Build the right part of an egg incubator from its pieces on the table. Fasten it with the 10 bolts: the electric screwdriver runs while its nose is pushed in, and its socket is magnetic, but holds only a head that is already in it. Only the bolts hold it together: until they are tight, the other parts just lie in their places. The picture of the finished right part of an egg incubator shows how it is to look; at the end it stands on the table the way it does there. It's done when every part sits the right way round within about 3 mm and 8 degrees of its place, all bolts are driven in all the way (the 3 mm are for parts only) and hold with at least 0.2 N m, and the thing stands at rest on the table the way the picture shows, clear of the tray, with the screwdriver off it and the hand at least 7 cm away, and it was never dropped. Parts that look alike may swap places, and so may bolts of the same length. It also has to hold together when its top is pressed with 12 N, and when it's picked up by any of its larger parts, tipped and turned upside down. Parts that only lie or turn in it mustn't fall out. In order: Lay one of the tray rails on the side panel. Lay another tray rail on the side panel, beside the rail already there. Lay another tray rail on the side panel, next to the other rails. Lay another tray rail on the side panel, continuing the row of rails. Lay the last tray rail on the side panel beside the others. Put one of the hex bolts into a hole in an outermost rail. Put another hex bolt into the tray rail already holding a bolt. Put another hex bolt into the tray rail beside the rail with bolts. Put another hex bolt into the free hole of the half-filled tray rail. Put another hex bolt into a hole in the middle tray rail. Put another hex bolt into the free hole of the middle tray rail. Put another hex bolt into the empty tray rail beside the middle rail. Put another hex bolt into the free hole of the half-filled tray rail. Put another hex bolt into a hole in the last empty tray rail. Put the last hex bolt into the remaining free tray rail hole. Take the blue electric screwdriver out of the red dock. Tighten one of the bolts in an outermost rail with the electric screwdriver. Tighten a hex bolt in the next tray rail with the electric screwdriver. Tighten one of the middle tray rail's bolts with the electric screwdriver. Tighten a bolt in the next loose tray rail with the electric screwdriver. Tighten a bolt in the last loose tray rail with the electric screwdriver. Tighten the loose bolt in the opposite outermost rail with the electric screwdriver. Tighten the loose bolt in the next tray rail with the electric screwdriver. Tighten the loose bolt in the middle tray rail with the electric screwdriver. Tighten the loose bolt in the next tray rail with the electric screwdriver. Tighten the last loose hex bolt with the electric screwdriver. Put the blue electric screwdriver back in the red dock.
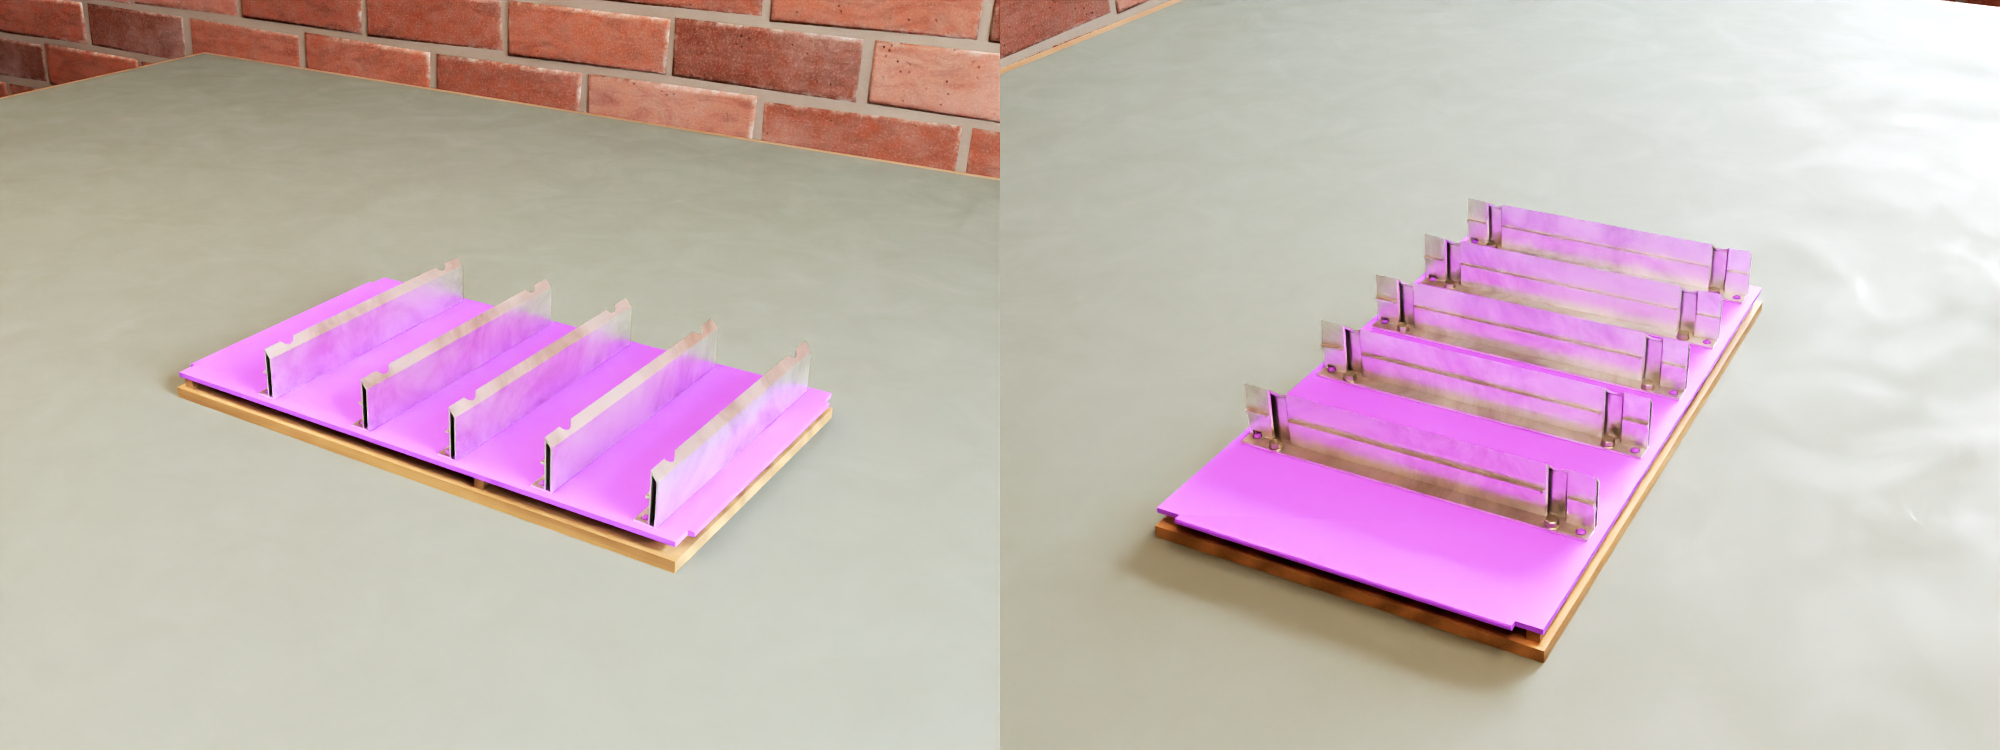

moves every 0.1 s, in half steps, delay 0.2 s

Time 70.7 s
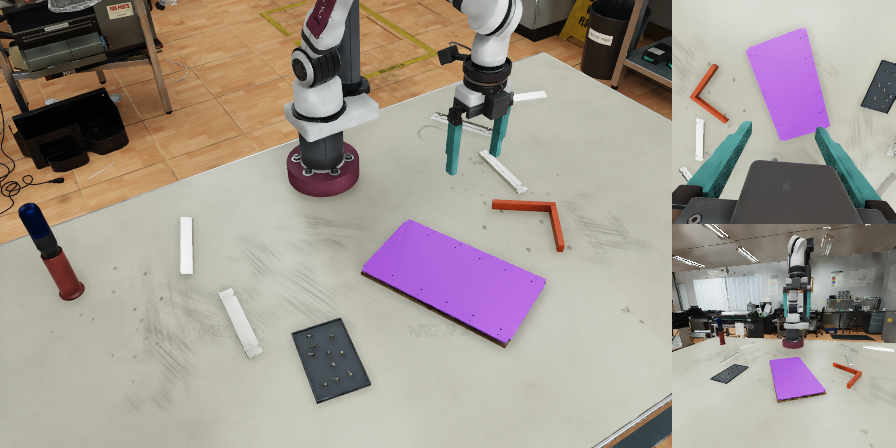C543 R552652446500600498411499454080

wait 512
R500494500
R502478500
R510472511500496500500
R525488537500490500500
R539510563500482500500
R545524576500478498500
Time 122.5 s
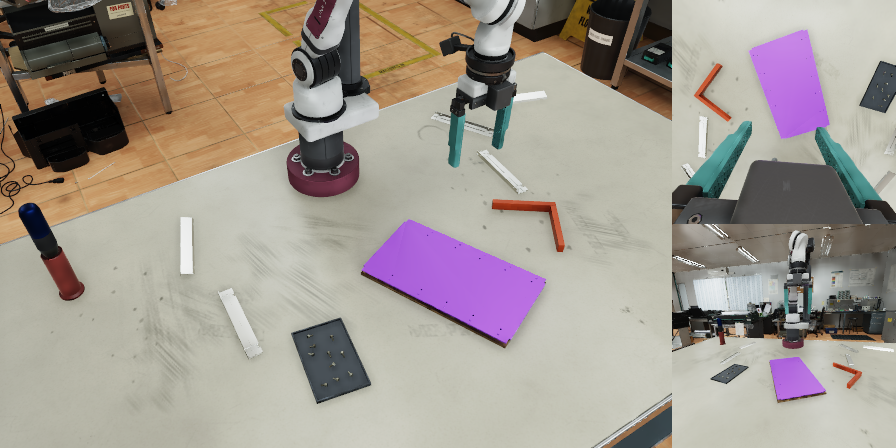C543 R554649448500600498412499452080

R548530582500478498460
R551534588500478498460
R551534592502476500460
R552534594502476498469
R550534594502478498500
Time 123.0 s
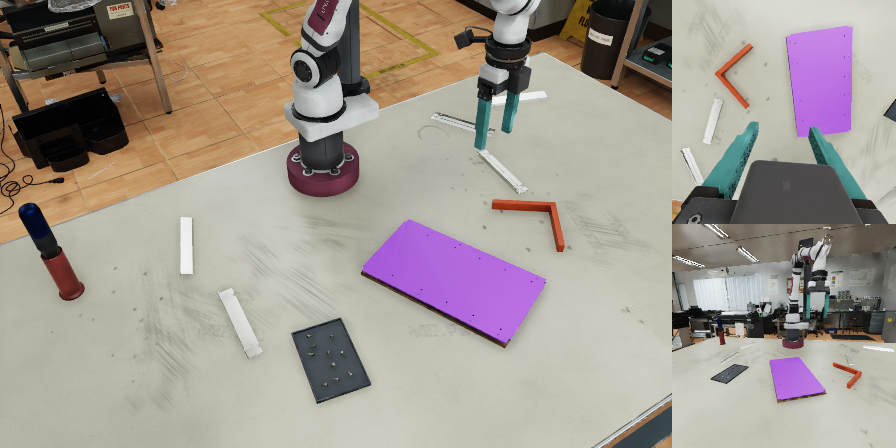C543 R566656468501600497423499436056

R548534596502478498500
R549532600502476498500
R549534600502476498500
R546536598502478498500
R544534597504478497500
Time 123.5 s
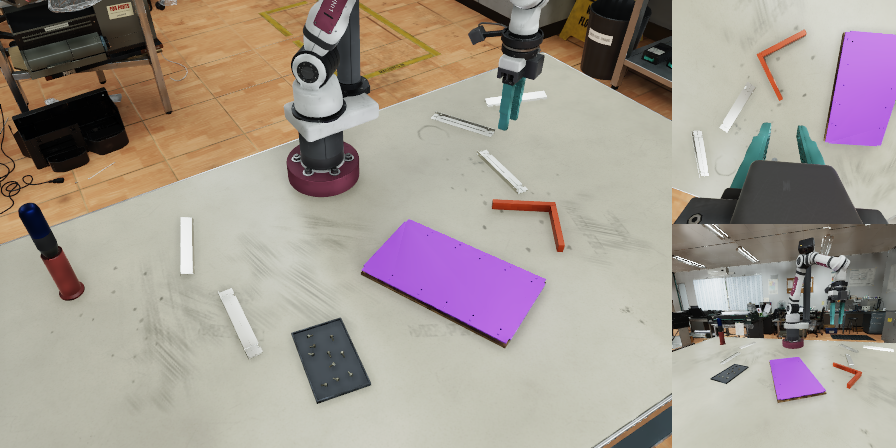C543 R579664493502600497438499421032

R542534595504478497500
R540534597502476498500
R538536598502476498500
R538536598504478497500
R536534598504478497500
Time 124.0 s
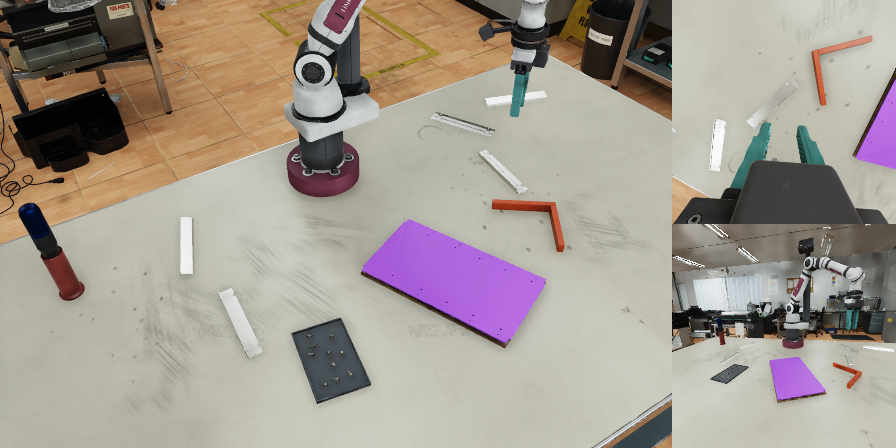C543 R589673518503600497455499411032

R534534600502478498500
R534536600502478498500
R535536602504478497500
R533534604504478497500
R529532605504478497500
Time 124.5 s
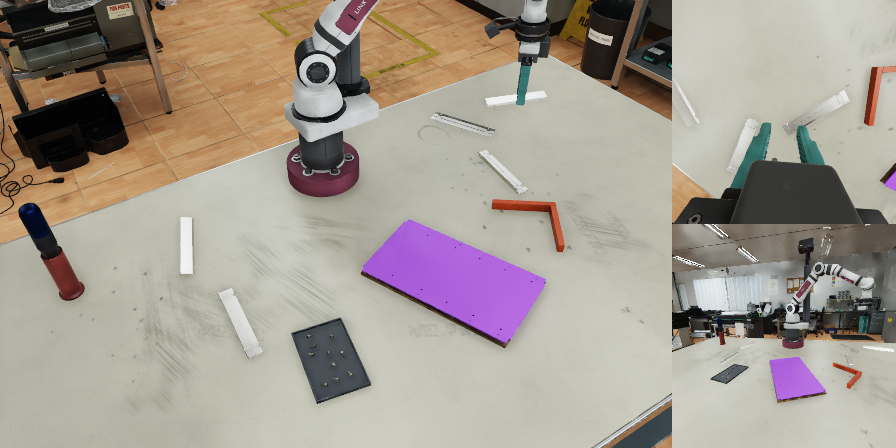C543 R598682544504600498473499404032

R527532603501478496500
R525534602501478496500
R521534602504478497500
R521536602504478497500
R520538598504478497500
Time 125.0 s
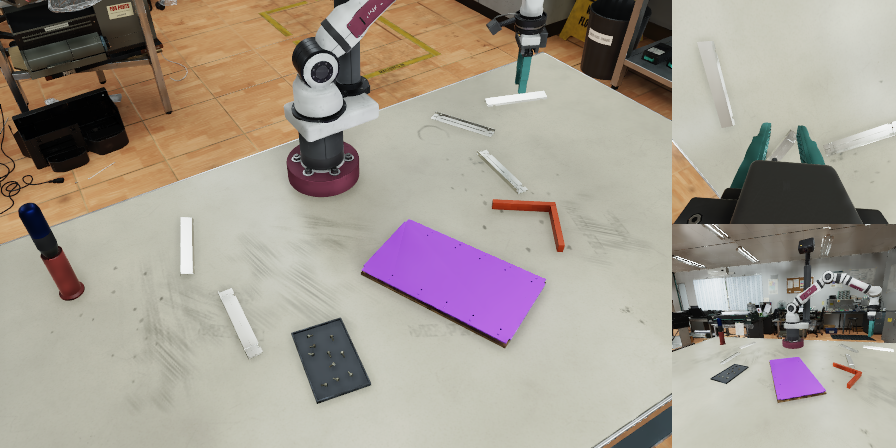C543 R605690570505600499493500400032

R519542592504478497500
R516544583504482497500
R514550567502486498500
R510552545502490498500
R507548523
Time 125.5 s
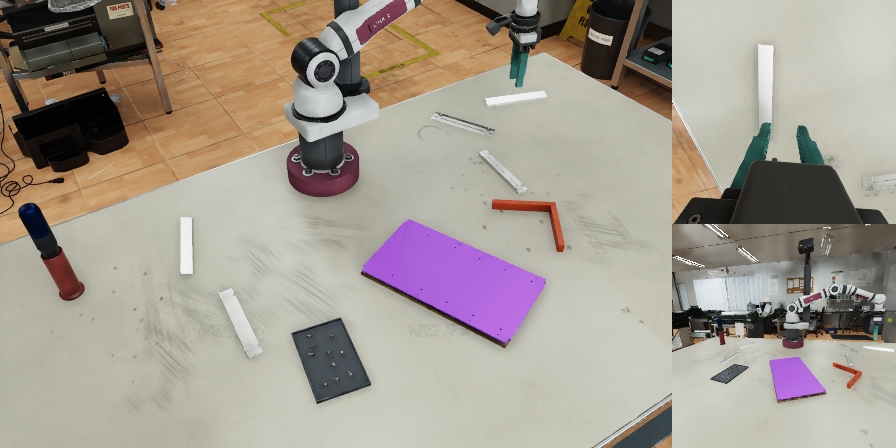C543 R609701594506600502510501401032

R505540509
R505530503
R502520502
R500514500
R498510500
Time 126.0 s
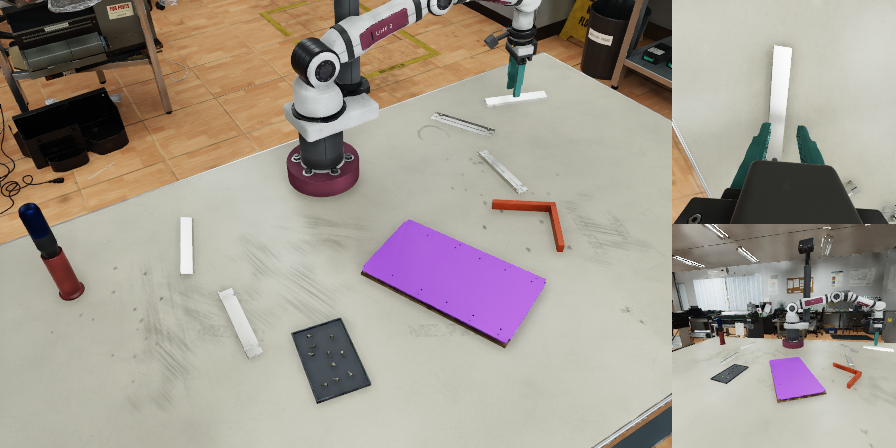C543 R610711598506600502514501401032

R500506500
R500504500
hold
hold
hold
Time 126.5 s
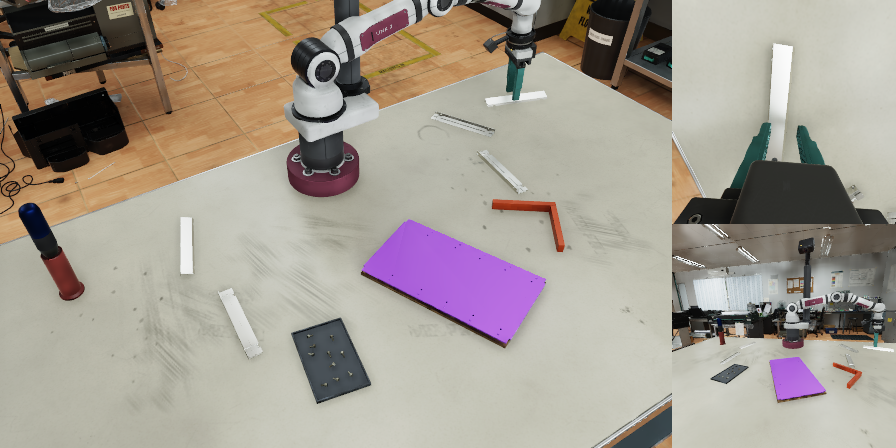C543 R610713598507600502514502401032

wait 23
R500504500
R500510502
R500514502
R500514502
R500512502
R500510500
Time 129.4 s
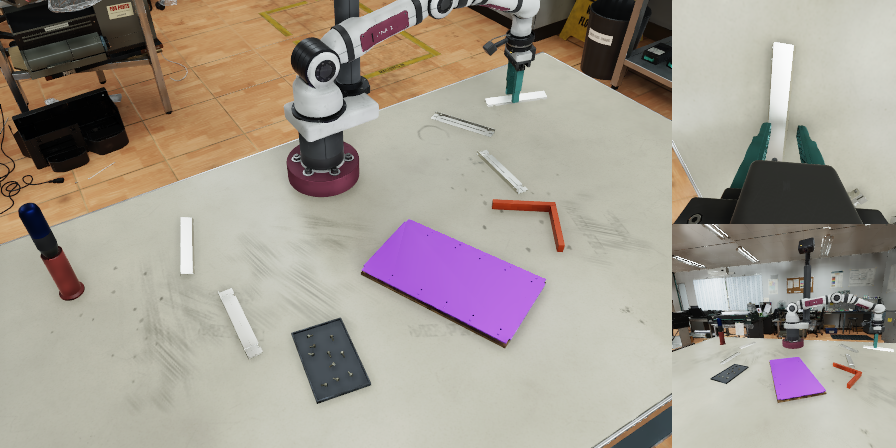C543 R610715599506600502514501401032

R500508500
R498506502
R499506506
R499506506
R499506506
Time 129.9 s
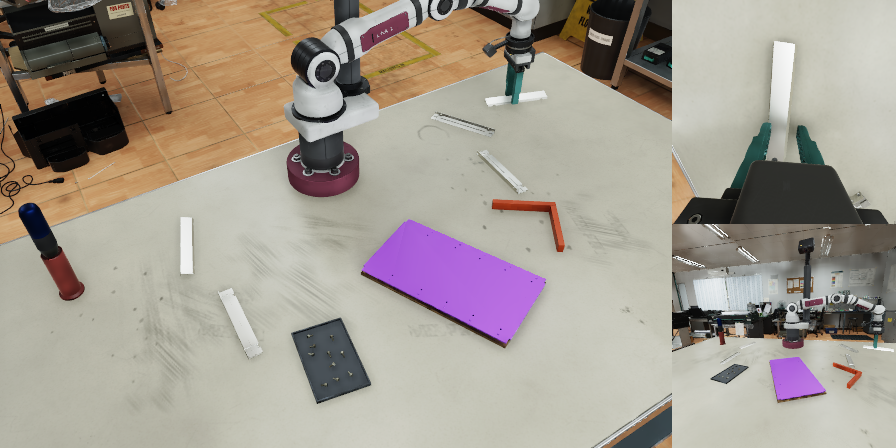C543 R610716599506600503514502401032

R499506506
R499508506
R499508504
R500508502
R500510500
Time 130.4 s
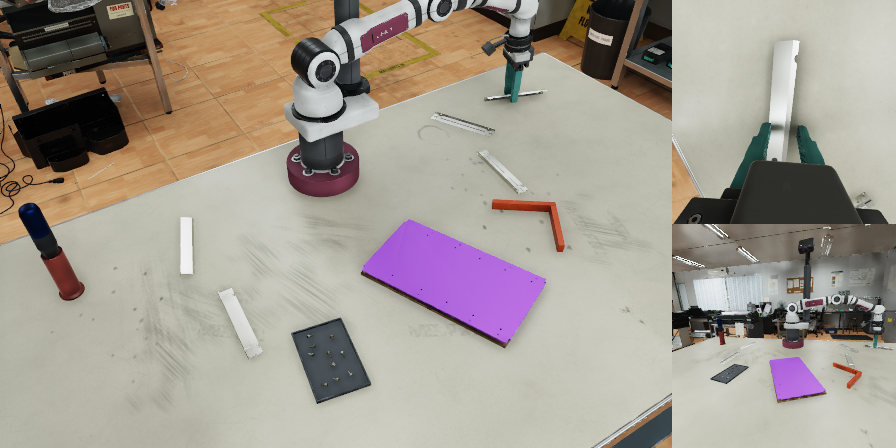C543 R609716601506600503514502401033

R500510500
R500510498
R499510496
R501508496
R502504500
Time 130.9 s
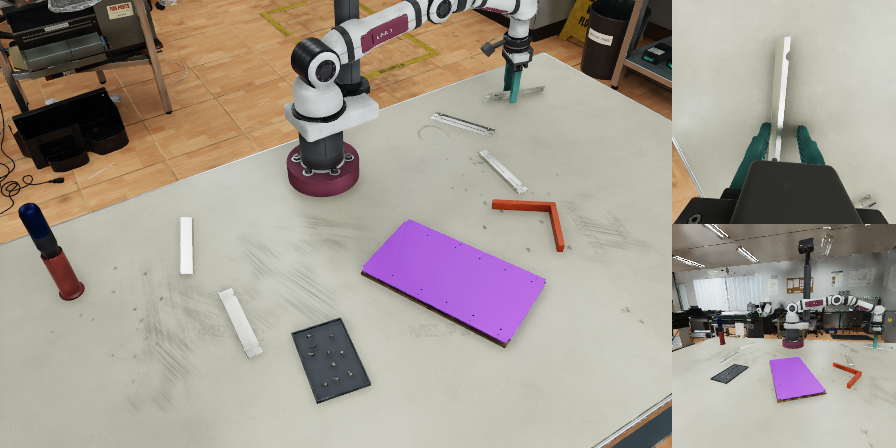C543 R609717601506600503514502401032

hold
hold
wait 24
R498498502
R497496507500498500500
R496494513502496500492
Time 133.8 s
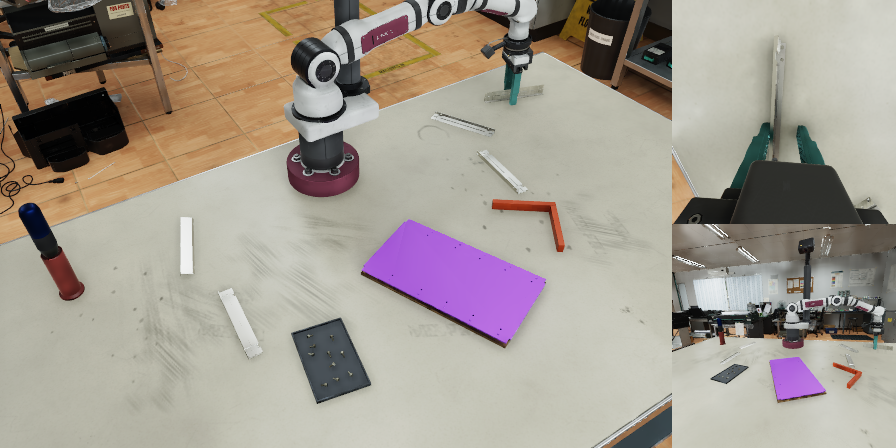C543 R609718601507600502514502401032

R496496515502496500500
R496498513500496498468
R497500507
hold
hold
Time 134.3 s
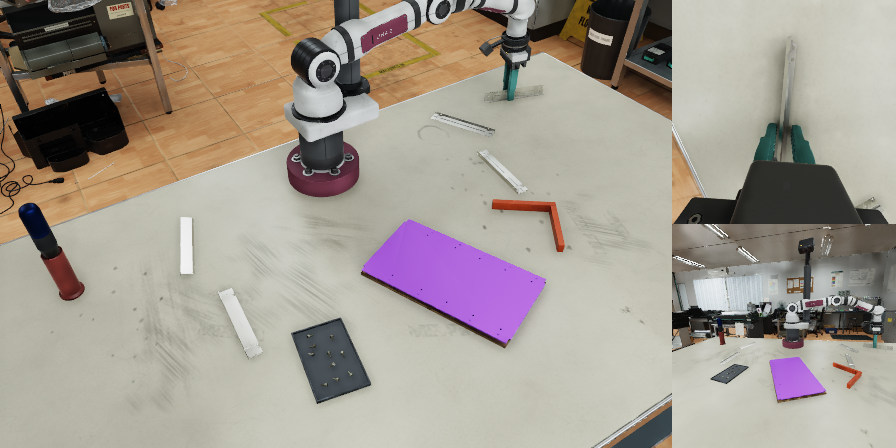C543 R609717604507600503516502401011

hold
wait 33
R500494500
R500478500
R501460494502502500500
R501446482500508500500
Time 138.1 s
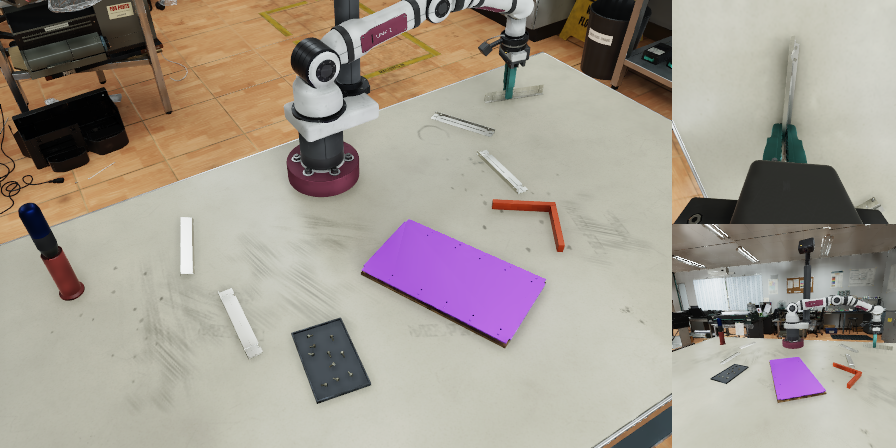C543 R608717604507600503517502401005

R501442464500516502500
R499446439498522502500
R501458419498528500500
R501470407498534500500
R500482399498540502500
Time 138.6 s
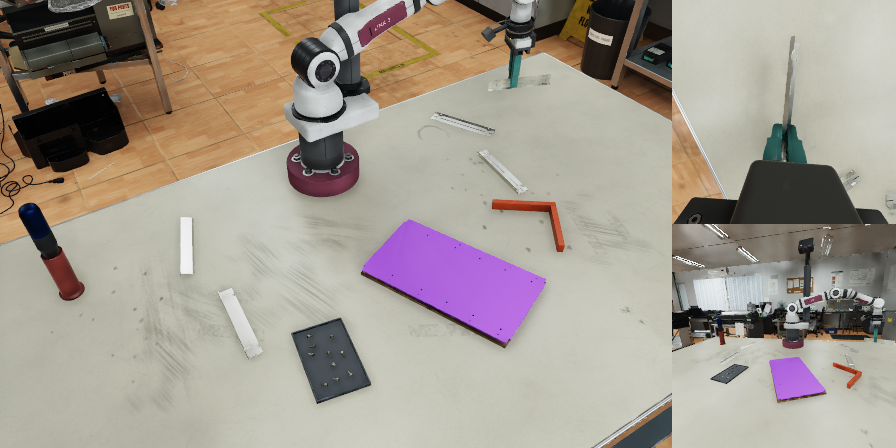C543 R609704597508600503507503400005

R497492395498542502500
R497500393496542501500
R497502391496540501500
R496500389498540502500
R494498390498542502500
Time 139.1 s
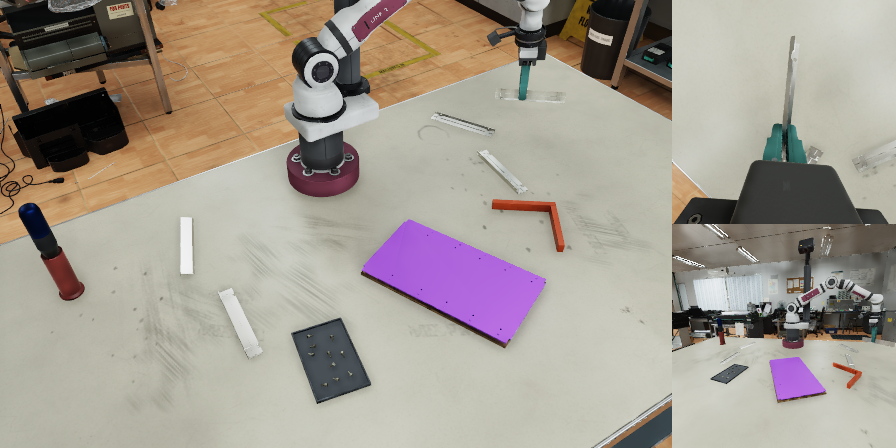C543 R609700572509600500473503404005

R492498388498542500500
R490498386496542501500
R488500389496540501500
R487500391498540500500
R485500391498542500500
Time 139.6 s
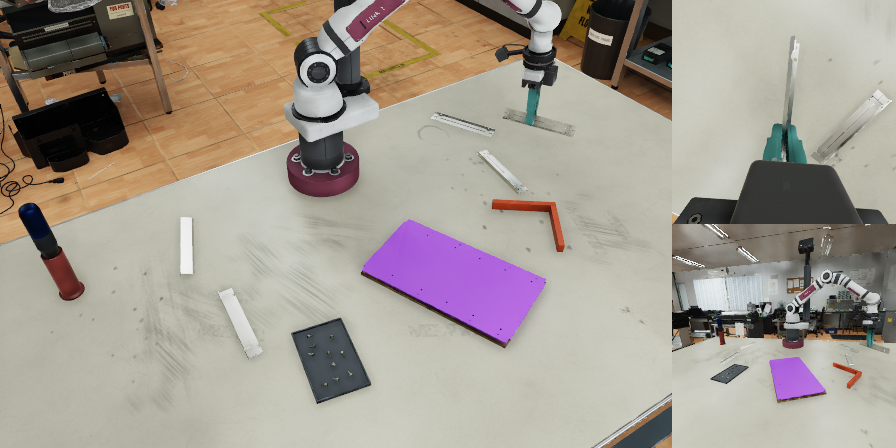C543 R608700543508600497441502420005

R483500391498542502500
R480500390496540503500
R480498390496540501500
R480498390498542500500
R478500390498542500500
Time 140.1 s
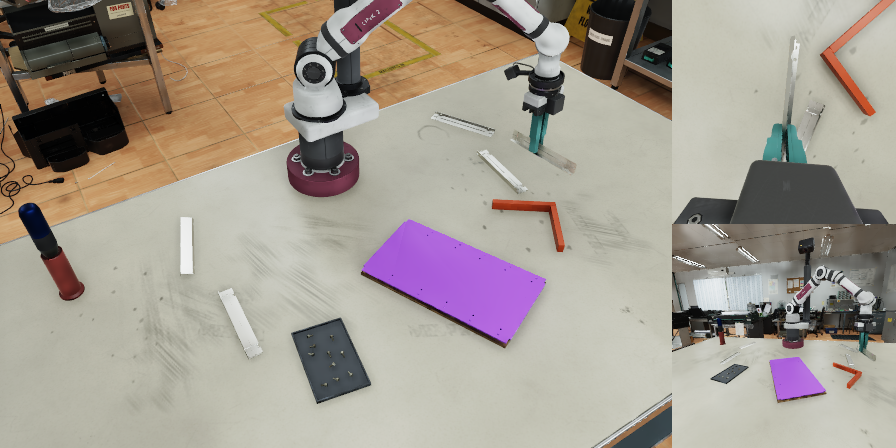C543 R604700515506600495416502446005

R478502390498540502500
R479502392498540502500
R479500392498542500500
R475498392496542501500
R473498393496542501500
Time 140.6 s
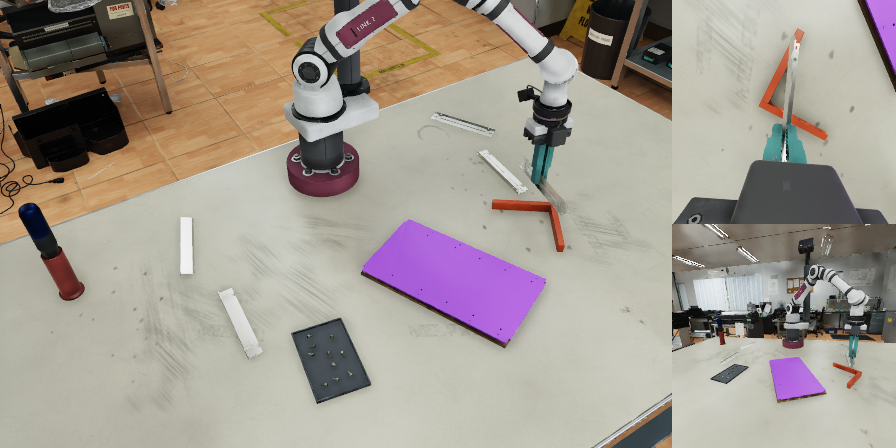C543 R598699487502600493402501479005

R473500393498542500500
R473502395498542500500
R469500395498542502500
R465500396498542502500
R465504396498540500500
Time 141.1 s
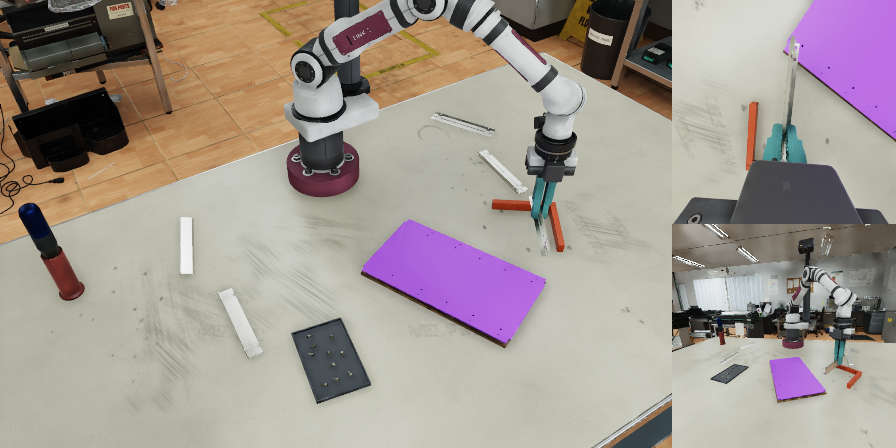C543 R591699460499600492401501517005

R467508398496540501500
R468512404498538500500
R472518413498534500500
R476532433498528500500
R484540456498518500500
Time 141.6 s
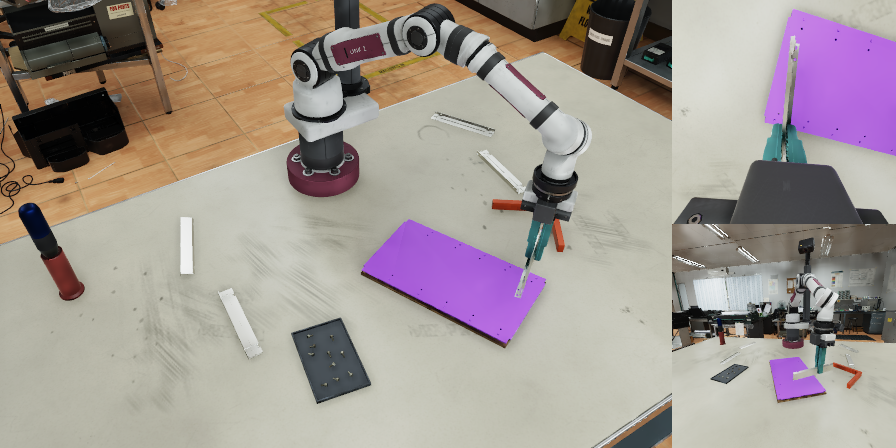C543 R583700434496600493414500550005

R493540479498508500500
R499534494
R500526500
R500518500
R500512498
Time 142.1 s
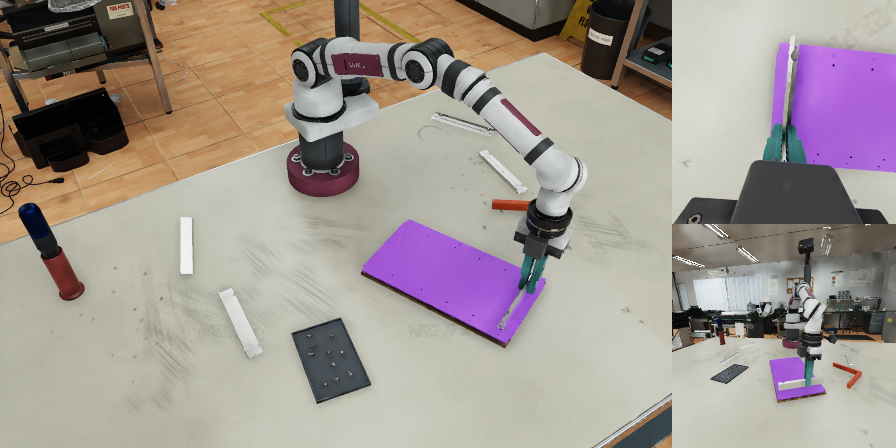C543 R579709424494600493422500562005

R502508498
R500506498
R500504500
hold
hold
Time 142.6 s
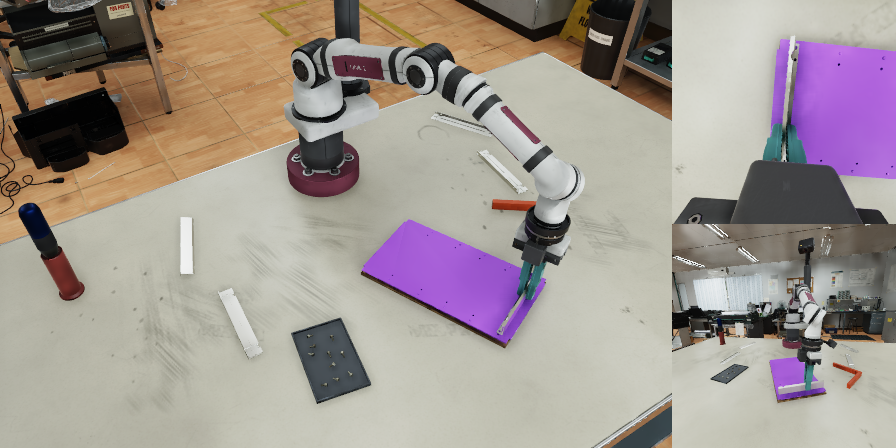C543 R579712424494600493421500562005

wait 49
R500502500
R498502500500502500500
R498502498
hold
R500502500502500500500
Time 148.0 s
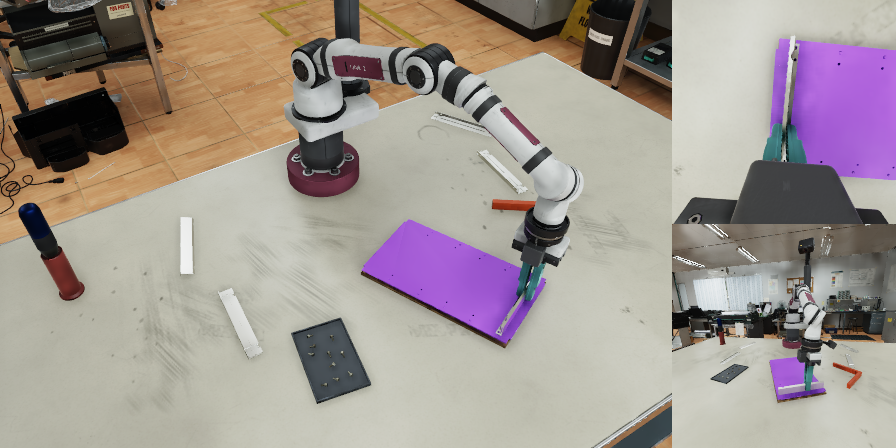C543 R579713424494600493422500563005

R500504500
R500504500
R500504500
hold
R500504500
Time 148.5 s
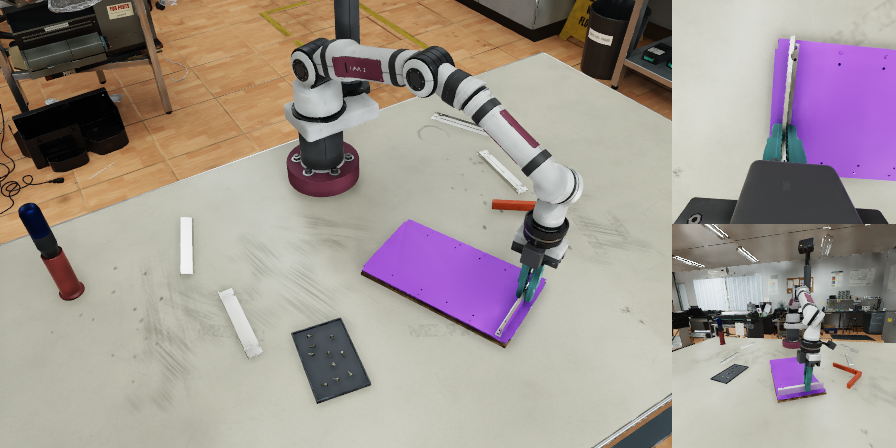C543 R579713424495600494422499563005

hold
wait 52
R500502500500500500515
R500502500500500500512
hold
hold
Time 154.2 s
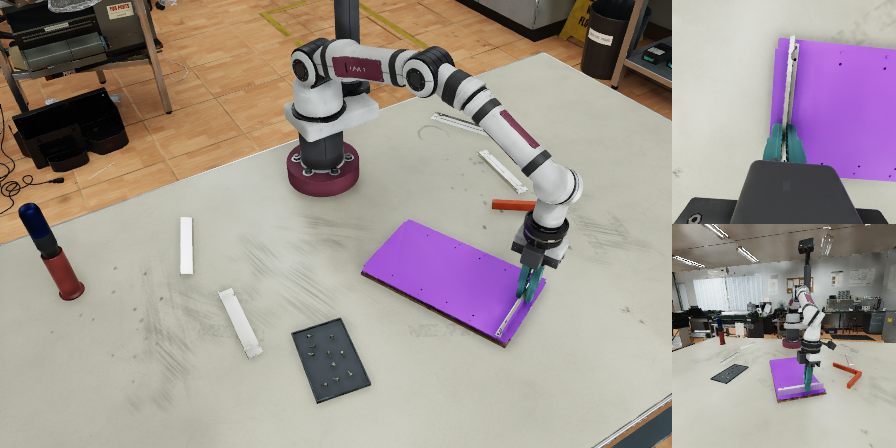C543 R579714424495600494422499562006

R500500500
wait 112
R500496500
R502482502
R503466504
R505450509500498500500
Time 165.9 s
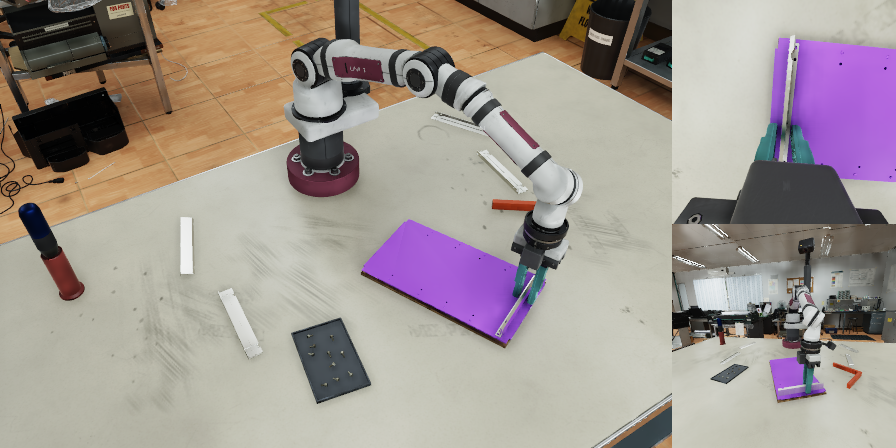C543 R579714424495600494422499563017

R507442519500494500500
R512450543502488500500
R515466566502480502515
R520480584502476502500
R521490594504472501500
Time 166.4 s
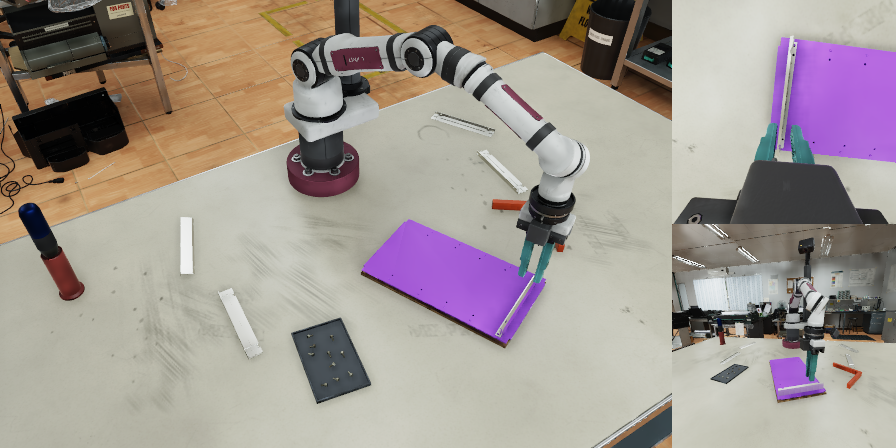C543 R581702428495600494419500559017

R521496602504470501500
R519498606504470501500
R515500609504470499500
R513502609504468499500
R512500611506468501500
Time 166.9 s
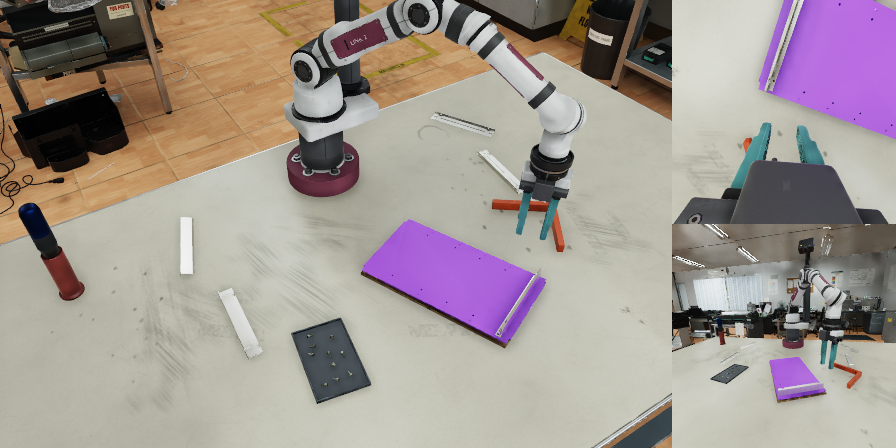C543 R586699452496600494407499538032

R512500611506468501500
R510500612504468499500
R510502610504466499500
R510504612504466501500
R508506610504468501500
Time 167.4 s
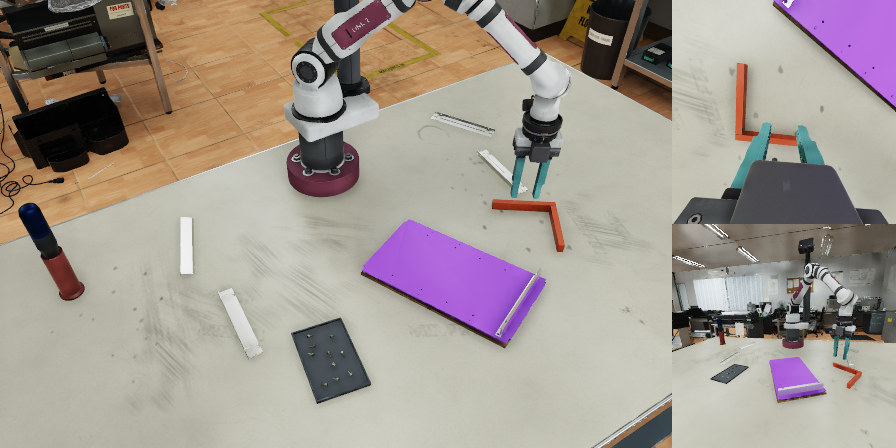C543 R589699481498600495401498510032

R505508606504468499500
R504508600506468499500
R502512597506468499500
R499520589504472499500
R498534569502480500500
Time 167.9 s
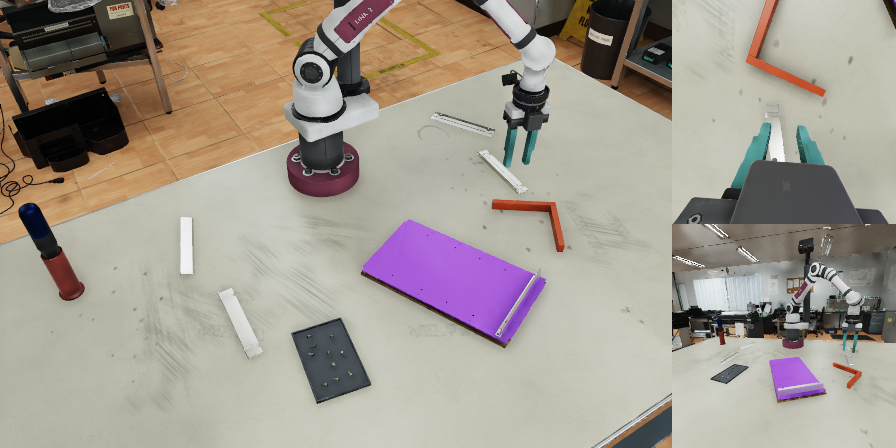C543 R591700508499600497402499481032

R499546547502486500500
R499546522
R499538508
R498528502
R500520502
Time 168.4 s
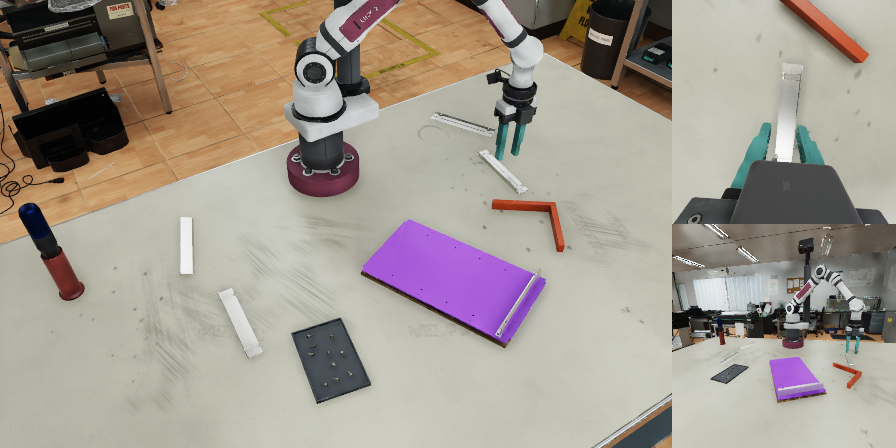C543 R590709524500600497406499465032

R500512500
R500508500
R500506500
R500506500
hold
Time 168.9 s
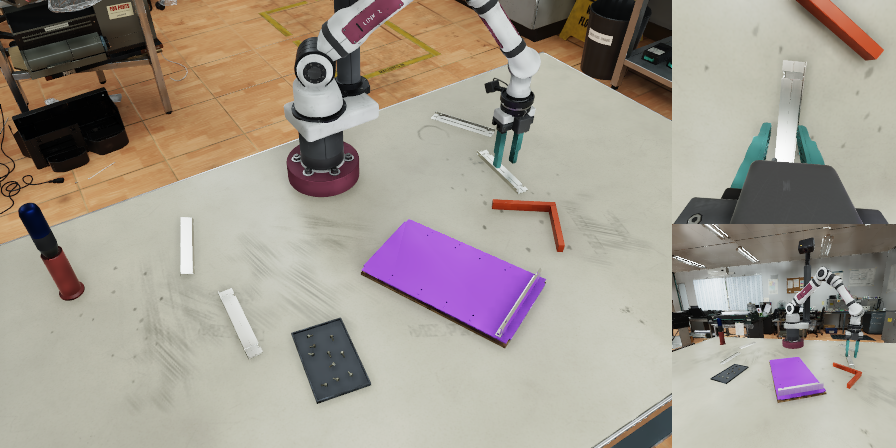C543 R590714524500600498406499465032

hold
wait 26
R500502500
R500504502502498500500
R500506502
R500508500
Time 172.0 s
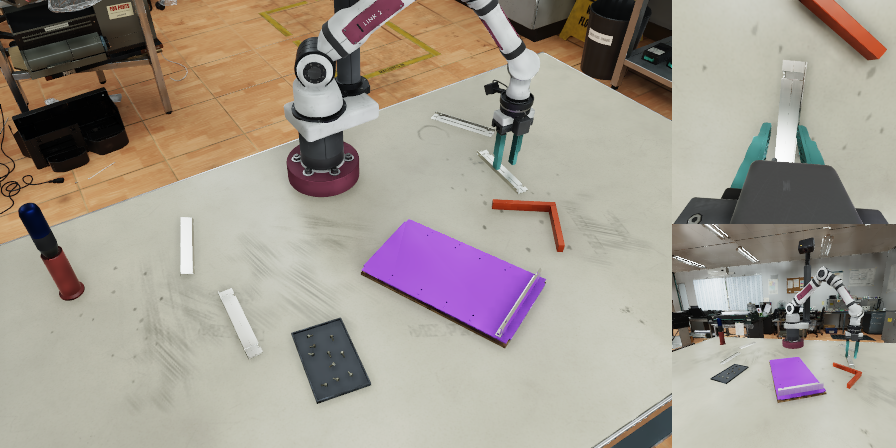C543 R590715524500600498406499465032

R500508500
R500506500
R498504498
R496506499
R493506497
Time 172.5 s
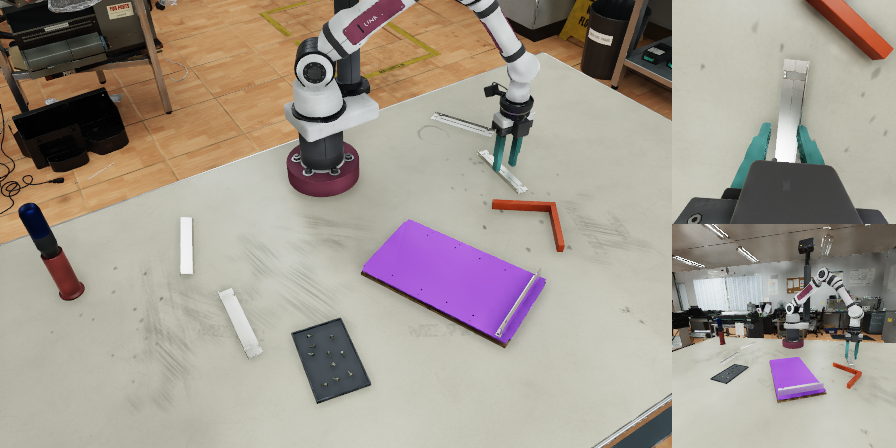C543 R590716524500600499407500464032

R492506497
R492506497
R493506497
R495506497
R495506497
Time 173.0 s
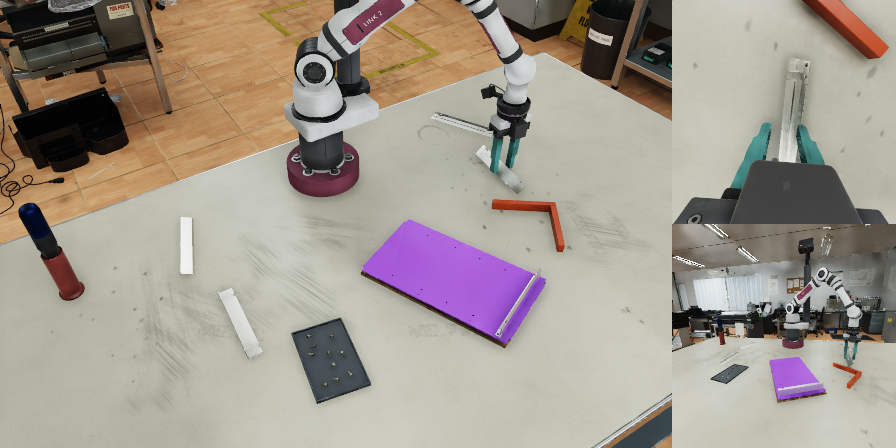C543 R588717524500600499407500464032

R496506499
hold
R498502500
hold
hold
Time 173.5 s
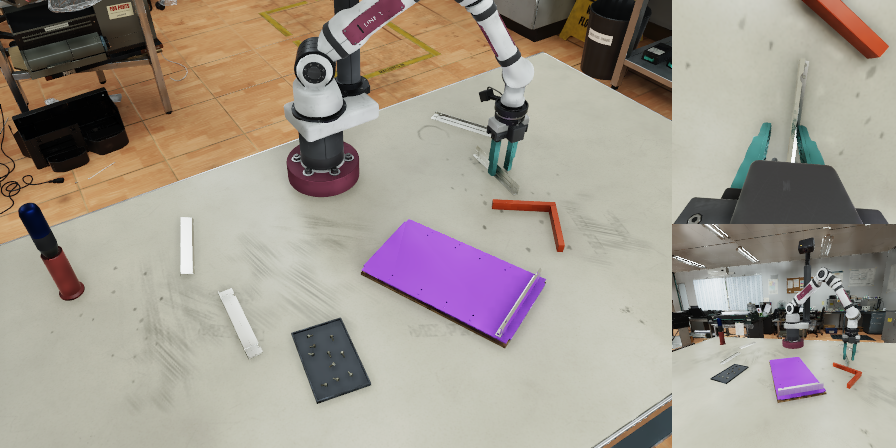C543 R588718523500600499407500464032

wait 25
R495498497
R489494495500500500492
R487494496
R489496495500500500468
hold
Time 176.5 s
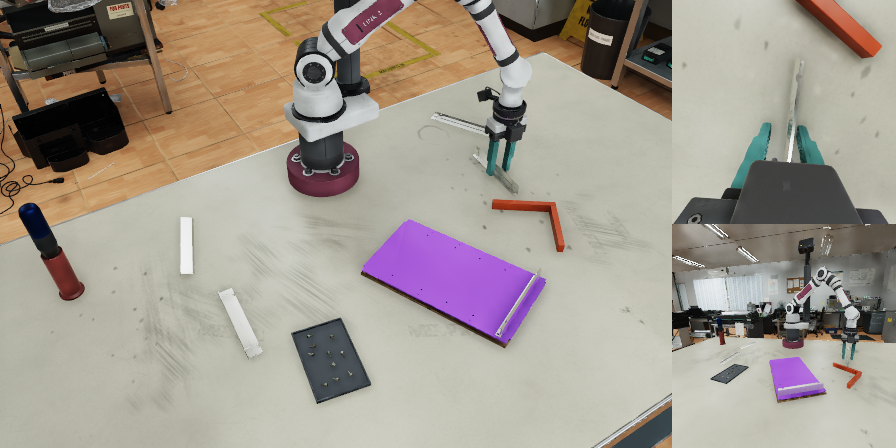C543 R586718522500600499407500464027

hold
hold
hold
hold
hold
hold
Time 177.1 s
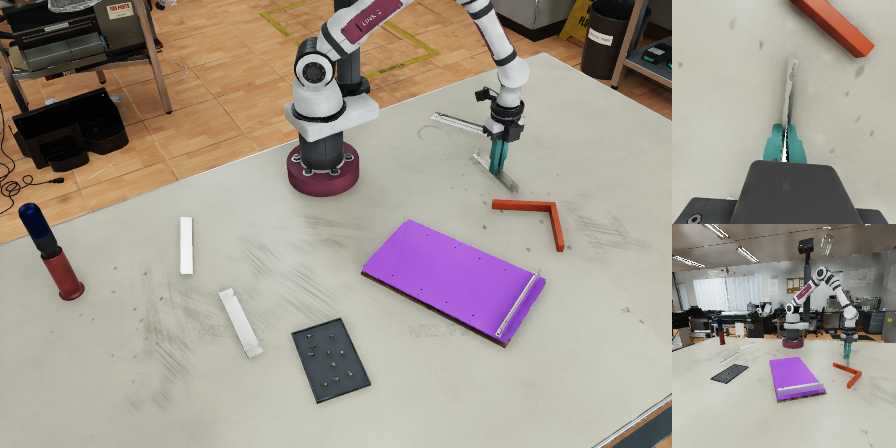C543 R585717522500600499407500464005

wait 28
R500498500
R498482498
R497464494500502500500
R500446484500506500500
R499438468500510502500
R498442446500516502500
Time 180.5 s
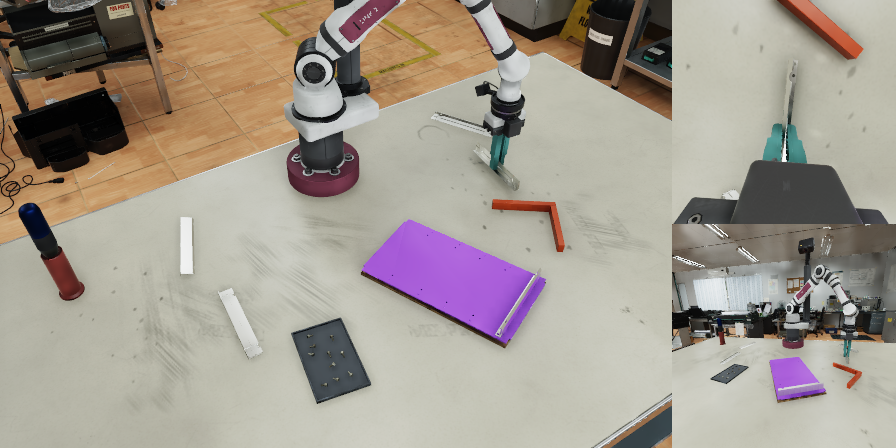C543 R585712521501600499406500465005

R494452426498524502500
R489468411498530500500
R488480401498532500500
R487490393498534500500
R486496389498536502500
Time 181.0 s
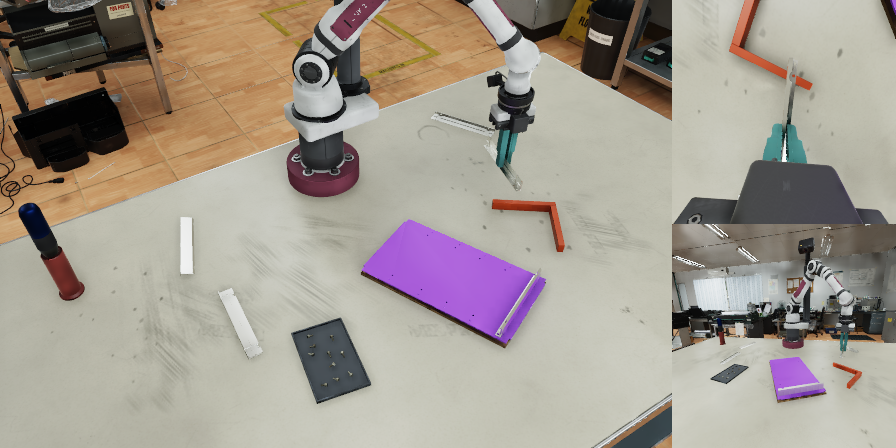C543 R583700504500600500401500484005

R484500389498536500500
R480500390498534500500
R477500392498534500500
R477500392498534500500
R474502391496534501500
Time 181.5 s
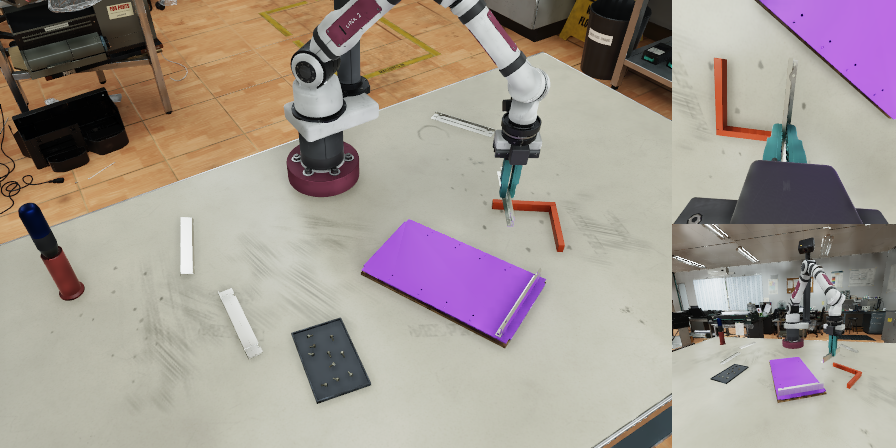C543 R579699476500600500401500514005

R472504389496534501500
R468506389498534500500
R469506393498534500500
R470508399498532500500
R473512407498530500500
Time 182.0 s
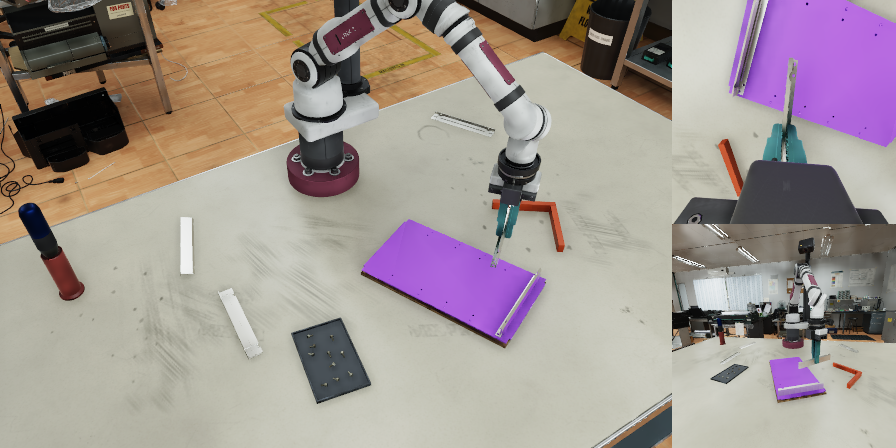C543 R572699448500600501410500543005

R477526424498524500500
R482540444496518501500
R489542467496510501500
R496538486
R499530496
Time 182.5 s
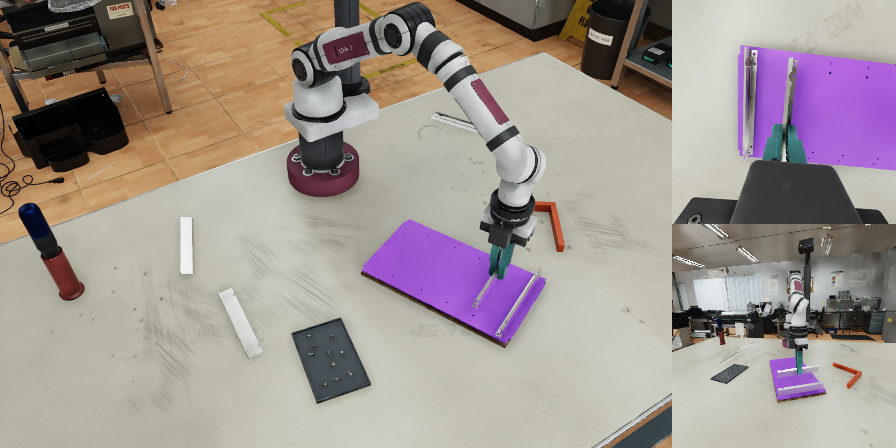C543 R566705429499600500421499561005

R498522500
R498514500
R500510500
R500506500
R500504500
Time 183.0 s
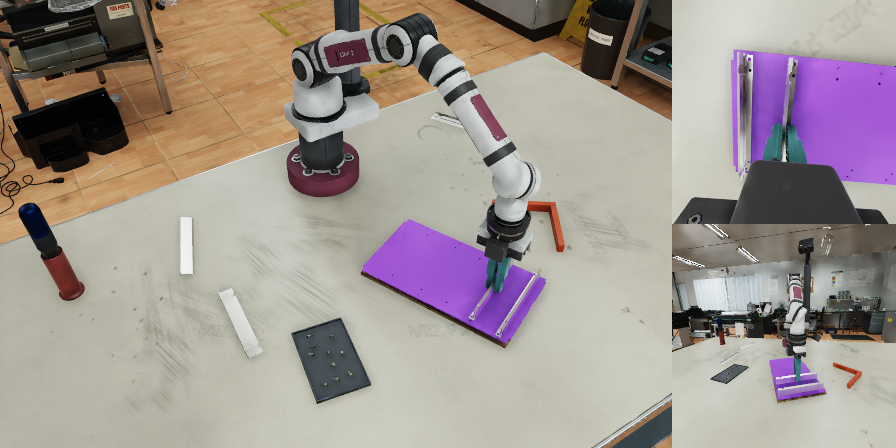C543 R566712428499600499421500562005

hold
R500502500
hold
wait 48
R498500500502502500500
R498502500
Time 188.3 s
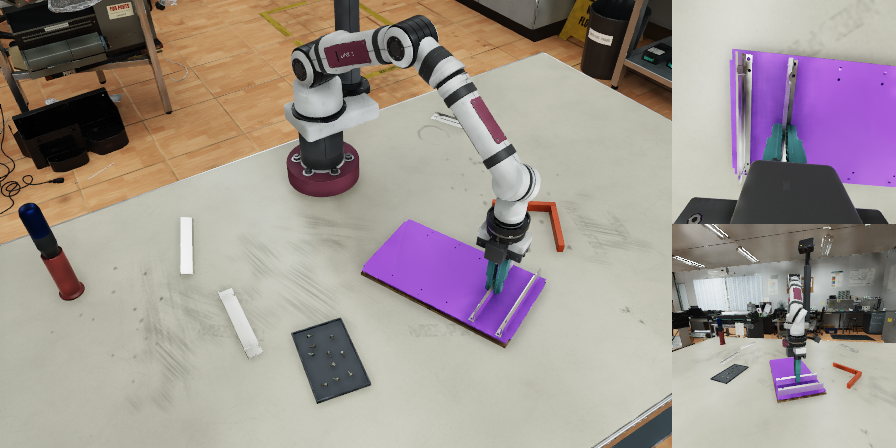C543 R566713428499600499421500562005

R498504500
R500504500
R500504500
R500504500
hold
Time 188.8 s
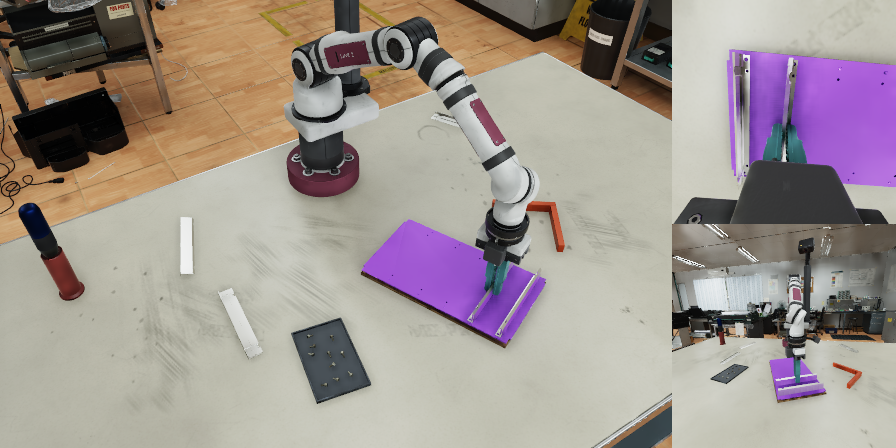C543 R566713428499600500422499562005

R500502500
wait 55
R500502500500500500515
R500502500500500500512
hold
hold
hold
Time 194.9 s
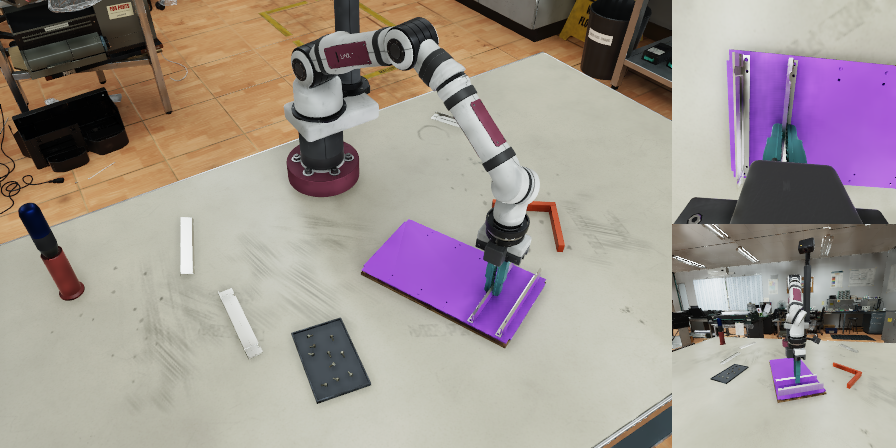C543 R565714428499600500422499562010

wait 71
R500488500
R500472502
R501454506
R504442512502498502500
R509446533505492503500
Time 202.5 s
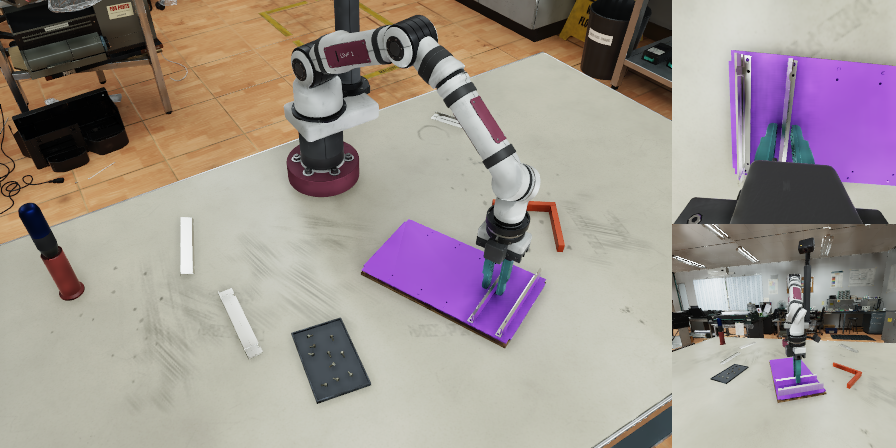C543 R565711428499600500422500562017

R514460559505484503500
R519474578505478505500
R521484588505476505515
R520492598507474505500
R519498606507472505500
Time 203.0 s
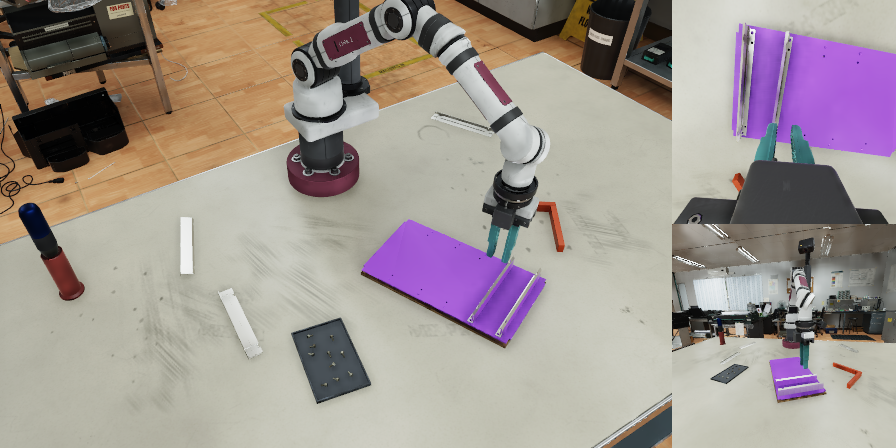C543 R568700439497600501416497554017

R519500608507470505500
R519502608507468505500
R517502607505468505500
R515500607505468503500
R511500607505466503500
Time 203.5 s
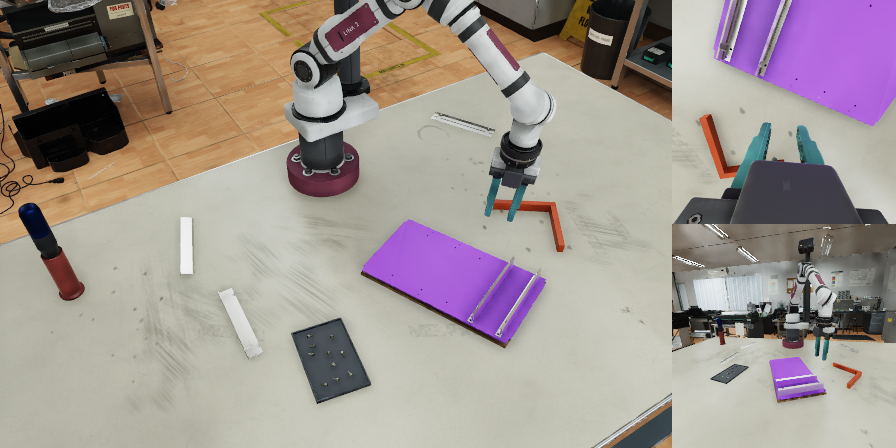C543 R573699466492600504406491531032

R511500607504464501500
R510504610504464501500
R506504610504464501500
R502504611502464502500
R500502611502462500500
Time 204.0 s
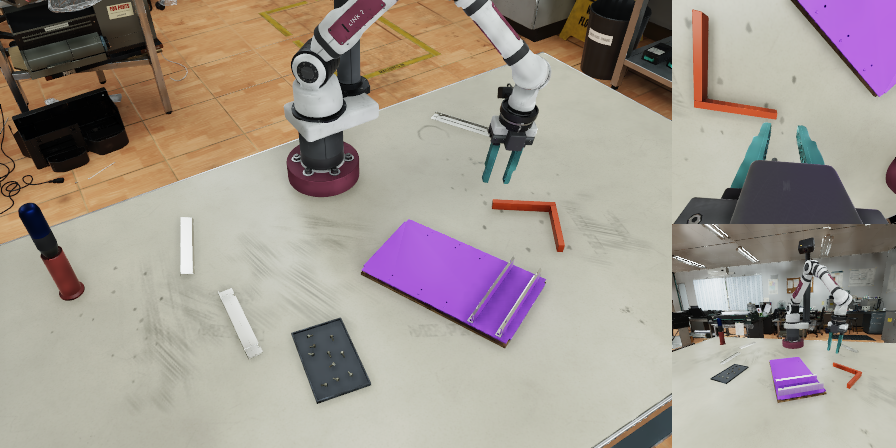C543 R576699493488599502401488501032

R499504609504462497500
R499504609504462497500
R499504609504460497500
R500502611503460495500
R497502609503460495500
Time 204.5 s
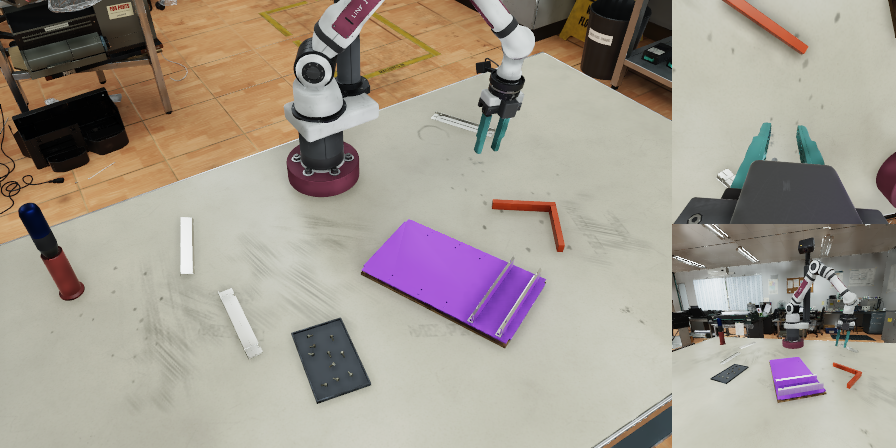C543 R576699521489599498406489469032

R493502608505462495500
R491504606505462495500
R491508604505464493500
R488512601505464493500
R487518595505466493500
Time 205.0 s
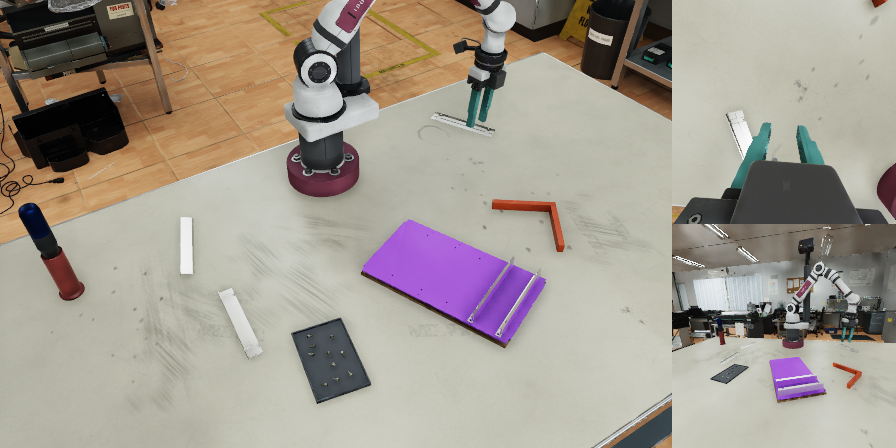C543 R575700549494600496422493438032

R488528574505474493500
R491540552505482495500
R496544529
R500540514
R499530504502498500500
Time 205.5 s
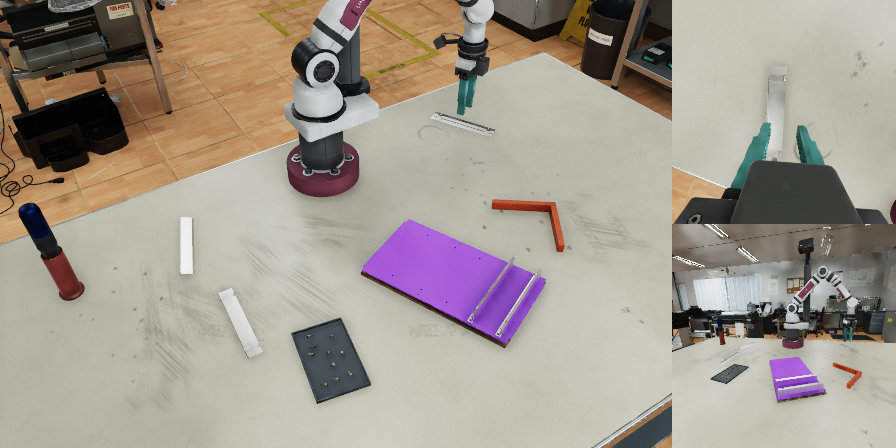C543 R572706570500600498440498420032

R498522500
R500516498
R500512498
R500508500
hold
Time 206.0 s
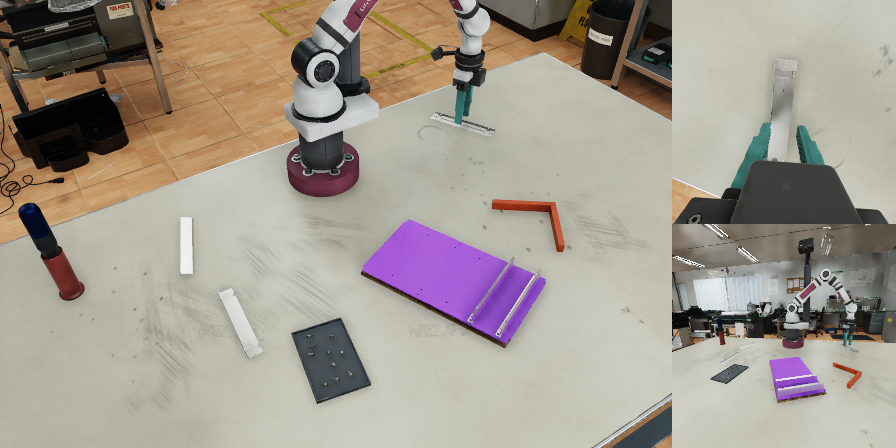C543 R572713571500600499441499419032

R500502500
hold
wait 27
R500502500
R502506500
R502508500
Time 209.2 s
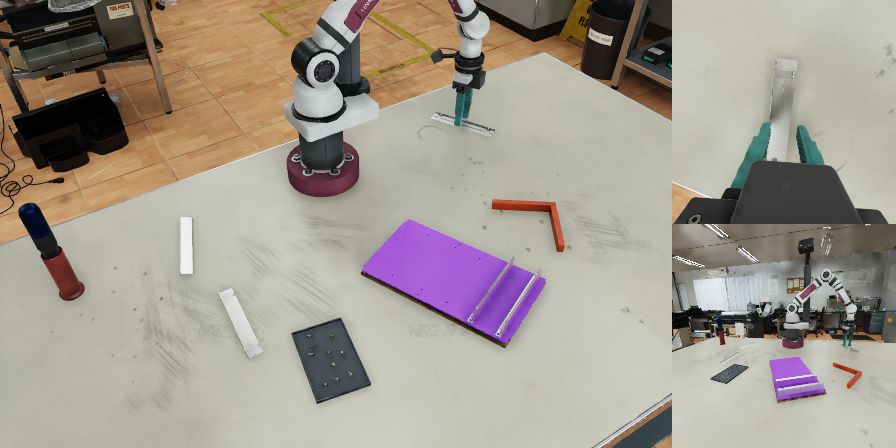C543 R572714571500600499441499419032

R500508500
R500508500
R500508500
R500506502
R503506504
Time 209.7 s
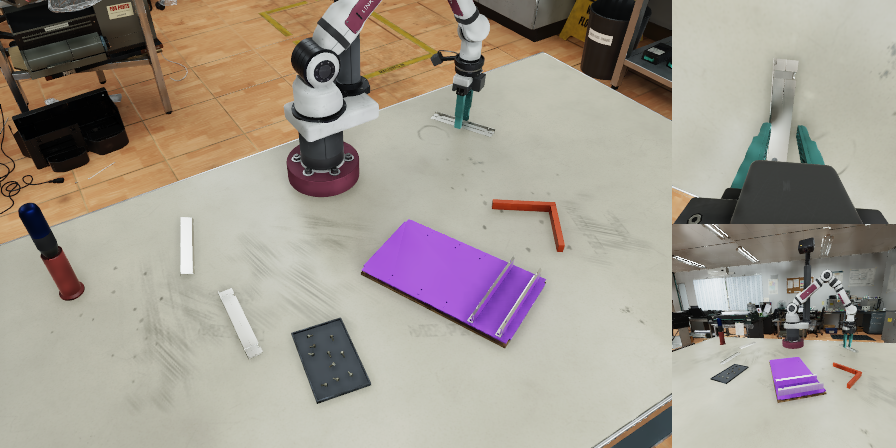C543 R572716571500600499441499419032

R503506504
R503506504
R503506506
R505506505
R505506505500502500500
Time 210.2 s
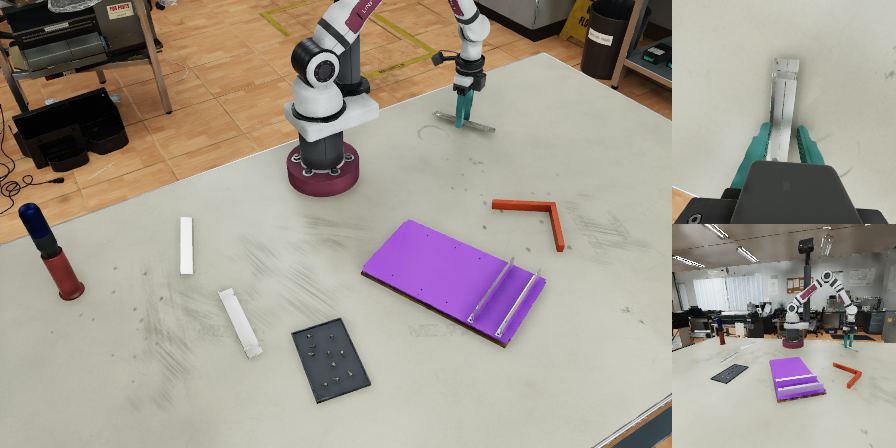C543 R573717572501600499441500419032

R503506504
R503504504
R503504504
hold
hold
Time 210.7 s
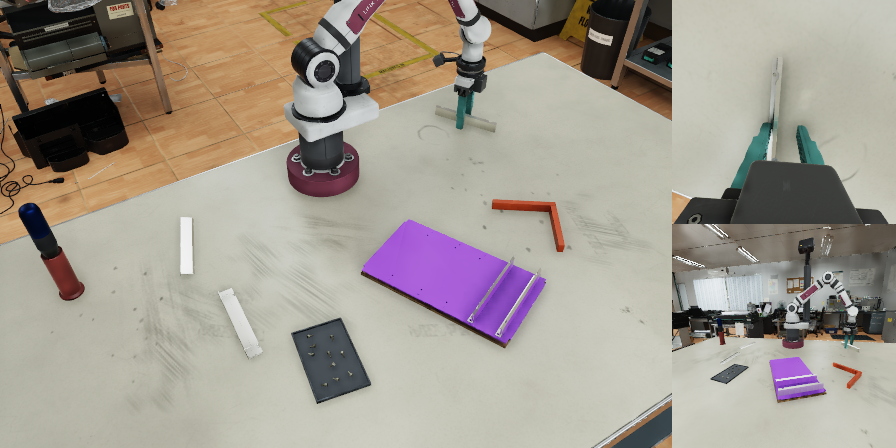C543 R574718573500600499441499420032

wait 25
R503496506
R508494511500500500492
R508494511
R505498507500500500471
hold
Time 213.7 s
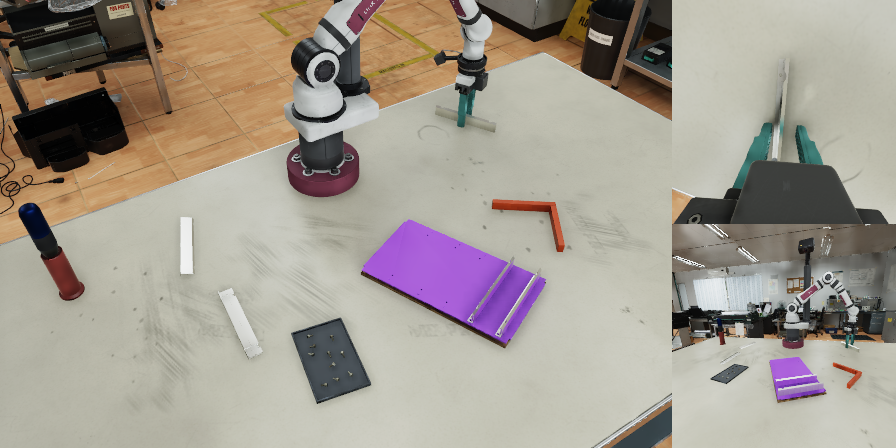C543 R575718575500600499441500420024

hold
R500500500
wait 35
R500486500
R502468498
R508450487500496500500
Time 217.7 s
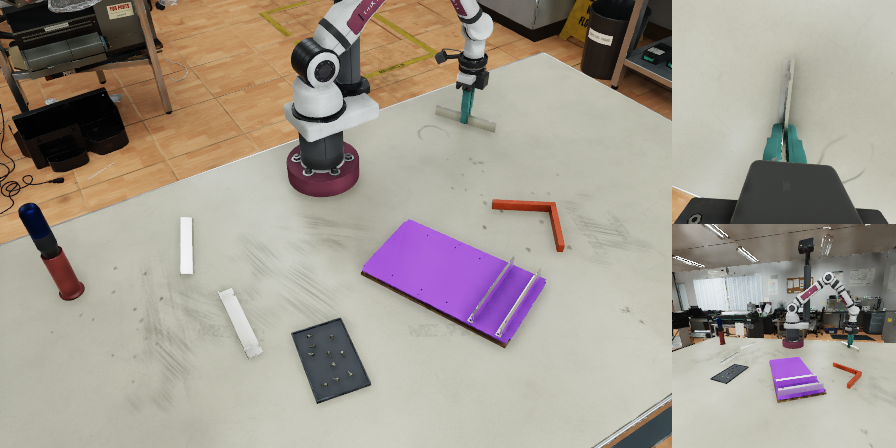C543 R575717576501600499441500420005

R514440474498490500500
R524442454498484500500
R531452437500478500500
R537466422500474500500
R540478412498472500500
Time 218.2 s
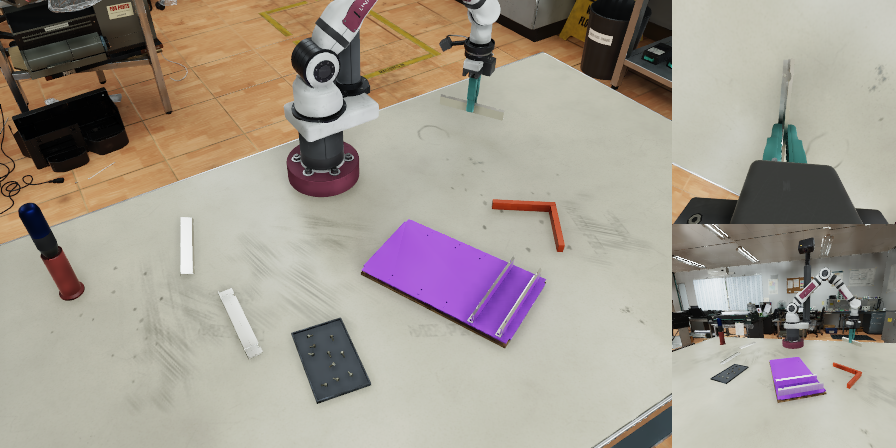C543 R578705570501600499446500416005

R539488404498470500500
R534496396498468500500
R527502391498466498500
R523504390498466498500
R518502388496468501500
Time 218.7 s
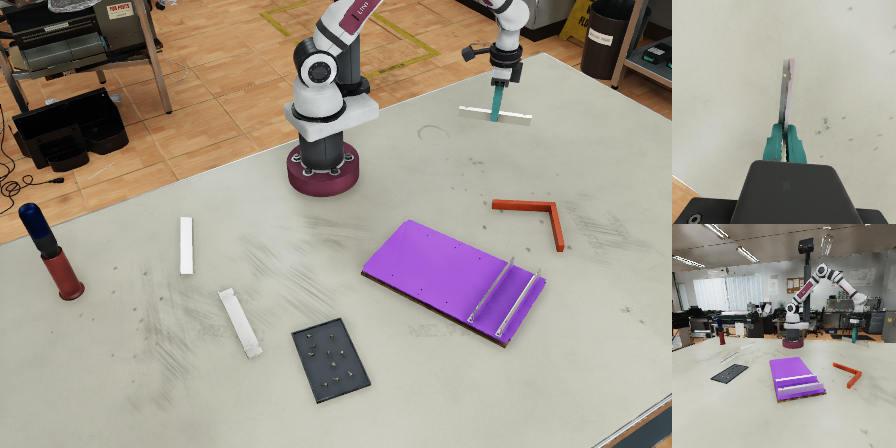C543 R587700548500600501469501405005

R513500389496468501500
R507498390498468498500
R500496389498468498500
R494498388498468500500
R490500388498468500500
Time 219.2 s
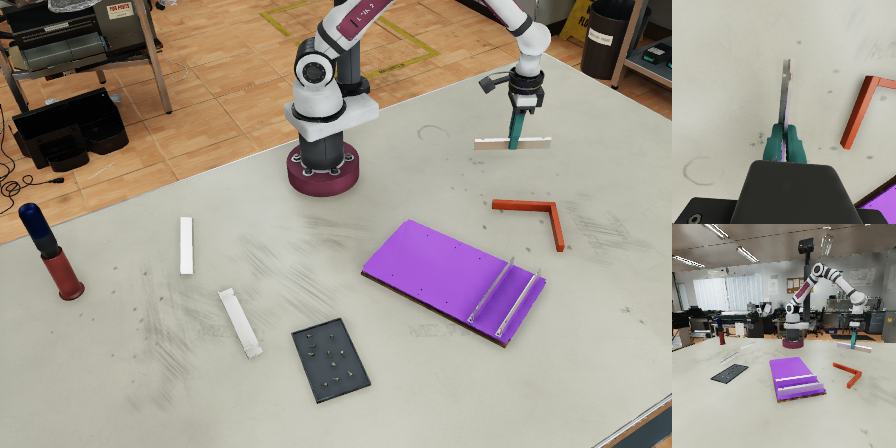C543 R591700520501600501498501400005

R482500387498468500500
R474498389496468501500
R466498392496468501500
R462500392498468500500
R459500395498468500500
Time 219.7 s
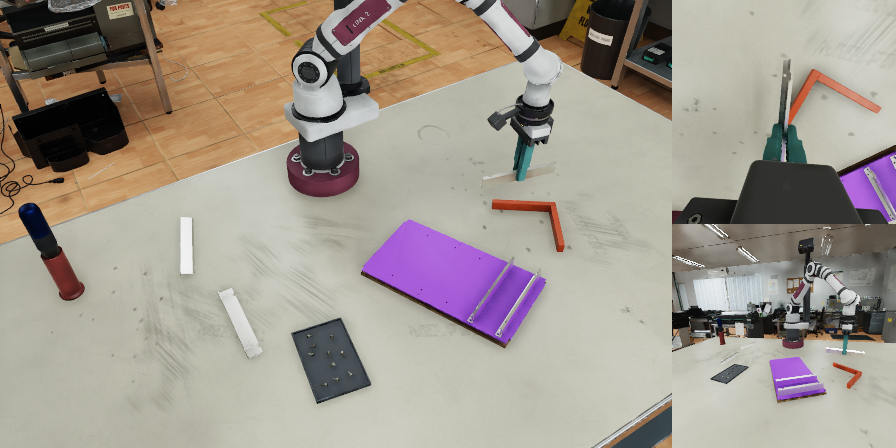C543 R588699491501600501526501403005

R457500399498468500500
R452500402498468500500
R444500405498470500500
R436502408498470500500
R433504413498470500500
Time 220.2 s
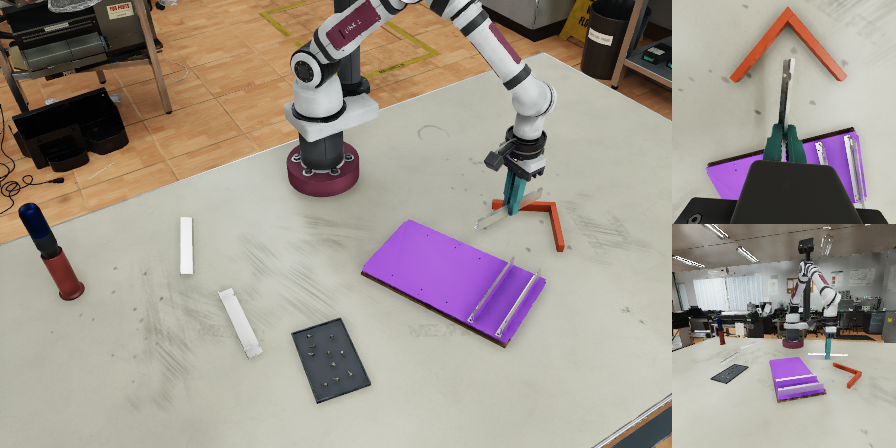C543 R577699465501600501552501415005

R432506419498472500500
R435510426496472501500
R445522439496476503500
R455536454498482502500
R474542471498490500500
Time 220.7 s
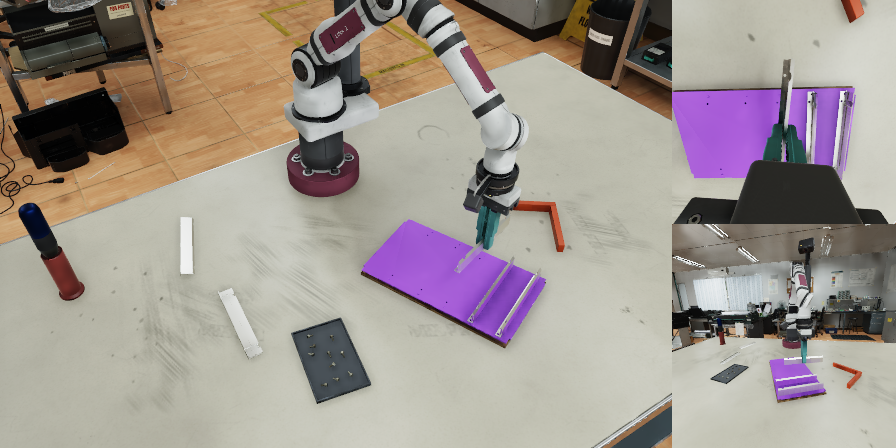C543 R560700443502600501572500431005

R490540487
R500532498
R500524502500500500500
R500516500
R500512500
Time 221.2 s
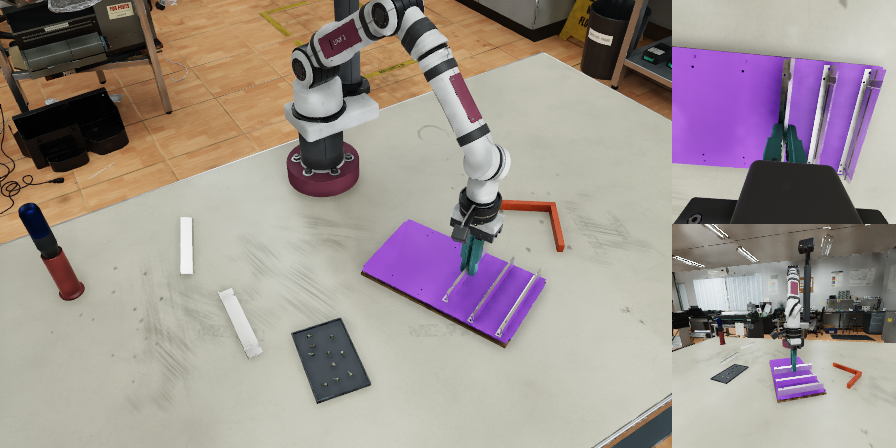C543 R554709437501600500578499437005

R500508500
R500506500
hold
R500502500
hold
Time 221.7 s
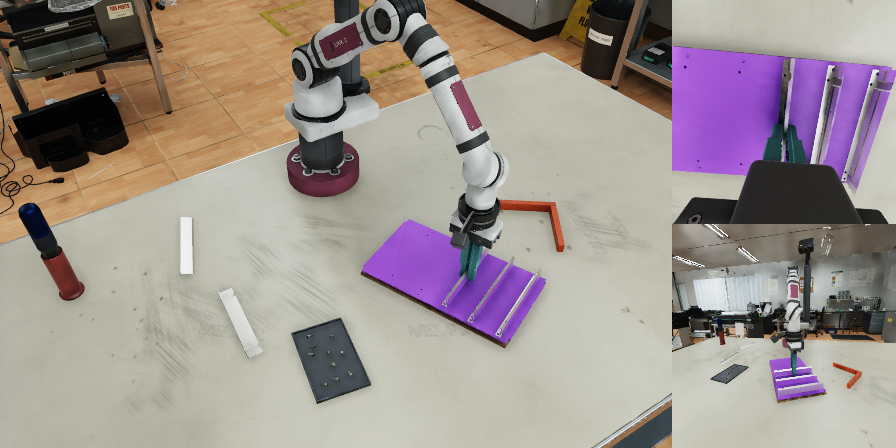C543 R554712437501600501578500437005

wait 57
R498500498
R498502498500498500500
R498504498
R500504500
R500504500
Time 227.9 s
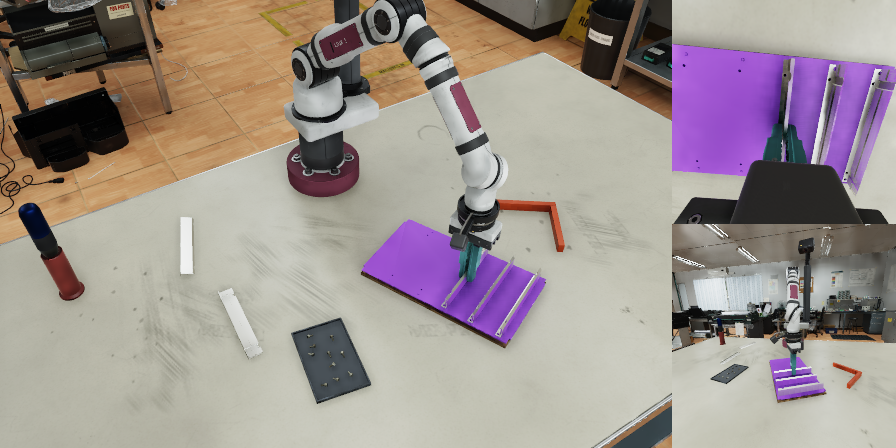C543 R554713437501600501578500438005

R500504500
R500504500
hold
hold
R500502500
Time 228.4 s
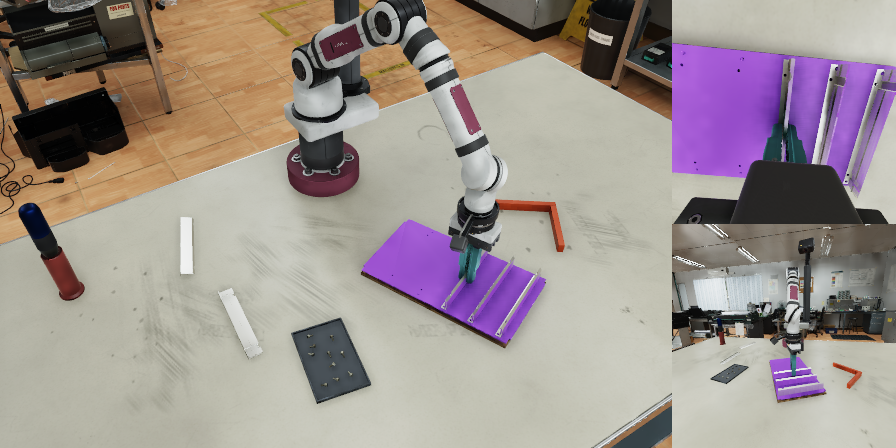C543 R554714437501600501578500438005

hold
hold
hold
hold
hold
hold
hold
hold
hold
hold
hold
hold
hold
hold
hold
hold
hold
hold
hold
hold
hold
hold
hold
hold
hold
hold
hold
hold
hold
hold
hold
hold
hold
hold
hold
hold
hold
hold
hold
hold
hold
hold
hold
hold
hold
hold
hold
hold
hold
hold
hold
hold
hold
R500502500500500500514
R500502500500500500512
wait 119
R500496500
R500482500
R498464498
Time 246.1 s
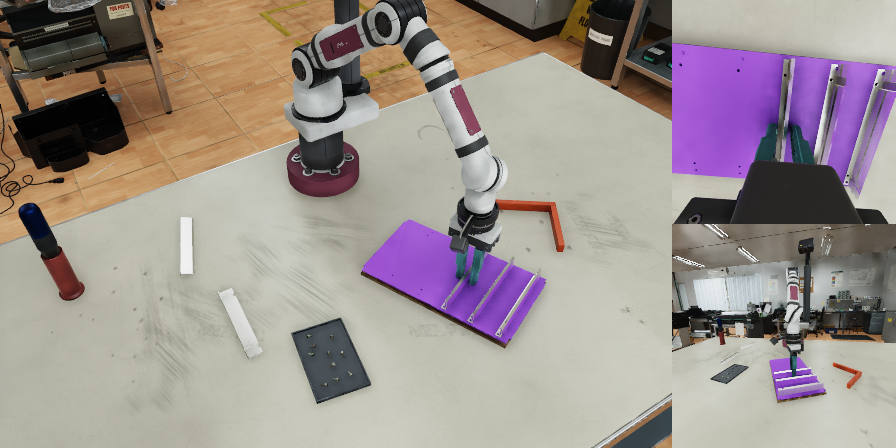C543 R554714437501600500578500438017

R493448497500504500500
R481442495500512502500
R454452486500526502500
R430466480500538500515
R416480476500546500500
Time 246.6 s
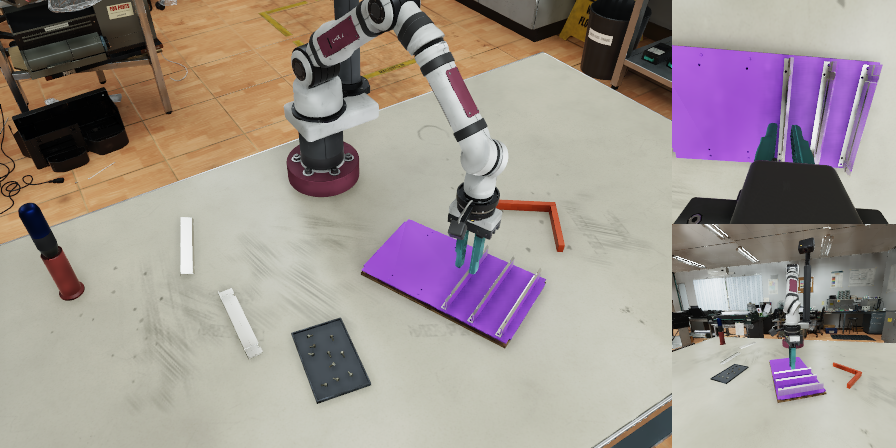C543 R552704436501600500576499435017

R410488474502552502500
R404494475502556502500
R402498476500556502500
R400502478500556502500
R396506478500558502500
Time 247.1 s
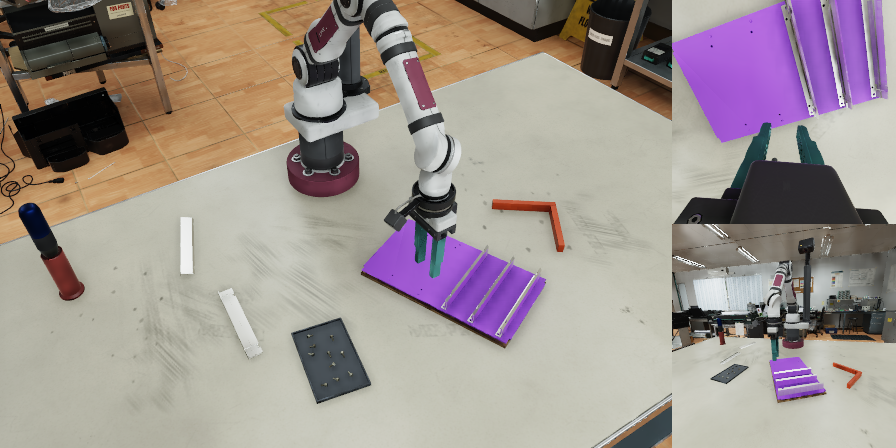C543 R531698430502600500544499410032

R394504477500560502500
R394502477500560502500
R394500479500558502500
R394502481500558502500
R395502483500558502500
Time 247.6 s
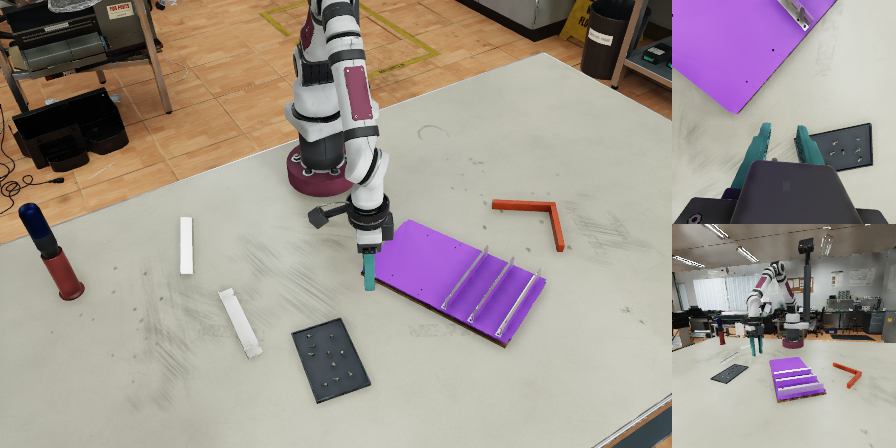C543 R505699424502600500494500400032

R395502485500558502500
R393502489501558504500
R392504493501558504500
R396506493500556502500
R402512494500554502500
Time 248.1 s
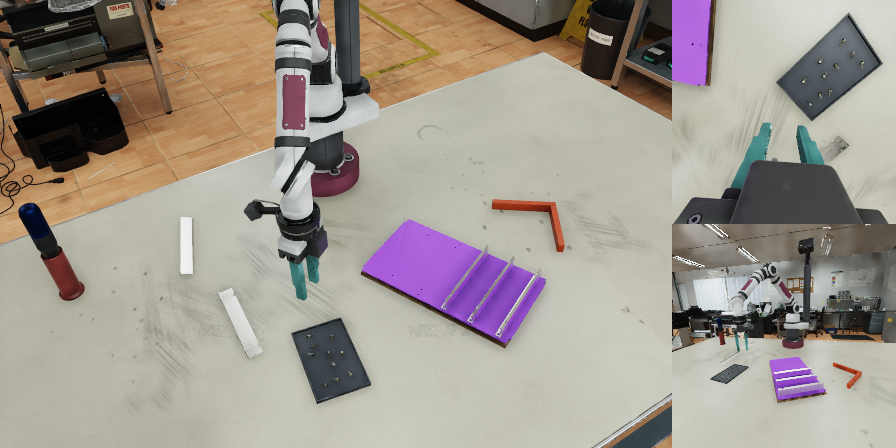C543 R478699420502600499445500416032

R406518495500552502500
R415524496500548502500
R439536499500534502500
R464544499500520502500
R486542498
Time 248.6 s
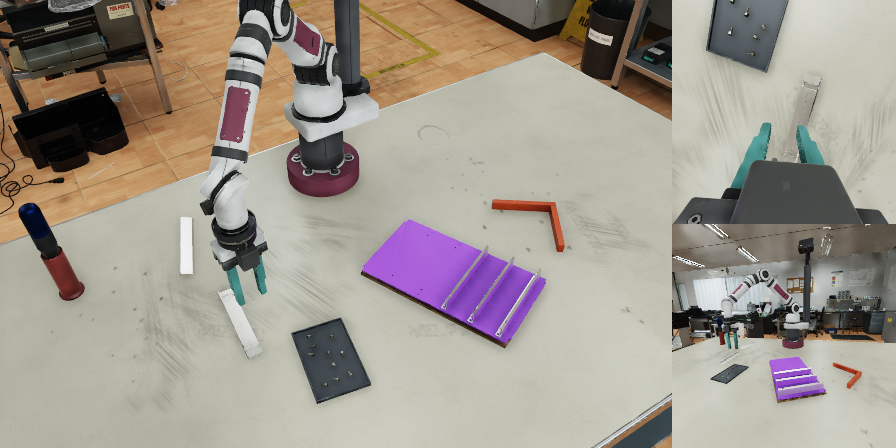C543 R454702418502600499413501450032

R496534499498502502500
R500526500
R500518500
R500512500
R500508500
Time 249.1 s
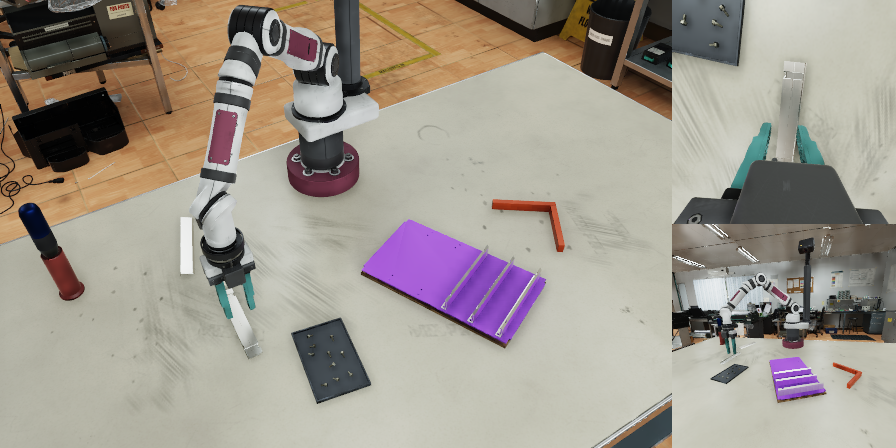C543 R449712418501600499409500458032

R500508500
hold
R500502500
hold
hold
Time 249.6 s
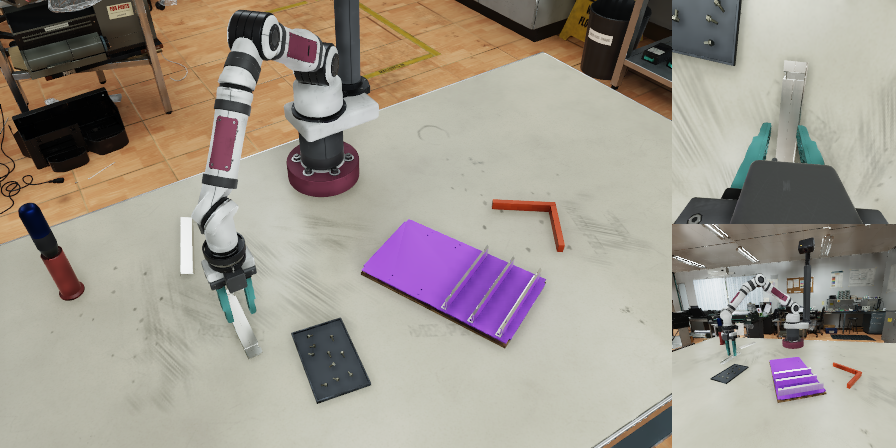C543 R449714418501600499409500458032

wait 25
R500504500
R500508500
R500508500
R500508500
R500508500
R498508500
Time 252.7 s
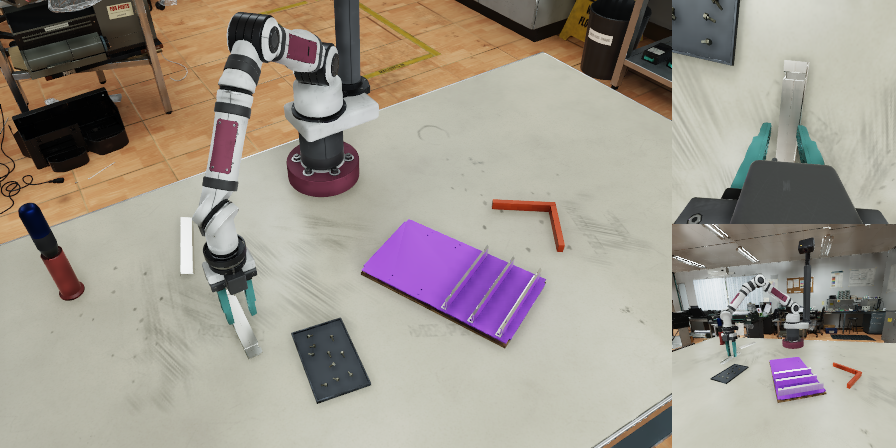C543 R449715418501600499409500458032

R498506498
R496506499
R493506497
R493506497
R496506499
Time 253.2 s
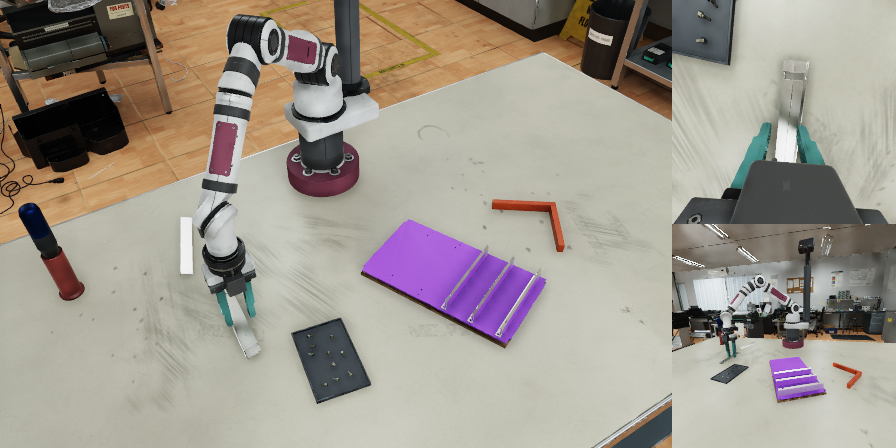C543 R449716418500600498409500458032

R496506499
R496506499
R495506497
R496504499
R498504498
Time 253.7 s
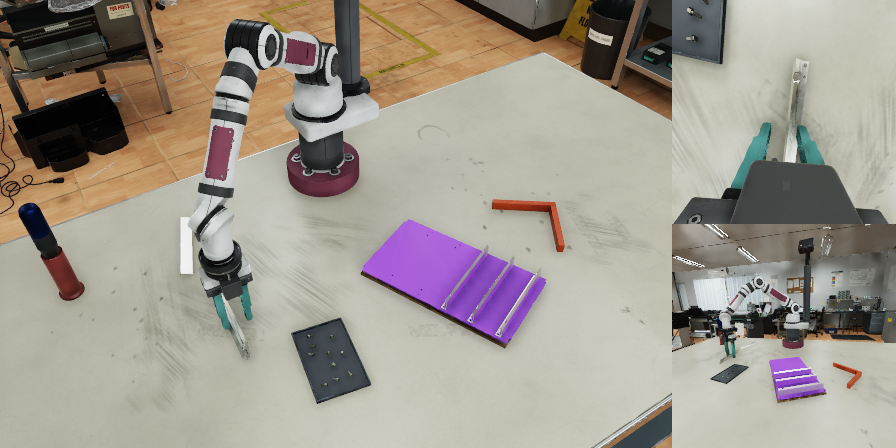C543 R447718417501600499409500458032

hold
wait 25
R498500500
R494496499
R491494495500500502492
R489494493
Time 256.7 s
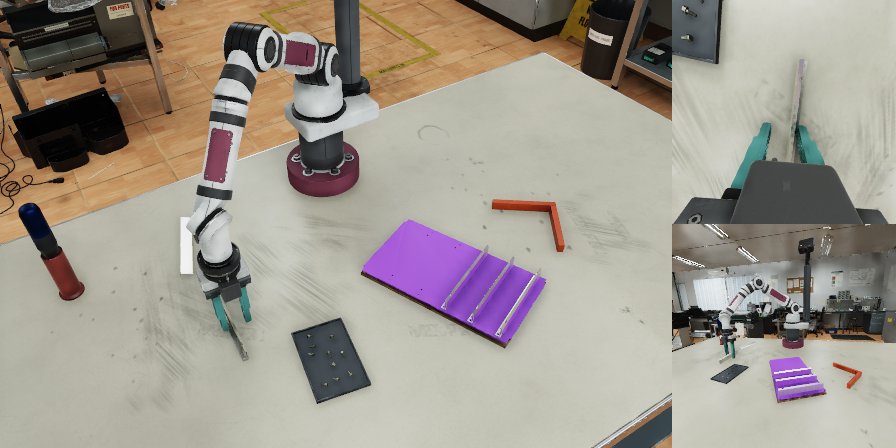C543 R447718417501600499409500458032

R491498495500500500468
hold
hold
hold
hold
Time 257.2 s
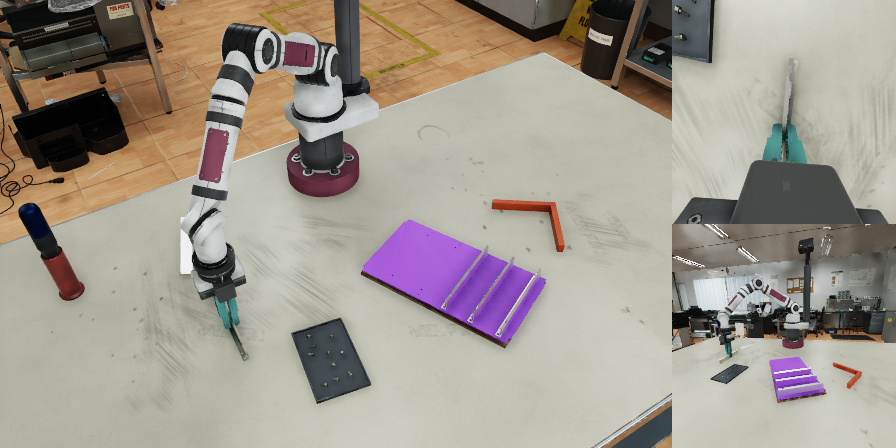C543 R445717416500600499409500458005

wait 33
R500498500
R500488500
R500472500500502500500
R510452503500504500500
R523438505500508500500
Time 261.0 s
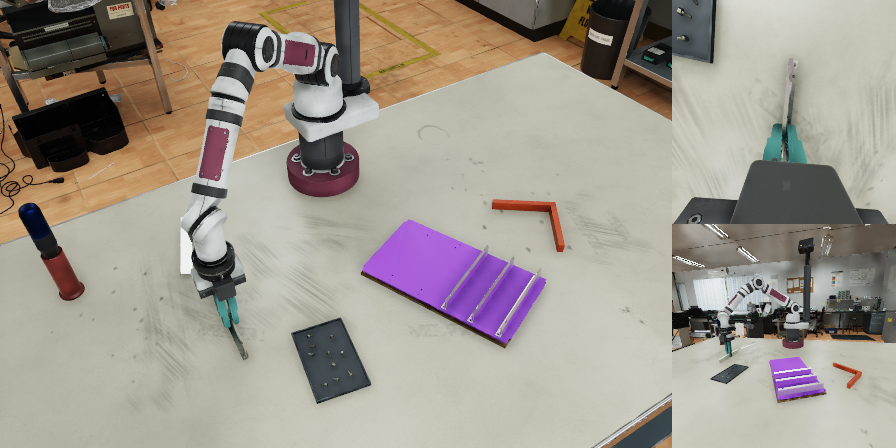C543 R445716416500600499409500458005

R545440506502514500500
R566450507502520500500
R583466513502524498500
R593480517502528498500
R604490522502530498500
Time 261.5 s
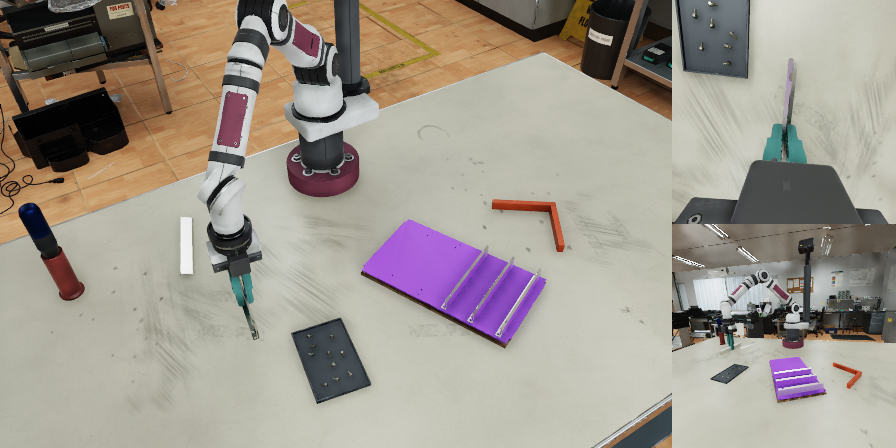C543 R455702417499600498405498469005

R609496525502532498500
R611500527502534498500
R609500527502534498500
R607500529500532498500
R607500529500532498500
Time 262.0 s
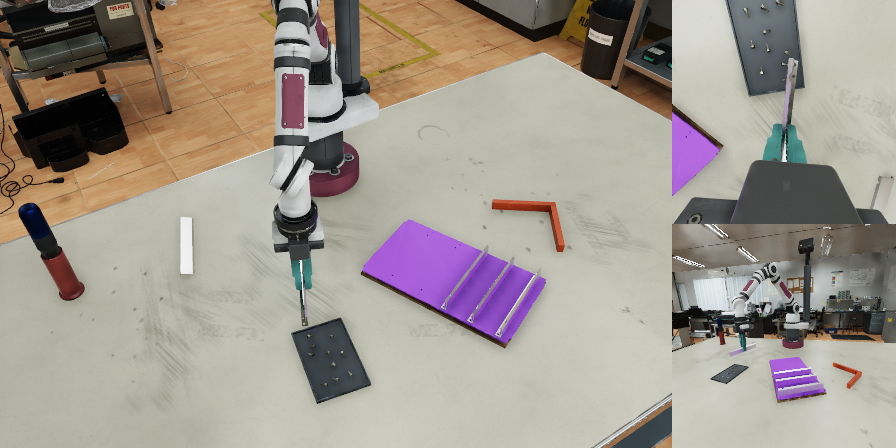C543 R482700423499600499400499497005

R607504531502534498500
R605504531502534498500
R603502532501534496500
R604498534499532496500
R604498536500532498500
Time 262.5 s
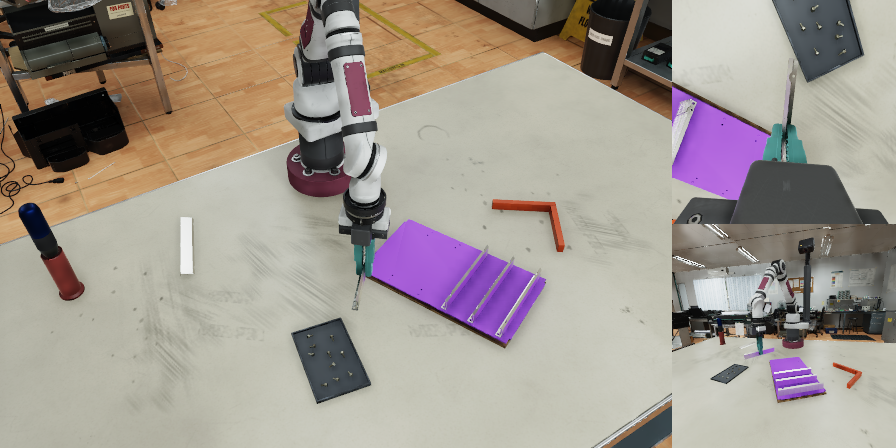C543 R509700430498600499404498526005

R600500538502532498500
R596506539502532498500
R590512540502532498500
R575524534500526498500
R554536525499518496500
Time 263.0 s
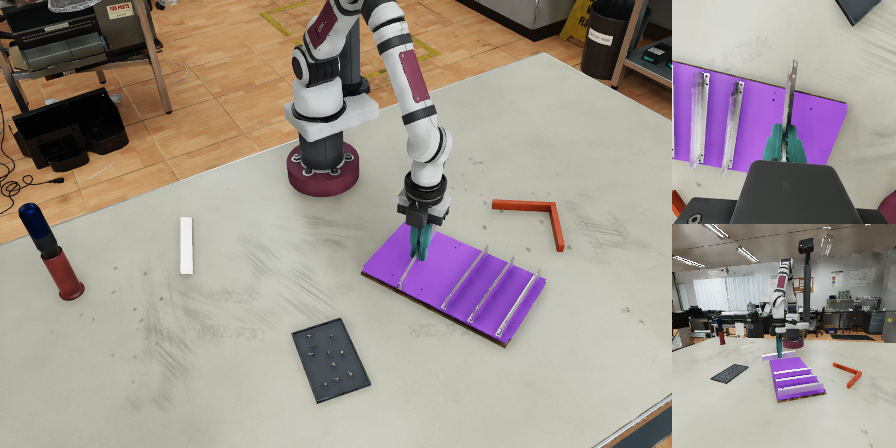C543 R534701440498600499415498553005

R532540514499510496500
R515538504
R504530499
R500522500
R500514500
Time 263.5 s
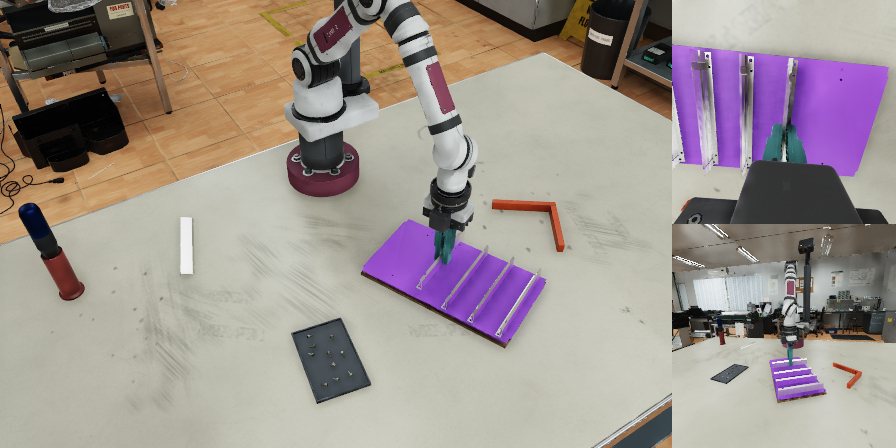C543 R544710444499600499422500562005

R500510500
R500506500
R500504500
hold
hold
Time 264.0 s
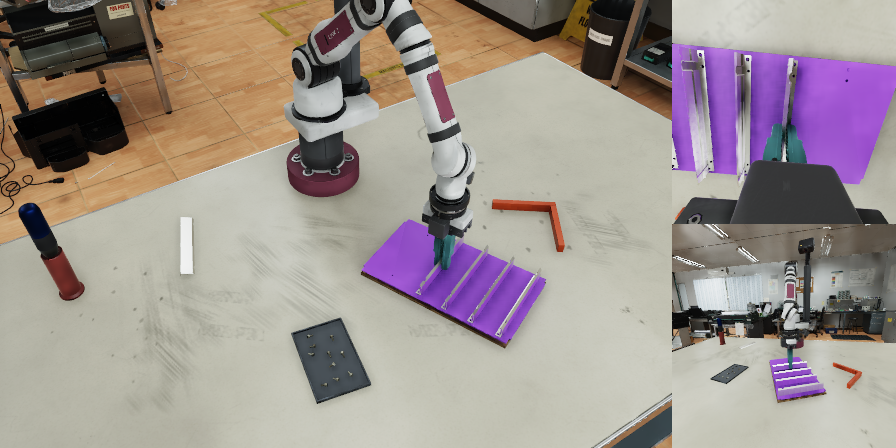C543 R544713444499600499422500562005

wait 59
R500502500502502502500
R500504498
R500504498
R500504500
R500504502
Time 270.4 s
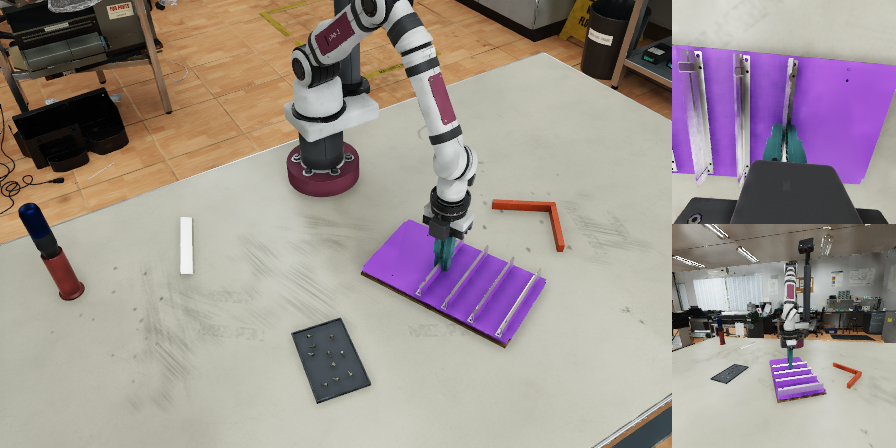C543 R544713444498600500422499563005

R500504500
hold
hold
hold
hold
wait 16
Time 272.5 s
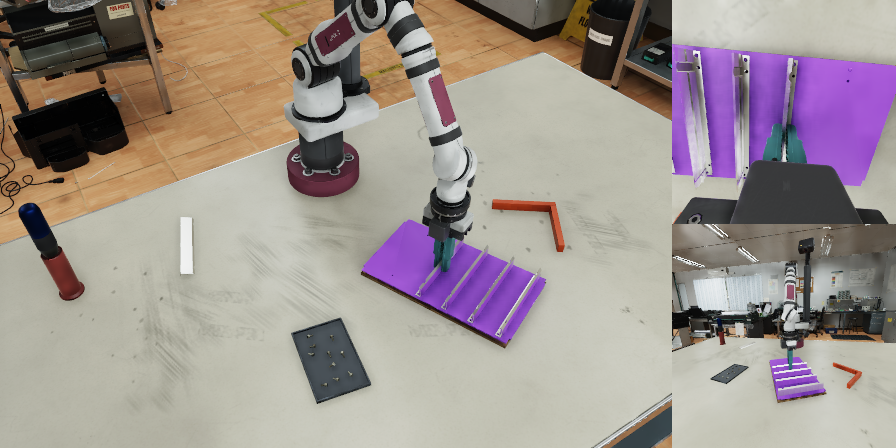C543 R544714444498600500422499563005

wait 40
R500502500498500500514
R500502500498500500512
hold
hold
hold
hold
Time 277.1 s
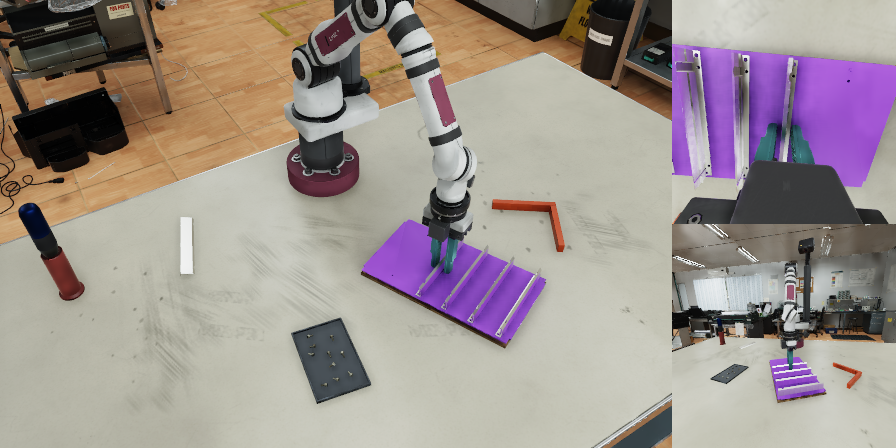C543 R544714444498600499422499563017

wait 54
R500494500
R500478500
R498460498
R494444499500504500500
R478442499502514500500
R449454499502526500500
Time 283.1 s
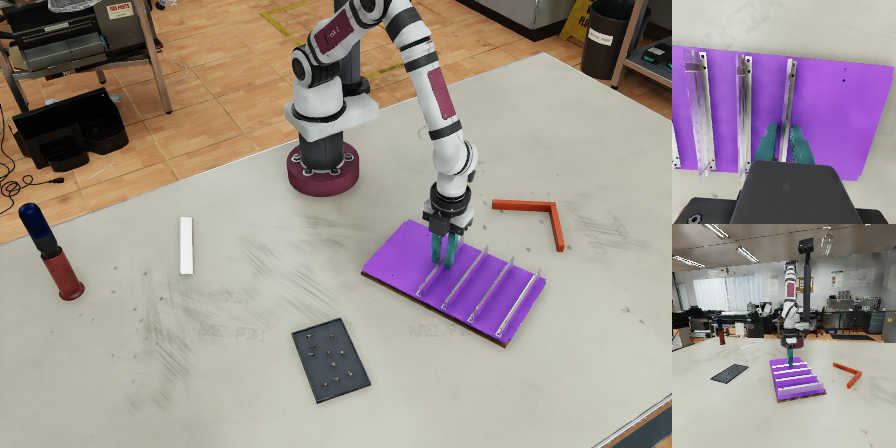C543 R544710444498600499422499563017

R427468500500538502515
R413482502500544502500
R406490503500548502500
R398496504500552502500
R394500505500554502500
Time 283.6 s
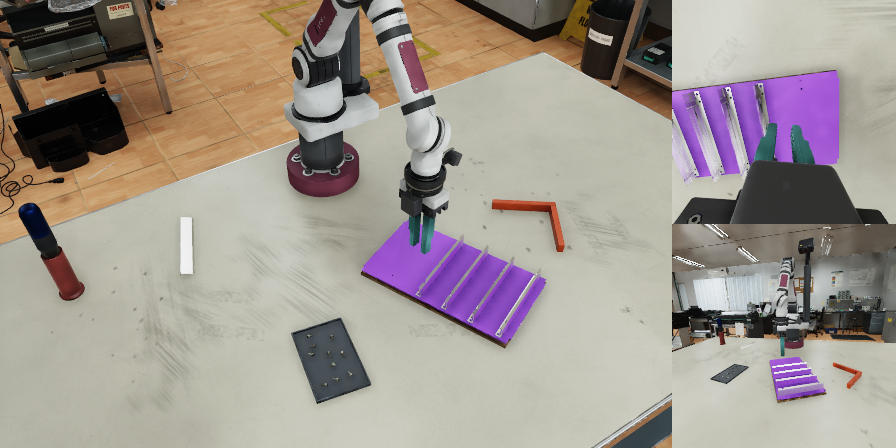C543 R530699444499600500440500580024

R392502507502554502500
R392504509502554502500
R393502511501554504500
R391502515501554504500
R391502517501554504500
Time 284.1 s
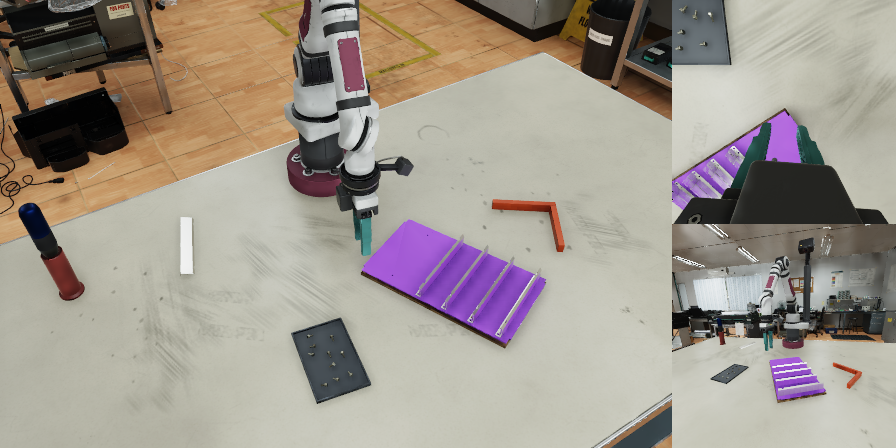C543 R503699445500600501483499599032

R394502519501554504500
R394502521501554504500
R394504521501554504500
R394504523501554504500
R393502527501554504500
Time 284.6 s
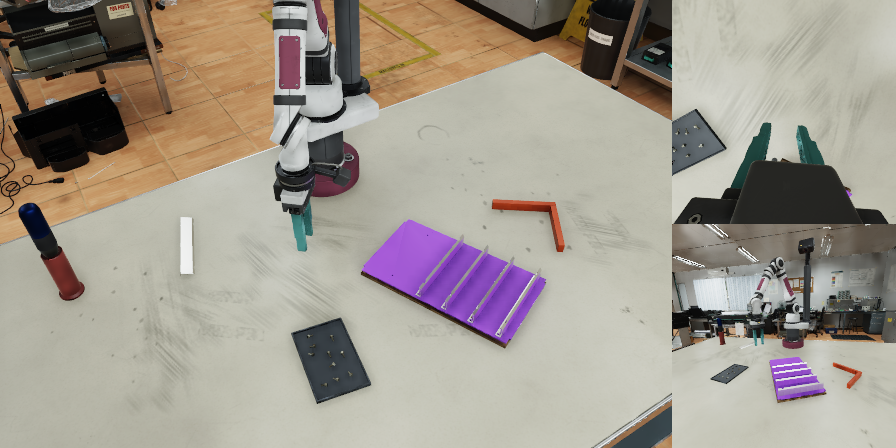C543 R475699449501600501530499595032

R393502529503554504500
R393502531503554504500
R396504533501554504500
R396506535501554504500
R398508535503554504500
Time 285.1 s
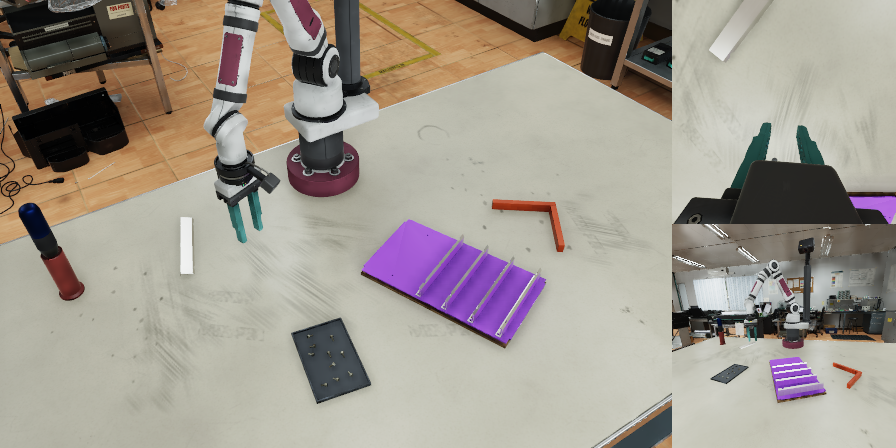C543 R448699456501600501571498570032

R402512534502554502500
R408516533500552502500
R424526531501544504500
R447538524503530504500
R468544515503518504500
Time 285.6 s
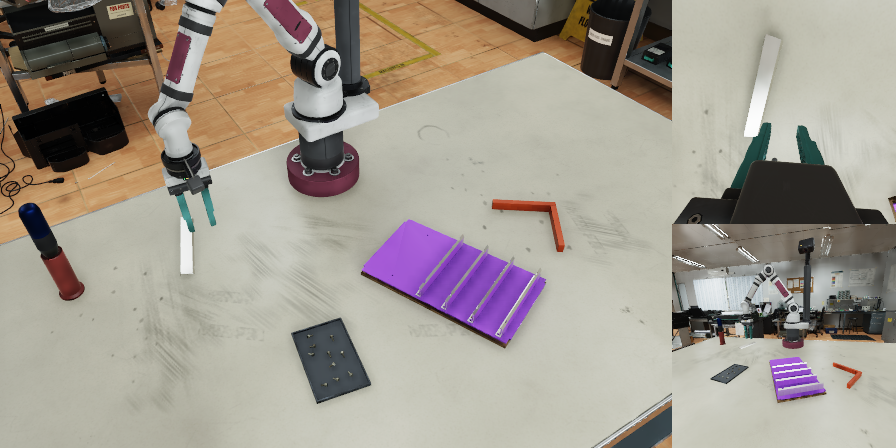C543 R423702465502600501595498530032

R485540506
R494532503
R500524500
R500516500
R500512500
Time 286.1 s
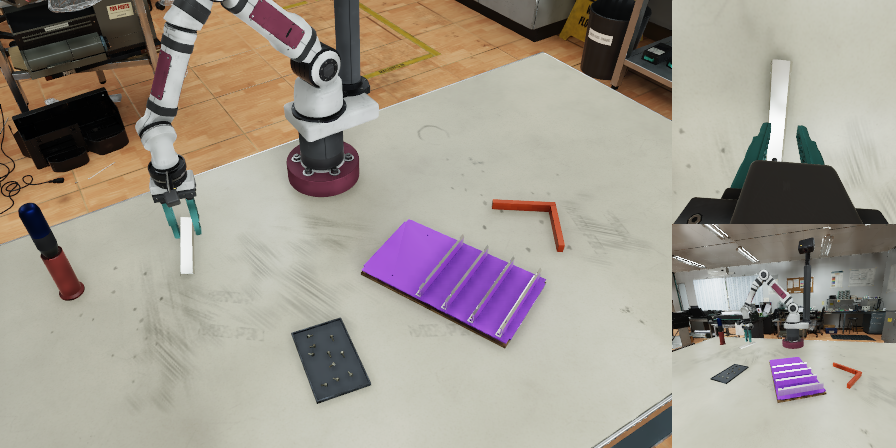C543 R415711468501600501599499515032

R500508500
R500506500
R500504500
hold
hold
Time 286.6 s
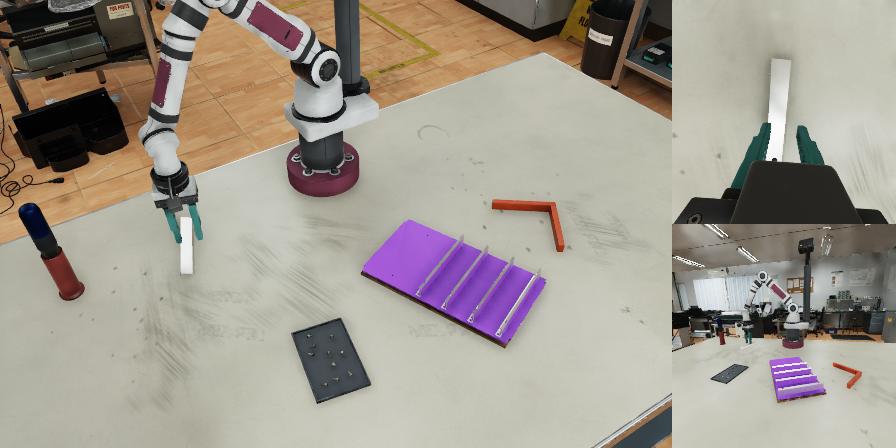C543 R415714468501600502599499515032

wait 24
R500502500
R498504500
R498506500
R498508500
R500508500
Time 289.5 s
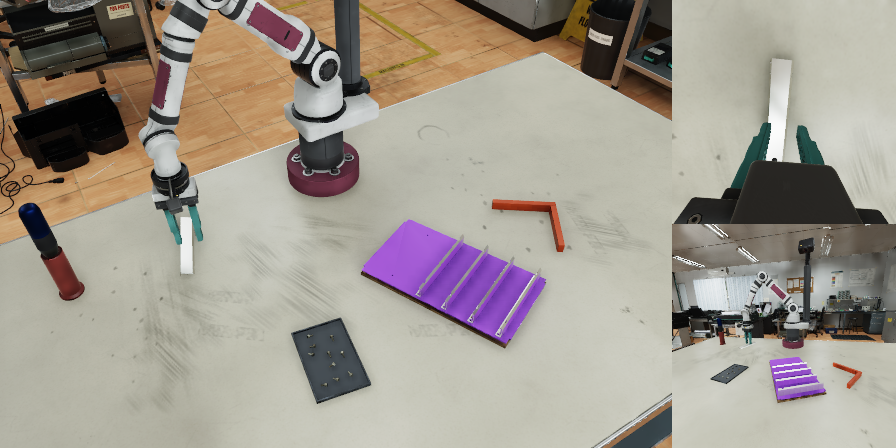C543 R415715469501600501599499515032

R500508500
hold
R498504498
R494504499
R492504497
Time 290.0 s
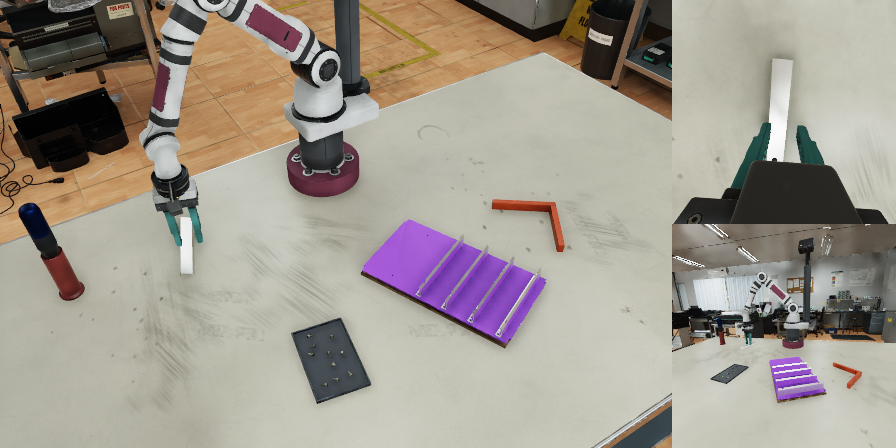C543 R415716469500600501599499515032

R494504499
R494506499
R496506499
R496506499
hold
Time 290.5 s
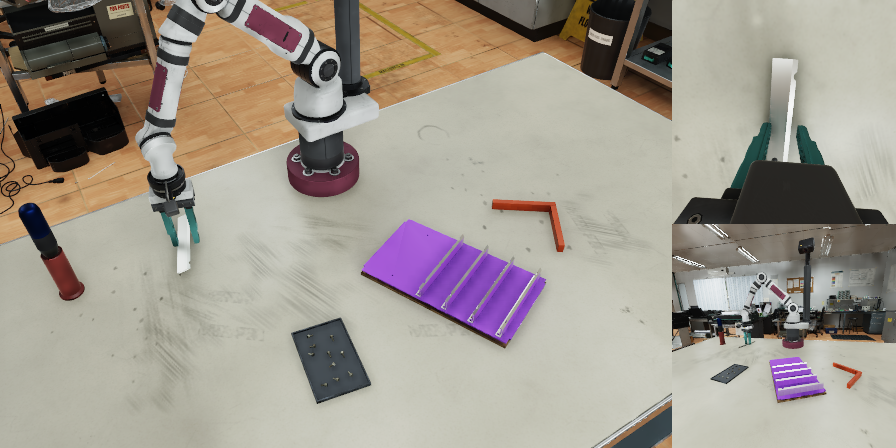C543 R413716468500600501599500515032

R500508500500498498500
R500510500
hold
R504510499
R504510501
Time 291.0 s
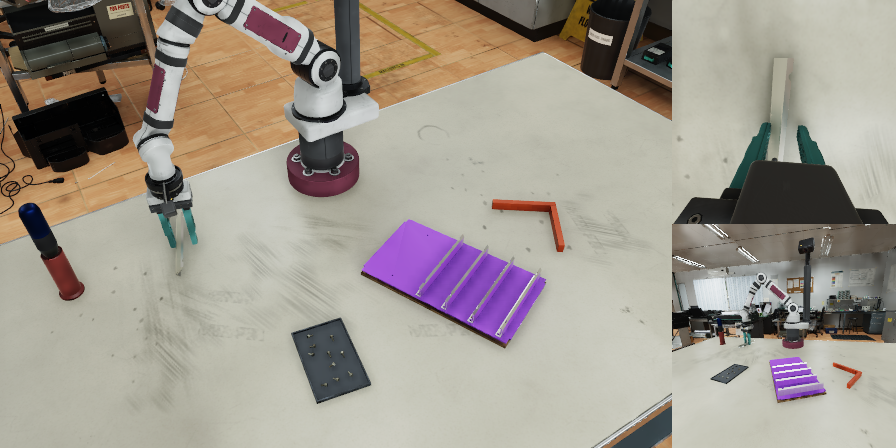C543 R412717468500600501599500516033

hold
R500502500500500500500
hold
hold
hold
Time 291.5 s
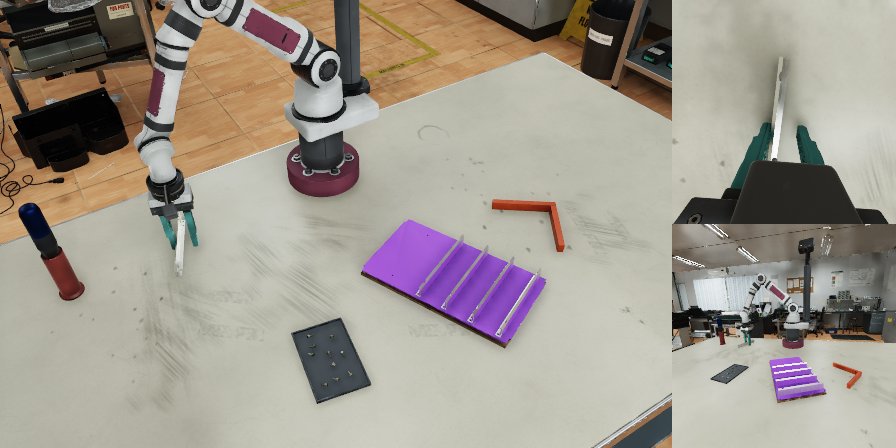C543 R412718468500600501599499516032

R500498500
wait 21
R494498499500502500500
R486496498500504500492
R483496496500506500500
R488498498500506500468
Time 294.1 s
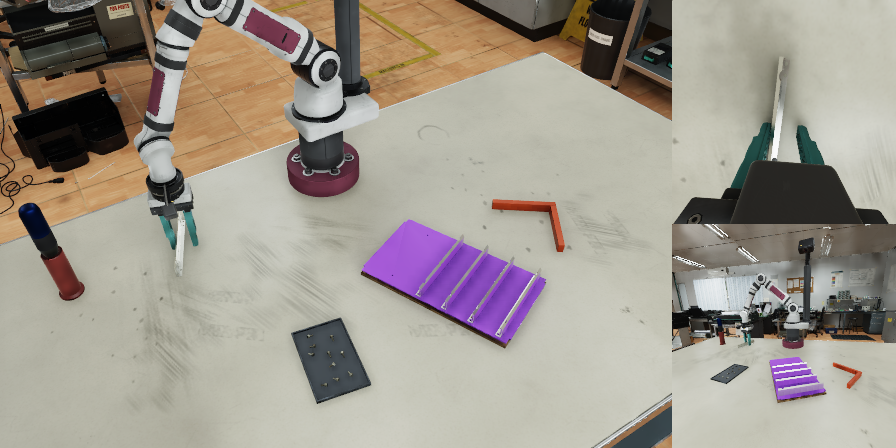C543 R412718468501600501599499515032

R492500499
hold
hold
R500500500
hold
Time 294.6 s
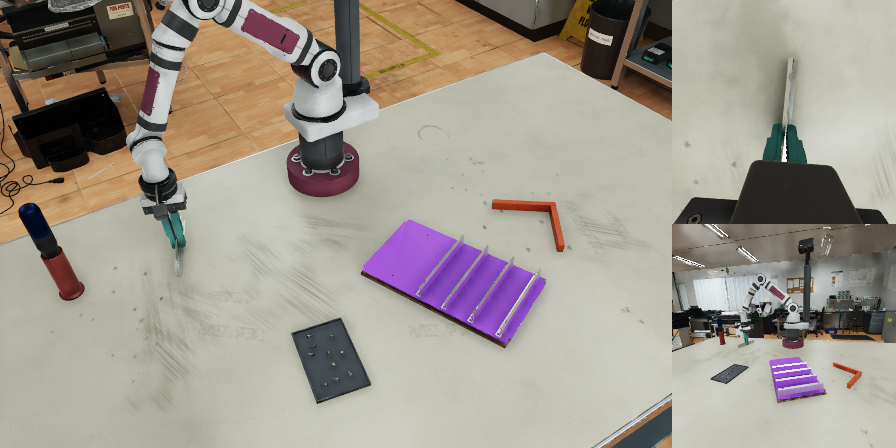C543 R409717467501600501599499512005

hold
hold
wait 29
R500494500
R500480500
R506462497500496500500
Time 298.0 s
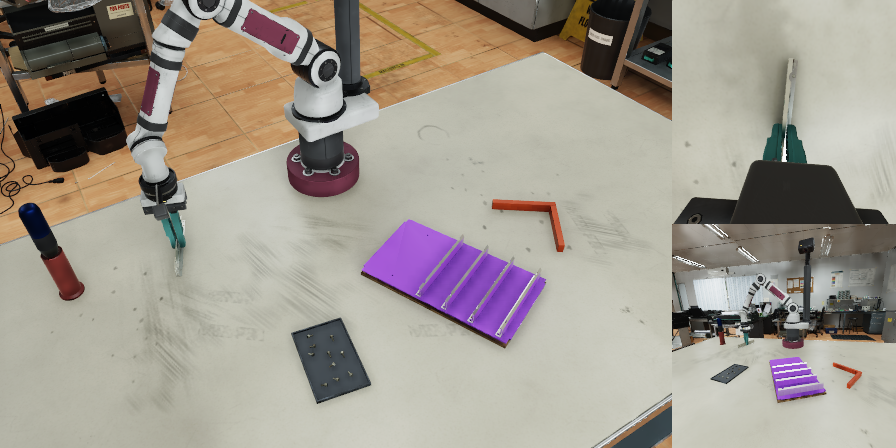C543 R409717467501600501599499512005

R517444494500490500500
R533436489500480500500
R552444484500468498500
R570458480502460498500
R585472474502452498500
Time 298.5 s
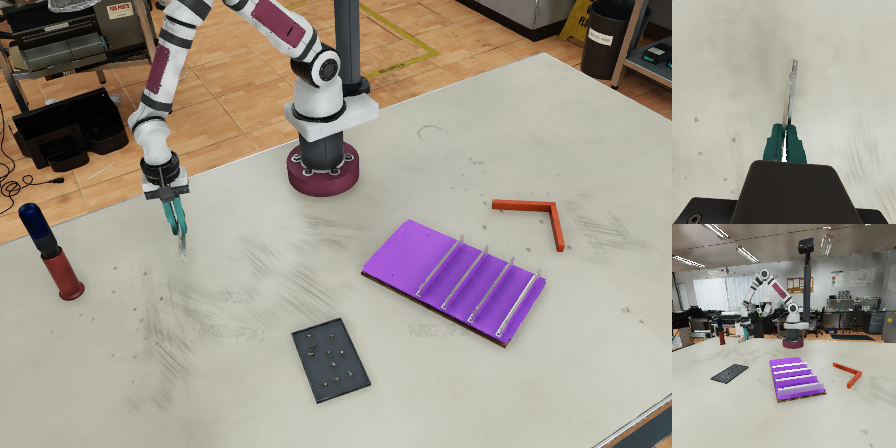C543 R414705466499600501598500522005

R595484472500446498500
R601494472499442496500
R605498473499442496500
R608500475499442496500
R608500479499442496500
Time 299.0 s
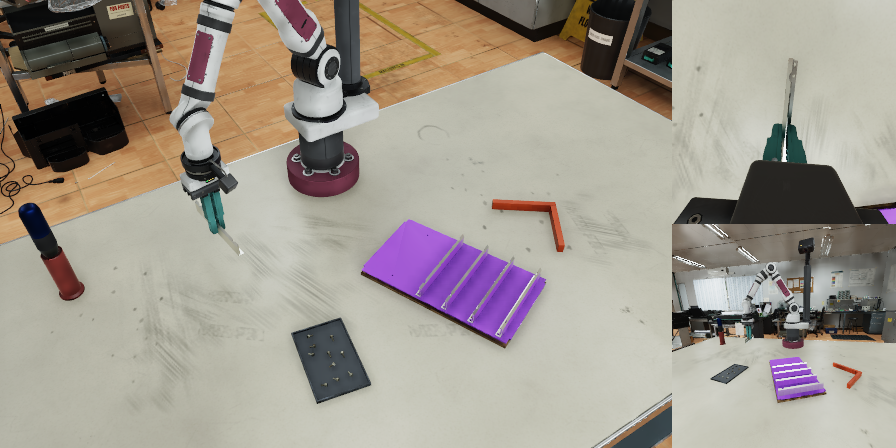C543 R436700459499600501578500563005

R610500480499442496500
R612498480500442498500
R613498482499442496500
R611500486501442496500
R608502491501442496500
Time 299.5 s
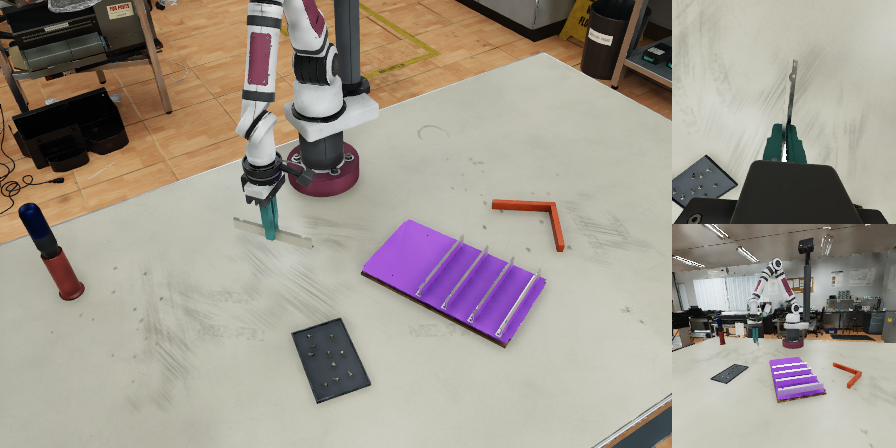C543 R465699453497600501537500593005

R606502493499442496500
R606500493499442496500
R608500495501440496500
R609500499501440496500
R607500503501442496500
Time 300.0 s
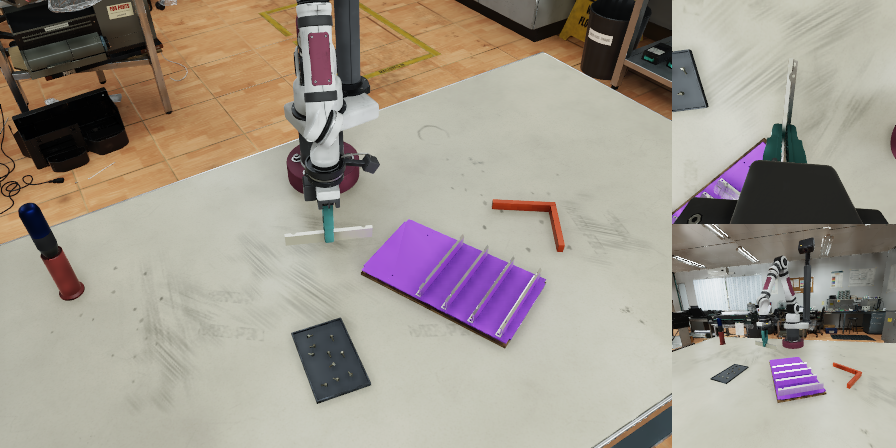C543 R492699451497600500486499599005

R604502505499442496500
R600506506499442496500
R596510507501444496500
R586518506501452496500
R566532507501464496500
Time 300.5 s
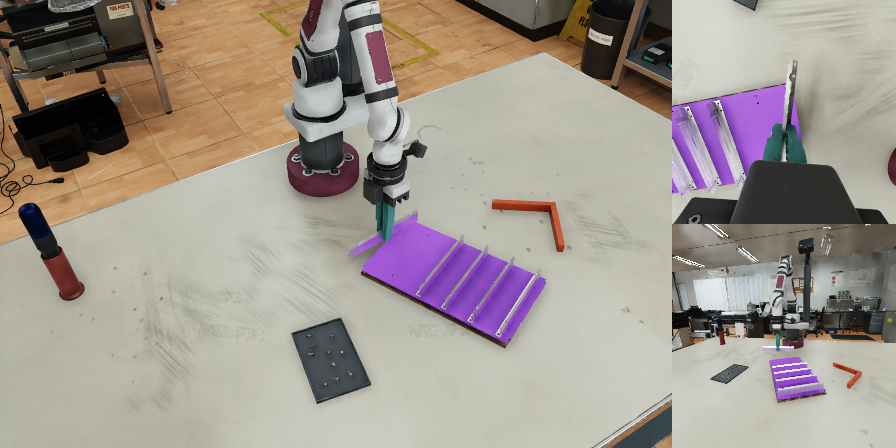C543 R519700452497600499438499579005

R543540504500476498500
R520538501
R506532499
R500526500
R500518502
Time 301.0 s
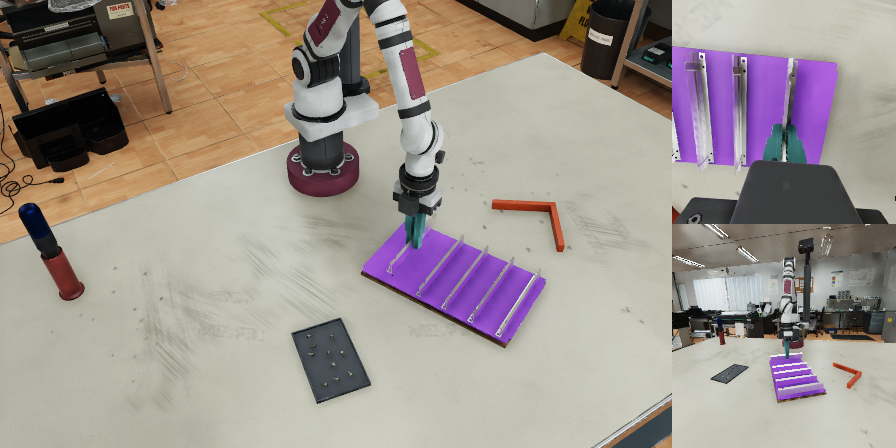C543 R531708453498600499422499562005

R500512502
R500508500
R500506500
hold
hold
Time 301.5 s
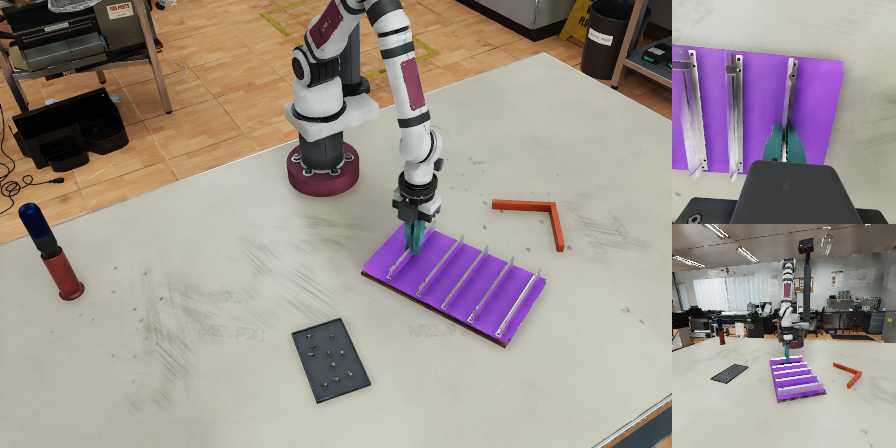C543 R531712453499600499422499562005

R500500500
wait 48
R500502500
R500504500
R500504500
R500504500
R500504500
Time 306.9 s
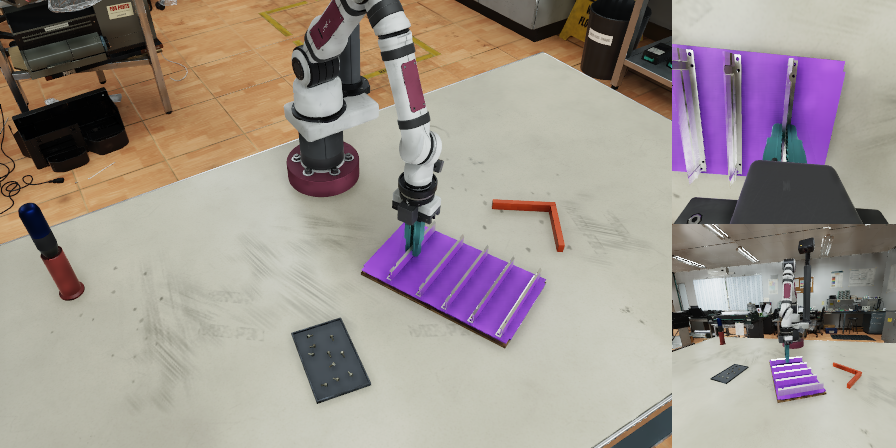C543 R531713453499600499422499562005

R500504500
R500504500
R500504500502500500500
hold
hold
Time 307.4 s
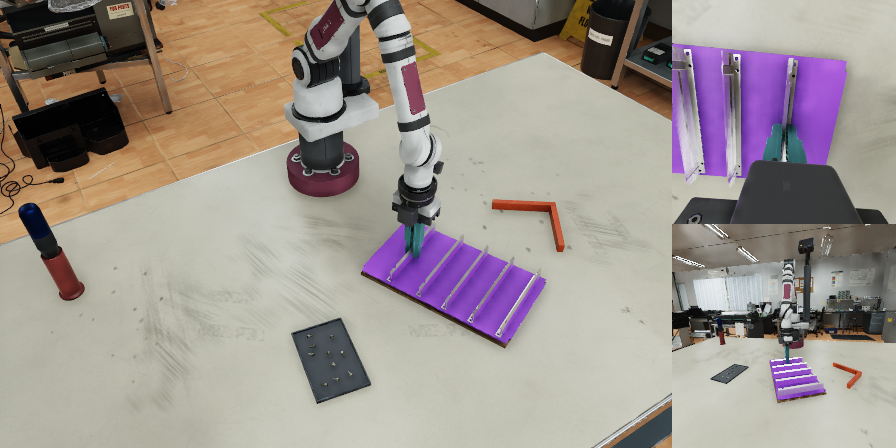C543 R531714453499600499422499562005

hold
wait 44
R500502500500500500514
R500502500500500500512
hold
hold
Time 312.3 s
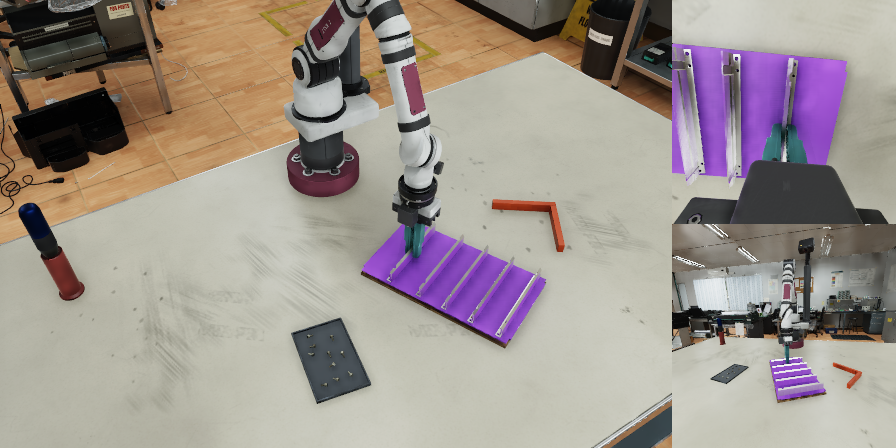C543 R531714453499600500422499562013

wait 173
R500486500
R500470500
R497454496502504498500
R494444489505512495500
R486450472511530490500
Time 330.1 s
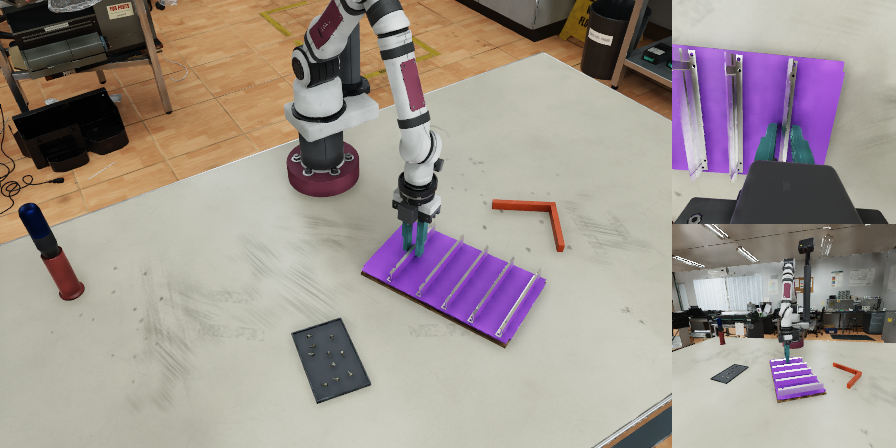C543 R531711453499600500422499562017

R475464455518548483500
R468480446521558477500
R464492443518562473495
R464498443514562472500
R466500444512562470500
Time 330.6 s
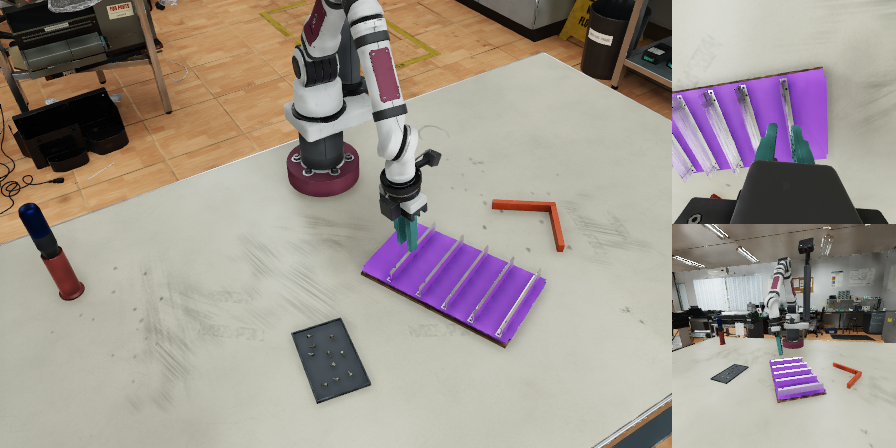C543 R527700445512599510444499583017

R466502444508562471500
R462504445504564469500
R460504443499564468500
R458502443496562468500
R458502443492562471500
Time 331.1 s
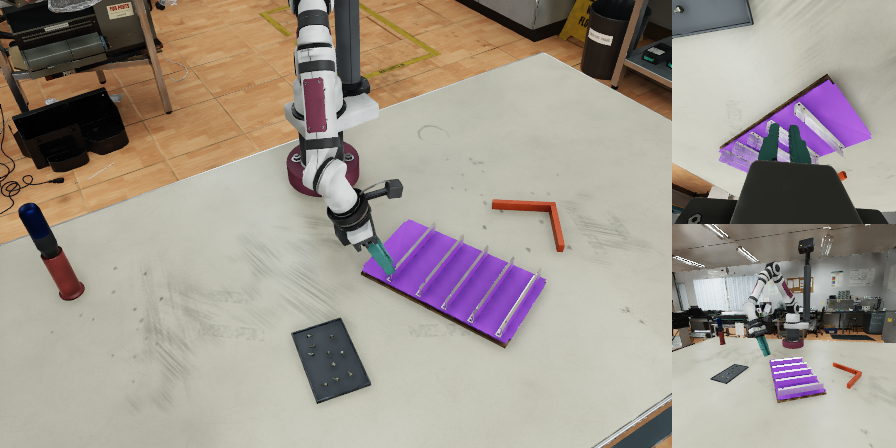C543 R518700431543590504497497600012

R458502443490564471500
R456504444486564472500
R455504442482564472500
R456506444480562475500
R456508446477562479500
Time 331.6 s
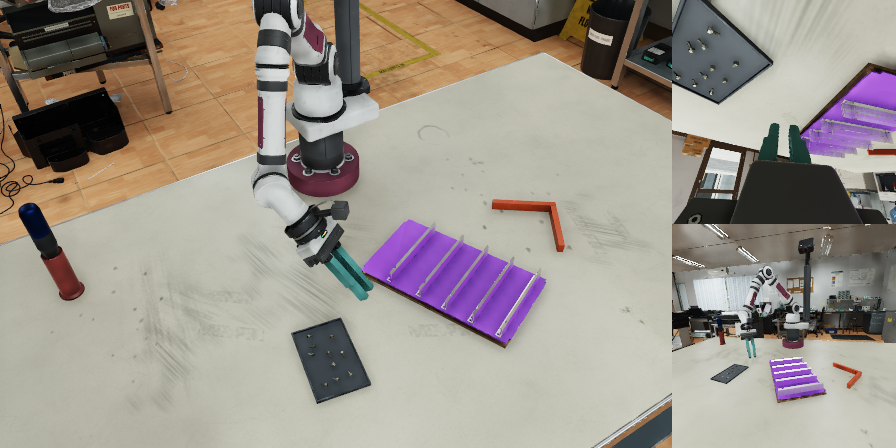C543 R508700415560574469550496587012

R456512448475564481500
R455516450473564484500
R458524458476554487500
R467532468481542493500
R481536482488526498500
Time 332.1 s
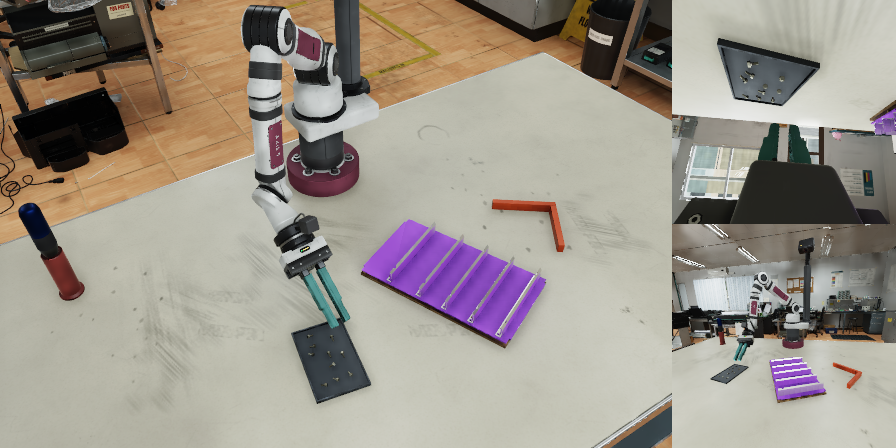C543 R495701399543552426588495548012

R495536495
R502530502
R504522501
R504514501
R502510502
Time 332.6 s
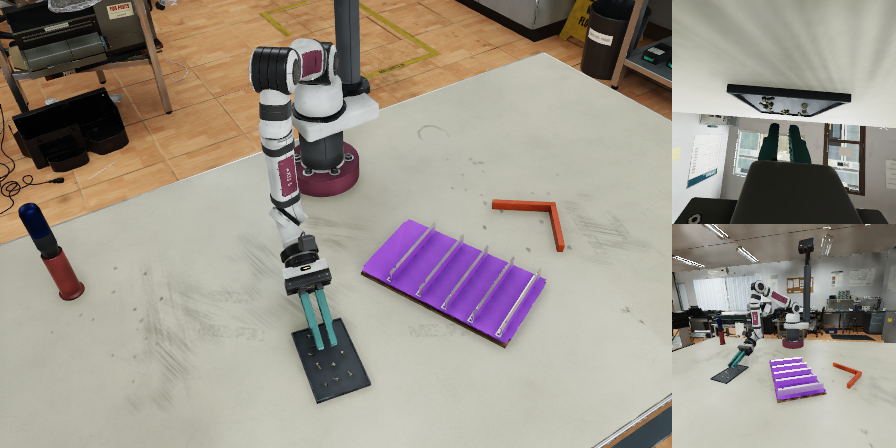C543 R490709394529543414595496530012

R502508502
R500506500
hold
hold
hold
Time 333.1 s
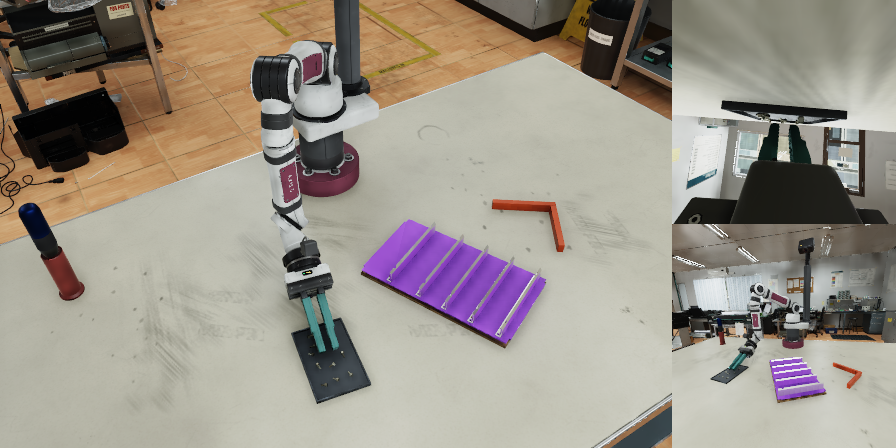C543 R490712394529543414595496530012

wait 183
R504498501500500500503
R510494501500496500500
R516492500500492500500
R520496499500488500500
R520500499500488500500
R516502500500492500500
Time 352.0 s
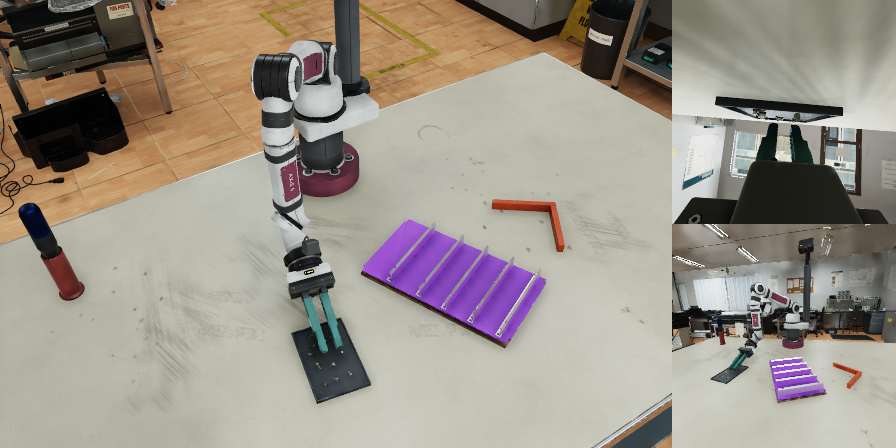C543 R492711394531543415595496532015

R512504500500494500500
R508504501
R504504499
R502504500
hold
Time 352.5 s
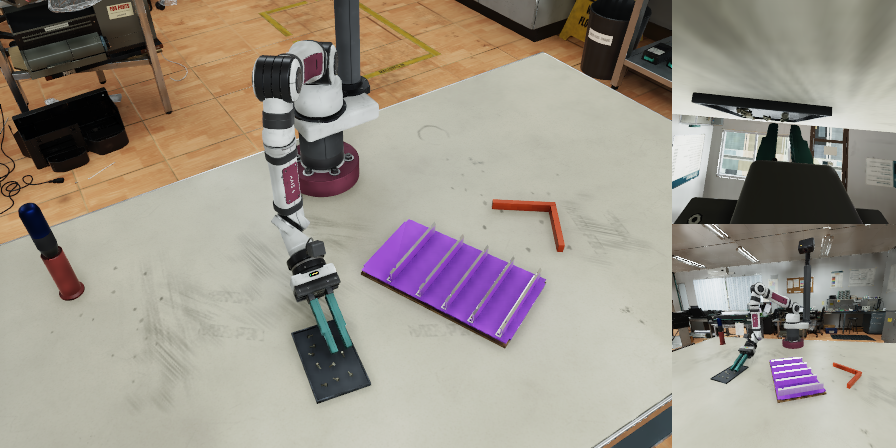C543 R496712394537543417592496539015

R500502500
hold
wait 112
R500500500500496500500
R500502500500490500500
R500504500500490500500
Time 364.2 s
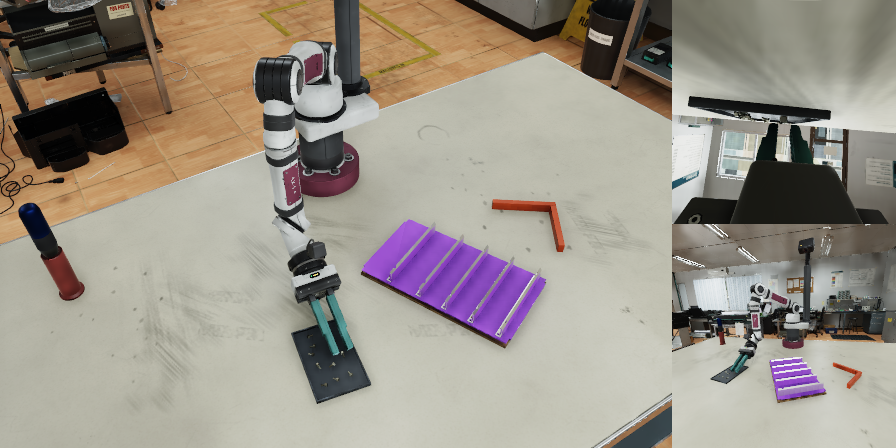C543 R497712394537543417592496539015

R500504500
R500504500
R500504500
hold
R500502500
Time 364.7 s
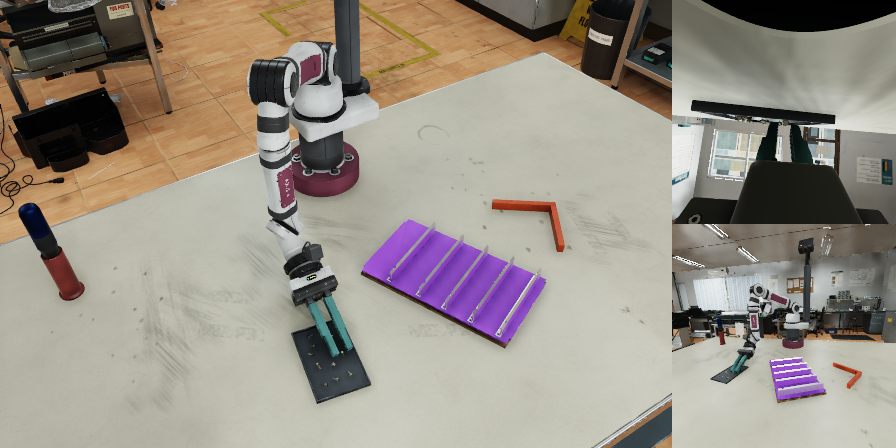C543 R497713394541543420590496544015

R500502500
R500502500500500500485
R500502500
hold
hold
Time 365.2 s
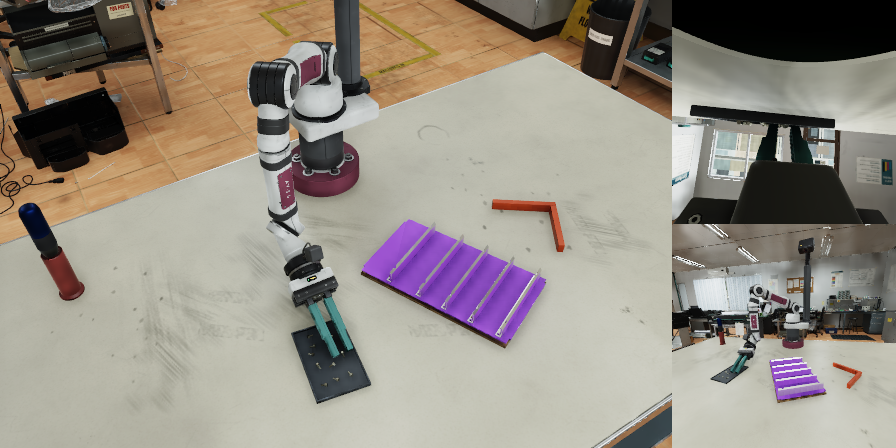C543 R497714394541543420590496544015

hold
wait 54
R500496500
R500482500
R506464501500496500500
R519448505499484504500
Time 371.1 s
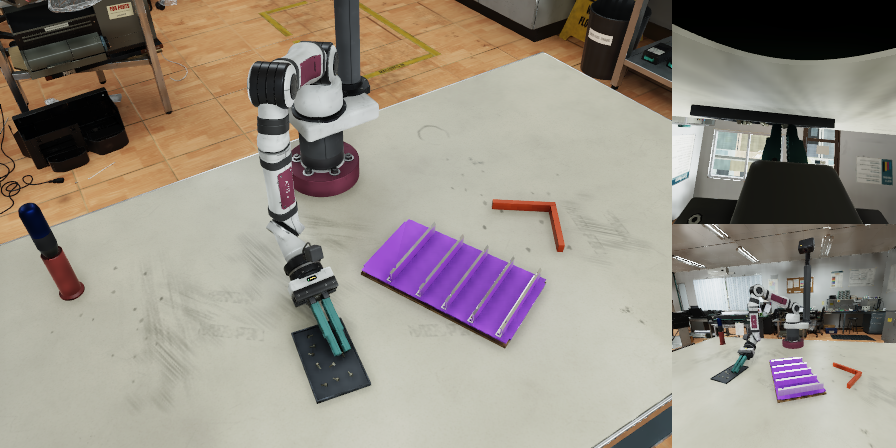C543 R497713394541543420590496544006

R536440511495470509500
R555450518492454513500
R570464524490442518500
R575478528487434522500
R575488530485434524500
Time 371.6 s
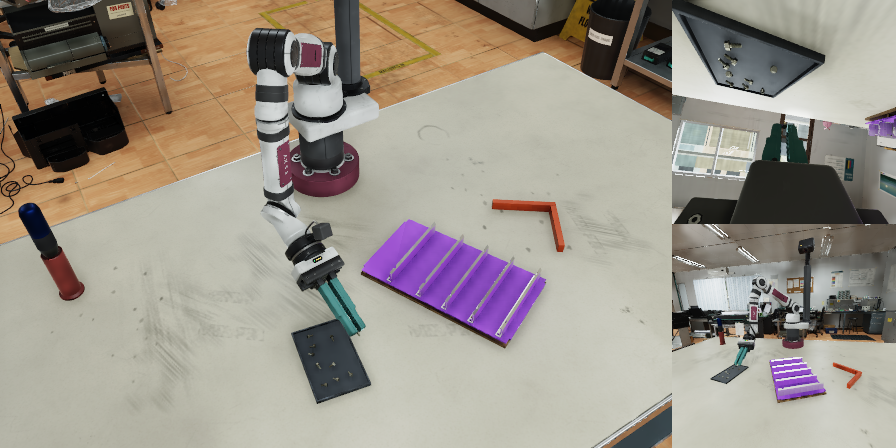C543 R506701397555544430577505564006

R573494530481434525500
R569498531479434525500
R563500529477436525500
R561500528478438527500
R561500528476438528500
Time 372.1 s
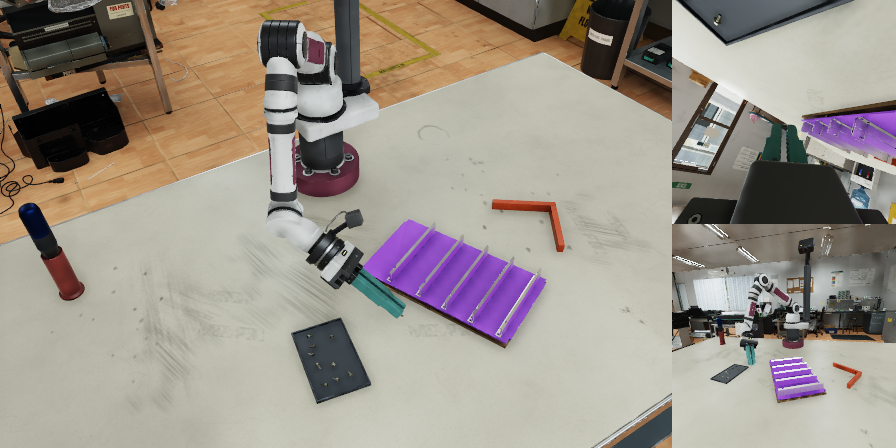C543 R525699406577551461527530592006

R559500528476438528500
R559500528473440526500
R556498526471440526500
R554498525471440526500
R552498523471442526500
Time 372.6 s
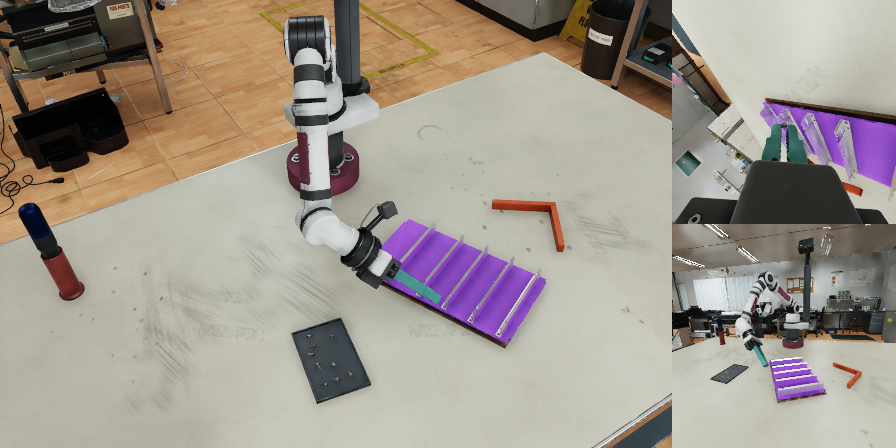C543 R541699414575565490468549581006

R552500523471442524500
R552500525471442524500
R550502527471442524500
R550502527469442525500
R550500527469442525500
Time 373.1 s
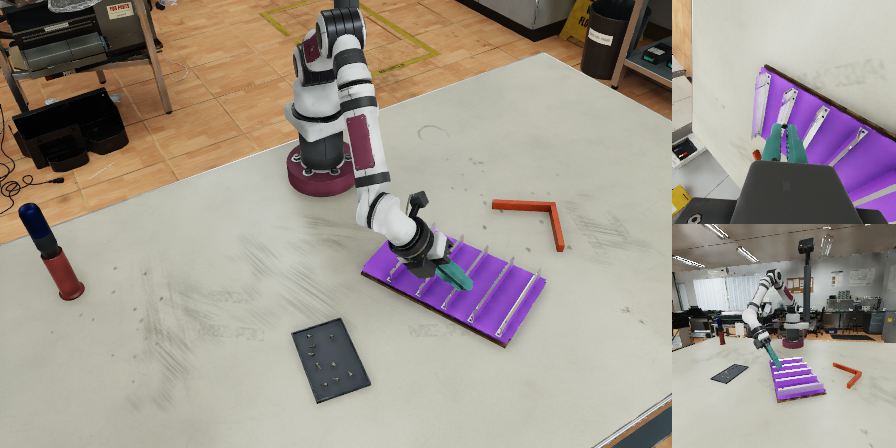C543 R554699421558581507423552537006

R553500529469442523500
R555502529469442523500
R555502529469442523500
R552502527469442523500
R550504527469442521500
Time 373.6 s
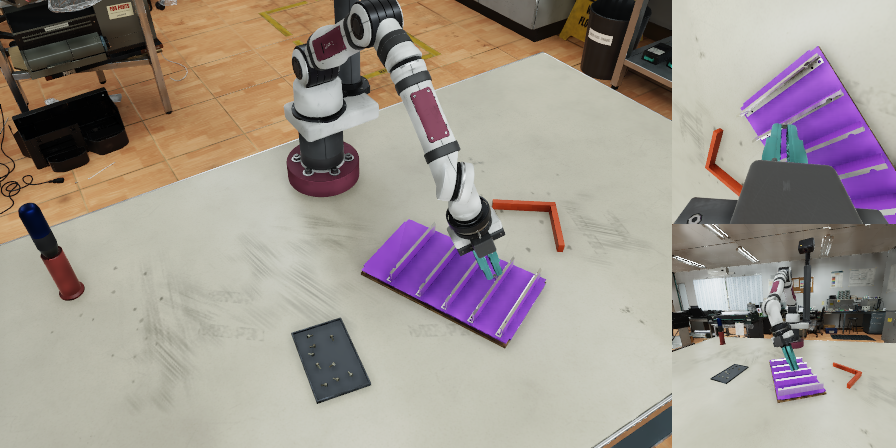C543 R567700429535594507409535478006

R551508529469442521500
R550514527470444518500
R546522522476454516500
R536530515483468510500
R521534505491484505500
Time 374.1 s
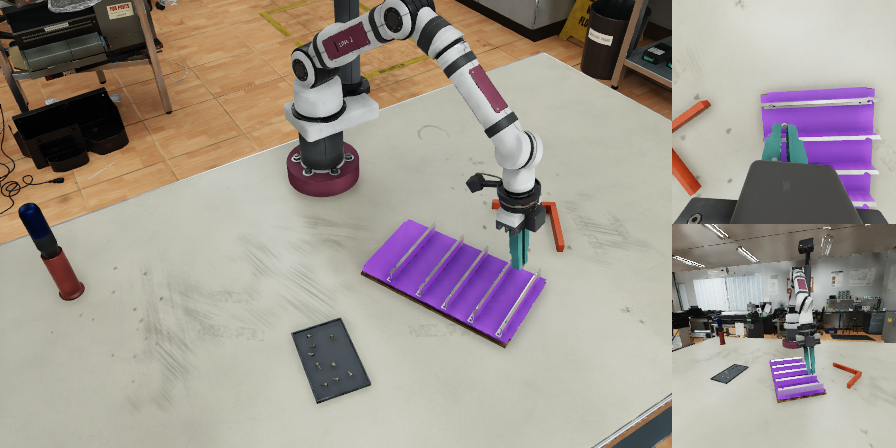C543 R579703435516598493430507429006

R510532499
R503524495
R504516497
R502510498
R502508498
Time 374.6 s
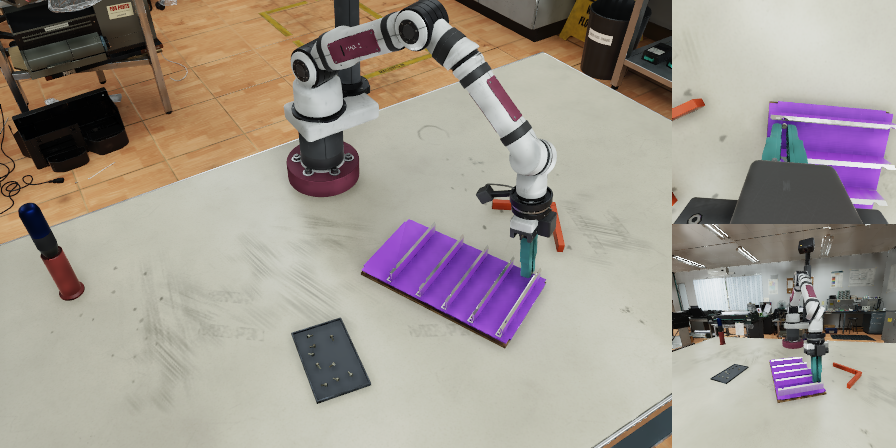C543 R583711436513599489438500422006

R500506500
R500504500
hold
hold
hold
hold
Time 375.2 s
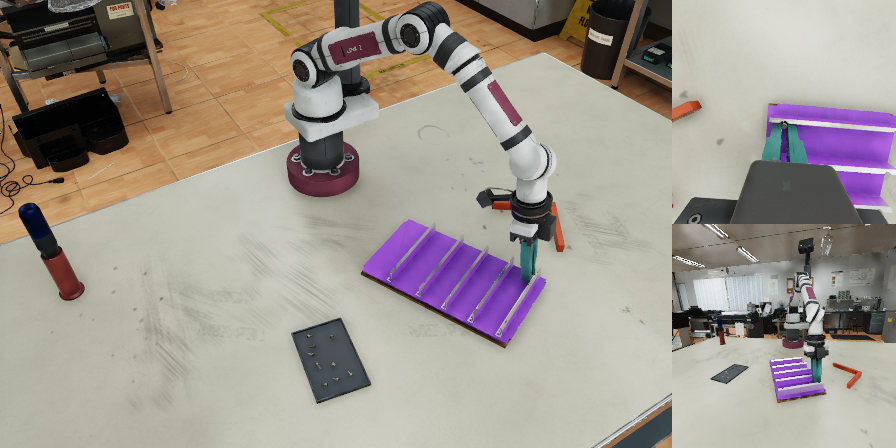C543 R583712436513599489438500422006

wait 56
R502502500
hold
R504502499500498500500
R504502499
hold
R502502500
hold
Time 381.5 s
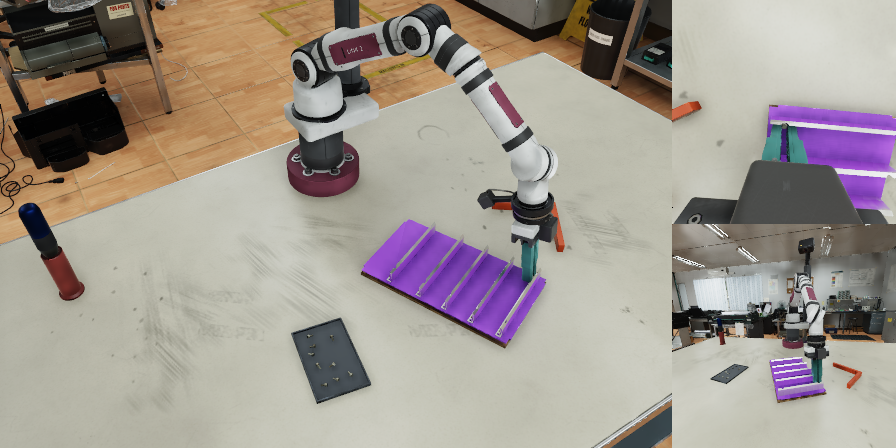C543 R584713436513599489438500421006

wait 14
R500500498
hold
R500502500
hold
R500502500
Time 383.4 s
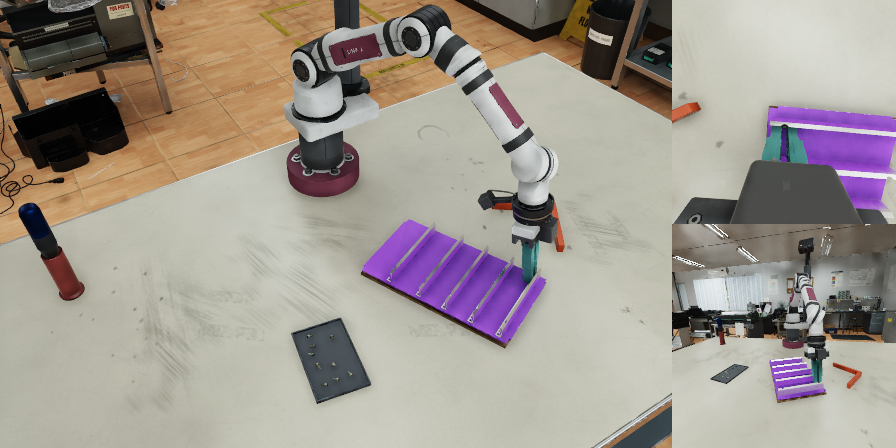C543 R584713435513599489438500421006

R500502500
R500504500
R500504500
R500504500
hold
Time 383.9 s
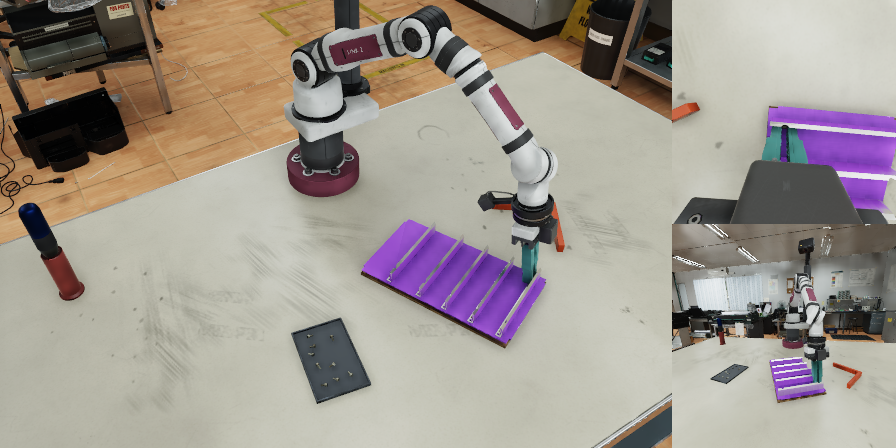C543 R584714436513599489438500421006

R500504500
hold
R500502500
R500502500
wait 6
R500502500500500500514
R500502500500500500509
hold
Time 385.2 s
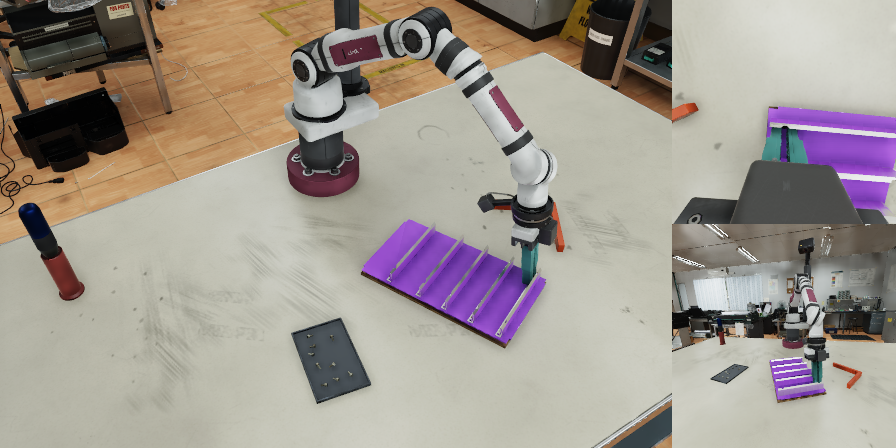C543 R584715435513599489438500421006

hold
hold
hold
hold
hold
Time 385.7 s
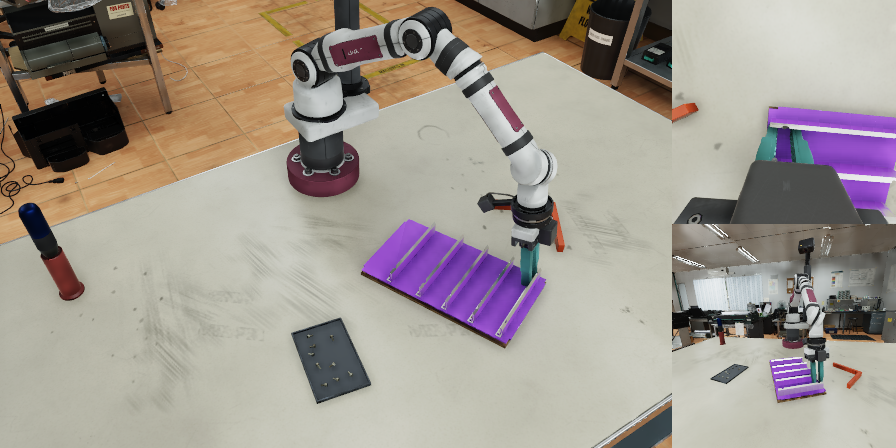C543 R584715436513599489438500421015

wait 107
R498494500
R494478503
R489462506
R480446505499498504500
R465444497495494509500
R445454484492486517500
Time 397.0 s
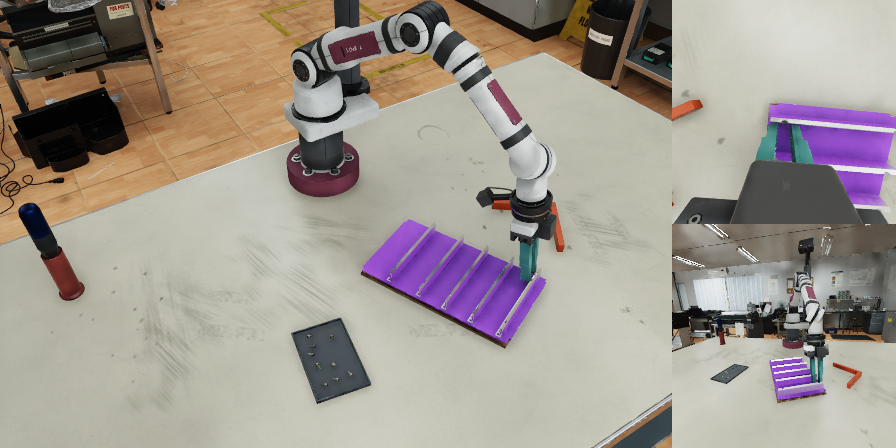C543 R583711436514598489438500421015

R431470469490478526500
R421482459487474534500
R417492453487470538500
R414496448488468540500
R411498444488468542500
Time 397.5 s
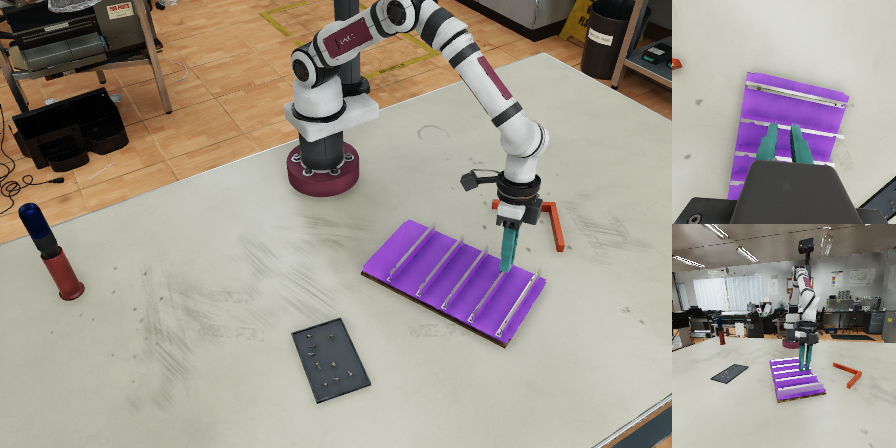C543 R568701431499598483451485414015

R407502444490470546500
R403504445493470548500
R403504445495470547500
R402504447497472547500
R400502448499472549500
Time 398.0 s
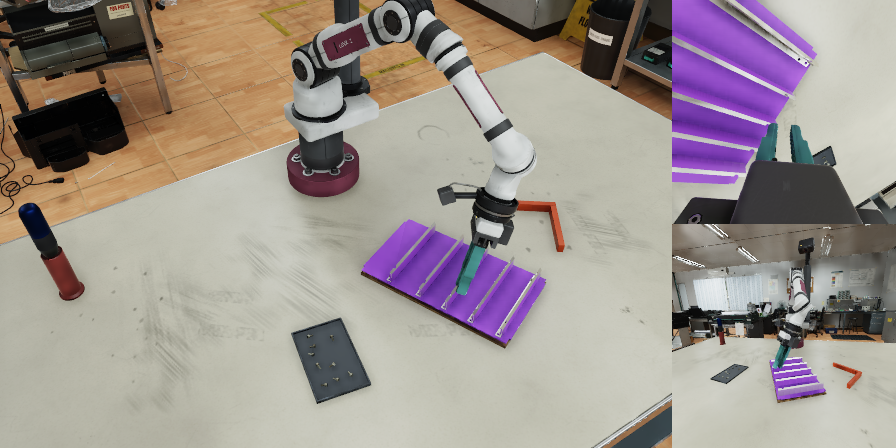C543 R544700417471591471486466407015

R398502450501474550500
R398502452503476550500
R398504454505476550500
R401506457507478550500
R405508459507482550500
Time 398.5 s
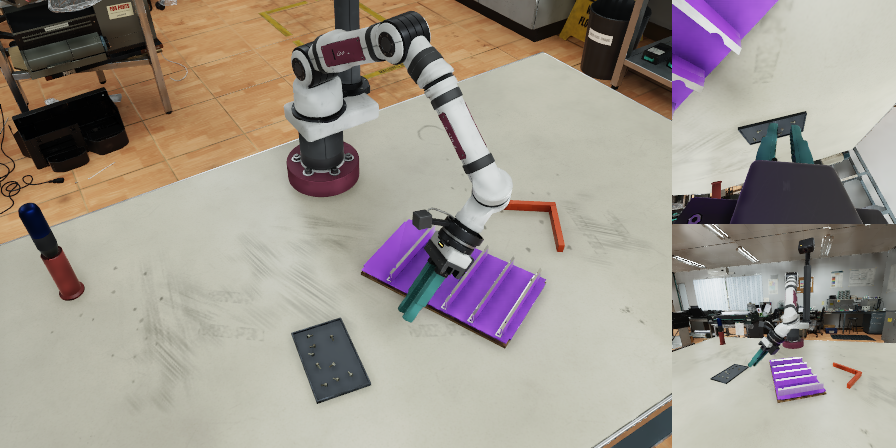C543 R517700403445574461522468408015

R410510460507484548500
R419518467508486543500
R436526475507490535500
R457532484505494523500
R481534493502496512500
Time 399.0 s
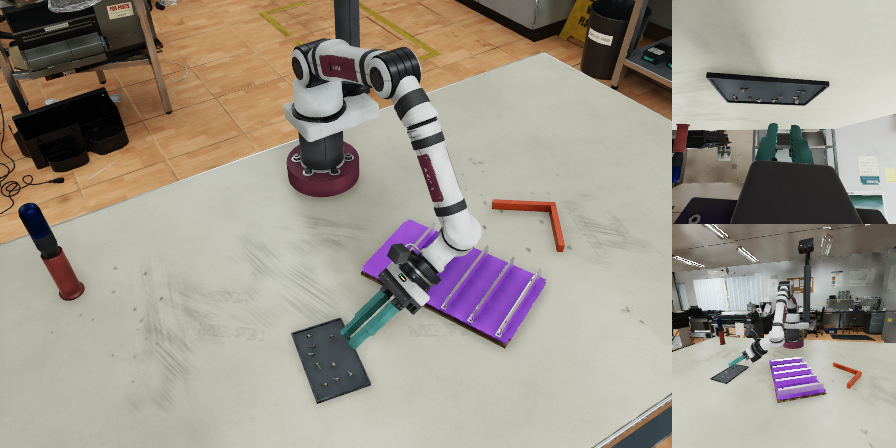C543 R493702393426550456545490412015

R495532497
R502526500
R502518500
R500514502
R500510500
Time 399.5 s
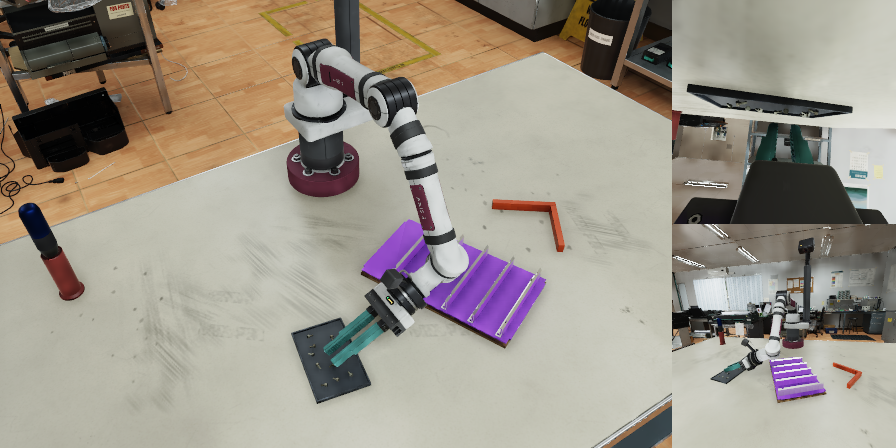C543 R487710391422543455548497413015

R500506500
R500504500
hold
hold
hold
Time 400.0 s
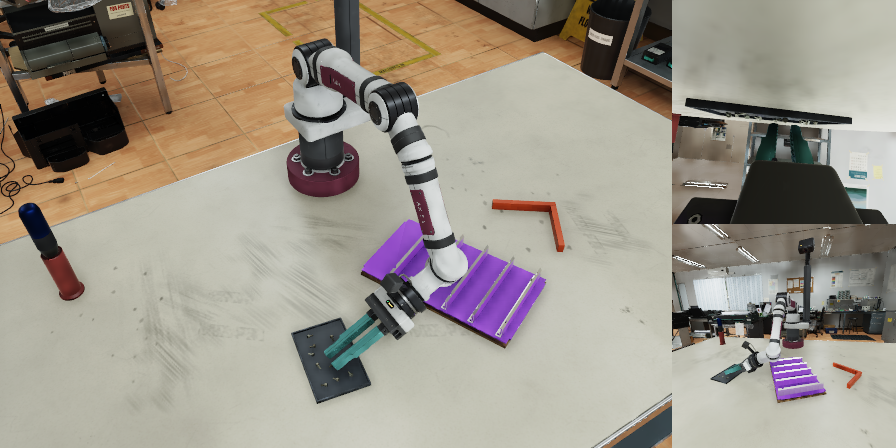C543 R487712391422543455549497413015

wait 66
R502502500500502498500
R502502500500504498500
R500504500
R500506500
R500506500
hold
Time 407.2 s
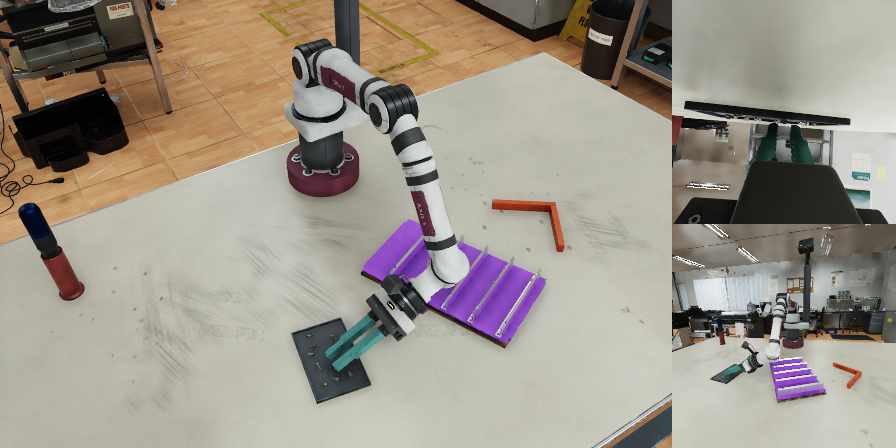C543 R488713391422544456547496412015

R500502500
R500502500
R500502500
R500502500500500500485
R500502500
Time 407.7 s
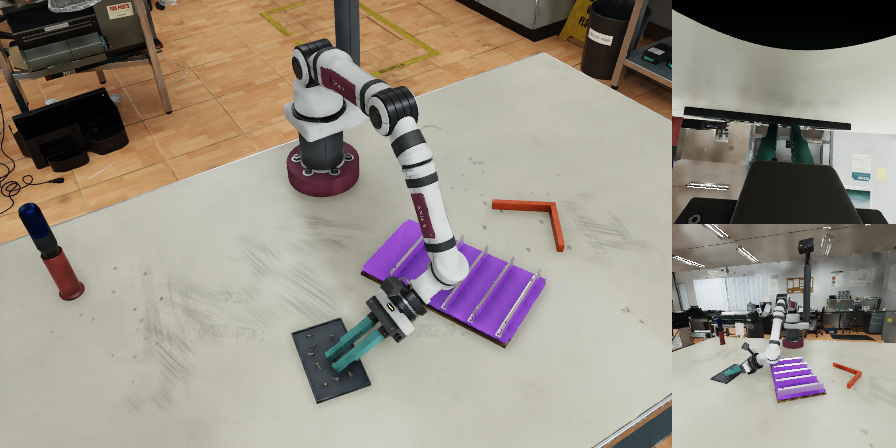C543 R488714391421544456547496412015

hold
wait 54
R500500500
R500486500
R502468500500500498500
R516452502497504490500
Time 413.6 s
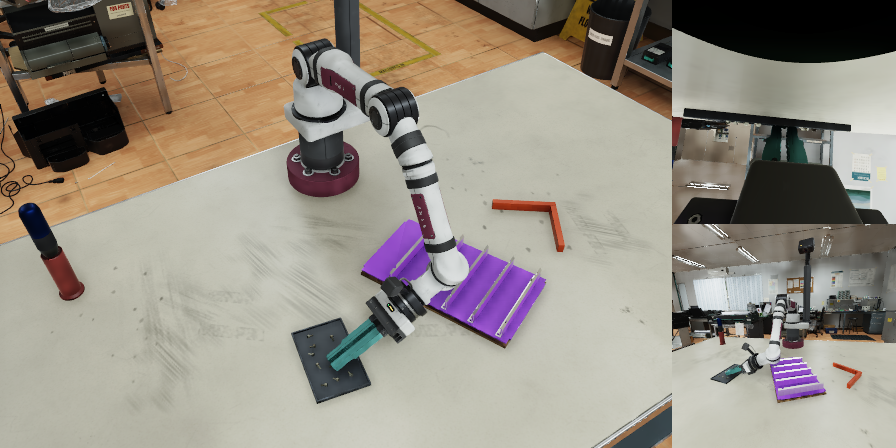C543 R488714391421544456547496412006

R533442505495506480500
R552446511491510465500
R569458516489516453500
R585474518488522443500
R596484519489526437500
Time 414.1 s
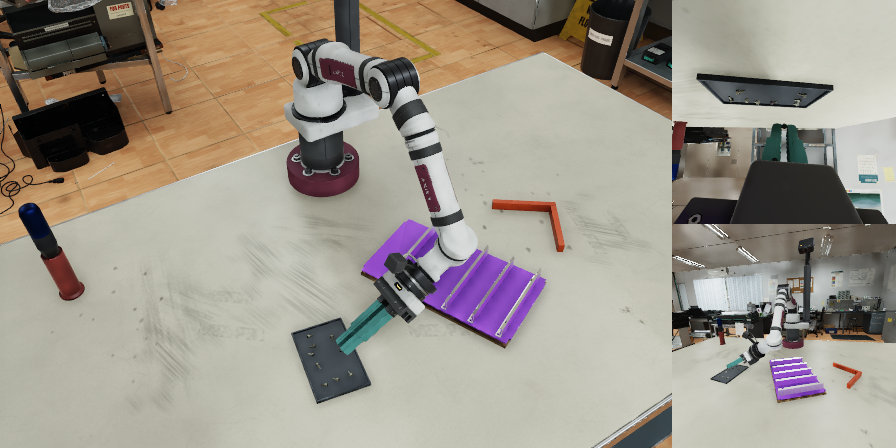C543 R494703392427553456543486411006

R602492522493530434500
R606496521495532434500
R606500523499536434500
R607498525503538435500
R605500528507540436500
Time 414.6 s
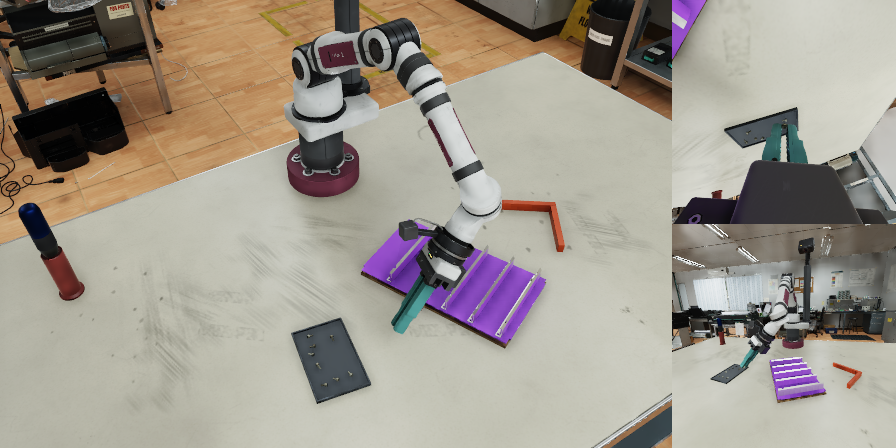C543 R519700398454581465507464407006

R603504528509540438500
R599508528514540441500
R595510529516540445500
R584518524518534455500
R569528518515528464500
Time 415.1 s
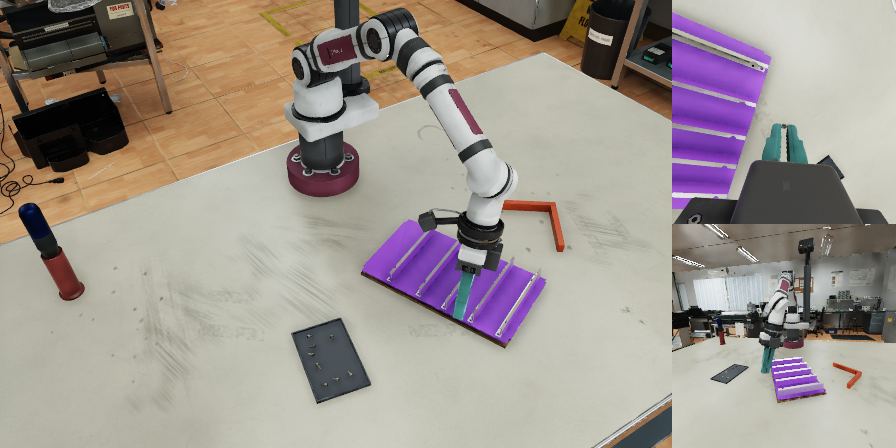C543 R547701406492598479458478412006

R546534508511518476500
R522536499
R510532497
R506524497
R504516499
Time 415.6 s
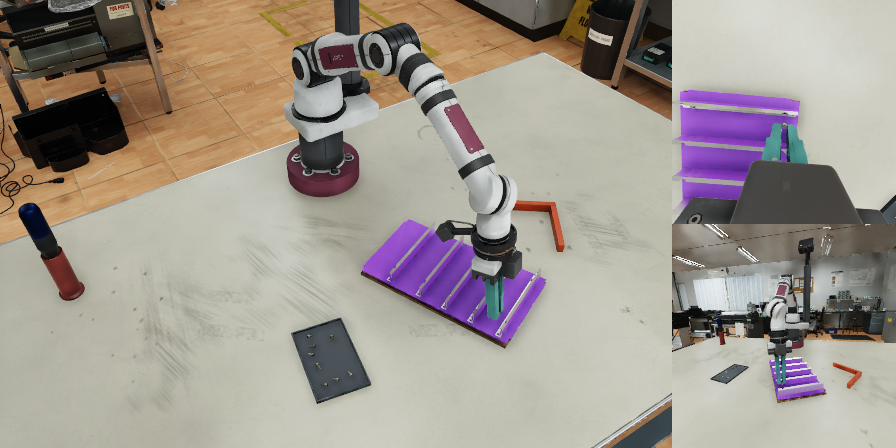C543 R563708410515598490438501422006

R504510497
R504506497
R502504500
hold
R500502500
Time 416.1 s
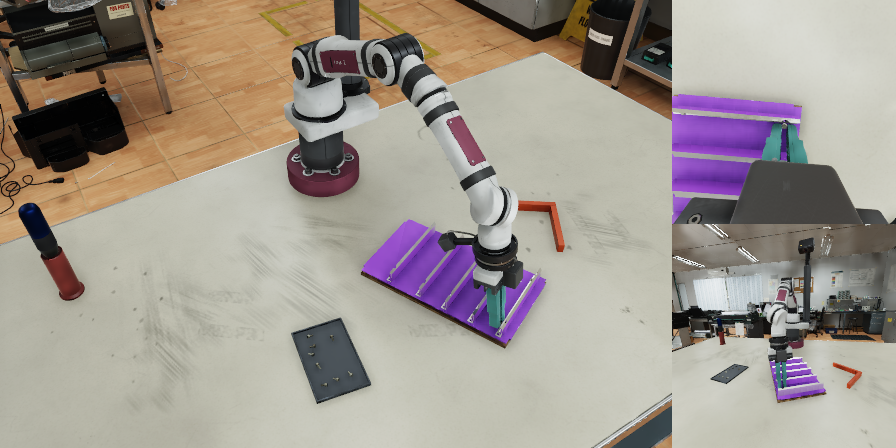C543 R564712409515598489438501422006

hold
hold
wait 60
R502502498
R502504498
hold
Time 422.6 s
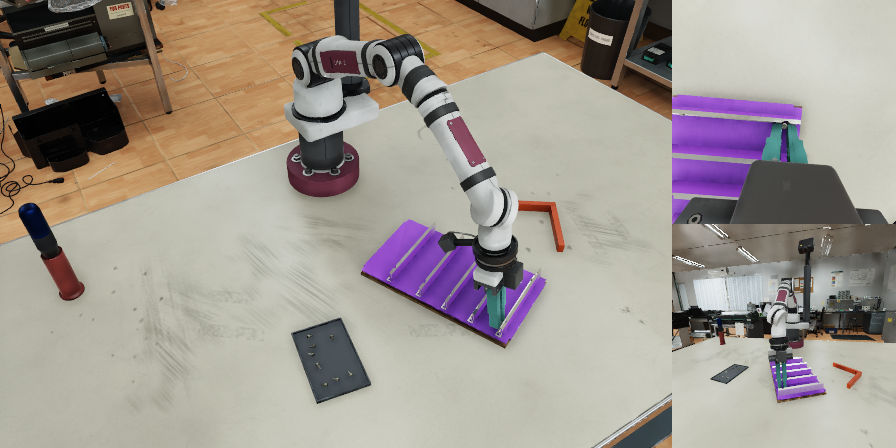C543 R564712409515598489438501422006

R502502498
hold
hold
hold
hold
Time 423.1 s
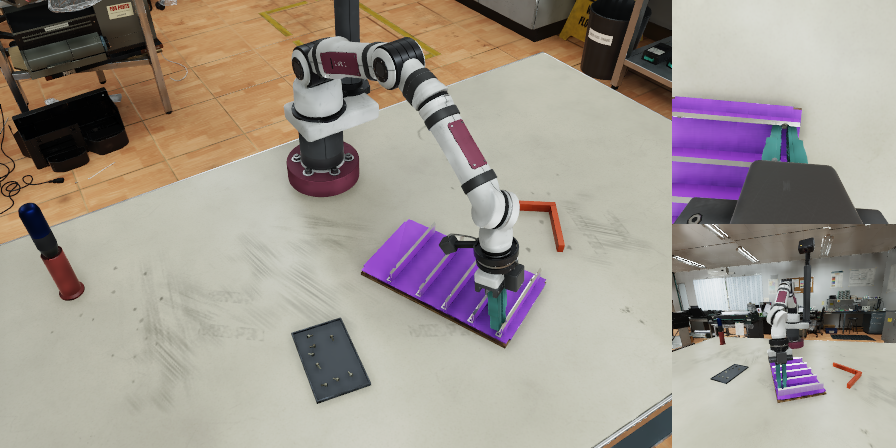C543 R565713409515598489438501422006

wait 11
R500502500
hold
R500502500
R500502500
R500504500
R500504500
hold
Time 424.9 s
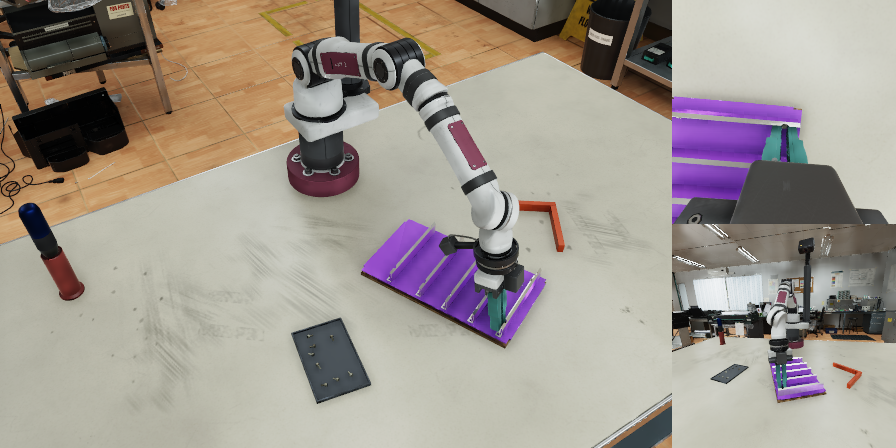C543 R565713409515598489438501422006

R500504500
hold
R500504500
hold
R500502500
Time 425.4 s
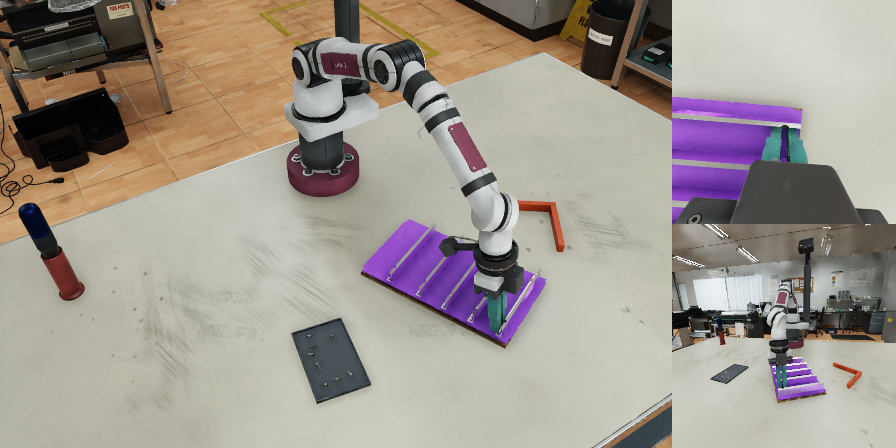C543 R565714409515598489438501422006

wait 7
R500500500500500500515
R500500500500500500509
hold
hold
hold
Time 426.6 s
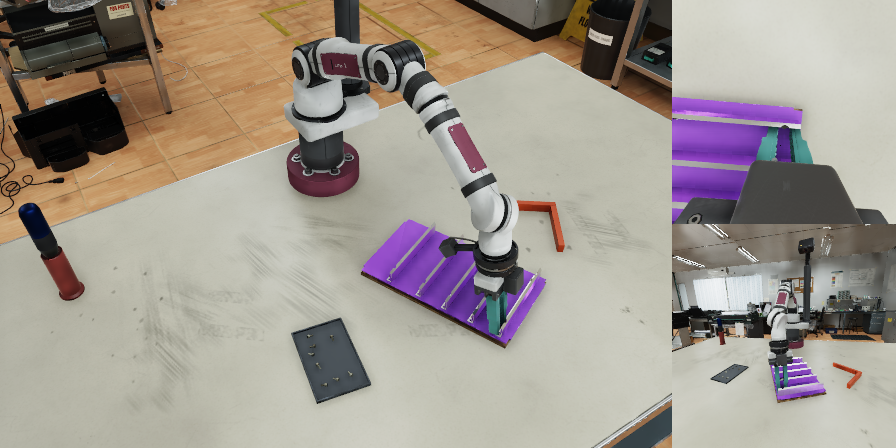C543 R565715409515598489438501422015

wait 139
R498496500
R494482503
R489466506
R479450509504506497500
R469446506507518493500
R454456501516538486500
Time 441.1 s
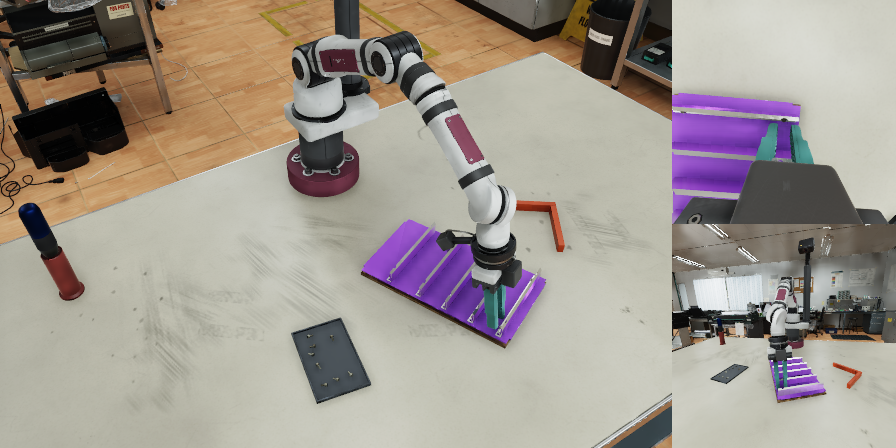C543 R563710409515598489437501422015

R444470492523552479500
R442482488527560474500
R443490486527562474500
R445494484527562474500
R445496482529562474496
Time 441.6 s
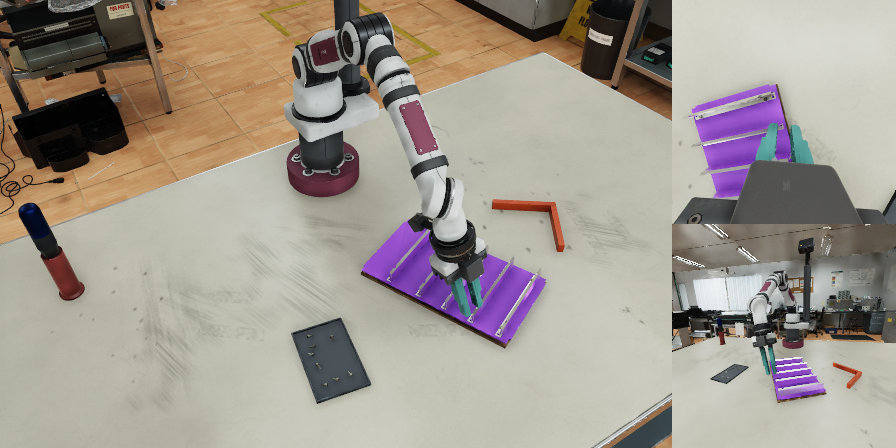C543 R551701408529596496414525455015

R445498484529560474500
R445500484529560474500
R445500484529560474500
R445500484529560474500
R447502485528560472500
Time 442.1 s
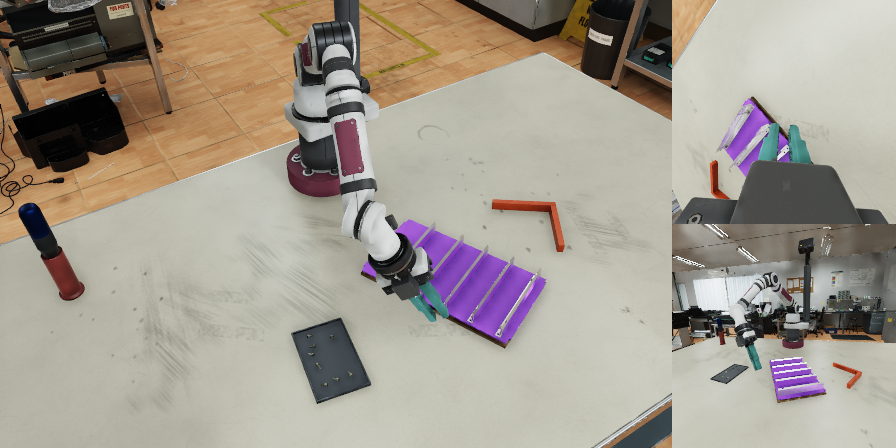C543 R537700404550586497415550514011

R447504485528560472500
R447506485528558472500
R445504486528558470500
R445502484528558470500
R445502486528558470500
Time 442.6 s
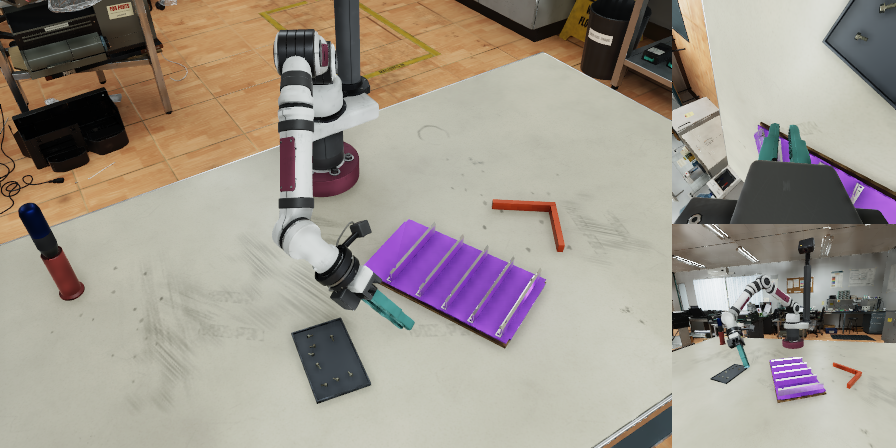C543 R524700399567573486451557566011

R446504488528558468500
R444504490528558468500
R444502490528556468500
R444502490527556466500
R442504488525558466500
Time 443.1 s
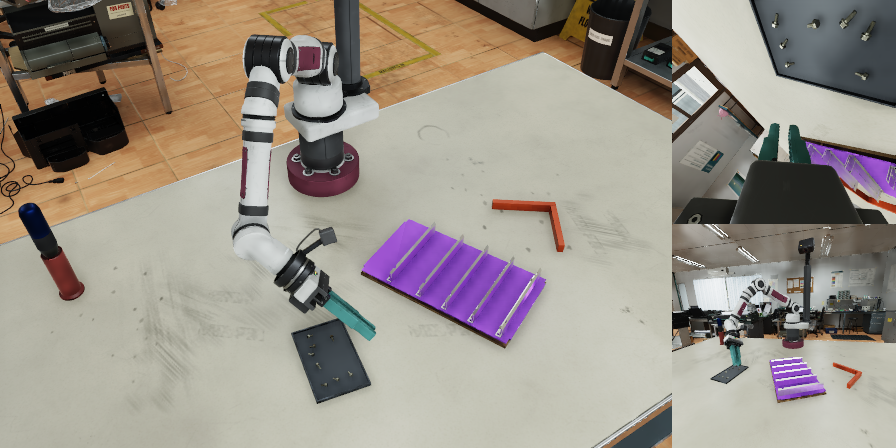C543 R509700395573558466508542590011

R439508486525558466500
R438512487525558464500
R439518486521554465500
R450526489516546471500
R462536491511534480500
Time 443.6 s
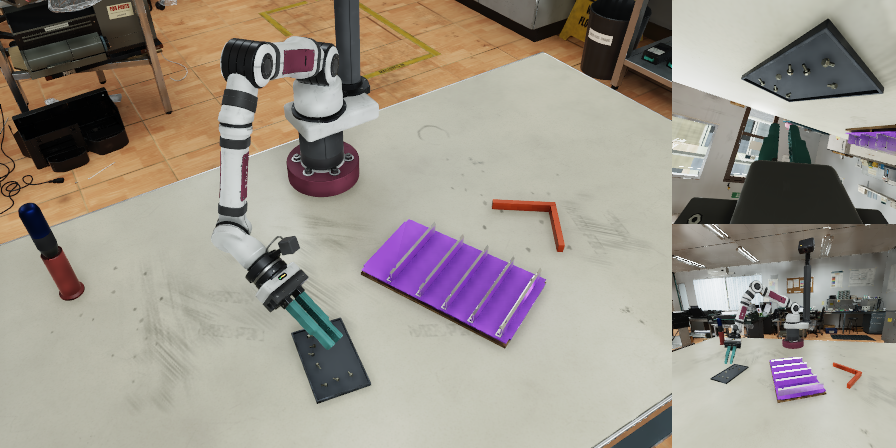C543 R493701391566546441562510578011

R481538495507518491500
R493536497
R500528500
R500520500
R502514500
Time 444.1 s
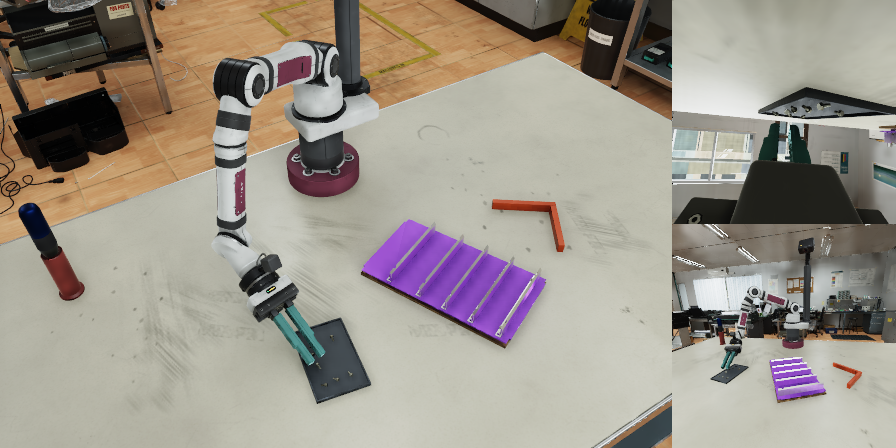C543 R487710389559543432577496564011

R502510500
hold
R500504500
hold
hold
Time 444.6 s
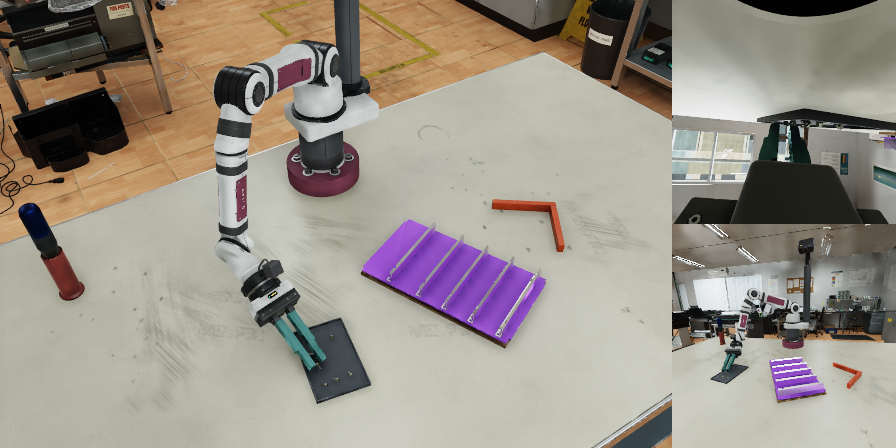C543 R487713389559544432577496564011

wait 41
R502500502500502498500
R502500502500506498500
R502502502
hold
R500504500
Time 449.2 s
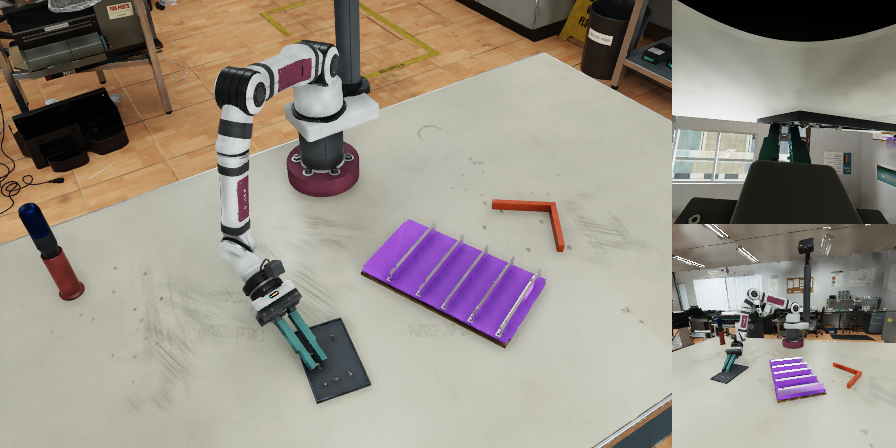C543 R487713389558543430578496562011

R500504500500500500489
hold
hold
hold
hold
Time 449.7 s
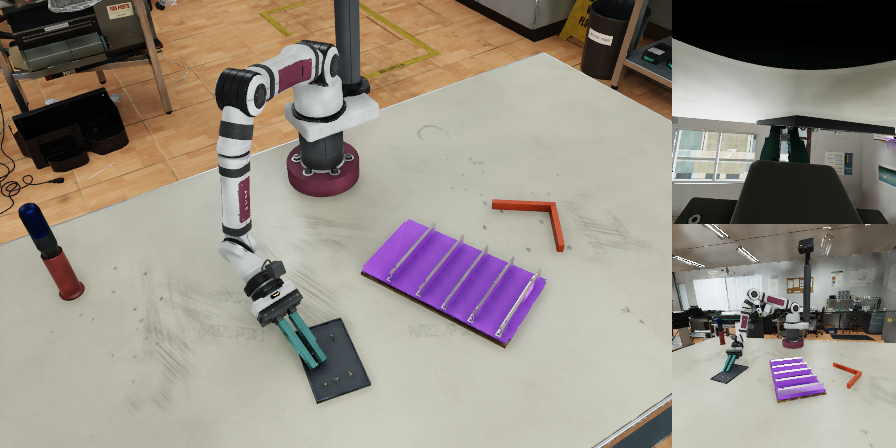C543 R487714389557543430578496562006

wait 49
R500498500
R500484500
R502466500500498502500
R515450506499488506500
R532442514496476513500
R552446525493462521500
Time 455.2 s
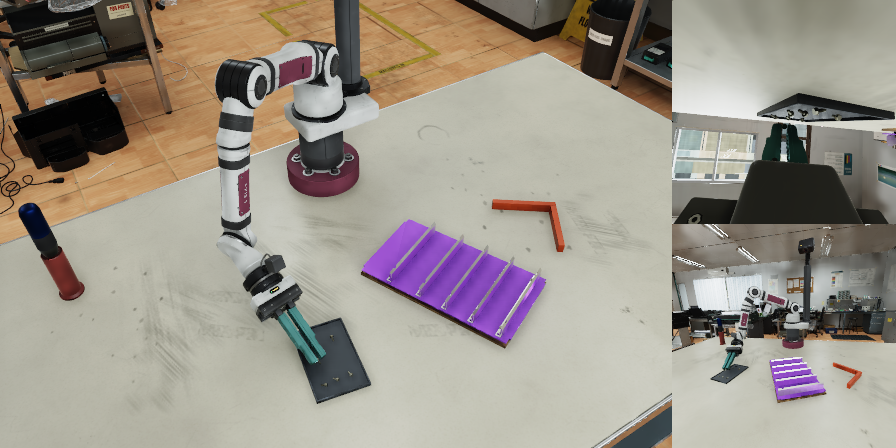C543 R488709389558544431578497563006

R568458535490448530500
R574474540487440534500
R576488540487438534500
R572496540485438534500
R570500541483436535500
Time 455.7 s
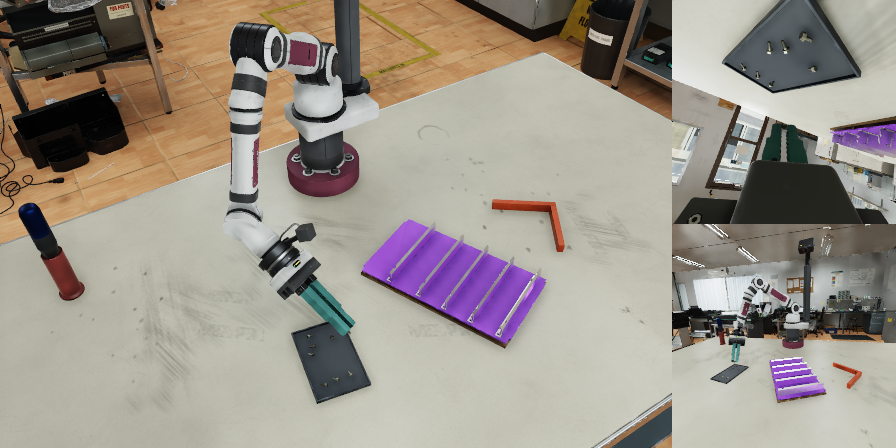C543 R503699398569554452546519587006

R568500541480436533500
R568500541480436533500
R568500539478436531500
R566500539478438529500
R564498539478438529500
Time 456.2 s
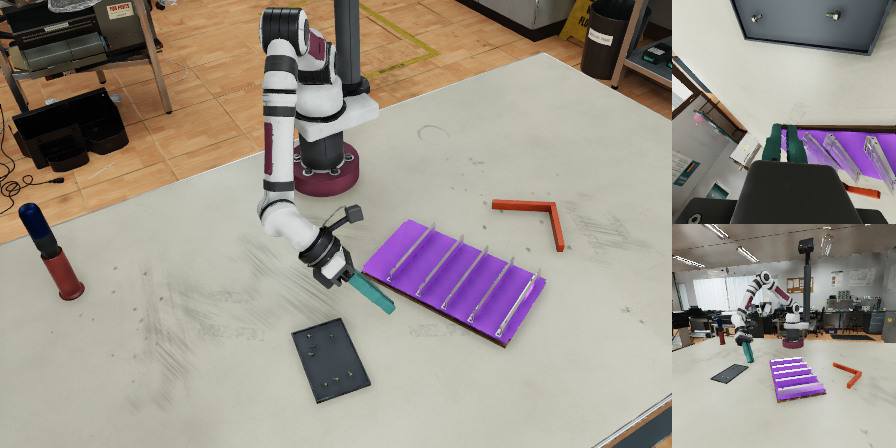C543 R521699409568570480486539591006

R560498540478438527500
R558500540477436525500
R560500540477436525500
R560500540475438526500
R558498540475438524500
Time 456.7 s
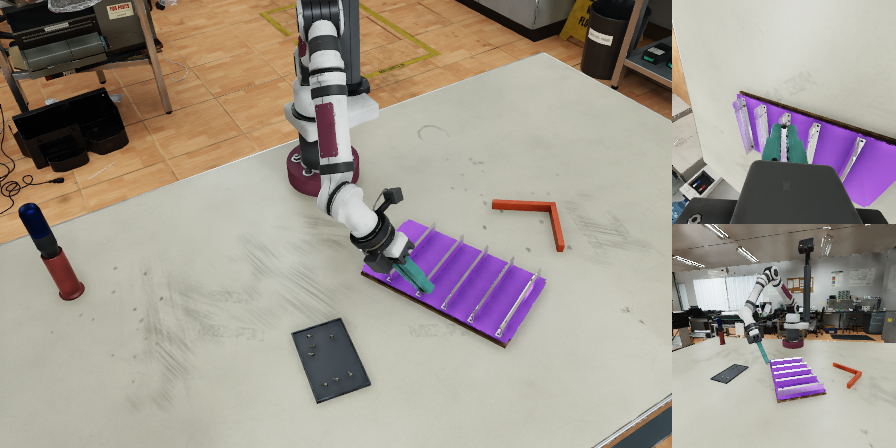C543 R537699420554584499431545557006

R556498540477436521500
R554500541477436521500
R554500539475436520500
R554500537474436518500
R554502537476436518500
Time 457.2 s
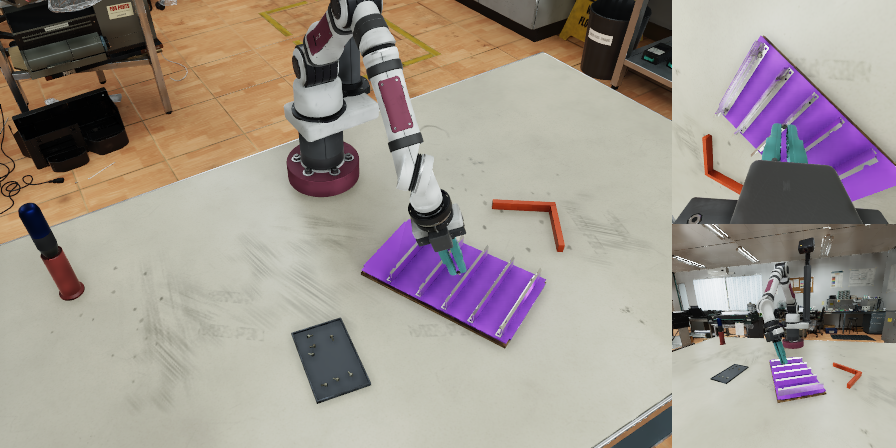C543 R551700431533594504406533500006

R554506539476436518500
R556508540476436518500
R556510539476436516500
R551518533480444513500
R542528524483456510500
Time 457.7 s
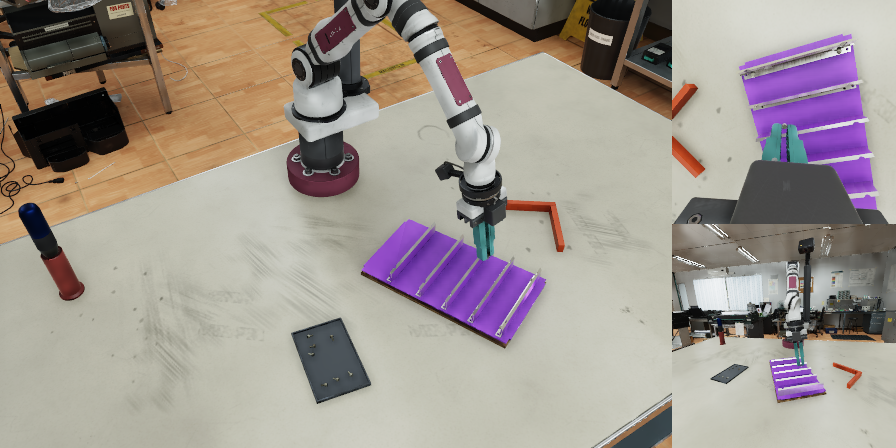C543 R565701441516599496420511442006

R528532512491474505500
R514534502
R506528497
R503520495
R502514498
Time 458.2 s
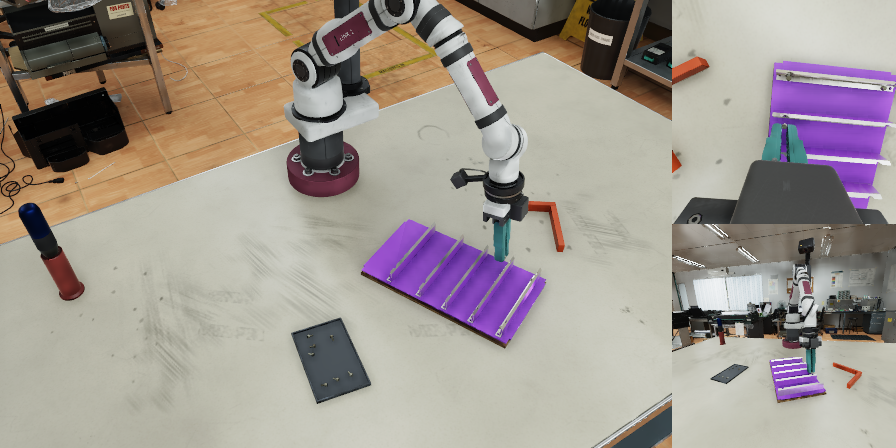C543 R572709444512599490438500421006

R502510500
R502506500
R500504500
hold
R500502500
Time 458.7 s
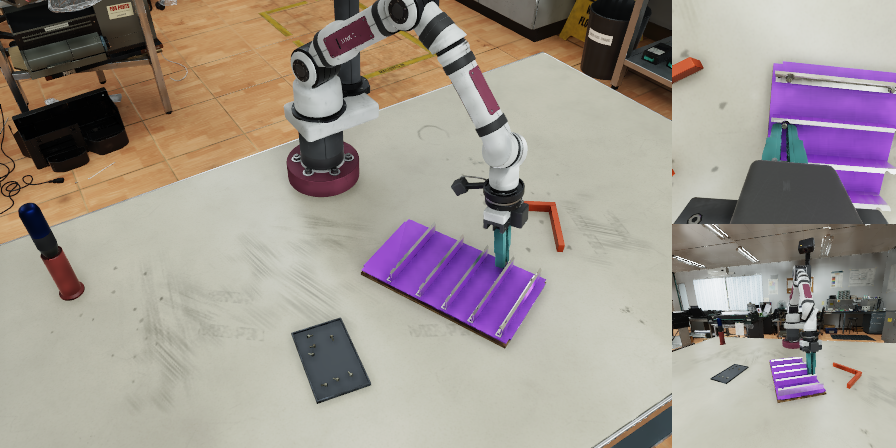C543 R573712444512599490438500422006

hold
R500500500
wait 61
R502502500
R502504498
R502504498
R502502498
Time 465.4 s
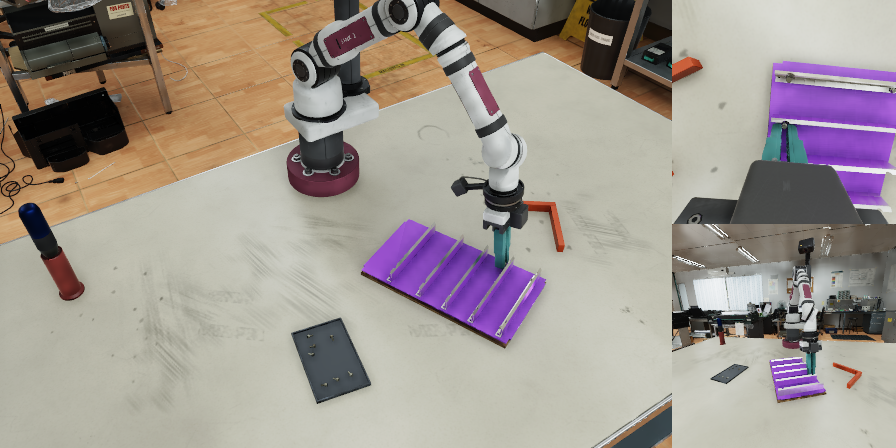C543 R573712444512599490438500422006

R502502498
hold
hold
hold
hold
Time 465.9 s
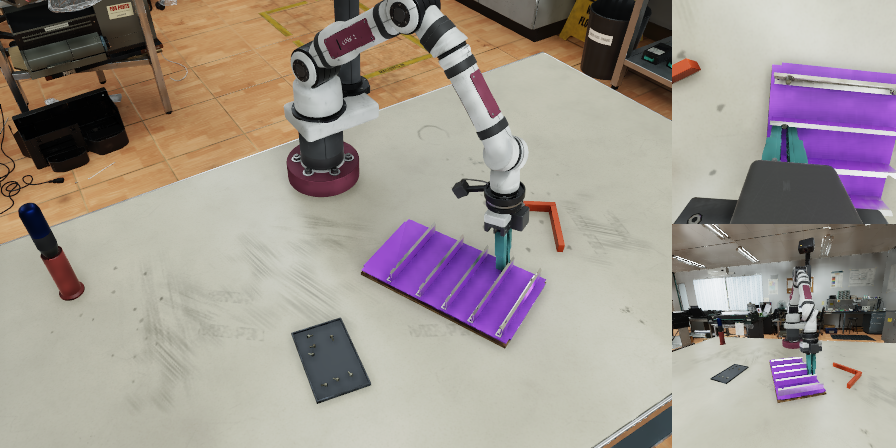C543 R573713443512599490438500422006

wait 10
R502500500
hold
hold
R500502500
hold
R500504500
hold
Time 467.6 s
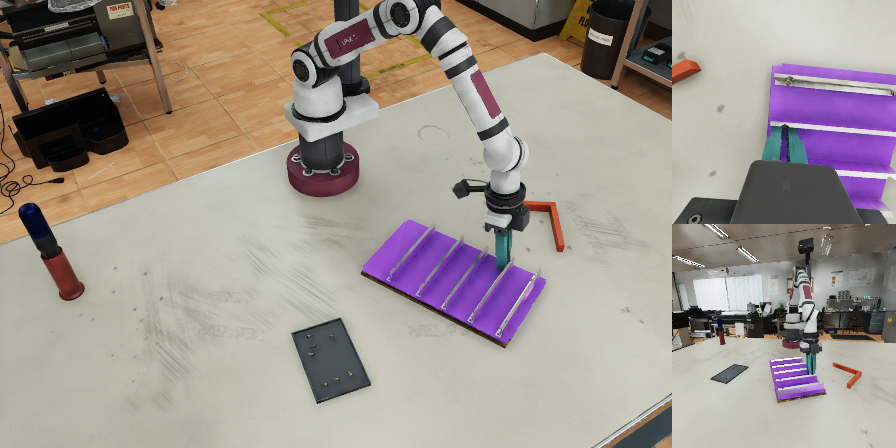C543 R574713443512599490438500422006

R500502500
R500502500
R500504500
hold
R500502500
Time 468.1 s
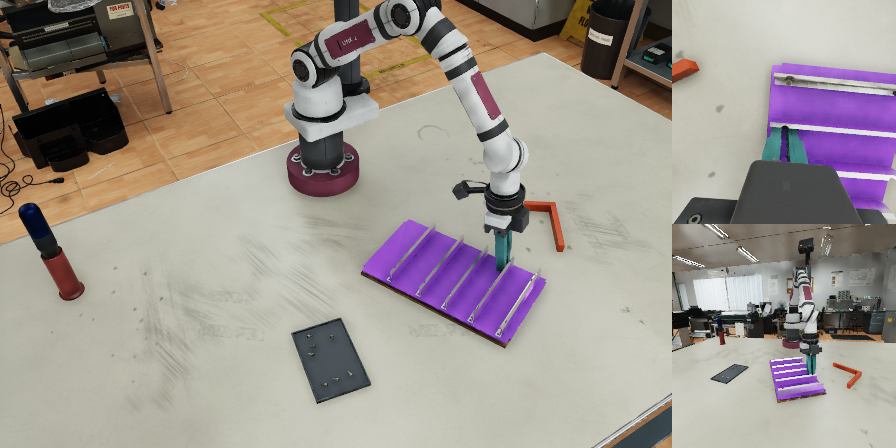C543 R574714443512599490438500422006

R500502500
R500504500
hold
hold
hold
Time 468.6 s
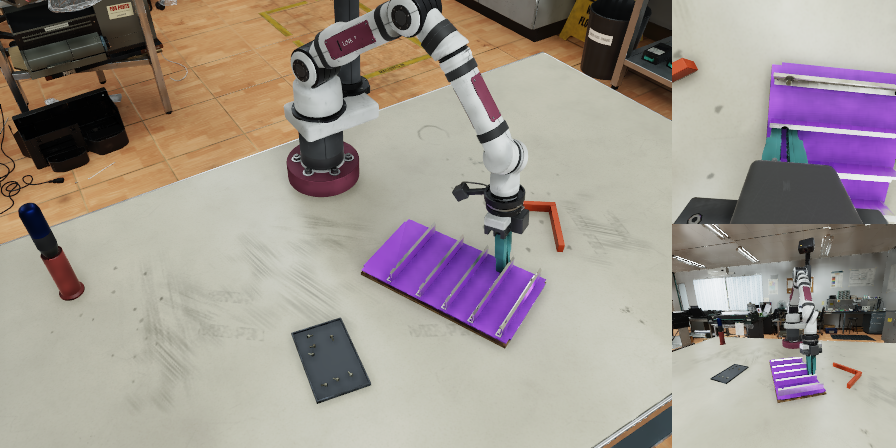C543 R574715443512599490438500422006

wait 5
R500502500500500500515
R500502500500500500509
hold
hold
hold
R500500500
hold
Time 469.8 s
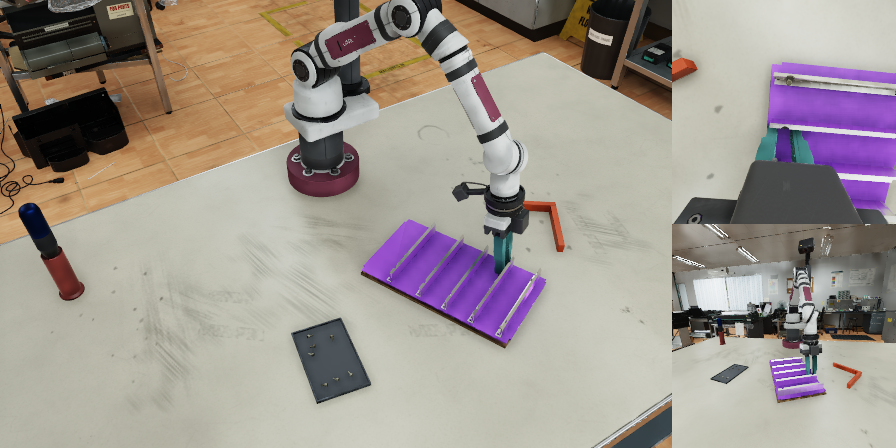C543 R574715443512599490438500422015

hold
hold
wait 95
R498492500
R495476505
R487458506498498500500
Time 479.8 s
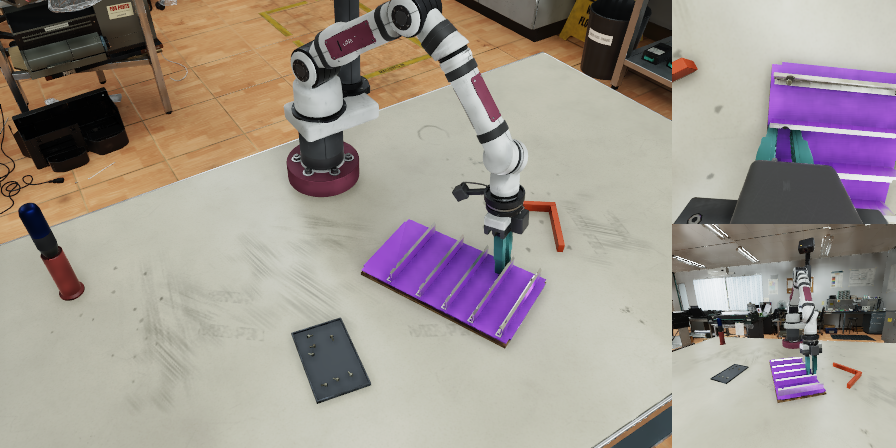C543 R574715443512599490438500422015

R477446505496492501500
R463448497490476499500
R447460483480456501500
R439474470472442504500
R436484465469436506500
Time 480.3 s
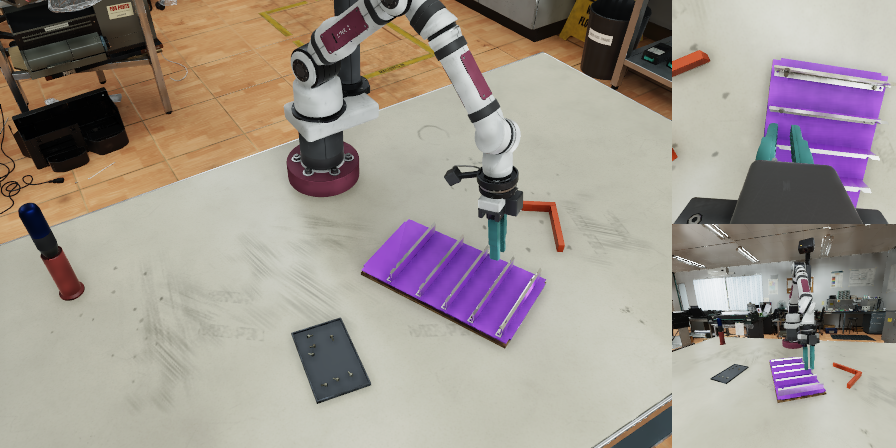C543 R569704444514598487444497417015

R436492463465434509500
R434496463465436509500
R432500461463436511500
R430502459462438516500
R430502459462440518500
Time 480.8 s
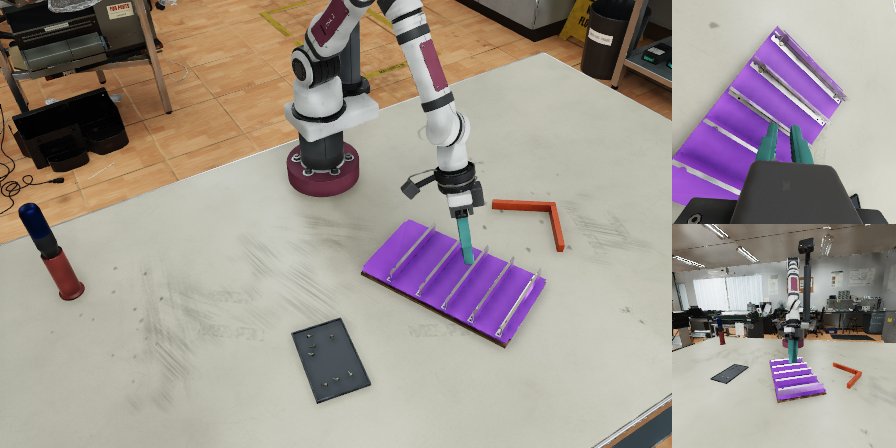C543 R553700435522593470496470405015

R427498458460442520500
R425498454459444522500
R421500455457446526500
R422502461456448529500
R424500462454450531500
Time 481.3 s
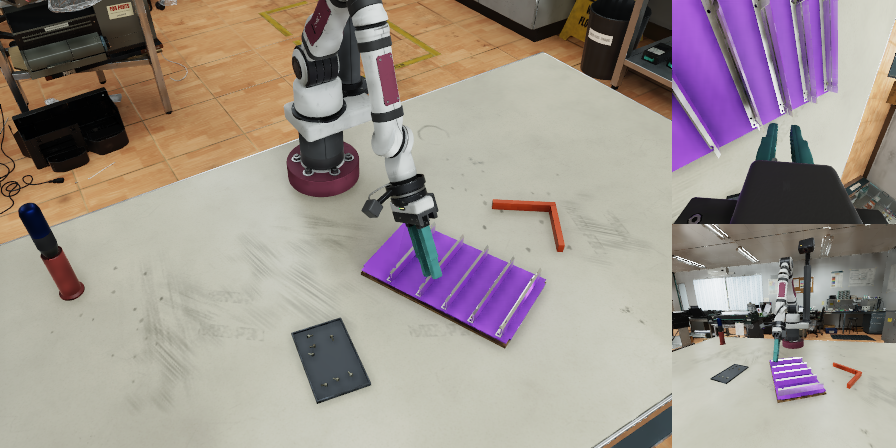C543 R535700424530583453548445432015

R424502462452454533500
R422506463452456535500
R420510465451460537500
R421508467451462539500
R421510467449466542500
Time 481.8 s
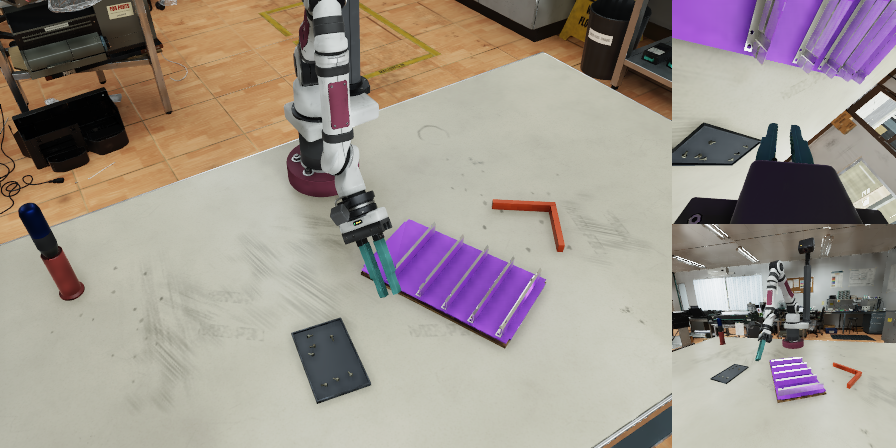C543 R516701414534569437583446485015

R423514467449468542500
R431522471453474539500
R444530478460482534500
R462536485473488524500
R481538493488496512500
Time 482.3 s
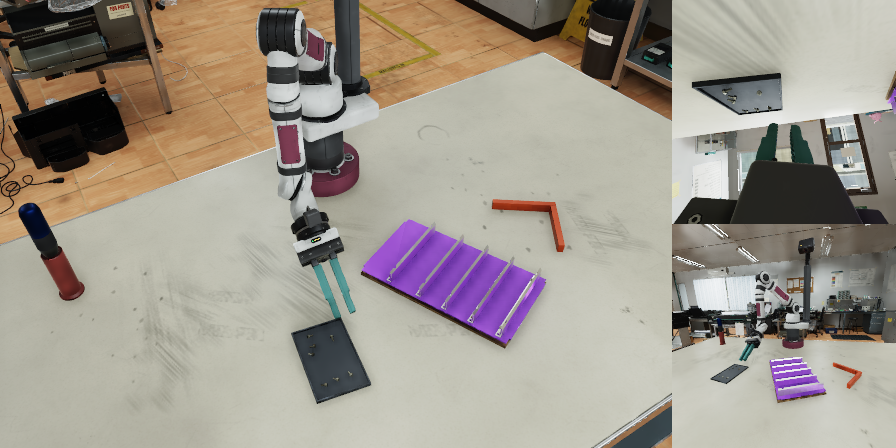C543 R497703405535550421594481530015

R494534499
R500524500
R500516502500500500500
R500512502
R500508500
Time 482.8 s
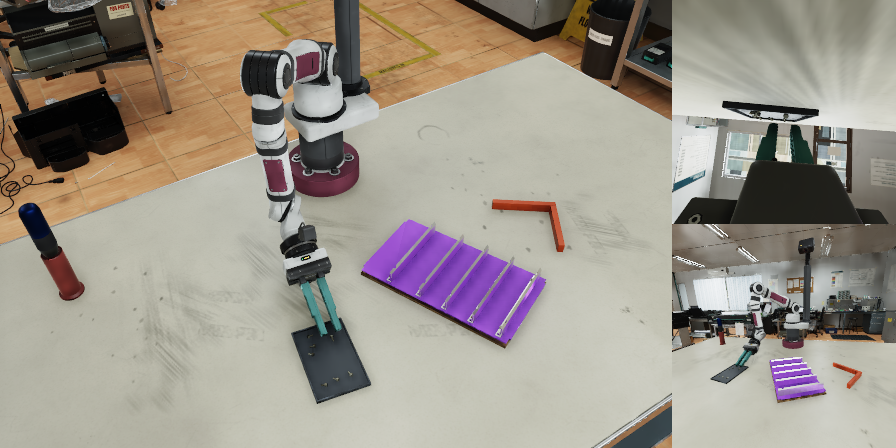C543 R491711403534543417593496536015

R500506500
hold
hold
hold
hold
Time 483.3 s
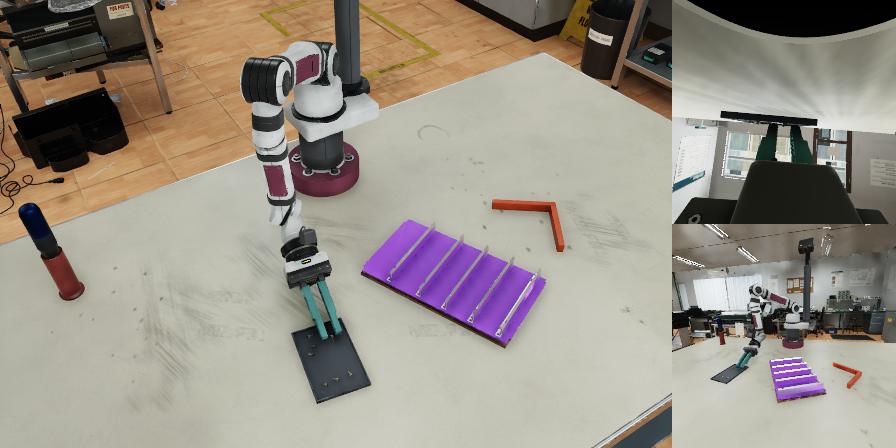C543 R492713403534543417593496536015

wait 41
R502502498500498500500
hold
R502502498500498500500
R502502500
R500502500
R500502500500500500485
hold
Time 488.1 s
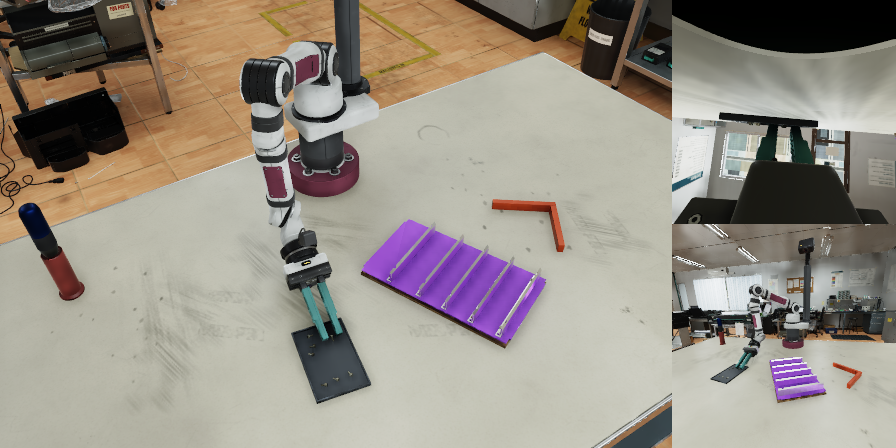C543 R492714403535543417593496537015

hold
hold
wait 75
R500492500
R502476500
R510460501509504495500
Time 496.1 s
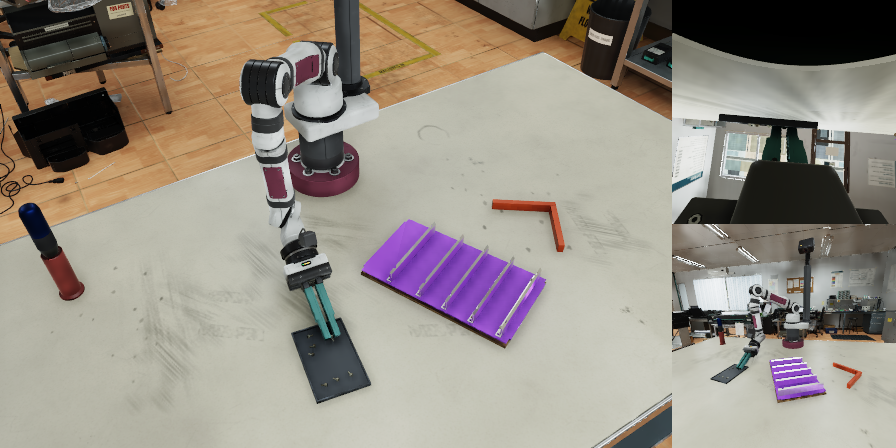C543 R492714403535543417593496537006

R522446501520510485500
R535446503531520475500
R547456505540528468500
R554468509545534463500
R558478508547538463500
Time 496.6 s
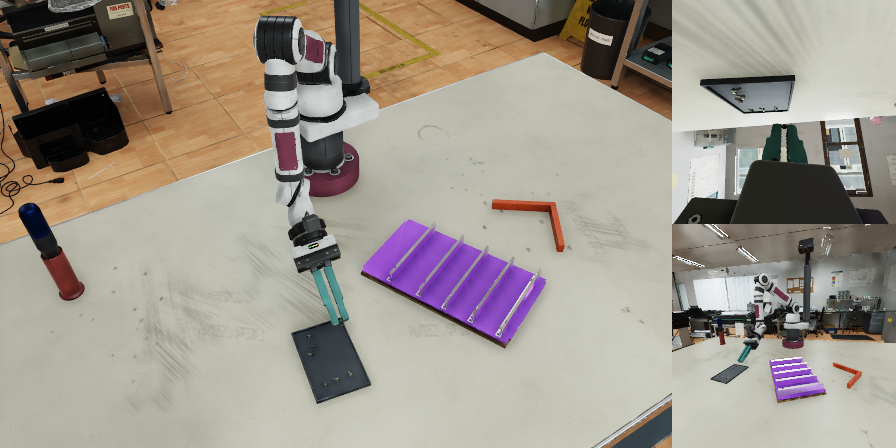C543 R497703403533553422594479526006

R558486510546540465500
R558492510544542468500
R558496512542546470500
R556498510540548470500
R554500511538550472500
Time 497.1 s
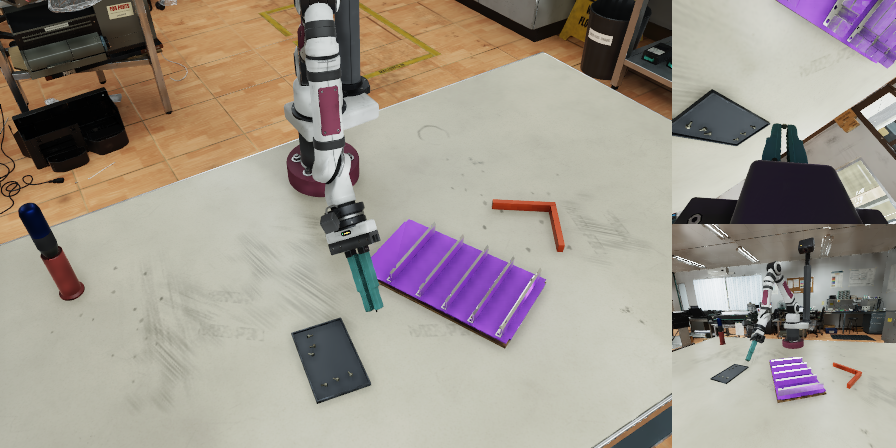C543 R512699406527572436583449477006

R552500511537552475500
R552502511535554475500
R552502511533556477500
R552502513533556479500
R553502517534558481500
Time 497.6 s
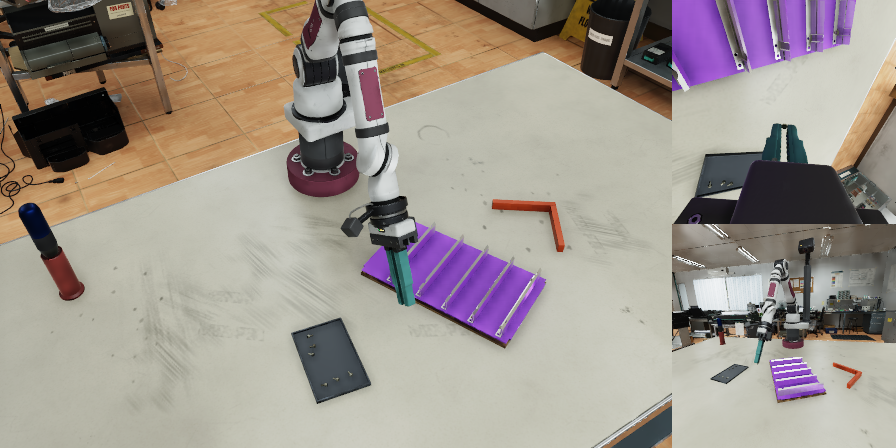C543 R525700410519586452547449428006

R551504515532560481500
R548506513530560484500
R548506511530560484500
R548506511530560486500
R546510512531560488500
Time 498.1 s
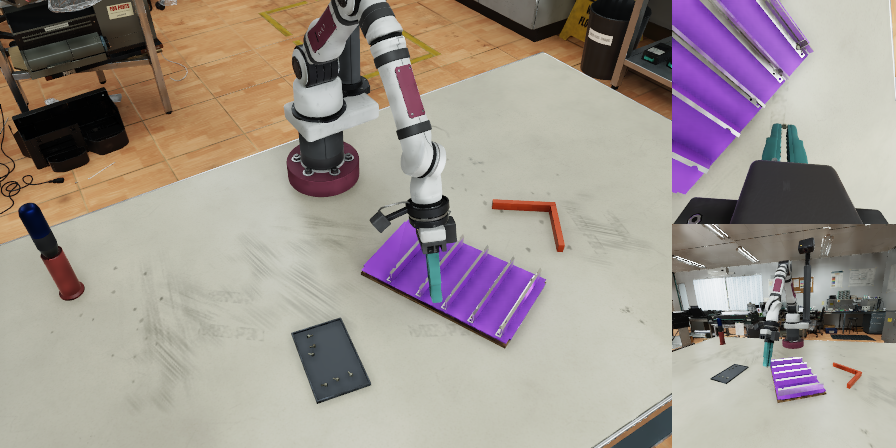C543 R538701414512594469494470405006

R546512512529560490500
R542516508525554490500
R533522507521542493500
R525528503514526496500
R516532498506512497500
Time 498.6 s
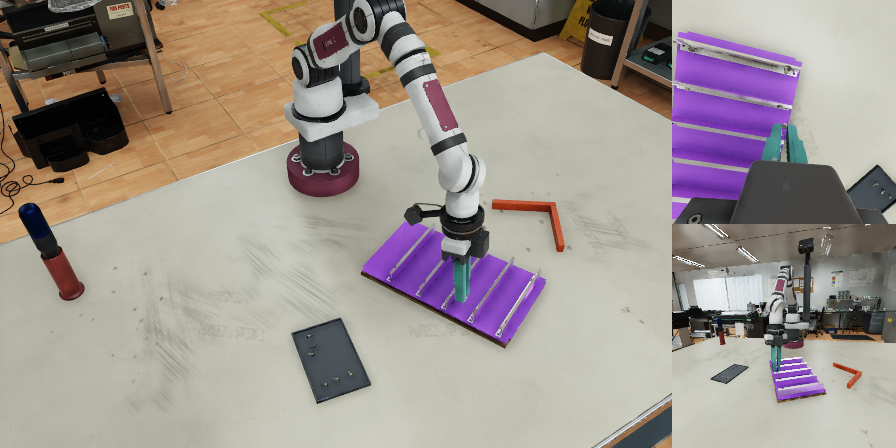C543 R550704417510599488445496417006

R508530497
R504522497
R504514497
R502510498
R502508498
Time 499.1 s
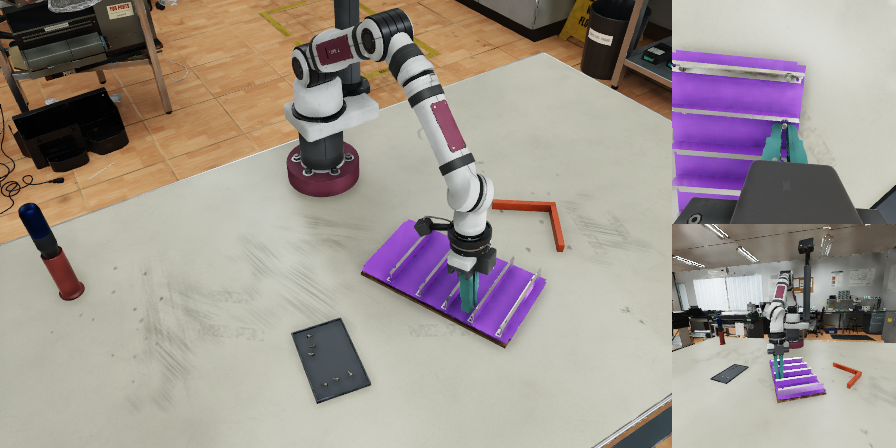C543 R553711417510599492438500422006

hold
R500502500
hold
hold
hold
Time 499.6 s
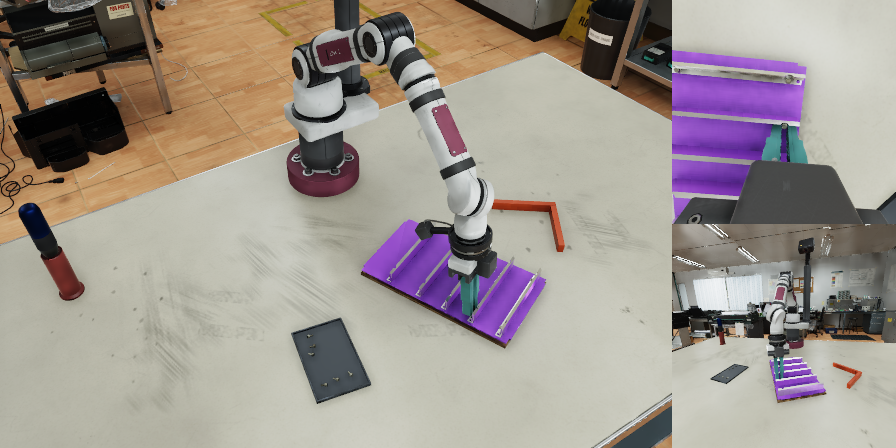C543 R553712417510599492438500422006

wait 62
R502502500
hold
R502504500
hold
R502502498
hold
hold
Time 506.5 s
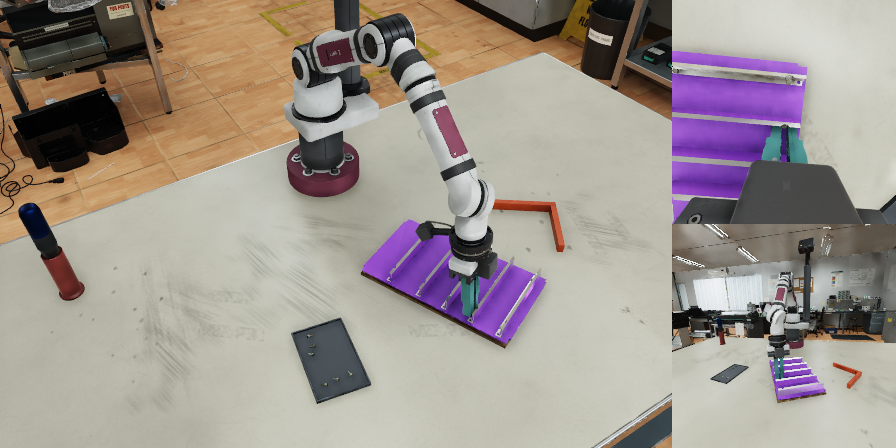C543 R554713417510599492438500422006

hold
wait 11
R500502500
hold
R500502500
R500502500
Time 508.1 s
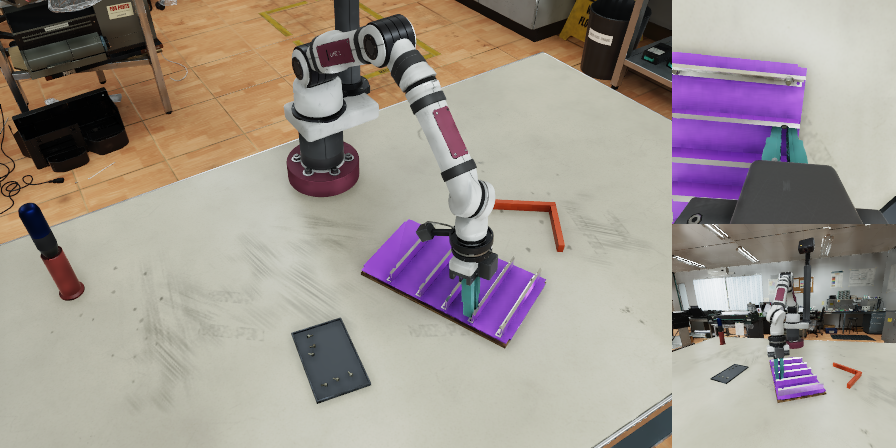C543 R554713416510599492438500422006

R500504500
hold
R500504500
hold
R500504500
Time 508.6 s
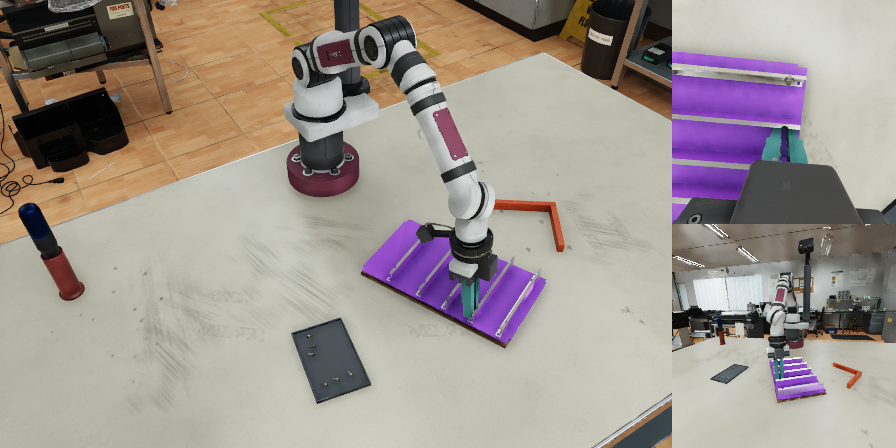C543 R554714416510599492438500422006

hold
R500502500
R500502500
hold
R500502500
hold
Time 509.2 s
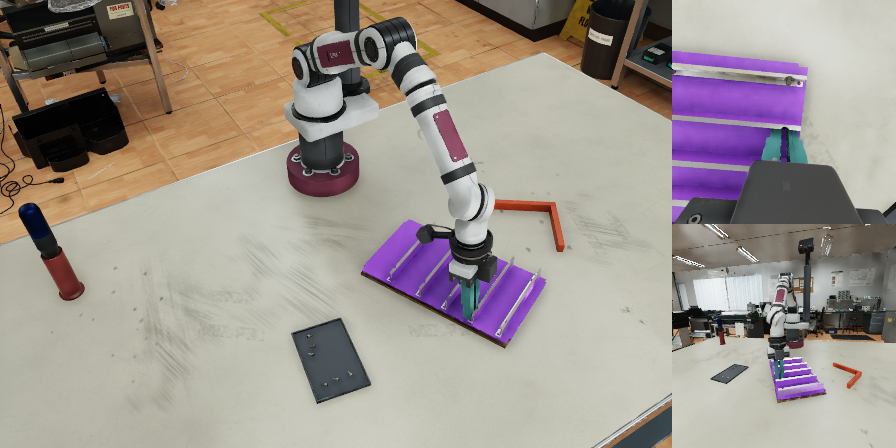C543 R554715416510599492438500422006

hold
hold
hold
hold
R500502500500500500514
R500502500500500500509
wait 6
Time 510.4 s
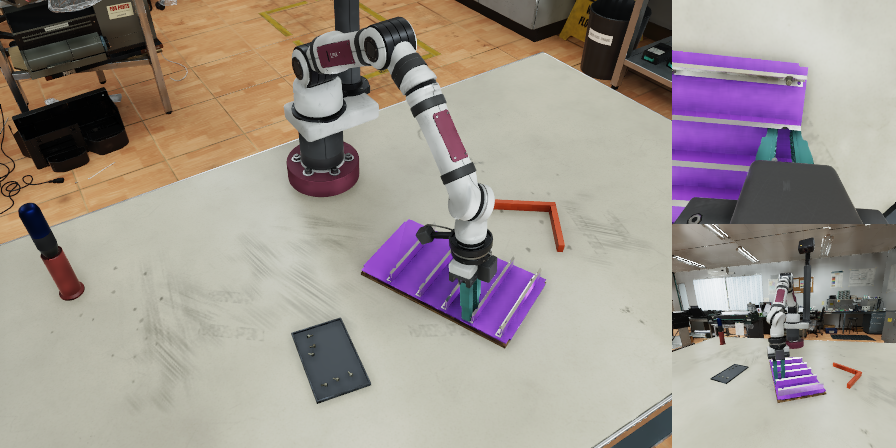C543 R554715416511599492438500422015

hold
hold
hold
hold
hold
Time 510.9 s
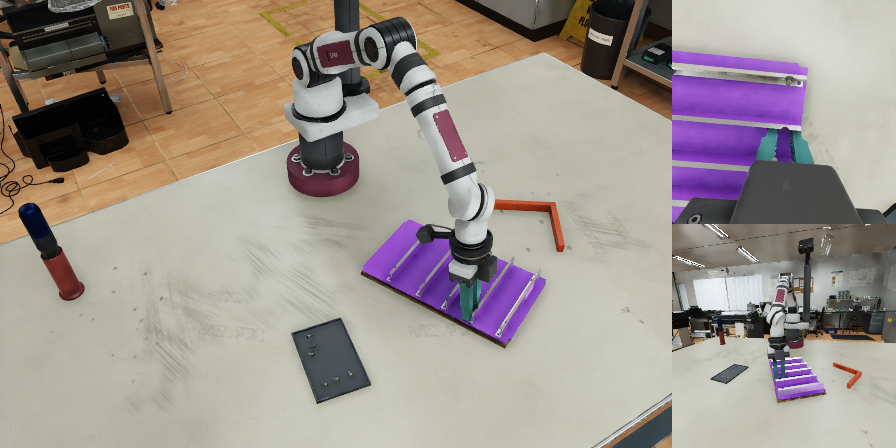C543 R554715416511599492438500422015

hold
hold
hold
hold
hold
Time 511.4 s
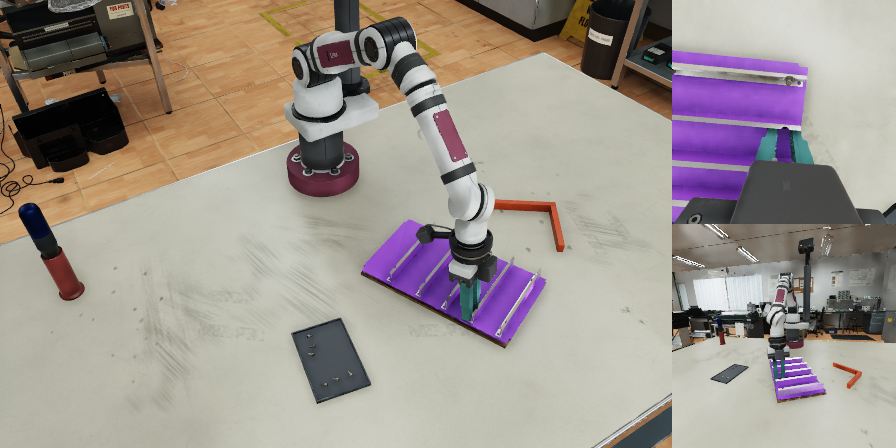C543 R554715416511599492438500422015

hold
hold
hold
hold
hold
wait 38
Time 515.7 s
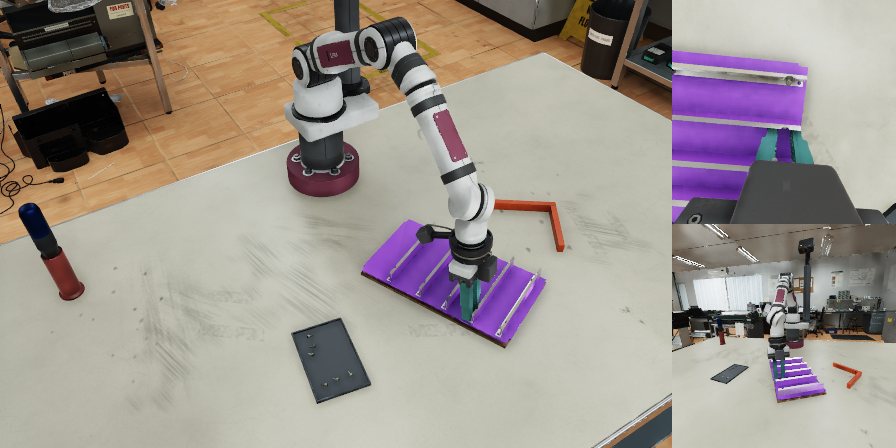C543 R554715416511599492438500422015

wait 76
R498494502
R493478505
R487460506
R480444505
R465446495500498502500
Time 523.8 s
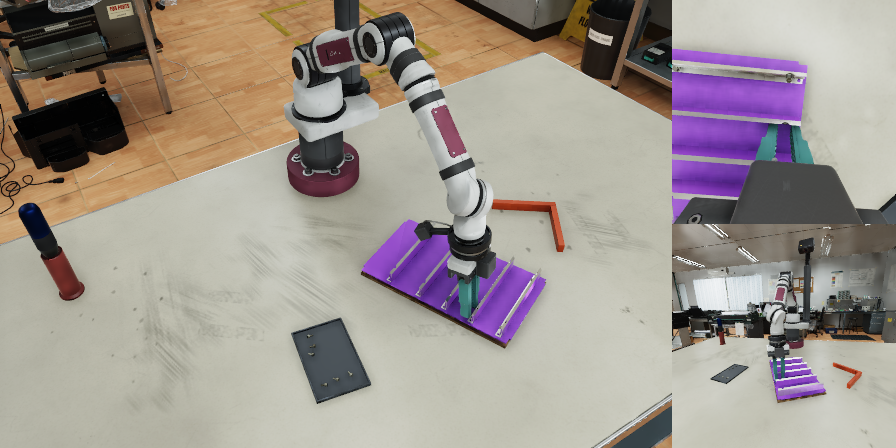C543 R553712417511599492438500422015

R449458479503494504500
R434474463503492504496
R425486452503492506500
R418496447503490506500
R413502444503490506500
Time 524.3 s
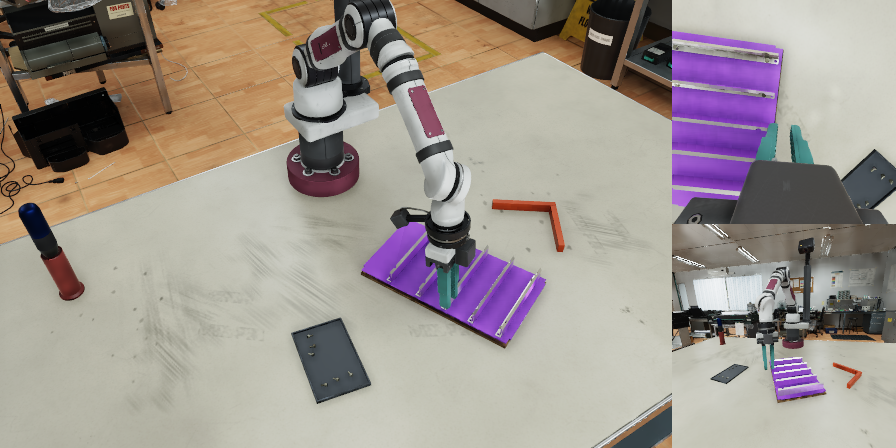C543 R540701412509599493441500419014

R409506442501490506500
R405510445501490506500
R406512447501488506500
R408512448501490506500
R412512450501490506500
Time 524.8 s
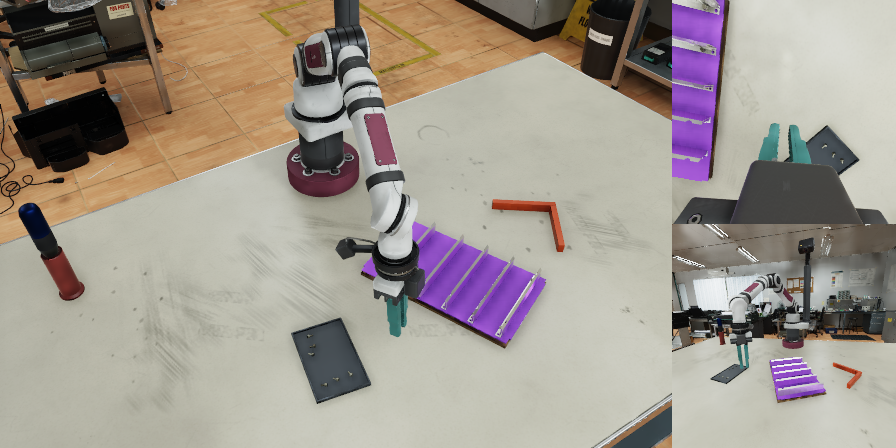C543 R517702398506600497449500414011

R417518453501490506500
R430528461501492506500
R447538469501494504500
R469542480
R486540490
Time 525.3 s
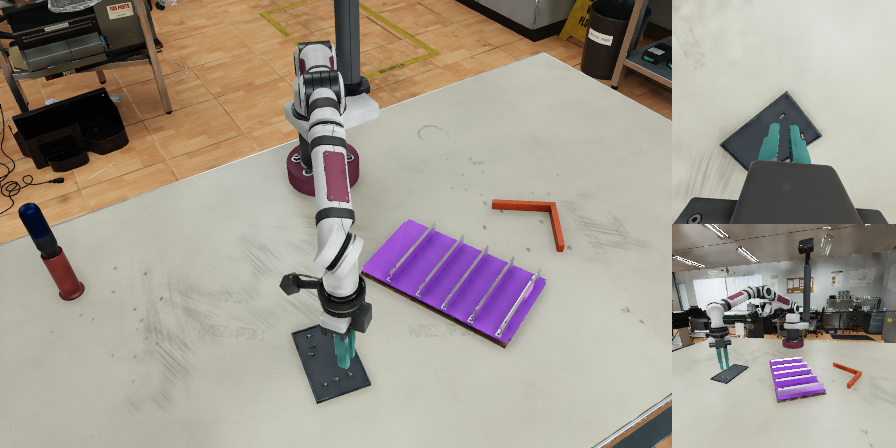C543 R496707387502600499456500410011

R497532496
R500524500
R502518500
R502512500
R500508500
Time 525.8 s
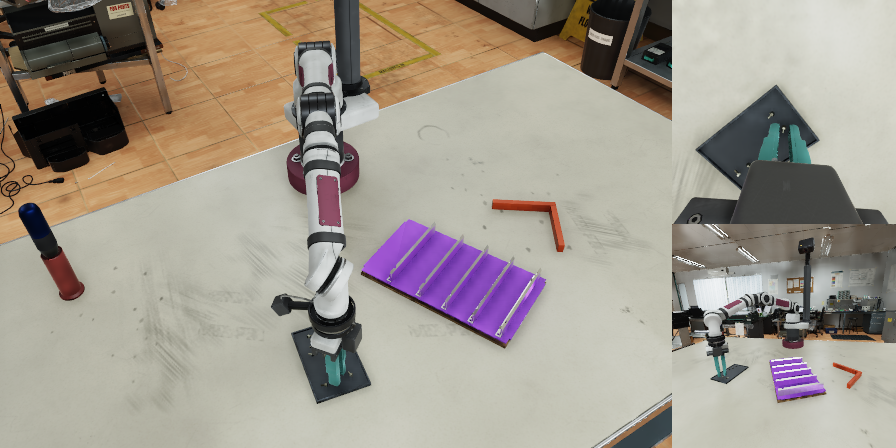C543 R493716386501600499457500410011

R500506498
R500504498
hold
hold
hold
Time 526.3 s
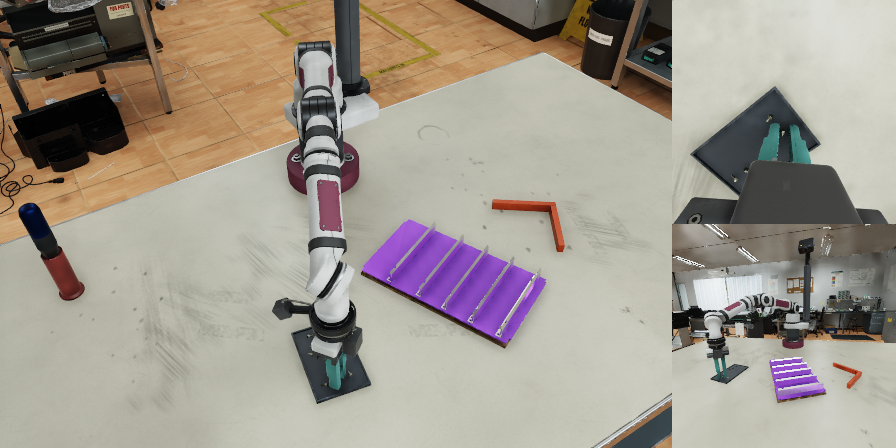C543 R494718385501600499457500410011

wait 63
R500500502500504502500
hold
R500502500500504500500
hold
R500502500500500500489
hold
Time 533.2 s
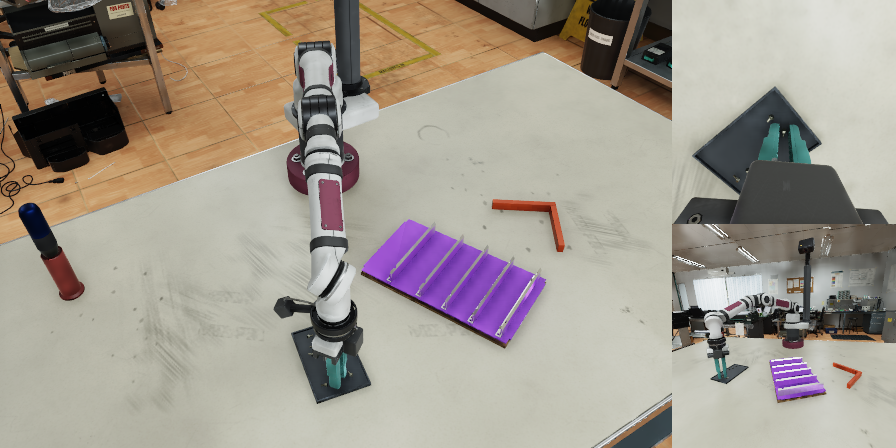C543 R494718385501600499455499411011

hold
hold
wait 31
R498492502500496500500
R497482507500490500500
R496482515500470500500
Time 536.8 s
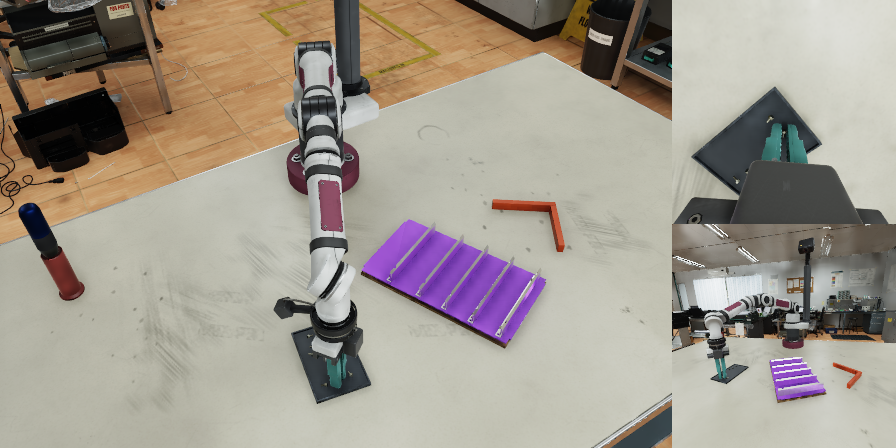C543 R494718386501600499455499411006

R493490525502450500500
R490496532502438500500
R489498534500434500500
R492500529500438500500
R493502525502448502500
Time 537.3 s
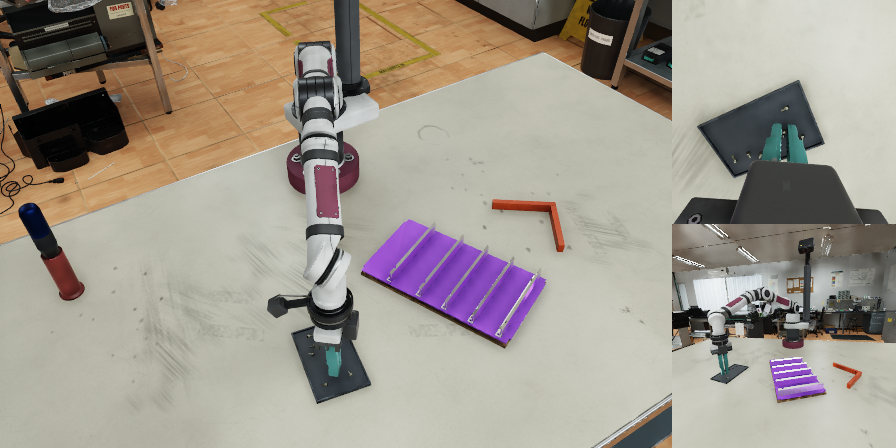C543 R492715390501600499485499401006

R495504521502462502500
R498504514500472500500
R499506510500480500500
R499508506500486500500
R499508504
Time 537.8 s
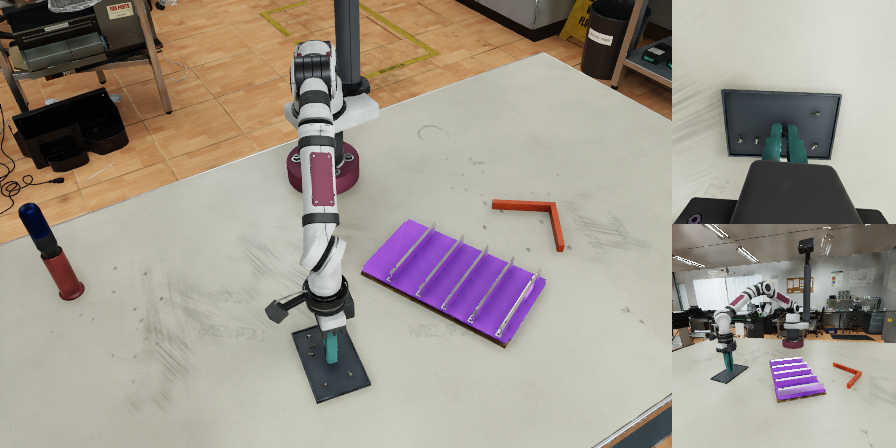C543 R490715396501600500528499404006

R500508500
R500508500
R500506500
hold
hold
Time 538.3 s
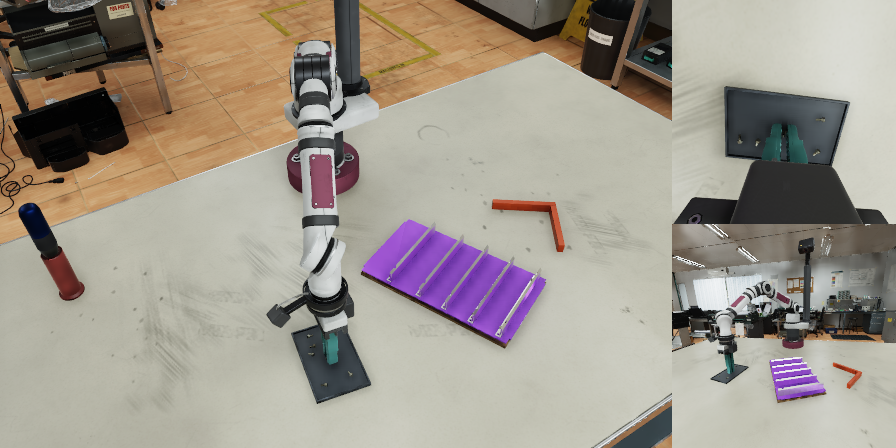C543 R490718397501600500534499406006

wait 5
R500500500500500500514
R500500500500500500509
hold
hold
hold
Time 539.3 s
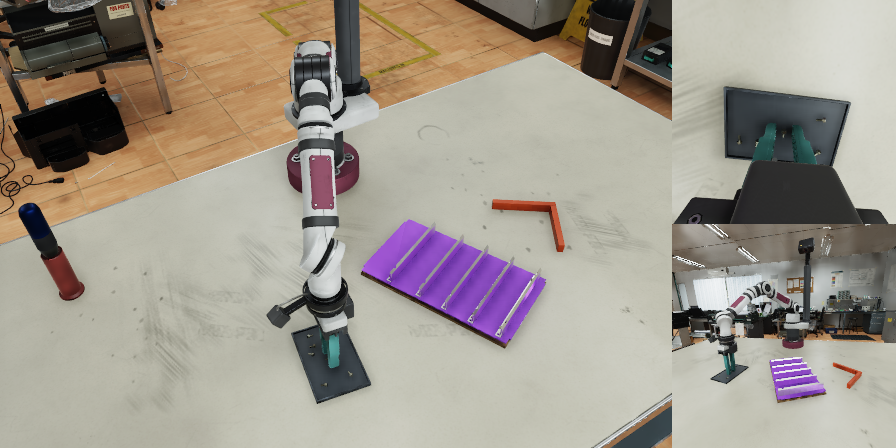C543 R490718397501600500533499406018

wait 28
R500496500499500504500
R500486498497500510500
R498482498491500525500
R496486501484500545500
R496490503478500558500
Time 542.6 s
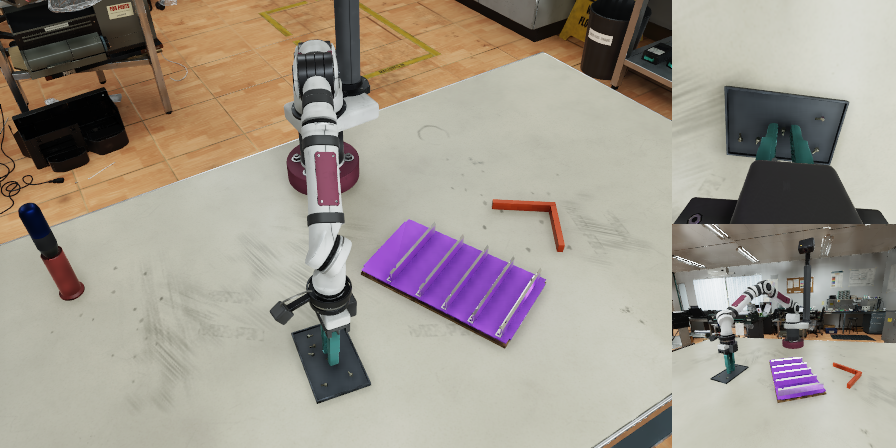C543 R490716396496600498533500406015

R496492501475500566500
R498494498473500568500
R497496496471498569500
R497496496473498564500
R500496498476500556500
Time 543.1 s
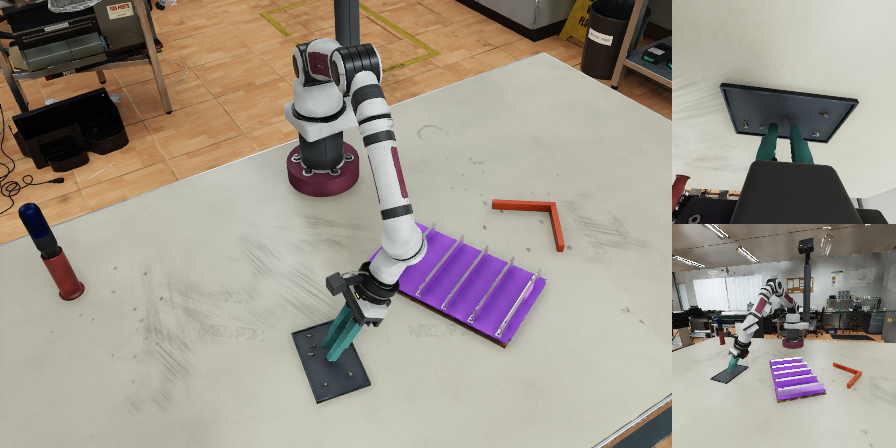C543 R487713396447582479534498406015

R502496500480500545500
R500500500487500534500
R498504500491500523500
R498504500494500517500
R500506500495500511500
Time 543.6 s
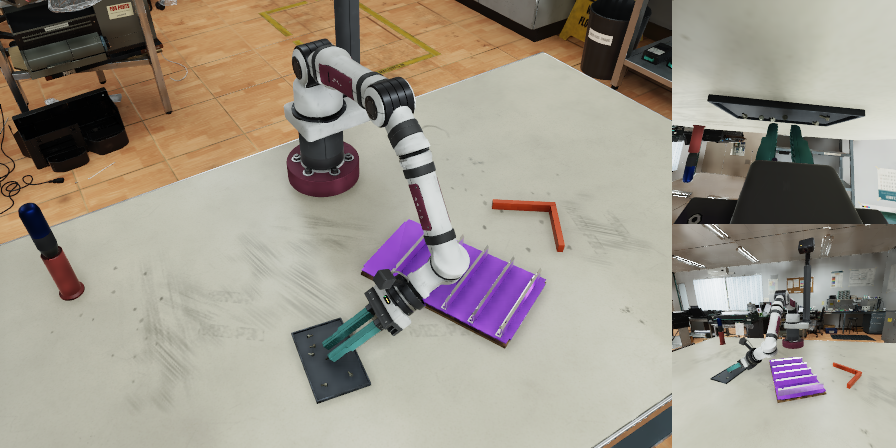C543 R486712395420550467536496407015

R500508502
R500508500498500502500
R500506500
hold
R500502500
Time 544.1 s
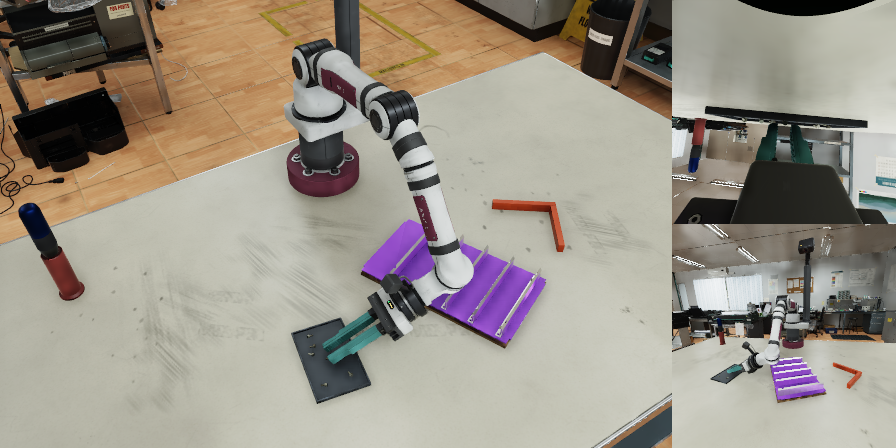C543 R486713395416543466536496407015

hold
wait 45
R500500498500498500500
R500502498
hold
R500502500
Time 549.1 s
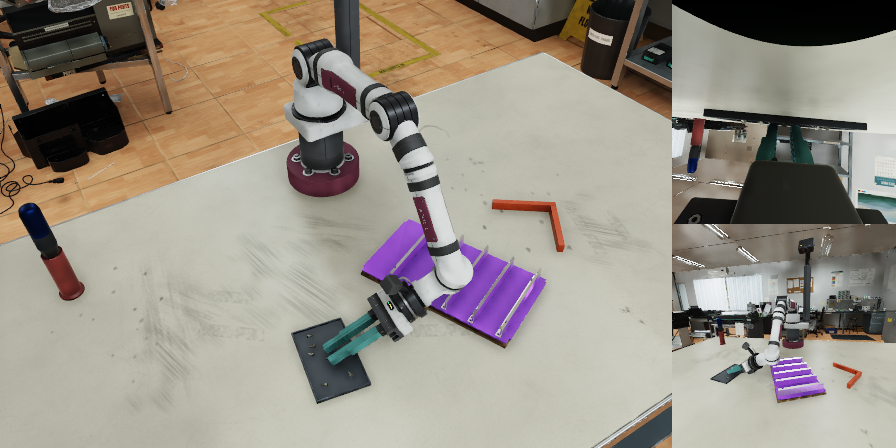C543 R486713395417543465537496407015

R500502500
R500502500500500500485
hold
hold
hold
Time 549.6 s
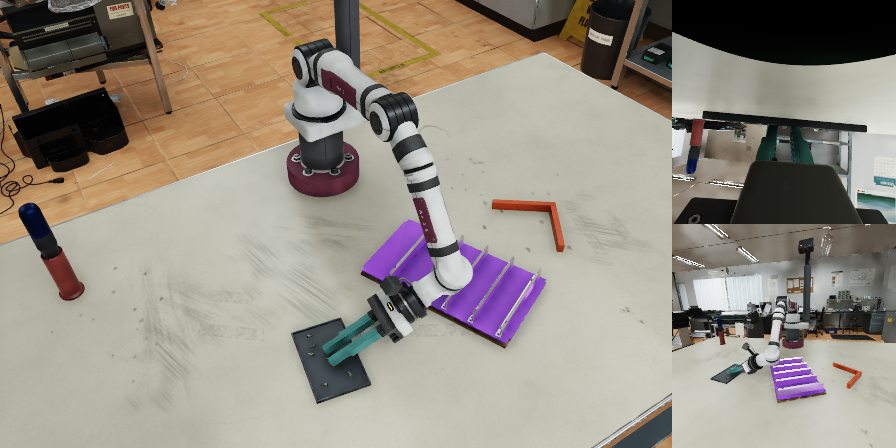C543 R486714395417543465537496407015

hold
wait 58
R500496500
R500482500
R504464501502502498500
R518450510503506493500
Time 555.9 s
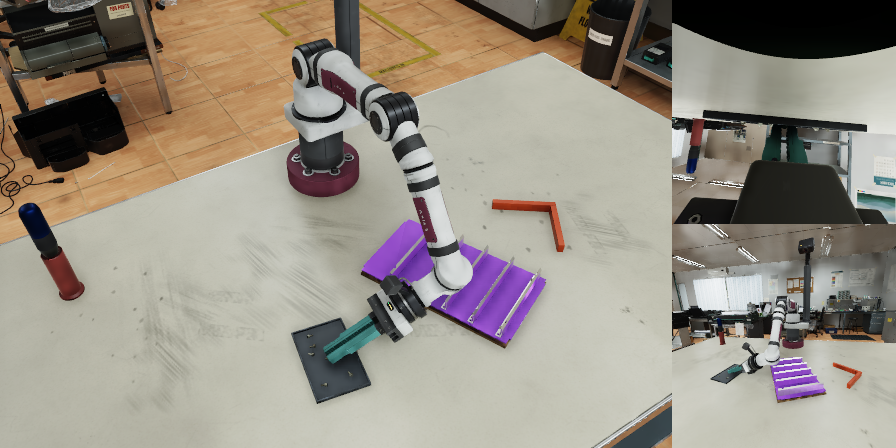C543 R486713395417543465537496407006

R533444520506512487500
R551448531507520479500
R564460541508526471500
R576474552509530464500
R583486557509532460500
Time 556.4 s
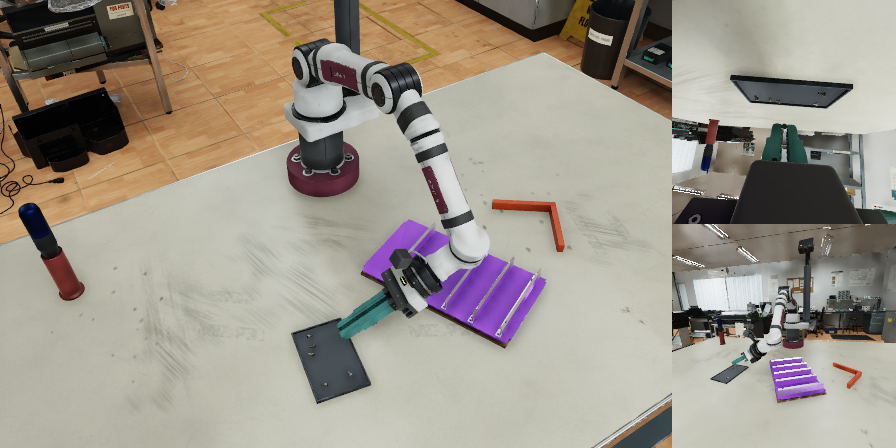C543 R494701400420554475527496404006

R585494561506532459500
R586498563504534457500
R586500569502534455500
R585500571500534456500
R583502569497536454500
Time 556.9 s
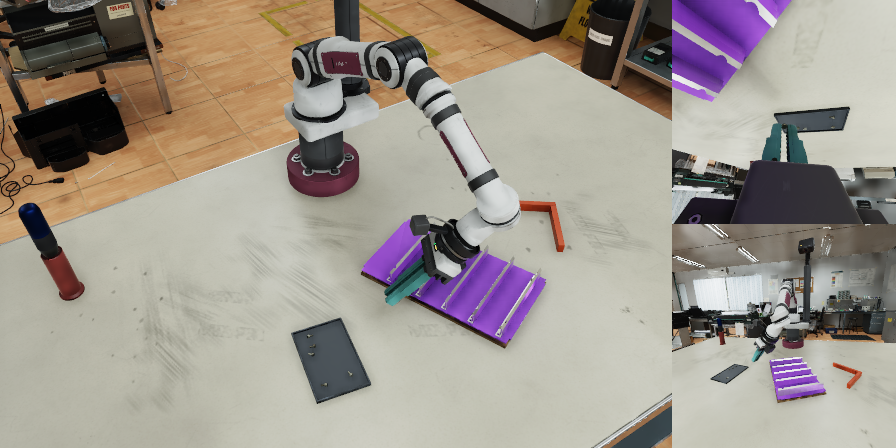C543 R516699416440580498498496400006

R582502567496536454500
R585500569492536455500
R581498571490534457500
R577498572488534457500
R573502570486534460500
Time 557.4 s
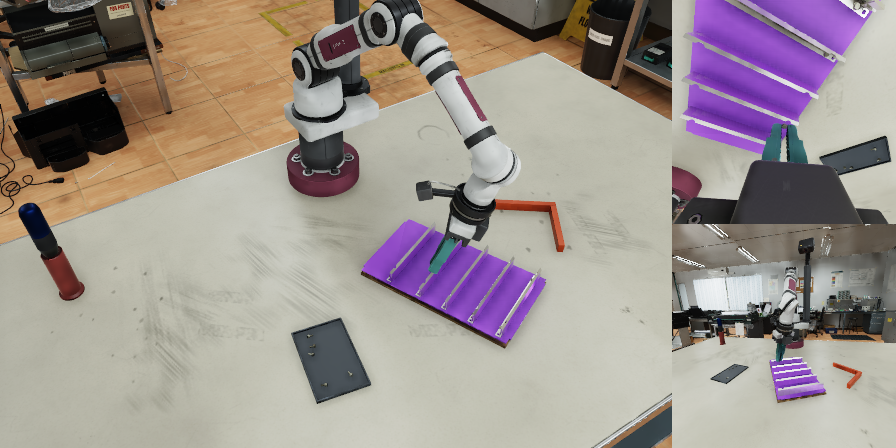C543 R539700434475597505467496406006

R570508567484534462500
R567516559483530466500
R555526543486522474500
R538534527491514481500
R522536511497508490500
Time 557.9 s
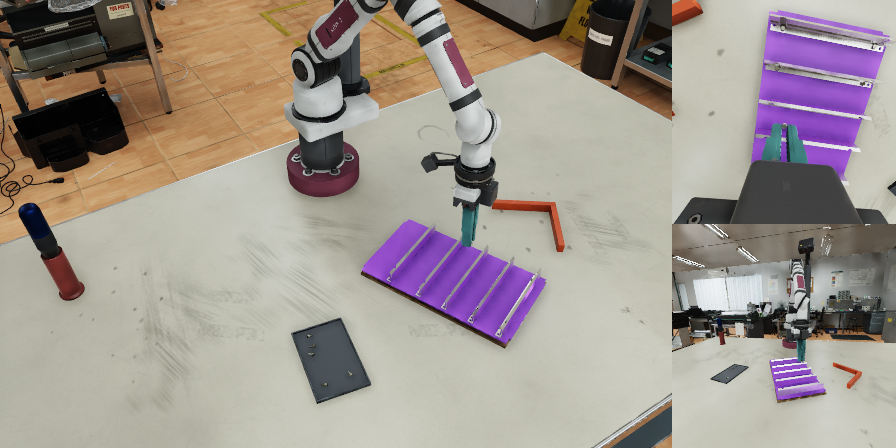C543 R558702450507599492442498419006

R510532501
R504524497
R502516498
R502512498
R502508498
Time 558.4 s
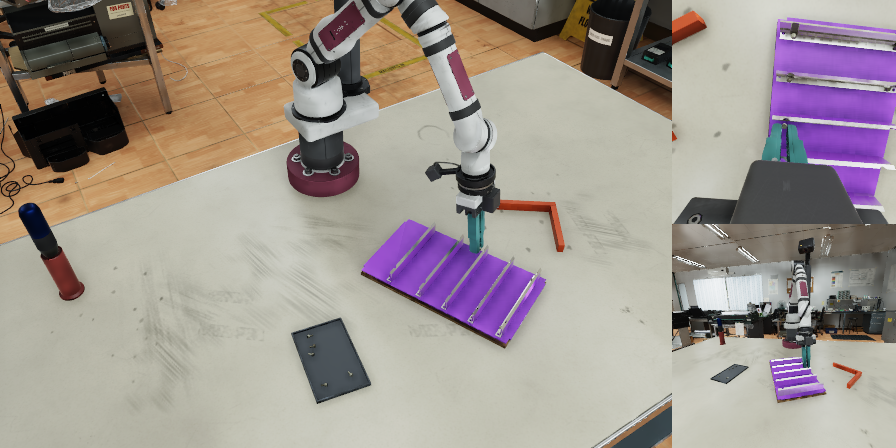C543 R562710452512599490438499421006

R500506498
hold
R500502500
hold
hold
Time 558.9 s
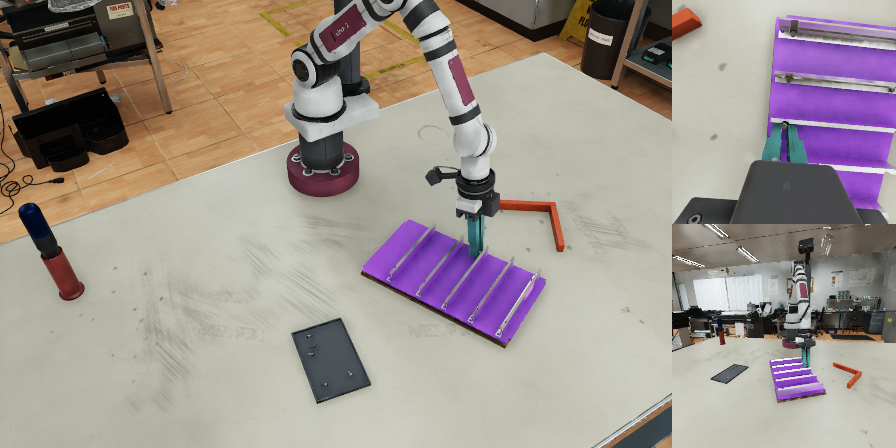C543 R562712452512599489438499422006

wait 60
R500502500
R502504498
R502504498
R502504498
hold
R502502500
hold
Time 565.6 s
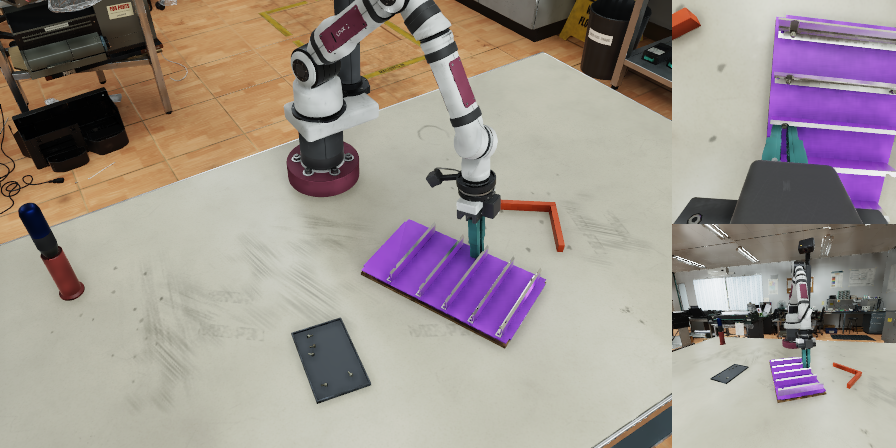C543 R562713451512599490438499422006

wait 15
R500502500
hold
R500502500
R500502500
R500504500
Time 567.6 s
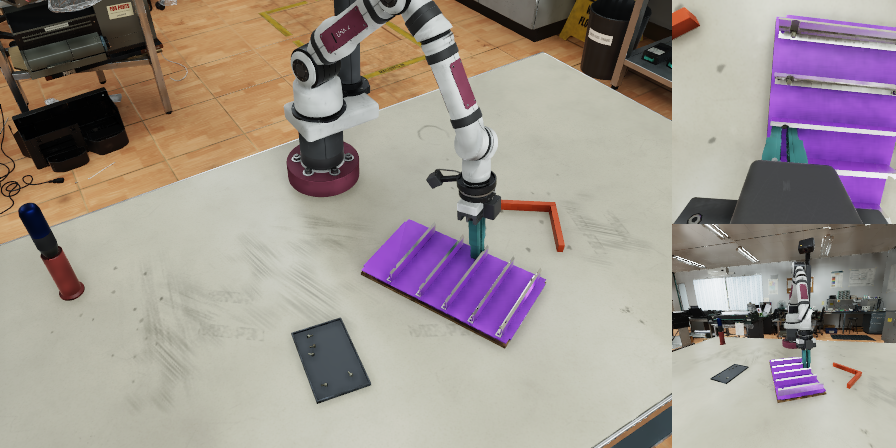C543 R563713451512599489438499422006

R500504500
hold
R500502500
R500504500
hold
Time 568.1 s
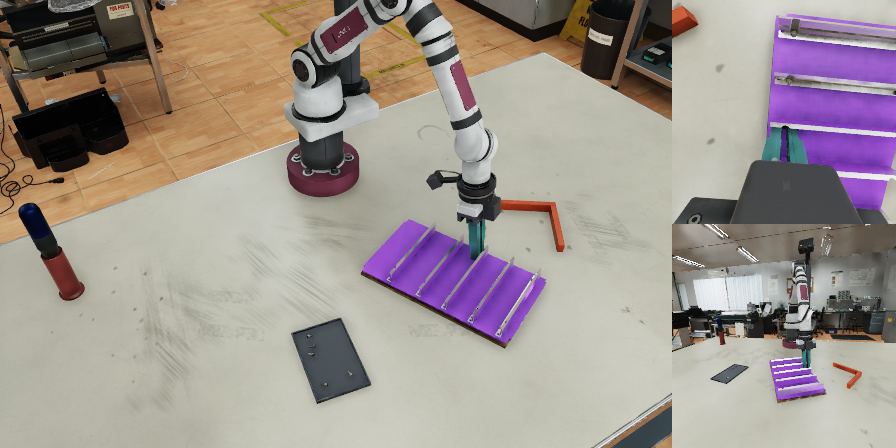C543 R563714451512599489438499422006

R500502500
R500502500
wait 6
R500502500498500500514
R500502500498500500509
hold
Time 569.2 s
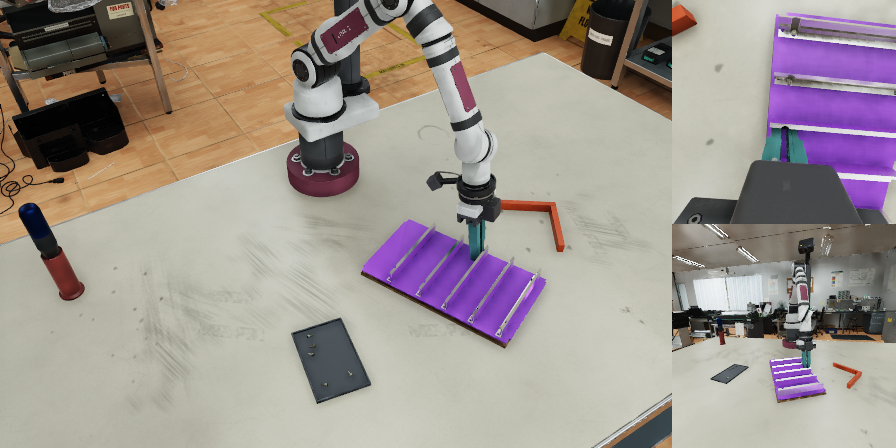C543 R563715451512599489438499422006

hold
hold
hold
hold
hold
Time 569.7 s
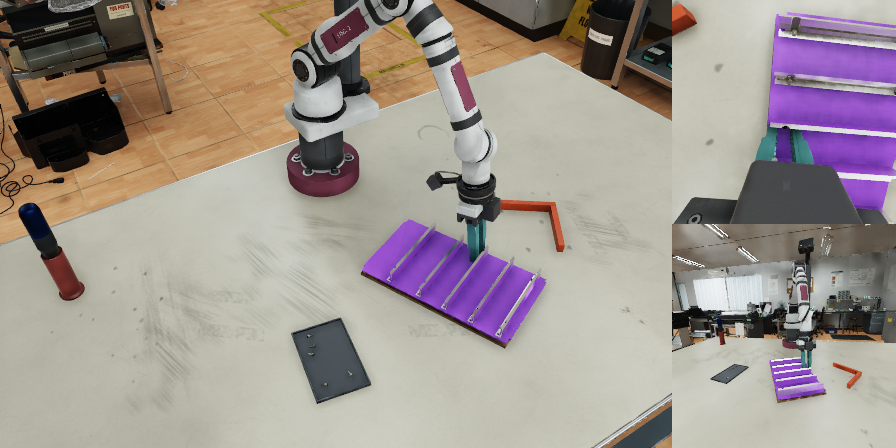C543 R563715451512599489438499422015

hold
hold
hold
hold
hold
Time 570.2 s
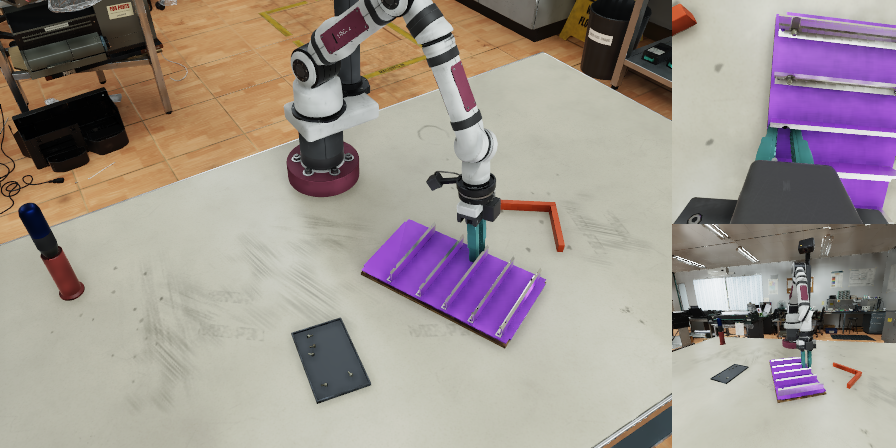C543 R563715451512599489438499422015

hold
hold
hold
hold
hold
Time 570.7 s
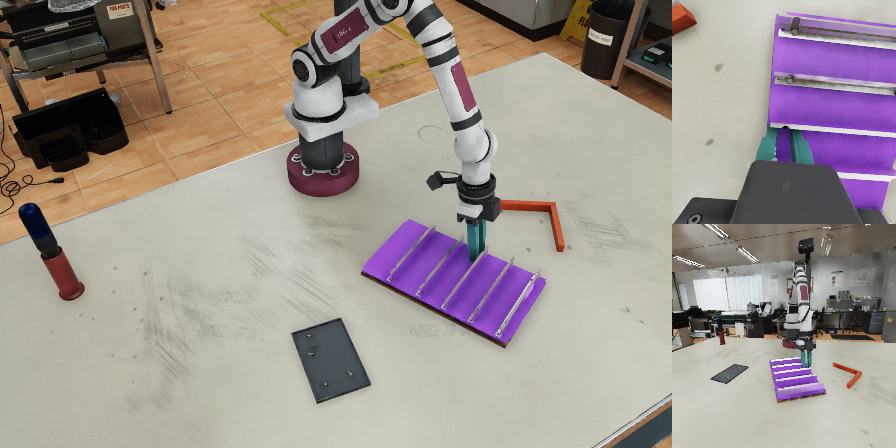C543 R563715451512599489438499422015

hold
hold
hold
hold
hold
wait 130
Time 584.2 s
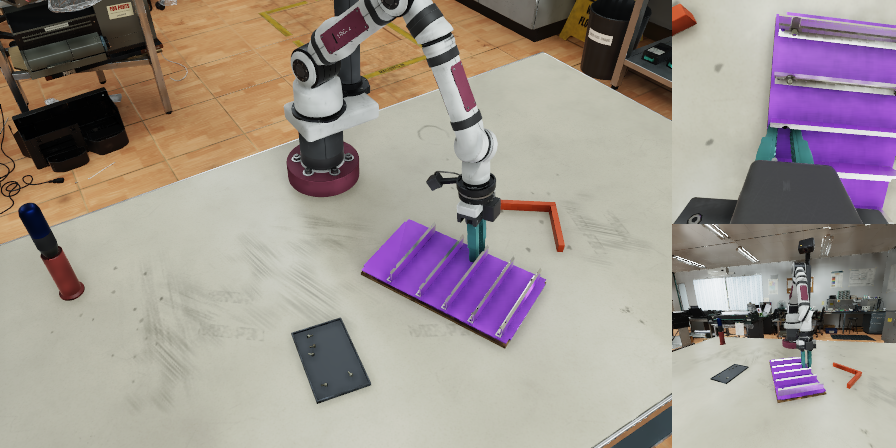C543 R563715451512599489438499422015

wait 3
R498494500
R492478503
R487462506
R482448503502498500500
R472446490502496502500
R459456469501492504500
R447470451501488504500
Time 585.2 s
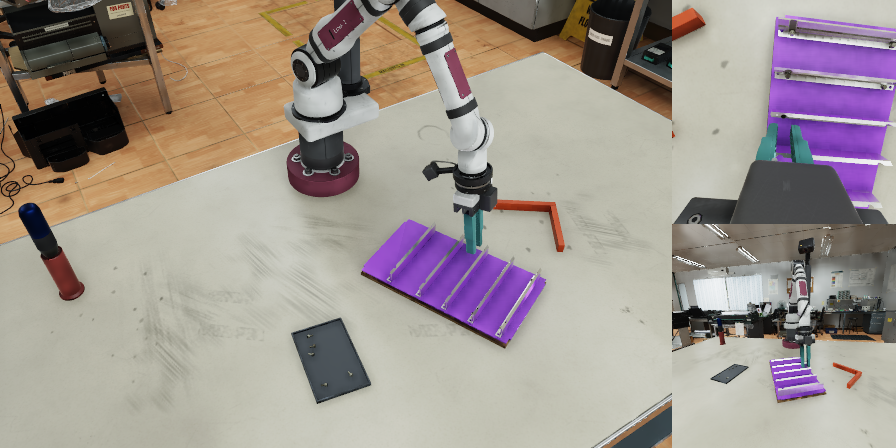C543 R560708452513599489438499421015

R438484436501486504500
R433496429501484506496
R430504423499484506500
R428504419499484506500
R426504420499484506507
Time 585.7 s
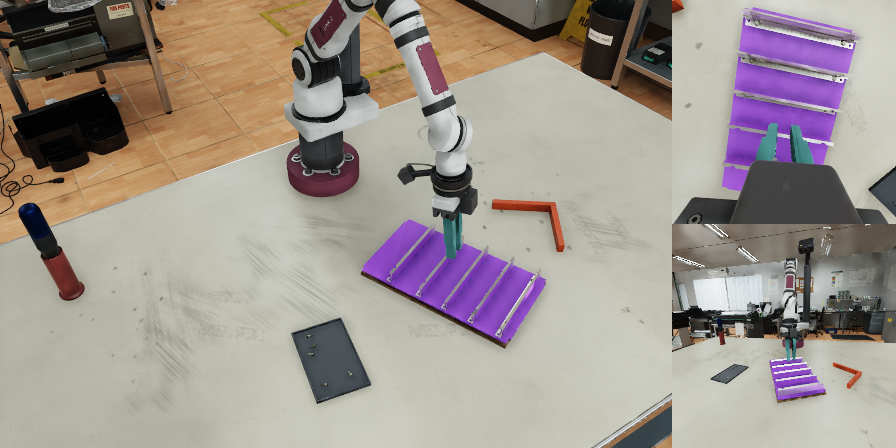C543 R547701439511599491447498415015

R424504420499484506500
R424506420499482506500
R424508422499482506500
R425508424499484506500
R423506424499484506500
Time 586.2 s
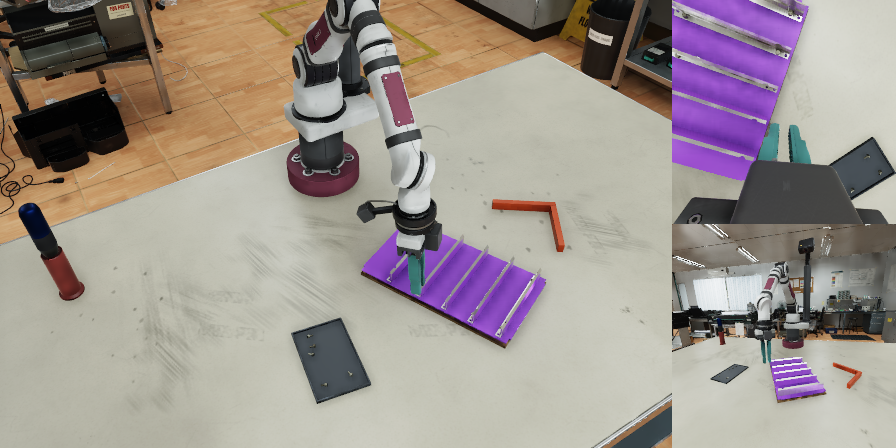C543 R528702419508599493461497408011

R420506422499484506500
R421506424501484506500
R423508428501484506500
R426512432499484506500
R426516434499486504500
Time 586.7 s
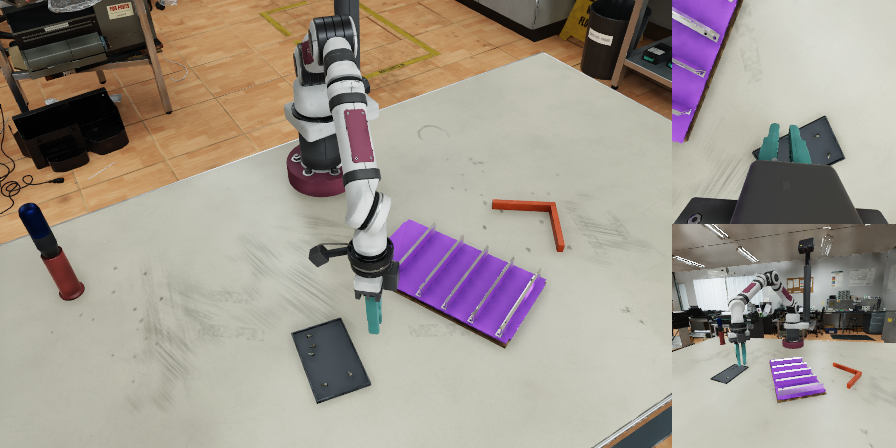C543 R508703400505600496475497403011

R433524441499488504500
R449536455499490504500
R467542470498494502500
R484540486
R493532495
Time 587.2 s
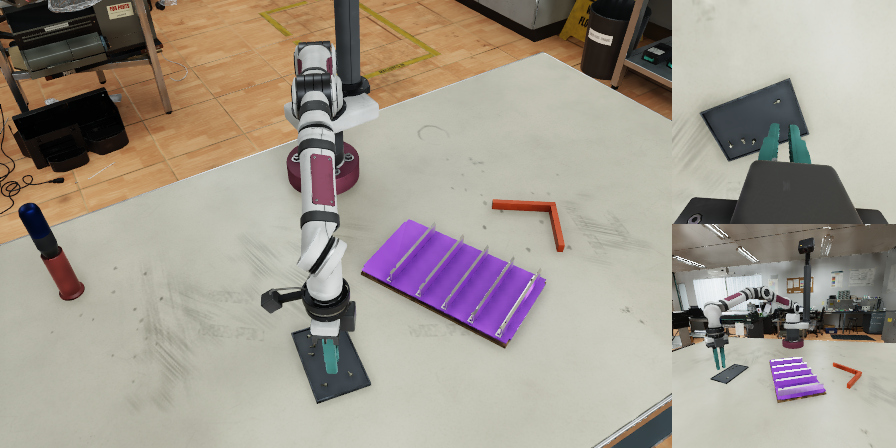C543 R491708385502600498487498401011

R497524496
R500518498
R500512498
R500508498
R500506500
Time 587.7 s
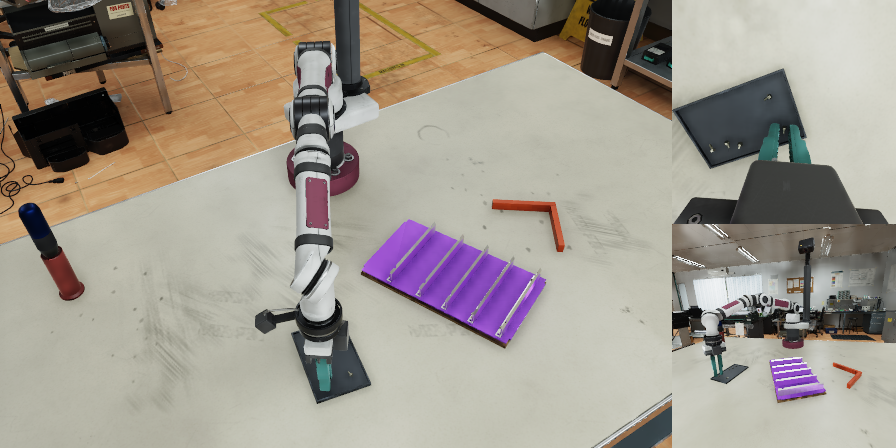C543 R489716383502600497488497401011

R500504500
R500502500
hold
hold
hold
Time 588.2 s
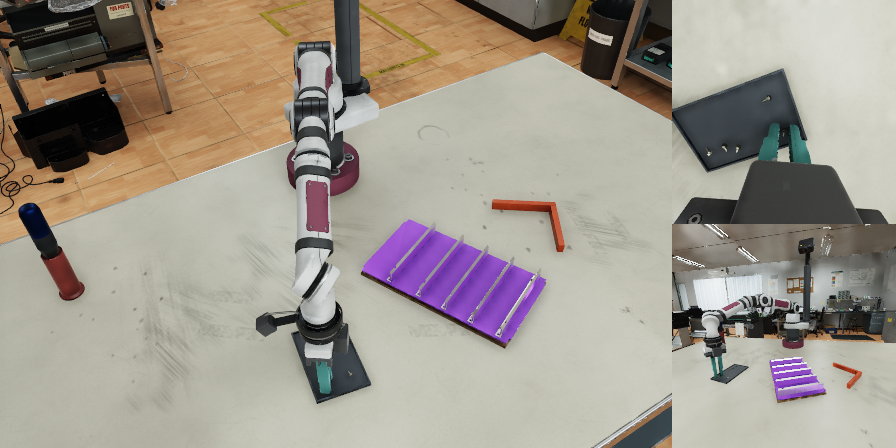C543 R489717383502600497488497401011

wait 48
R502500500500498502500
R502502500
hold
hold
R500502500
R500502500500500500489
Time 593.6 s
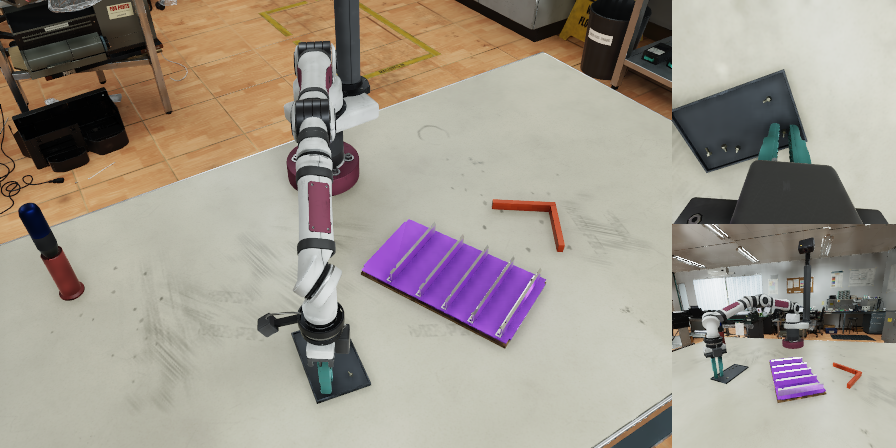C543 R489717383501600497489497401011

hold
hold
hold
hold
hold
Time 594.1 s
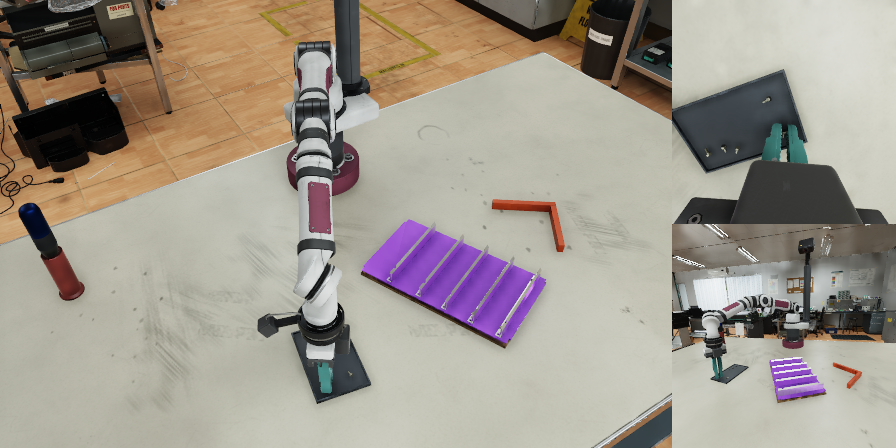C543 R489718383501600497489497401006

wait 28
R500496502500496500500
R503486506500490500500
R506482513500476500500
R512486525500458500500
R514494530502448500500
R512498531502450500500
R509502523500460500500
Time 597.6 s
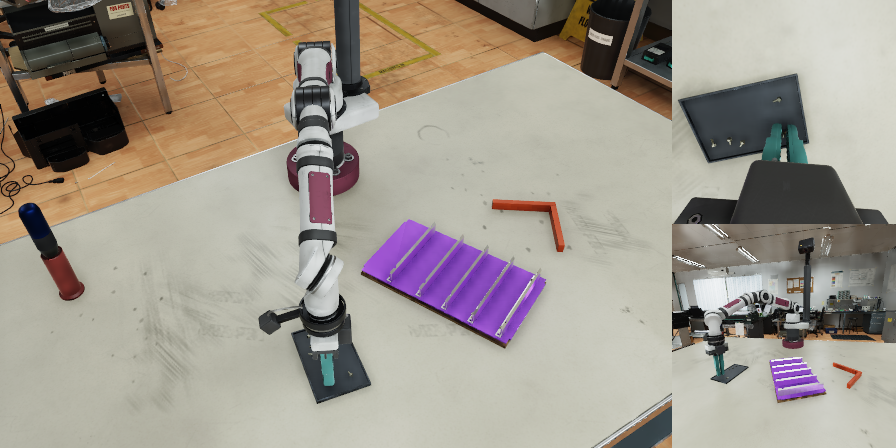C543 R490715386502600497506496400006

R506502517500470500500
R504504512502480500500
R503508508502488500500
R501510504500494500500
R500510502
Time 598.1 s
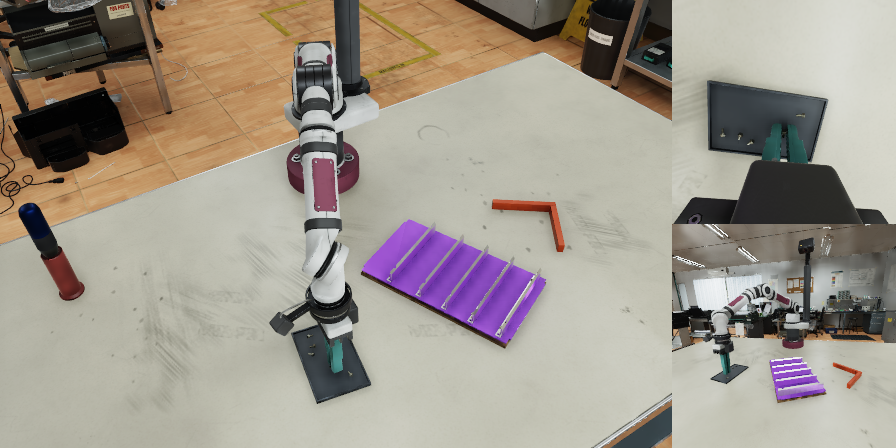C543 R492715391502600498538497408006

R500508500
hold
R500502500
hold
hold
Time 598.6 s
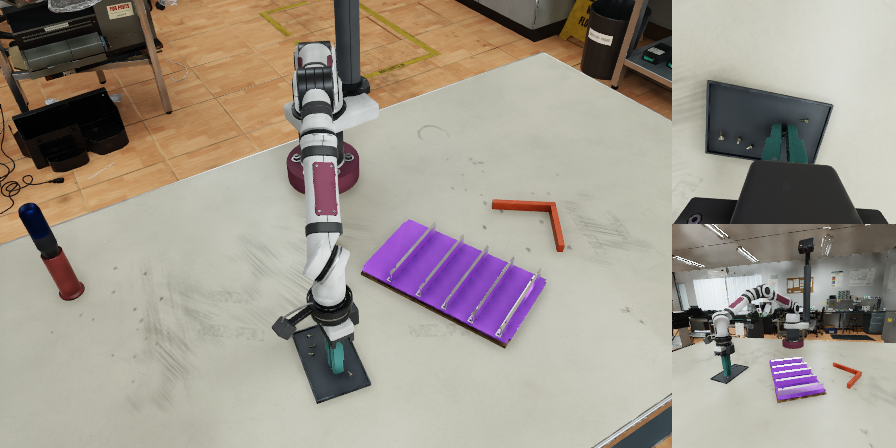C543 R492718392503600498541497409006

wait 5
R500500500500498500515
R500500500500498500509
hold
hold
hold
hold
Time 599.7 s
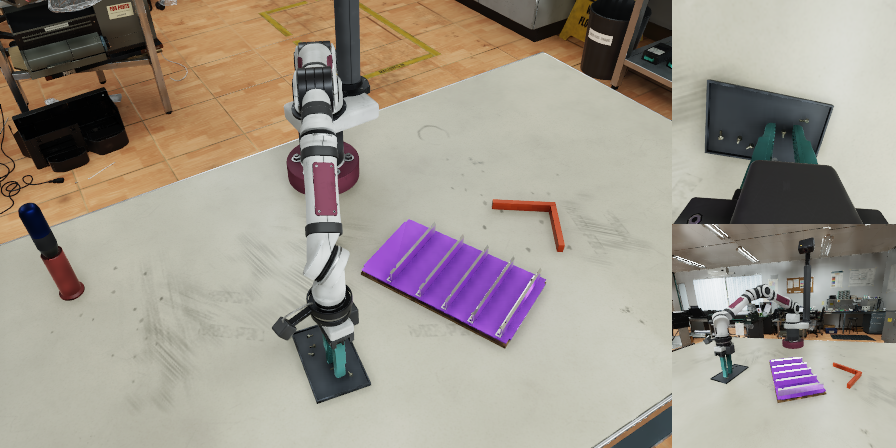C543 R492718392503600498541497409016

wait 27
R500492500497502507500
R498484500494502515500
R496484501486500532500
R496488501479500549500
R496492501472500561500
R498492498471500563500
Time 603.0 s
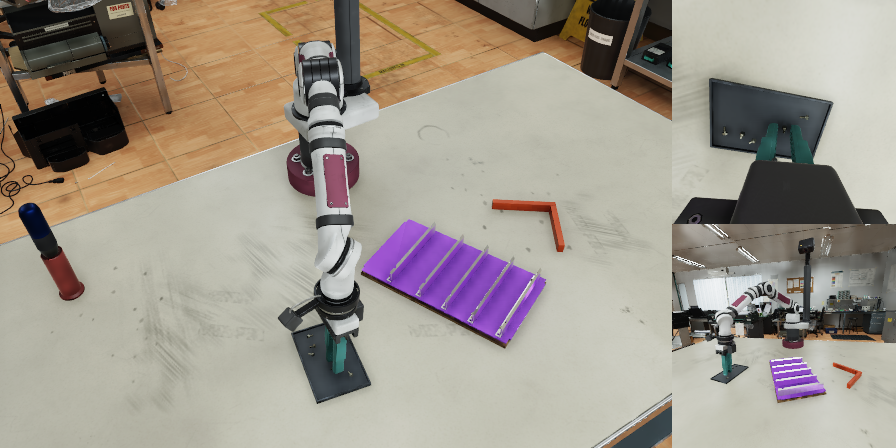C543 R492715392491599493541497409015

R500494498469500565500
R500496498469500567500
R499496496470500561500
R499496496475500552500
R500498498480500541500
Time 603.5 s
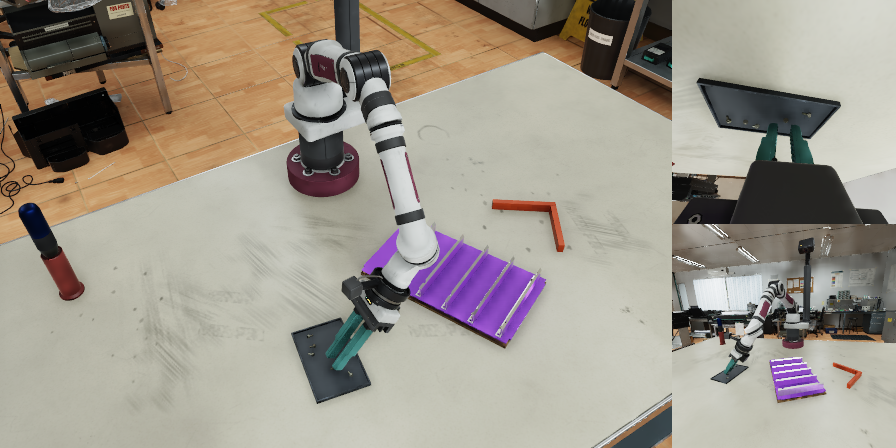C543 R489713391442576470543497410015

R500500500484500531500
R500504500491500521500
R498506500494500515500
R498508500495500509500
R500508500
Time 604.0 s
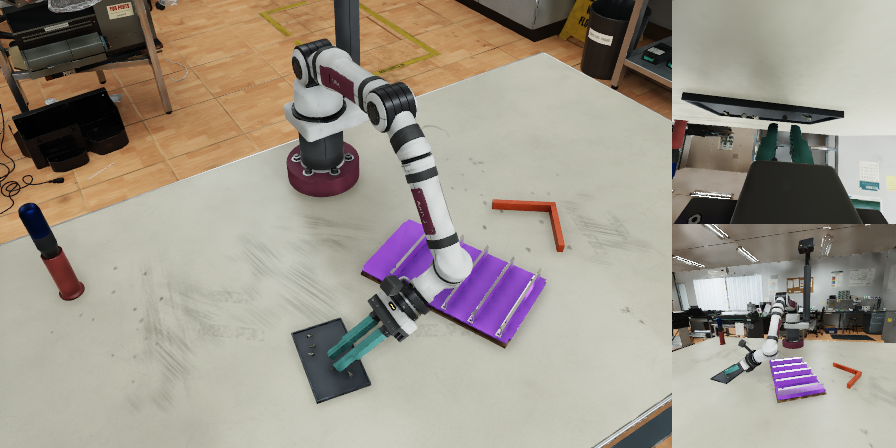C543 R488712390421547460544496410015

R500508500
hold
R500502500
hold
hold
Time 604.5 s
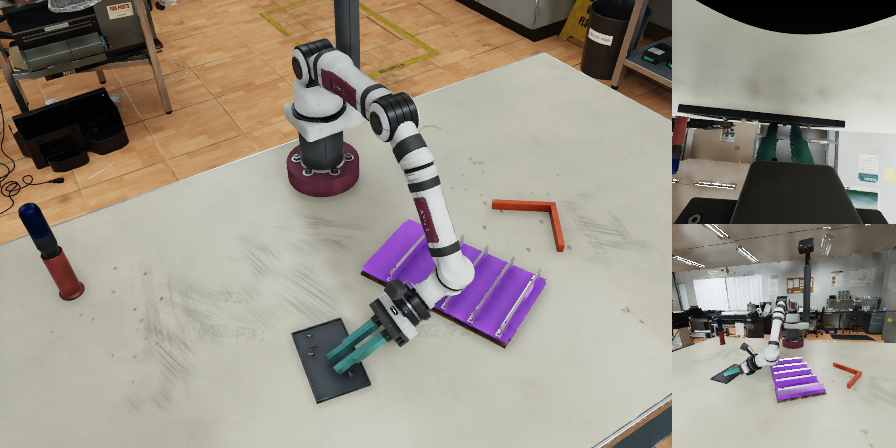C543 R488713390420543459544496410015

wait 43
R500502498500502500500
hold
R498504500
hold
R500502500
R500502500500500500485
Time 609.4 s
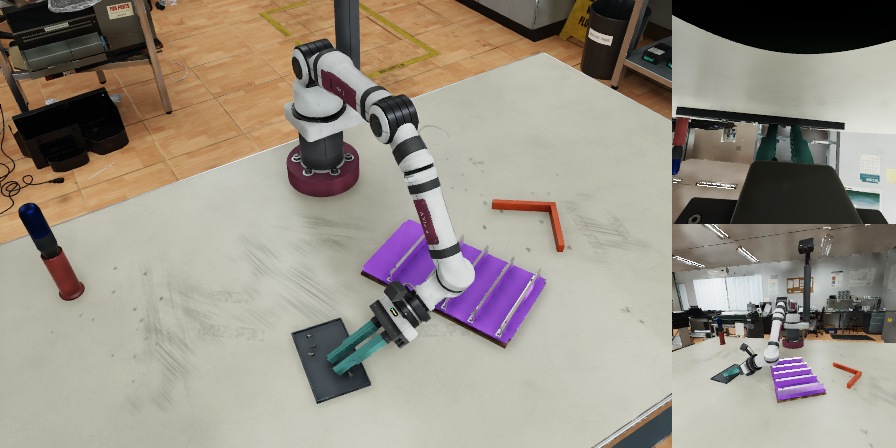C543 R488714390419543460543496410015

hold
hold
hold
hold
hold
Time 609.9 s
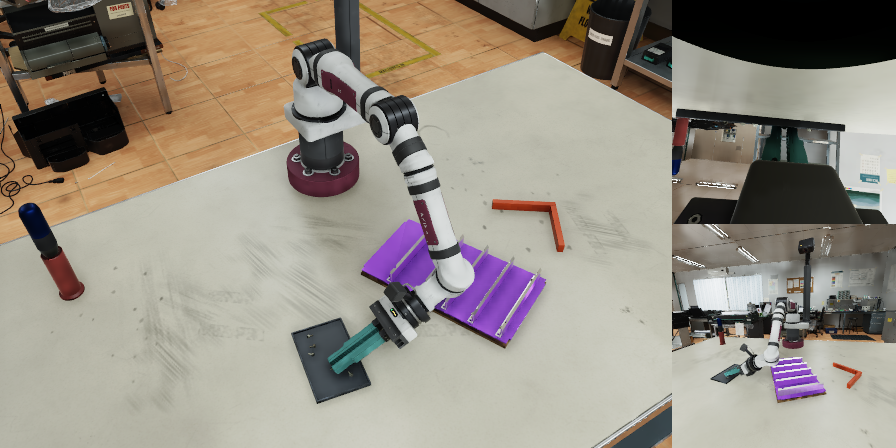C543 R488714390419543460543496410006

hold
hold
hold
hold
hold
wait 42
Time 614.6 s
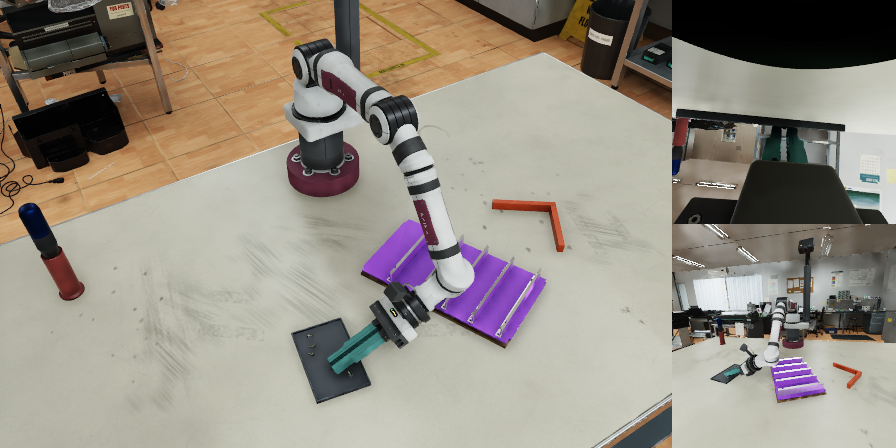C543 R488714390419543460543496410006

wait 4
R500498500
R502486500
R504470501502502498500
R513454508505508491500
R524444515508516485500
R542446526510528472500
R558456538513538462500
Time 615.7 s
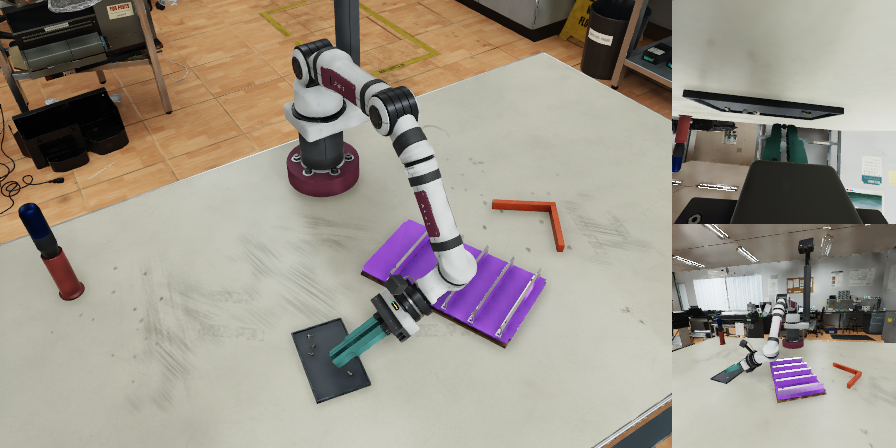C543 R489709391420546462541496409006

R569472545513544452500
R572486548513546448500
R572494548509546446500
R573498548502546445500
R572500552498546446500
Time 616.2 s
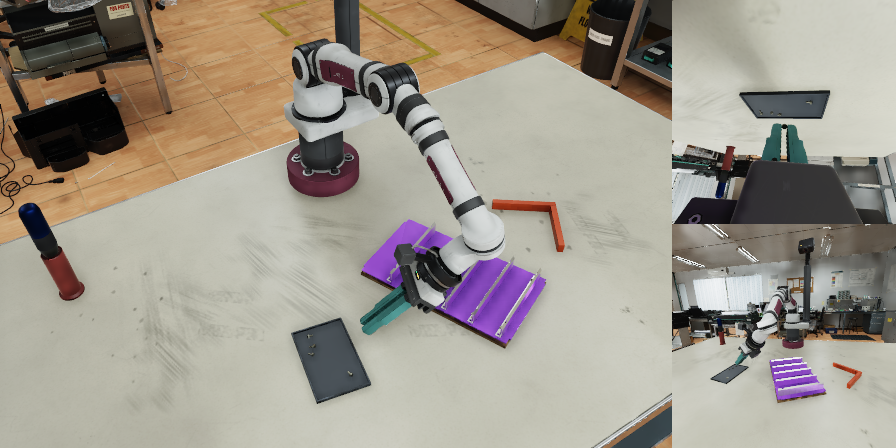C543 R504700401433574491509497400006

R570500555494546446500
R568502555490546447500
R568506553486548447500
R568508553483548448500
R566510549479544452500
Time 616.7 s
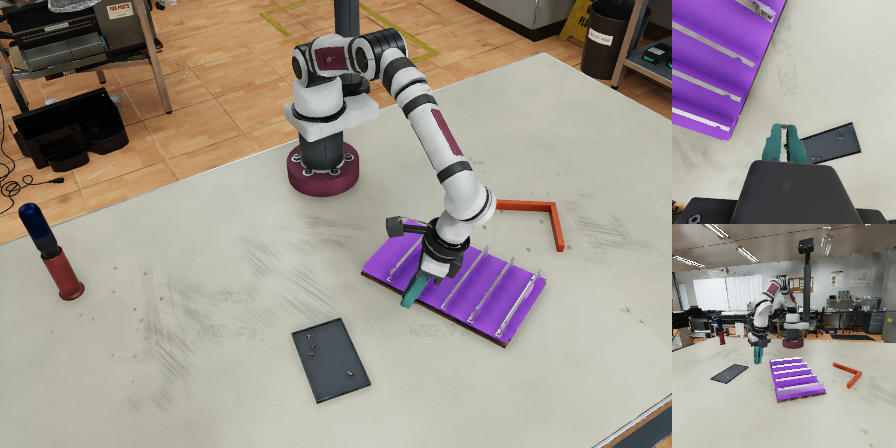C543 R524701415474596507469498405006

R554520539482534462500
R540532525488524475500
R521534509494514487500
R510532501
R506524497
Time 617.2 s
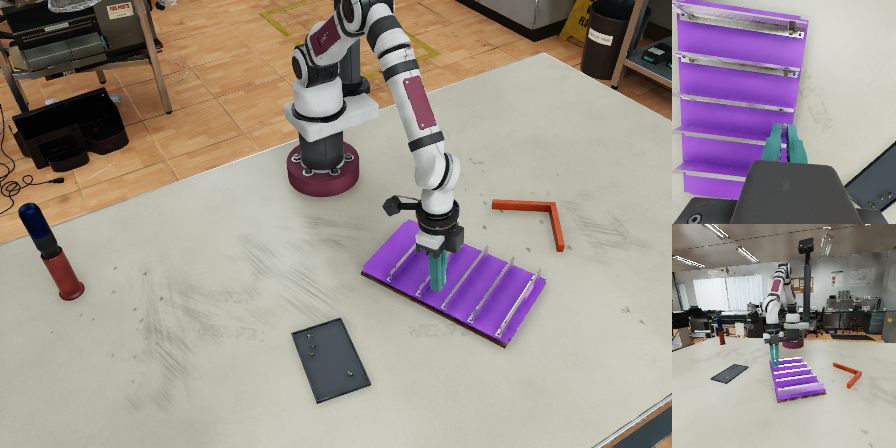C543 R540705425510599494440501420006

R504518497
R502512498
R502508500
R502506500
R502506500
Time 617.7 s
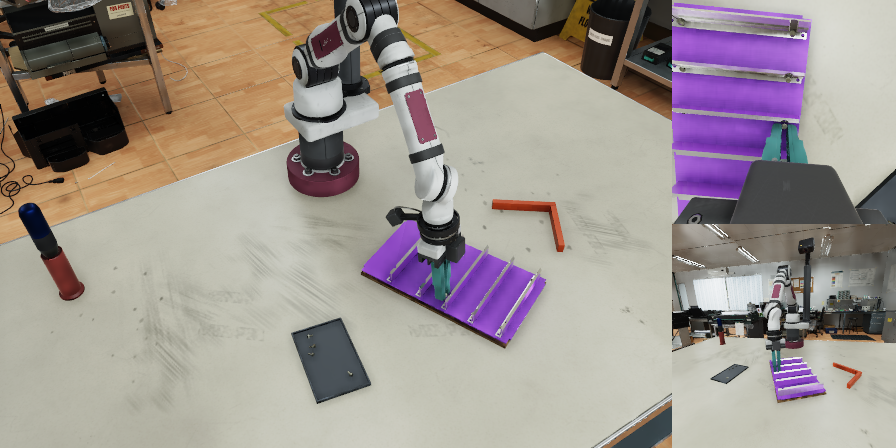C543 R542711425512599493438502422006

hold
hold
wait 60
R502502500
R502502498
hold
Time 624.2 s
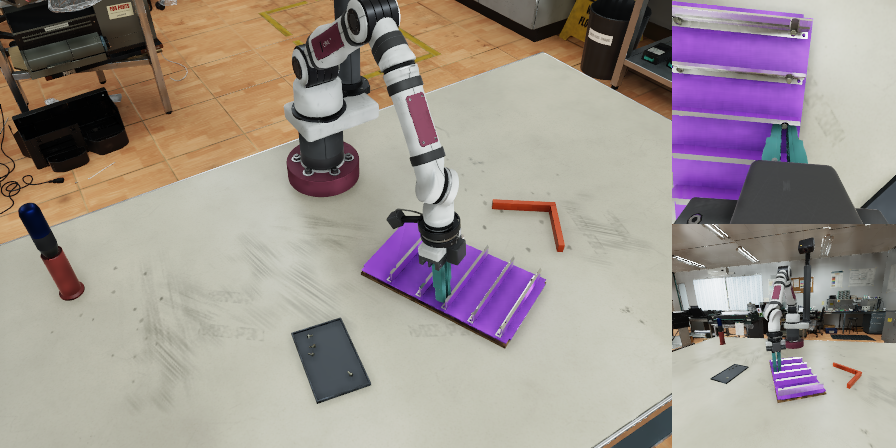C543 R543713425512599493438502422006

R502500498
hold
hold
hold
hold
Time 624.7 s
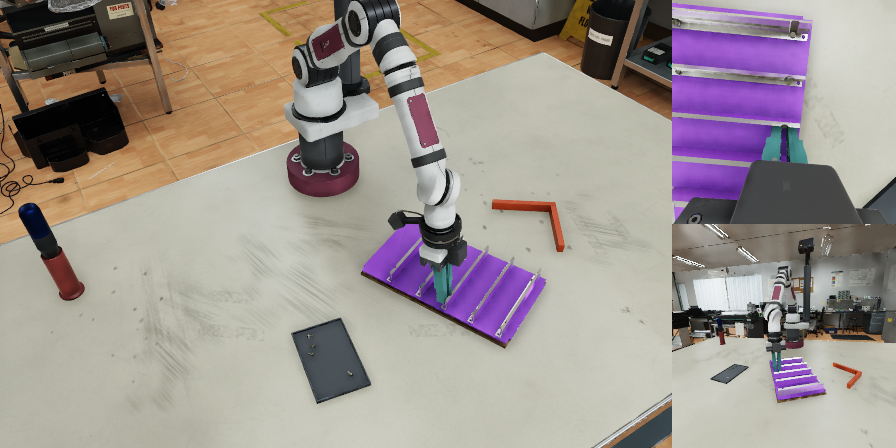C543 R543713424512599493438502422006

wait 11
R500502500
hold
R500502500
R500502500
R500504500
hold
R500502500
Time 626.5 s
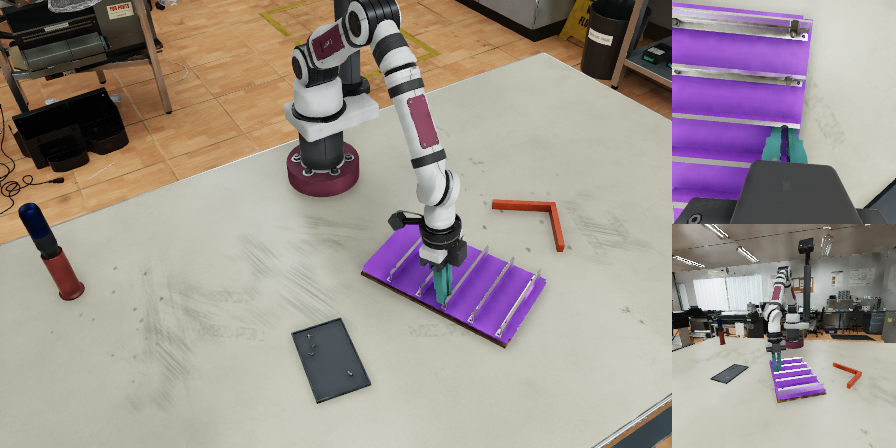C543 R543713424512599493438502422006

R500502500
R500504500
R500504500
R500504500
hold
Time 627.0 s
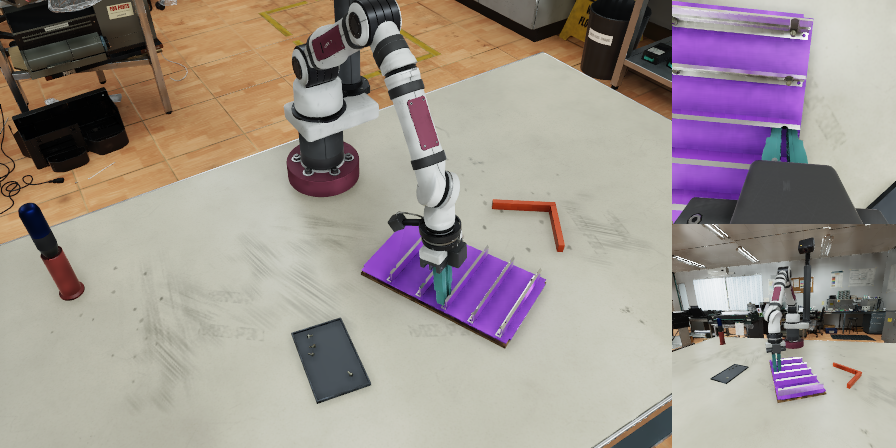C543 R543714424512599493438502422006

R500502500
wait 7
R500500500500500500514
R500500500500500500509
hold
hold
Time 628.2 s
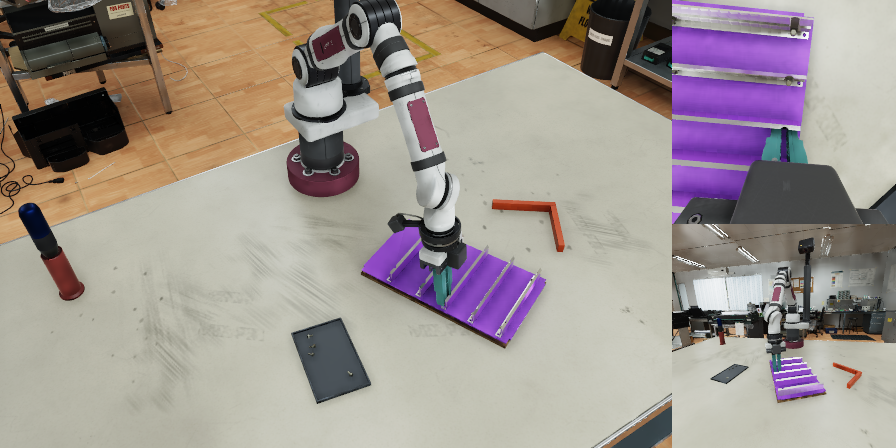C543 R543715424512599492438502422006

hold
hold
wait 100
R498490502
R494474503
R486456504
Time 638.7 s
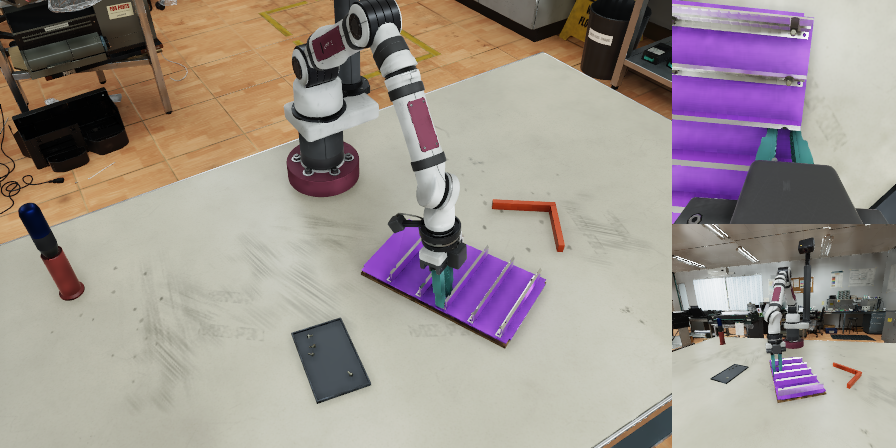C543 R543714424512599493438502422015

R480444503500502500500
R466448487500506502500
R448464463503510506500
R440480444505514505500
R436490436505518505500
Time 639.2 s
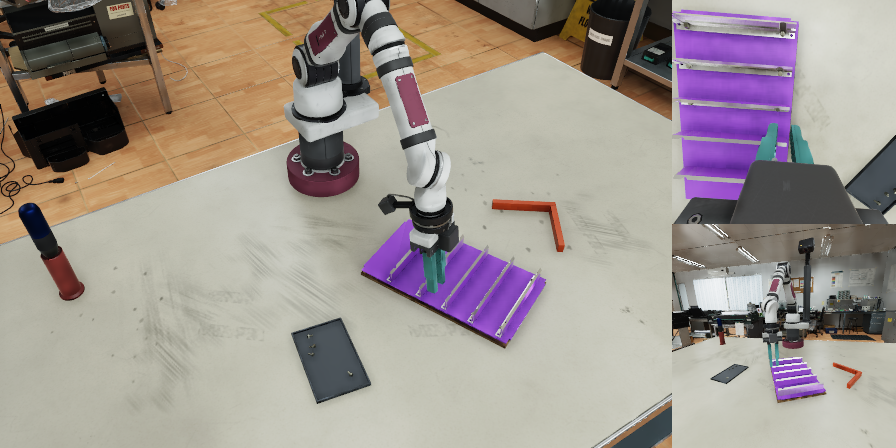C543 R537703423512599492436501424015

R432498431503518506500
R425504426503518508500
R423510424503518508500
R423512426503518508500
R425516430503518506500
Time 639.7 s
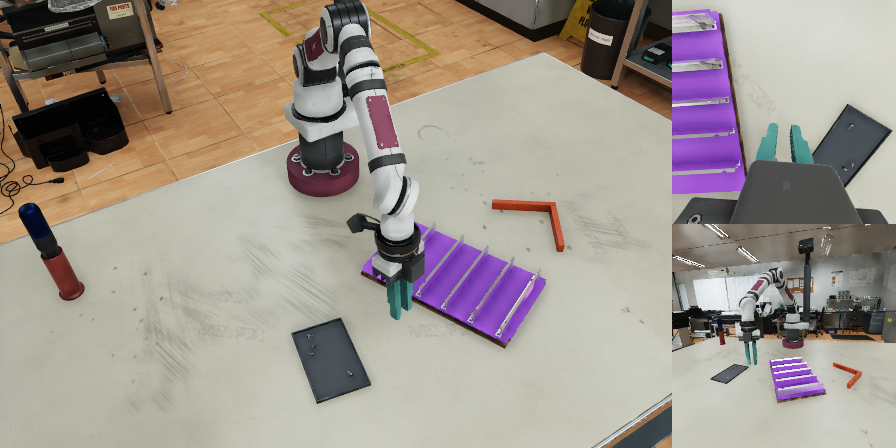C543 R519702406506600495425501434015

R428520435503518506500
R440530446501514506500
R456540458501510504500
R476542473498506502500
R490540487
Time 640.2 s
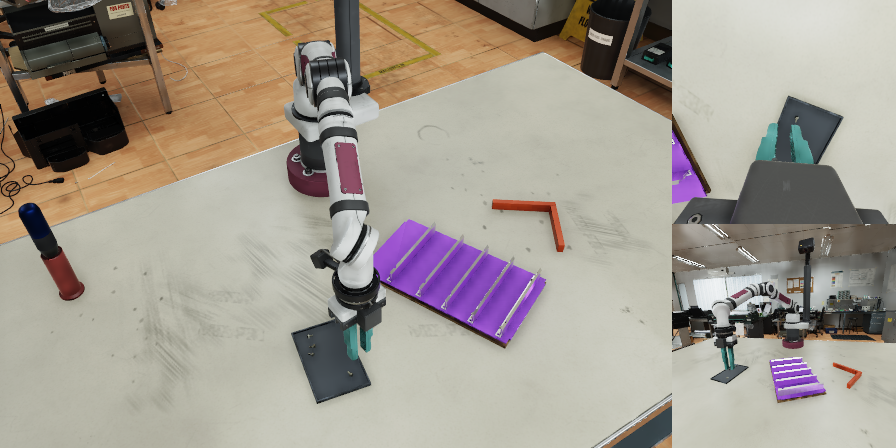C543 R502707390501600499416500446015

R497532496
R500524498
R500518498
R500512498
R500508498
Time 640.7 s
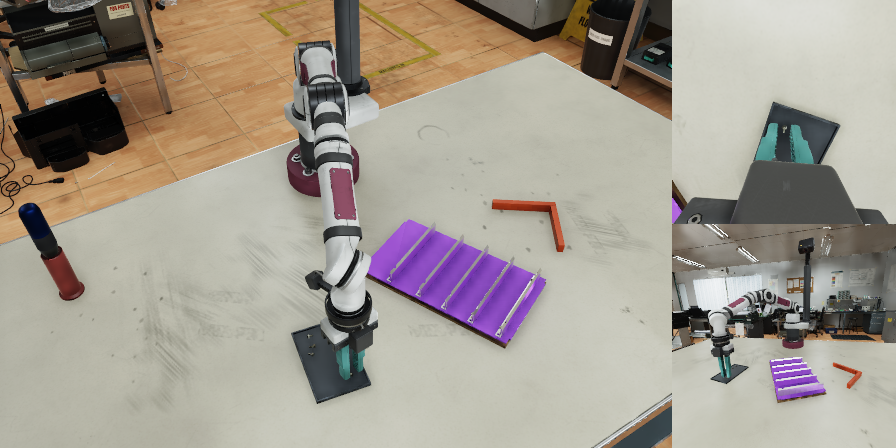C543 R500715388500600498415499447015

R500506498
hold
hold
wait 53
R500502502502502500500
hold
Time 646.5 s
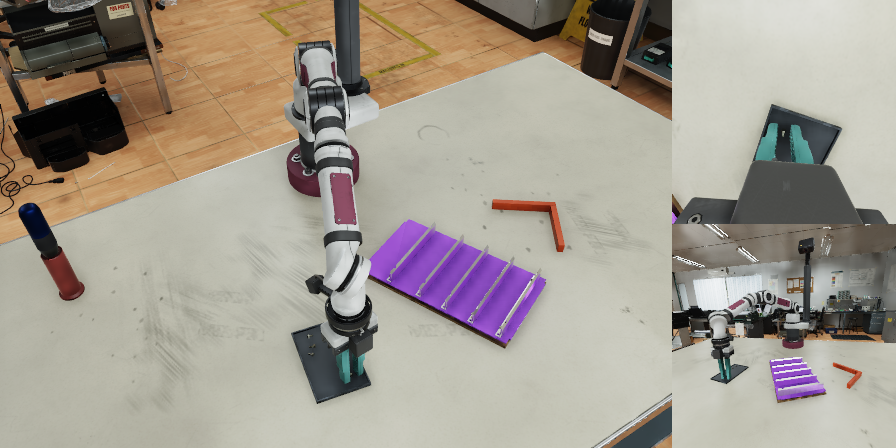C543 R500717387500600498415499447015

R500504502
hold
R500502500
R500502500500500500485
hold
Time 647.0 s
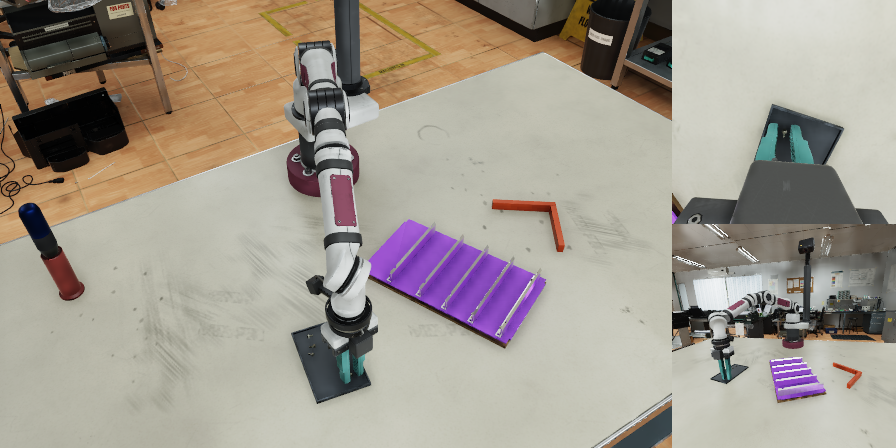C543 R500718388500600499415500448015

hold
hold
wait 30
R498496500500498500500
R498488502500494500500
R495482505500484500500
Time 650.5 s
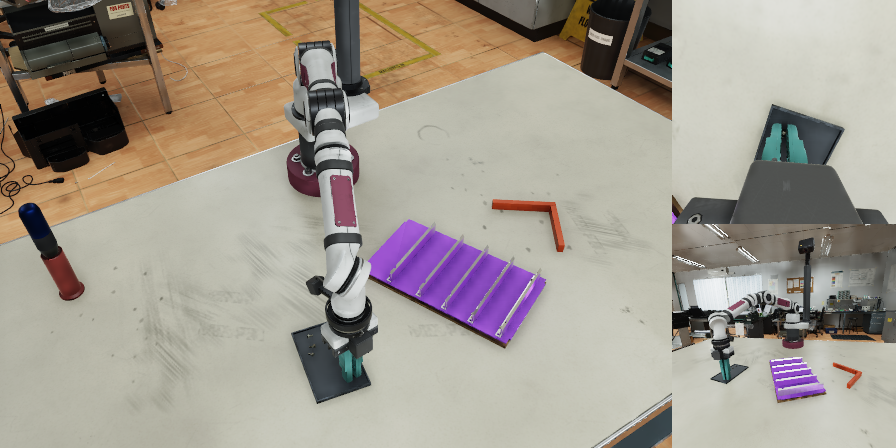C543 R500718388500600499415500448006

R489486510500464500500
R486492514500444500500
R484498516500434500500
R484500516502432500500
R482500517500430502500
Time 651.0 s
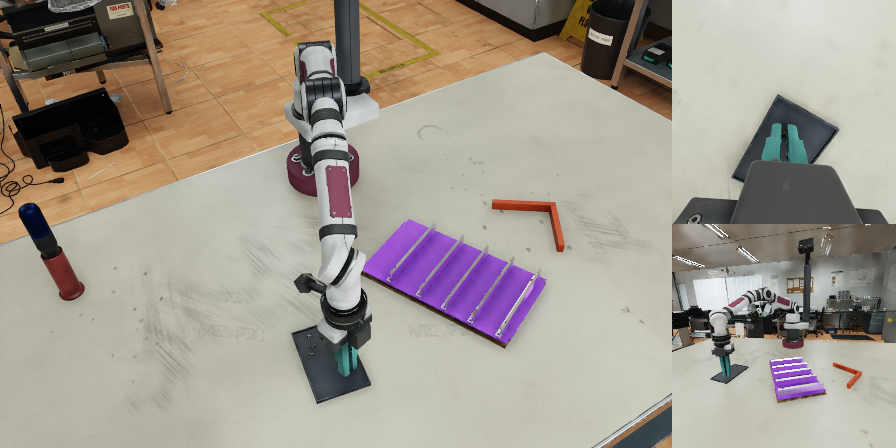C543 R498715389501600498430500429006

R482500519500430502500
R482500519500430500500
R484500516500434500500
R488500514500444500500
R490500512500454500500
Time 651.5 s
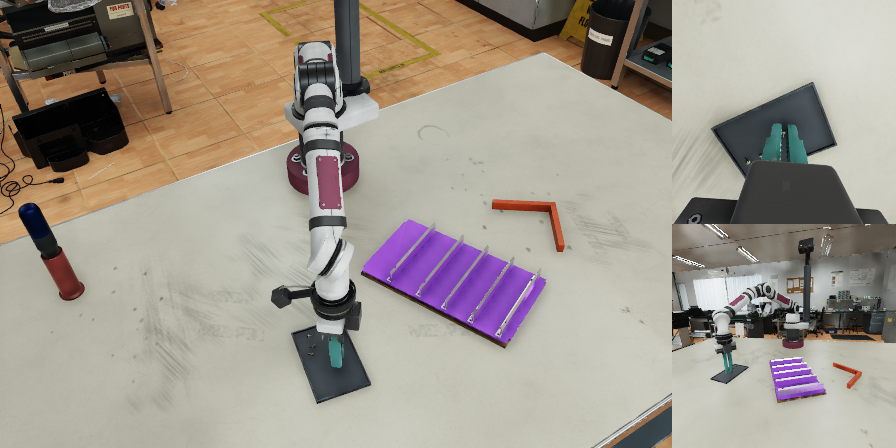C543 R493715394501600499485499401006

R491502507500466500500
R493504505500476502500
R497508505502484502500
R498510502500490500500
R500510500
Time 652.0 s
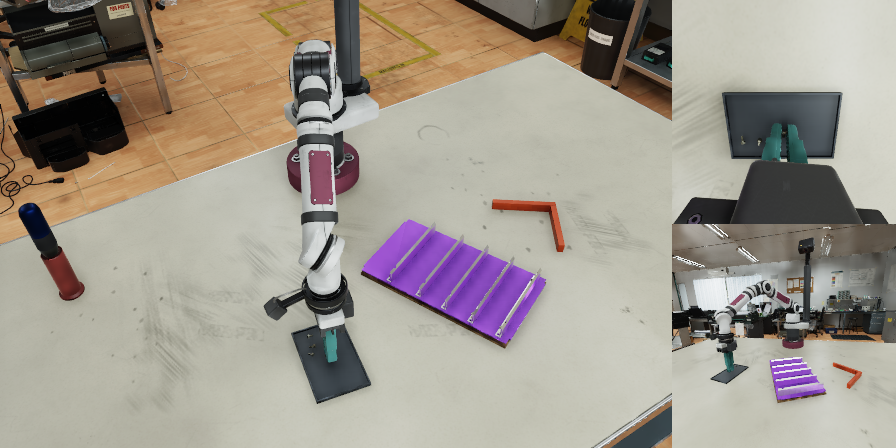C543 R490715397501600500523499403006

R500508500
R500506500
R500506500
hold
hold
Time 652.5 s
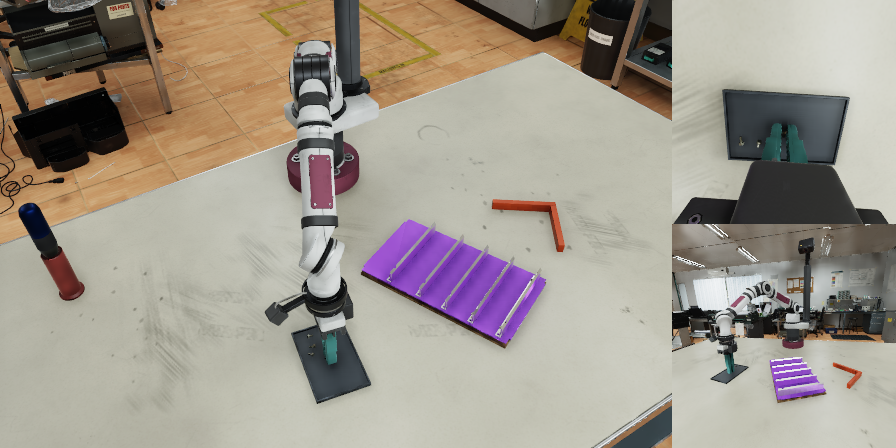C543 R490718397501600500528499404006

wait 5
R500500500500500500514
R500500500500500500509
hold
hold
hold
hold
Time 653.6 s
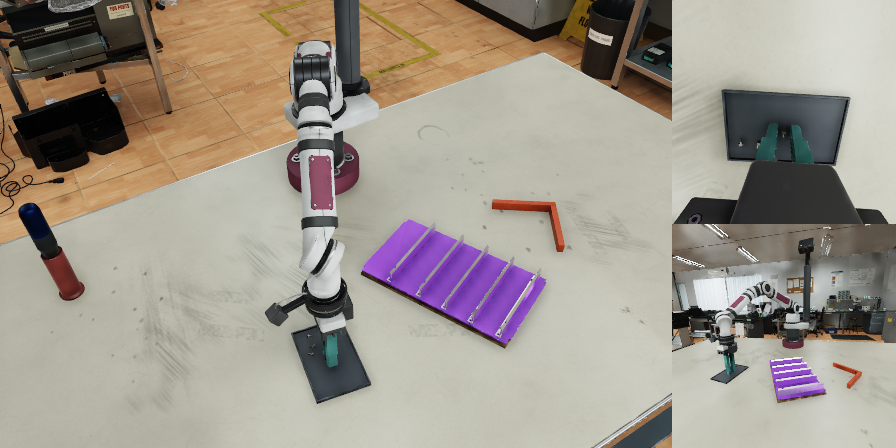C543 R490718397501600500528499404015

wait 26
R500492500499500506500
R500484498496500515500
R498482500491500534500
R496488501485500553500
R496492501479500564500
R498494498477500568500
R498494498478500570500
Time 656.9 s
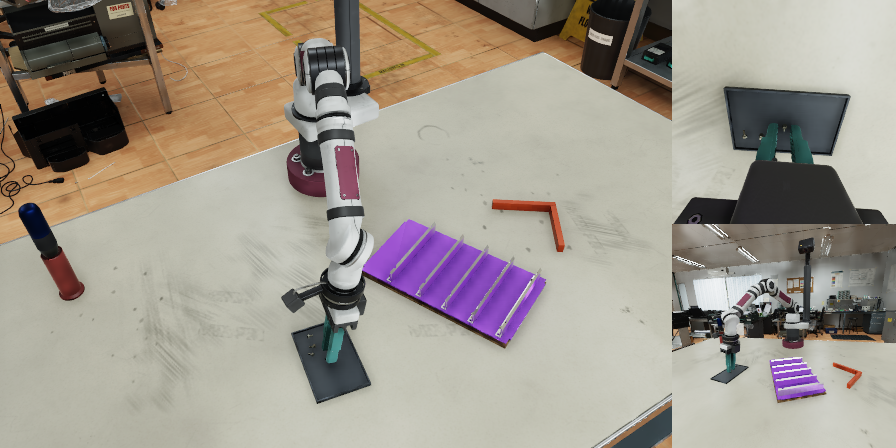C543 R489715397479598494528499404015

R497494496478500570500
R498494498479500564500
R498496498480498555500
R498500498486498542500
R500502500490500530500
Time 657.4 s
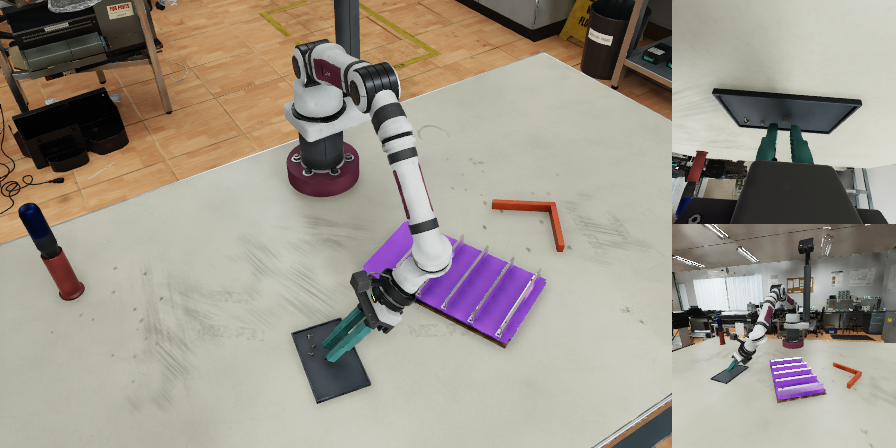C543 R486712396430567477529497404015

R500504502493500521500
R498504500494500515500
R498506500497500508500
R500508502499500504500
R500508502
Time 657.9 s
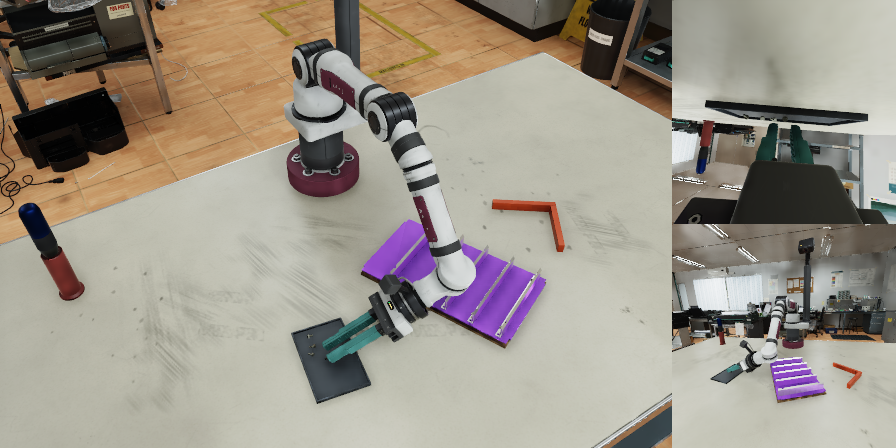C543 R486712395415545472530496405015

R500506500
hold
hold
hold
hold
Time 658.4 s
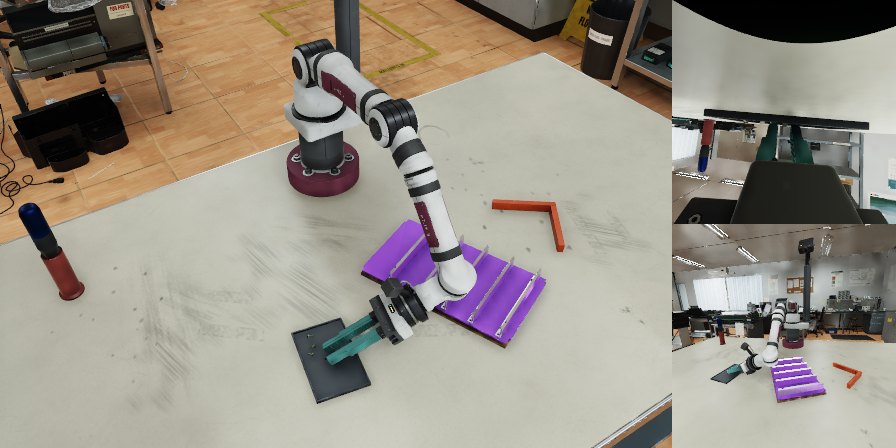C543 R485713396415543471530496405015

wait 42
R500500500500498500500
R500502500500496500500
R500502498500496500500
hold
R500502500
R500502500500498500485
hold
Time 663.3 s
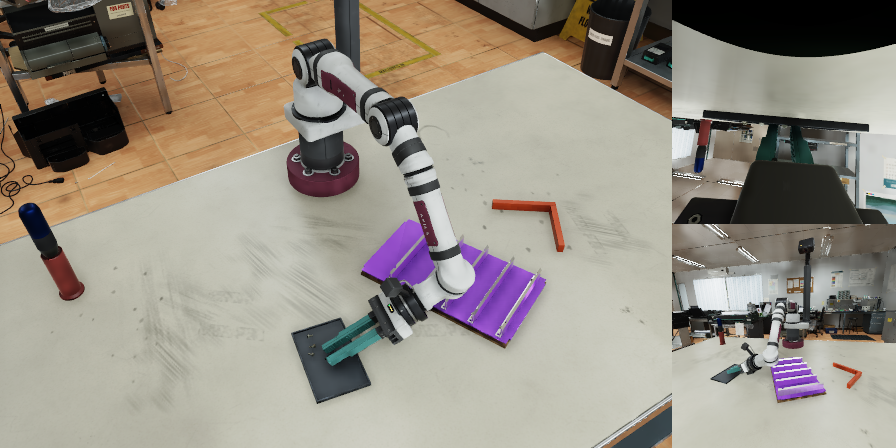C543 R485714395415543469532496405015

R500500500500500500500
hold
hold
hold
hold
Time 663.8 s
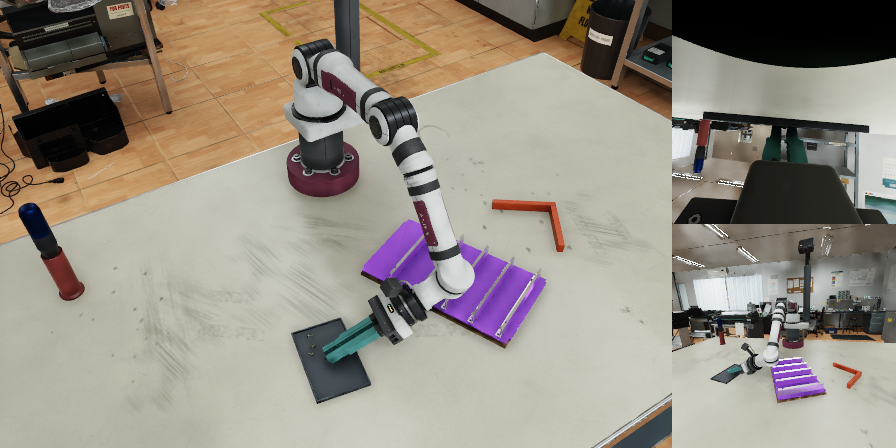C543 R485714395415543469532496405006

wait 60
R500498500
R502484502
R505466503502502498500
R516448512503506492500
R530440524504512485500
R548446540507520477500
R562460554510528468500
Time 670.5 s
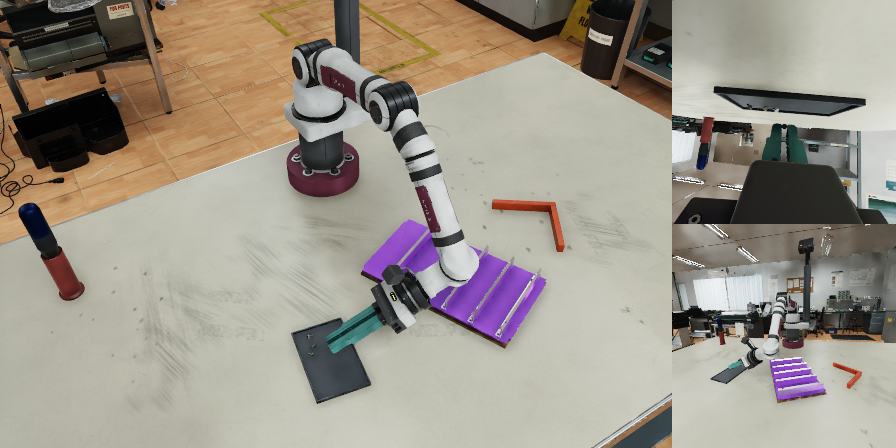C543 R488706397417547471530496405006

R572476565509532462500
R577488572508534458500
R580494578506534455500
R580496582503536453500
R580498582499536452500
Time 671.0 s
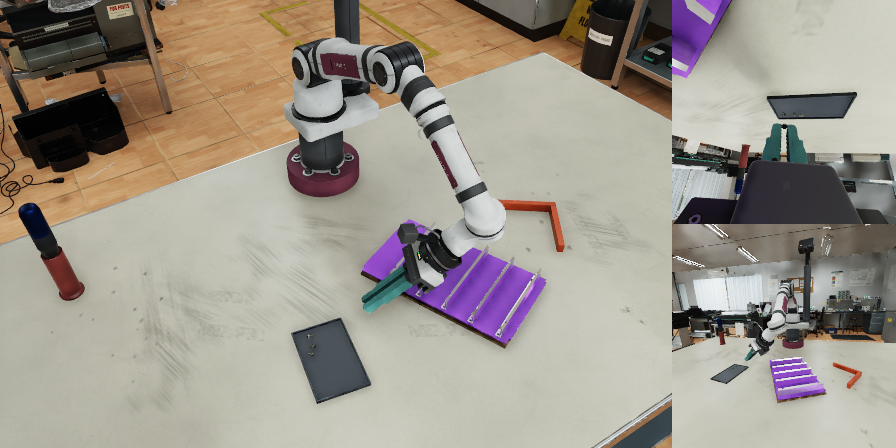C543 R505699413431572493506496400006

R579498584497538452500
R577500586495538450500
R573500587493538450500
R571500587489536453500
R569500589487536453500
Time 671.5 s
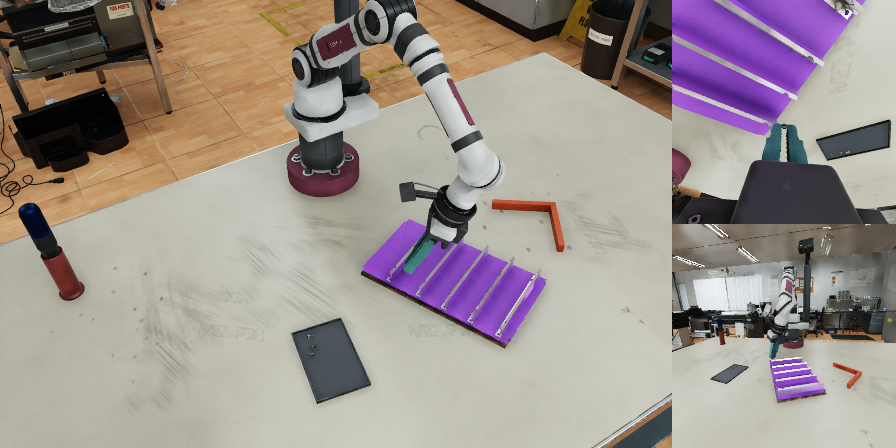C543 R527700435466594506473496404006

R567504585484536456500
R564508580482534460500
R556518567483530466500
R544526552486524472500
R528534528494514483500
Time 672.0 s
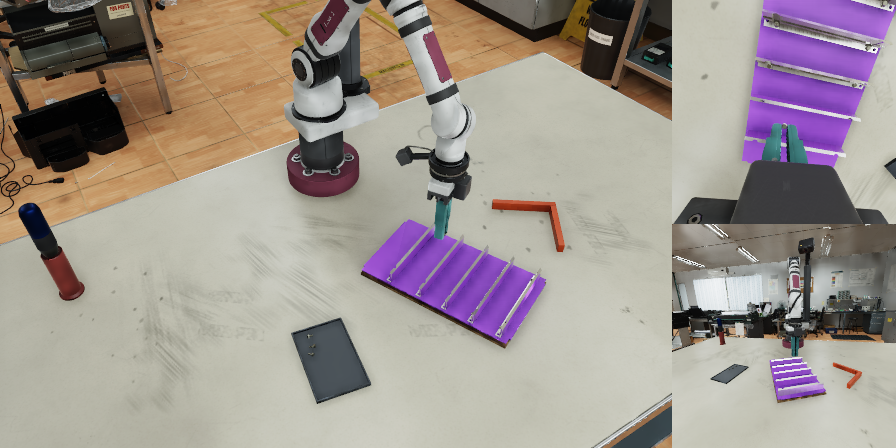C543 R545701456503600495445497417006

R515536508
R508532497
R503524495
R504516497
R504510497
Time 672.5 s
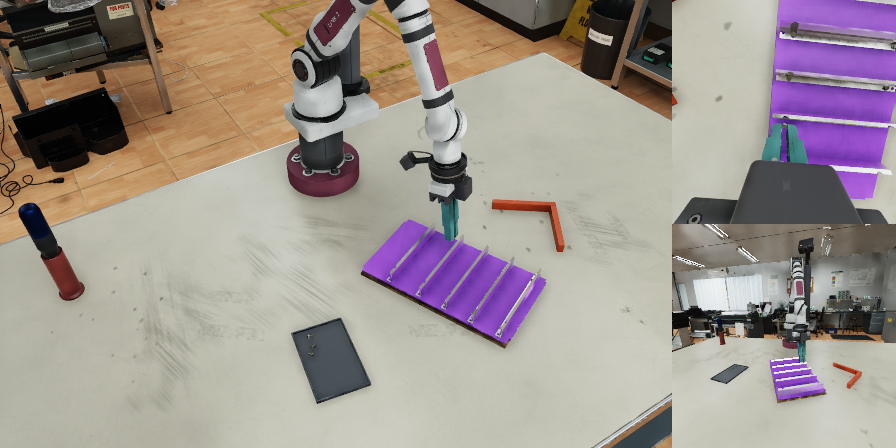C543 R551710460512599490438500422006

R502508500
R500506500
hold
hold
hold
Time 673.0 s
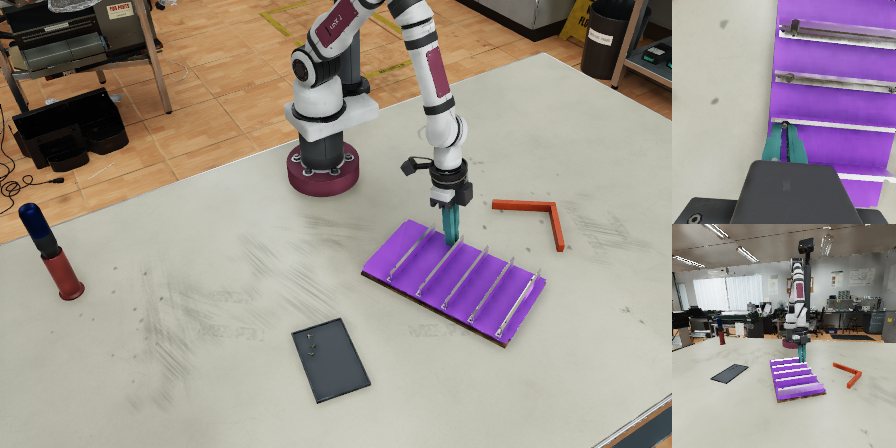C543 R551712460513599490438500422006

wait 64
R502502500
hold
R502504498
R502504498
hold
R502502498
hold
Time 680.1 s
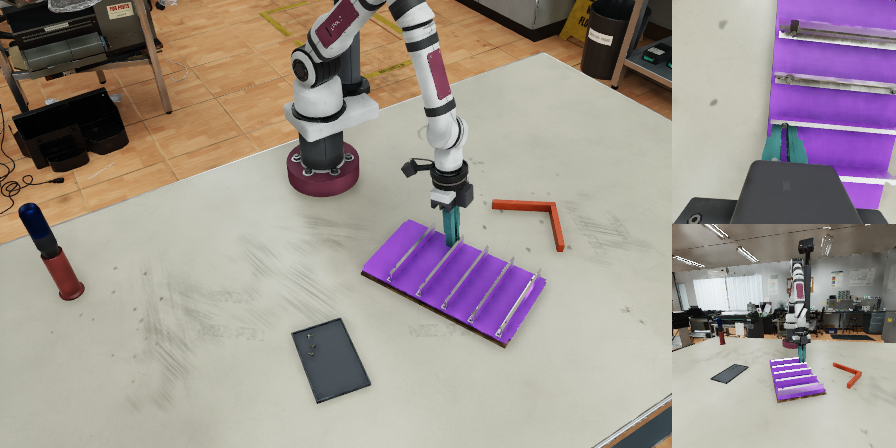C543 R552713459513599490438500422006

hold
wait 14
R502502500
hold
R500502500
R500502500
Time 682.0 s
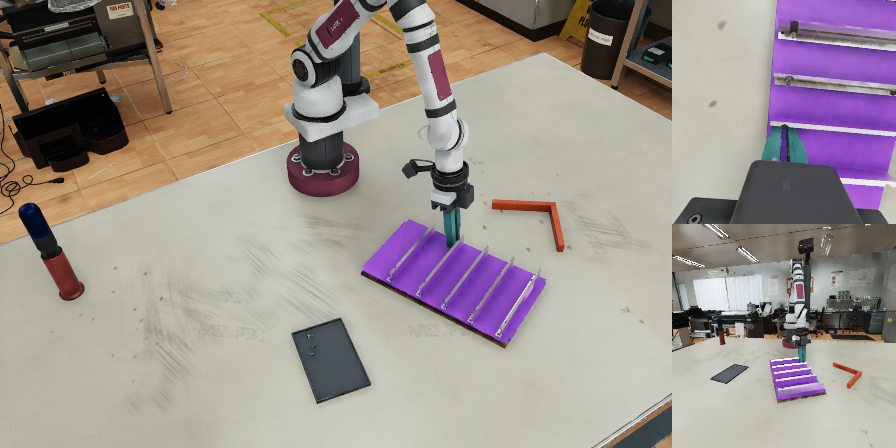C543 R552713459513599490438500422006

R500504500
hold
R500504500
hold
R500502500
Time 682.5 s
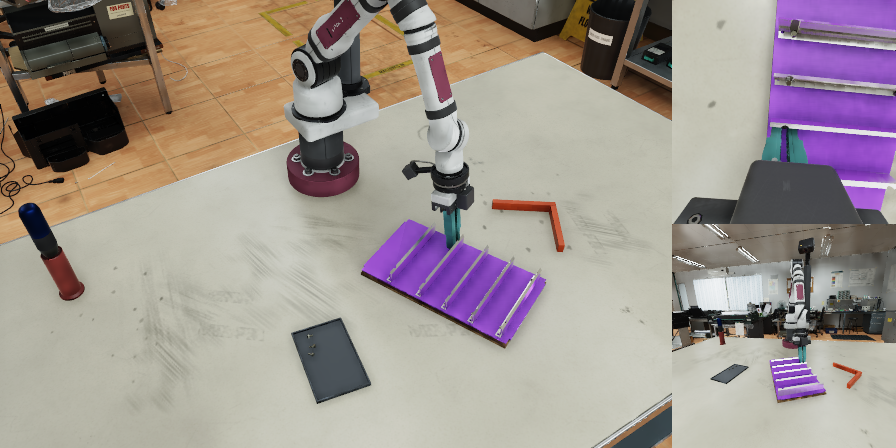C543 R552714459513599490438500422006

R500502500
R500504500
hold
hold
hold
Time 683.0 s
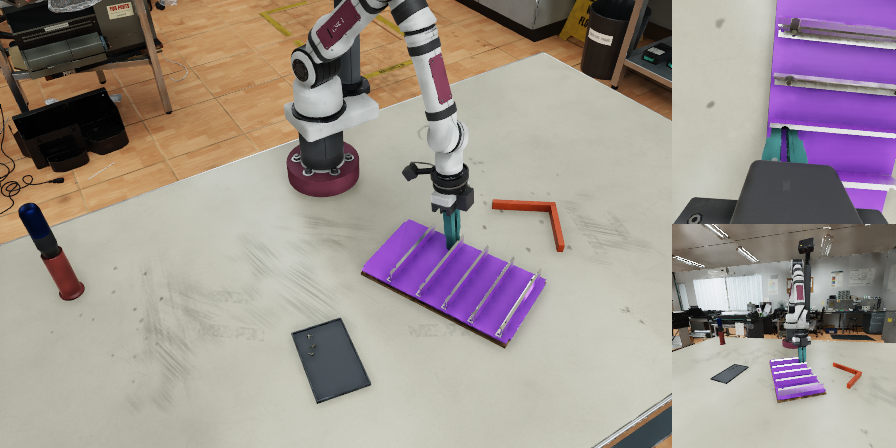C543 R552715459513599490438500422006

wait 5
R500502500500500498514
R500502500500500498509
hold
hold
hold
hold
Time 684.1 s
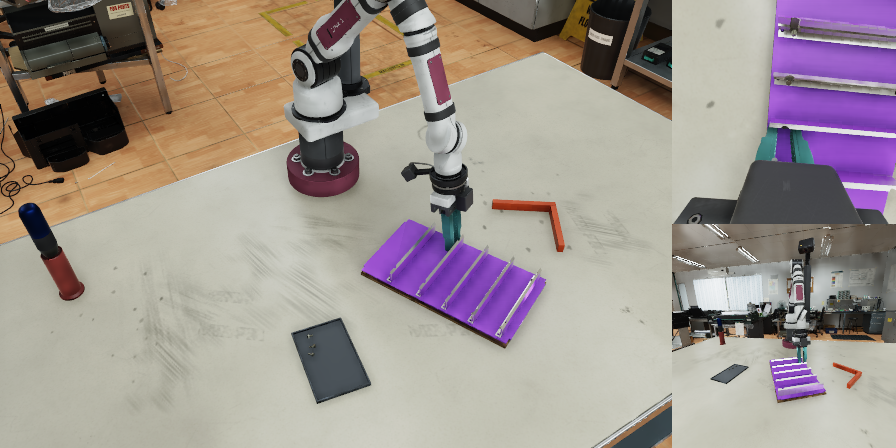C543 R552715459513599490438500422015

hold
hold
hold
hold
hold
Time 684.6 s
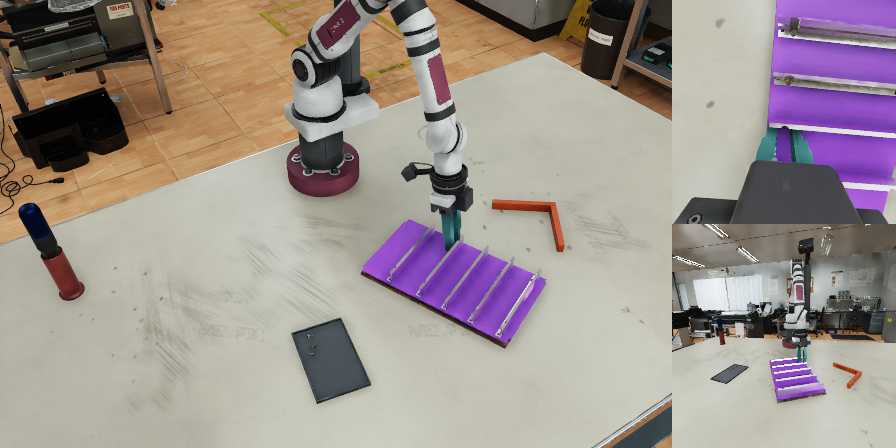C543 R552715459513599490438500422015

hold
hold
hold
hold
hold
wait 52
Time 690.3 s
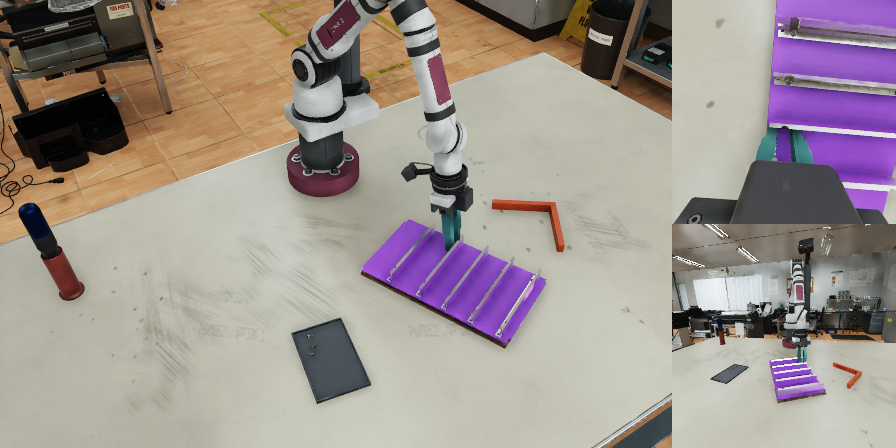C543 R552715459513599490438500422015

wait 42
R500496502
R497484505
R491466505
R482450505
R475442495500500502500
R460452473
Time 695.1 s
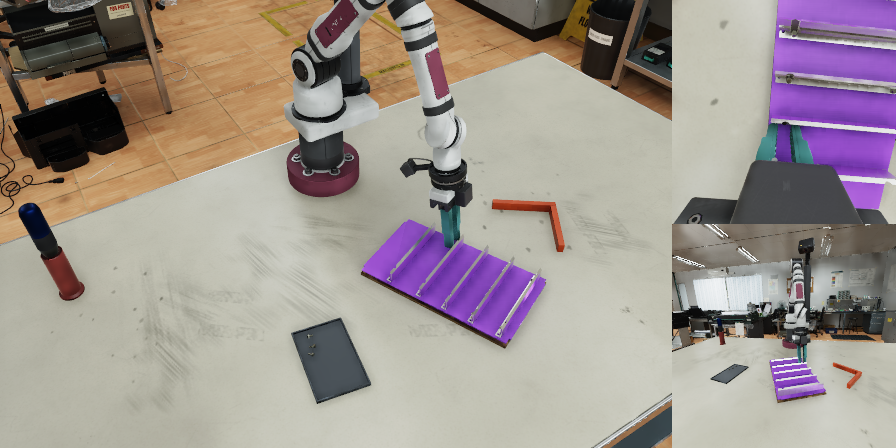C543 R551711460513599490438500422015

R446468449503500504500
R436482432503500506500
R433492425503500506496
R430500419503500506500
R428504417503500506500
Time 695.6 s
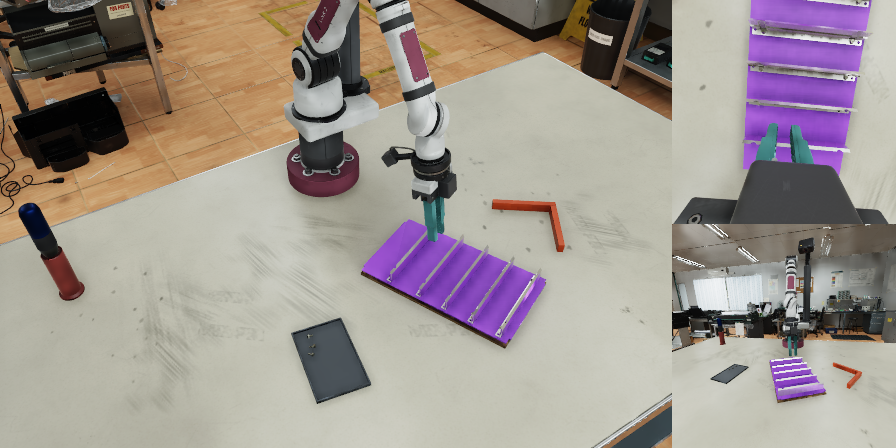C543 R540701451512599491438501422015

R426506418501500506500
R426506418501500506500
R424506420501500506500
R420508422501498506500
R418510423501498506500
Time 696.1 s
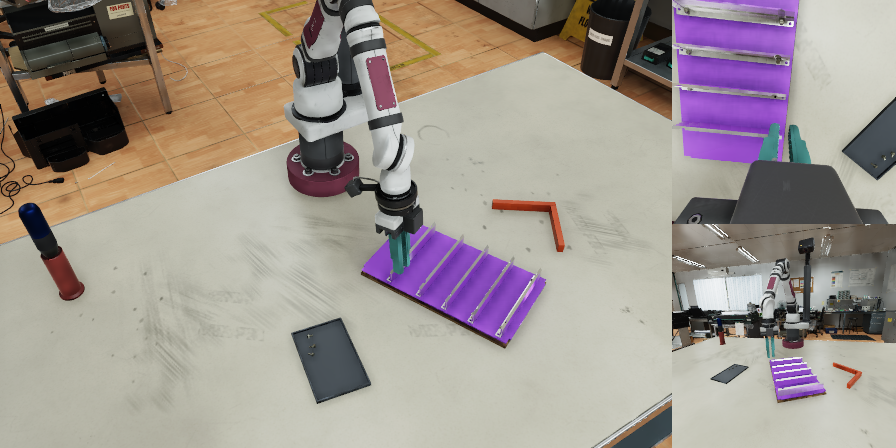C543 R522701431509599495438501421011

R418512423501500506500
R421512426501500506500
R423514430501500506500
R424518436501500506500
R427524444499500506500
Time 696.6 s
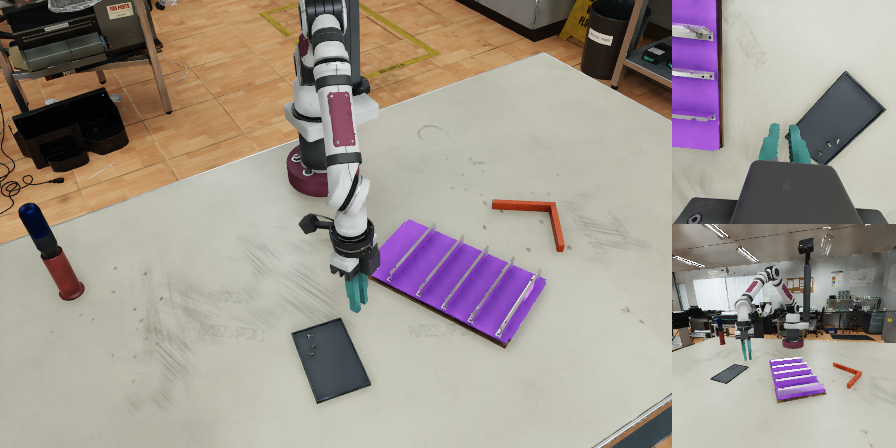C543 R502703412505600497439501421011

R441532456499500504500
R457538468
R475540479498500502500
R488536490
R497526496
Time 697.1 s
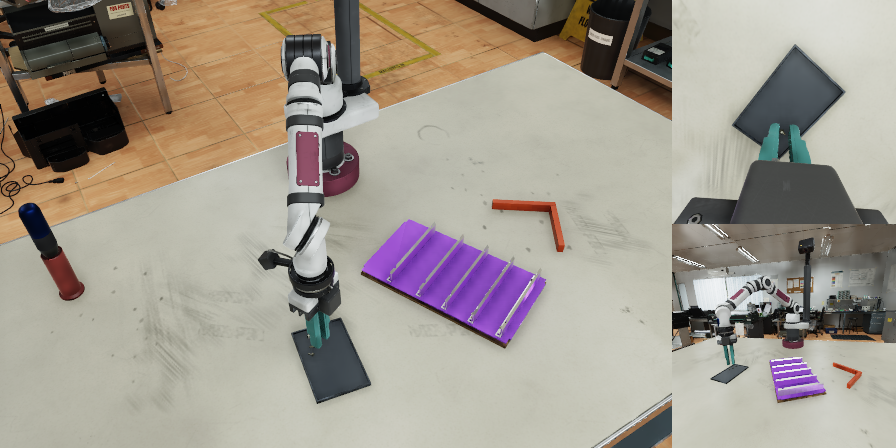C543 R486710399502600499439501421011

R500518498
R498512498
R498510498
R498508498
hold
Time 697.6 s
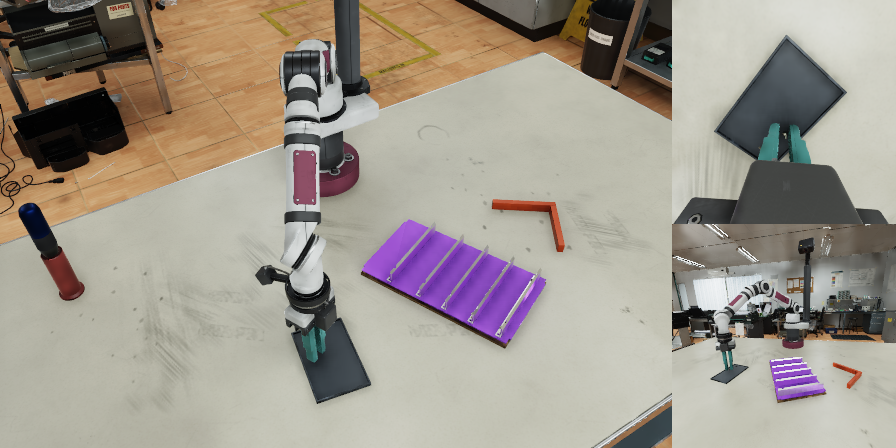C543 R484716398502600498439500421011

R500502500
hold
hold
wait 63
R498500498502502502500
R498500498502504502500
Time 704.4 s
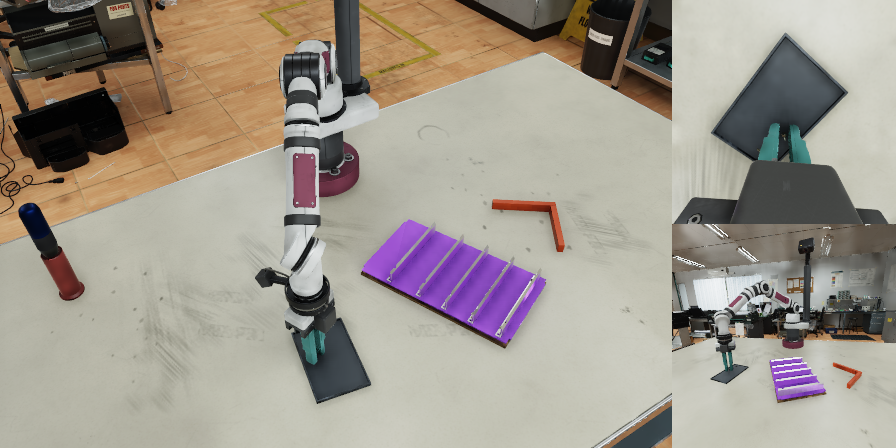C543 R484717397501600498439499421011

R500502500
hold
hold
R500500500500500500489
hold
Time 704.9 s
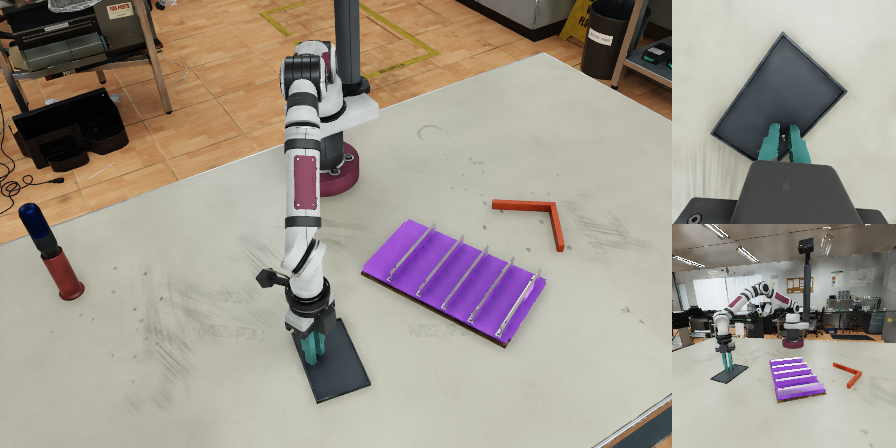C543 R484718397501600499438500422011

hold
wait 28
R500498502500498500500
R501488504500494500500
R504482512500482500500
R510486525500462500500
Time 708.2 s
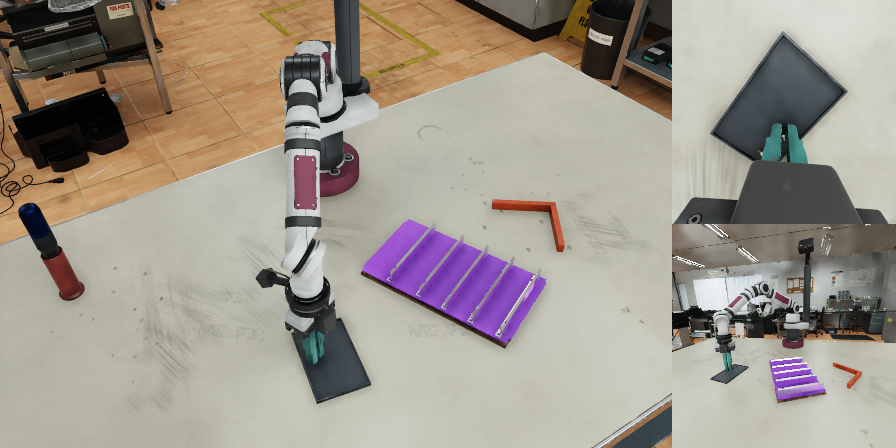C543 R484718397501600499438500421006

R513492535502450500500
R513498533502450500500
R512500527502458500500
R509502519500468500500
R506504515500478500500
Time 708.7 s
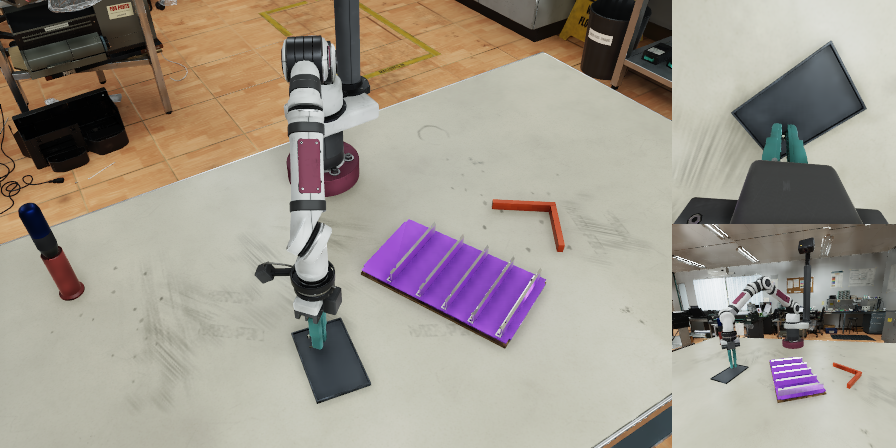C543 R486715403501600499466500406006

R504508512500486500500
R503508506502490500500
R502510502
R502508500
R500506500
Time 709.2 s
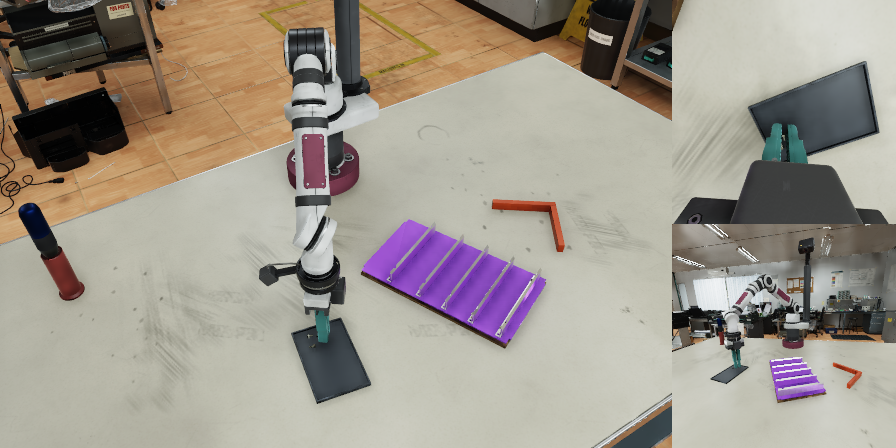C543 R487716407501600500485500401006

R500504500
hold
hold
hold
hold
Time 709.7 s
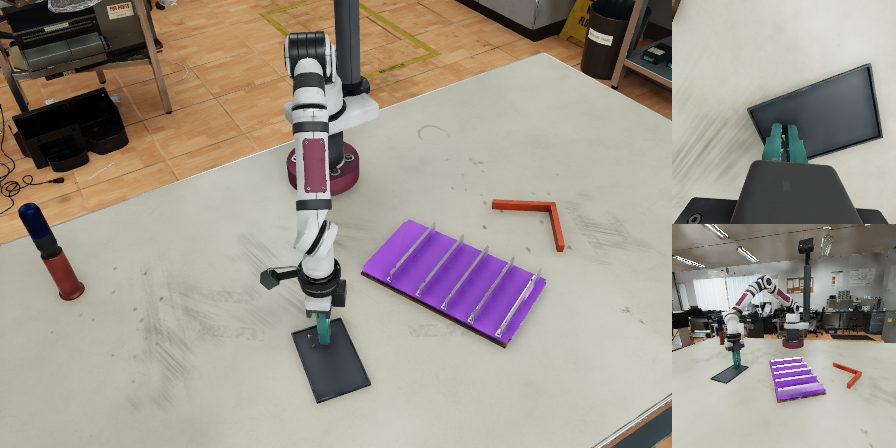C543 R488718407501600500486500401006

hold
hold
hold
R500500500498500500514
R500500500498500500509
R500500500500500500500
R500500500
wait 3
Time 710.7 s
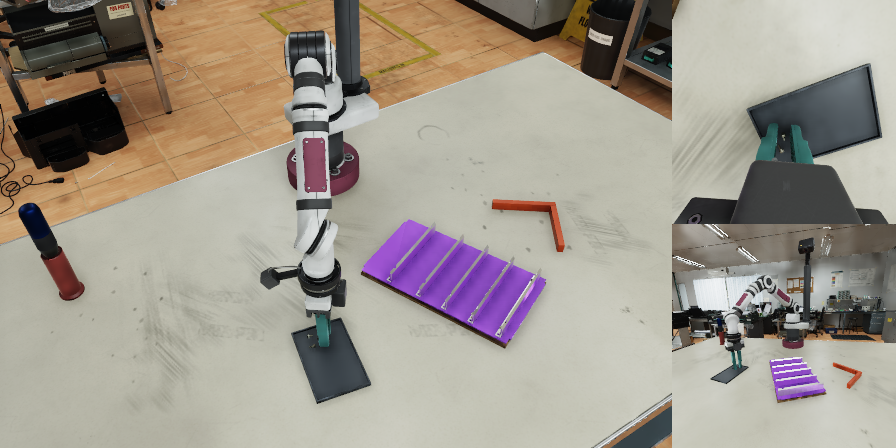C543 R488718407501600500486500401015

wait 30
R500498500500500502500
R498490500499498508500
R496482501499496520500
R496484503496492543500
R496490501496488559500
R496494499496486569500
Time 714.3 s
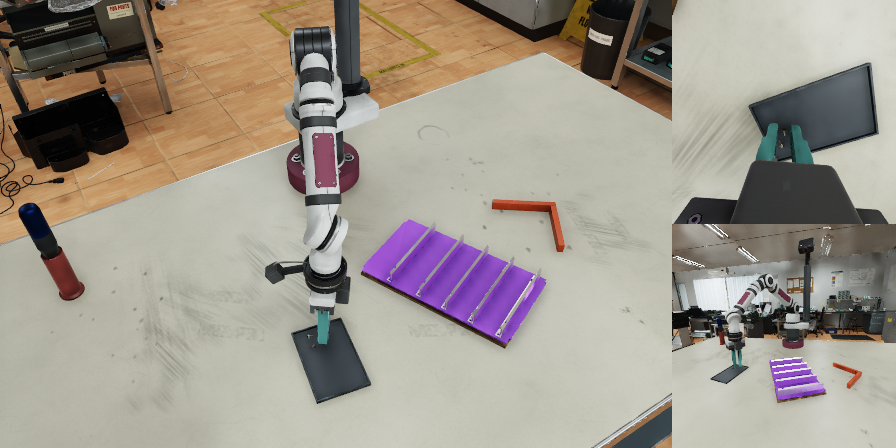C543 R487715407491600499488498401015

R494494499496486573500
R494494499497486575500
R495494497498488571500
R497496496499490563500
R498498498501494552500
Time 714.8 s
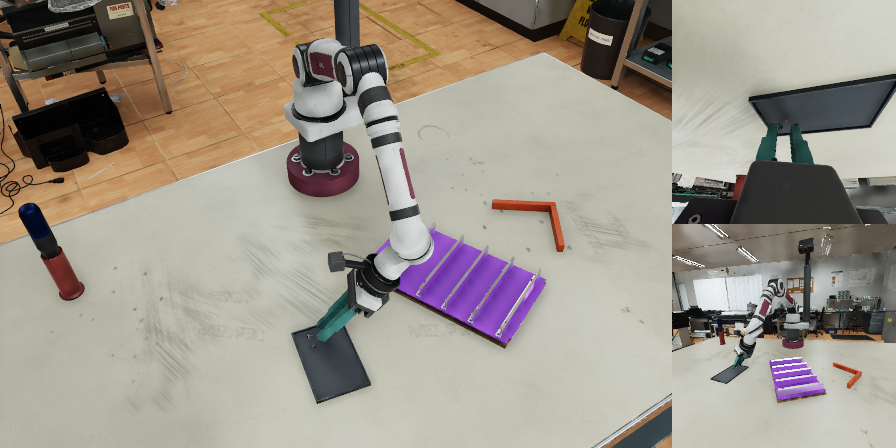C543 R483713407436576492503492400015

R498502500502496540500
R498504502500496530500
R498506500501496522500
R498506500500498514500
R498508500
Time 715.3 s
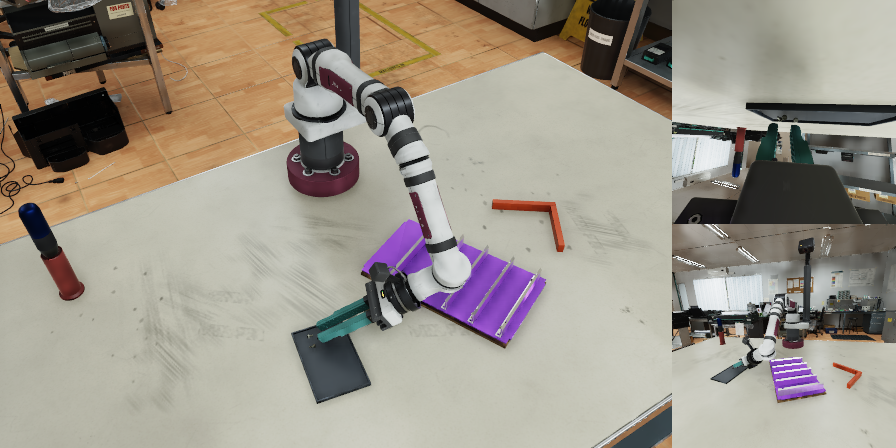C543 R482712407413547488511495401015

R500508500501500504500
R500506500
R500504502500500500500
hold
hold
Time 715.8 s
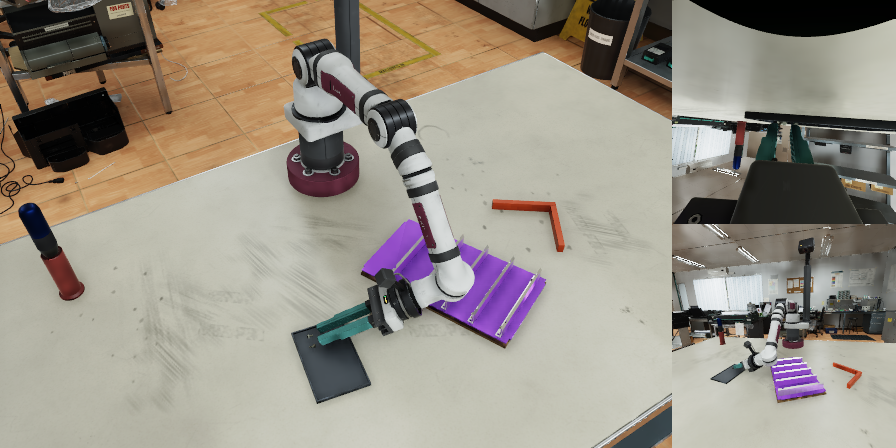C543 R482713407410543488511496401015

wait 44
R500502498
R498502498500498500500
R498502498500496500500
R500502500
hold
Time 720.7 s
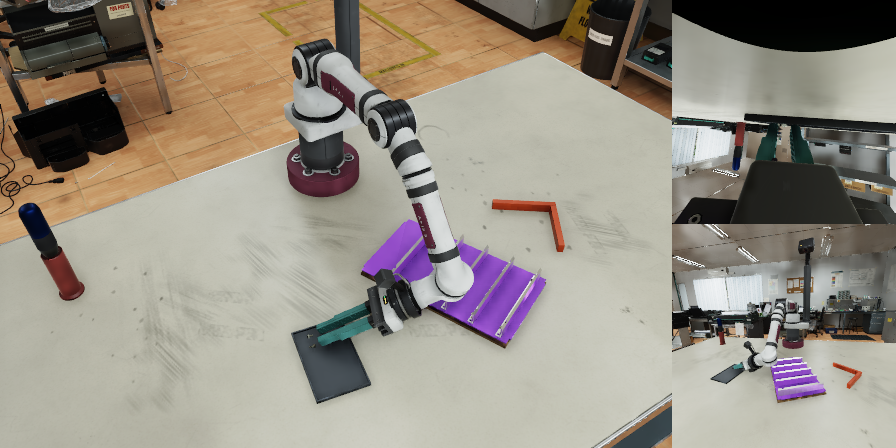C543 R482714406411543488512496401015

R500502500
R500502500500500498485
hold
hold
hold
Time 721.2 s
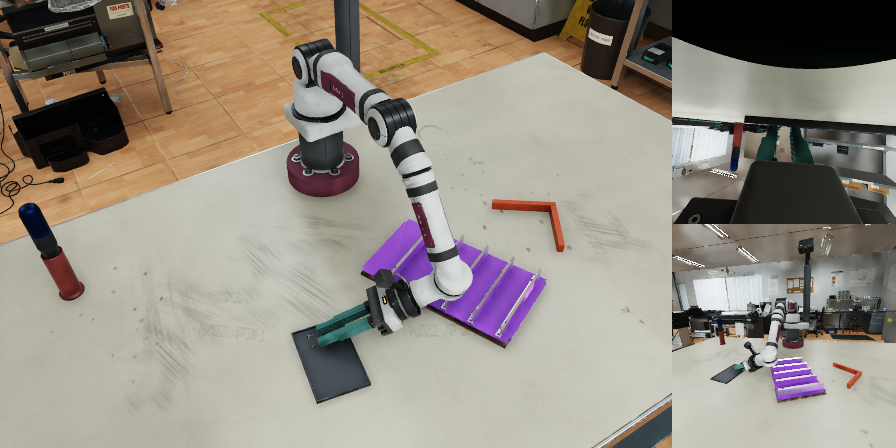C543 R482714406411543486513496401010

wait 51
R500496500
R500482500
R504466501502502498500
R517450508502508488500
R531442516503516475500
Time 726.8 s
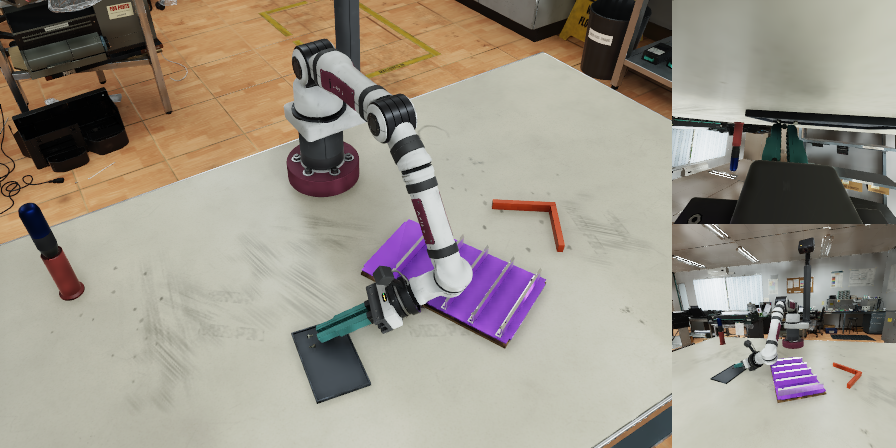C543 R482712406411544486513496401006

R548448525503524461500
R562462536501532449500
R573476542498536442500
R575486544495538438500
R575494544491536439500
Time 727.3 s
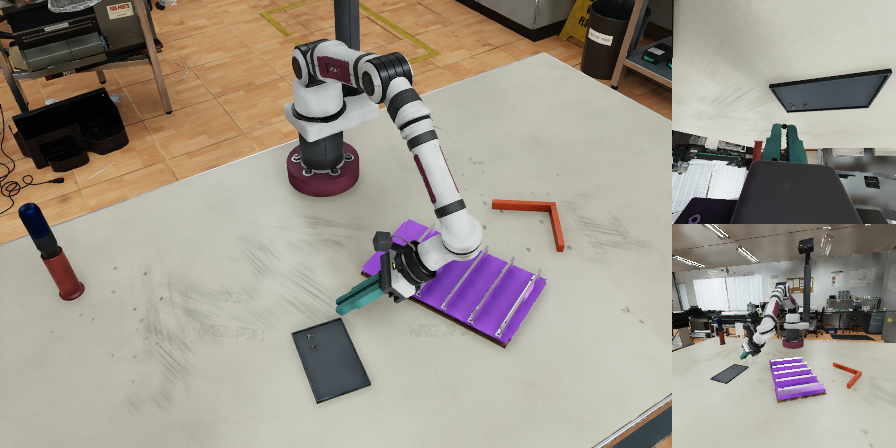C543 R494701413428569501493495400006

R573498546487536439500
R573500546483538440500
R573504546481538440500
R573508548477536441500
R569512545474534445500
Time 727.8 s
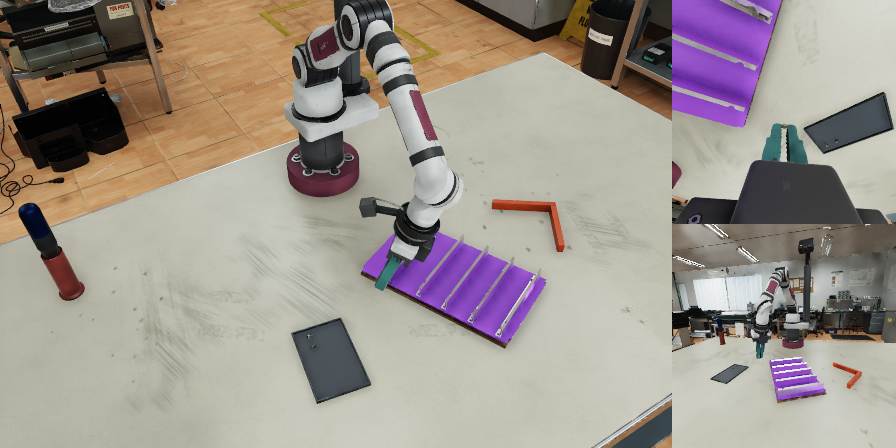C543 R514701425474596507461496408006

R557520534478530457500
R542528522484522470500
R525532509492512483500
R512532500
R505526495
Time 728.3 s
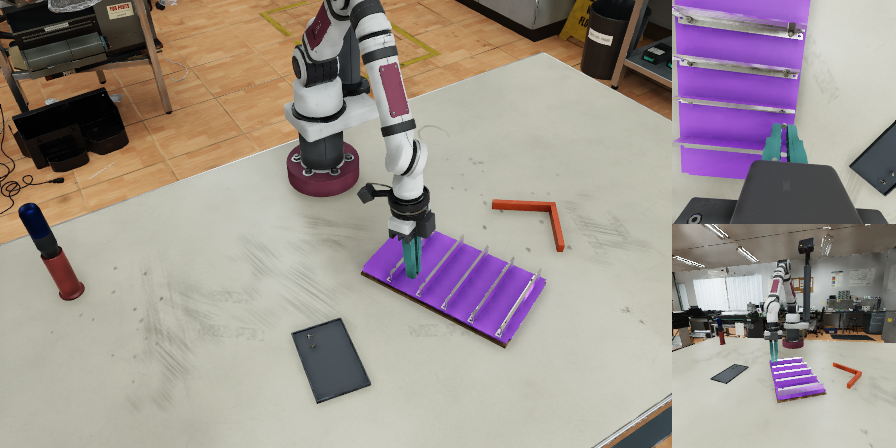C543 R530706433511599490439499421006

R503518495
R504512497498500500500
R502510500
R502506500
R500504498
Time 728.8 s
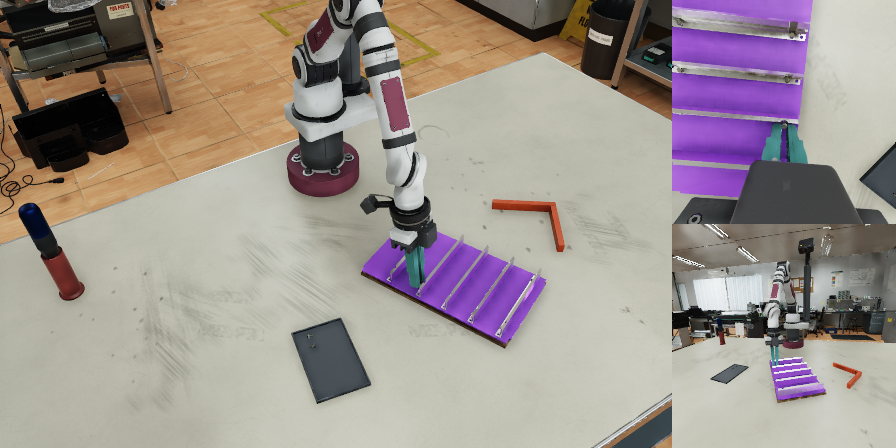C543 R531711432512599489438499422006

hold
R500500500
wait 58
R500502500
R502504500
hold
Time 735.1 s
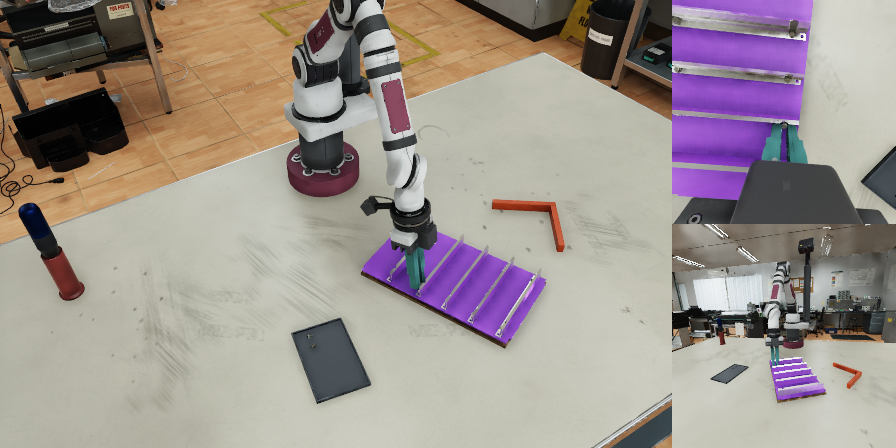C543 R532712432512599489438499422006

R502502500
R502502500
R502502500
R502502500
hold
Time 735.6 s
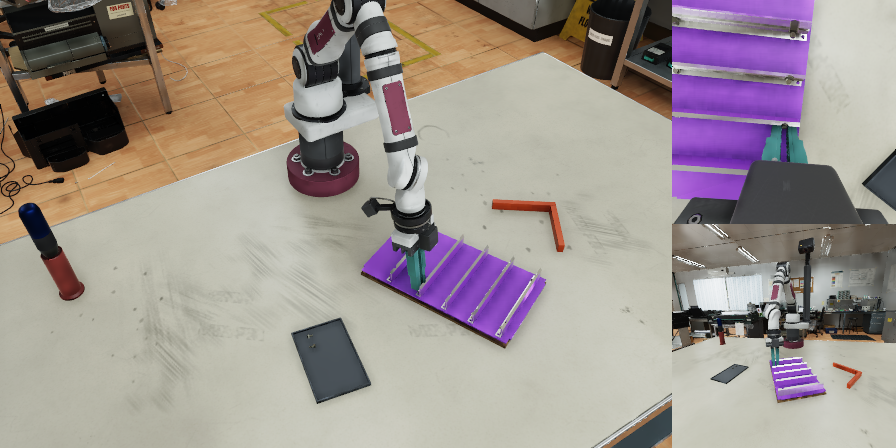C543 R532713432512599489438499422006

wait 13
R500502498
hold
R500502500
R500502502
R500504500
R500504500
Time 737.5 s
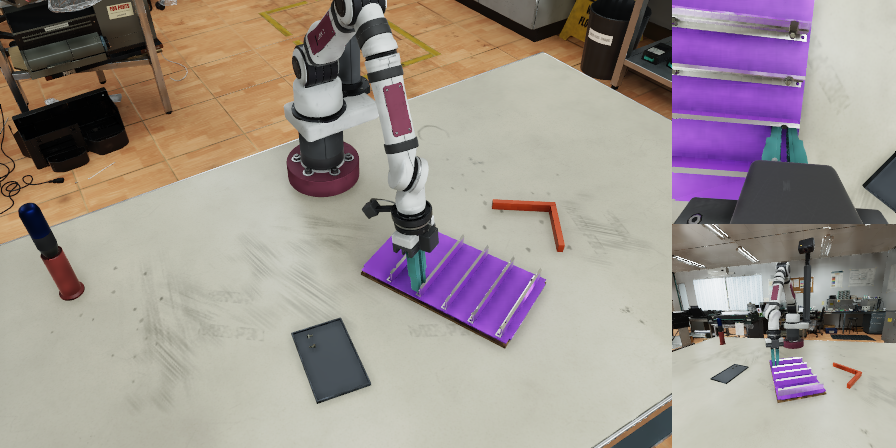C543 R532713432512599489438499422006

hold
R500502500
R500504500
hold
R500502500
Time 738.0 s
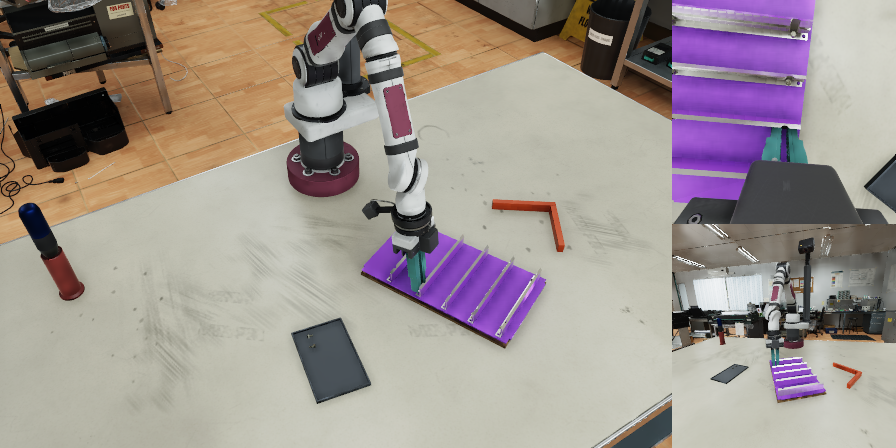C543 R532714432512599489438499422006

R500502500
hold
hold
hold
hold
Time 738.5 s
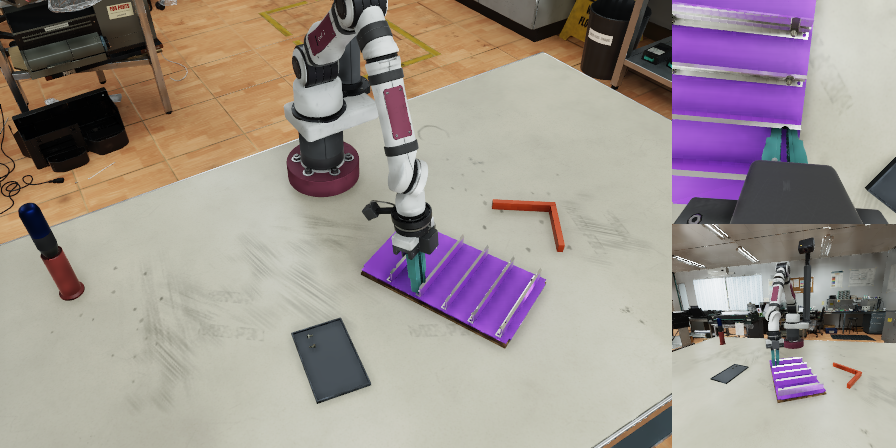C543 R532715432512599489438499421006

hold
hold
hold
R500502500500500500515
R500502500500500500509
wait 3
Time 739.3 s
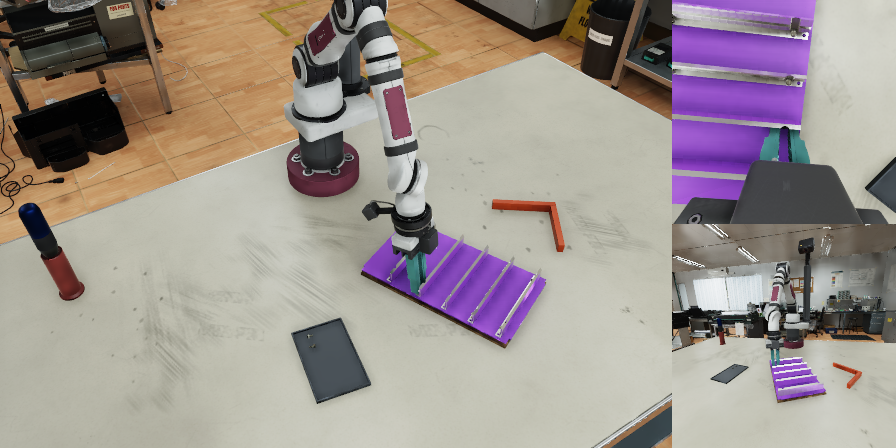C543 R532715432512599489438499421017

hold
hold
hold
hold
hold
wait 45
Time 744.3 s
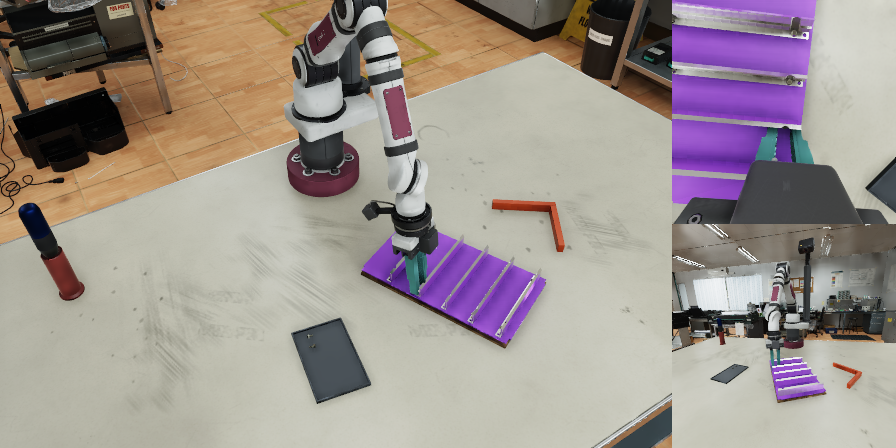C543 R532715432512599489438499421015

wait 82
R498496500
R494480503
R489462506500500502500
R478446505503496506500
R467444497510490513500
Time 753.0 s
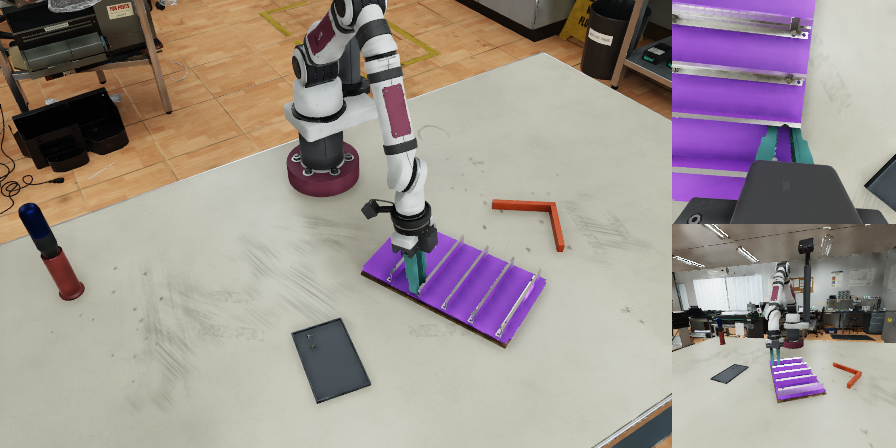C543 R532713432512599489438499421015

R452454476520482527500
R435470457526474543500
R422484448528468555500
R417494445527466561500
R417500443523466563500
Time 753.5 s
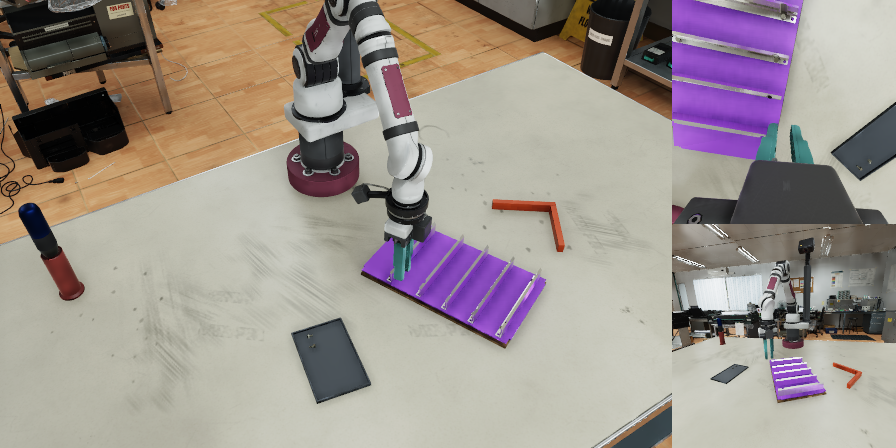C543 R521701429495600501448499414015

R417504443519466564500
R417508441515464566500
R415512441510464567500
R417518445505464566500
R424524450503466562500
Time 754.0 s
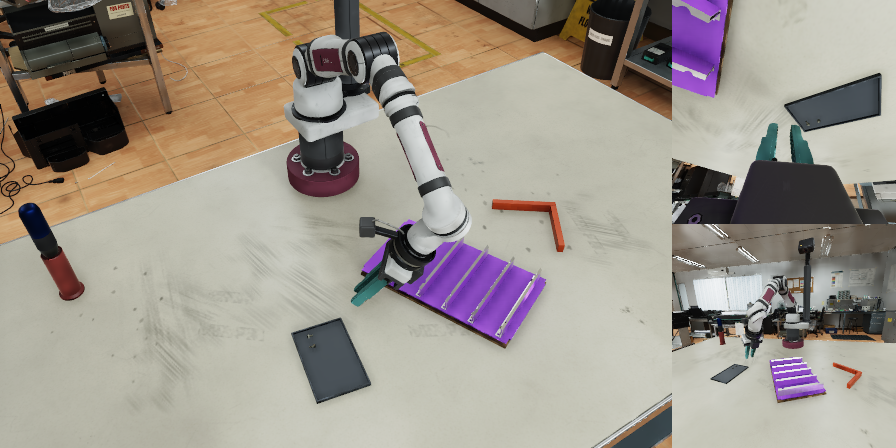C543 R498700415443581511477498403015

R438532458501472552500
R455538470499478536500
R478542485499488518500
R495538495
R500530498498498502500
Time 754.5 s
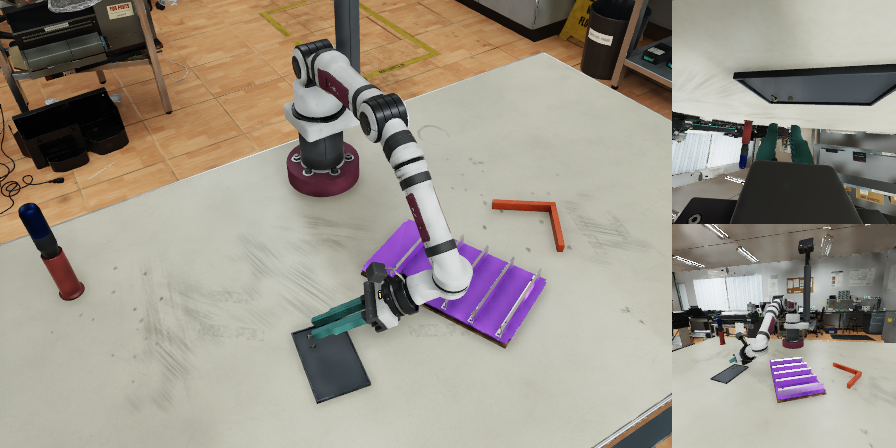C543 R479706403411546495504497400015

R500520498
R500514500
R502510500
hold
R500504500
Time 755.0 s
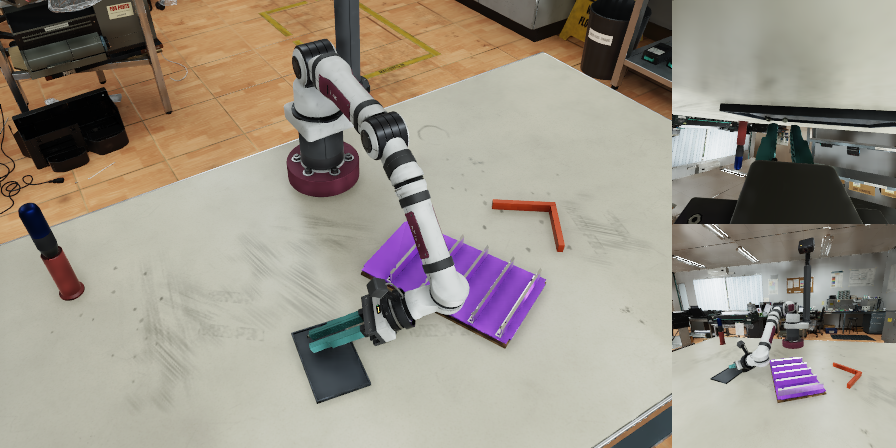C543 R479712402410543493506496400015

hold
hold
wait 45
R500500498500498500500
R498500498500496500500
R498502498500496500500
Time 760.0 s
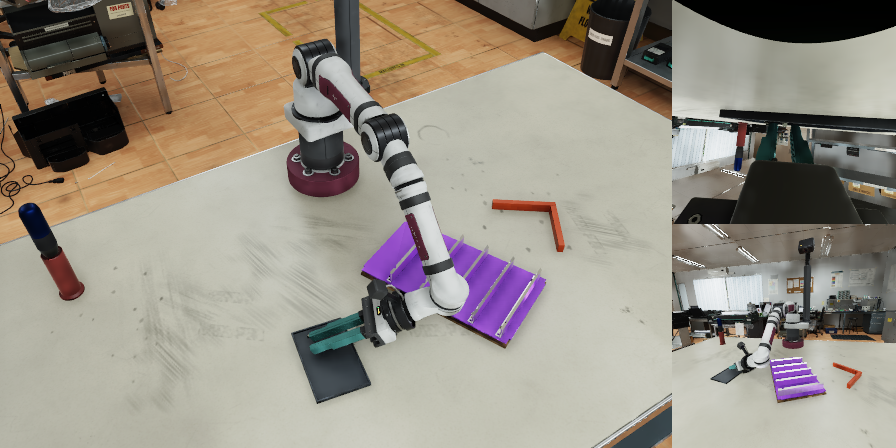C543 R479713402410543493506496400015

hold
R500502500
R500502500
R500502500500500500485
hold
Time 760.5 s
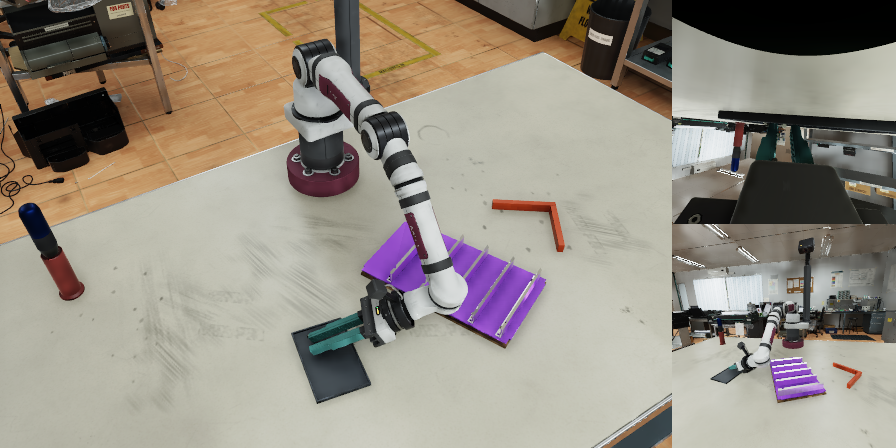C543 R478714402410543491508496400015

hold
hold
hold
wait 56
R500492500
R502476502
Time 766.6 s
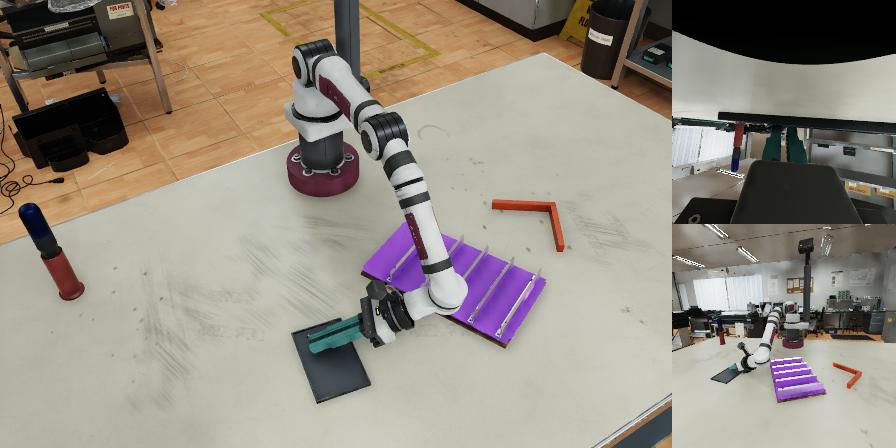C543 R478714402410543491508496400006

R509458507499502496500
R519444520501506490500
R533442536501512482500
R547452550502518473500
R559468562501522465500
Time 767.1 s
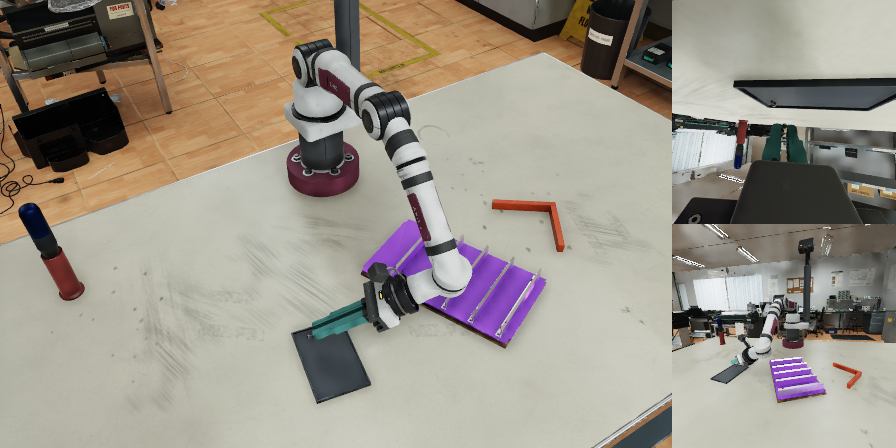C543 R481705405413548492506496400006

R569480571500524460500
R574488578498526456500
R574494582498528456500
R573496587496528454500
R571498589493528452500
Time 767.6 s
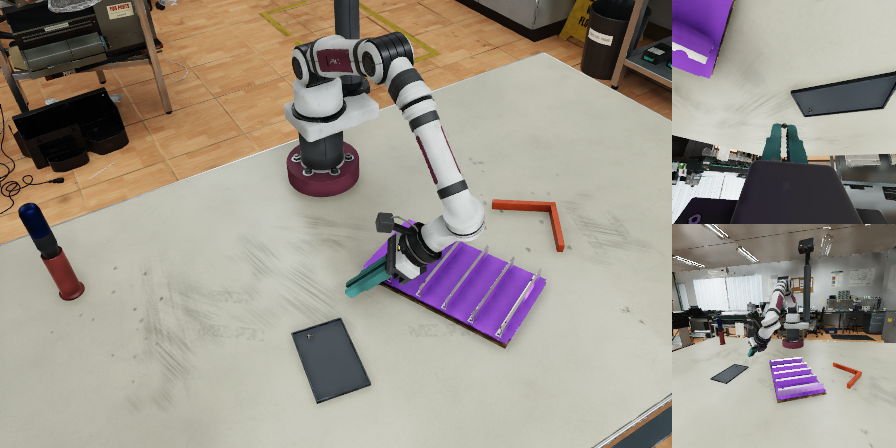C543 R498699422432573505487495401006

R570500591491528453500
R567500589489530453500
R567502589487530453500
R565502590484528456500
R561504590482526458500
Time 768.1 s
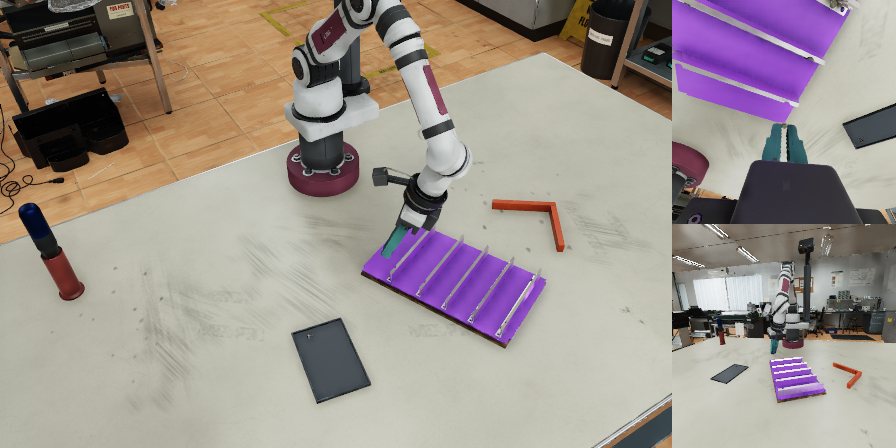C543 R517700445469595509462496407006

R559508589482526458500
R554514579482524462500
R547522564483520468500
R534530544489516477500
R521534519
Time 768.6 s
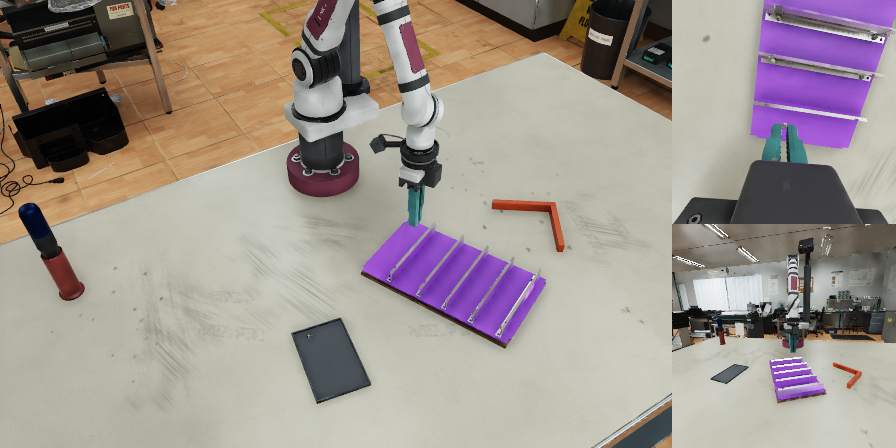C543 R533703466503600494442497419006

R510532503
R506524497
R503516495
R502512498
R502508498
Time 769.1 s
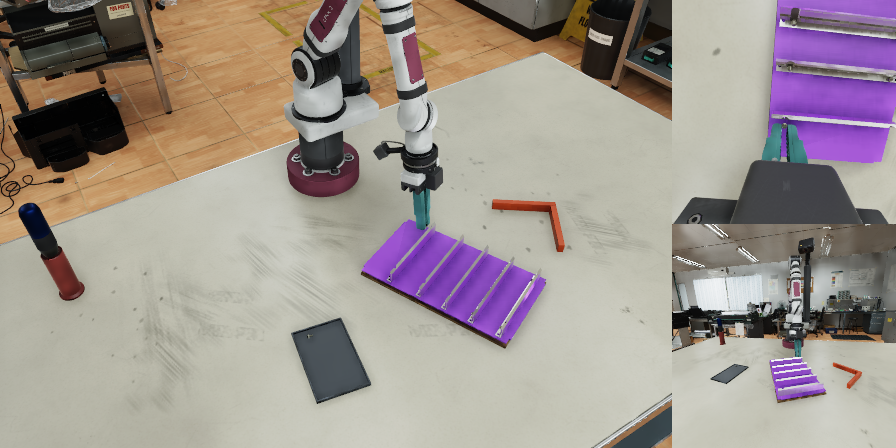C543 R538710470510599491438499422006

R502506500
R502504500
hold
hold
hold
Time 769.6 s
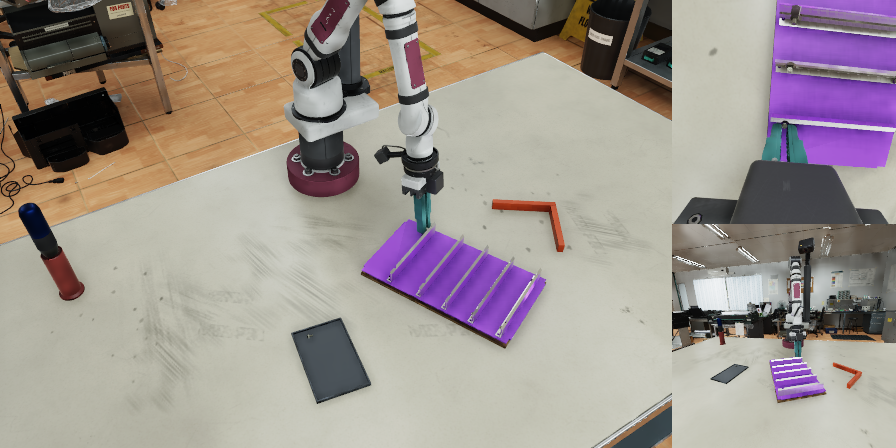C543 R538712469510599491438499422006

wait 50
R500502498
hold
R502504498
R504504499
hold
R502502500
hold
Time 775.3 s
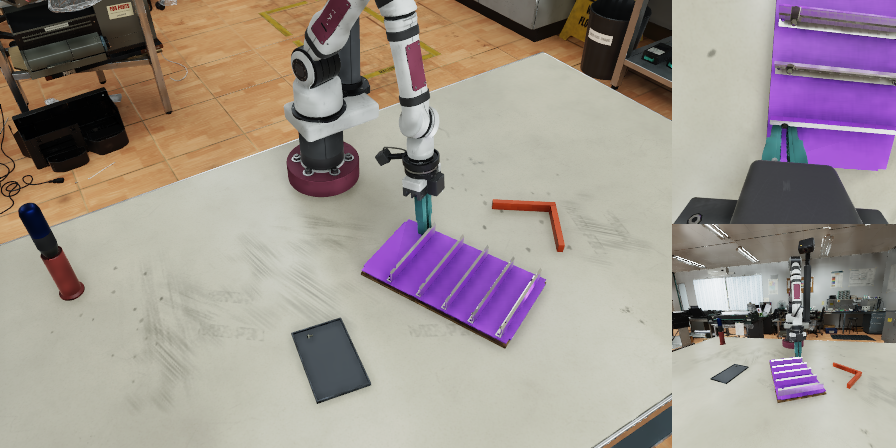C543 R539713469510599491438499422006

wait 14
R500502498
hold
R500502500
R500502500
R500504500
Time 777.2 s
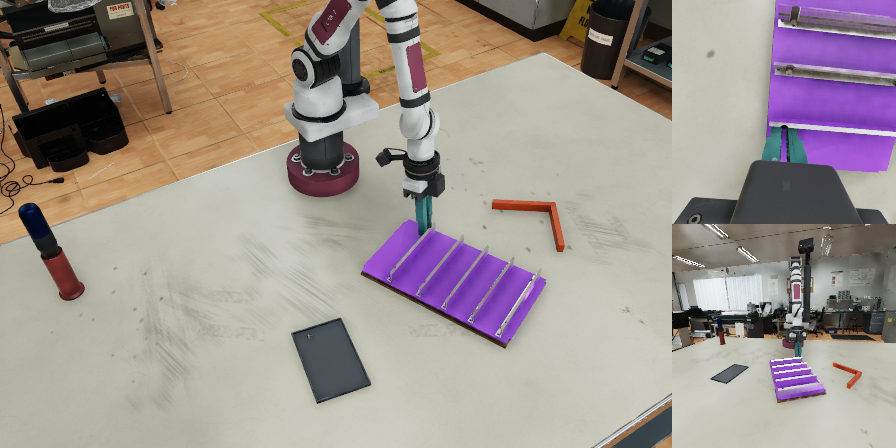C543 R539713469510599491438499422006

hold
R500504500
R500504500
R500504500
hold
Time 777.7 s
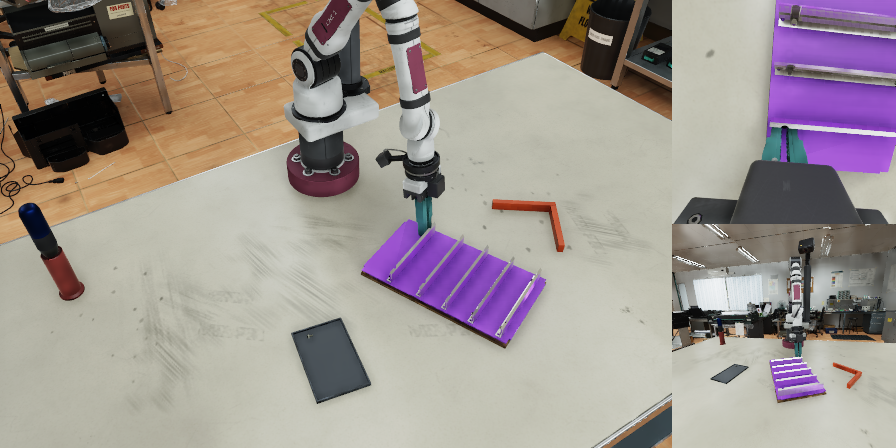C543 R539714469510599491438499422006

R500502500
R500502500
R500502500
hold
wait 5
R500502500500500500514
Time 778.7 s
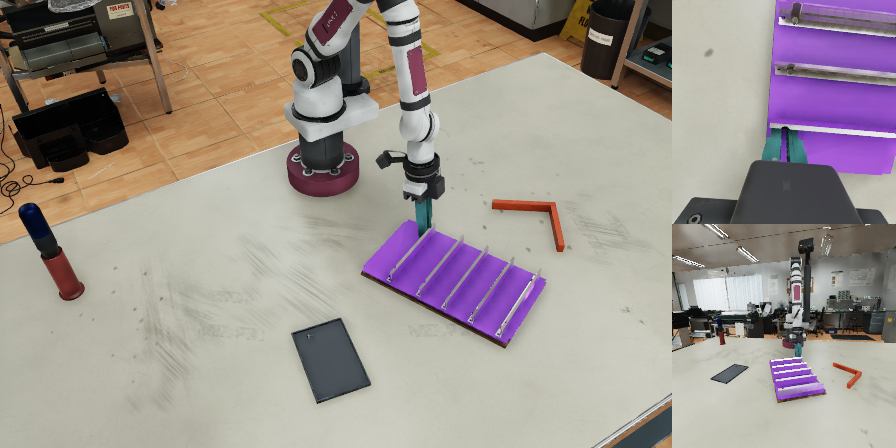C543 R539715469510599491438499422006

R500502500500500500509
hold
hold
hold
hold
hold
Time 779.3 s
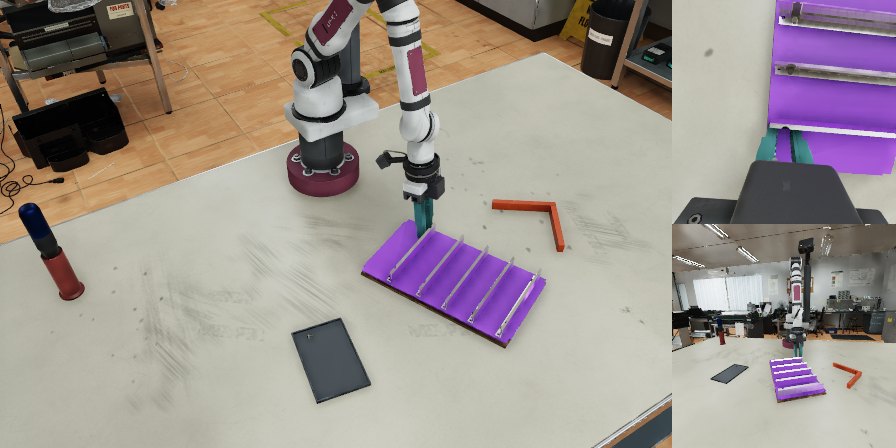C543 R539715469510599491438499422015

hold
hold
hold
hold
hold
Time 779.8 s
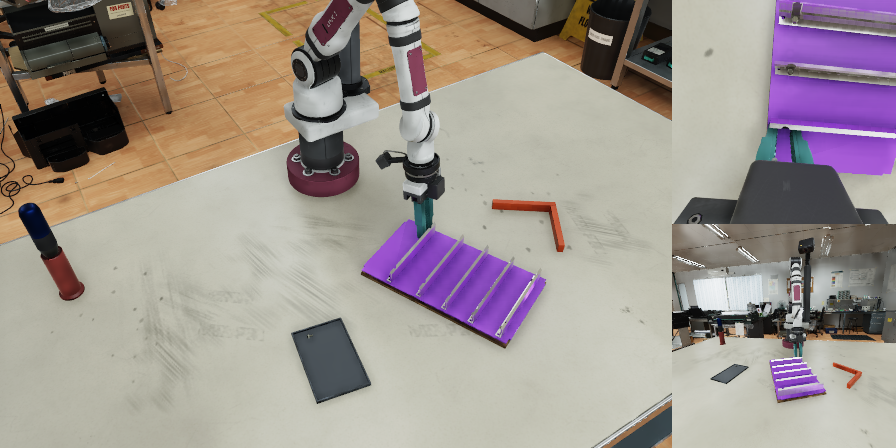C543 R539715469510599491438499422015

hold
hold
hold
hold
hold
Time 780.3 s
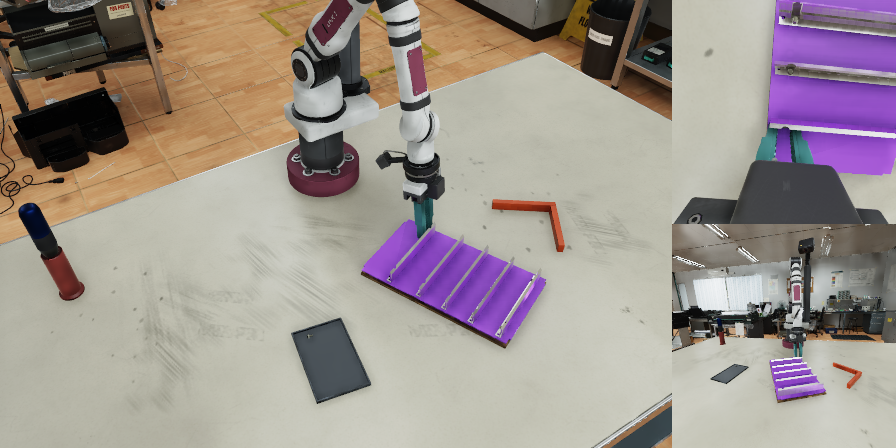C543 R539715469510599491438499422015

hold
hold
hold
hold
hold
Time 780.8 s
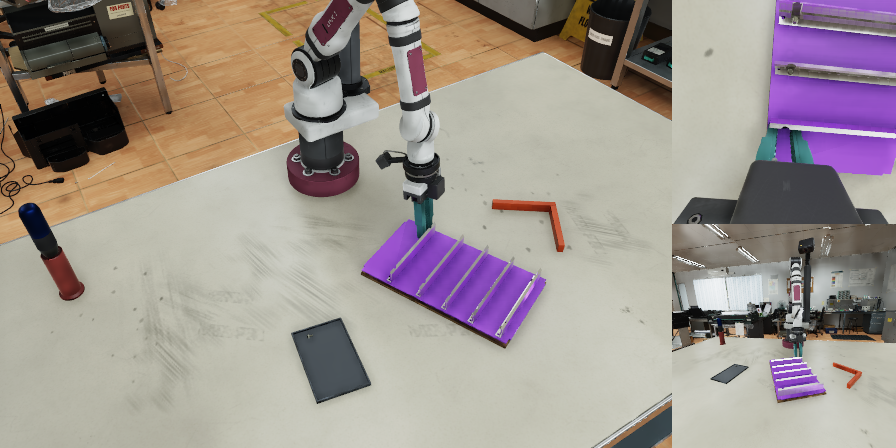C543 R539715469510599491438499422015

hold
hold
hold
hold
hold
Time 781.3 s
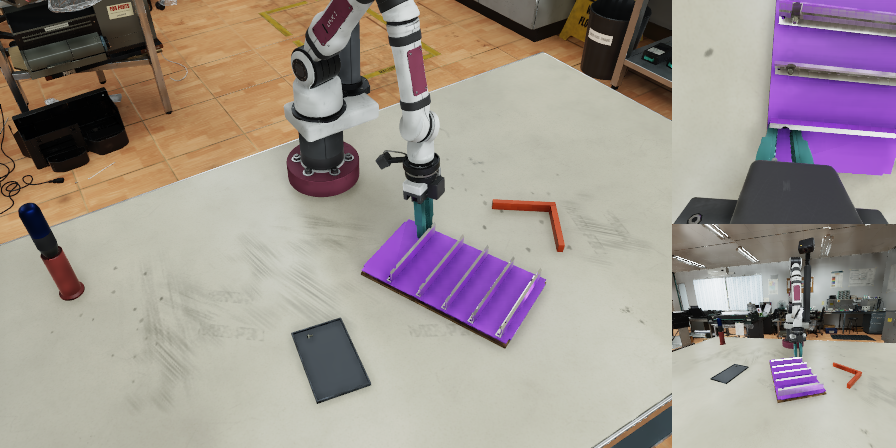C543 R539715469510599491438499422015

hold
hold
hold
hold
hold
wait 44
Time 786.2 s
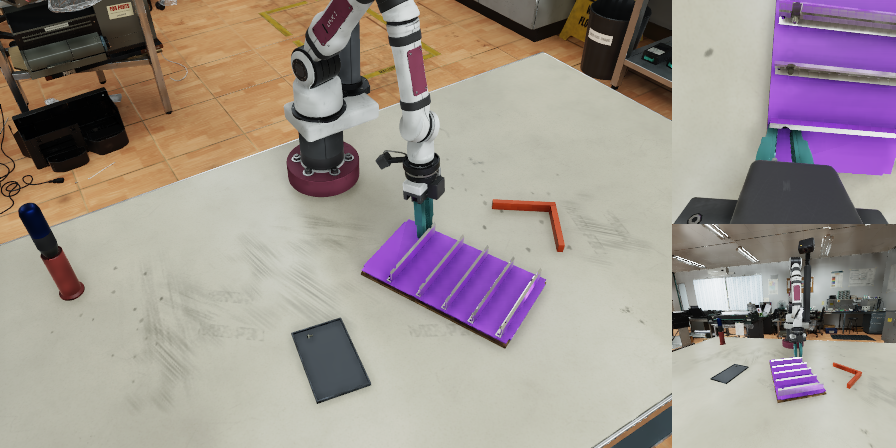C543 R539715469510599491438499422015

hold
hold
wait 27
R498492500
R495476505
R487456506
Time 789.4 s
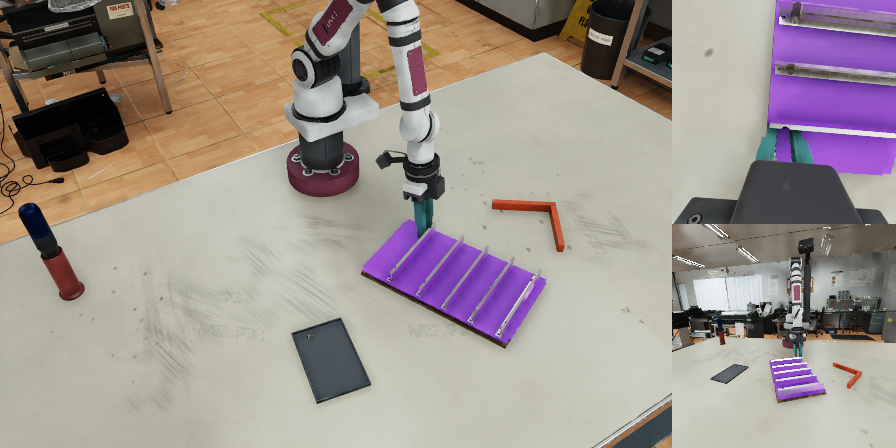C543 R539715469510599491438499422015

R480444501500502500500
R469446482502506500500
R457458456502510502500
R448474435505512503500
R443488423505514503500
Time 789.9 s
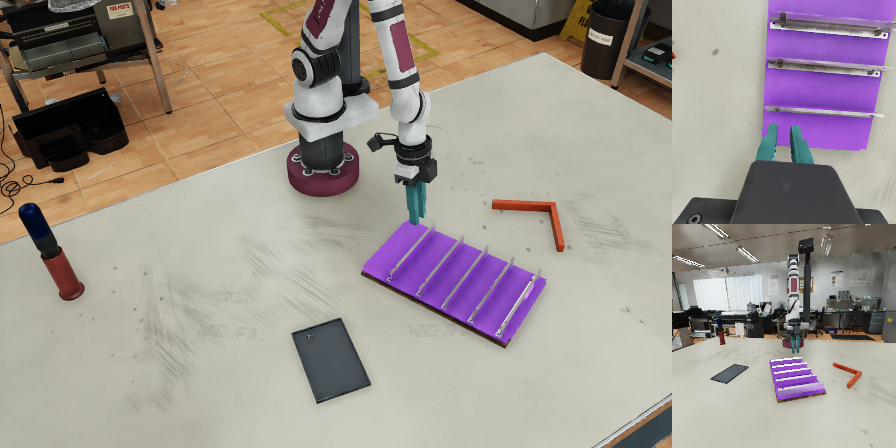C543 R534703467511599491436500423015

R438498418503516504506
R431504415503516506500
R427508413503518506500
R427508411503518506500
R427508411501516504500
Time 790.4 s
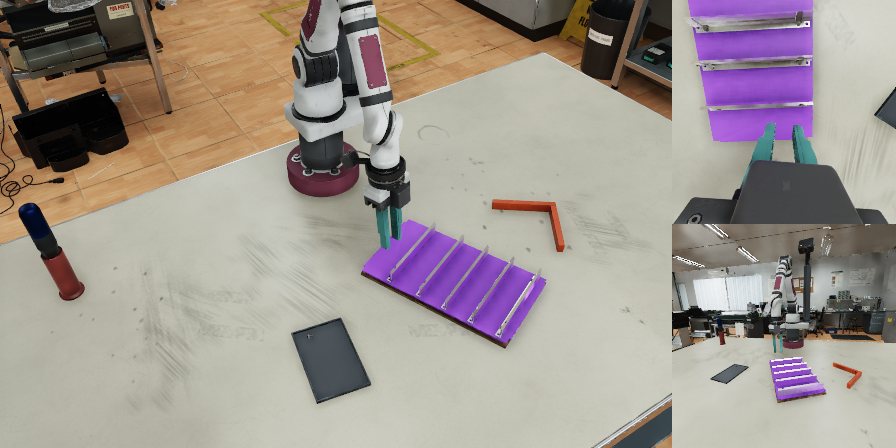C543 R518701447508600495427502432021

R425508412501516504500
R423508414501516506500
R419508416501516506500
R420510420501516506500
R425516424501516506500
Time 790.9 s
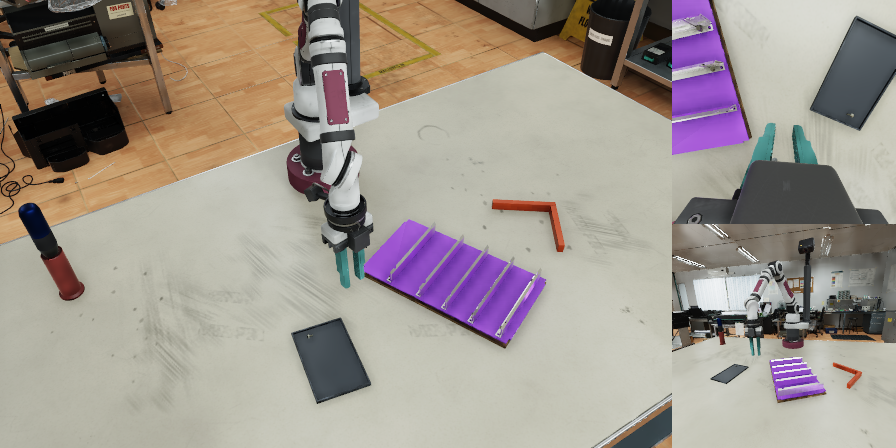C543 R499703425504600497417502444021

R434524435501514504500
R444534447499510504500
R461540465499508504500
R481540482498504502500
R495536495
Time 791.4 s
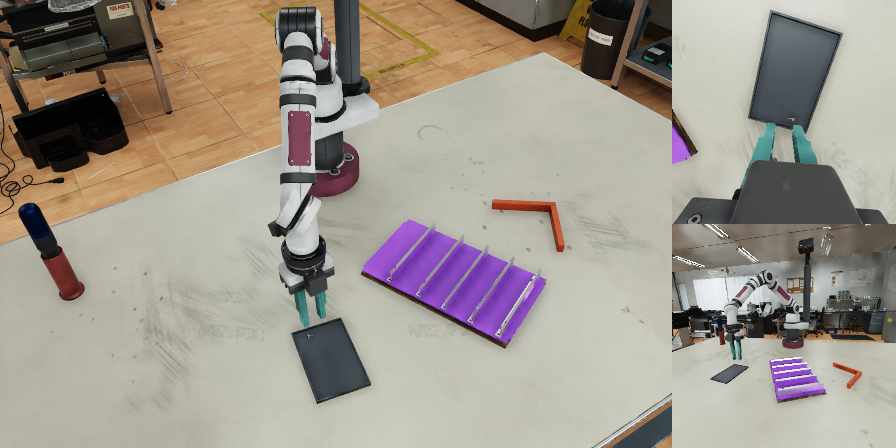C543 R482709409501600499412501453021

R498528500
R500520500
R500514500
R500508500
R500506500
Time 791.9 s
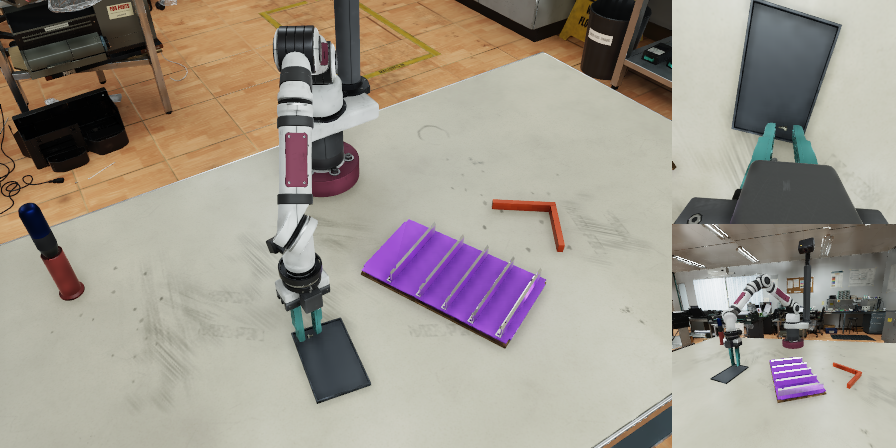C543 R481716408501600499411500454021

R500504498
hold
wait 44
R500500502500502500500
R503502504
hold
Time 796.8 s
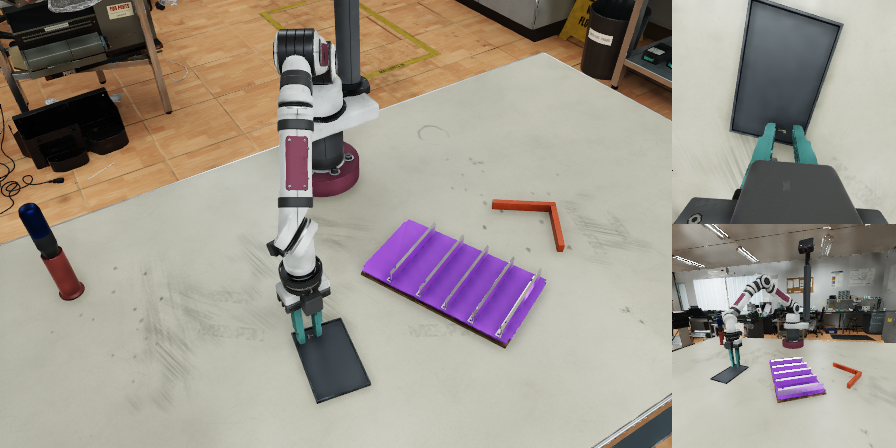C543 R481717408501600498411500454021

R500502500
hold
R500502500500500500479
hold
hold
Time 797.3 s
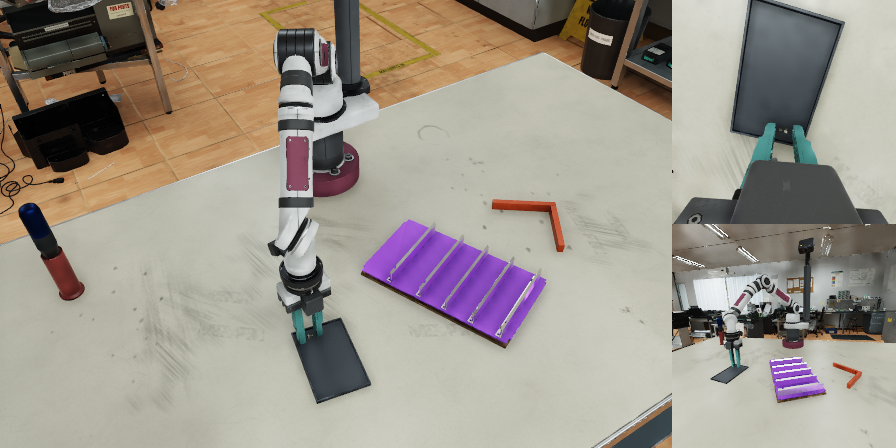C543 R481718408501600498411500455021

hold
hold
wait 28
R500494500500504500500
R502486500500508500500
R510484501500522500500
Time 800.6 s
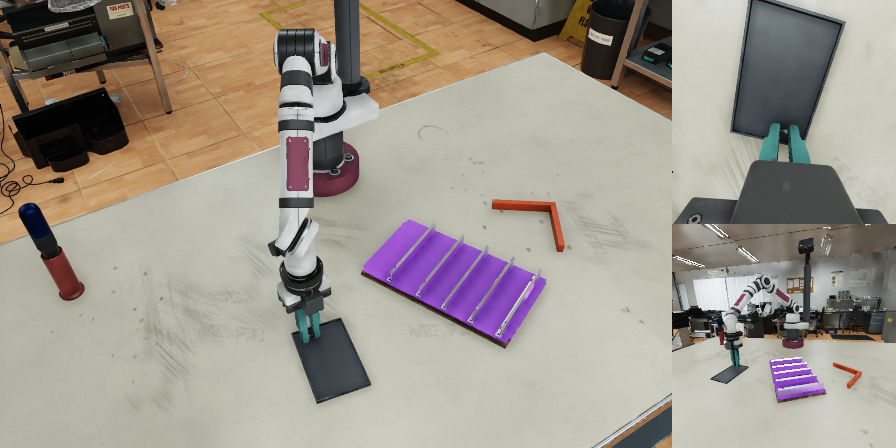C543 R481718408501600498411500455011

R521490503502544500500
R527494502502560500500
R528496500500564500500
R528498500500560500500
R525500503500552500500
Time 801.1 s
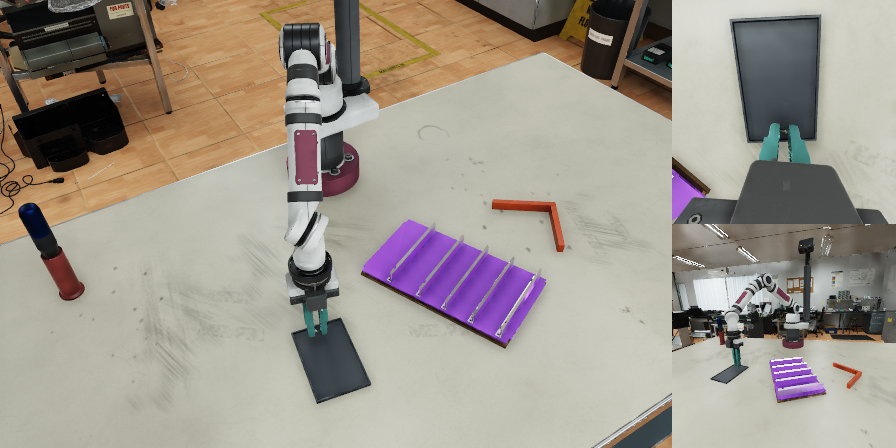C543 R485715408500600499401500488011

R519502503500542500500
R514504502500532500500
R510506501500522500500
R506508499500514498500
R504508499
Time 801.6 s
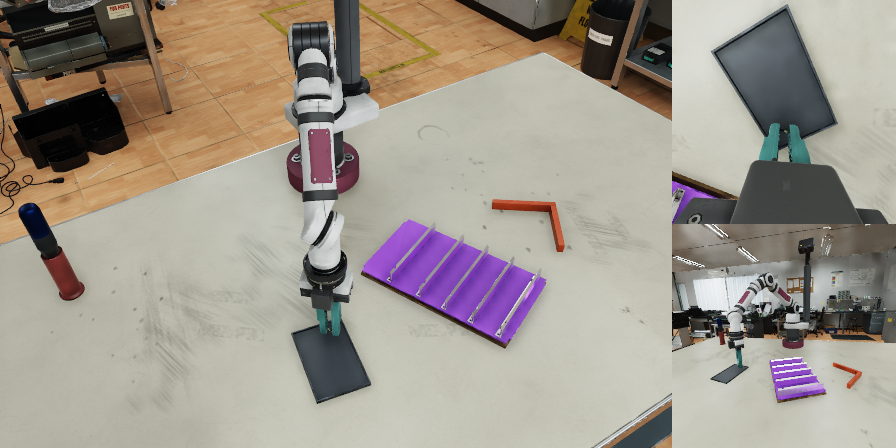C543 R491715409499600499404499528011

R502508500500502500500
R502508500
R500506500
R500504500
hold
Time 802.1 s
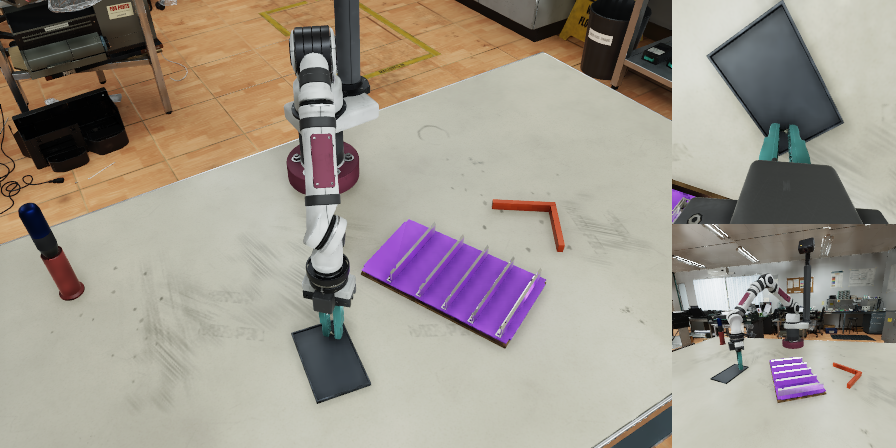C543 R491718408499600499405500532011

hold
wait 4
R500500500500500500514
R500500500500500500508
hold
hold
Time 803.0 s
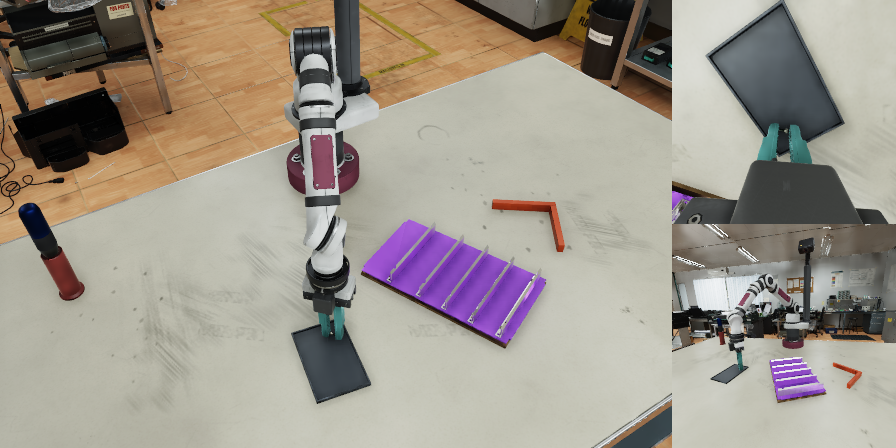C543 R491718408499600499405500532020

hold
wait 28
R500494500500504498500
R500484500499510494500
R500482500497524482500
R500486500496540470496
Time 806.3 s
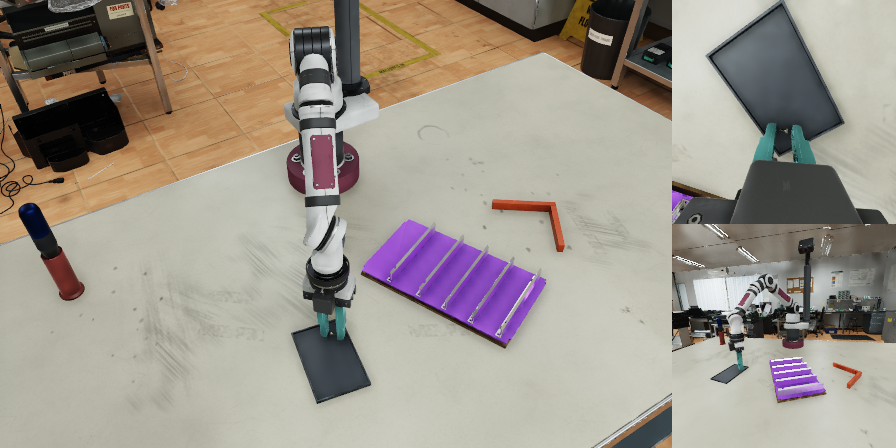C543 R491717408500600499406500533019

R500492500497552462500
R500494500500556458500
R500496500504556455500
R500496500507554452500
R500496500511554452500
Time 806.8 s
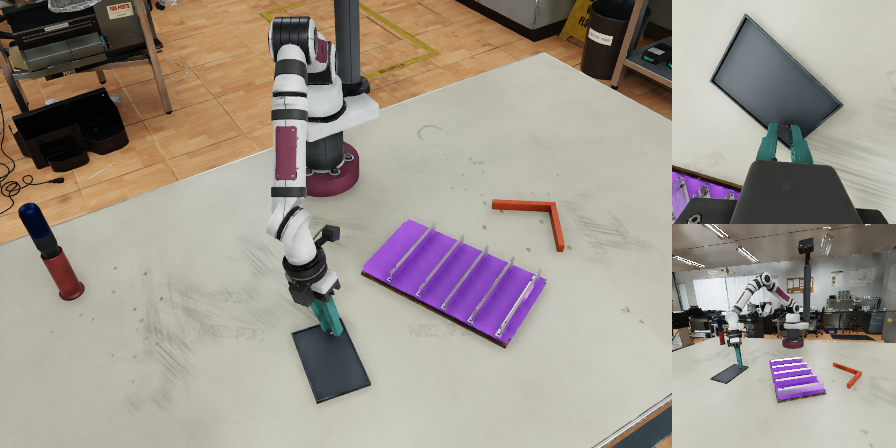C543 R492714408524597492426523563015

R500496498515552451500
R500498500519548449500
R500498500523546448500
R502496498527542448500
R502496500529540447500
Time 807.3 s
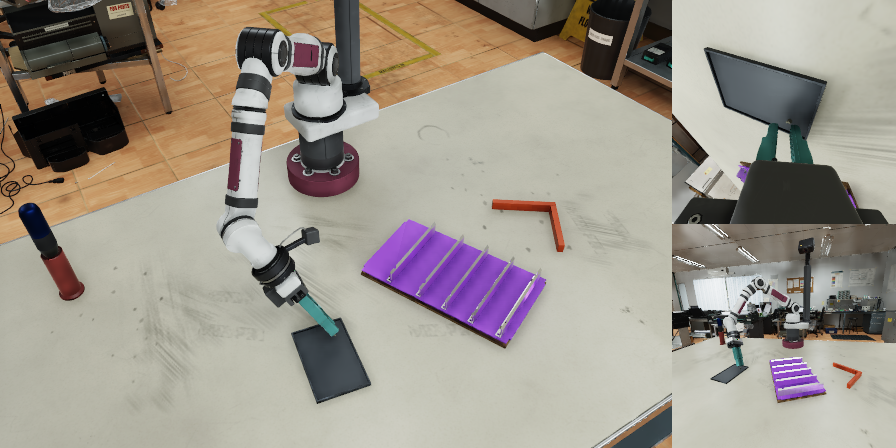C543 R493713408557581484477535591015

R500498500527534450500
R500500500526528456500
R500500500522520467500
R500502500517514475500
R500504500512508482500
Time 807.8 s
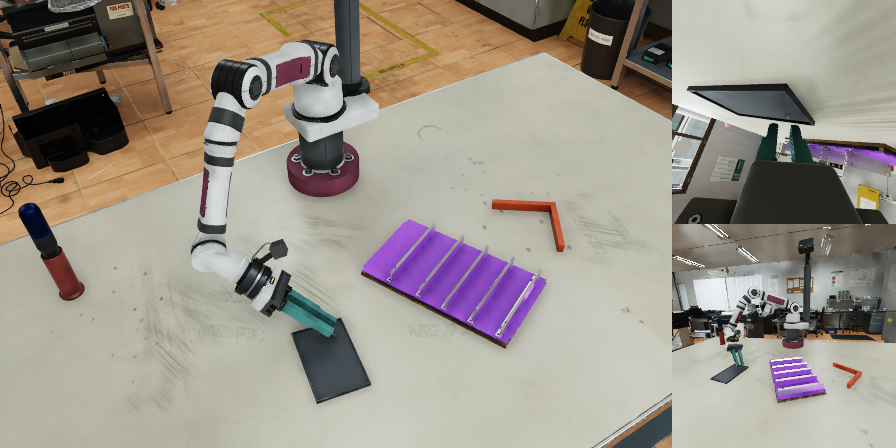C543 R494711407581554477520510597015

R502504500508506487500
R502506500505504491500
R500508498
R498506498
R498506500
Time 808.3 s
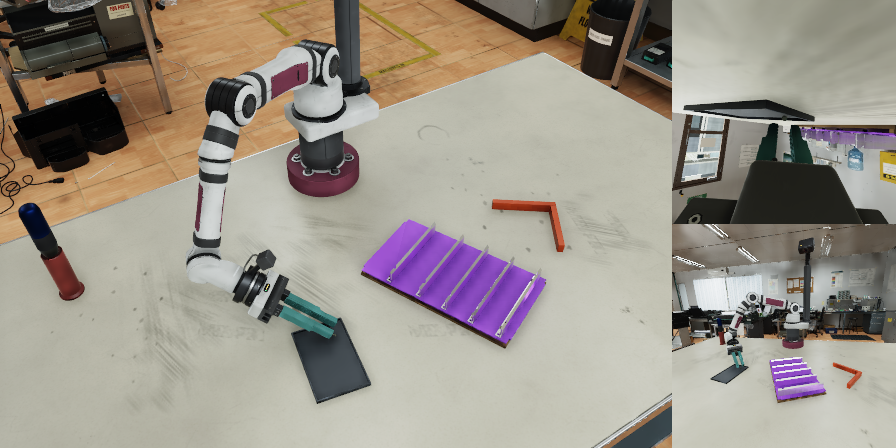C543 R494712407587544476529496596015

hold
hold
hold
hold
hold
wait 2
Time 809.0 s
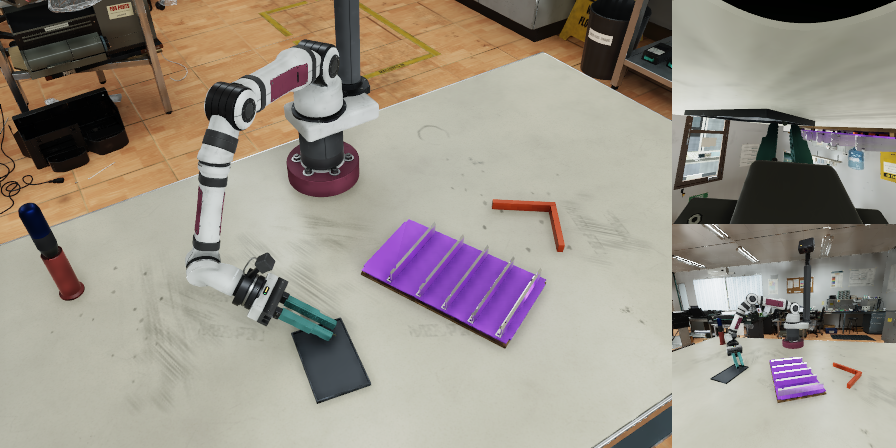C543 R494713407587543476529496596015

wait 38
R502502502
R502504502
R502504500
hold
R500502500502500500486
hold
hold
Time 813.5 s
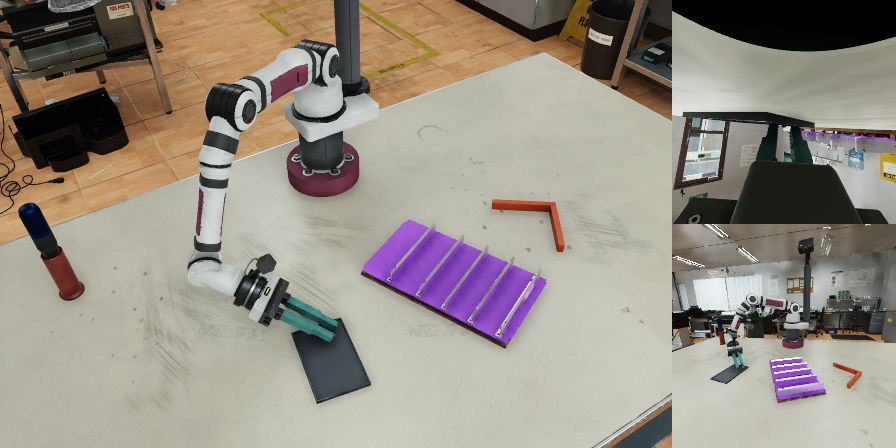C543 R495714407587543476529496596015

hold
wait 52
R500494500498500500500
R500478502
R505460505493496505500
R512446512478486517500
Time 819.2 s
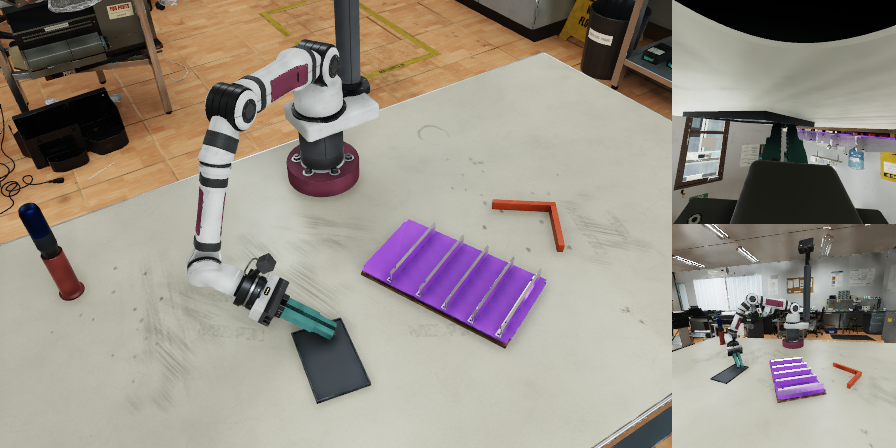C543 R494713407587543476529496596006

R517444522465478527500
R520456527456470534500
R522468529453464537500
R523480531453460539500
R523486531455458539500
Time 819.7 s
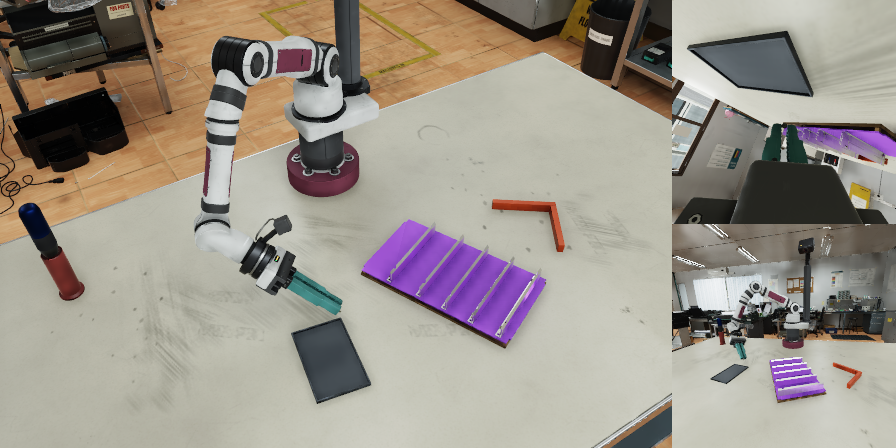C543 R498701412580555475511527596006

R522492529457456538500
R522496529457454538500
R522498529459452538500
R520500529463452538500
R520502529465450537500
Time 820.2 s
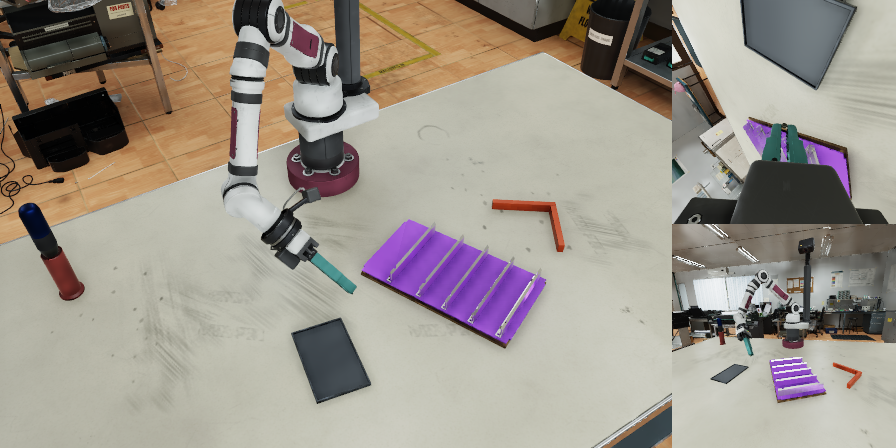C543 R503699420567571478463558573006

R520500529467448537500
R520500529469446537500
R521500531471444536500
R521502531475442534500
R519502532476442534500
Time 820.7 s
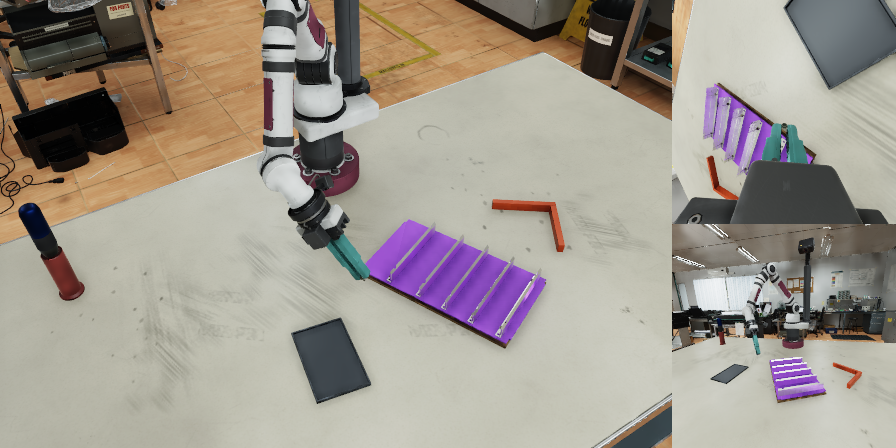C543 R508699428550584481420554526006

R519502532480440533500
R520502529482438533500
R518504530484438533500
R518506530486438532500
R518508530488436532500
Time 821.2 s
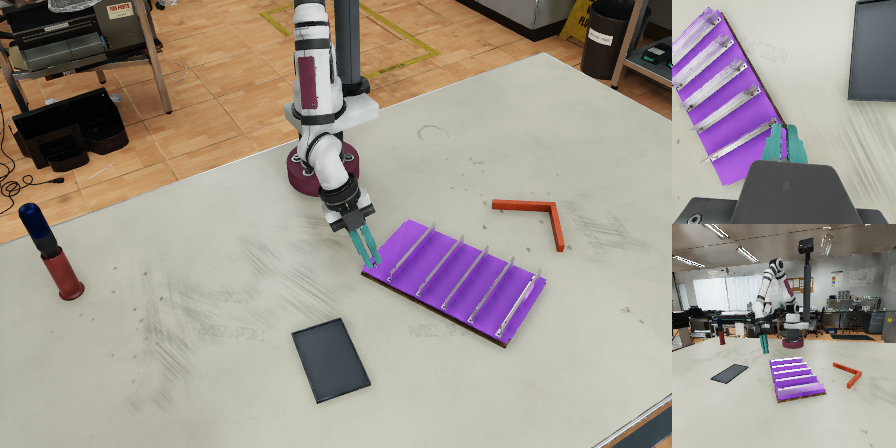C543 R513700436532594485409526469006

R520514527492438529500
R519520522495448525500
R516526514498462516500
R511532505499480508500
R508532499
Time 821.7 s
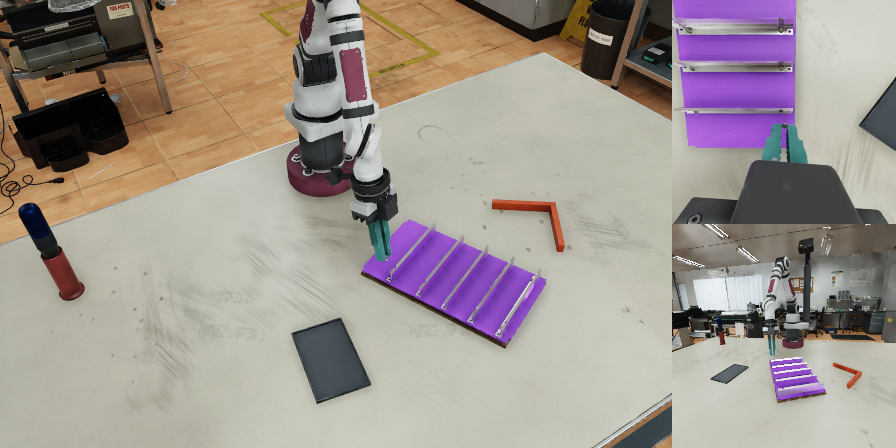C543 R517704443514598489433501425006

R504524497
R502516498500500500500
R502512498
R504510497
R502506498
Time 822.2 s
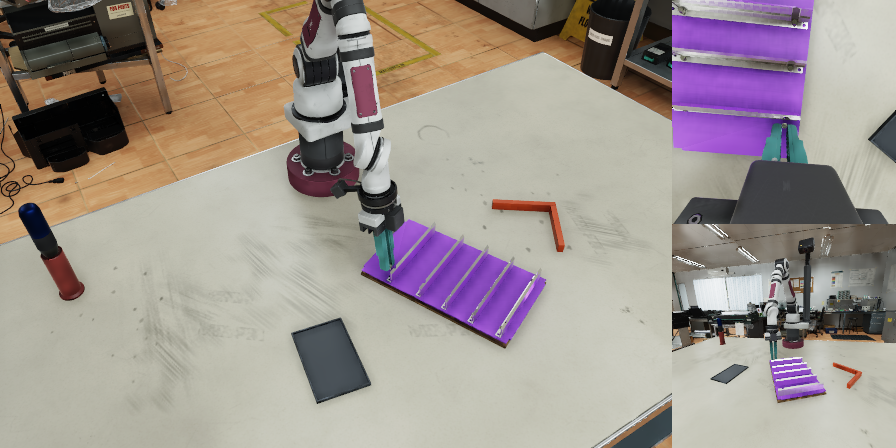C543 R518711443512599490438500422006

hold
R500502500
hold
hold
hold
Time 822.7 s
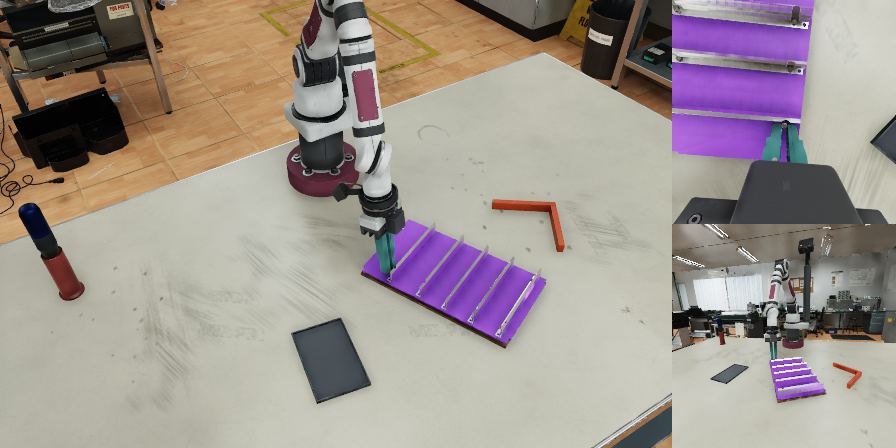C543 R518712442512599490438500422006

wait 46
R502502498
hold
R502502498
R502502498
R502504498
hold
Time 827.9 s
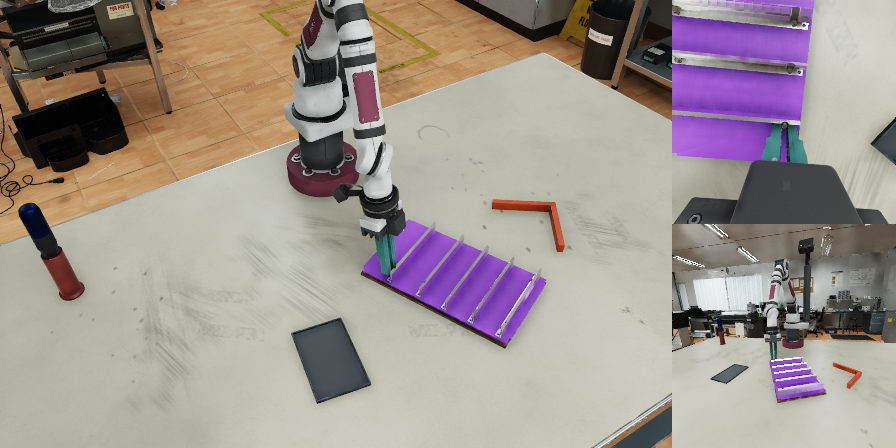C543 R519712442512599490438500422006

hold
R502500500
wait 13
R500502500
hold
R500504500
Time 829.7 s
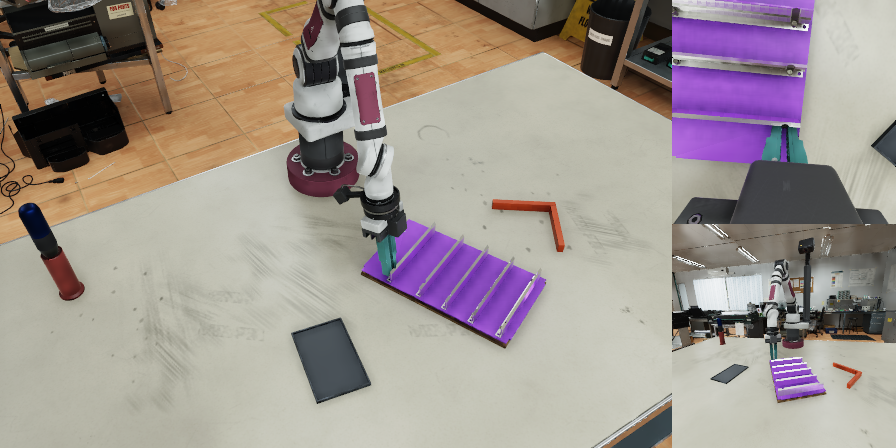C543 R519713442512599490438500422006

hold
R500502500
R500502500
R500504500
R500504500
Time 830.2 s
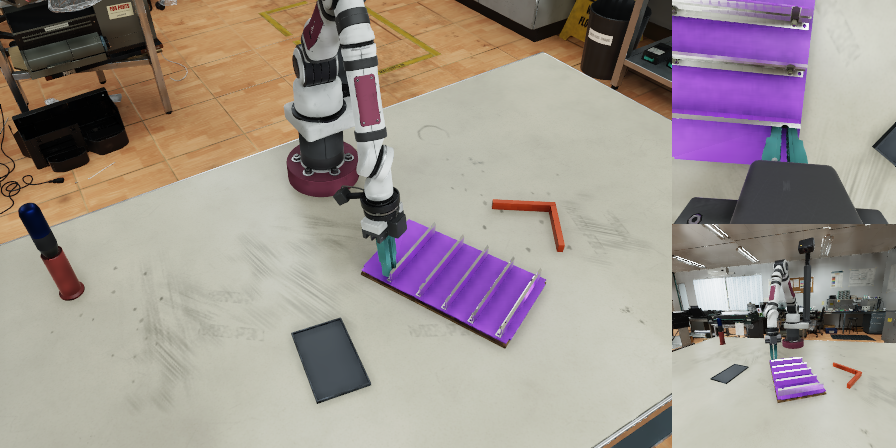C543 R519714442512599490438500422006

hold
R500502500
R500502500
hold
hold
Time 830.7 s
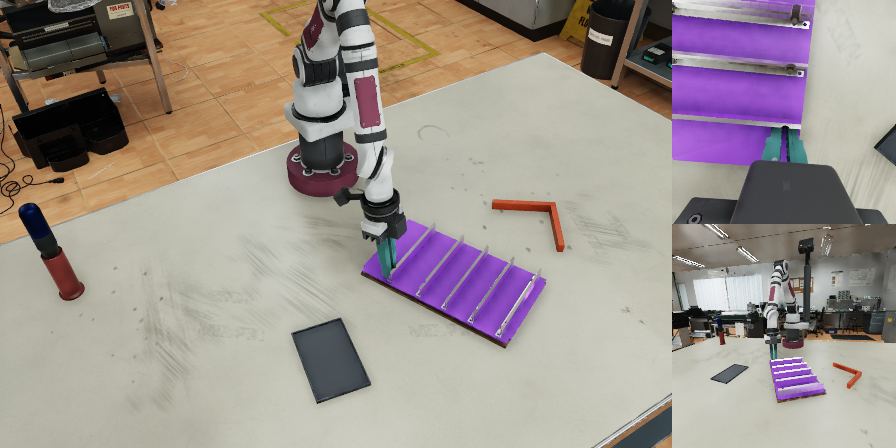C543 R519714442512599490438500422006

hold
hold
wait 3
R500502500500500500514
R500502500500500500509
R500500500
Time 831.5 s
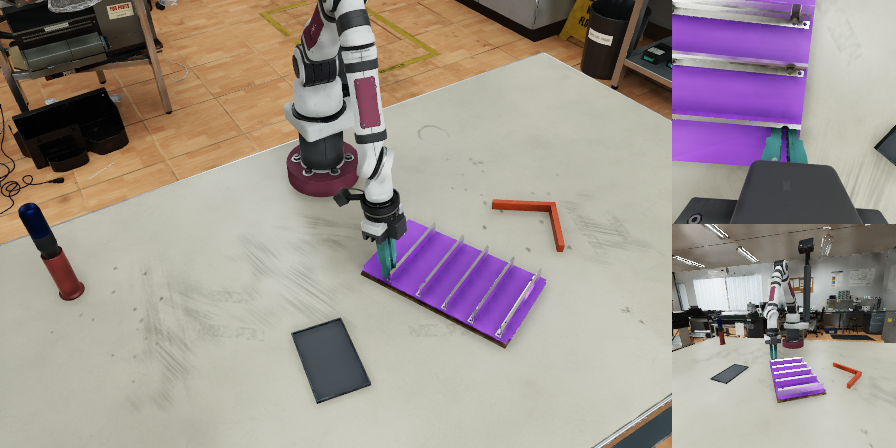C543 R519715442512599490438500422006

hold
hold
hold
hold
hold
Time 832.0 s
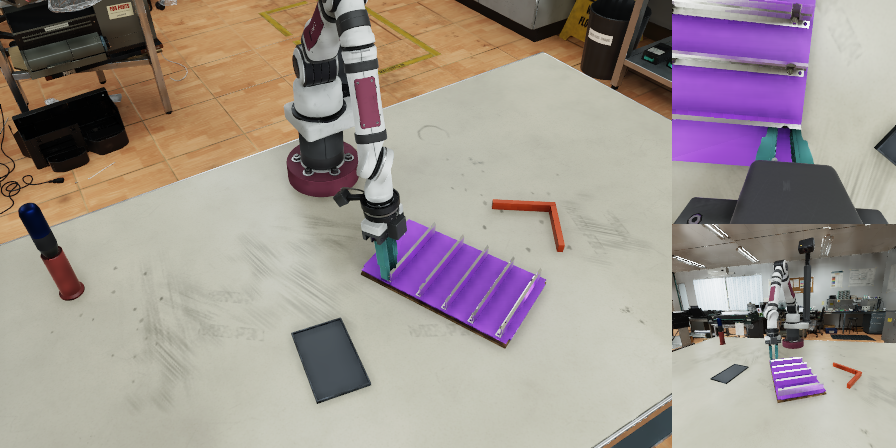C543 R519715442512599490438500422015

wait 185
R496488503
R493470505
R485452506498500500500
R478440505496502503500
R466438491489506506500
R452442475481510509500
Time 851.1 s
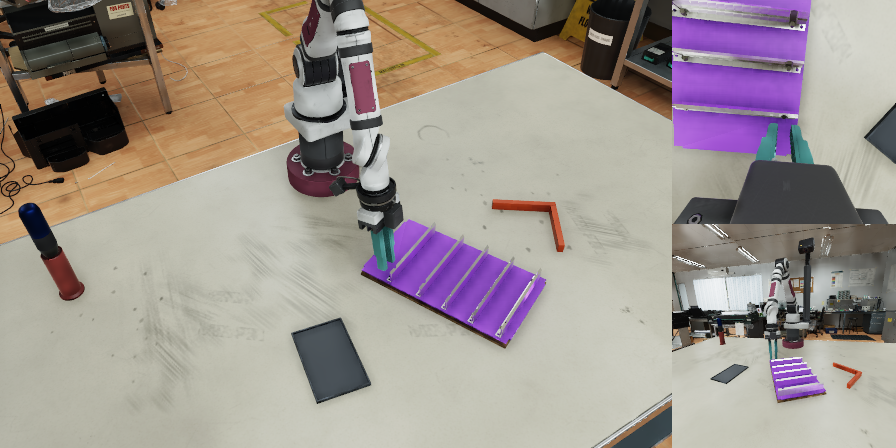C543 R517707443512599489438499422015

R438450460475514510500
R427454452469518510540
R420460449468524504540
R414462448467528499540
R408464450469530494500
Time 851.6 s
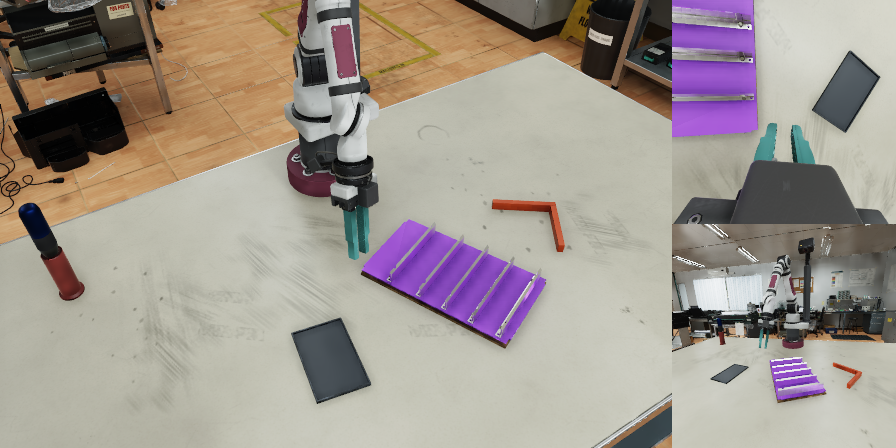C543 R502694434503595468430479432025

R405464455471530492500
R399462460473530492500
R394458465473530492500
R389458471473530492500
R386460478472530490500
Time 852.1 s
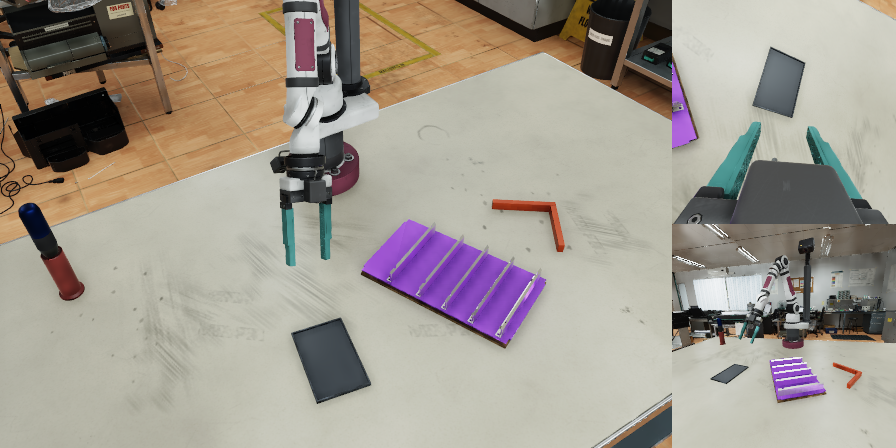C543 R480685422499584445414471459058

R384462482474530488500
R385462486476528485500
R384464492477526483500
R385464498479524481500
R389466504481520478500
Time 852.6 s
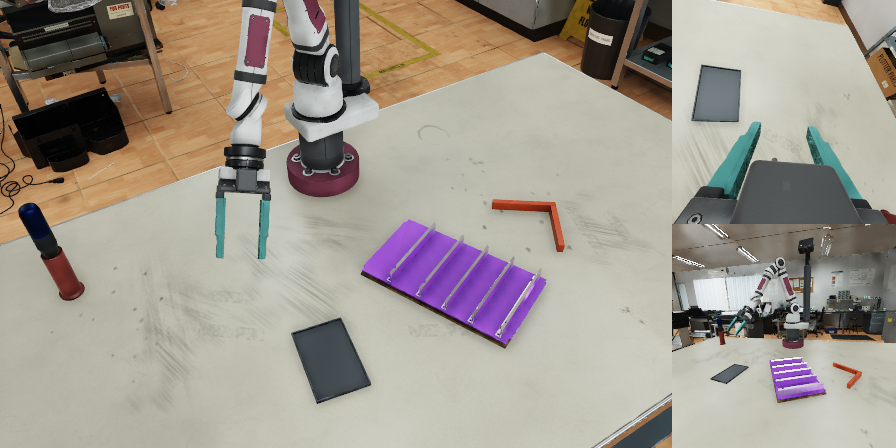C543 R452676416493570429404477487058

R392468507483518480500
R393470513487516480500
R392470519489514481500
R392470525494510483500
R393470529498508484500
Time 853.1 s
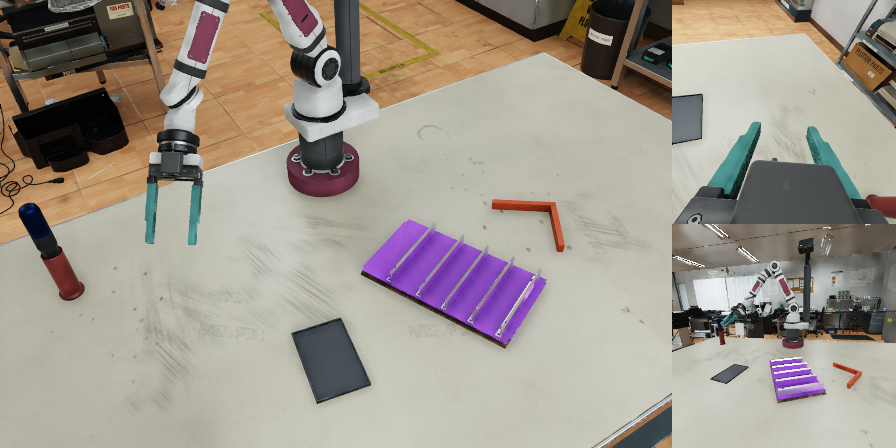C543 R424667418494561421400496504058

R396472535502506488500
R396472539505504491500
R399474545511502492500
R402476550516504496500
R405478556520506499500
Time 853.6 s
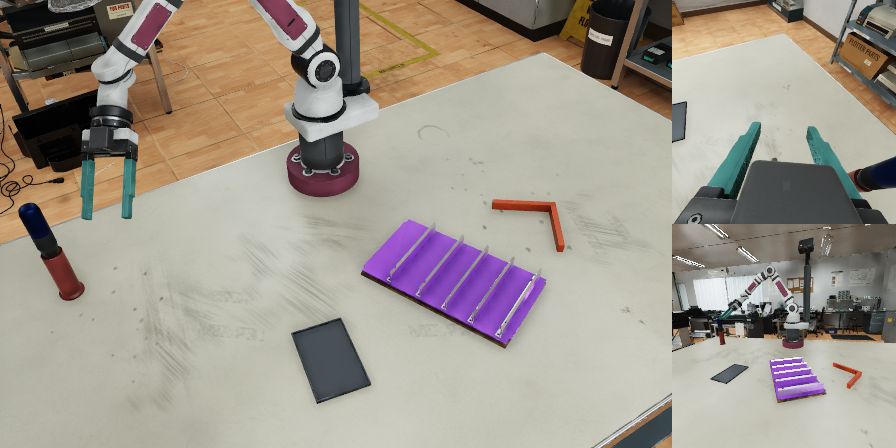C543 R397660427499562421401508508058

R407480556524508501500
R409486555531510504500
R410494551533514505500
R422520533529514506500
R438550507523512507500
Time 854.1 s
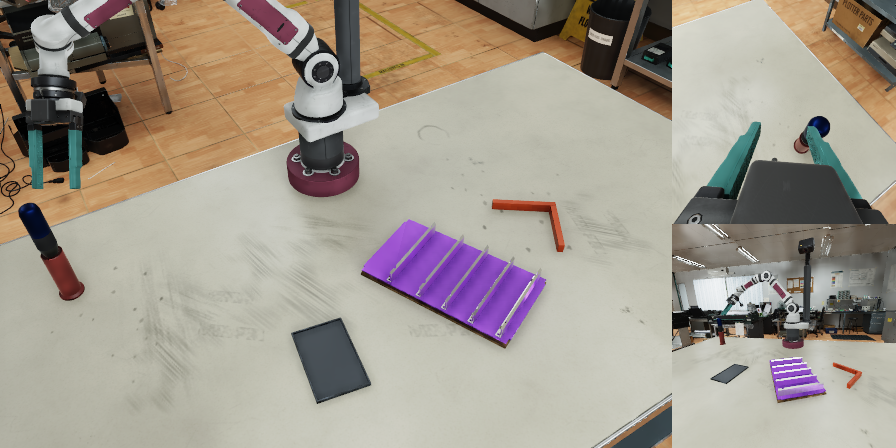C543 R373655441495577437401506515058

R461570481515508504500
R479574467508502499500
R490572461
R494568460
R495556466
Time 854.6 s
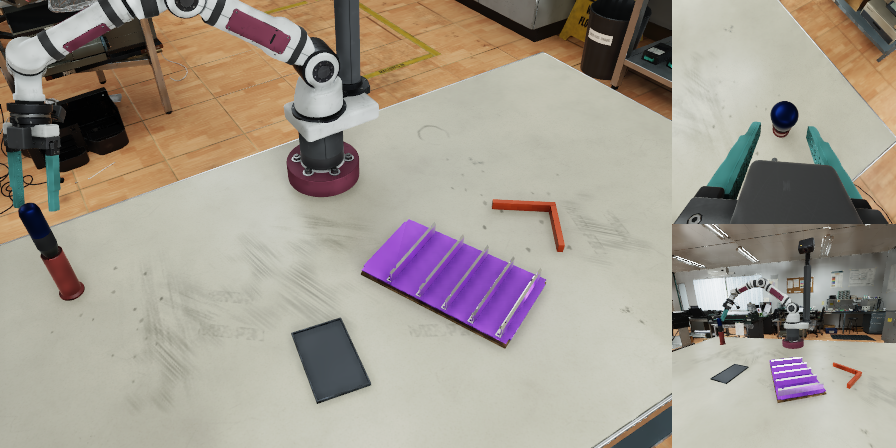C543 R362670440491586450402502521058

R494542475
R497528482
R500520488
R499514492
R499510494
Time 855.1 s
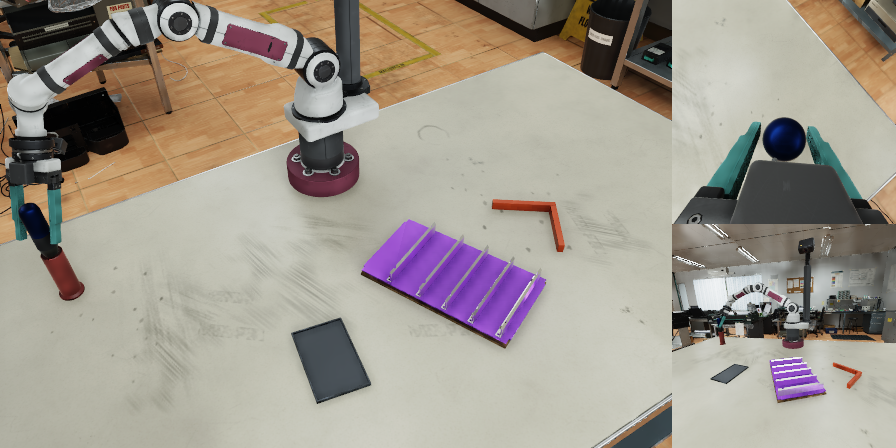C543 R361681434491586450402502521058

R499506496
R500504498
R500504498
hold
hold
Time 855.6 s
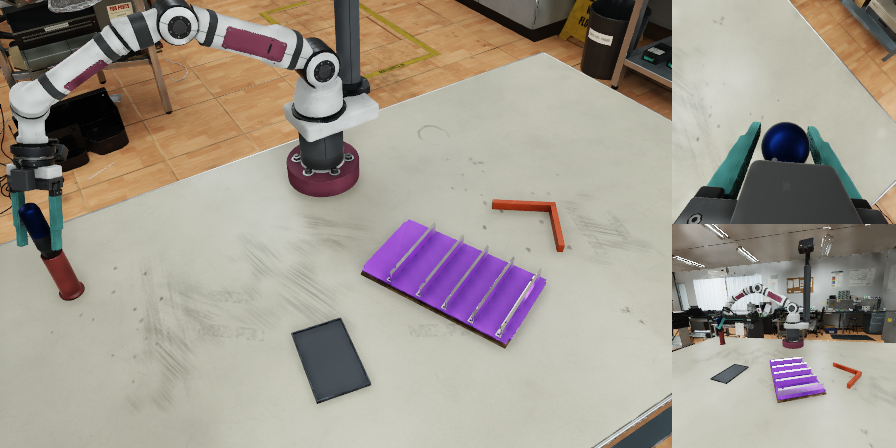C543 R361683433491586449402502521058

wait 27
R500498500500498500460
R500498500500498500460
R500500500500500500460
R500500500500500500461
hold
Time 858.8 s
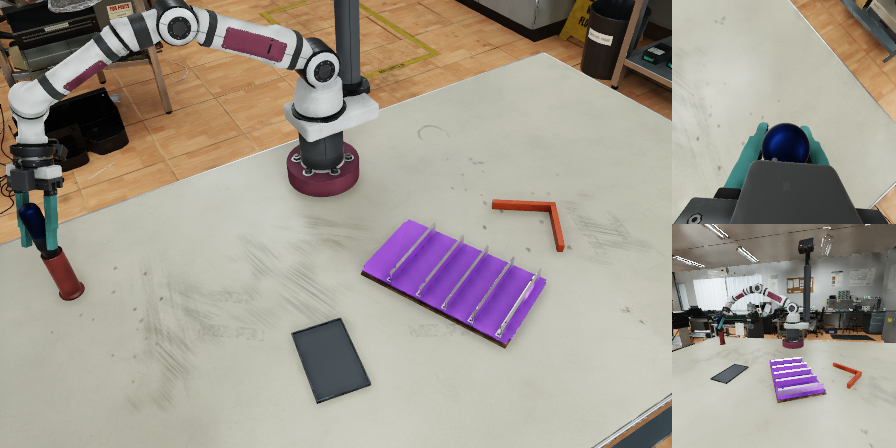C543 R361683432491586449402502521036

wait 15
R500494500
R500478500
R500454500
R500426500
R500410500
R498402500
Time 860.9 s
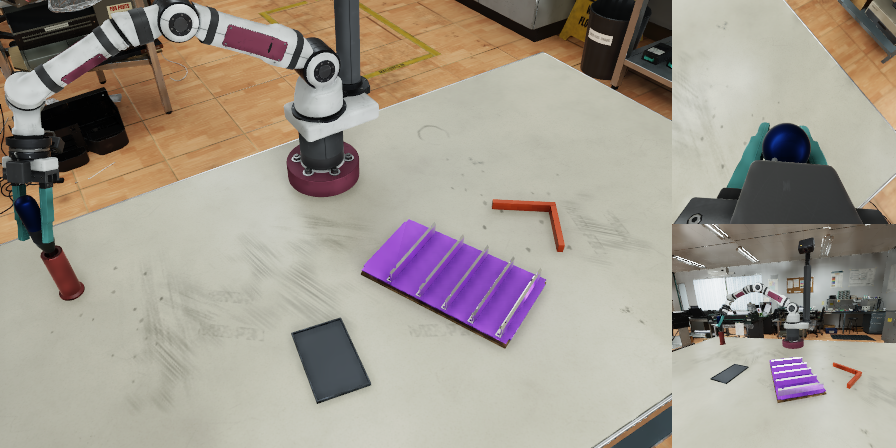C543 R361677432491586450402502521036

R504406499
R517416494500494500500
R542434486500486500500
R572460480500478498500
R595482474500472498500
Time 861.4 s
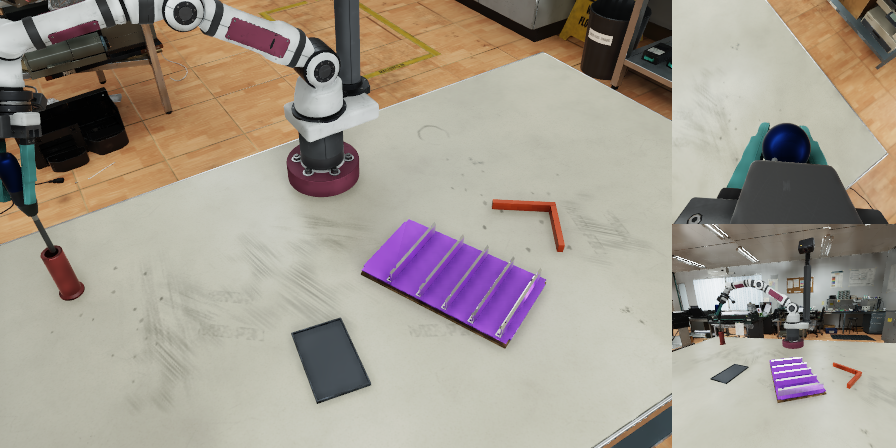C543 R363654432492586450402501518036

R607496473500468498500
R611502474500466500500
R614504478500466498500
R614504480500466498500
R615504482502466498500
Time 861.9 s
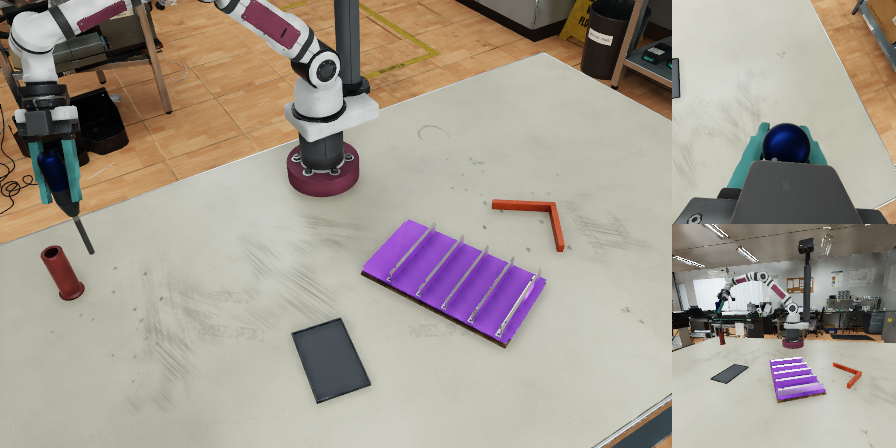C543 R388652426504586449400501493036

R615504482502466498500
R615504484500468498500
R613504486500468498500
R611504488500466498500
R611504488500466498500
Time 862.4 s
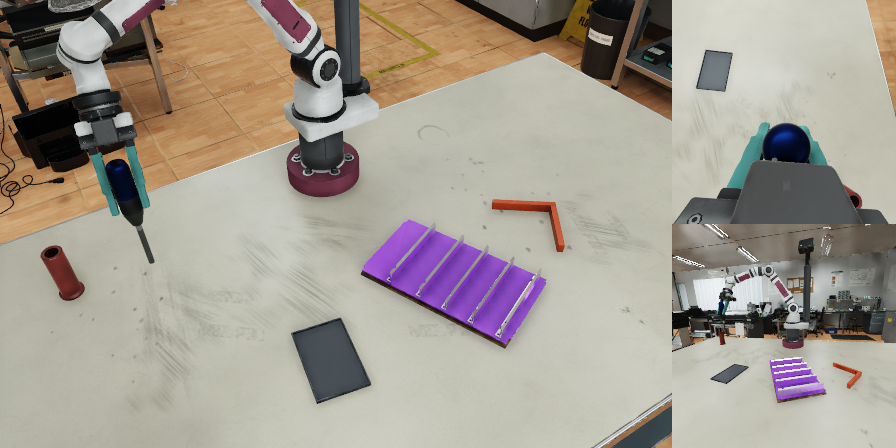C543 R418653421519586452406501466036

R613504488500468500500
R616504492502468500500
R615504496502468498500
R613502496500466498500
R613502496500468498500
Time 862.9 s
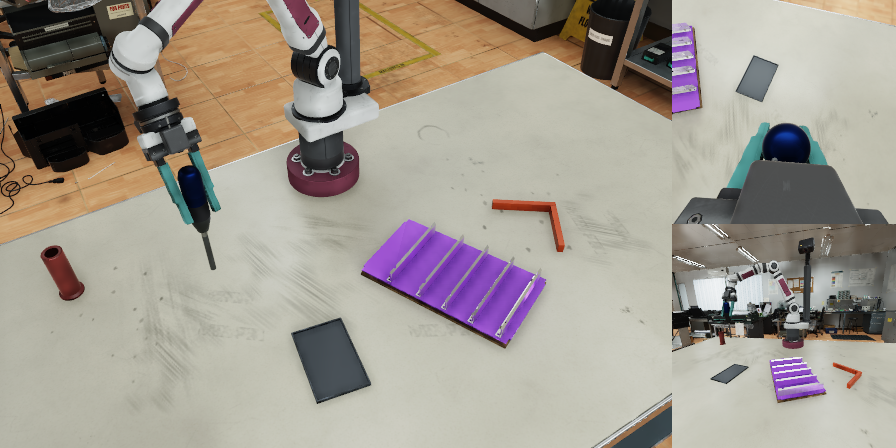C543 R447654419531586460419501441036

R615504498500468498500
R615504502500468498500
R614504504500468498500
R612504506500468498500
R614504508500466498500
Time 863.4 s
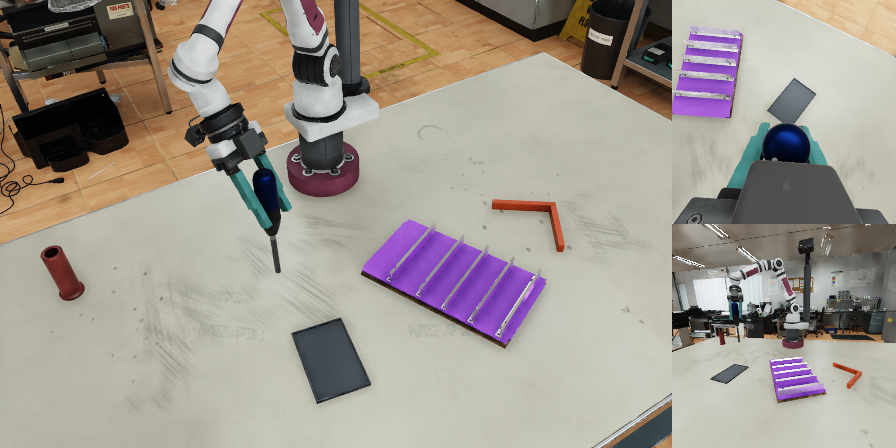C543 R477656419541586470439501421036

R614504508500466498500
R614502508502468498500
R613500510502468498500
R613500514500468498500
R615502516500468498500
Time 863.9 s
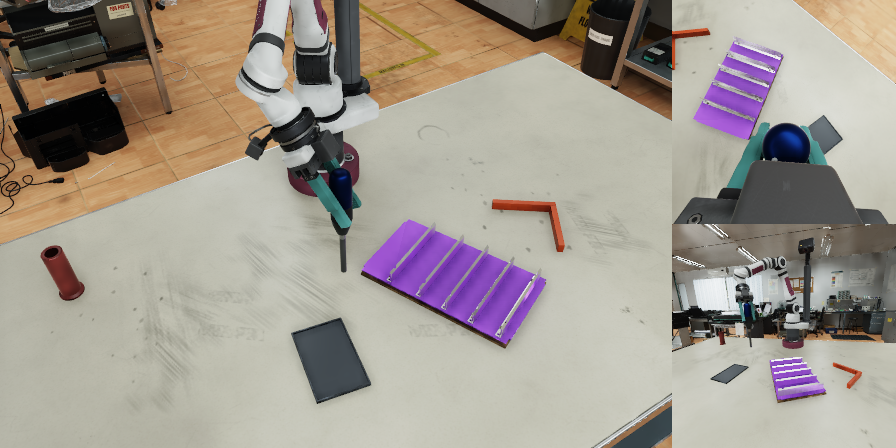C543 R506657421548586483464502407036

R617504516500468498500
R616504518500468498500
R614504520500468498500
R614506520500466498500
R614506520499466496500
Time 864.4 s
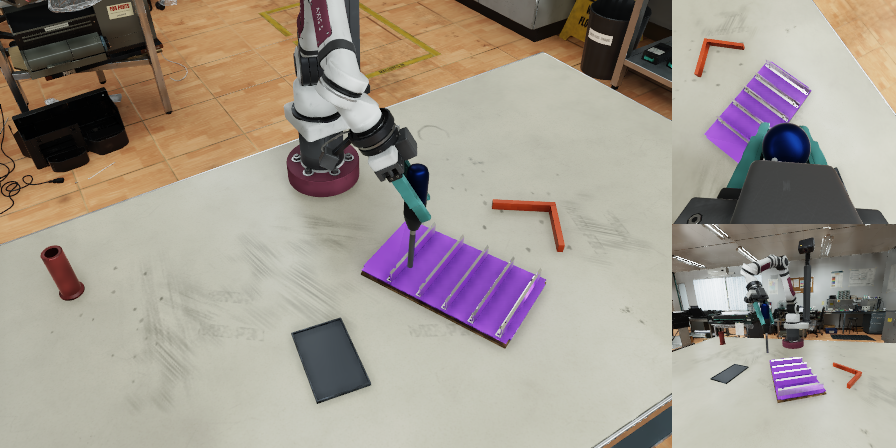C543 R535658426550586497491502400036

R612506522499466496500
R610504523500468498500
R610502523500468498500
R609504525500468498500
R606510523500468498500
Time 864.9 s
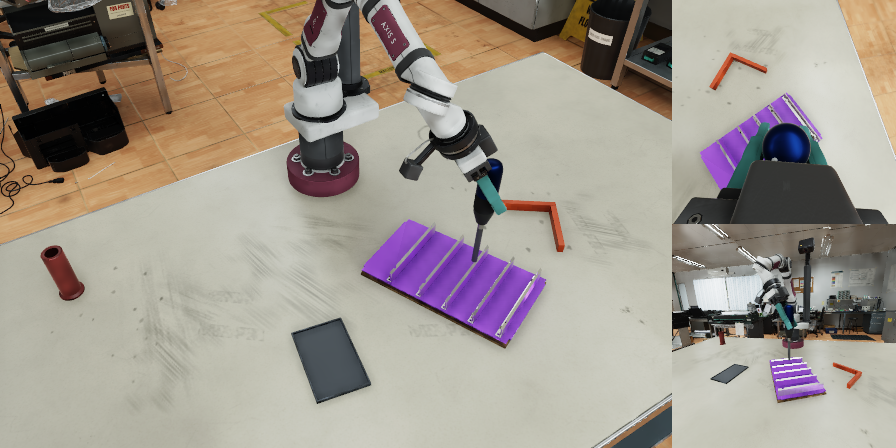C543 R564660432549586512521502402036

R596518521500470498500
R576528520499478496500
R553536515499486496500
R529536508500492498500
R512530502
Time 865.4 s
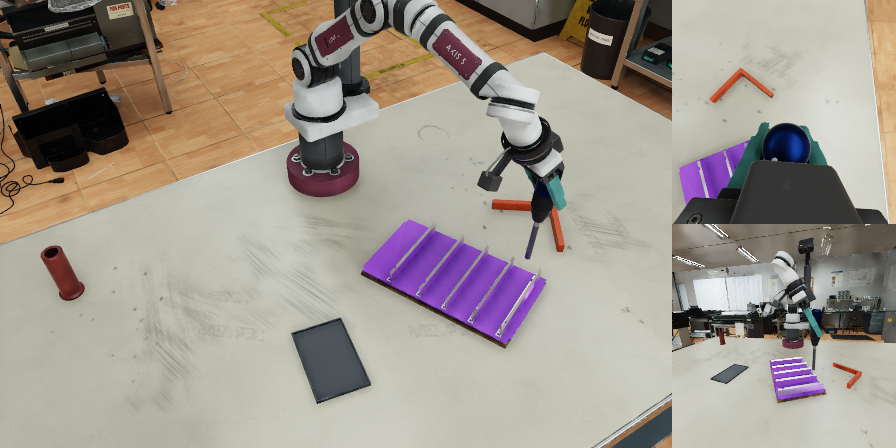C543 R586665438545586524544502410036

R504522499
R500516500
R500510500
R500506500
R500504500
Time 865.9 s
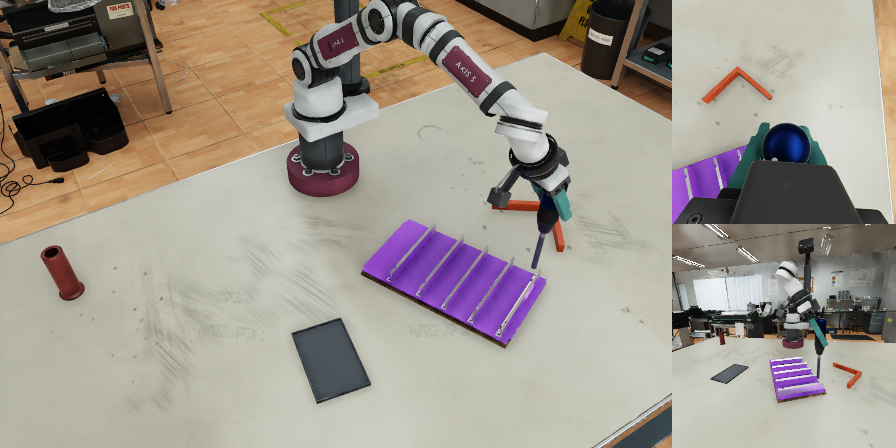C543 R589671438545586525546502411036

R500504500
hold
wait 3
R500498498
hold
hold
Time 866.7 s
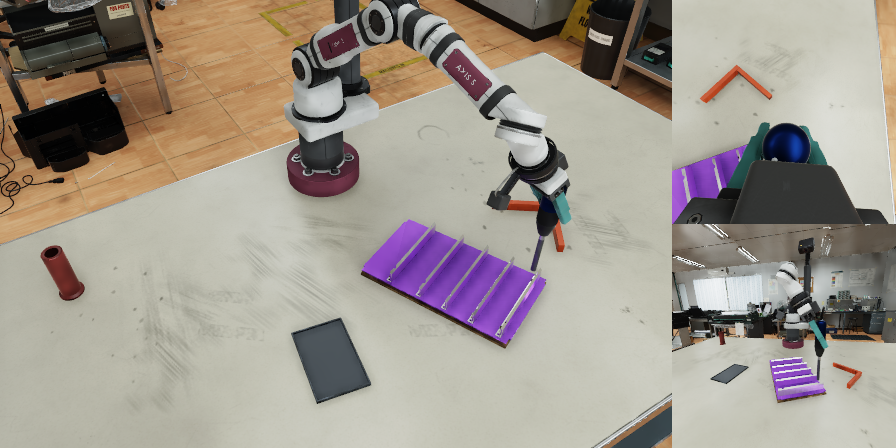C543 R589673438545586525546502411036

hold
hold
hold
hold
hold
R500498500
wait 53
R500500500
R500502500
R500506500
R502508498
R502512498
R502512498
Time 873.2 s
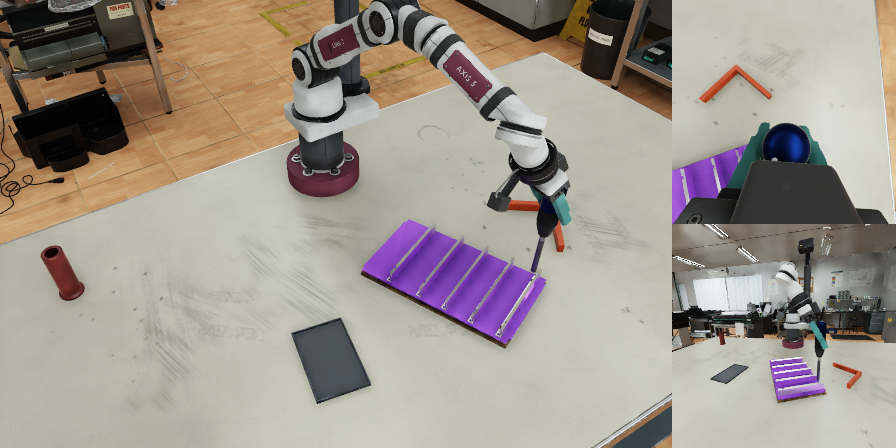C543 R589673438545586525546502411036

R502512500
R500510500
R500510500
R500508498
R500506500
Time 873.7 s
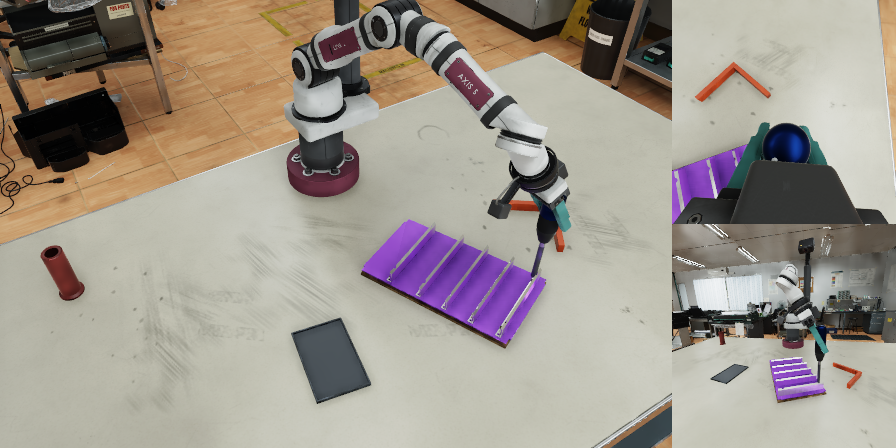C543 R590677438545586525546502411036

R500504500
R500504500
R500504500
hold
hold
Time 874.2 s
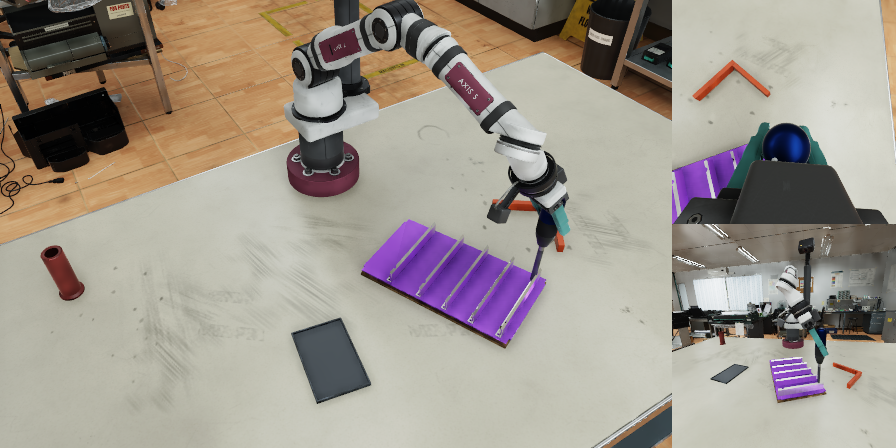C543 R590679438545586525546502411036

R498500502
hold
R498502502
hold
hold
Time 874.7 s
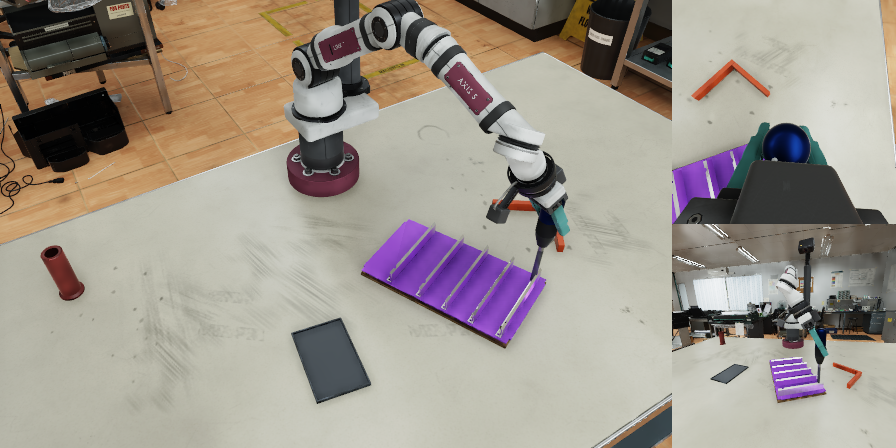C543 R590679438545586525546501411036

R500504500
hold
R500504502
R500506502
hold
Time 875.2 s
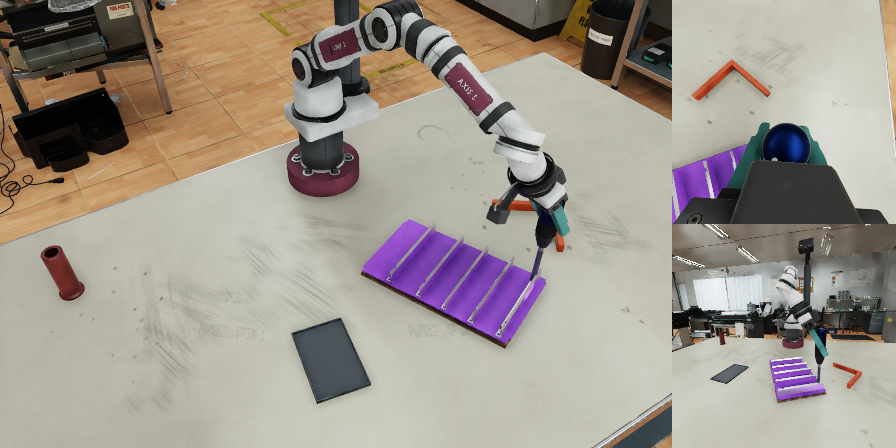C543 R590679438545586525546501411036

R500508500
hold
R500506500
hold
R500506500
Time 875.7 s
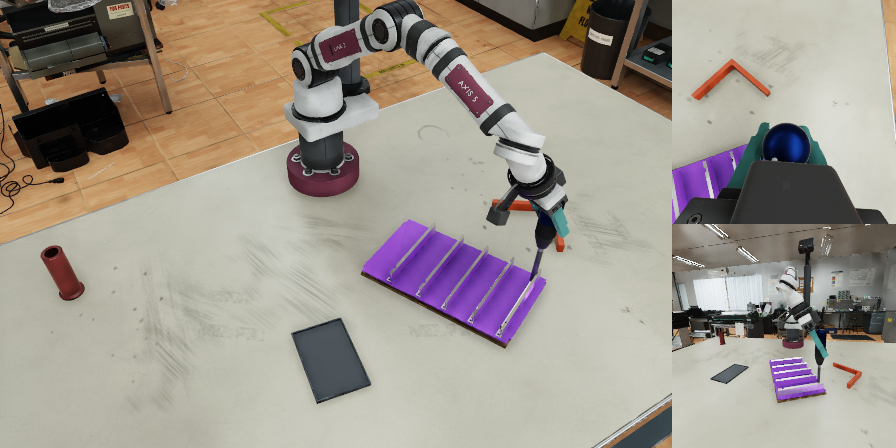C543 R590680438545586525546502411036

hold
R500508500
hold
R500508502
hold
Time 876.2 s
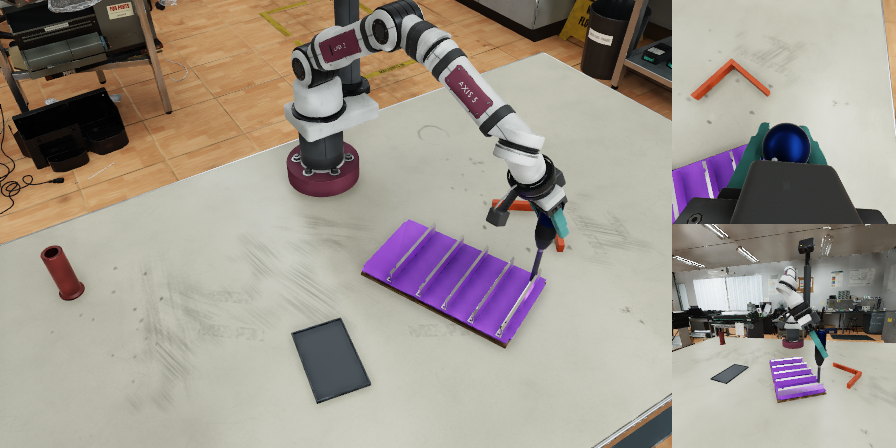C543 R590681438545586525546502411036

hold
hold
hold
hold
hold
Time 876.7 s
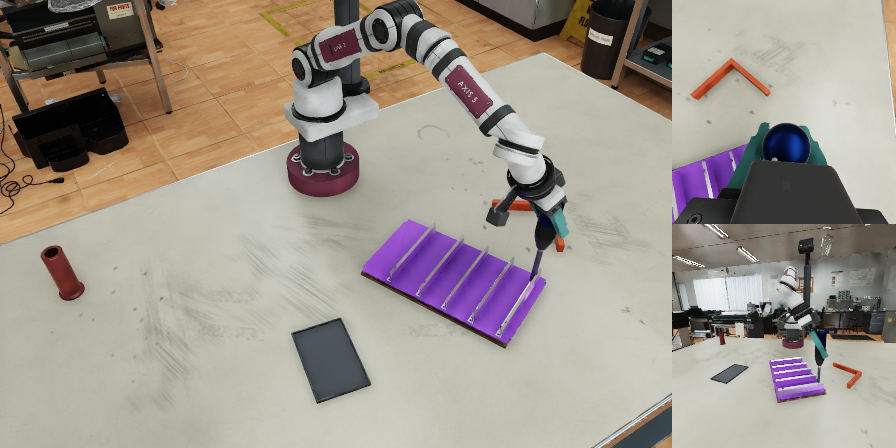C543 R590681438545586525546501411036

R500506500
hold
hold
hold
R500508500
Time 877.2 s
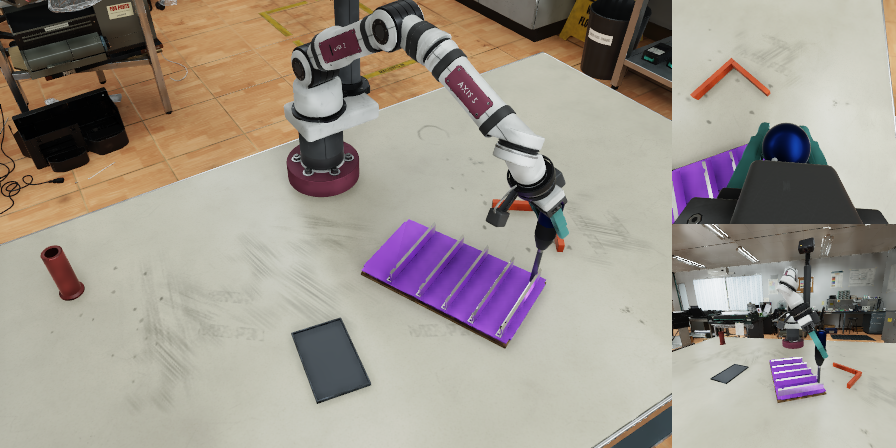C543 R590681438545586525546502411036

hold
R500508502
R500508502
hold
R500508500
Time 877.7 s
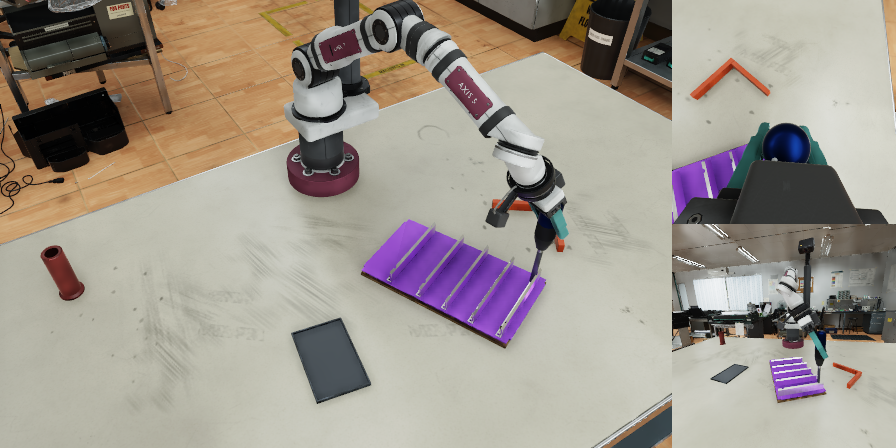C543 R590681438545586525546501411036

hold
hold
hold
hold
hold
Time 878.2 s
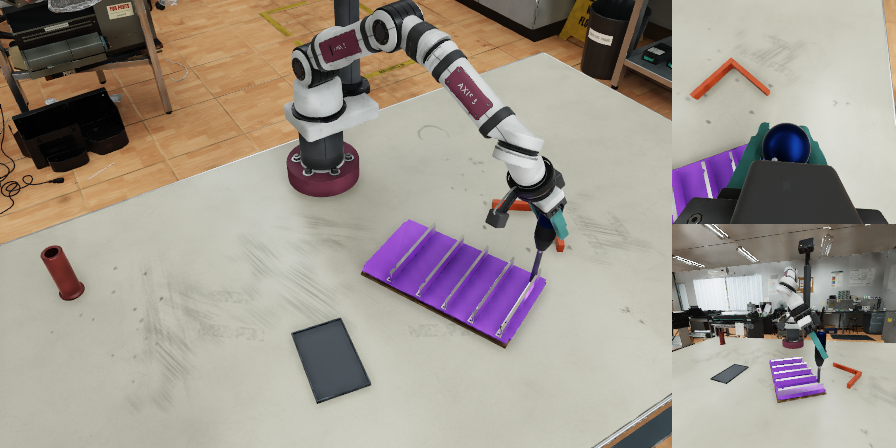C543 R590681438545586525546502411036

hold
hold
hold
hold
hold
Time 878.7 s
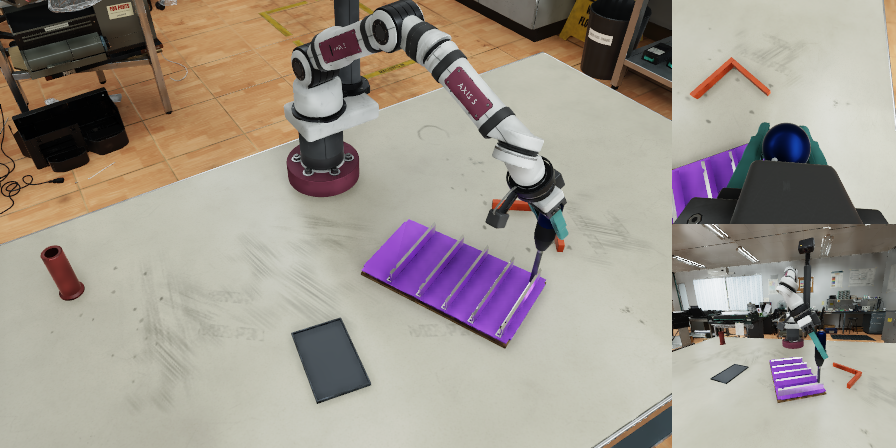C543 R590681438545586525547501412036

hold
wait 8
R500502500
R498498500500498500500
R495500505498498498500
R489502508495500495500
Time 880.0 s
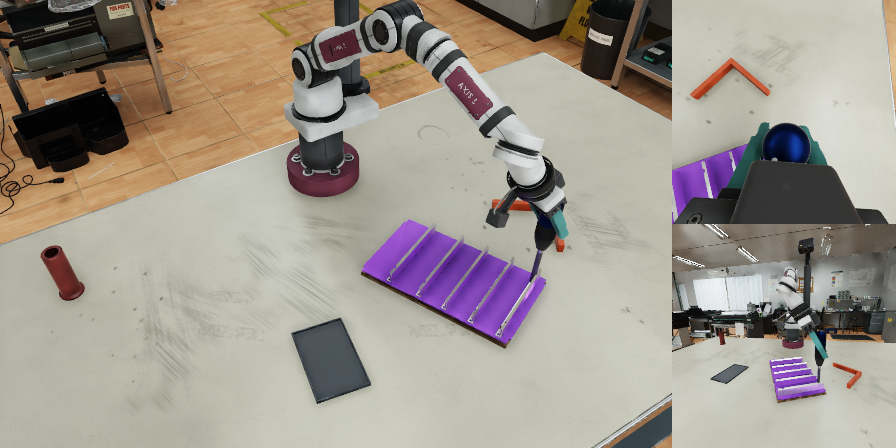C543 R590681438545586525546502411036

R485502510495500493500
R484502512495500493500
R484502514493500493500
R484502512493500493500
R484504512495500493500
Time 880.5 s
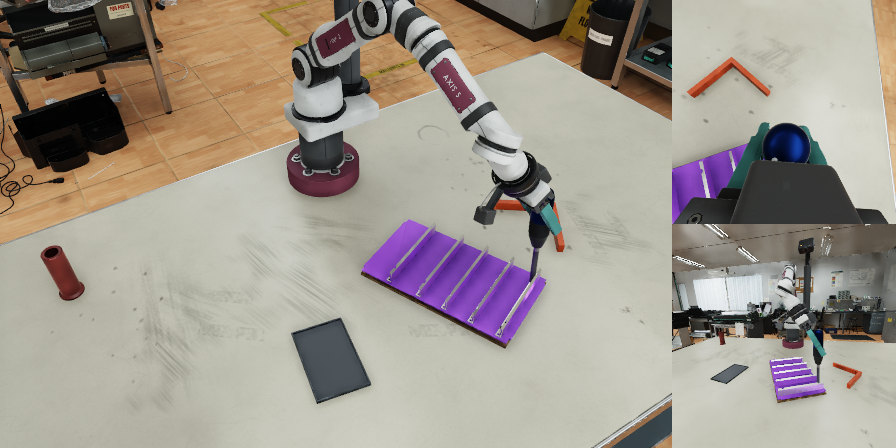C543 R587681440552583520546492412036

R484504512495498493500
R484504512493498493500
R484504512493498493500
R484506512495500493500
R484506512495500493500
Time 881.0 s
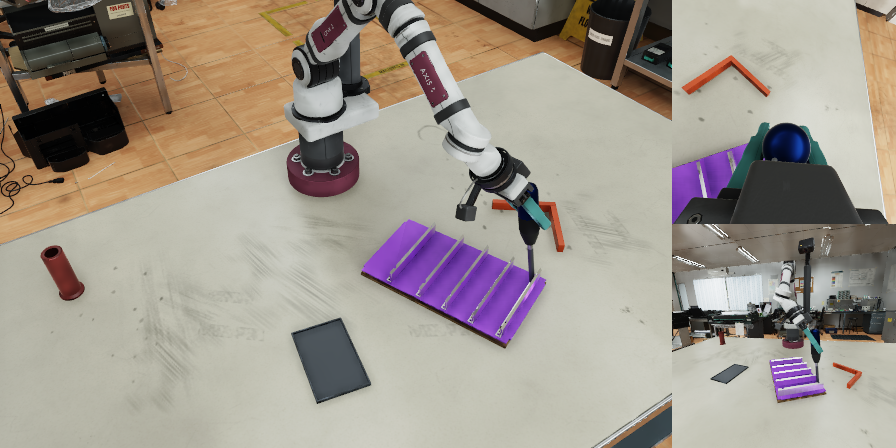C543 R584681442561578514545480413036

R484506512493500493500
R486506512493500495500
R489506510495500495500
R491506507495498497500
R495504505497498496500
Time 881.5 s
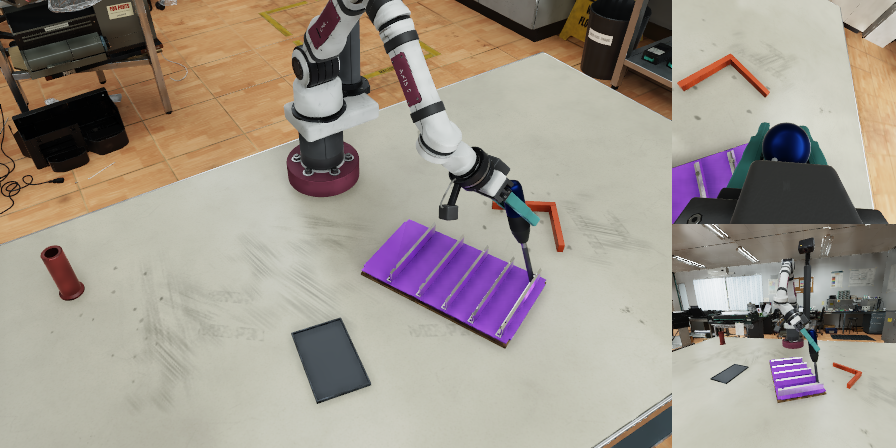C543 R581682445569572507542468415036

R496502503498500498500
hold
R500498500
R500496500
R500494500
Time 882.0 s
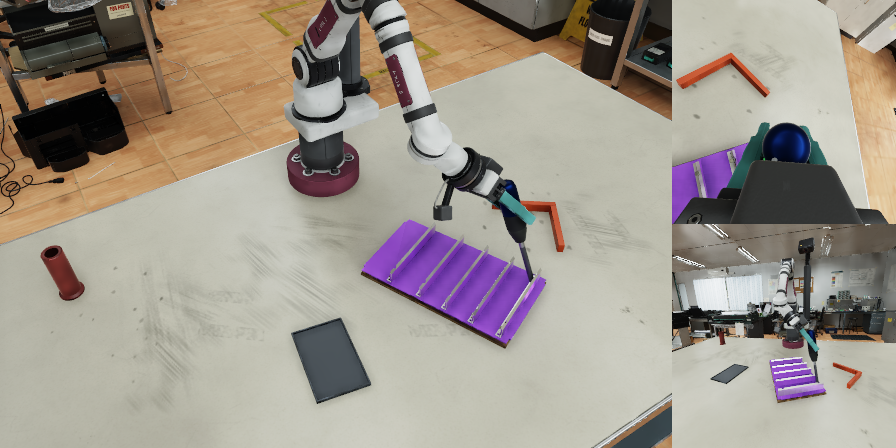C543 R580682446571570506541465416036

R500492500
R500492500
hold
hold
hold
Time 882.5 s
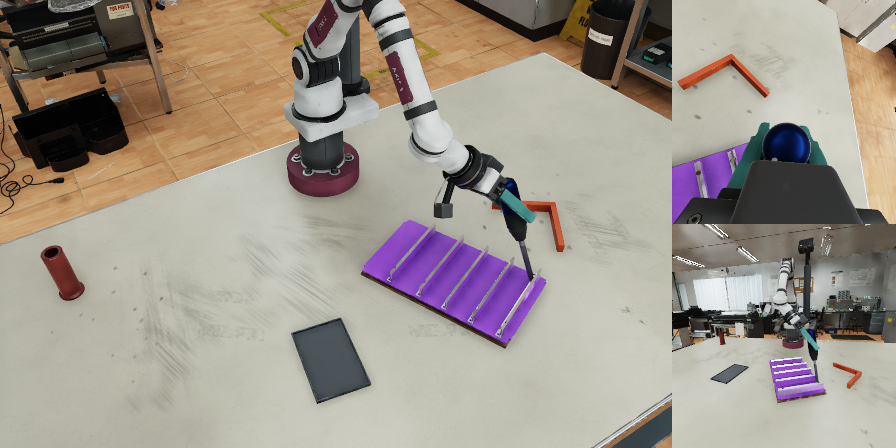C543 R580681446571570506541465416036

hold
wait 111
R498494500
R493478505
R487462508502500502500
R487452510507500507500
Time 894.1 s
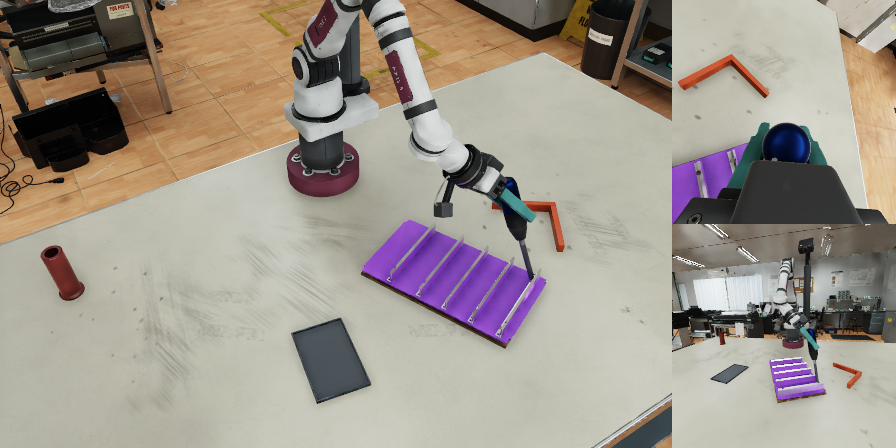C543 R579680446571570506541465416036

R491452507514498516500
R500464502522498527500
R507482495525500535500
R509494491523500531500
R509500493518500524500
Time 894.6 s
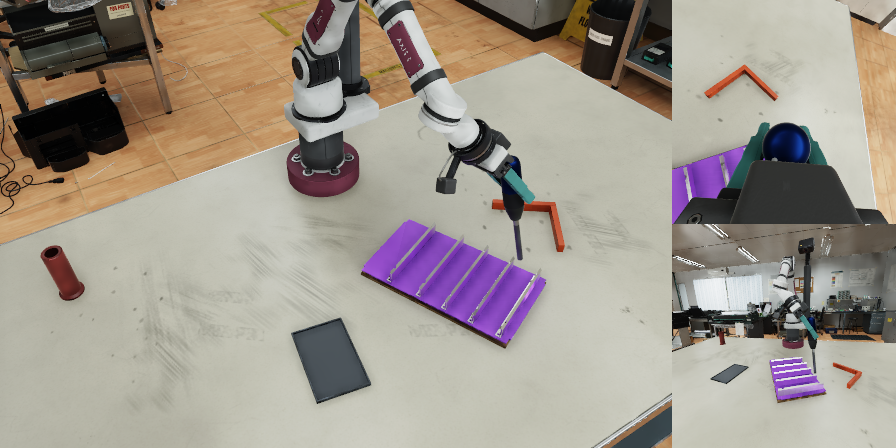C543 R577670448560579515546482413036

R507506493512500516500
R505510495508502511500
R506510497
R504508497
R502504498500500500500
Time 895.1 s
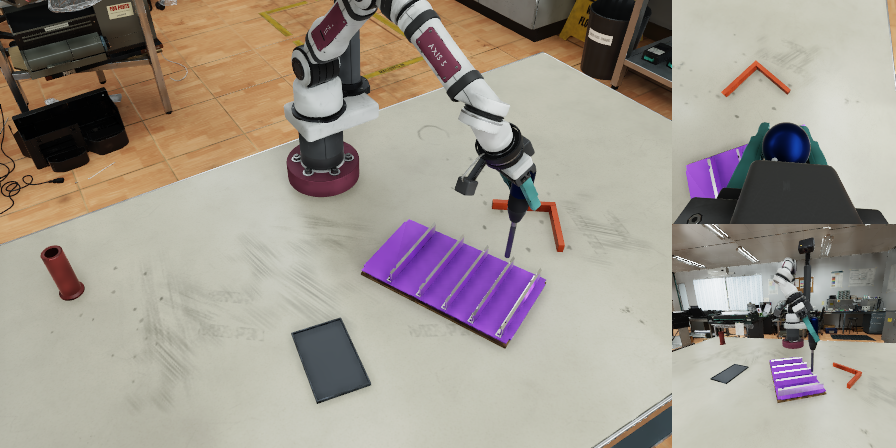C543 R578672446545586525547502412036

hold
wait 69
R500500500
R500502500
R500506500
R500508498
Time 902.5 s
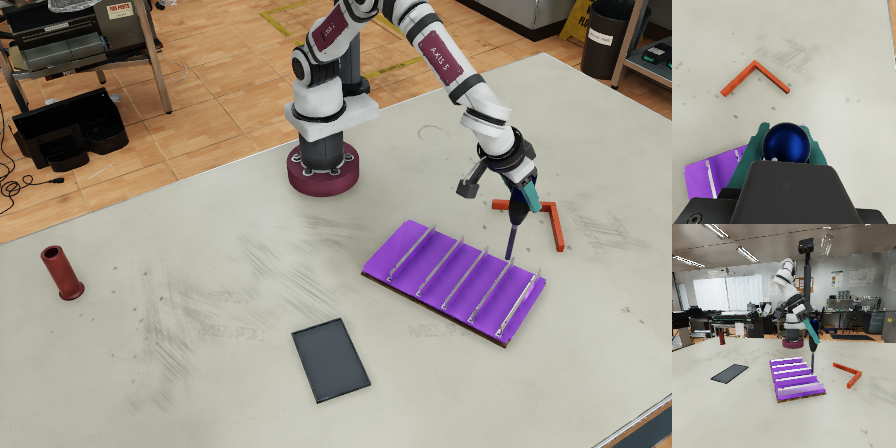C543 R579673446545586525547502411036

R500510498
R500512498
R500512500
R500512500
R500510500
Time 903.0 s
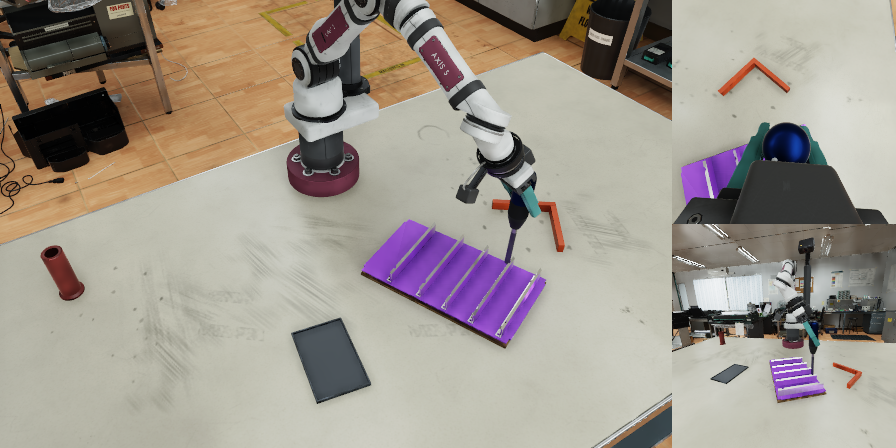C543 R579676446545586525547502412036

R500508498
R500506498
R498504500
R498504500
R500502500
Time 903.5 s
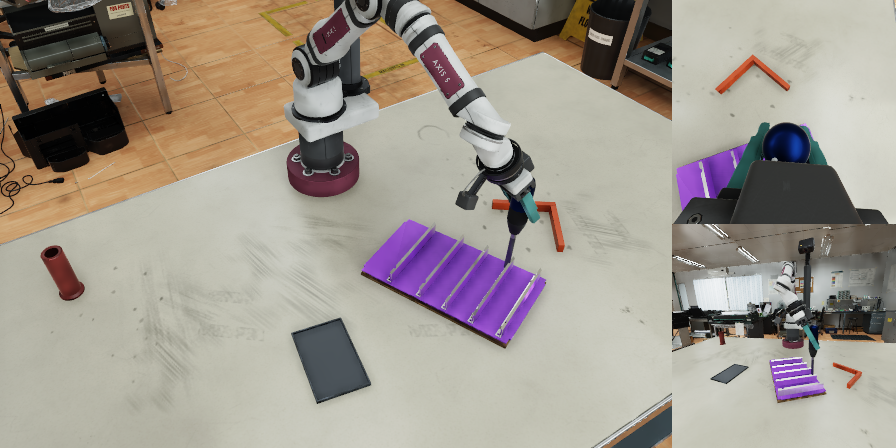C543 R579678446545586525547502412036

R500502500
R500502502
hold
R499502504
hold
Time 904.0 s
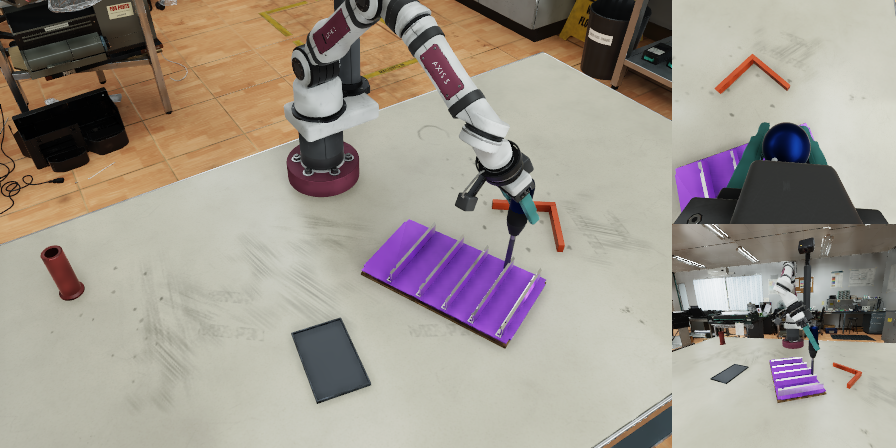C543 R579679446545586525546501411036

R500502502
R500504500
hold
R500504500
R500506502
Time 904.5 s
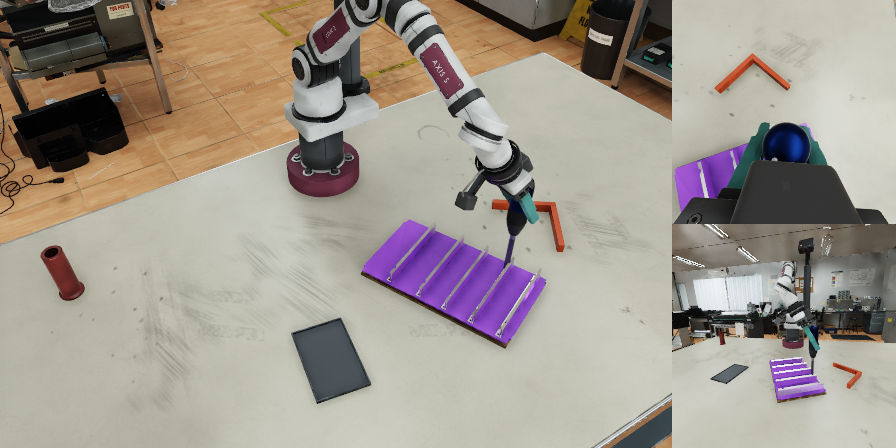C543 R579679446545586525547501412036

hold
R500506502
R500508500
hold
R500506500
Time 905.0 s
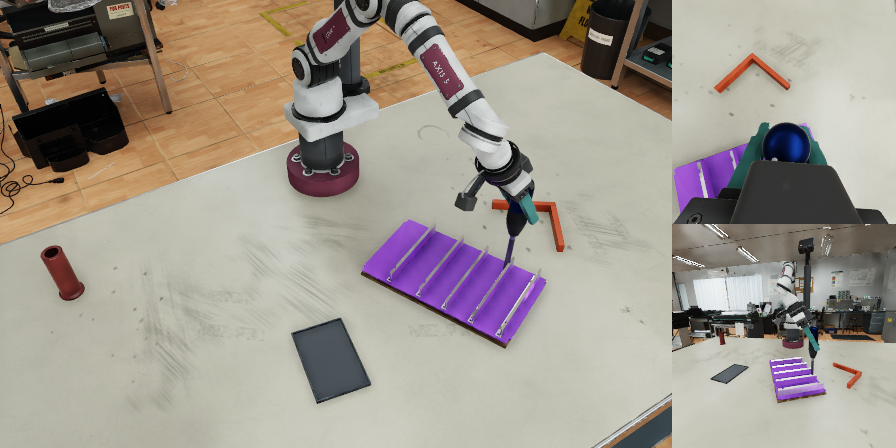C543 R579680446545586525547501412036

hold
R500508500
hold
hold
R500508500
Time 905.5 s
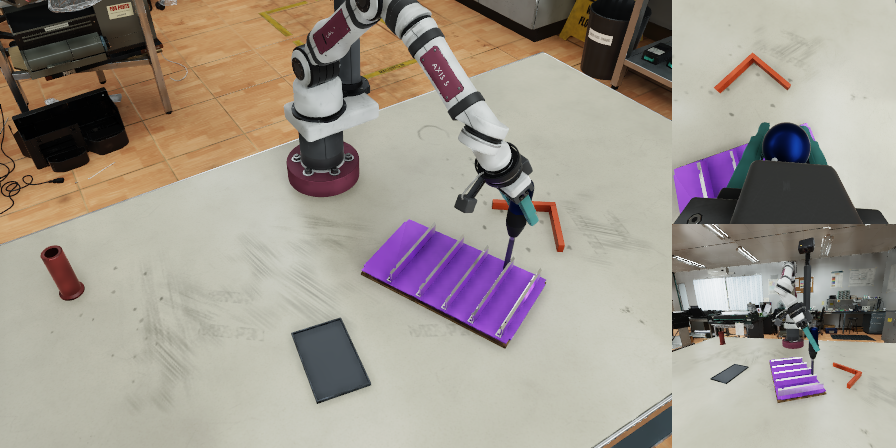C543 R579680446545586525547501412036

hold
R500508502
hold
hold
hold
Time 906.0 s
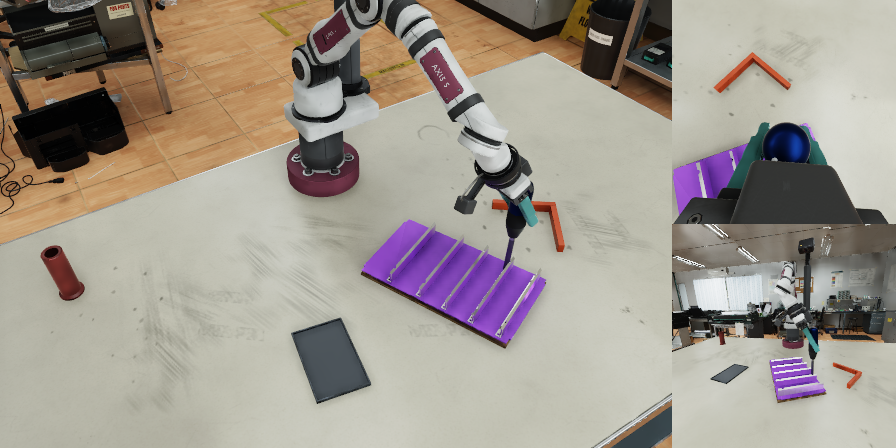C543 R579681446545586525547501411036

hold
hold
hold
hold
hold
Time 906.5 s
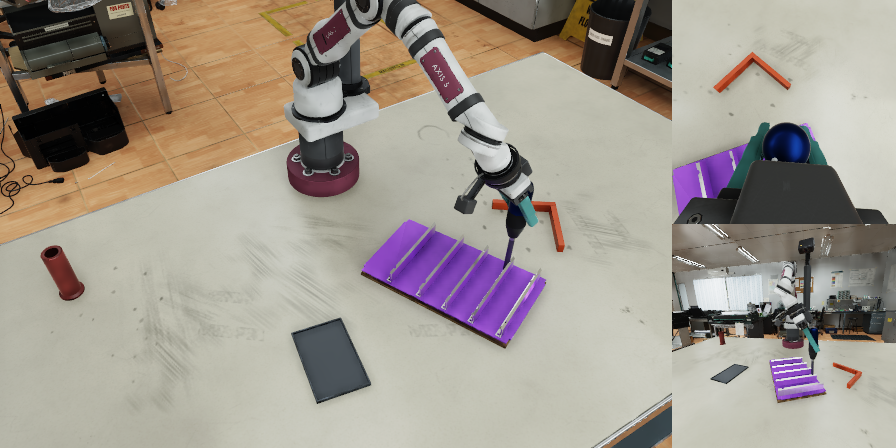C543 R579681446545586525547501411036

hold
R500508500
hold
R500508500
hold
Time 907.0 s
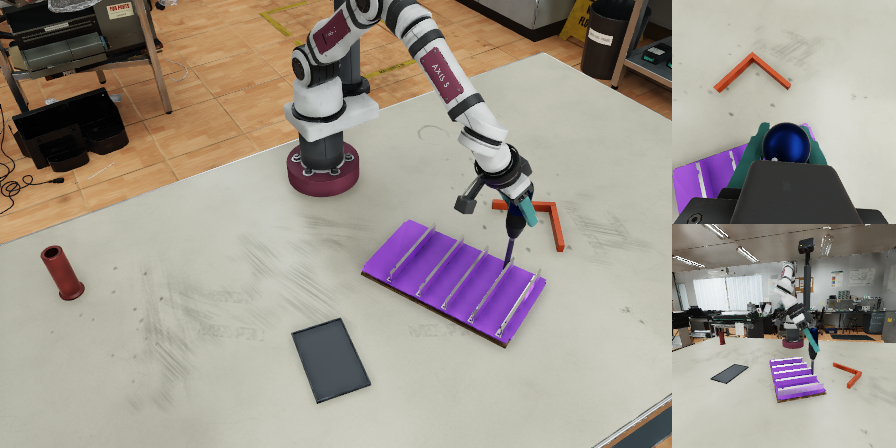C543 R579681446545586525547501411036

R500510502
hold
hold
hold
hold
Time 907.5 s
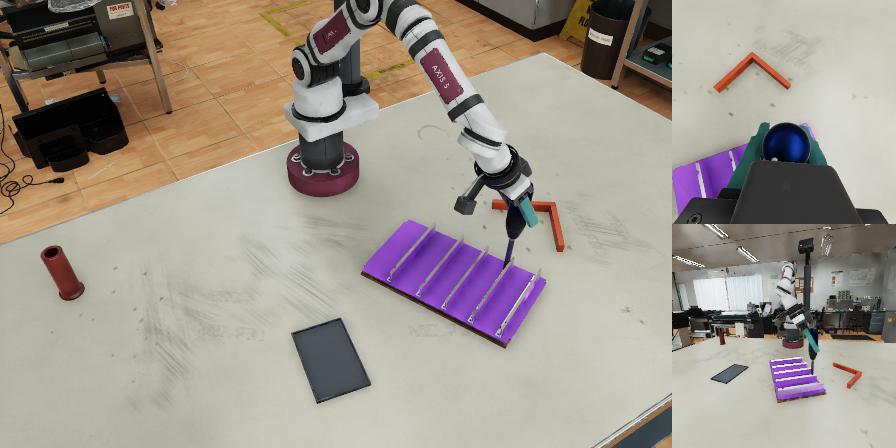C543 R579681446545586525546501411036

hold
hold
hold
hold
hold
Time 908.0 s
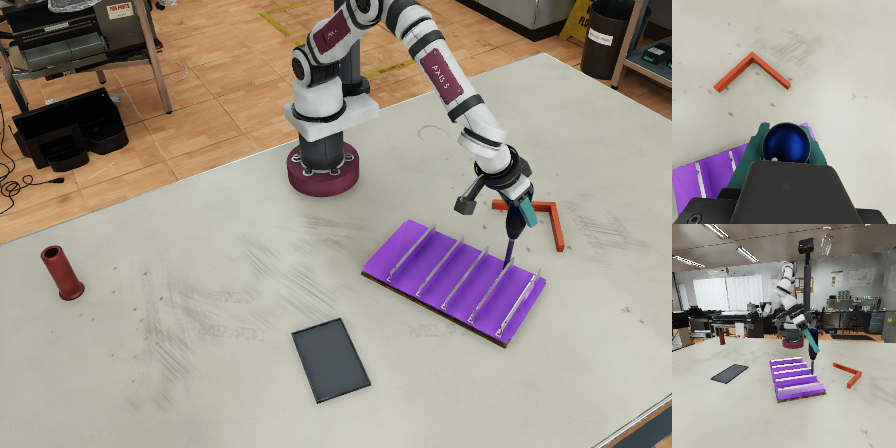C543 R579681446545586525546501411036

R500508500
hold
hold
hold
hold
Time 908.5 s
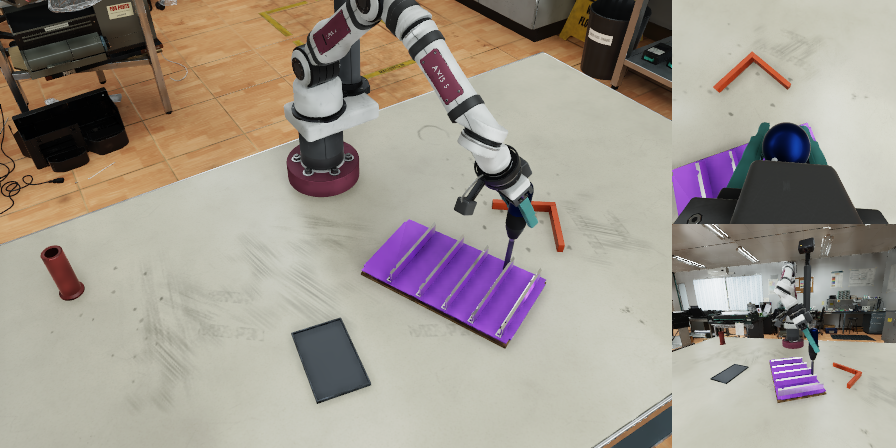C543 R579681446545586525547501412036

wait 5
R500504502
R500500502500498502500
R497500505498498500500
R489502508495500497500
R485502510495500495500
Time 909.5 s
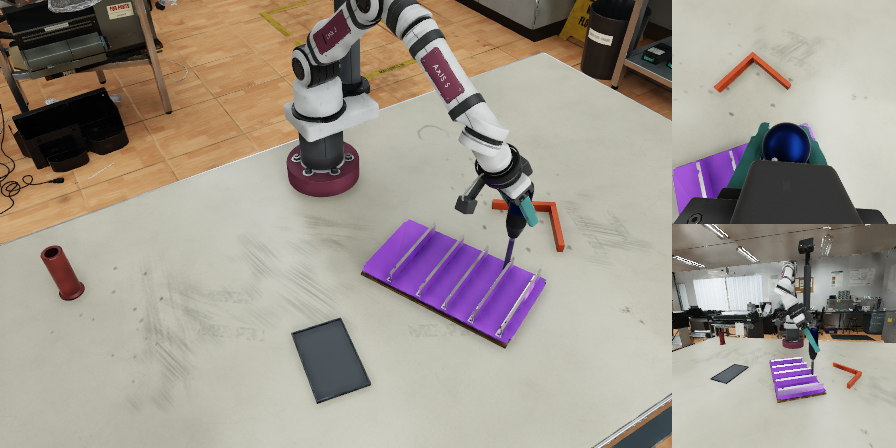C543 R579681446545586525547501412036

R483504510495500495500
R484504512495500495500
R482504513495500493500
R482504513495502493500
R484506512493500493500
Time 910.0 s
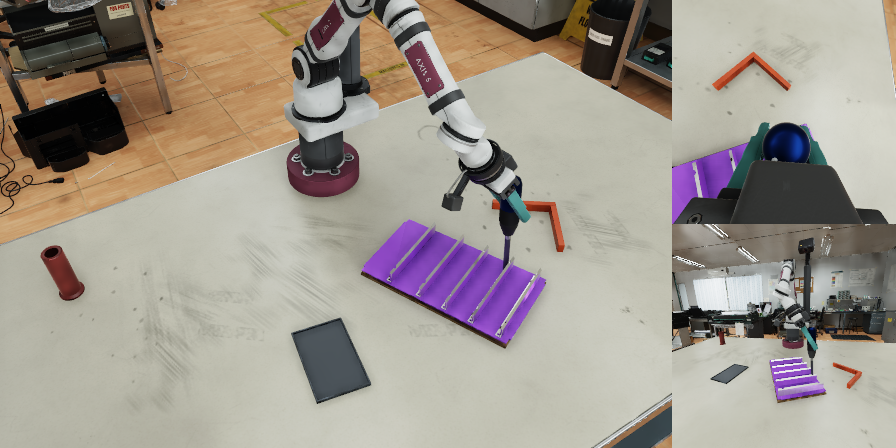C543 R576681448553583519547491412036

R484506512493500495500
R484506512495500493500
R484506512495500493500
R484506514493498493500
R484508514493498493500
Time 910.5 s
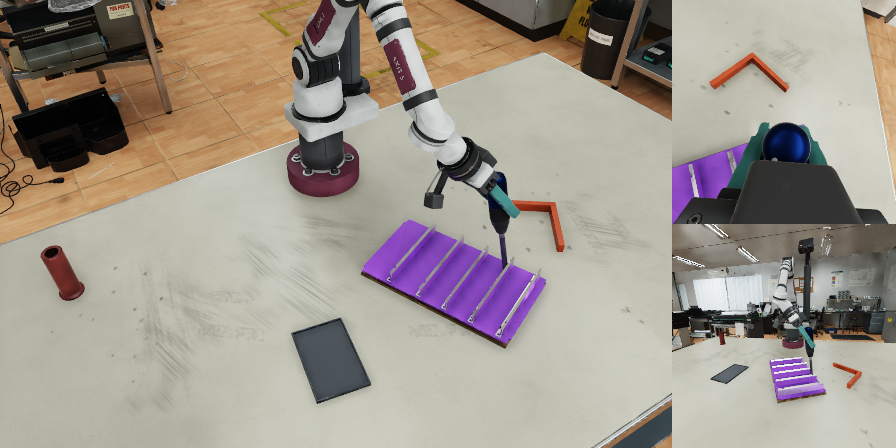C543 R573681450562577512544478413036

R484508512495500495500
R487506510495500495500
R489508508495500497500
R493506505497500496500
R494504503498500498500
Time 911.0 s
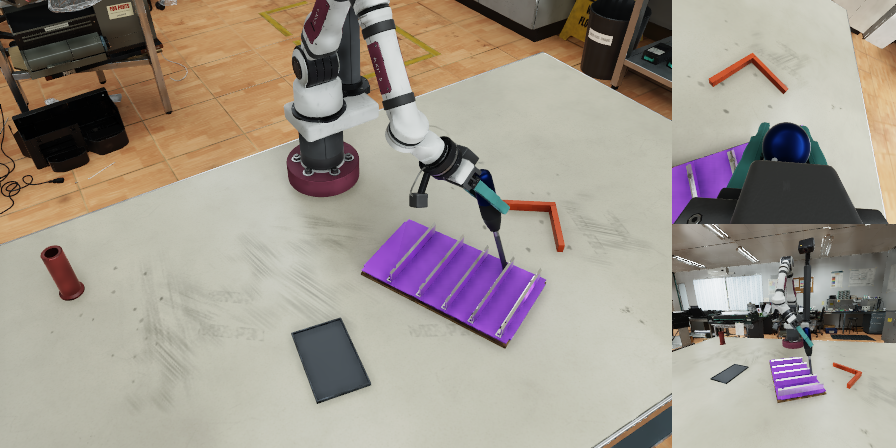C543 R570682453570571507542467415036

R498502502
R500500500
R502498500500500502500
R500496500
R500494500
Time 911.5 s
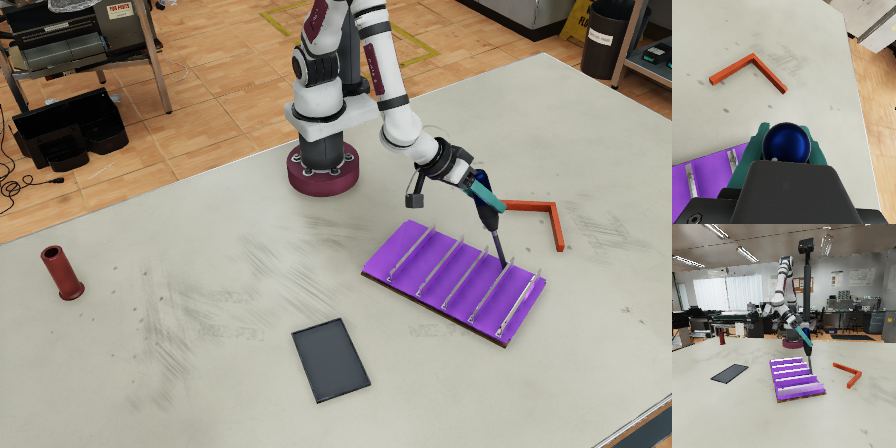C543 R569682453571570506541465416036

R500490500
hold
hold
hold
hold
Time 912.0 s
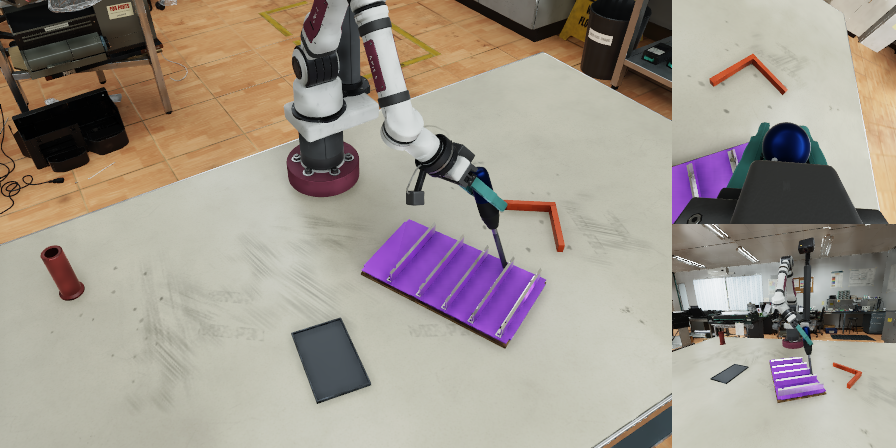C543 R569681454571570506541465416036

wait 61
R496486503
R491468505
R487454508505500505500
R489448510510500513500
R497458505518498524500
R504474499525498533500
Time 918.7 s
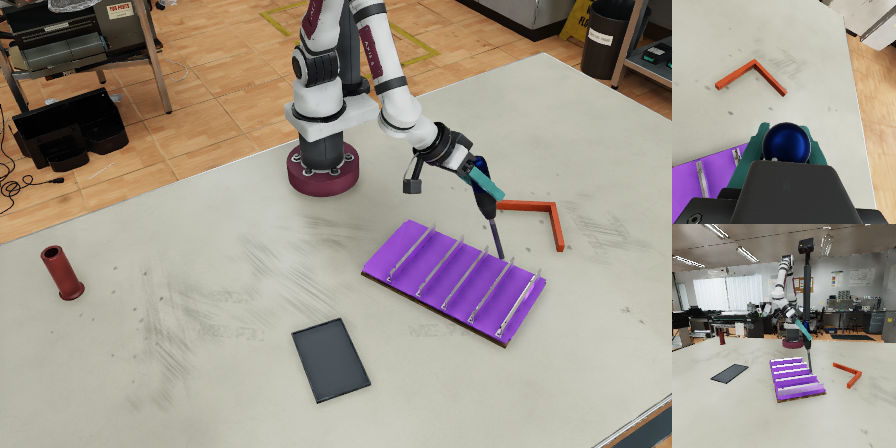C543 R567674455569572507542468415036

R507492493525500533500
R509500493520502527500
R507502493515502520500
R505506493510500513500
R503508495505500505500
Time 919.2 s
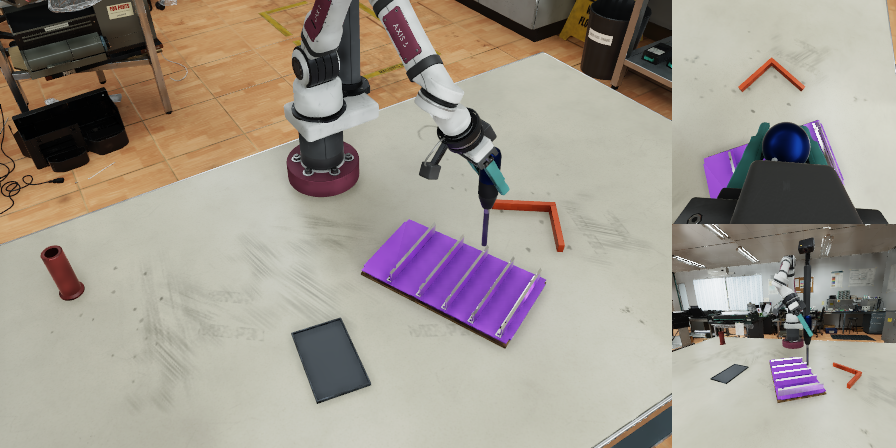C543 R567671455548585522547496412036

R504508499
R502506500
R500504500
R498502500500500502500
hold
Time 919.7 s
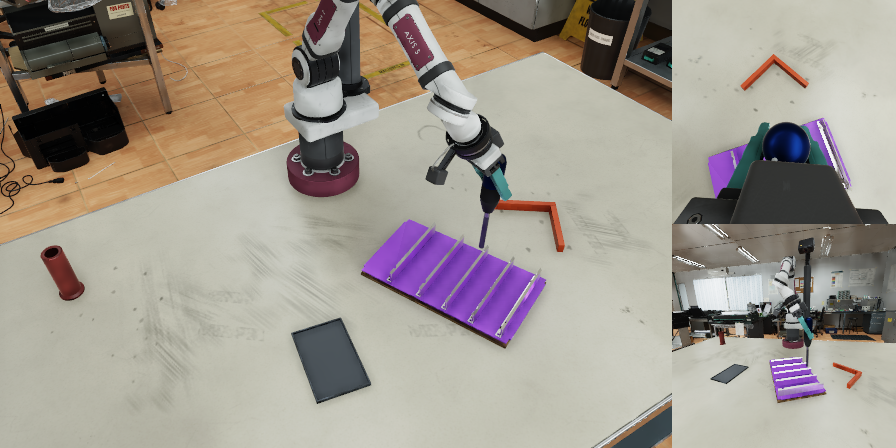C543 R568673454545586525547501412036

hold
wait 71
R500500498
R500502498
R502506498
R502508500
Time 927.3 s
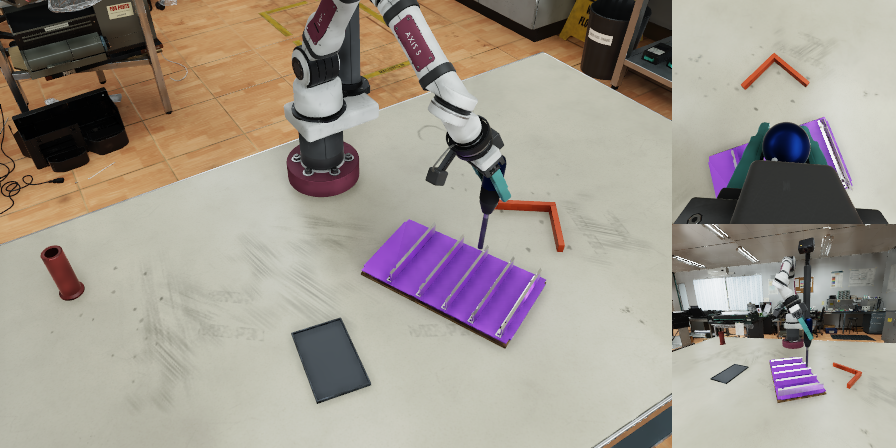C543 R568673454544586525547502412036

R502510500
R502512498
R502512498
R502508498
R500508500
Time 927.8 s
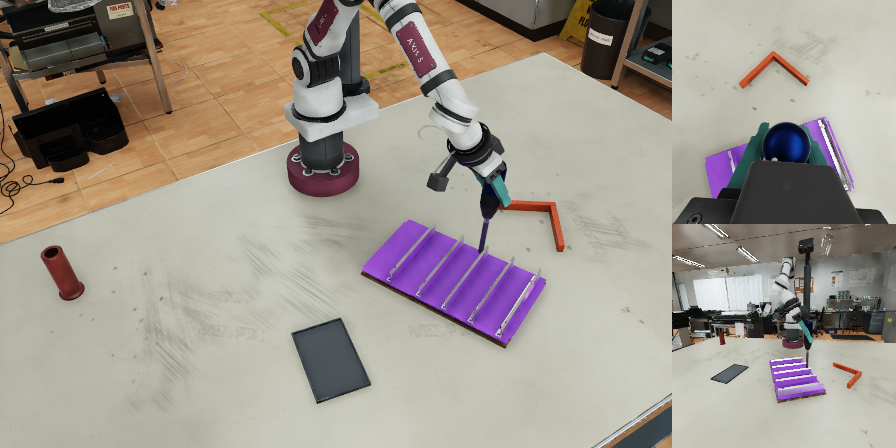C543 R568676454544586525547502412036

R500506500
R500506500
R500504498
R500504500
R500502500
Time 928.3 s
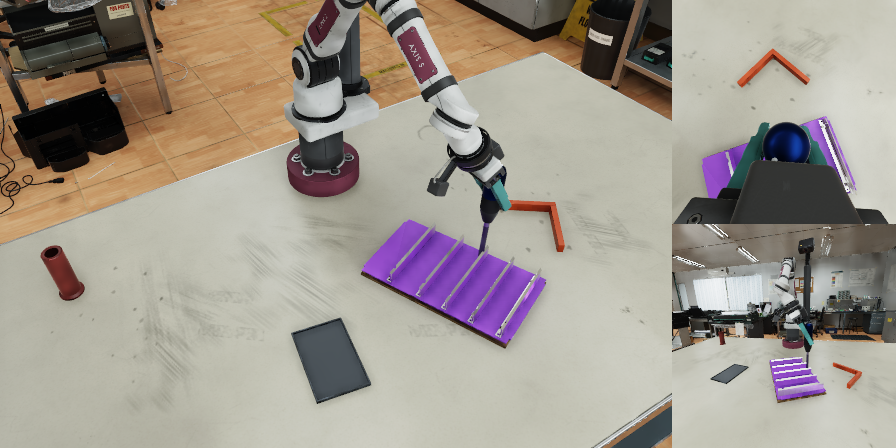C543 R568679454544586525547502412036

R500502500
hold
R498502502
hold
hold
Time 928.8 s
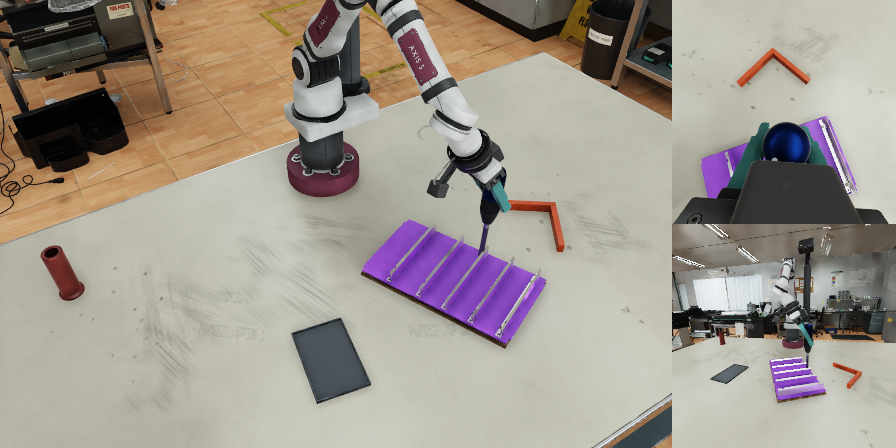C543 R568679454544586525547502412036

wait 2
R500504502
hold
R500506500
R500506500
R500508500
hold
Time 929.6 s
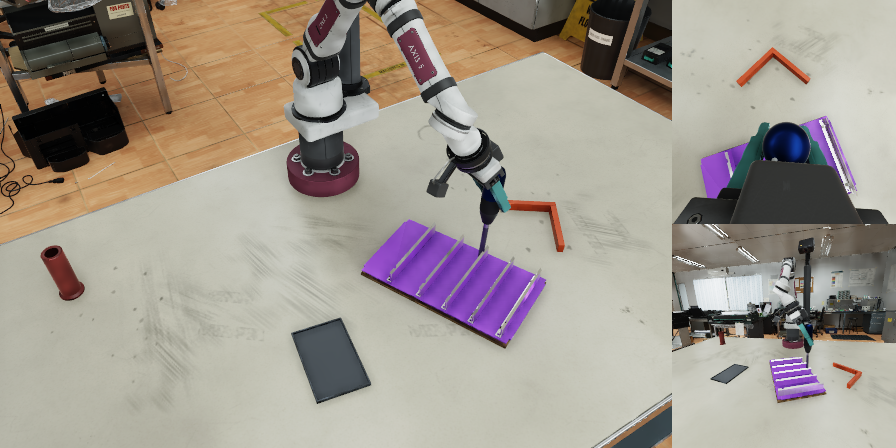C543 R568679454544586525547501412036

R500506502
R500506500
R500506500
R500506500
hold
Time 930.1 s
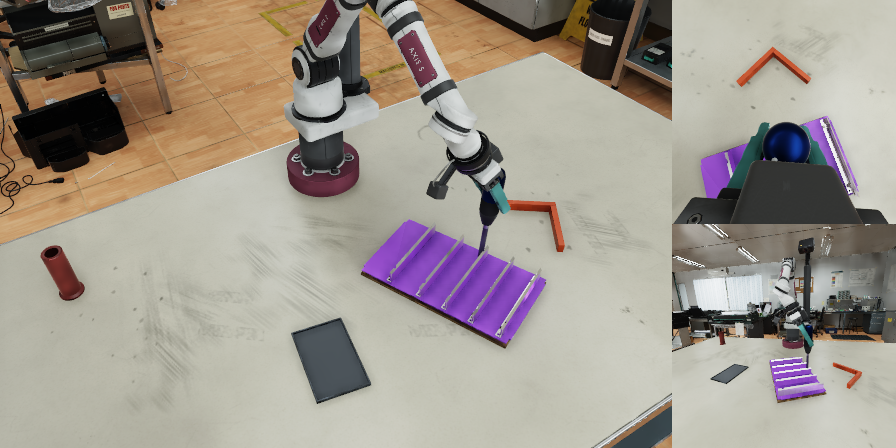C543 R568680454544586525547502412036

R500508500
hold
hold
R500506502
hold
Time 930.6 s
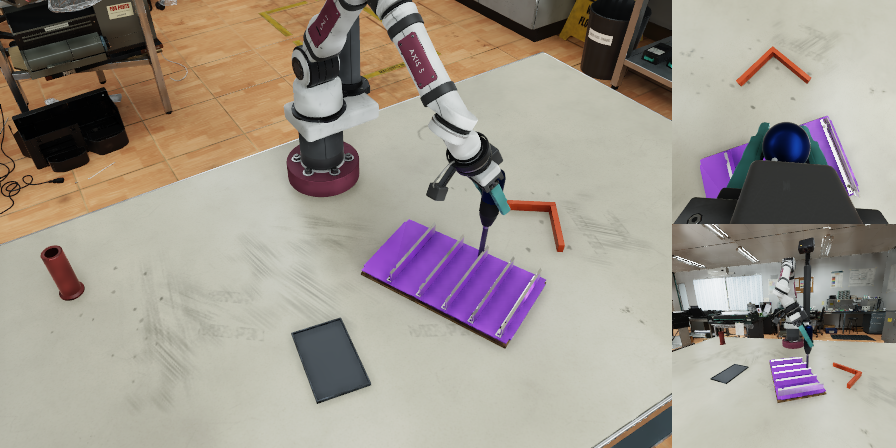C543 R568681454544586525547502412036

R500506500
R500506500
hold
hold
hold
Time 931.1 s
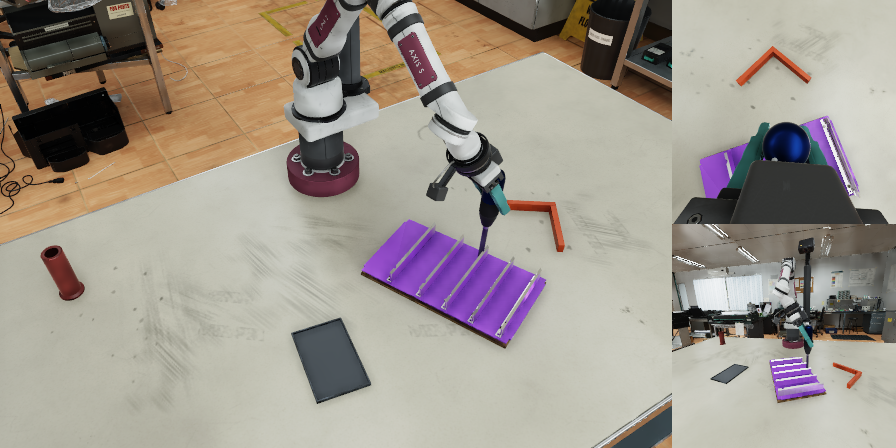C543 R568681454544586525547502412036

hold
hold
hold
R500506500
R500508500
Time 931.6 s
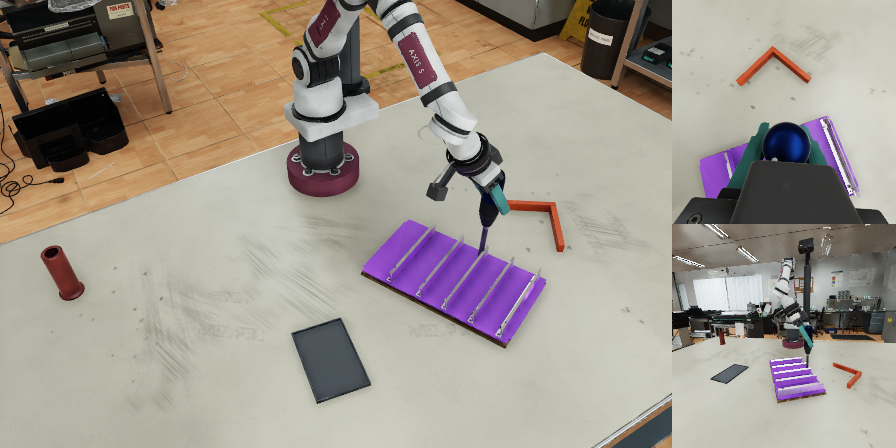C543 R568681454544586525547502412036

hold
R500508500
hold
hold
R500508502
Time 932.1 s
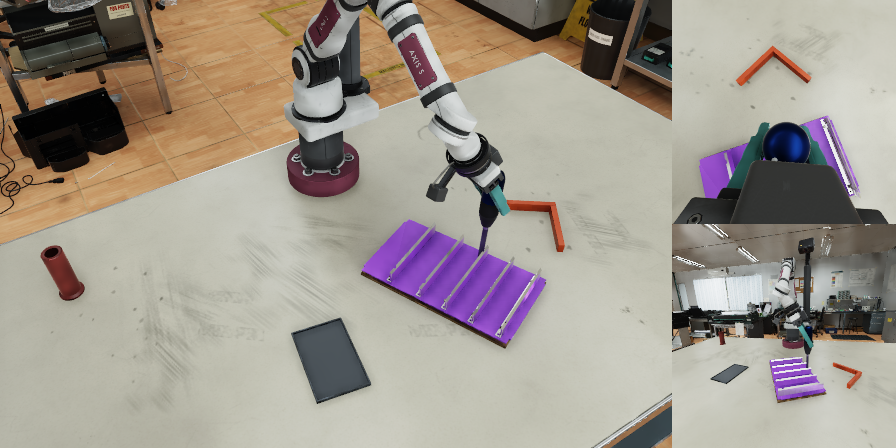C543 R568681454544586525547502412036

hold
hold
hold
hold
hold
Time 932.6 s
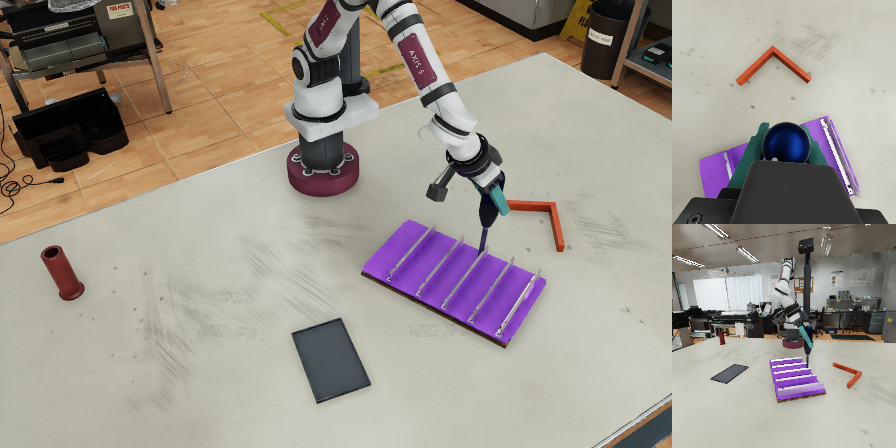C543 R568681454544586525547502412036

hold
hold
hold
hold
hold
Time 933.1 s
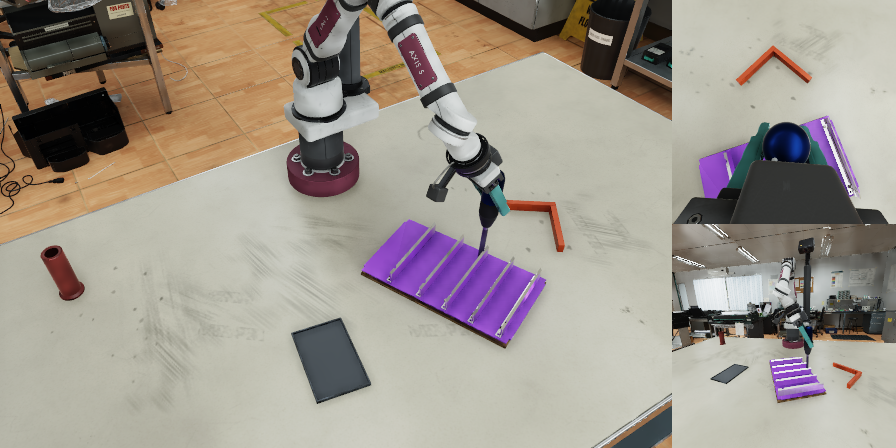C543 R568681454544586525547502412036

hold
hold
hold
hold
hold
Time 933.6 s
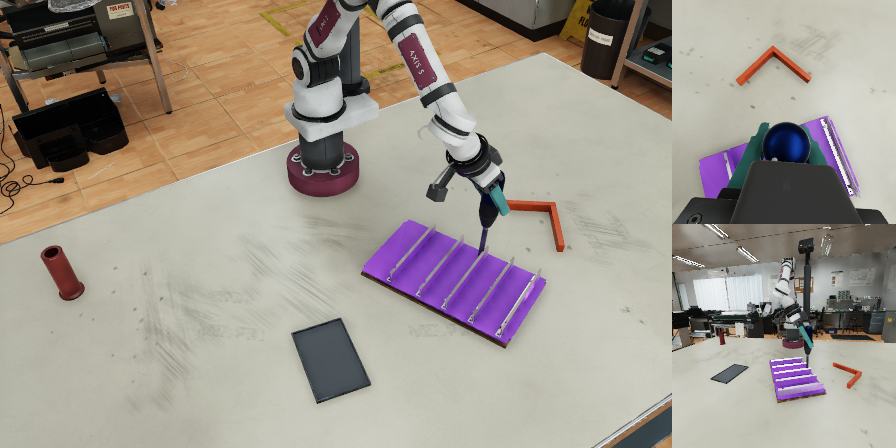C543 R568681454544586525547502412036

hold
hold
R500504500
R500500500
R498498502500502498500
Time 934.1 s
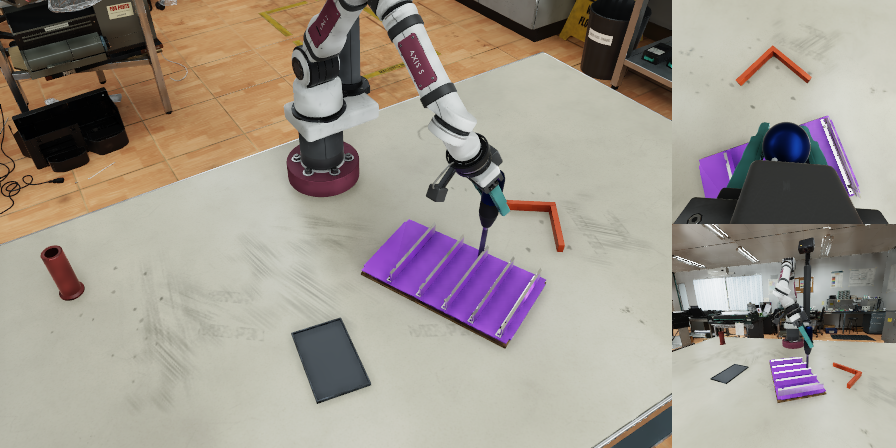C543 R568681454544586525547502412036

R493500505497502496500
R489502510495500495500
R487504510495500493500
R486502512495500493500
R484504512495502491500
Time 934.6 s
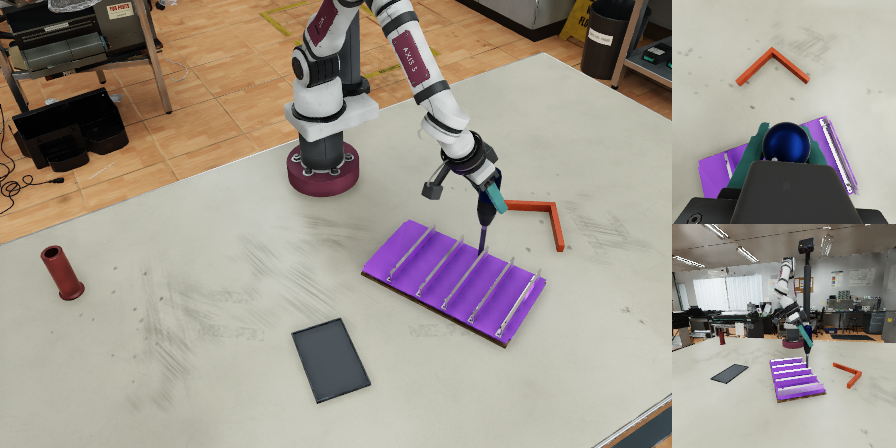C543 R567681455547585523546498411036

R484504512493500491500
R484504512493498491500
R482506513495500491500
R482506513495500491500
R482506513493500493500
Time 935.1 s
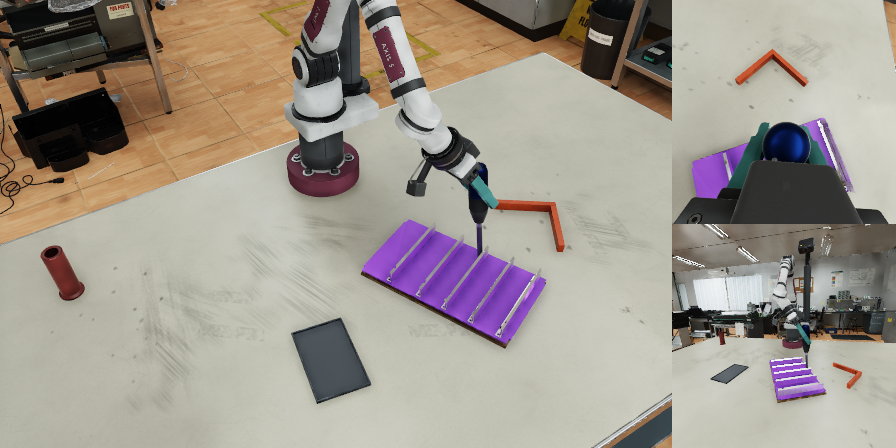C543 R564681457557581516546485412036

R484506512493500493500
R484506512493500493500
R483506510493498493500
R485506510495498493500
R489506508495500495500
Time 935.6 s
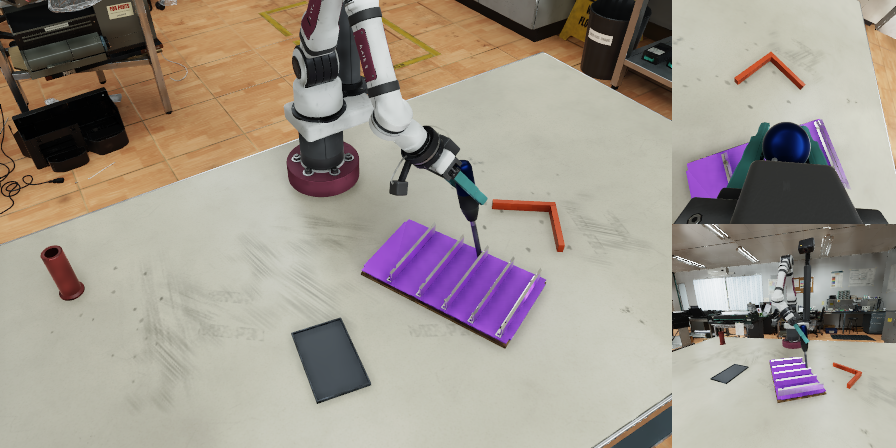C543 R560681460566575509543473414036

R493504507495500497500
R497504505498500498500
R498502502498500498500
R500500500
R500498500
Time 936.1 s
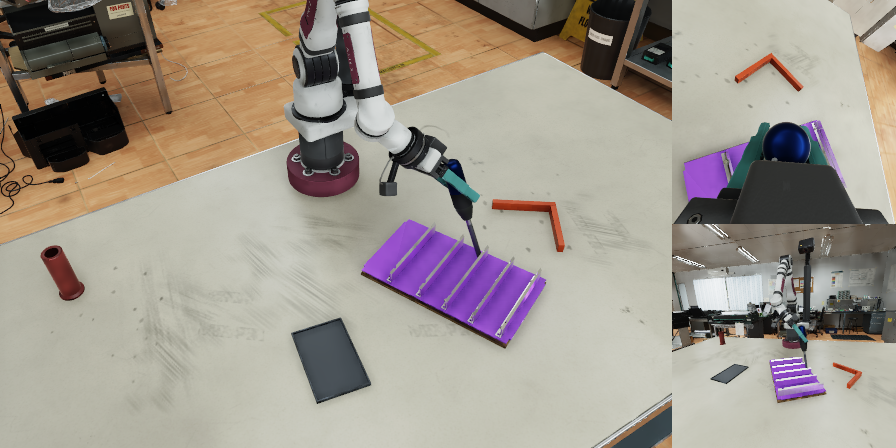C543 R558682461571570505541465416036

R500496500
R500492500
R500490500
hold
hold
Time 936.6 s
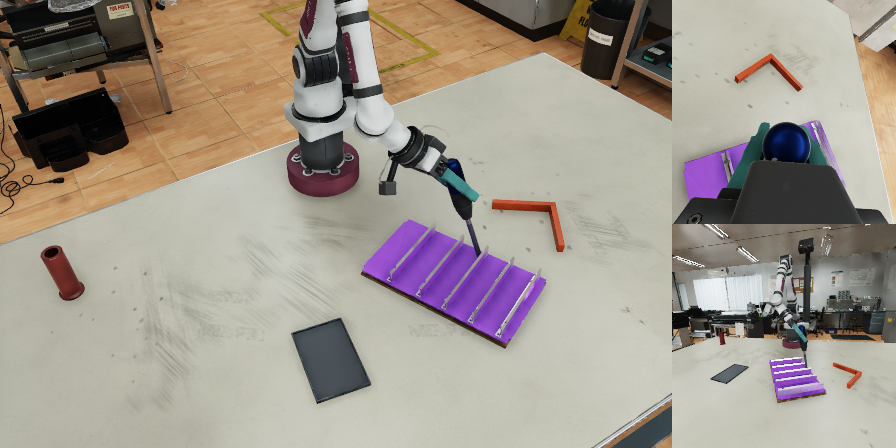C543 R558681461571570505541465416036

hold
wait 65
R496490503
R491474507
R489460510503500504500
R490452512510498511500
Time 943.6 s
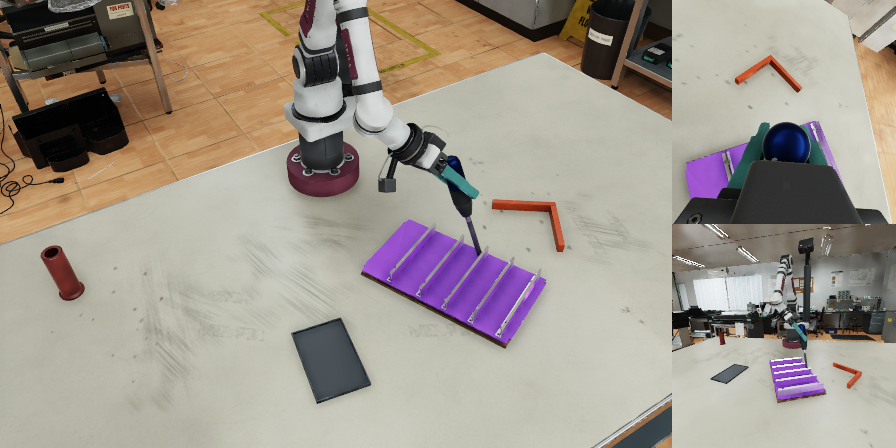C543 R557679462571570505541465416036

R493454507517498520500
R502470498525498531500
R509486493525500535500
R509496491520502529500
R507502493515502520500
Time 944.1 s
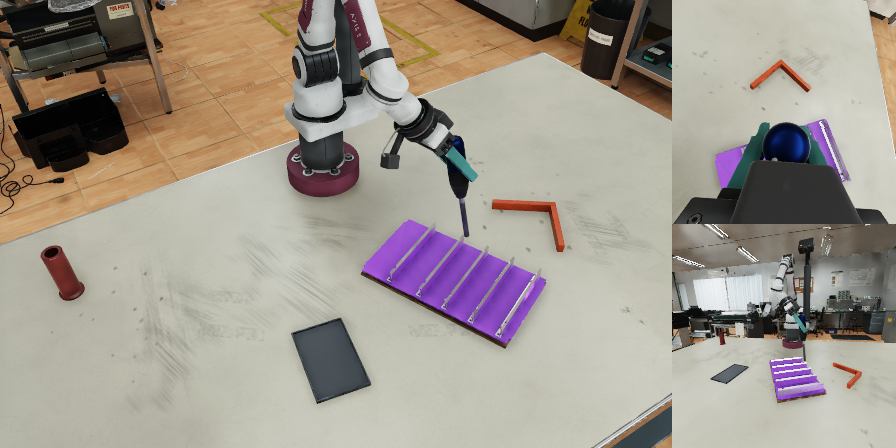C543 R555670463557580516546485413036

R505506495510500515500
R505508495507500509500
R504506497
R502504498
R502504500
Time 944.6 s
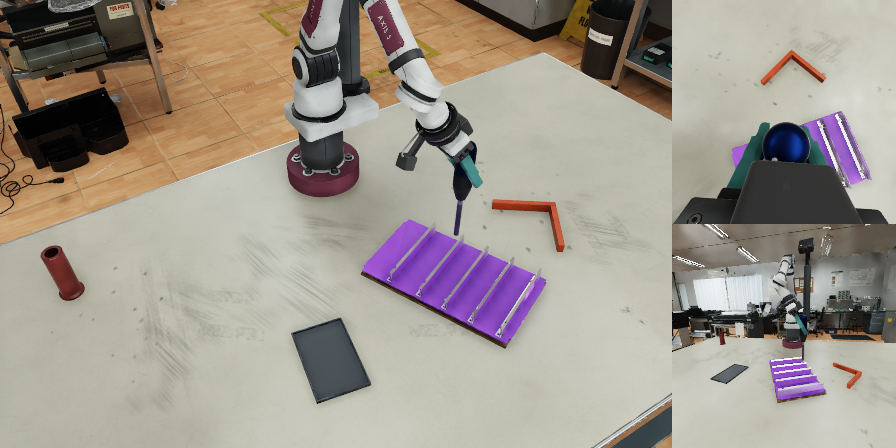C543 R557672462544586525546502411036

hold
R500500500
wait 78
R500500498
R500504498
R500506498
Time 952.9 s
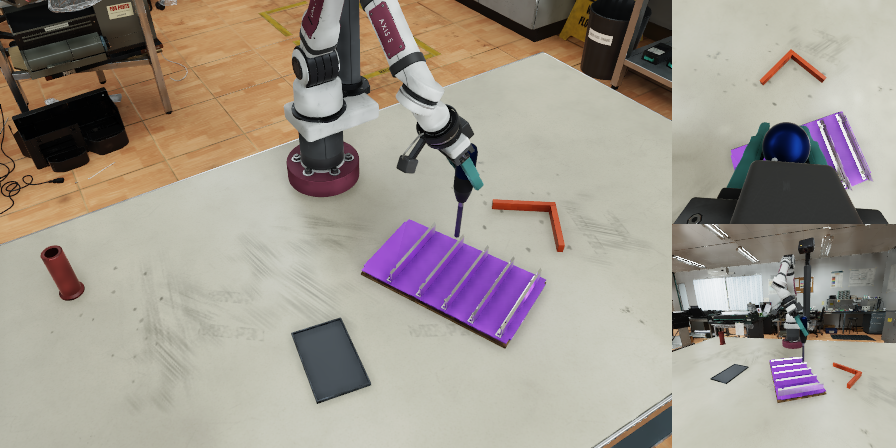C543 R557673462545586525546502411036

R500508498
R500510498
R500512498
R500512498
R500510498
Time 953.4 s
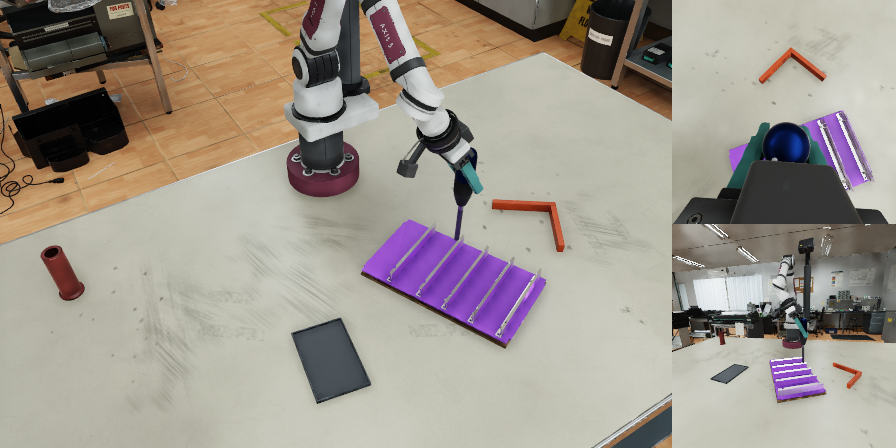C543 R557675462545586525546502411036

R500508500
R500506500
R500506500
R500504500
R500504500
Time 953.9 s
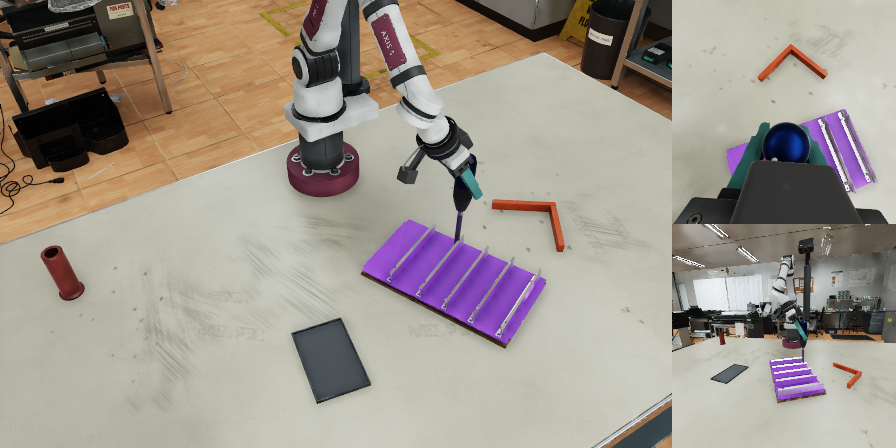C543 R557678461545586525547502411036

hold
R498502500
hold
R498502502
hold
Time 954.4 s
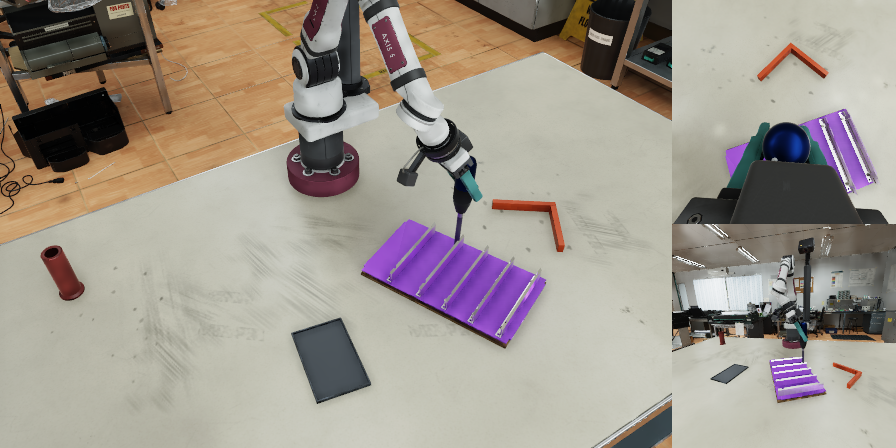C543 R557679461545586525546501411036

hold
hold
hold
R500504500
R500506502
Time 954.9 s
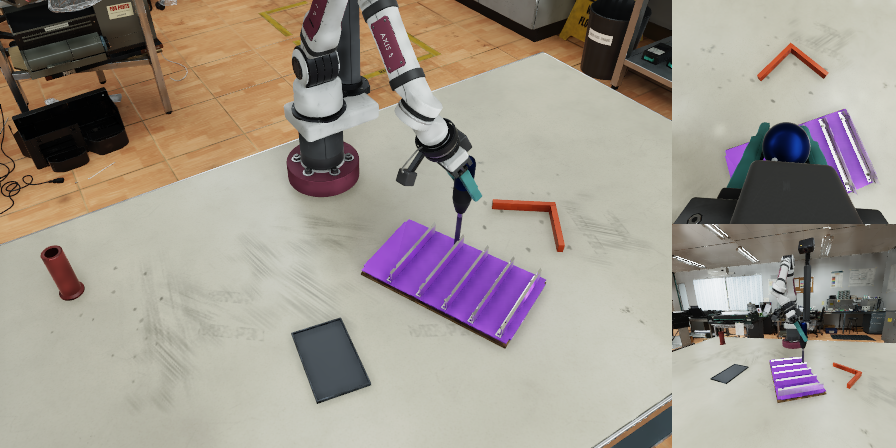C543 R557679461545586524546501411036

R500506502
R500506502
R500506500
R500508500
hold
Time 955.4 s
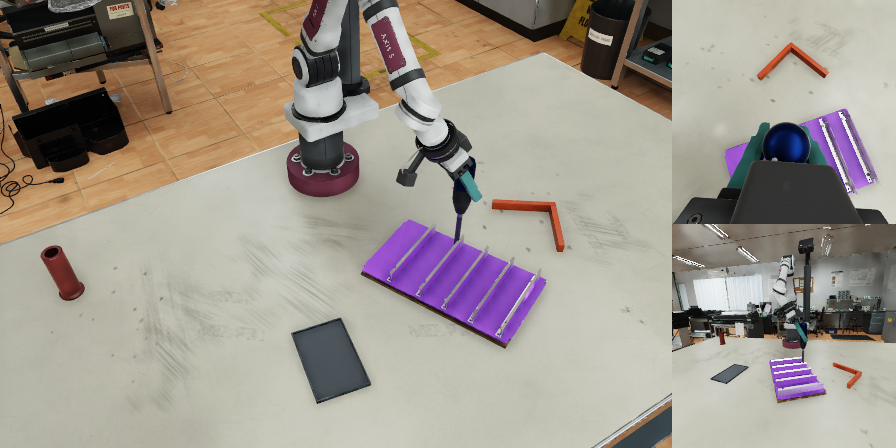C543 R557679461545586524546501411036

R500508502
hold
R500506500
R500506500
hold
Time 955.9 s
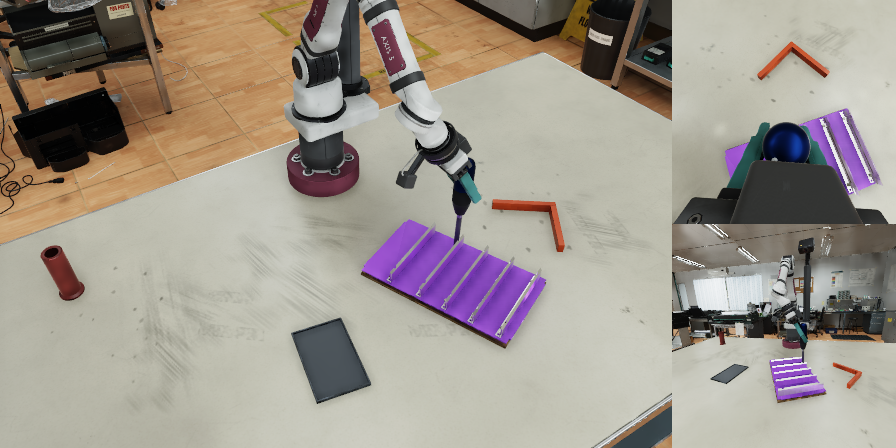C543 R557680462545586525546501411036

R500506500
R500508500
hold
hold
hold
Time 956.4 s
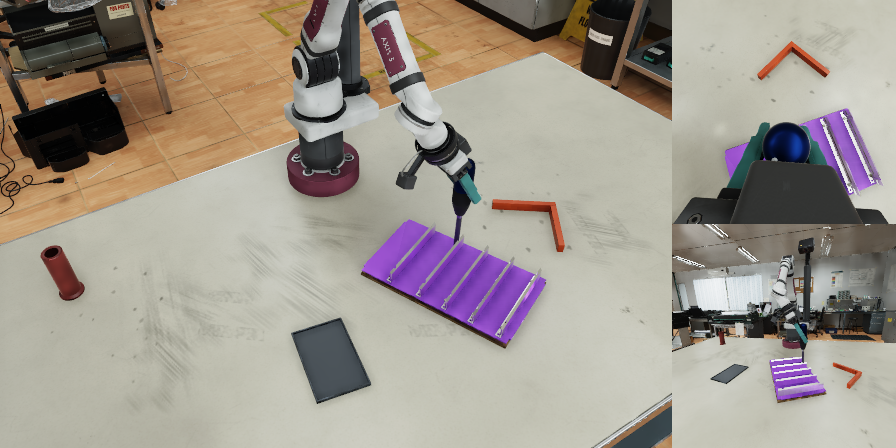C543 R557681462545586525546501411036

hold
hold
hold
hold
hold
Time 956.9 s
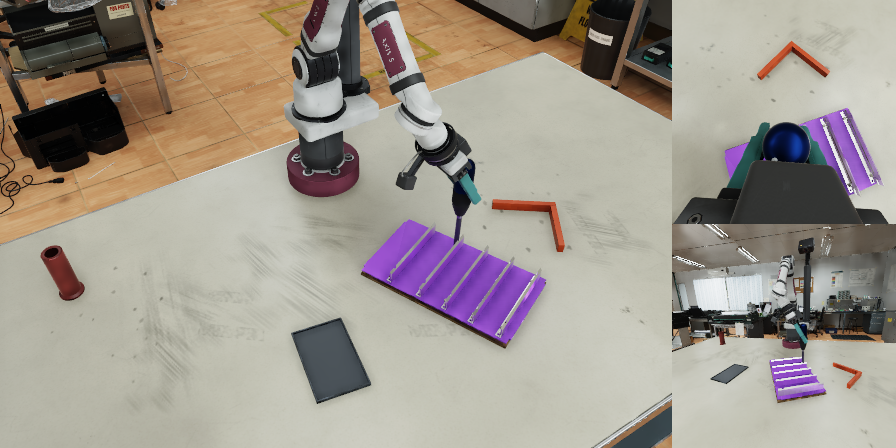C543 R557681462545586525546501411036

hold
hold
R500506500
R500508500
hold
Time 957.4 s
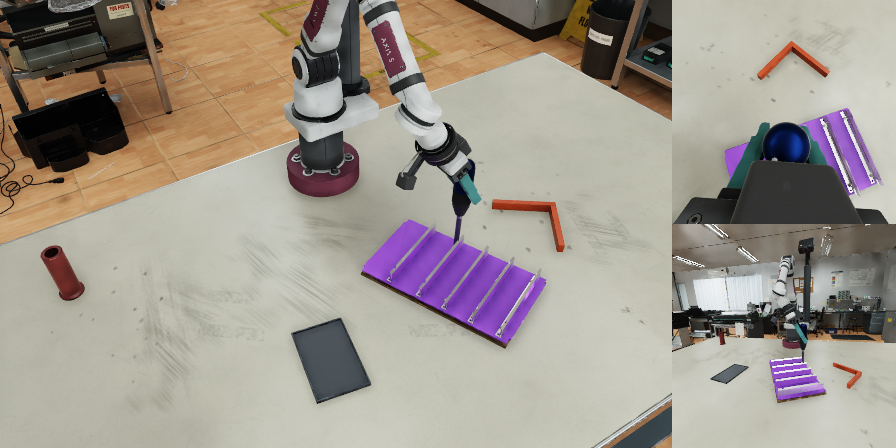C543 R557681462545586525546501411036

R500508502
hold
hold
R500508500
hold
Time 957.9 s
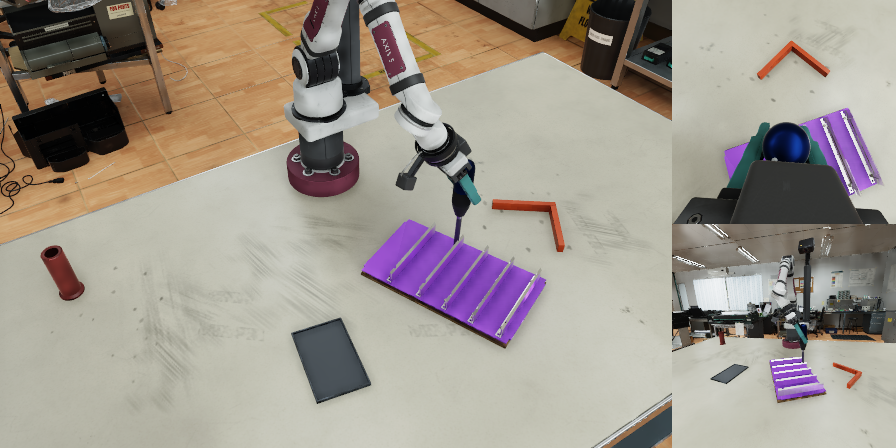C543 R557681462545586525546501411036

hold
hold
hold
hold
hold
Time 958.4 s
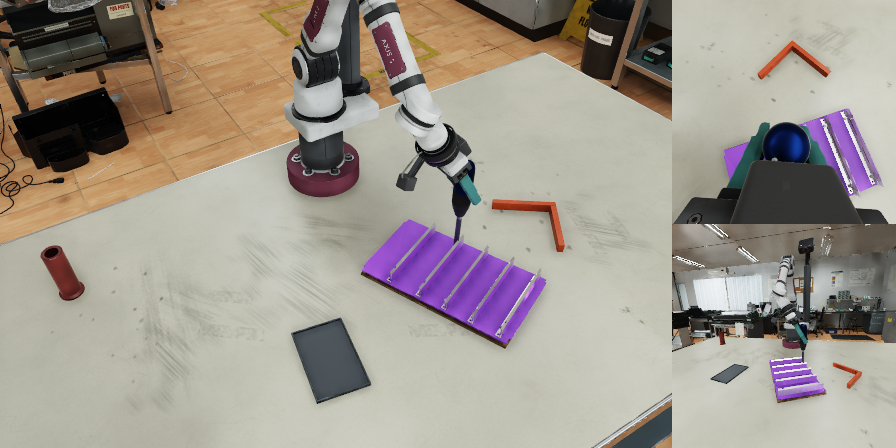C543 R557681462545586525547501412036

hold
hold
hold
hold
hold
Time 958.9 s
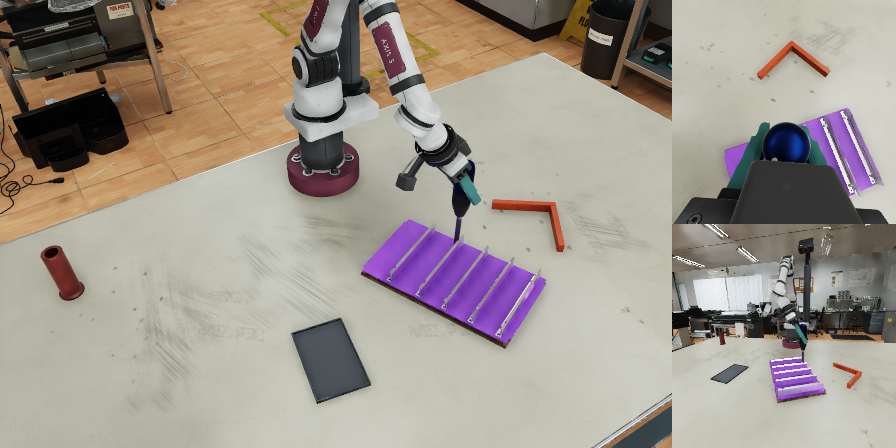C543 R557681461545586525546501411036

hold
hold
hold
hold
hold
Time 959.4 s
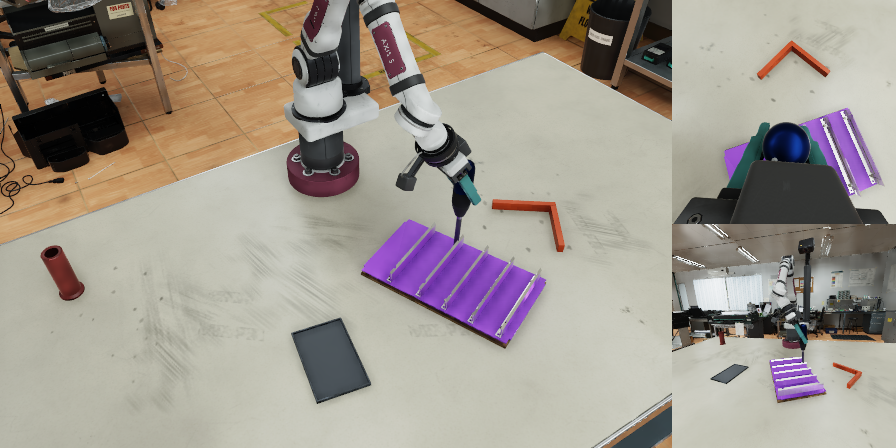C543 R557681461545586525546501411036

hold
R502504502500500502500
R502500502499500504500
R497498507496500501500
R489502510495500497500
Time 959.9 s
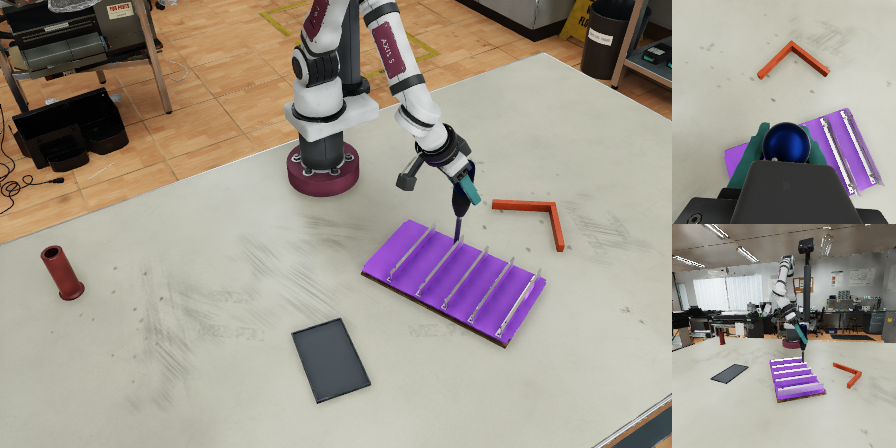C543 R557681461545586525546501411036

R485504510495500495500
R483504510495500495500
R483504510495500493500
R483504510495500493500
R486504512495500493500
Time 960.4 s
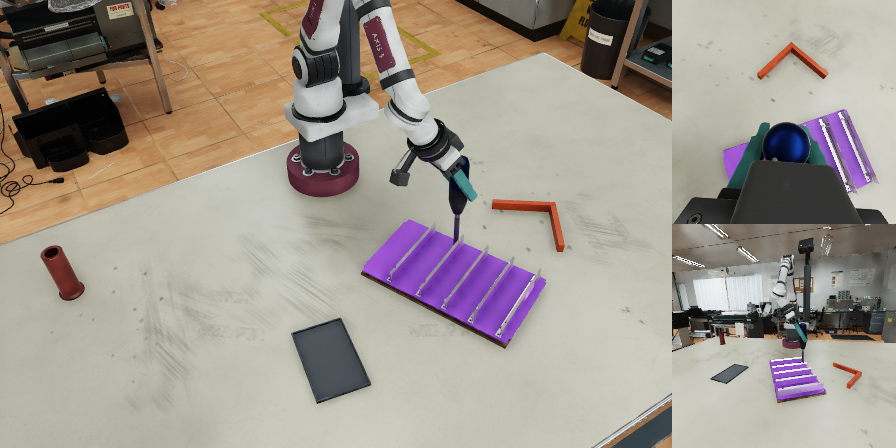C543 R555681463550584520547494412036

R486504512493500493500
R484506514493500493500
R484506512493500493500
R484508512495500493500
R483508510495498493500
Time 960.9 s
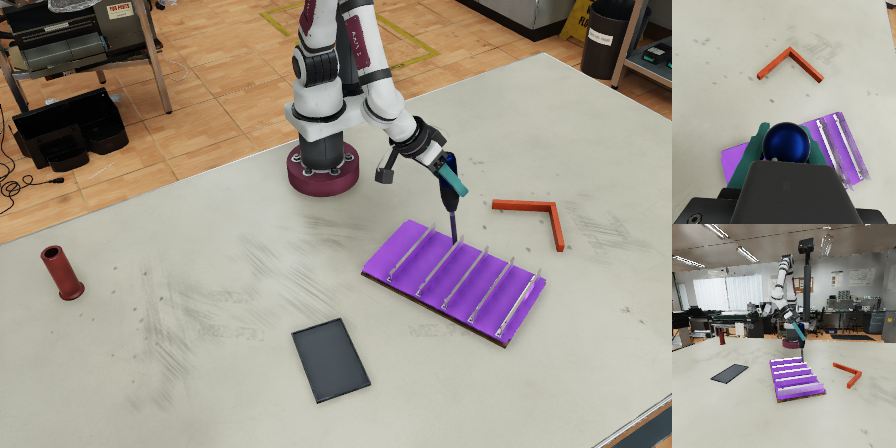C543 R552681466559580513545482413036

R483508510495498493500
R483508510493500495500
R487508510493500495500
R489506508495500495500
R493504505497500496500
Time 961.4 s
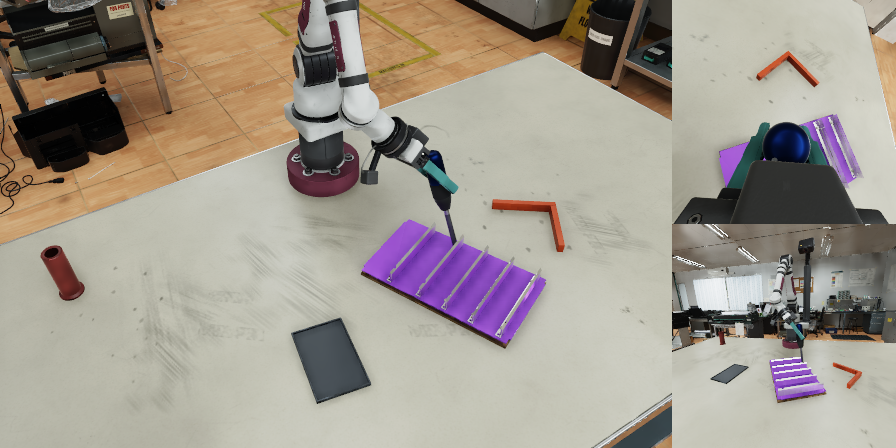C543 R549681468567574507542470414036

R496504503498500498500
R498502500
R498500500
R500498500
hold
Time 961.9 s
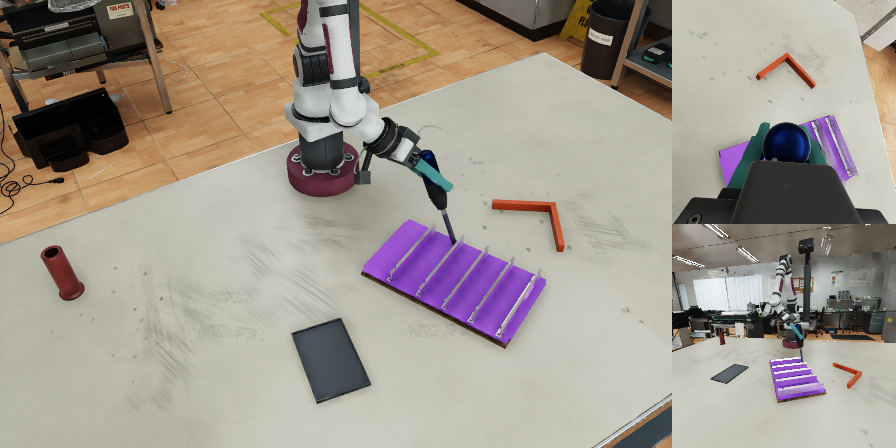C543 R547682469571570505541465416036

R500494500
R498492500
R498492500
hold
hold
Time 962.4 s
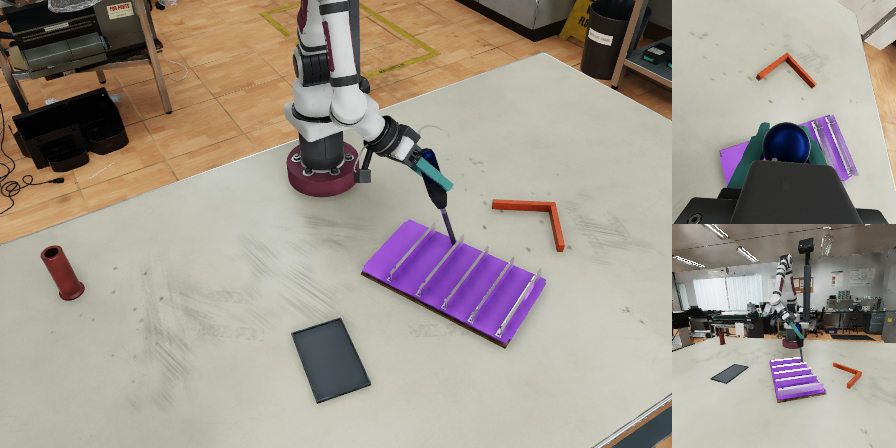C543 R547681469570571505541465416036

hold
hold
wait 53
R498494502
R493480505
R487464508
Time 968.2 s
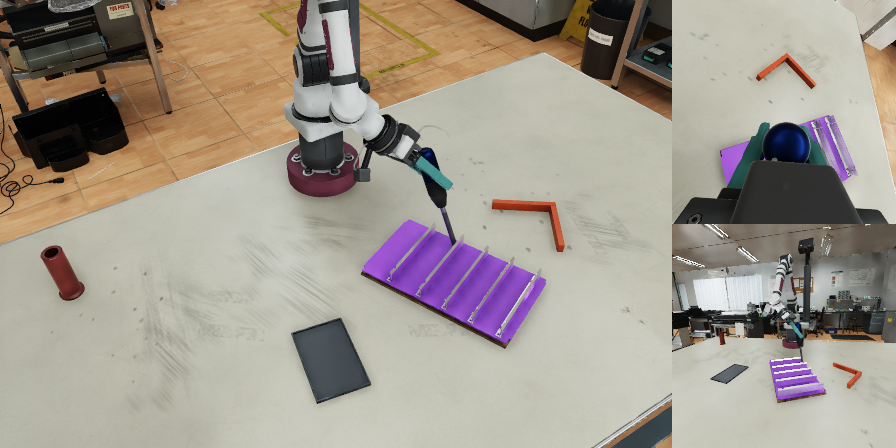C543 R547681469570571505541465416036

R485452510507500507500
R487452510514498516500
R495468505522498529500
R500482500525500535500
R504492497523500531500
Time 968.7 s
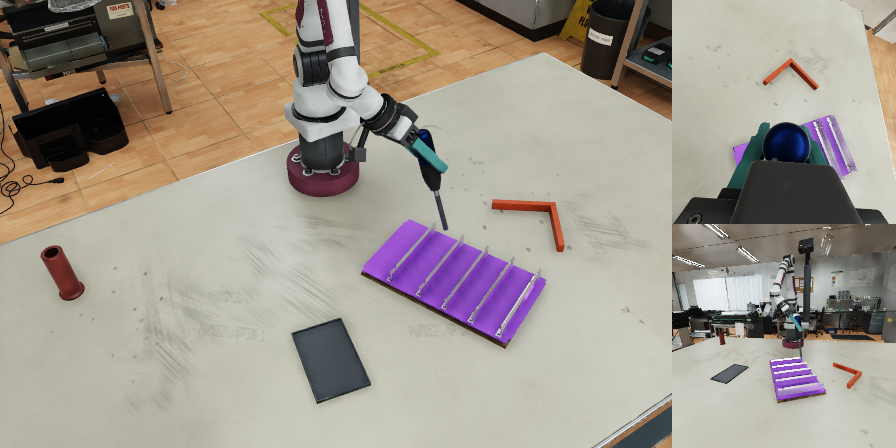C543 R543671472564576510544474414036

R503498495518500524500
R504504497512500516500
R504508497507502509500
R504510497503502504500
R502508500
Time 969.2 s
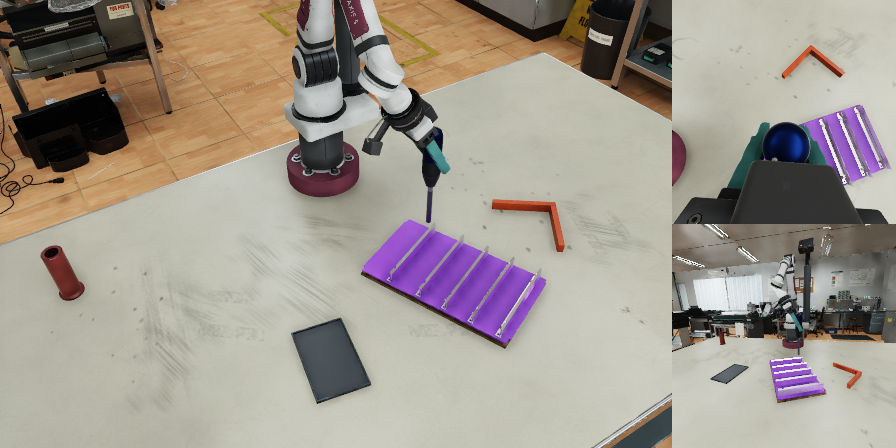C543 R543671472545586524547500412036

R500504500
R500502500
hold
hold
hold
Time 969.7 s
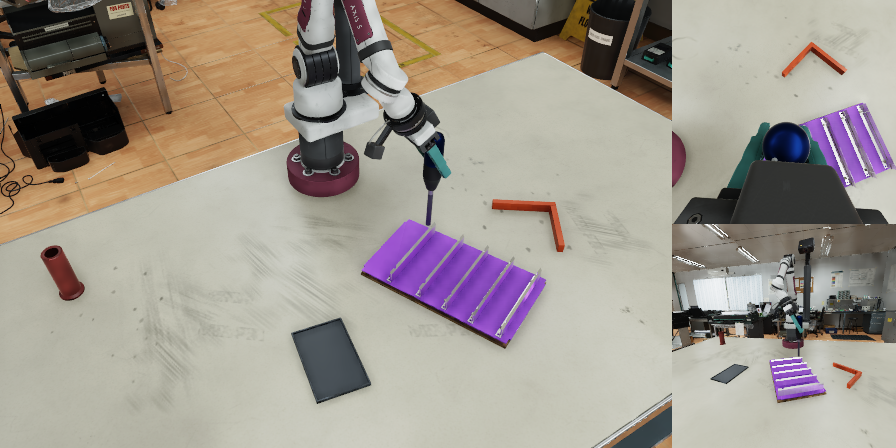C543 R544673471544587524546501411036

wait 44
R500500500
R500504500
R500508500
R500508498500500502500
R500510498
R500510500
R500510500
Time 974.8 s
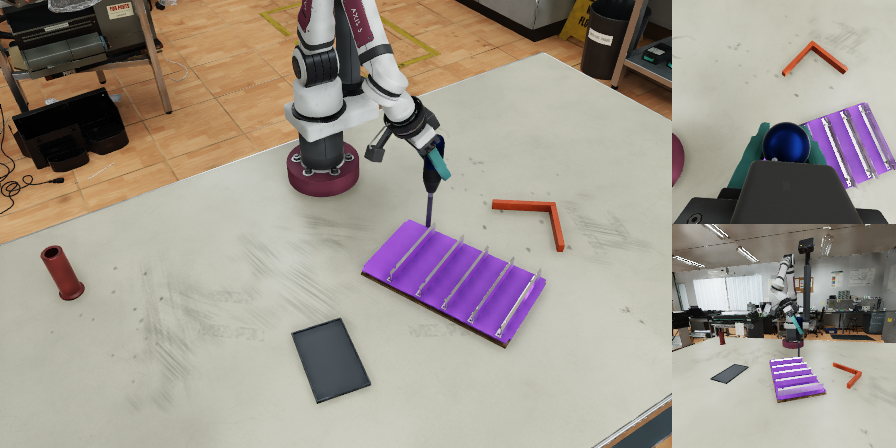C543 R544675471544587524546501411036

R500508500
R500508500
R500506500
R500506500
R500504500
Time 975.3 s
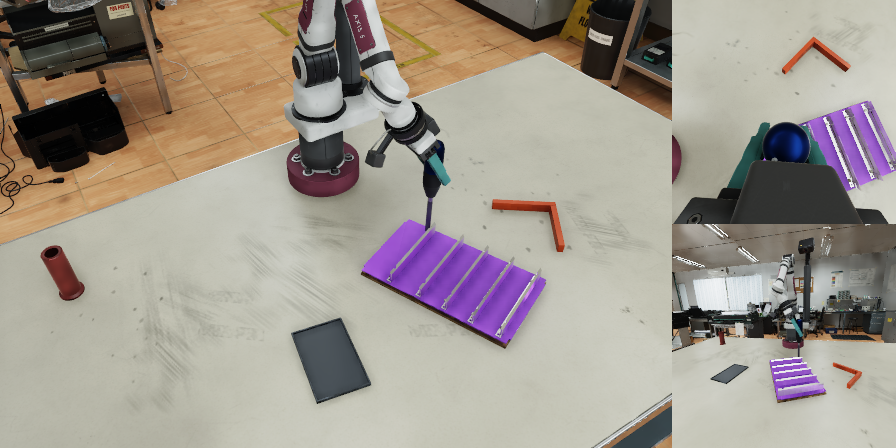C543 R544678471543587524546501411036

R500504500
hold
R498502500
hold
R500504500
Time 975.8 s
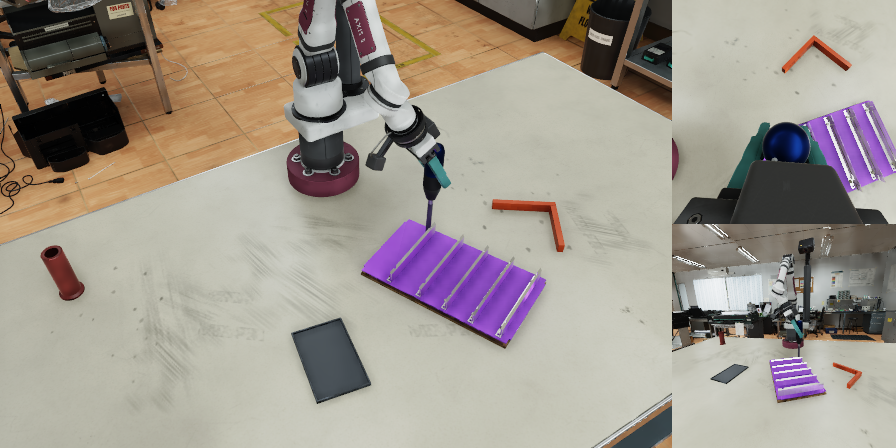C543 R544679471544587524546501411036

hold
R500504500
R498506500
hold
R498508502
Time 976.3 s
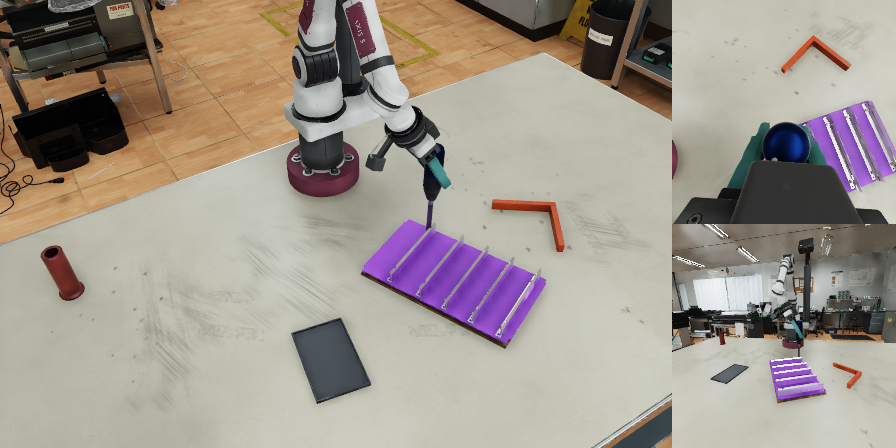C543 R544679471544587524546501411036

hold
R498508502
hold
R498508500
hold
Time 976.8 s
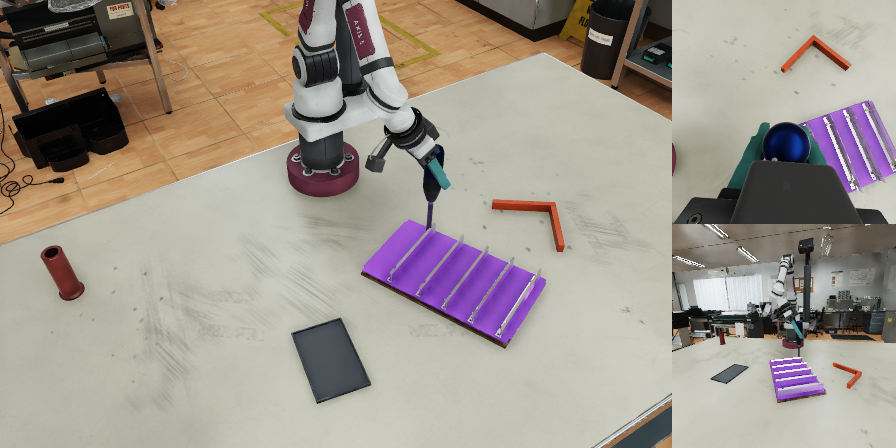C543 R544680471544587524546500411036

R498508502
hold
R498510502
hold
hold
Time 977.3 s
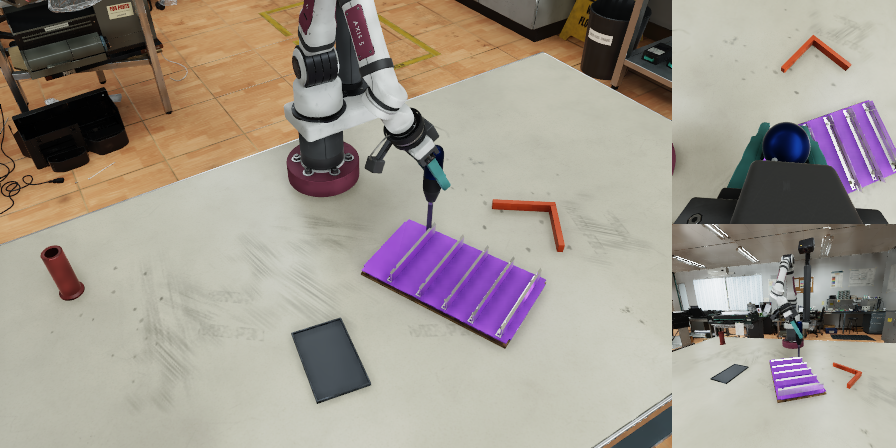C543 R544680471544586524546500411036

R500512502
hold
hold
hold
hold
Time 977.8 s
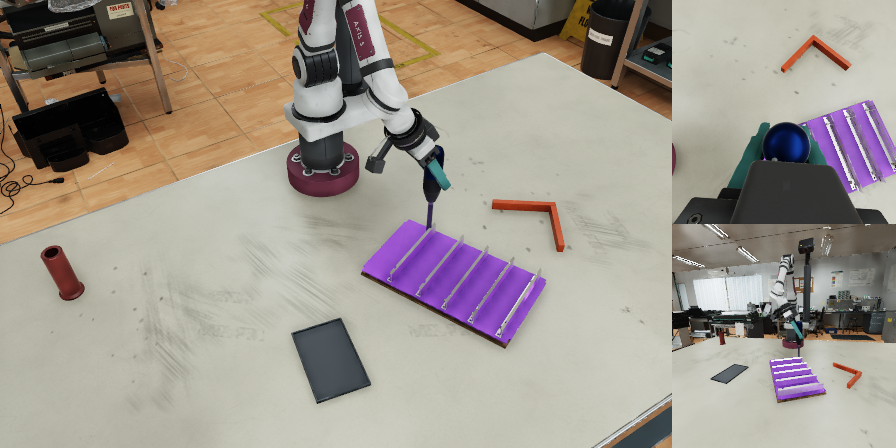C543 R544680471544586524546501411036

hold
hold
hold
hold
hold
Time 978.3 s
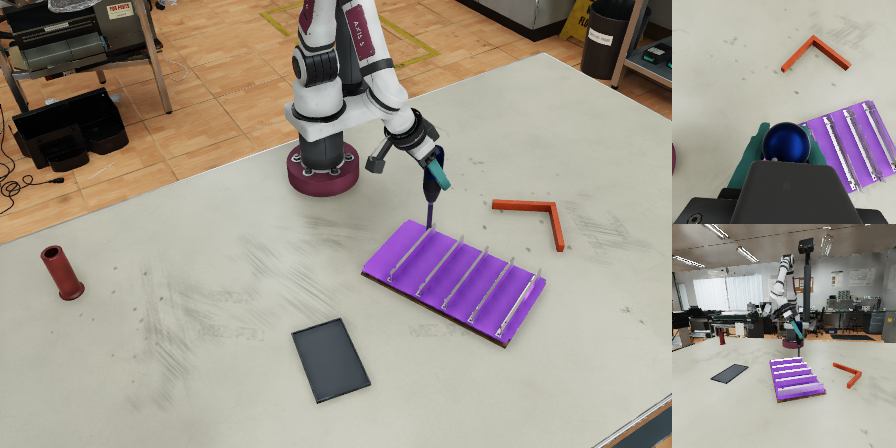C543 R544680471544586524546501411036

hold
hold
hold
hold
hold
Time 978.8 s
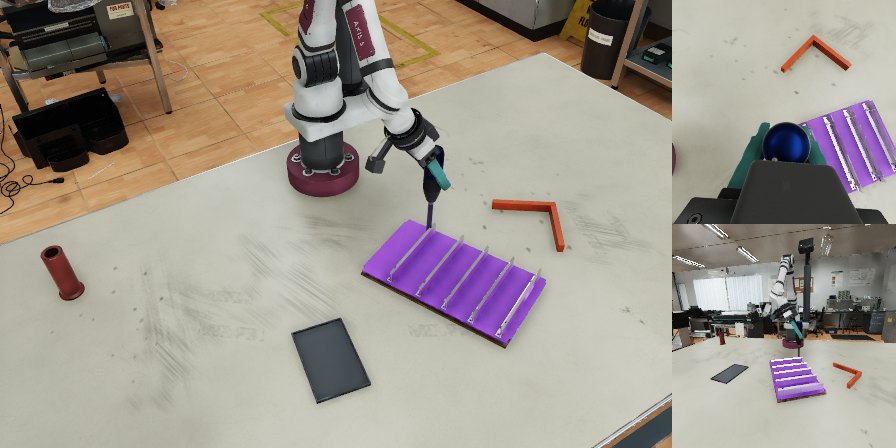C543 R544680471544586524546501411035

hold
hold
hold
hold
hold
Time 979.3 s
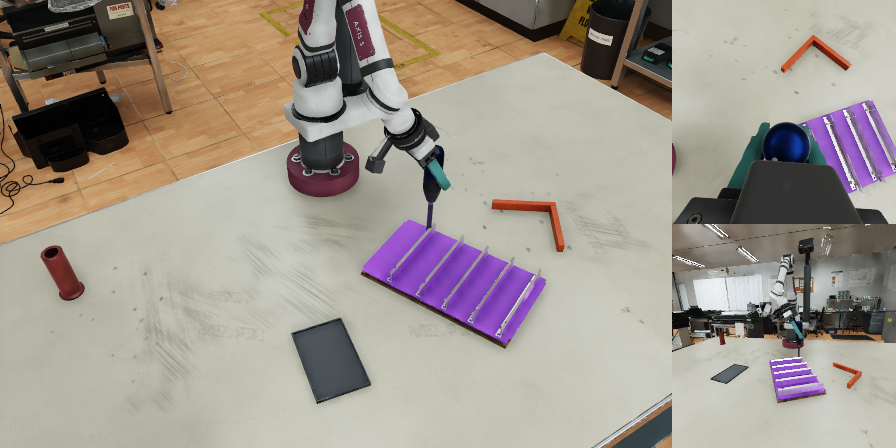C543 R544680471544586524546501411035

hold
hold
hold
hold
hold
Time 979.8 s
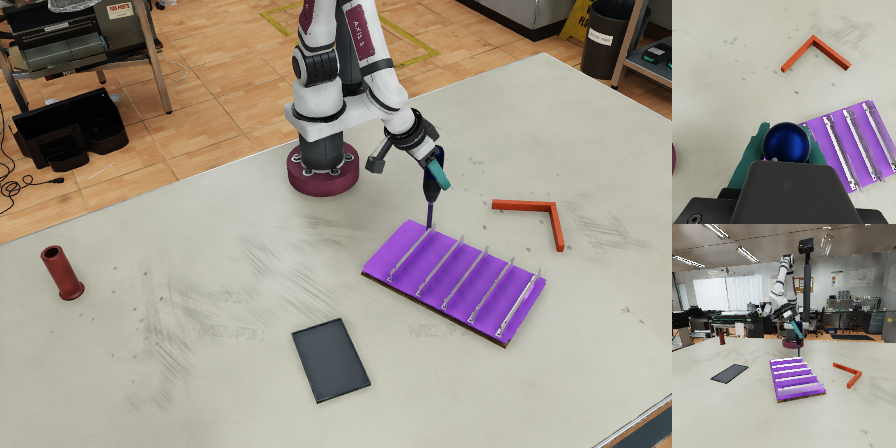C543 R544680471544586524546501411035

R498510502
R498508502
R498506502
R498504502
R498500502
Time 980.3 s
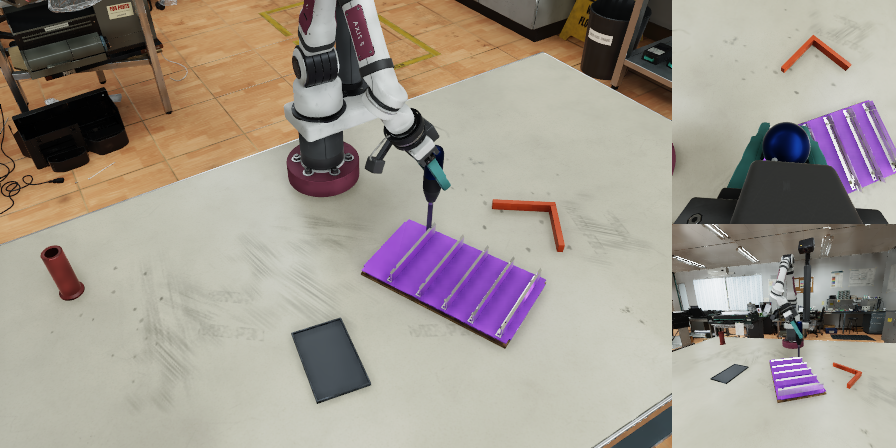C543 R544680471544586524546501411035

R498498502
R500498502
hold
R498500500
R496500501
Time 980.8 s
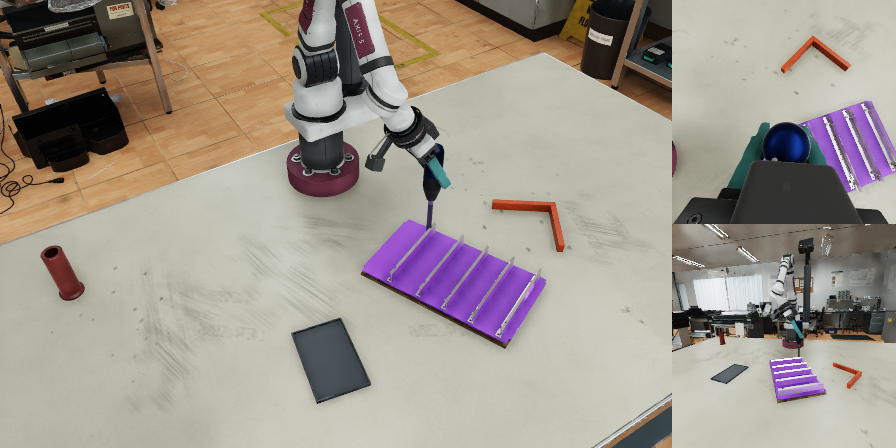C543 R544679471544587524546501411035

R496500503
R496500503
hold
R498500500
hold
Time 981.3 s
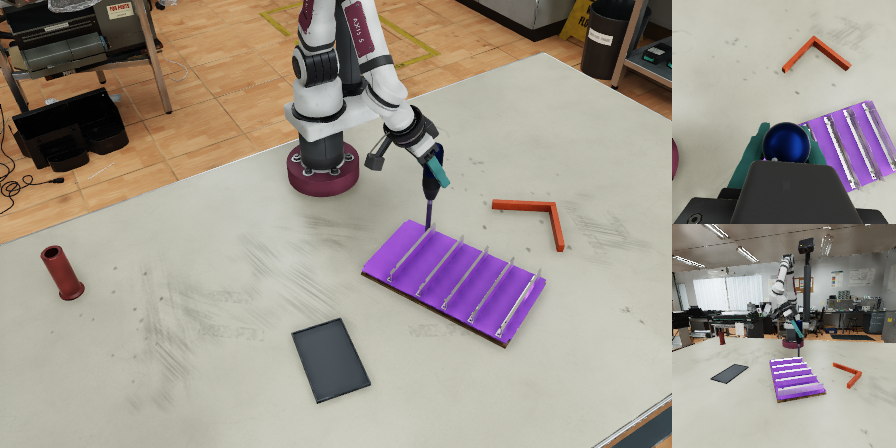C543 R544679471544587524546501411035

hold
hold
R502500500
hold
R504500499
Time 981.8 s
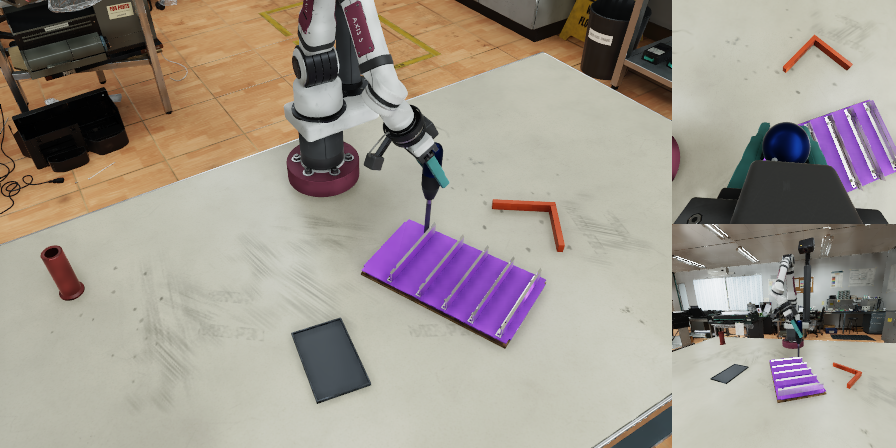C543 R543679472543587524546501411035

hold
R504500499
hold
R500500500
R498500500
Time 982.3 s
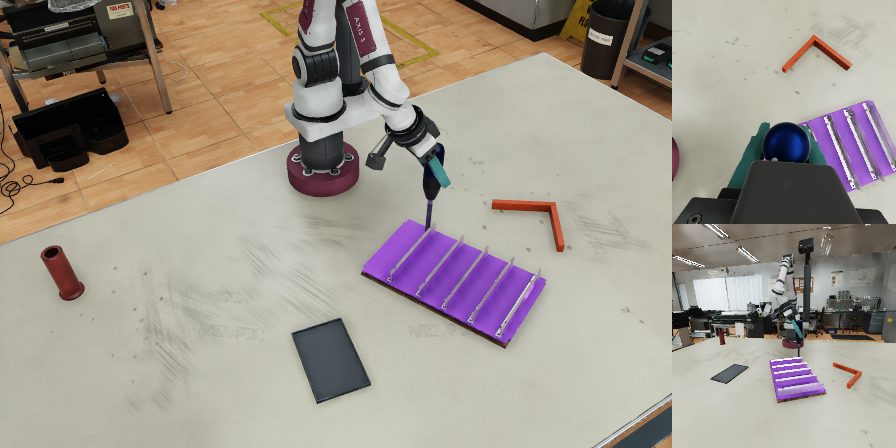C543 R544679471543587524546501411035

R496500501
hold
hold
hold
R502502500
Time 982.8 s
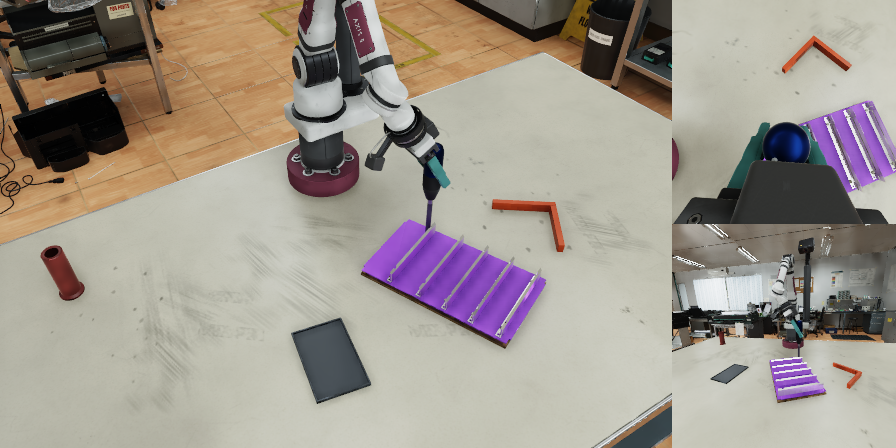C543 R544679471544587524546501411035

hold
R500504500
R500504500
R500506500
R500506500
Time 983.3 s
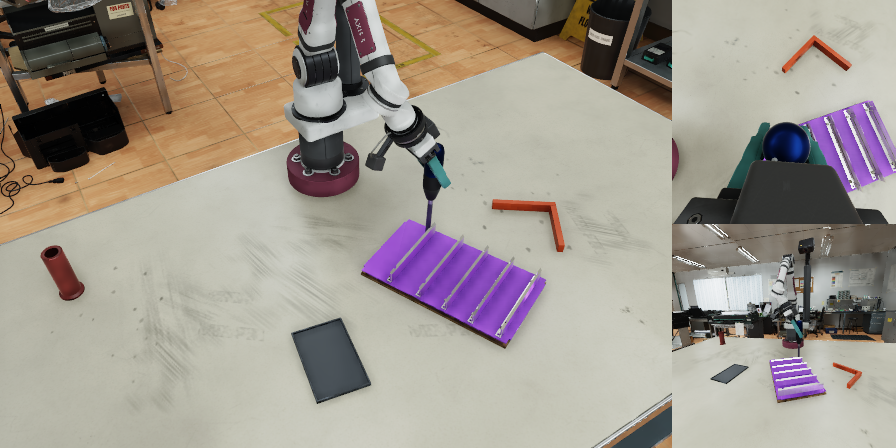C543 R544679471544587524546501411035

R500506500
R498506500
R498508502
hold
R498508502
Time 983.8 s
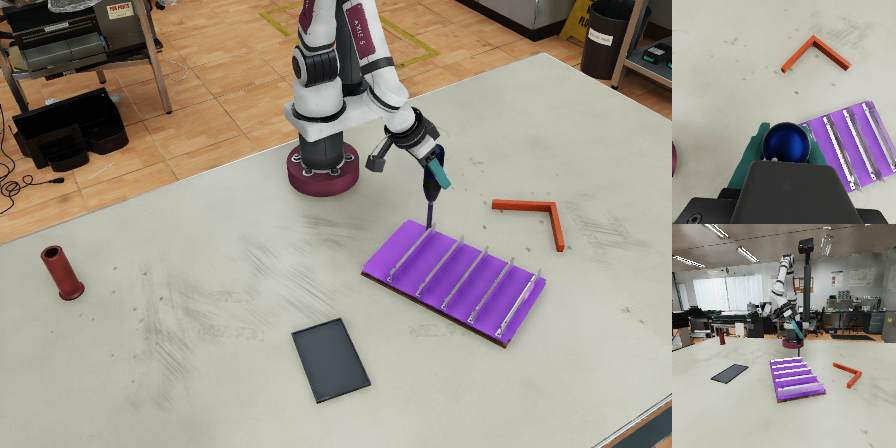C543 R544680471544586524546501411035

hold
R498508500
hold
R498510502
hold
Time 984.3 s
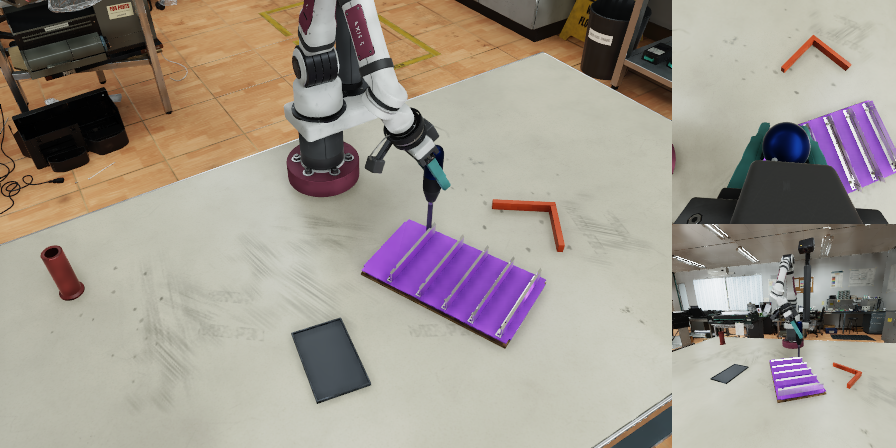C543 R544680471544586524546501411035

hold
hold
hold
R500512502
hold
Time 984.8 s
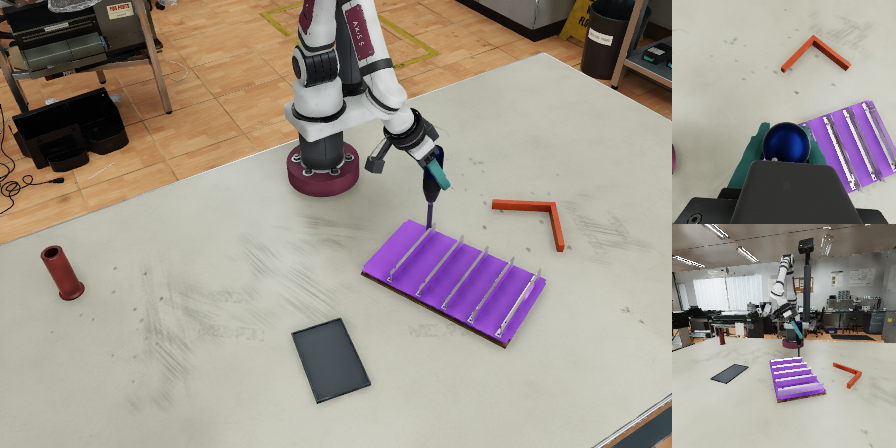C543 R544680471545586524546501411035

hold
R498512502
hold
hold
hold
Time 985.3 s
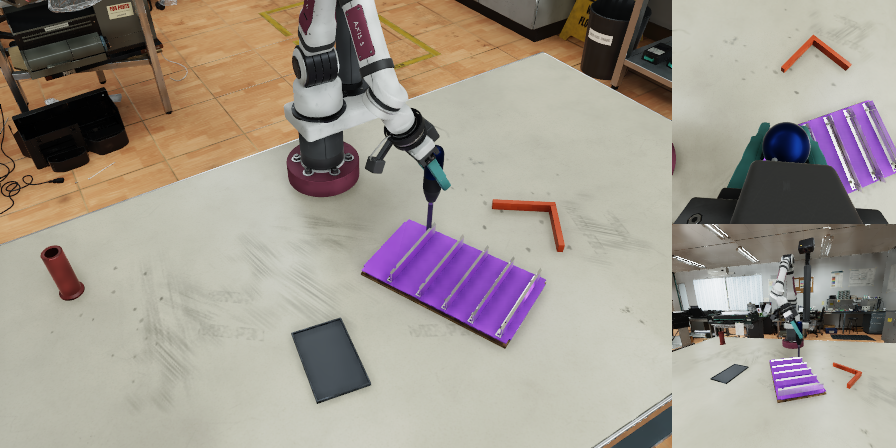C543 R544680471544586524546501411035

hold
hold
hold
hold
hold
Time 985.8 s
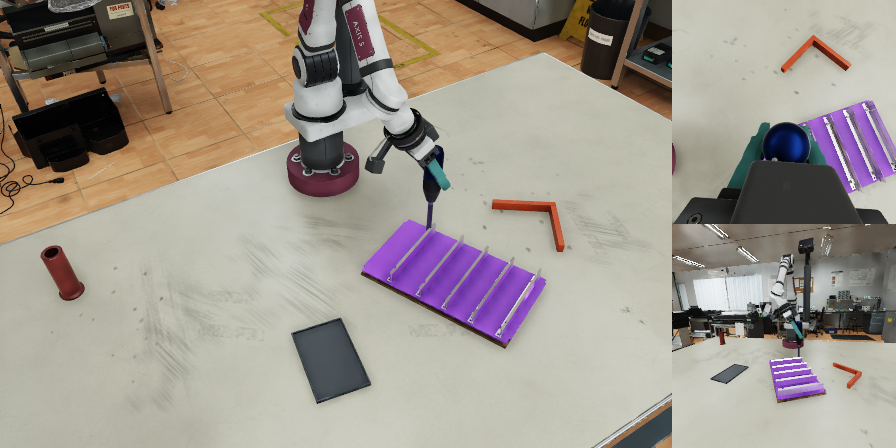C543 R544680471544586524546501411035

hold
hold
hold
hold
hold
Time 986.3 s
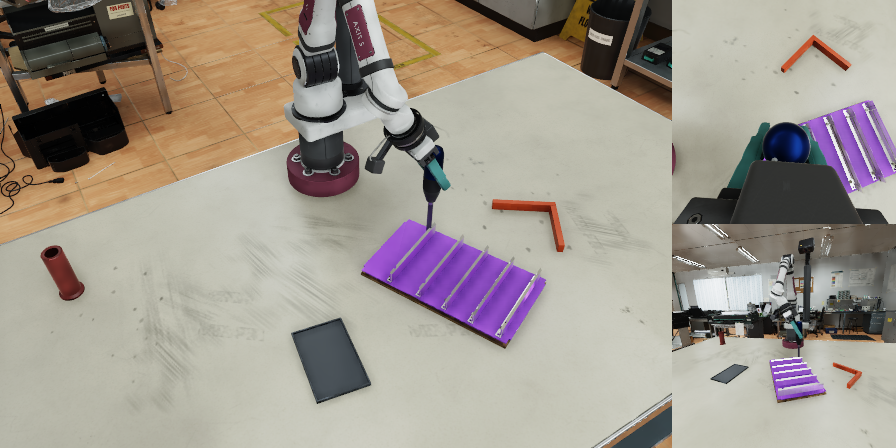C543 R544680471544586524546501411035

hold
hold
hold
hold
hold
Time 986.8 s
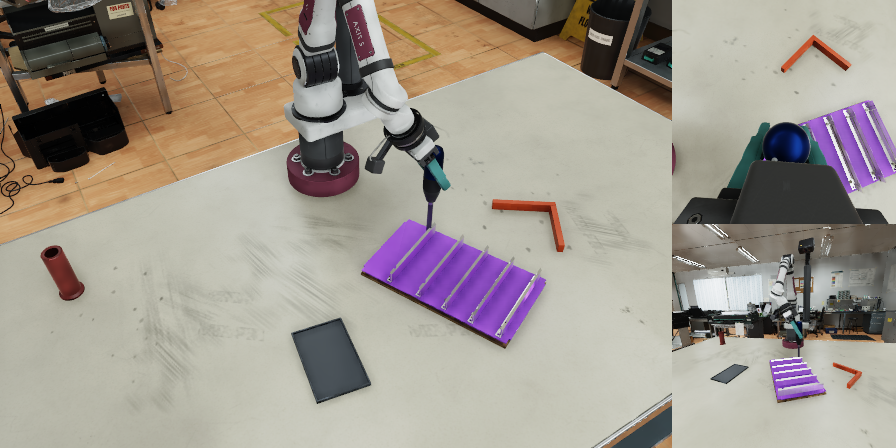C543 R544680471544586524546501411035

hold
R498510502
R498508502
R500504502
R500502502
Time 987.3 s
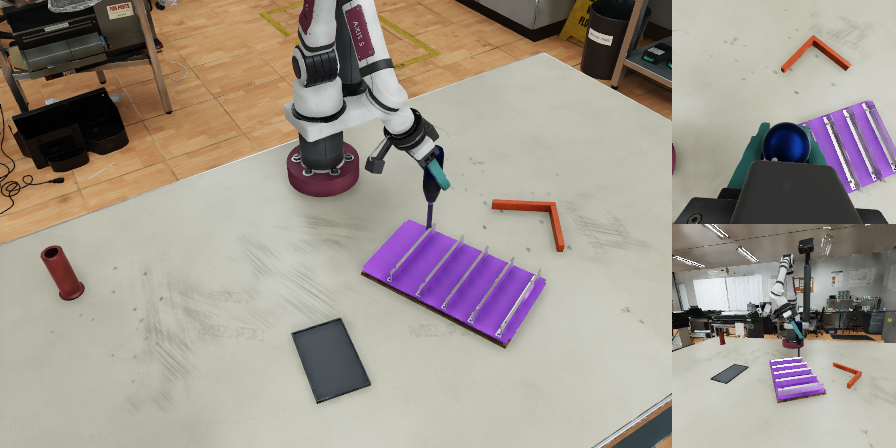C543 R544680471544586524546501411035

R498500502
R498498502
R498498502
R498498502
hold
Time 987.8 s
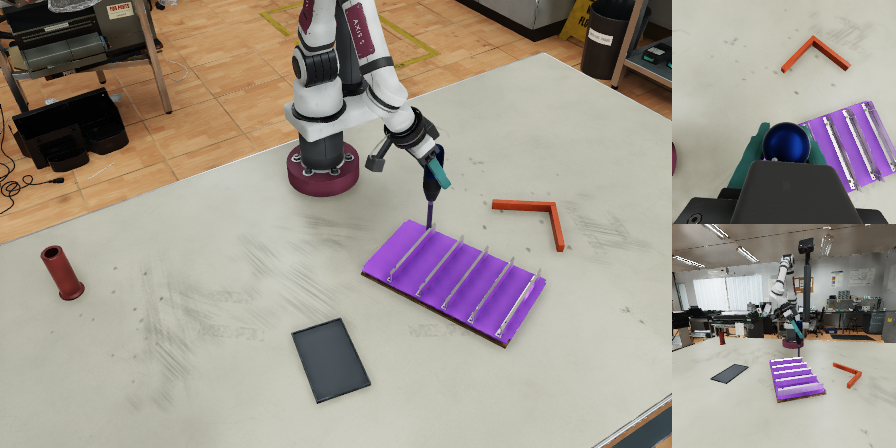C543 R544679471544586524546501411035

hold
R498500502
R496500503
hold
hold
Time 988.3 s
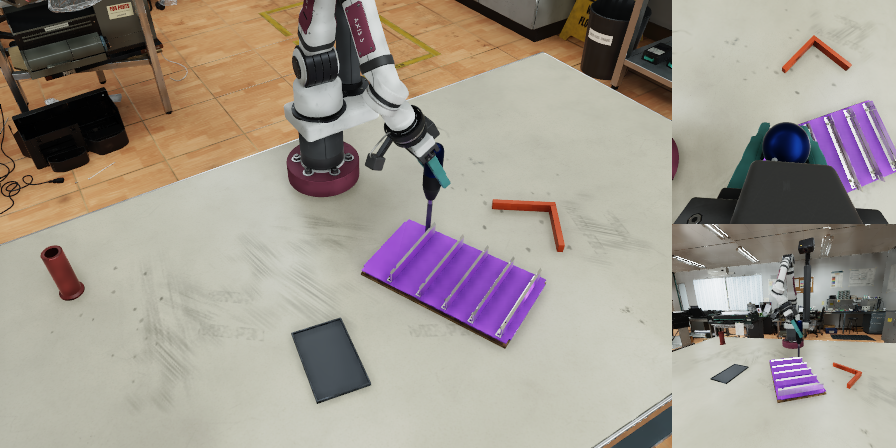C543 R544679471544587524546501411035

hold
hold
R502500498
hold
R504500497
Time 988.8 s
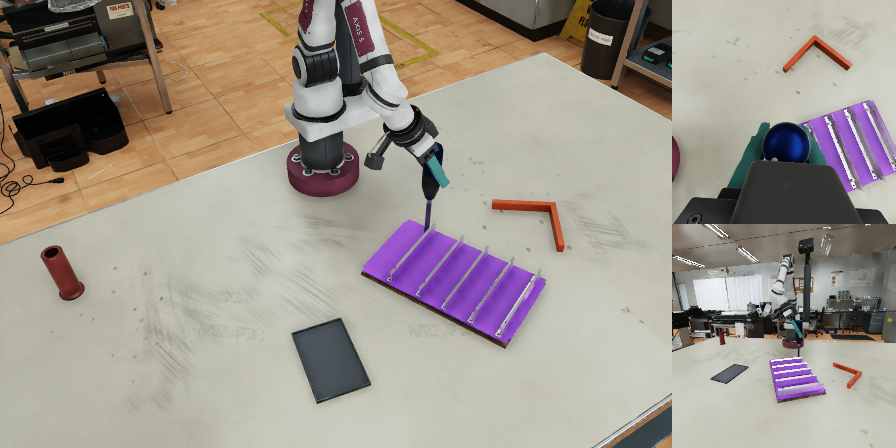C543 R544679472543587524546501411035

hold
hold
hold
R498500500
R498500502
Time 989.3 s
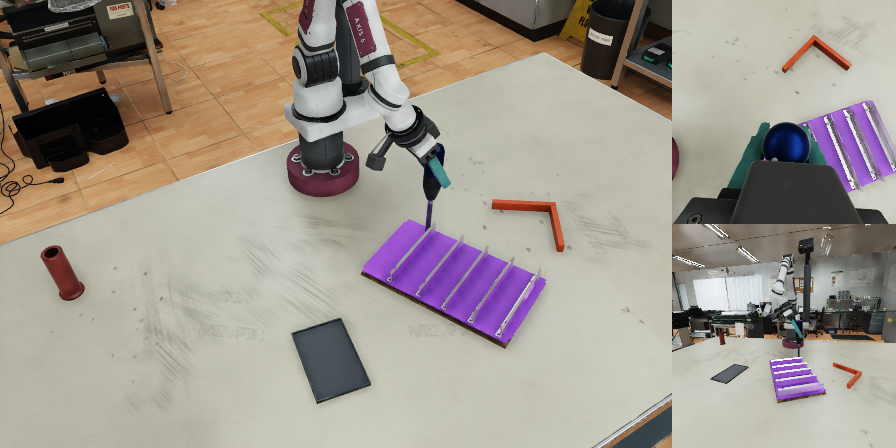C543 R544679471543587524546501411035

hold
R500500500
hold
R500502500
R500504500
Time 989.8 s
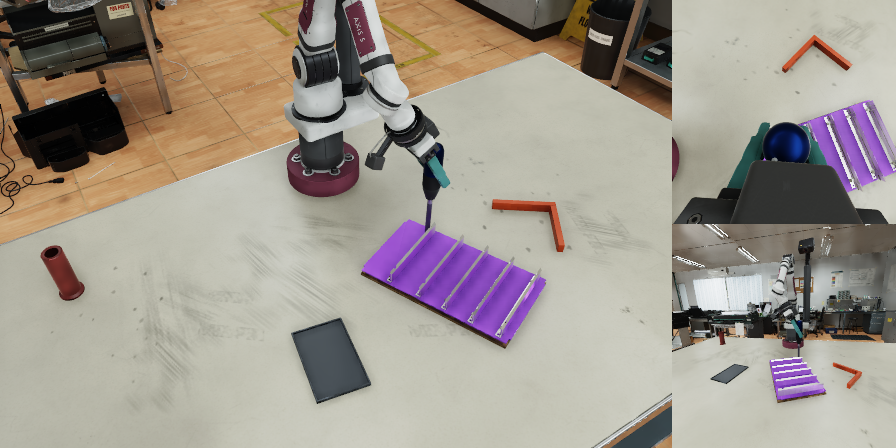C543 R544679471543587524546501411035

R500504500
R500504500
R500506500
hold
R500506500
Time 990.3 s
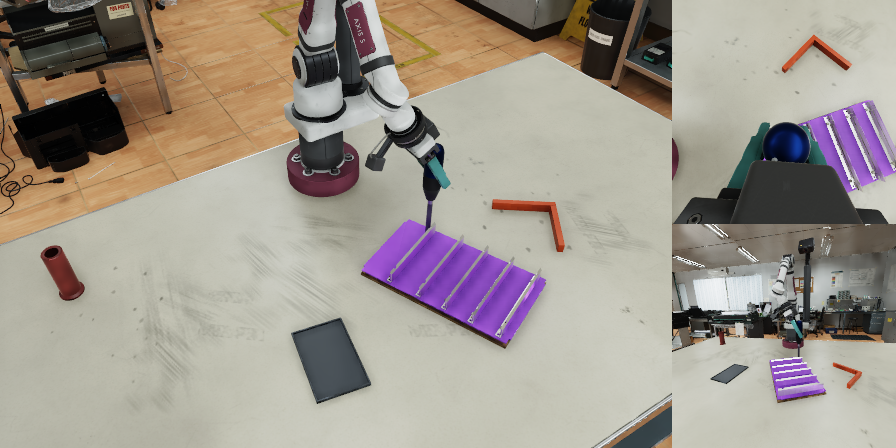C543 R544679471544587524546501411035

R500508502
hold
hold
R498508500
hold
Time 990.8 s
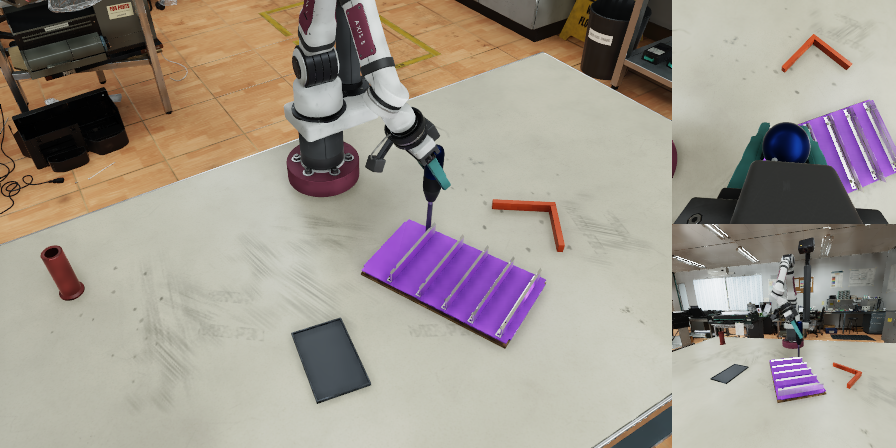C543 R544680471544587524546501411035

hold
R500510502
hold
hold
R498512502
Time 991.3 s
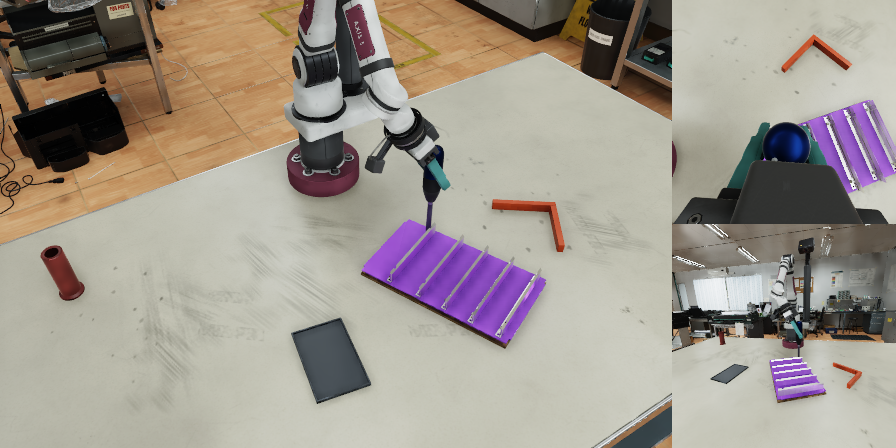C543 R544680471544587524546501411035

hold
hold
hold
hold
hold
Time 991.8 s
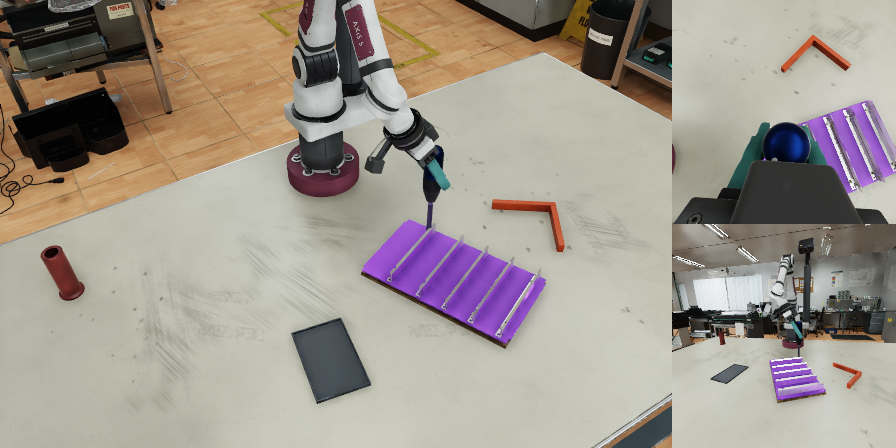C543 R544680471545586524546500411035

hold
hold
hold
hold
hold
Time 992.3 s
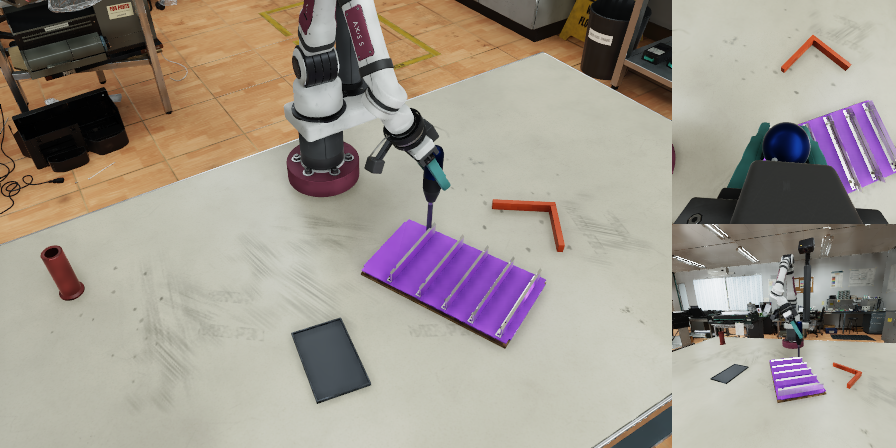C543 R544680471545586524546500411035

hold
hold
hold
hold
hold
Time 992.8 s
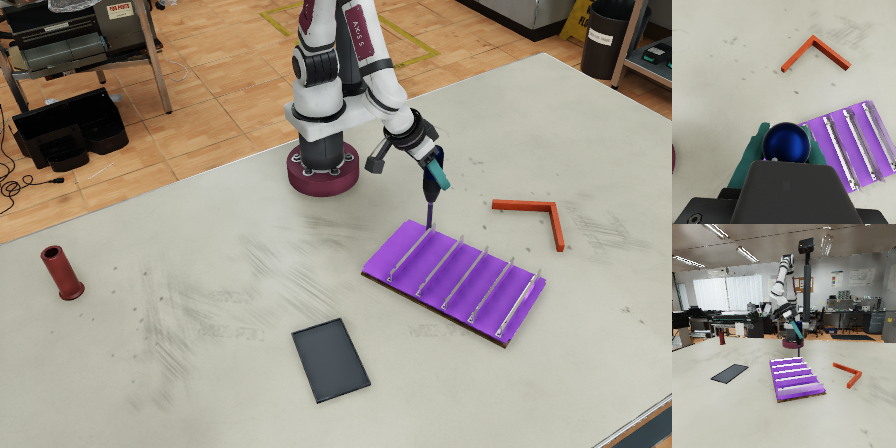C543 R544680471545586524546500411035

hold
hold
hold
hold
hold
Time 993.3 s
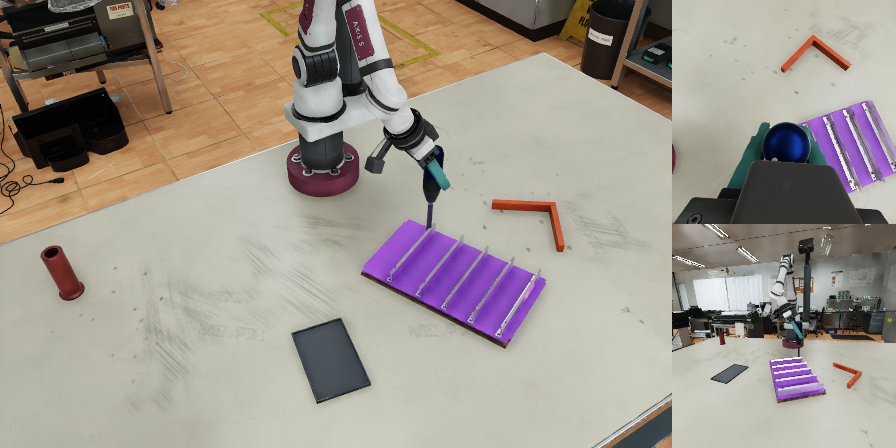C543 R544680471545586524546500411035

hold
hold
hold
hold
R500510502
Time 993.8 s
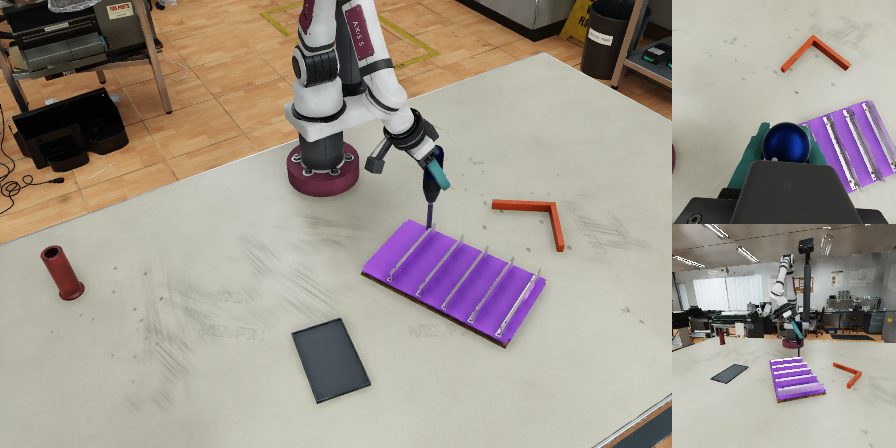C543 R544680471545586524546500411035

R500508502
R498504502
R498502502
R498500502
R498500502
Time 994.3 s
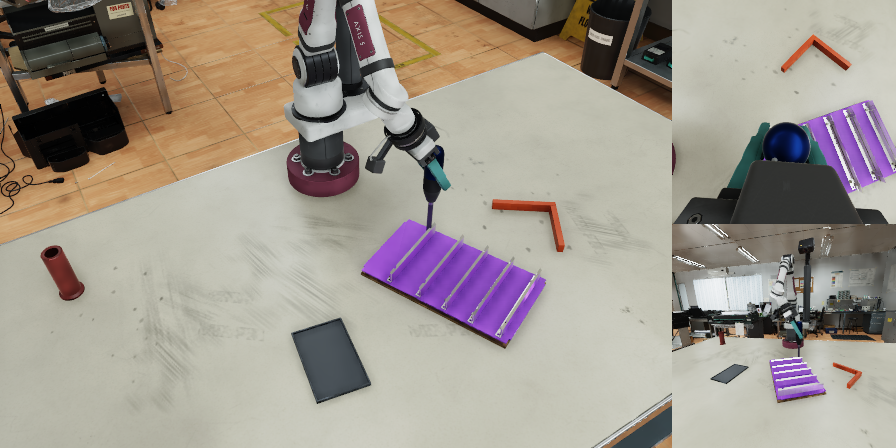C543 R544680471544586524546501411035

R498498502
R498498502
hold
R498500502
R496500503
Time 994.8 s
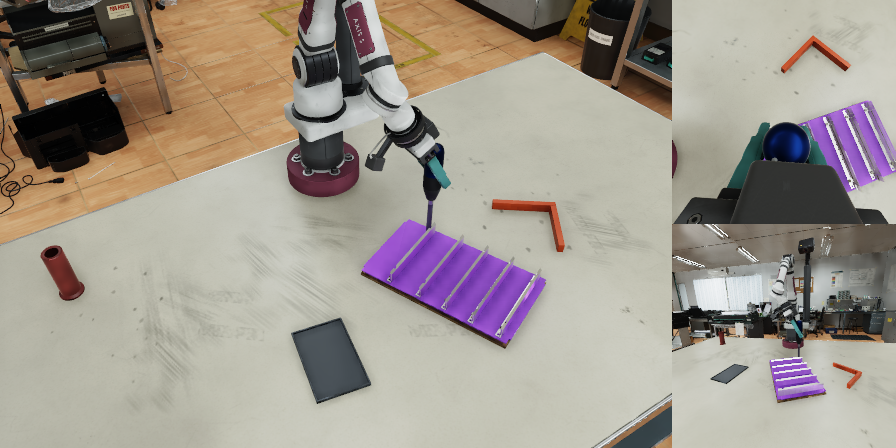C543 R544679471544587524546501411035

hold
hold
R498500500
hold
R500500500
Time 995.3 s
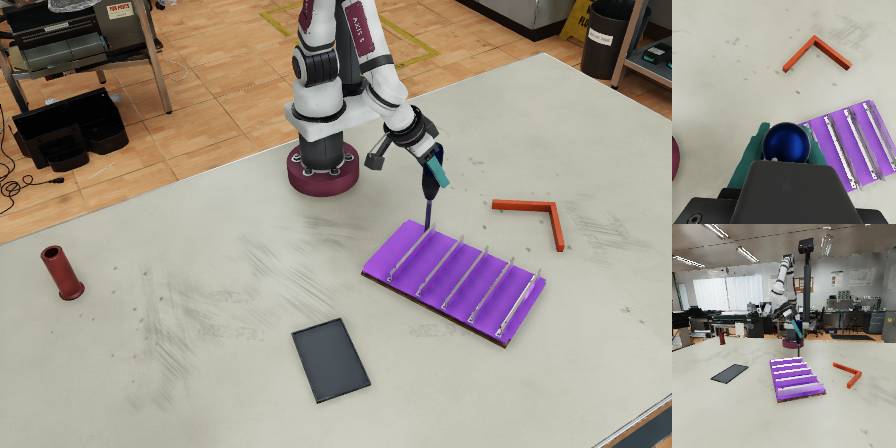C543 R544679472543587524546501411035

R502500500
R504500497
hold
R504500497
hold
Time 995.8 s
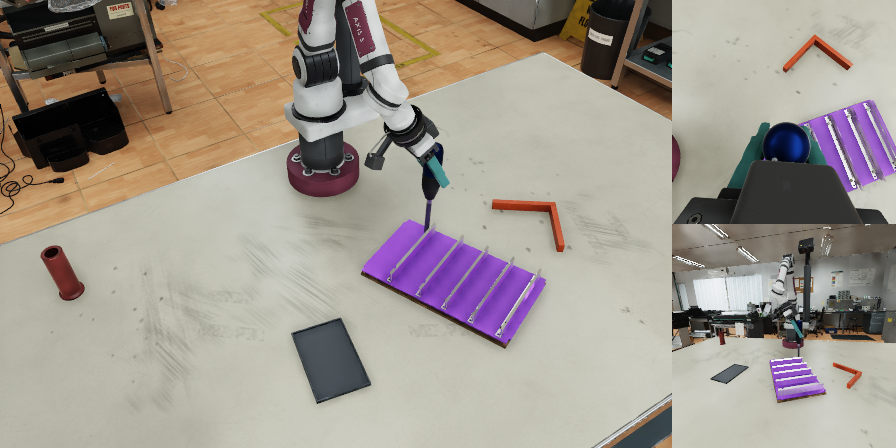C543 R544679471543587524547502412035

R500500500
R498500502
hold
hold
hold
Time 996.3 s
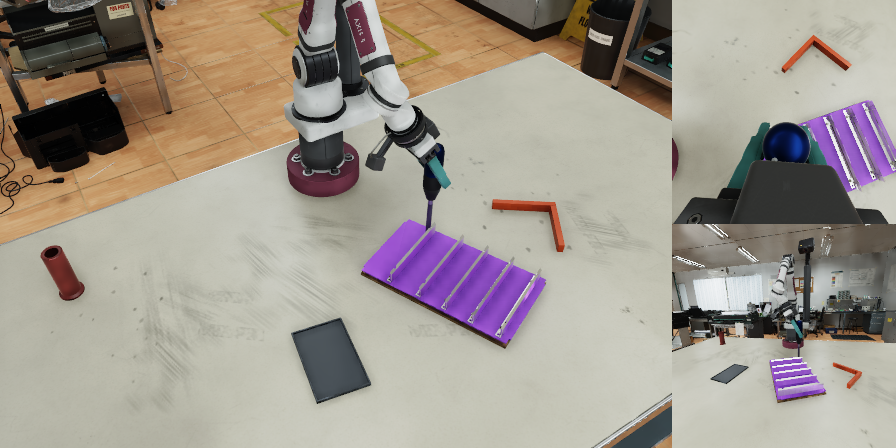C543 R544679471544587524546501411035

hold
R500502500
hold
R500504500
hold
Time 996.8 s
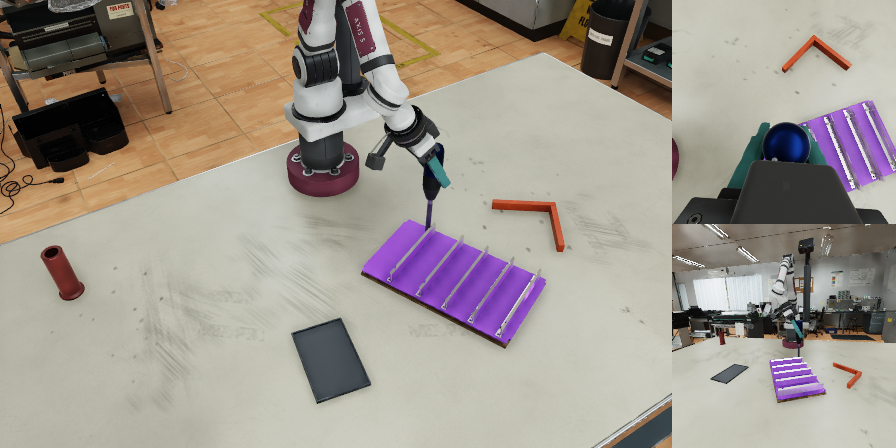C543 R544679471543587524546501411035

R500506500
hold
R500506500
R498506502
R498508502
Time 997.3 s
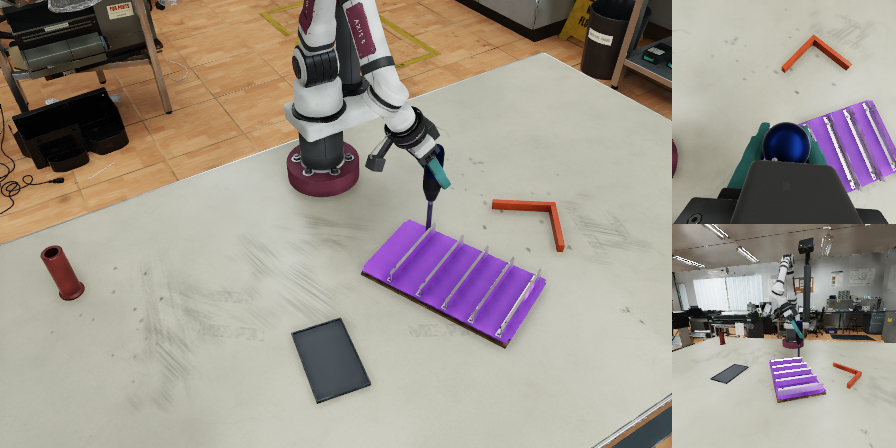C543 R544679471544587524546501411035

hold
hold
R498508502
hold
R498508502
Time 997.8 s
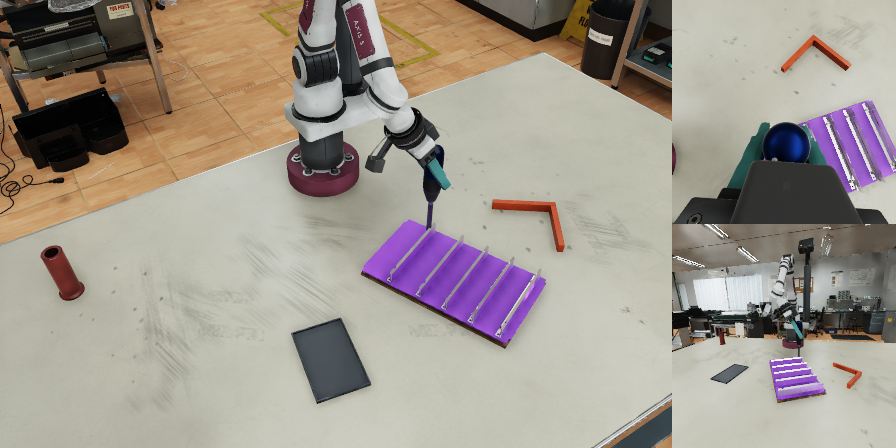C543 R544680471544587524546501411035

hold
R500510502
hold
R498512502
hold
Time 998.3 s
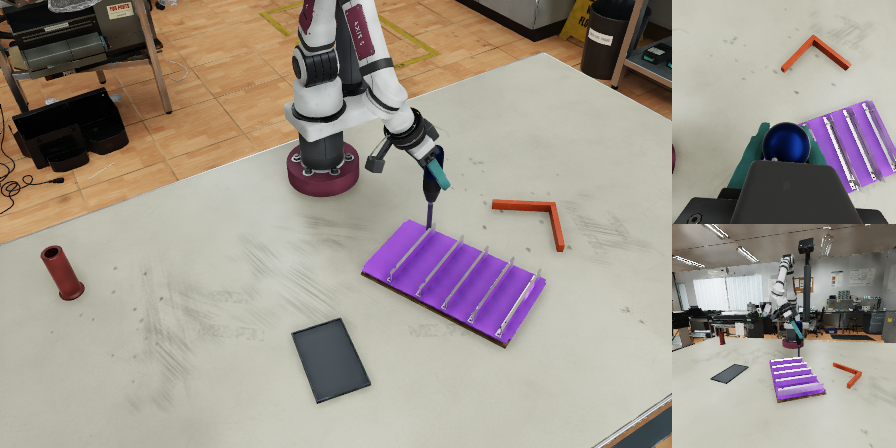C543 R544680471544587524546500411035

hold
hold
hold
hold
hold
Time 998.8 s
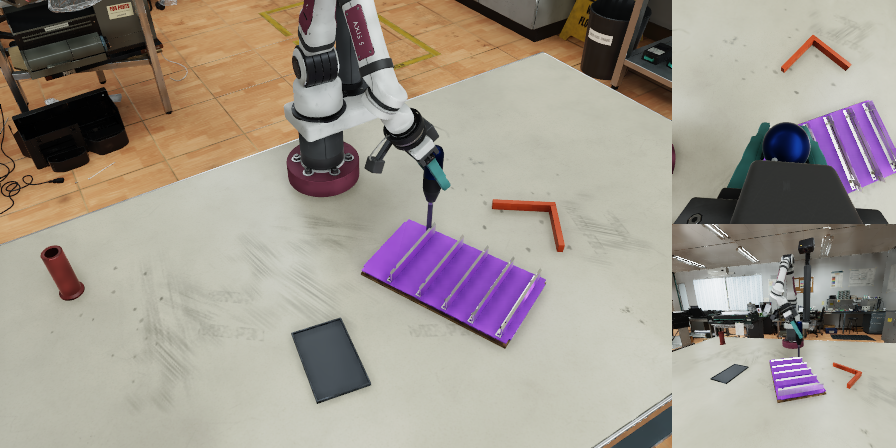C543 R544680471544586524546500411035

hold
R500510502
hold
R500506502
R498504502
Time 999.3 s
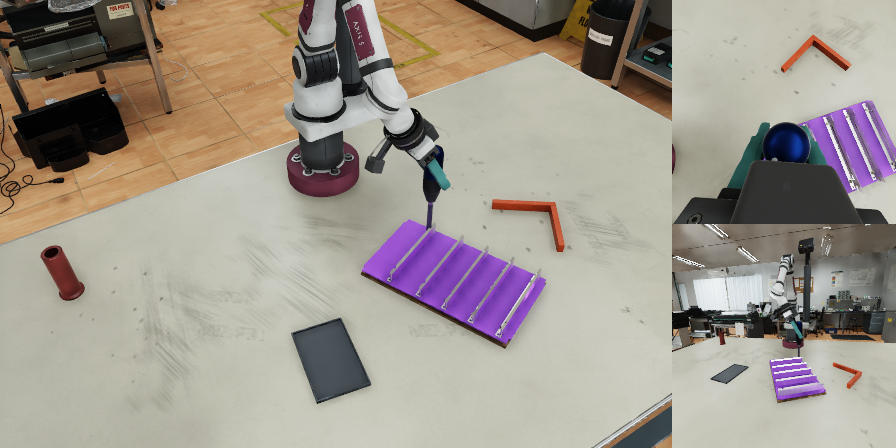C543 R544680471544586524546501411035

R498500502
R498500502
R498500502
R498498502
hold
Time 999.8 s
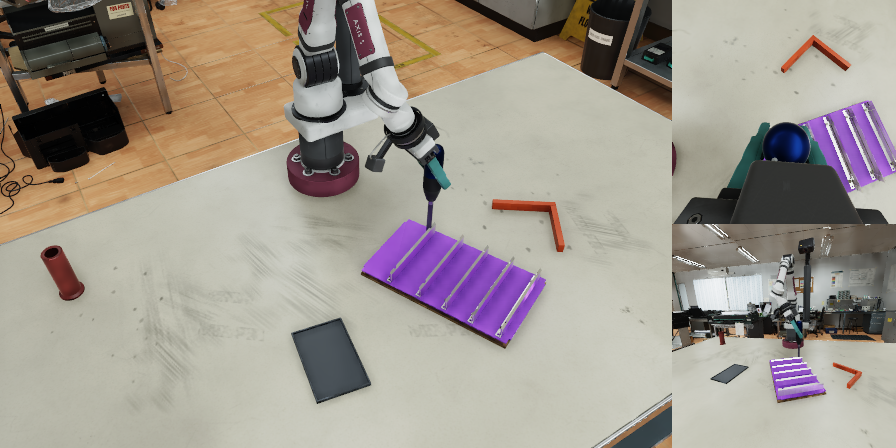C543 R544679471544587524546500411035

R500500500
R500500500
R498498502
R498498502
R500498500
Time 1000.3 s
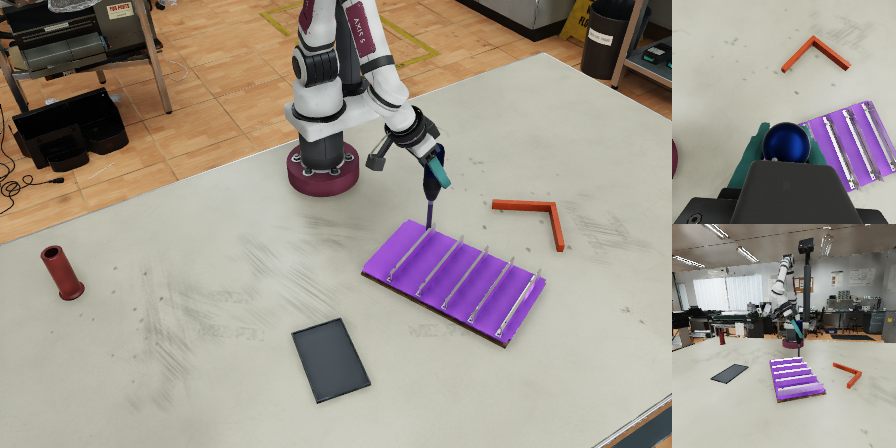C543 R544679471544587524546501411035

hold
hold
hold
hold
hold
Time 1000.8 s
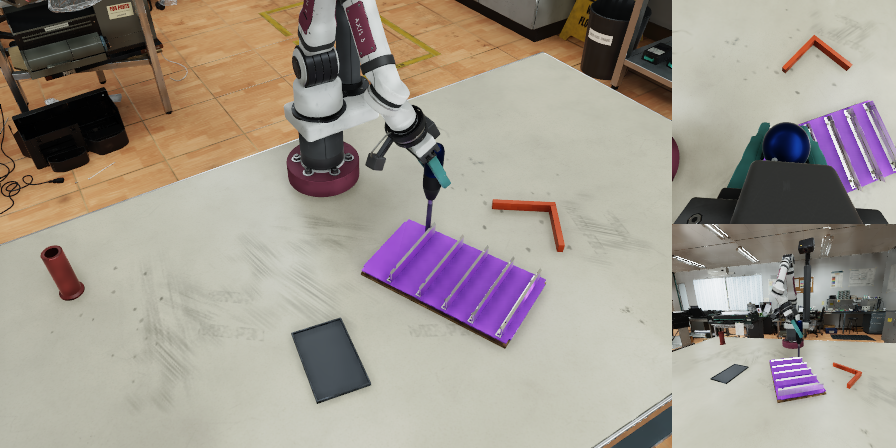C543 R544679471543587524547502411035

hold
hold
hold
hold
hold
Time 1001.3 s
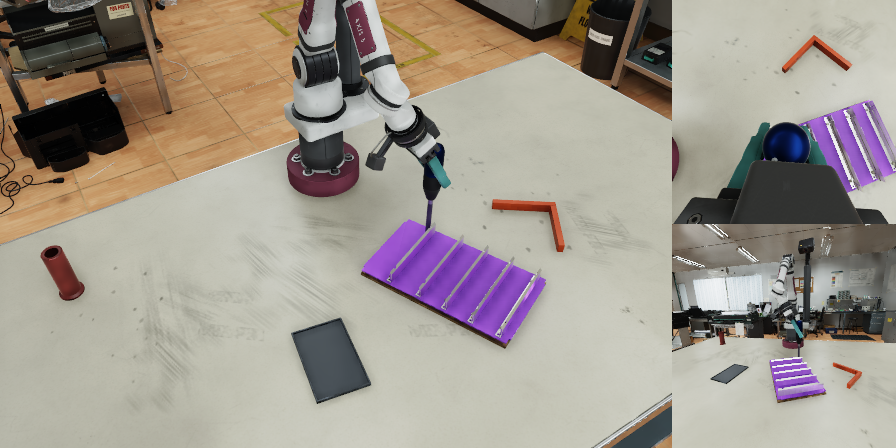C543 R544679471543587524546501411035

hold
hold
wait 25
R500496500
hold
R500496500
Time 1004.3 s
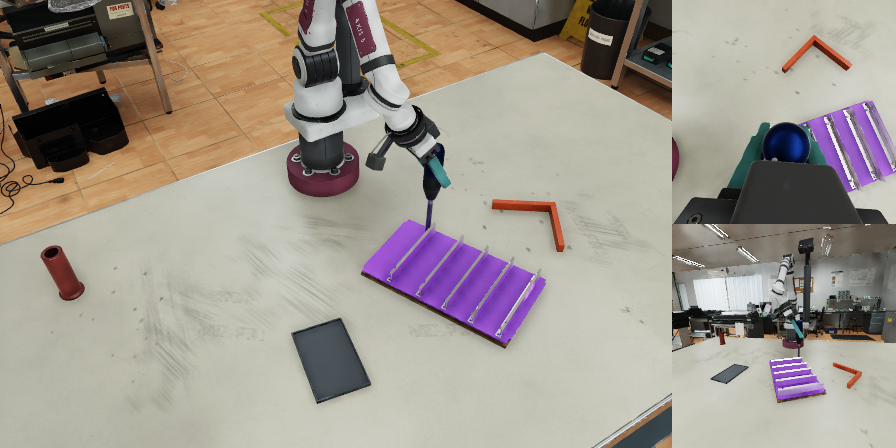C543 R544679471543587524546501411035

R500496500
hold
R500496500
R500494500
R498494500
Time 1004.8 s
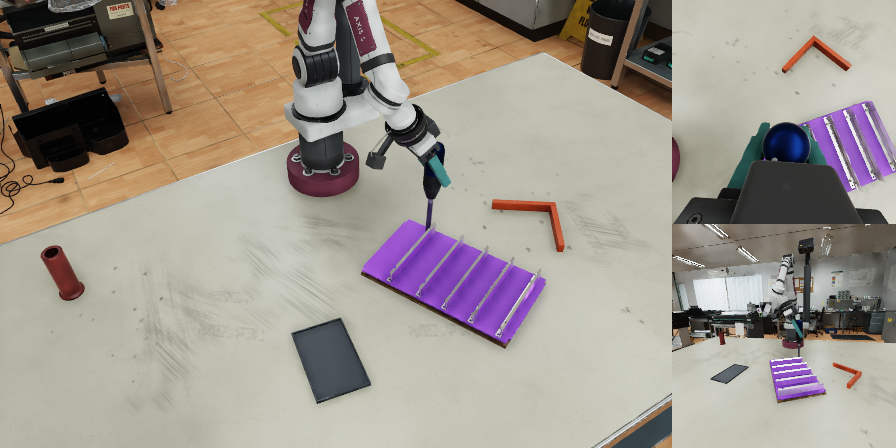C543 R544678471543587524546501411035

R498494500
hold
R500496498
hold
R500498500
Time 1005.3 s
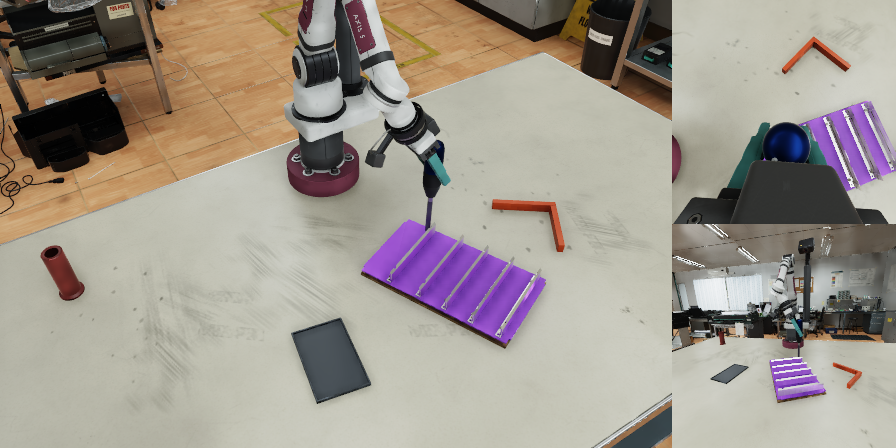C543 R544677471543587524546501411035

hold
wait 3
R500492500
R498484500
R498482500
R498484500
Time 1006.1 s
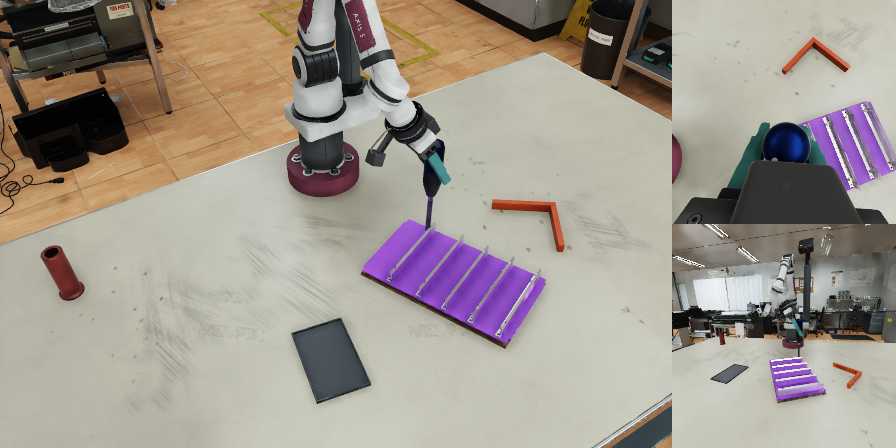C543 R544676471543587524546501411035

R498486502
R498490500
R500492500
R500494500
hold
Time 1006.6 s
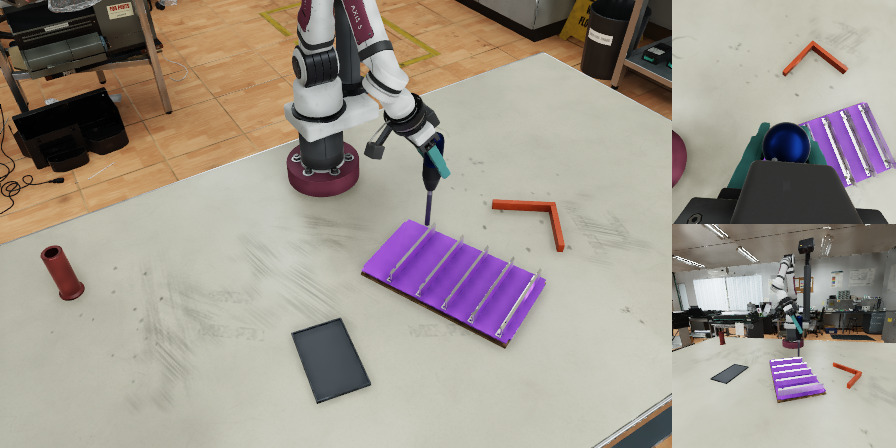C543 R544673472543587524546501411035

hold
R500498500
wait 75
R500502500
R500504500
R502508498
R502510498
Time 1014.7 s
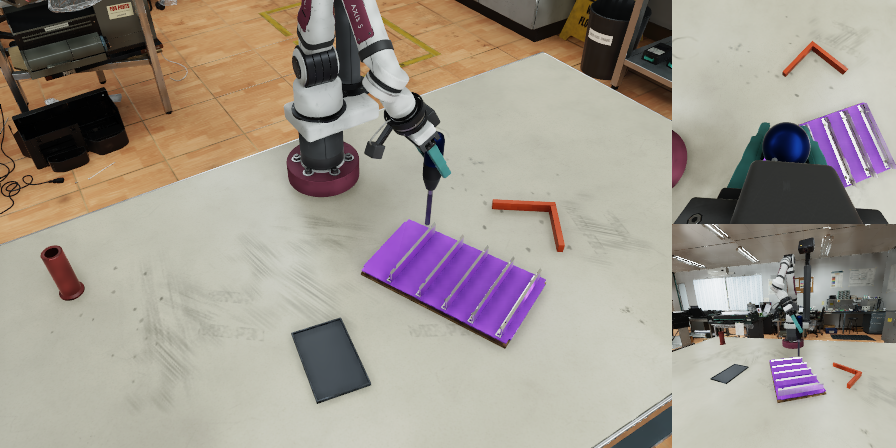C543 R544673472543587524546501411035

R502510498
R502510498
R502510498
R500510498
R500508498
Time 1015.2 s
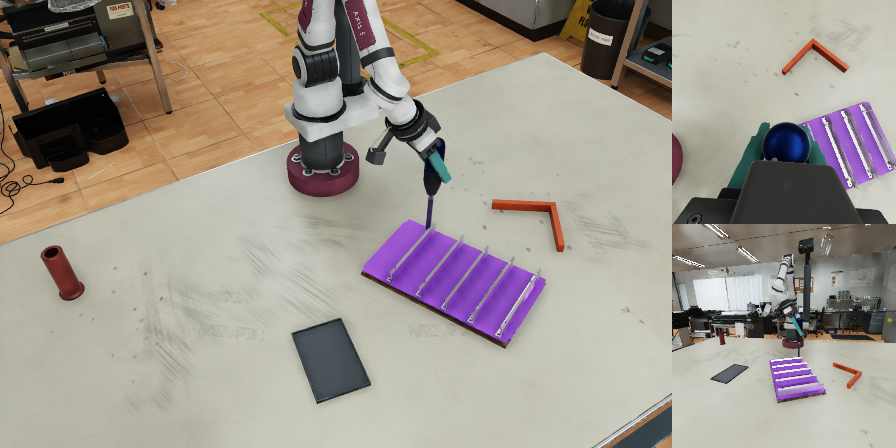C543 R544676471543587524547502411035

R500506498
R500504500
R500504500
R500504500
hold
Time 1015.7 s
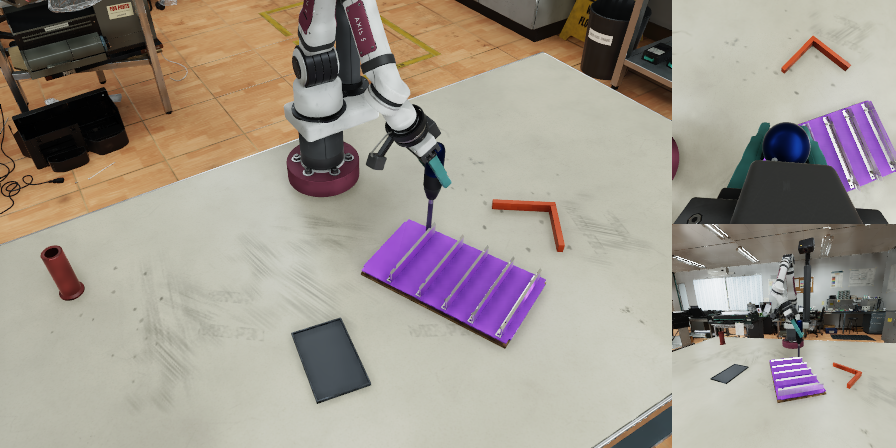C543 R544678471543587524546501411035

R498500500
R498500502
hold
R499502504
R498502502
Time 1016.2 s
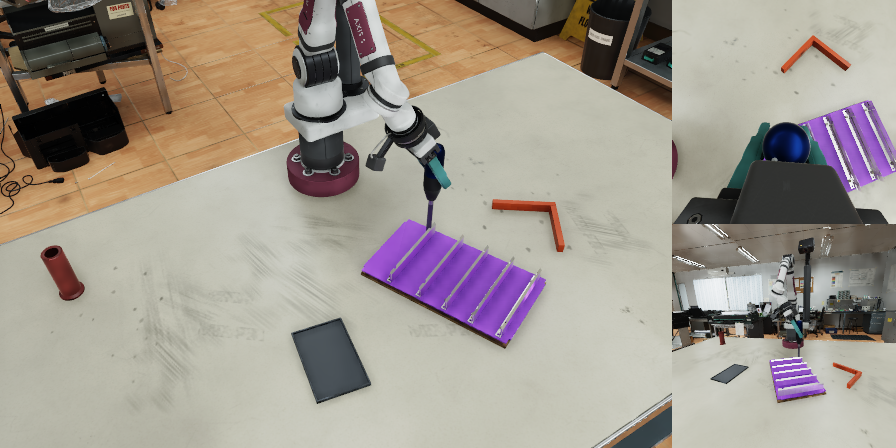C543 R544679471544587524546501411035

hold
hold
hold
R498504500
R498506500
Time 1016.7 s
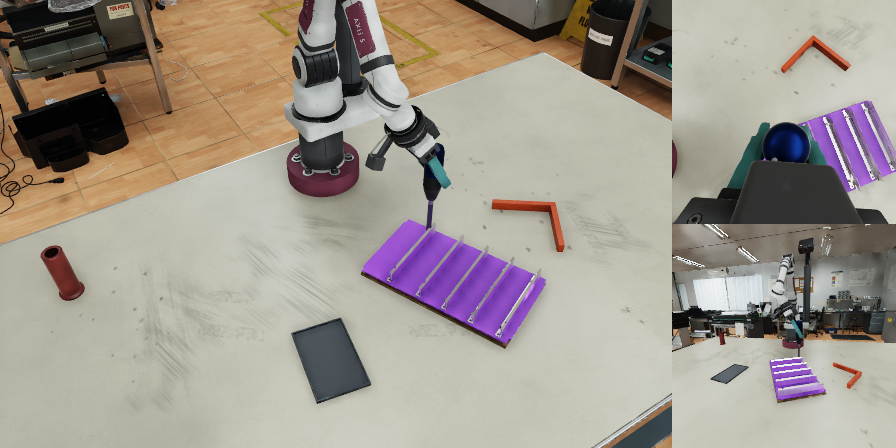C543 R544679471544587524546501411035

R500506502
R500506502
R498508502
hold
hold
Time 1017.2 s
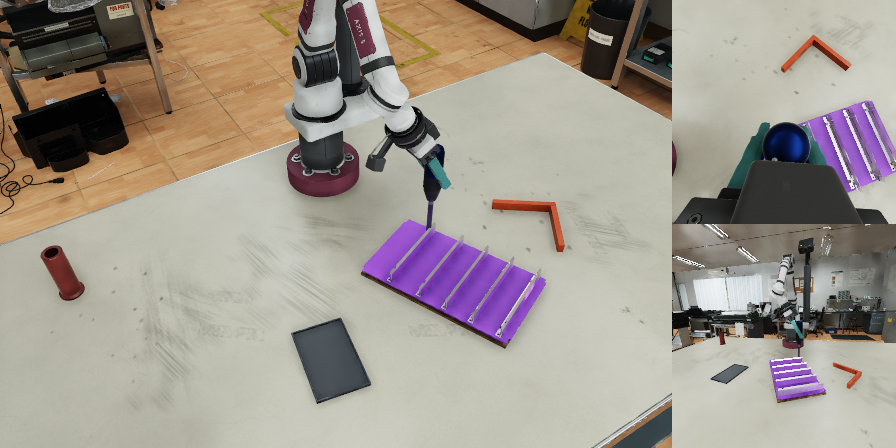C543 R544680471544587524546501411035

R500508500
hold
R500508502
hold
R498510502
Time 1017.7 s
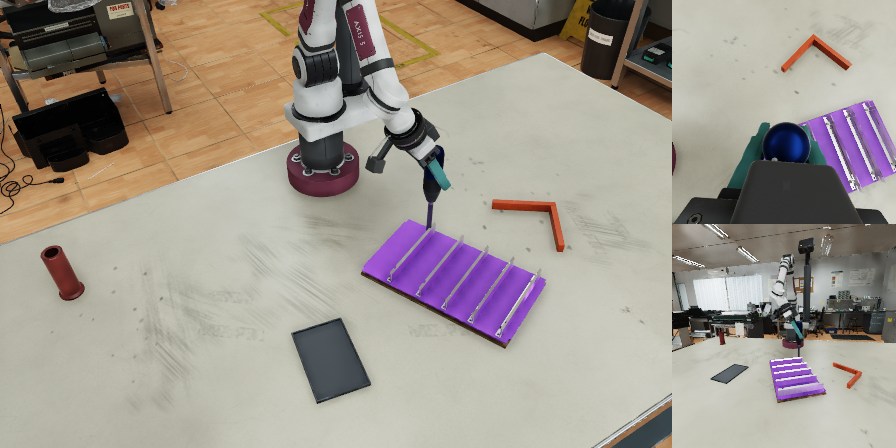C543 R544680471544587524546501411035

hold
hold
hold
hold
hold
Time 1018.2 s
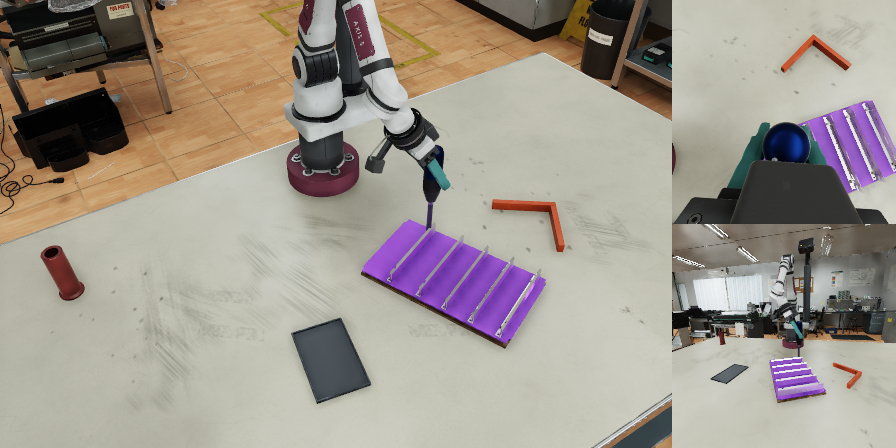C543 R544680471544586524546501411035

hold
hold
hold
hold
hold
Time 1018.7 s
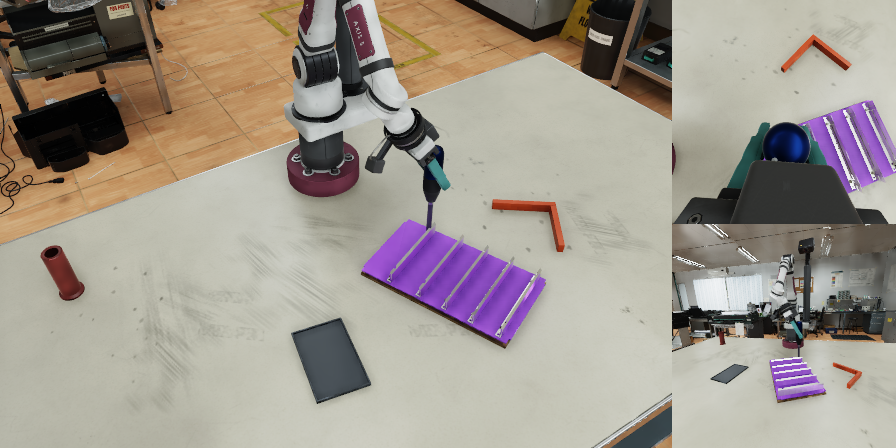C543 R544680471544586524546501411035

hold
hold
hold
hold
hold
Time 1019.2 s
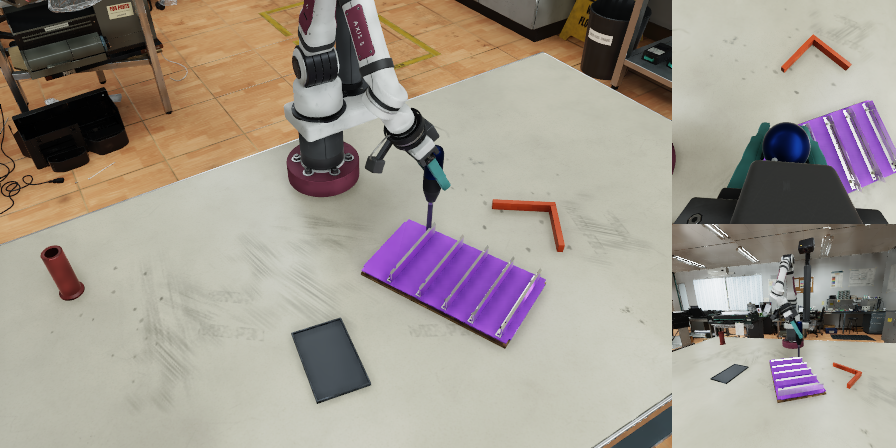C543 R544680471544586524546501411035

hold
hold
hold
hold
hold
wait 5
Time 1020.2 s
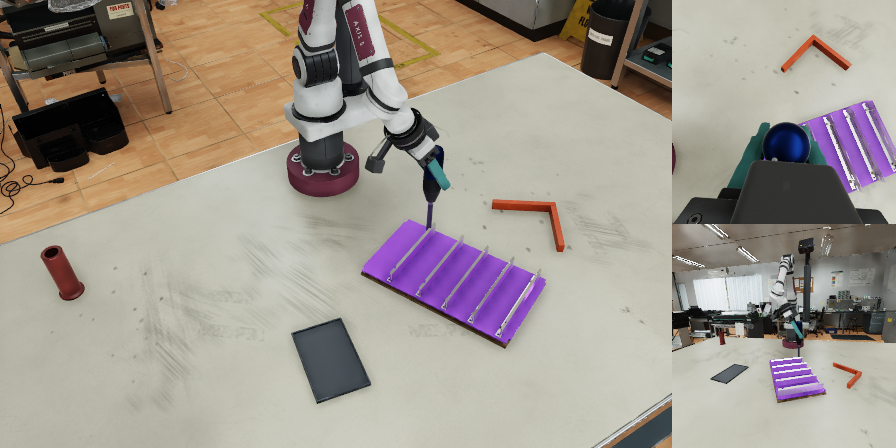C543 R544680471544586524546501411035

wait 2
R500506502
R500504502
R500500502
R498500502
R498498502
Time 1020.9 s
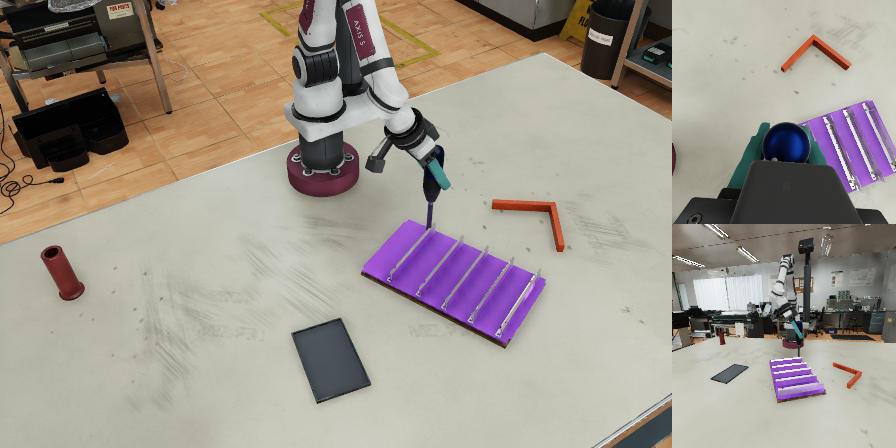C543 R544680471544587524546501411035

hold
R500498502
hold
R498500500
R496500501
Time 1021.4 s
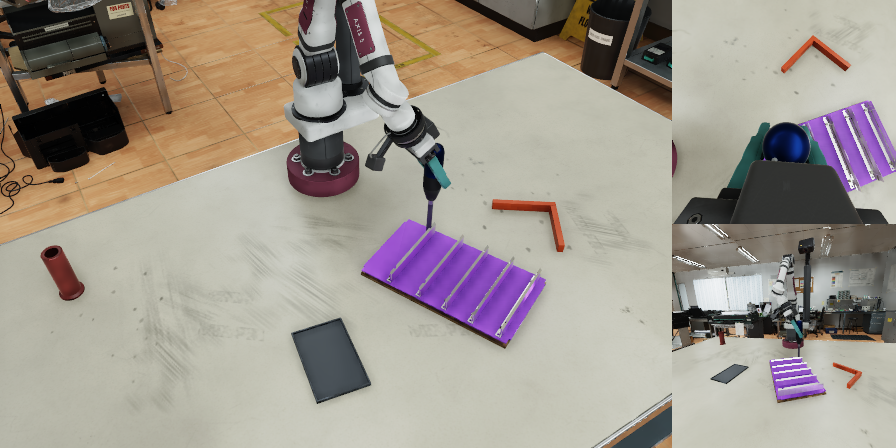C543 R544679471544587524546501411035

hold
R496500503
hold
hold
hold
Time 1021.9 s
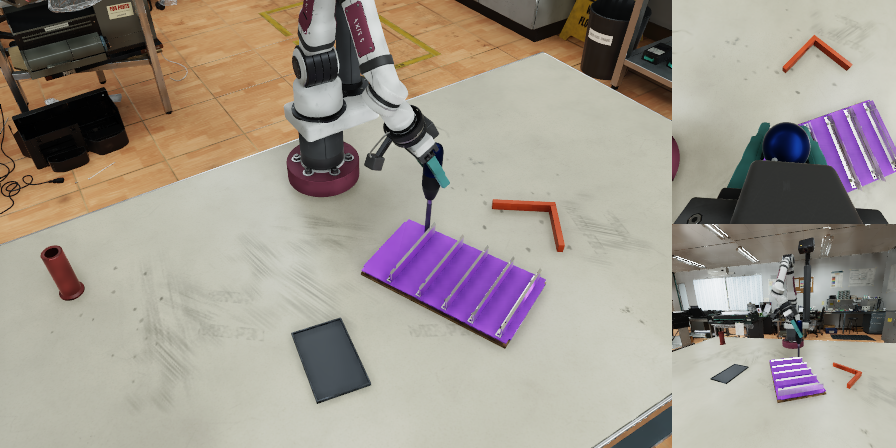C543 R544679472543587524547501411035

R502500500
hold
R504500499
hold
R504500497
hold
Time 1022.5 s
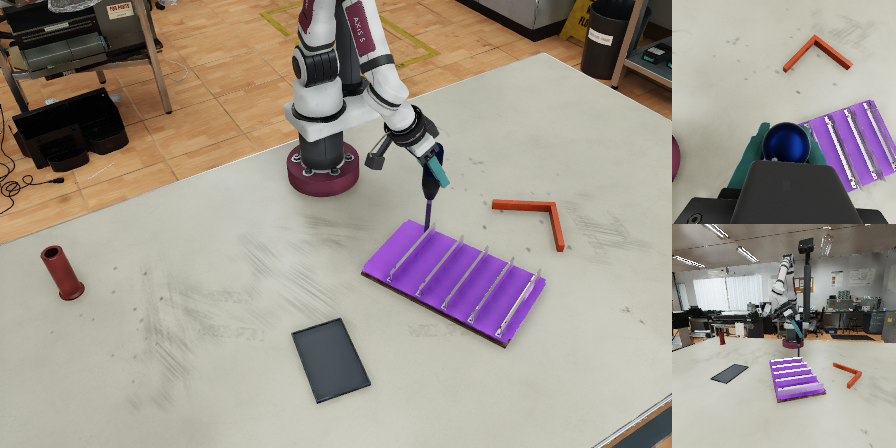C543 R544679472543587524547502411035

hold
hold
R498500500
R496500503
hold
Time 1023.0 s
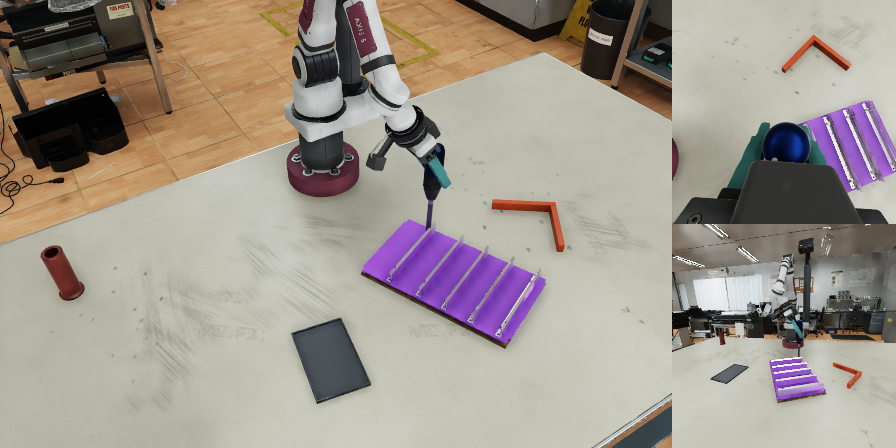C543 R544679471543587524546501411035

R500500500
hold
R502502500
R500502500
R500504500
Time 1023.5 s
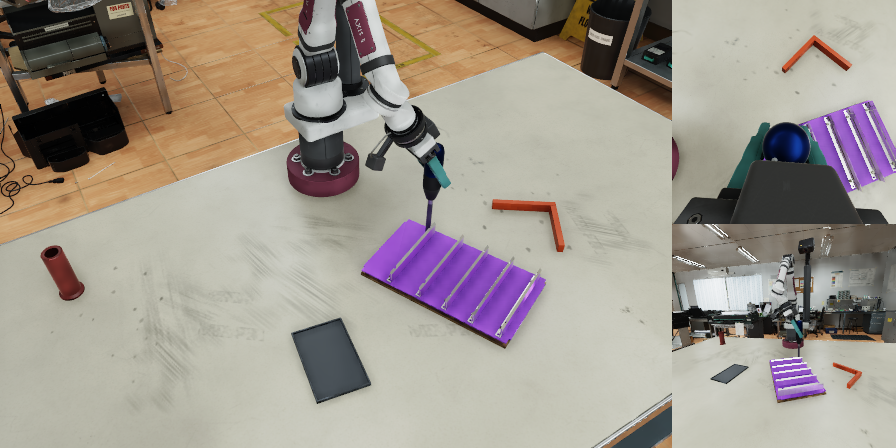C543 R544679471543587524546501411035

hold
R500506500
hold
R498506502
R498506502
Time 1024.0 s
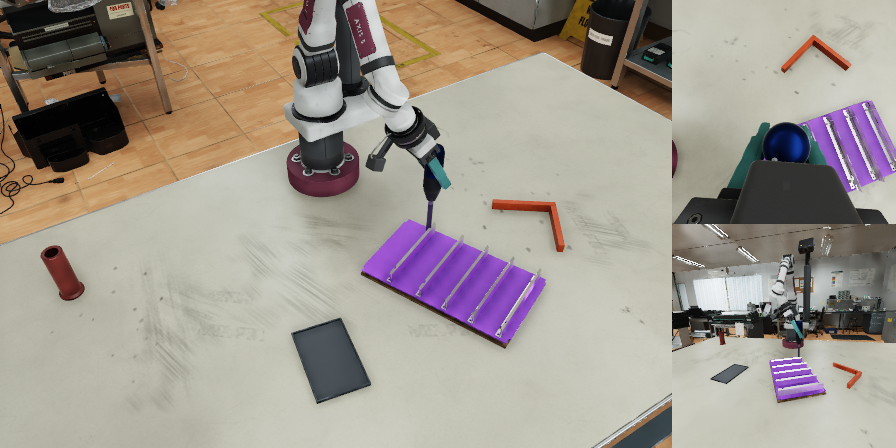C543 R544679471544587524546501411035

R498508502
hold
hold
R500508502
hold
R498508502
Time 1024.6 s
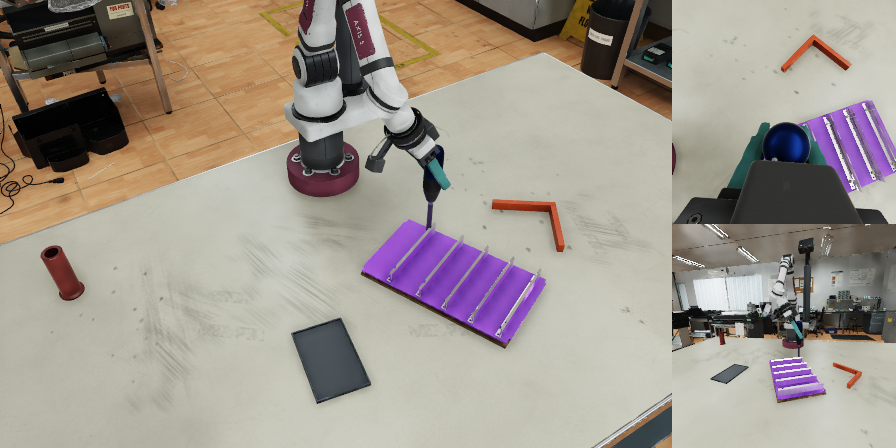C543 R544680471544587524546500411035

hold
R498510502
hold
hold
hold
hold
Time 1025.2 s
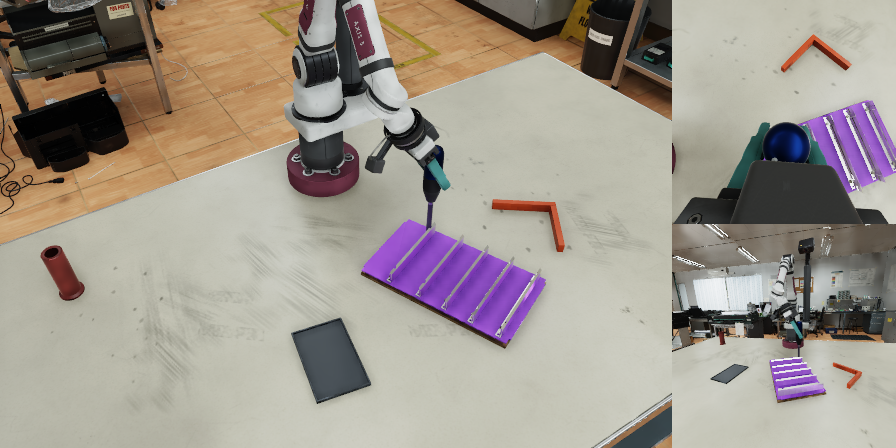C543 R544680471544586524546501411035

hold
hold
hold
hold
hold
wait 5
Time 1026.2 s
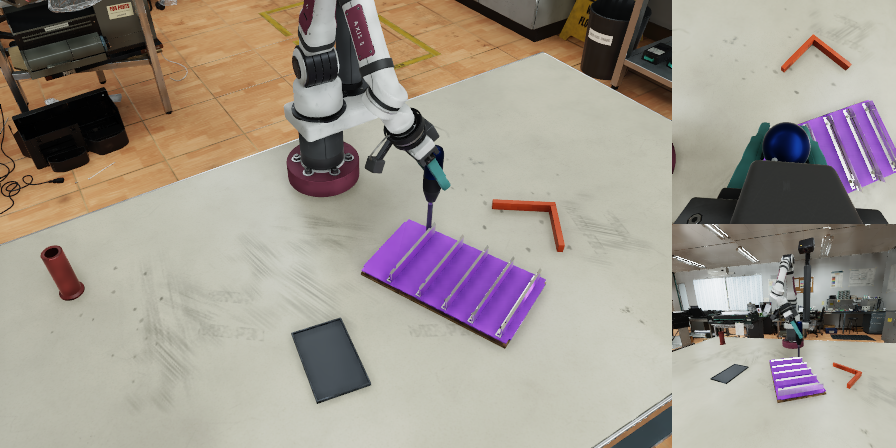C543 R544680471544586524546501411035

hold
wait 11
R500508502
R500506502
R500504502
R498500502
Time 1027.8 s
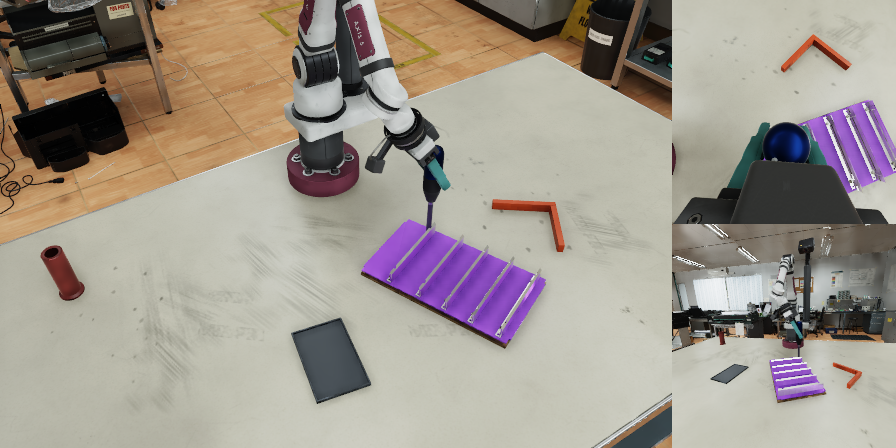C543 R544680471544587524546501411035

R498498502
R498498502
hold
R498498502
hold
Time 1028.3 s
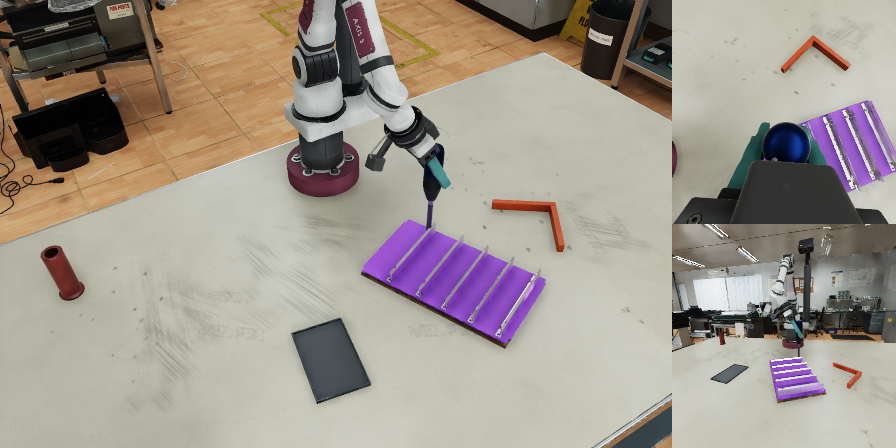C543 R544679471544587524546501411035

hold
R498500500
hold
R496500503
hold
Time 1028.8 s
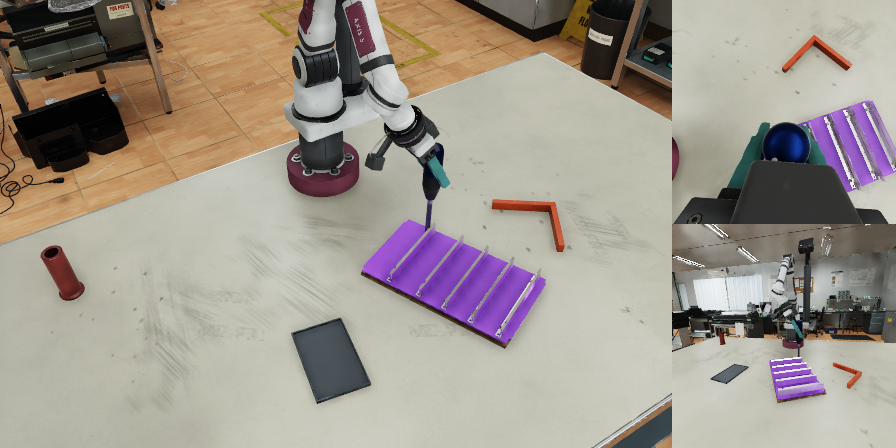C543 R544679471544587524546501411035

R500500500
hold
R502500498
R504500497
hold
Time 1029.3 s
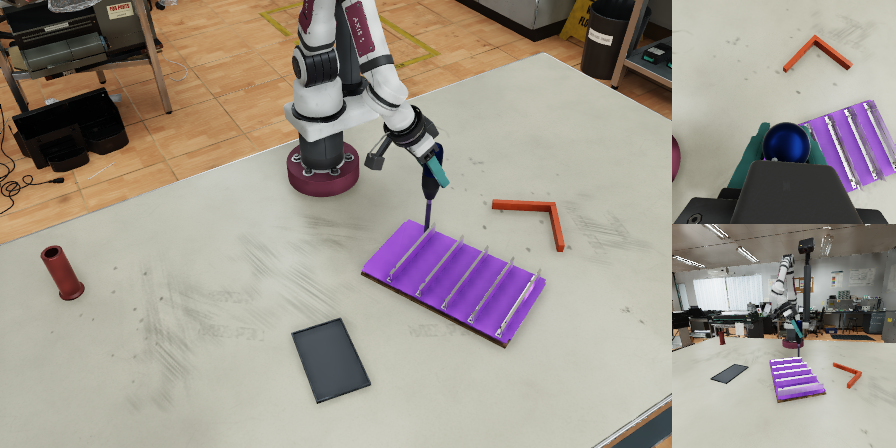C543 R544679472543587524547502412035

R504500499
R502500500
R500500500
R496500503
hold
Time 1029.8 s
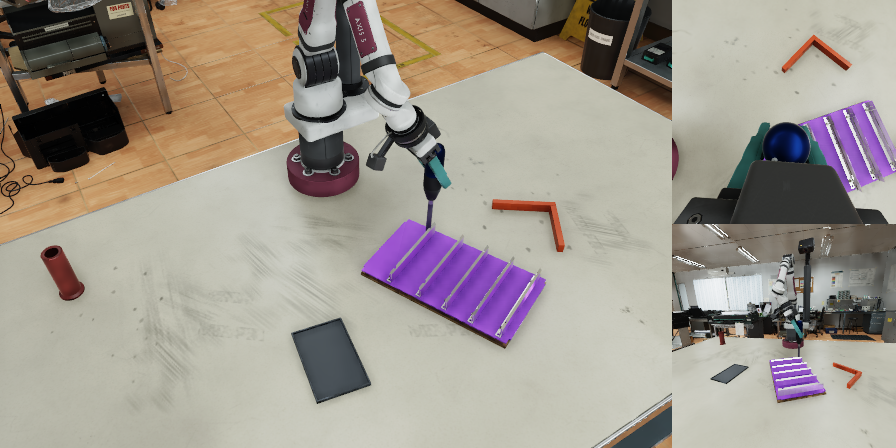C543 R544679471543587524546501411035

R498500500
hold
hold
R500502500
hold
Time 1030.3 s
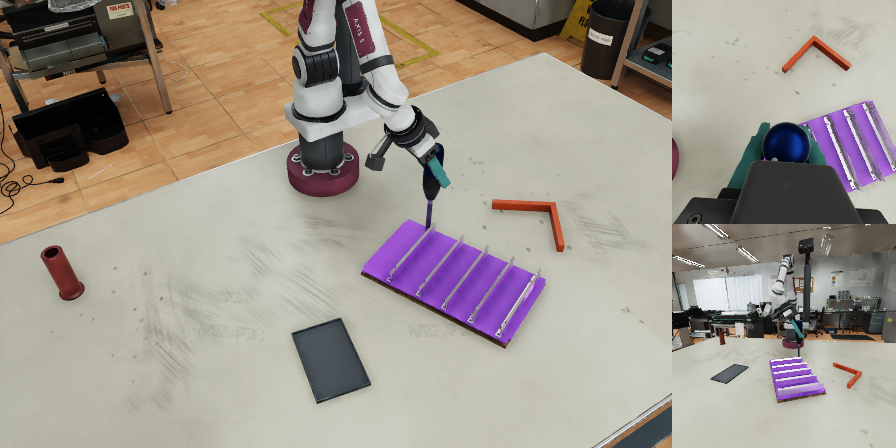C543 R544679471544587524546501411035

R500504500
hold
R500506500
hold
R500506502
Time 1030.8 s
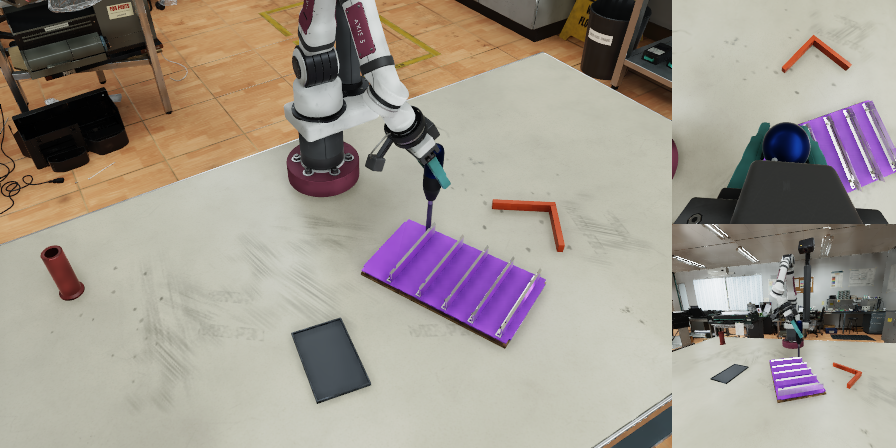C543 R544679471544587524546501411035

R498506502
R498508502
hold
R500508502
hold
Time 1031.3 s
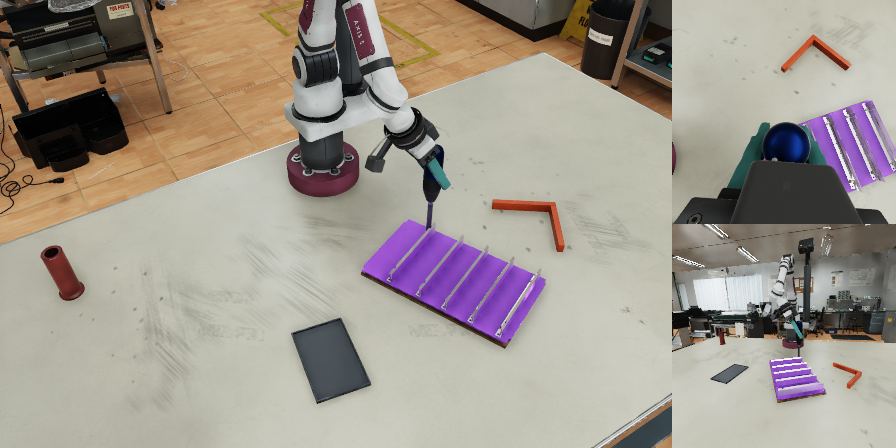C543 R544680471544587524546500411035

hold
R498508502
hold
R498510502
hold
hold
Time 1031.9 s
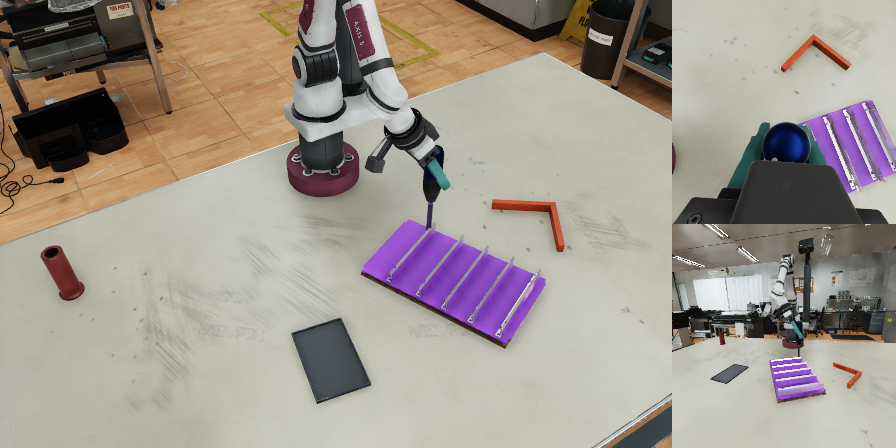C543 R544680471544587524546500411035

hold
hold
hold
hold
hold
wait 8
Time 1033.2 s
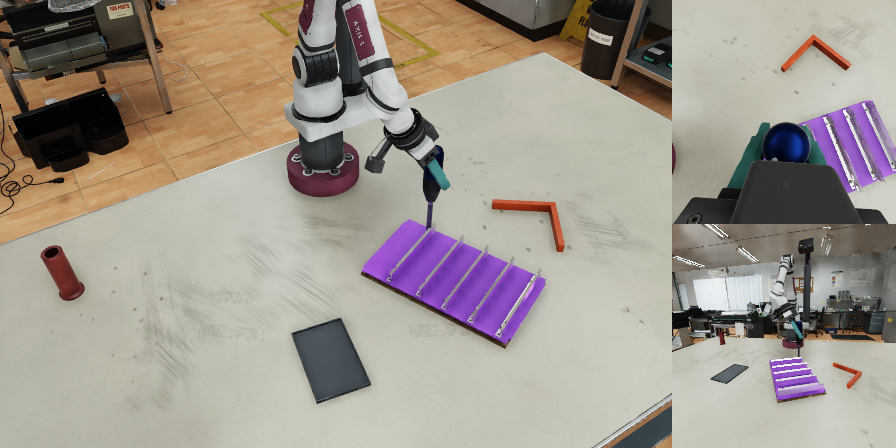C543 R544680471544586524546501411035

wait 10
R500510502
R500508502
R500506502
R500504502
R498500502
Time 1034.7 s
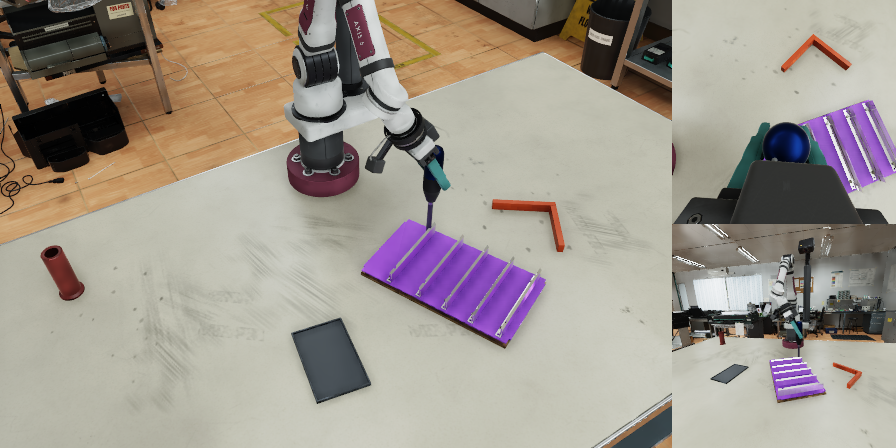C543 R544680471544587524546501411035

R498498502
R498498502
R500498502
hold
R498500502
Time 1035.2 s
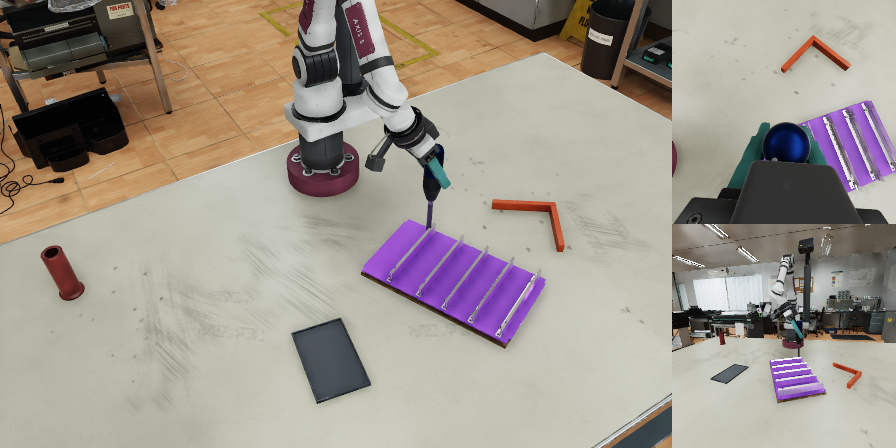C543 R544679471544587524546501411035

hold
R496500503
hold
R498500502
hold
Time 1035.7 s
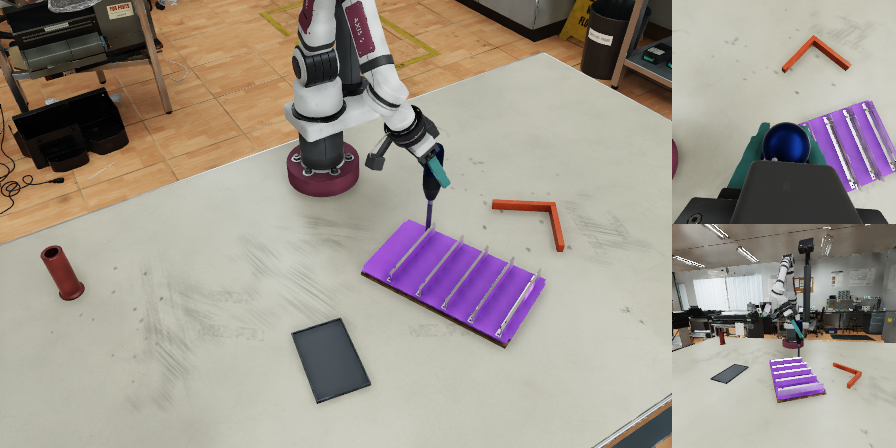C543 R544679471544587524546501411035

hold
hold
R502500498
hold
R504500497
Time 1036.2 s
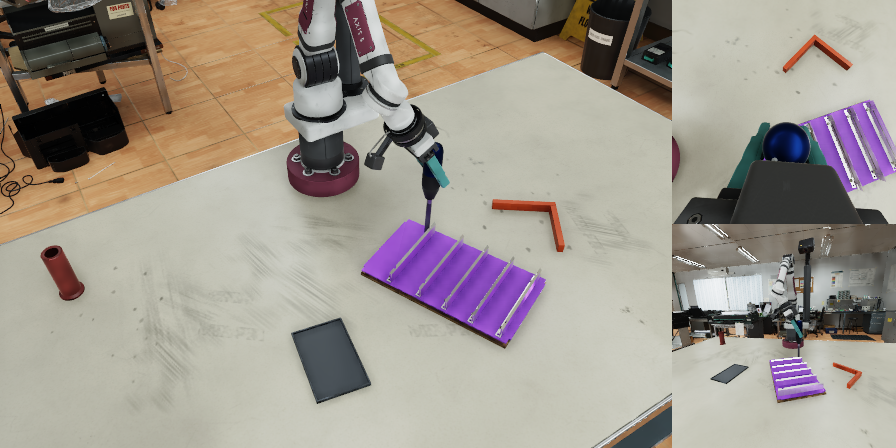C543 R544679472543587524546501411035

hold
hold
hold
R498500502
hold
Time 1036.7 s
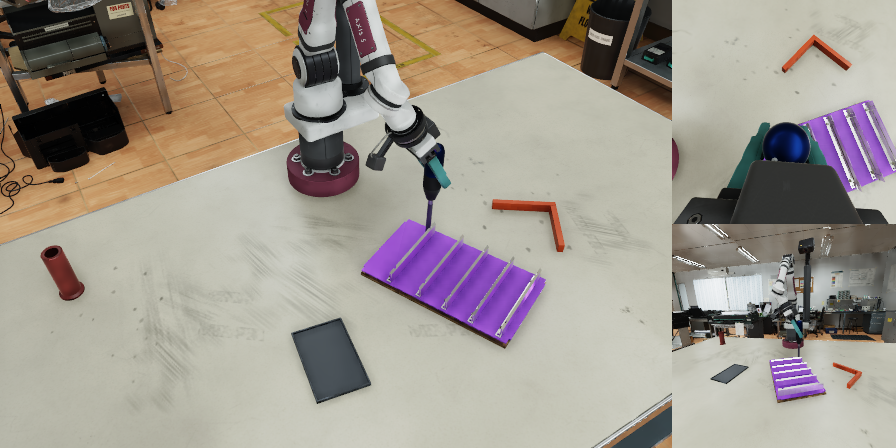C543 R544679471543587524546501411035

hold
R500500500
hold
R500502500
hold
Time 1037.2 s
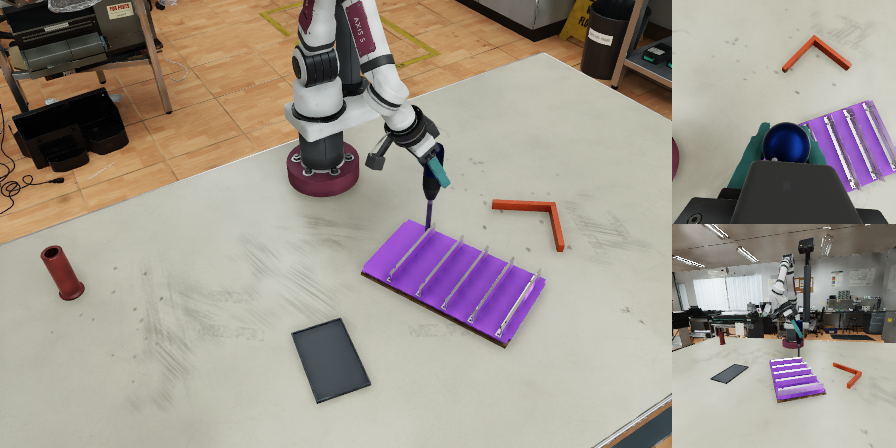C543 R544679471543587524546501411035

R500504500
hold
R500506500
hold
R500506502
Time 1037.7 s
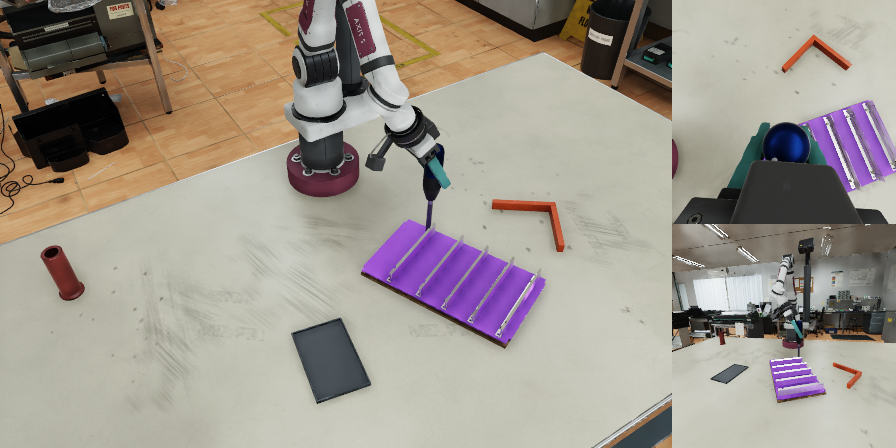C543 R544679471544587524546501411035

R500506502
R498508502
hold
R498508502
hold
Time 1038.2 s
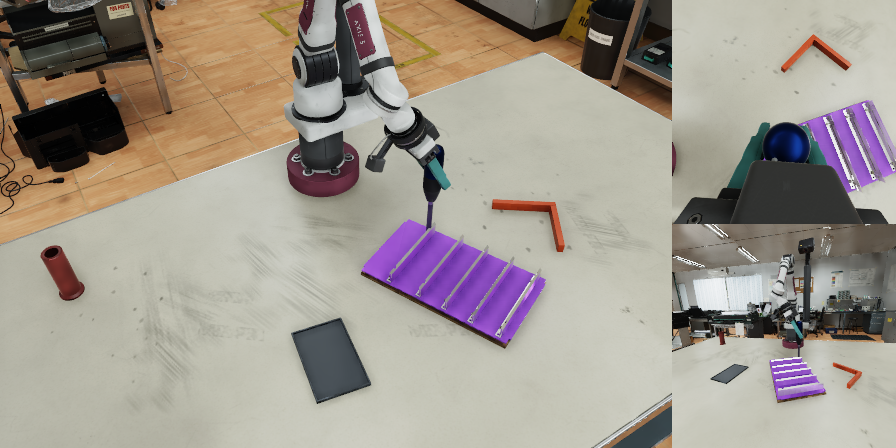C543 R544680471544587524546500411035

R500508502
hold
hold
R498510502
hold
hold
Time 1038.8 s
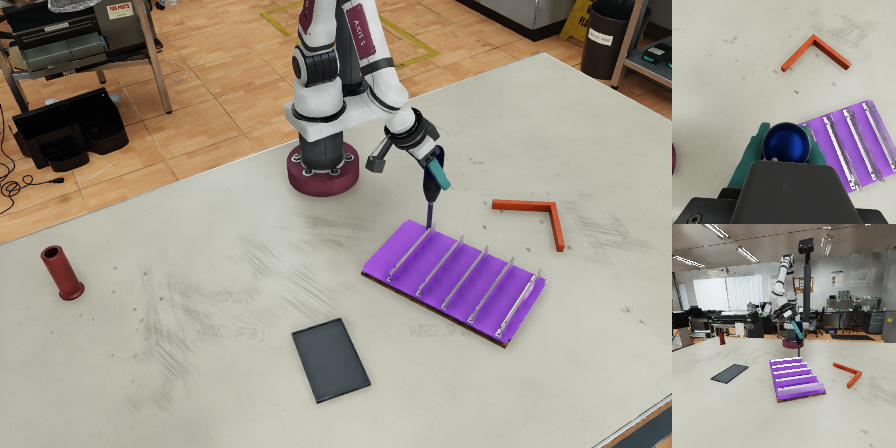C543 R544680471544587524546501411035

hold
hold
hold
hold
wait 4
R500508502
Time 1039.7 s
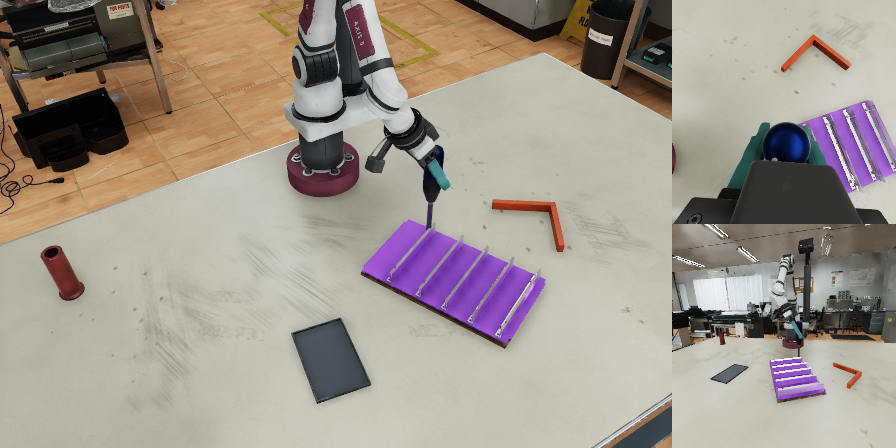C543 R544680471544587524546501411035

R500506502
R500504502
R498500502
R498500502
R500500502
R500498502
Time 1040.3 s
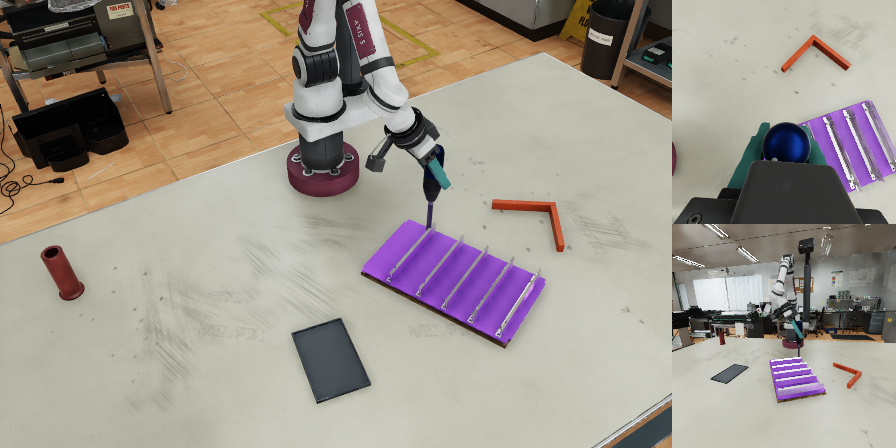C543 R544679471544587524546501411035

hold
R498500502
R498498500
hold
R500498500
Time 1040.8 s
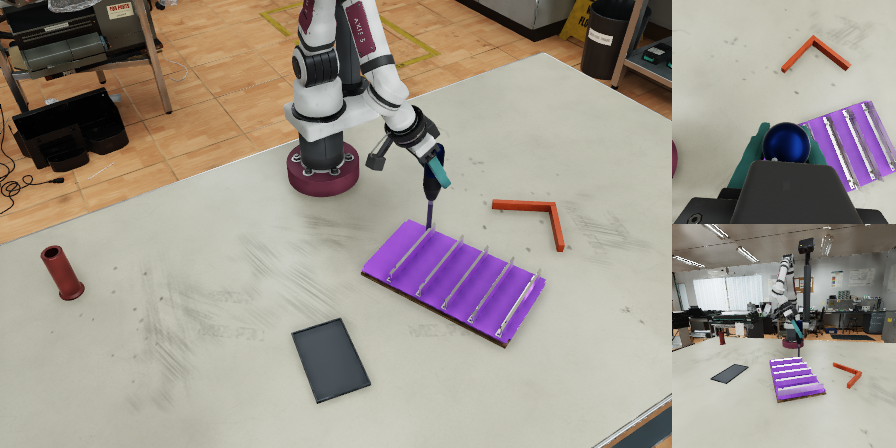C543 R544679471544587524546501411035

hold
hold
hold
hold
hold
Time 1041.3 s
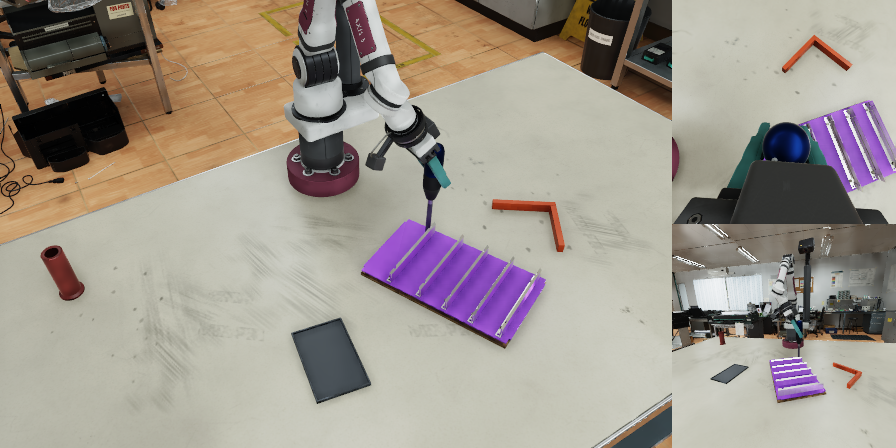C543 R544679471543587524546501411035

hold
hold
hold
hold
hold
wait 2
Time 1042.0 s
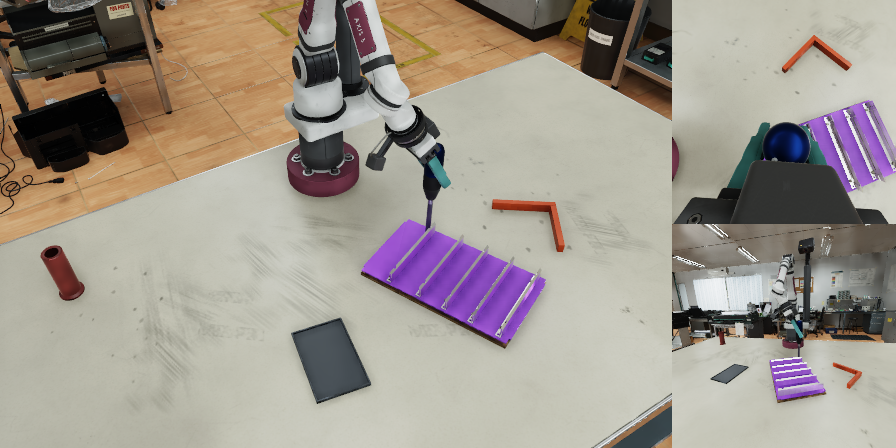C543 R544679471543587524546501411035

hold
hold
hold
hold
hold
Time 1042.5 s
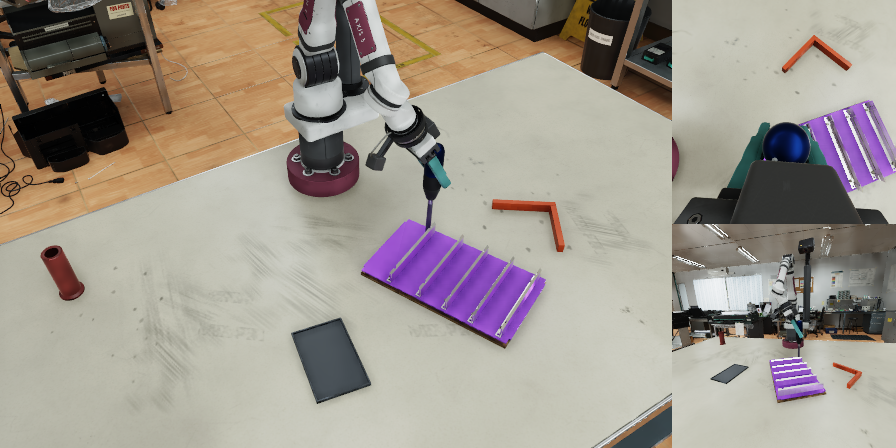C543 R544679471543587524546501411035

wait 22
R500496500
hold
R500496500
R500496500
hold
R500496500
R500494500
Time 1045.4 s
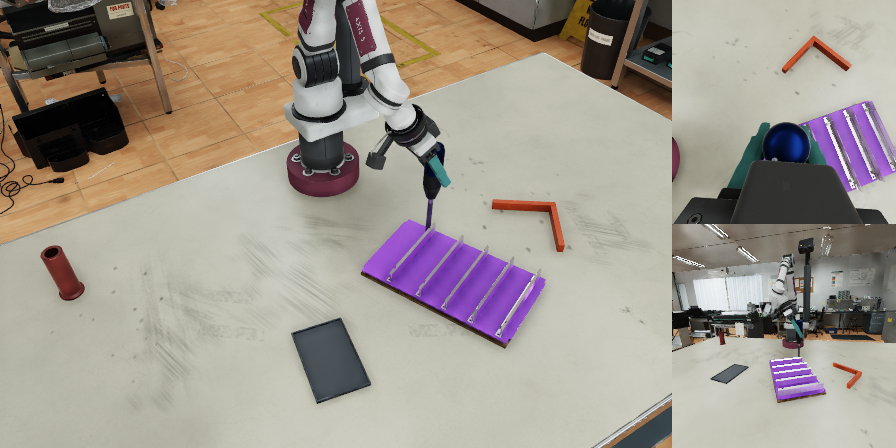C543 R544678471543587524546501411035

hold
R500494500
R500494500
hold
hold
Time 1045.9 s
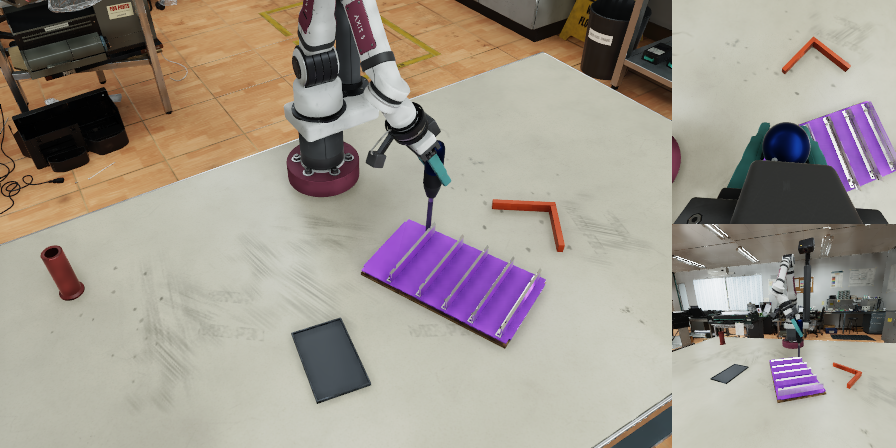C543 R544677471543587524546501411035

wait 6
R498492500
R496484501
R498482500
R500484500
R500488500
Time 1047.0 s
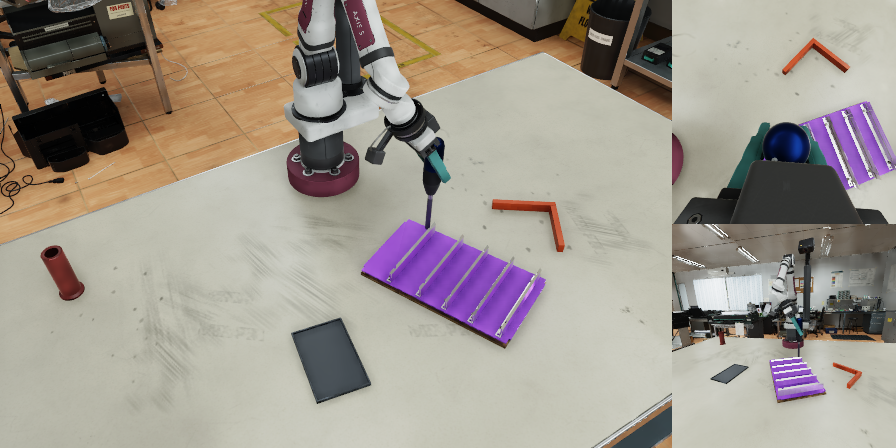C543 R544675472543587524546501411035

R498490500
R498492500
R498494500
hold
R500496498
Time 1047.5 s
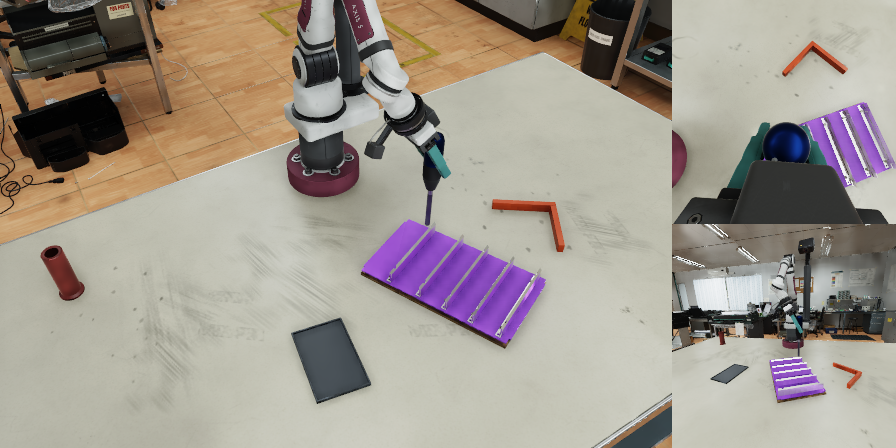C543 R544673472543587524546501411035

hold
R500498500
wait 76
R500502500
R500504498
R500508498
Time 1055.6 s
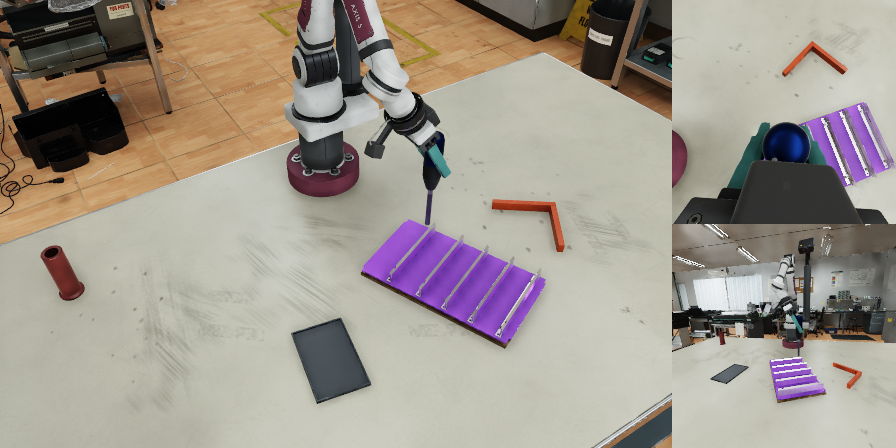C543 R544673472543587524546501411035

R500510498
R502512498
R502510498500500500500
R502510498
R500510500
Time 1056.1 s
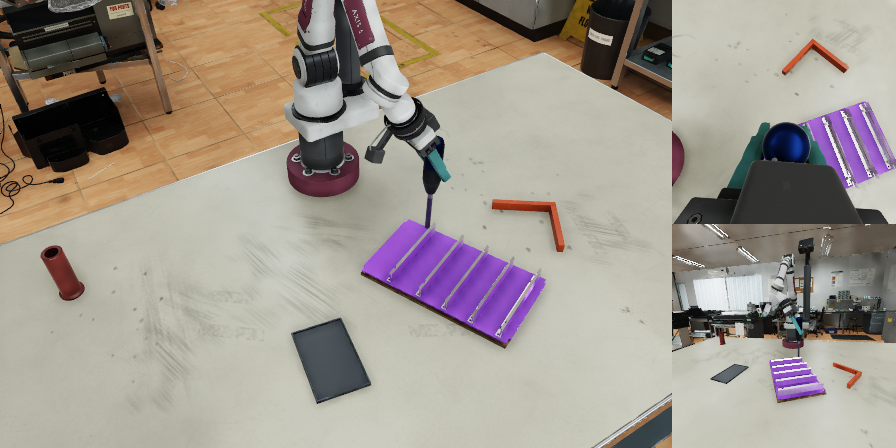C543 R544675471543587524546502411035

R500508500
R500506500
R500504498
R500504500
R500502500
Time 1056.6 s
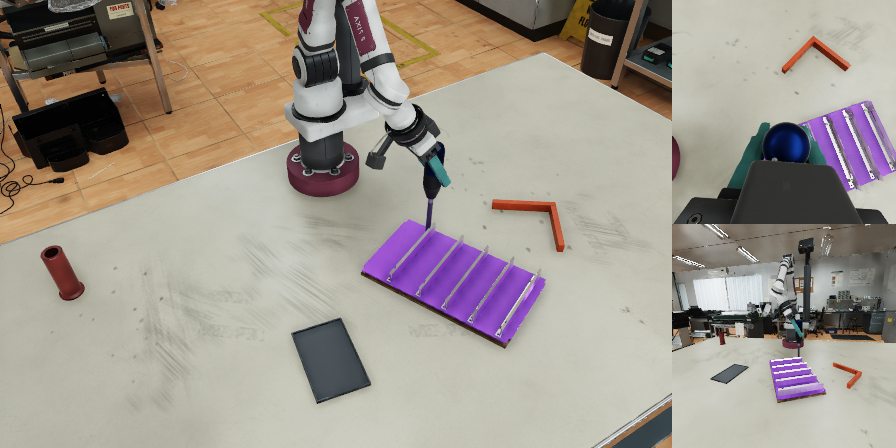C543 R544678471543587524547502412035

R498502500
R498502500
hold
R498502502
R499502504
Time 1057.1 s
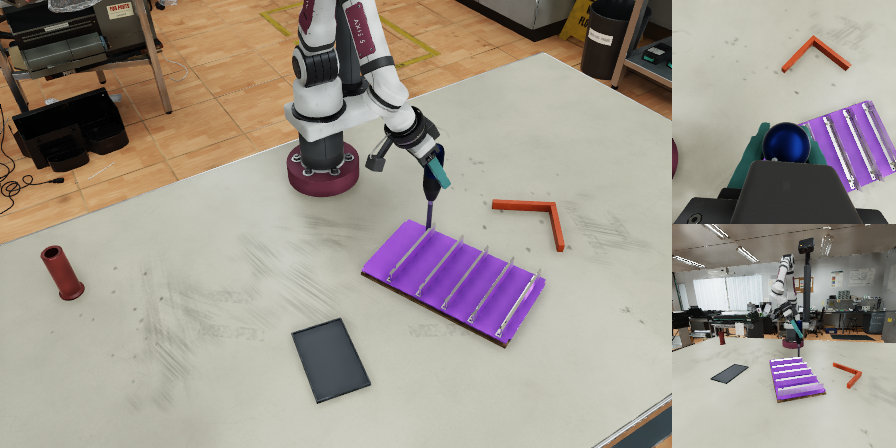C543 R544679471544587524547501411035

R498502502
hold
hold
R500504500
hold
R500506502
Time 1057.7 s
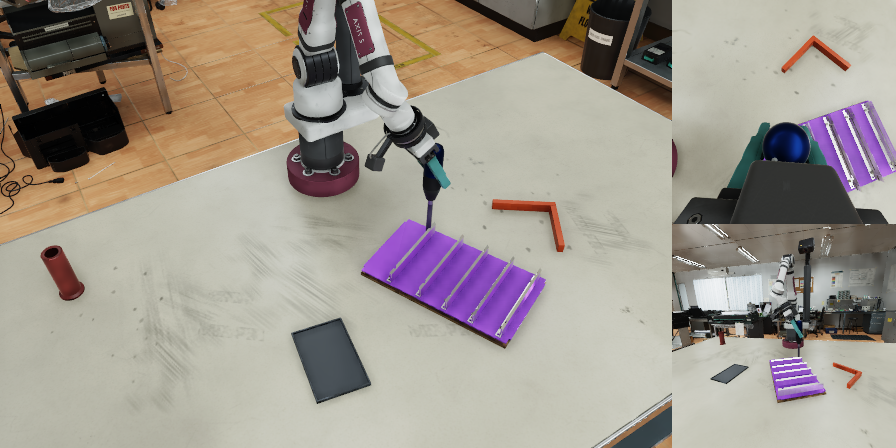C543 R544679471544587524547501412035

R498506502
R498506502
R498506500
R500508502
hold
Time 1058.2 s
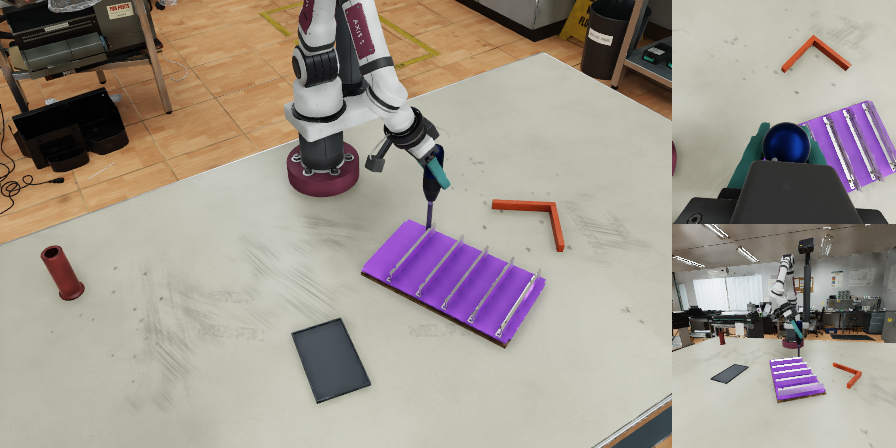C543 R544680471544587524547501412035

R498508502
hold
hold
R500508502
R500510502
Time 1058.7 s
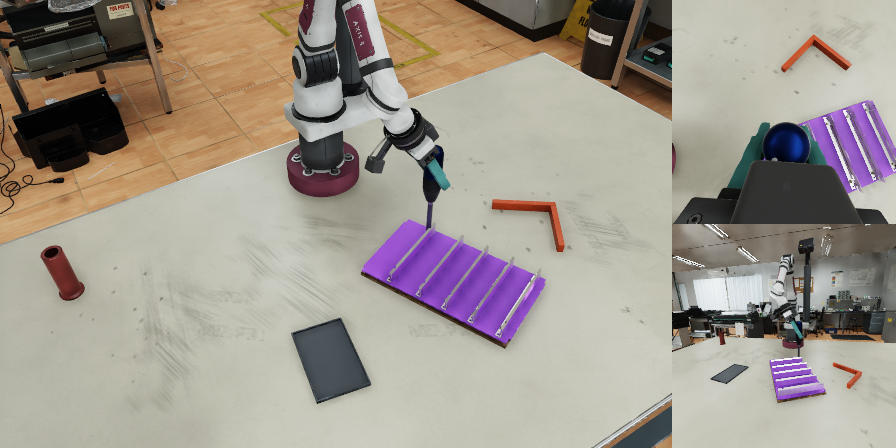C543 R544680471544586524547501412035

hold
hold
hold
hold
hold
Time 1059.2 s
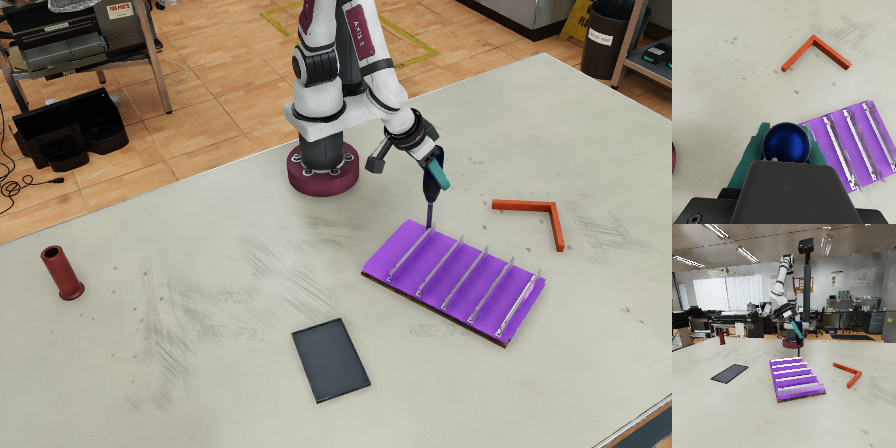C543 R544680471544586524547501411035

hold
hold
hold
hold
hold
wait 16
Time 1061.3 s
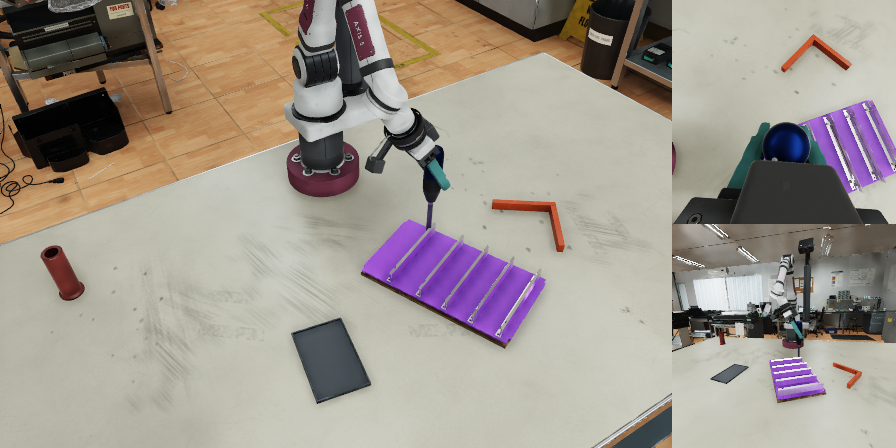C543 R544680471544586524547501411035

hold
R498508502
R498504502
R500502502
R500500502
R498498502
R498498502
R498498502
hold
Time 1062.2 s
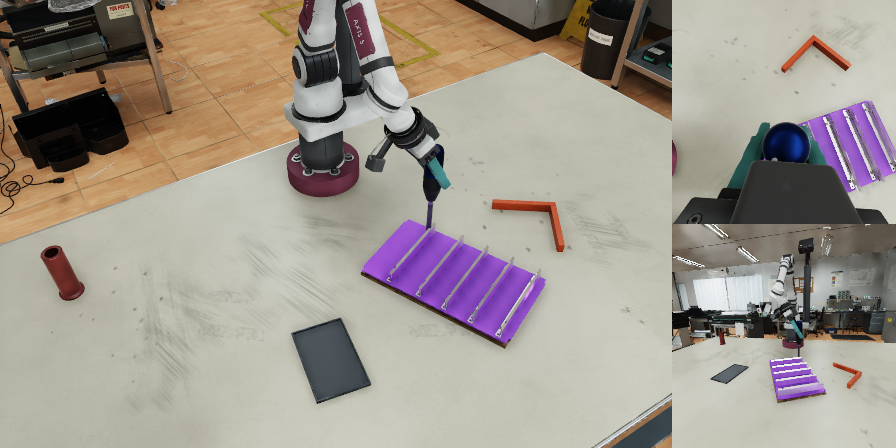C543 R544679471544587524547501412035

R498500500
R498500500
R498500500
R498500500
R496500501
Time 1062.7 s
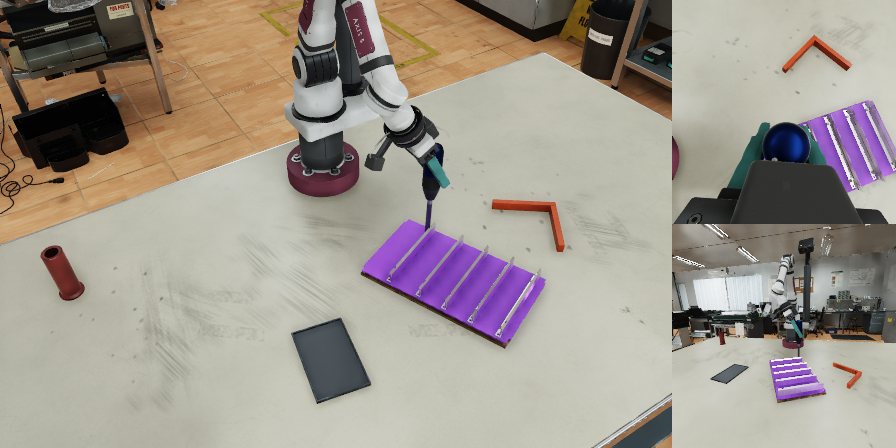C543 R544679471544587524547501412035

R498500500
hold
R502500500
R502500500
R504500499
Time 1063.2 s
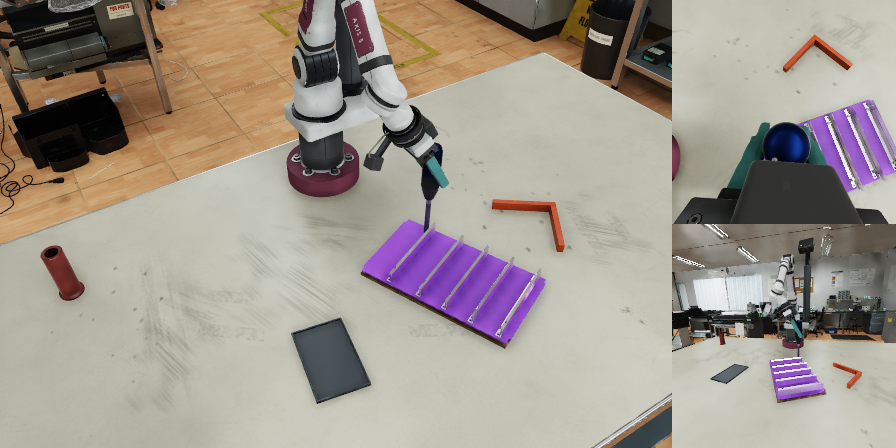C543 R543679471543587524547502412035

hold
R504500499
hold
hold
hold
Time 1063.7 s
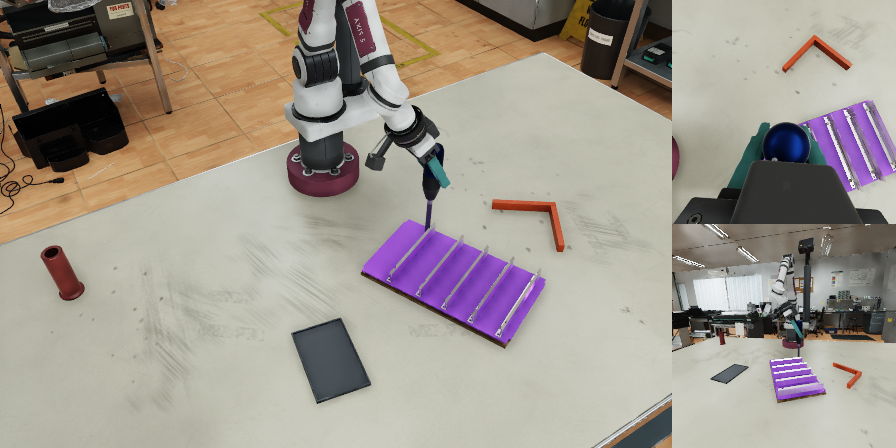C543 R544679471543587524547501412035

R498500500
R496500501
hold
R500500500
hold
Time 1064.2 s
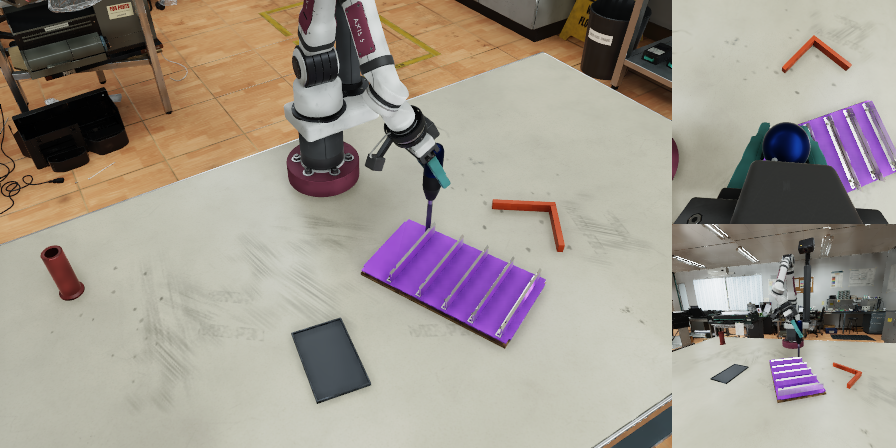C543 R544679471544587524547501411035

R502502500
R500502500
R500504500
hold
R500506500
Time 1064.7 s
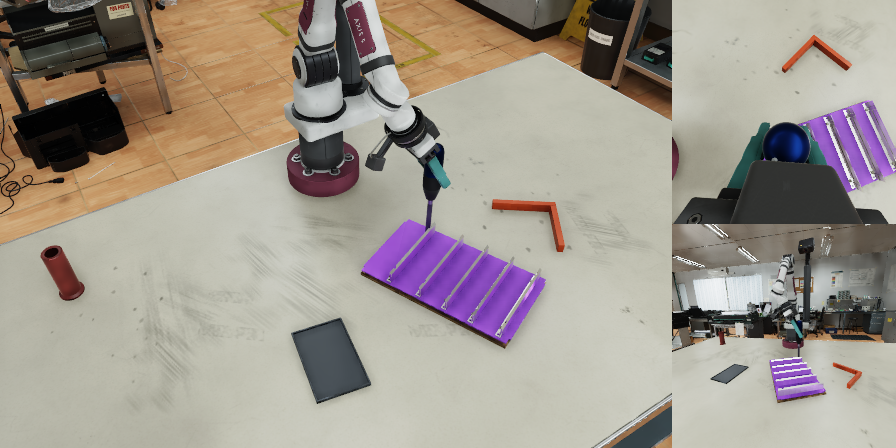C543 R544679471543587524547501412035

hold
R498506502
R498506502
R498508502
hold
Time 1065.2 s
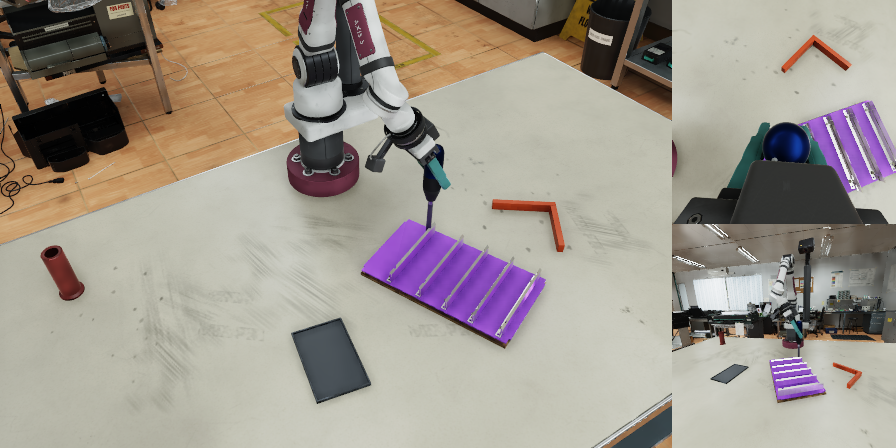C543 R544680471544587524547501412035

hold
R498508502
hold
R498508502
hold
R498510502
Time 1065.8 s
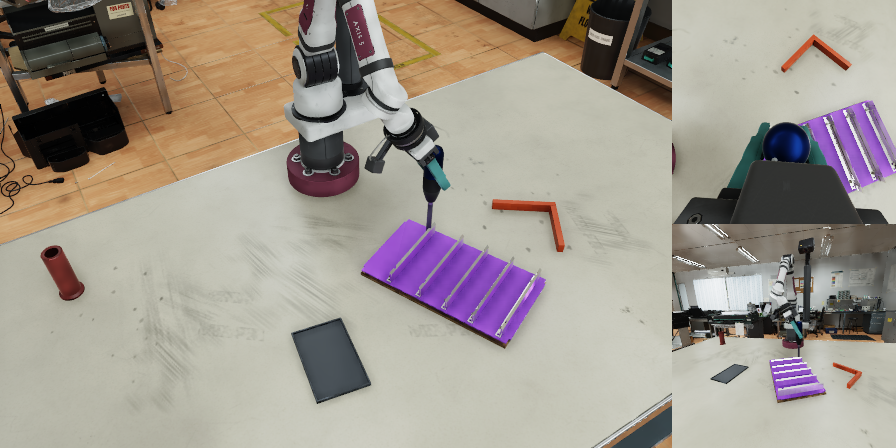C543 R544680471544586524547500411035

hold
hold
hold
hold
hold
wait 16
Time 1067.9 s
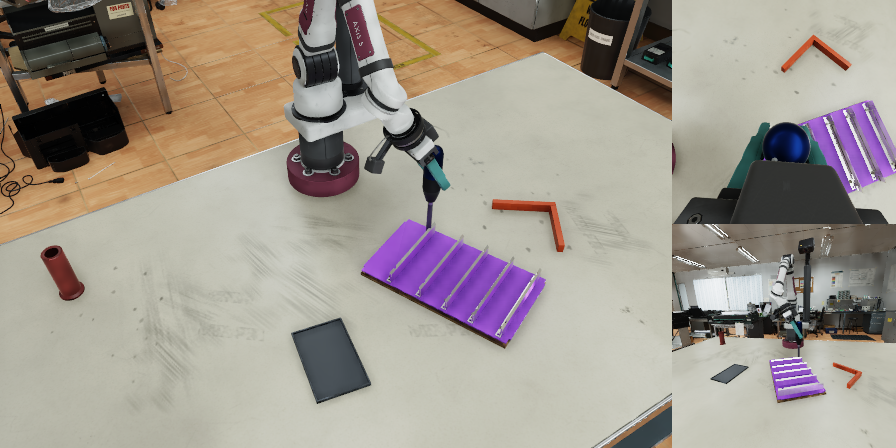C543 R544680471544586524547501411035

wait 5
R500510502
R500508502
R498506502
R498502502
R498500502
R498498502
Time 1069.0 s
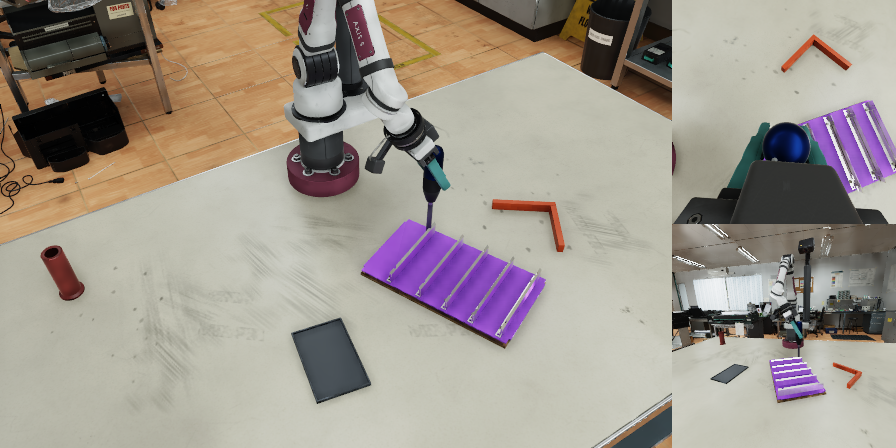C543 R544680471544586524547501411035

R498498502
R498498502
hold
hold
R498500500
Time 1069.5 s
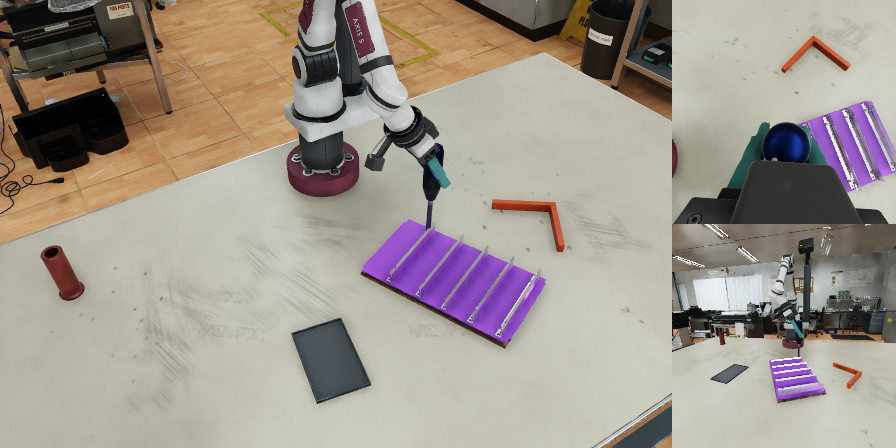C543 R544679471544587524547501411035

R496500501
hold
R498500500
R498500502
R500500500
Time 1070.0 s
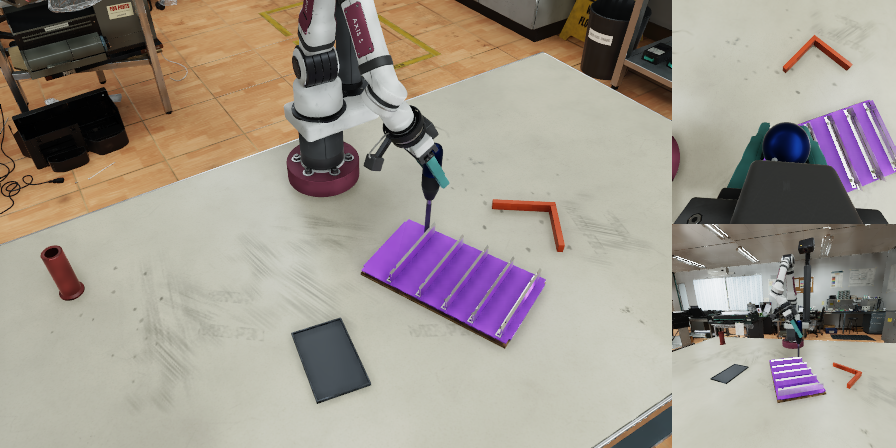C543 R543679471544587524547502412035

hold
R502500500
R502500500
R504500499
hold
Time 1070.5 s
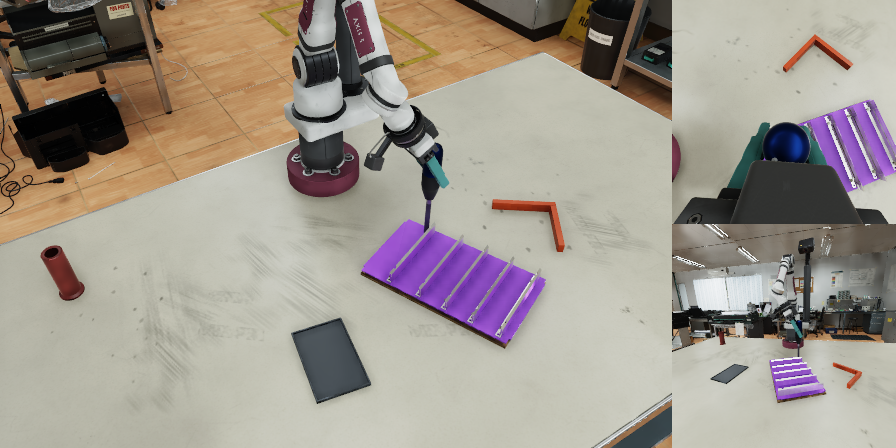C543 R543679471543587524547502412035

R504500499
hold
R500500500
R498500500
R496500501
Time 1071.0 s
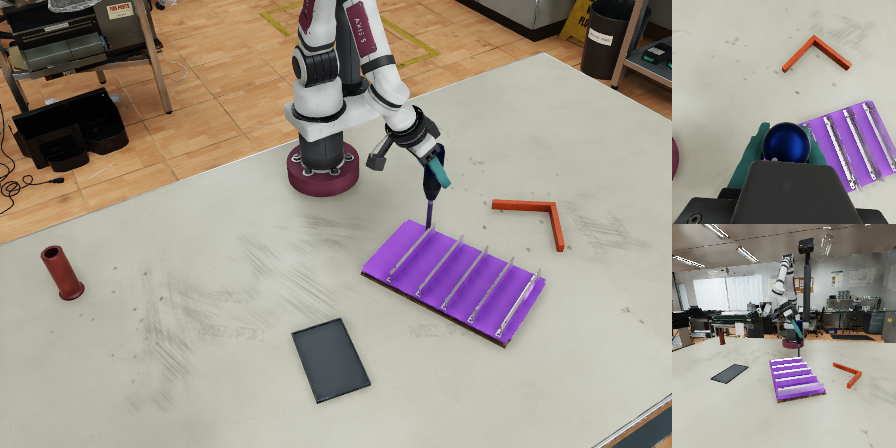C543 R544679471543587524547501412035

hold
hold
R500500500
R500502500
hold
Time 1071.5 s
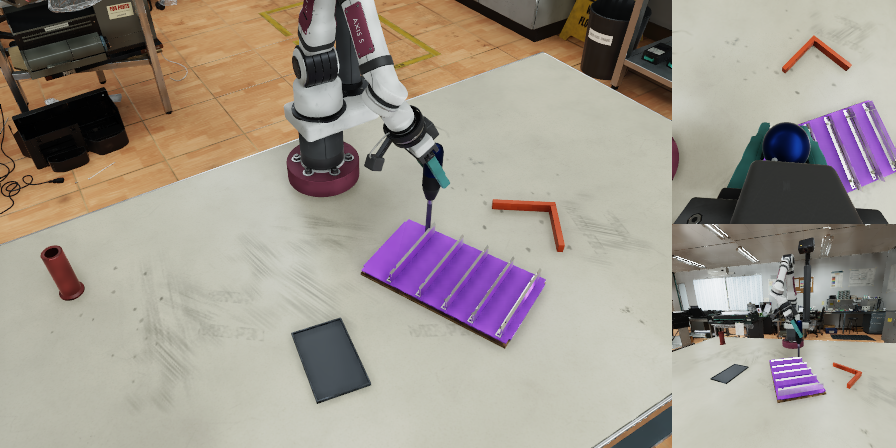C543 R544679471544587524547501412035

R500504500
hold
R500504500
R500506500
hold
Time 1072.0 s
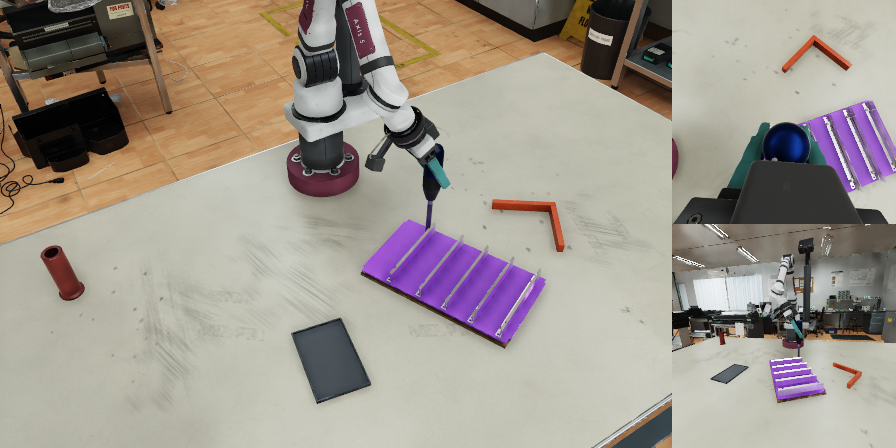C543 R544679471544587524547501412035

R500506502
R500508502
hold
hold
R498506502
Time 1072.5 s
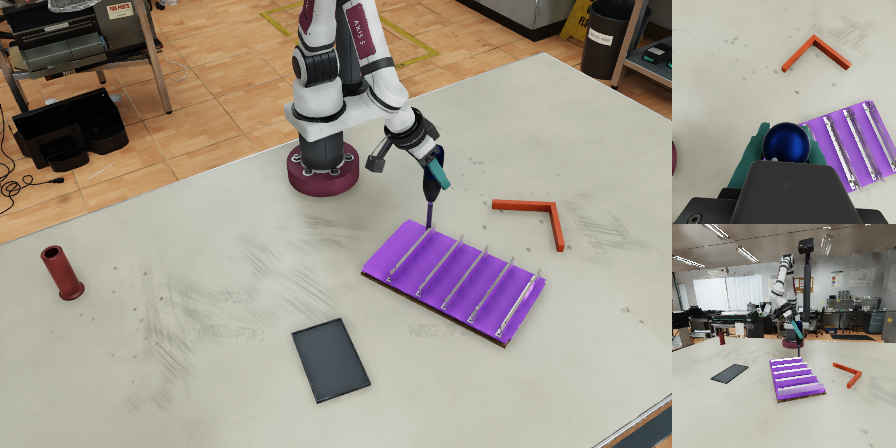C543 R544680471544587524547501412035

R498508502
hold
R498508502
R498510502
hold
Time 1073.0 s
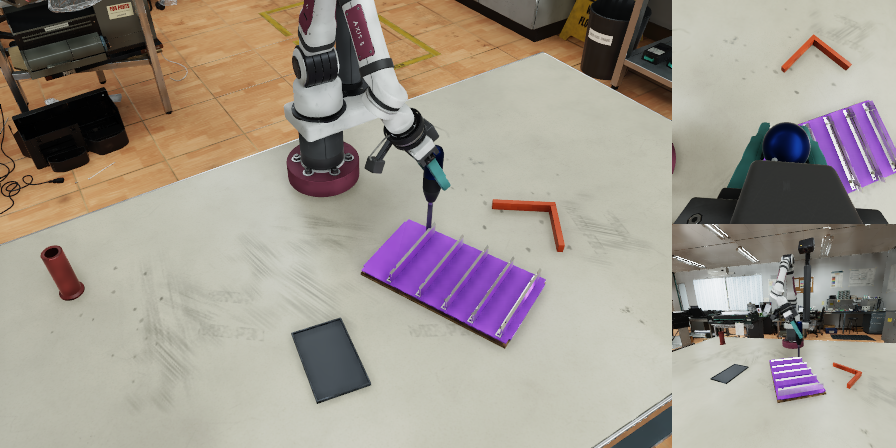C543 R544680471544586524547501411035

hold
hold
hold
hold
hold
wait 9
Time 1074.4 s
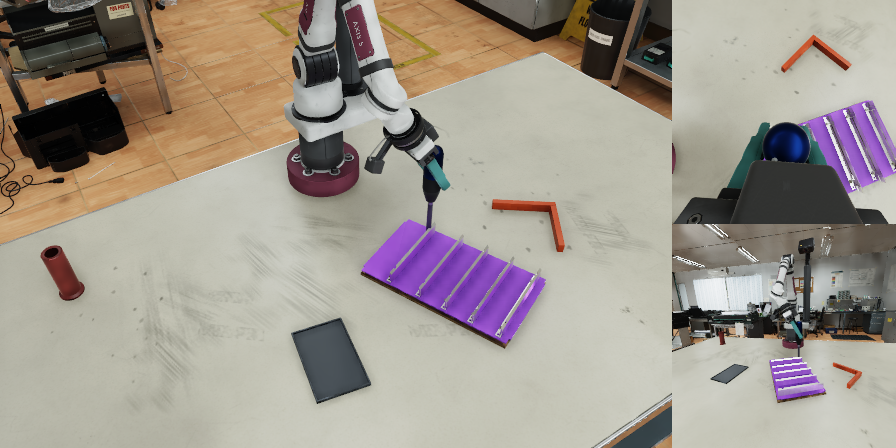C543 R544680471544586524547501411035

hold
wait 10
R500508502
R500504502
R498502502
R498500502
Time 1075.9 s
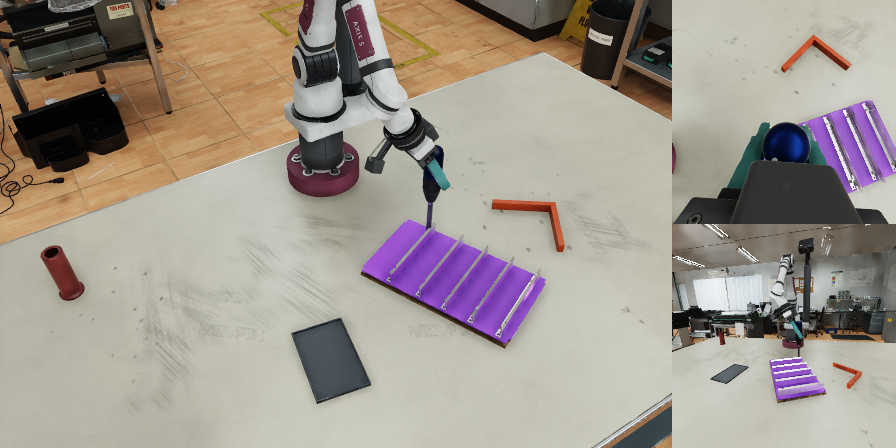C543 R544680471544586524547501411035

R498498502
R500498502
R498498502
hold
hold
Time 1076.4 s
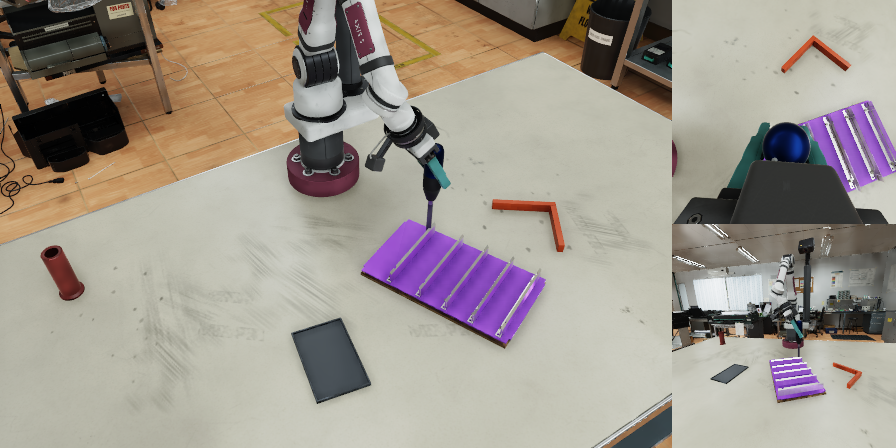C543 R544679471544587524547501411035

R498500500
R498500500
R498500500
R496500503
R498500500
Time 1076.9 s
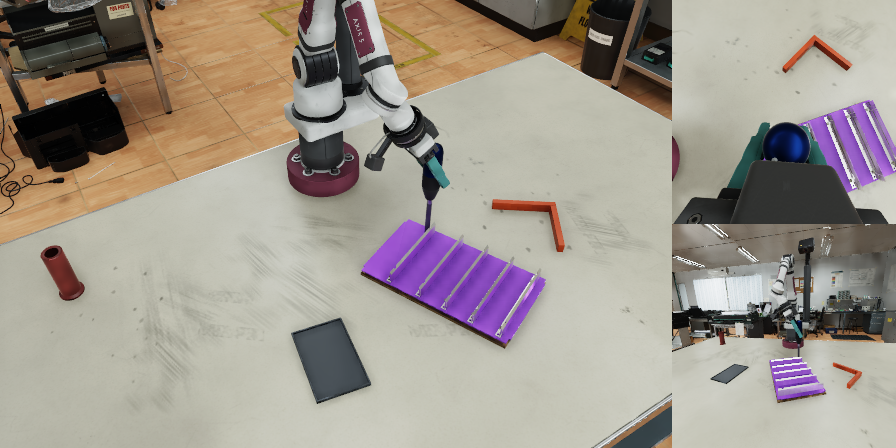C543 R544679471543587524547502412035

hold
R502500500
R502500500
R504500499
hold
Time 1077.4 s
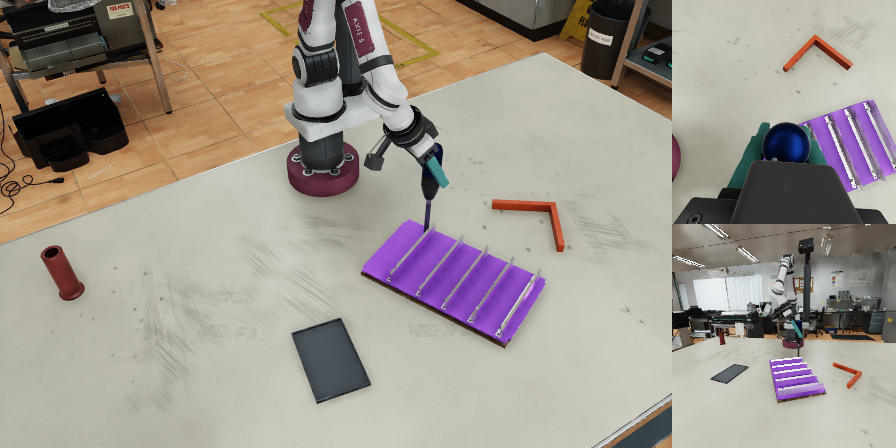C543 R543679472543587524547502412035

R504500499
hold
hold
hold
R498500500
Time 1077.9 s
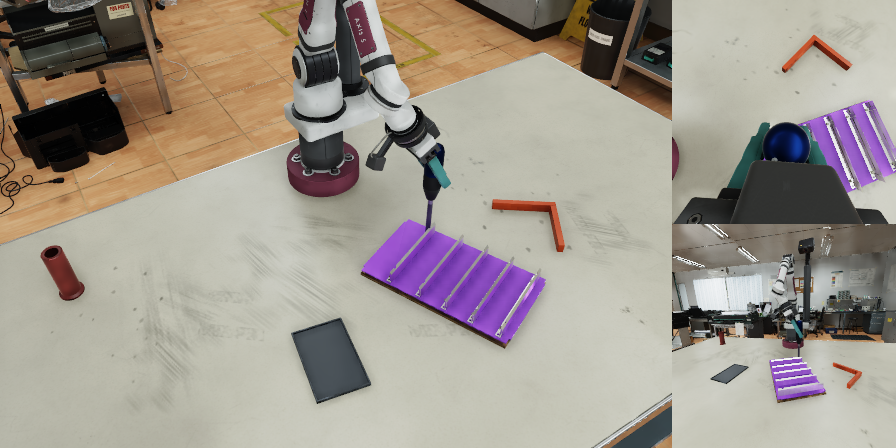C543 R544679471543587524547501412035

R496500501
hold
R500500500
hold
R500502500
R500502500
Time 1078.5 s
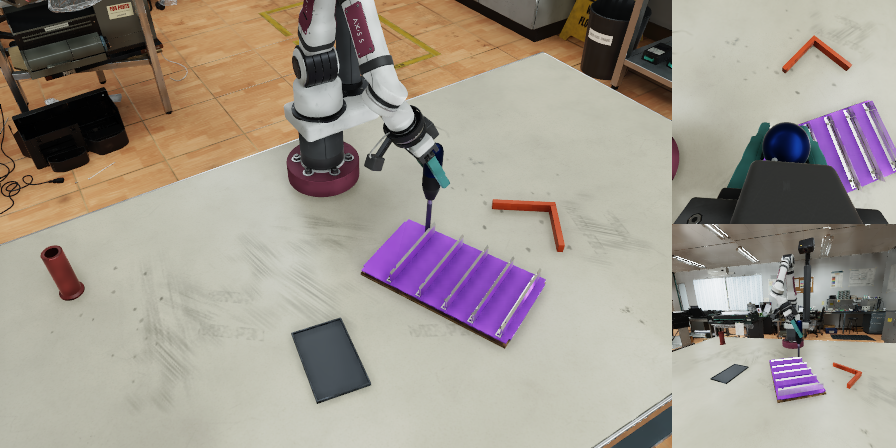C543 R544679471544587524547501412035

R500504500
hold
R500504500
R500506500
hold
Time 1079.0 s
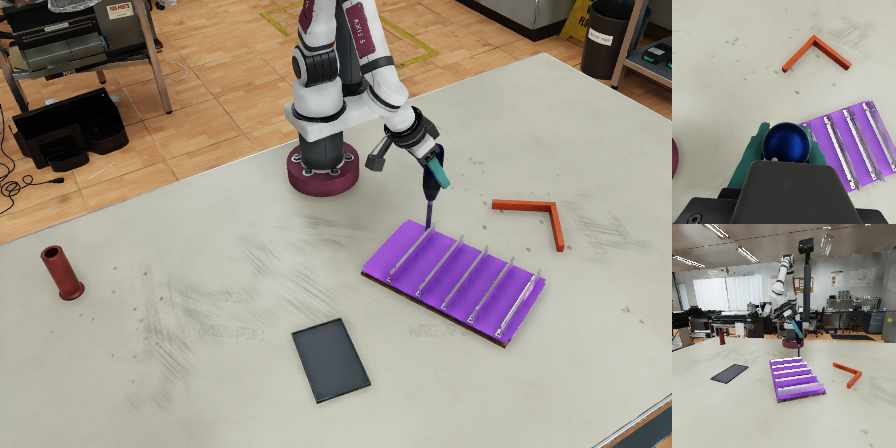C543 R544679471544587524547501412035

R498506502
R498508502
hold
hold
R500508502
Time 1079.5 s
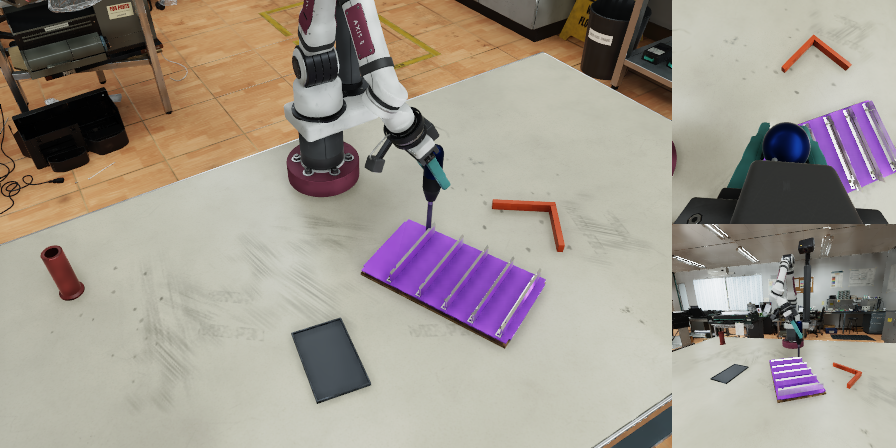C543 R544680471544587524547501411035

hold
R498508502
hold
R498510502
hold
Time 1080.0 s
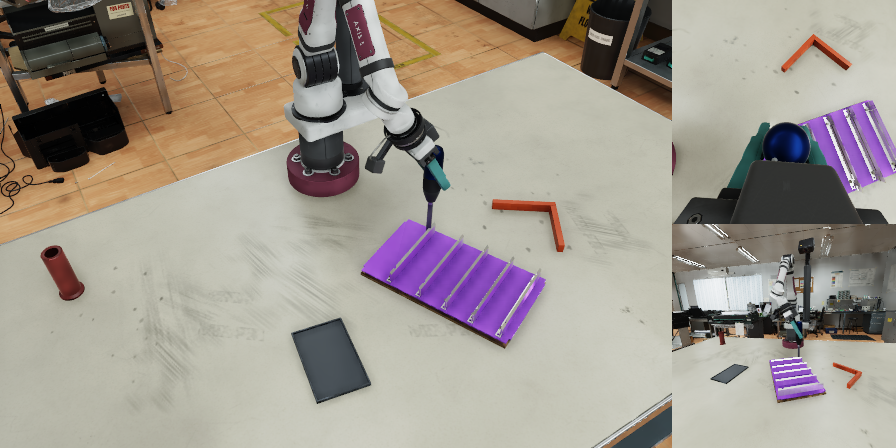C543 R544680471544586524547501411035

hold
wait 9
R500508502
R500504502
R500502502
R498500502
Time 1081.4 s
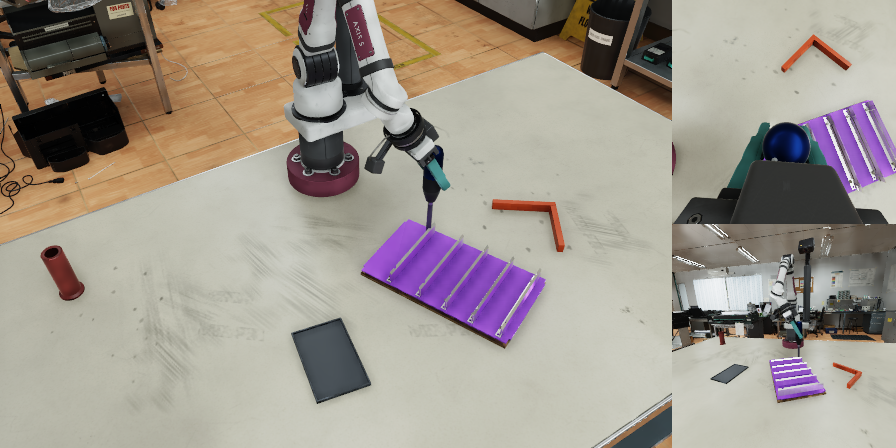C543 R544680471544586524546501411035

R498500502
R498498502
hold
R498500502
R500498502
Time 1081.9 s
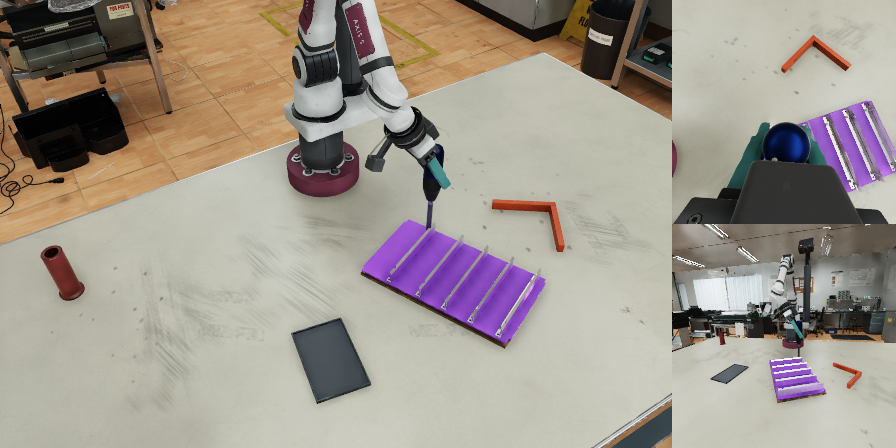C543 R544679471544587524547501412035

hold
R500498500
hold
hold
hold
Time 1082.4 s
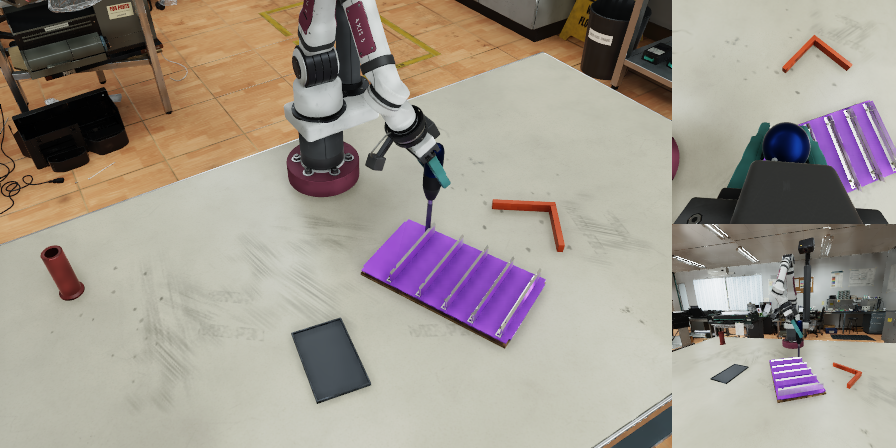C543 R544679471543587524547502412035

hold
hold
hold
hold
hold
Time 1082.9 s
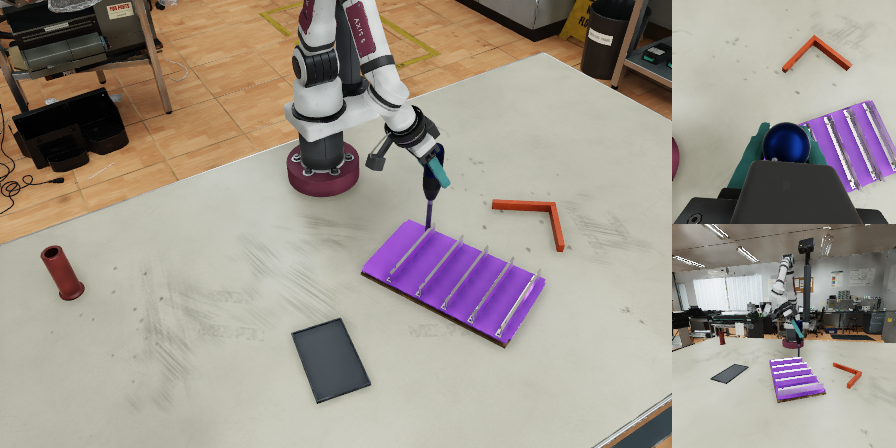C543 R544679471543587524547502412035

hold
hold
hold
hold
hold
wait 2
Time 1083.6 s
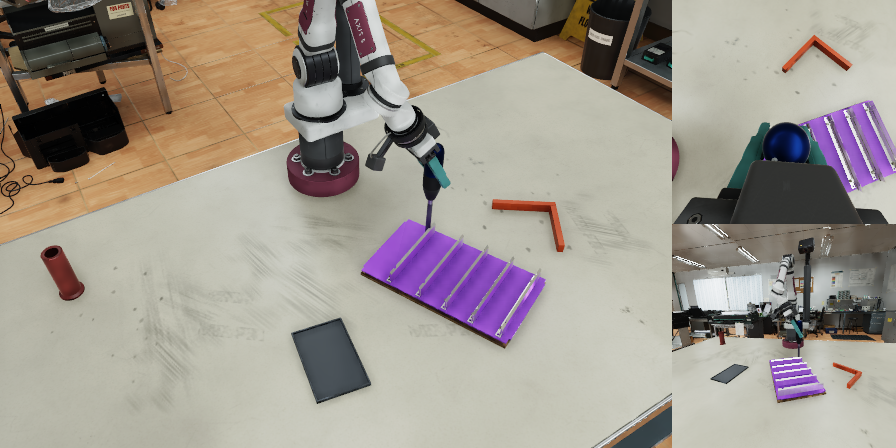C543 R544679471543587524547502412035

hold
hold
hold
hold
hold
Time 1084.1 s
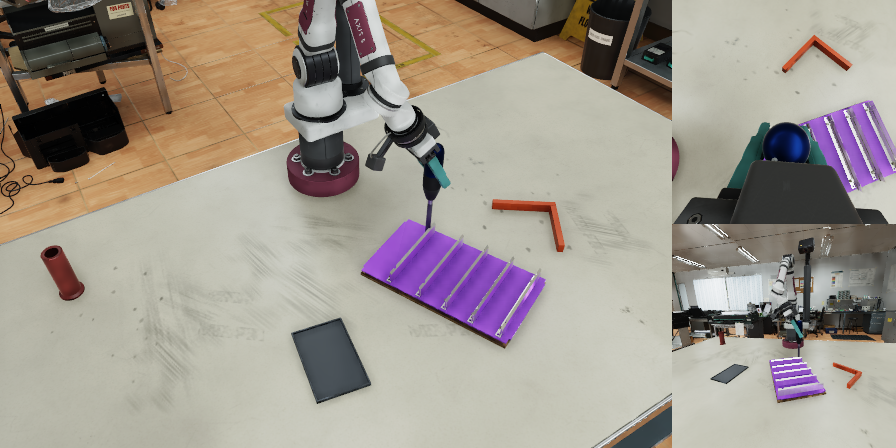C543 R544679471543587524547502412035

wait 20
R500496500
hold
R500496500
R500496500
hold
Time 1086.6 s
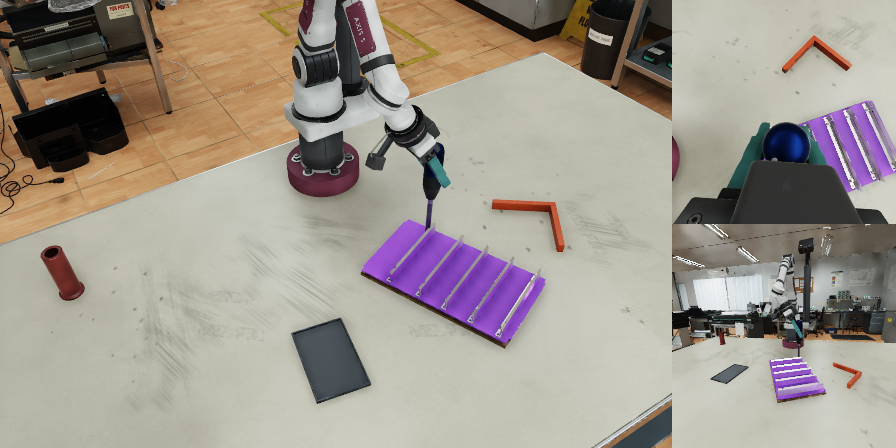C543 R544679471543587524547502412035

R500494500
hold
R498494500
R498494500
R500494498
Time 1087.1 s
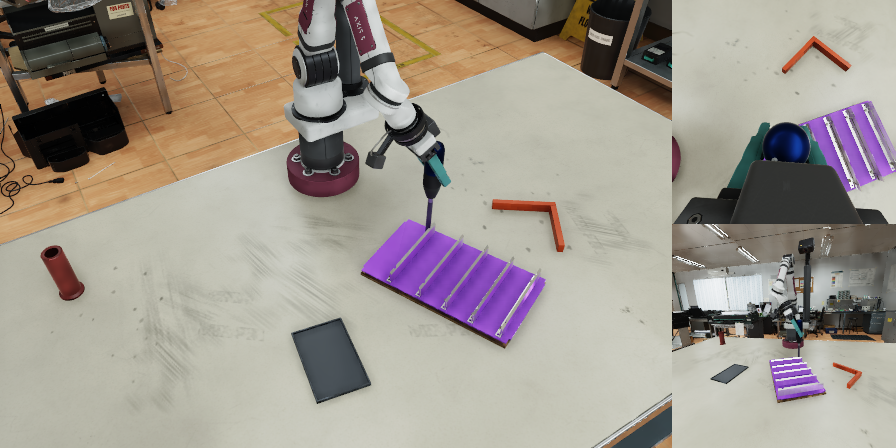C543 R544678471543587524547502411035

hold
R500498500
hold
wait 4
R500494500
R498488502
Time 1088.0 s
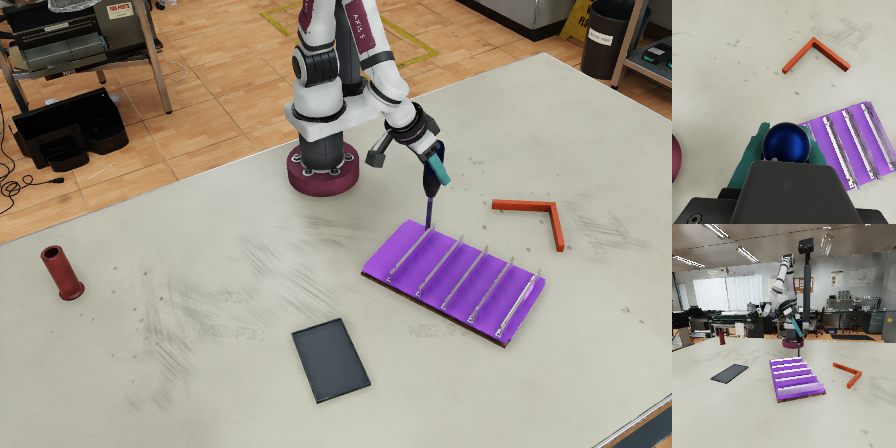C543 R544677471543587524547502412035

R498484502
R498484502
R498486500
R498488500
R498492498
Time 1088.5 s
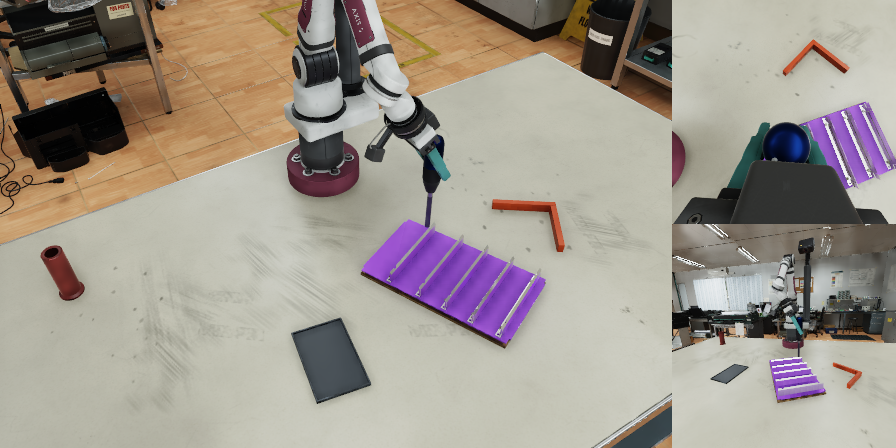C543 R544674472543587524547502412035

R498494500
R500496500
R500496500
hold
hold
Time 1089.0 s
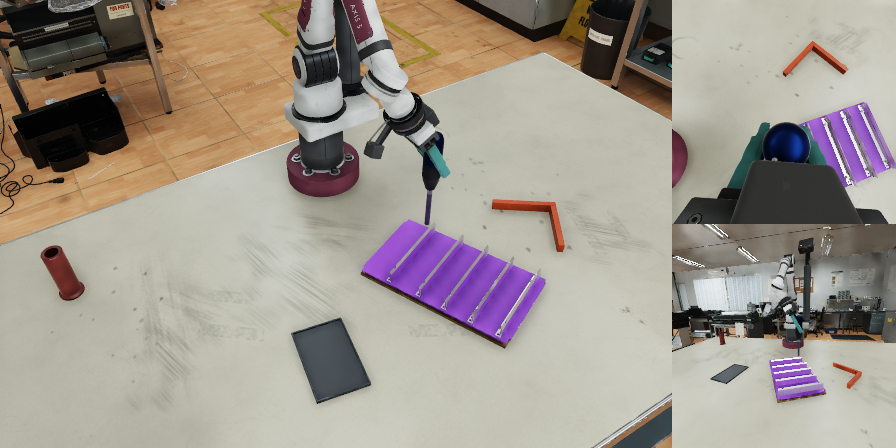C543 R543673472543587524547502412035

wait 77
R500500500
R500504498
R502508498
R502510498
R502510498
R502510498
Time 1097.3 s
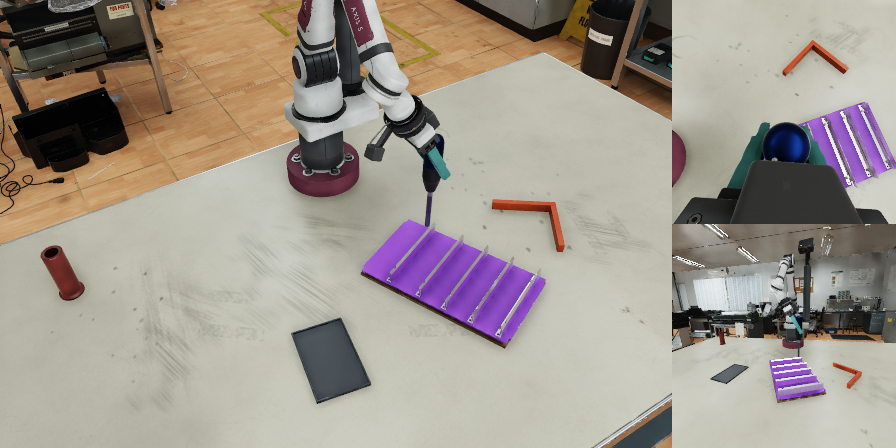C543 R544674471543587524547502412035

R502510498
R502510498
R500508498
R500506500
R500504500
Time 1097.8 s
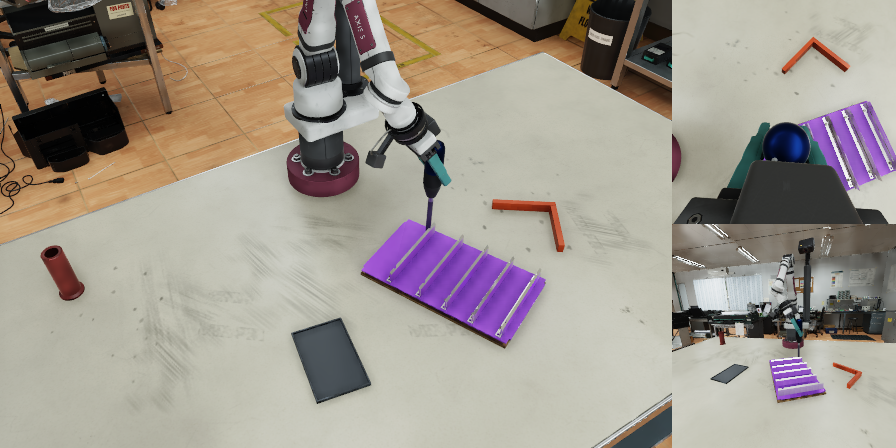C543 R544677471543587525547502412035

R500504500
R500504500
R500504500
hold
R498500502
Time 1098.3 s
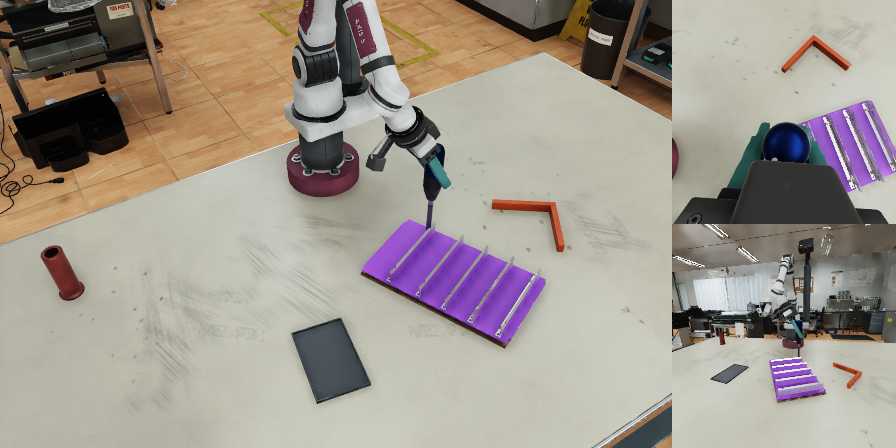C543 R544679471543587524547502412035

hold
R498502502
hold
hold
hold
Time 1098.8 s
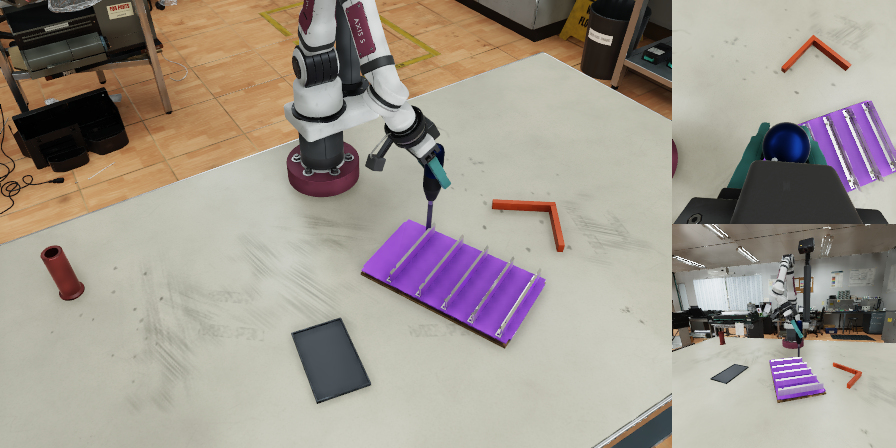C543 R544679471544587524547501412035

hold
R498504500
R498506500
R500506500
R500506502
R500508502
hold
R500506500
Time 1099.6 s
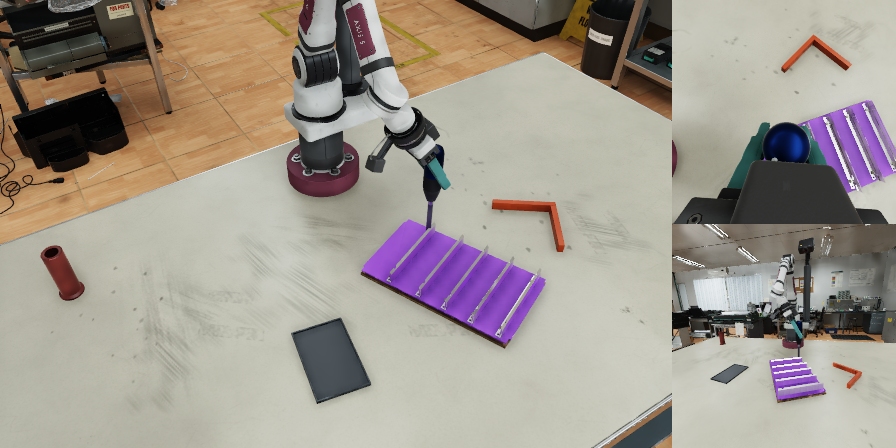C543 R544680471544587524547501412035

hold
R500506500
hold
R500506500
R500506502
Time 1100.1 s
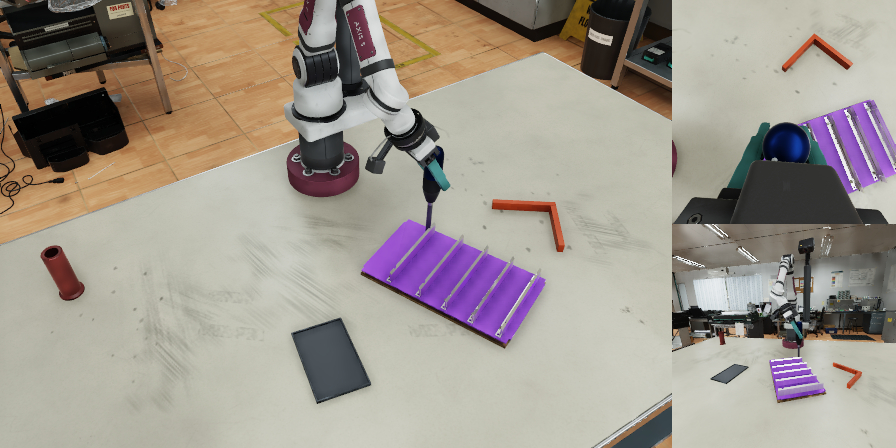C543 R544680471544587524547501412035

hold
R500506500
R500506500
hold
hold
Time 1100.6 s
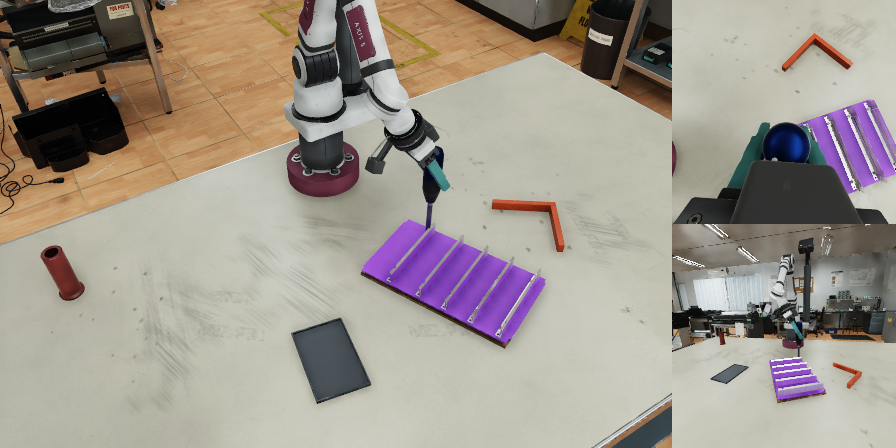C543 R544681471544587524547501412035

hold
hold
hold
hold
hold
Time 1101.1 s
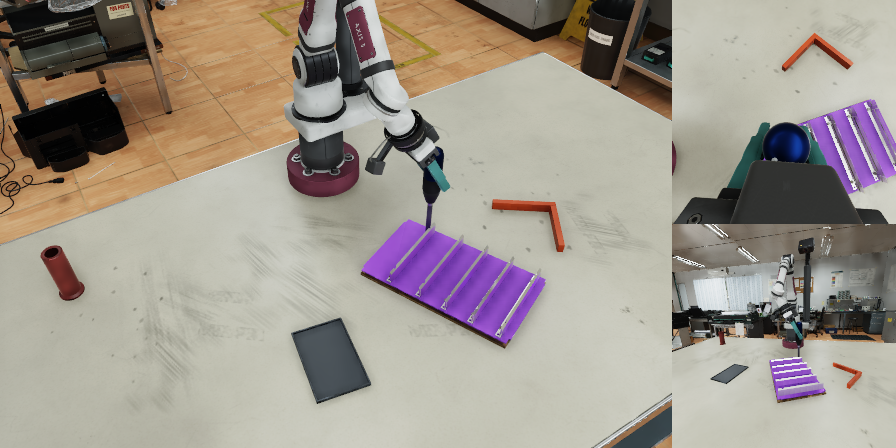C543 R544681471544587524547501412035

hold
hold
R500506500
R500508500
hold
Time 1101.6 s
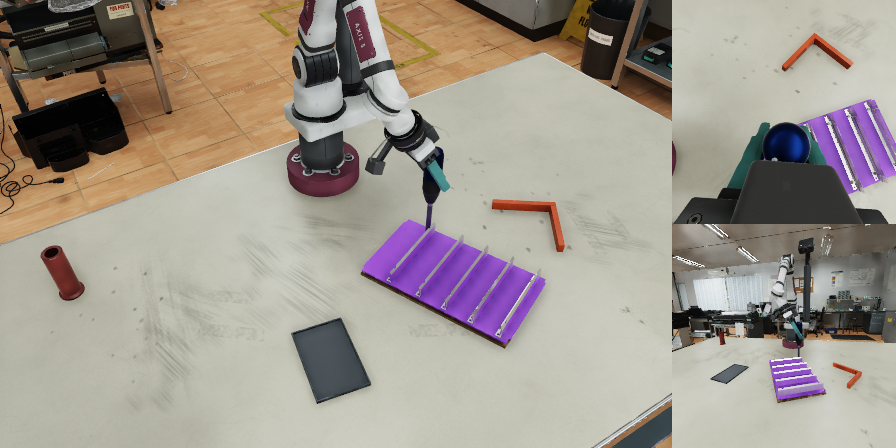C543 R544681471544587524547501412035

R500508502
hold
hold
hold
hold
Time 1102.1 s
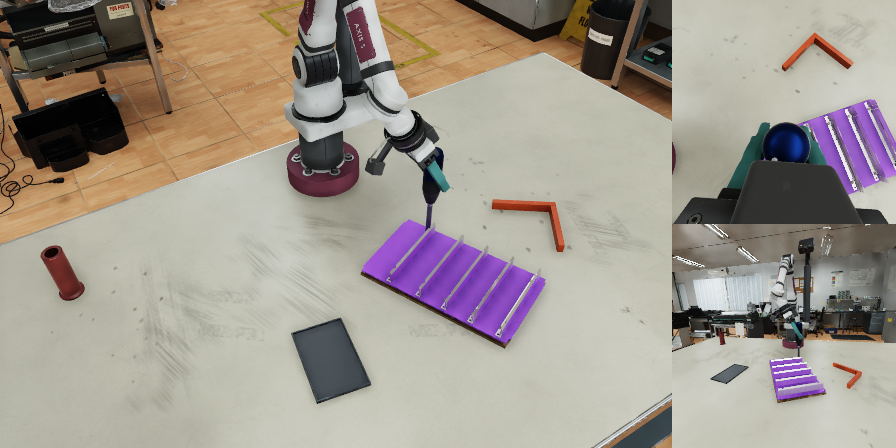C543 R544681471544587524547501412035

hold
hold
hold
hold
hold
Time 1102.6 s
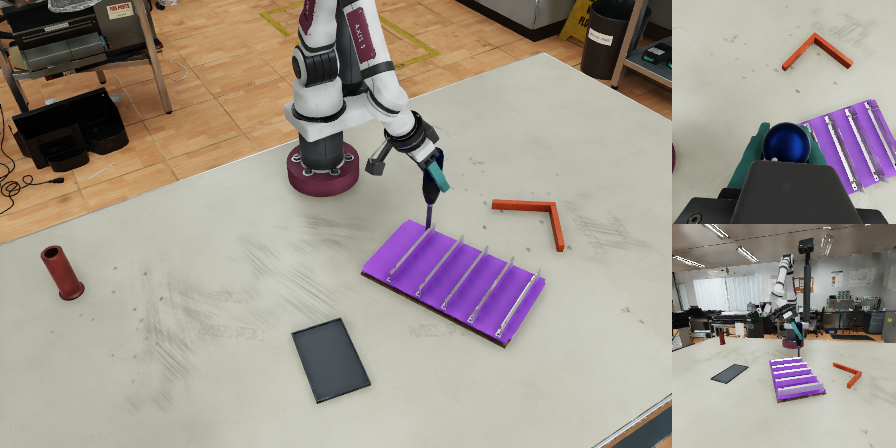C543 R544681471544587524547501412035

hold
hold
hold
hold
hold
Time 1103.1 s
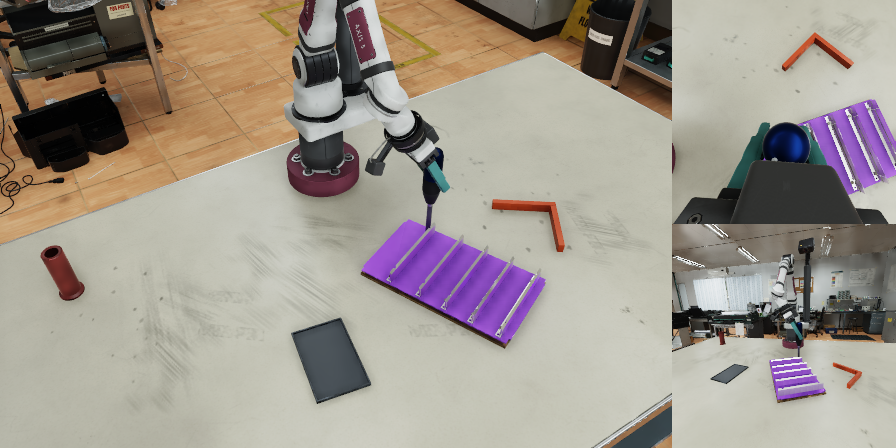C543 R544681471544587524547501412035

hold
hold
hold
hold
hold
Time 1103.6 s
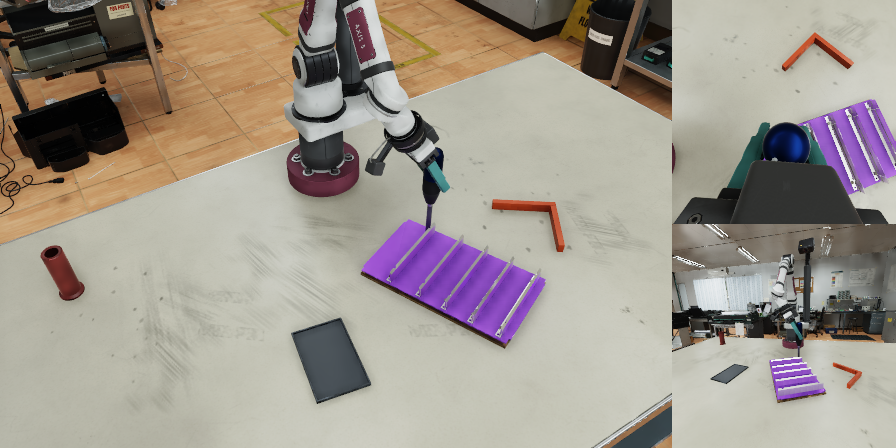C543 R544681471544587524547501412035

hold
R500502500
R498498500500500500500
R492498501500500498500
R486502504499500494500
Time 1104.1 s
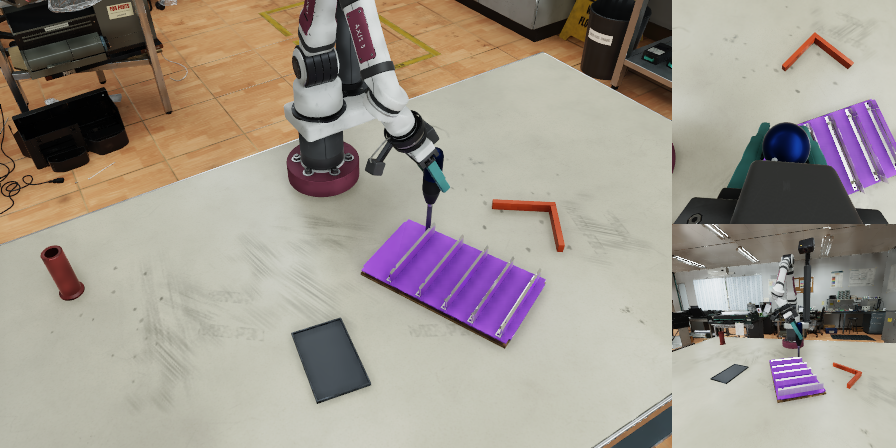C543 R544681471544587524547501412035

R484502504499500492500
R482502505497500492500
R480504505499500492500
R480506505499500490500
R478506505497500490500
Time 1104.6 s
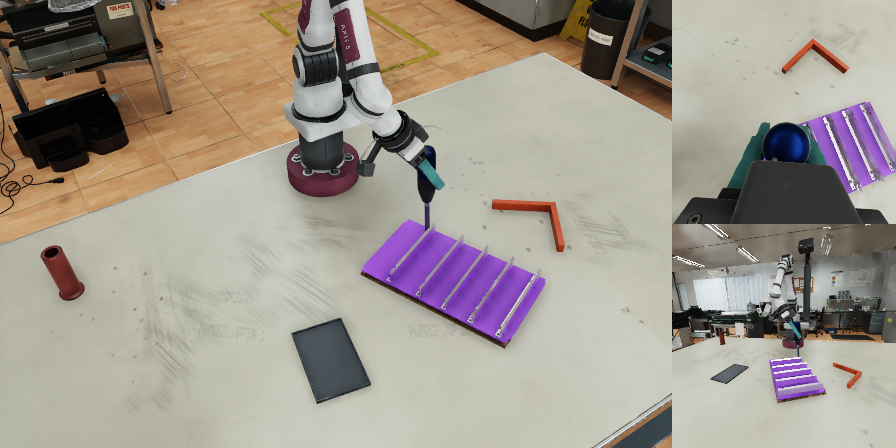C543 R541680472551583523547496412035

R479504507499500490500
R478504505499502490500
R481506507499500490500
R481506507499500492500
R481506507499500492500
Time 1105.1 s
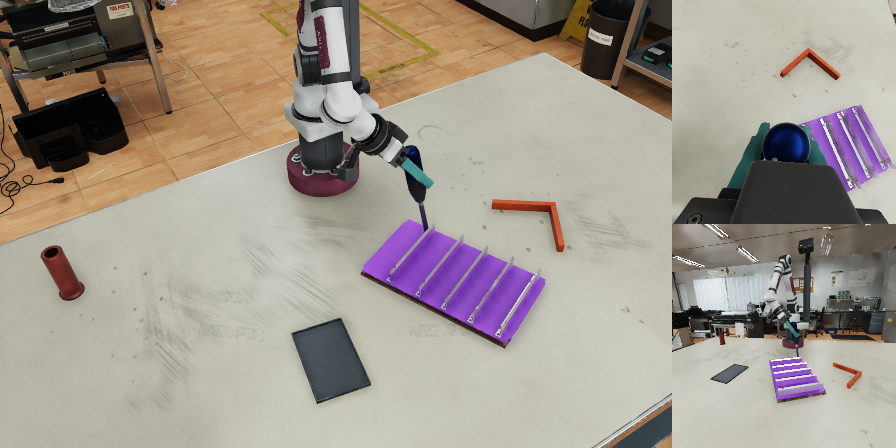C543 R537680473562576519545486412035

R481508507499498490500
R482508505499498490500
R488506504499500492500
R492504503499500494500
R494504503499498494500
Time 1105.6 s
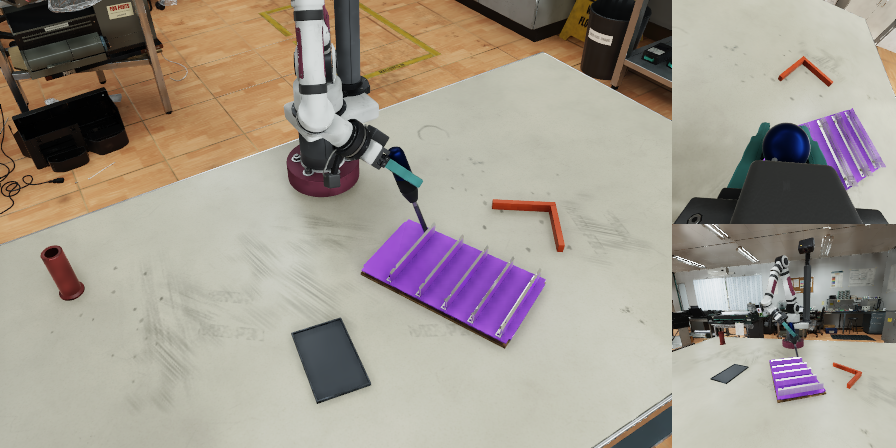C543 R533681474571568517543477413035

hold
hold
R502500502
R500498502
R500496502
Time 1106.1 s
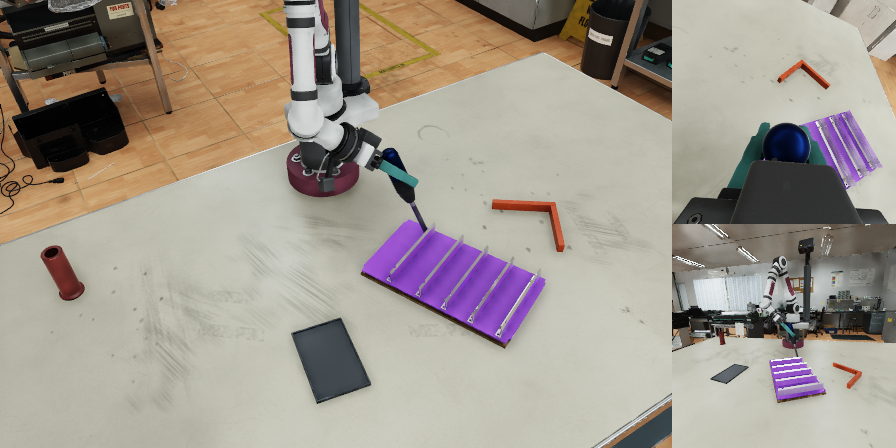C543 R531681474574565516542474413035

R500492500
R500490500
R500494500502500498500
hold
hold
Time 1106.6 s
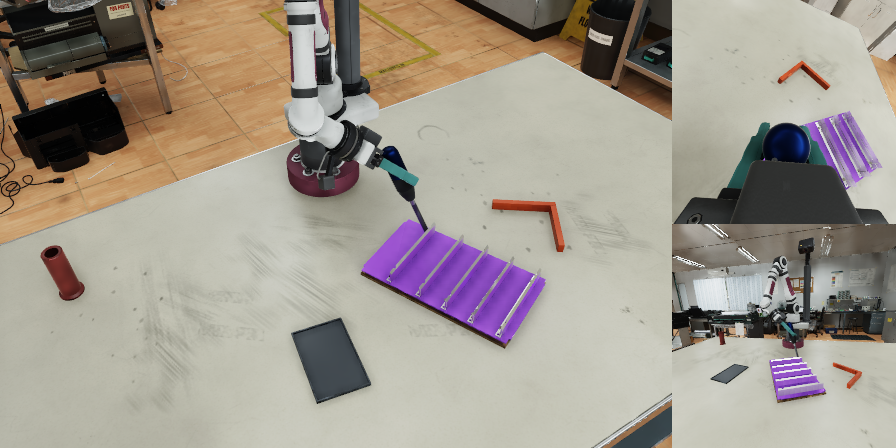C543 R531680474574565517542475413035

hold
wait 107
R494488501
R488472504
R491456493500502502500
R499448476501506504500
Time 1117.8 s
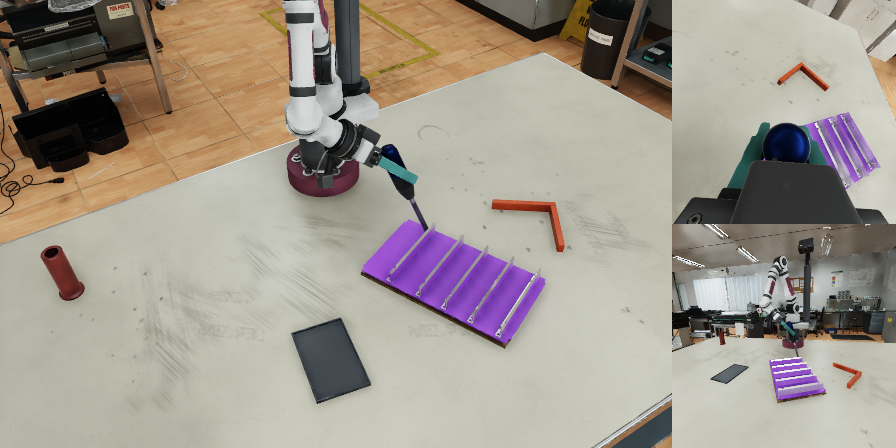C543 R531678474575564517542475413035

R517460449501512508500
R544480423504518512500
R559494407506522515500
R563498402506524515500
R565494402506524515500
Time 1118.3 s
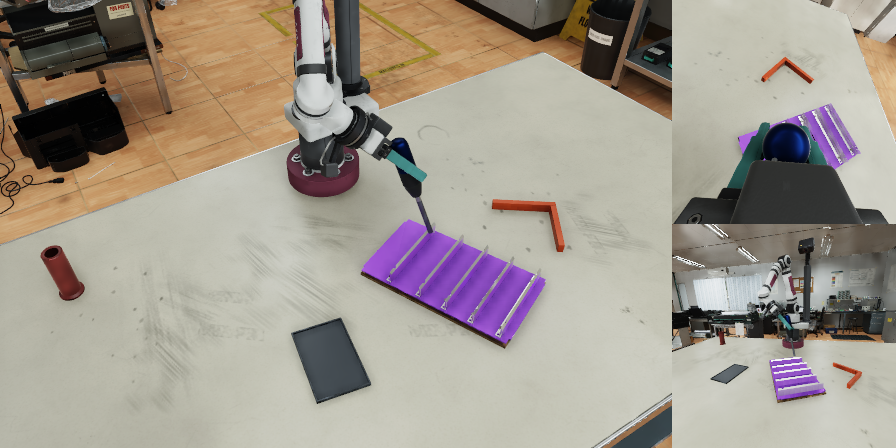C543 R535670463570570512536480409035

R565490402506524513500
R565490400506526513500
R565494400506526513500
R563496400506524513500
R561498400508524513500
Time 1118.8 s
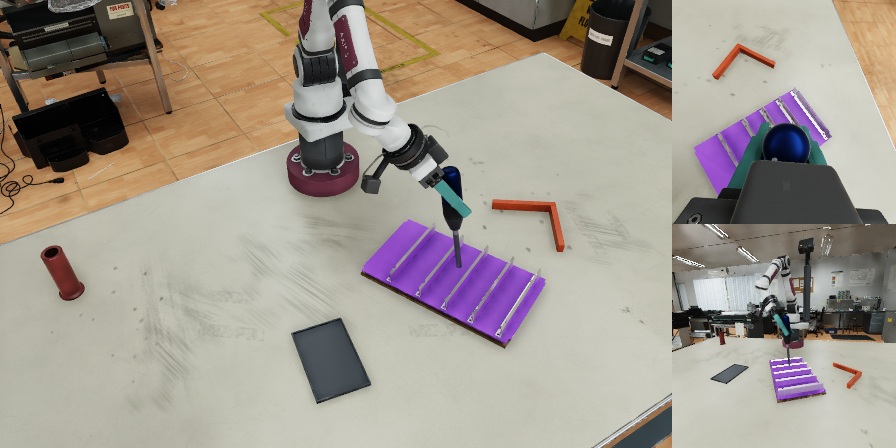C543 R552669437560580504518491402035

R556498407508522511500
R547496419507520509500
R539498436505516505500
R532504453503512504500
R522510471500508502500
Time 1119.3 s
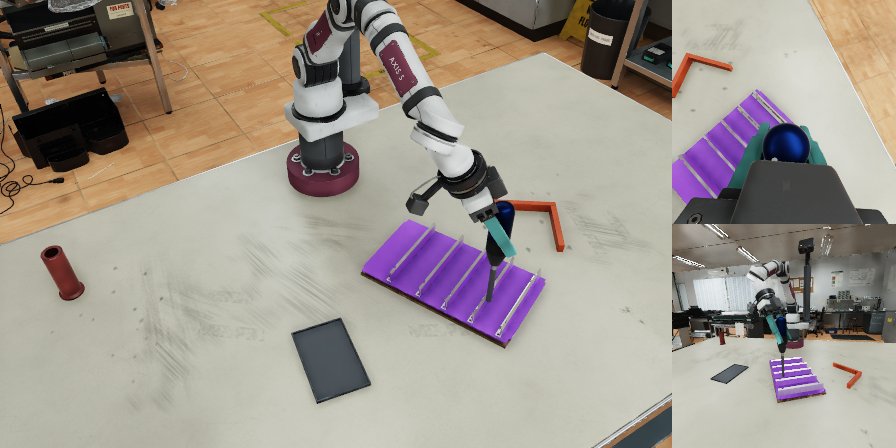C543 R565669414551586501501500400035

R512512482
R507512491500502500500
R505510495
R504508499
R502504500
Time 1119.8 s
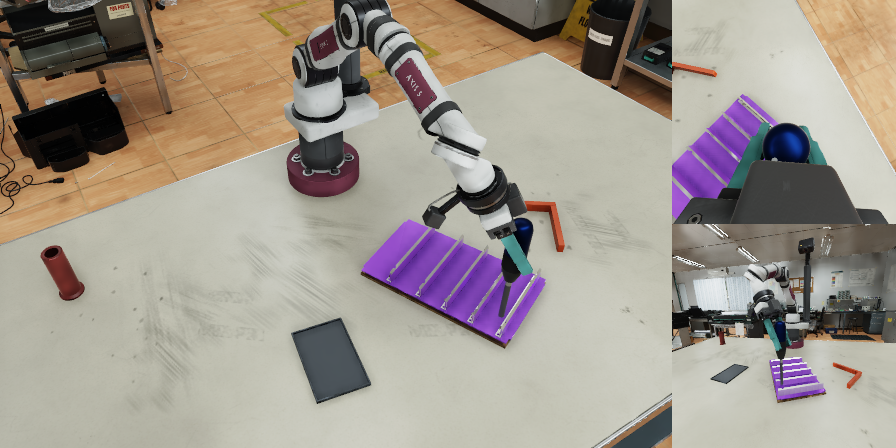C543 R570672409549587499496501400035

R500502500
hold
hold
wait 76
R500502500
R502504500
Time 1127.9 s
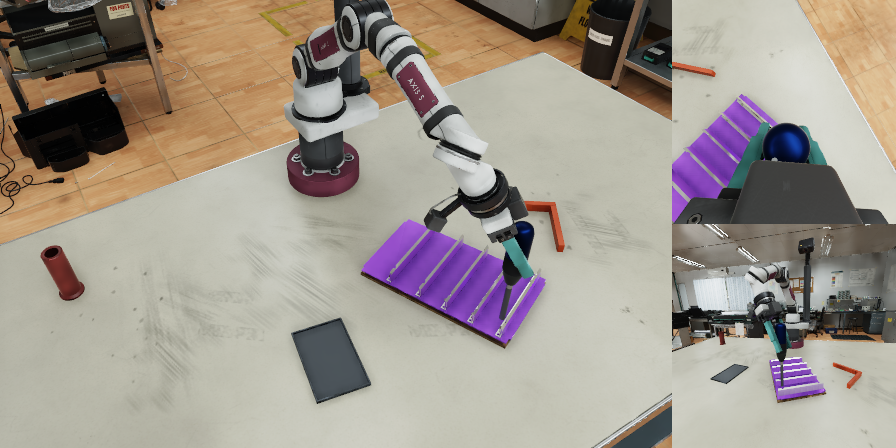C543 R570673408549587499496501400035

R502508498
R502510498
R500510498
R500510500
R500510500
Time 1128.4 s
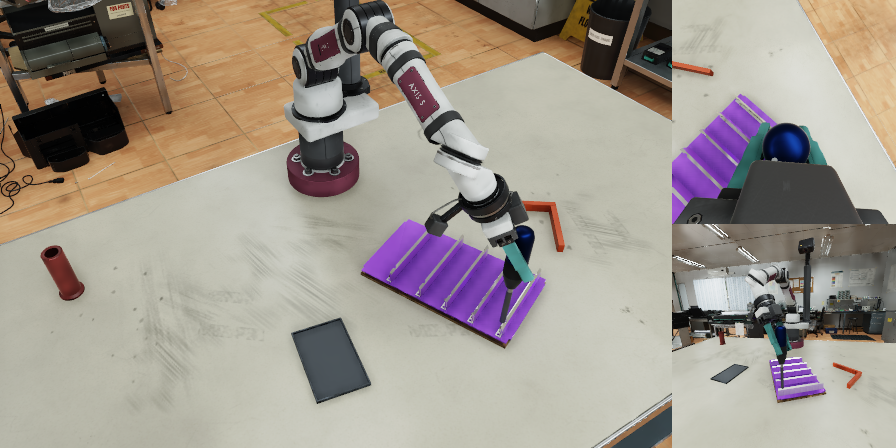C543 R570675408549587499496501400035

R502510500
R500508500
R500506500
R500504500
R500504500
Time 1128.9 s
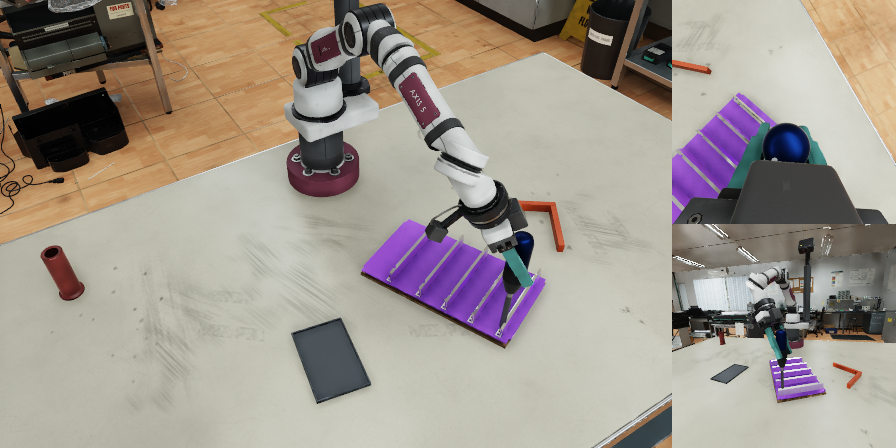C543 R571678408549587499496501400035

hold
R498502500
hold
hold
R498500502
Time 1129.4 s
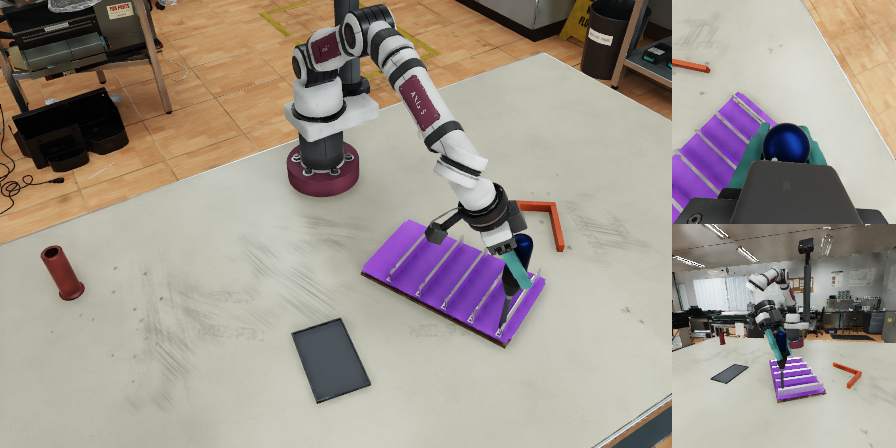C543 R571679408549587499496501400035

hold
hold
R500502500
hold
R500504500
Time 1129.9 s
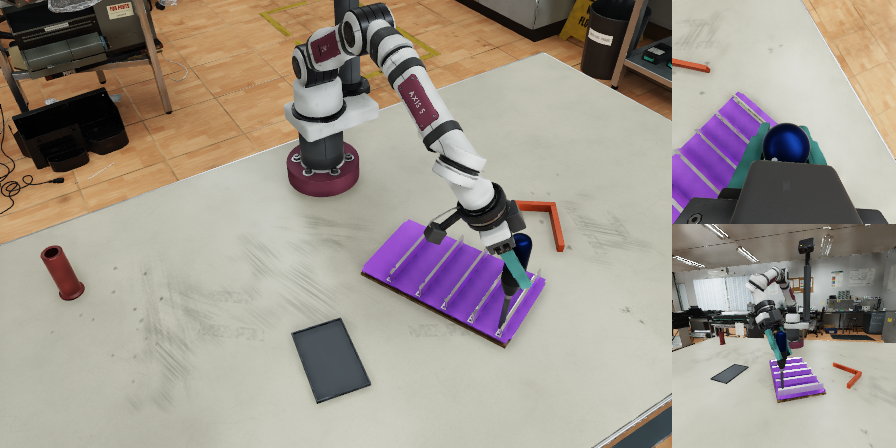C543 R570679408550587499496501400035

hold
R500506502
R500506502
R500506500
R500508500
hold
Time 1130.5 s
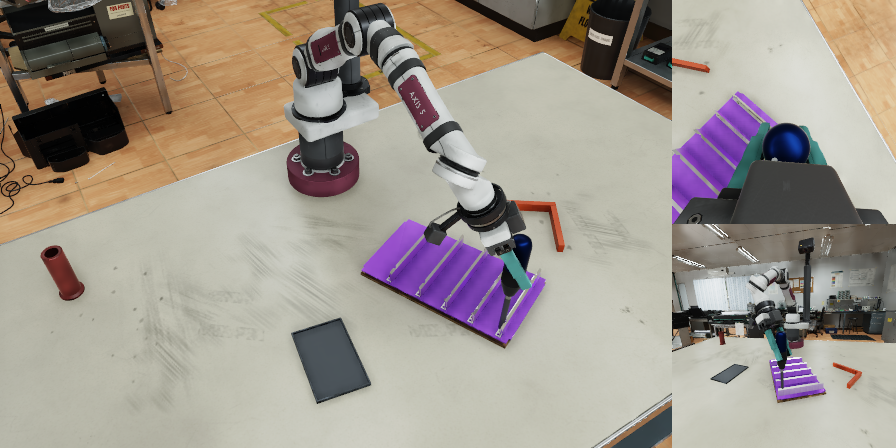C543 R570679408549587499496501400035

R500508502
hold
R500506500
R500506500
R500508500
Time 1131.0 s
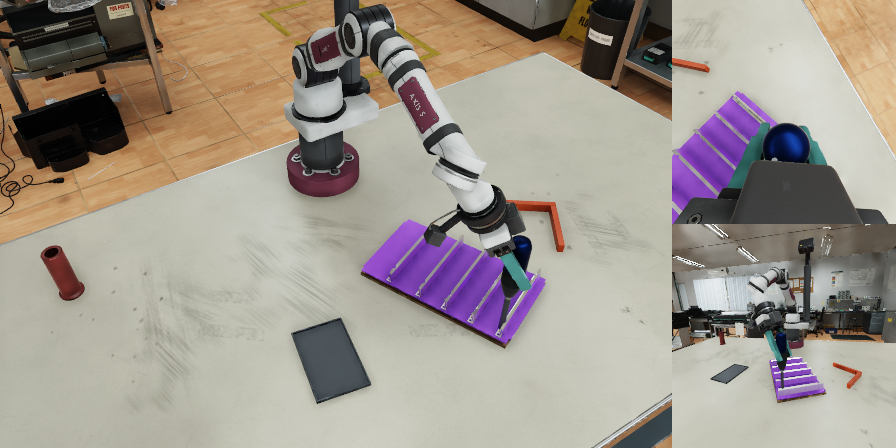C543 R570680408550587499496501400035

hold
R500508500
hold
hold
hold
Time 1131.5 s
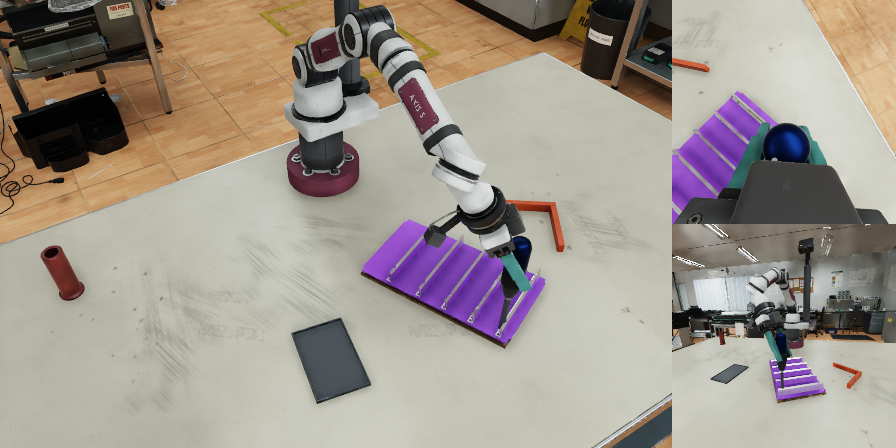C543 R570680408550587499496501400035

hold
hold
hold
hold
hold
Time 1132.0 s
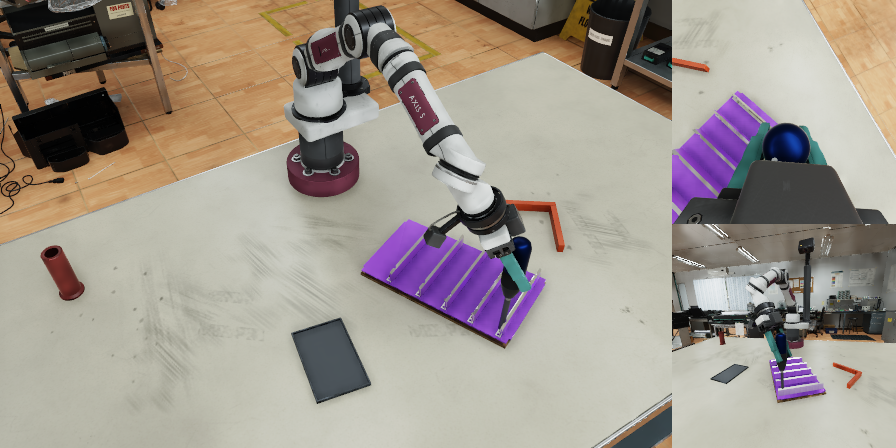C543 R570681408550587499496501400035

hold
hold
R500508502
hold
R500508500
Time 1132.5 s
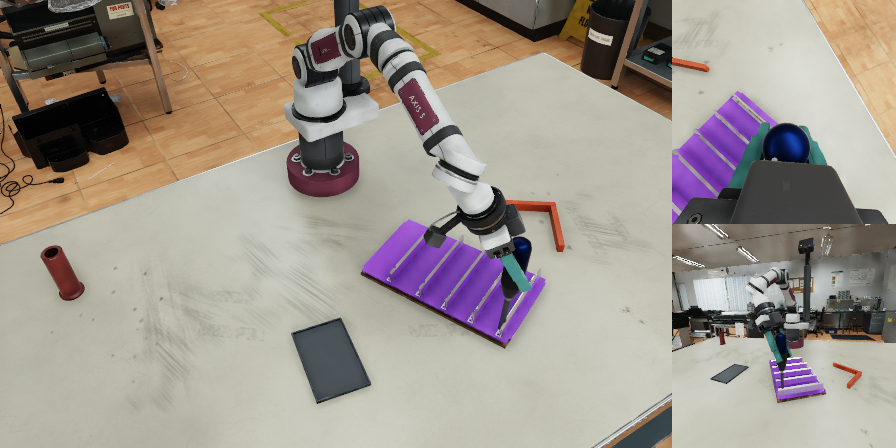C543 R570681408550587499496501400035

R500508500
hold
hold
hold
hold
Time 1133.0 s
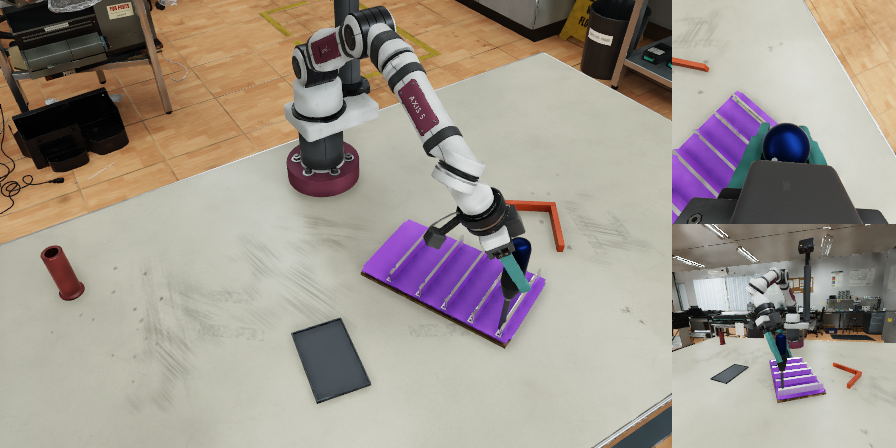C543 R570681408550587499496501400035

hold
hold
hold
hold
hold
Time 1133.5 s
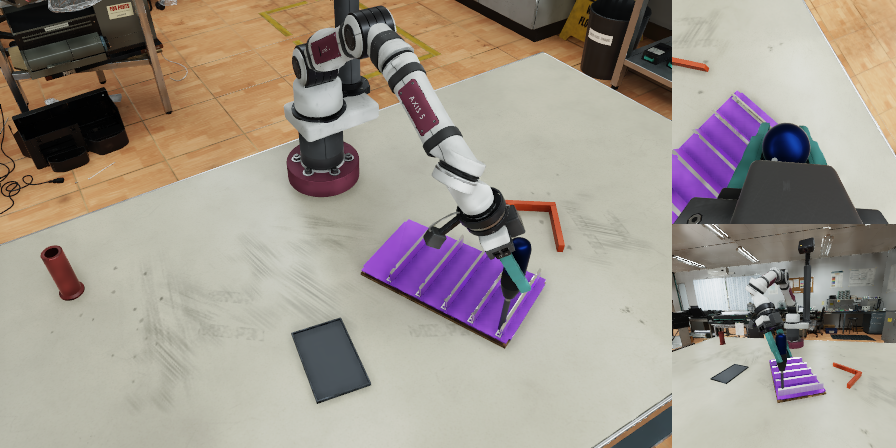C543 R570681408550587499496501400035

hold
hold
hold
hold
hold
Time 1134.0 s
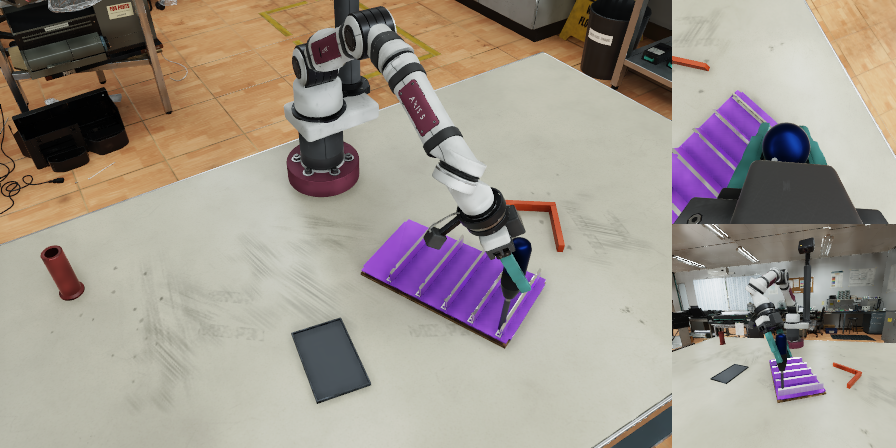C543 R570681408550587500497501400035

hold
hold
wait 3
R500502500500500502500
R500500500
R495500505500500498500
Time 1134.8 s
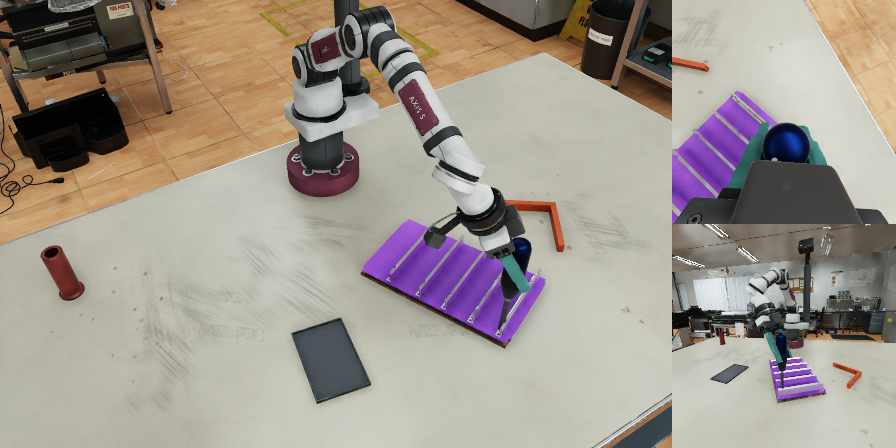C543 R570681408550587499496501400035

R489500510497500494500
R488502512495500495500
R486502514495500495500
R484504514495500493500
R484504514495498493500
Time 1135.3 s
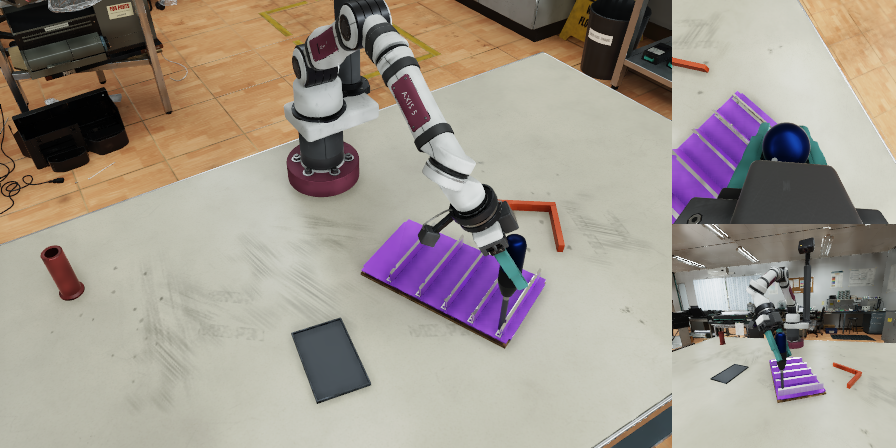C543 R569680409553585496496498400035

R484504514497498492500
R484504512495498493500
R484504514495500493500
R484504514495500493500
R484506514495500491500
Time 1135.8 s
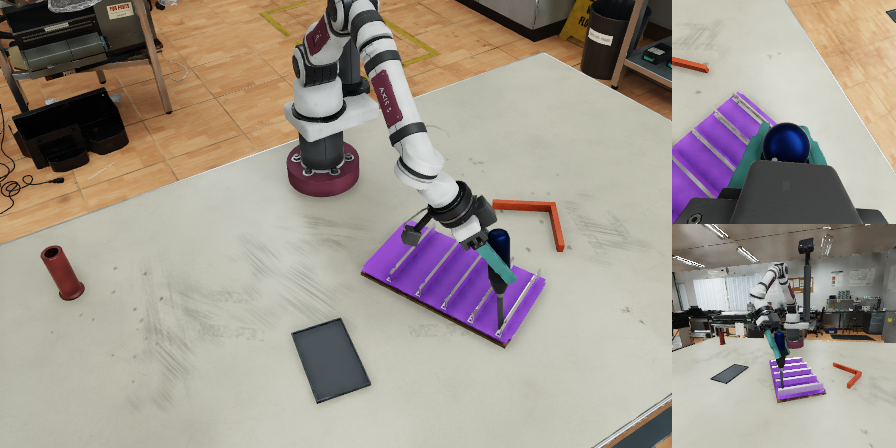C543 R566680412562578490496490401035

R484506514495498491500
R484506512495498493500
R486506512495498495500
R488506512497500494500
R491506509497500494500
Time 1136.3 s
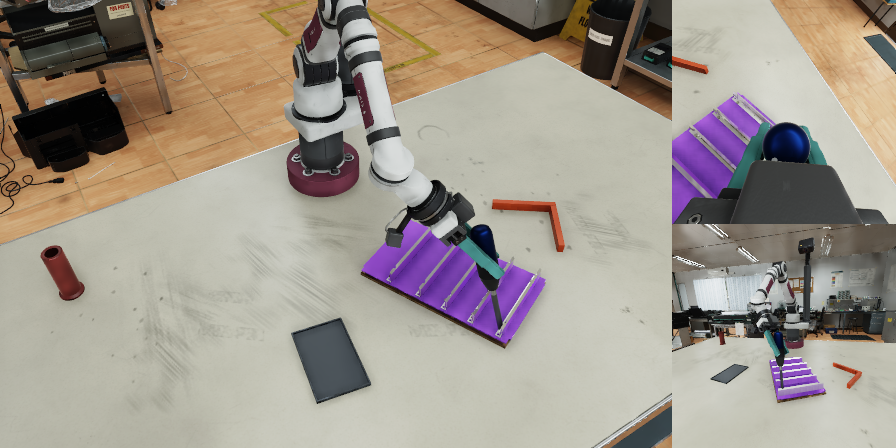C543 R562680414571569483494483402035

R495504507497498494500
R496502503
hold
R500498500502500500500
hold
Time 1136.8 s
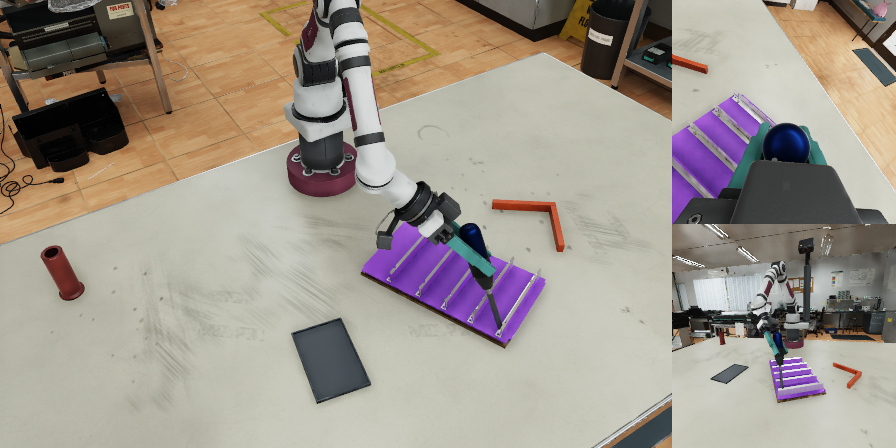C543 R560681416575564480493478403035

R500496502
R500492502
R500490502
hold
hold
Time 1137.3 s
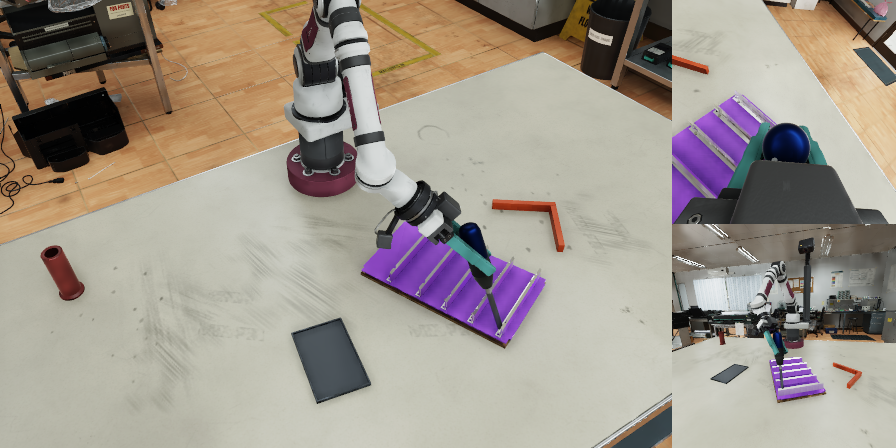C543 R560681416574564481493479402035

hold
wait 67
R498492502
R495480505
R489466508500500502500
R485452508505500505500
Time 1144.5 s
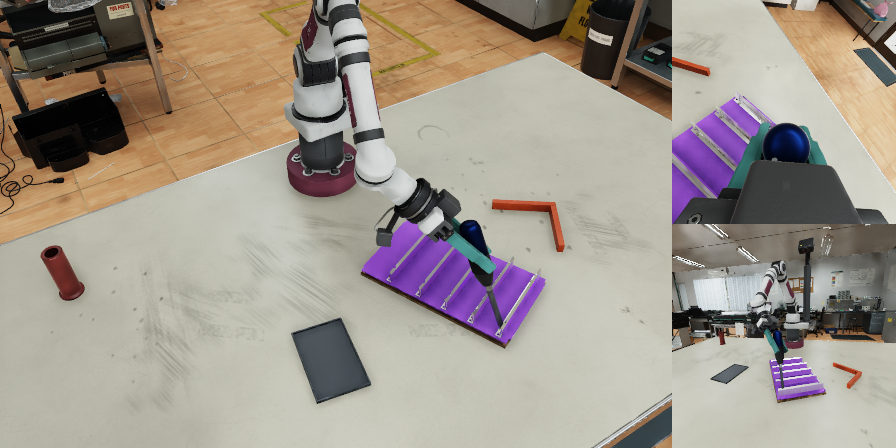C543 R560679416575564481493479402035

R489452508510498513500
R500466500518498524500
R507482495523500531500
R509492491523500531500
R509498491518500526500
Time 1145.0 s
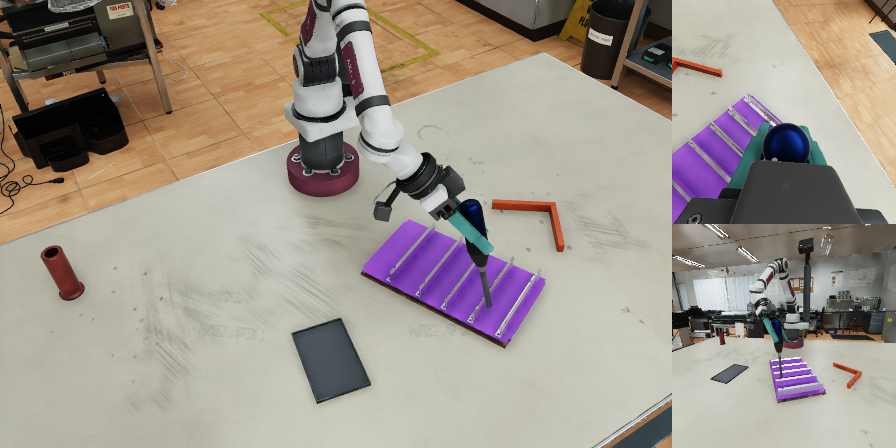C543 R558670418566574488496488401035

R507500493513502520500
R505504495510502513500
R503508495507500507500
R503508495503500504500
R504506497
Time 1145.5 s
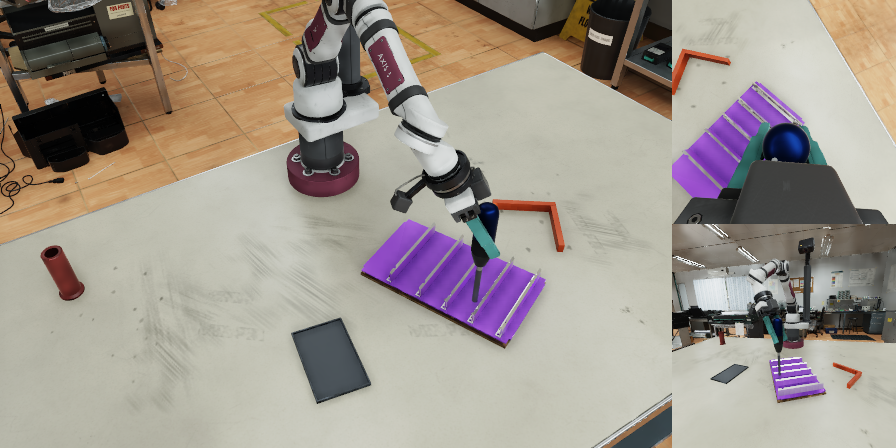C543 R559671416550587499496501400035

R502506500
R502504500
hold
R500498500500500502500
hold
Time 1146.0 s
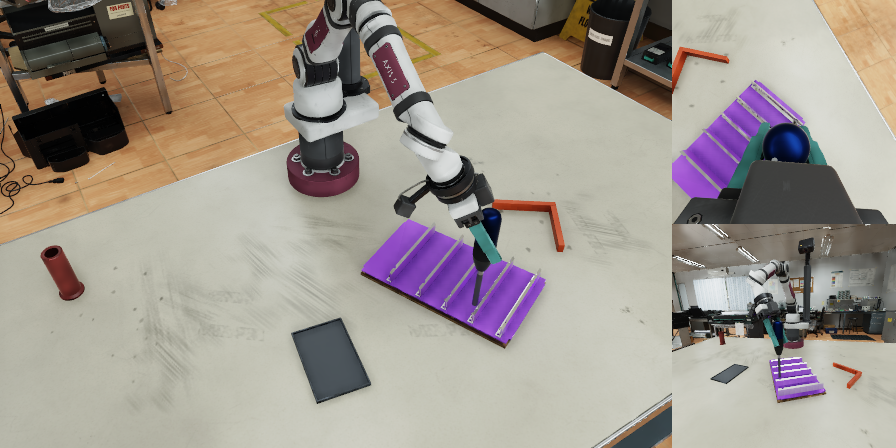C543 R559673416549587499496501400035

hold
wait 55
R500502500
R500504500
R500506500
R500508500
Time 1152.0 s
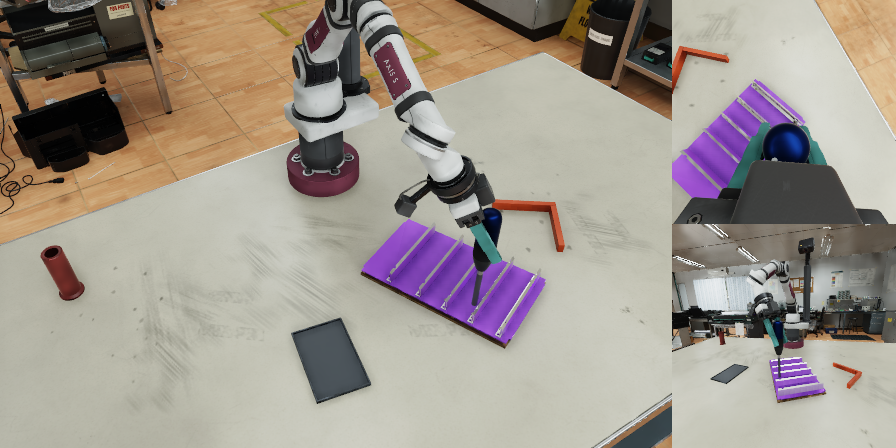C543 R559673416548588500496502400035

R500510500
R500512498
R500512498
R500510498
R500508500
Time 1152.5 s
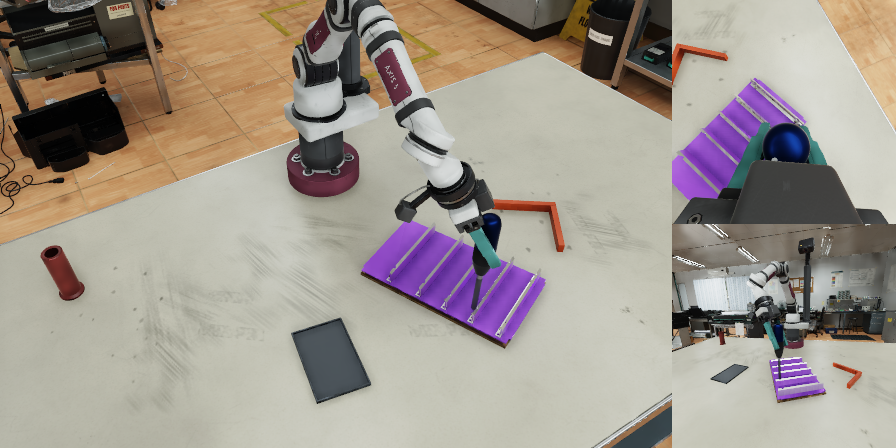C543 R560676416548588500496502400035

R500506500
R500506500
R500506500
R500504500
R500502500
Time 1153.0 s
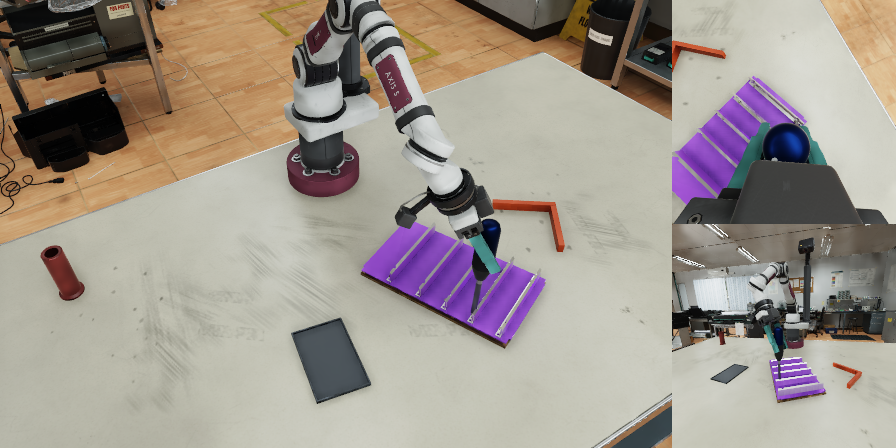C543 R560678416548588500496502400035

hold
R500502502
hold
R500504502
hold
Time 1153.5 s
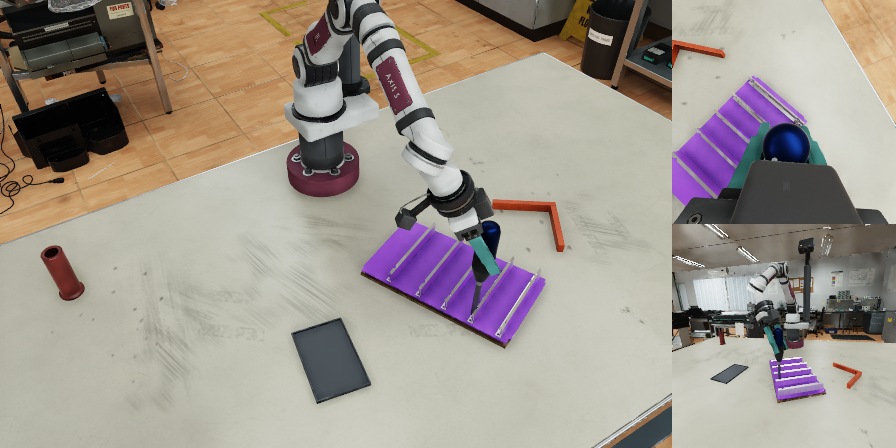C543 R560679416548588499496501400035

R500506500
R500506500
R500508500
R500508502
R500508502
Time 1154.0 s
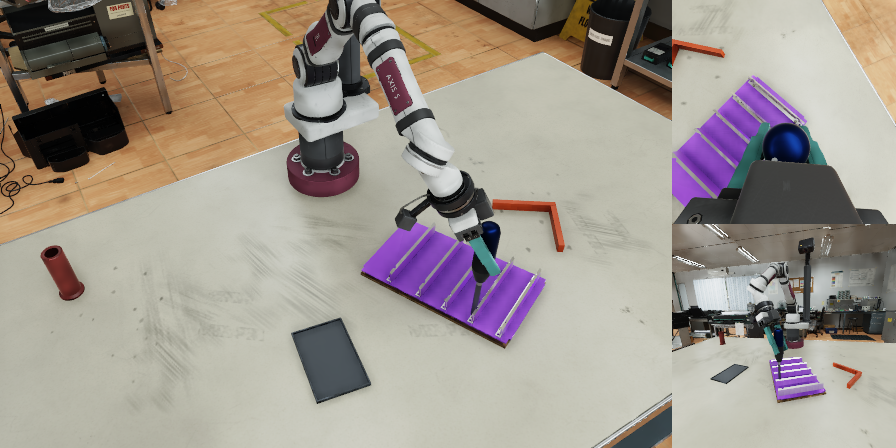C543 R560680416548588499496501400035

R500506500
R500506500
R500506500
R500508500
hold
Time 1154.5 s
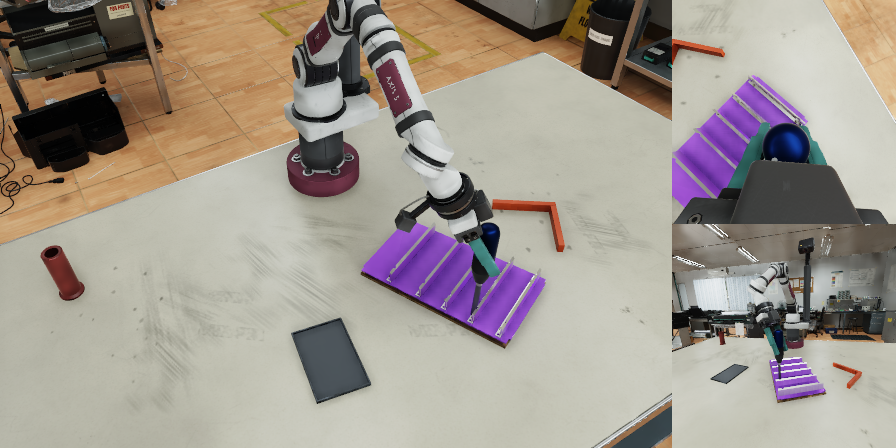C543 R560680416548588500496502400035

R500508500
hold
hold
hold
hold
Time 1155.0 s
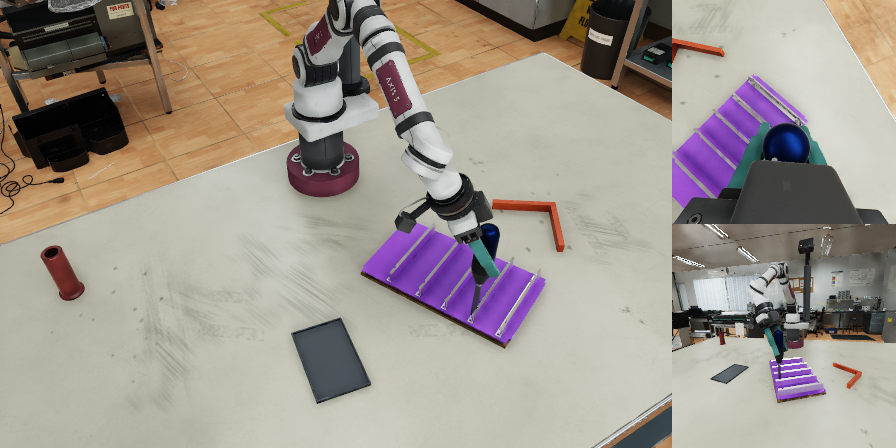C543 R560681416548588500496502400035

hold
hold
hold
hold
hold
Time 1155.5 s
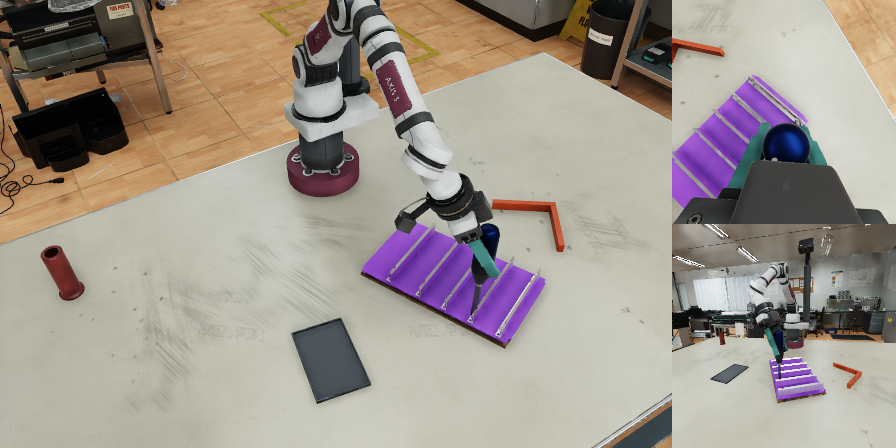C543 R560681416548588500496502400035

R500506500
hold
R500508500
hold
R500508500
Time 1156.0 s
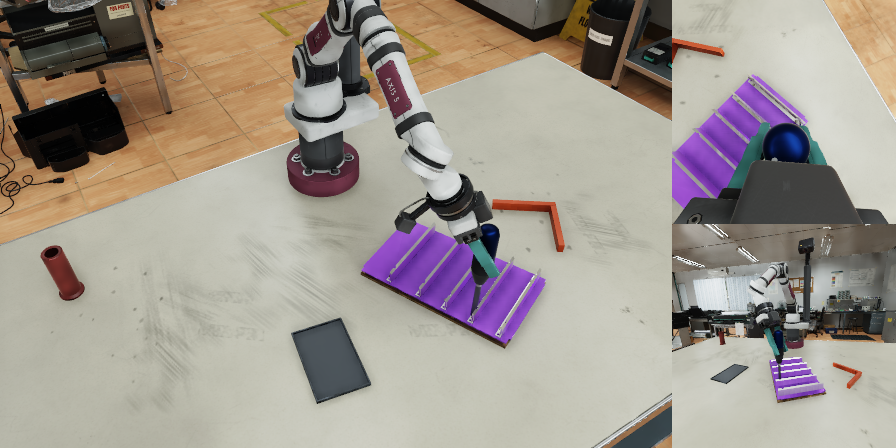C543 R560681416548588500496502400035

R500508500
hold
R500508500
hold
hold
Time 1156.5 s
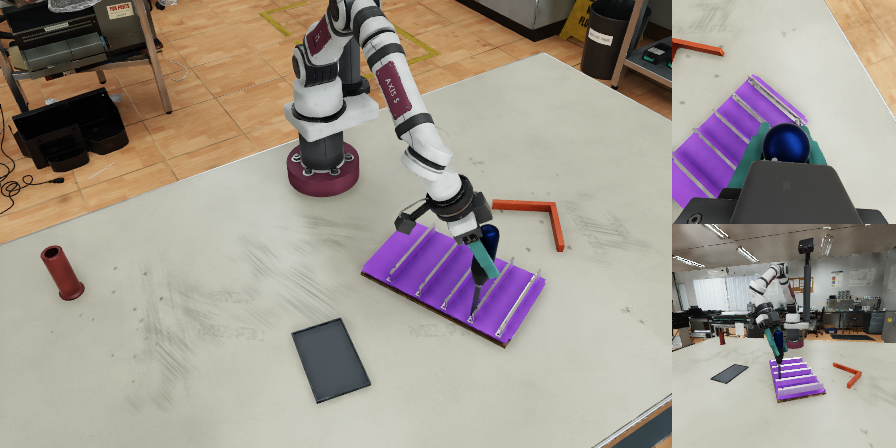C543 R560681416548588500496502400035

hold
hold
hold
hold
hold
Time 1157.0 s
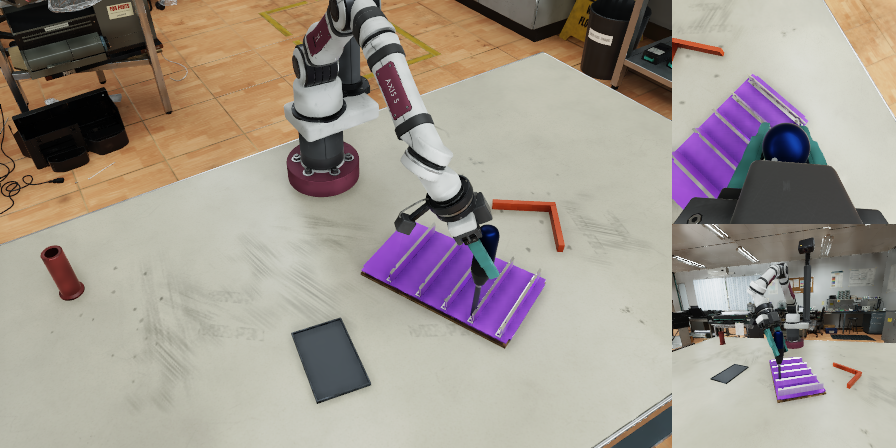C543 R560681416548588500496502400035

hold
hold
hold
hold
hold
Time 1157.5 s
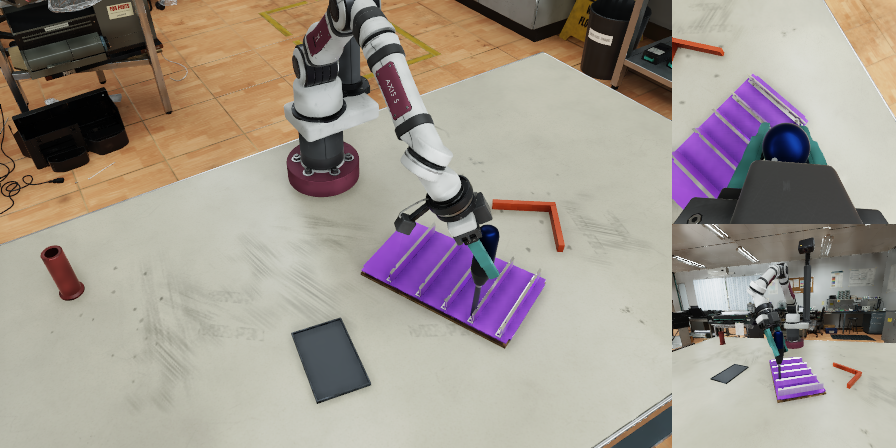C543 R560681416548588500496502400035

hold
hold
hold
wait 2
R500504500
R500500502
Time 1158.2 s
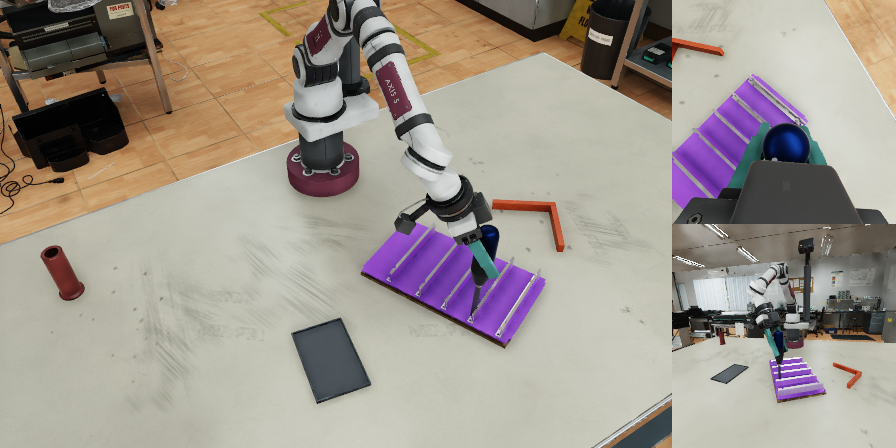C543 R560681416548588500496502400035

R497500505500500498500
R491502507497500496500
R487502510497500494500
R486502512497500494500
R484504514497500492500
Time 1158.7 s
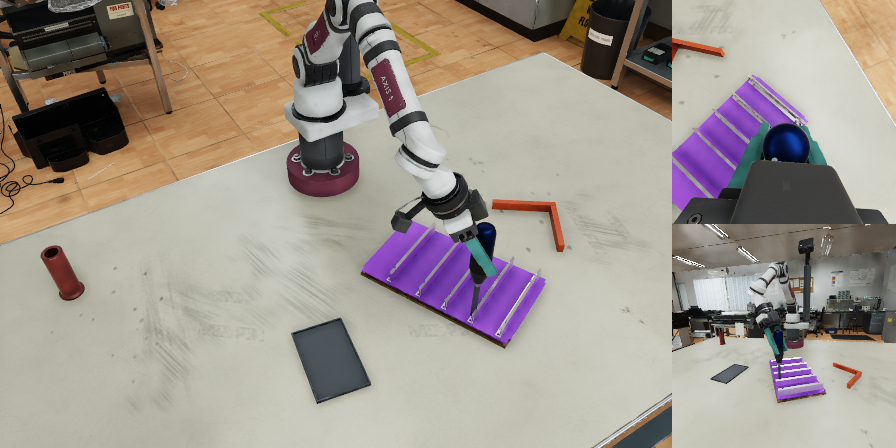C543 R559681417551586498496499400035

R482504515495500493500
R484504514495500493500
R484506514495500493500
R484506514497500492500
R484506514495500493500
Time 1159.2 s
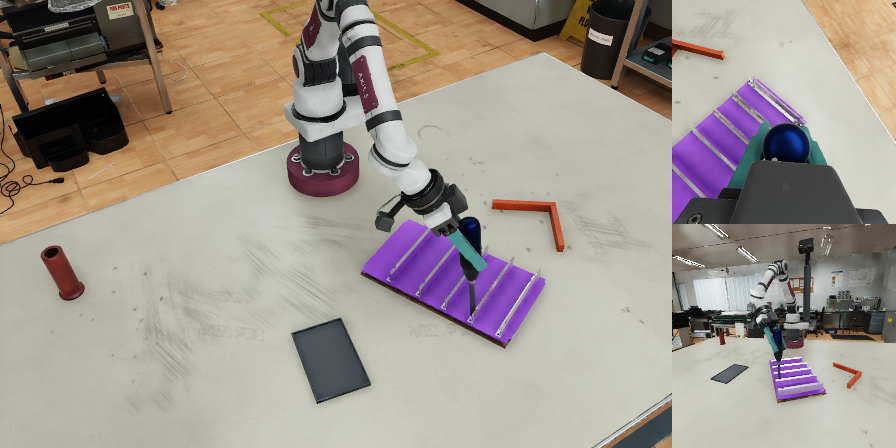C543 R555680419560579491495492400035

R482508515495498493500
R482508515495498493500
R484508514495498495500
R486508512495500495500
R485508510497500494500
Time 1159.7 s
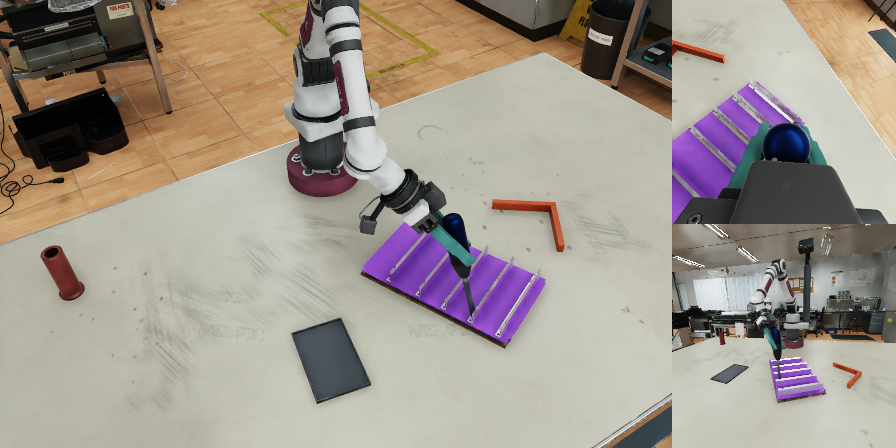C543 R552681422569570484494484401035

R489508508497500494500
R493506507497500496500
R495504505498500498500
hold
R500500502
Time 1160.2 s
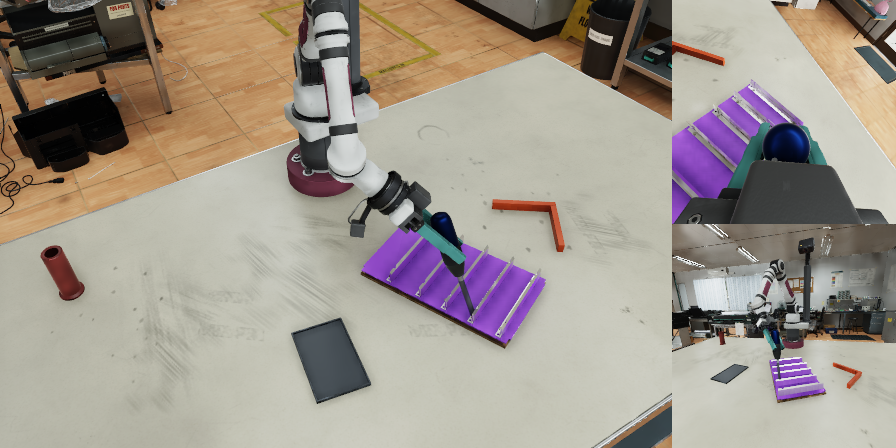C543 R549681423575564480492479402035

hold
R500498500
R500496500
R500492500
R500492500
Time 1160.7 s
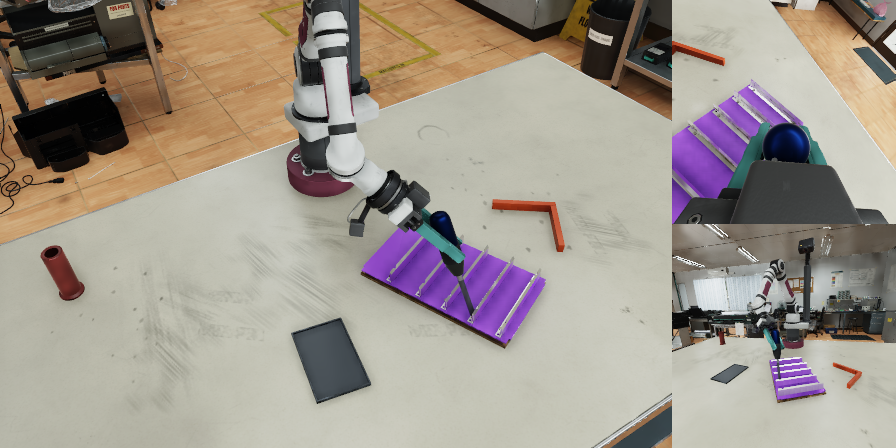C543 R549681424574564480492479402035

hold
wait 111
R498496502
R495486505
R491470505
R485454508503502504500
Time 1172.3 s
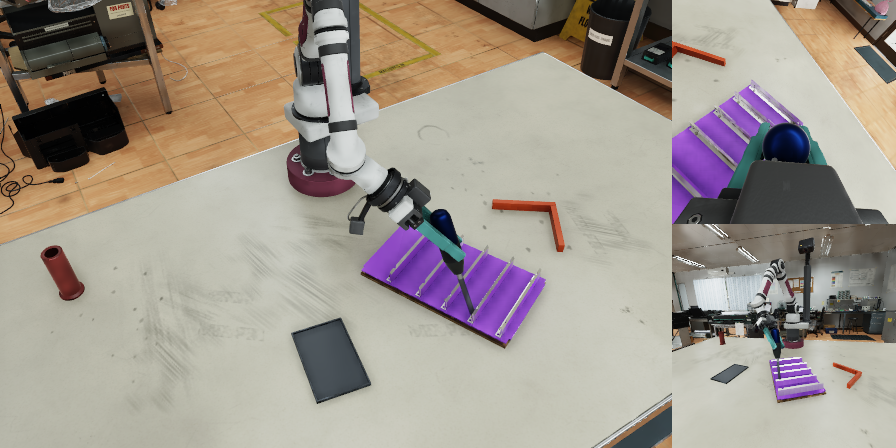C543 R549680424574564481492479402035

R485448508508508511500
R494460503517516520500
R505478495524522525500
R511490490526522527500
R510494488523522523500
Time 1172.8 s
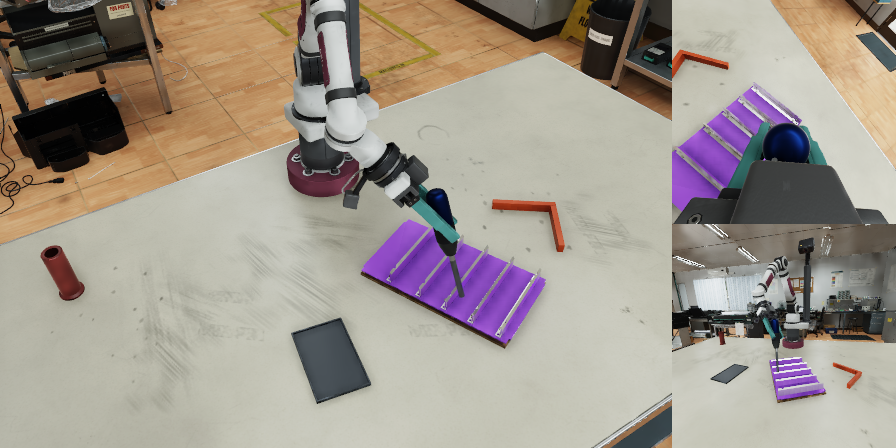C543 R546671426568571481488484402035

R508498489519518518500
R507502493514514512500
R505504495509510507500
R503508495505506505500
R504508497
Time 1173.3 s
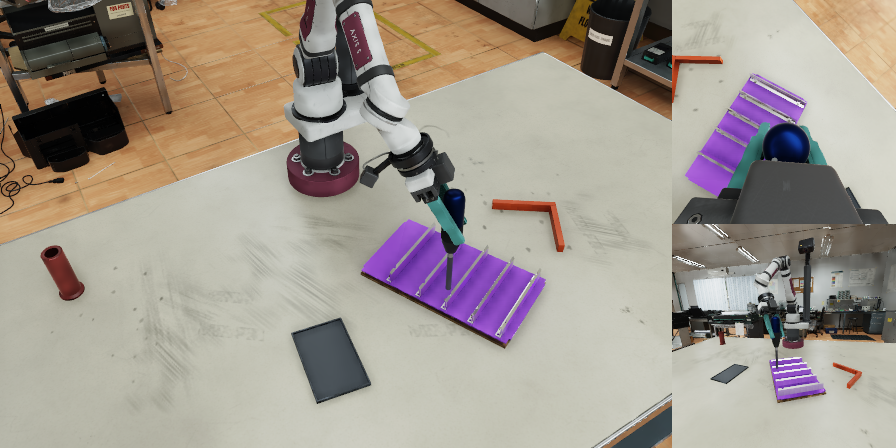C543 R548670423550586486473500404035

R502506498502502500500
R502504500
R500504500500500500500
hold
hold
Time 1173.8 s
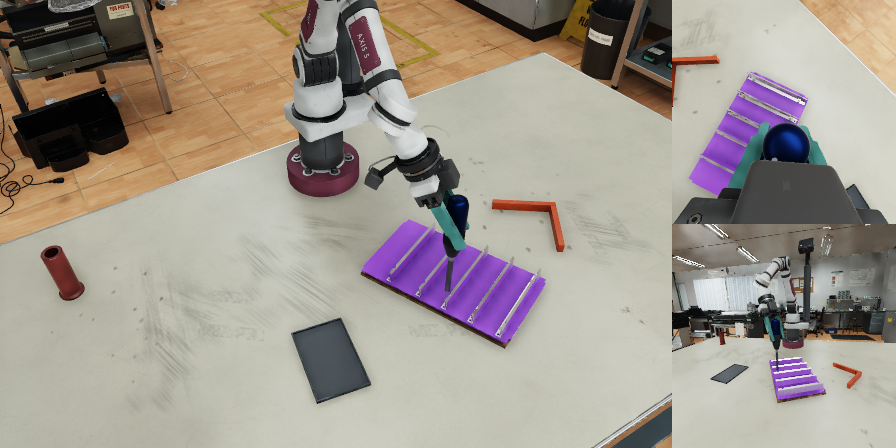C543 R548672423547587487470502405035

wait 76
R500500500
R500504500
R500506500
R500508500
R498510500
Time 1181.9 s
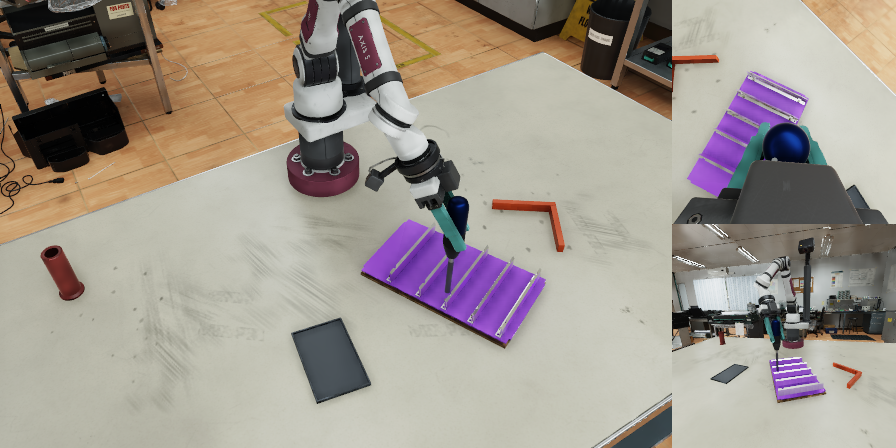C543 R548673423547587487470502404035

R498510500
R498510500
R500510500
R500508500
R500506502
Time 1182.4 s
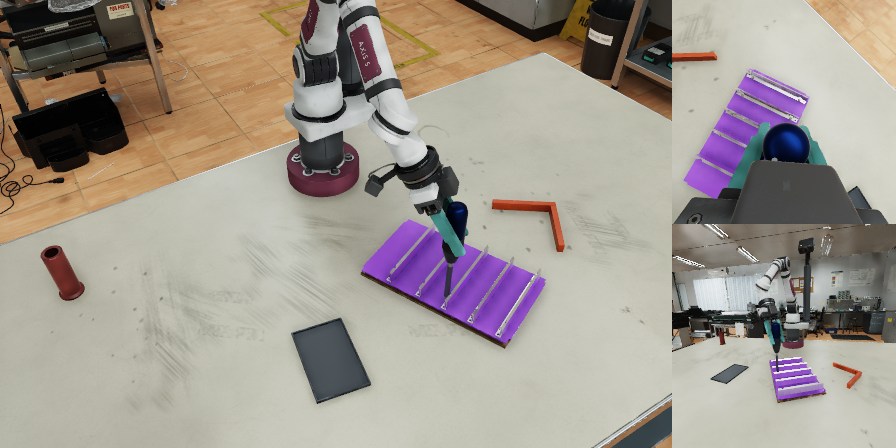C543 R548676423547587487470502405035

R500504502
R500504500
hold
R498500500
R498500500
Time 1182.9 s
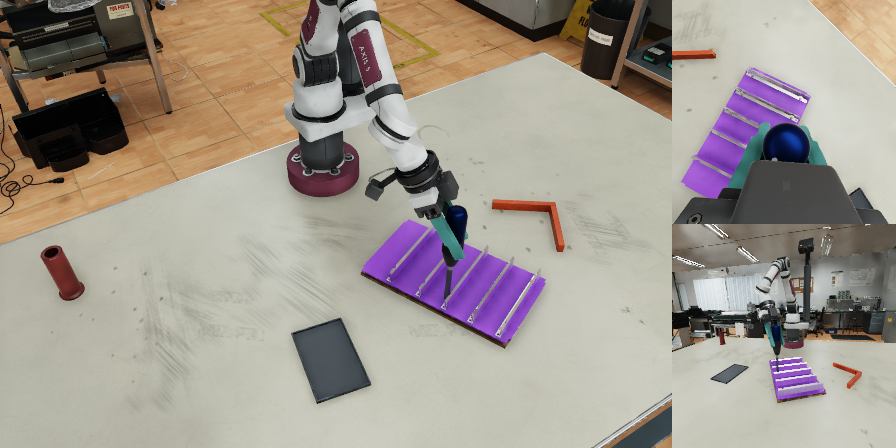C543 R548678423547587487470502405035

R500500500
hold
R502498498
hold
R502498498
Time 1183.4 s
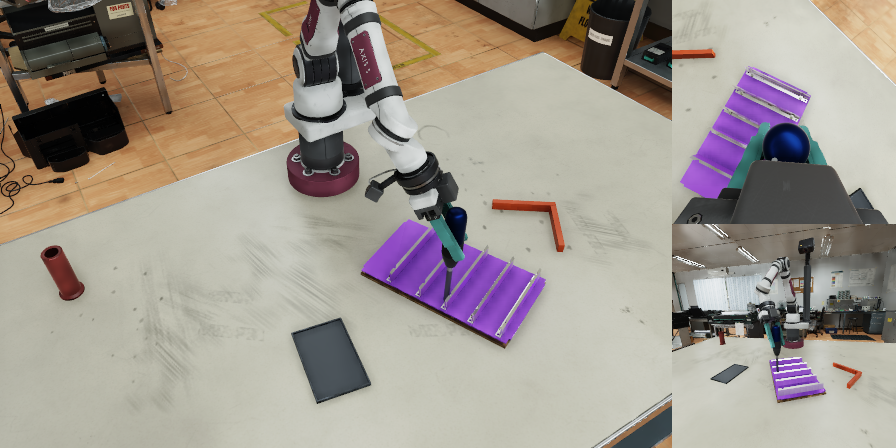C543 R548679423547587487470502405035

hold
R500498498
hold
hold
R498500502
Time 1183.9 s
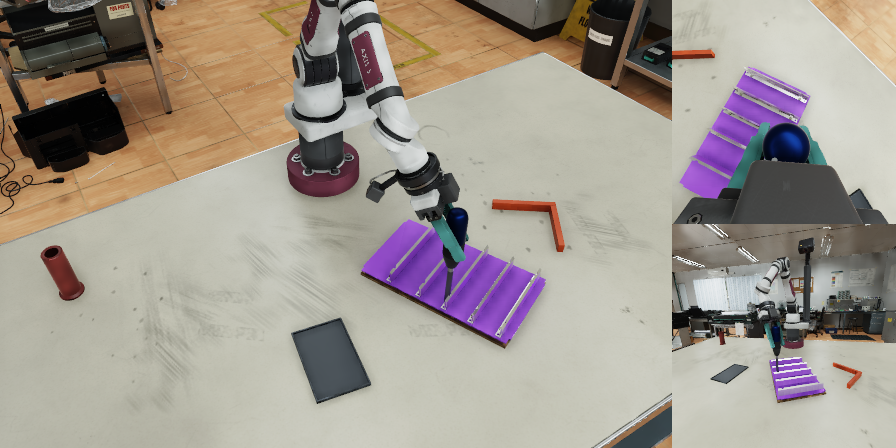C543 R549679422547587487470502404035

hold
R498498502
R498498502
hold
R502498500
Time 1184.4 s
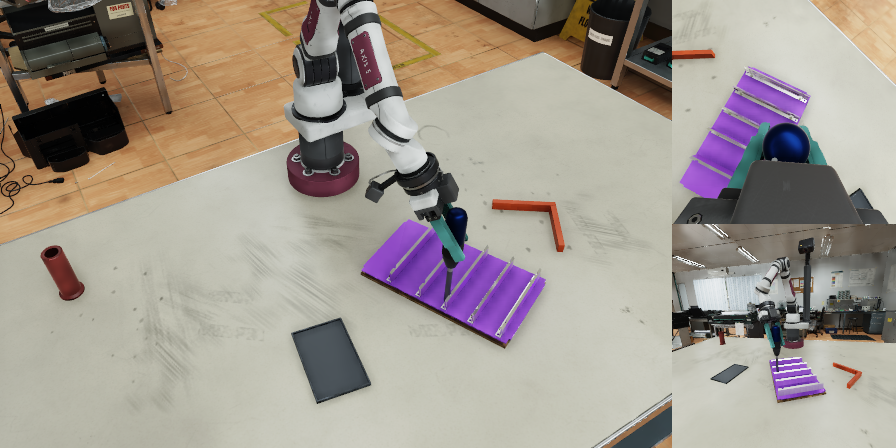C543 R548679423547587487470502405035

R502498498
R502498498
hold
R502498498
R500498500
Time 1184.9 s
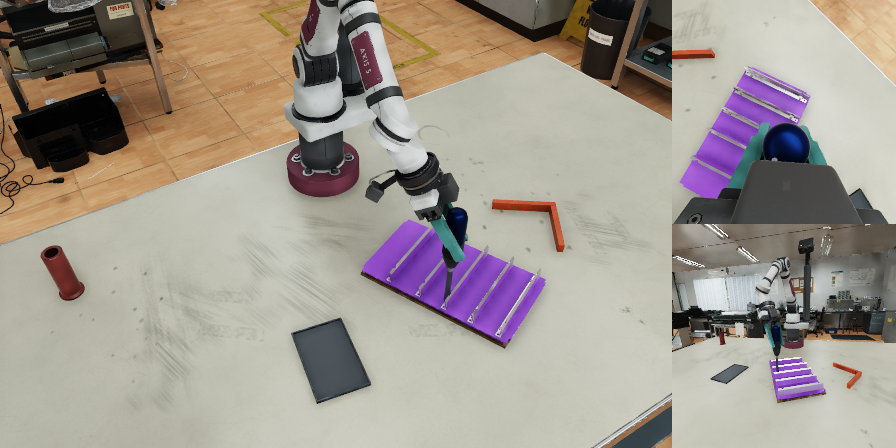C543 R548679422547587487470502404035

hold
R498502500
R500504500
hold
R500504500
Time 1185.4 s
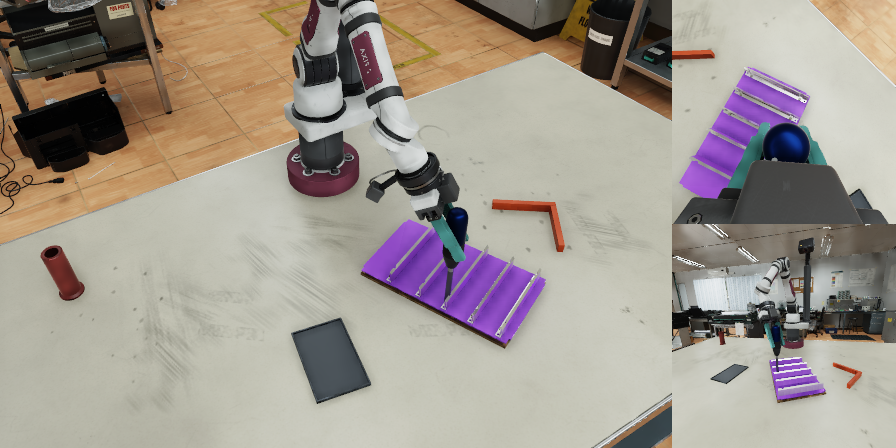C543 R548679422547587487470502405035

R500506500
hold
R502506498
hold
R500506500
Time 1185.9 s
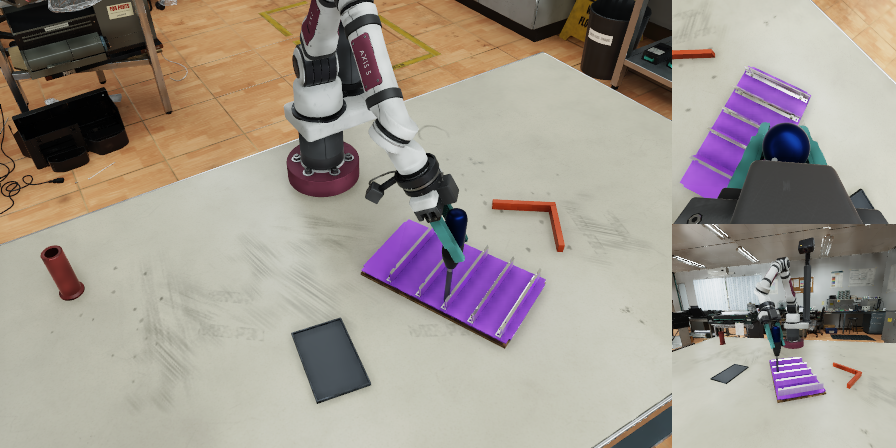C543 R548679423547587487470502405035

R500508500
hold
R502508498
hold
hold
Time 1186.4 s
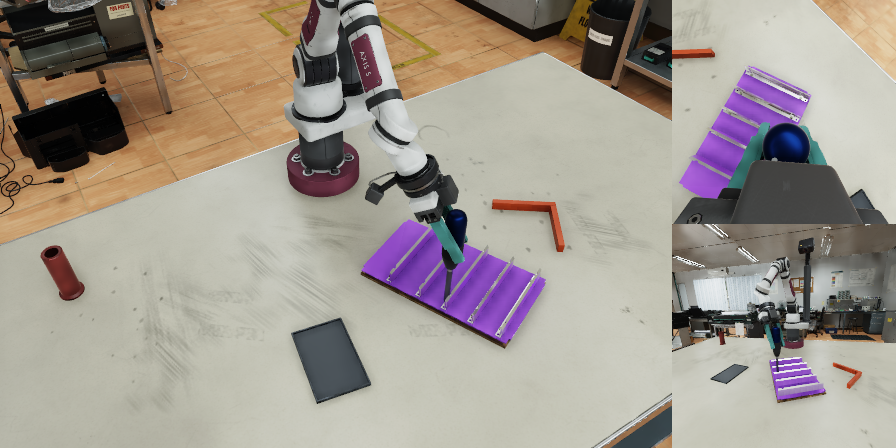C543 R548680423547587487470502405035

R500508500
hold
hold
hold
hold
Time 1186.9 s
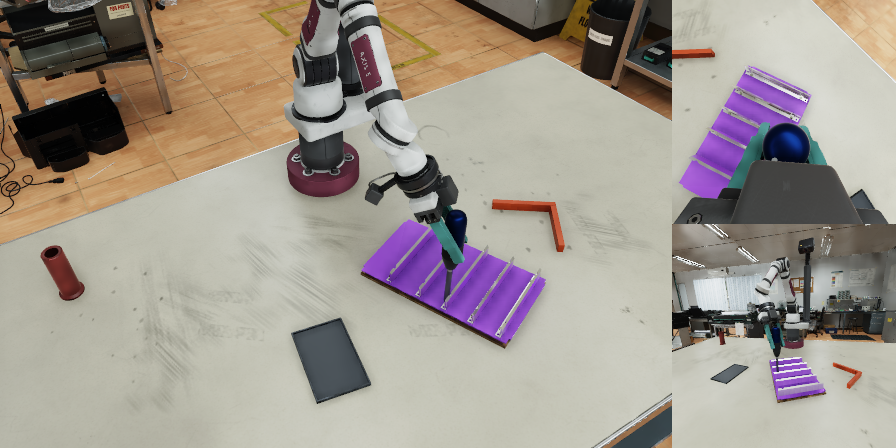C543 R548680423547587487470502405035

hold
hold
hold
hold
hold
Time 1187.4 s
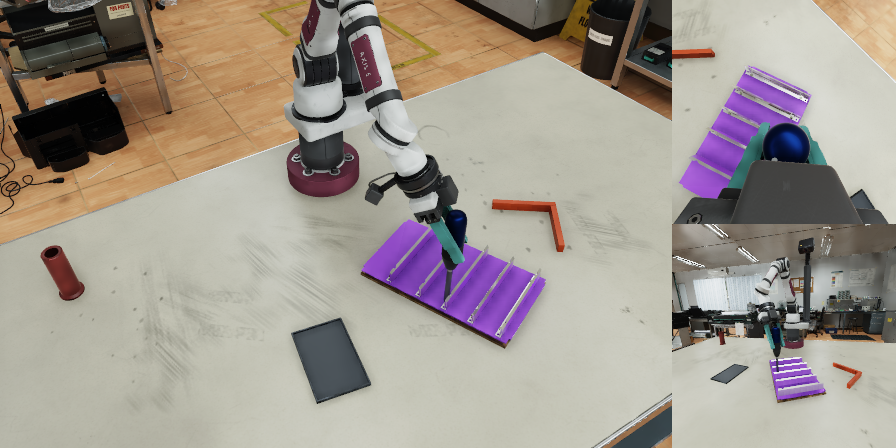C543 R548680423547587487470502405035

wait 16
R502504500
R502502500
R502500500
R500498498
R500498498
R500498498
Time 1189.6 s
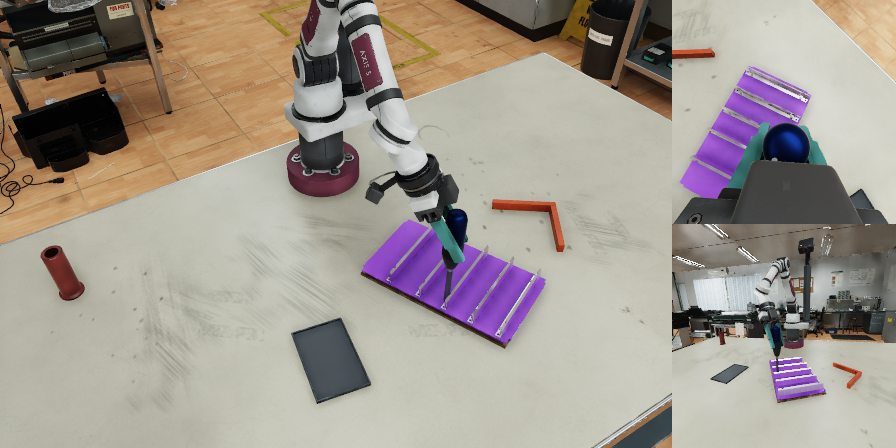C543 R548680423547587487470502405035

R502498500
R502498498
hold
hold
hold
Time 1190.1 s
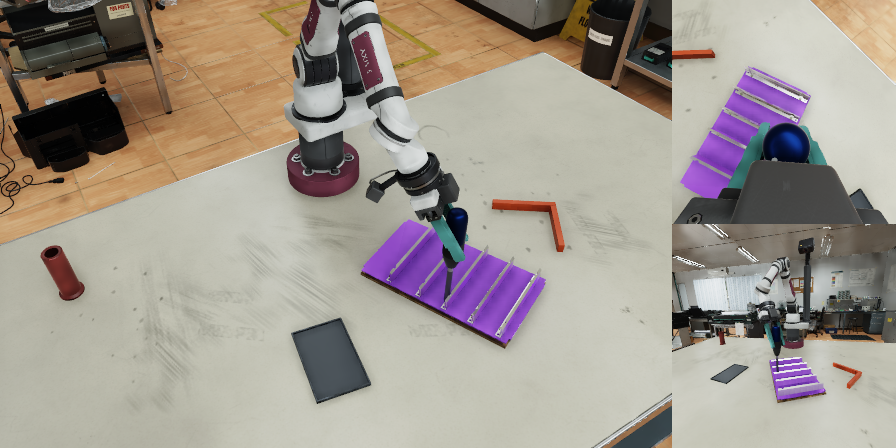C543 R549679422547587487470502405035

hold
R500500500
hold
R500502500
hold
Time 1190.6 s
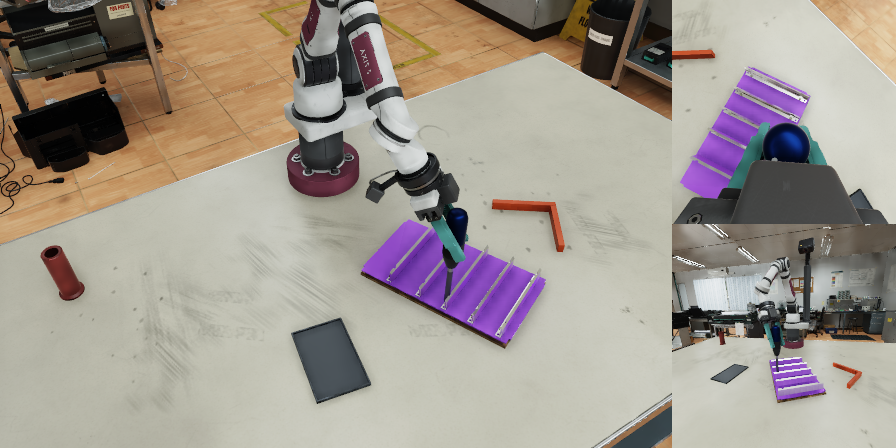C543 R548679422547587487470502405035

R500504498
R500506498
hold
R502506500
hold
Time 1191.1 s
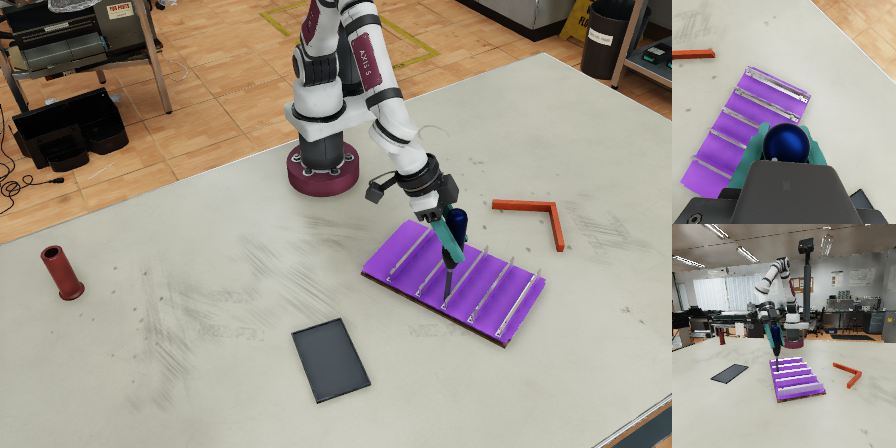C543 R548679422547587488470502405035

R500506498
R500506498
R500508498
R502508500
hold
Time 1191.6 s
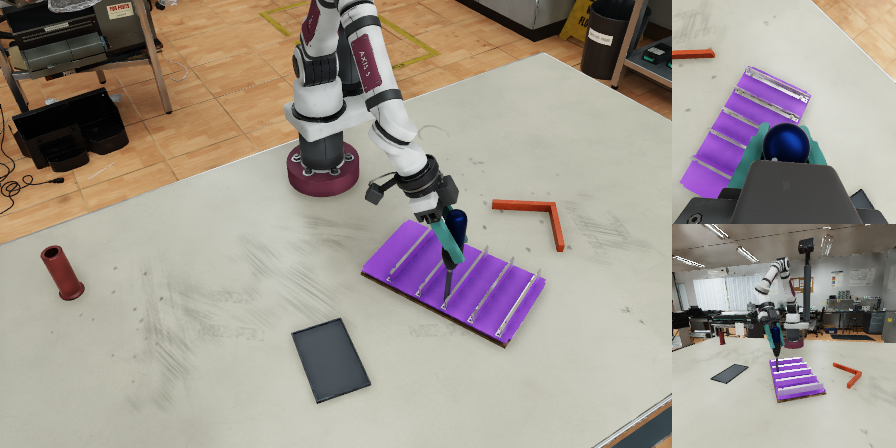C543 R548680422547587488470503405035

R502508500
hold
hold
hold
hold
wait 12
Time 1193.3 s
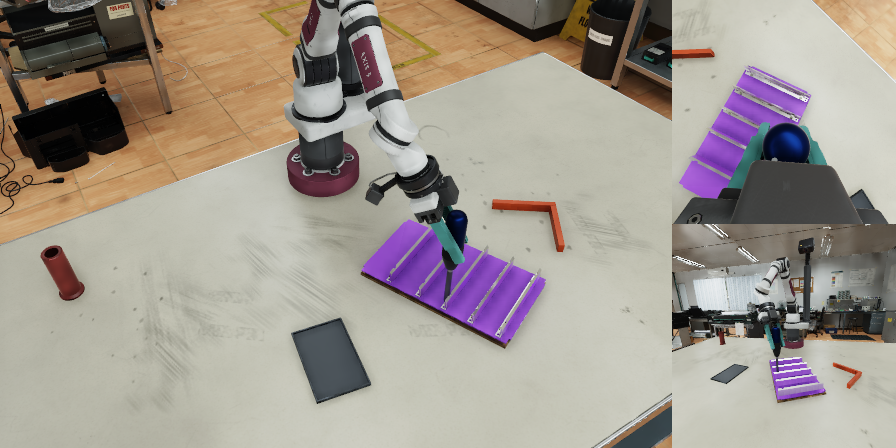C543 R548680422547587487470502405035

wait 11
R500504498
R500502498
R500500500
R502498500
R502498500
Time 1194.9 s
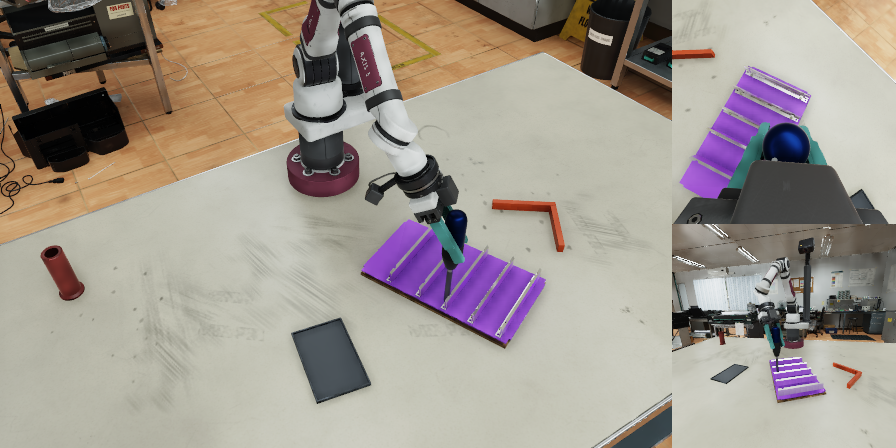C543 R548680422547587488470503405035

R502498498
R500498498
R500498498
hold
R499498496
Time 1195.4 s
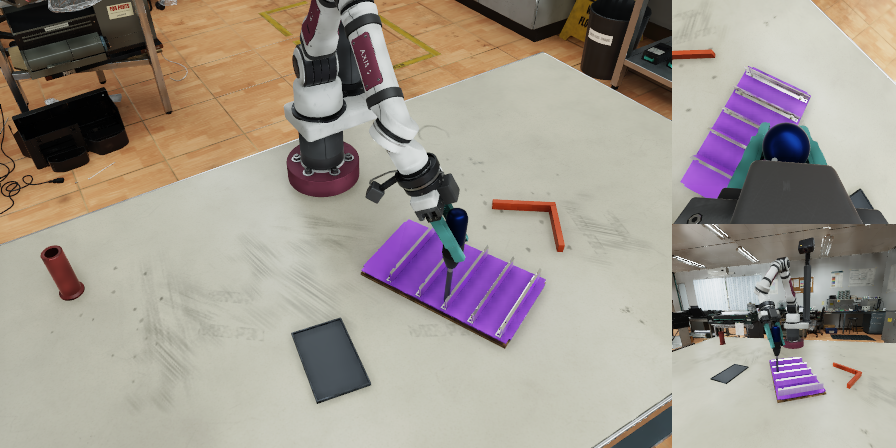C543 R548679422547587488470502404035

hold
hold
R500498500
R500498502
R500498502500500500500
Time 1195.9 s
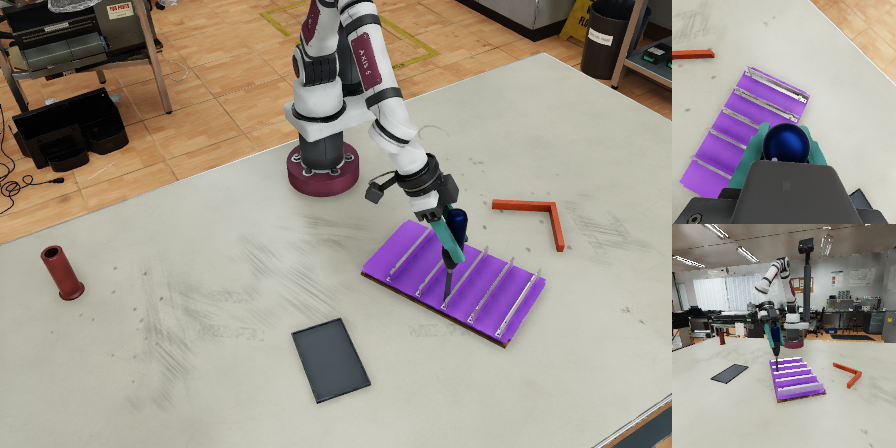C543 R548679422547587487470502405035

R501498504
hold
R501498504
hold
hold
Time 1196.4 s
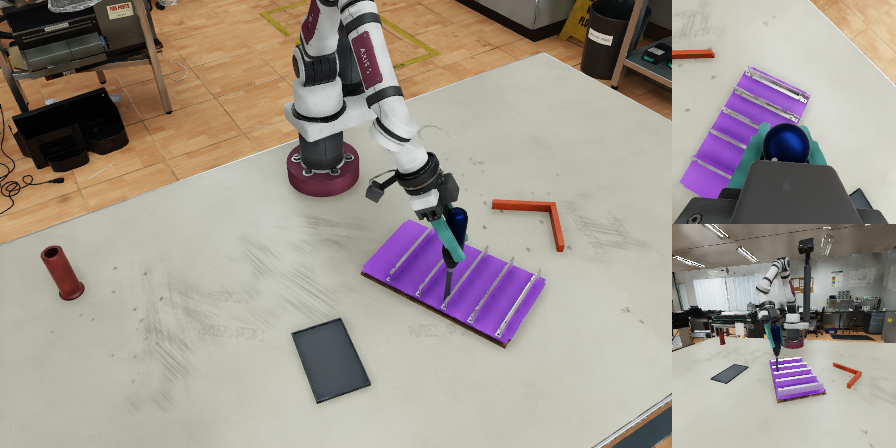C543 R548679423547587487470502405035

R500498498
hold
R500498498
R500498498
R500498498
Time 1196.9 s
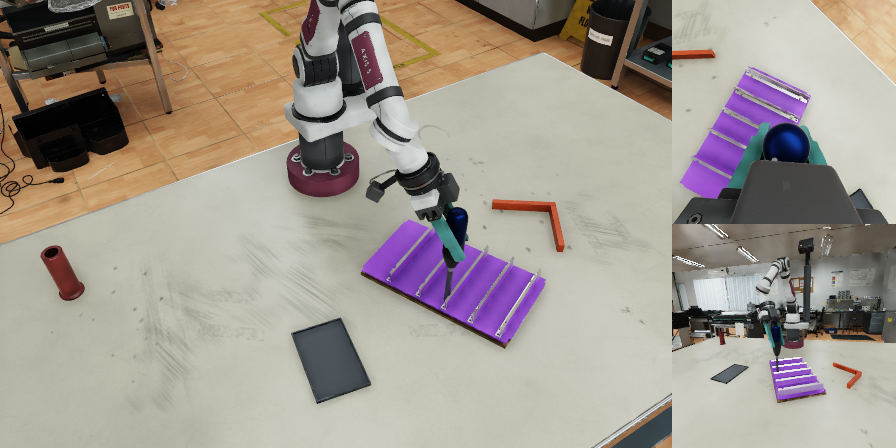C543 R549679423547587487470502405035

hold
hold
R500500502
hold
R500502500
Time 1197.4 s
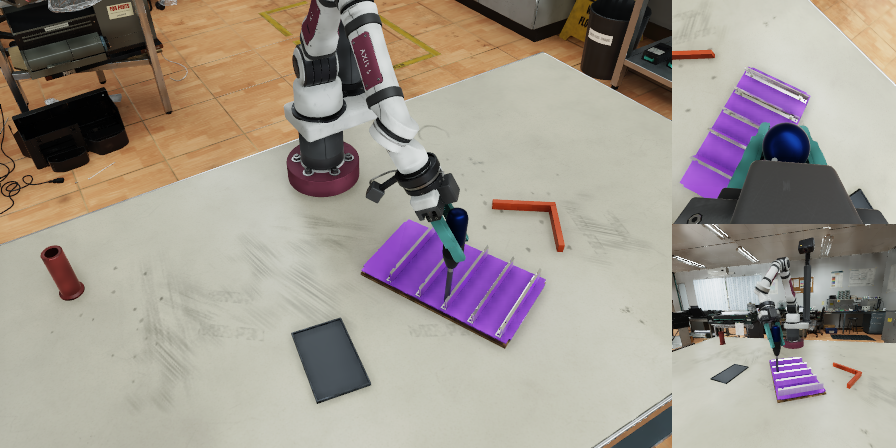C543 R549679422547587487470502405035

hold
R498502500
hold
R498502500
R500504500
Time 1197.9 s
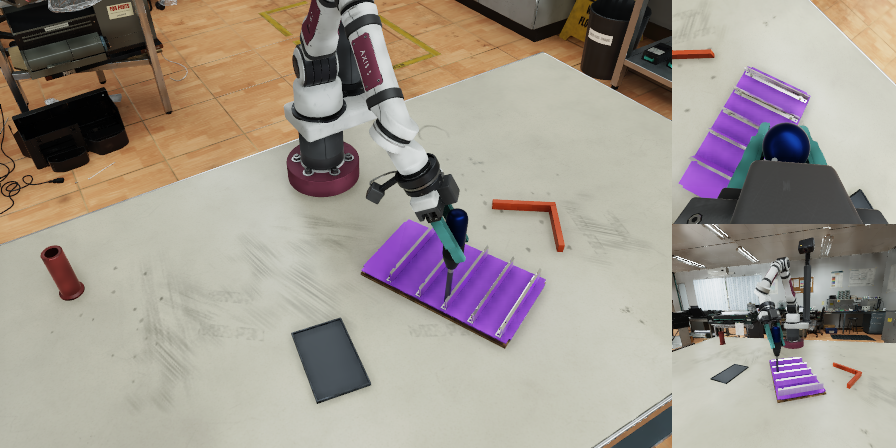C543 R549679422547587487470502405035

hold
R500506502
hold
R500506500
R500506500
hold
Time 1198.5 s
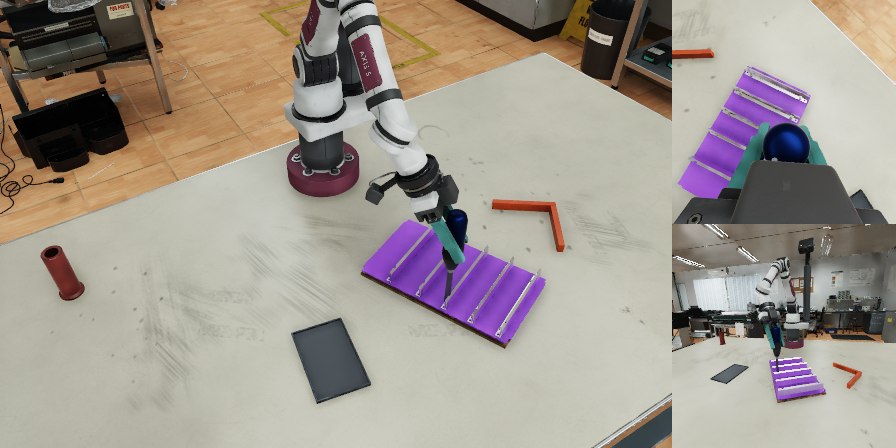C543 R549680422547587487470502405035

R500508502
hold
R500508500
hold
hold
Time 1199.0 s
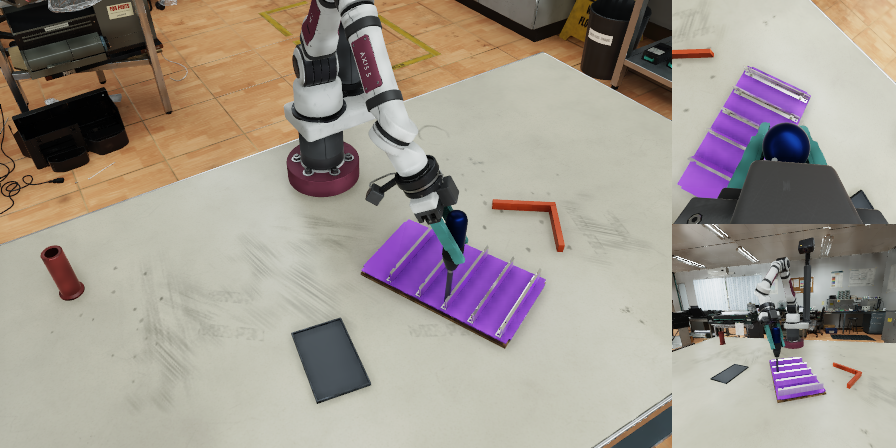C543 R549680422547587487470502405035

hold
hold
hold
hold
hold
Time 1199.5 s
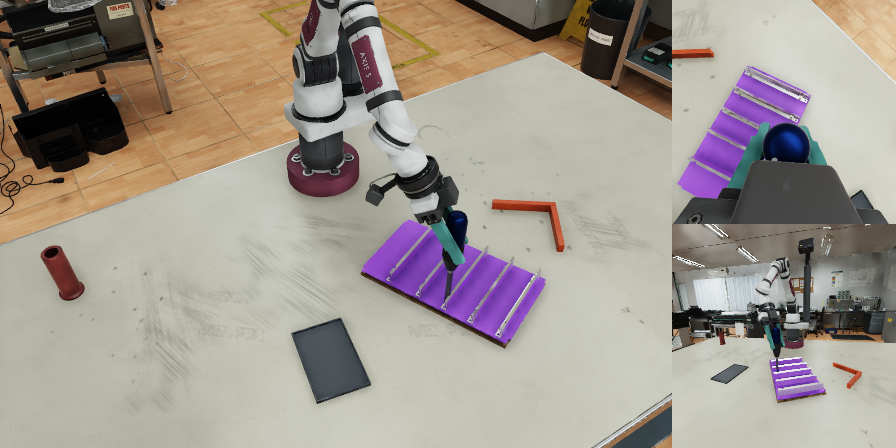C543 R549680422547587487470502405035

hold
hold
hold
R498508500
hold
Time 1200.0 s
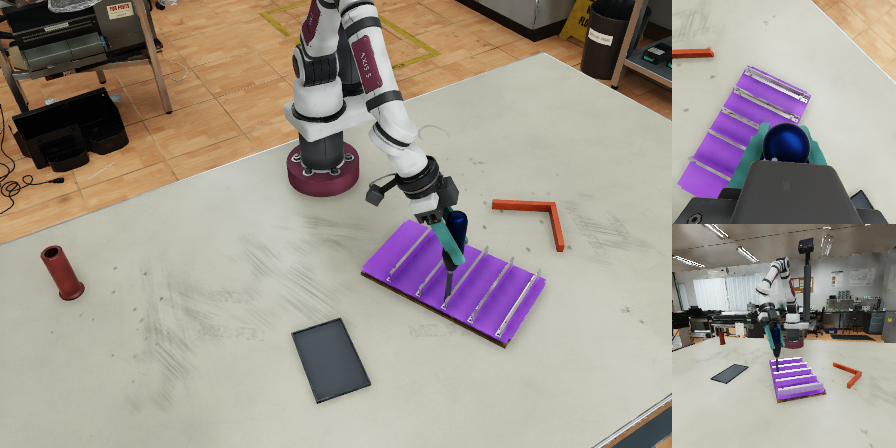C543 R549680422547587487470502405035

R500508502
R500508502
hold
R500508500
hold
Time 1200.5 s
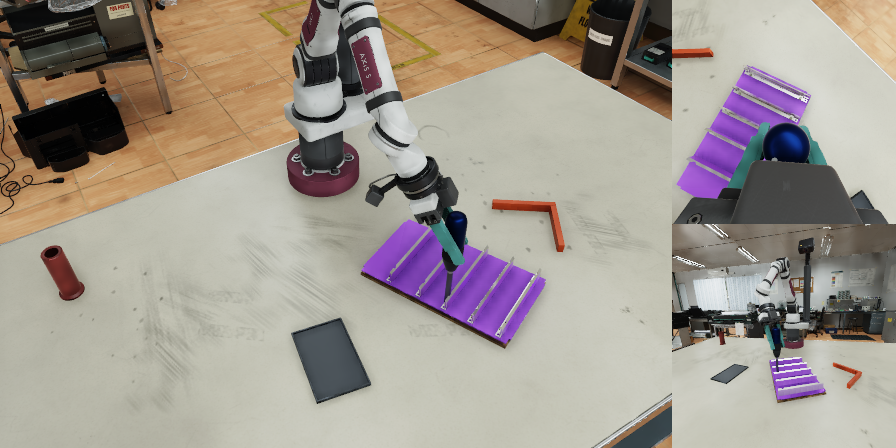C543 R548681422547587487470502405035

hold
hold
hold
hold
hold
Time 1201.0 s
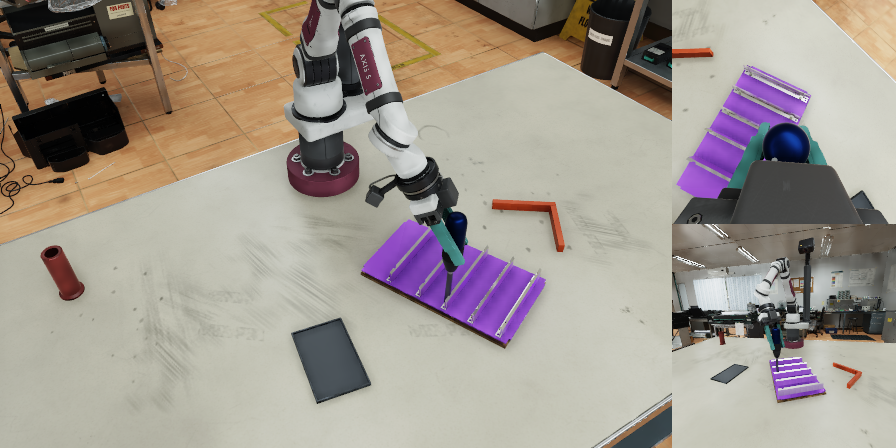C543 R549681422547587487470502405035

hold
hold
hold
hold
hold
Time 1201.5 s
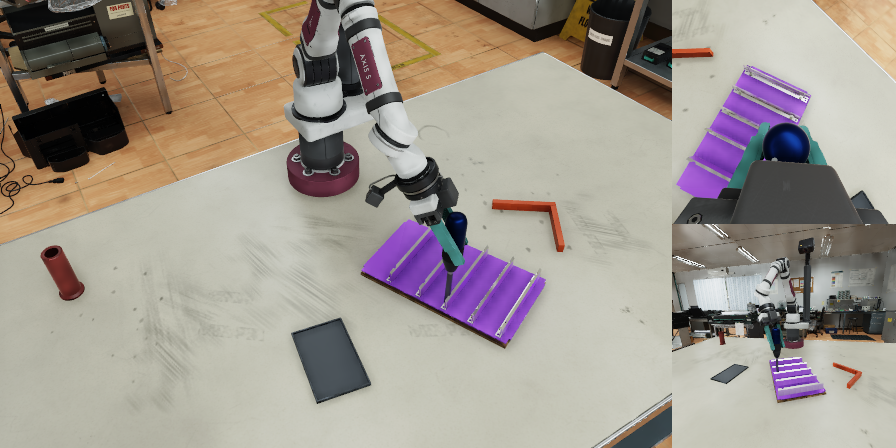C543 R549681422547587487470502405035

hold
hold
hold
hold
hold
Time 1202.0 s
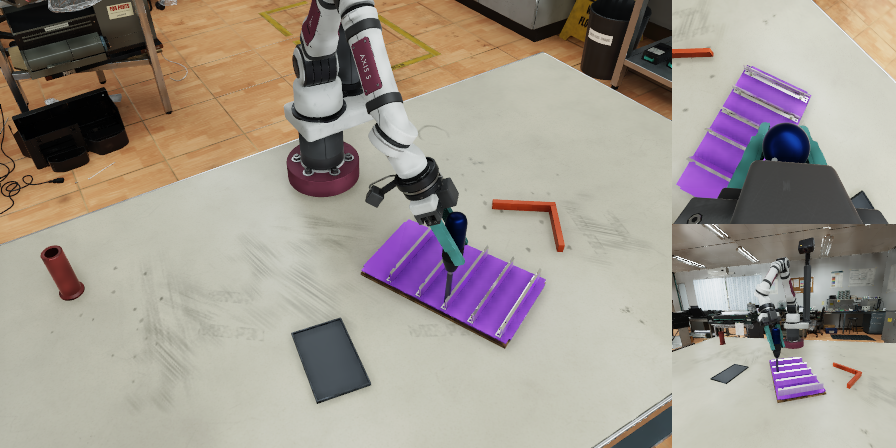C543 R549681422547587487470502405035

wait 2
R502500500
R500498500
R493500505498500498500
R485502510495500495500
R484502512495500495500
R484502512495500495500
R484504512495498495500
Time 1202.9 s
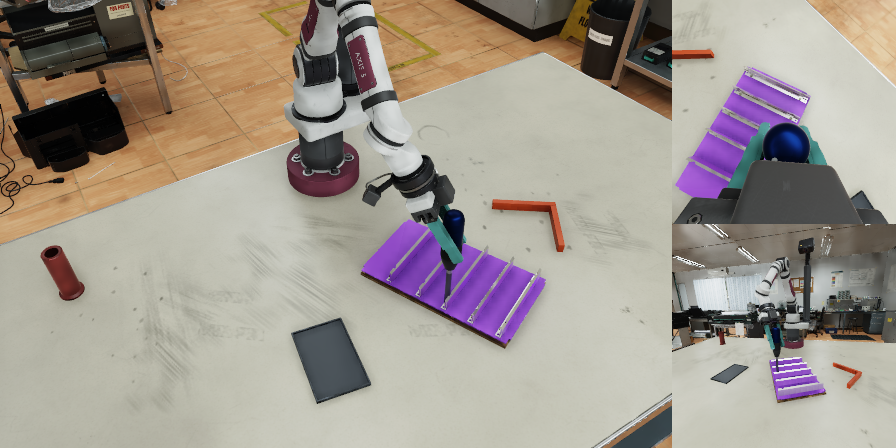C543 R548680423550585485470500404035

R484504512495498495500
R484504514495500493500
R482504515495500493500
R482506517495500493500
R484506516495500493500
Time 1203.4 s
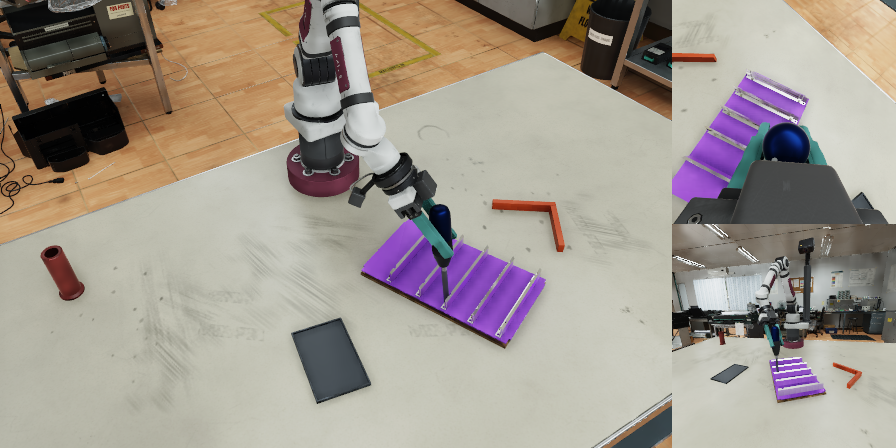C543 R544680425559578479470496405035

R484506514495498495500
R484506514495498493500
R484506514495498493500
R486506512497500492500
R489506510497500494500
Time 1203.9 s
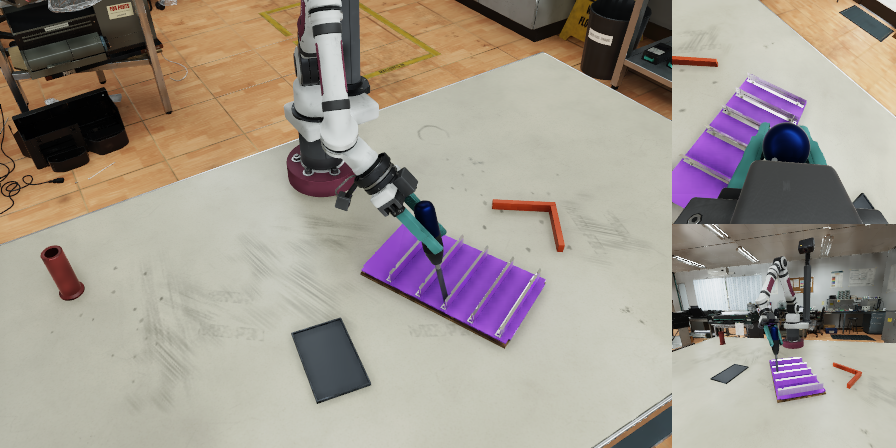C543 R541680428567569472470491405035

R491504509497500496500
R495504507497498496500
R498502502
R500500500500500500500
R500498502
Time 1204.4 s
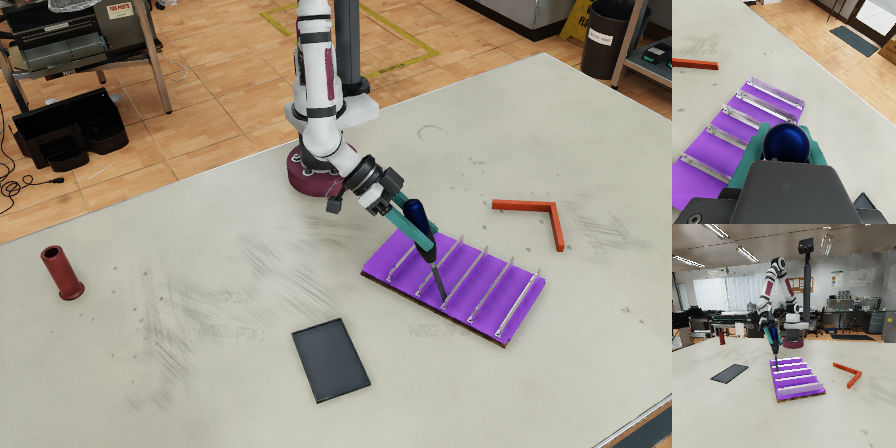C543 R538681430572562468469488406035

R500496500
R500494500
R500492500
R498492500
hold
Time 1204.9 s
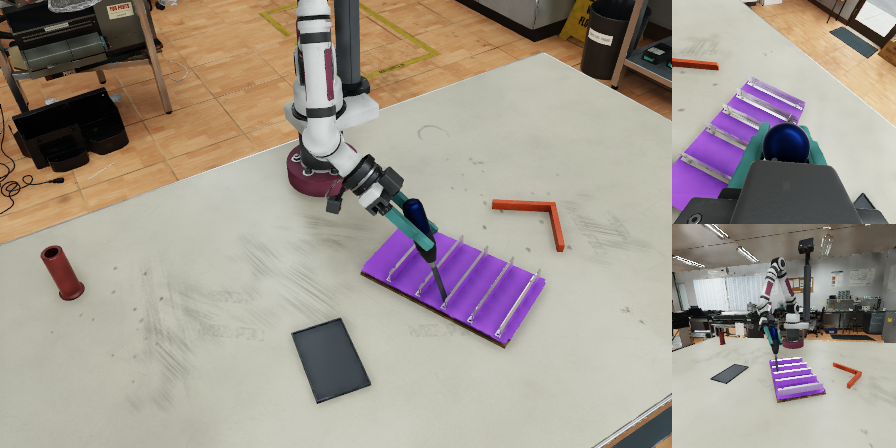C543 R538680430572562468469488406035

hold
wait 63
R498496500
R494484503
R491470507502500500500
R487456510505500503500
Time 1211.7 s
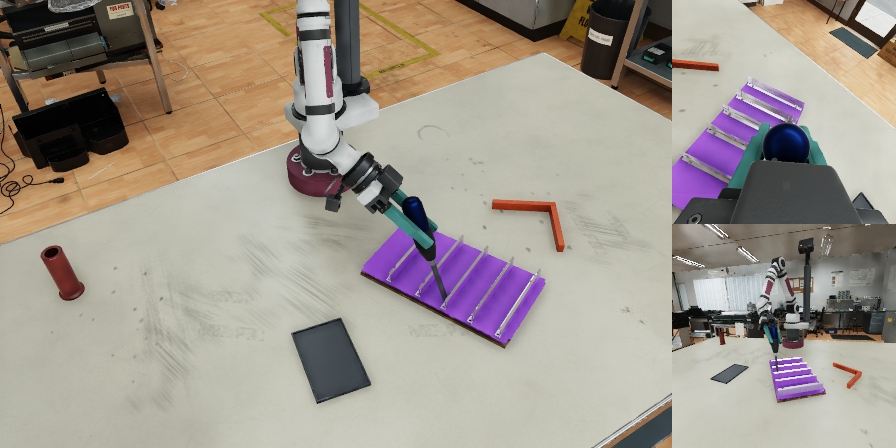C543 R538679430572562468469488406035

R487452510510498511500
R497462505515498522500
R506478497520500527500
R511490490522500529500
R511496490520500525500
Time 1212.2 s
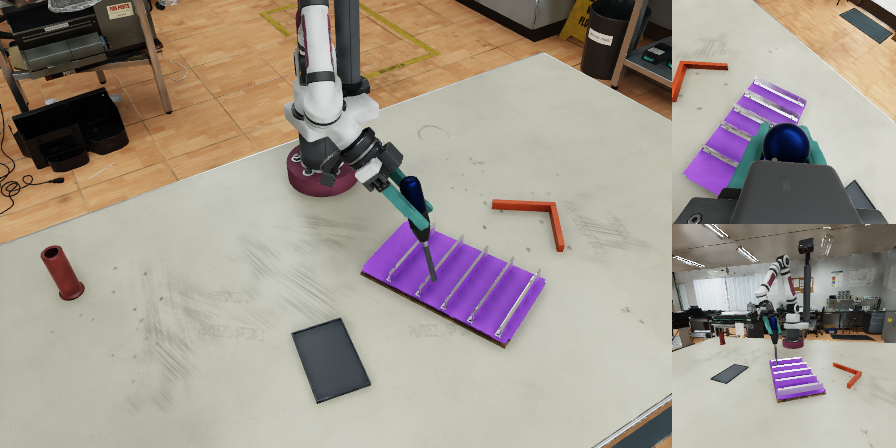C543 R536670432565572475470493405035

R509500493515500520500
R507502495510502515500
R505506495505502509500
R501508496503500506500
R502506498
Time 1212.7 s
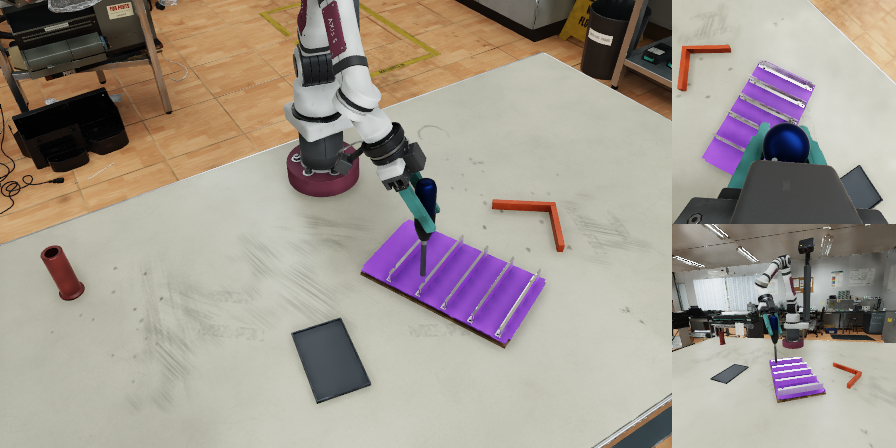C543 R537671431549586486470501404035

R502504500502500502500
R500504500
R500502500
R500500500
hold
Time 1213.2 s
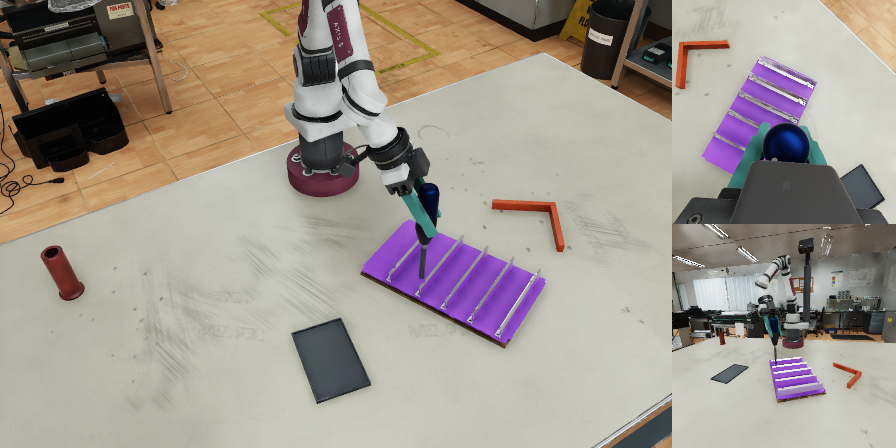C543 R538672431547587488471502404035

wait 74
R500500500
R500504500
R500506498
R500508498
R500510498
R498512498
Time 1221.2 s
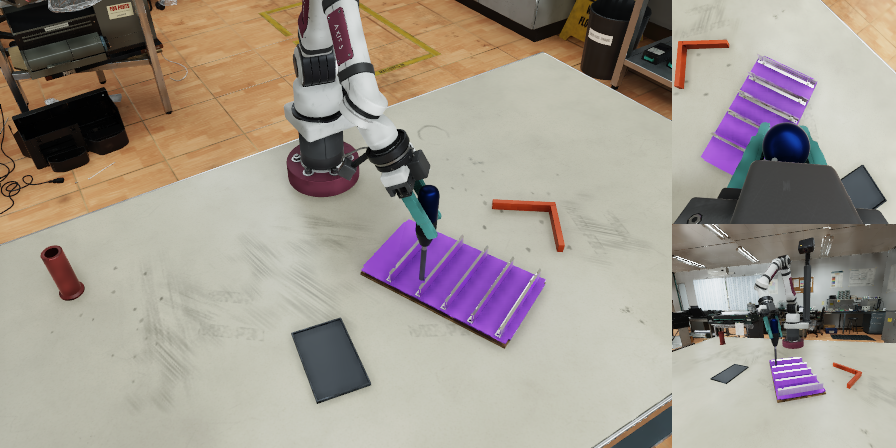C543 R538674431547587488471502404035

R498512498
R500510498
R500508500
R500506500
R500506500
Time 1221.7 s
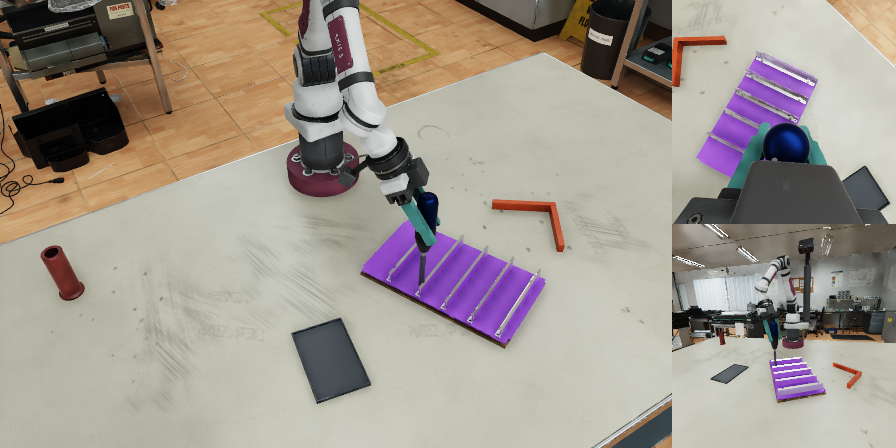C543 R538677430547587488471502404035

R500504500
R500504500
hold
R498502500
hold
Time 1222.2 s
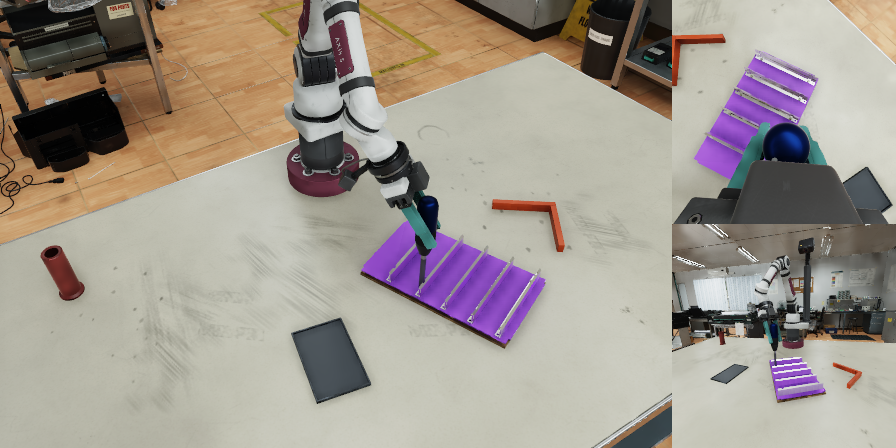C543 R538679430547587488471502404035

R500502502
hold
R500504502
hold
R500506500
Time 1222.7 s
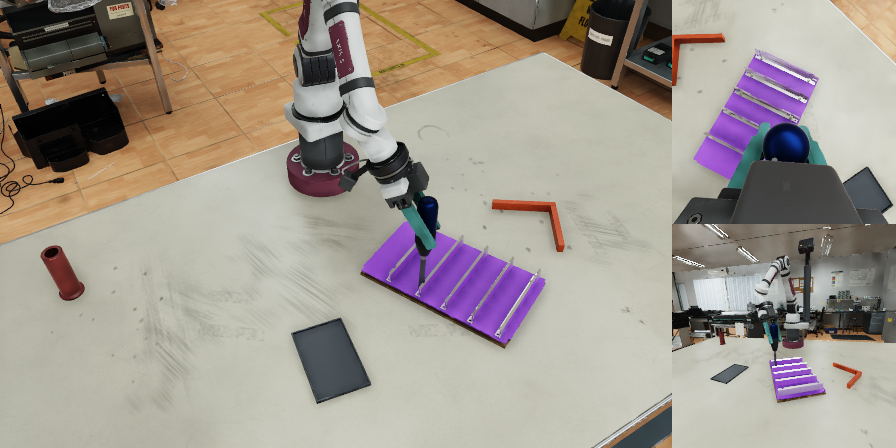C543 R538679430547587487470502404035

R500508500
hold
R500506500
R500506500
R500506500
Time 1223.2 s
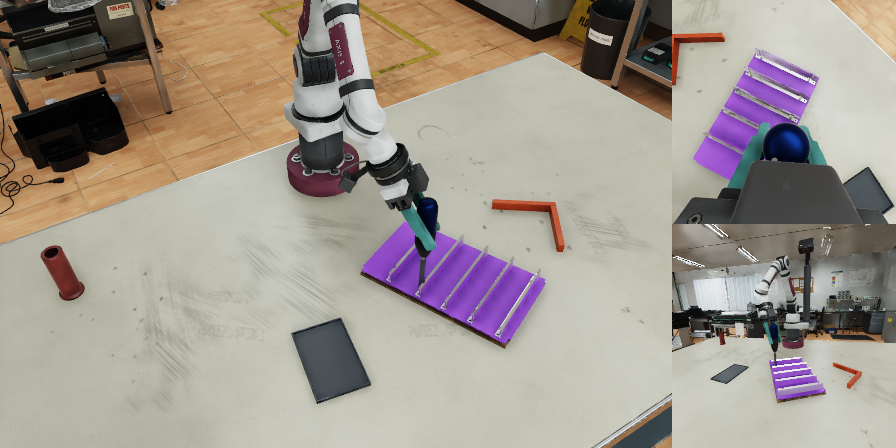C543 R538680430547587487470502404035

R500506500
R500506500
R500508500
hold
hold
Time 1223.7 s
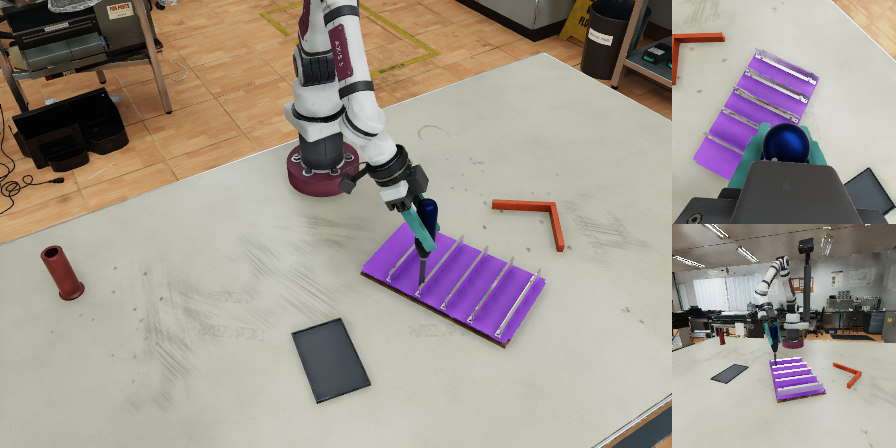C543 R538680430548587488471503404035

R500506500
hold
hold
hold
hold
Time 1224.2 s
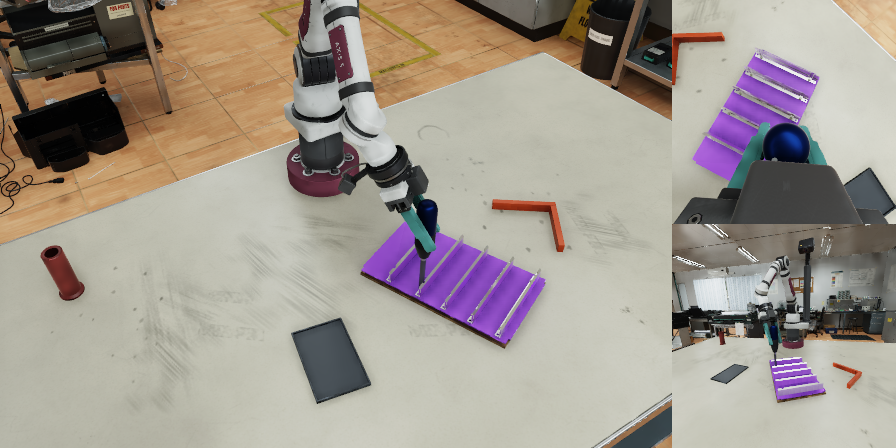C543 R538680430548587488470503404035

hold
hold
hold
hold
R500506500
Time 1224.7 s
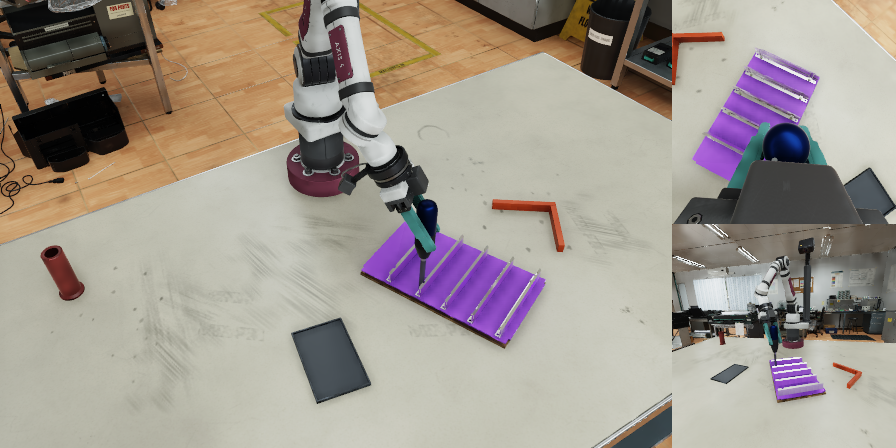C543 R538681430547587488470503404035

hold
R500508500
hold
hold
R500508502
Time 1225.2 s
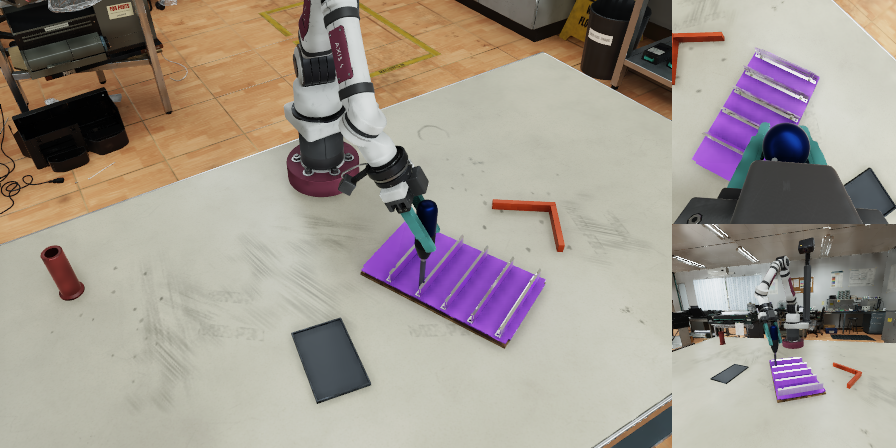C543 R538681430547587488470503404035

hold
hold
hold
hold
hold
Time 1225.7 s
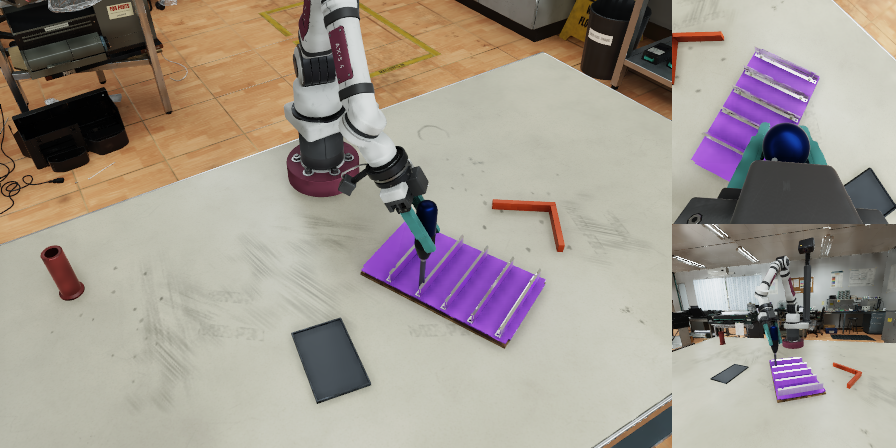C543 R538681430547587487470502405035

R500506500
hold
hold
hold
hold
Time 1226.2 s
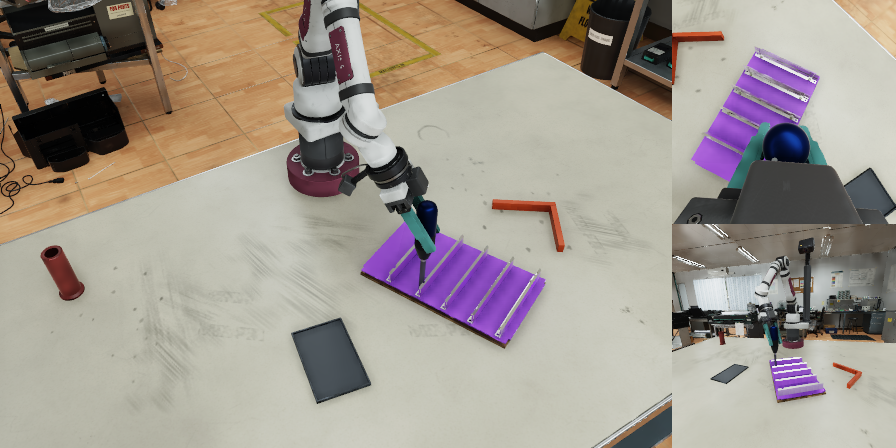C543 R538681430547587488470503405035

hold
hold
hold
hold
hold
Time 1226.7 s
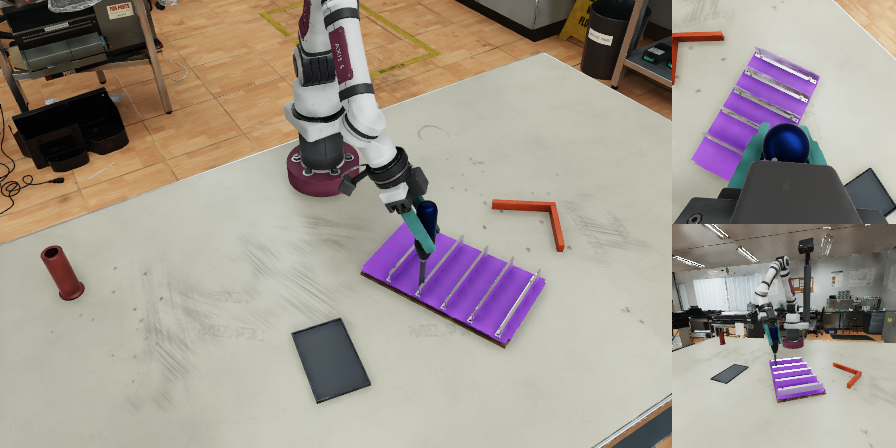C543 R538681430548587488470503404035

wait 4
R500502502498500502500
R500498502
R495498505496500499500
R489500508495500497500
R485500510495500495500
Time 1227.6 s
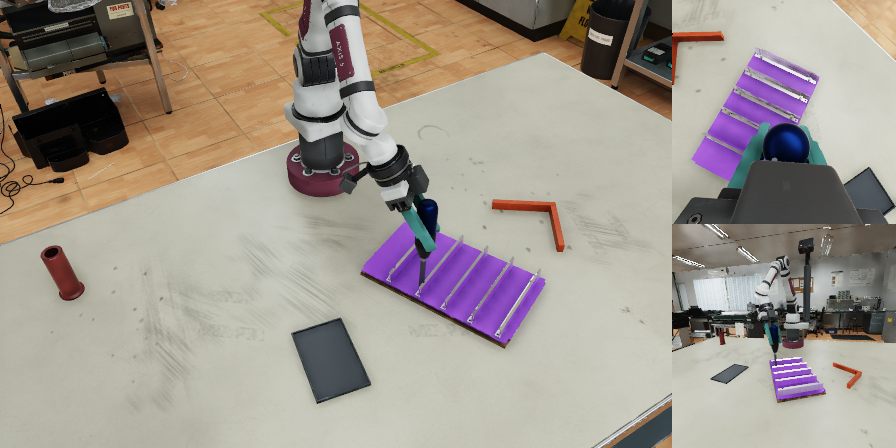C543 R538681430547587487470502404035

R484502512495500495500
R484504512495500493500
R482504513495500495500
R482506513495500495500
R482506513495500493500
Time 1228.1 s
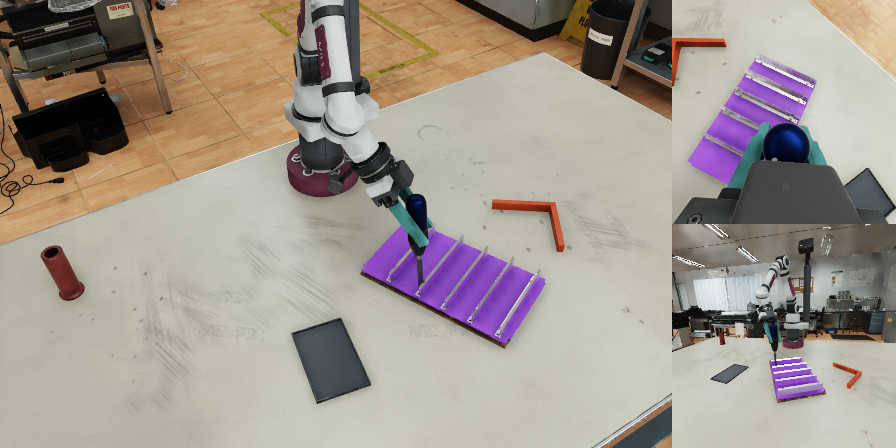C543 R535680432556581480470498405035

R482508515493500493500
R484506514493500495500
R484508512495498495500
R482508513495500493500
R482510513493500493500
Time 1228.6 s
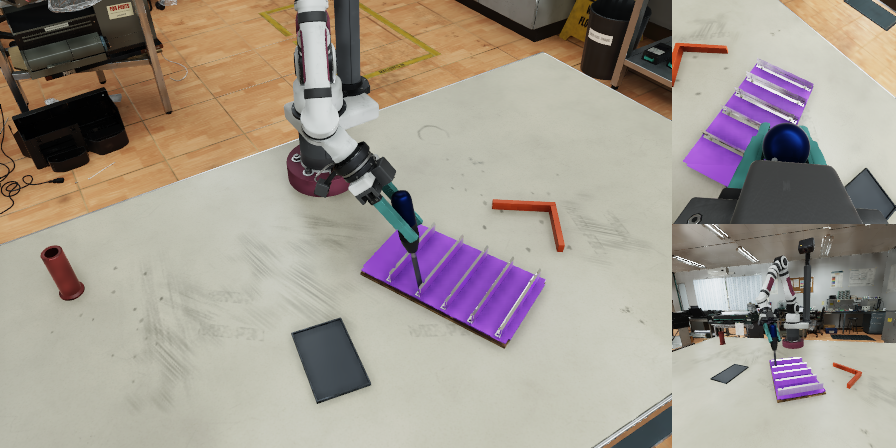C543 R531680435564572474469493405035

R484508512493500495500
R487508510495500495500
R491506507495500497500
R495506505496500499500
R496504503498500498500
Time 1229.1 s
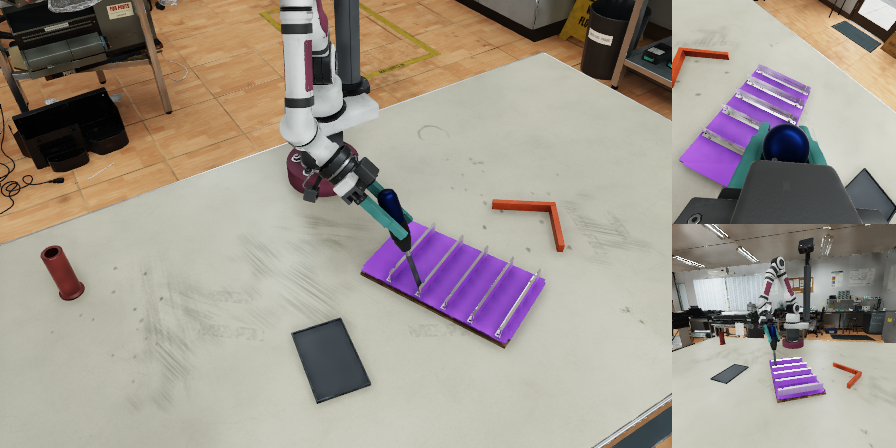C543 R528681437571563469468489406035

R498502500
R500500500
R500498500
R500496500
R500492500
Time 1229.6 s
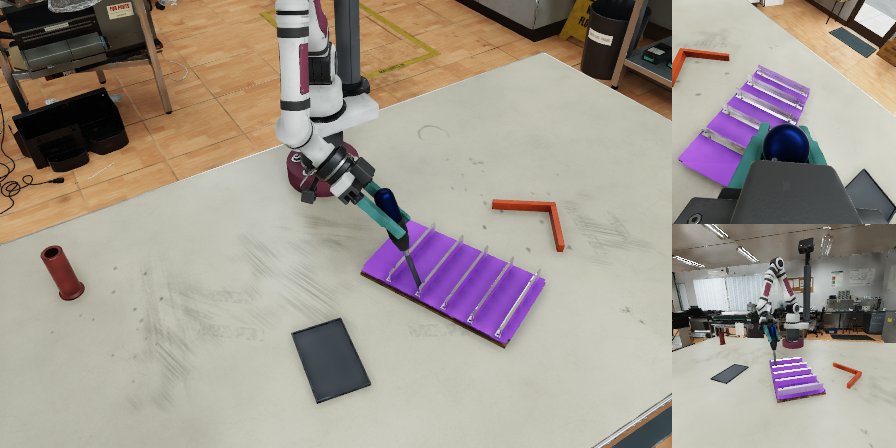C543 R527681438573561468468488406035

R500490500
R500492500
hold
hold
hold
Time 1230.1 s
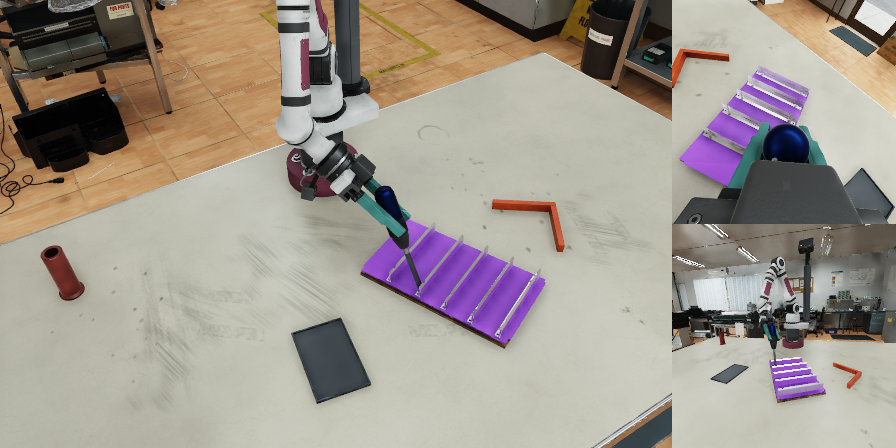C543 R527679438572562468468488406035

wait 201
R498492502
R493478507
R487462510502500502500
R485452510510498511500
R489454508517498522500
R496468503523500531500
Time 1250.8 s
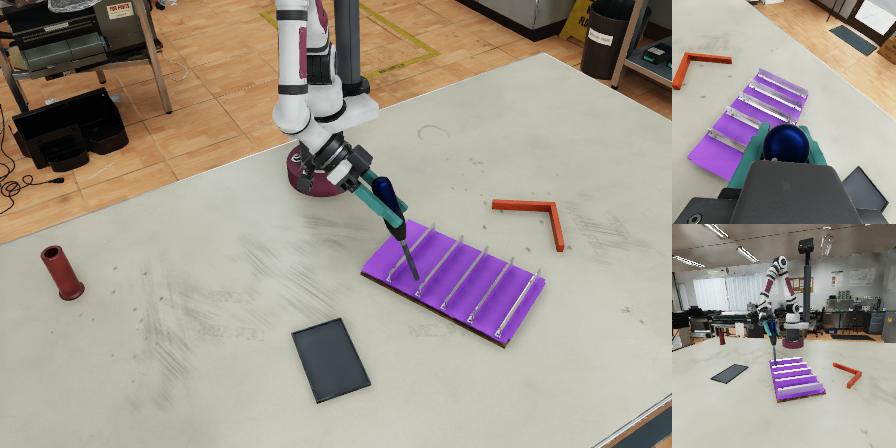C543 R525674440571563469468489406035

R504484497525500535500
R505494495520500529500
R503500495513502522500
R503506495508502513500
R503510495505500507500
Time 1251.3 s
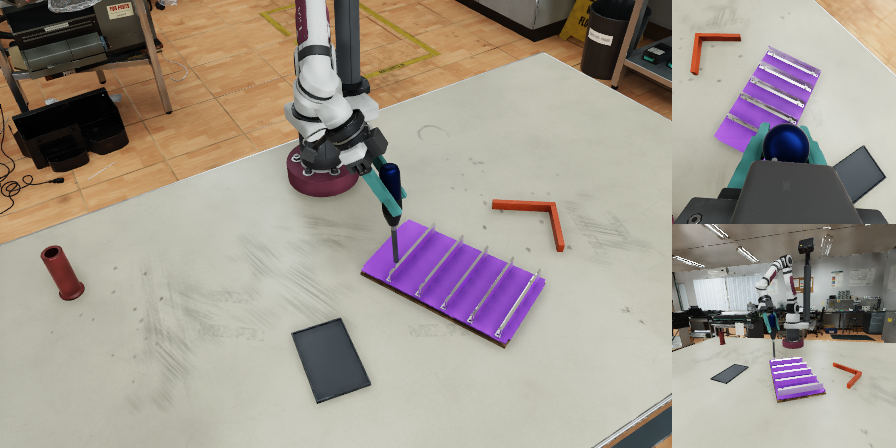C543 R524670441551584484471499404035

R502510498505500503500
R502506500
R500504500500500502500
hold
hold
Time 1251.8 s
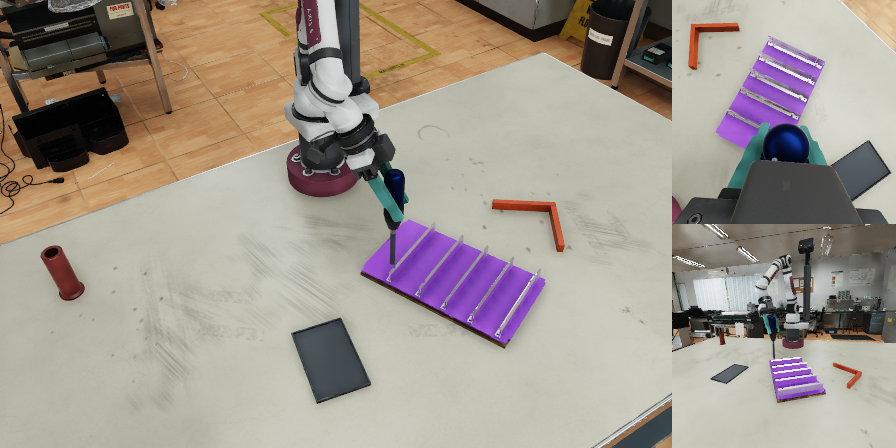C543 R525672440547587487470502405035

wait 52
R500500500
R500502500
R500504500
R500508500
R500510500
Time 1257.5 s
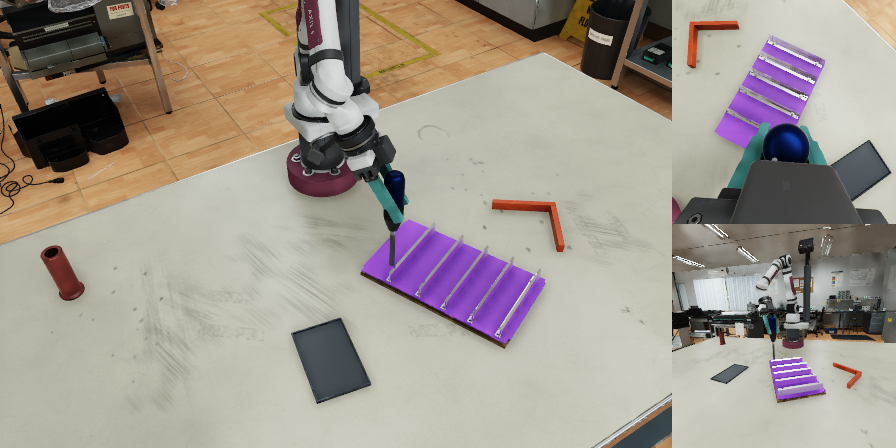C543 R525673440546588487470501405035

R500510500
R500510500
R502510500
R502510500
R500508500
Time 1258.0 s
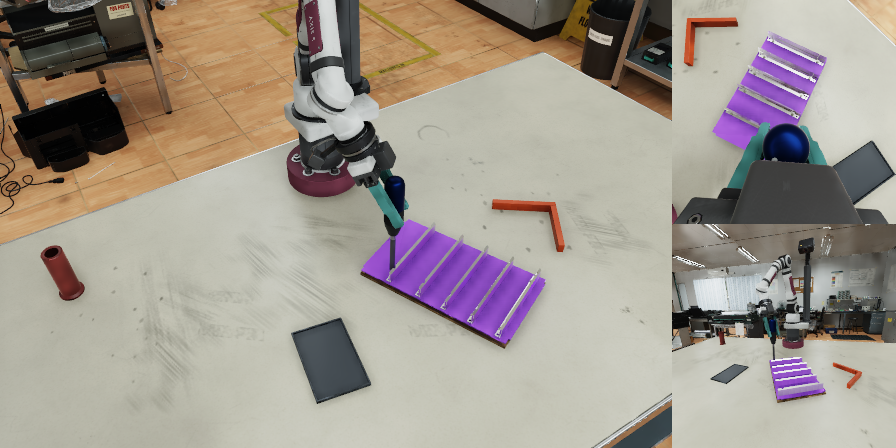C543 R525676440546588487470501405035

R498506500
R498506500
R500504500
R500502500
R500502500
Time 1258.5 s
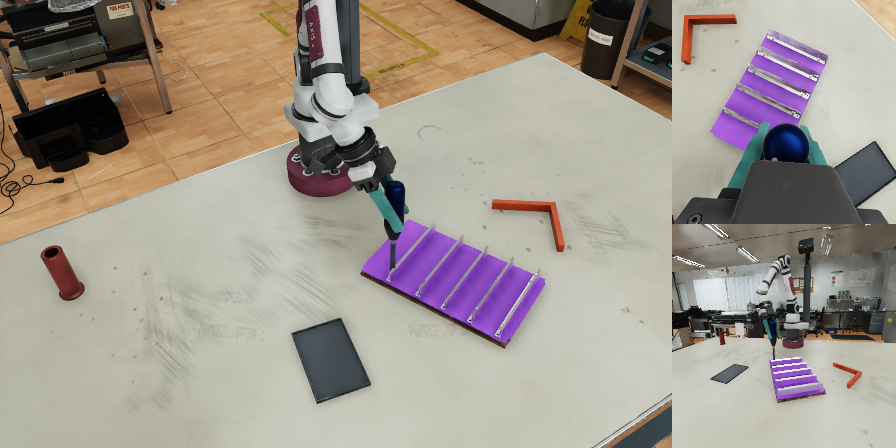C543 R525679440546588487470501405035

hold
R500502500
hold
hold
R500502500
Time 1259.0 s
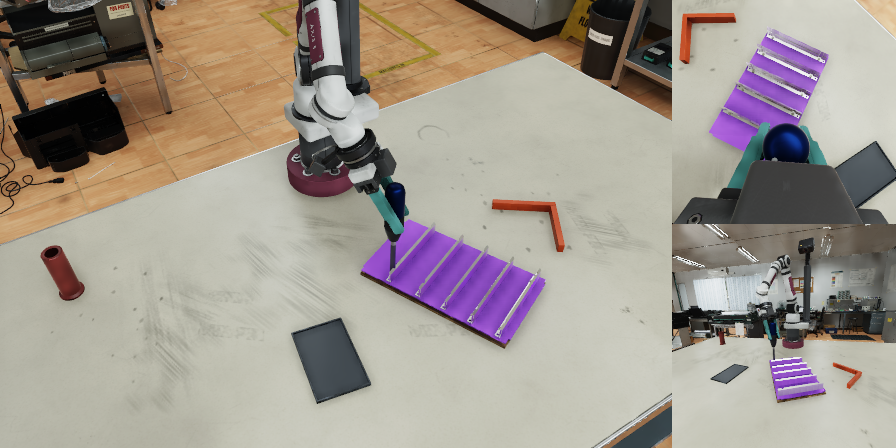C543 R525679440546588487470501405035

hold
R500504500
R500506500
hold
R500506500
hold
R500506500
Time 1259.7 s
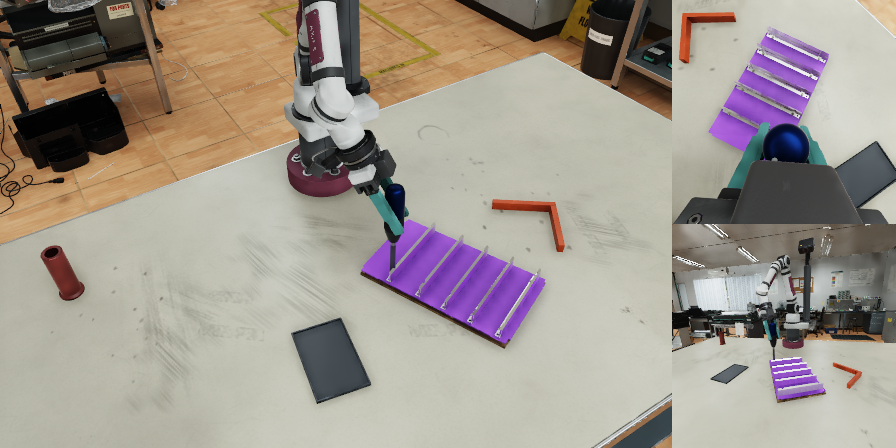C543 R525680440546588487470501405035

hold
R500506500
R500506500
R500508500
hold
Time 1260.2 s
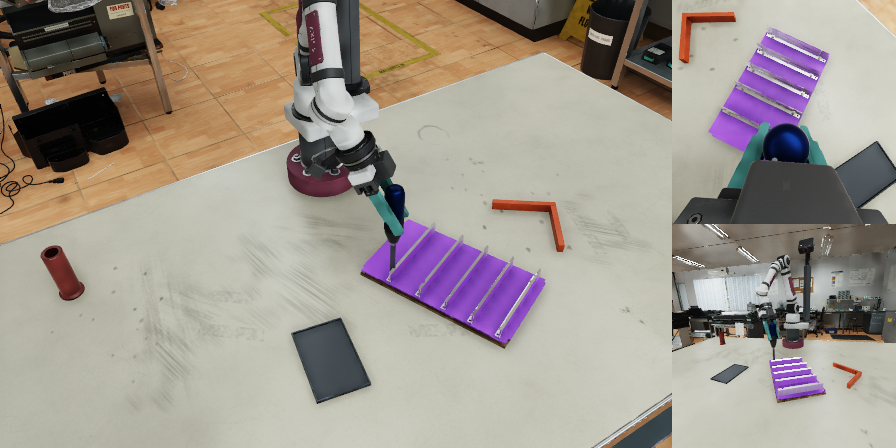C543 R525680440546588487470501405035

hold
hold
hold
hold
hold
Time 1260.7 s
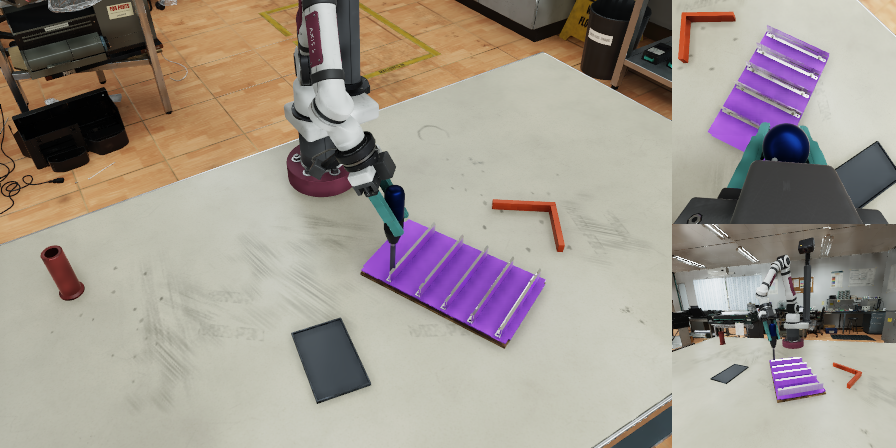C543 R525681440546588487470501405035

hold
hold
hold
hold
R500506500
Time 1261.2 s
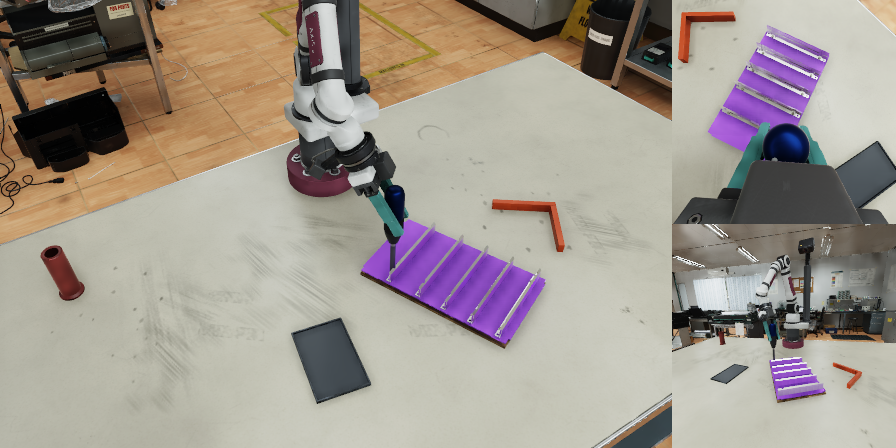C543 R525681440546588487470501405035

R500508500
hold
hold
R500508500
hold
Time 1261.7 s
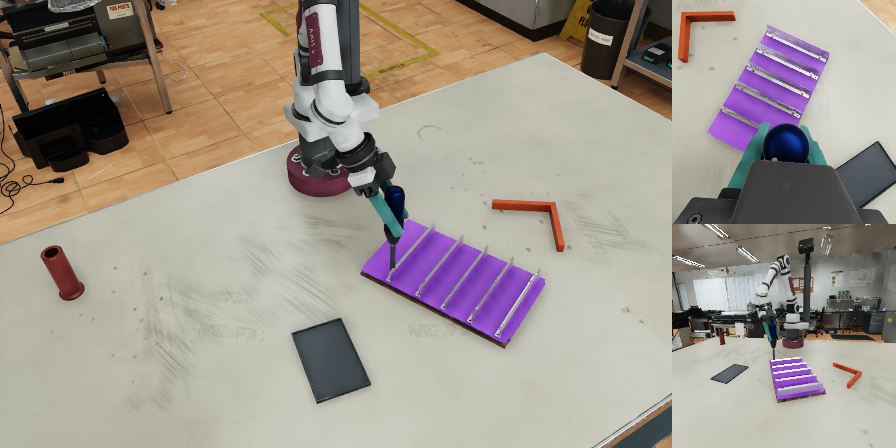C543 R525681440546588487470502405035

hold
hold
hold
hold
hold
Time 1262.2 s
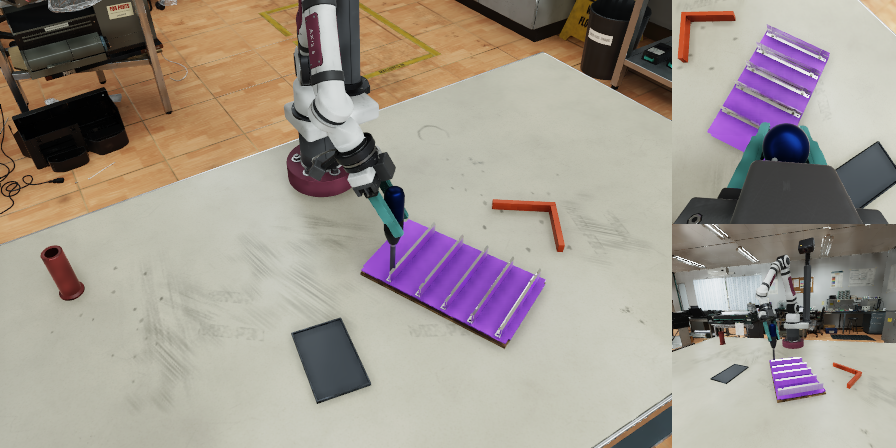C543 R525681440546588487470502405035

hold
hold
hold
hold
R500506500
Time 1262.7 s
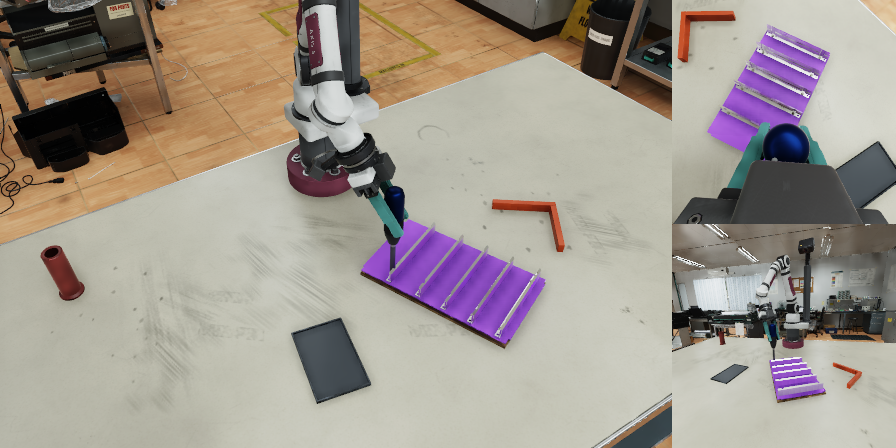C543 R525681440546588487470501405035

hold
hold
hold
hold
hold
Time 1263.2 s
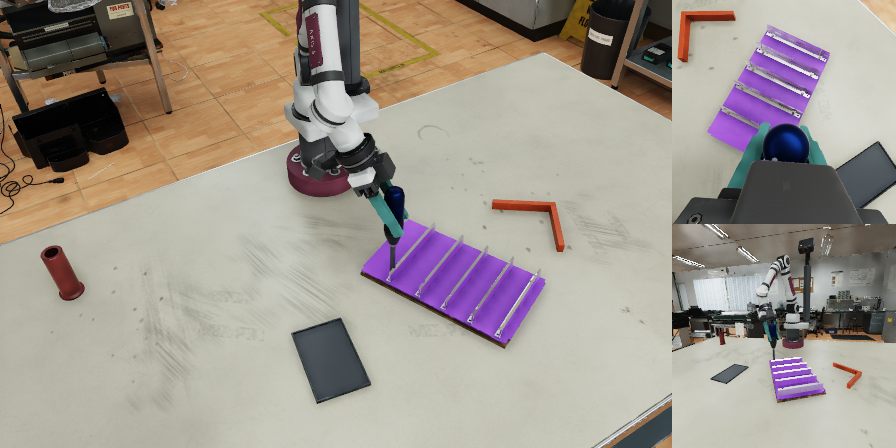C543 R525681440546588487470501405035

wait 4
R500502500
R500498500
R496498503500500498500
R493500507497500496500
R487502510495500495500
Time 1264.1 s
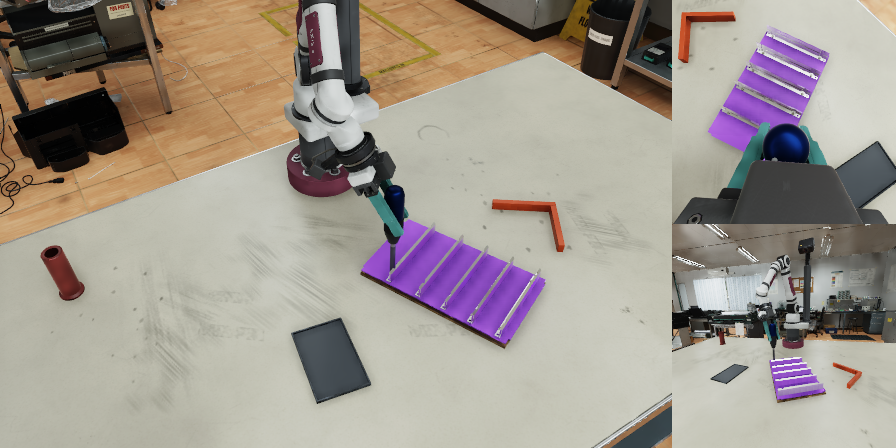C543 R525680440546588487470501405035

R486502512495498495500
R484504512497500492500
R484504514495500493500
R484506514495500493500
R484506514495500493500
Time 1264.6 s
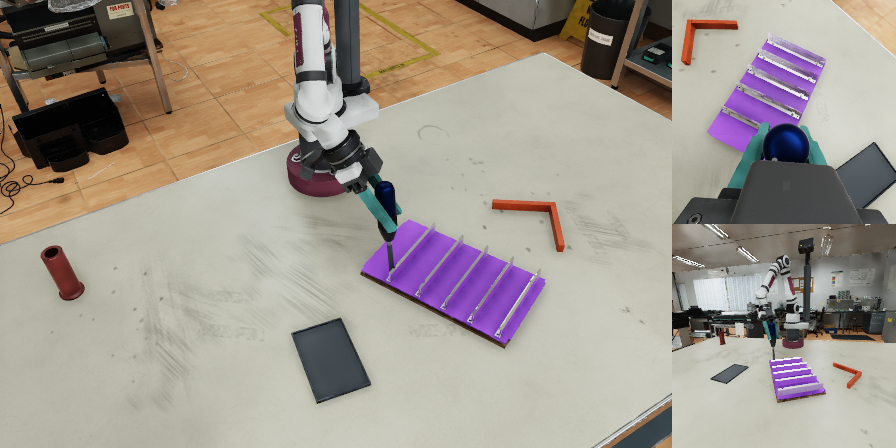C543 R522680442554582481470498405035

R484506514495500493500
R482506515495498495500
R482508513495498493500
R484512512497500492500
R484510512495500495500
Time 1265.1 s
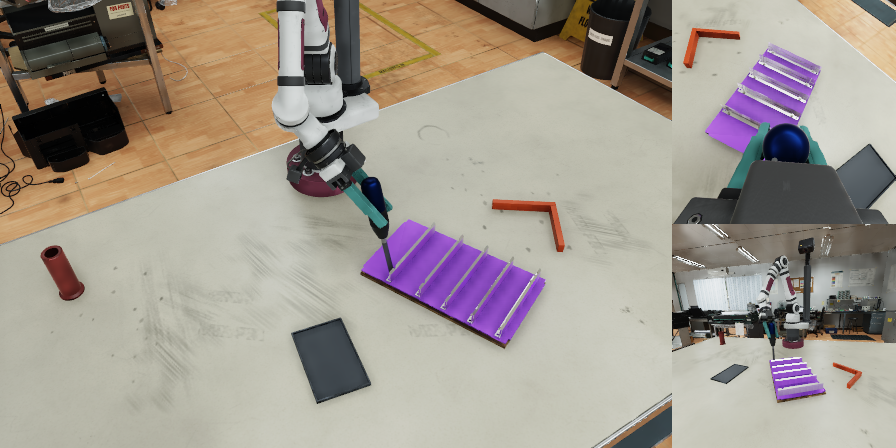C543 R518680445563573475470493405035

R486508514495500495500
R488508512497500494500
R489508510497500494500
R493506507497498496500
R497504505500500498500
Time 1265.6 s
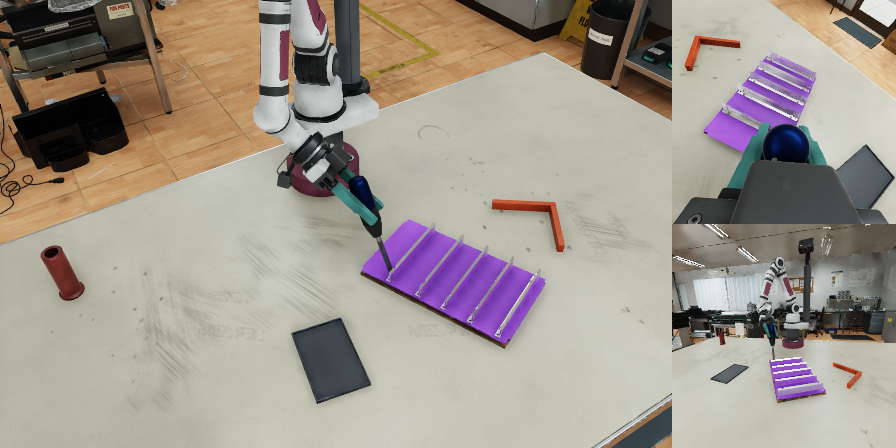C543 R515681447571564469469489406035

R498504502500500500500
R500502500
R500498500
R500496500
R500494500
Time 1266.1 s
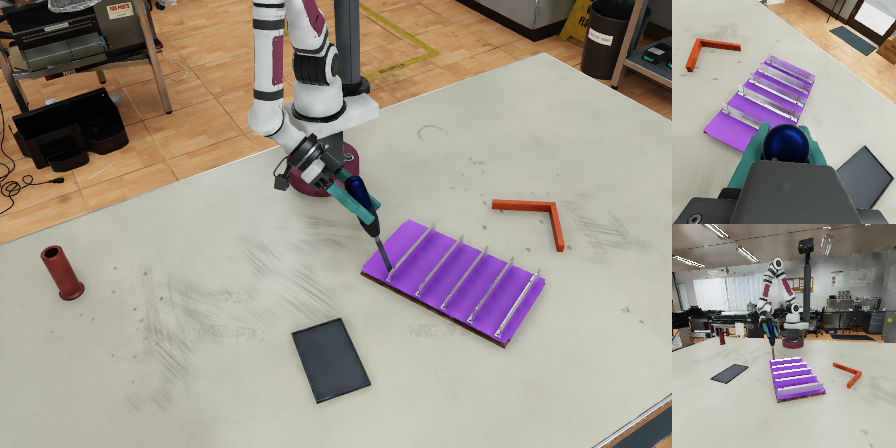C543 R514681448572561468469488406035

R500492500
hold
R500496500
hold
hold
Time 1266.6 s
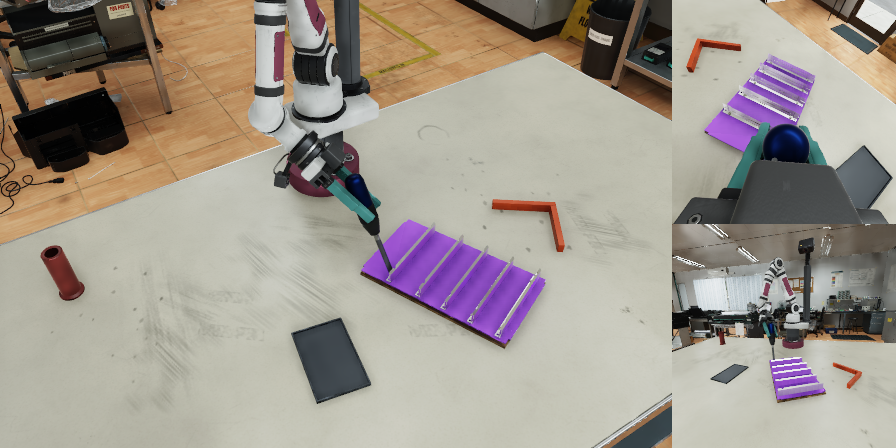C543 R514680448572562468469488406035

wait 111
R496488503
R489472508
R475454506500504500500
R458444502502510502500
R436448491505518503500
R416460478505528505500
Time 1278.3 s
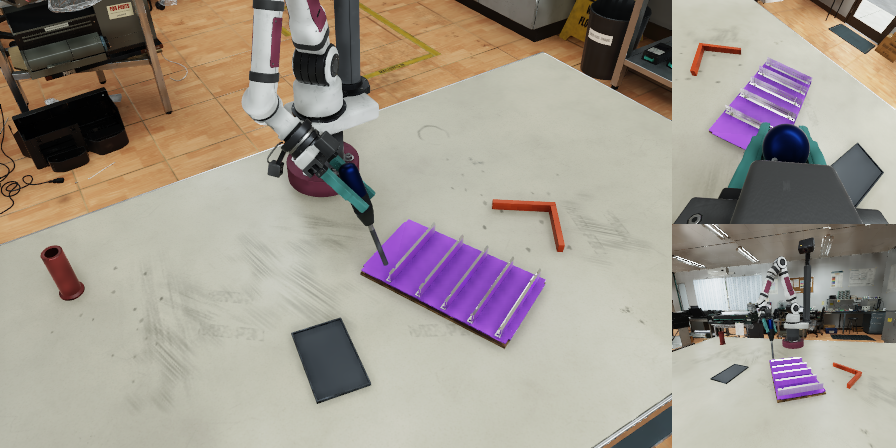C543 R510673449571562467467488406035

R403472471505534505500
R397478468507536505500
R397480470507538505500
R395480470507538507500
R395480474507538507500
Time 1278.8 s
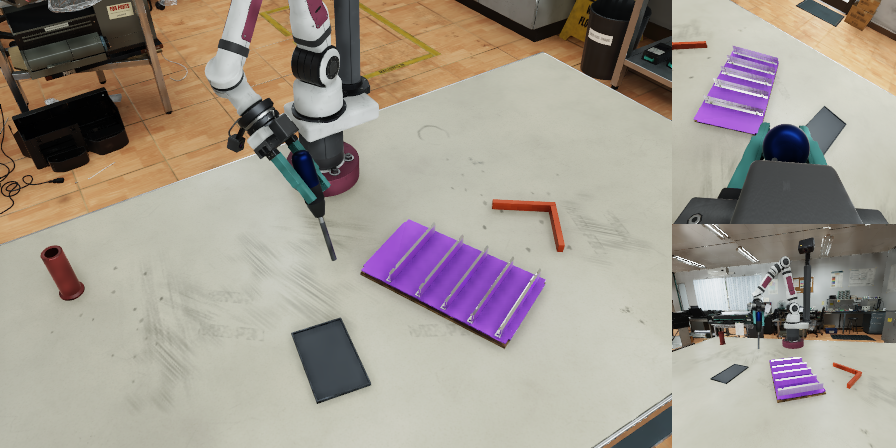C543 R487664443558567454444491417035

R396480476509536505500
R396480478509536505500
R394480479509536505500
R392480481507536503500
R389480485507536503500
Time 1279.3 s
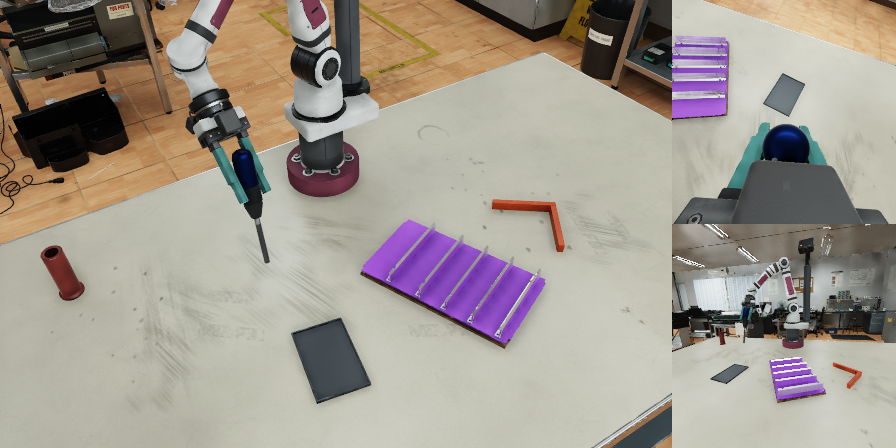C543 R460660436538573444422494438035

R389480487508536503500
R391480489508534503500
R393478489508534501500
R391478489508536501500
R392478491508536501500
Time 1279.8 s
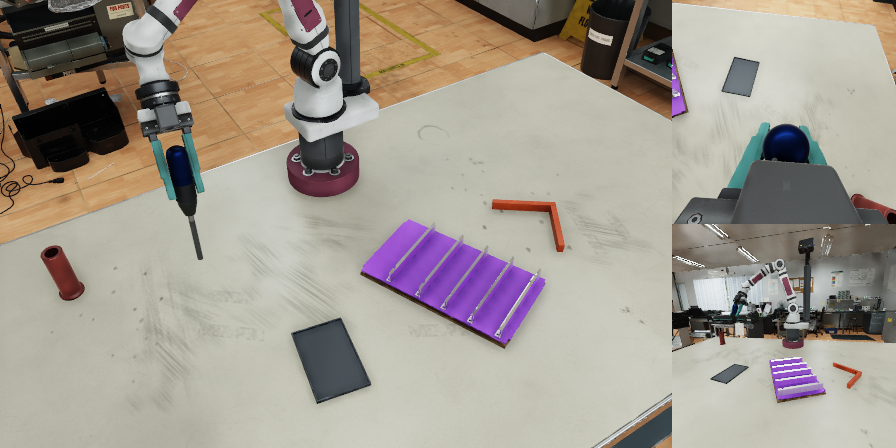C543 R432655433520578441407496464035

R392480495506534501500
R393480497506534501500
R393480497506534499500
R393480499508534499500
R393480499506534499500
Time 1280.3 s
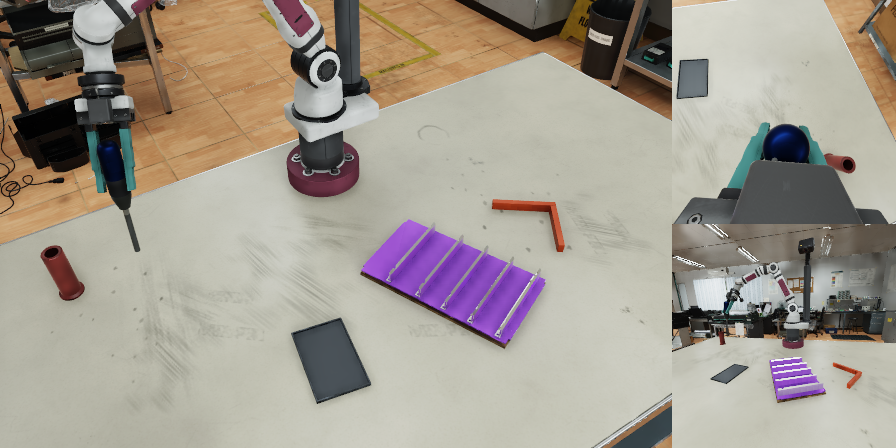C543 R404650431503582443400499492035

R393482501506534499500
R394484507506534497500
R396488509506532497500
R402494506504530499500
R418512506504526499500
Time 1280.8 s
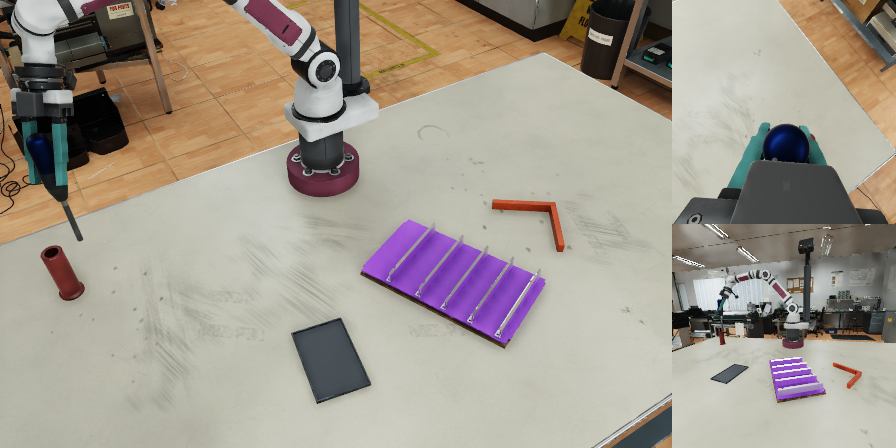C543 R376646432491586450402502521035

R440532502502520500500
R464552501500512500500
R486564500
R496576501
R500584500
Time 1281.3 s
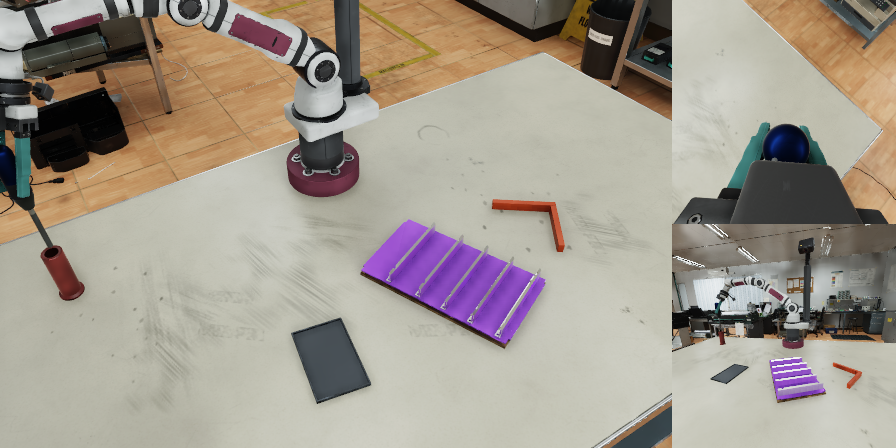C543 R361654433484588455407502537035

R500582500
R500576500
R500562500
R500544500
R498530500
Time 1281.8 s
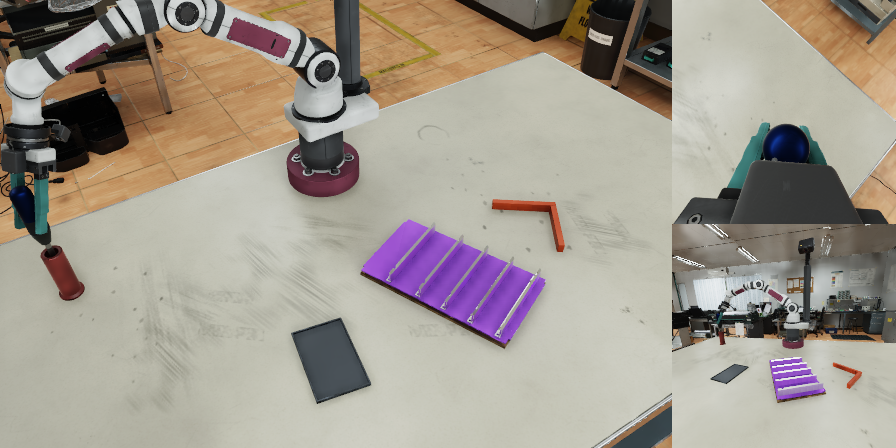C543 R360675433484588455407502537035

R498522502
R498514502
R500510502
R500506500
R500504500
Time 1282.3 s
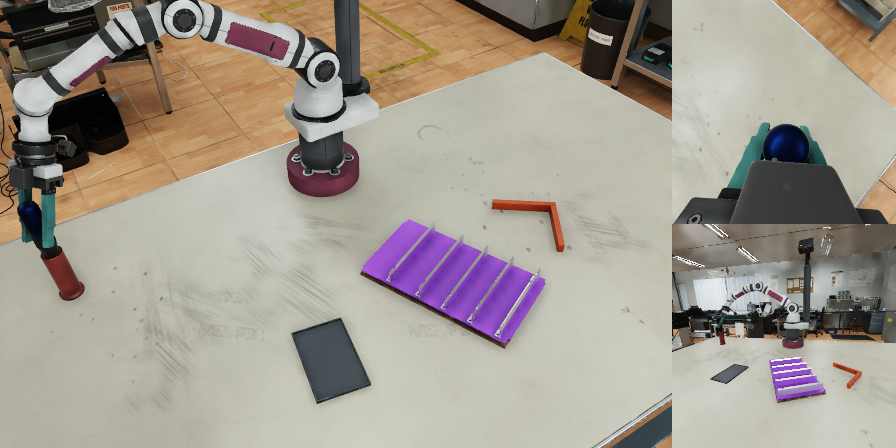C543 R360682433484588455407502537035

R500502500
hold
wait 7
R500502500500500500523
hold
hold
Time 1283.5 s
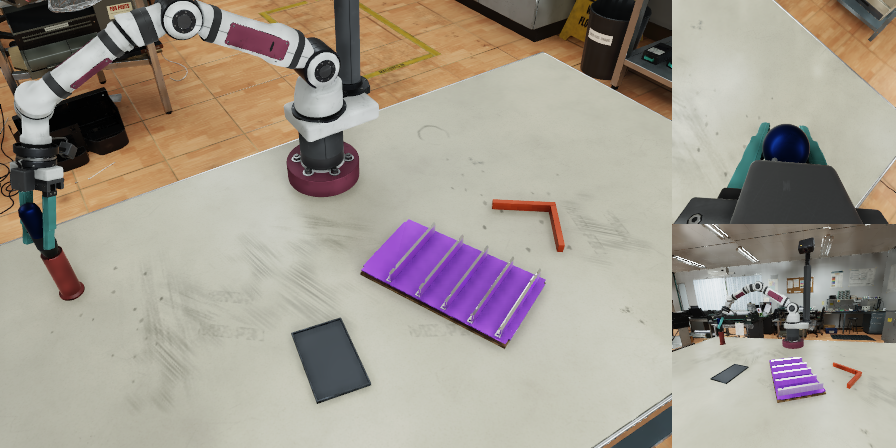C543 R360683433484588455407502537035

hold
hold
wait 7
R503494504
R506480511
R507460521
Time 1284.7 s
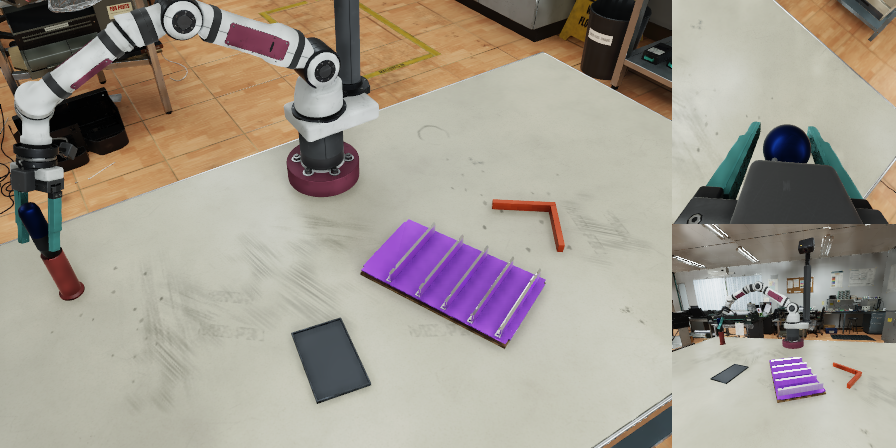C543 R360683433484588455407502537058

R510436531
R513424536
R516424538
R515434534
R510448525
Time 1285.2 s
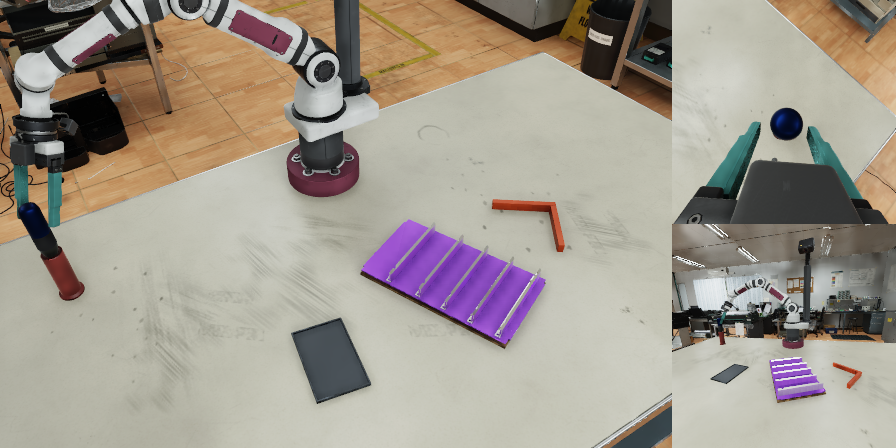C543 R362671439483587455407502537058

R506462517
R504474514
R503482510
R503490506
hold
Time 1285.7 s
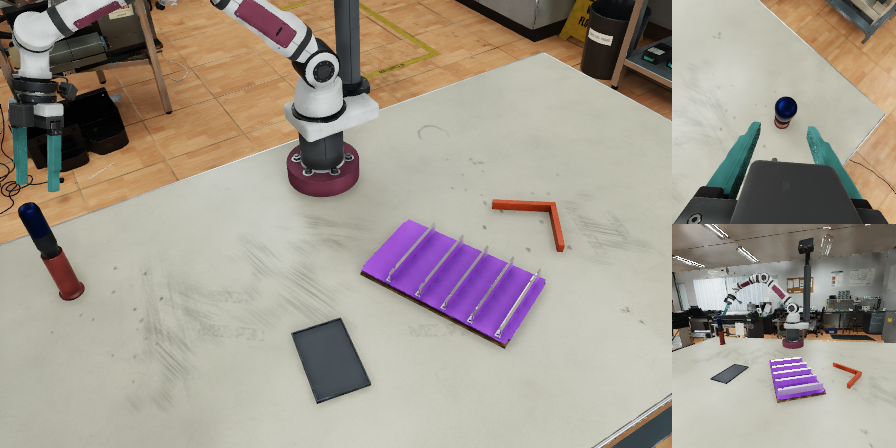C543 R364658446483588455407502537058

R500496502
R500496502
hold
hold
hold
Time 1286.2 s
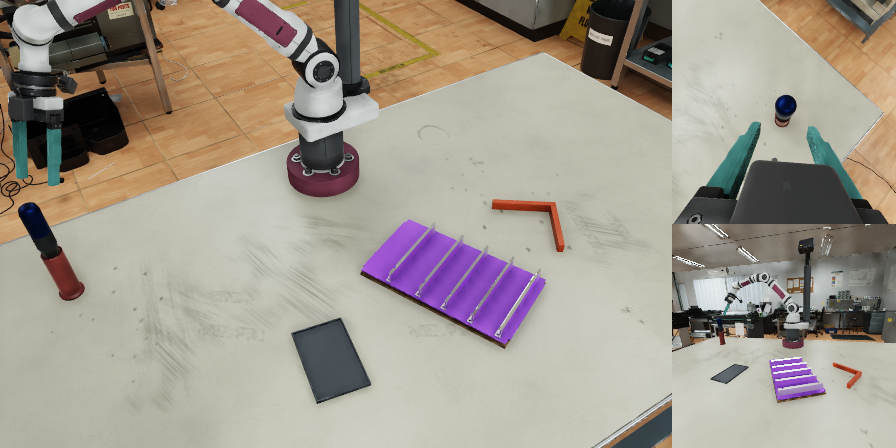C543 R365656447484588455407502537058

hold
hold
hold
hold
hold
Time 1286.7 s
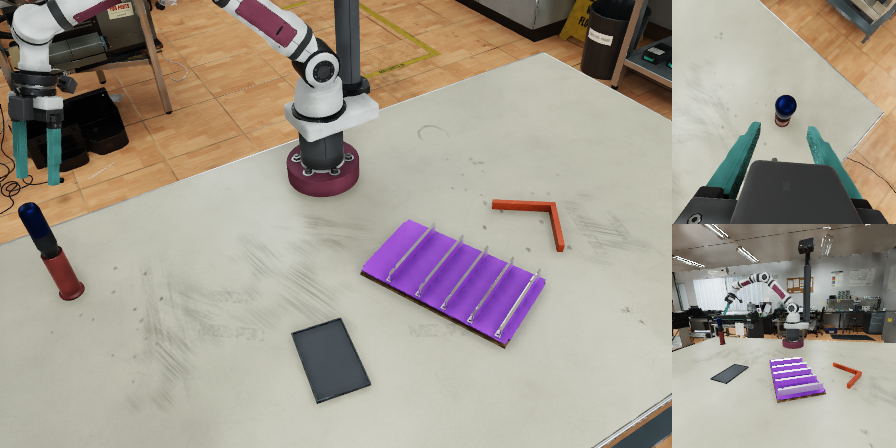C543 R365656447484588455407502537058

hold
hold
hold
hold
hold
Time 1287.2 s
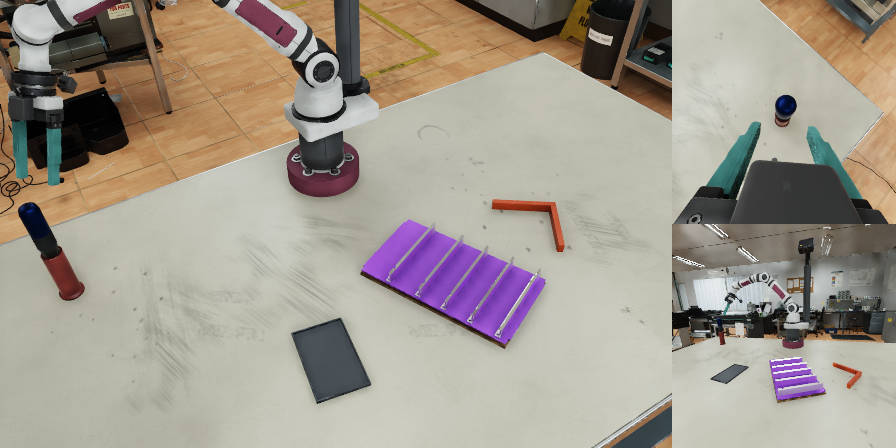C543 R365656447484588455407502537058

done
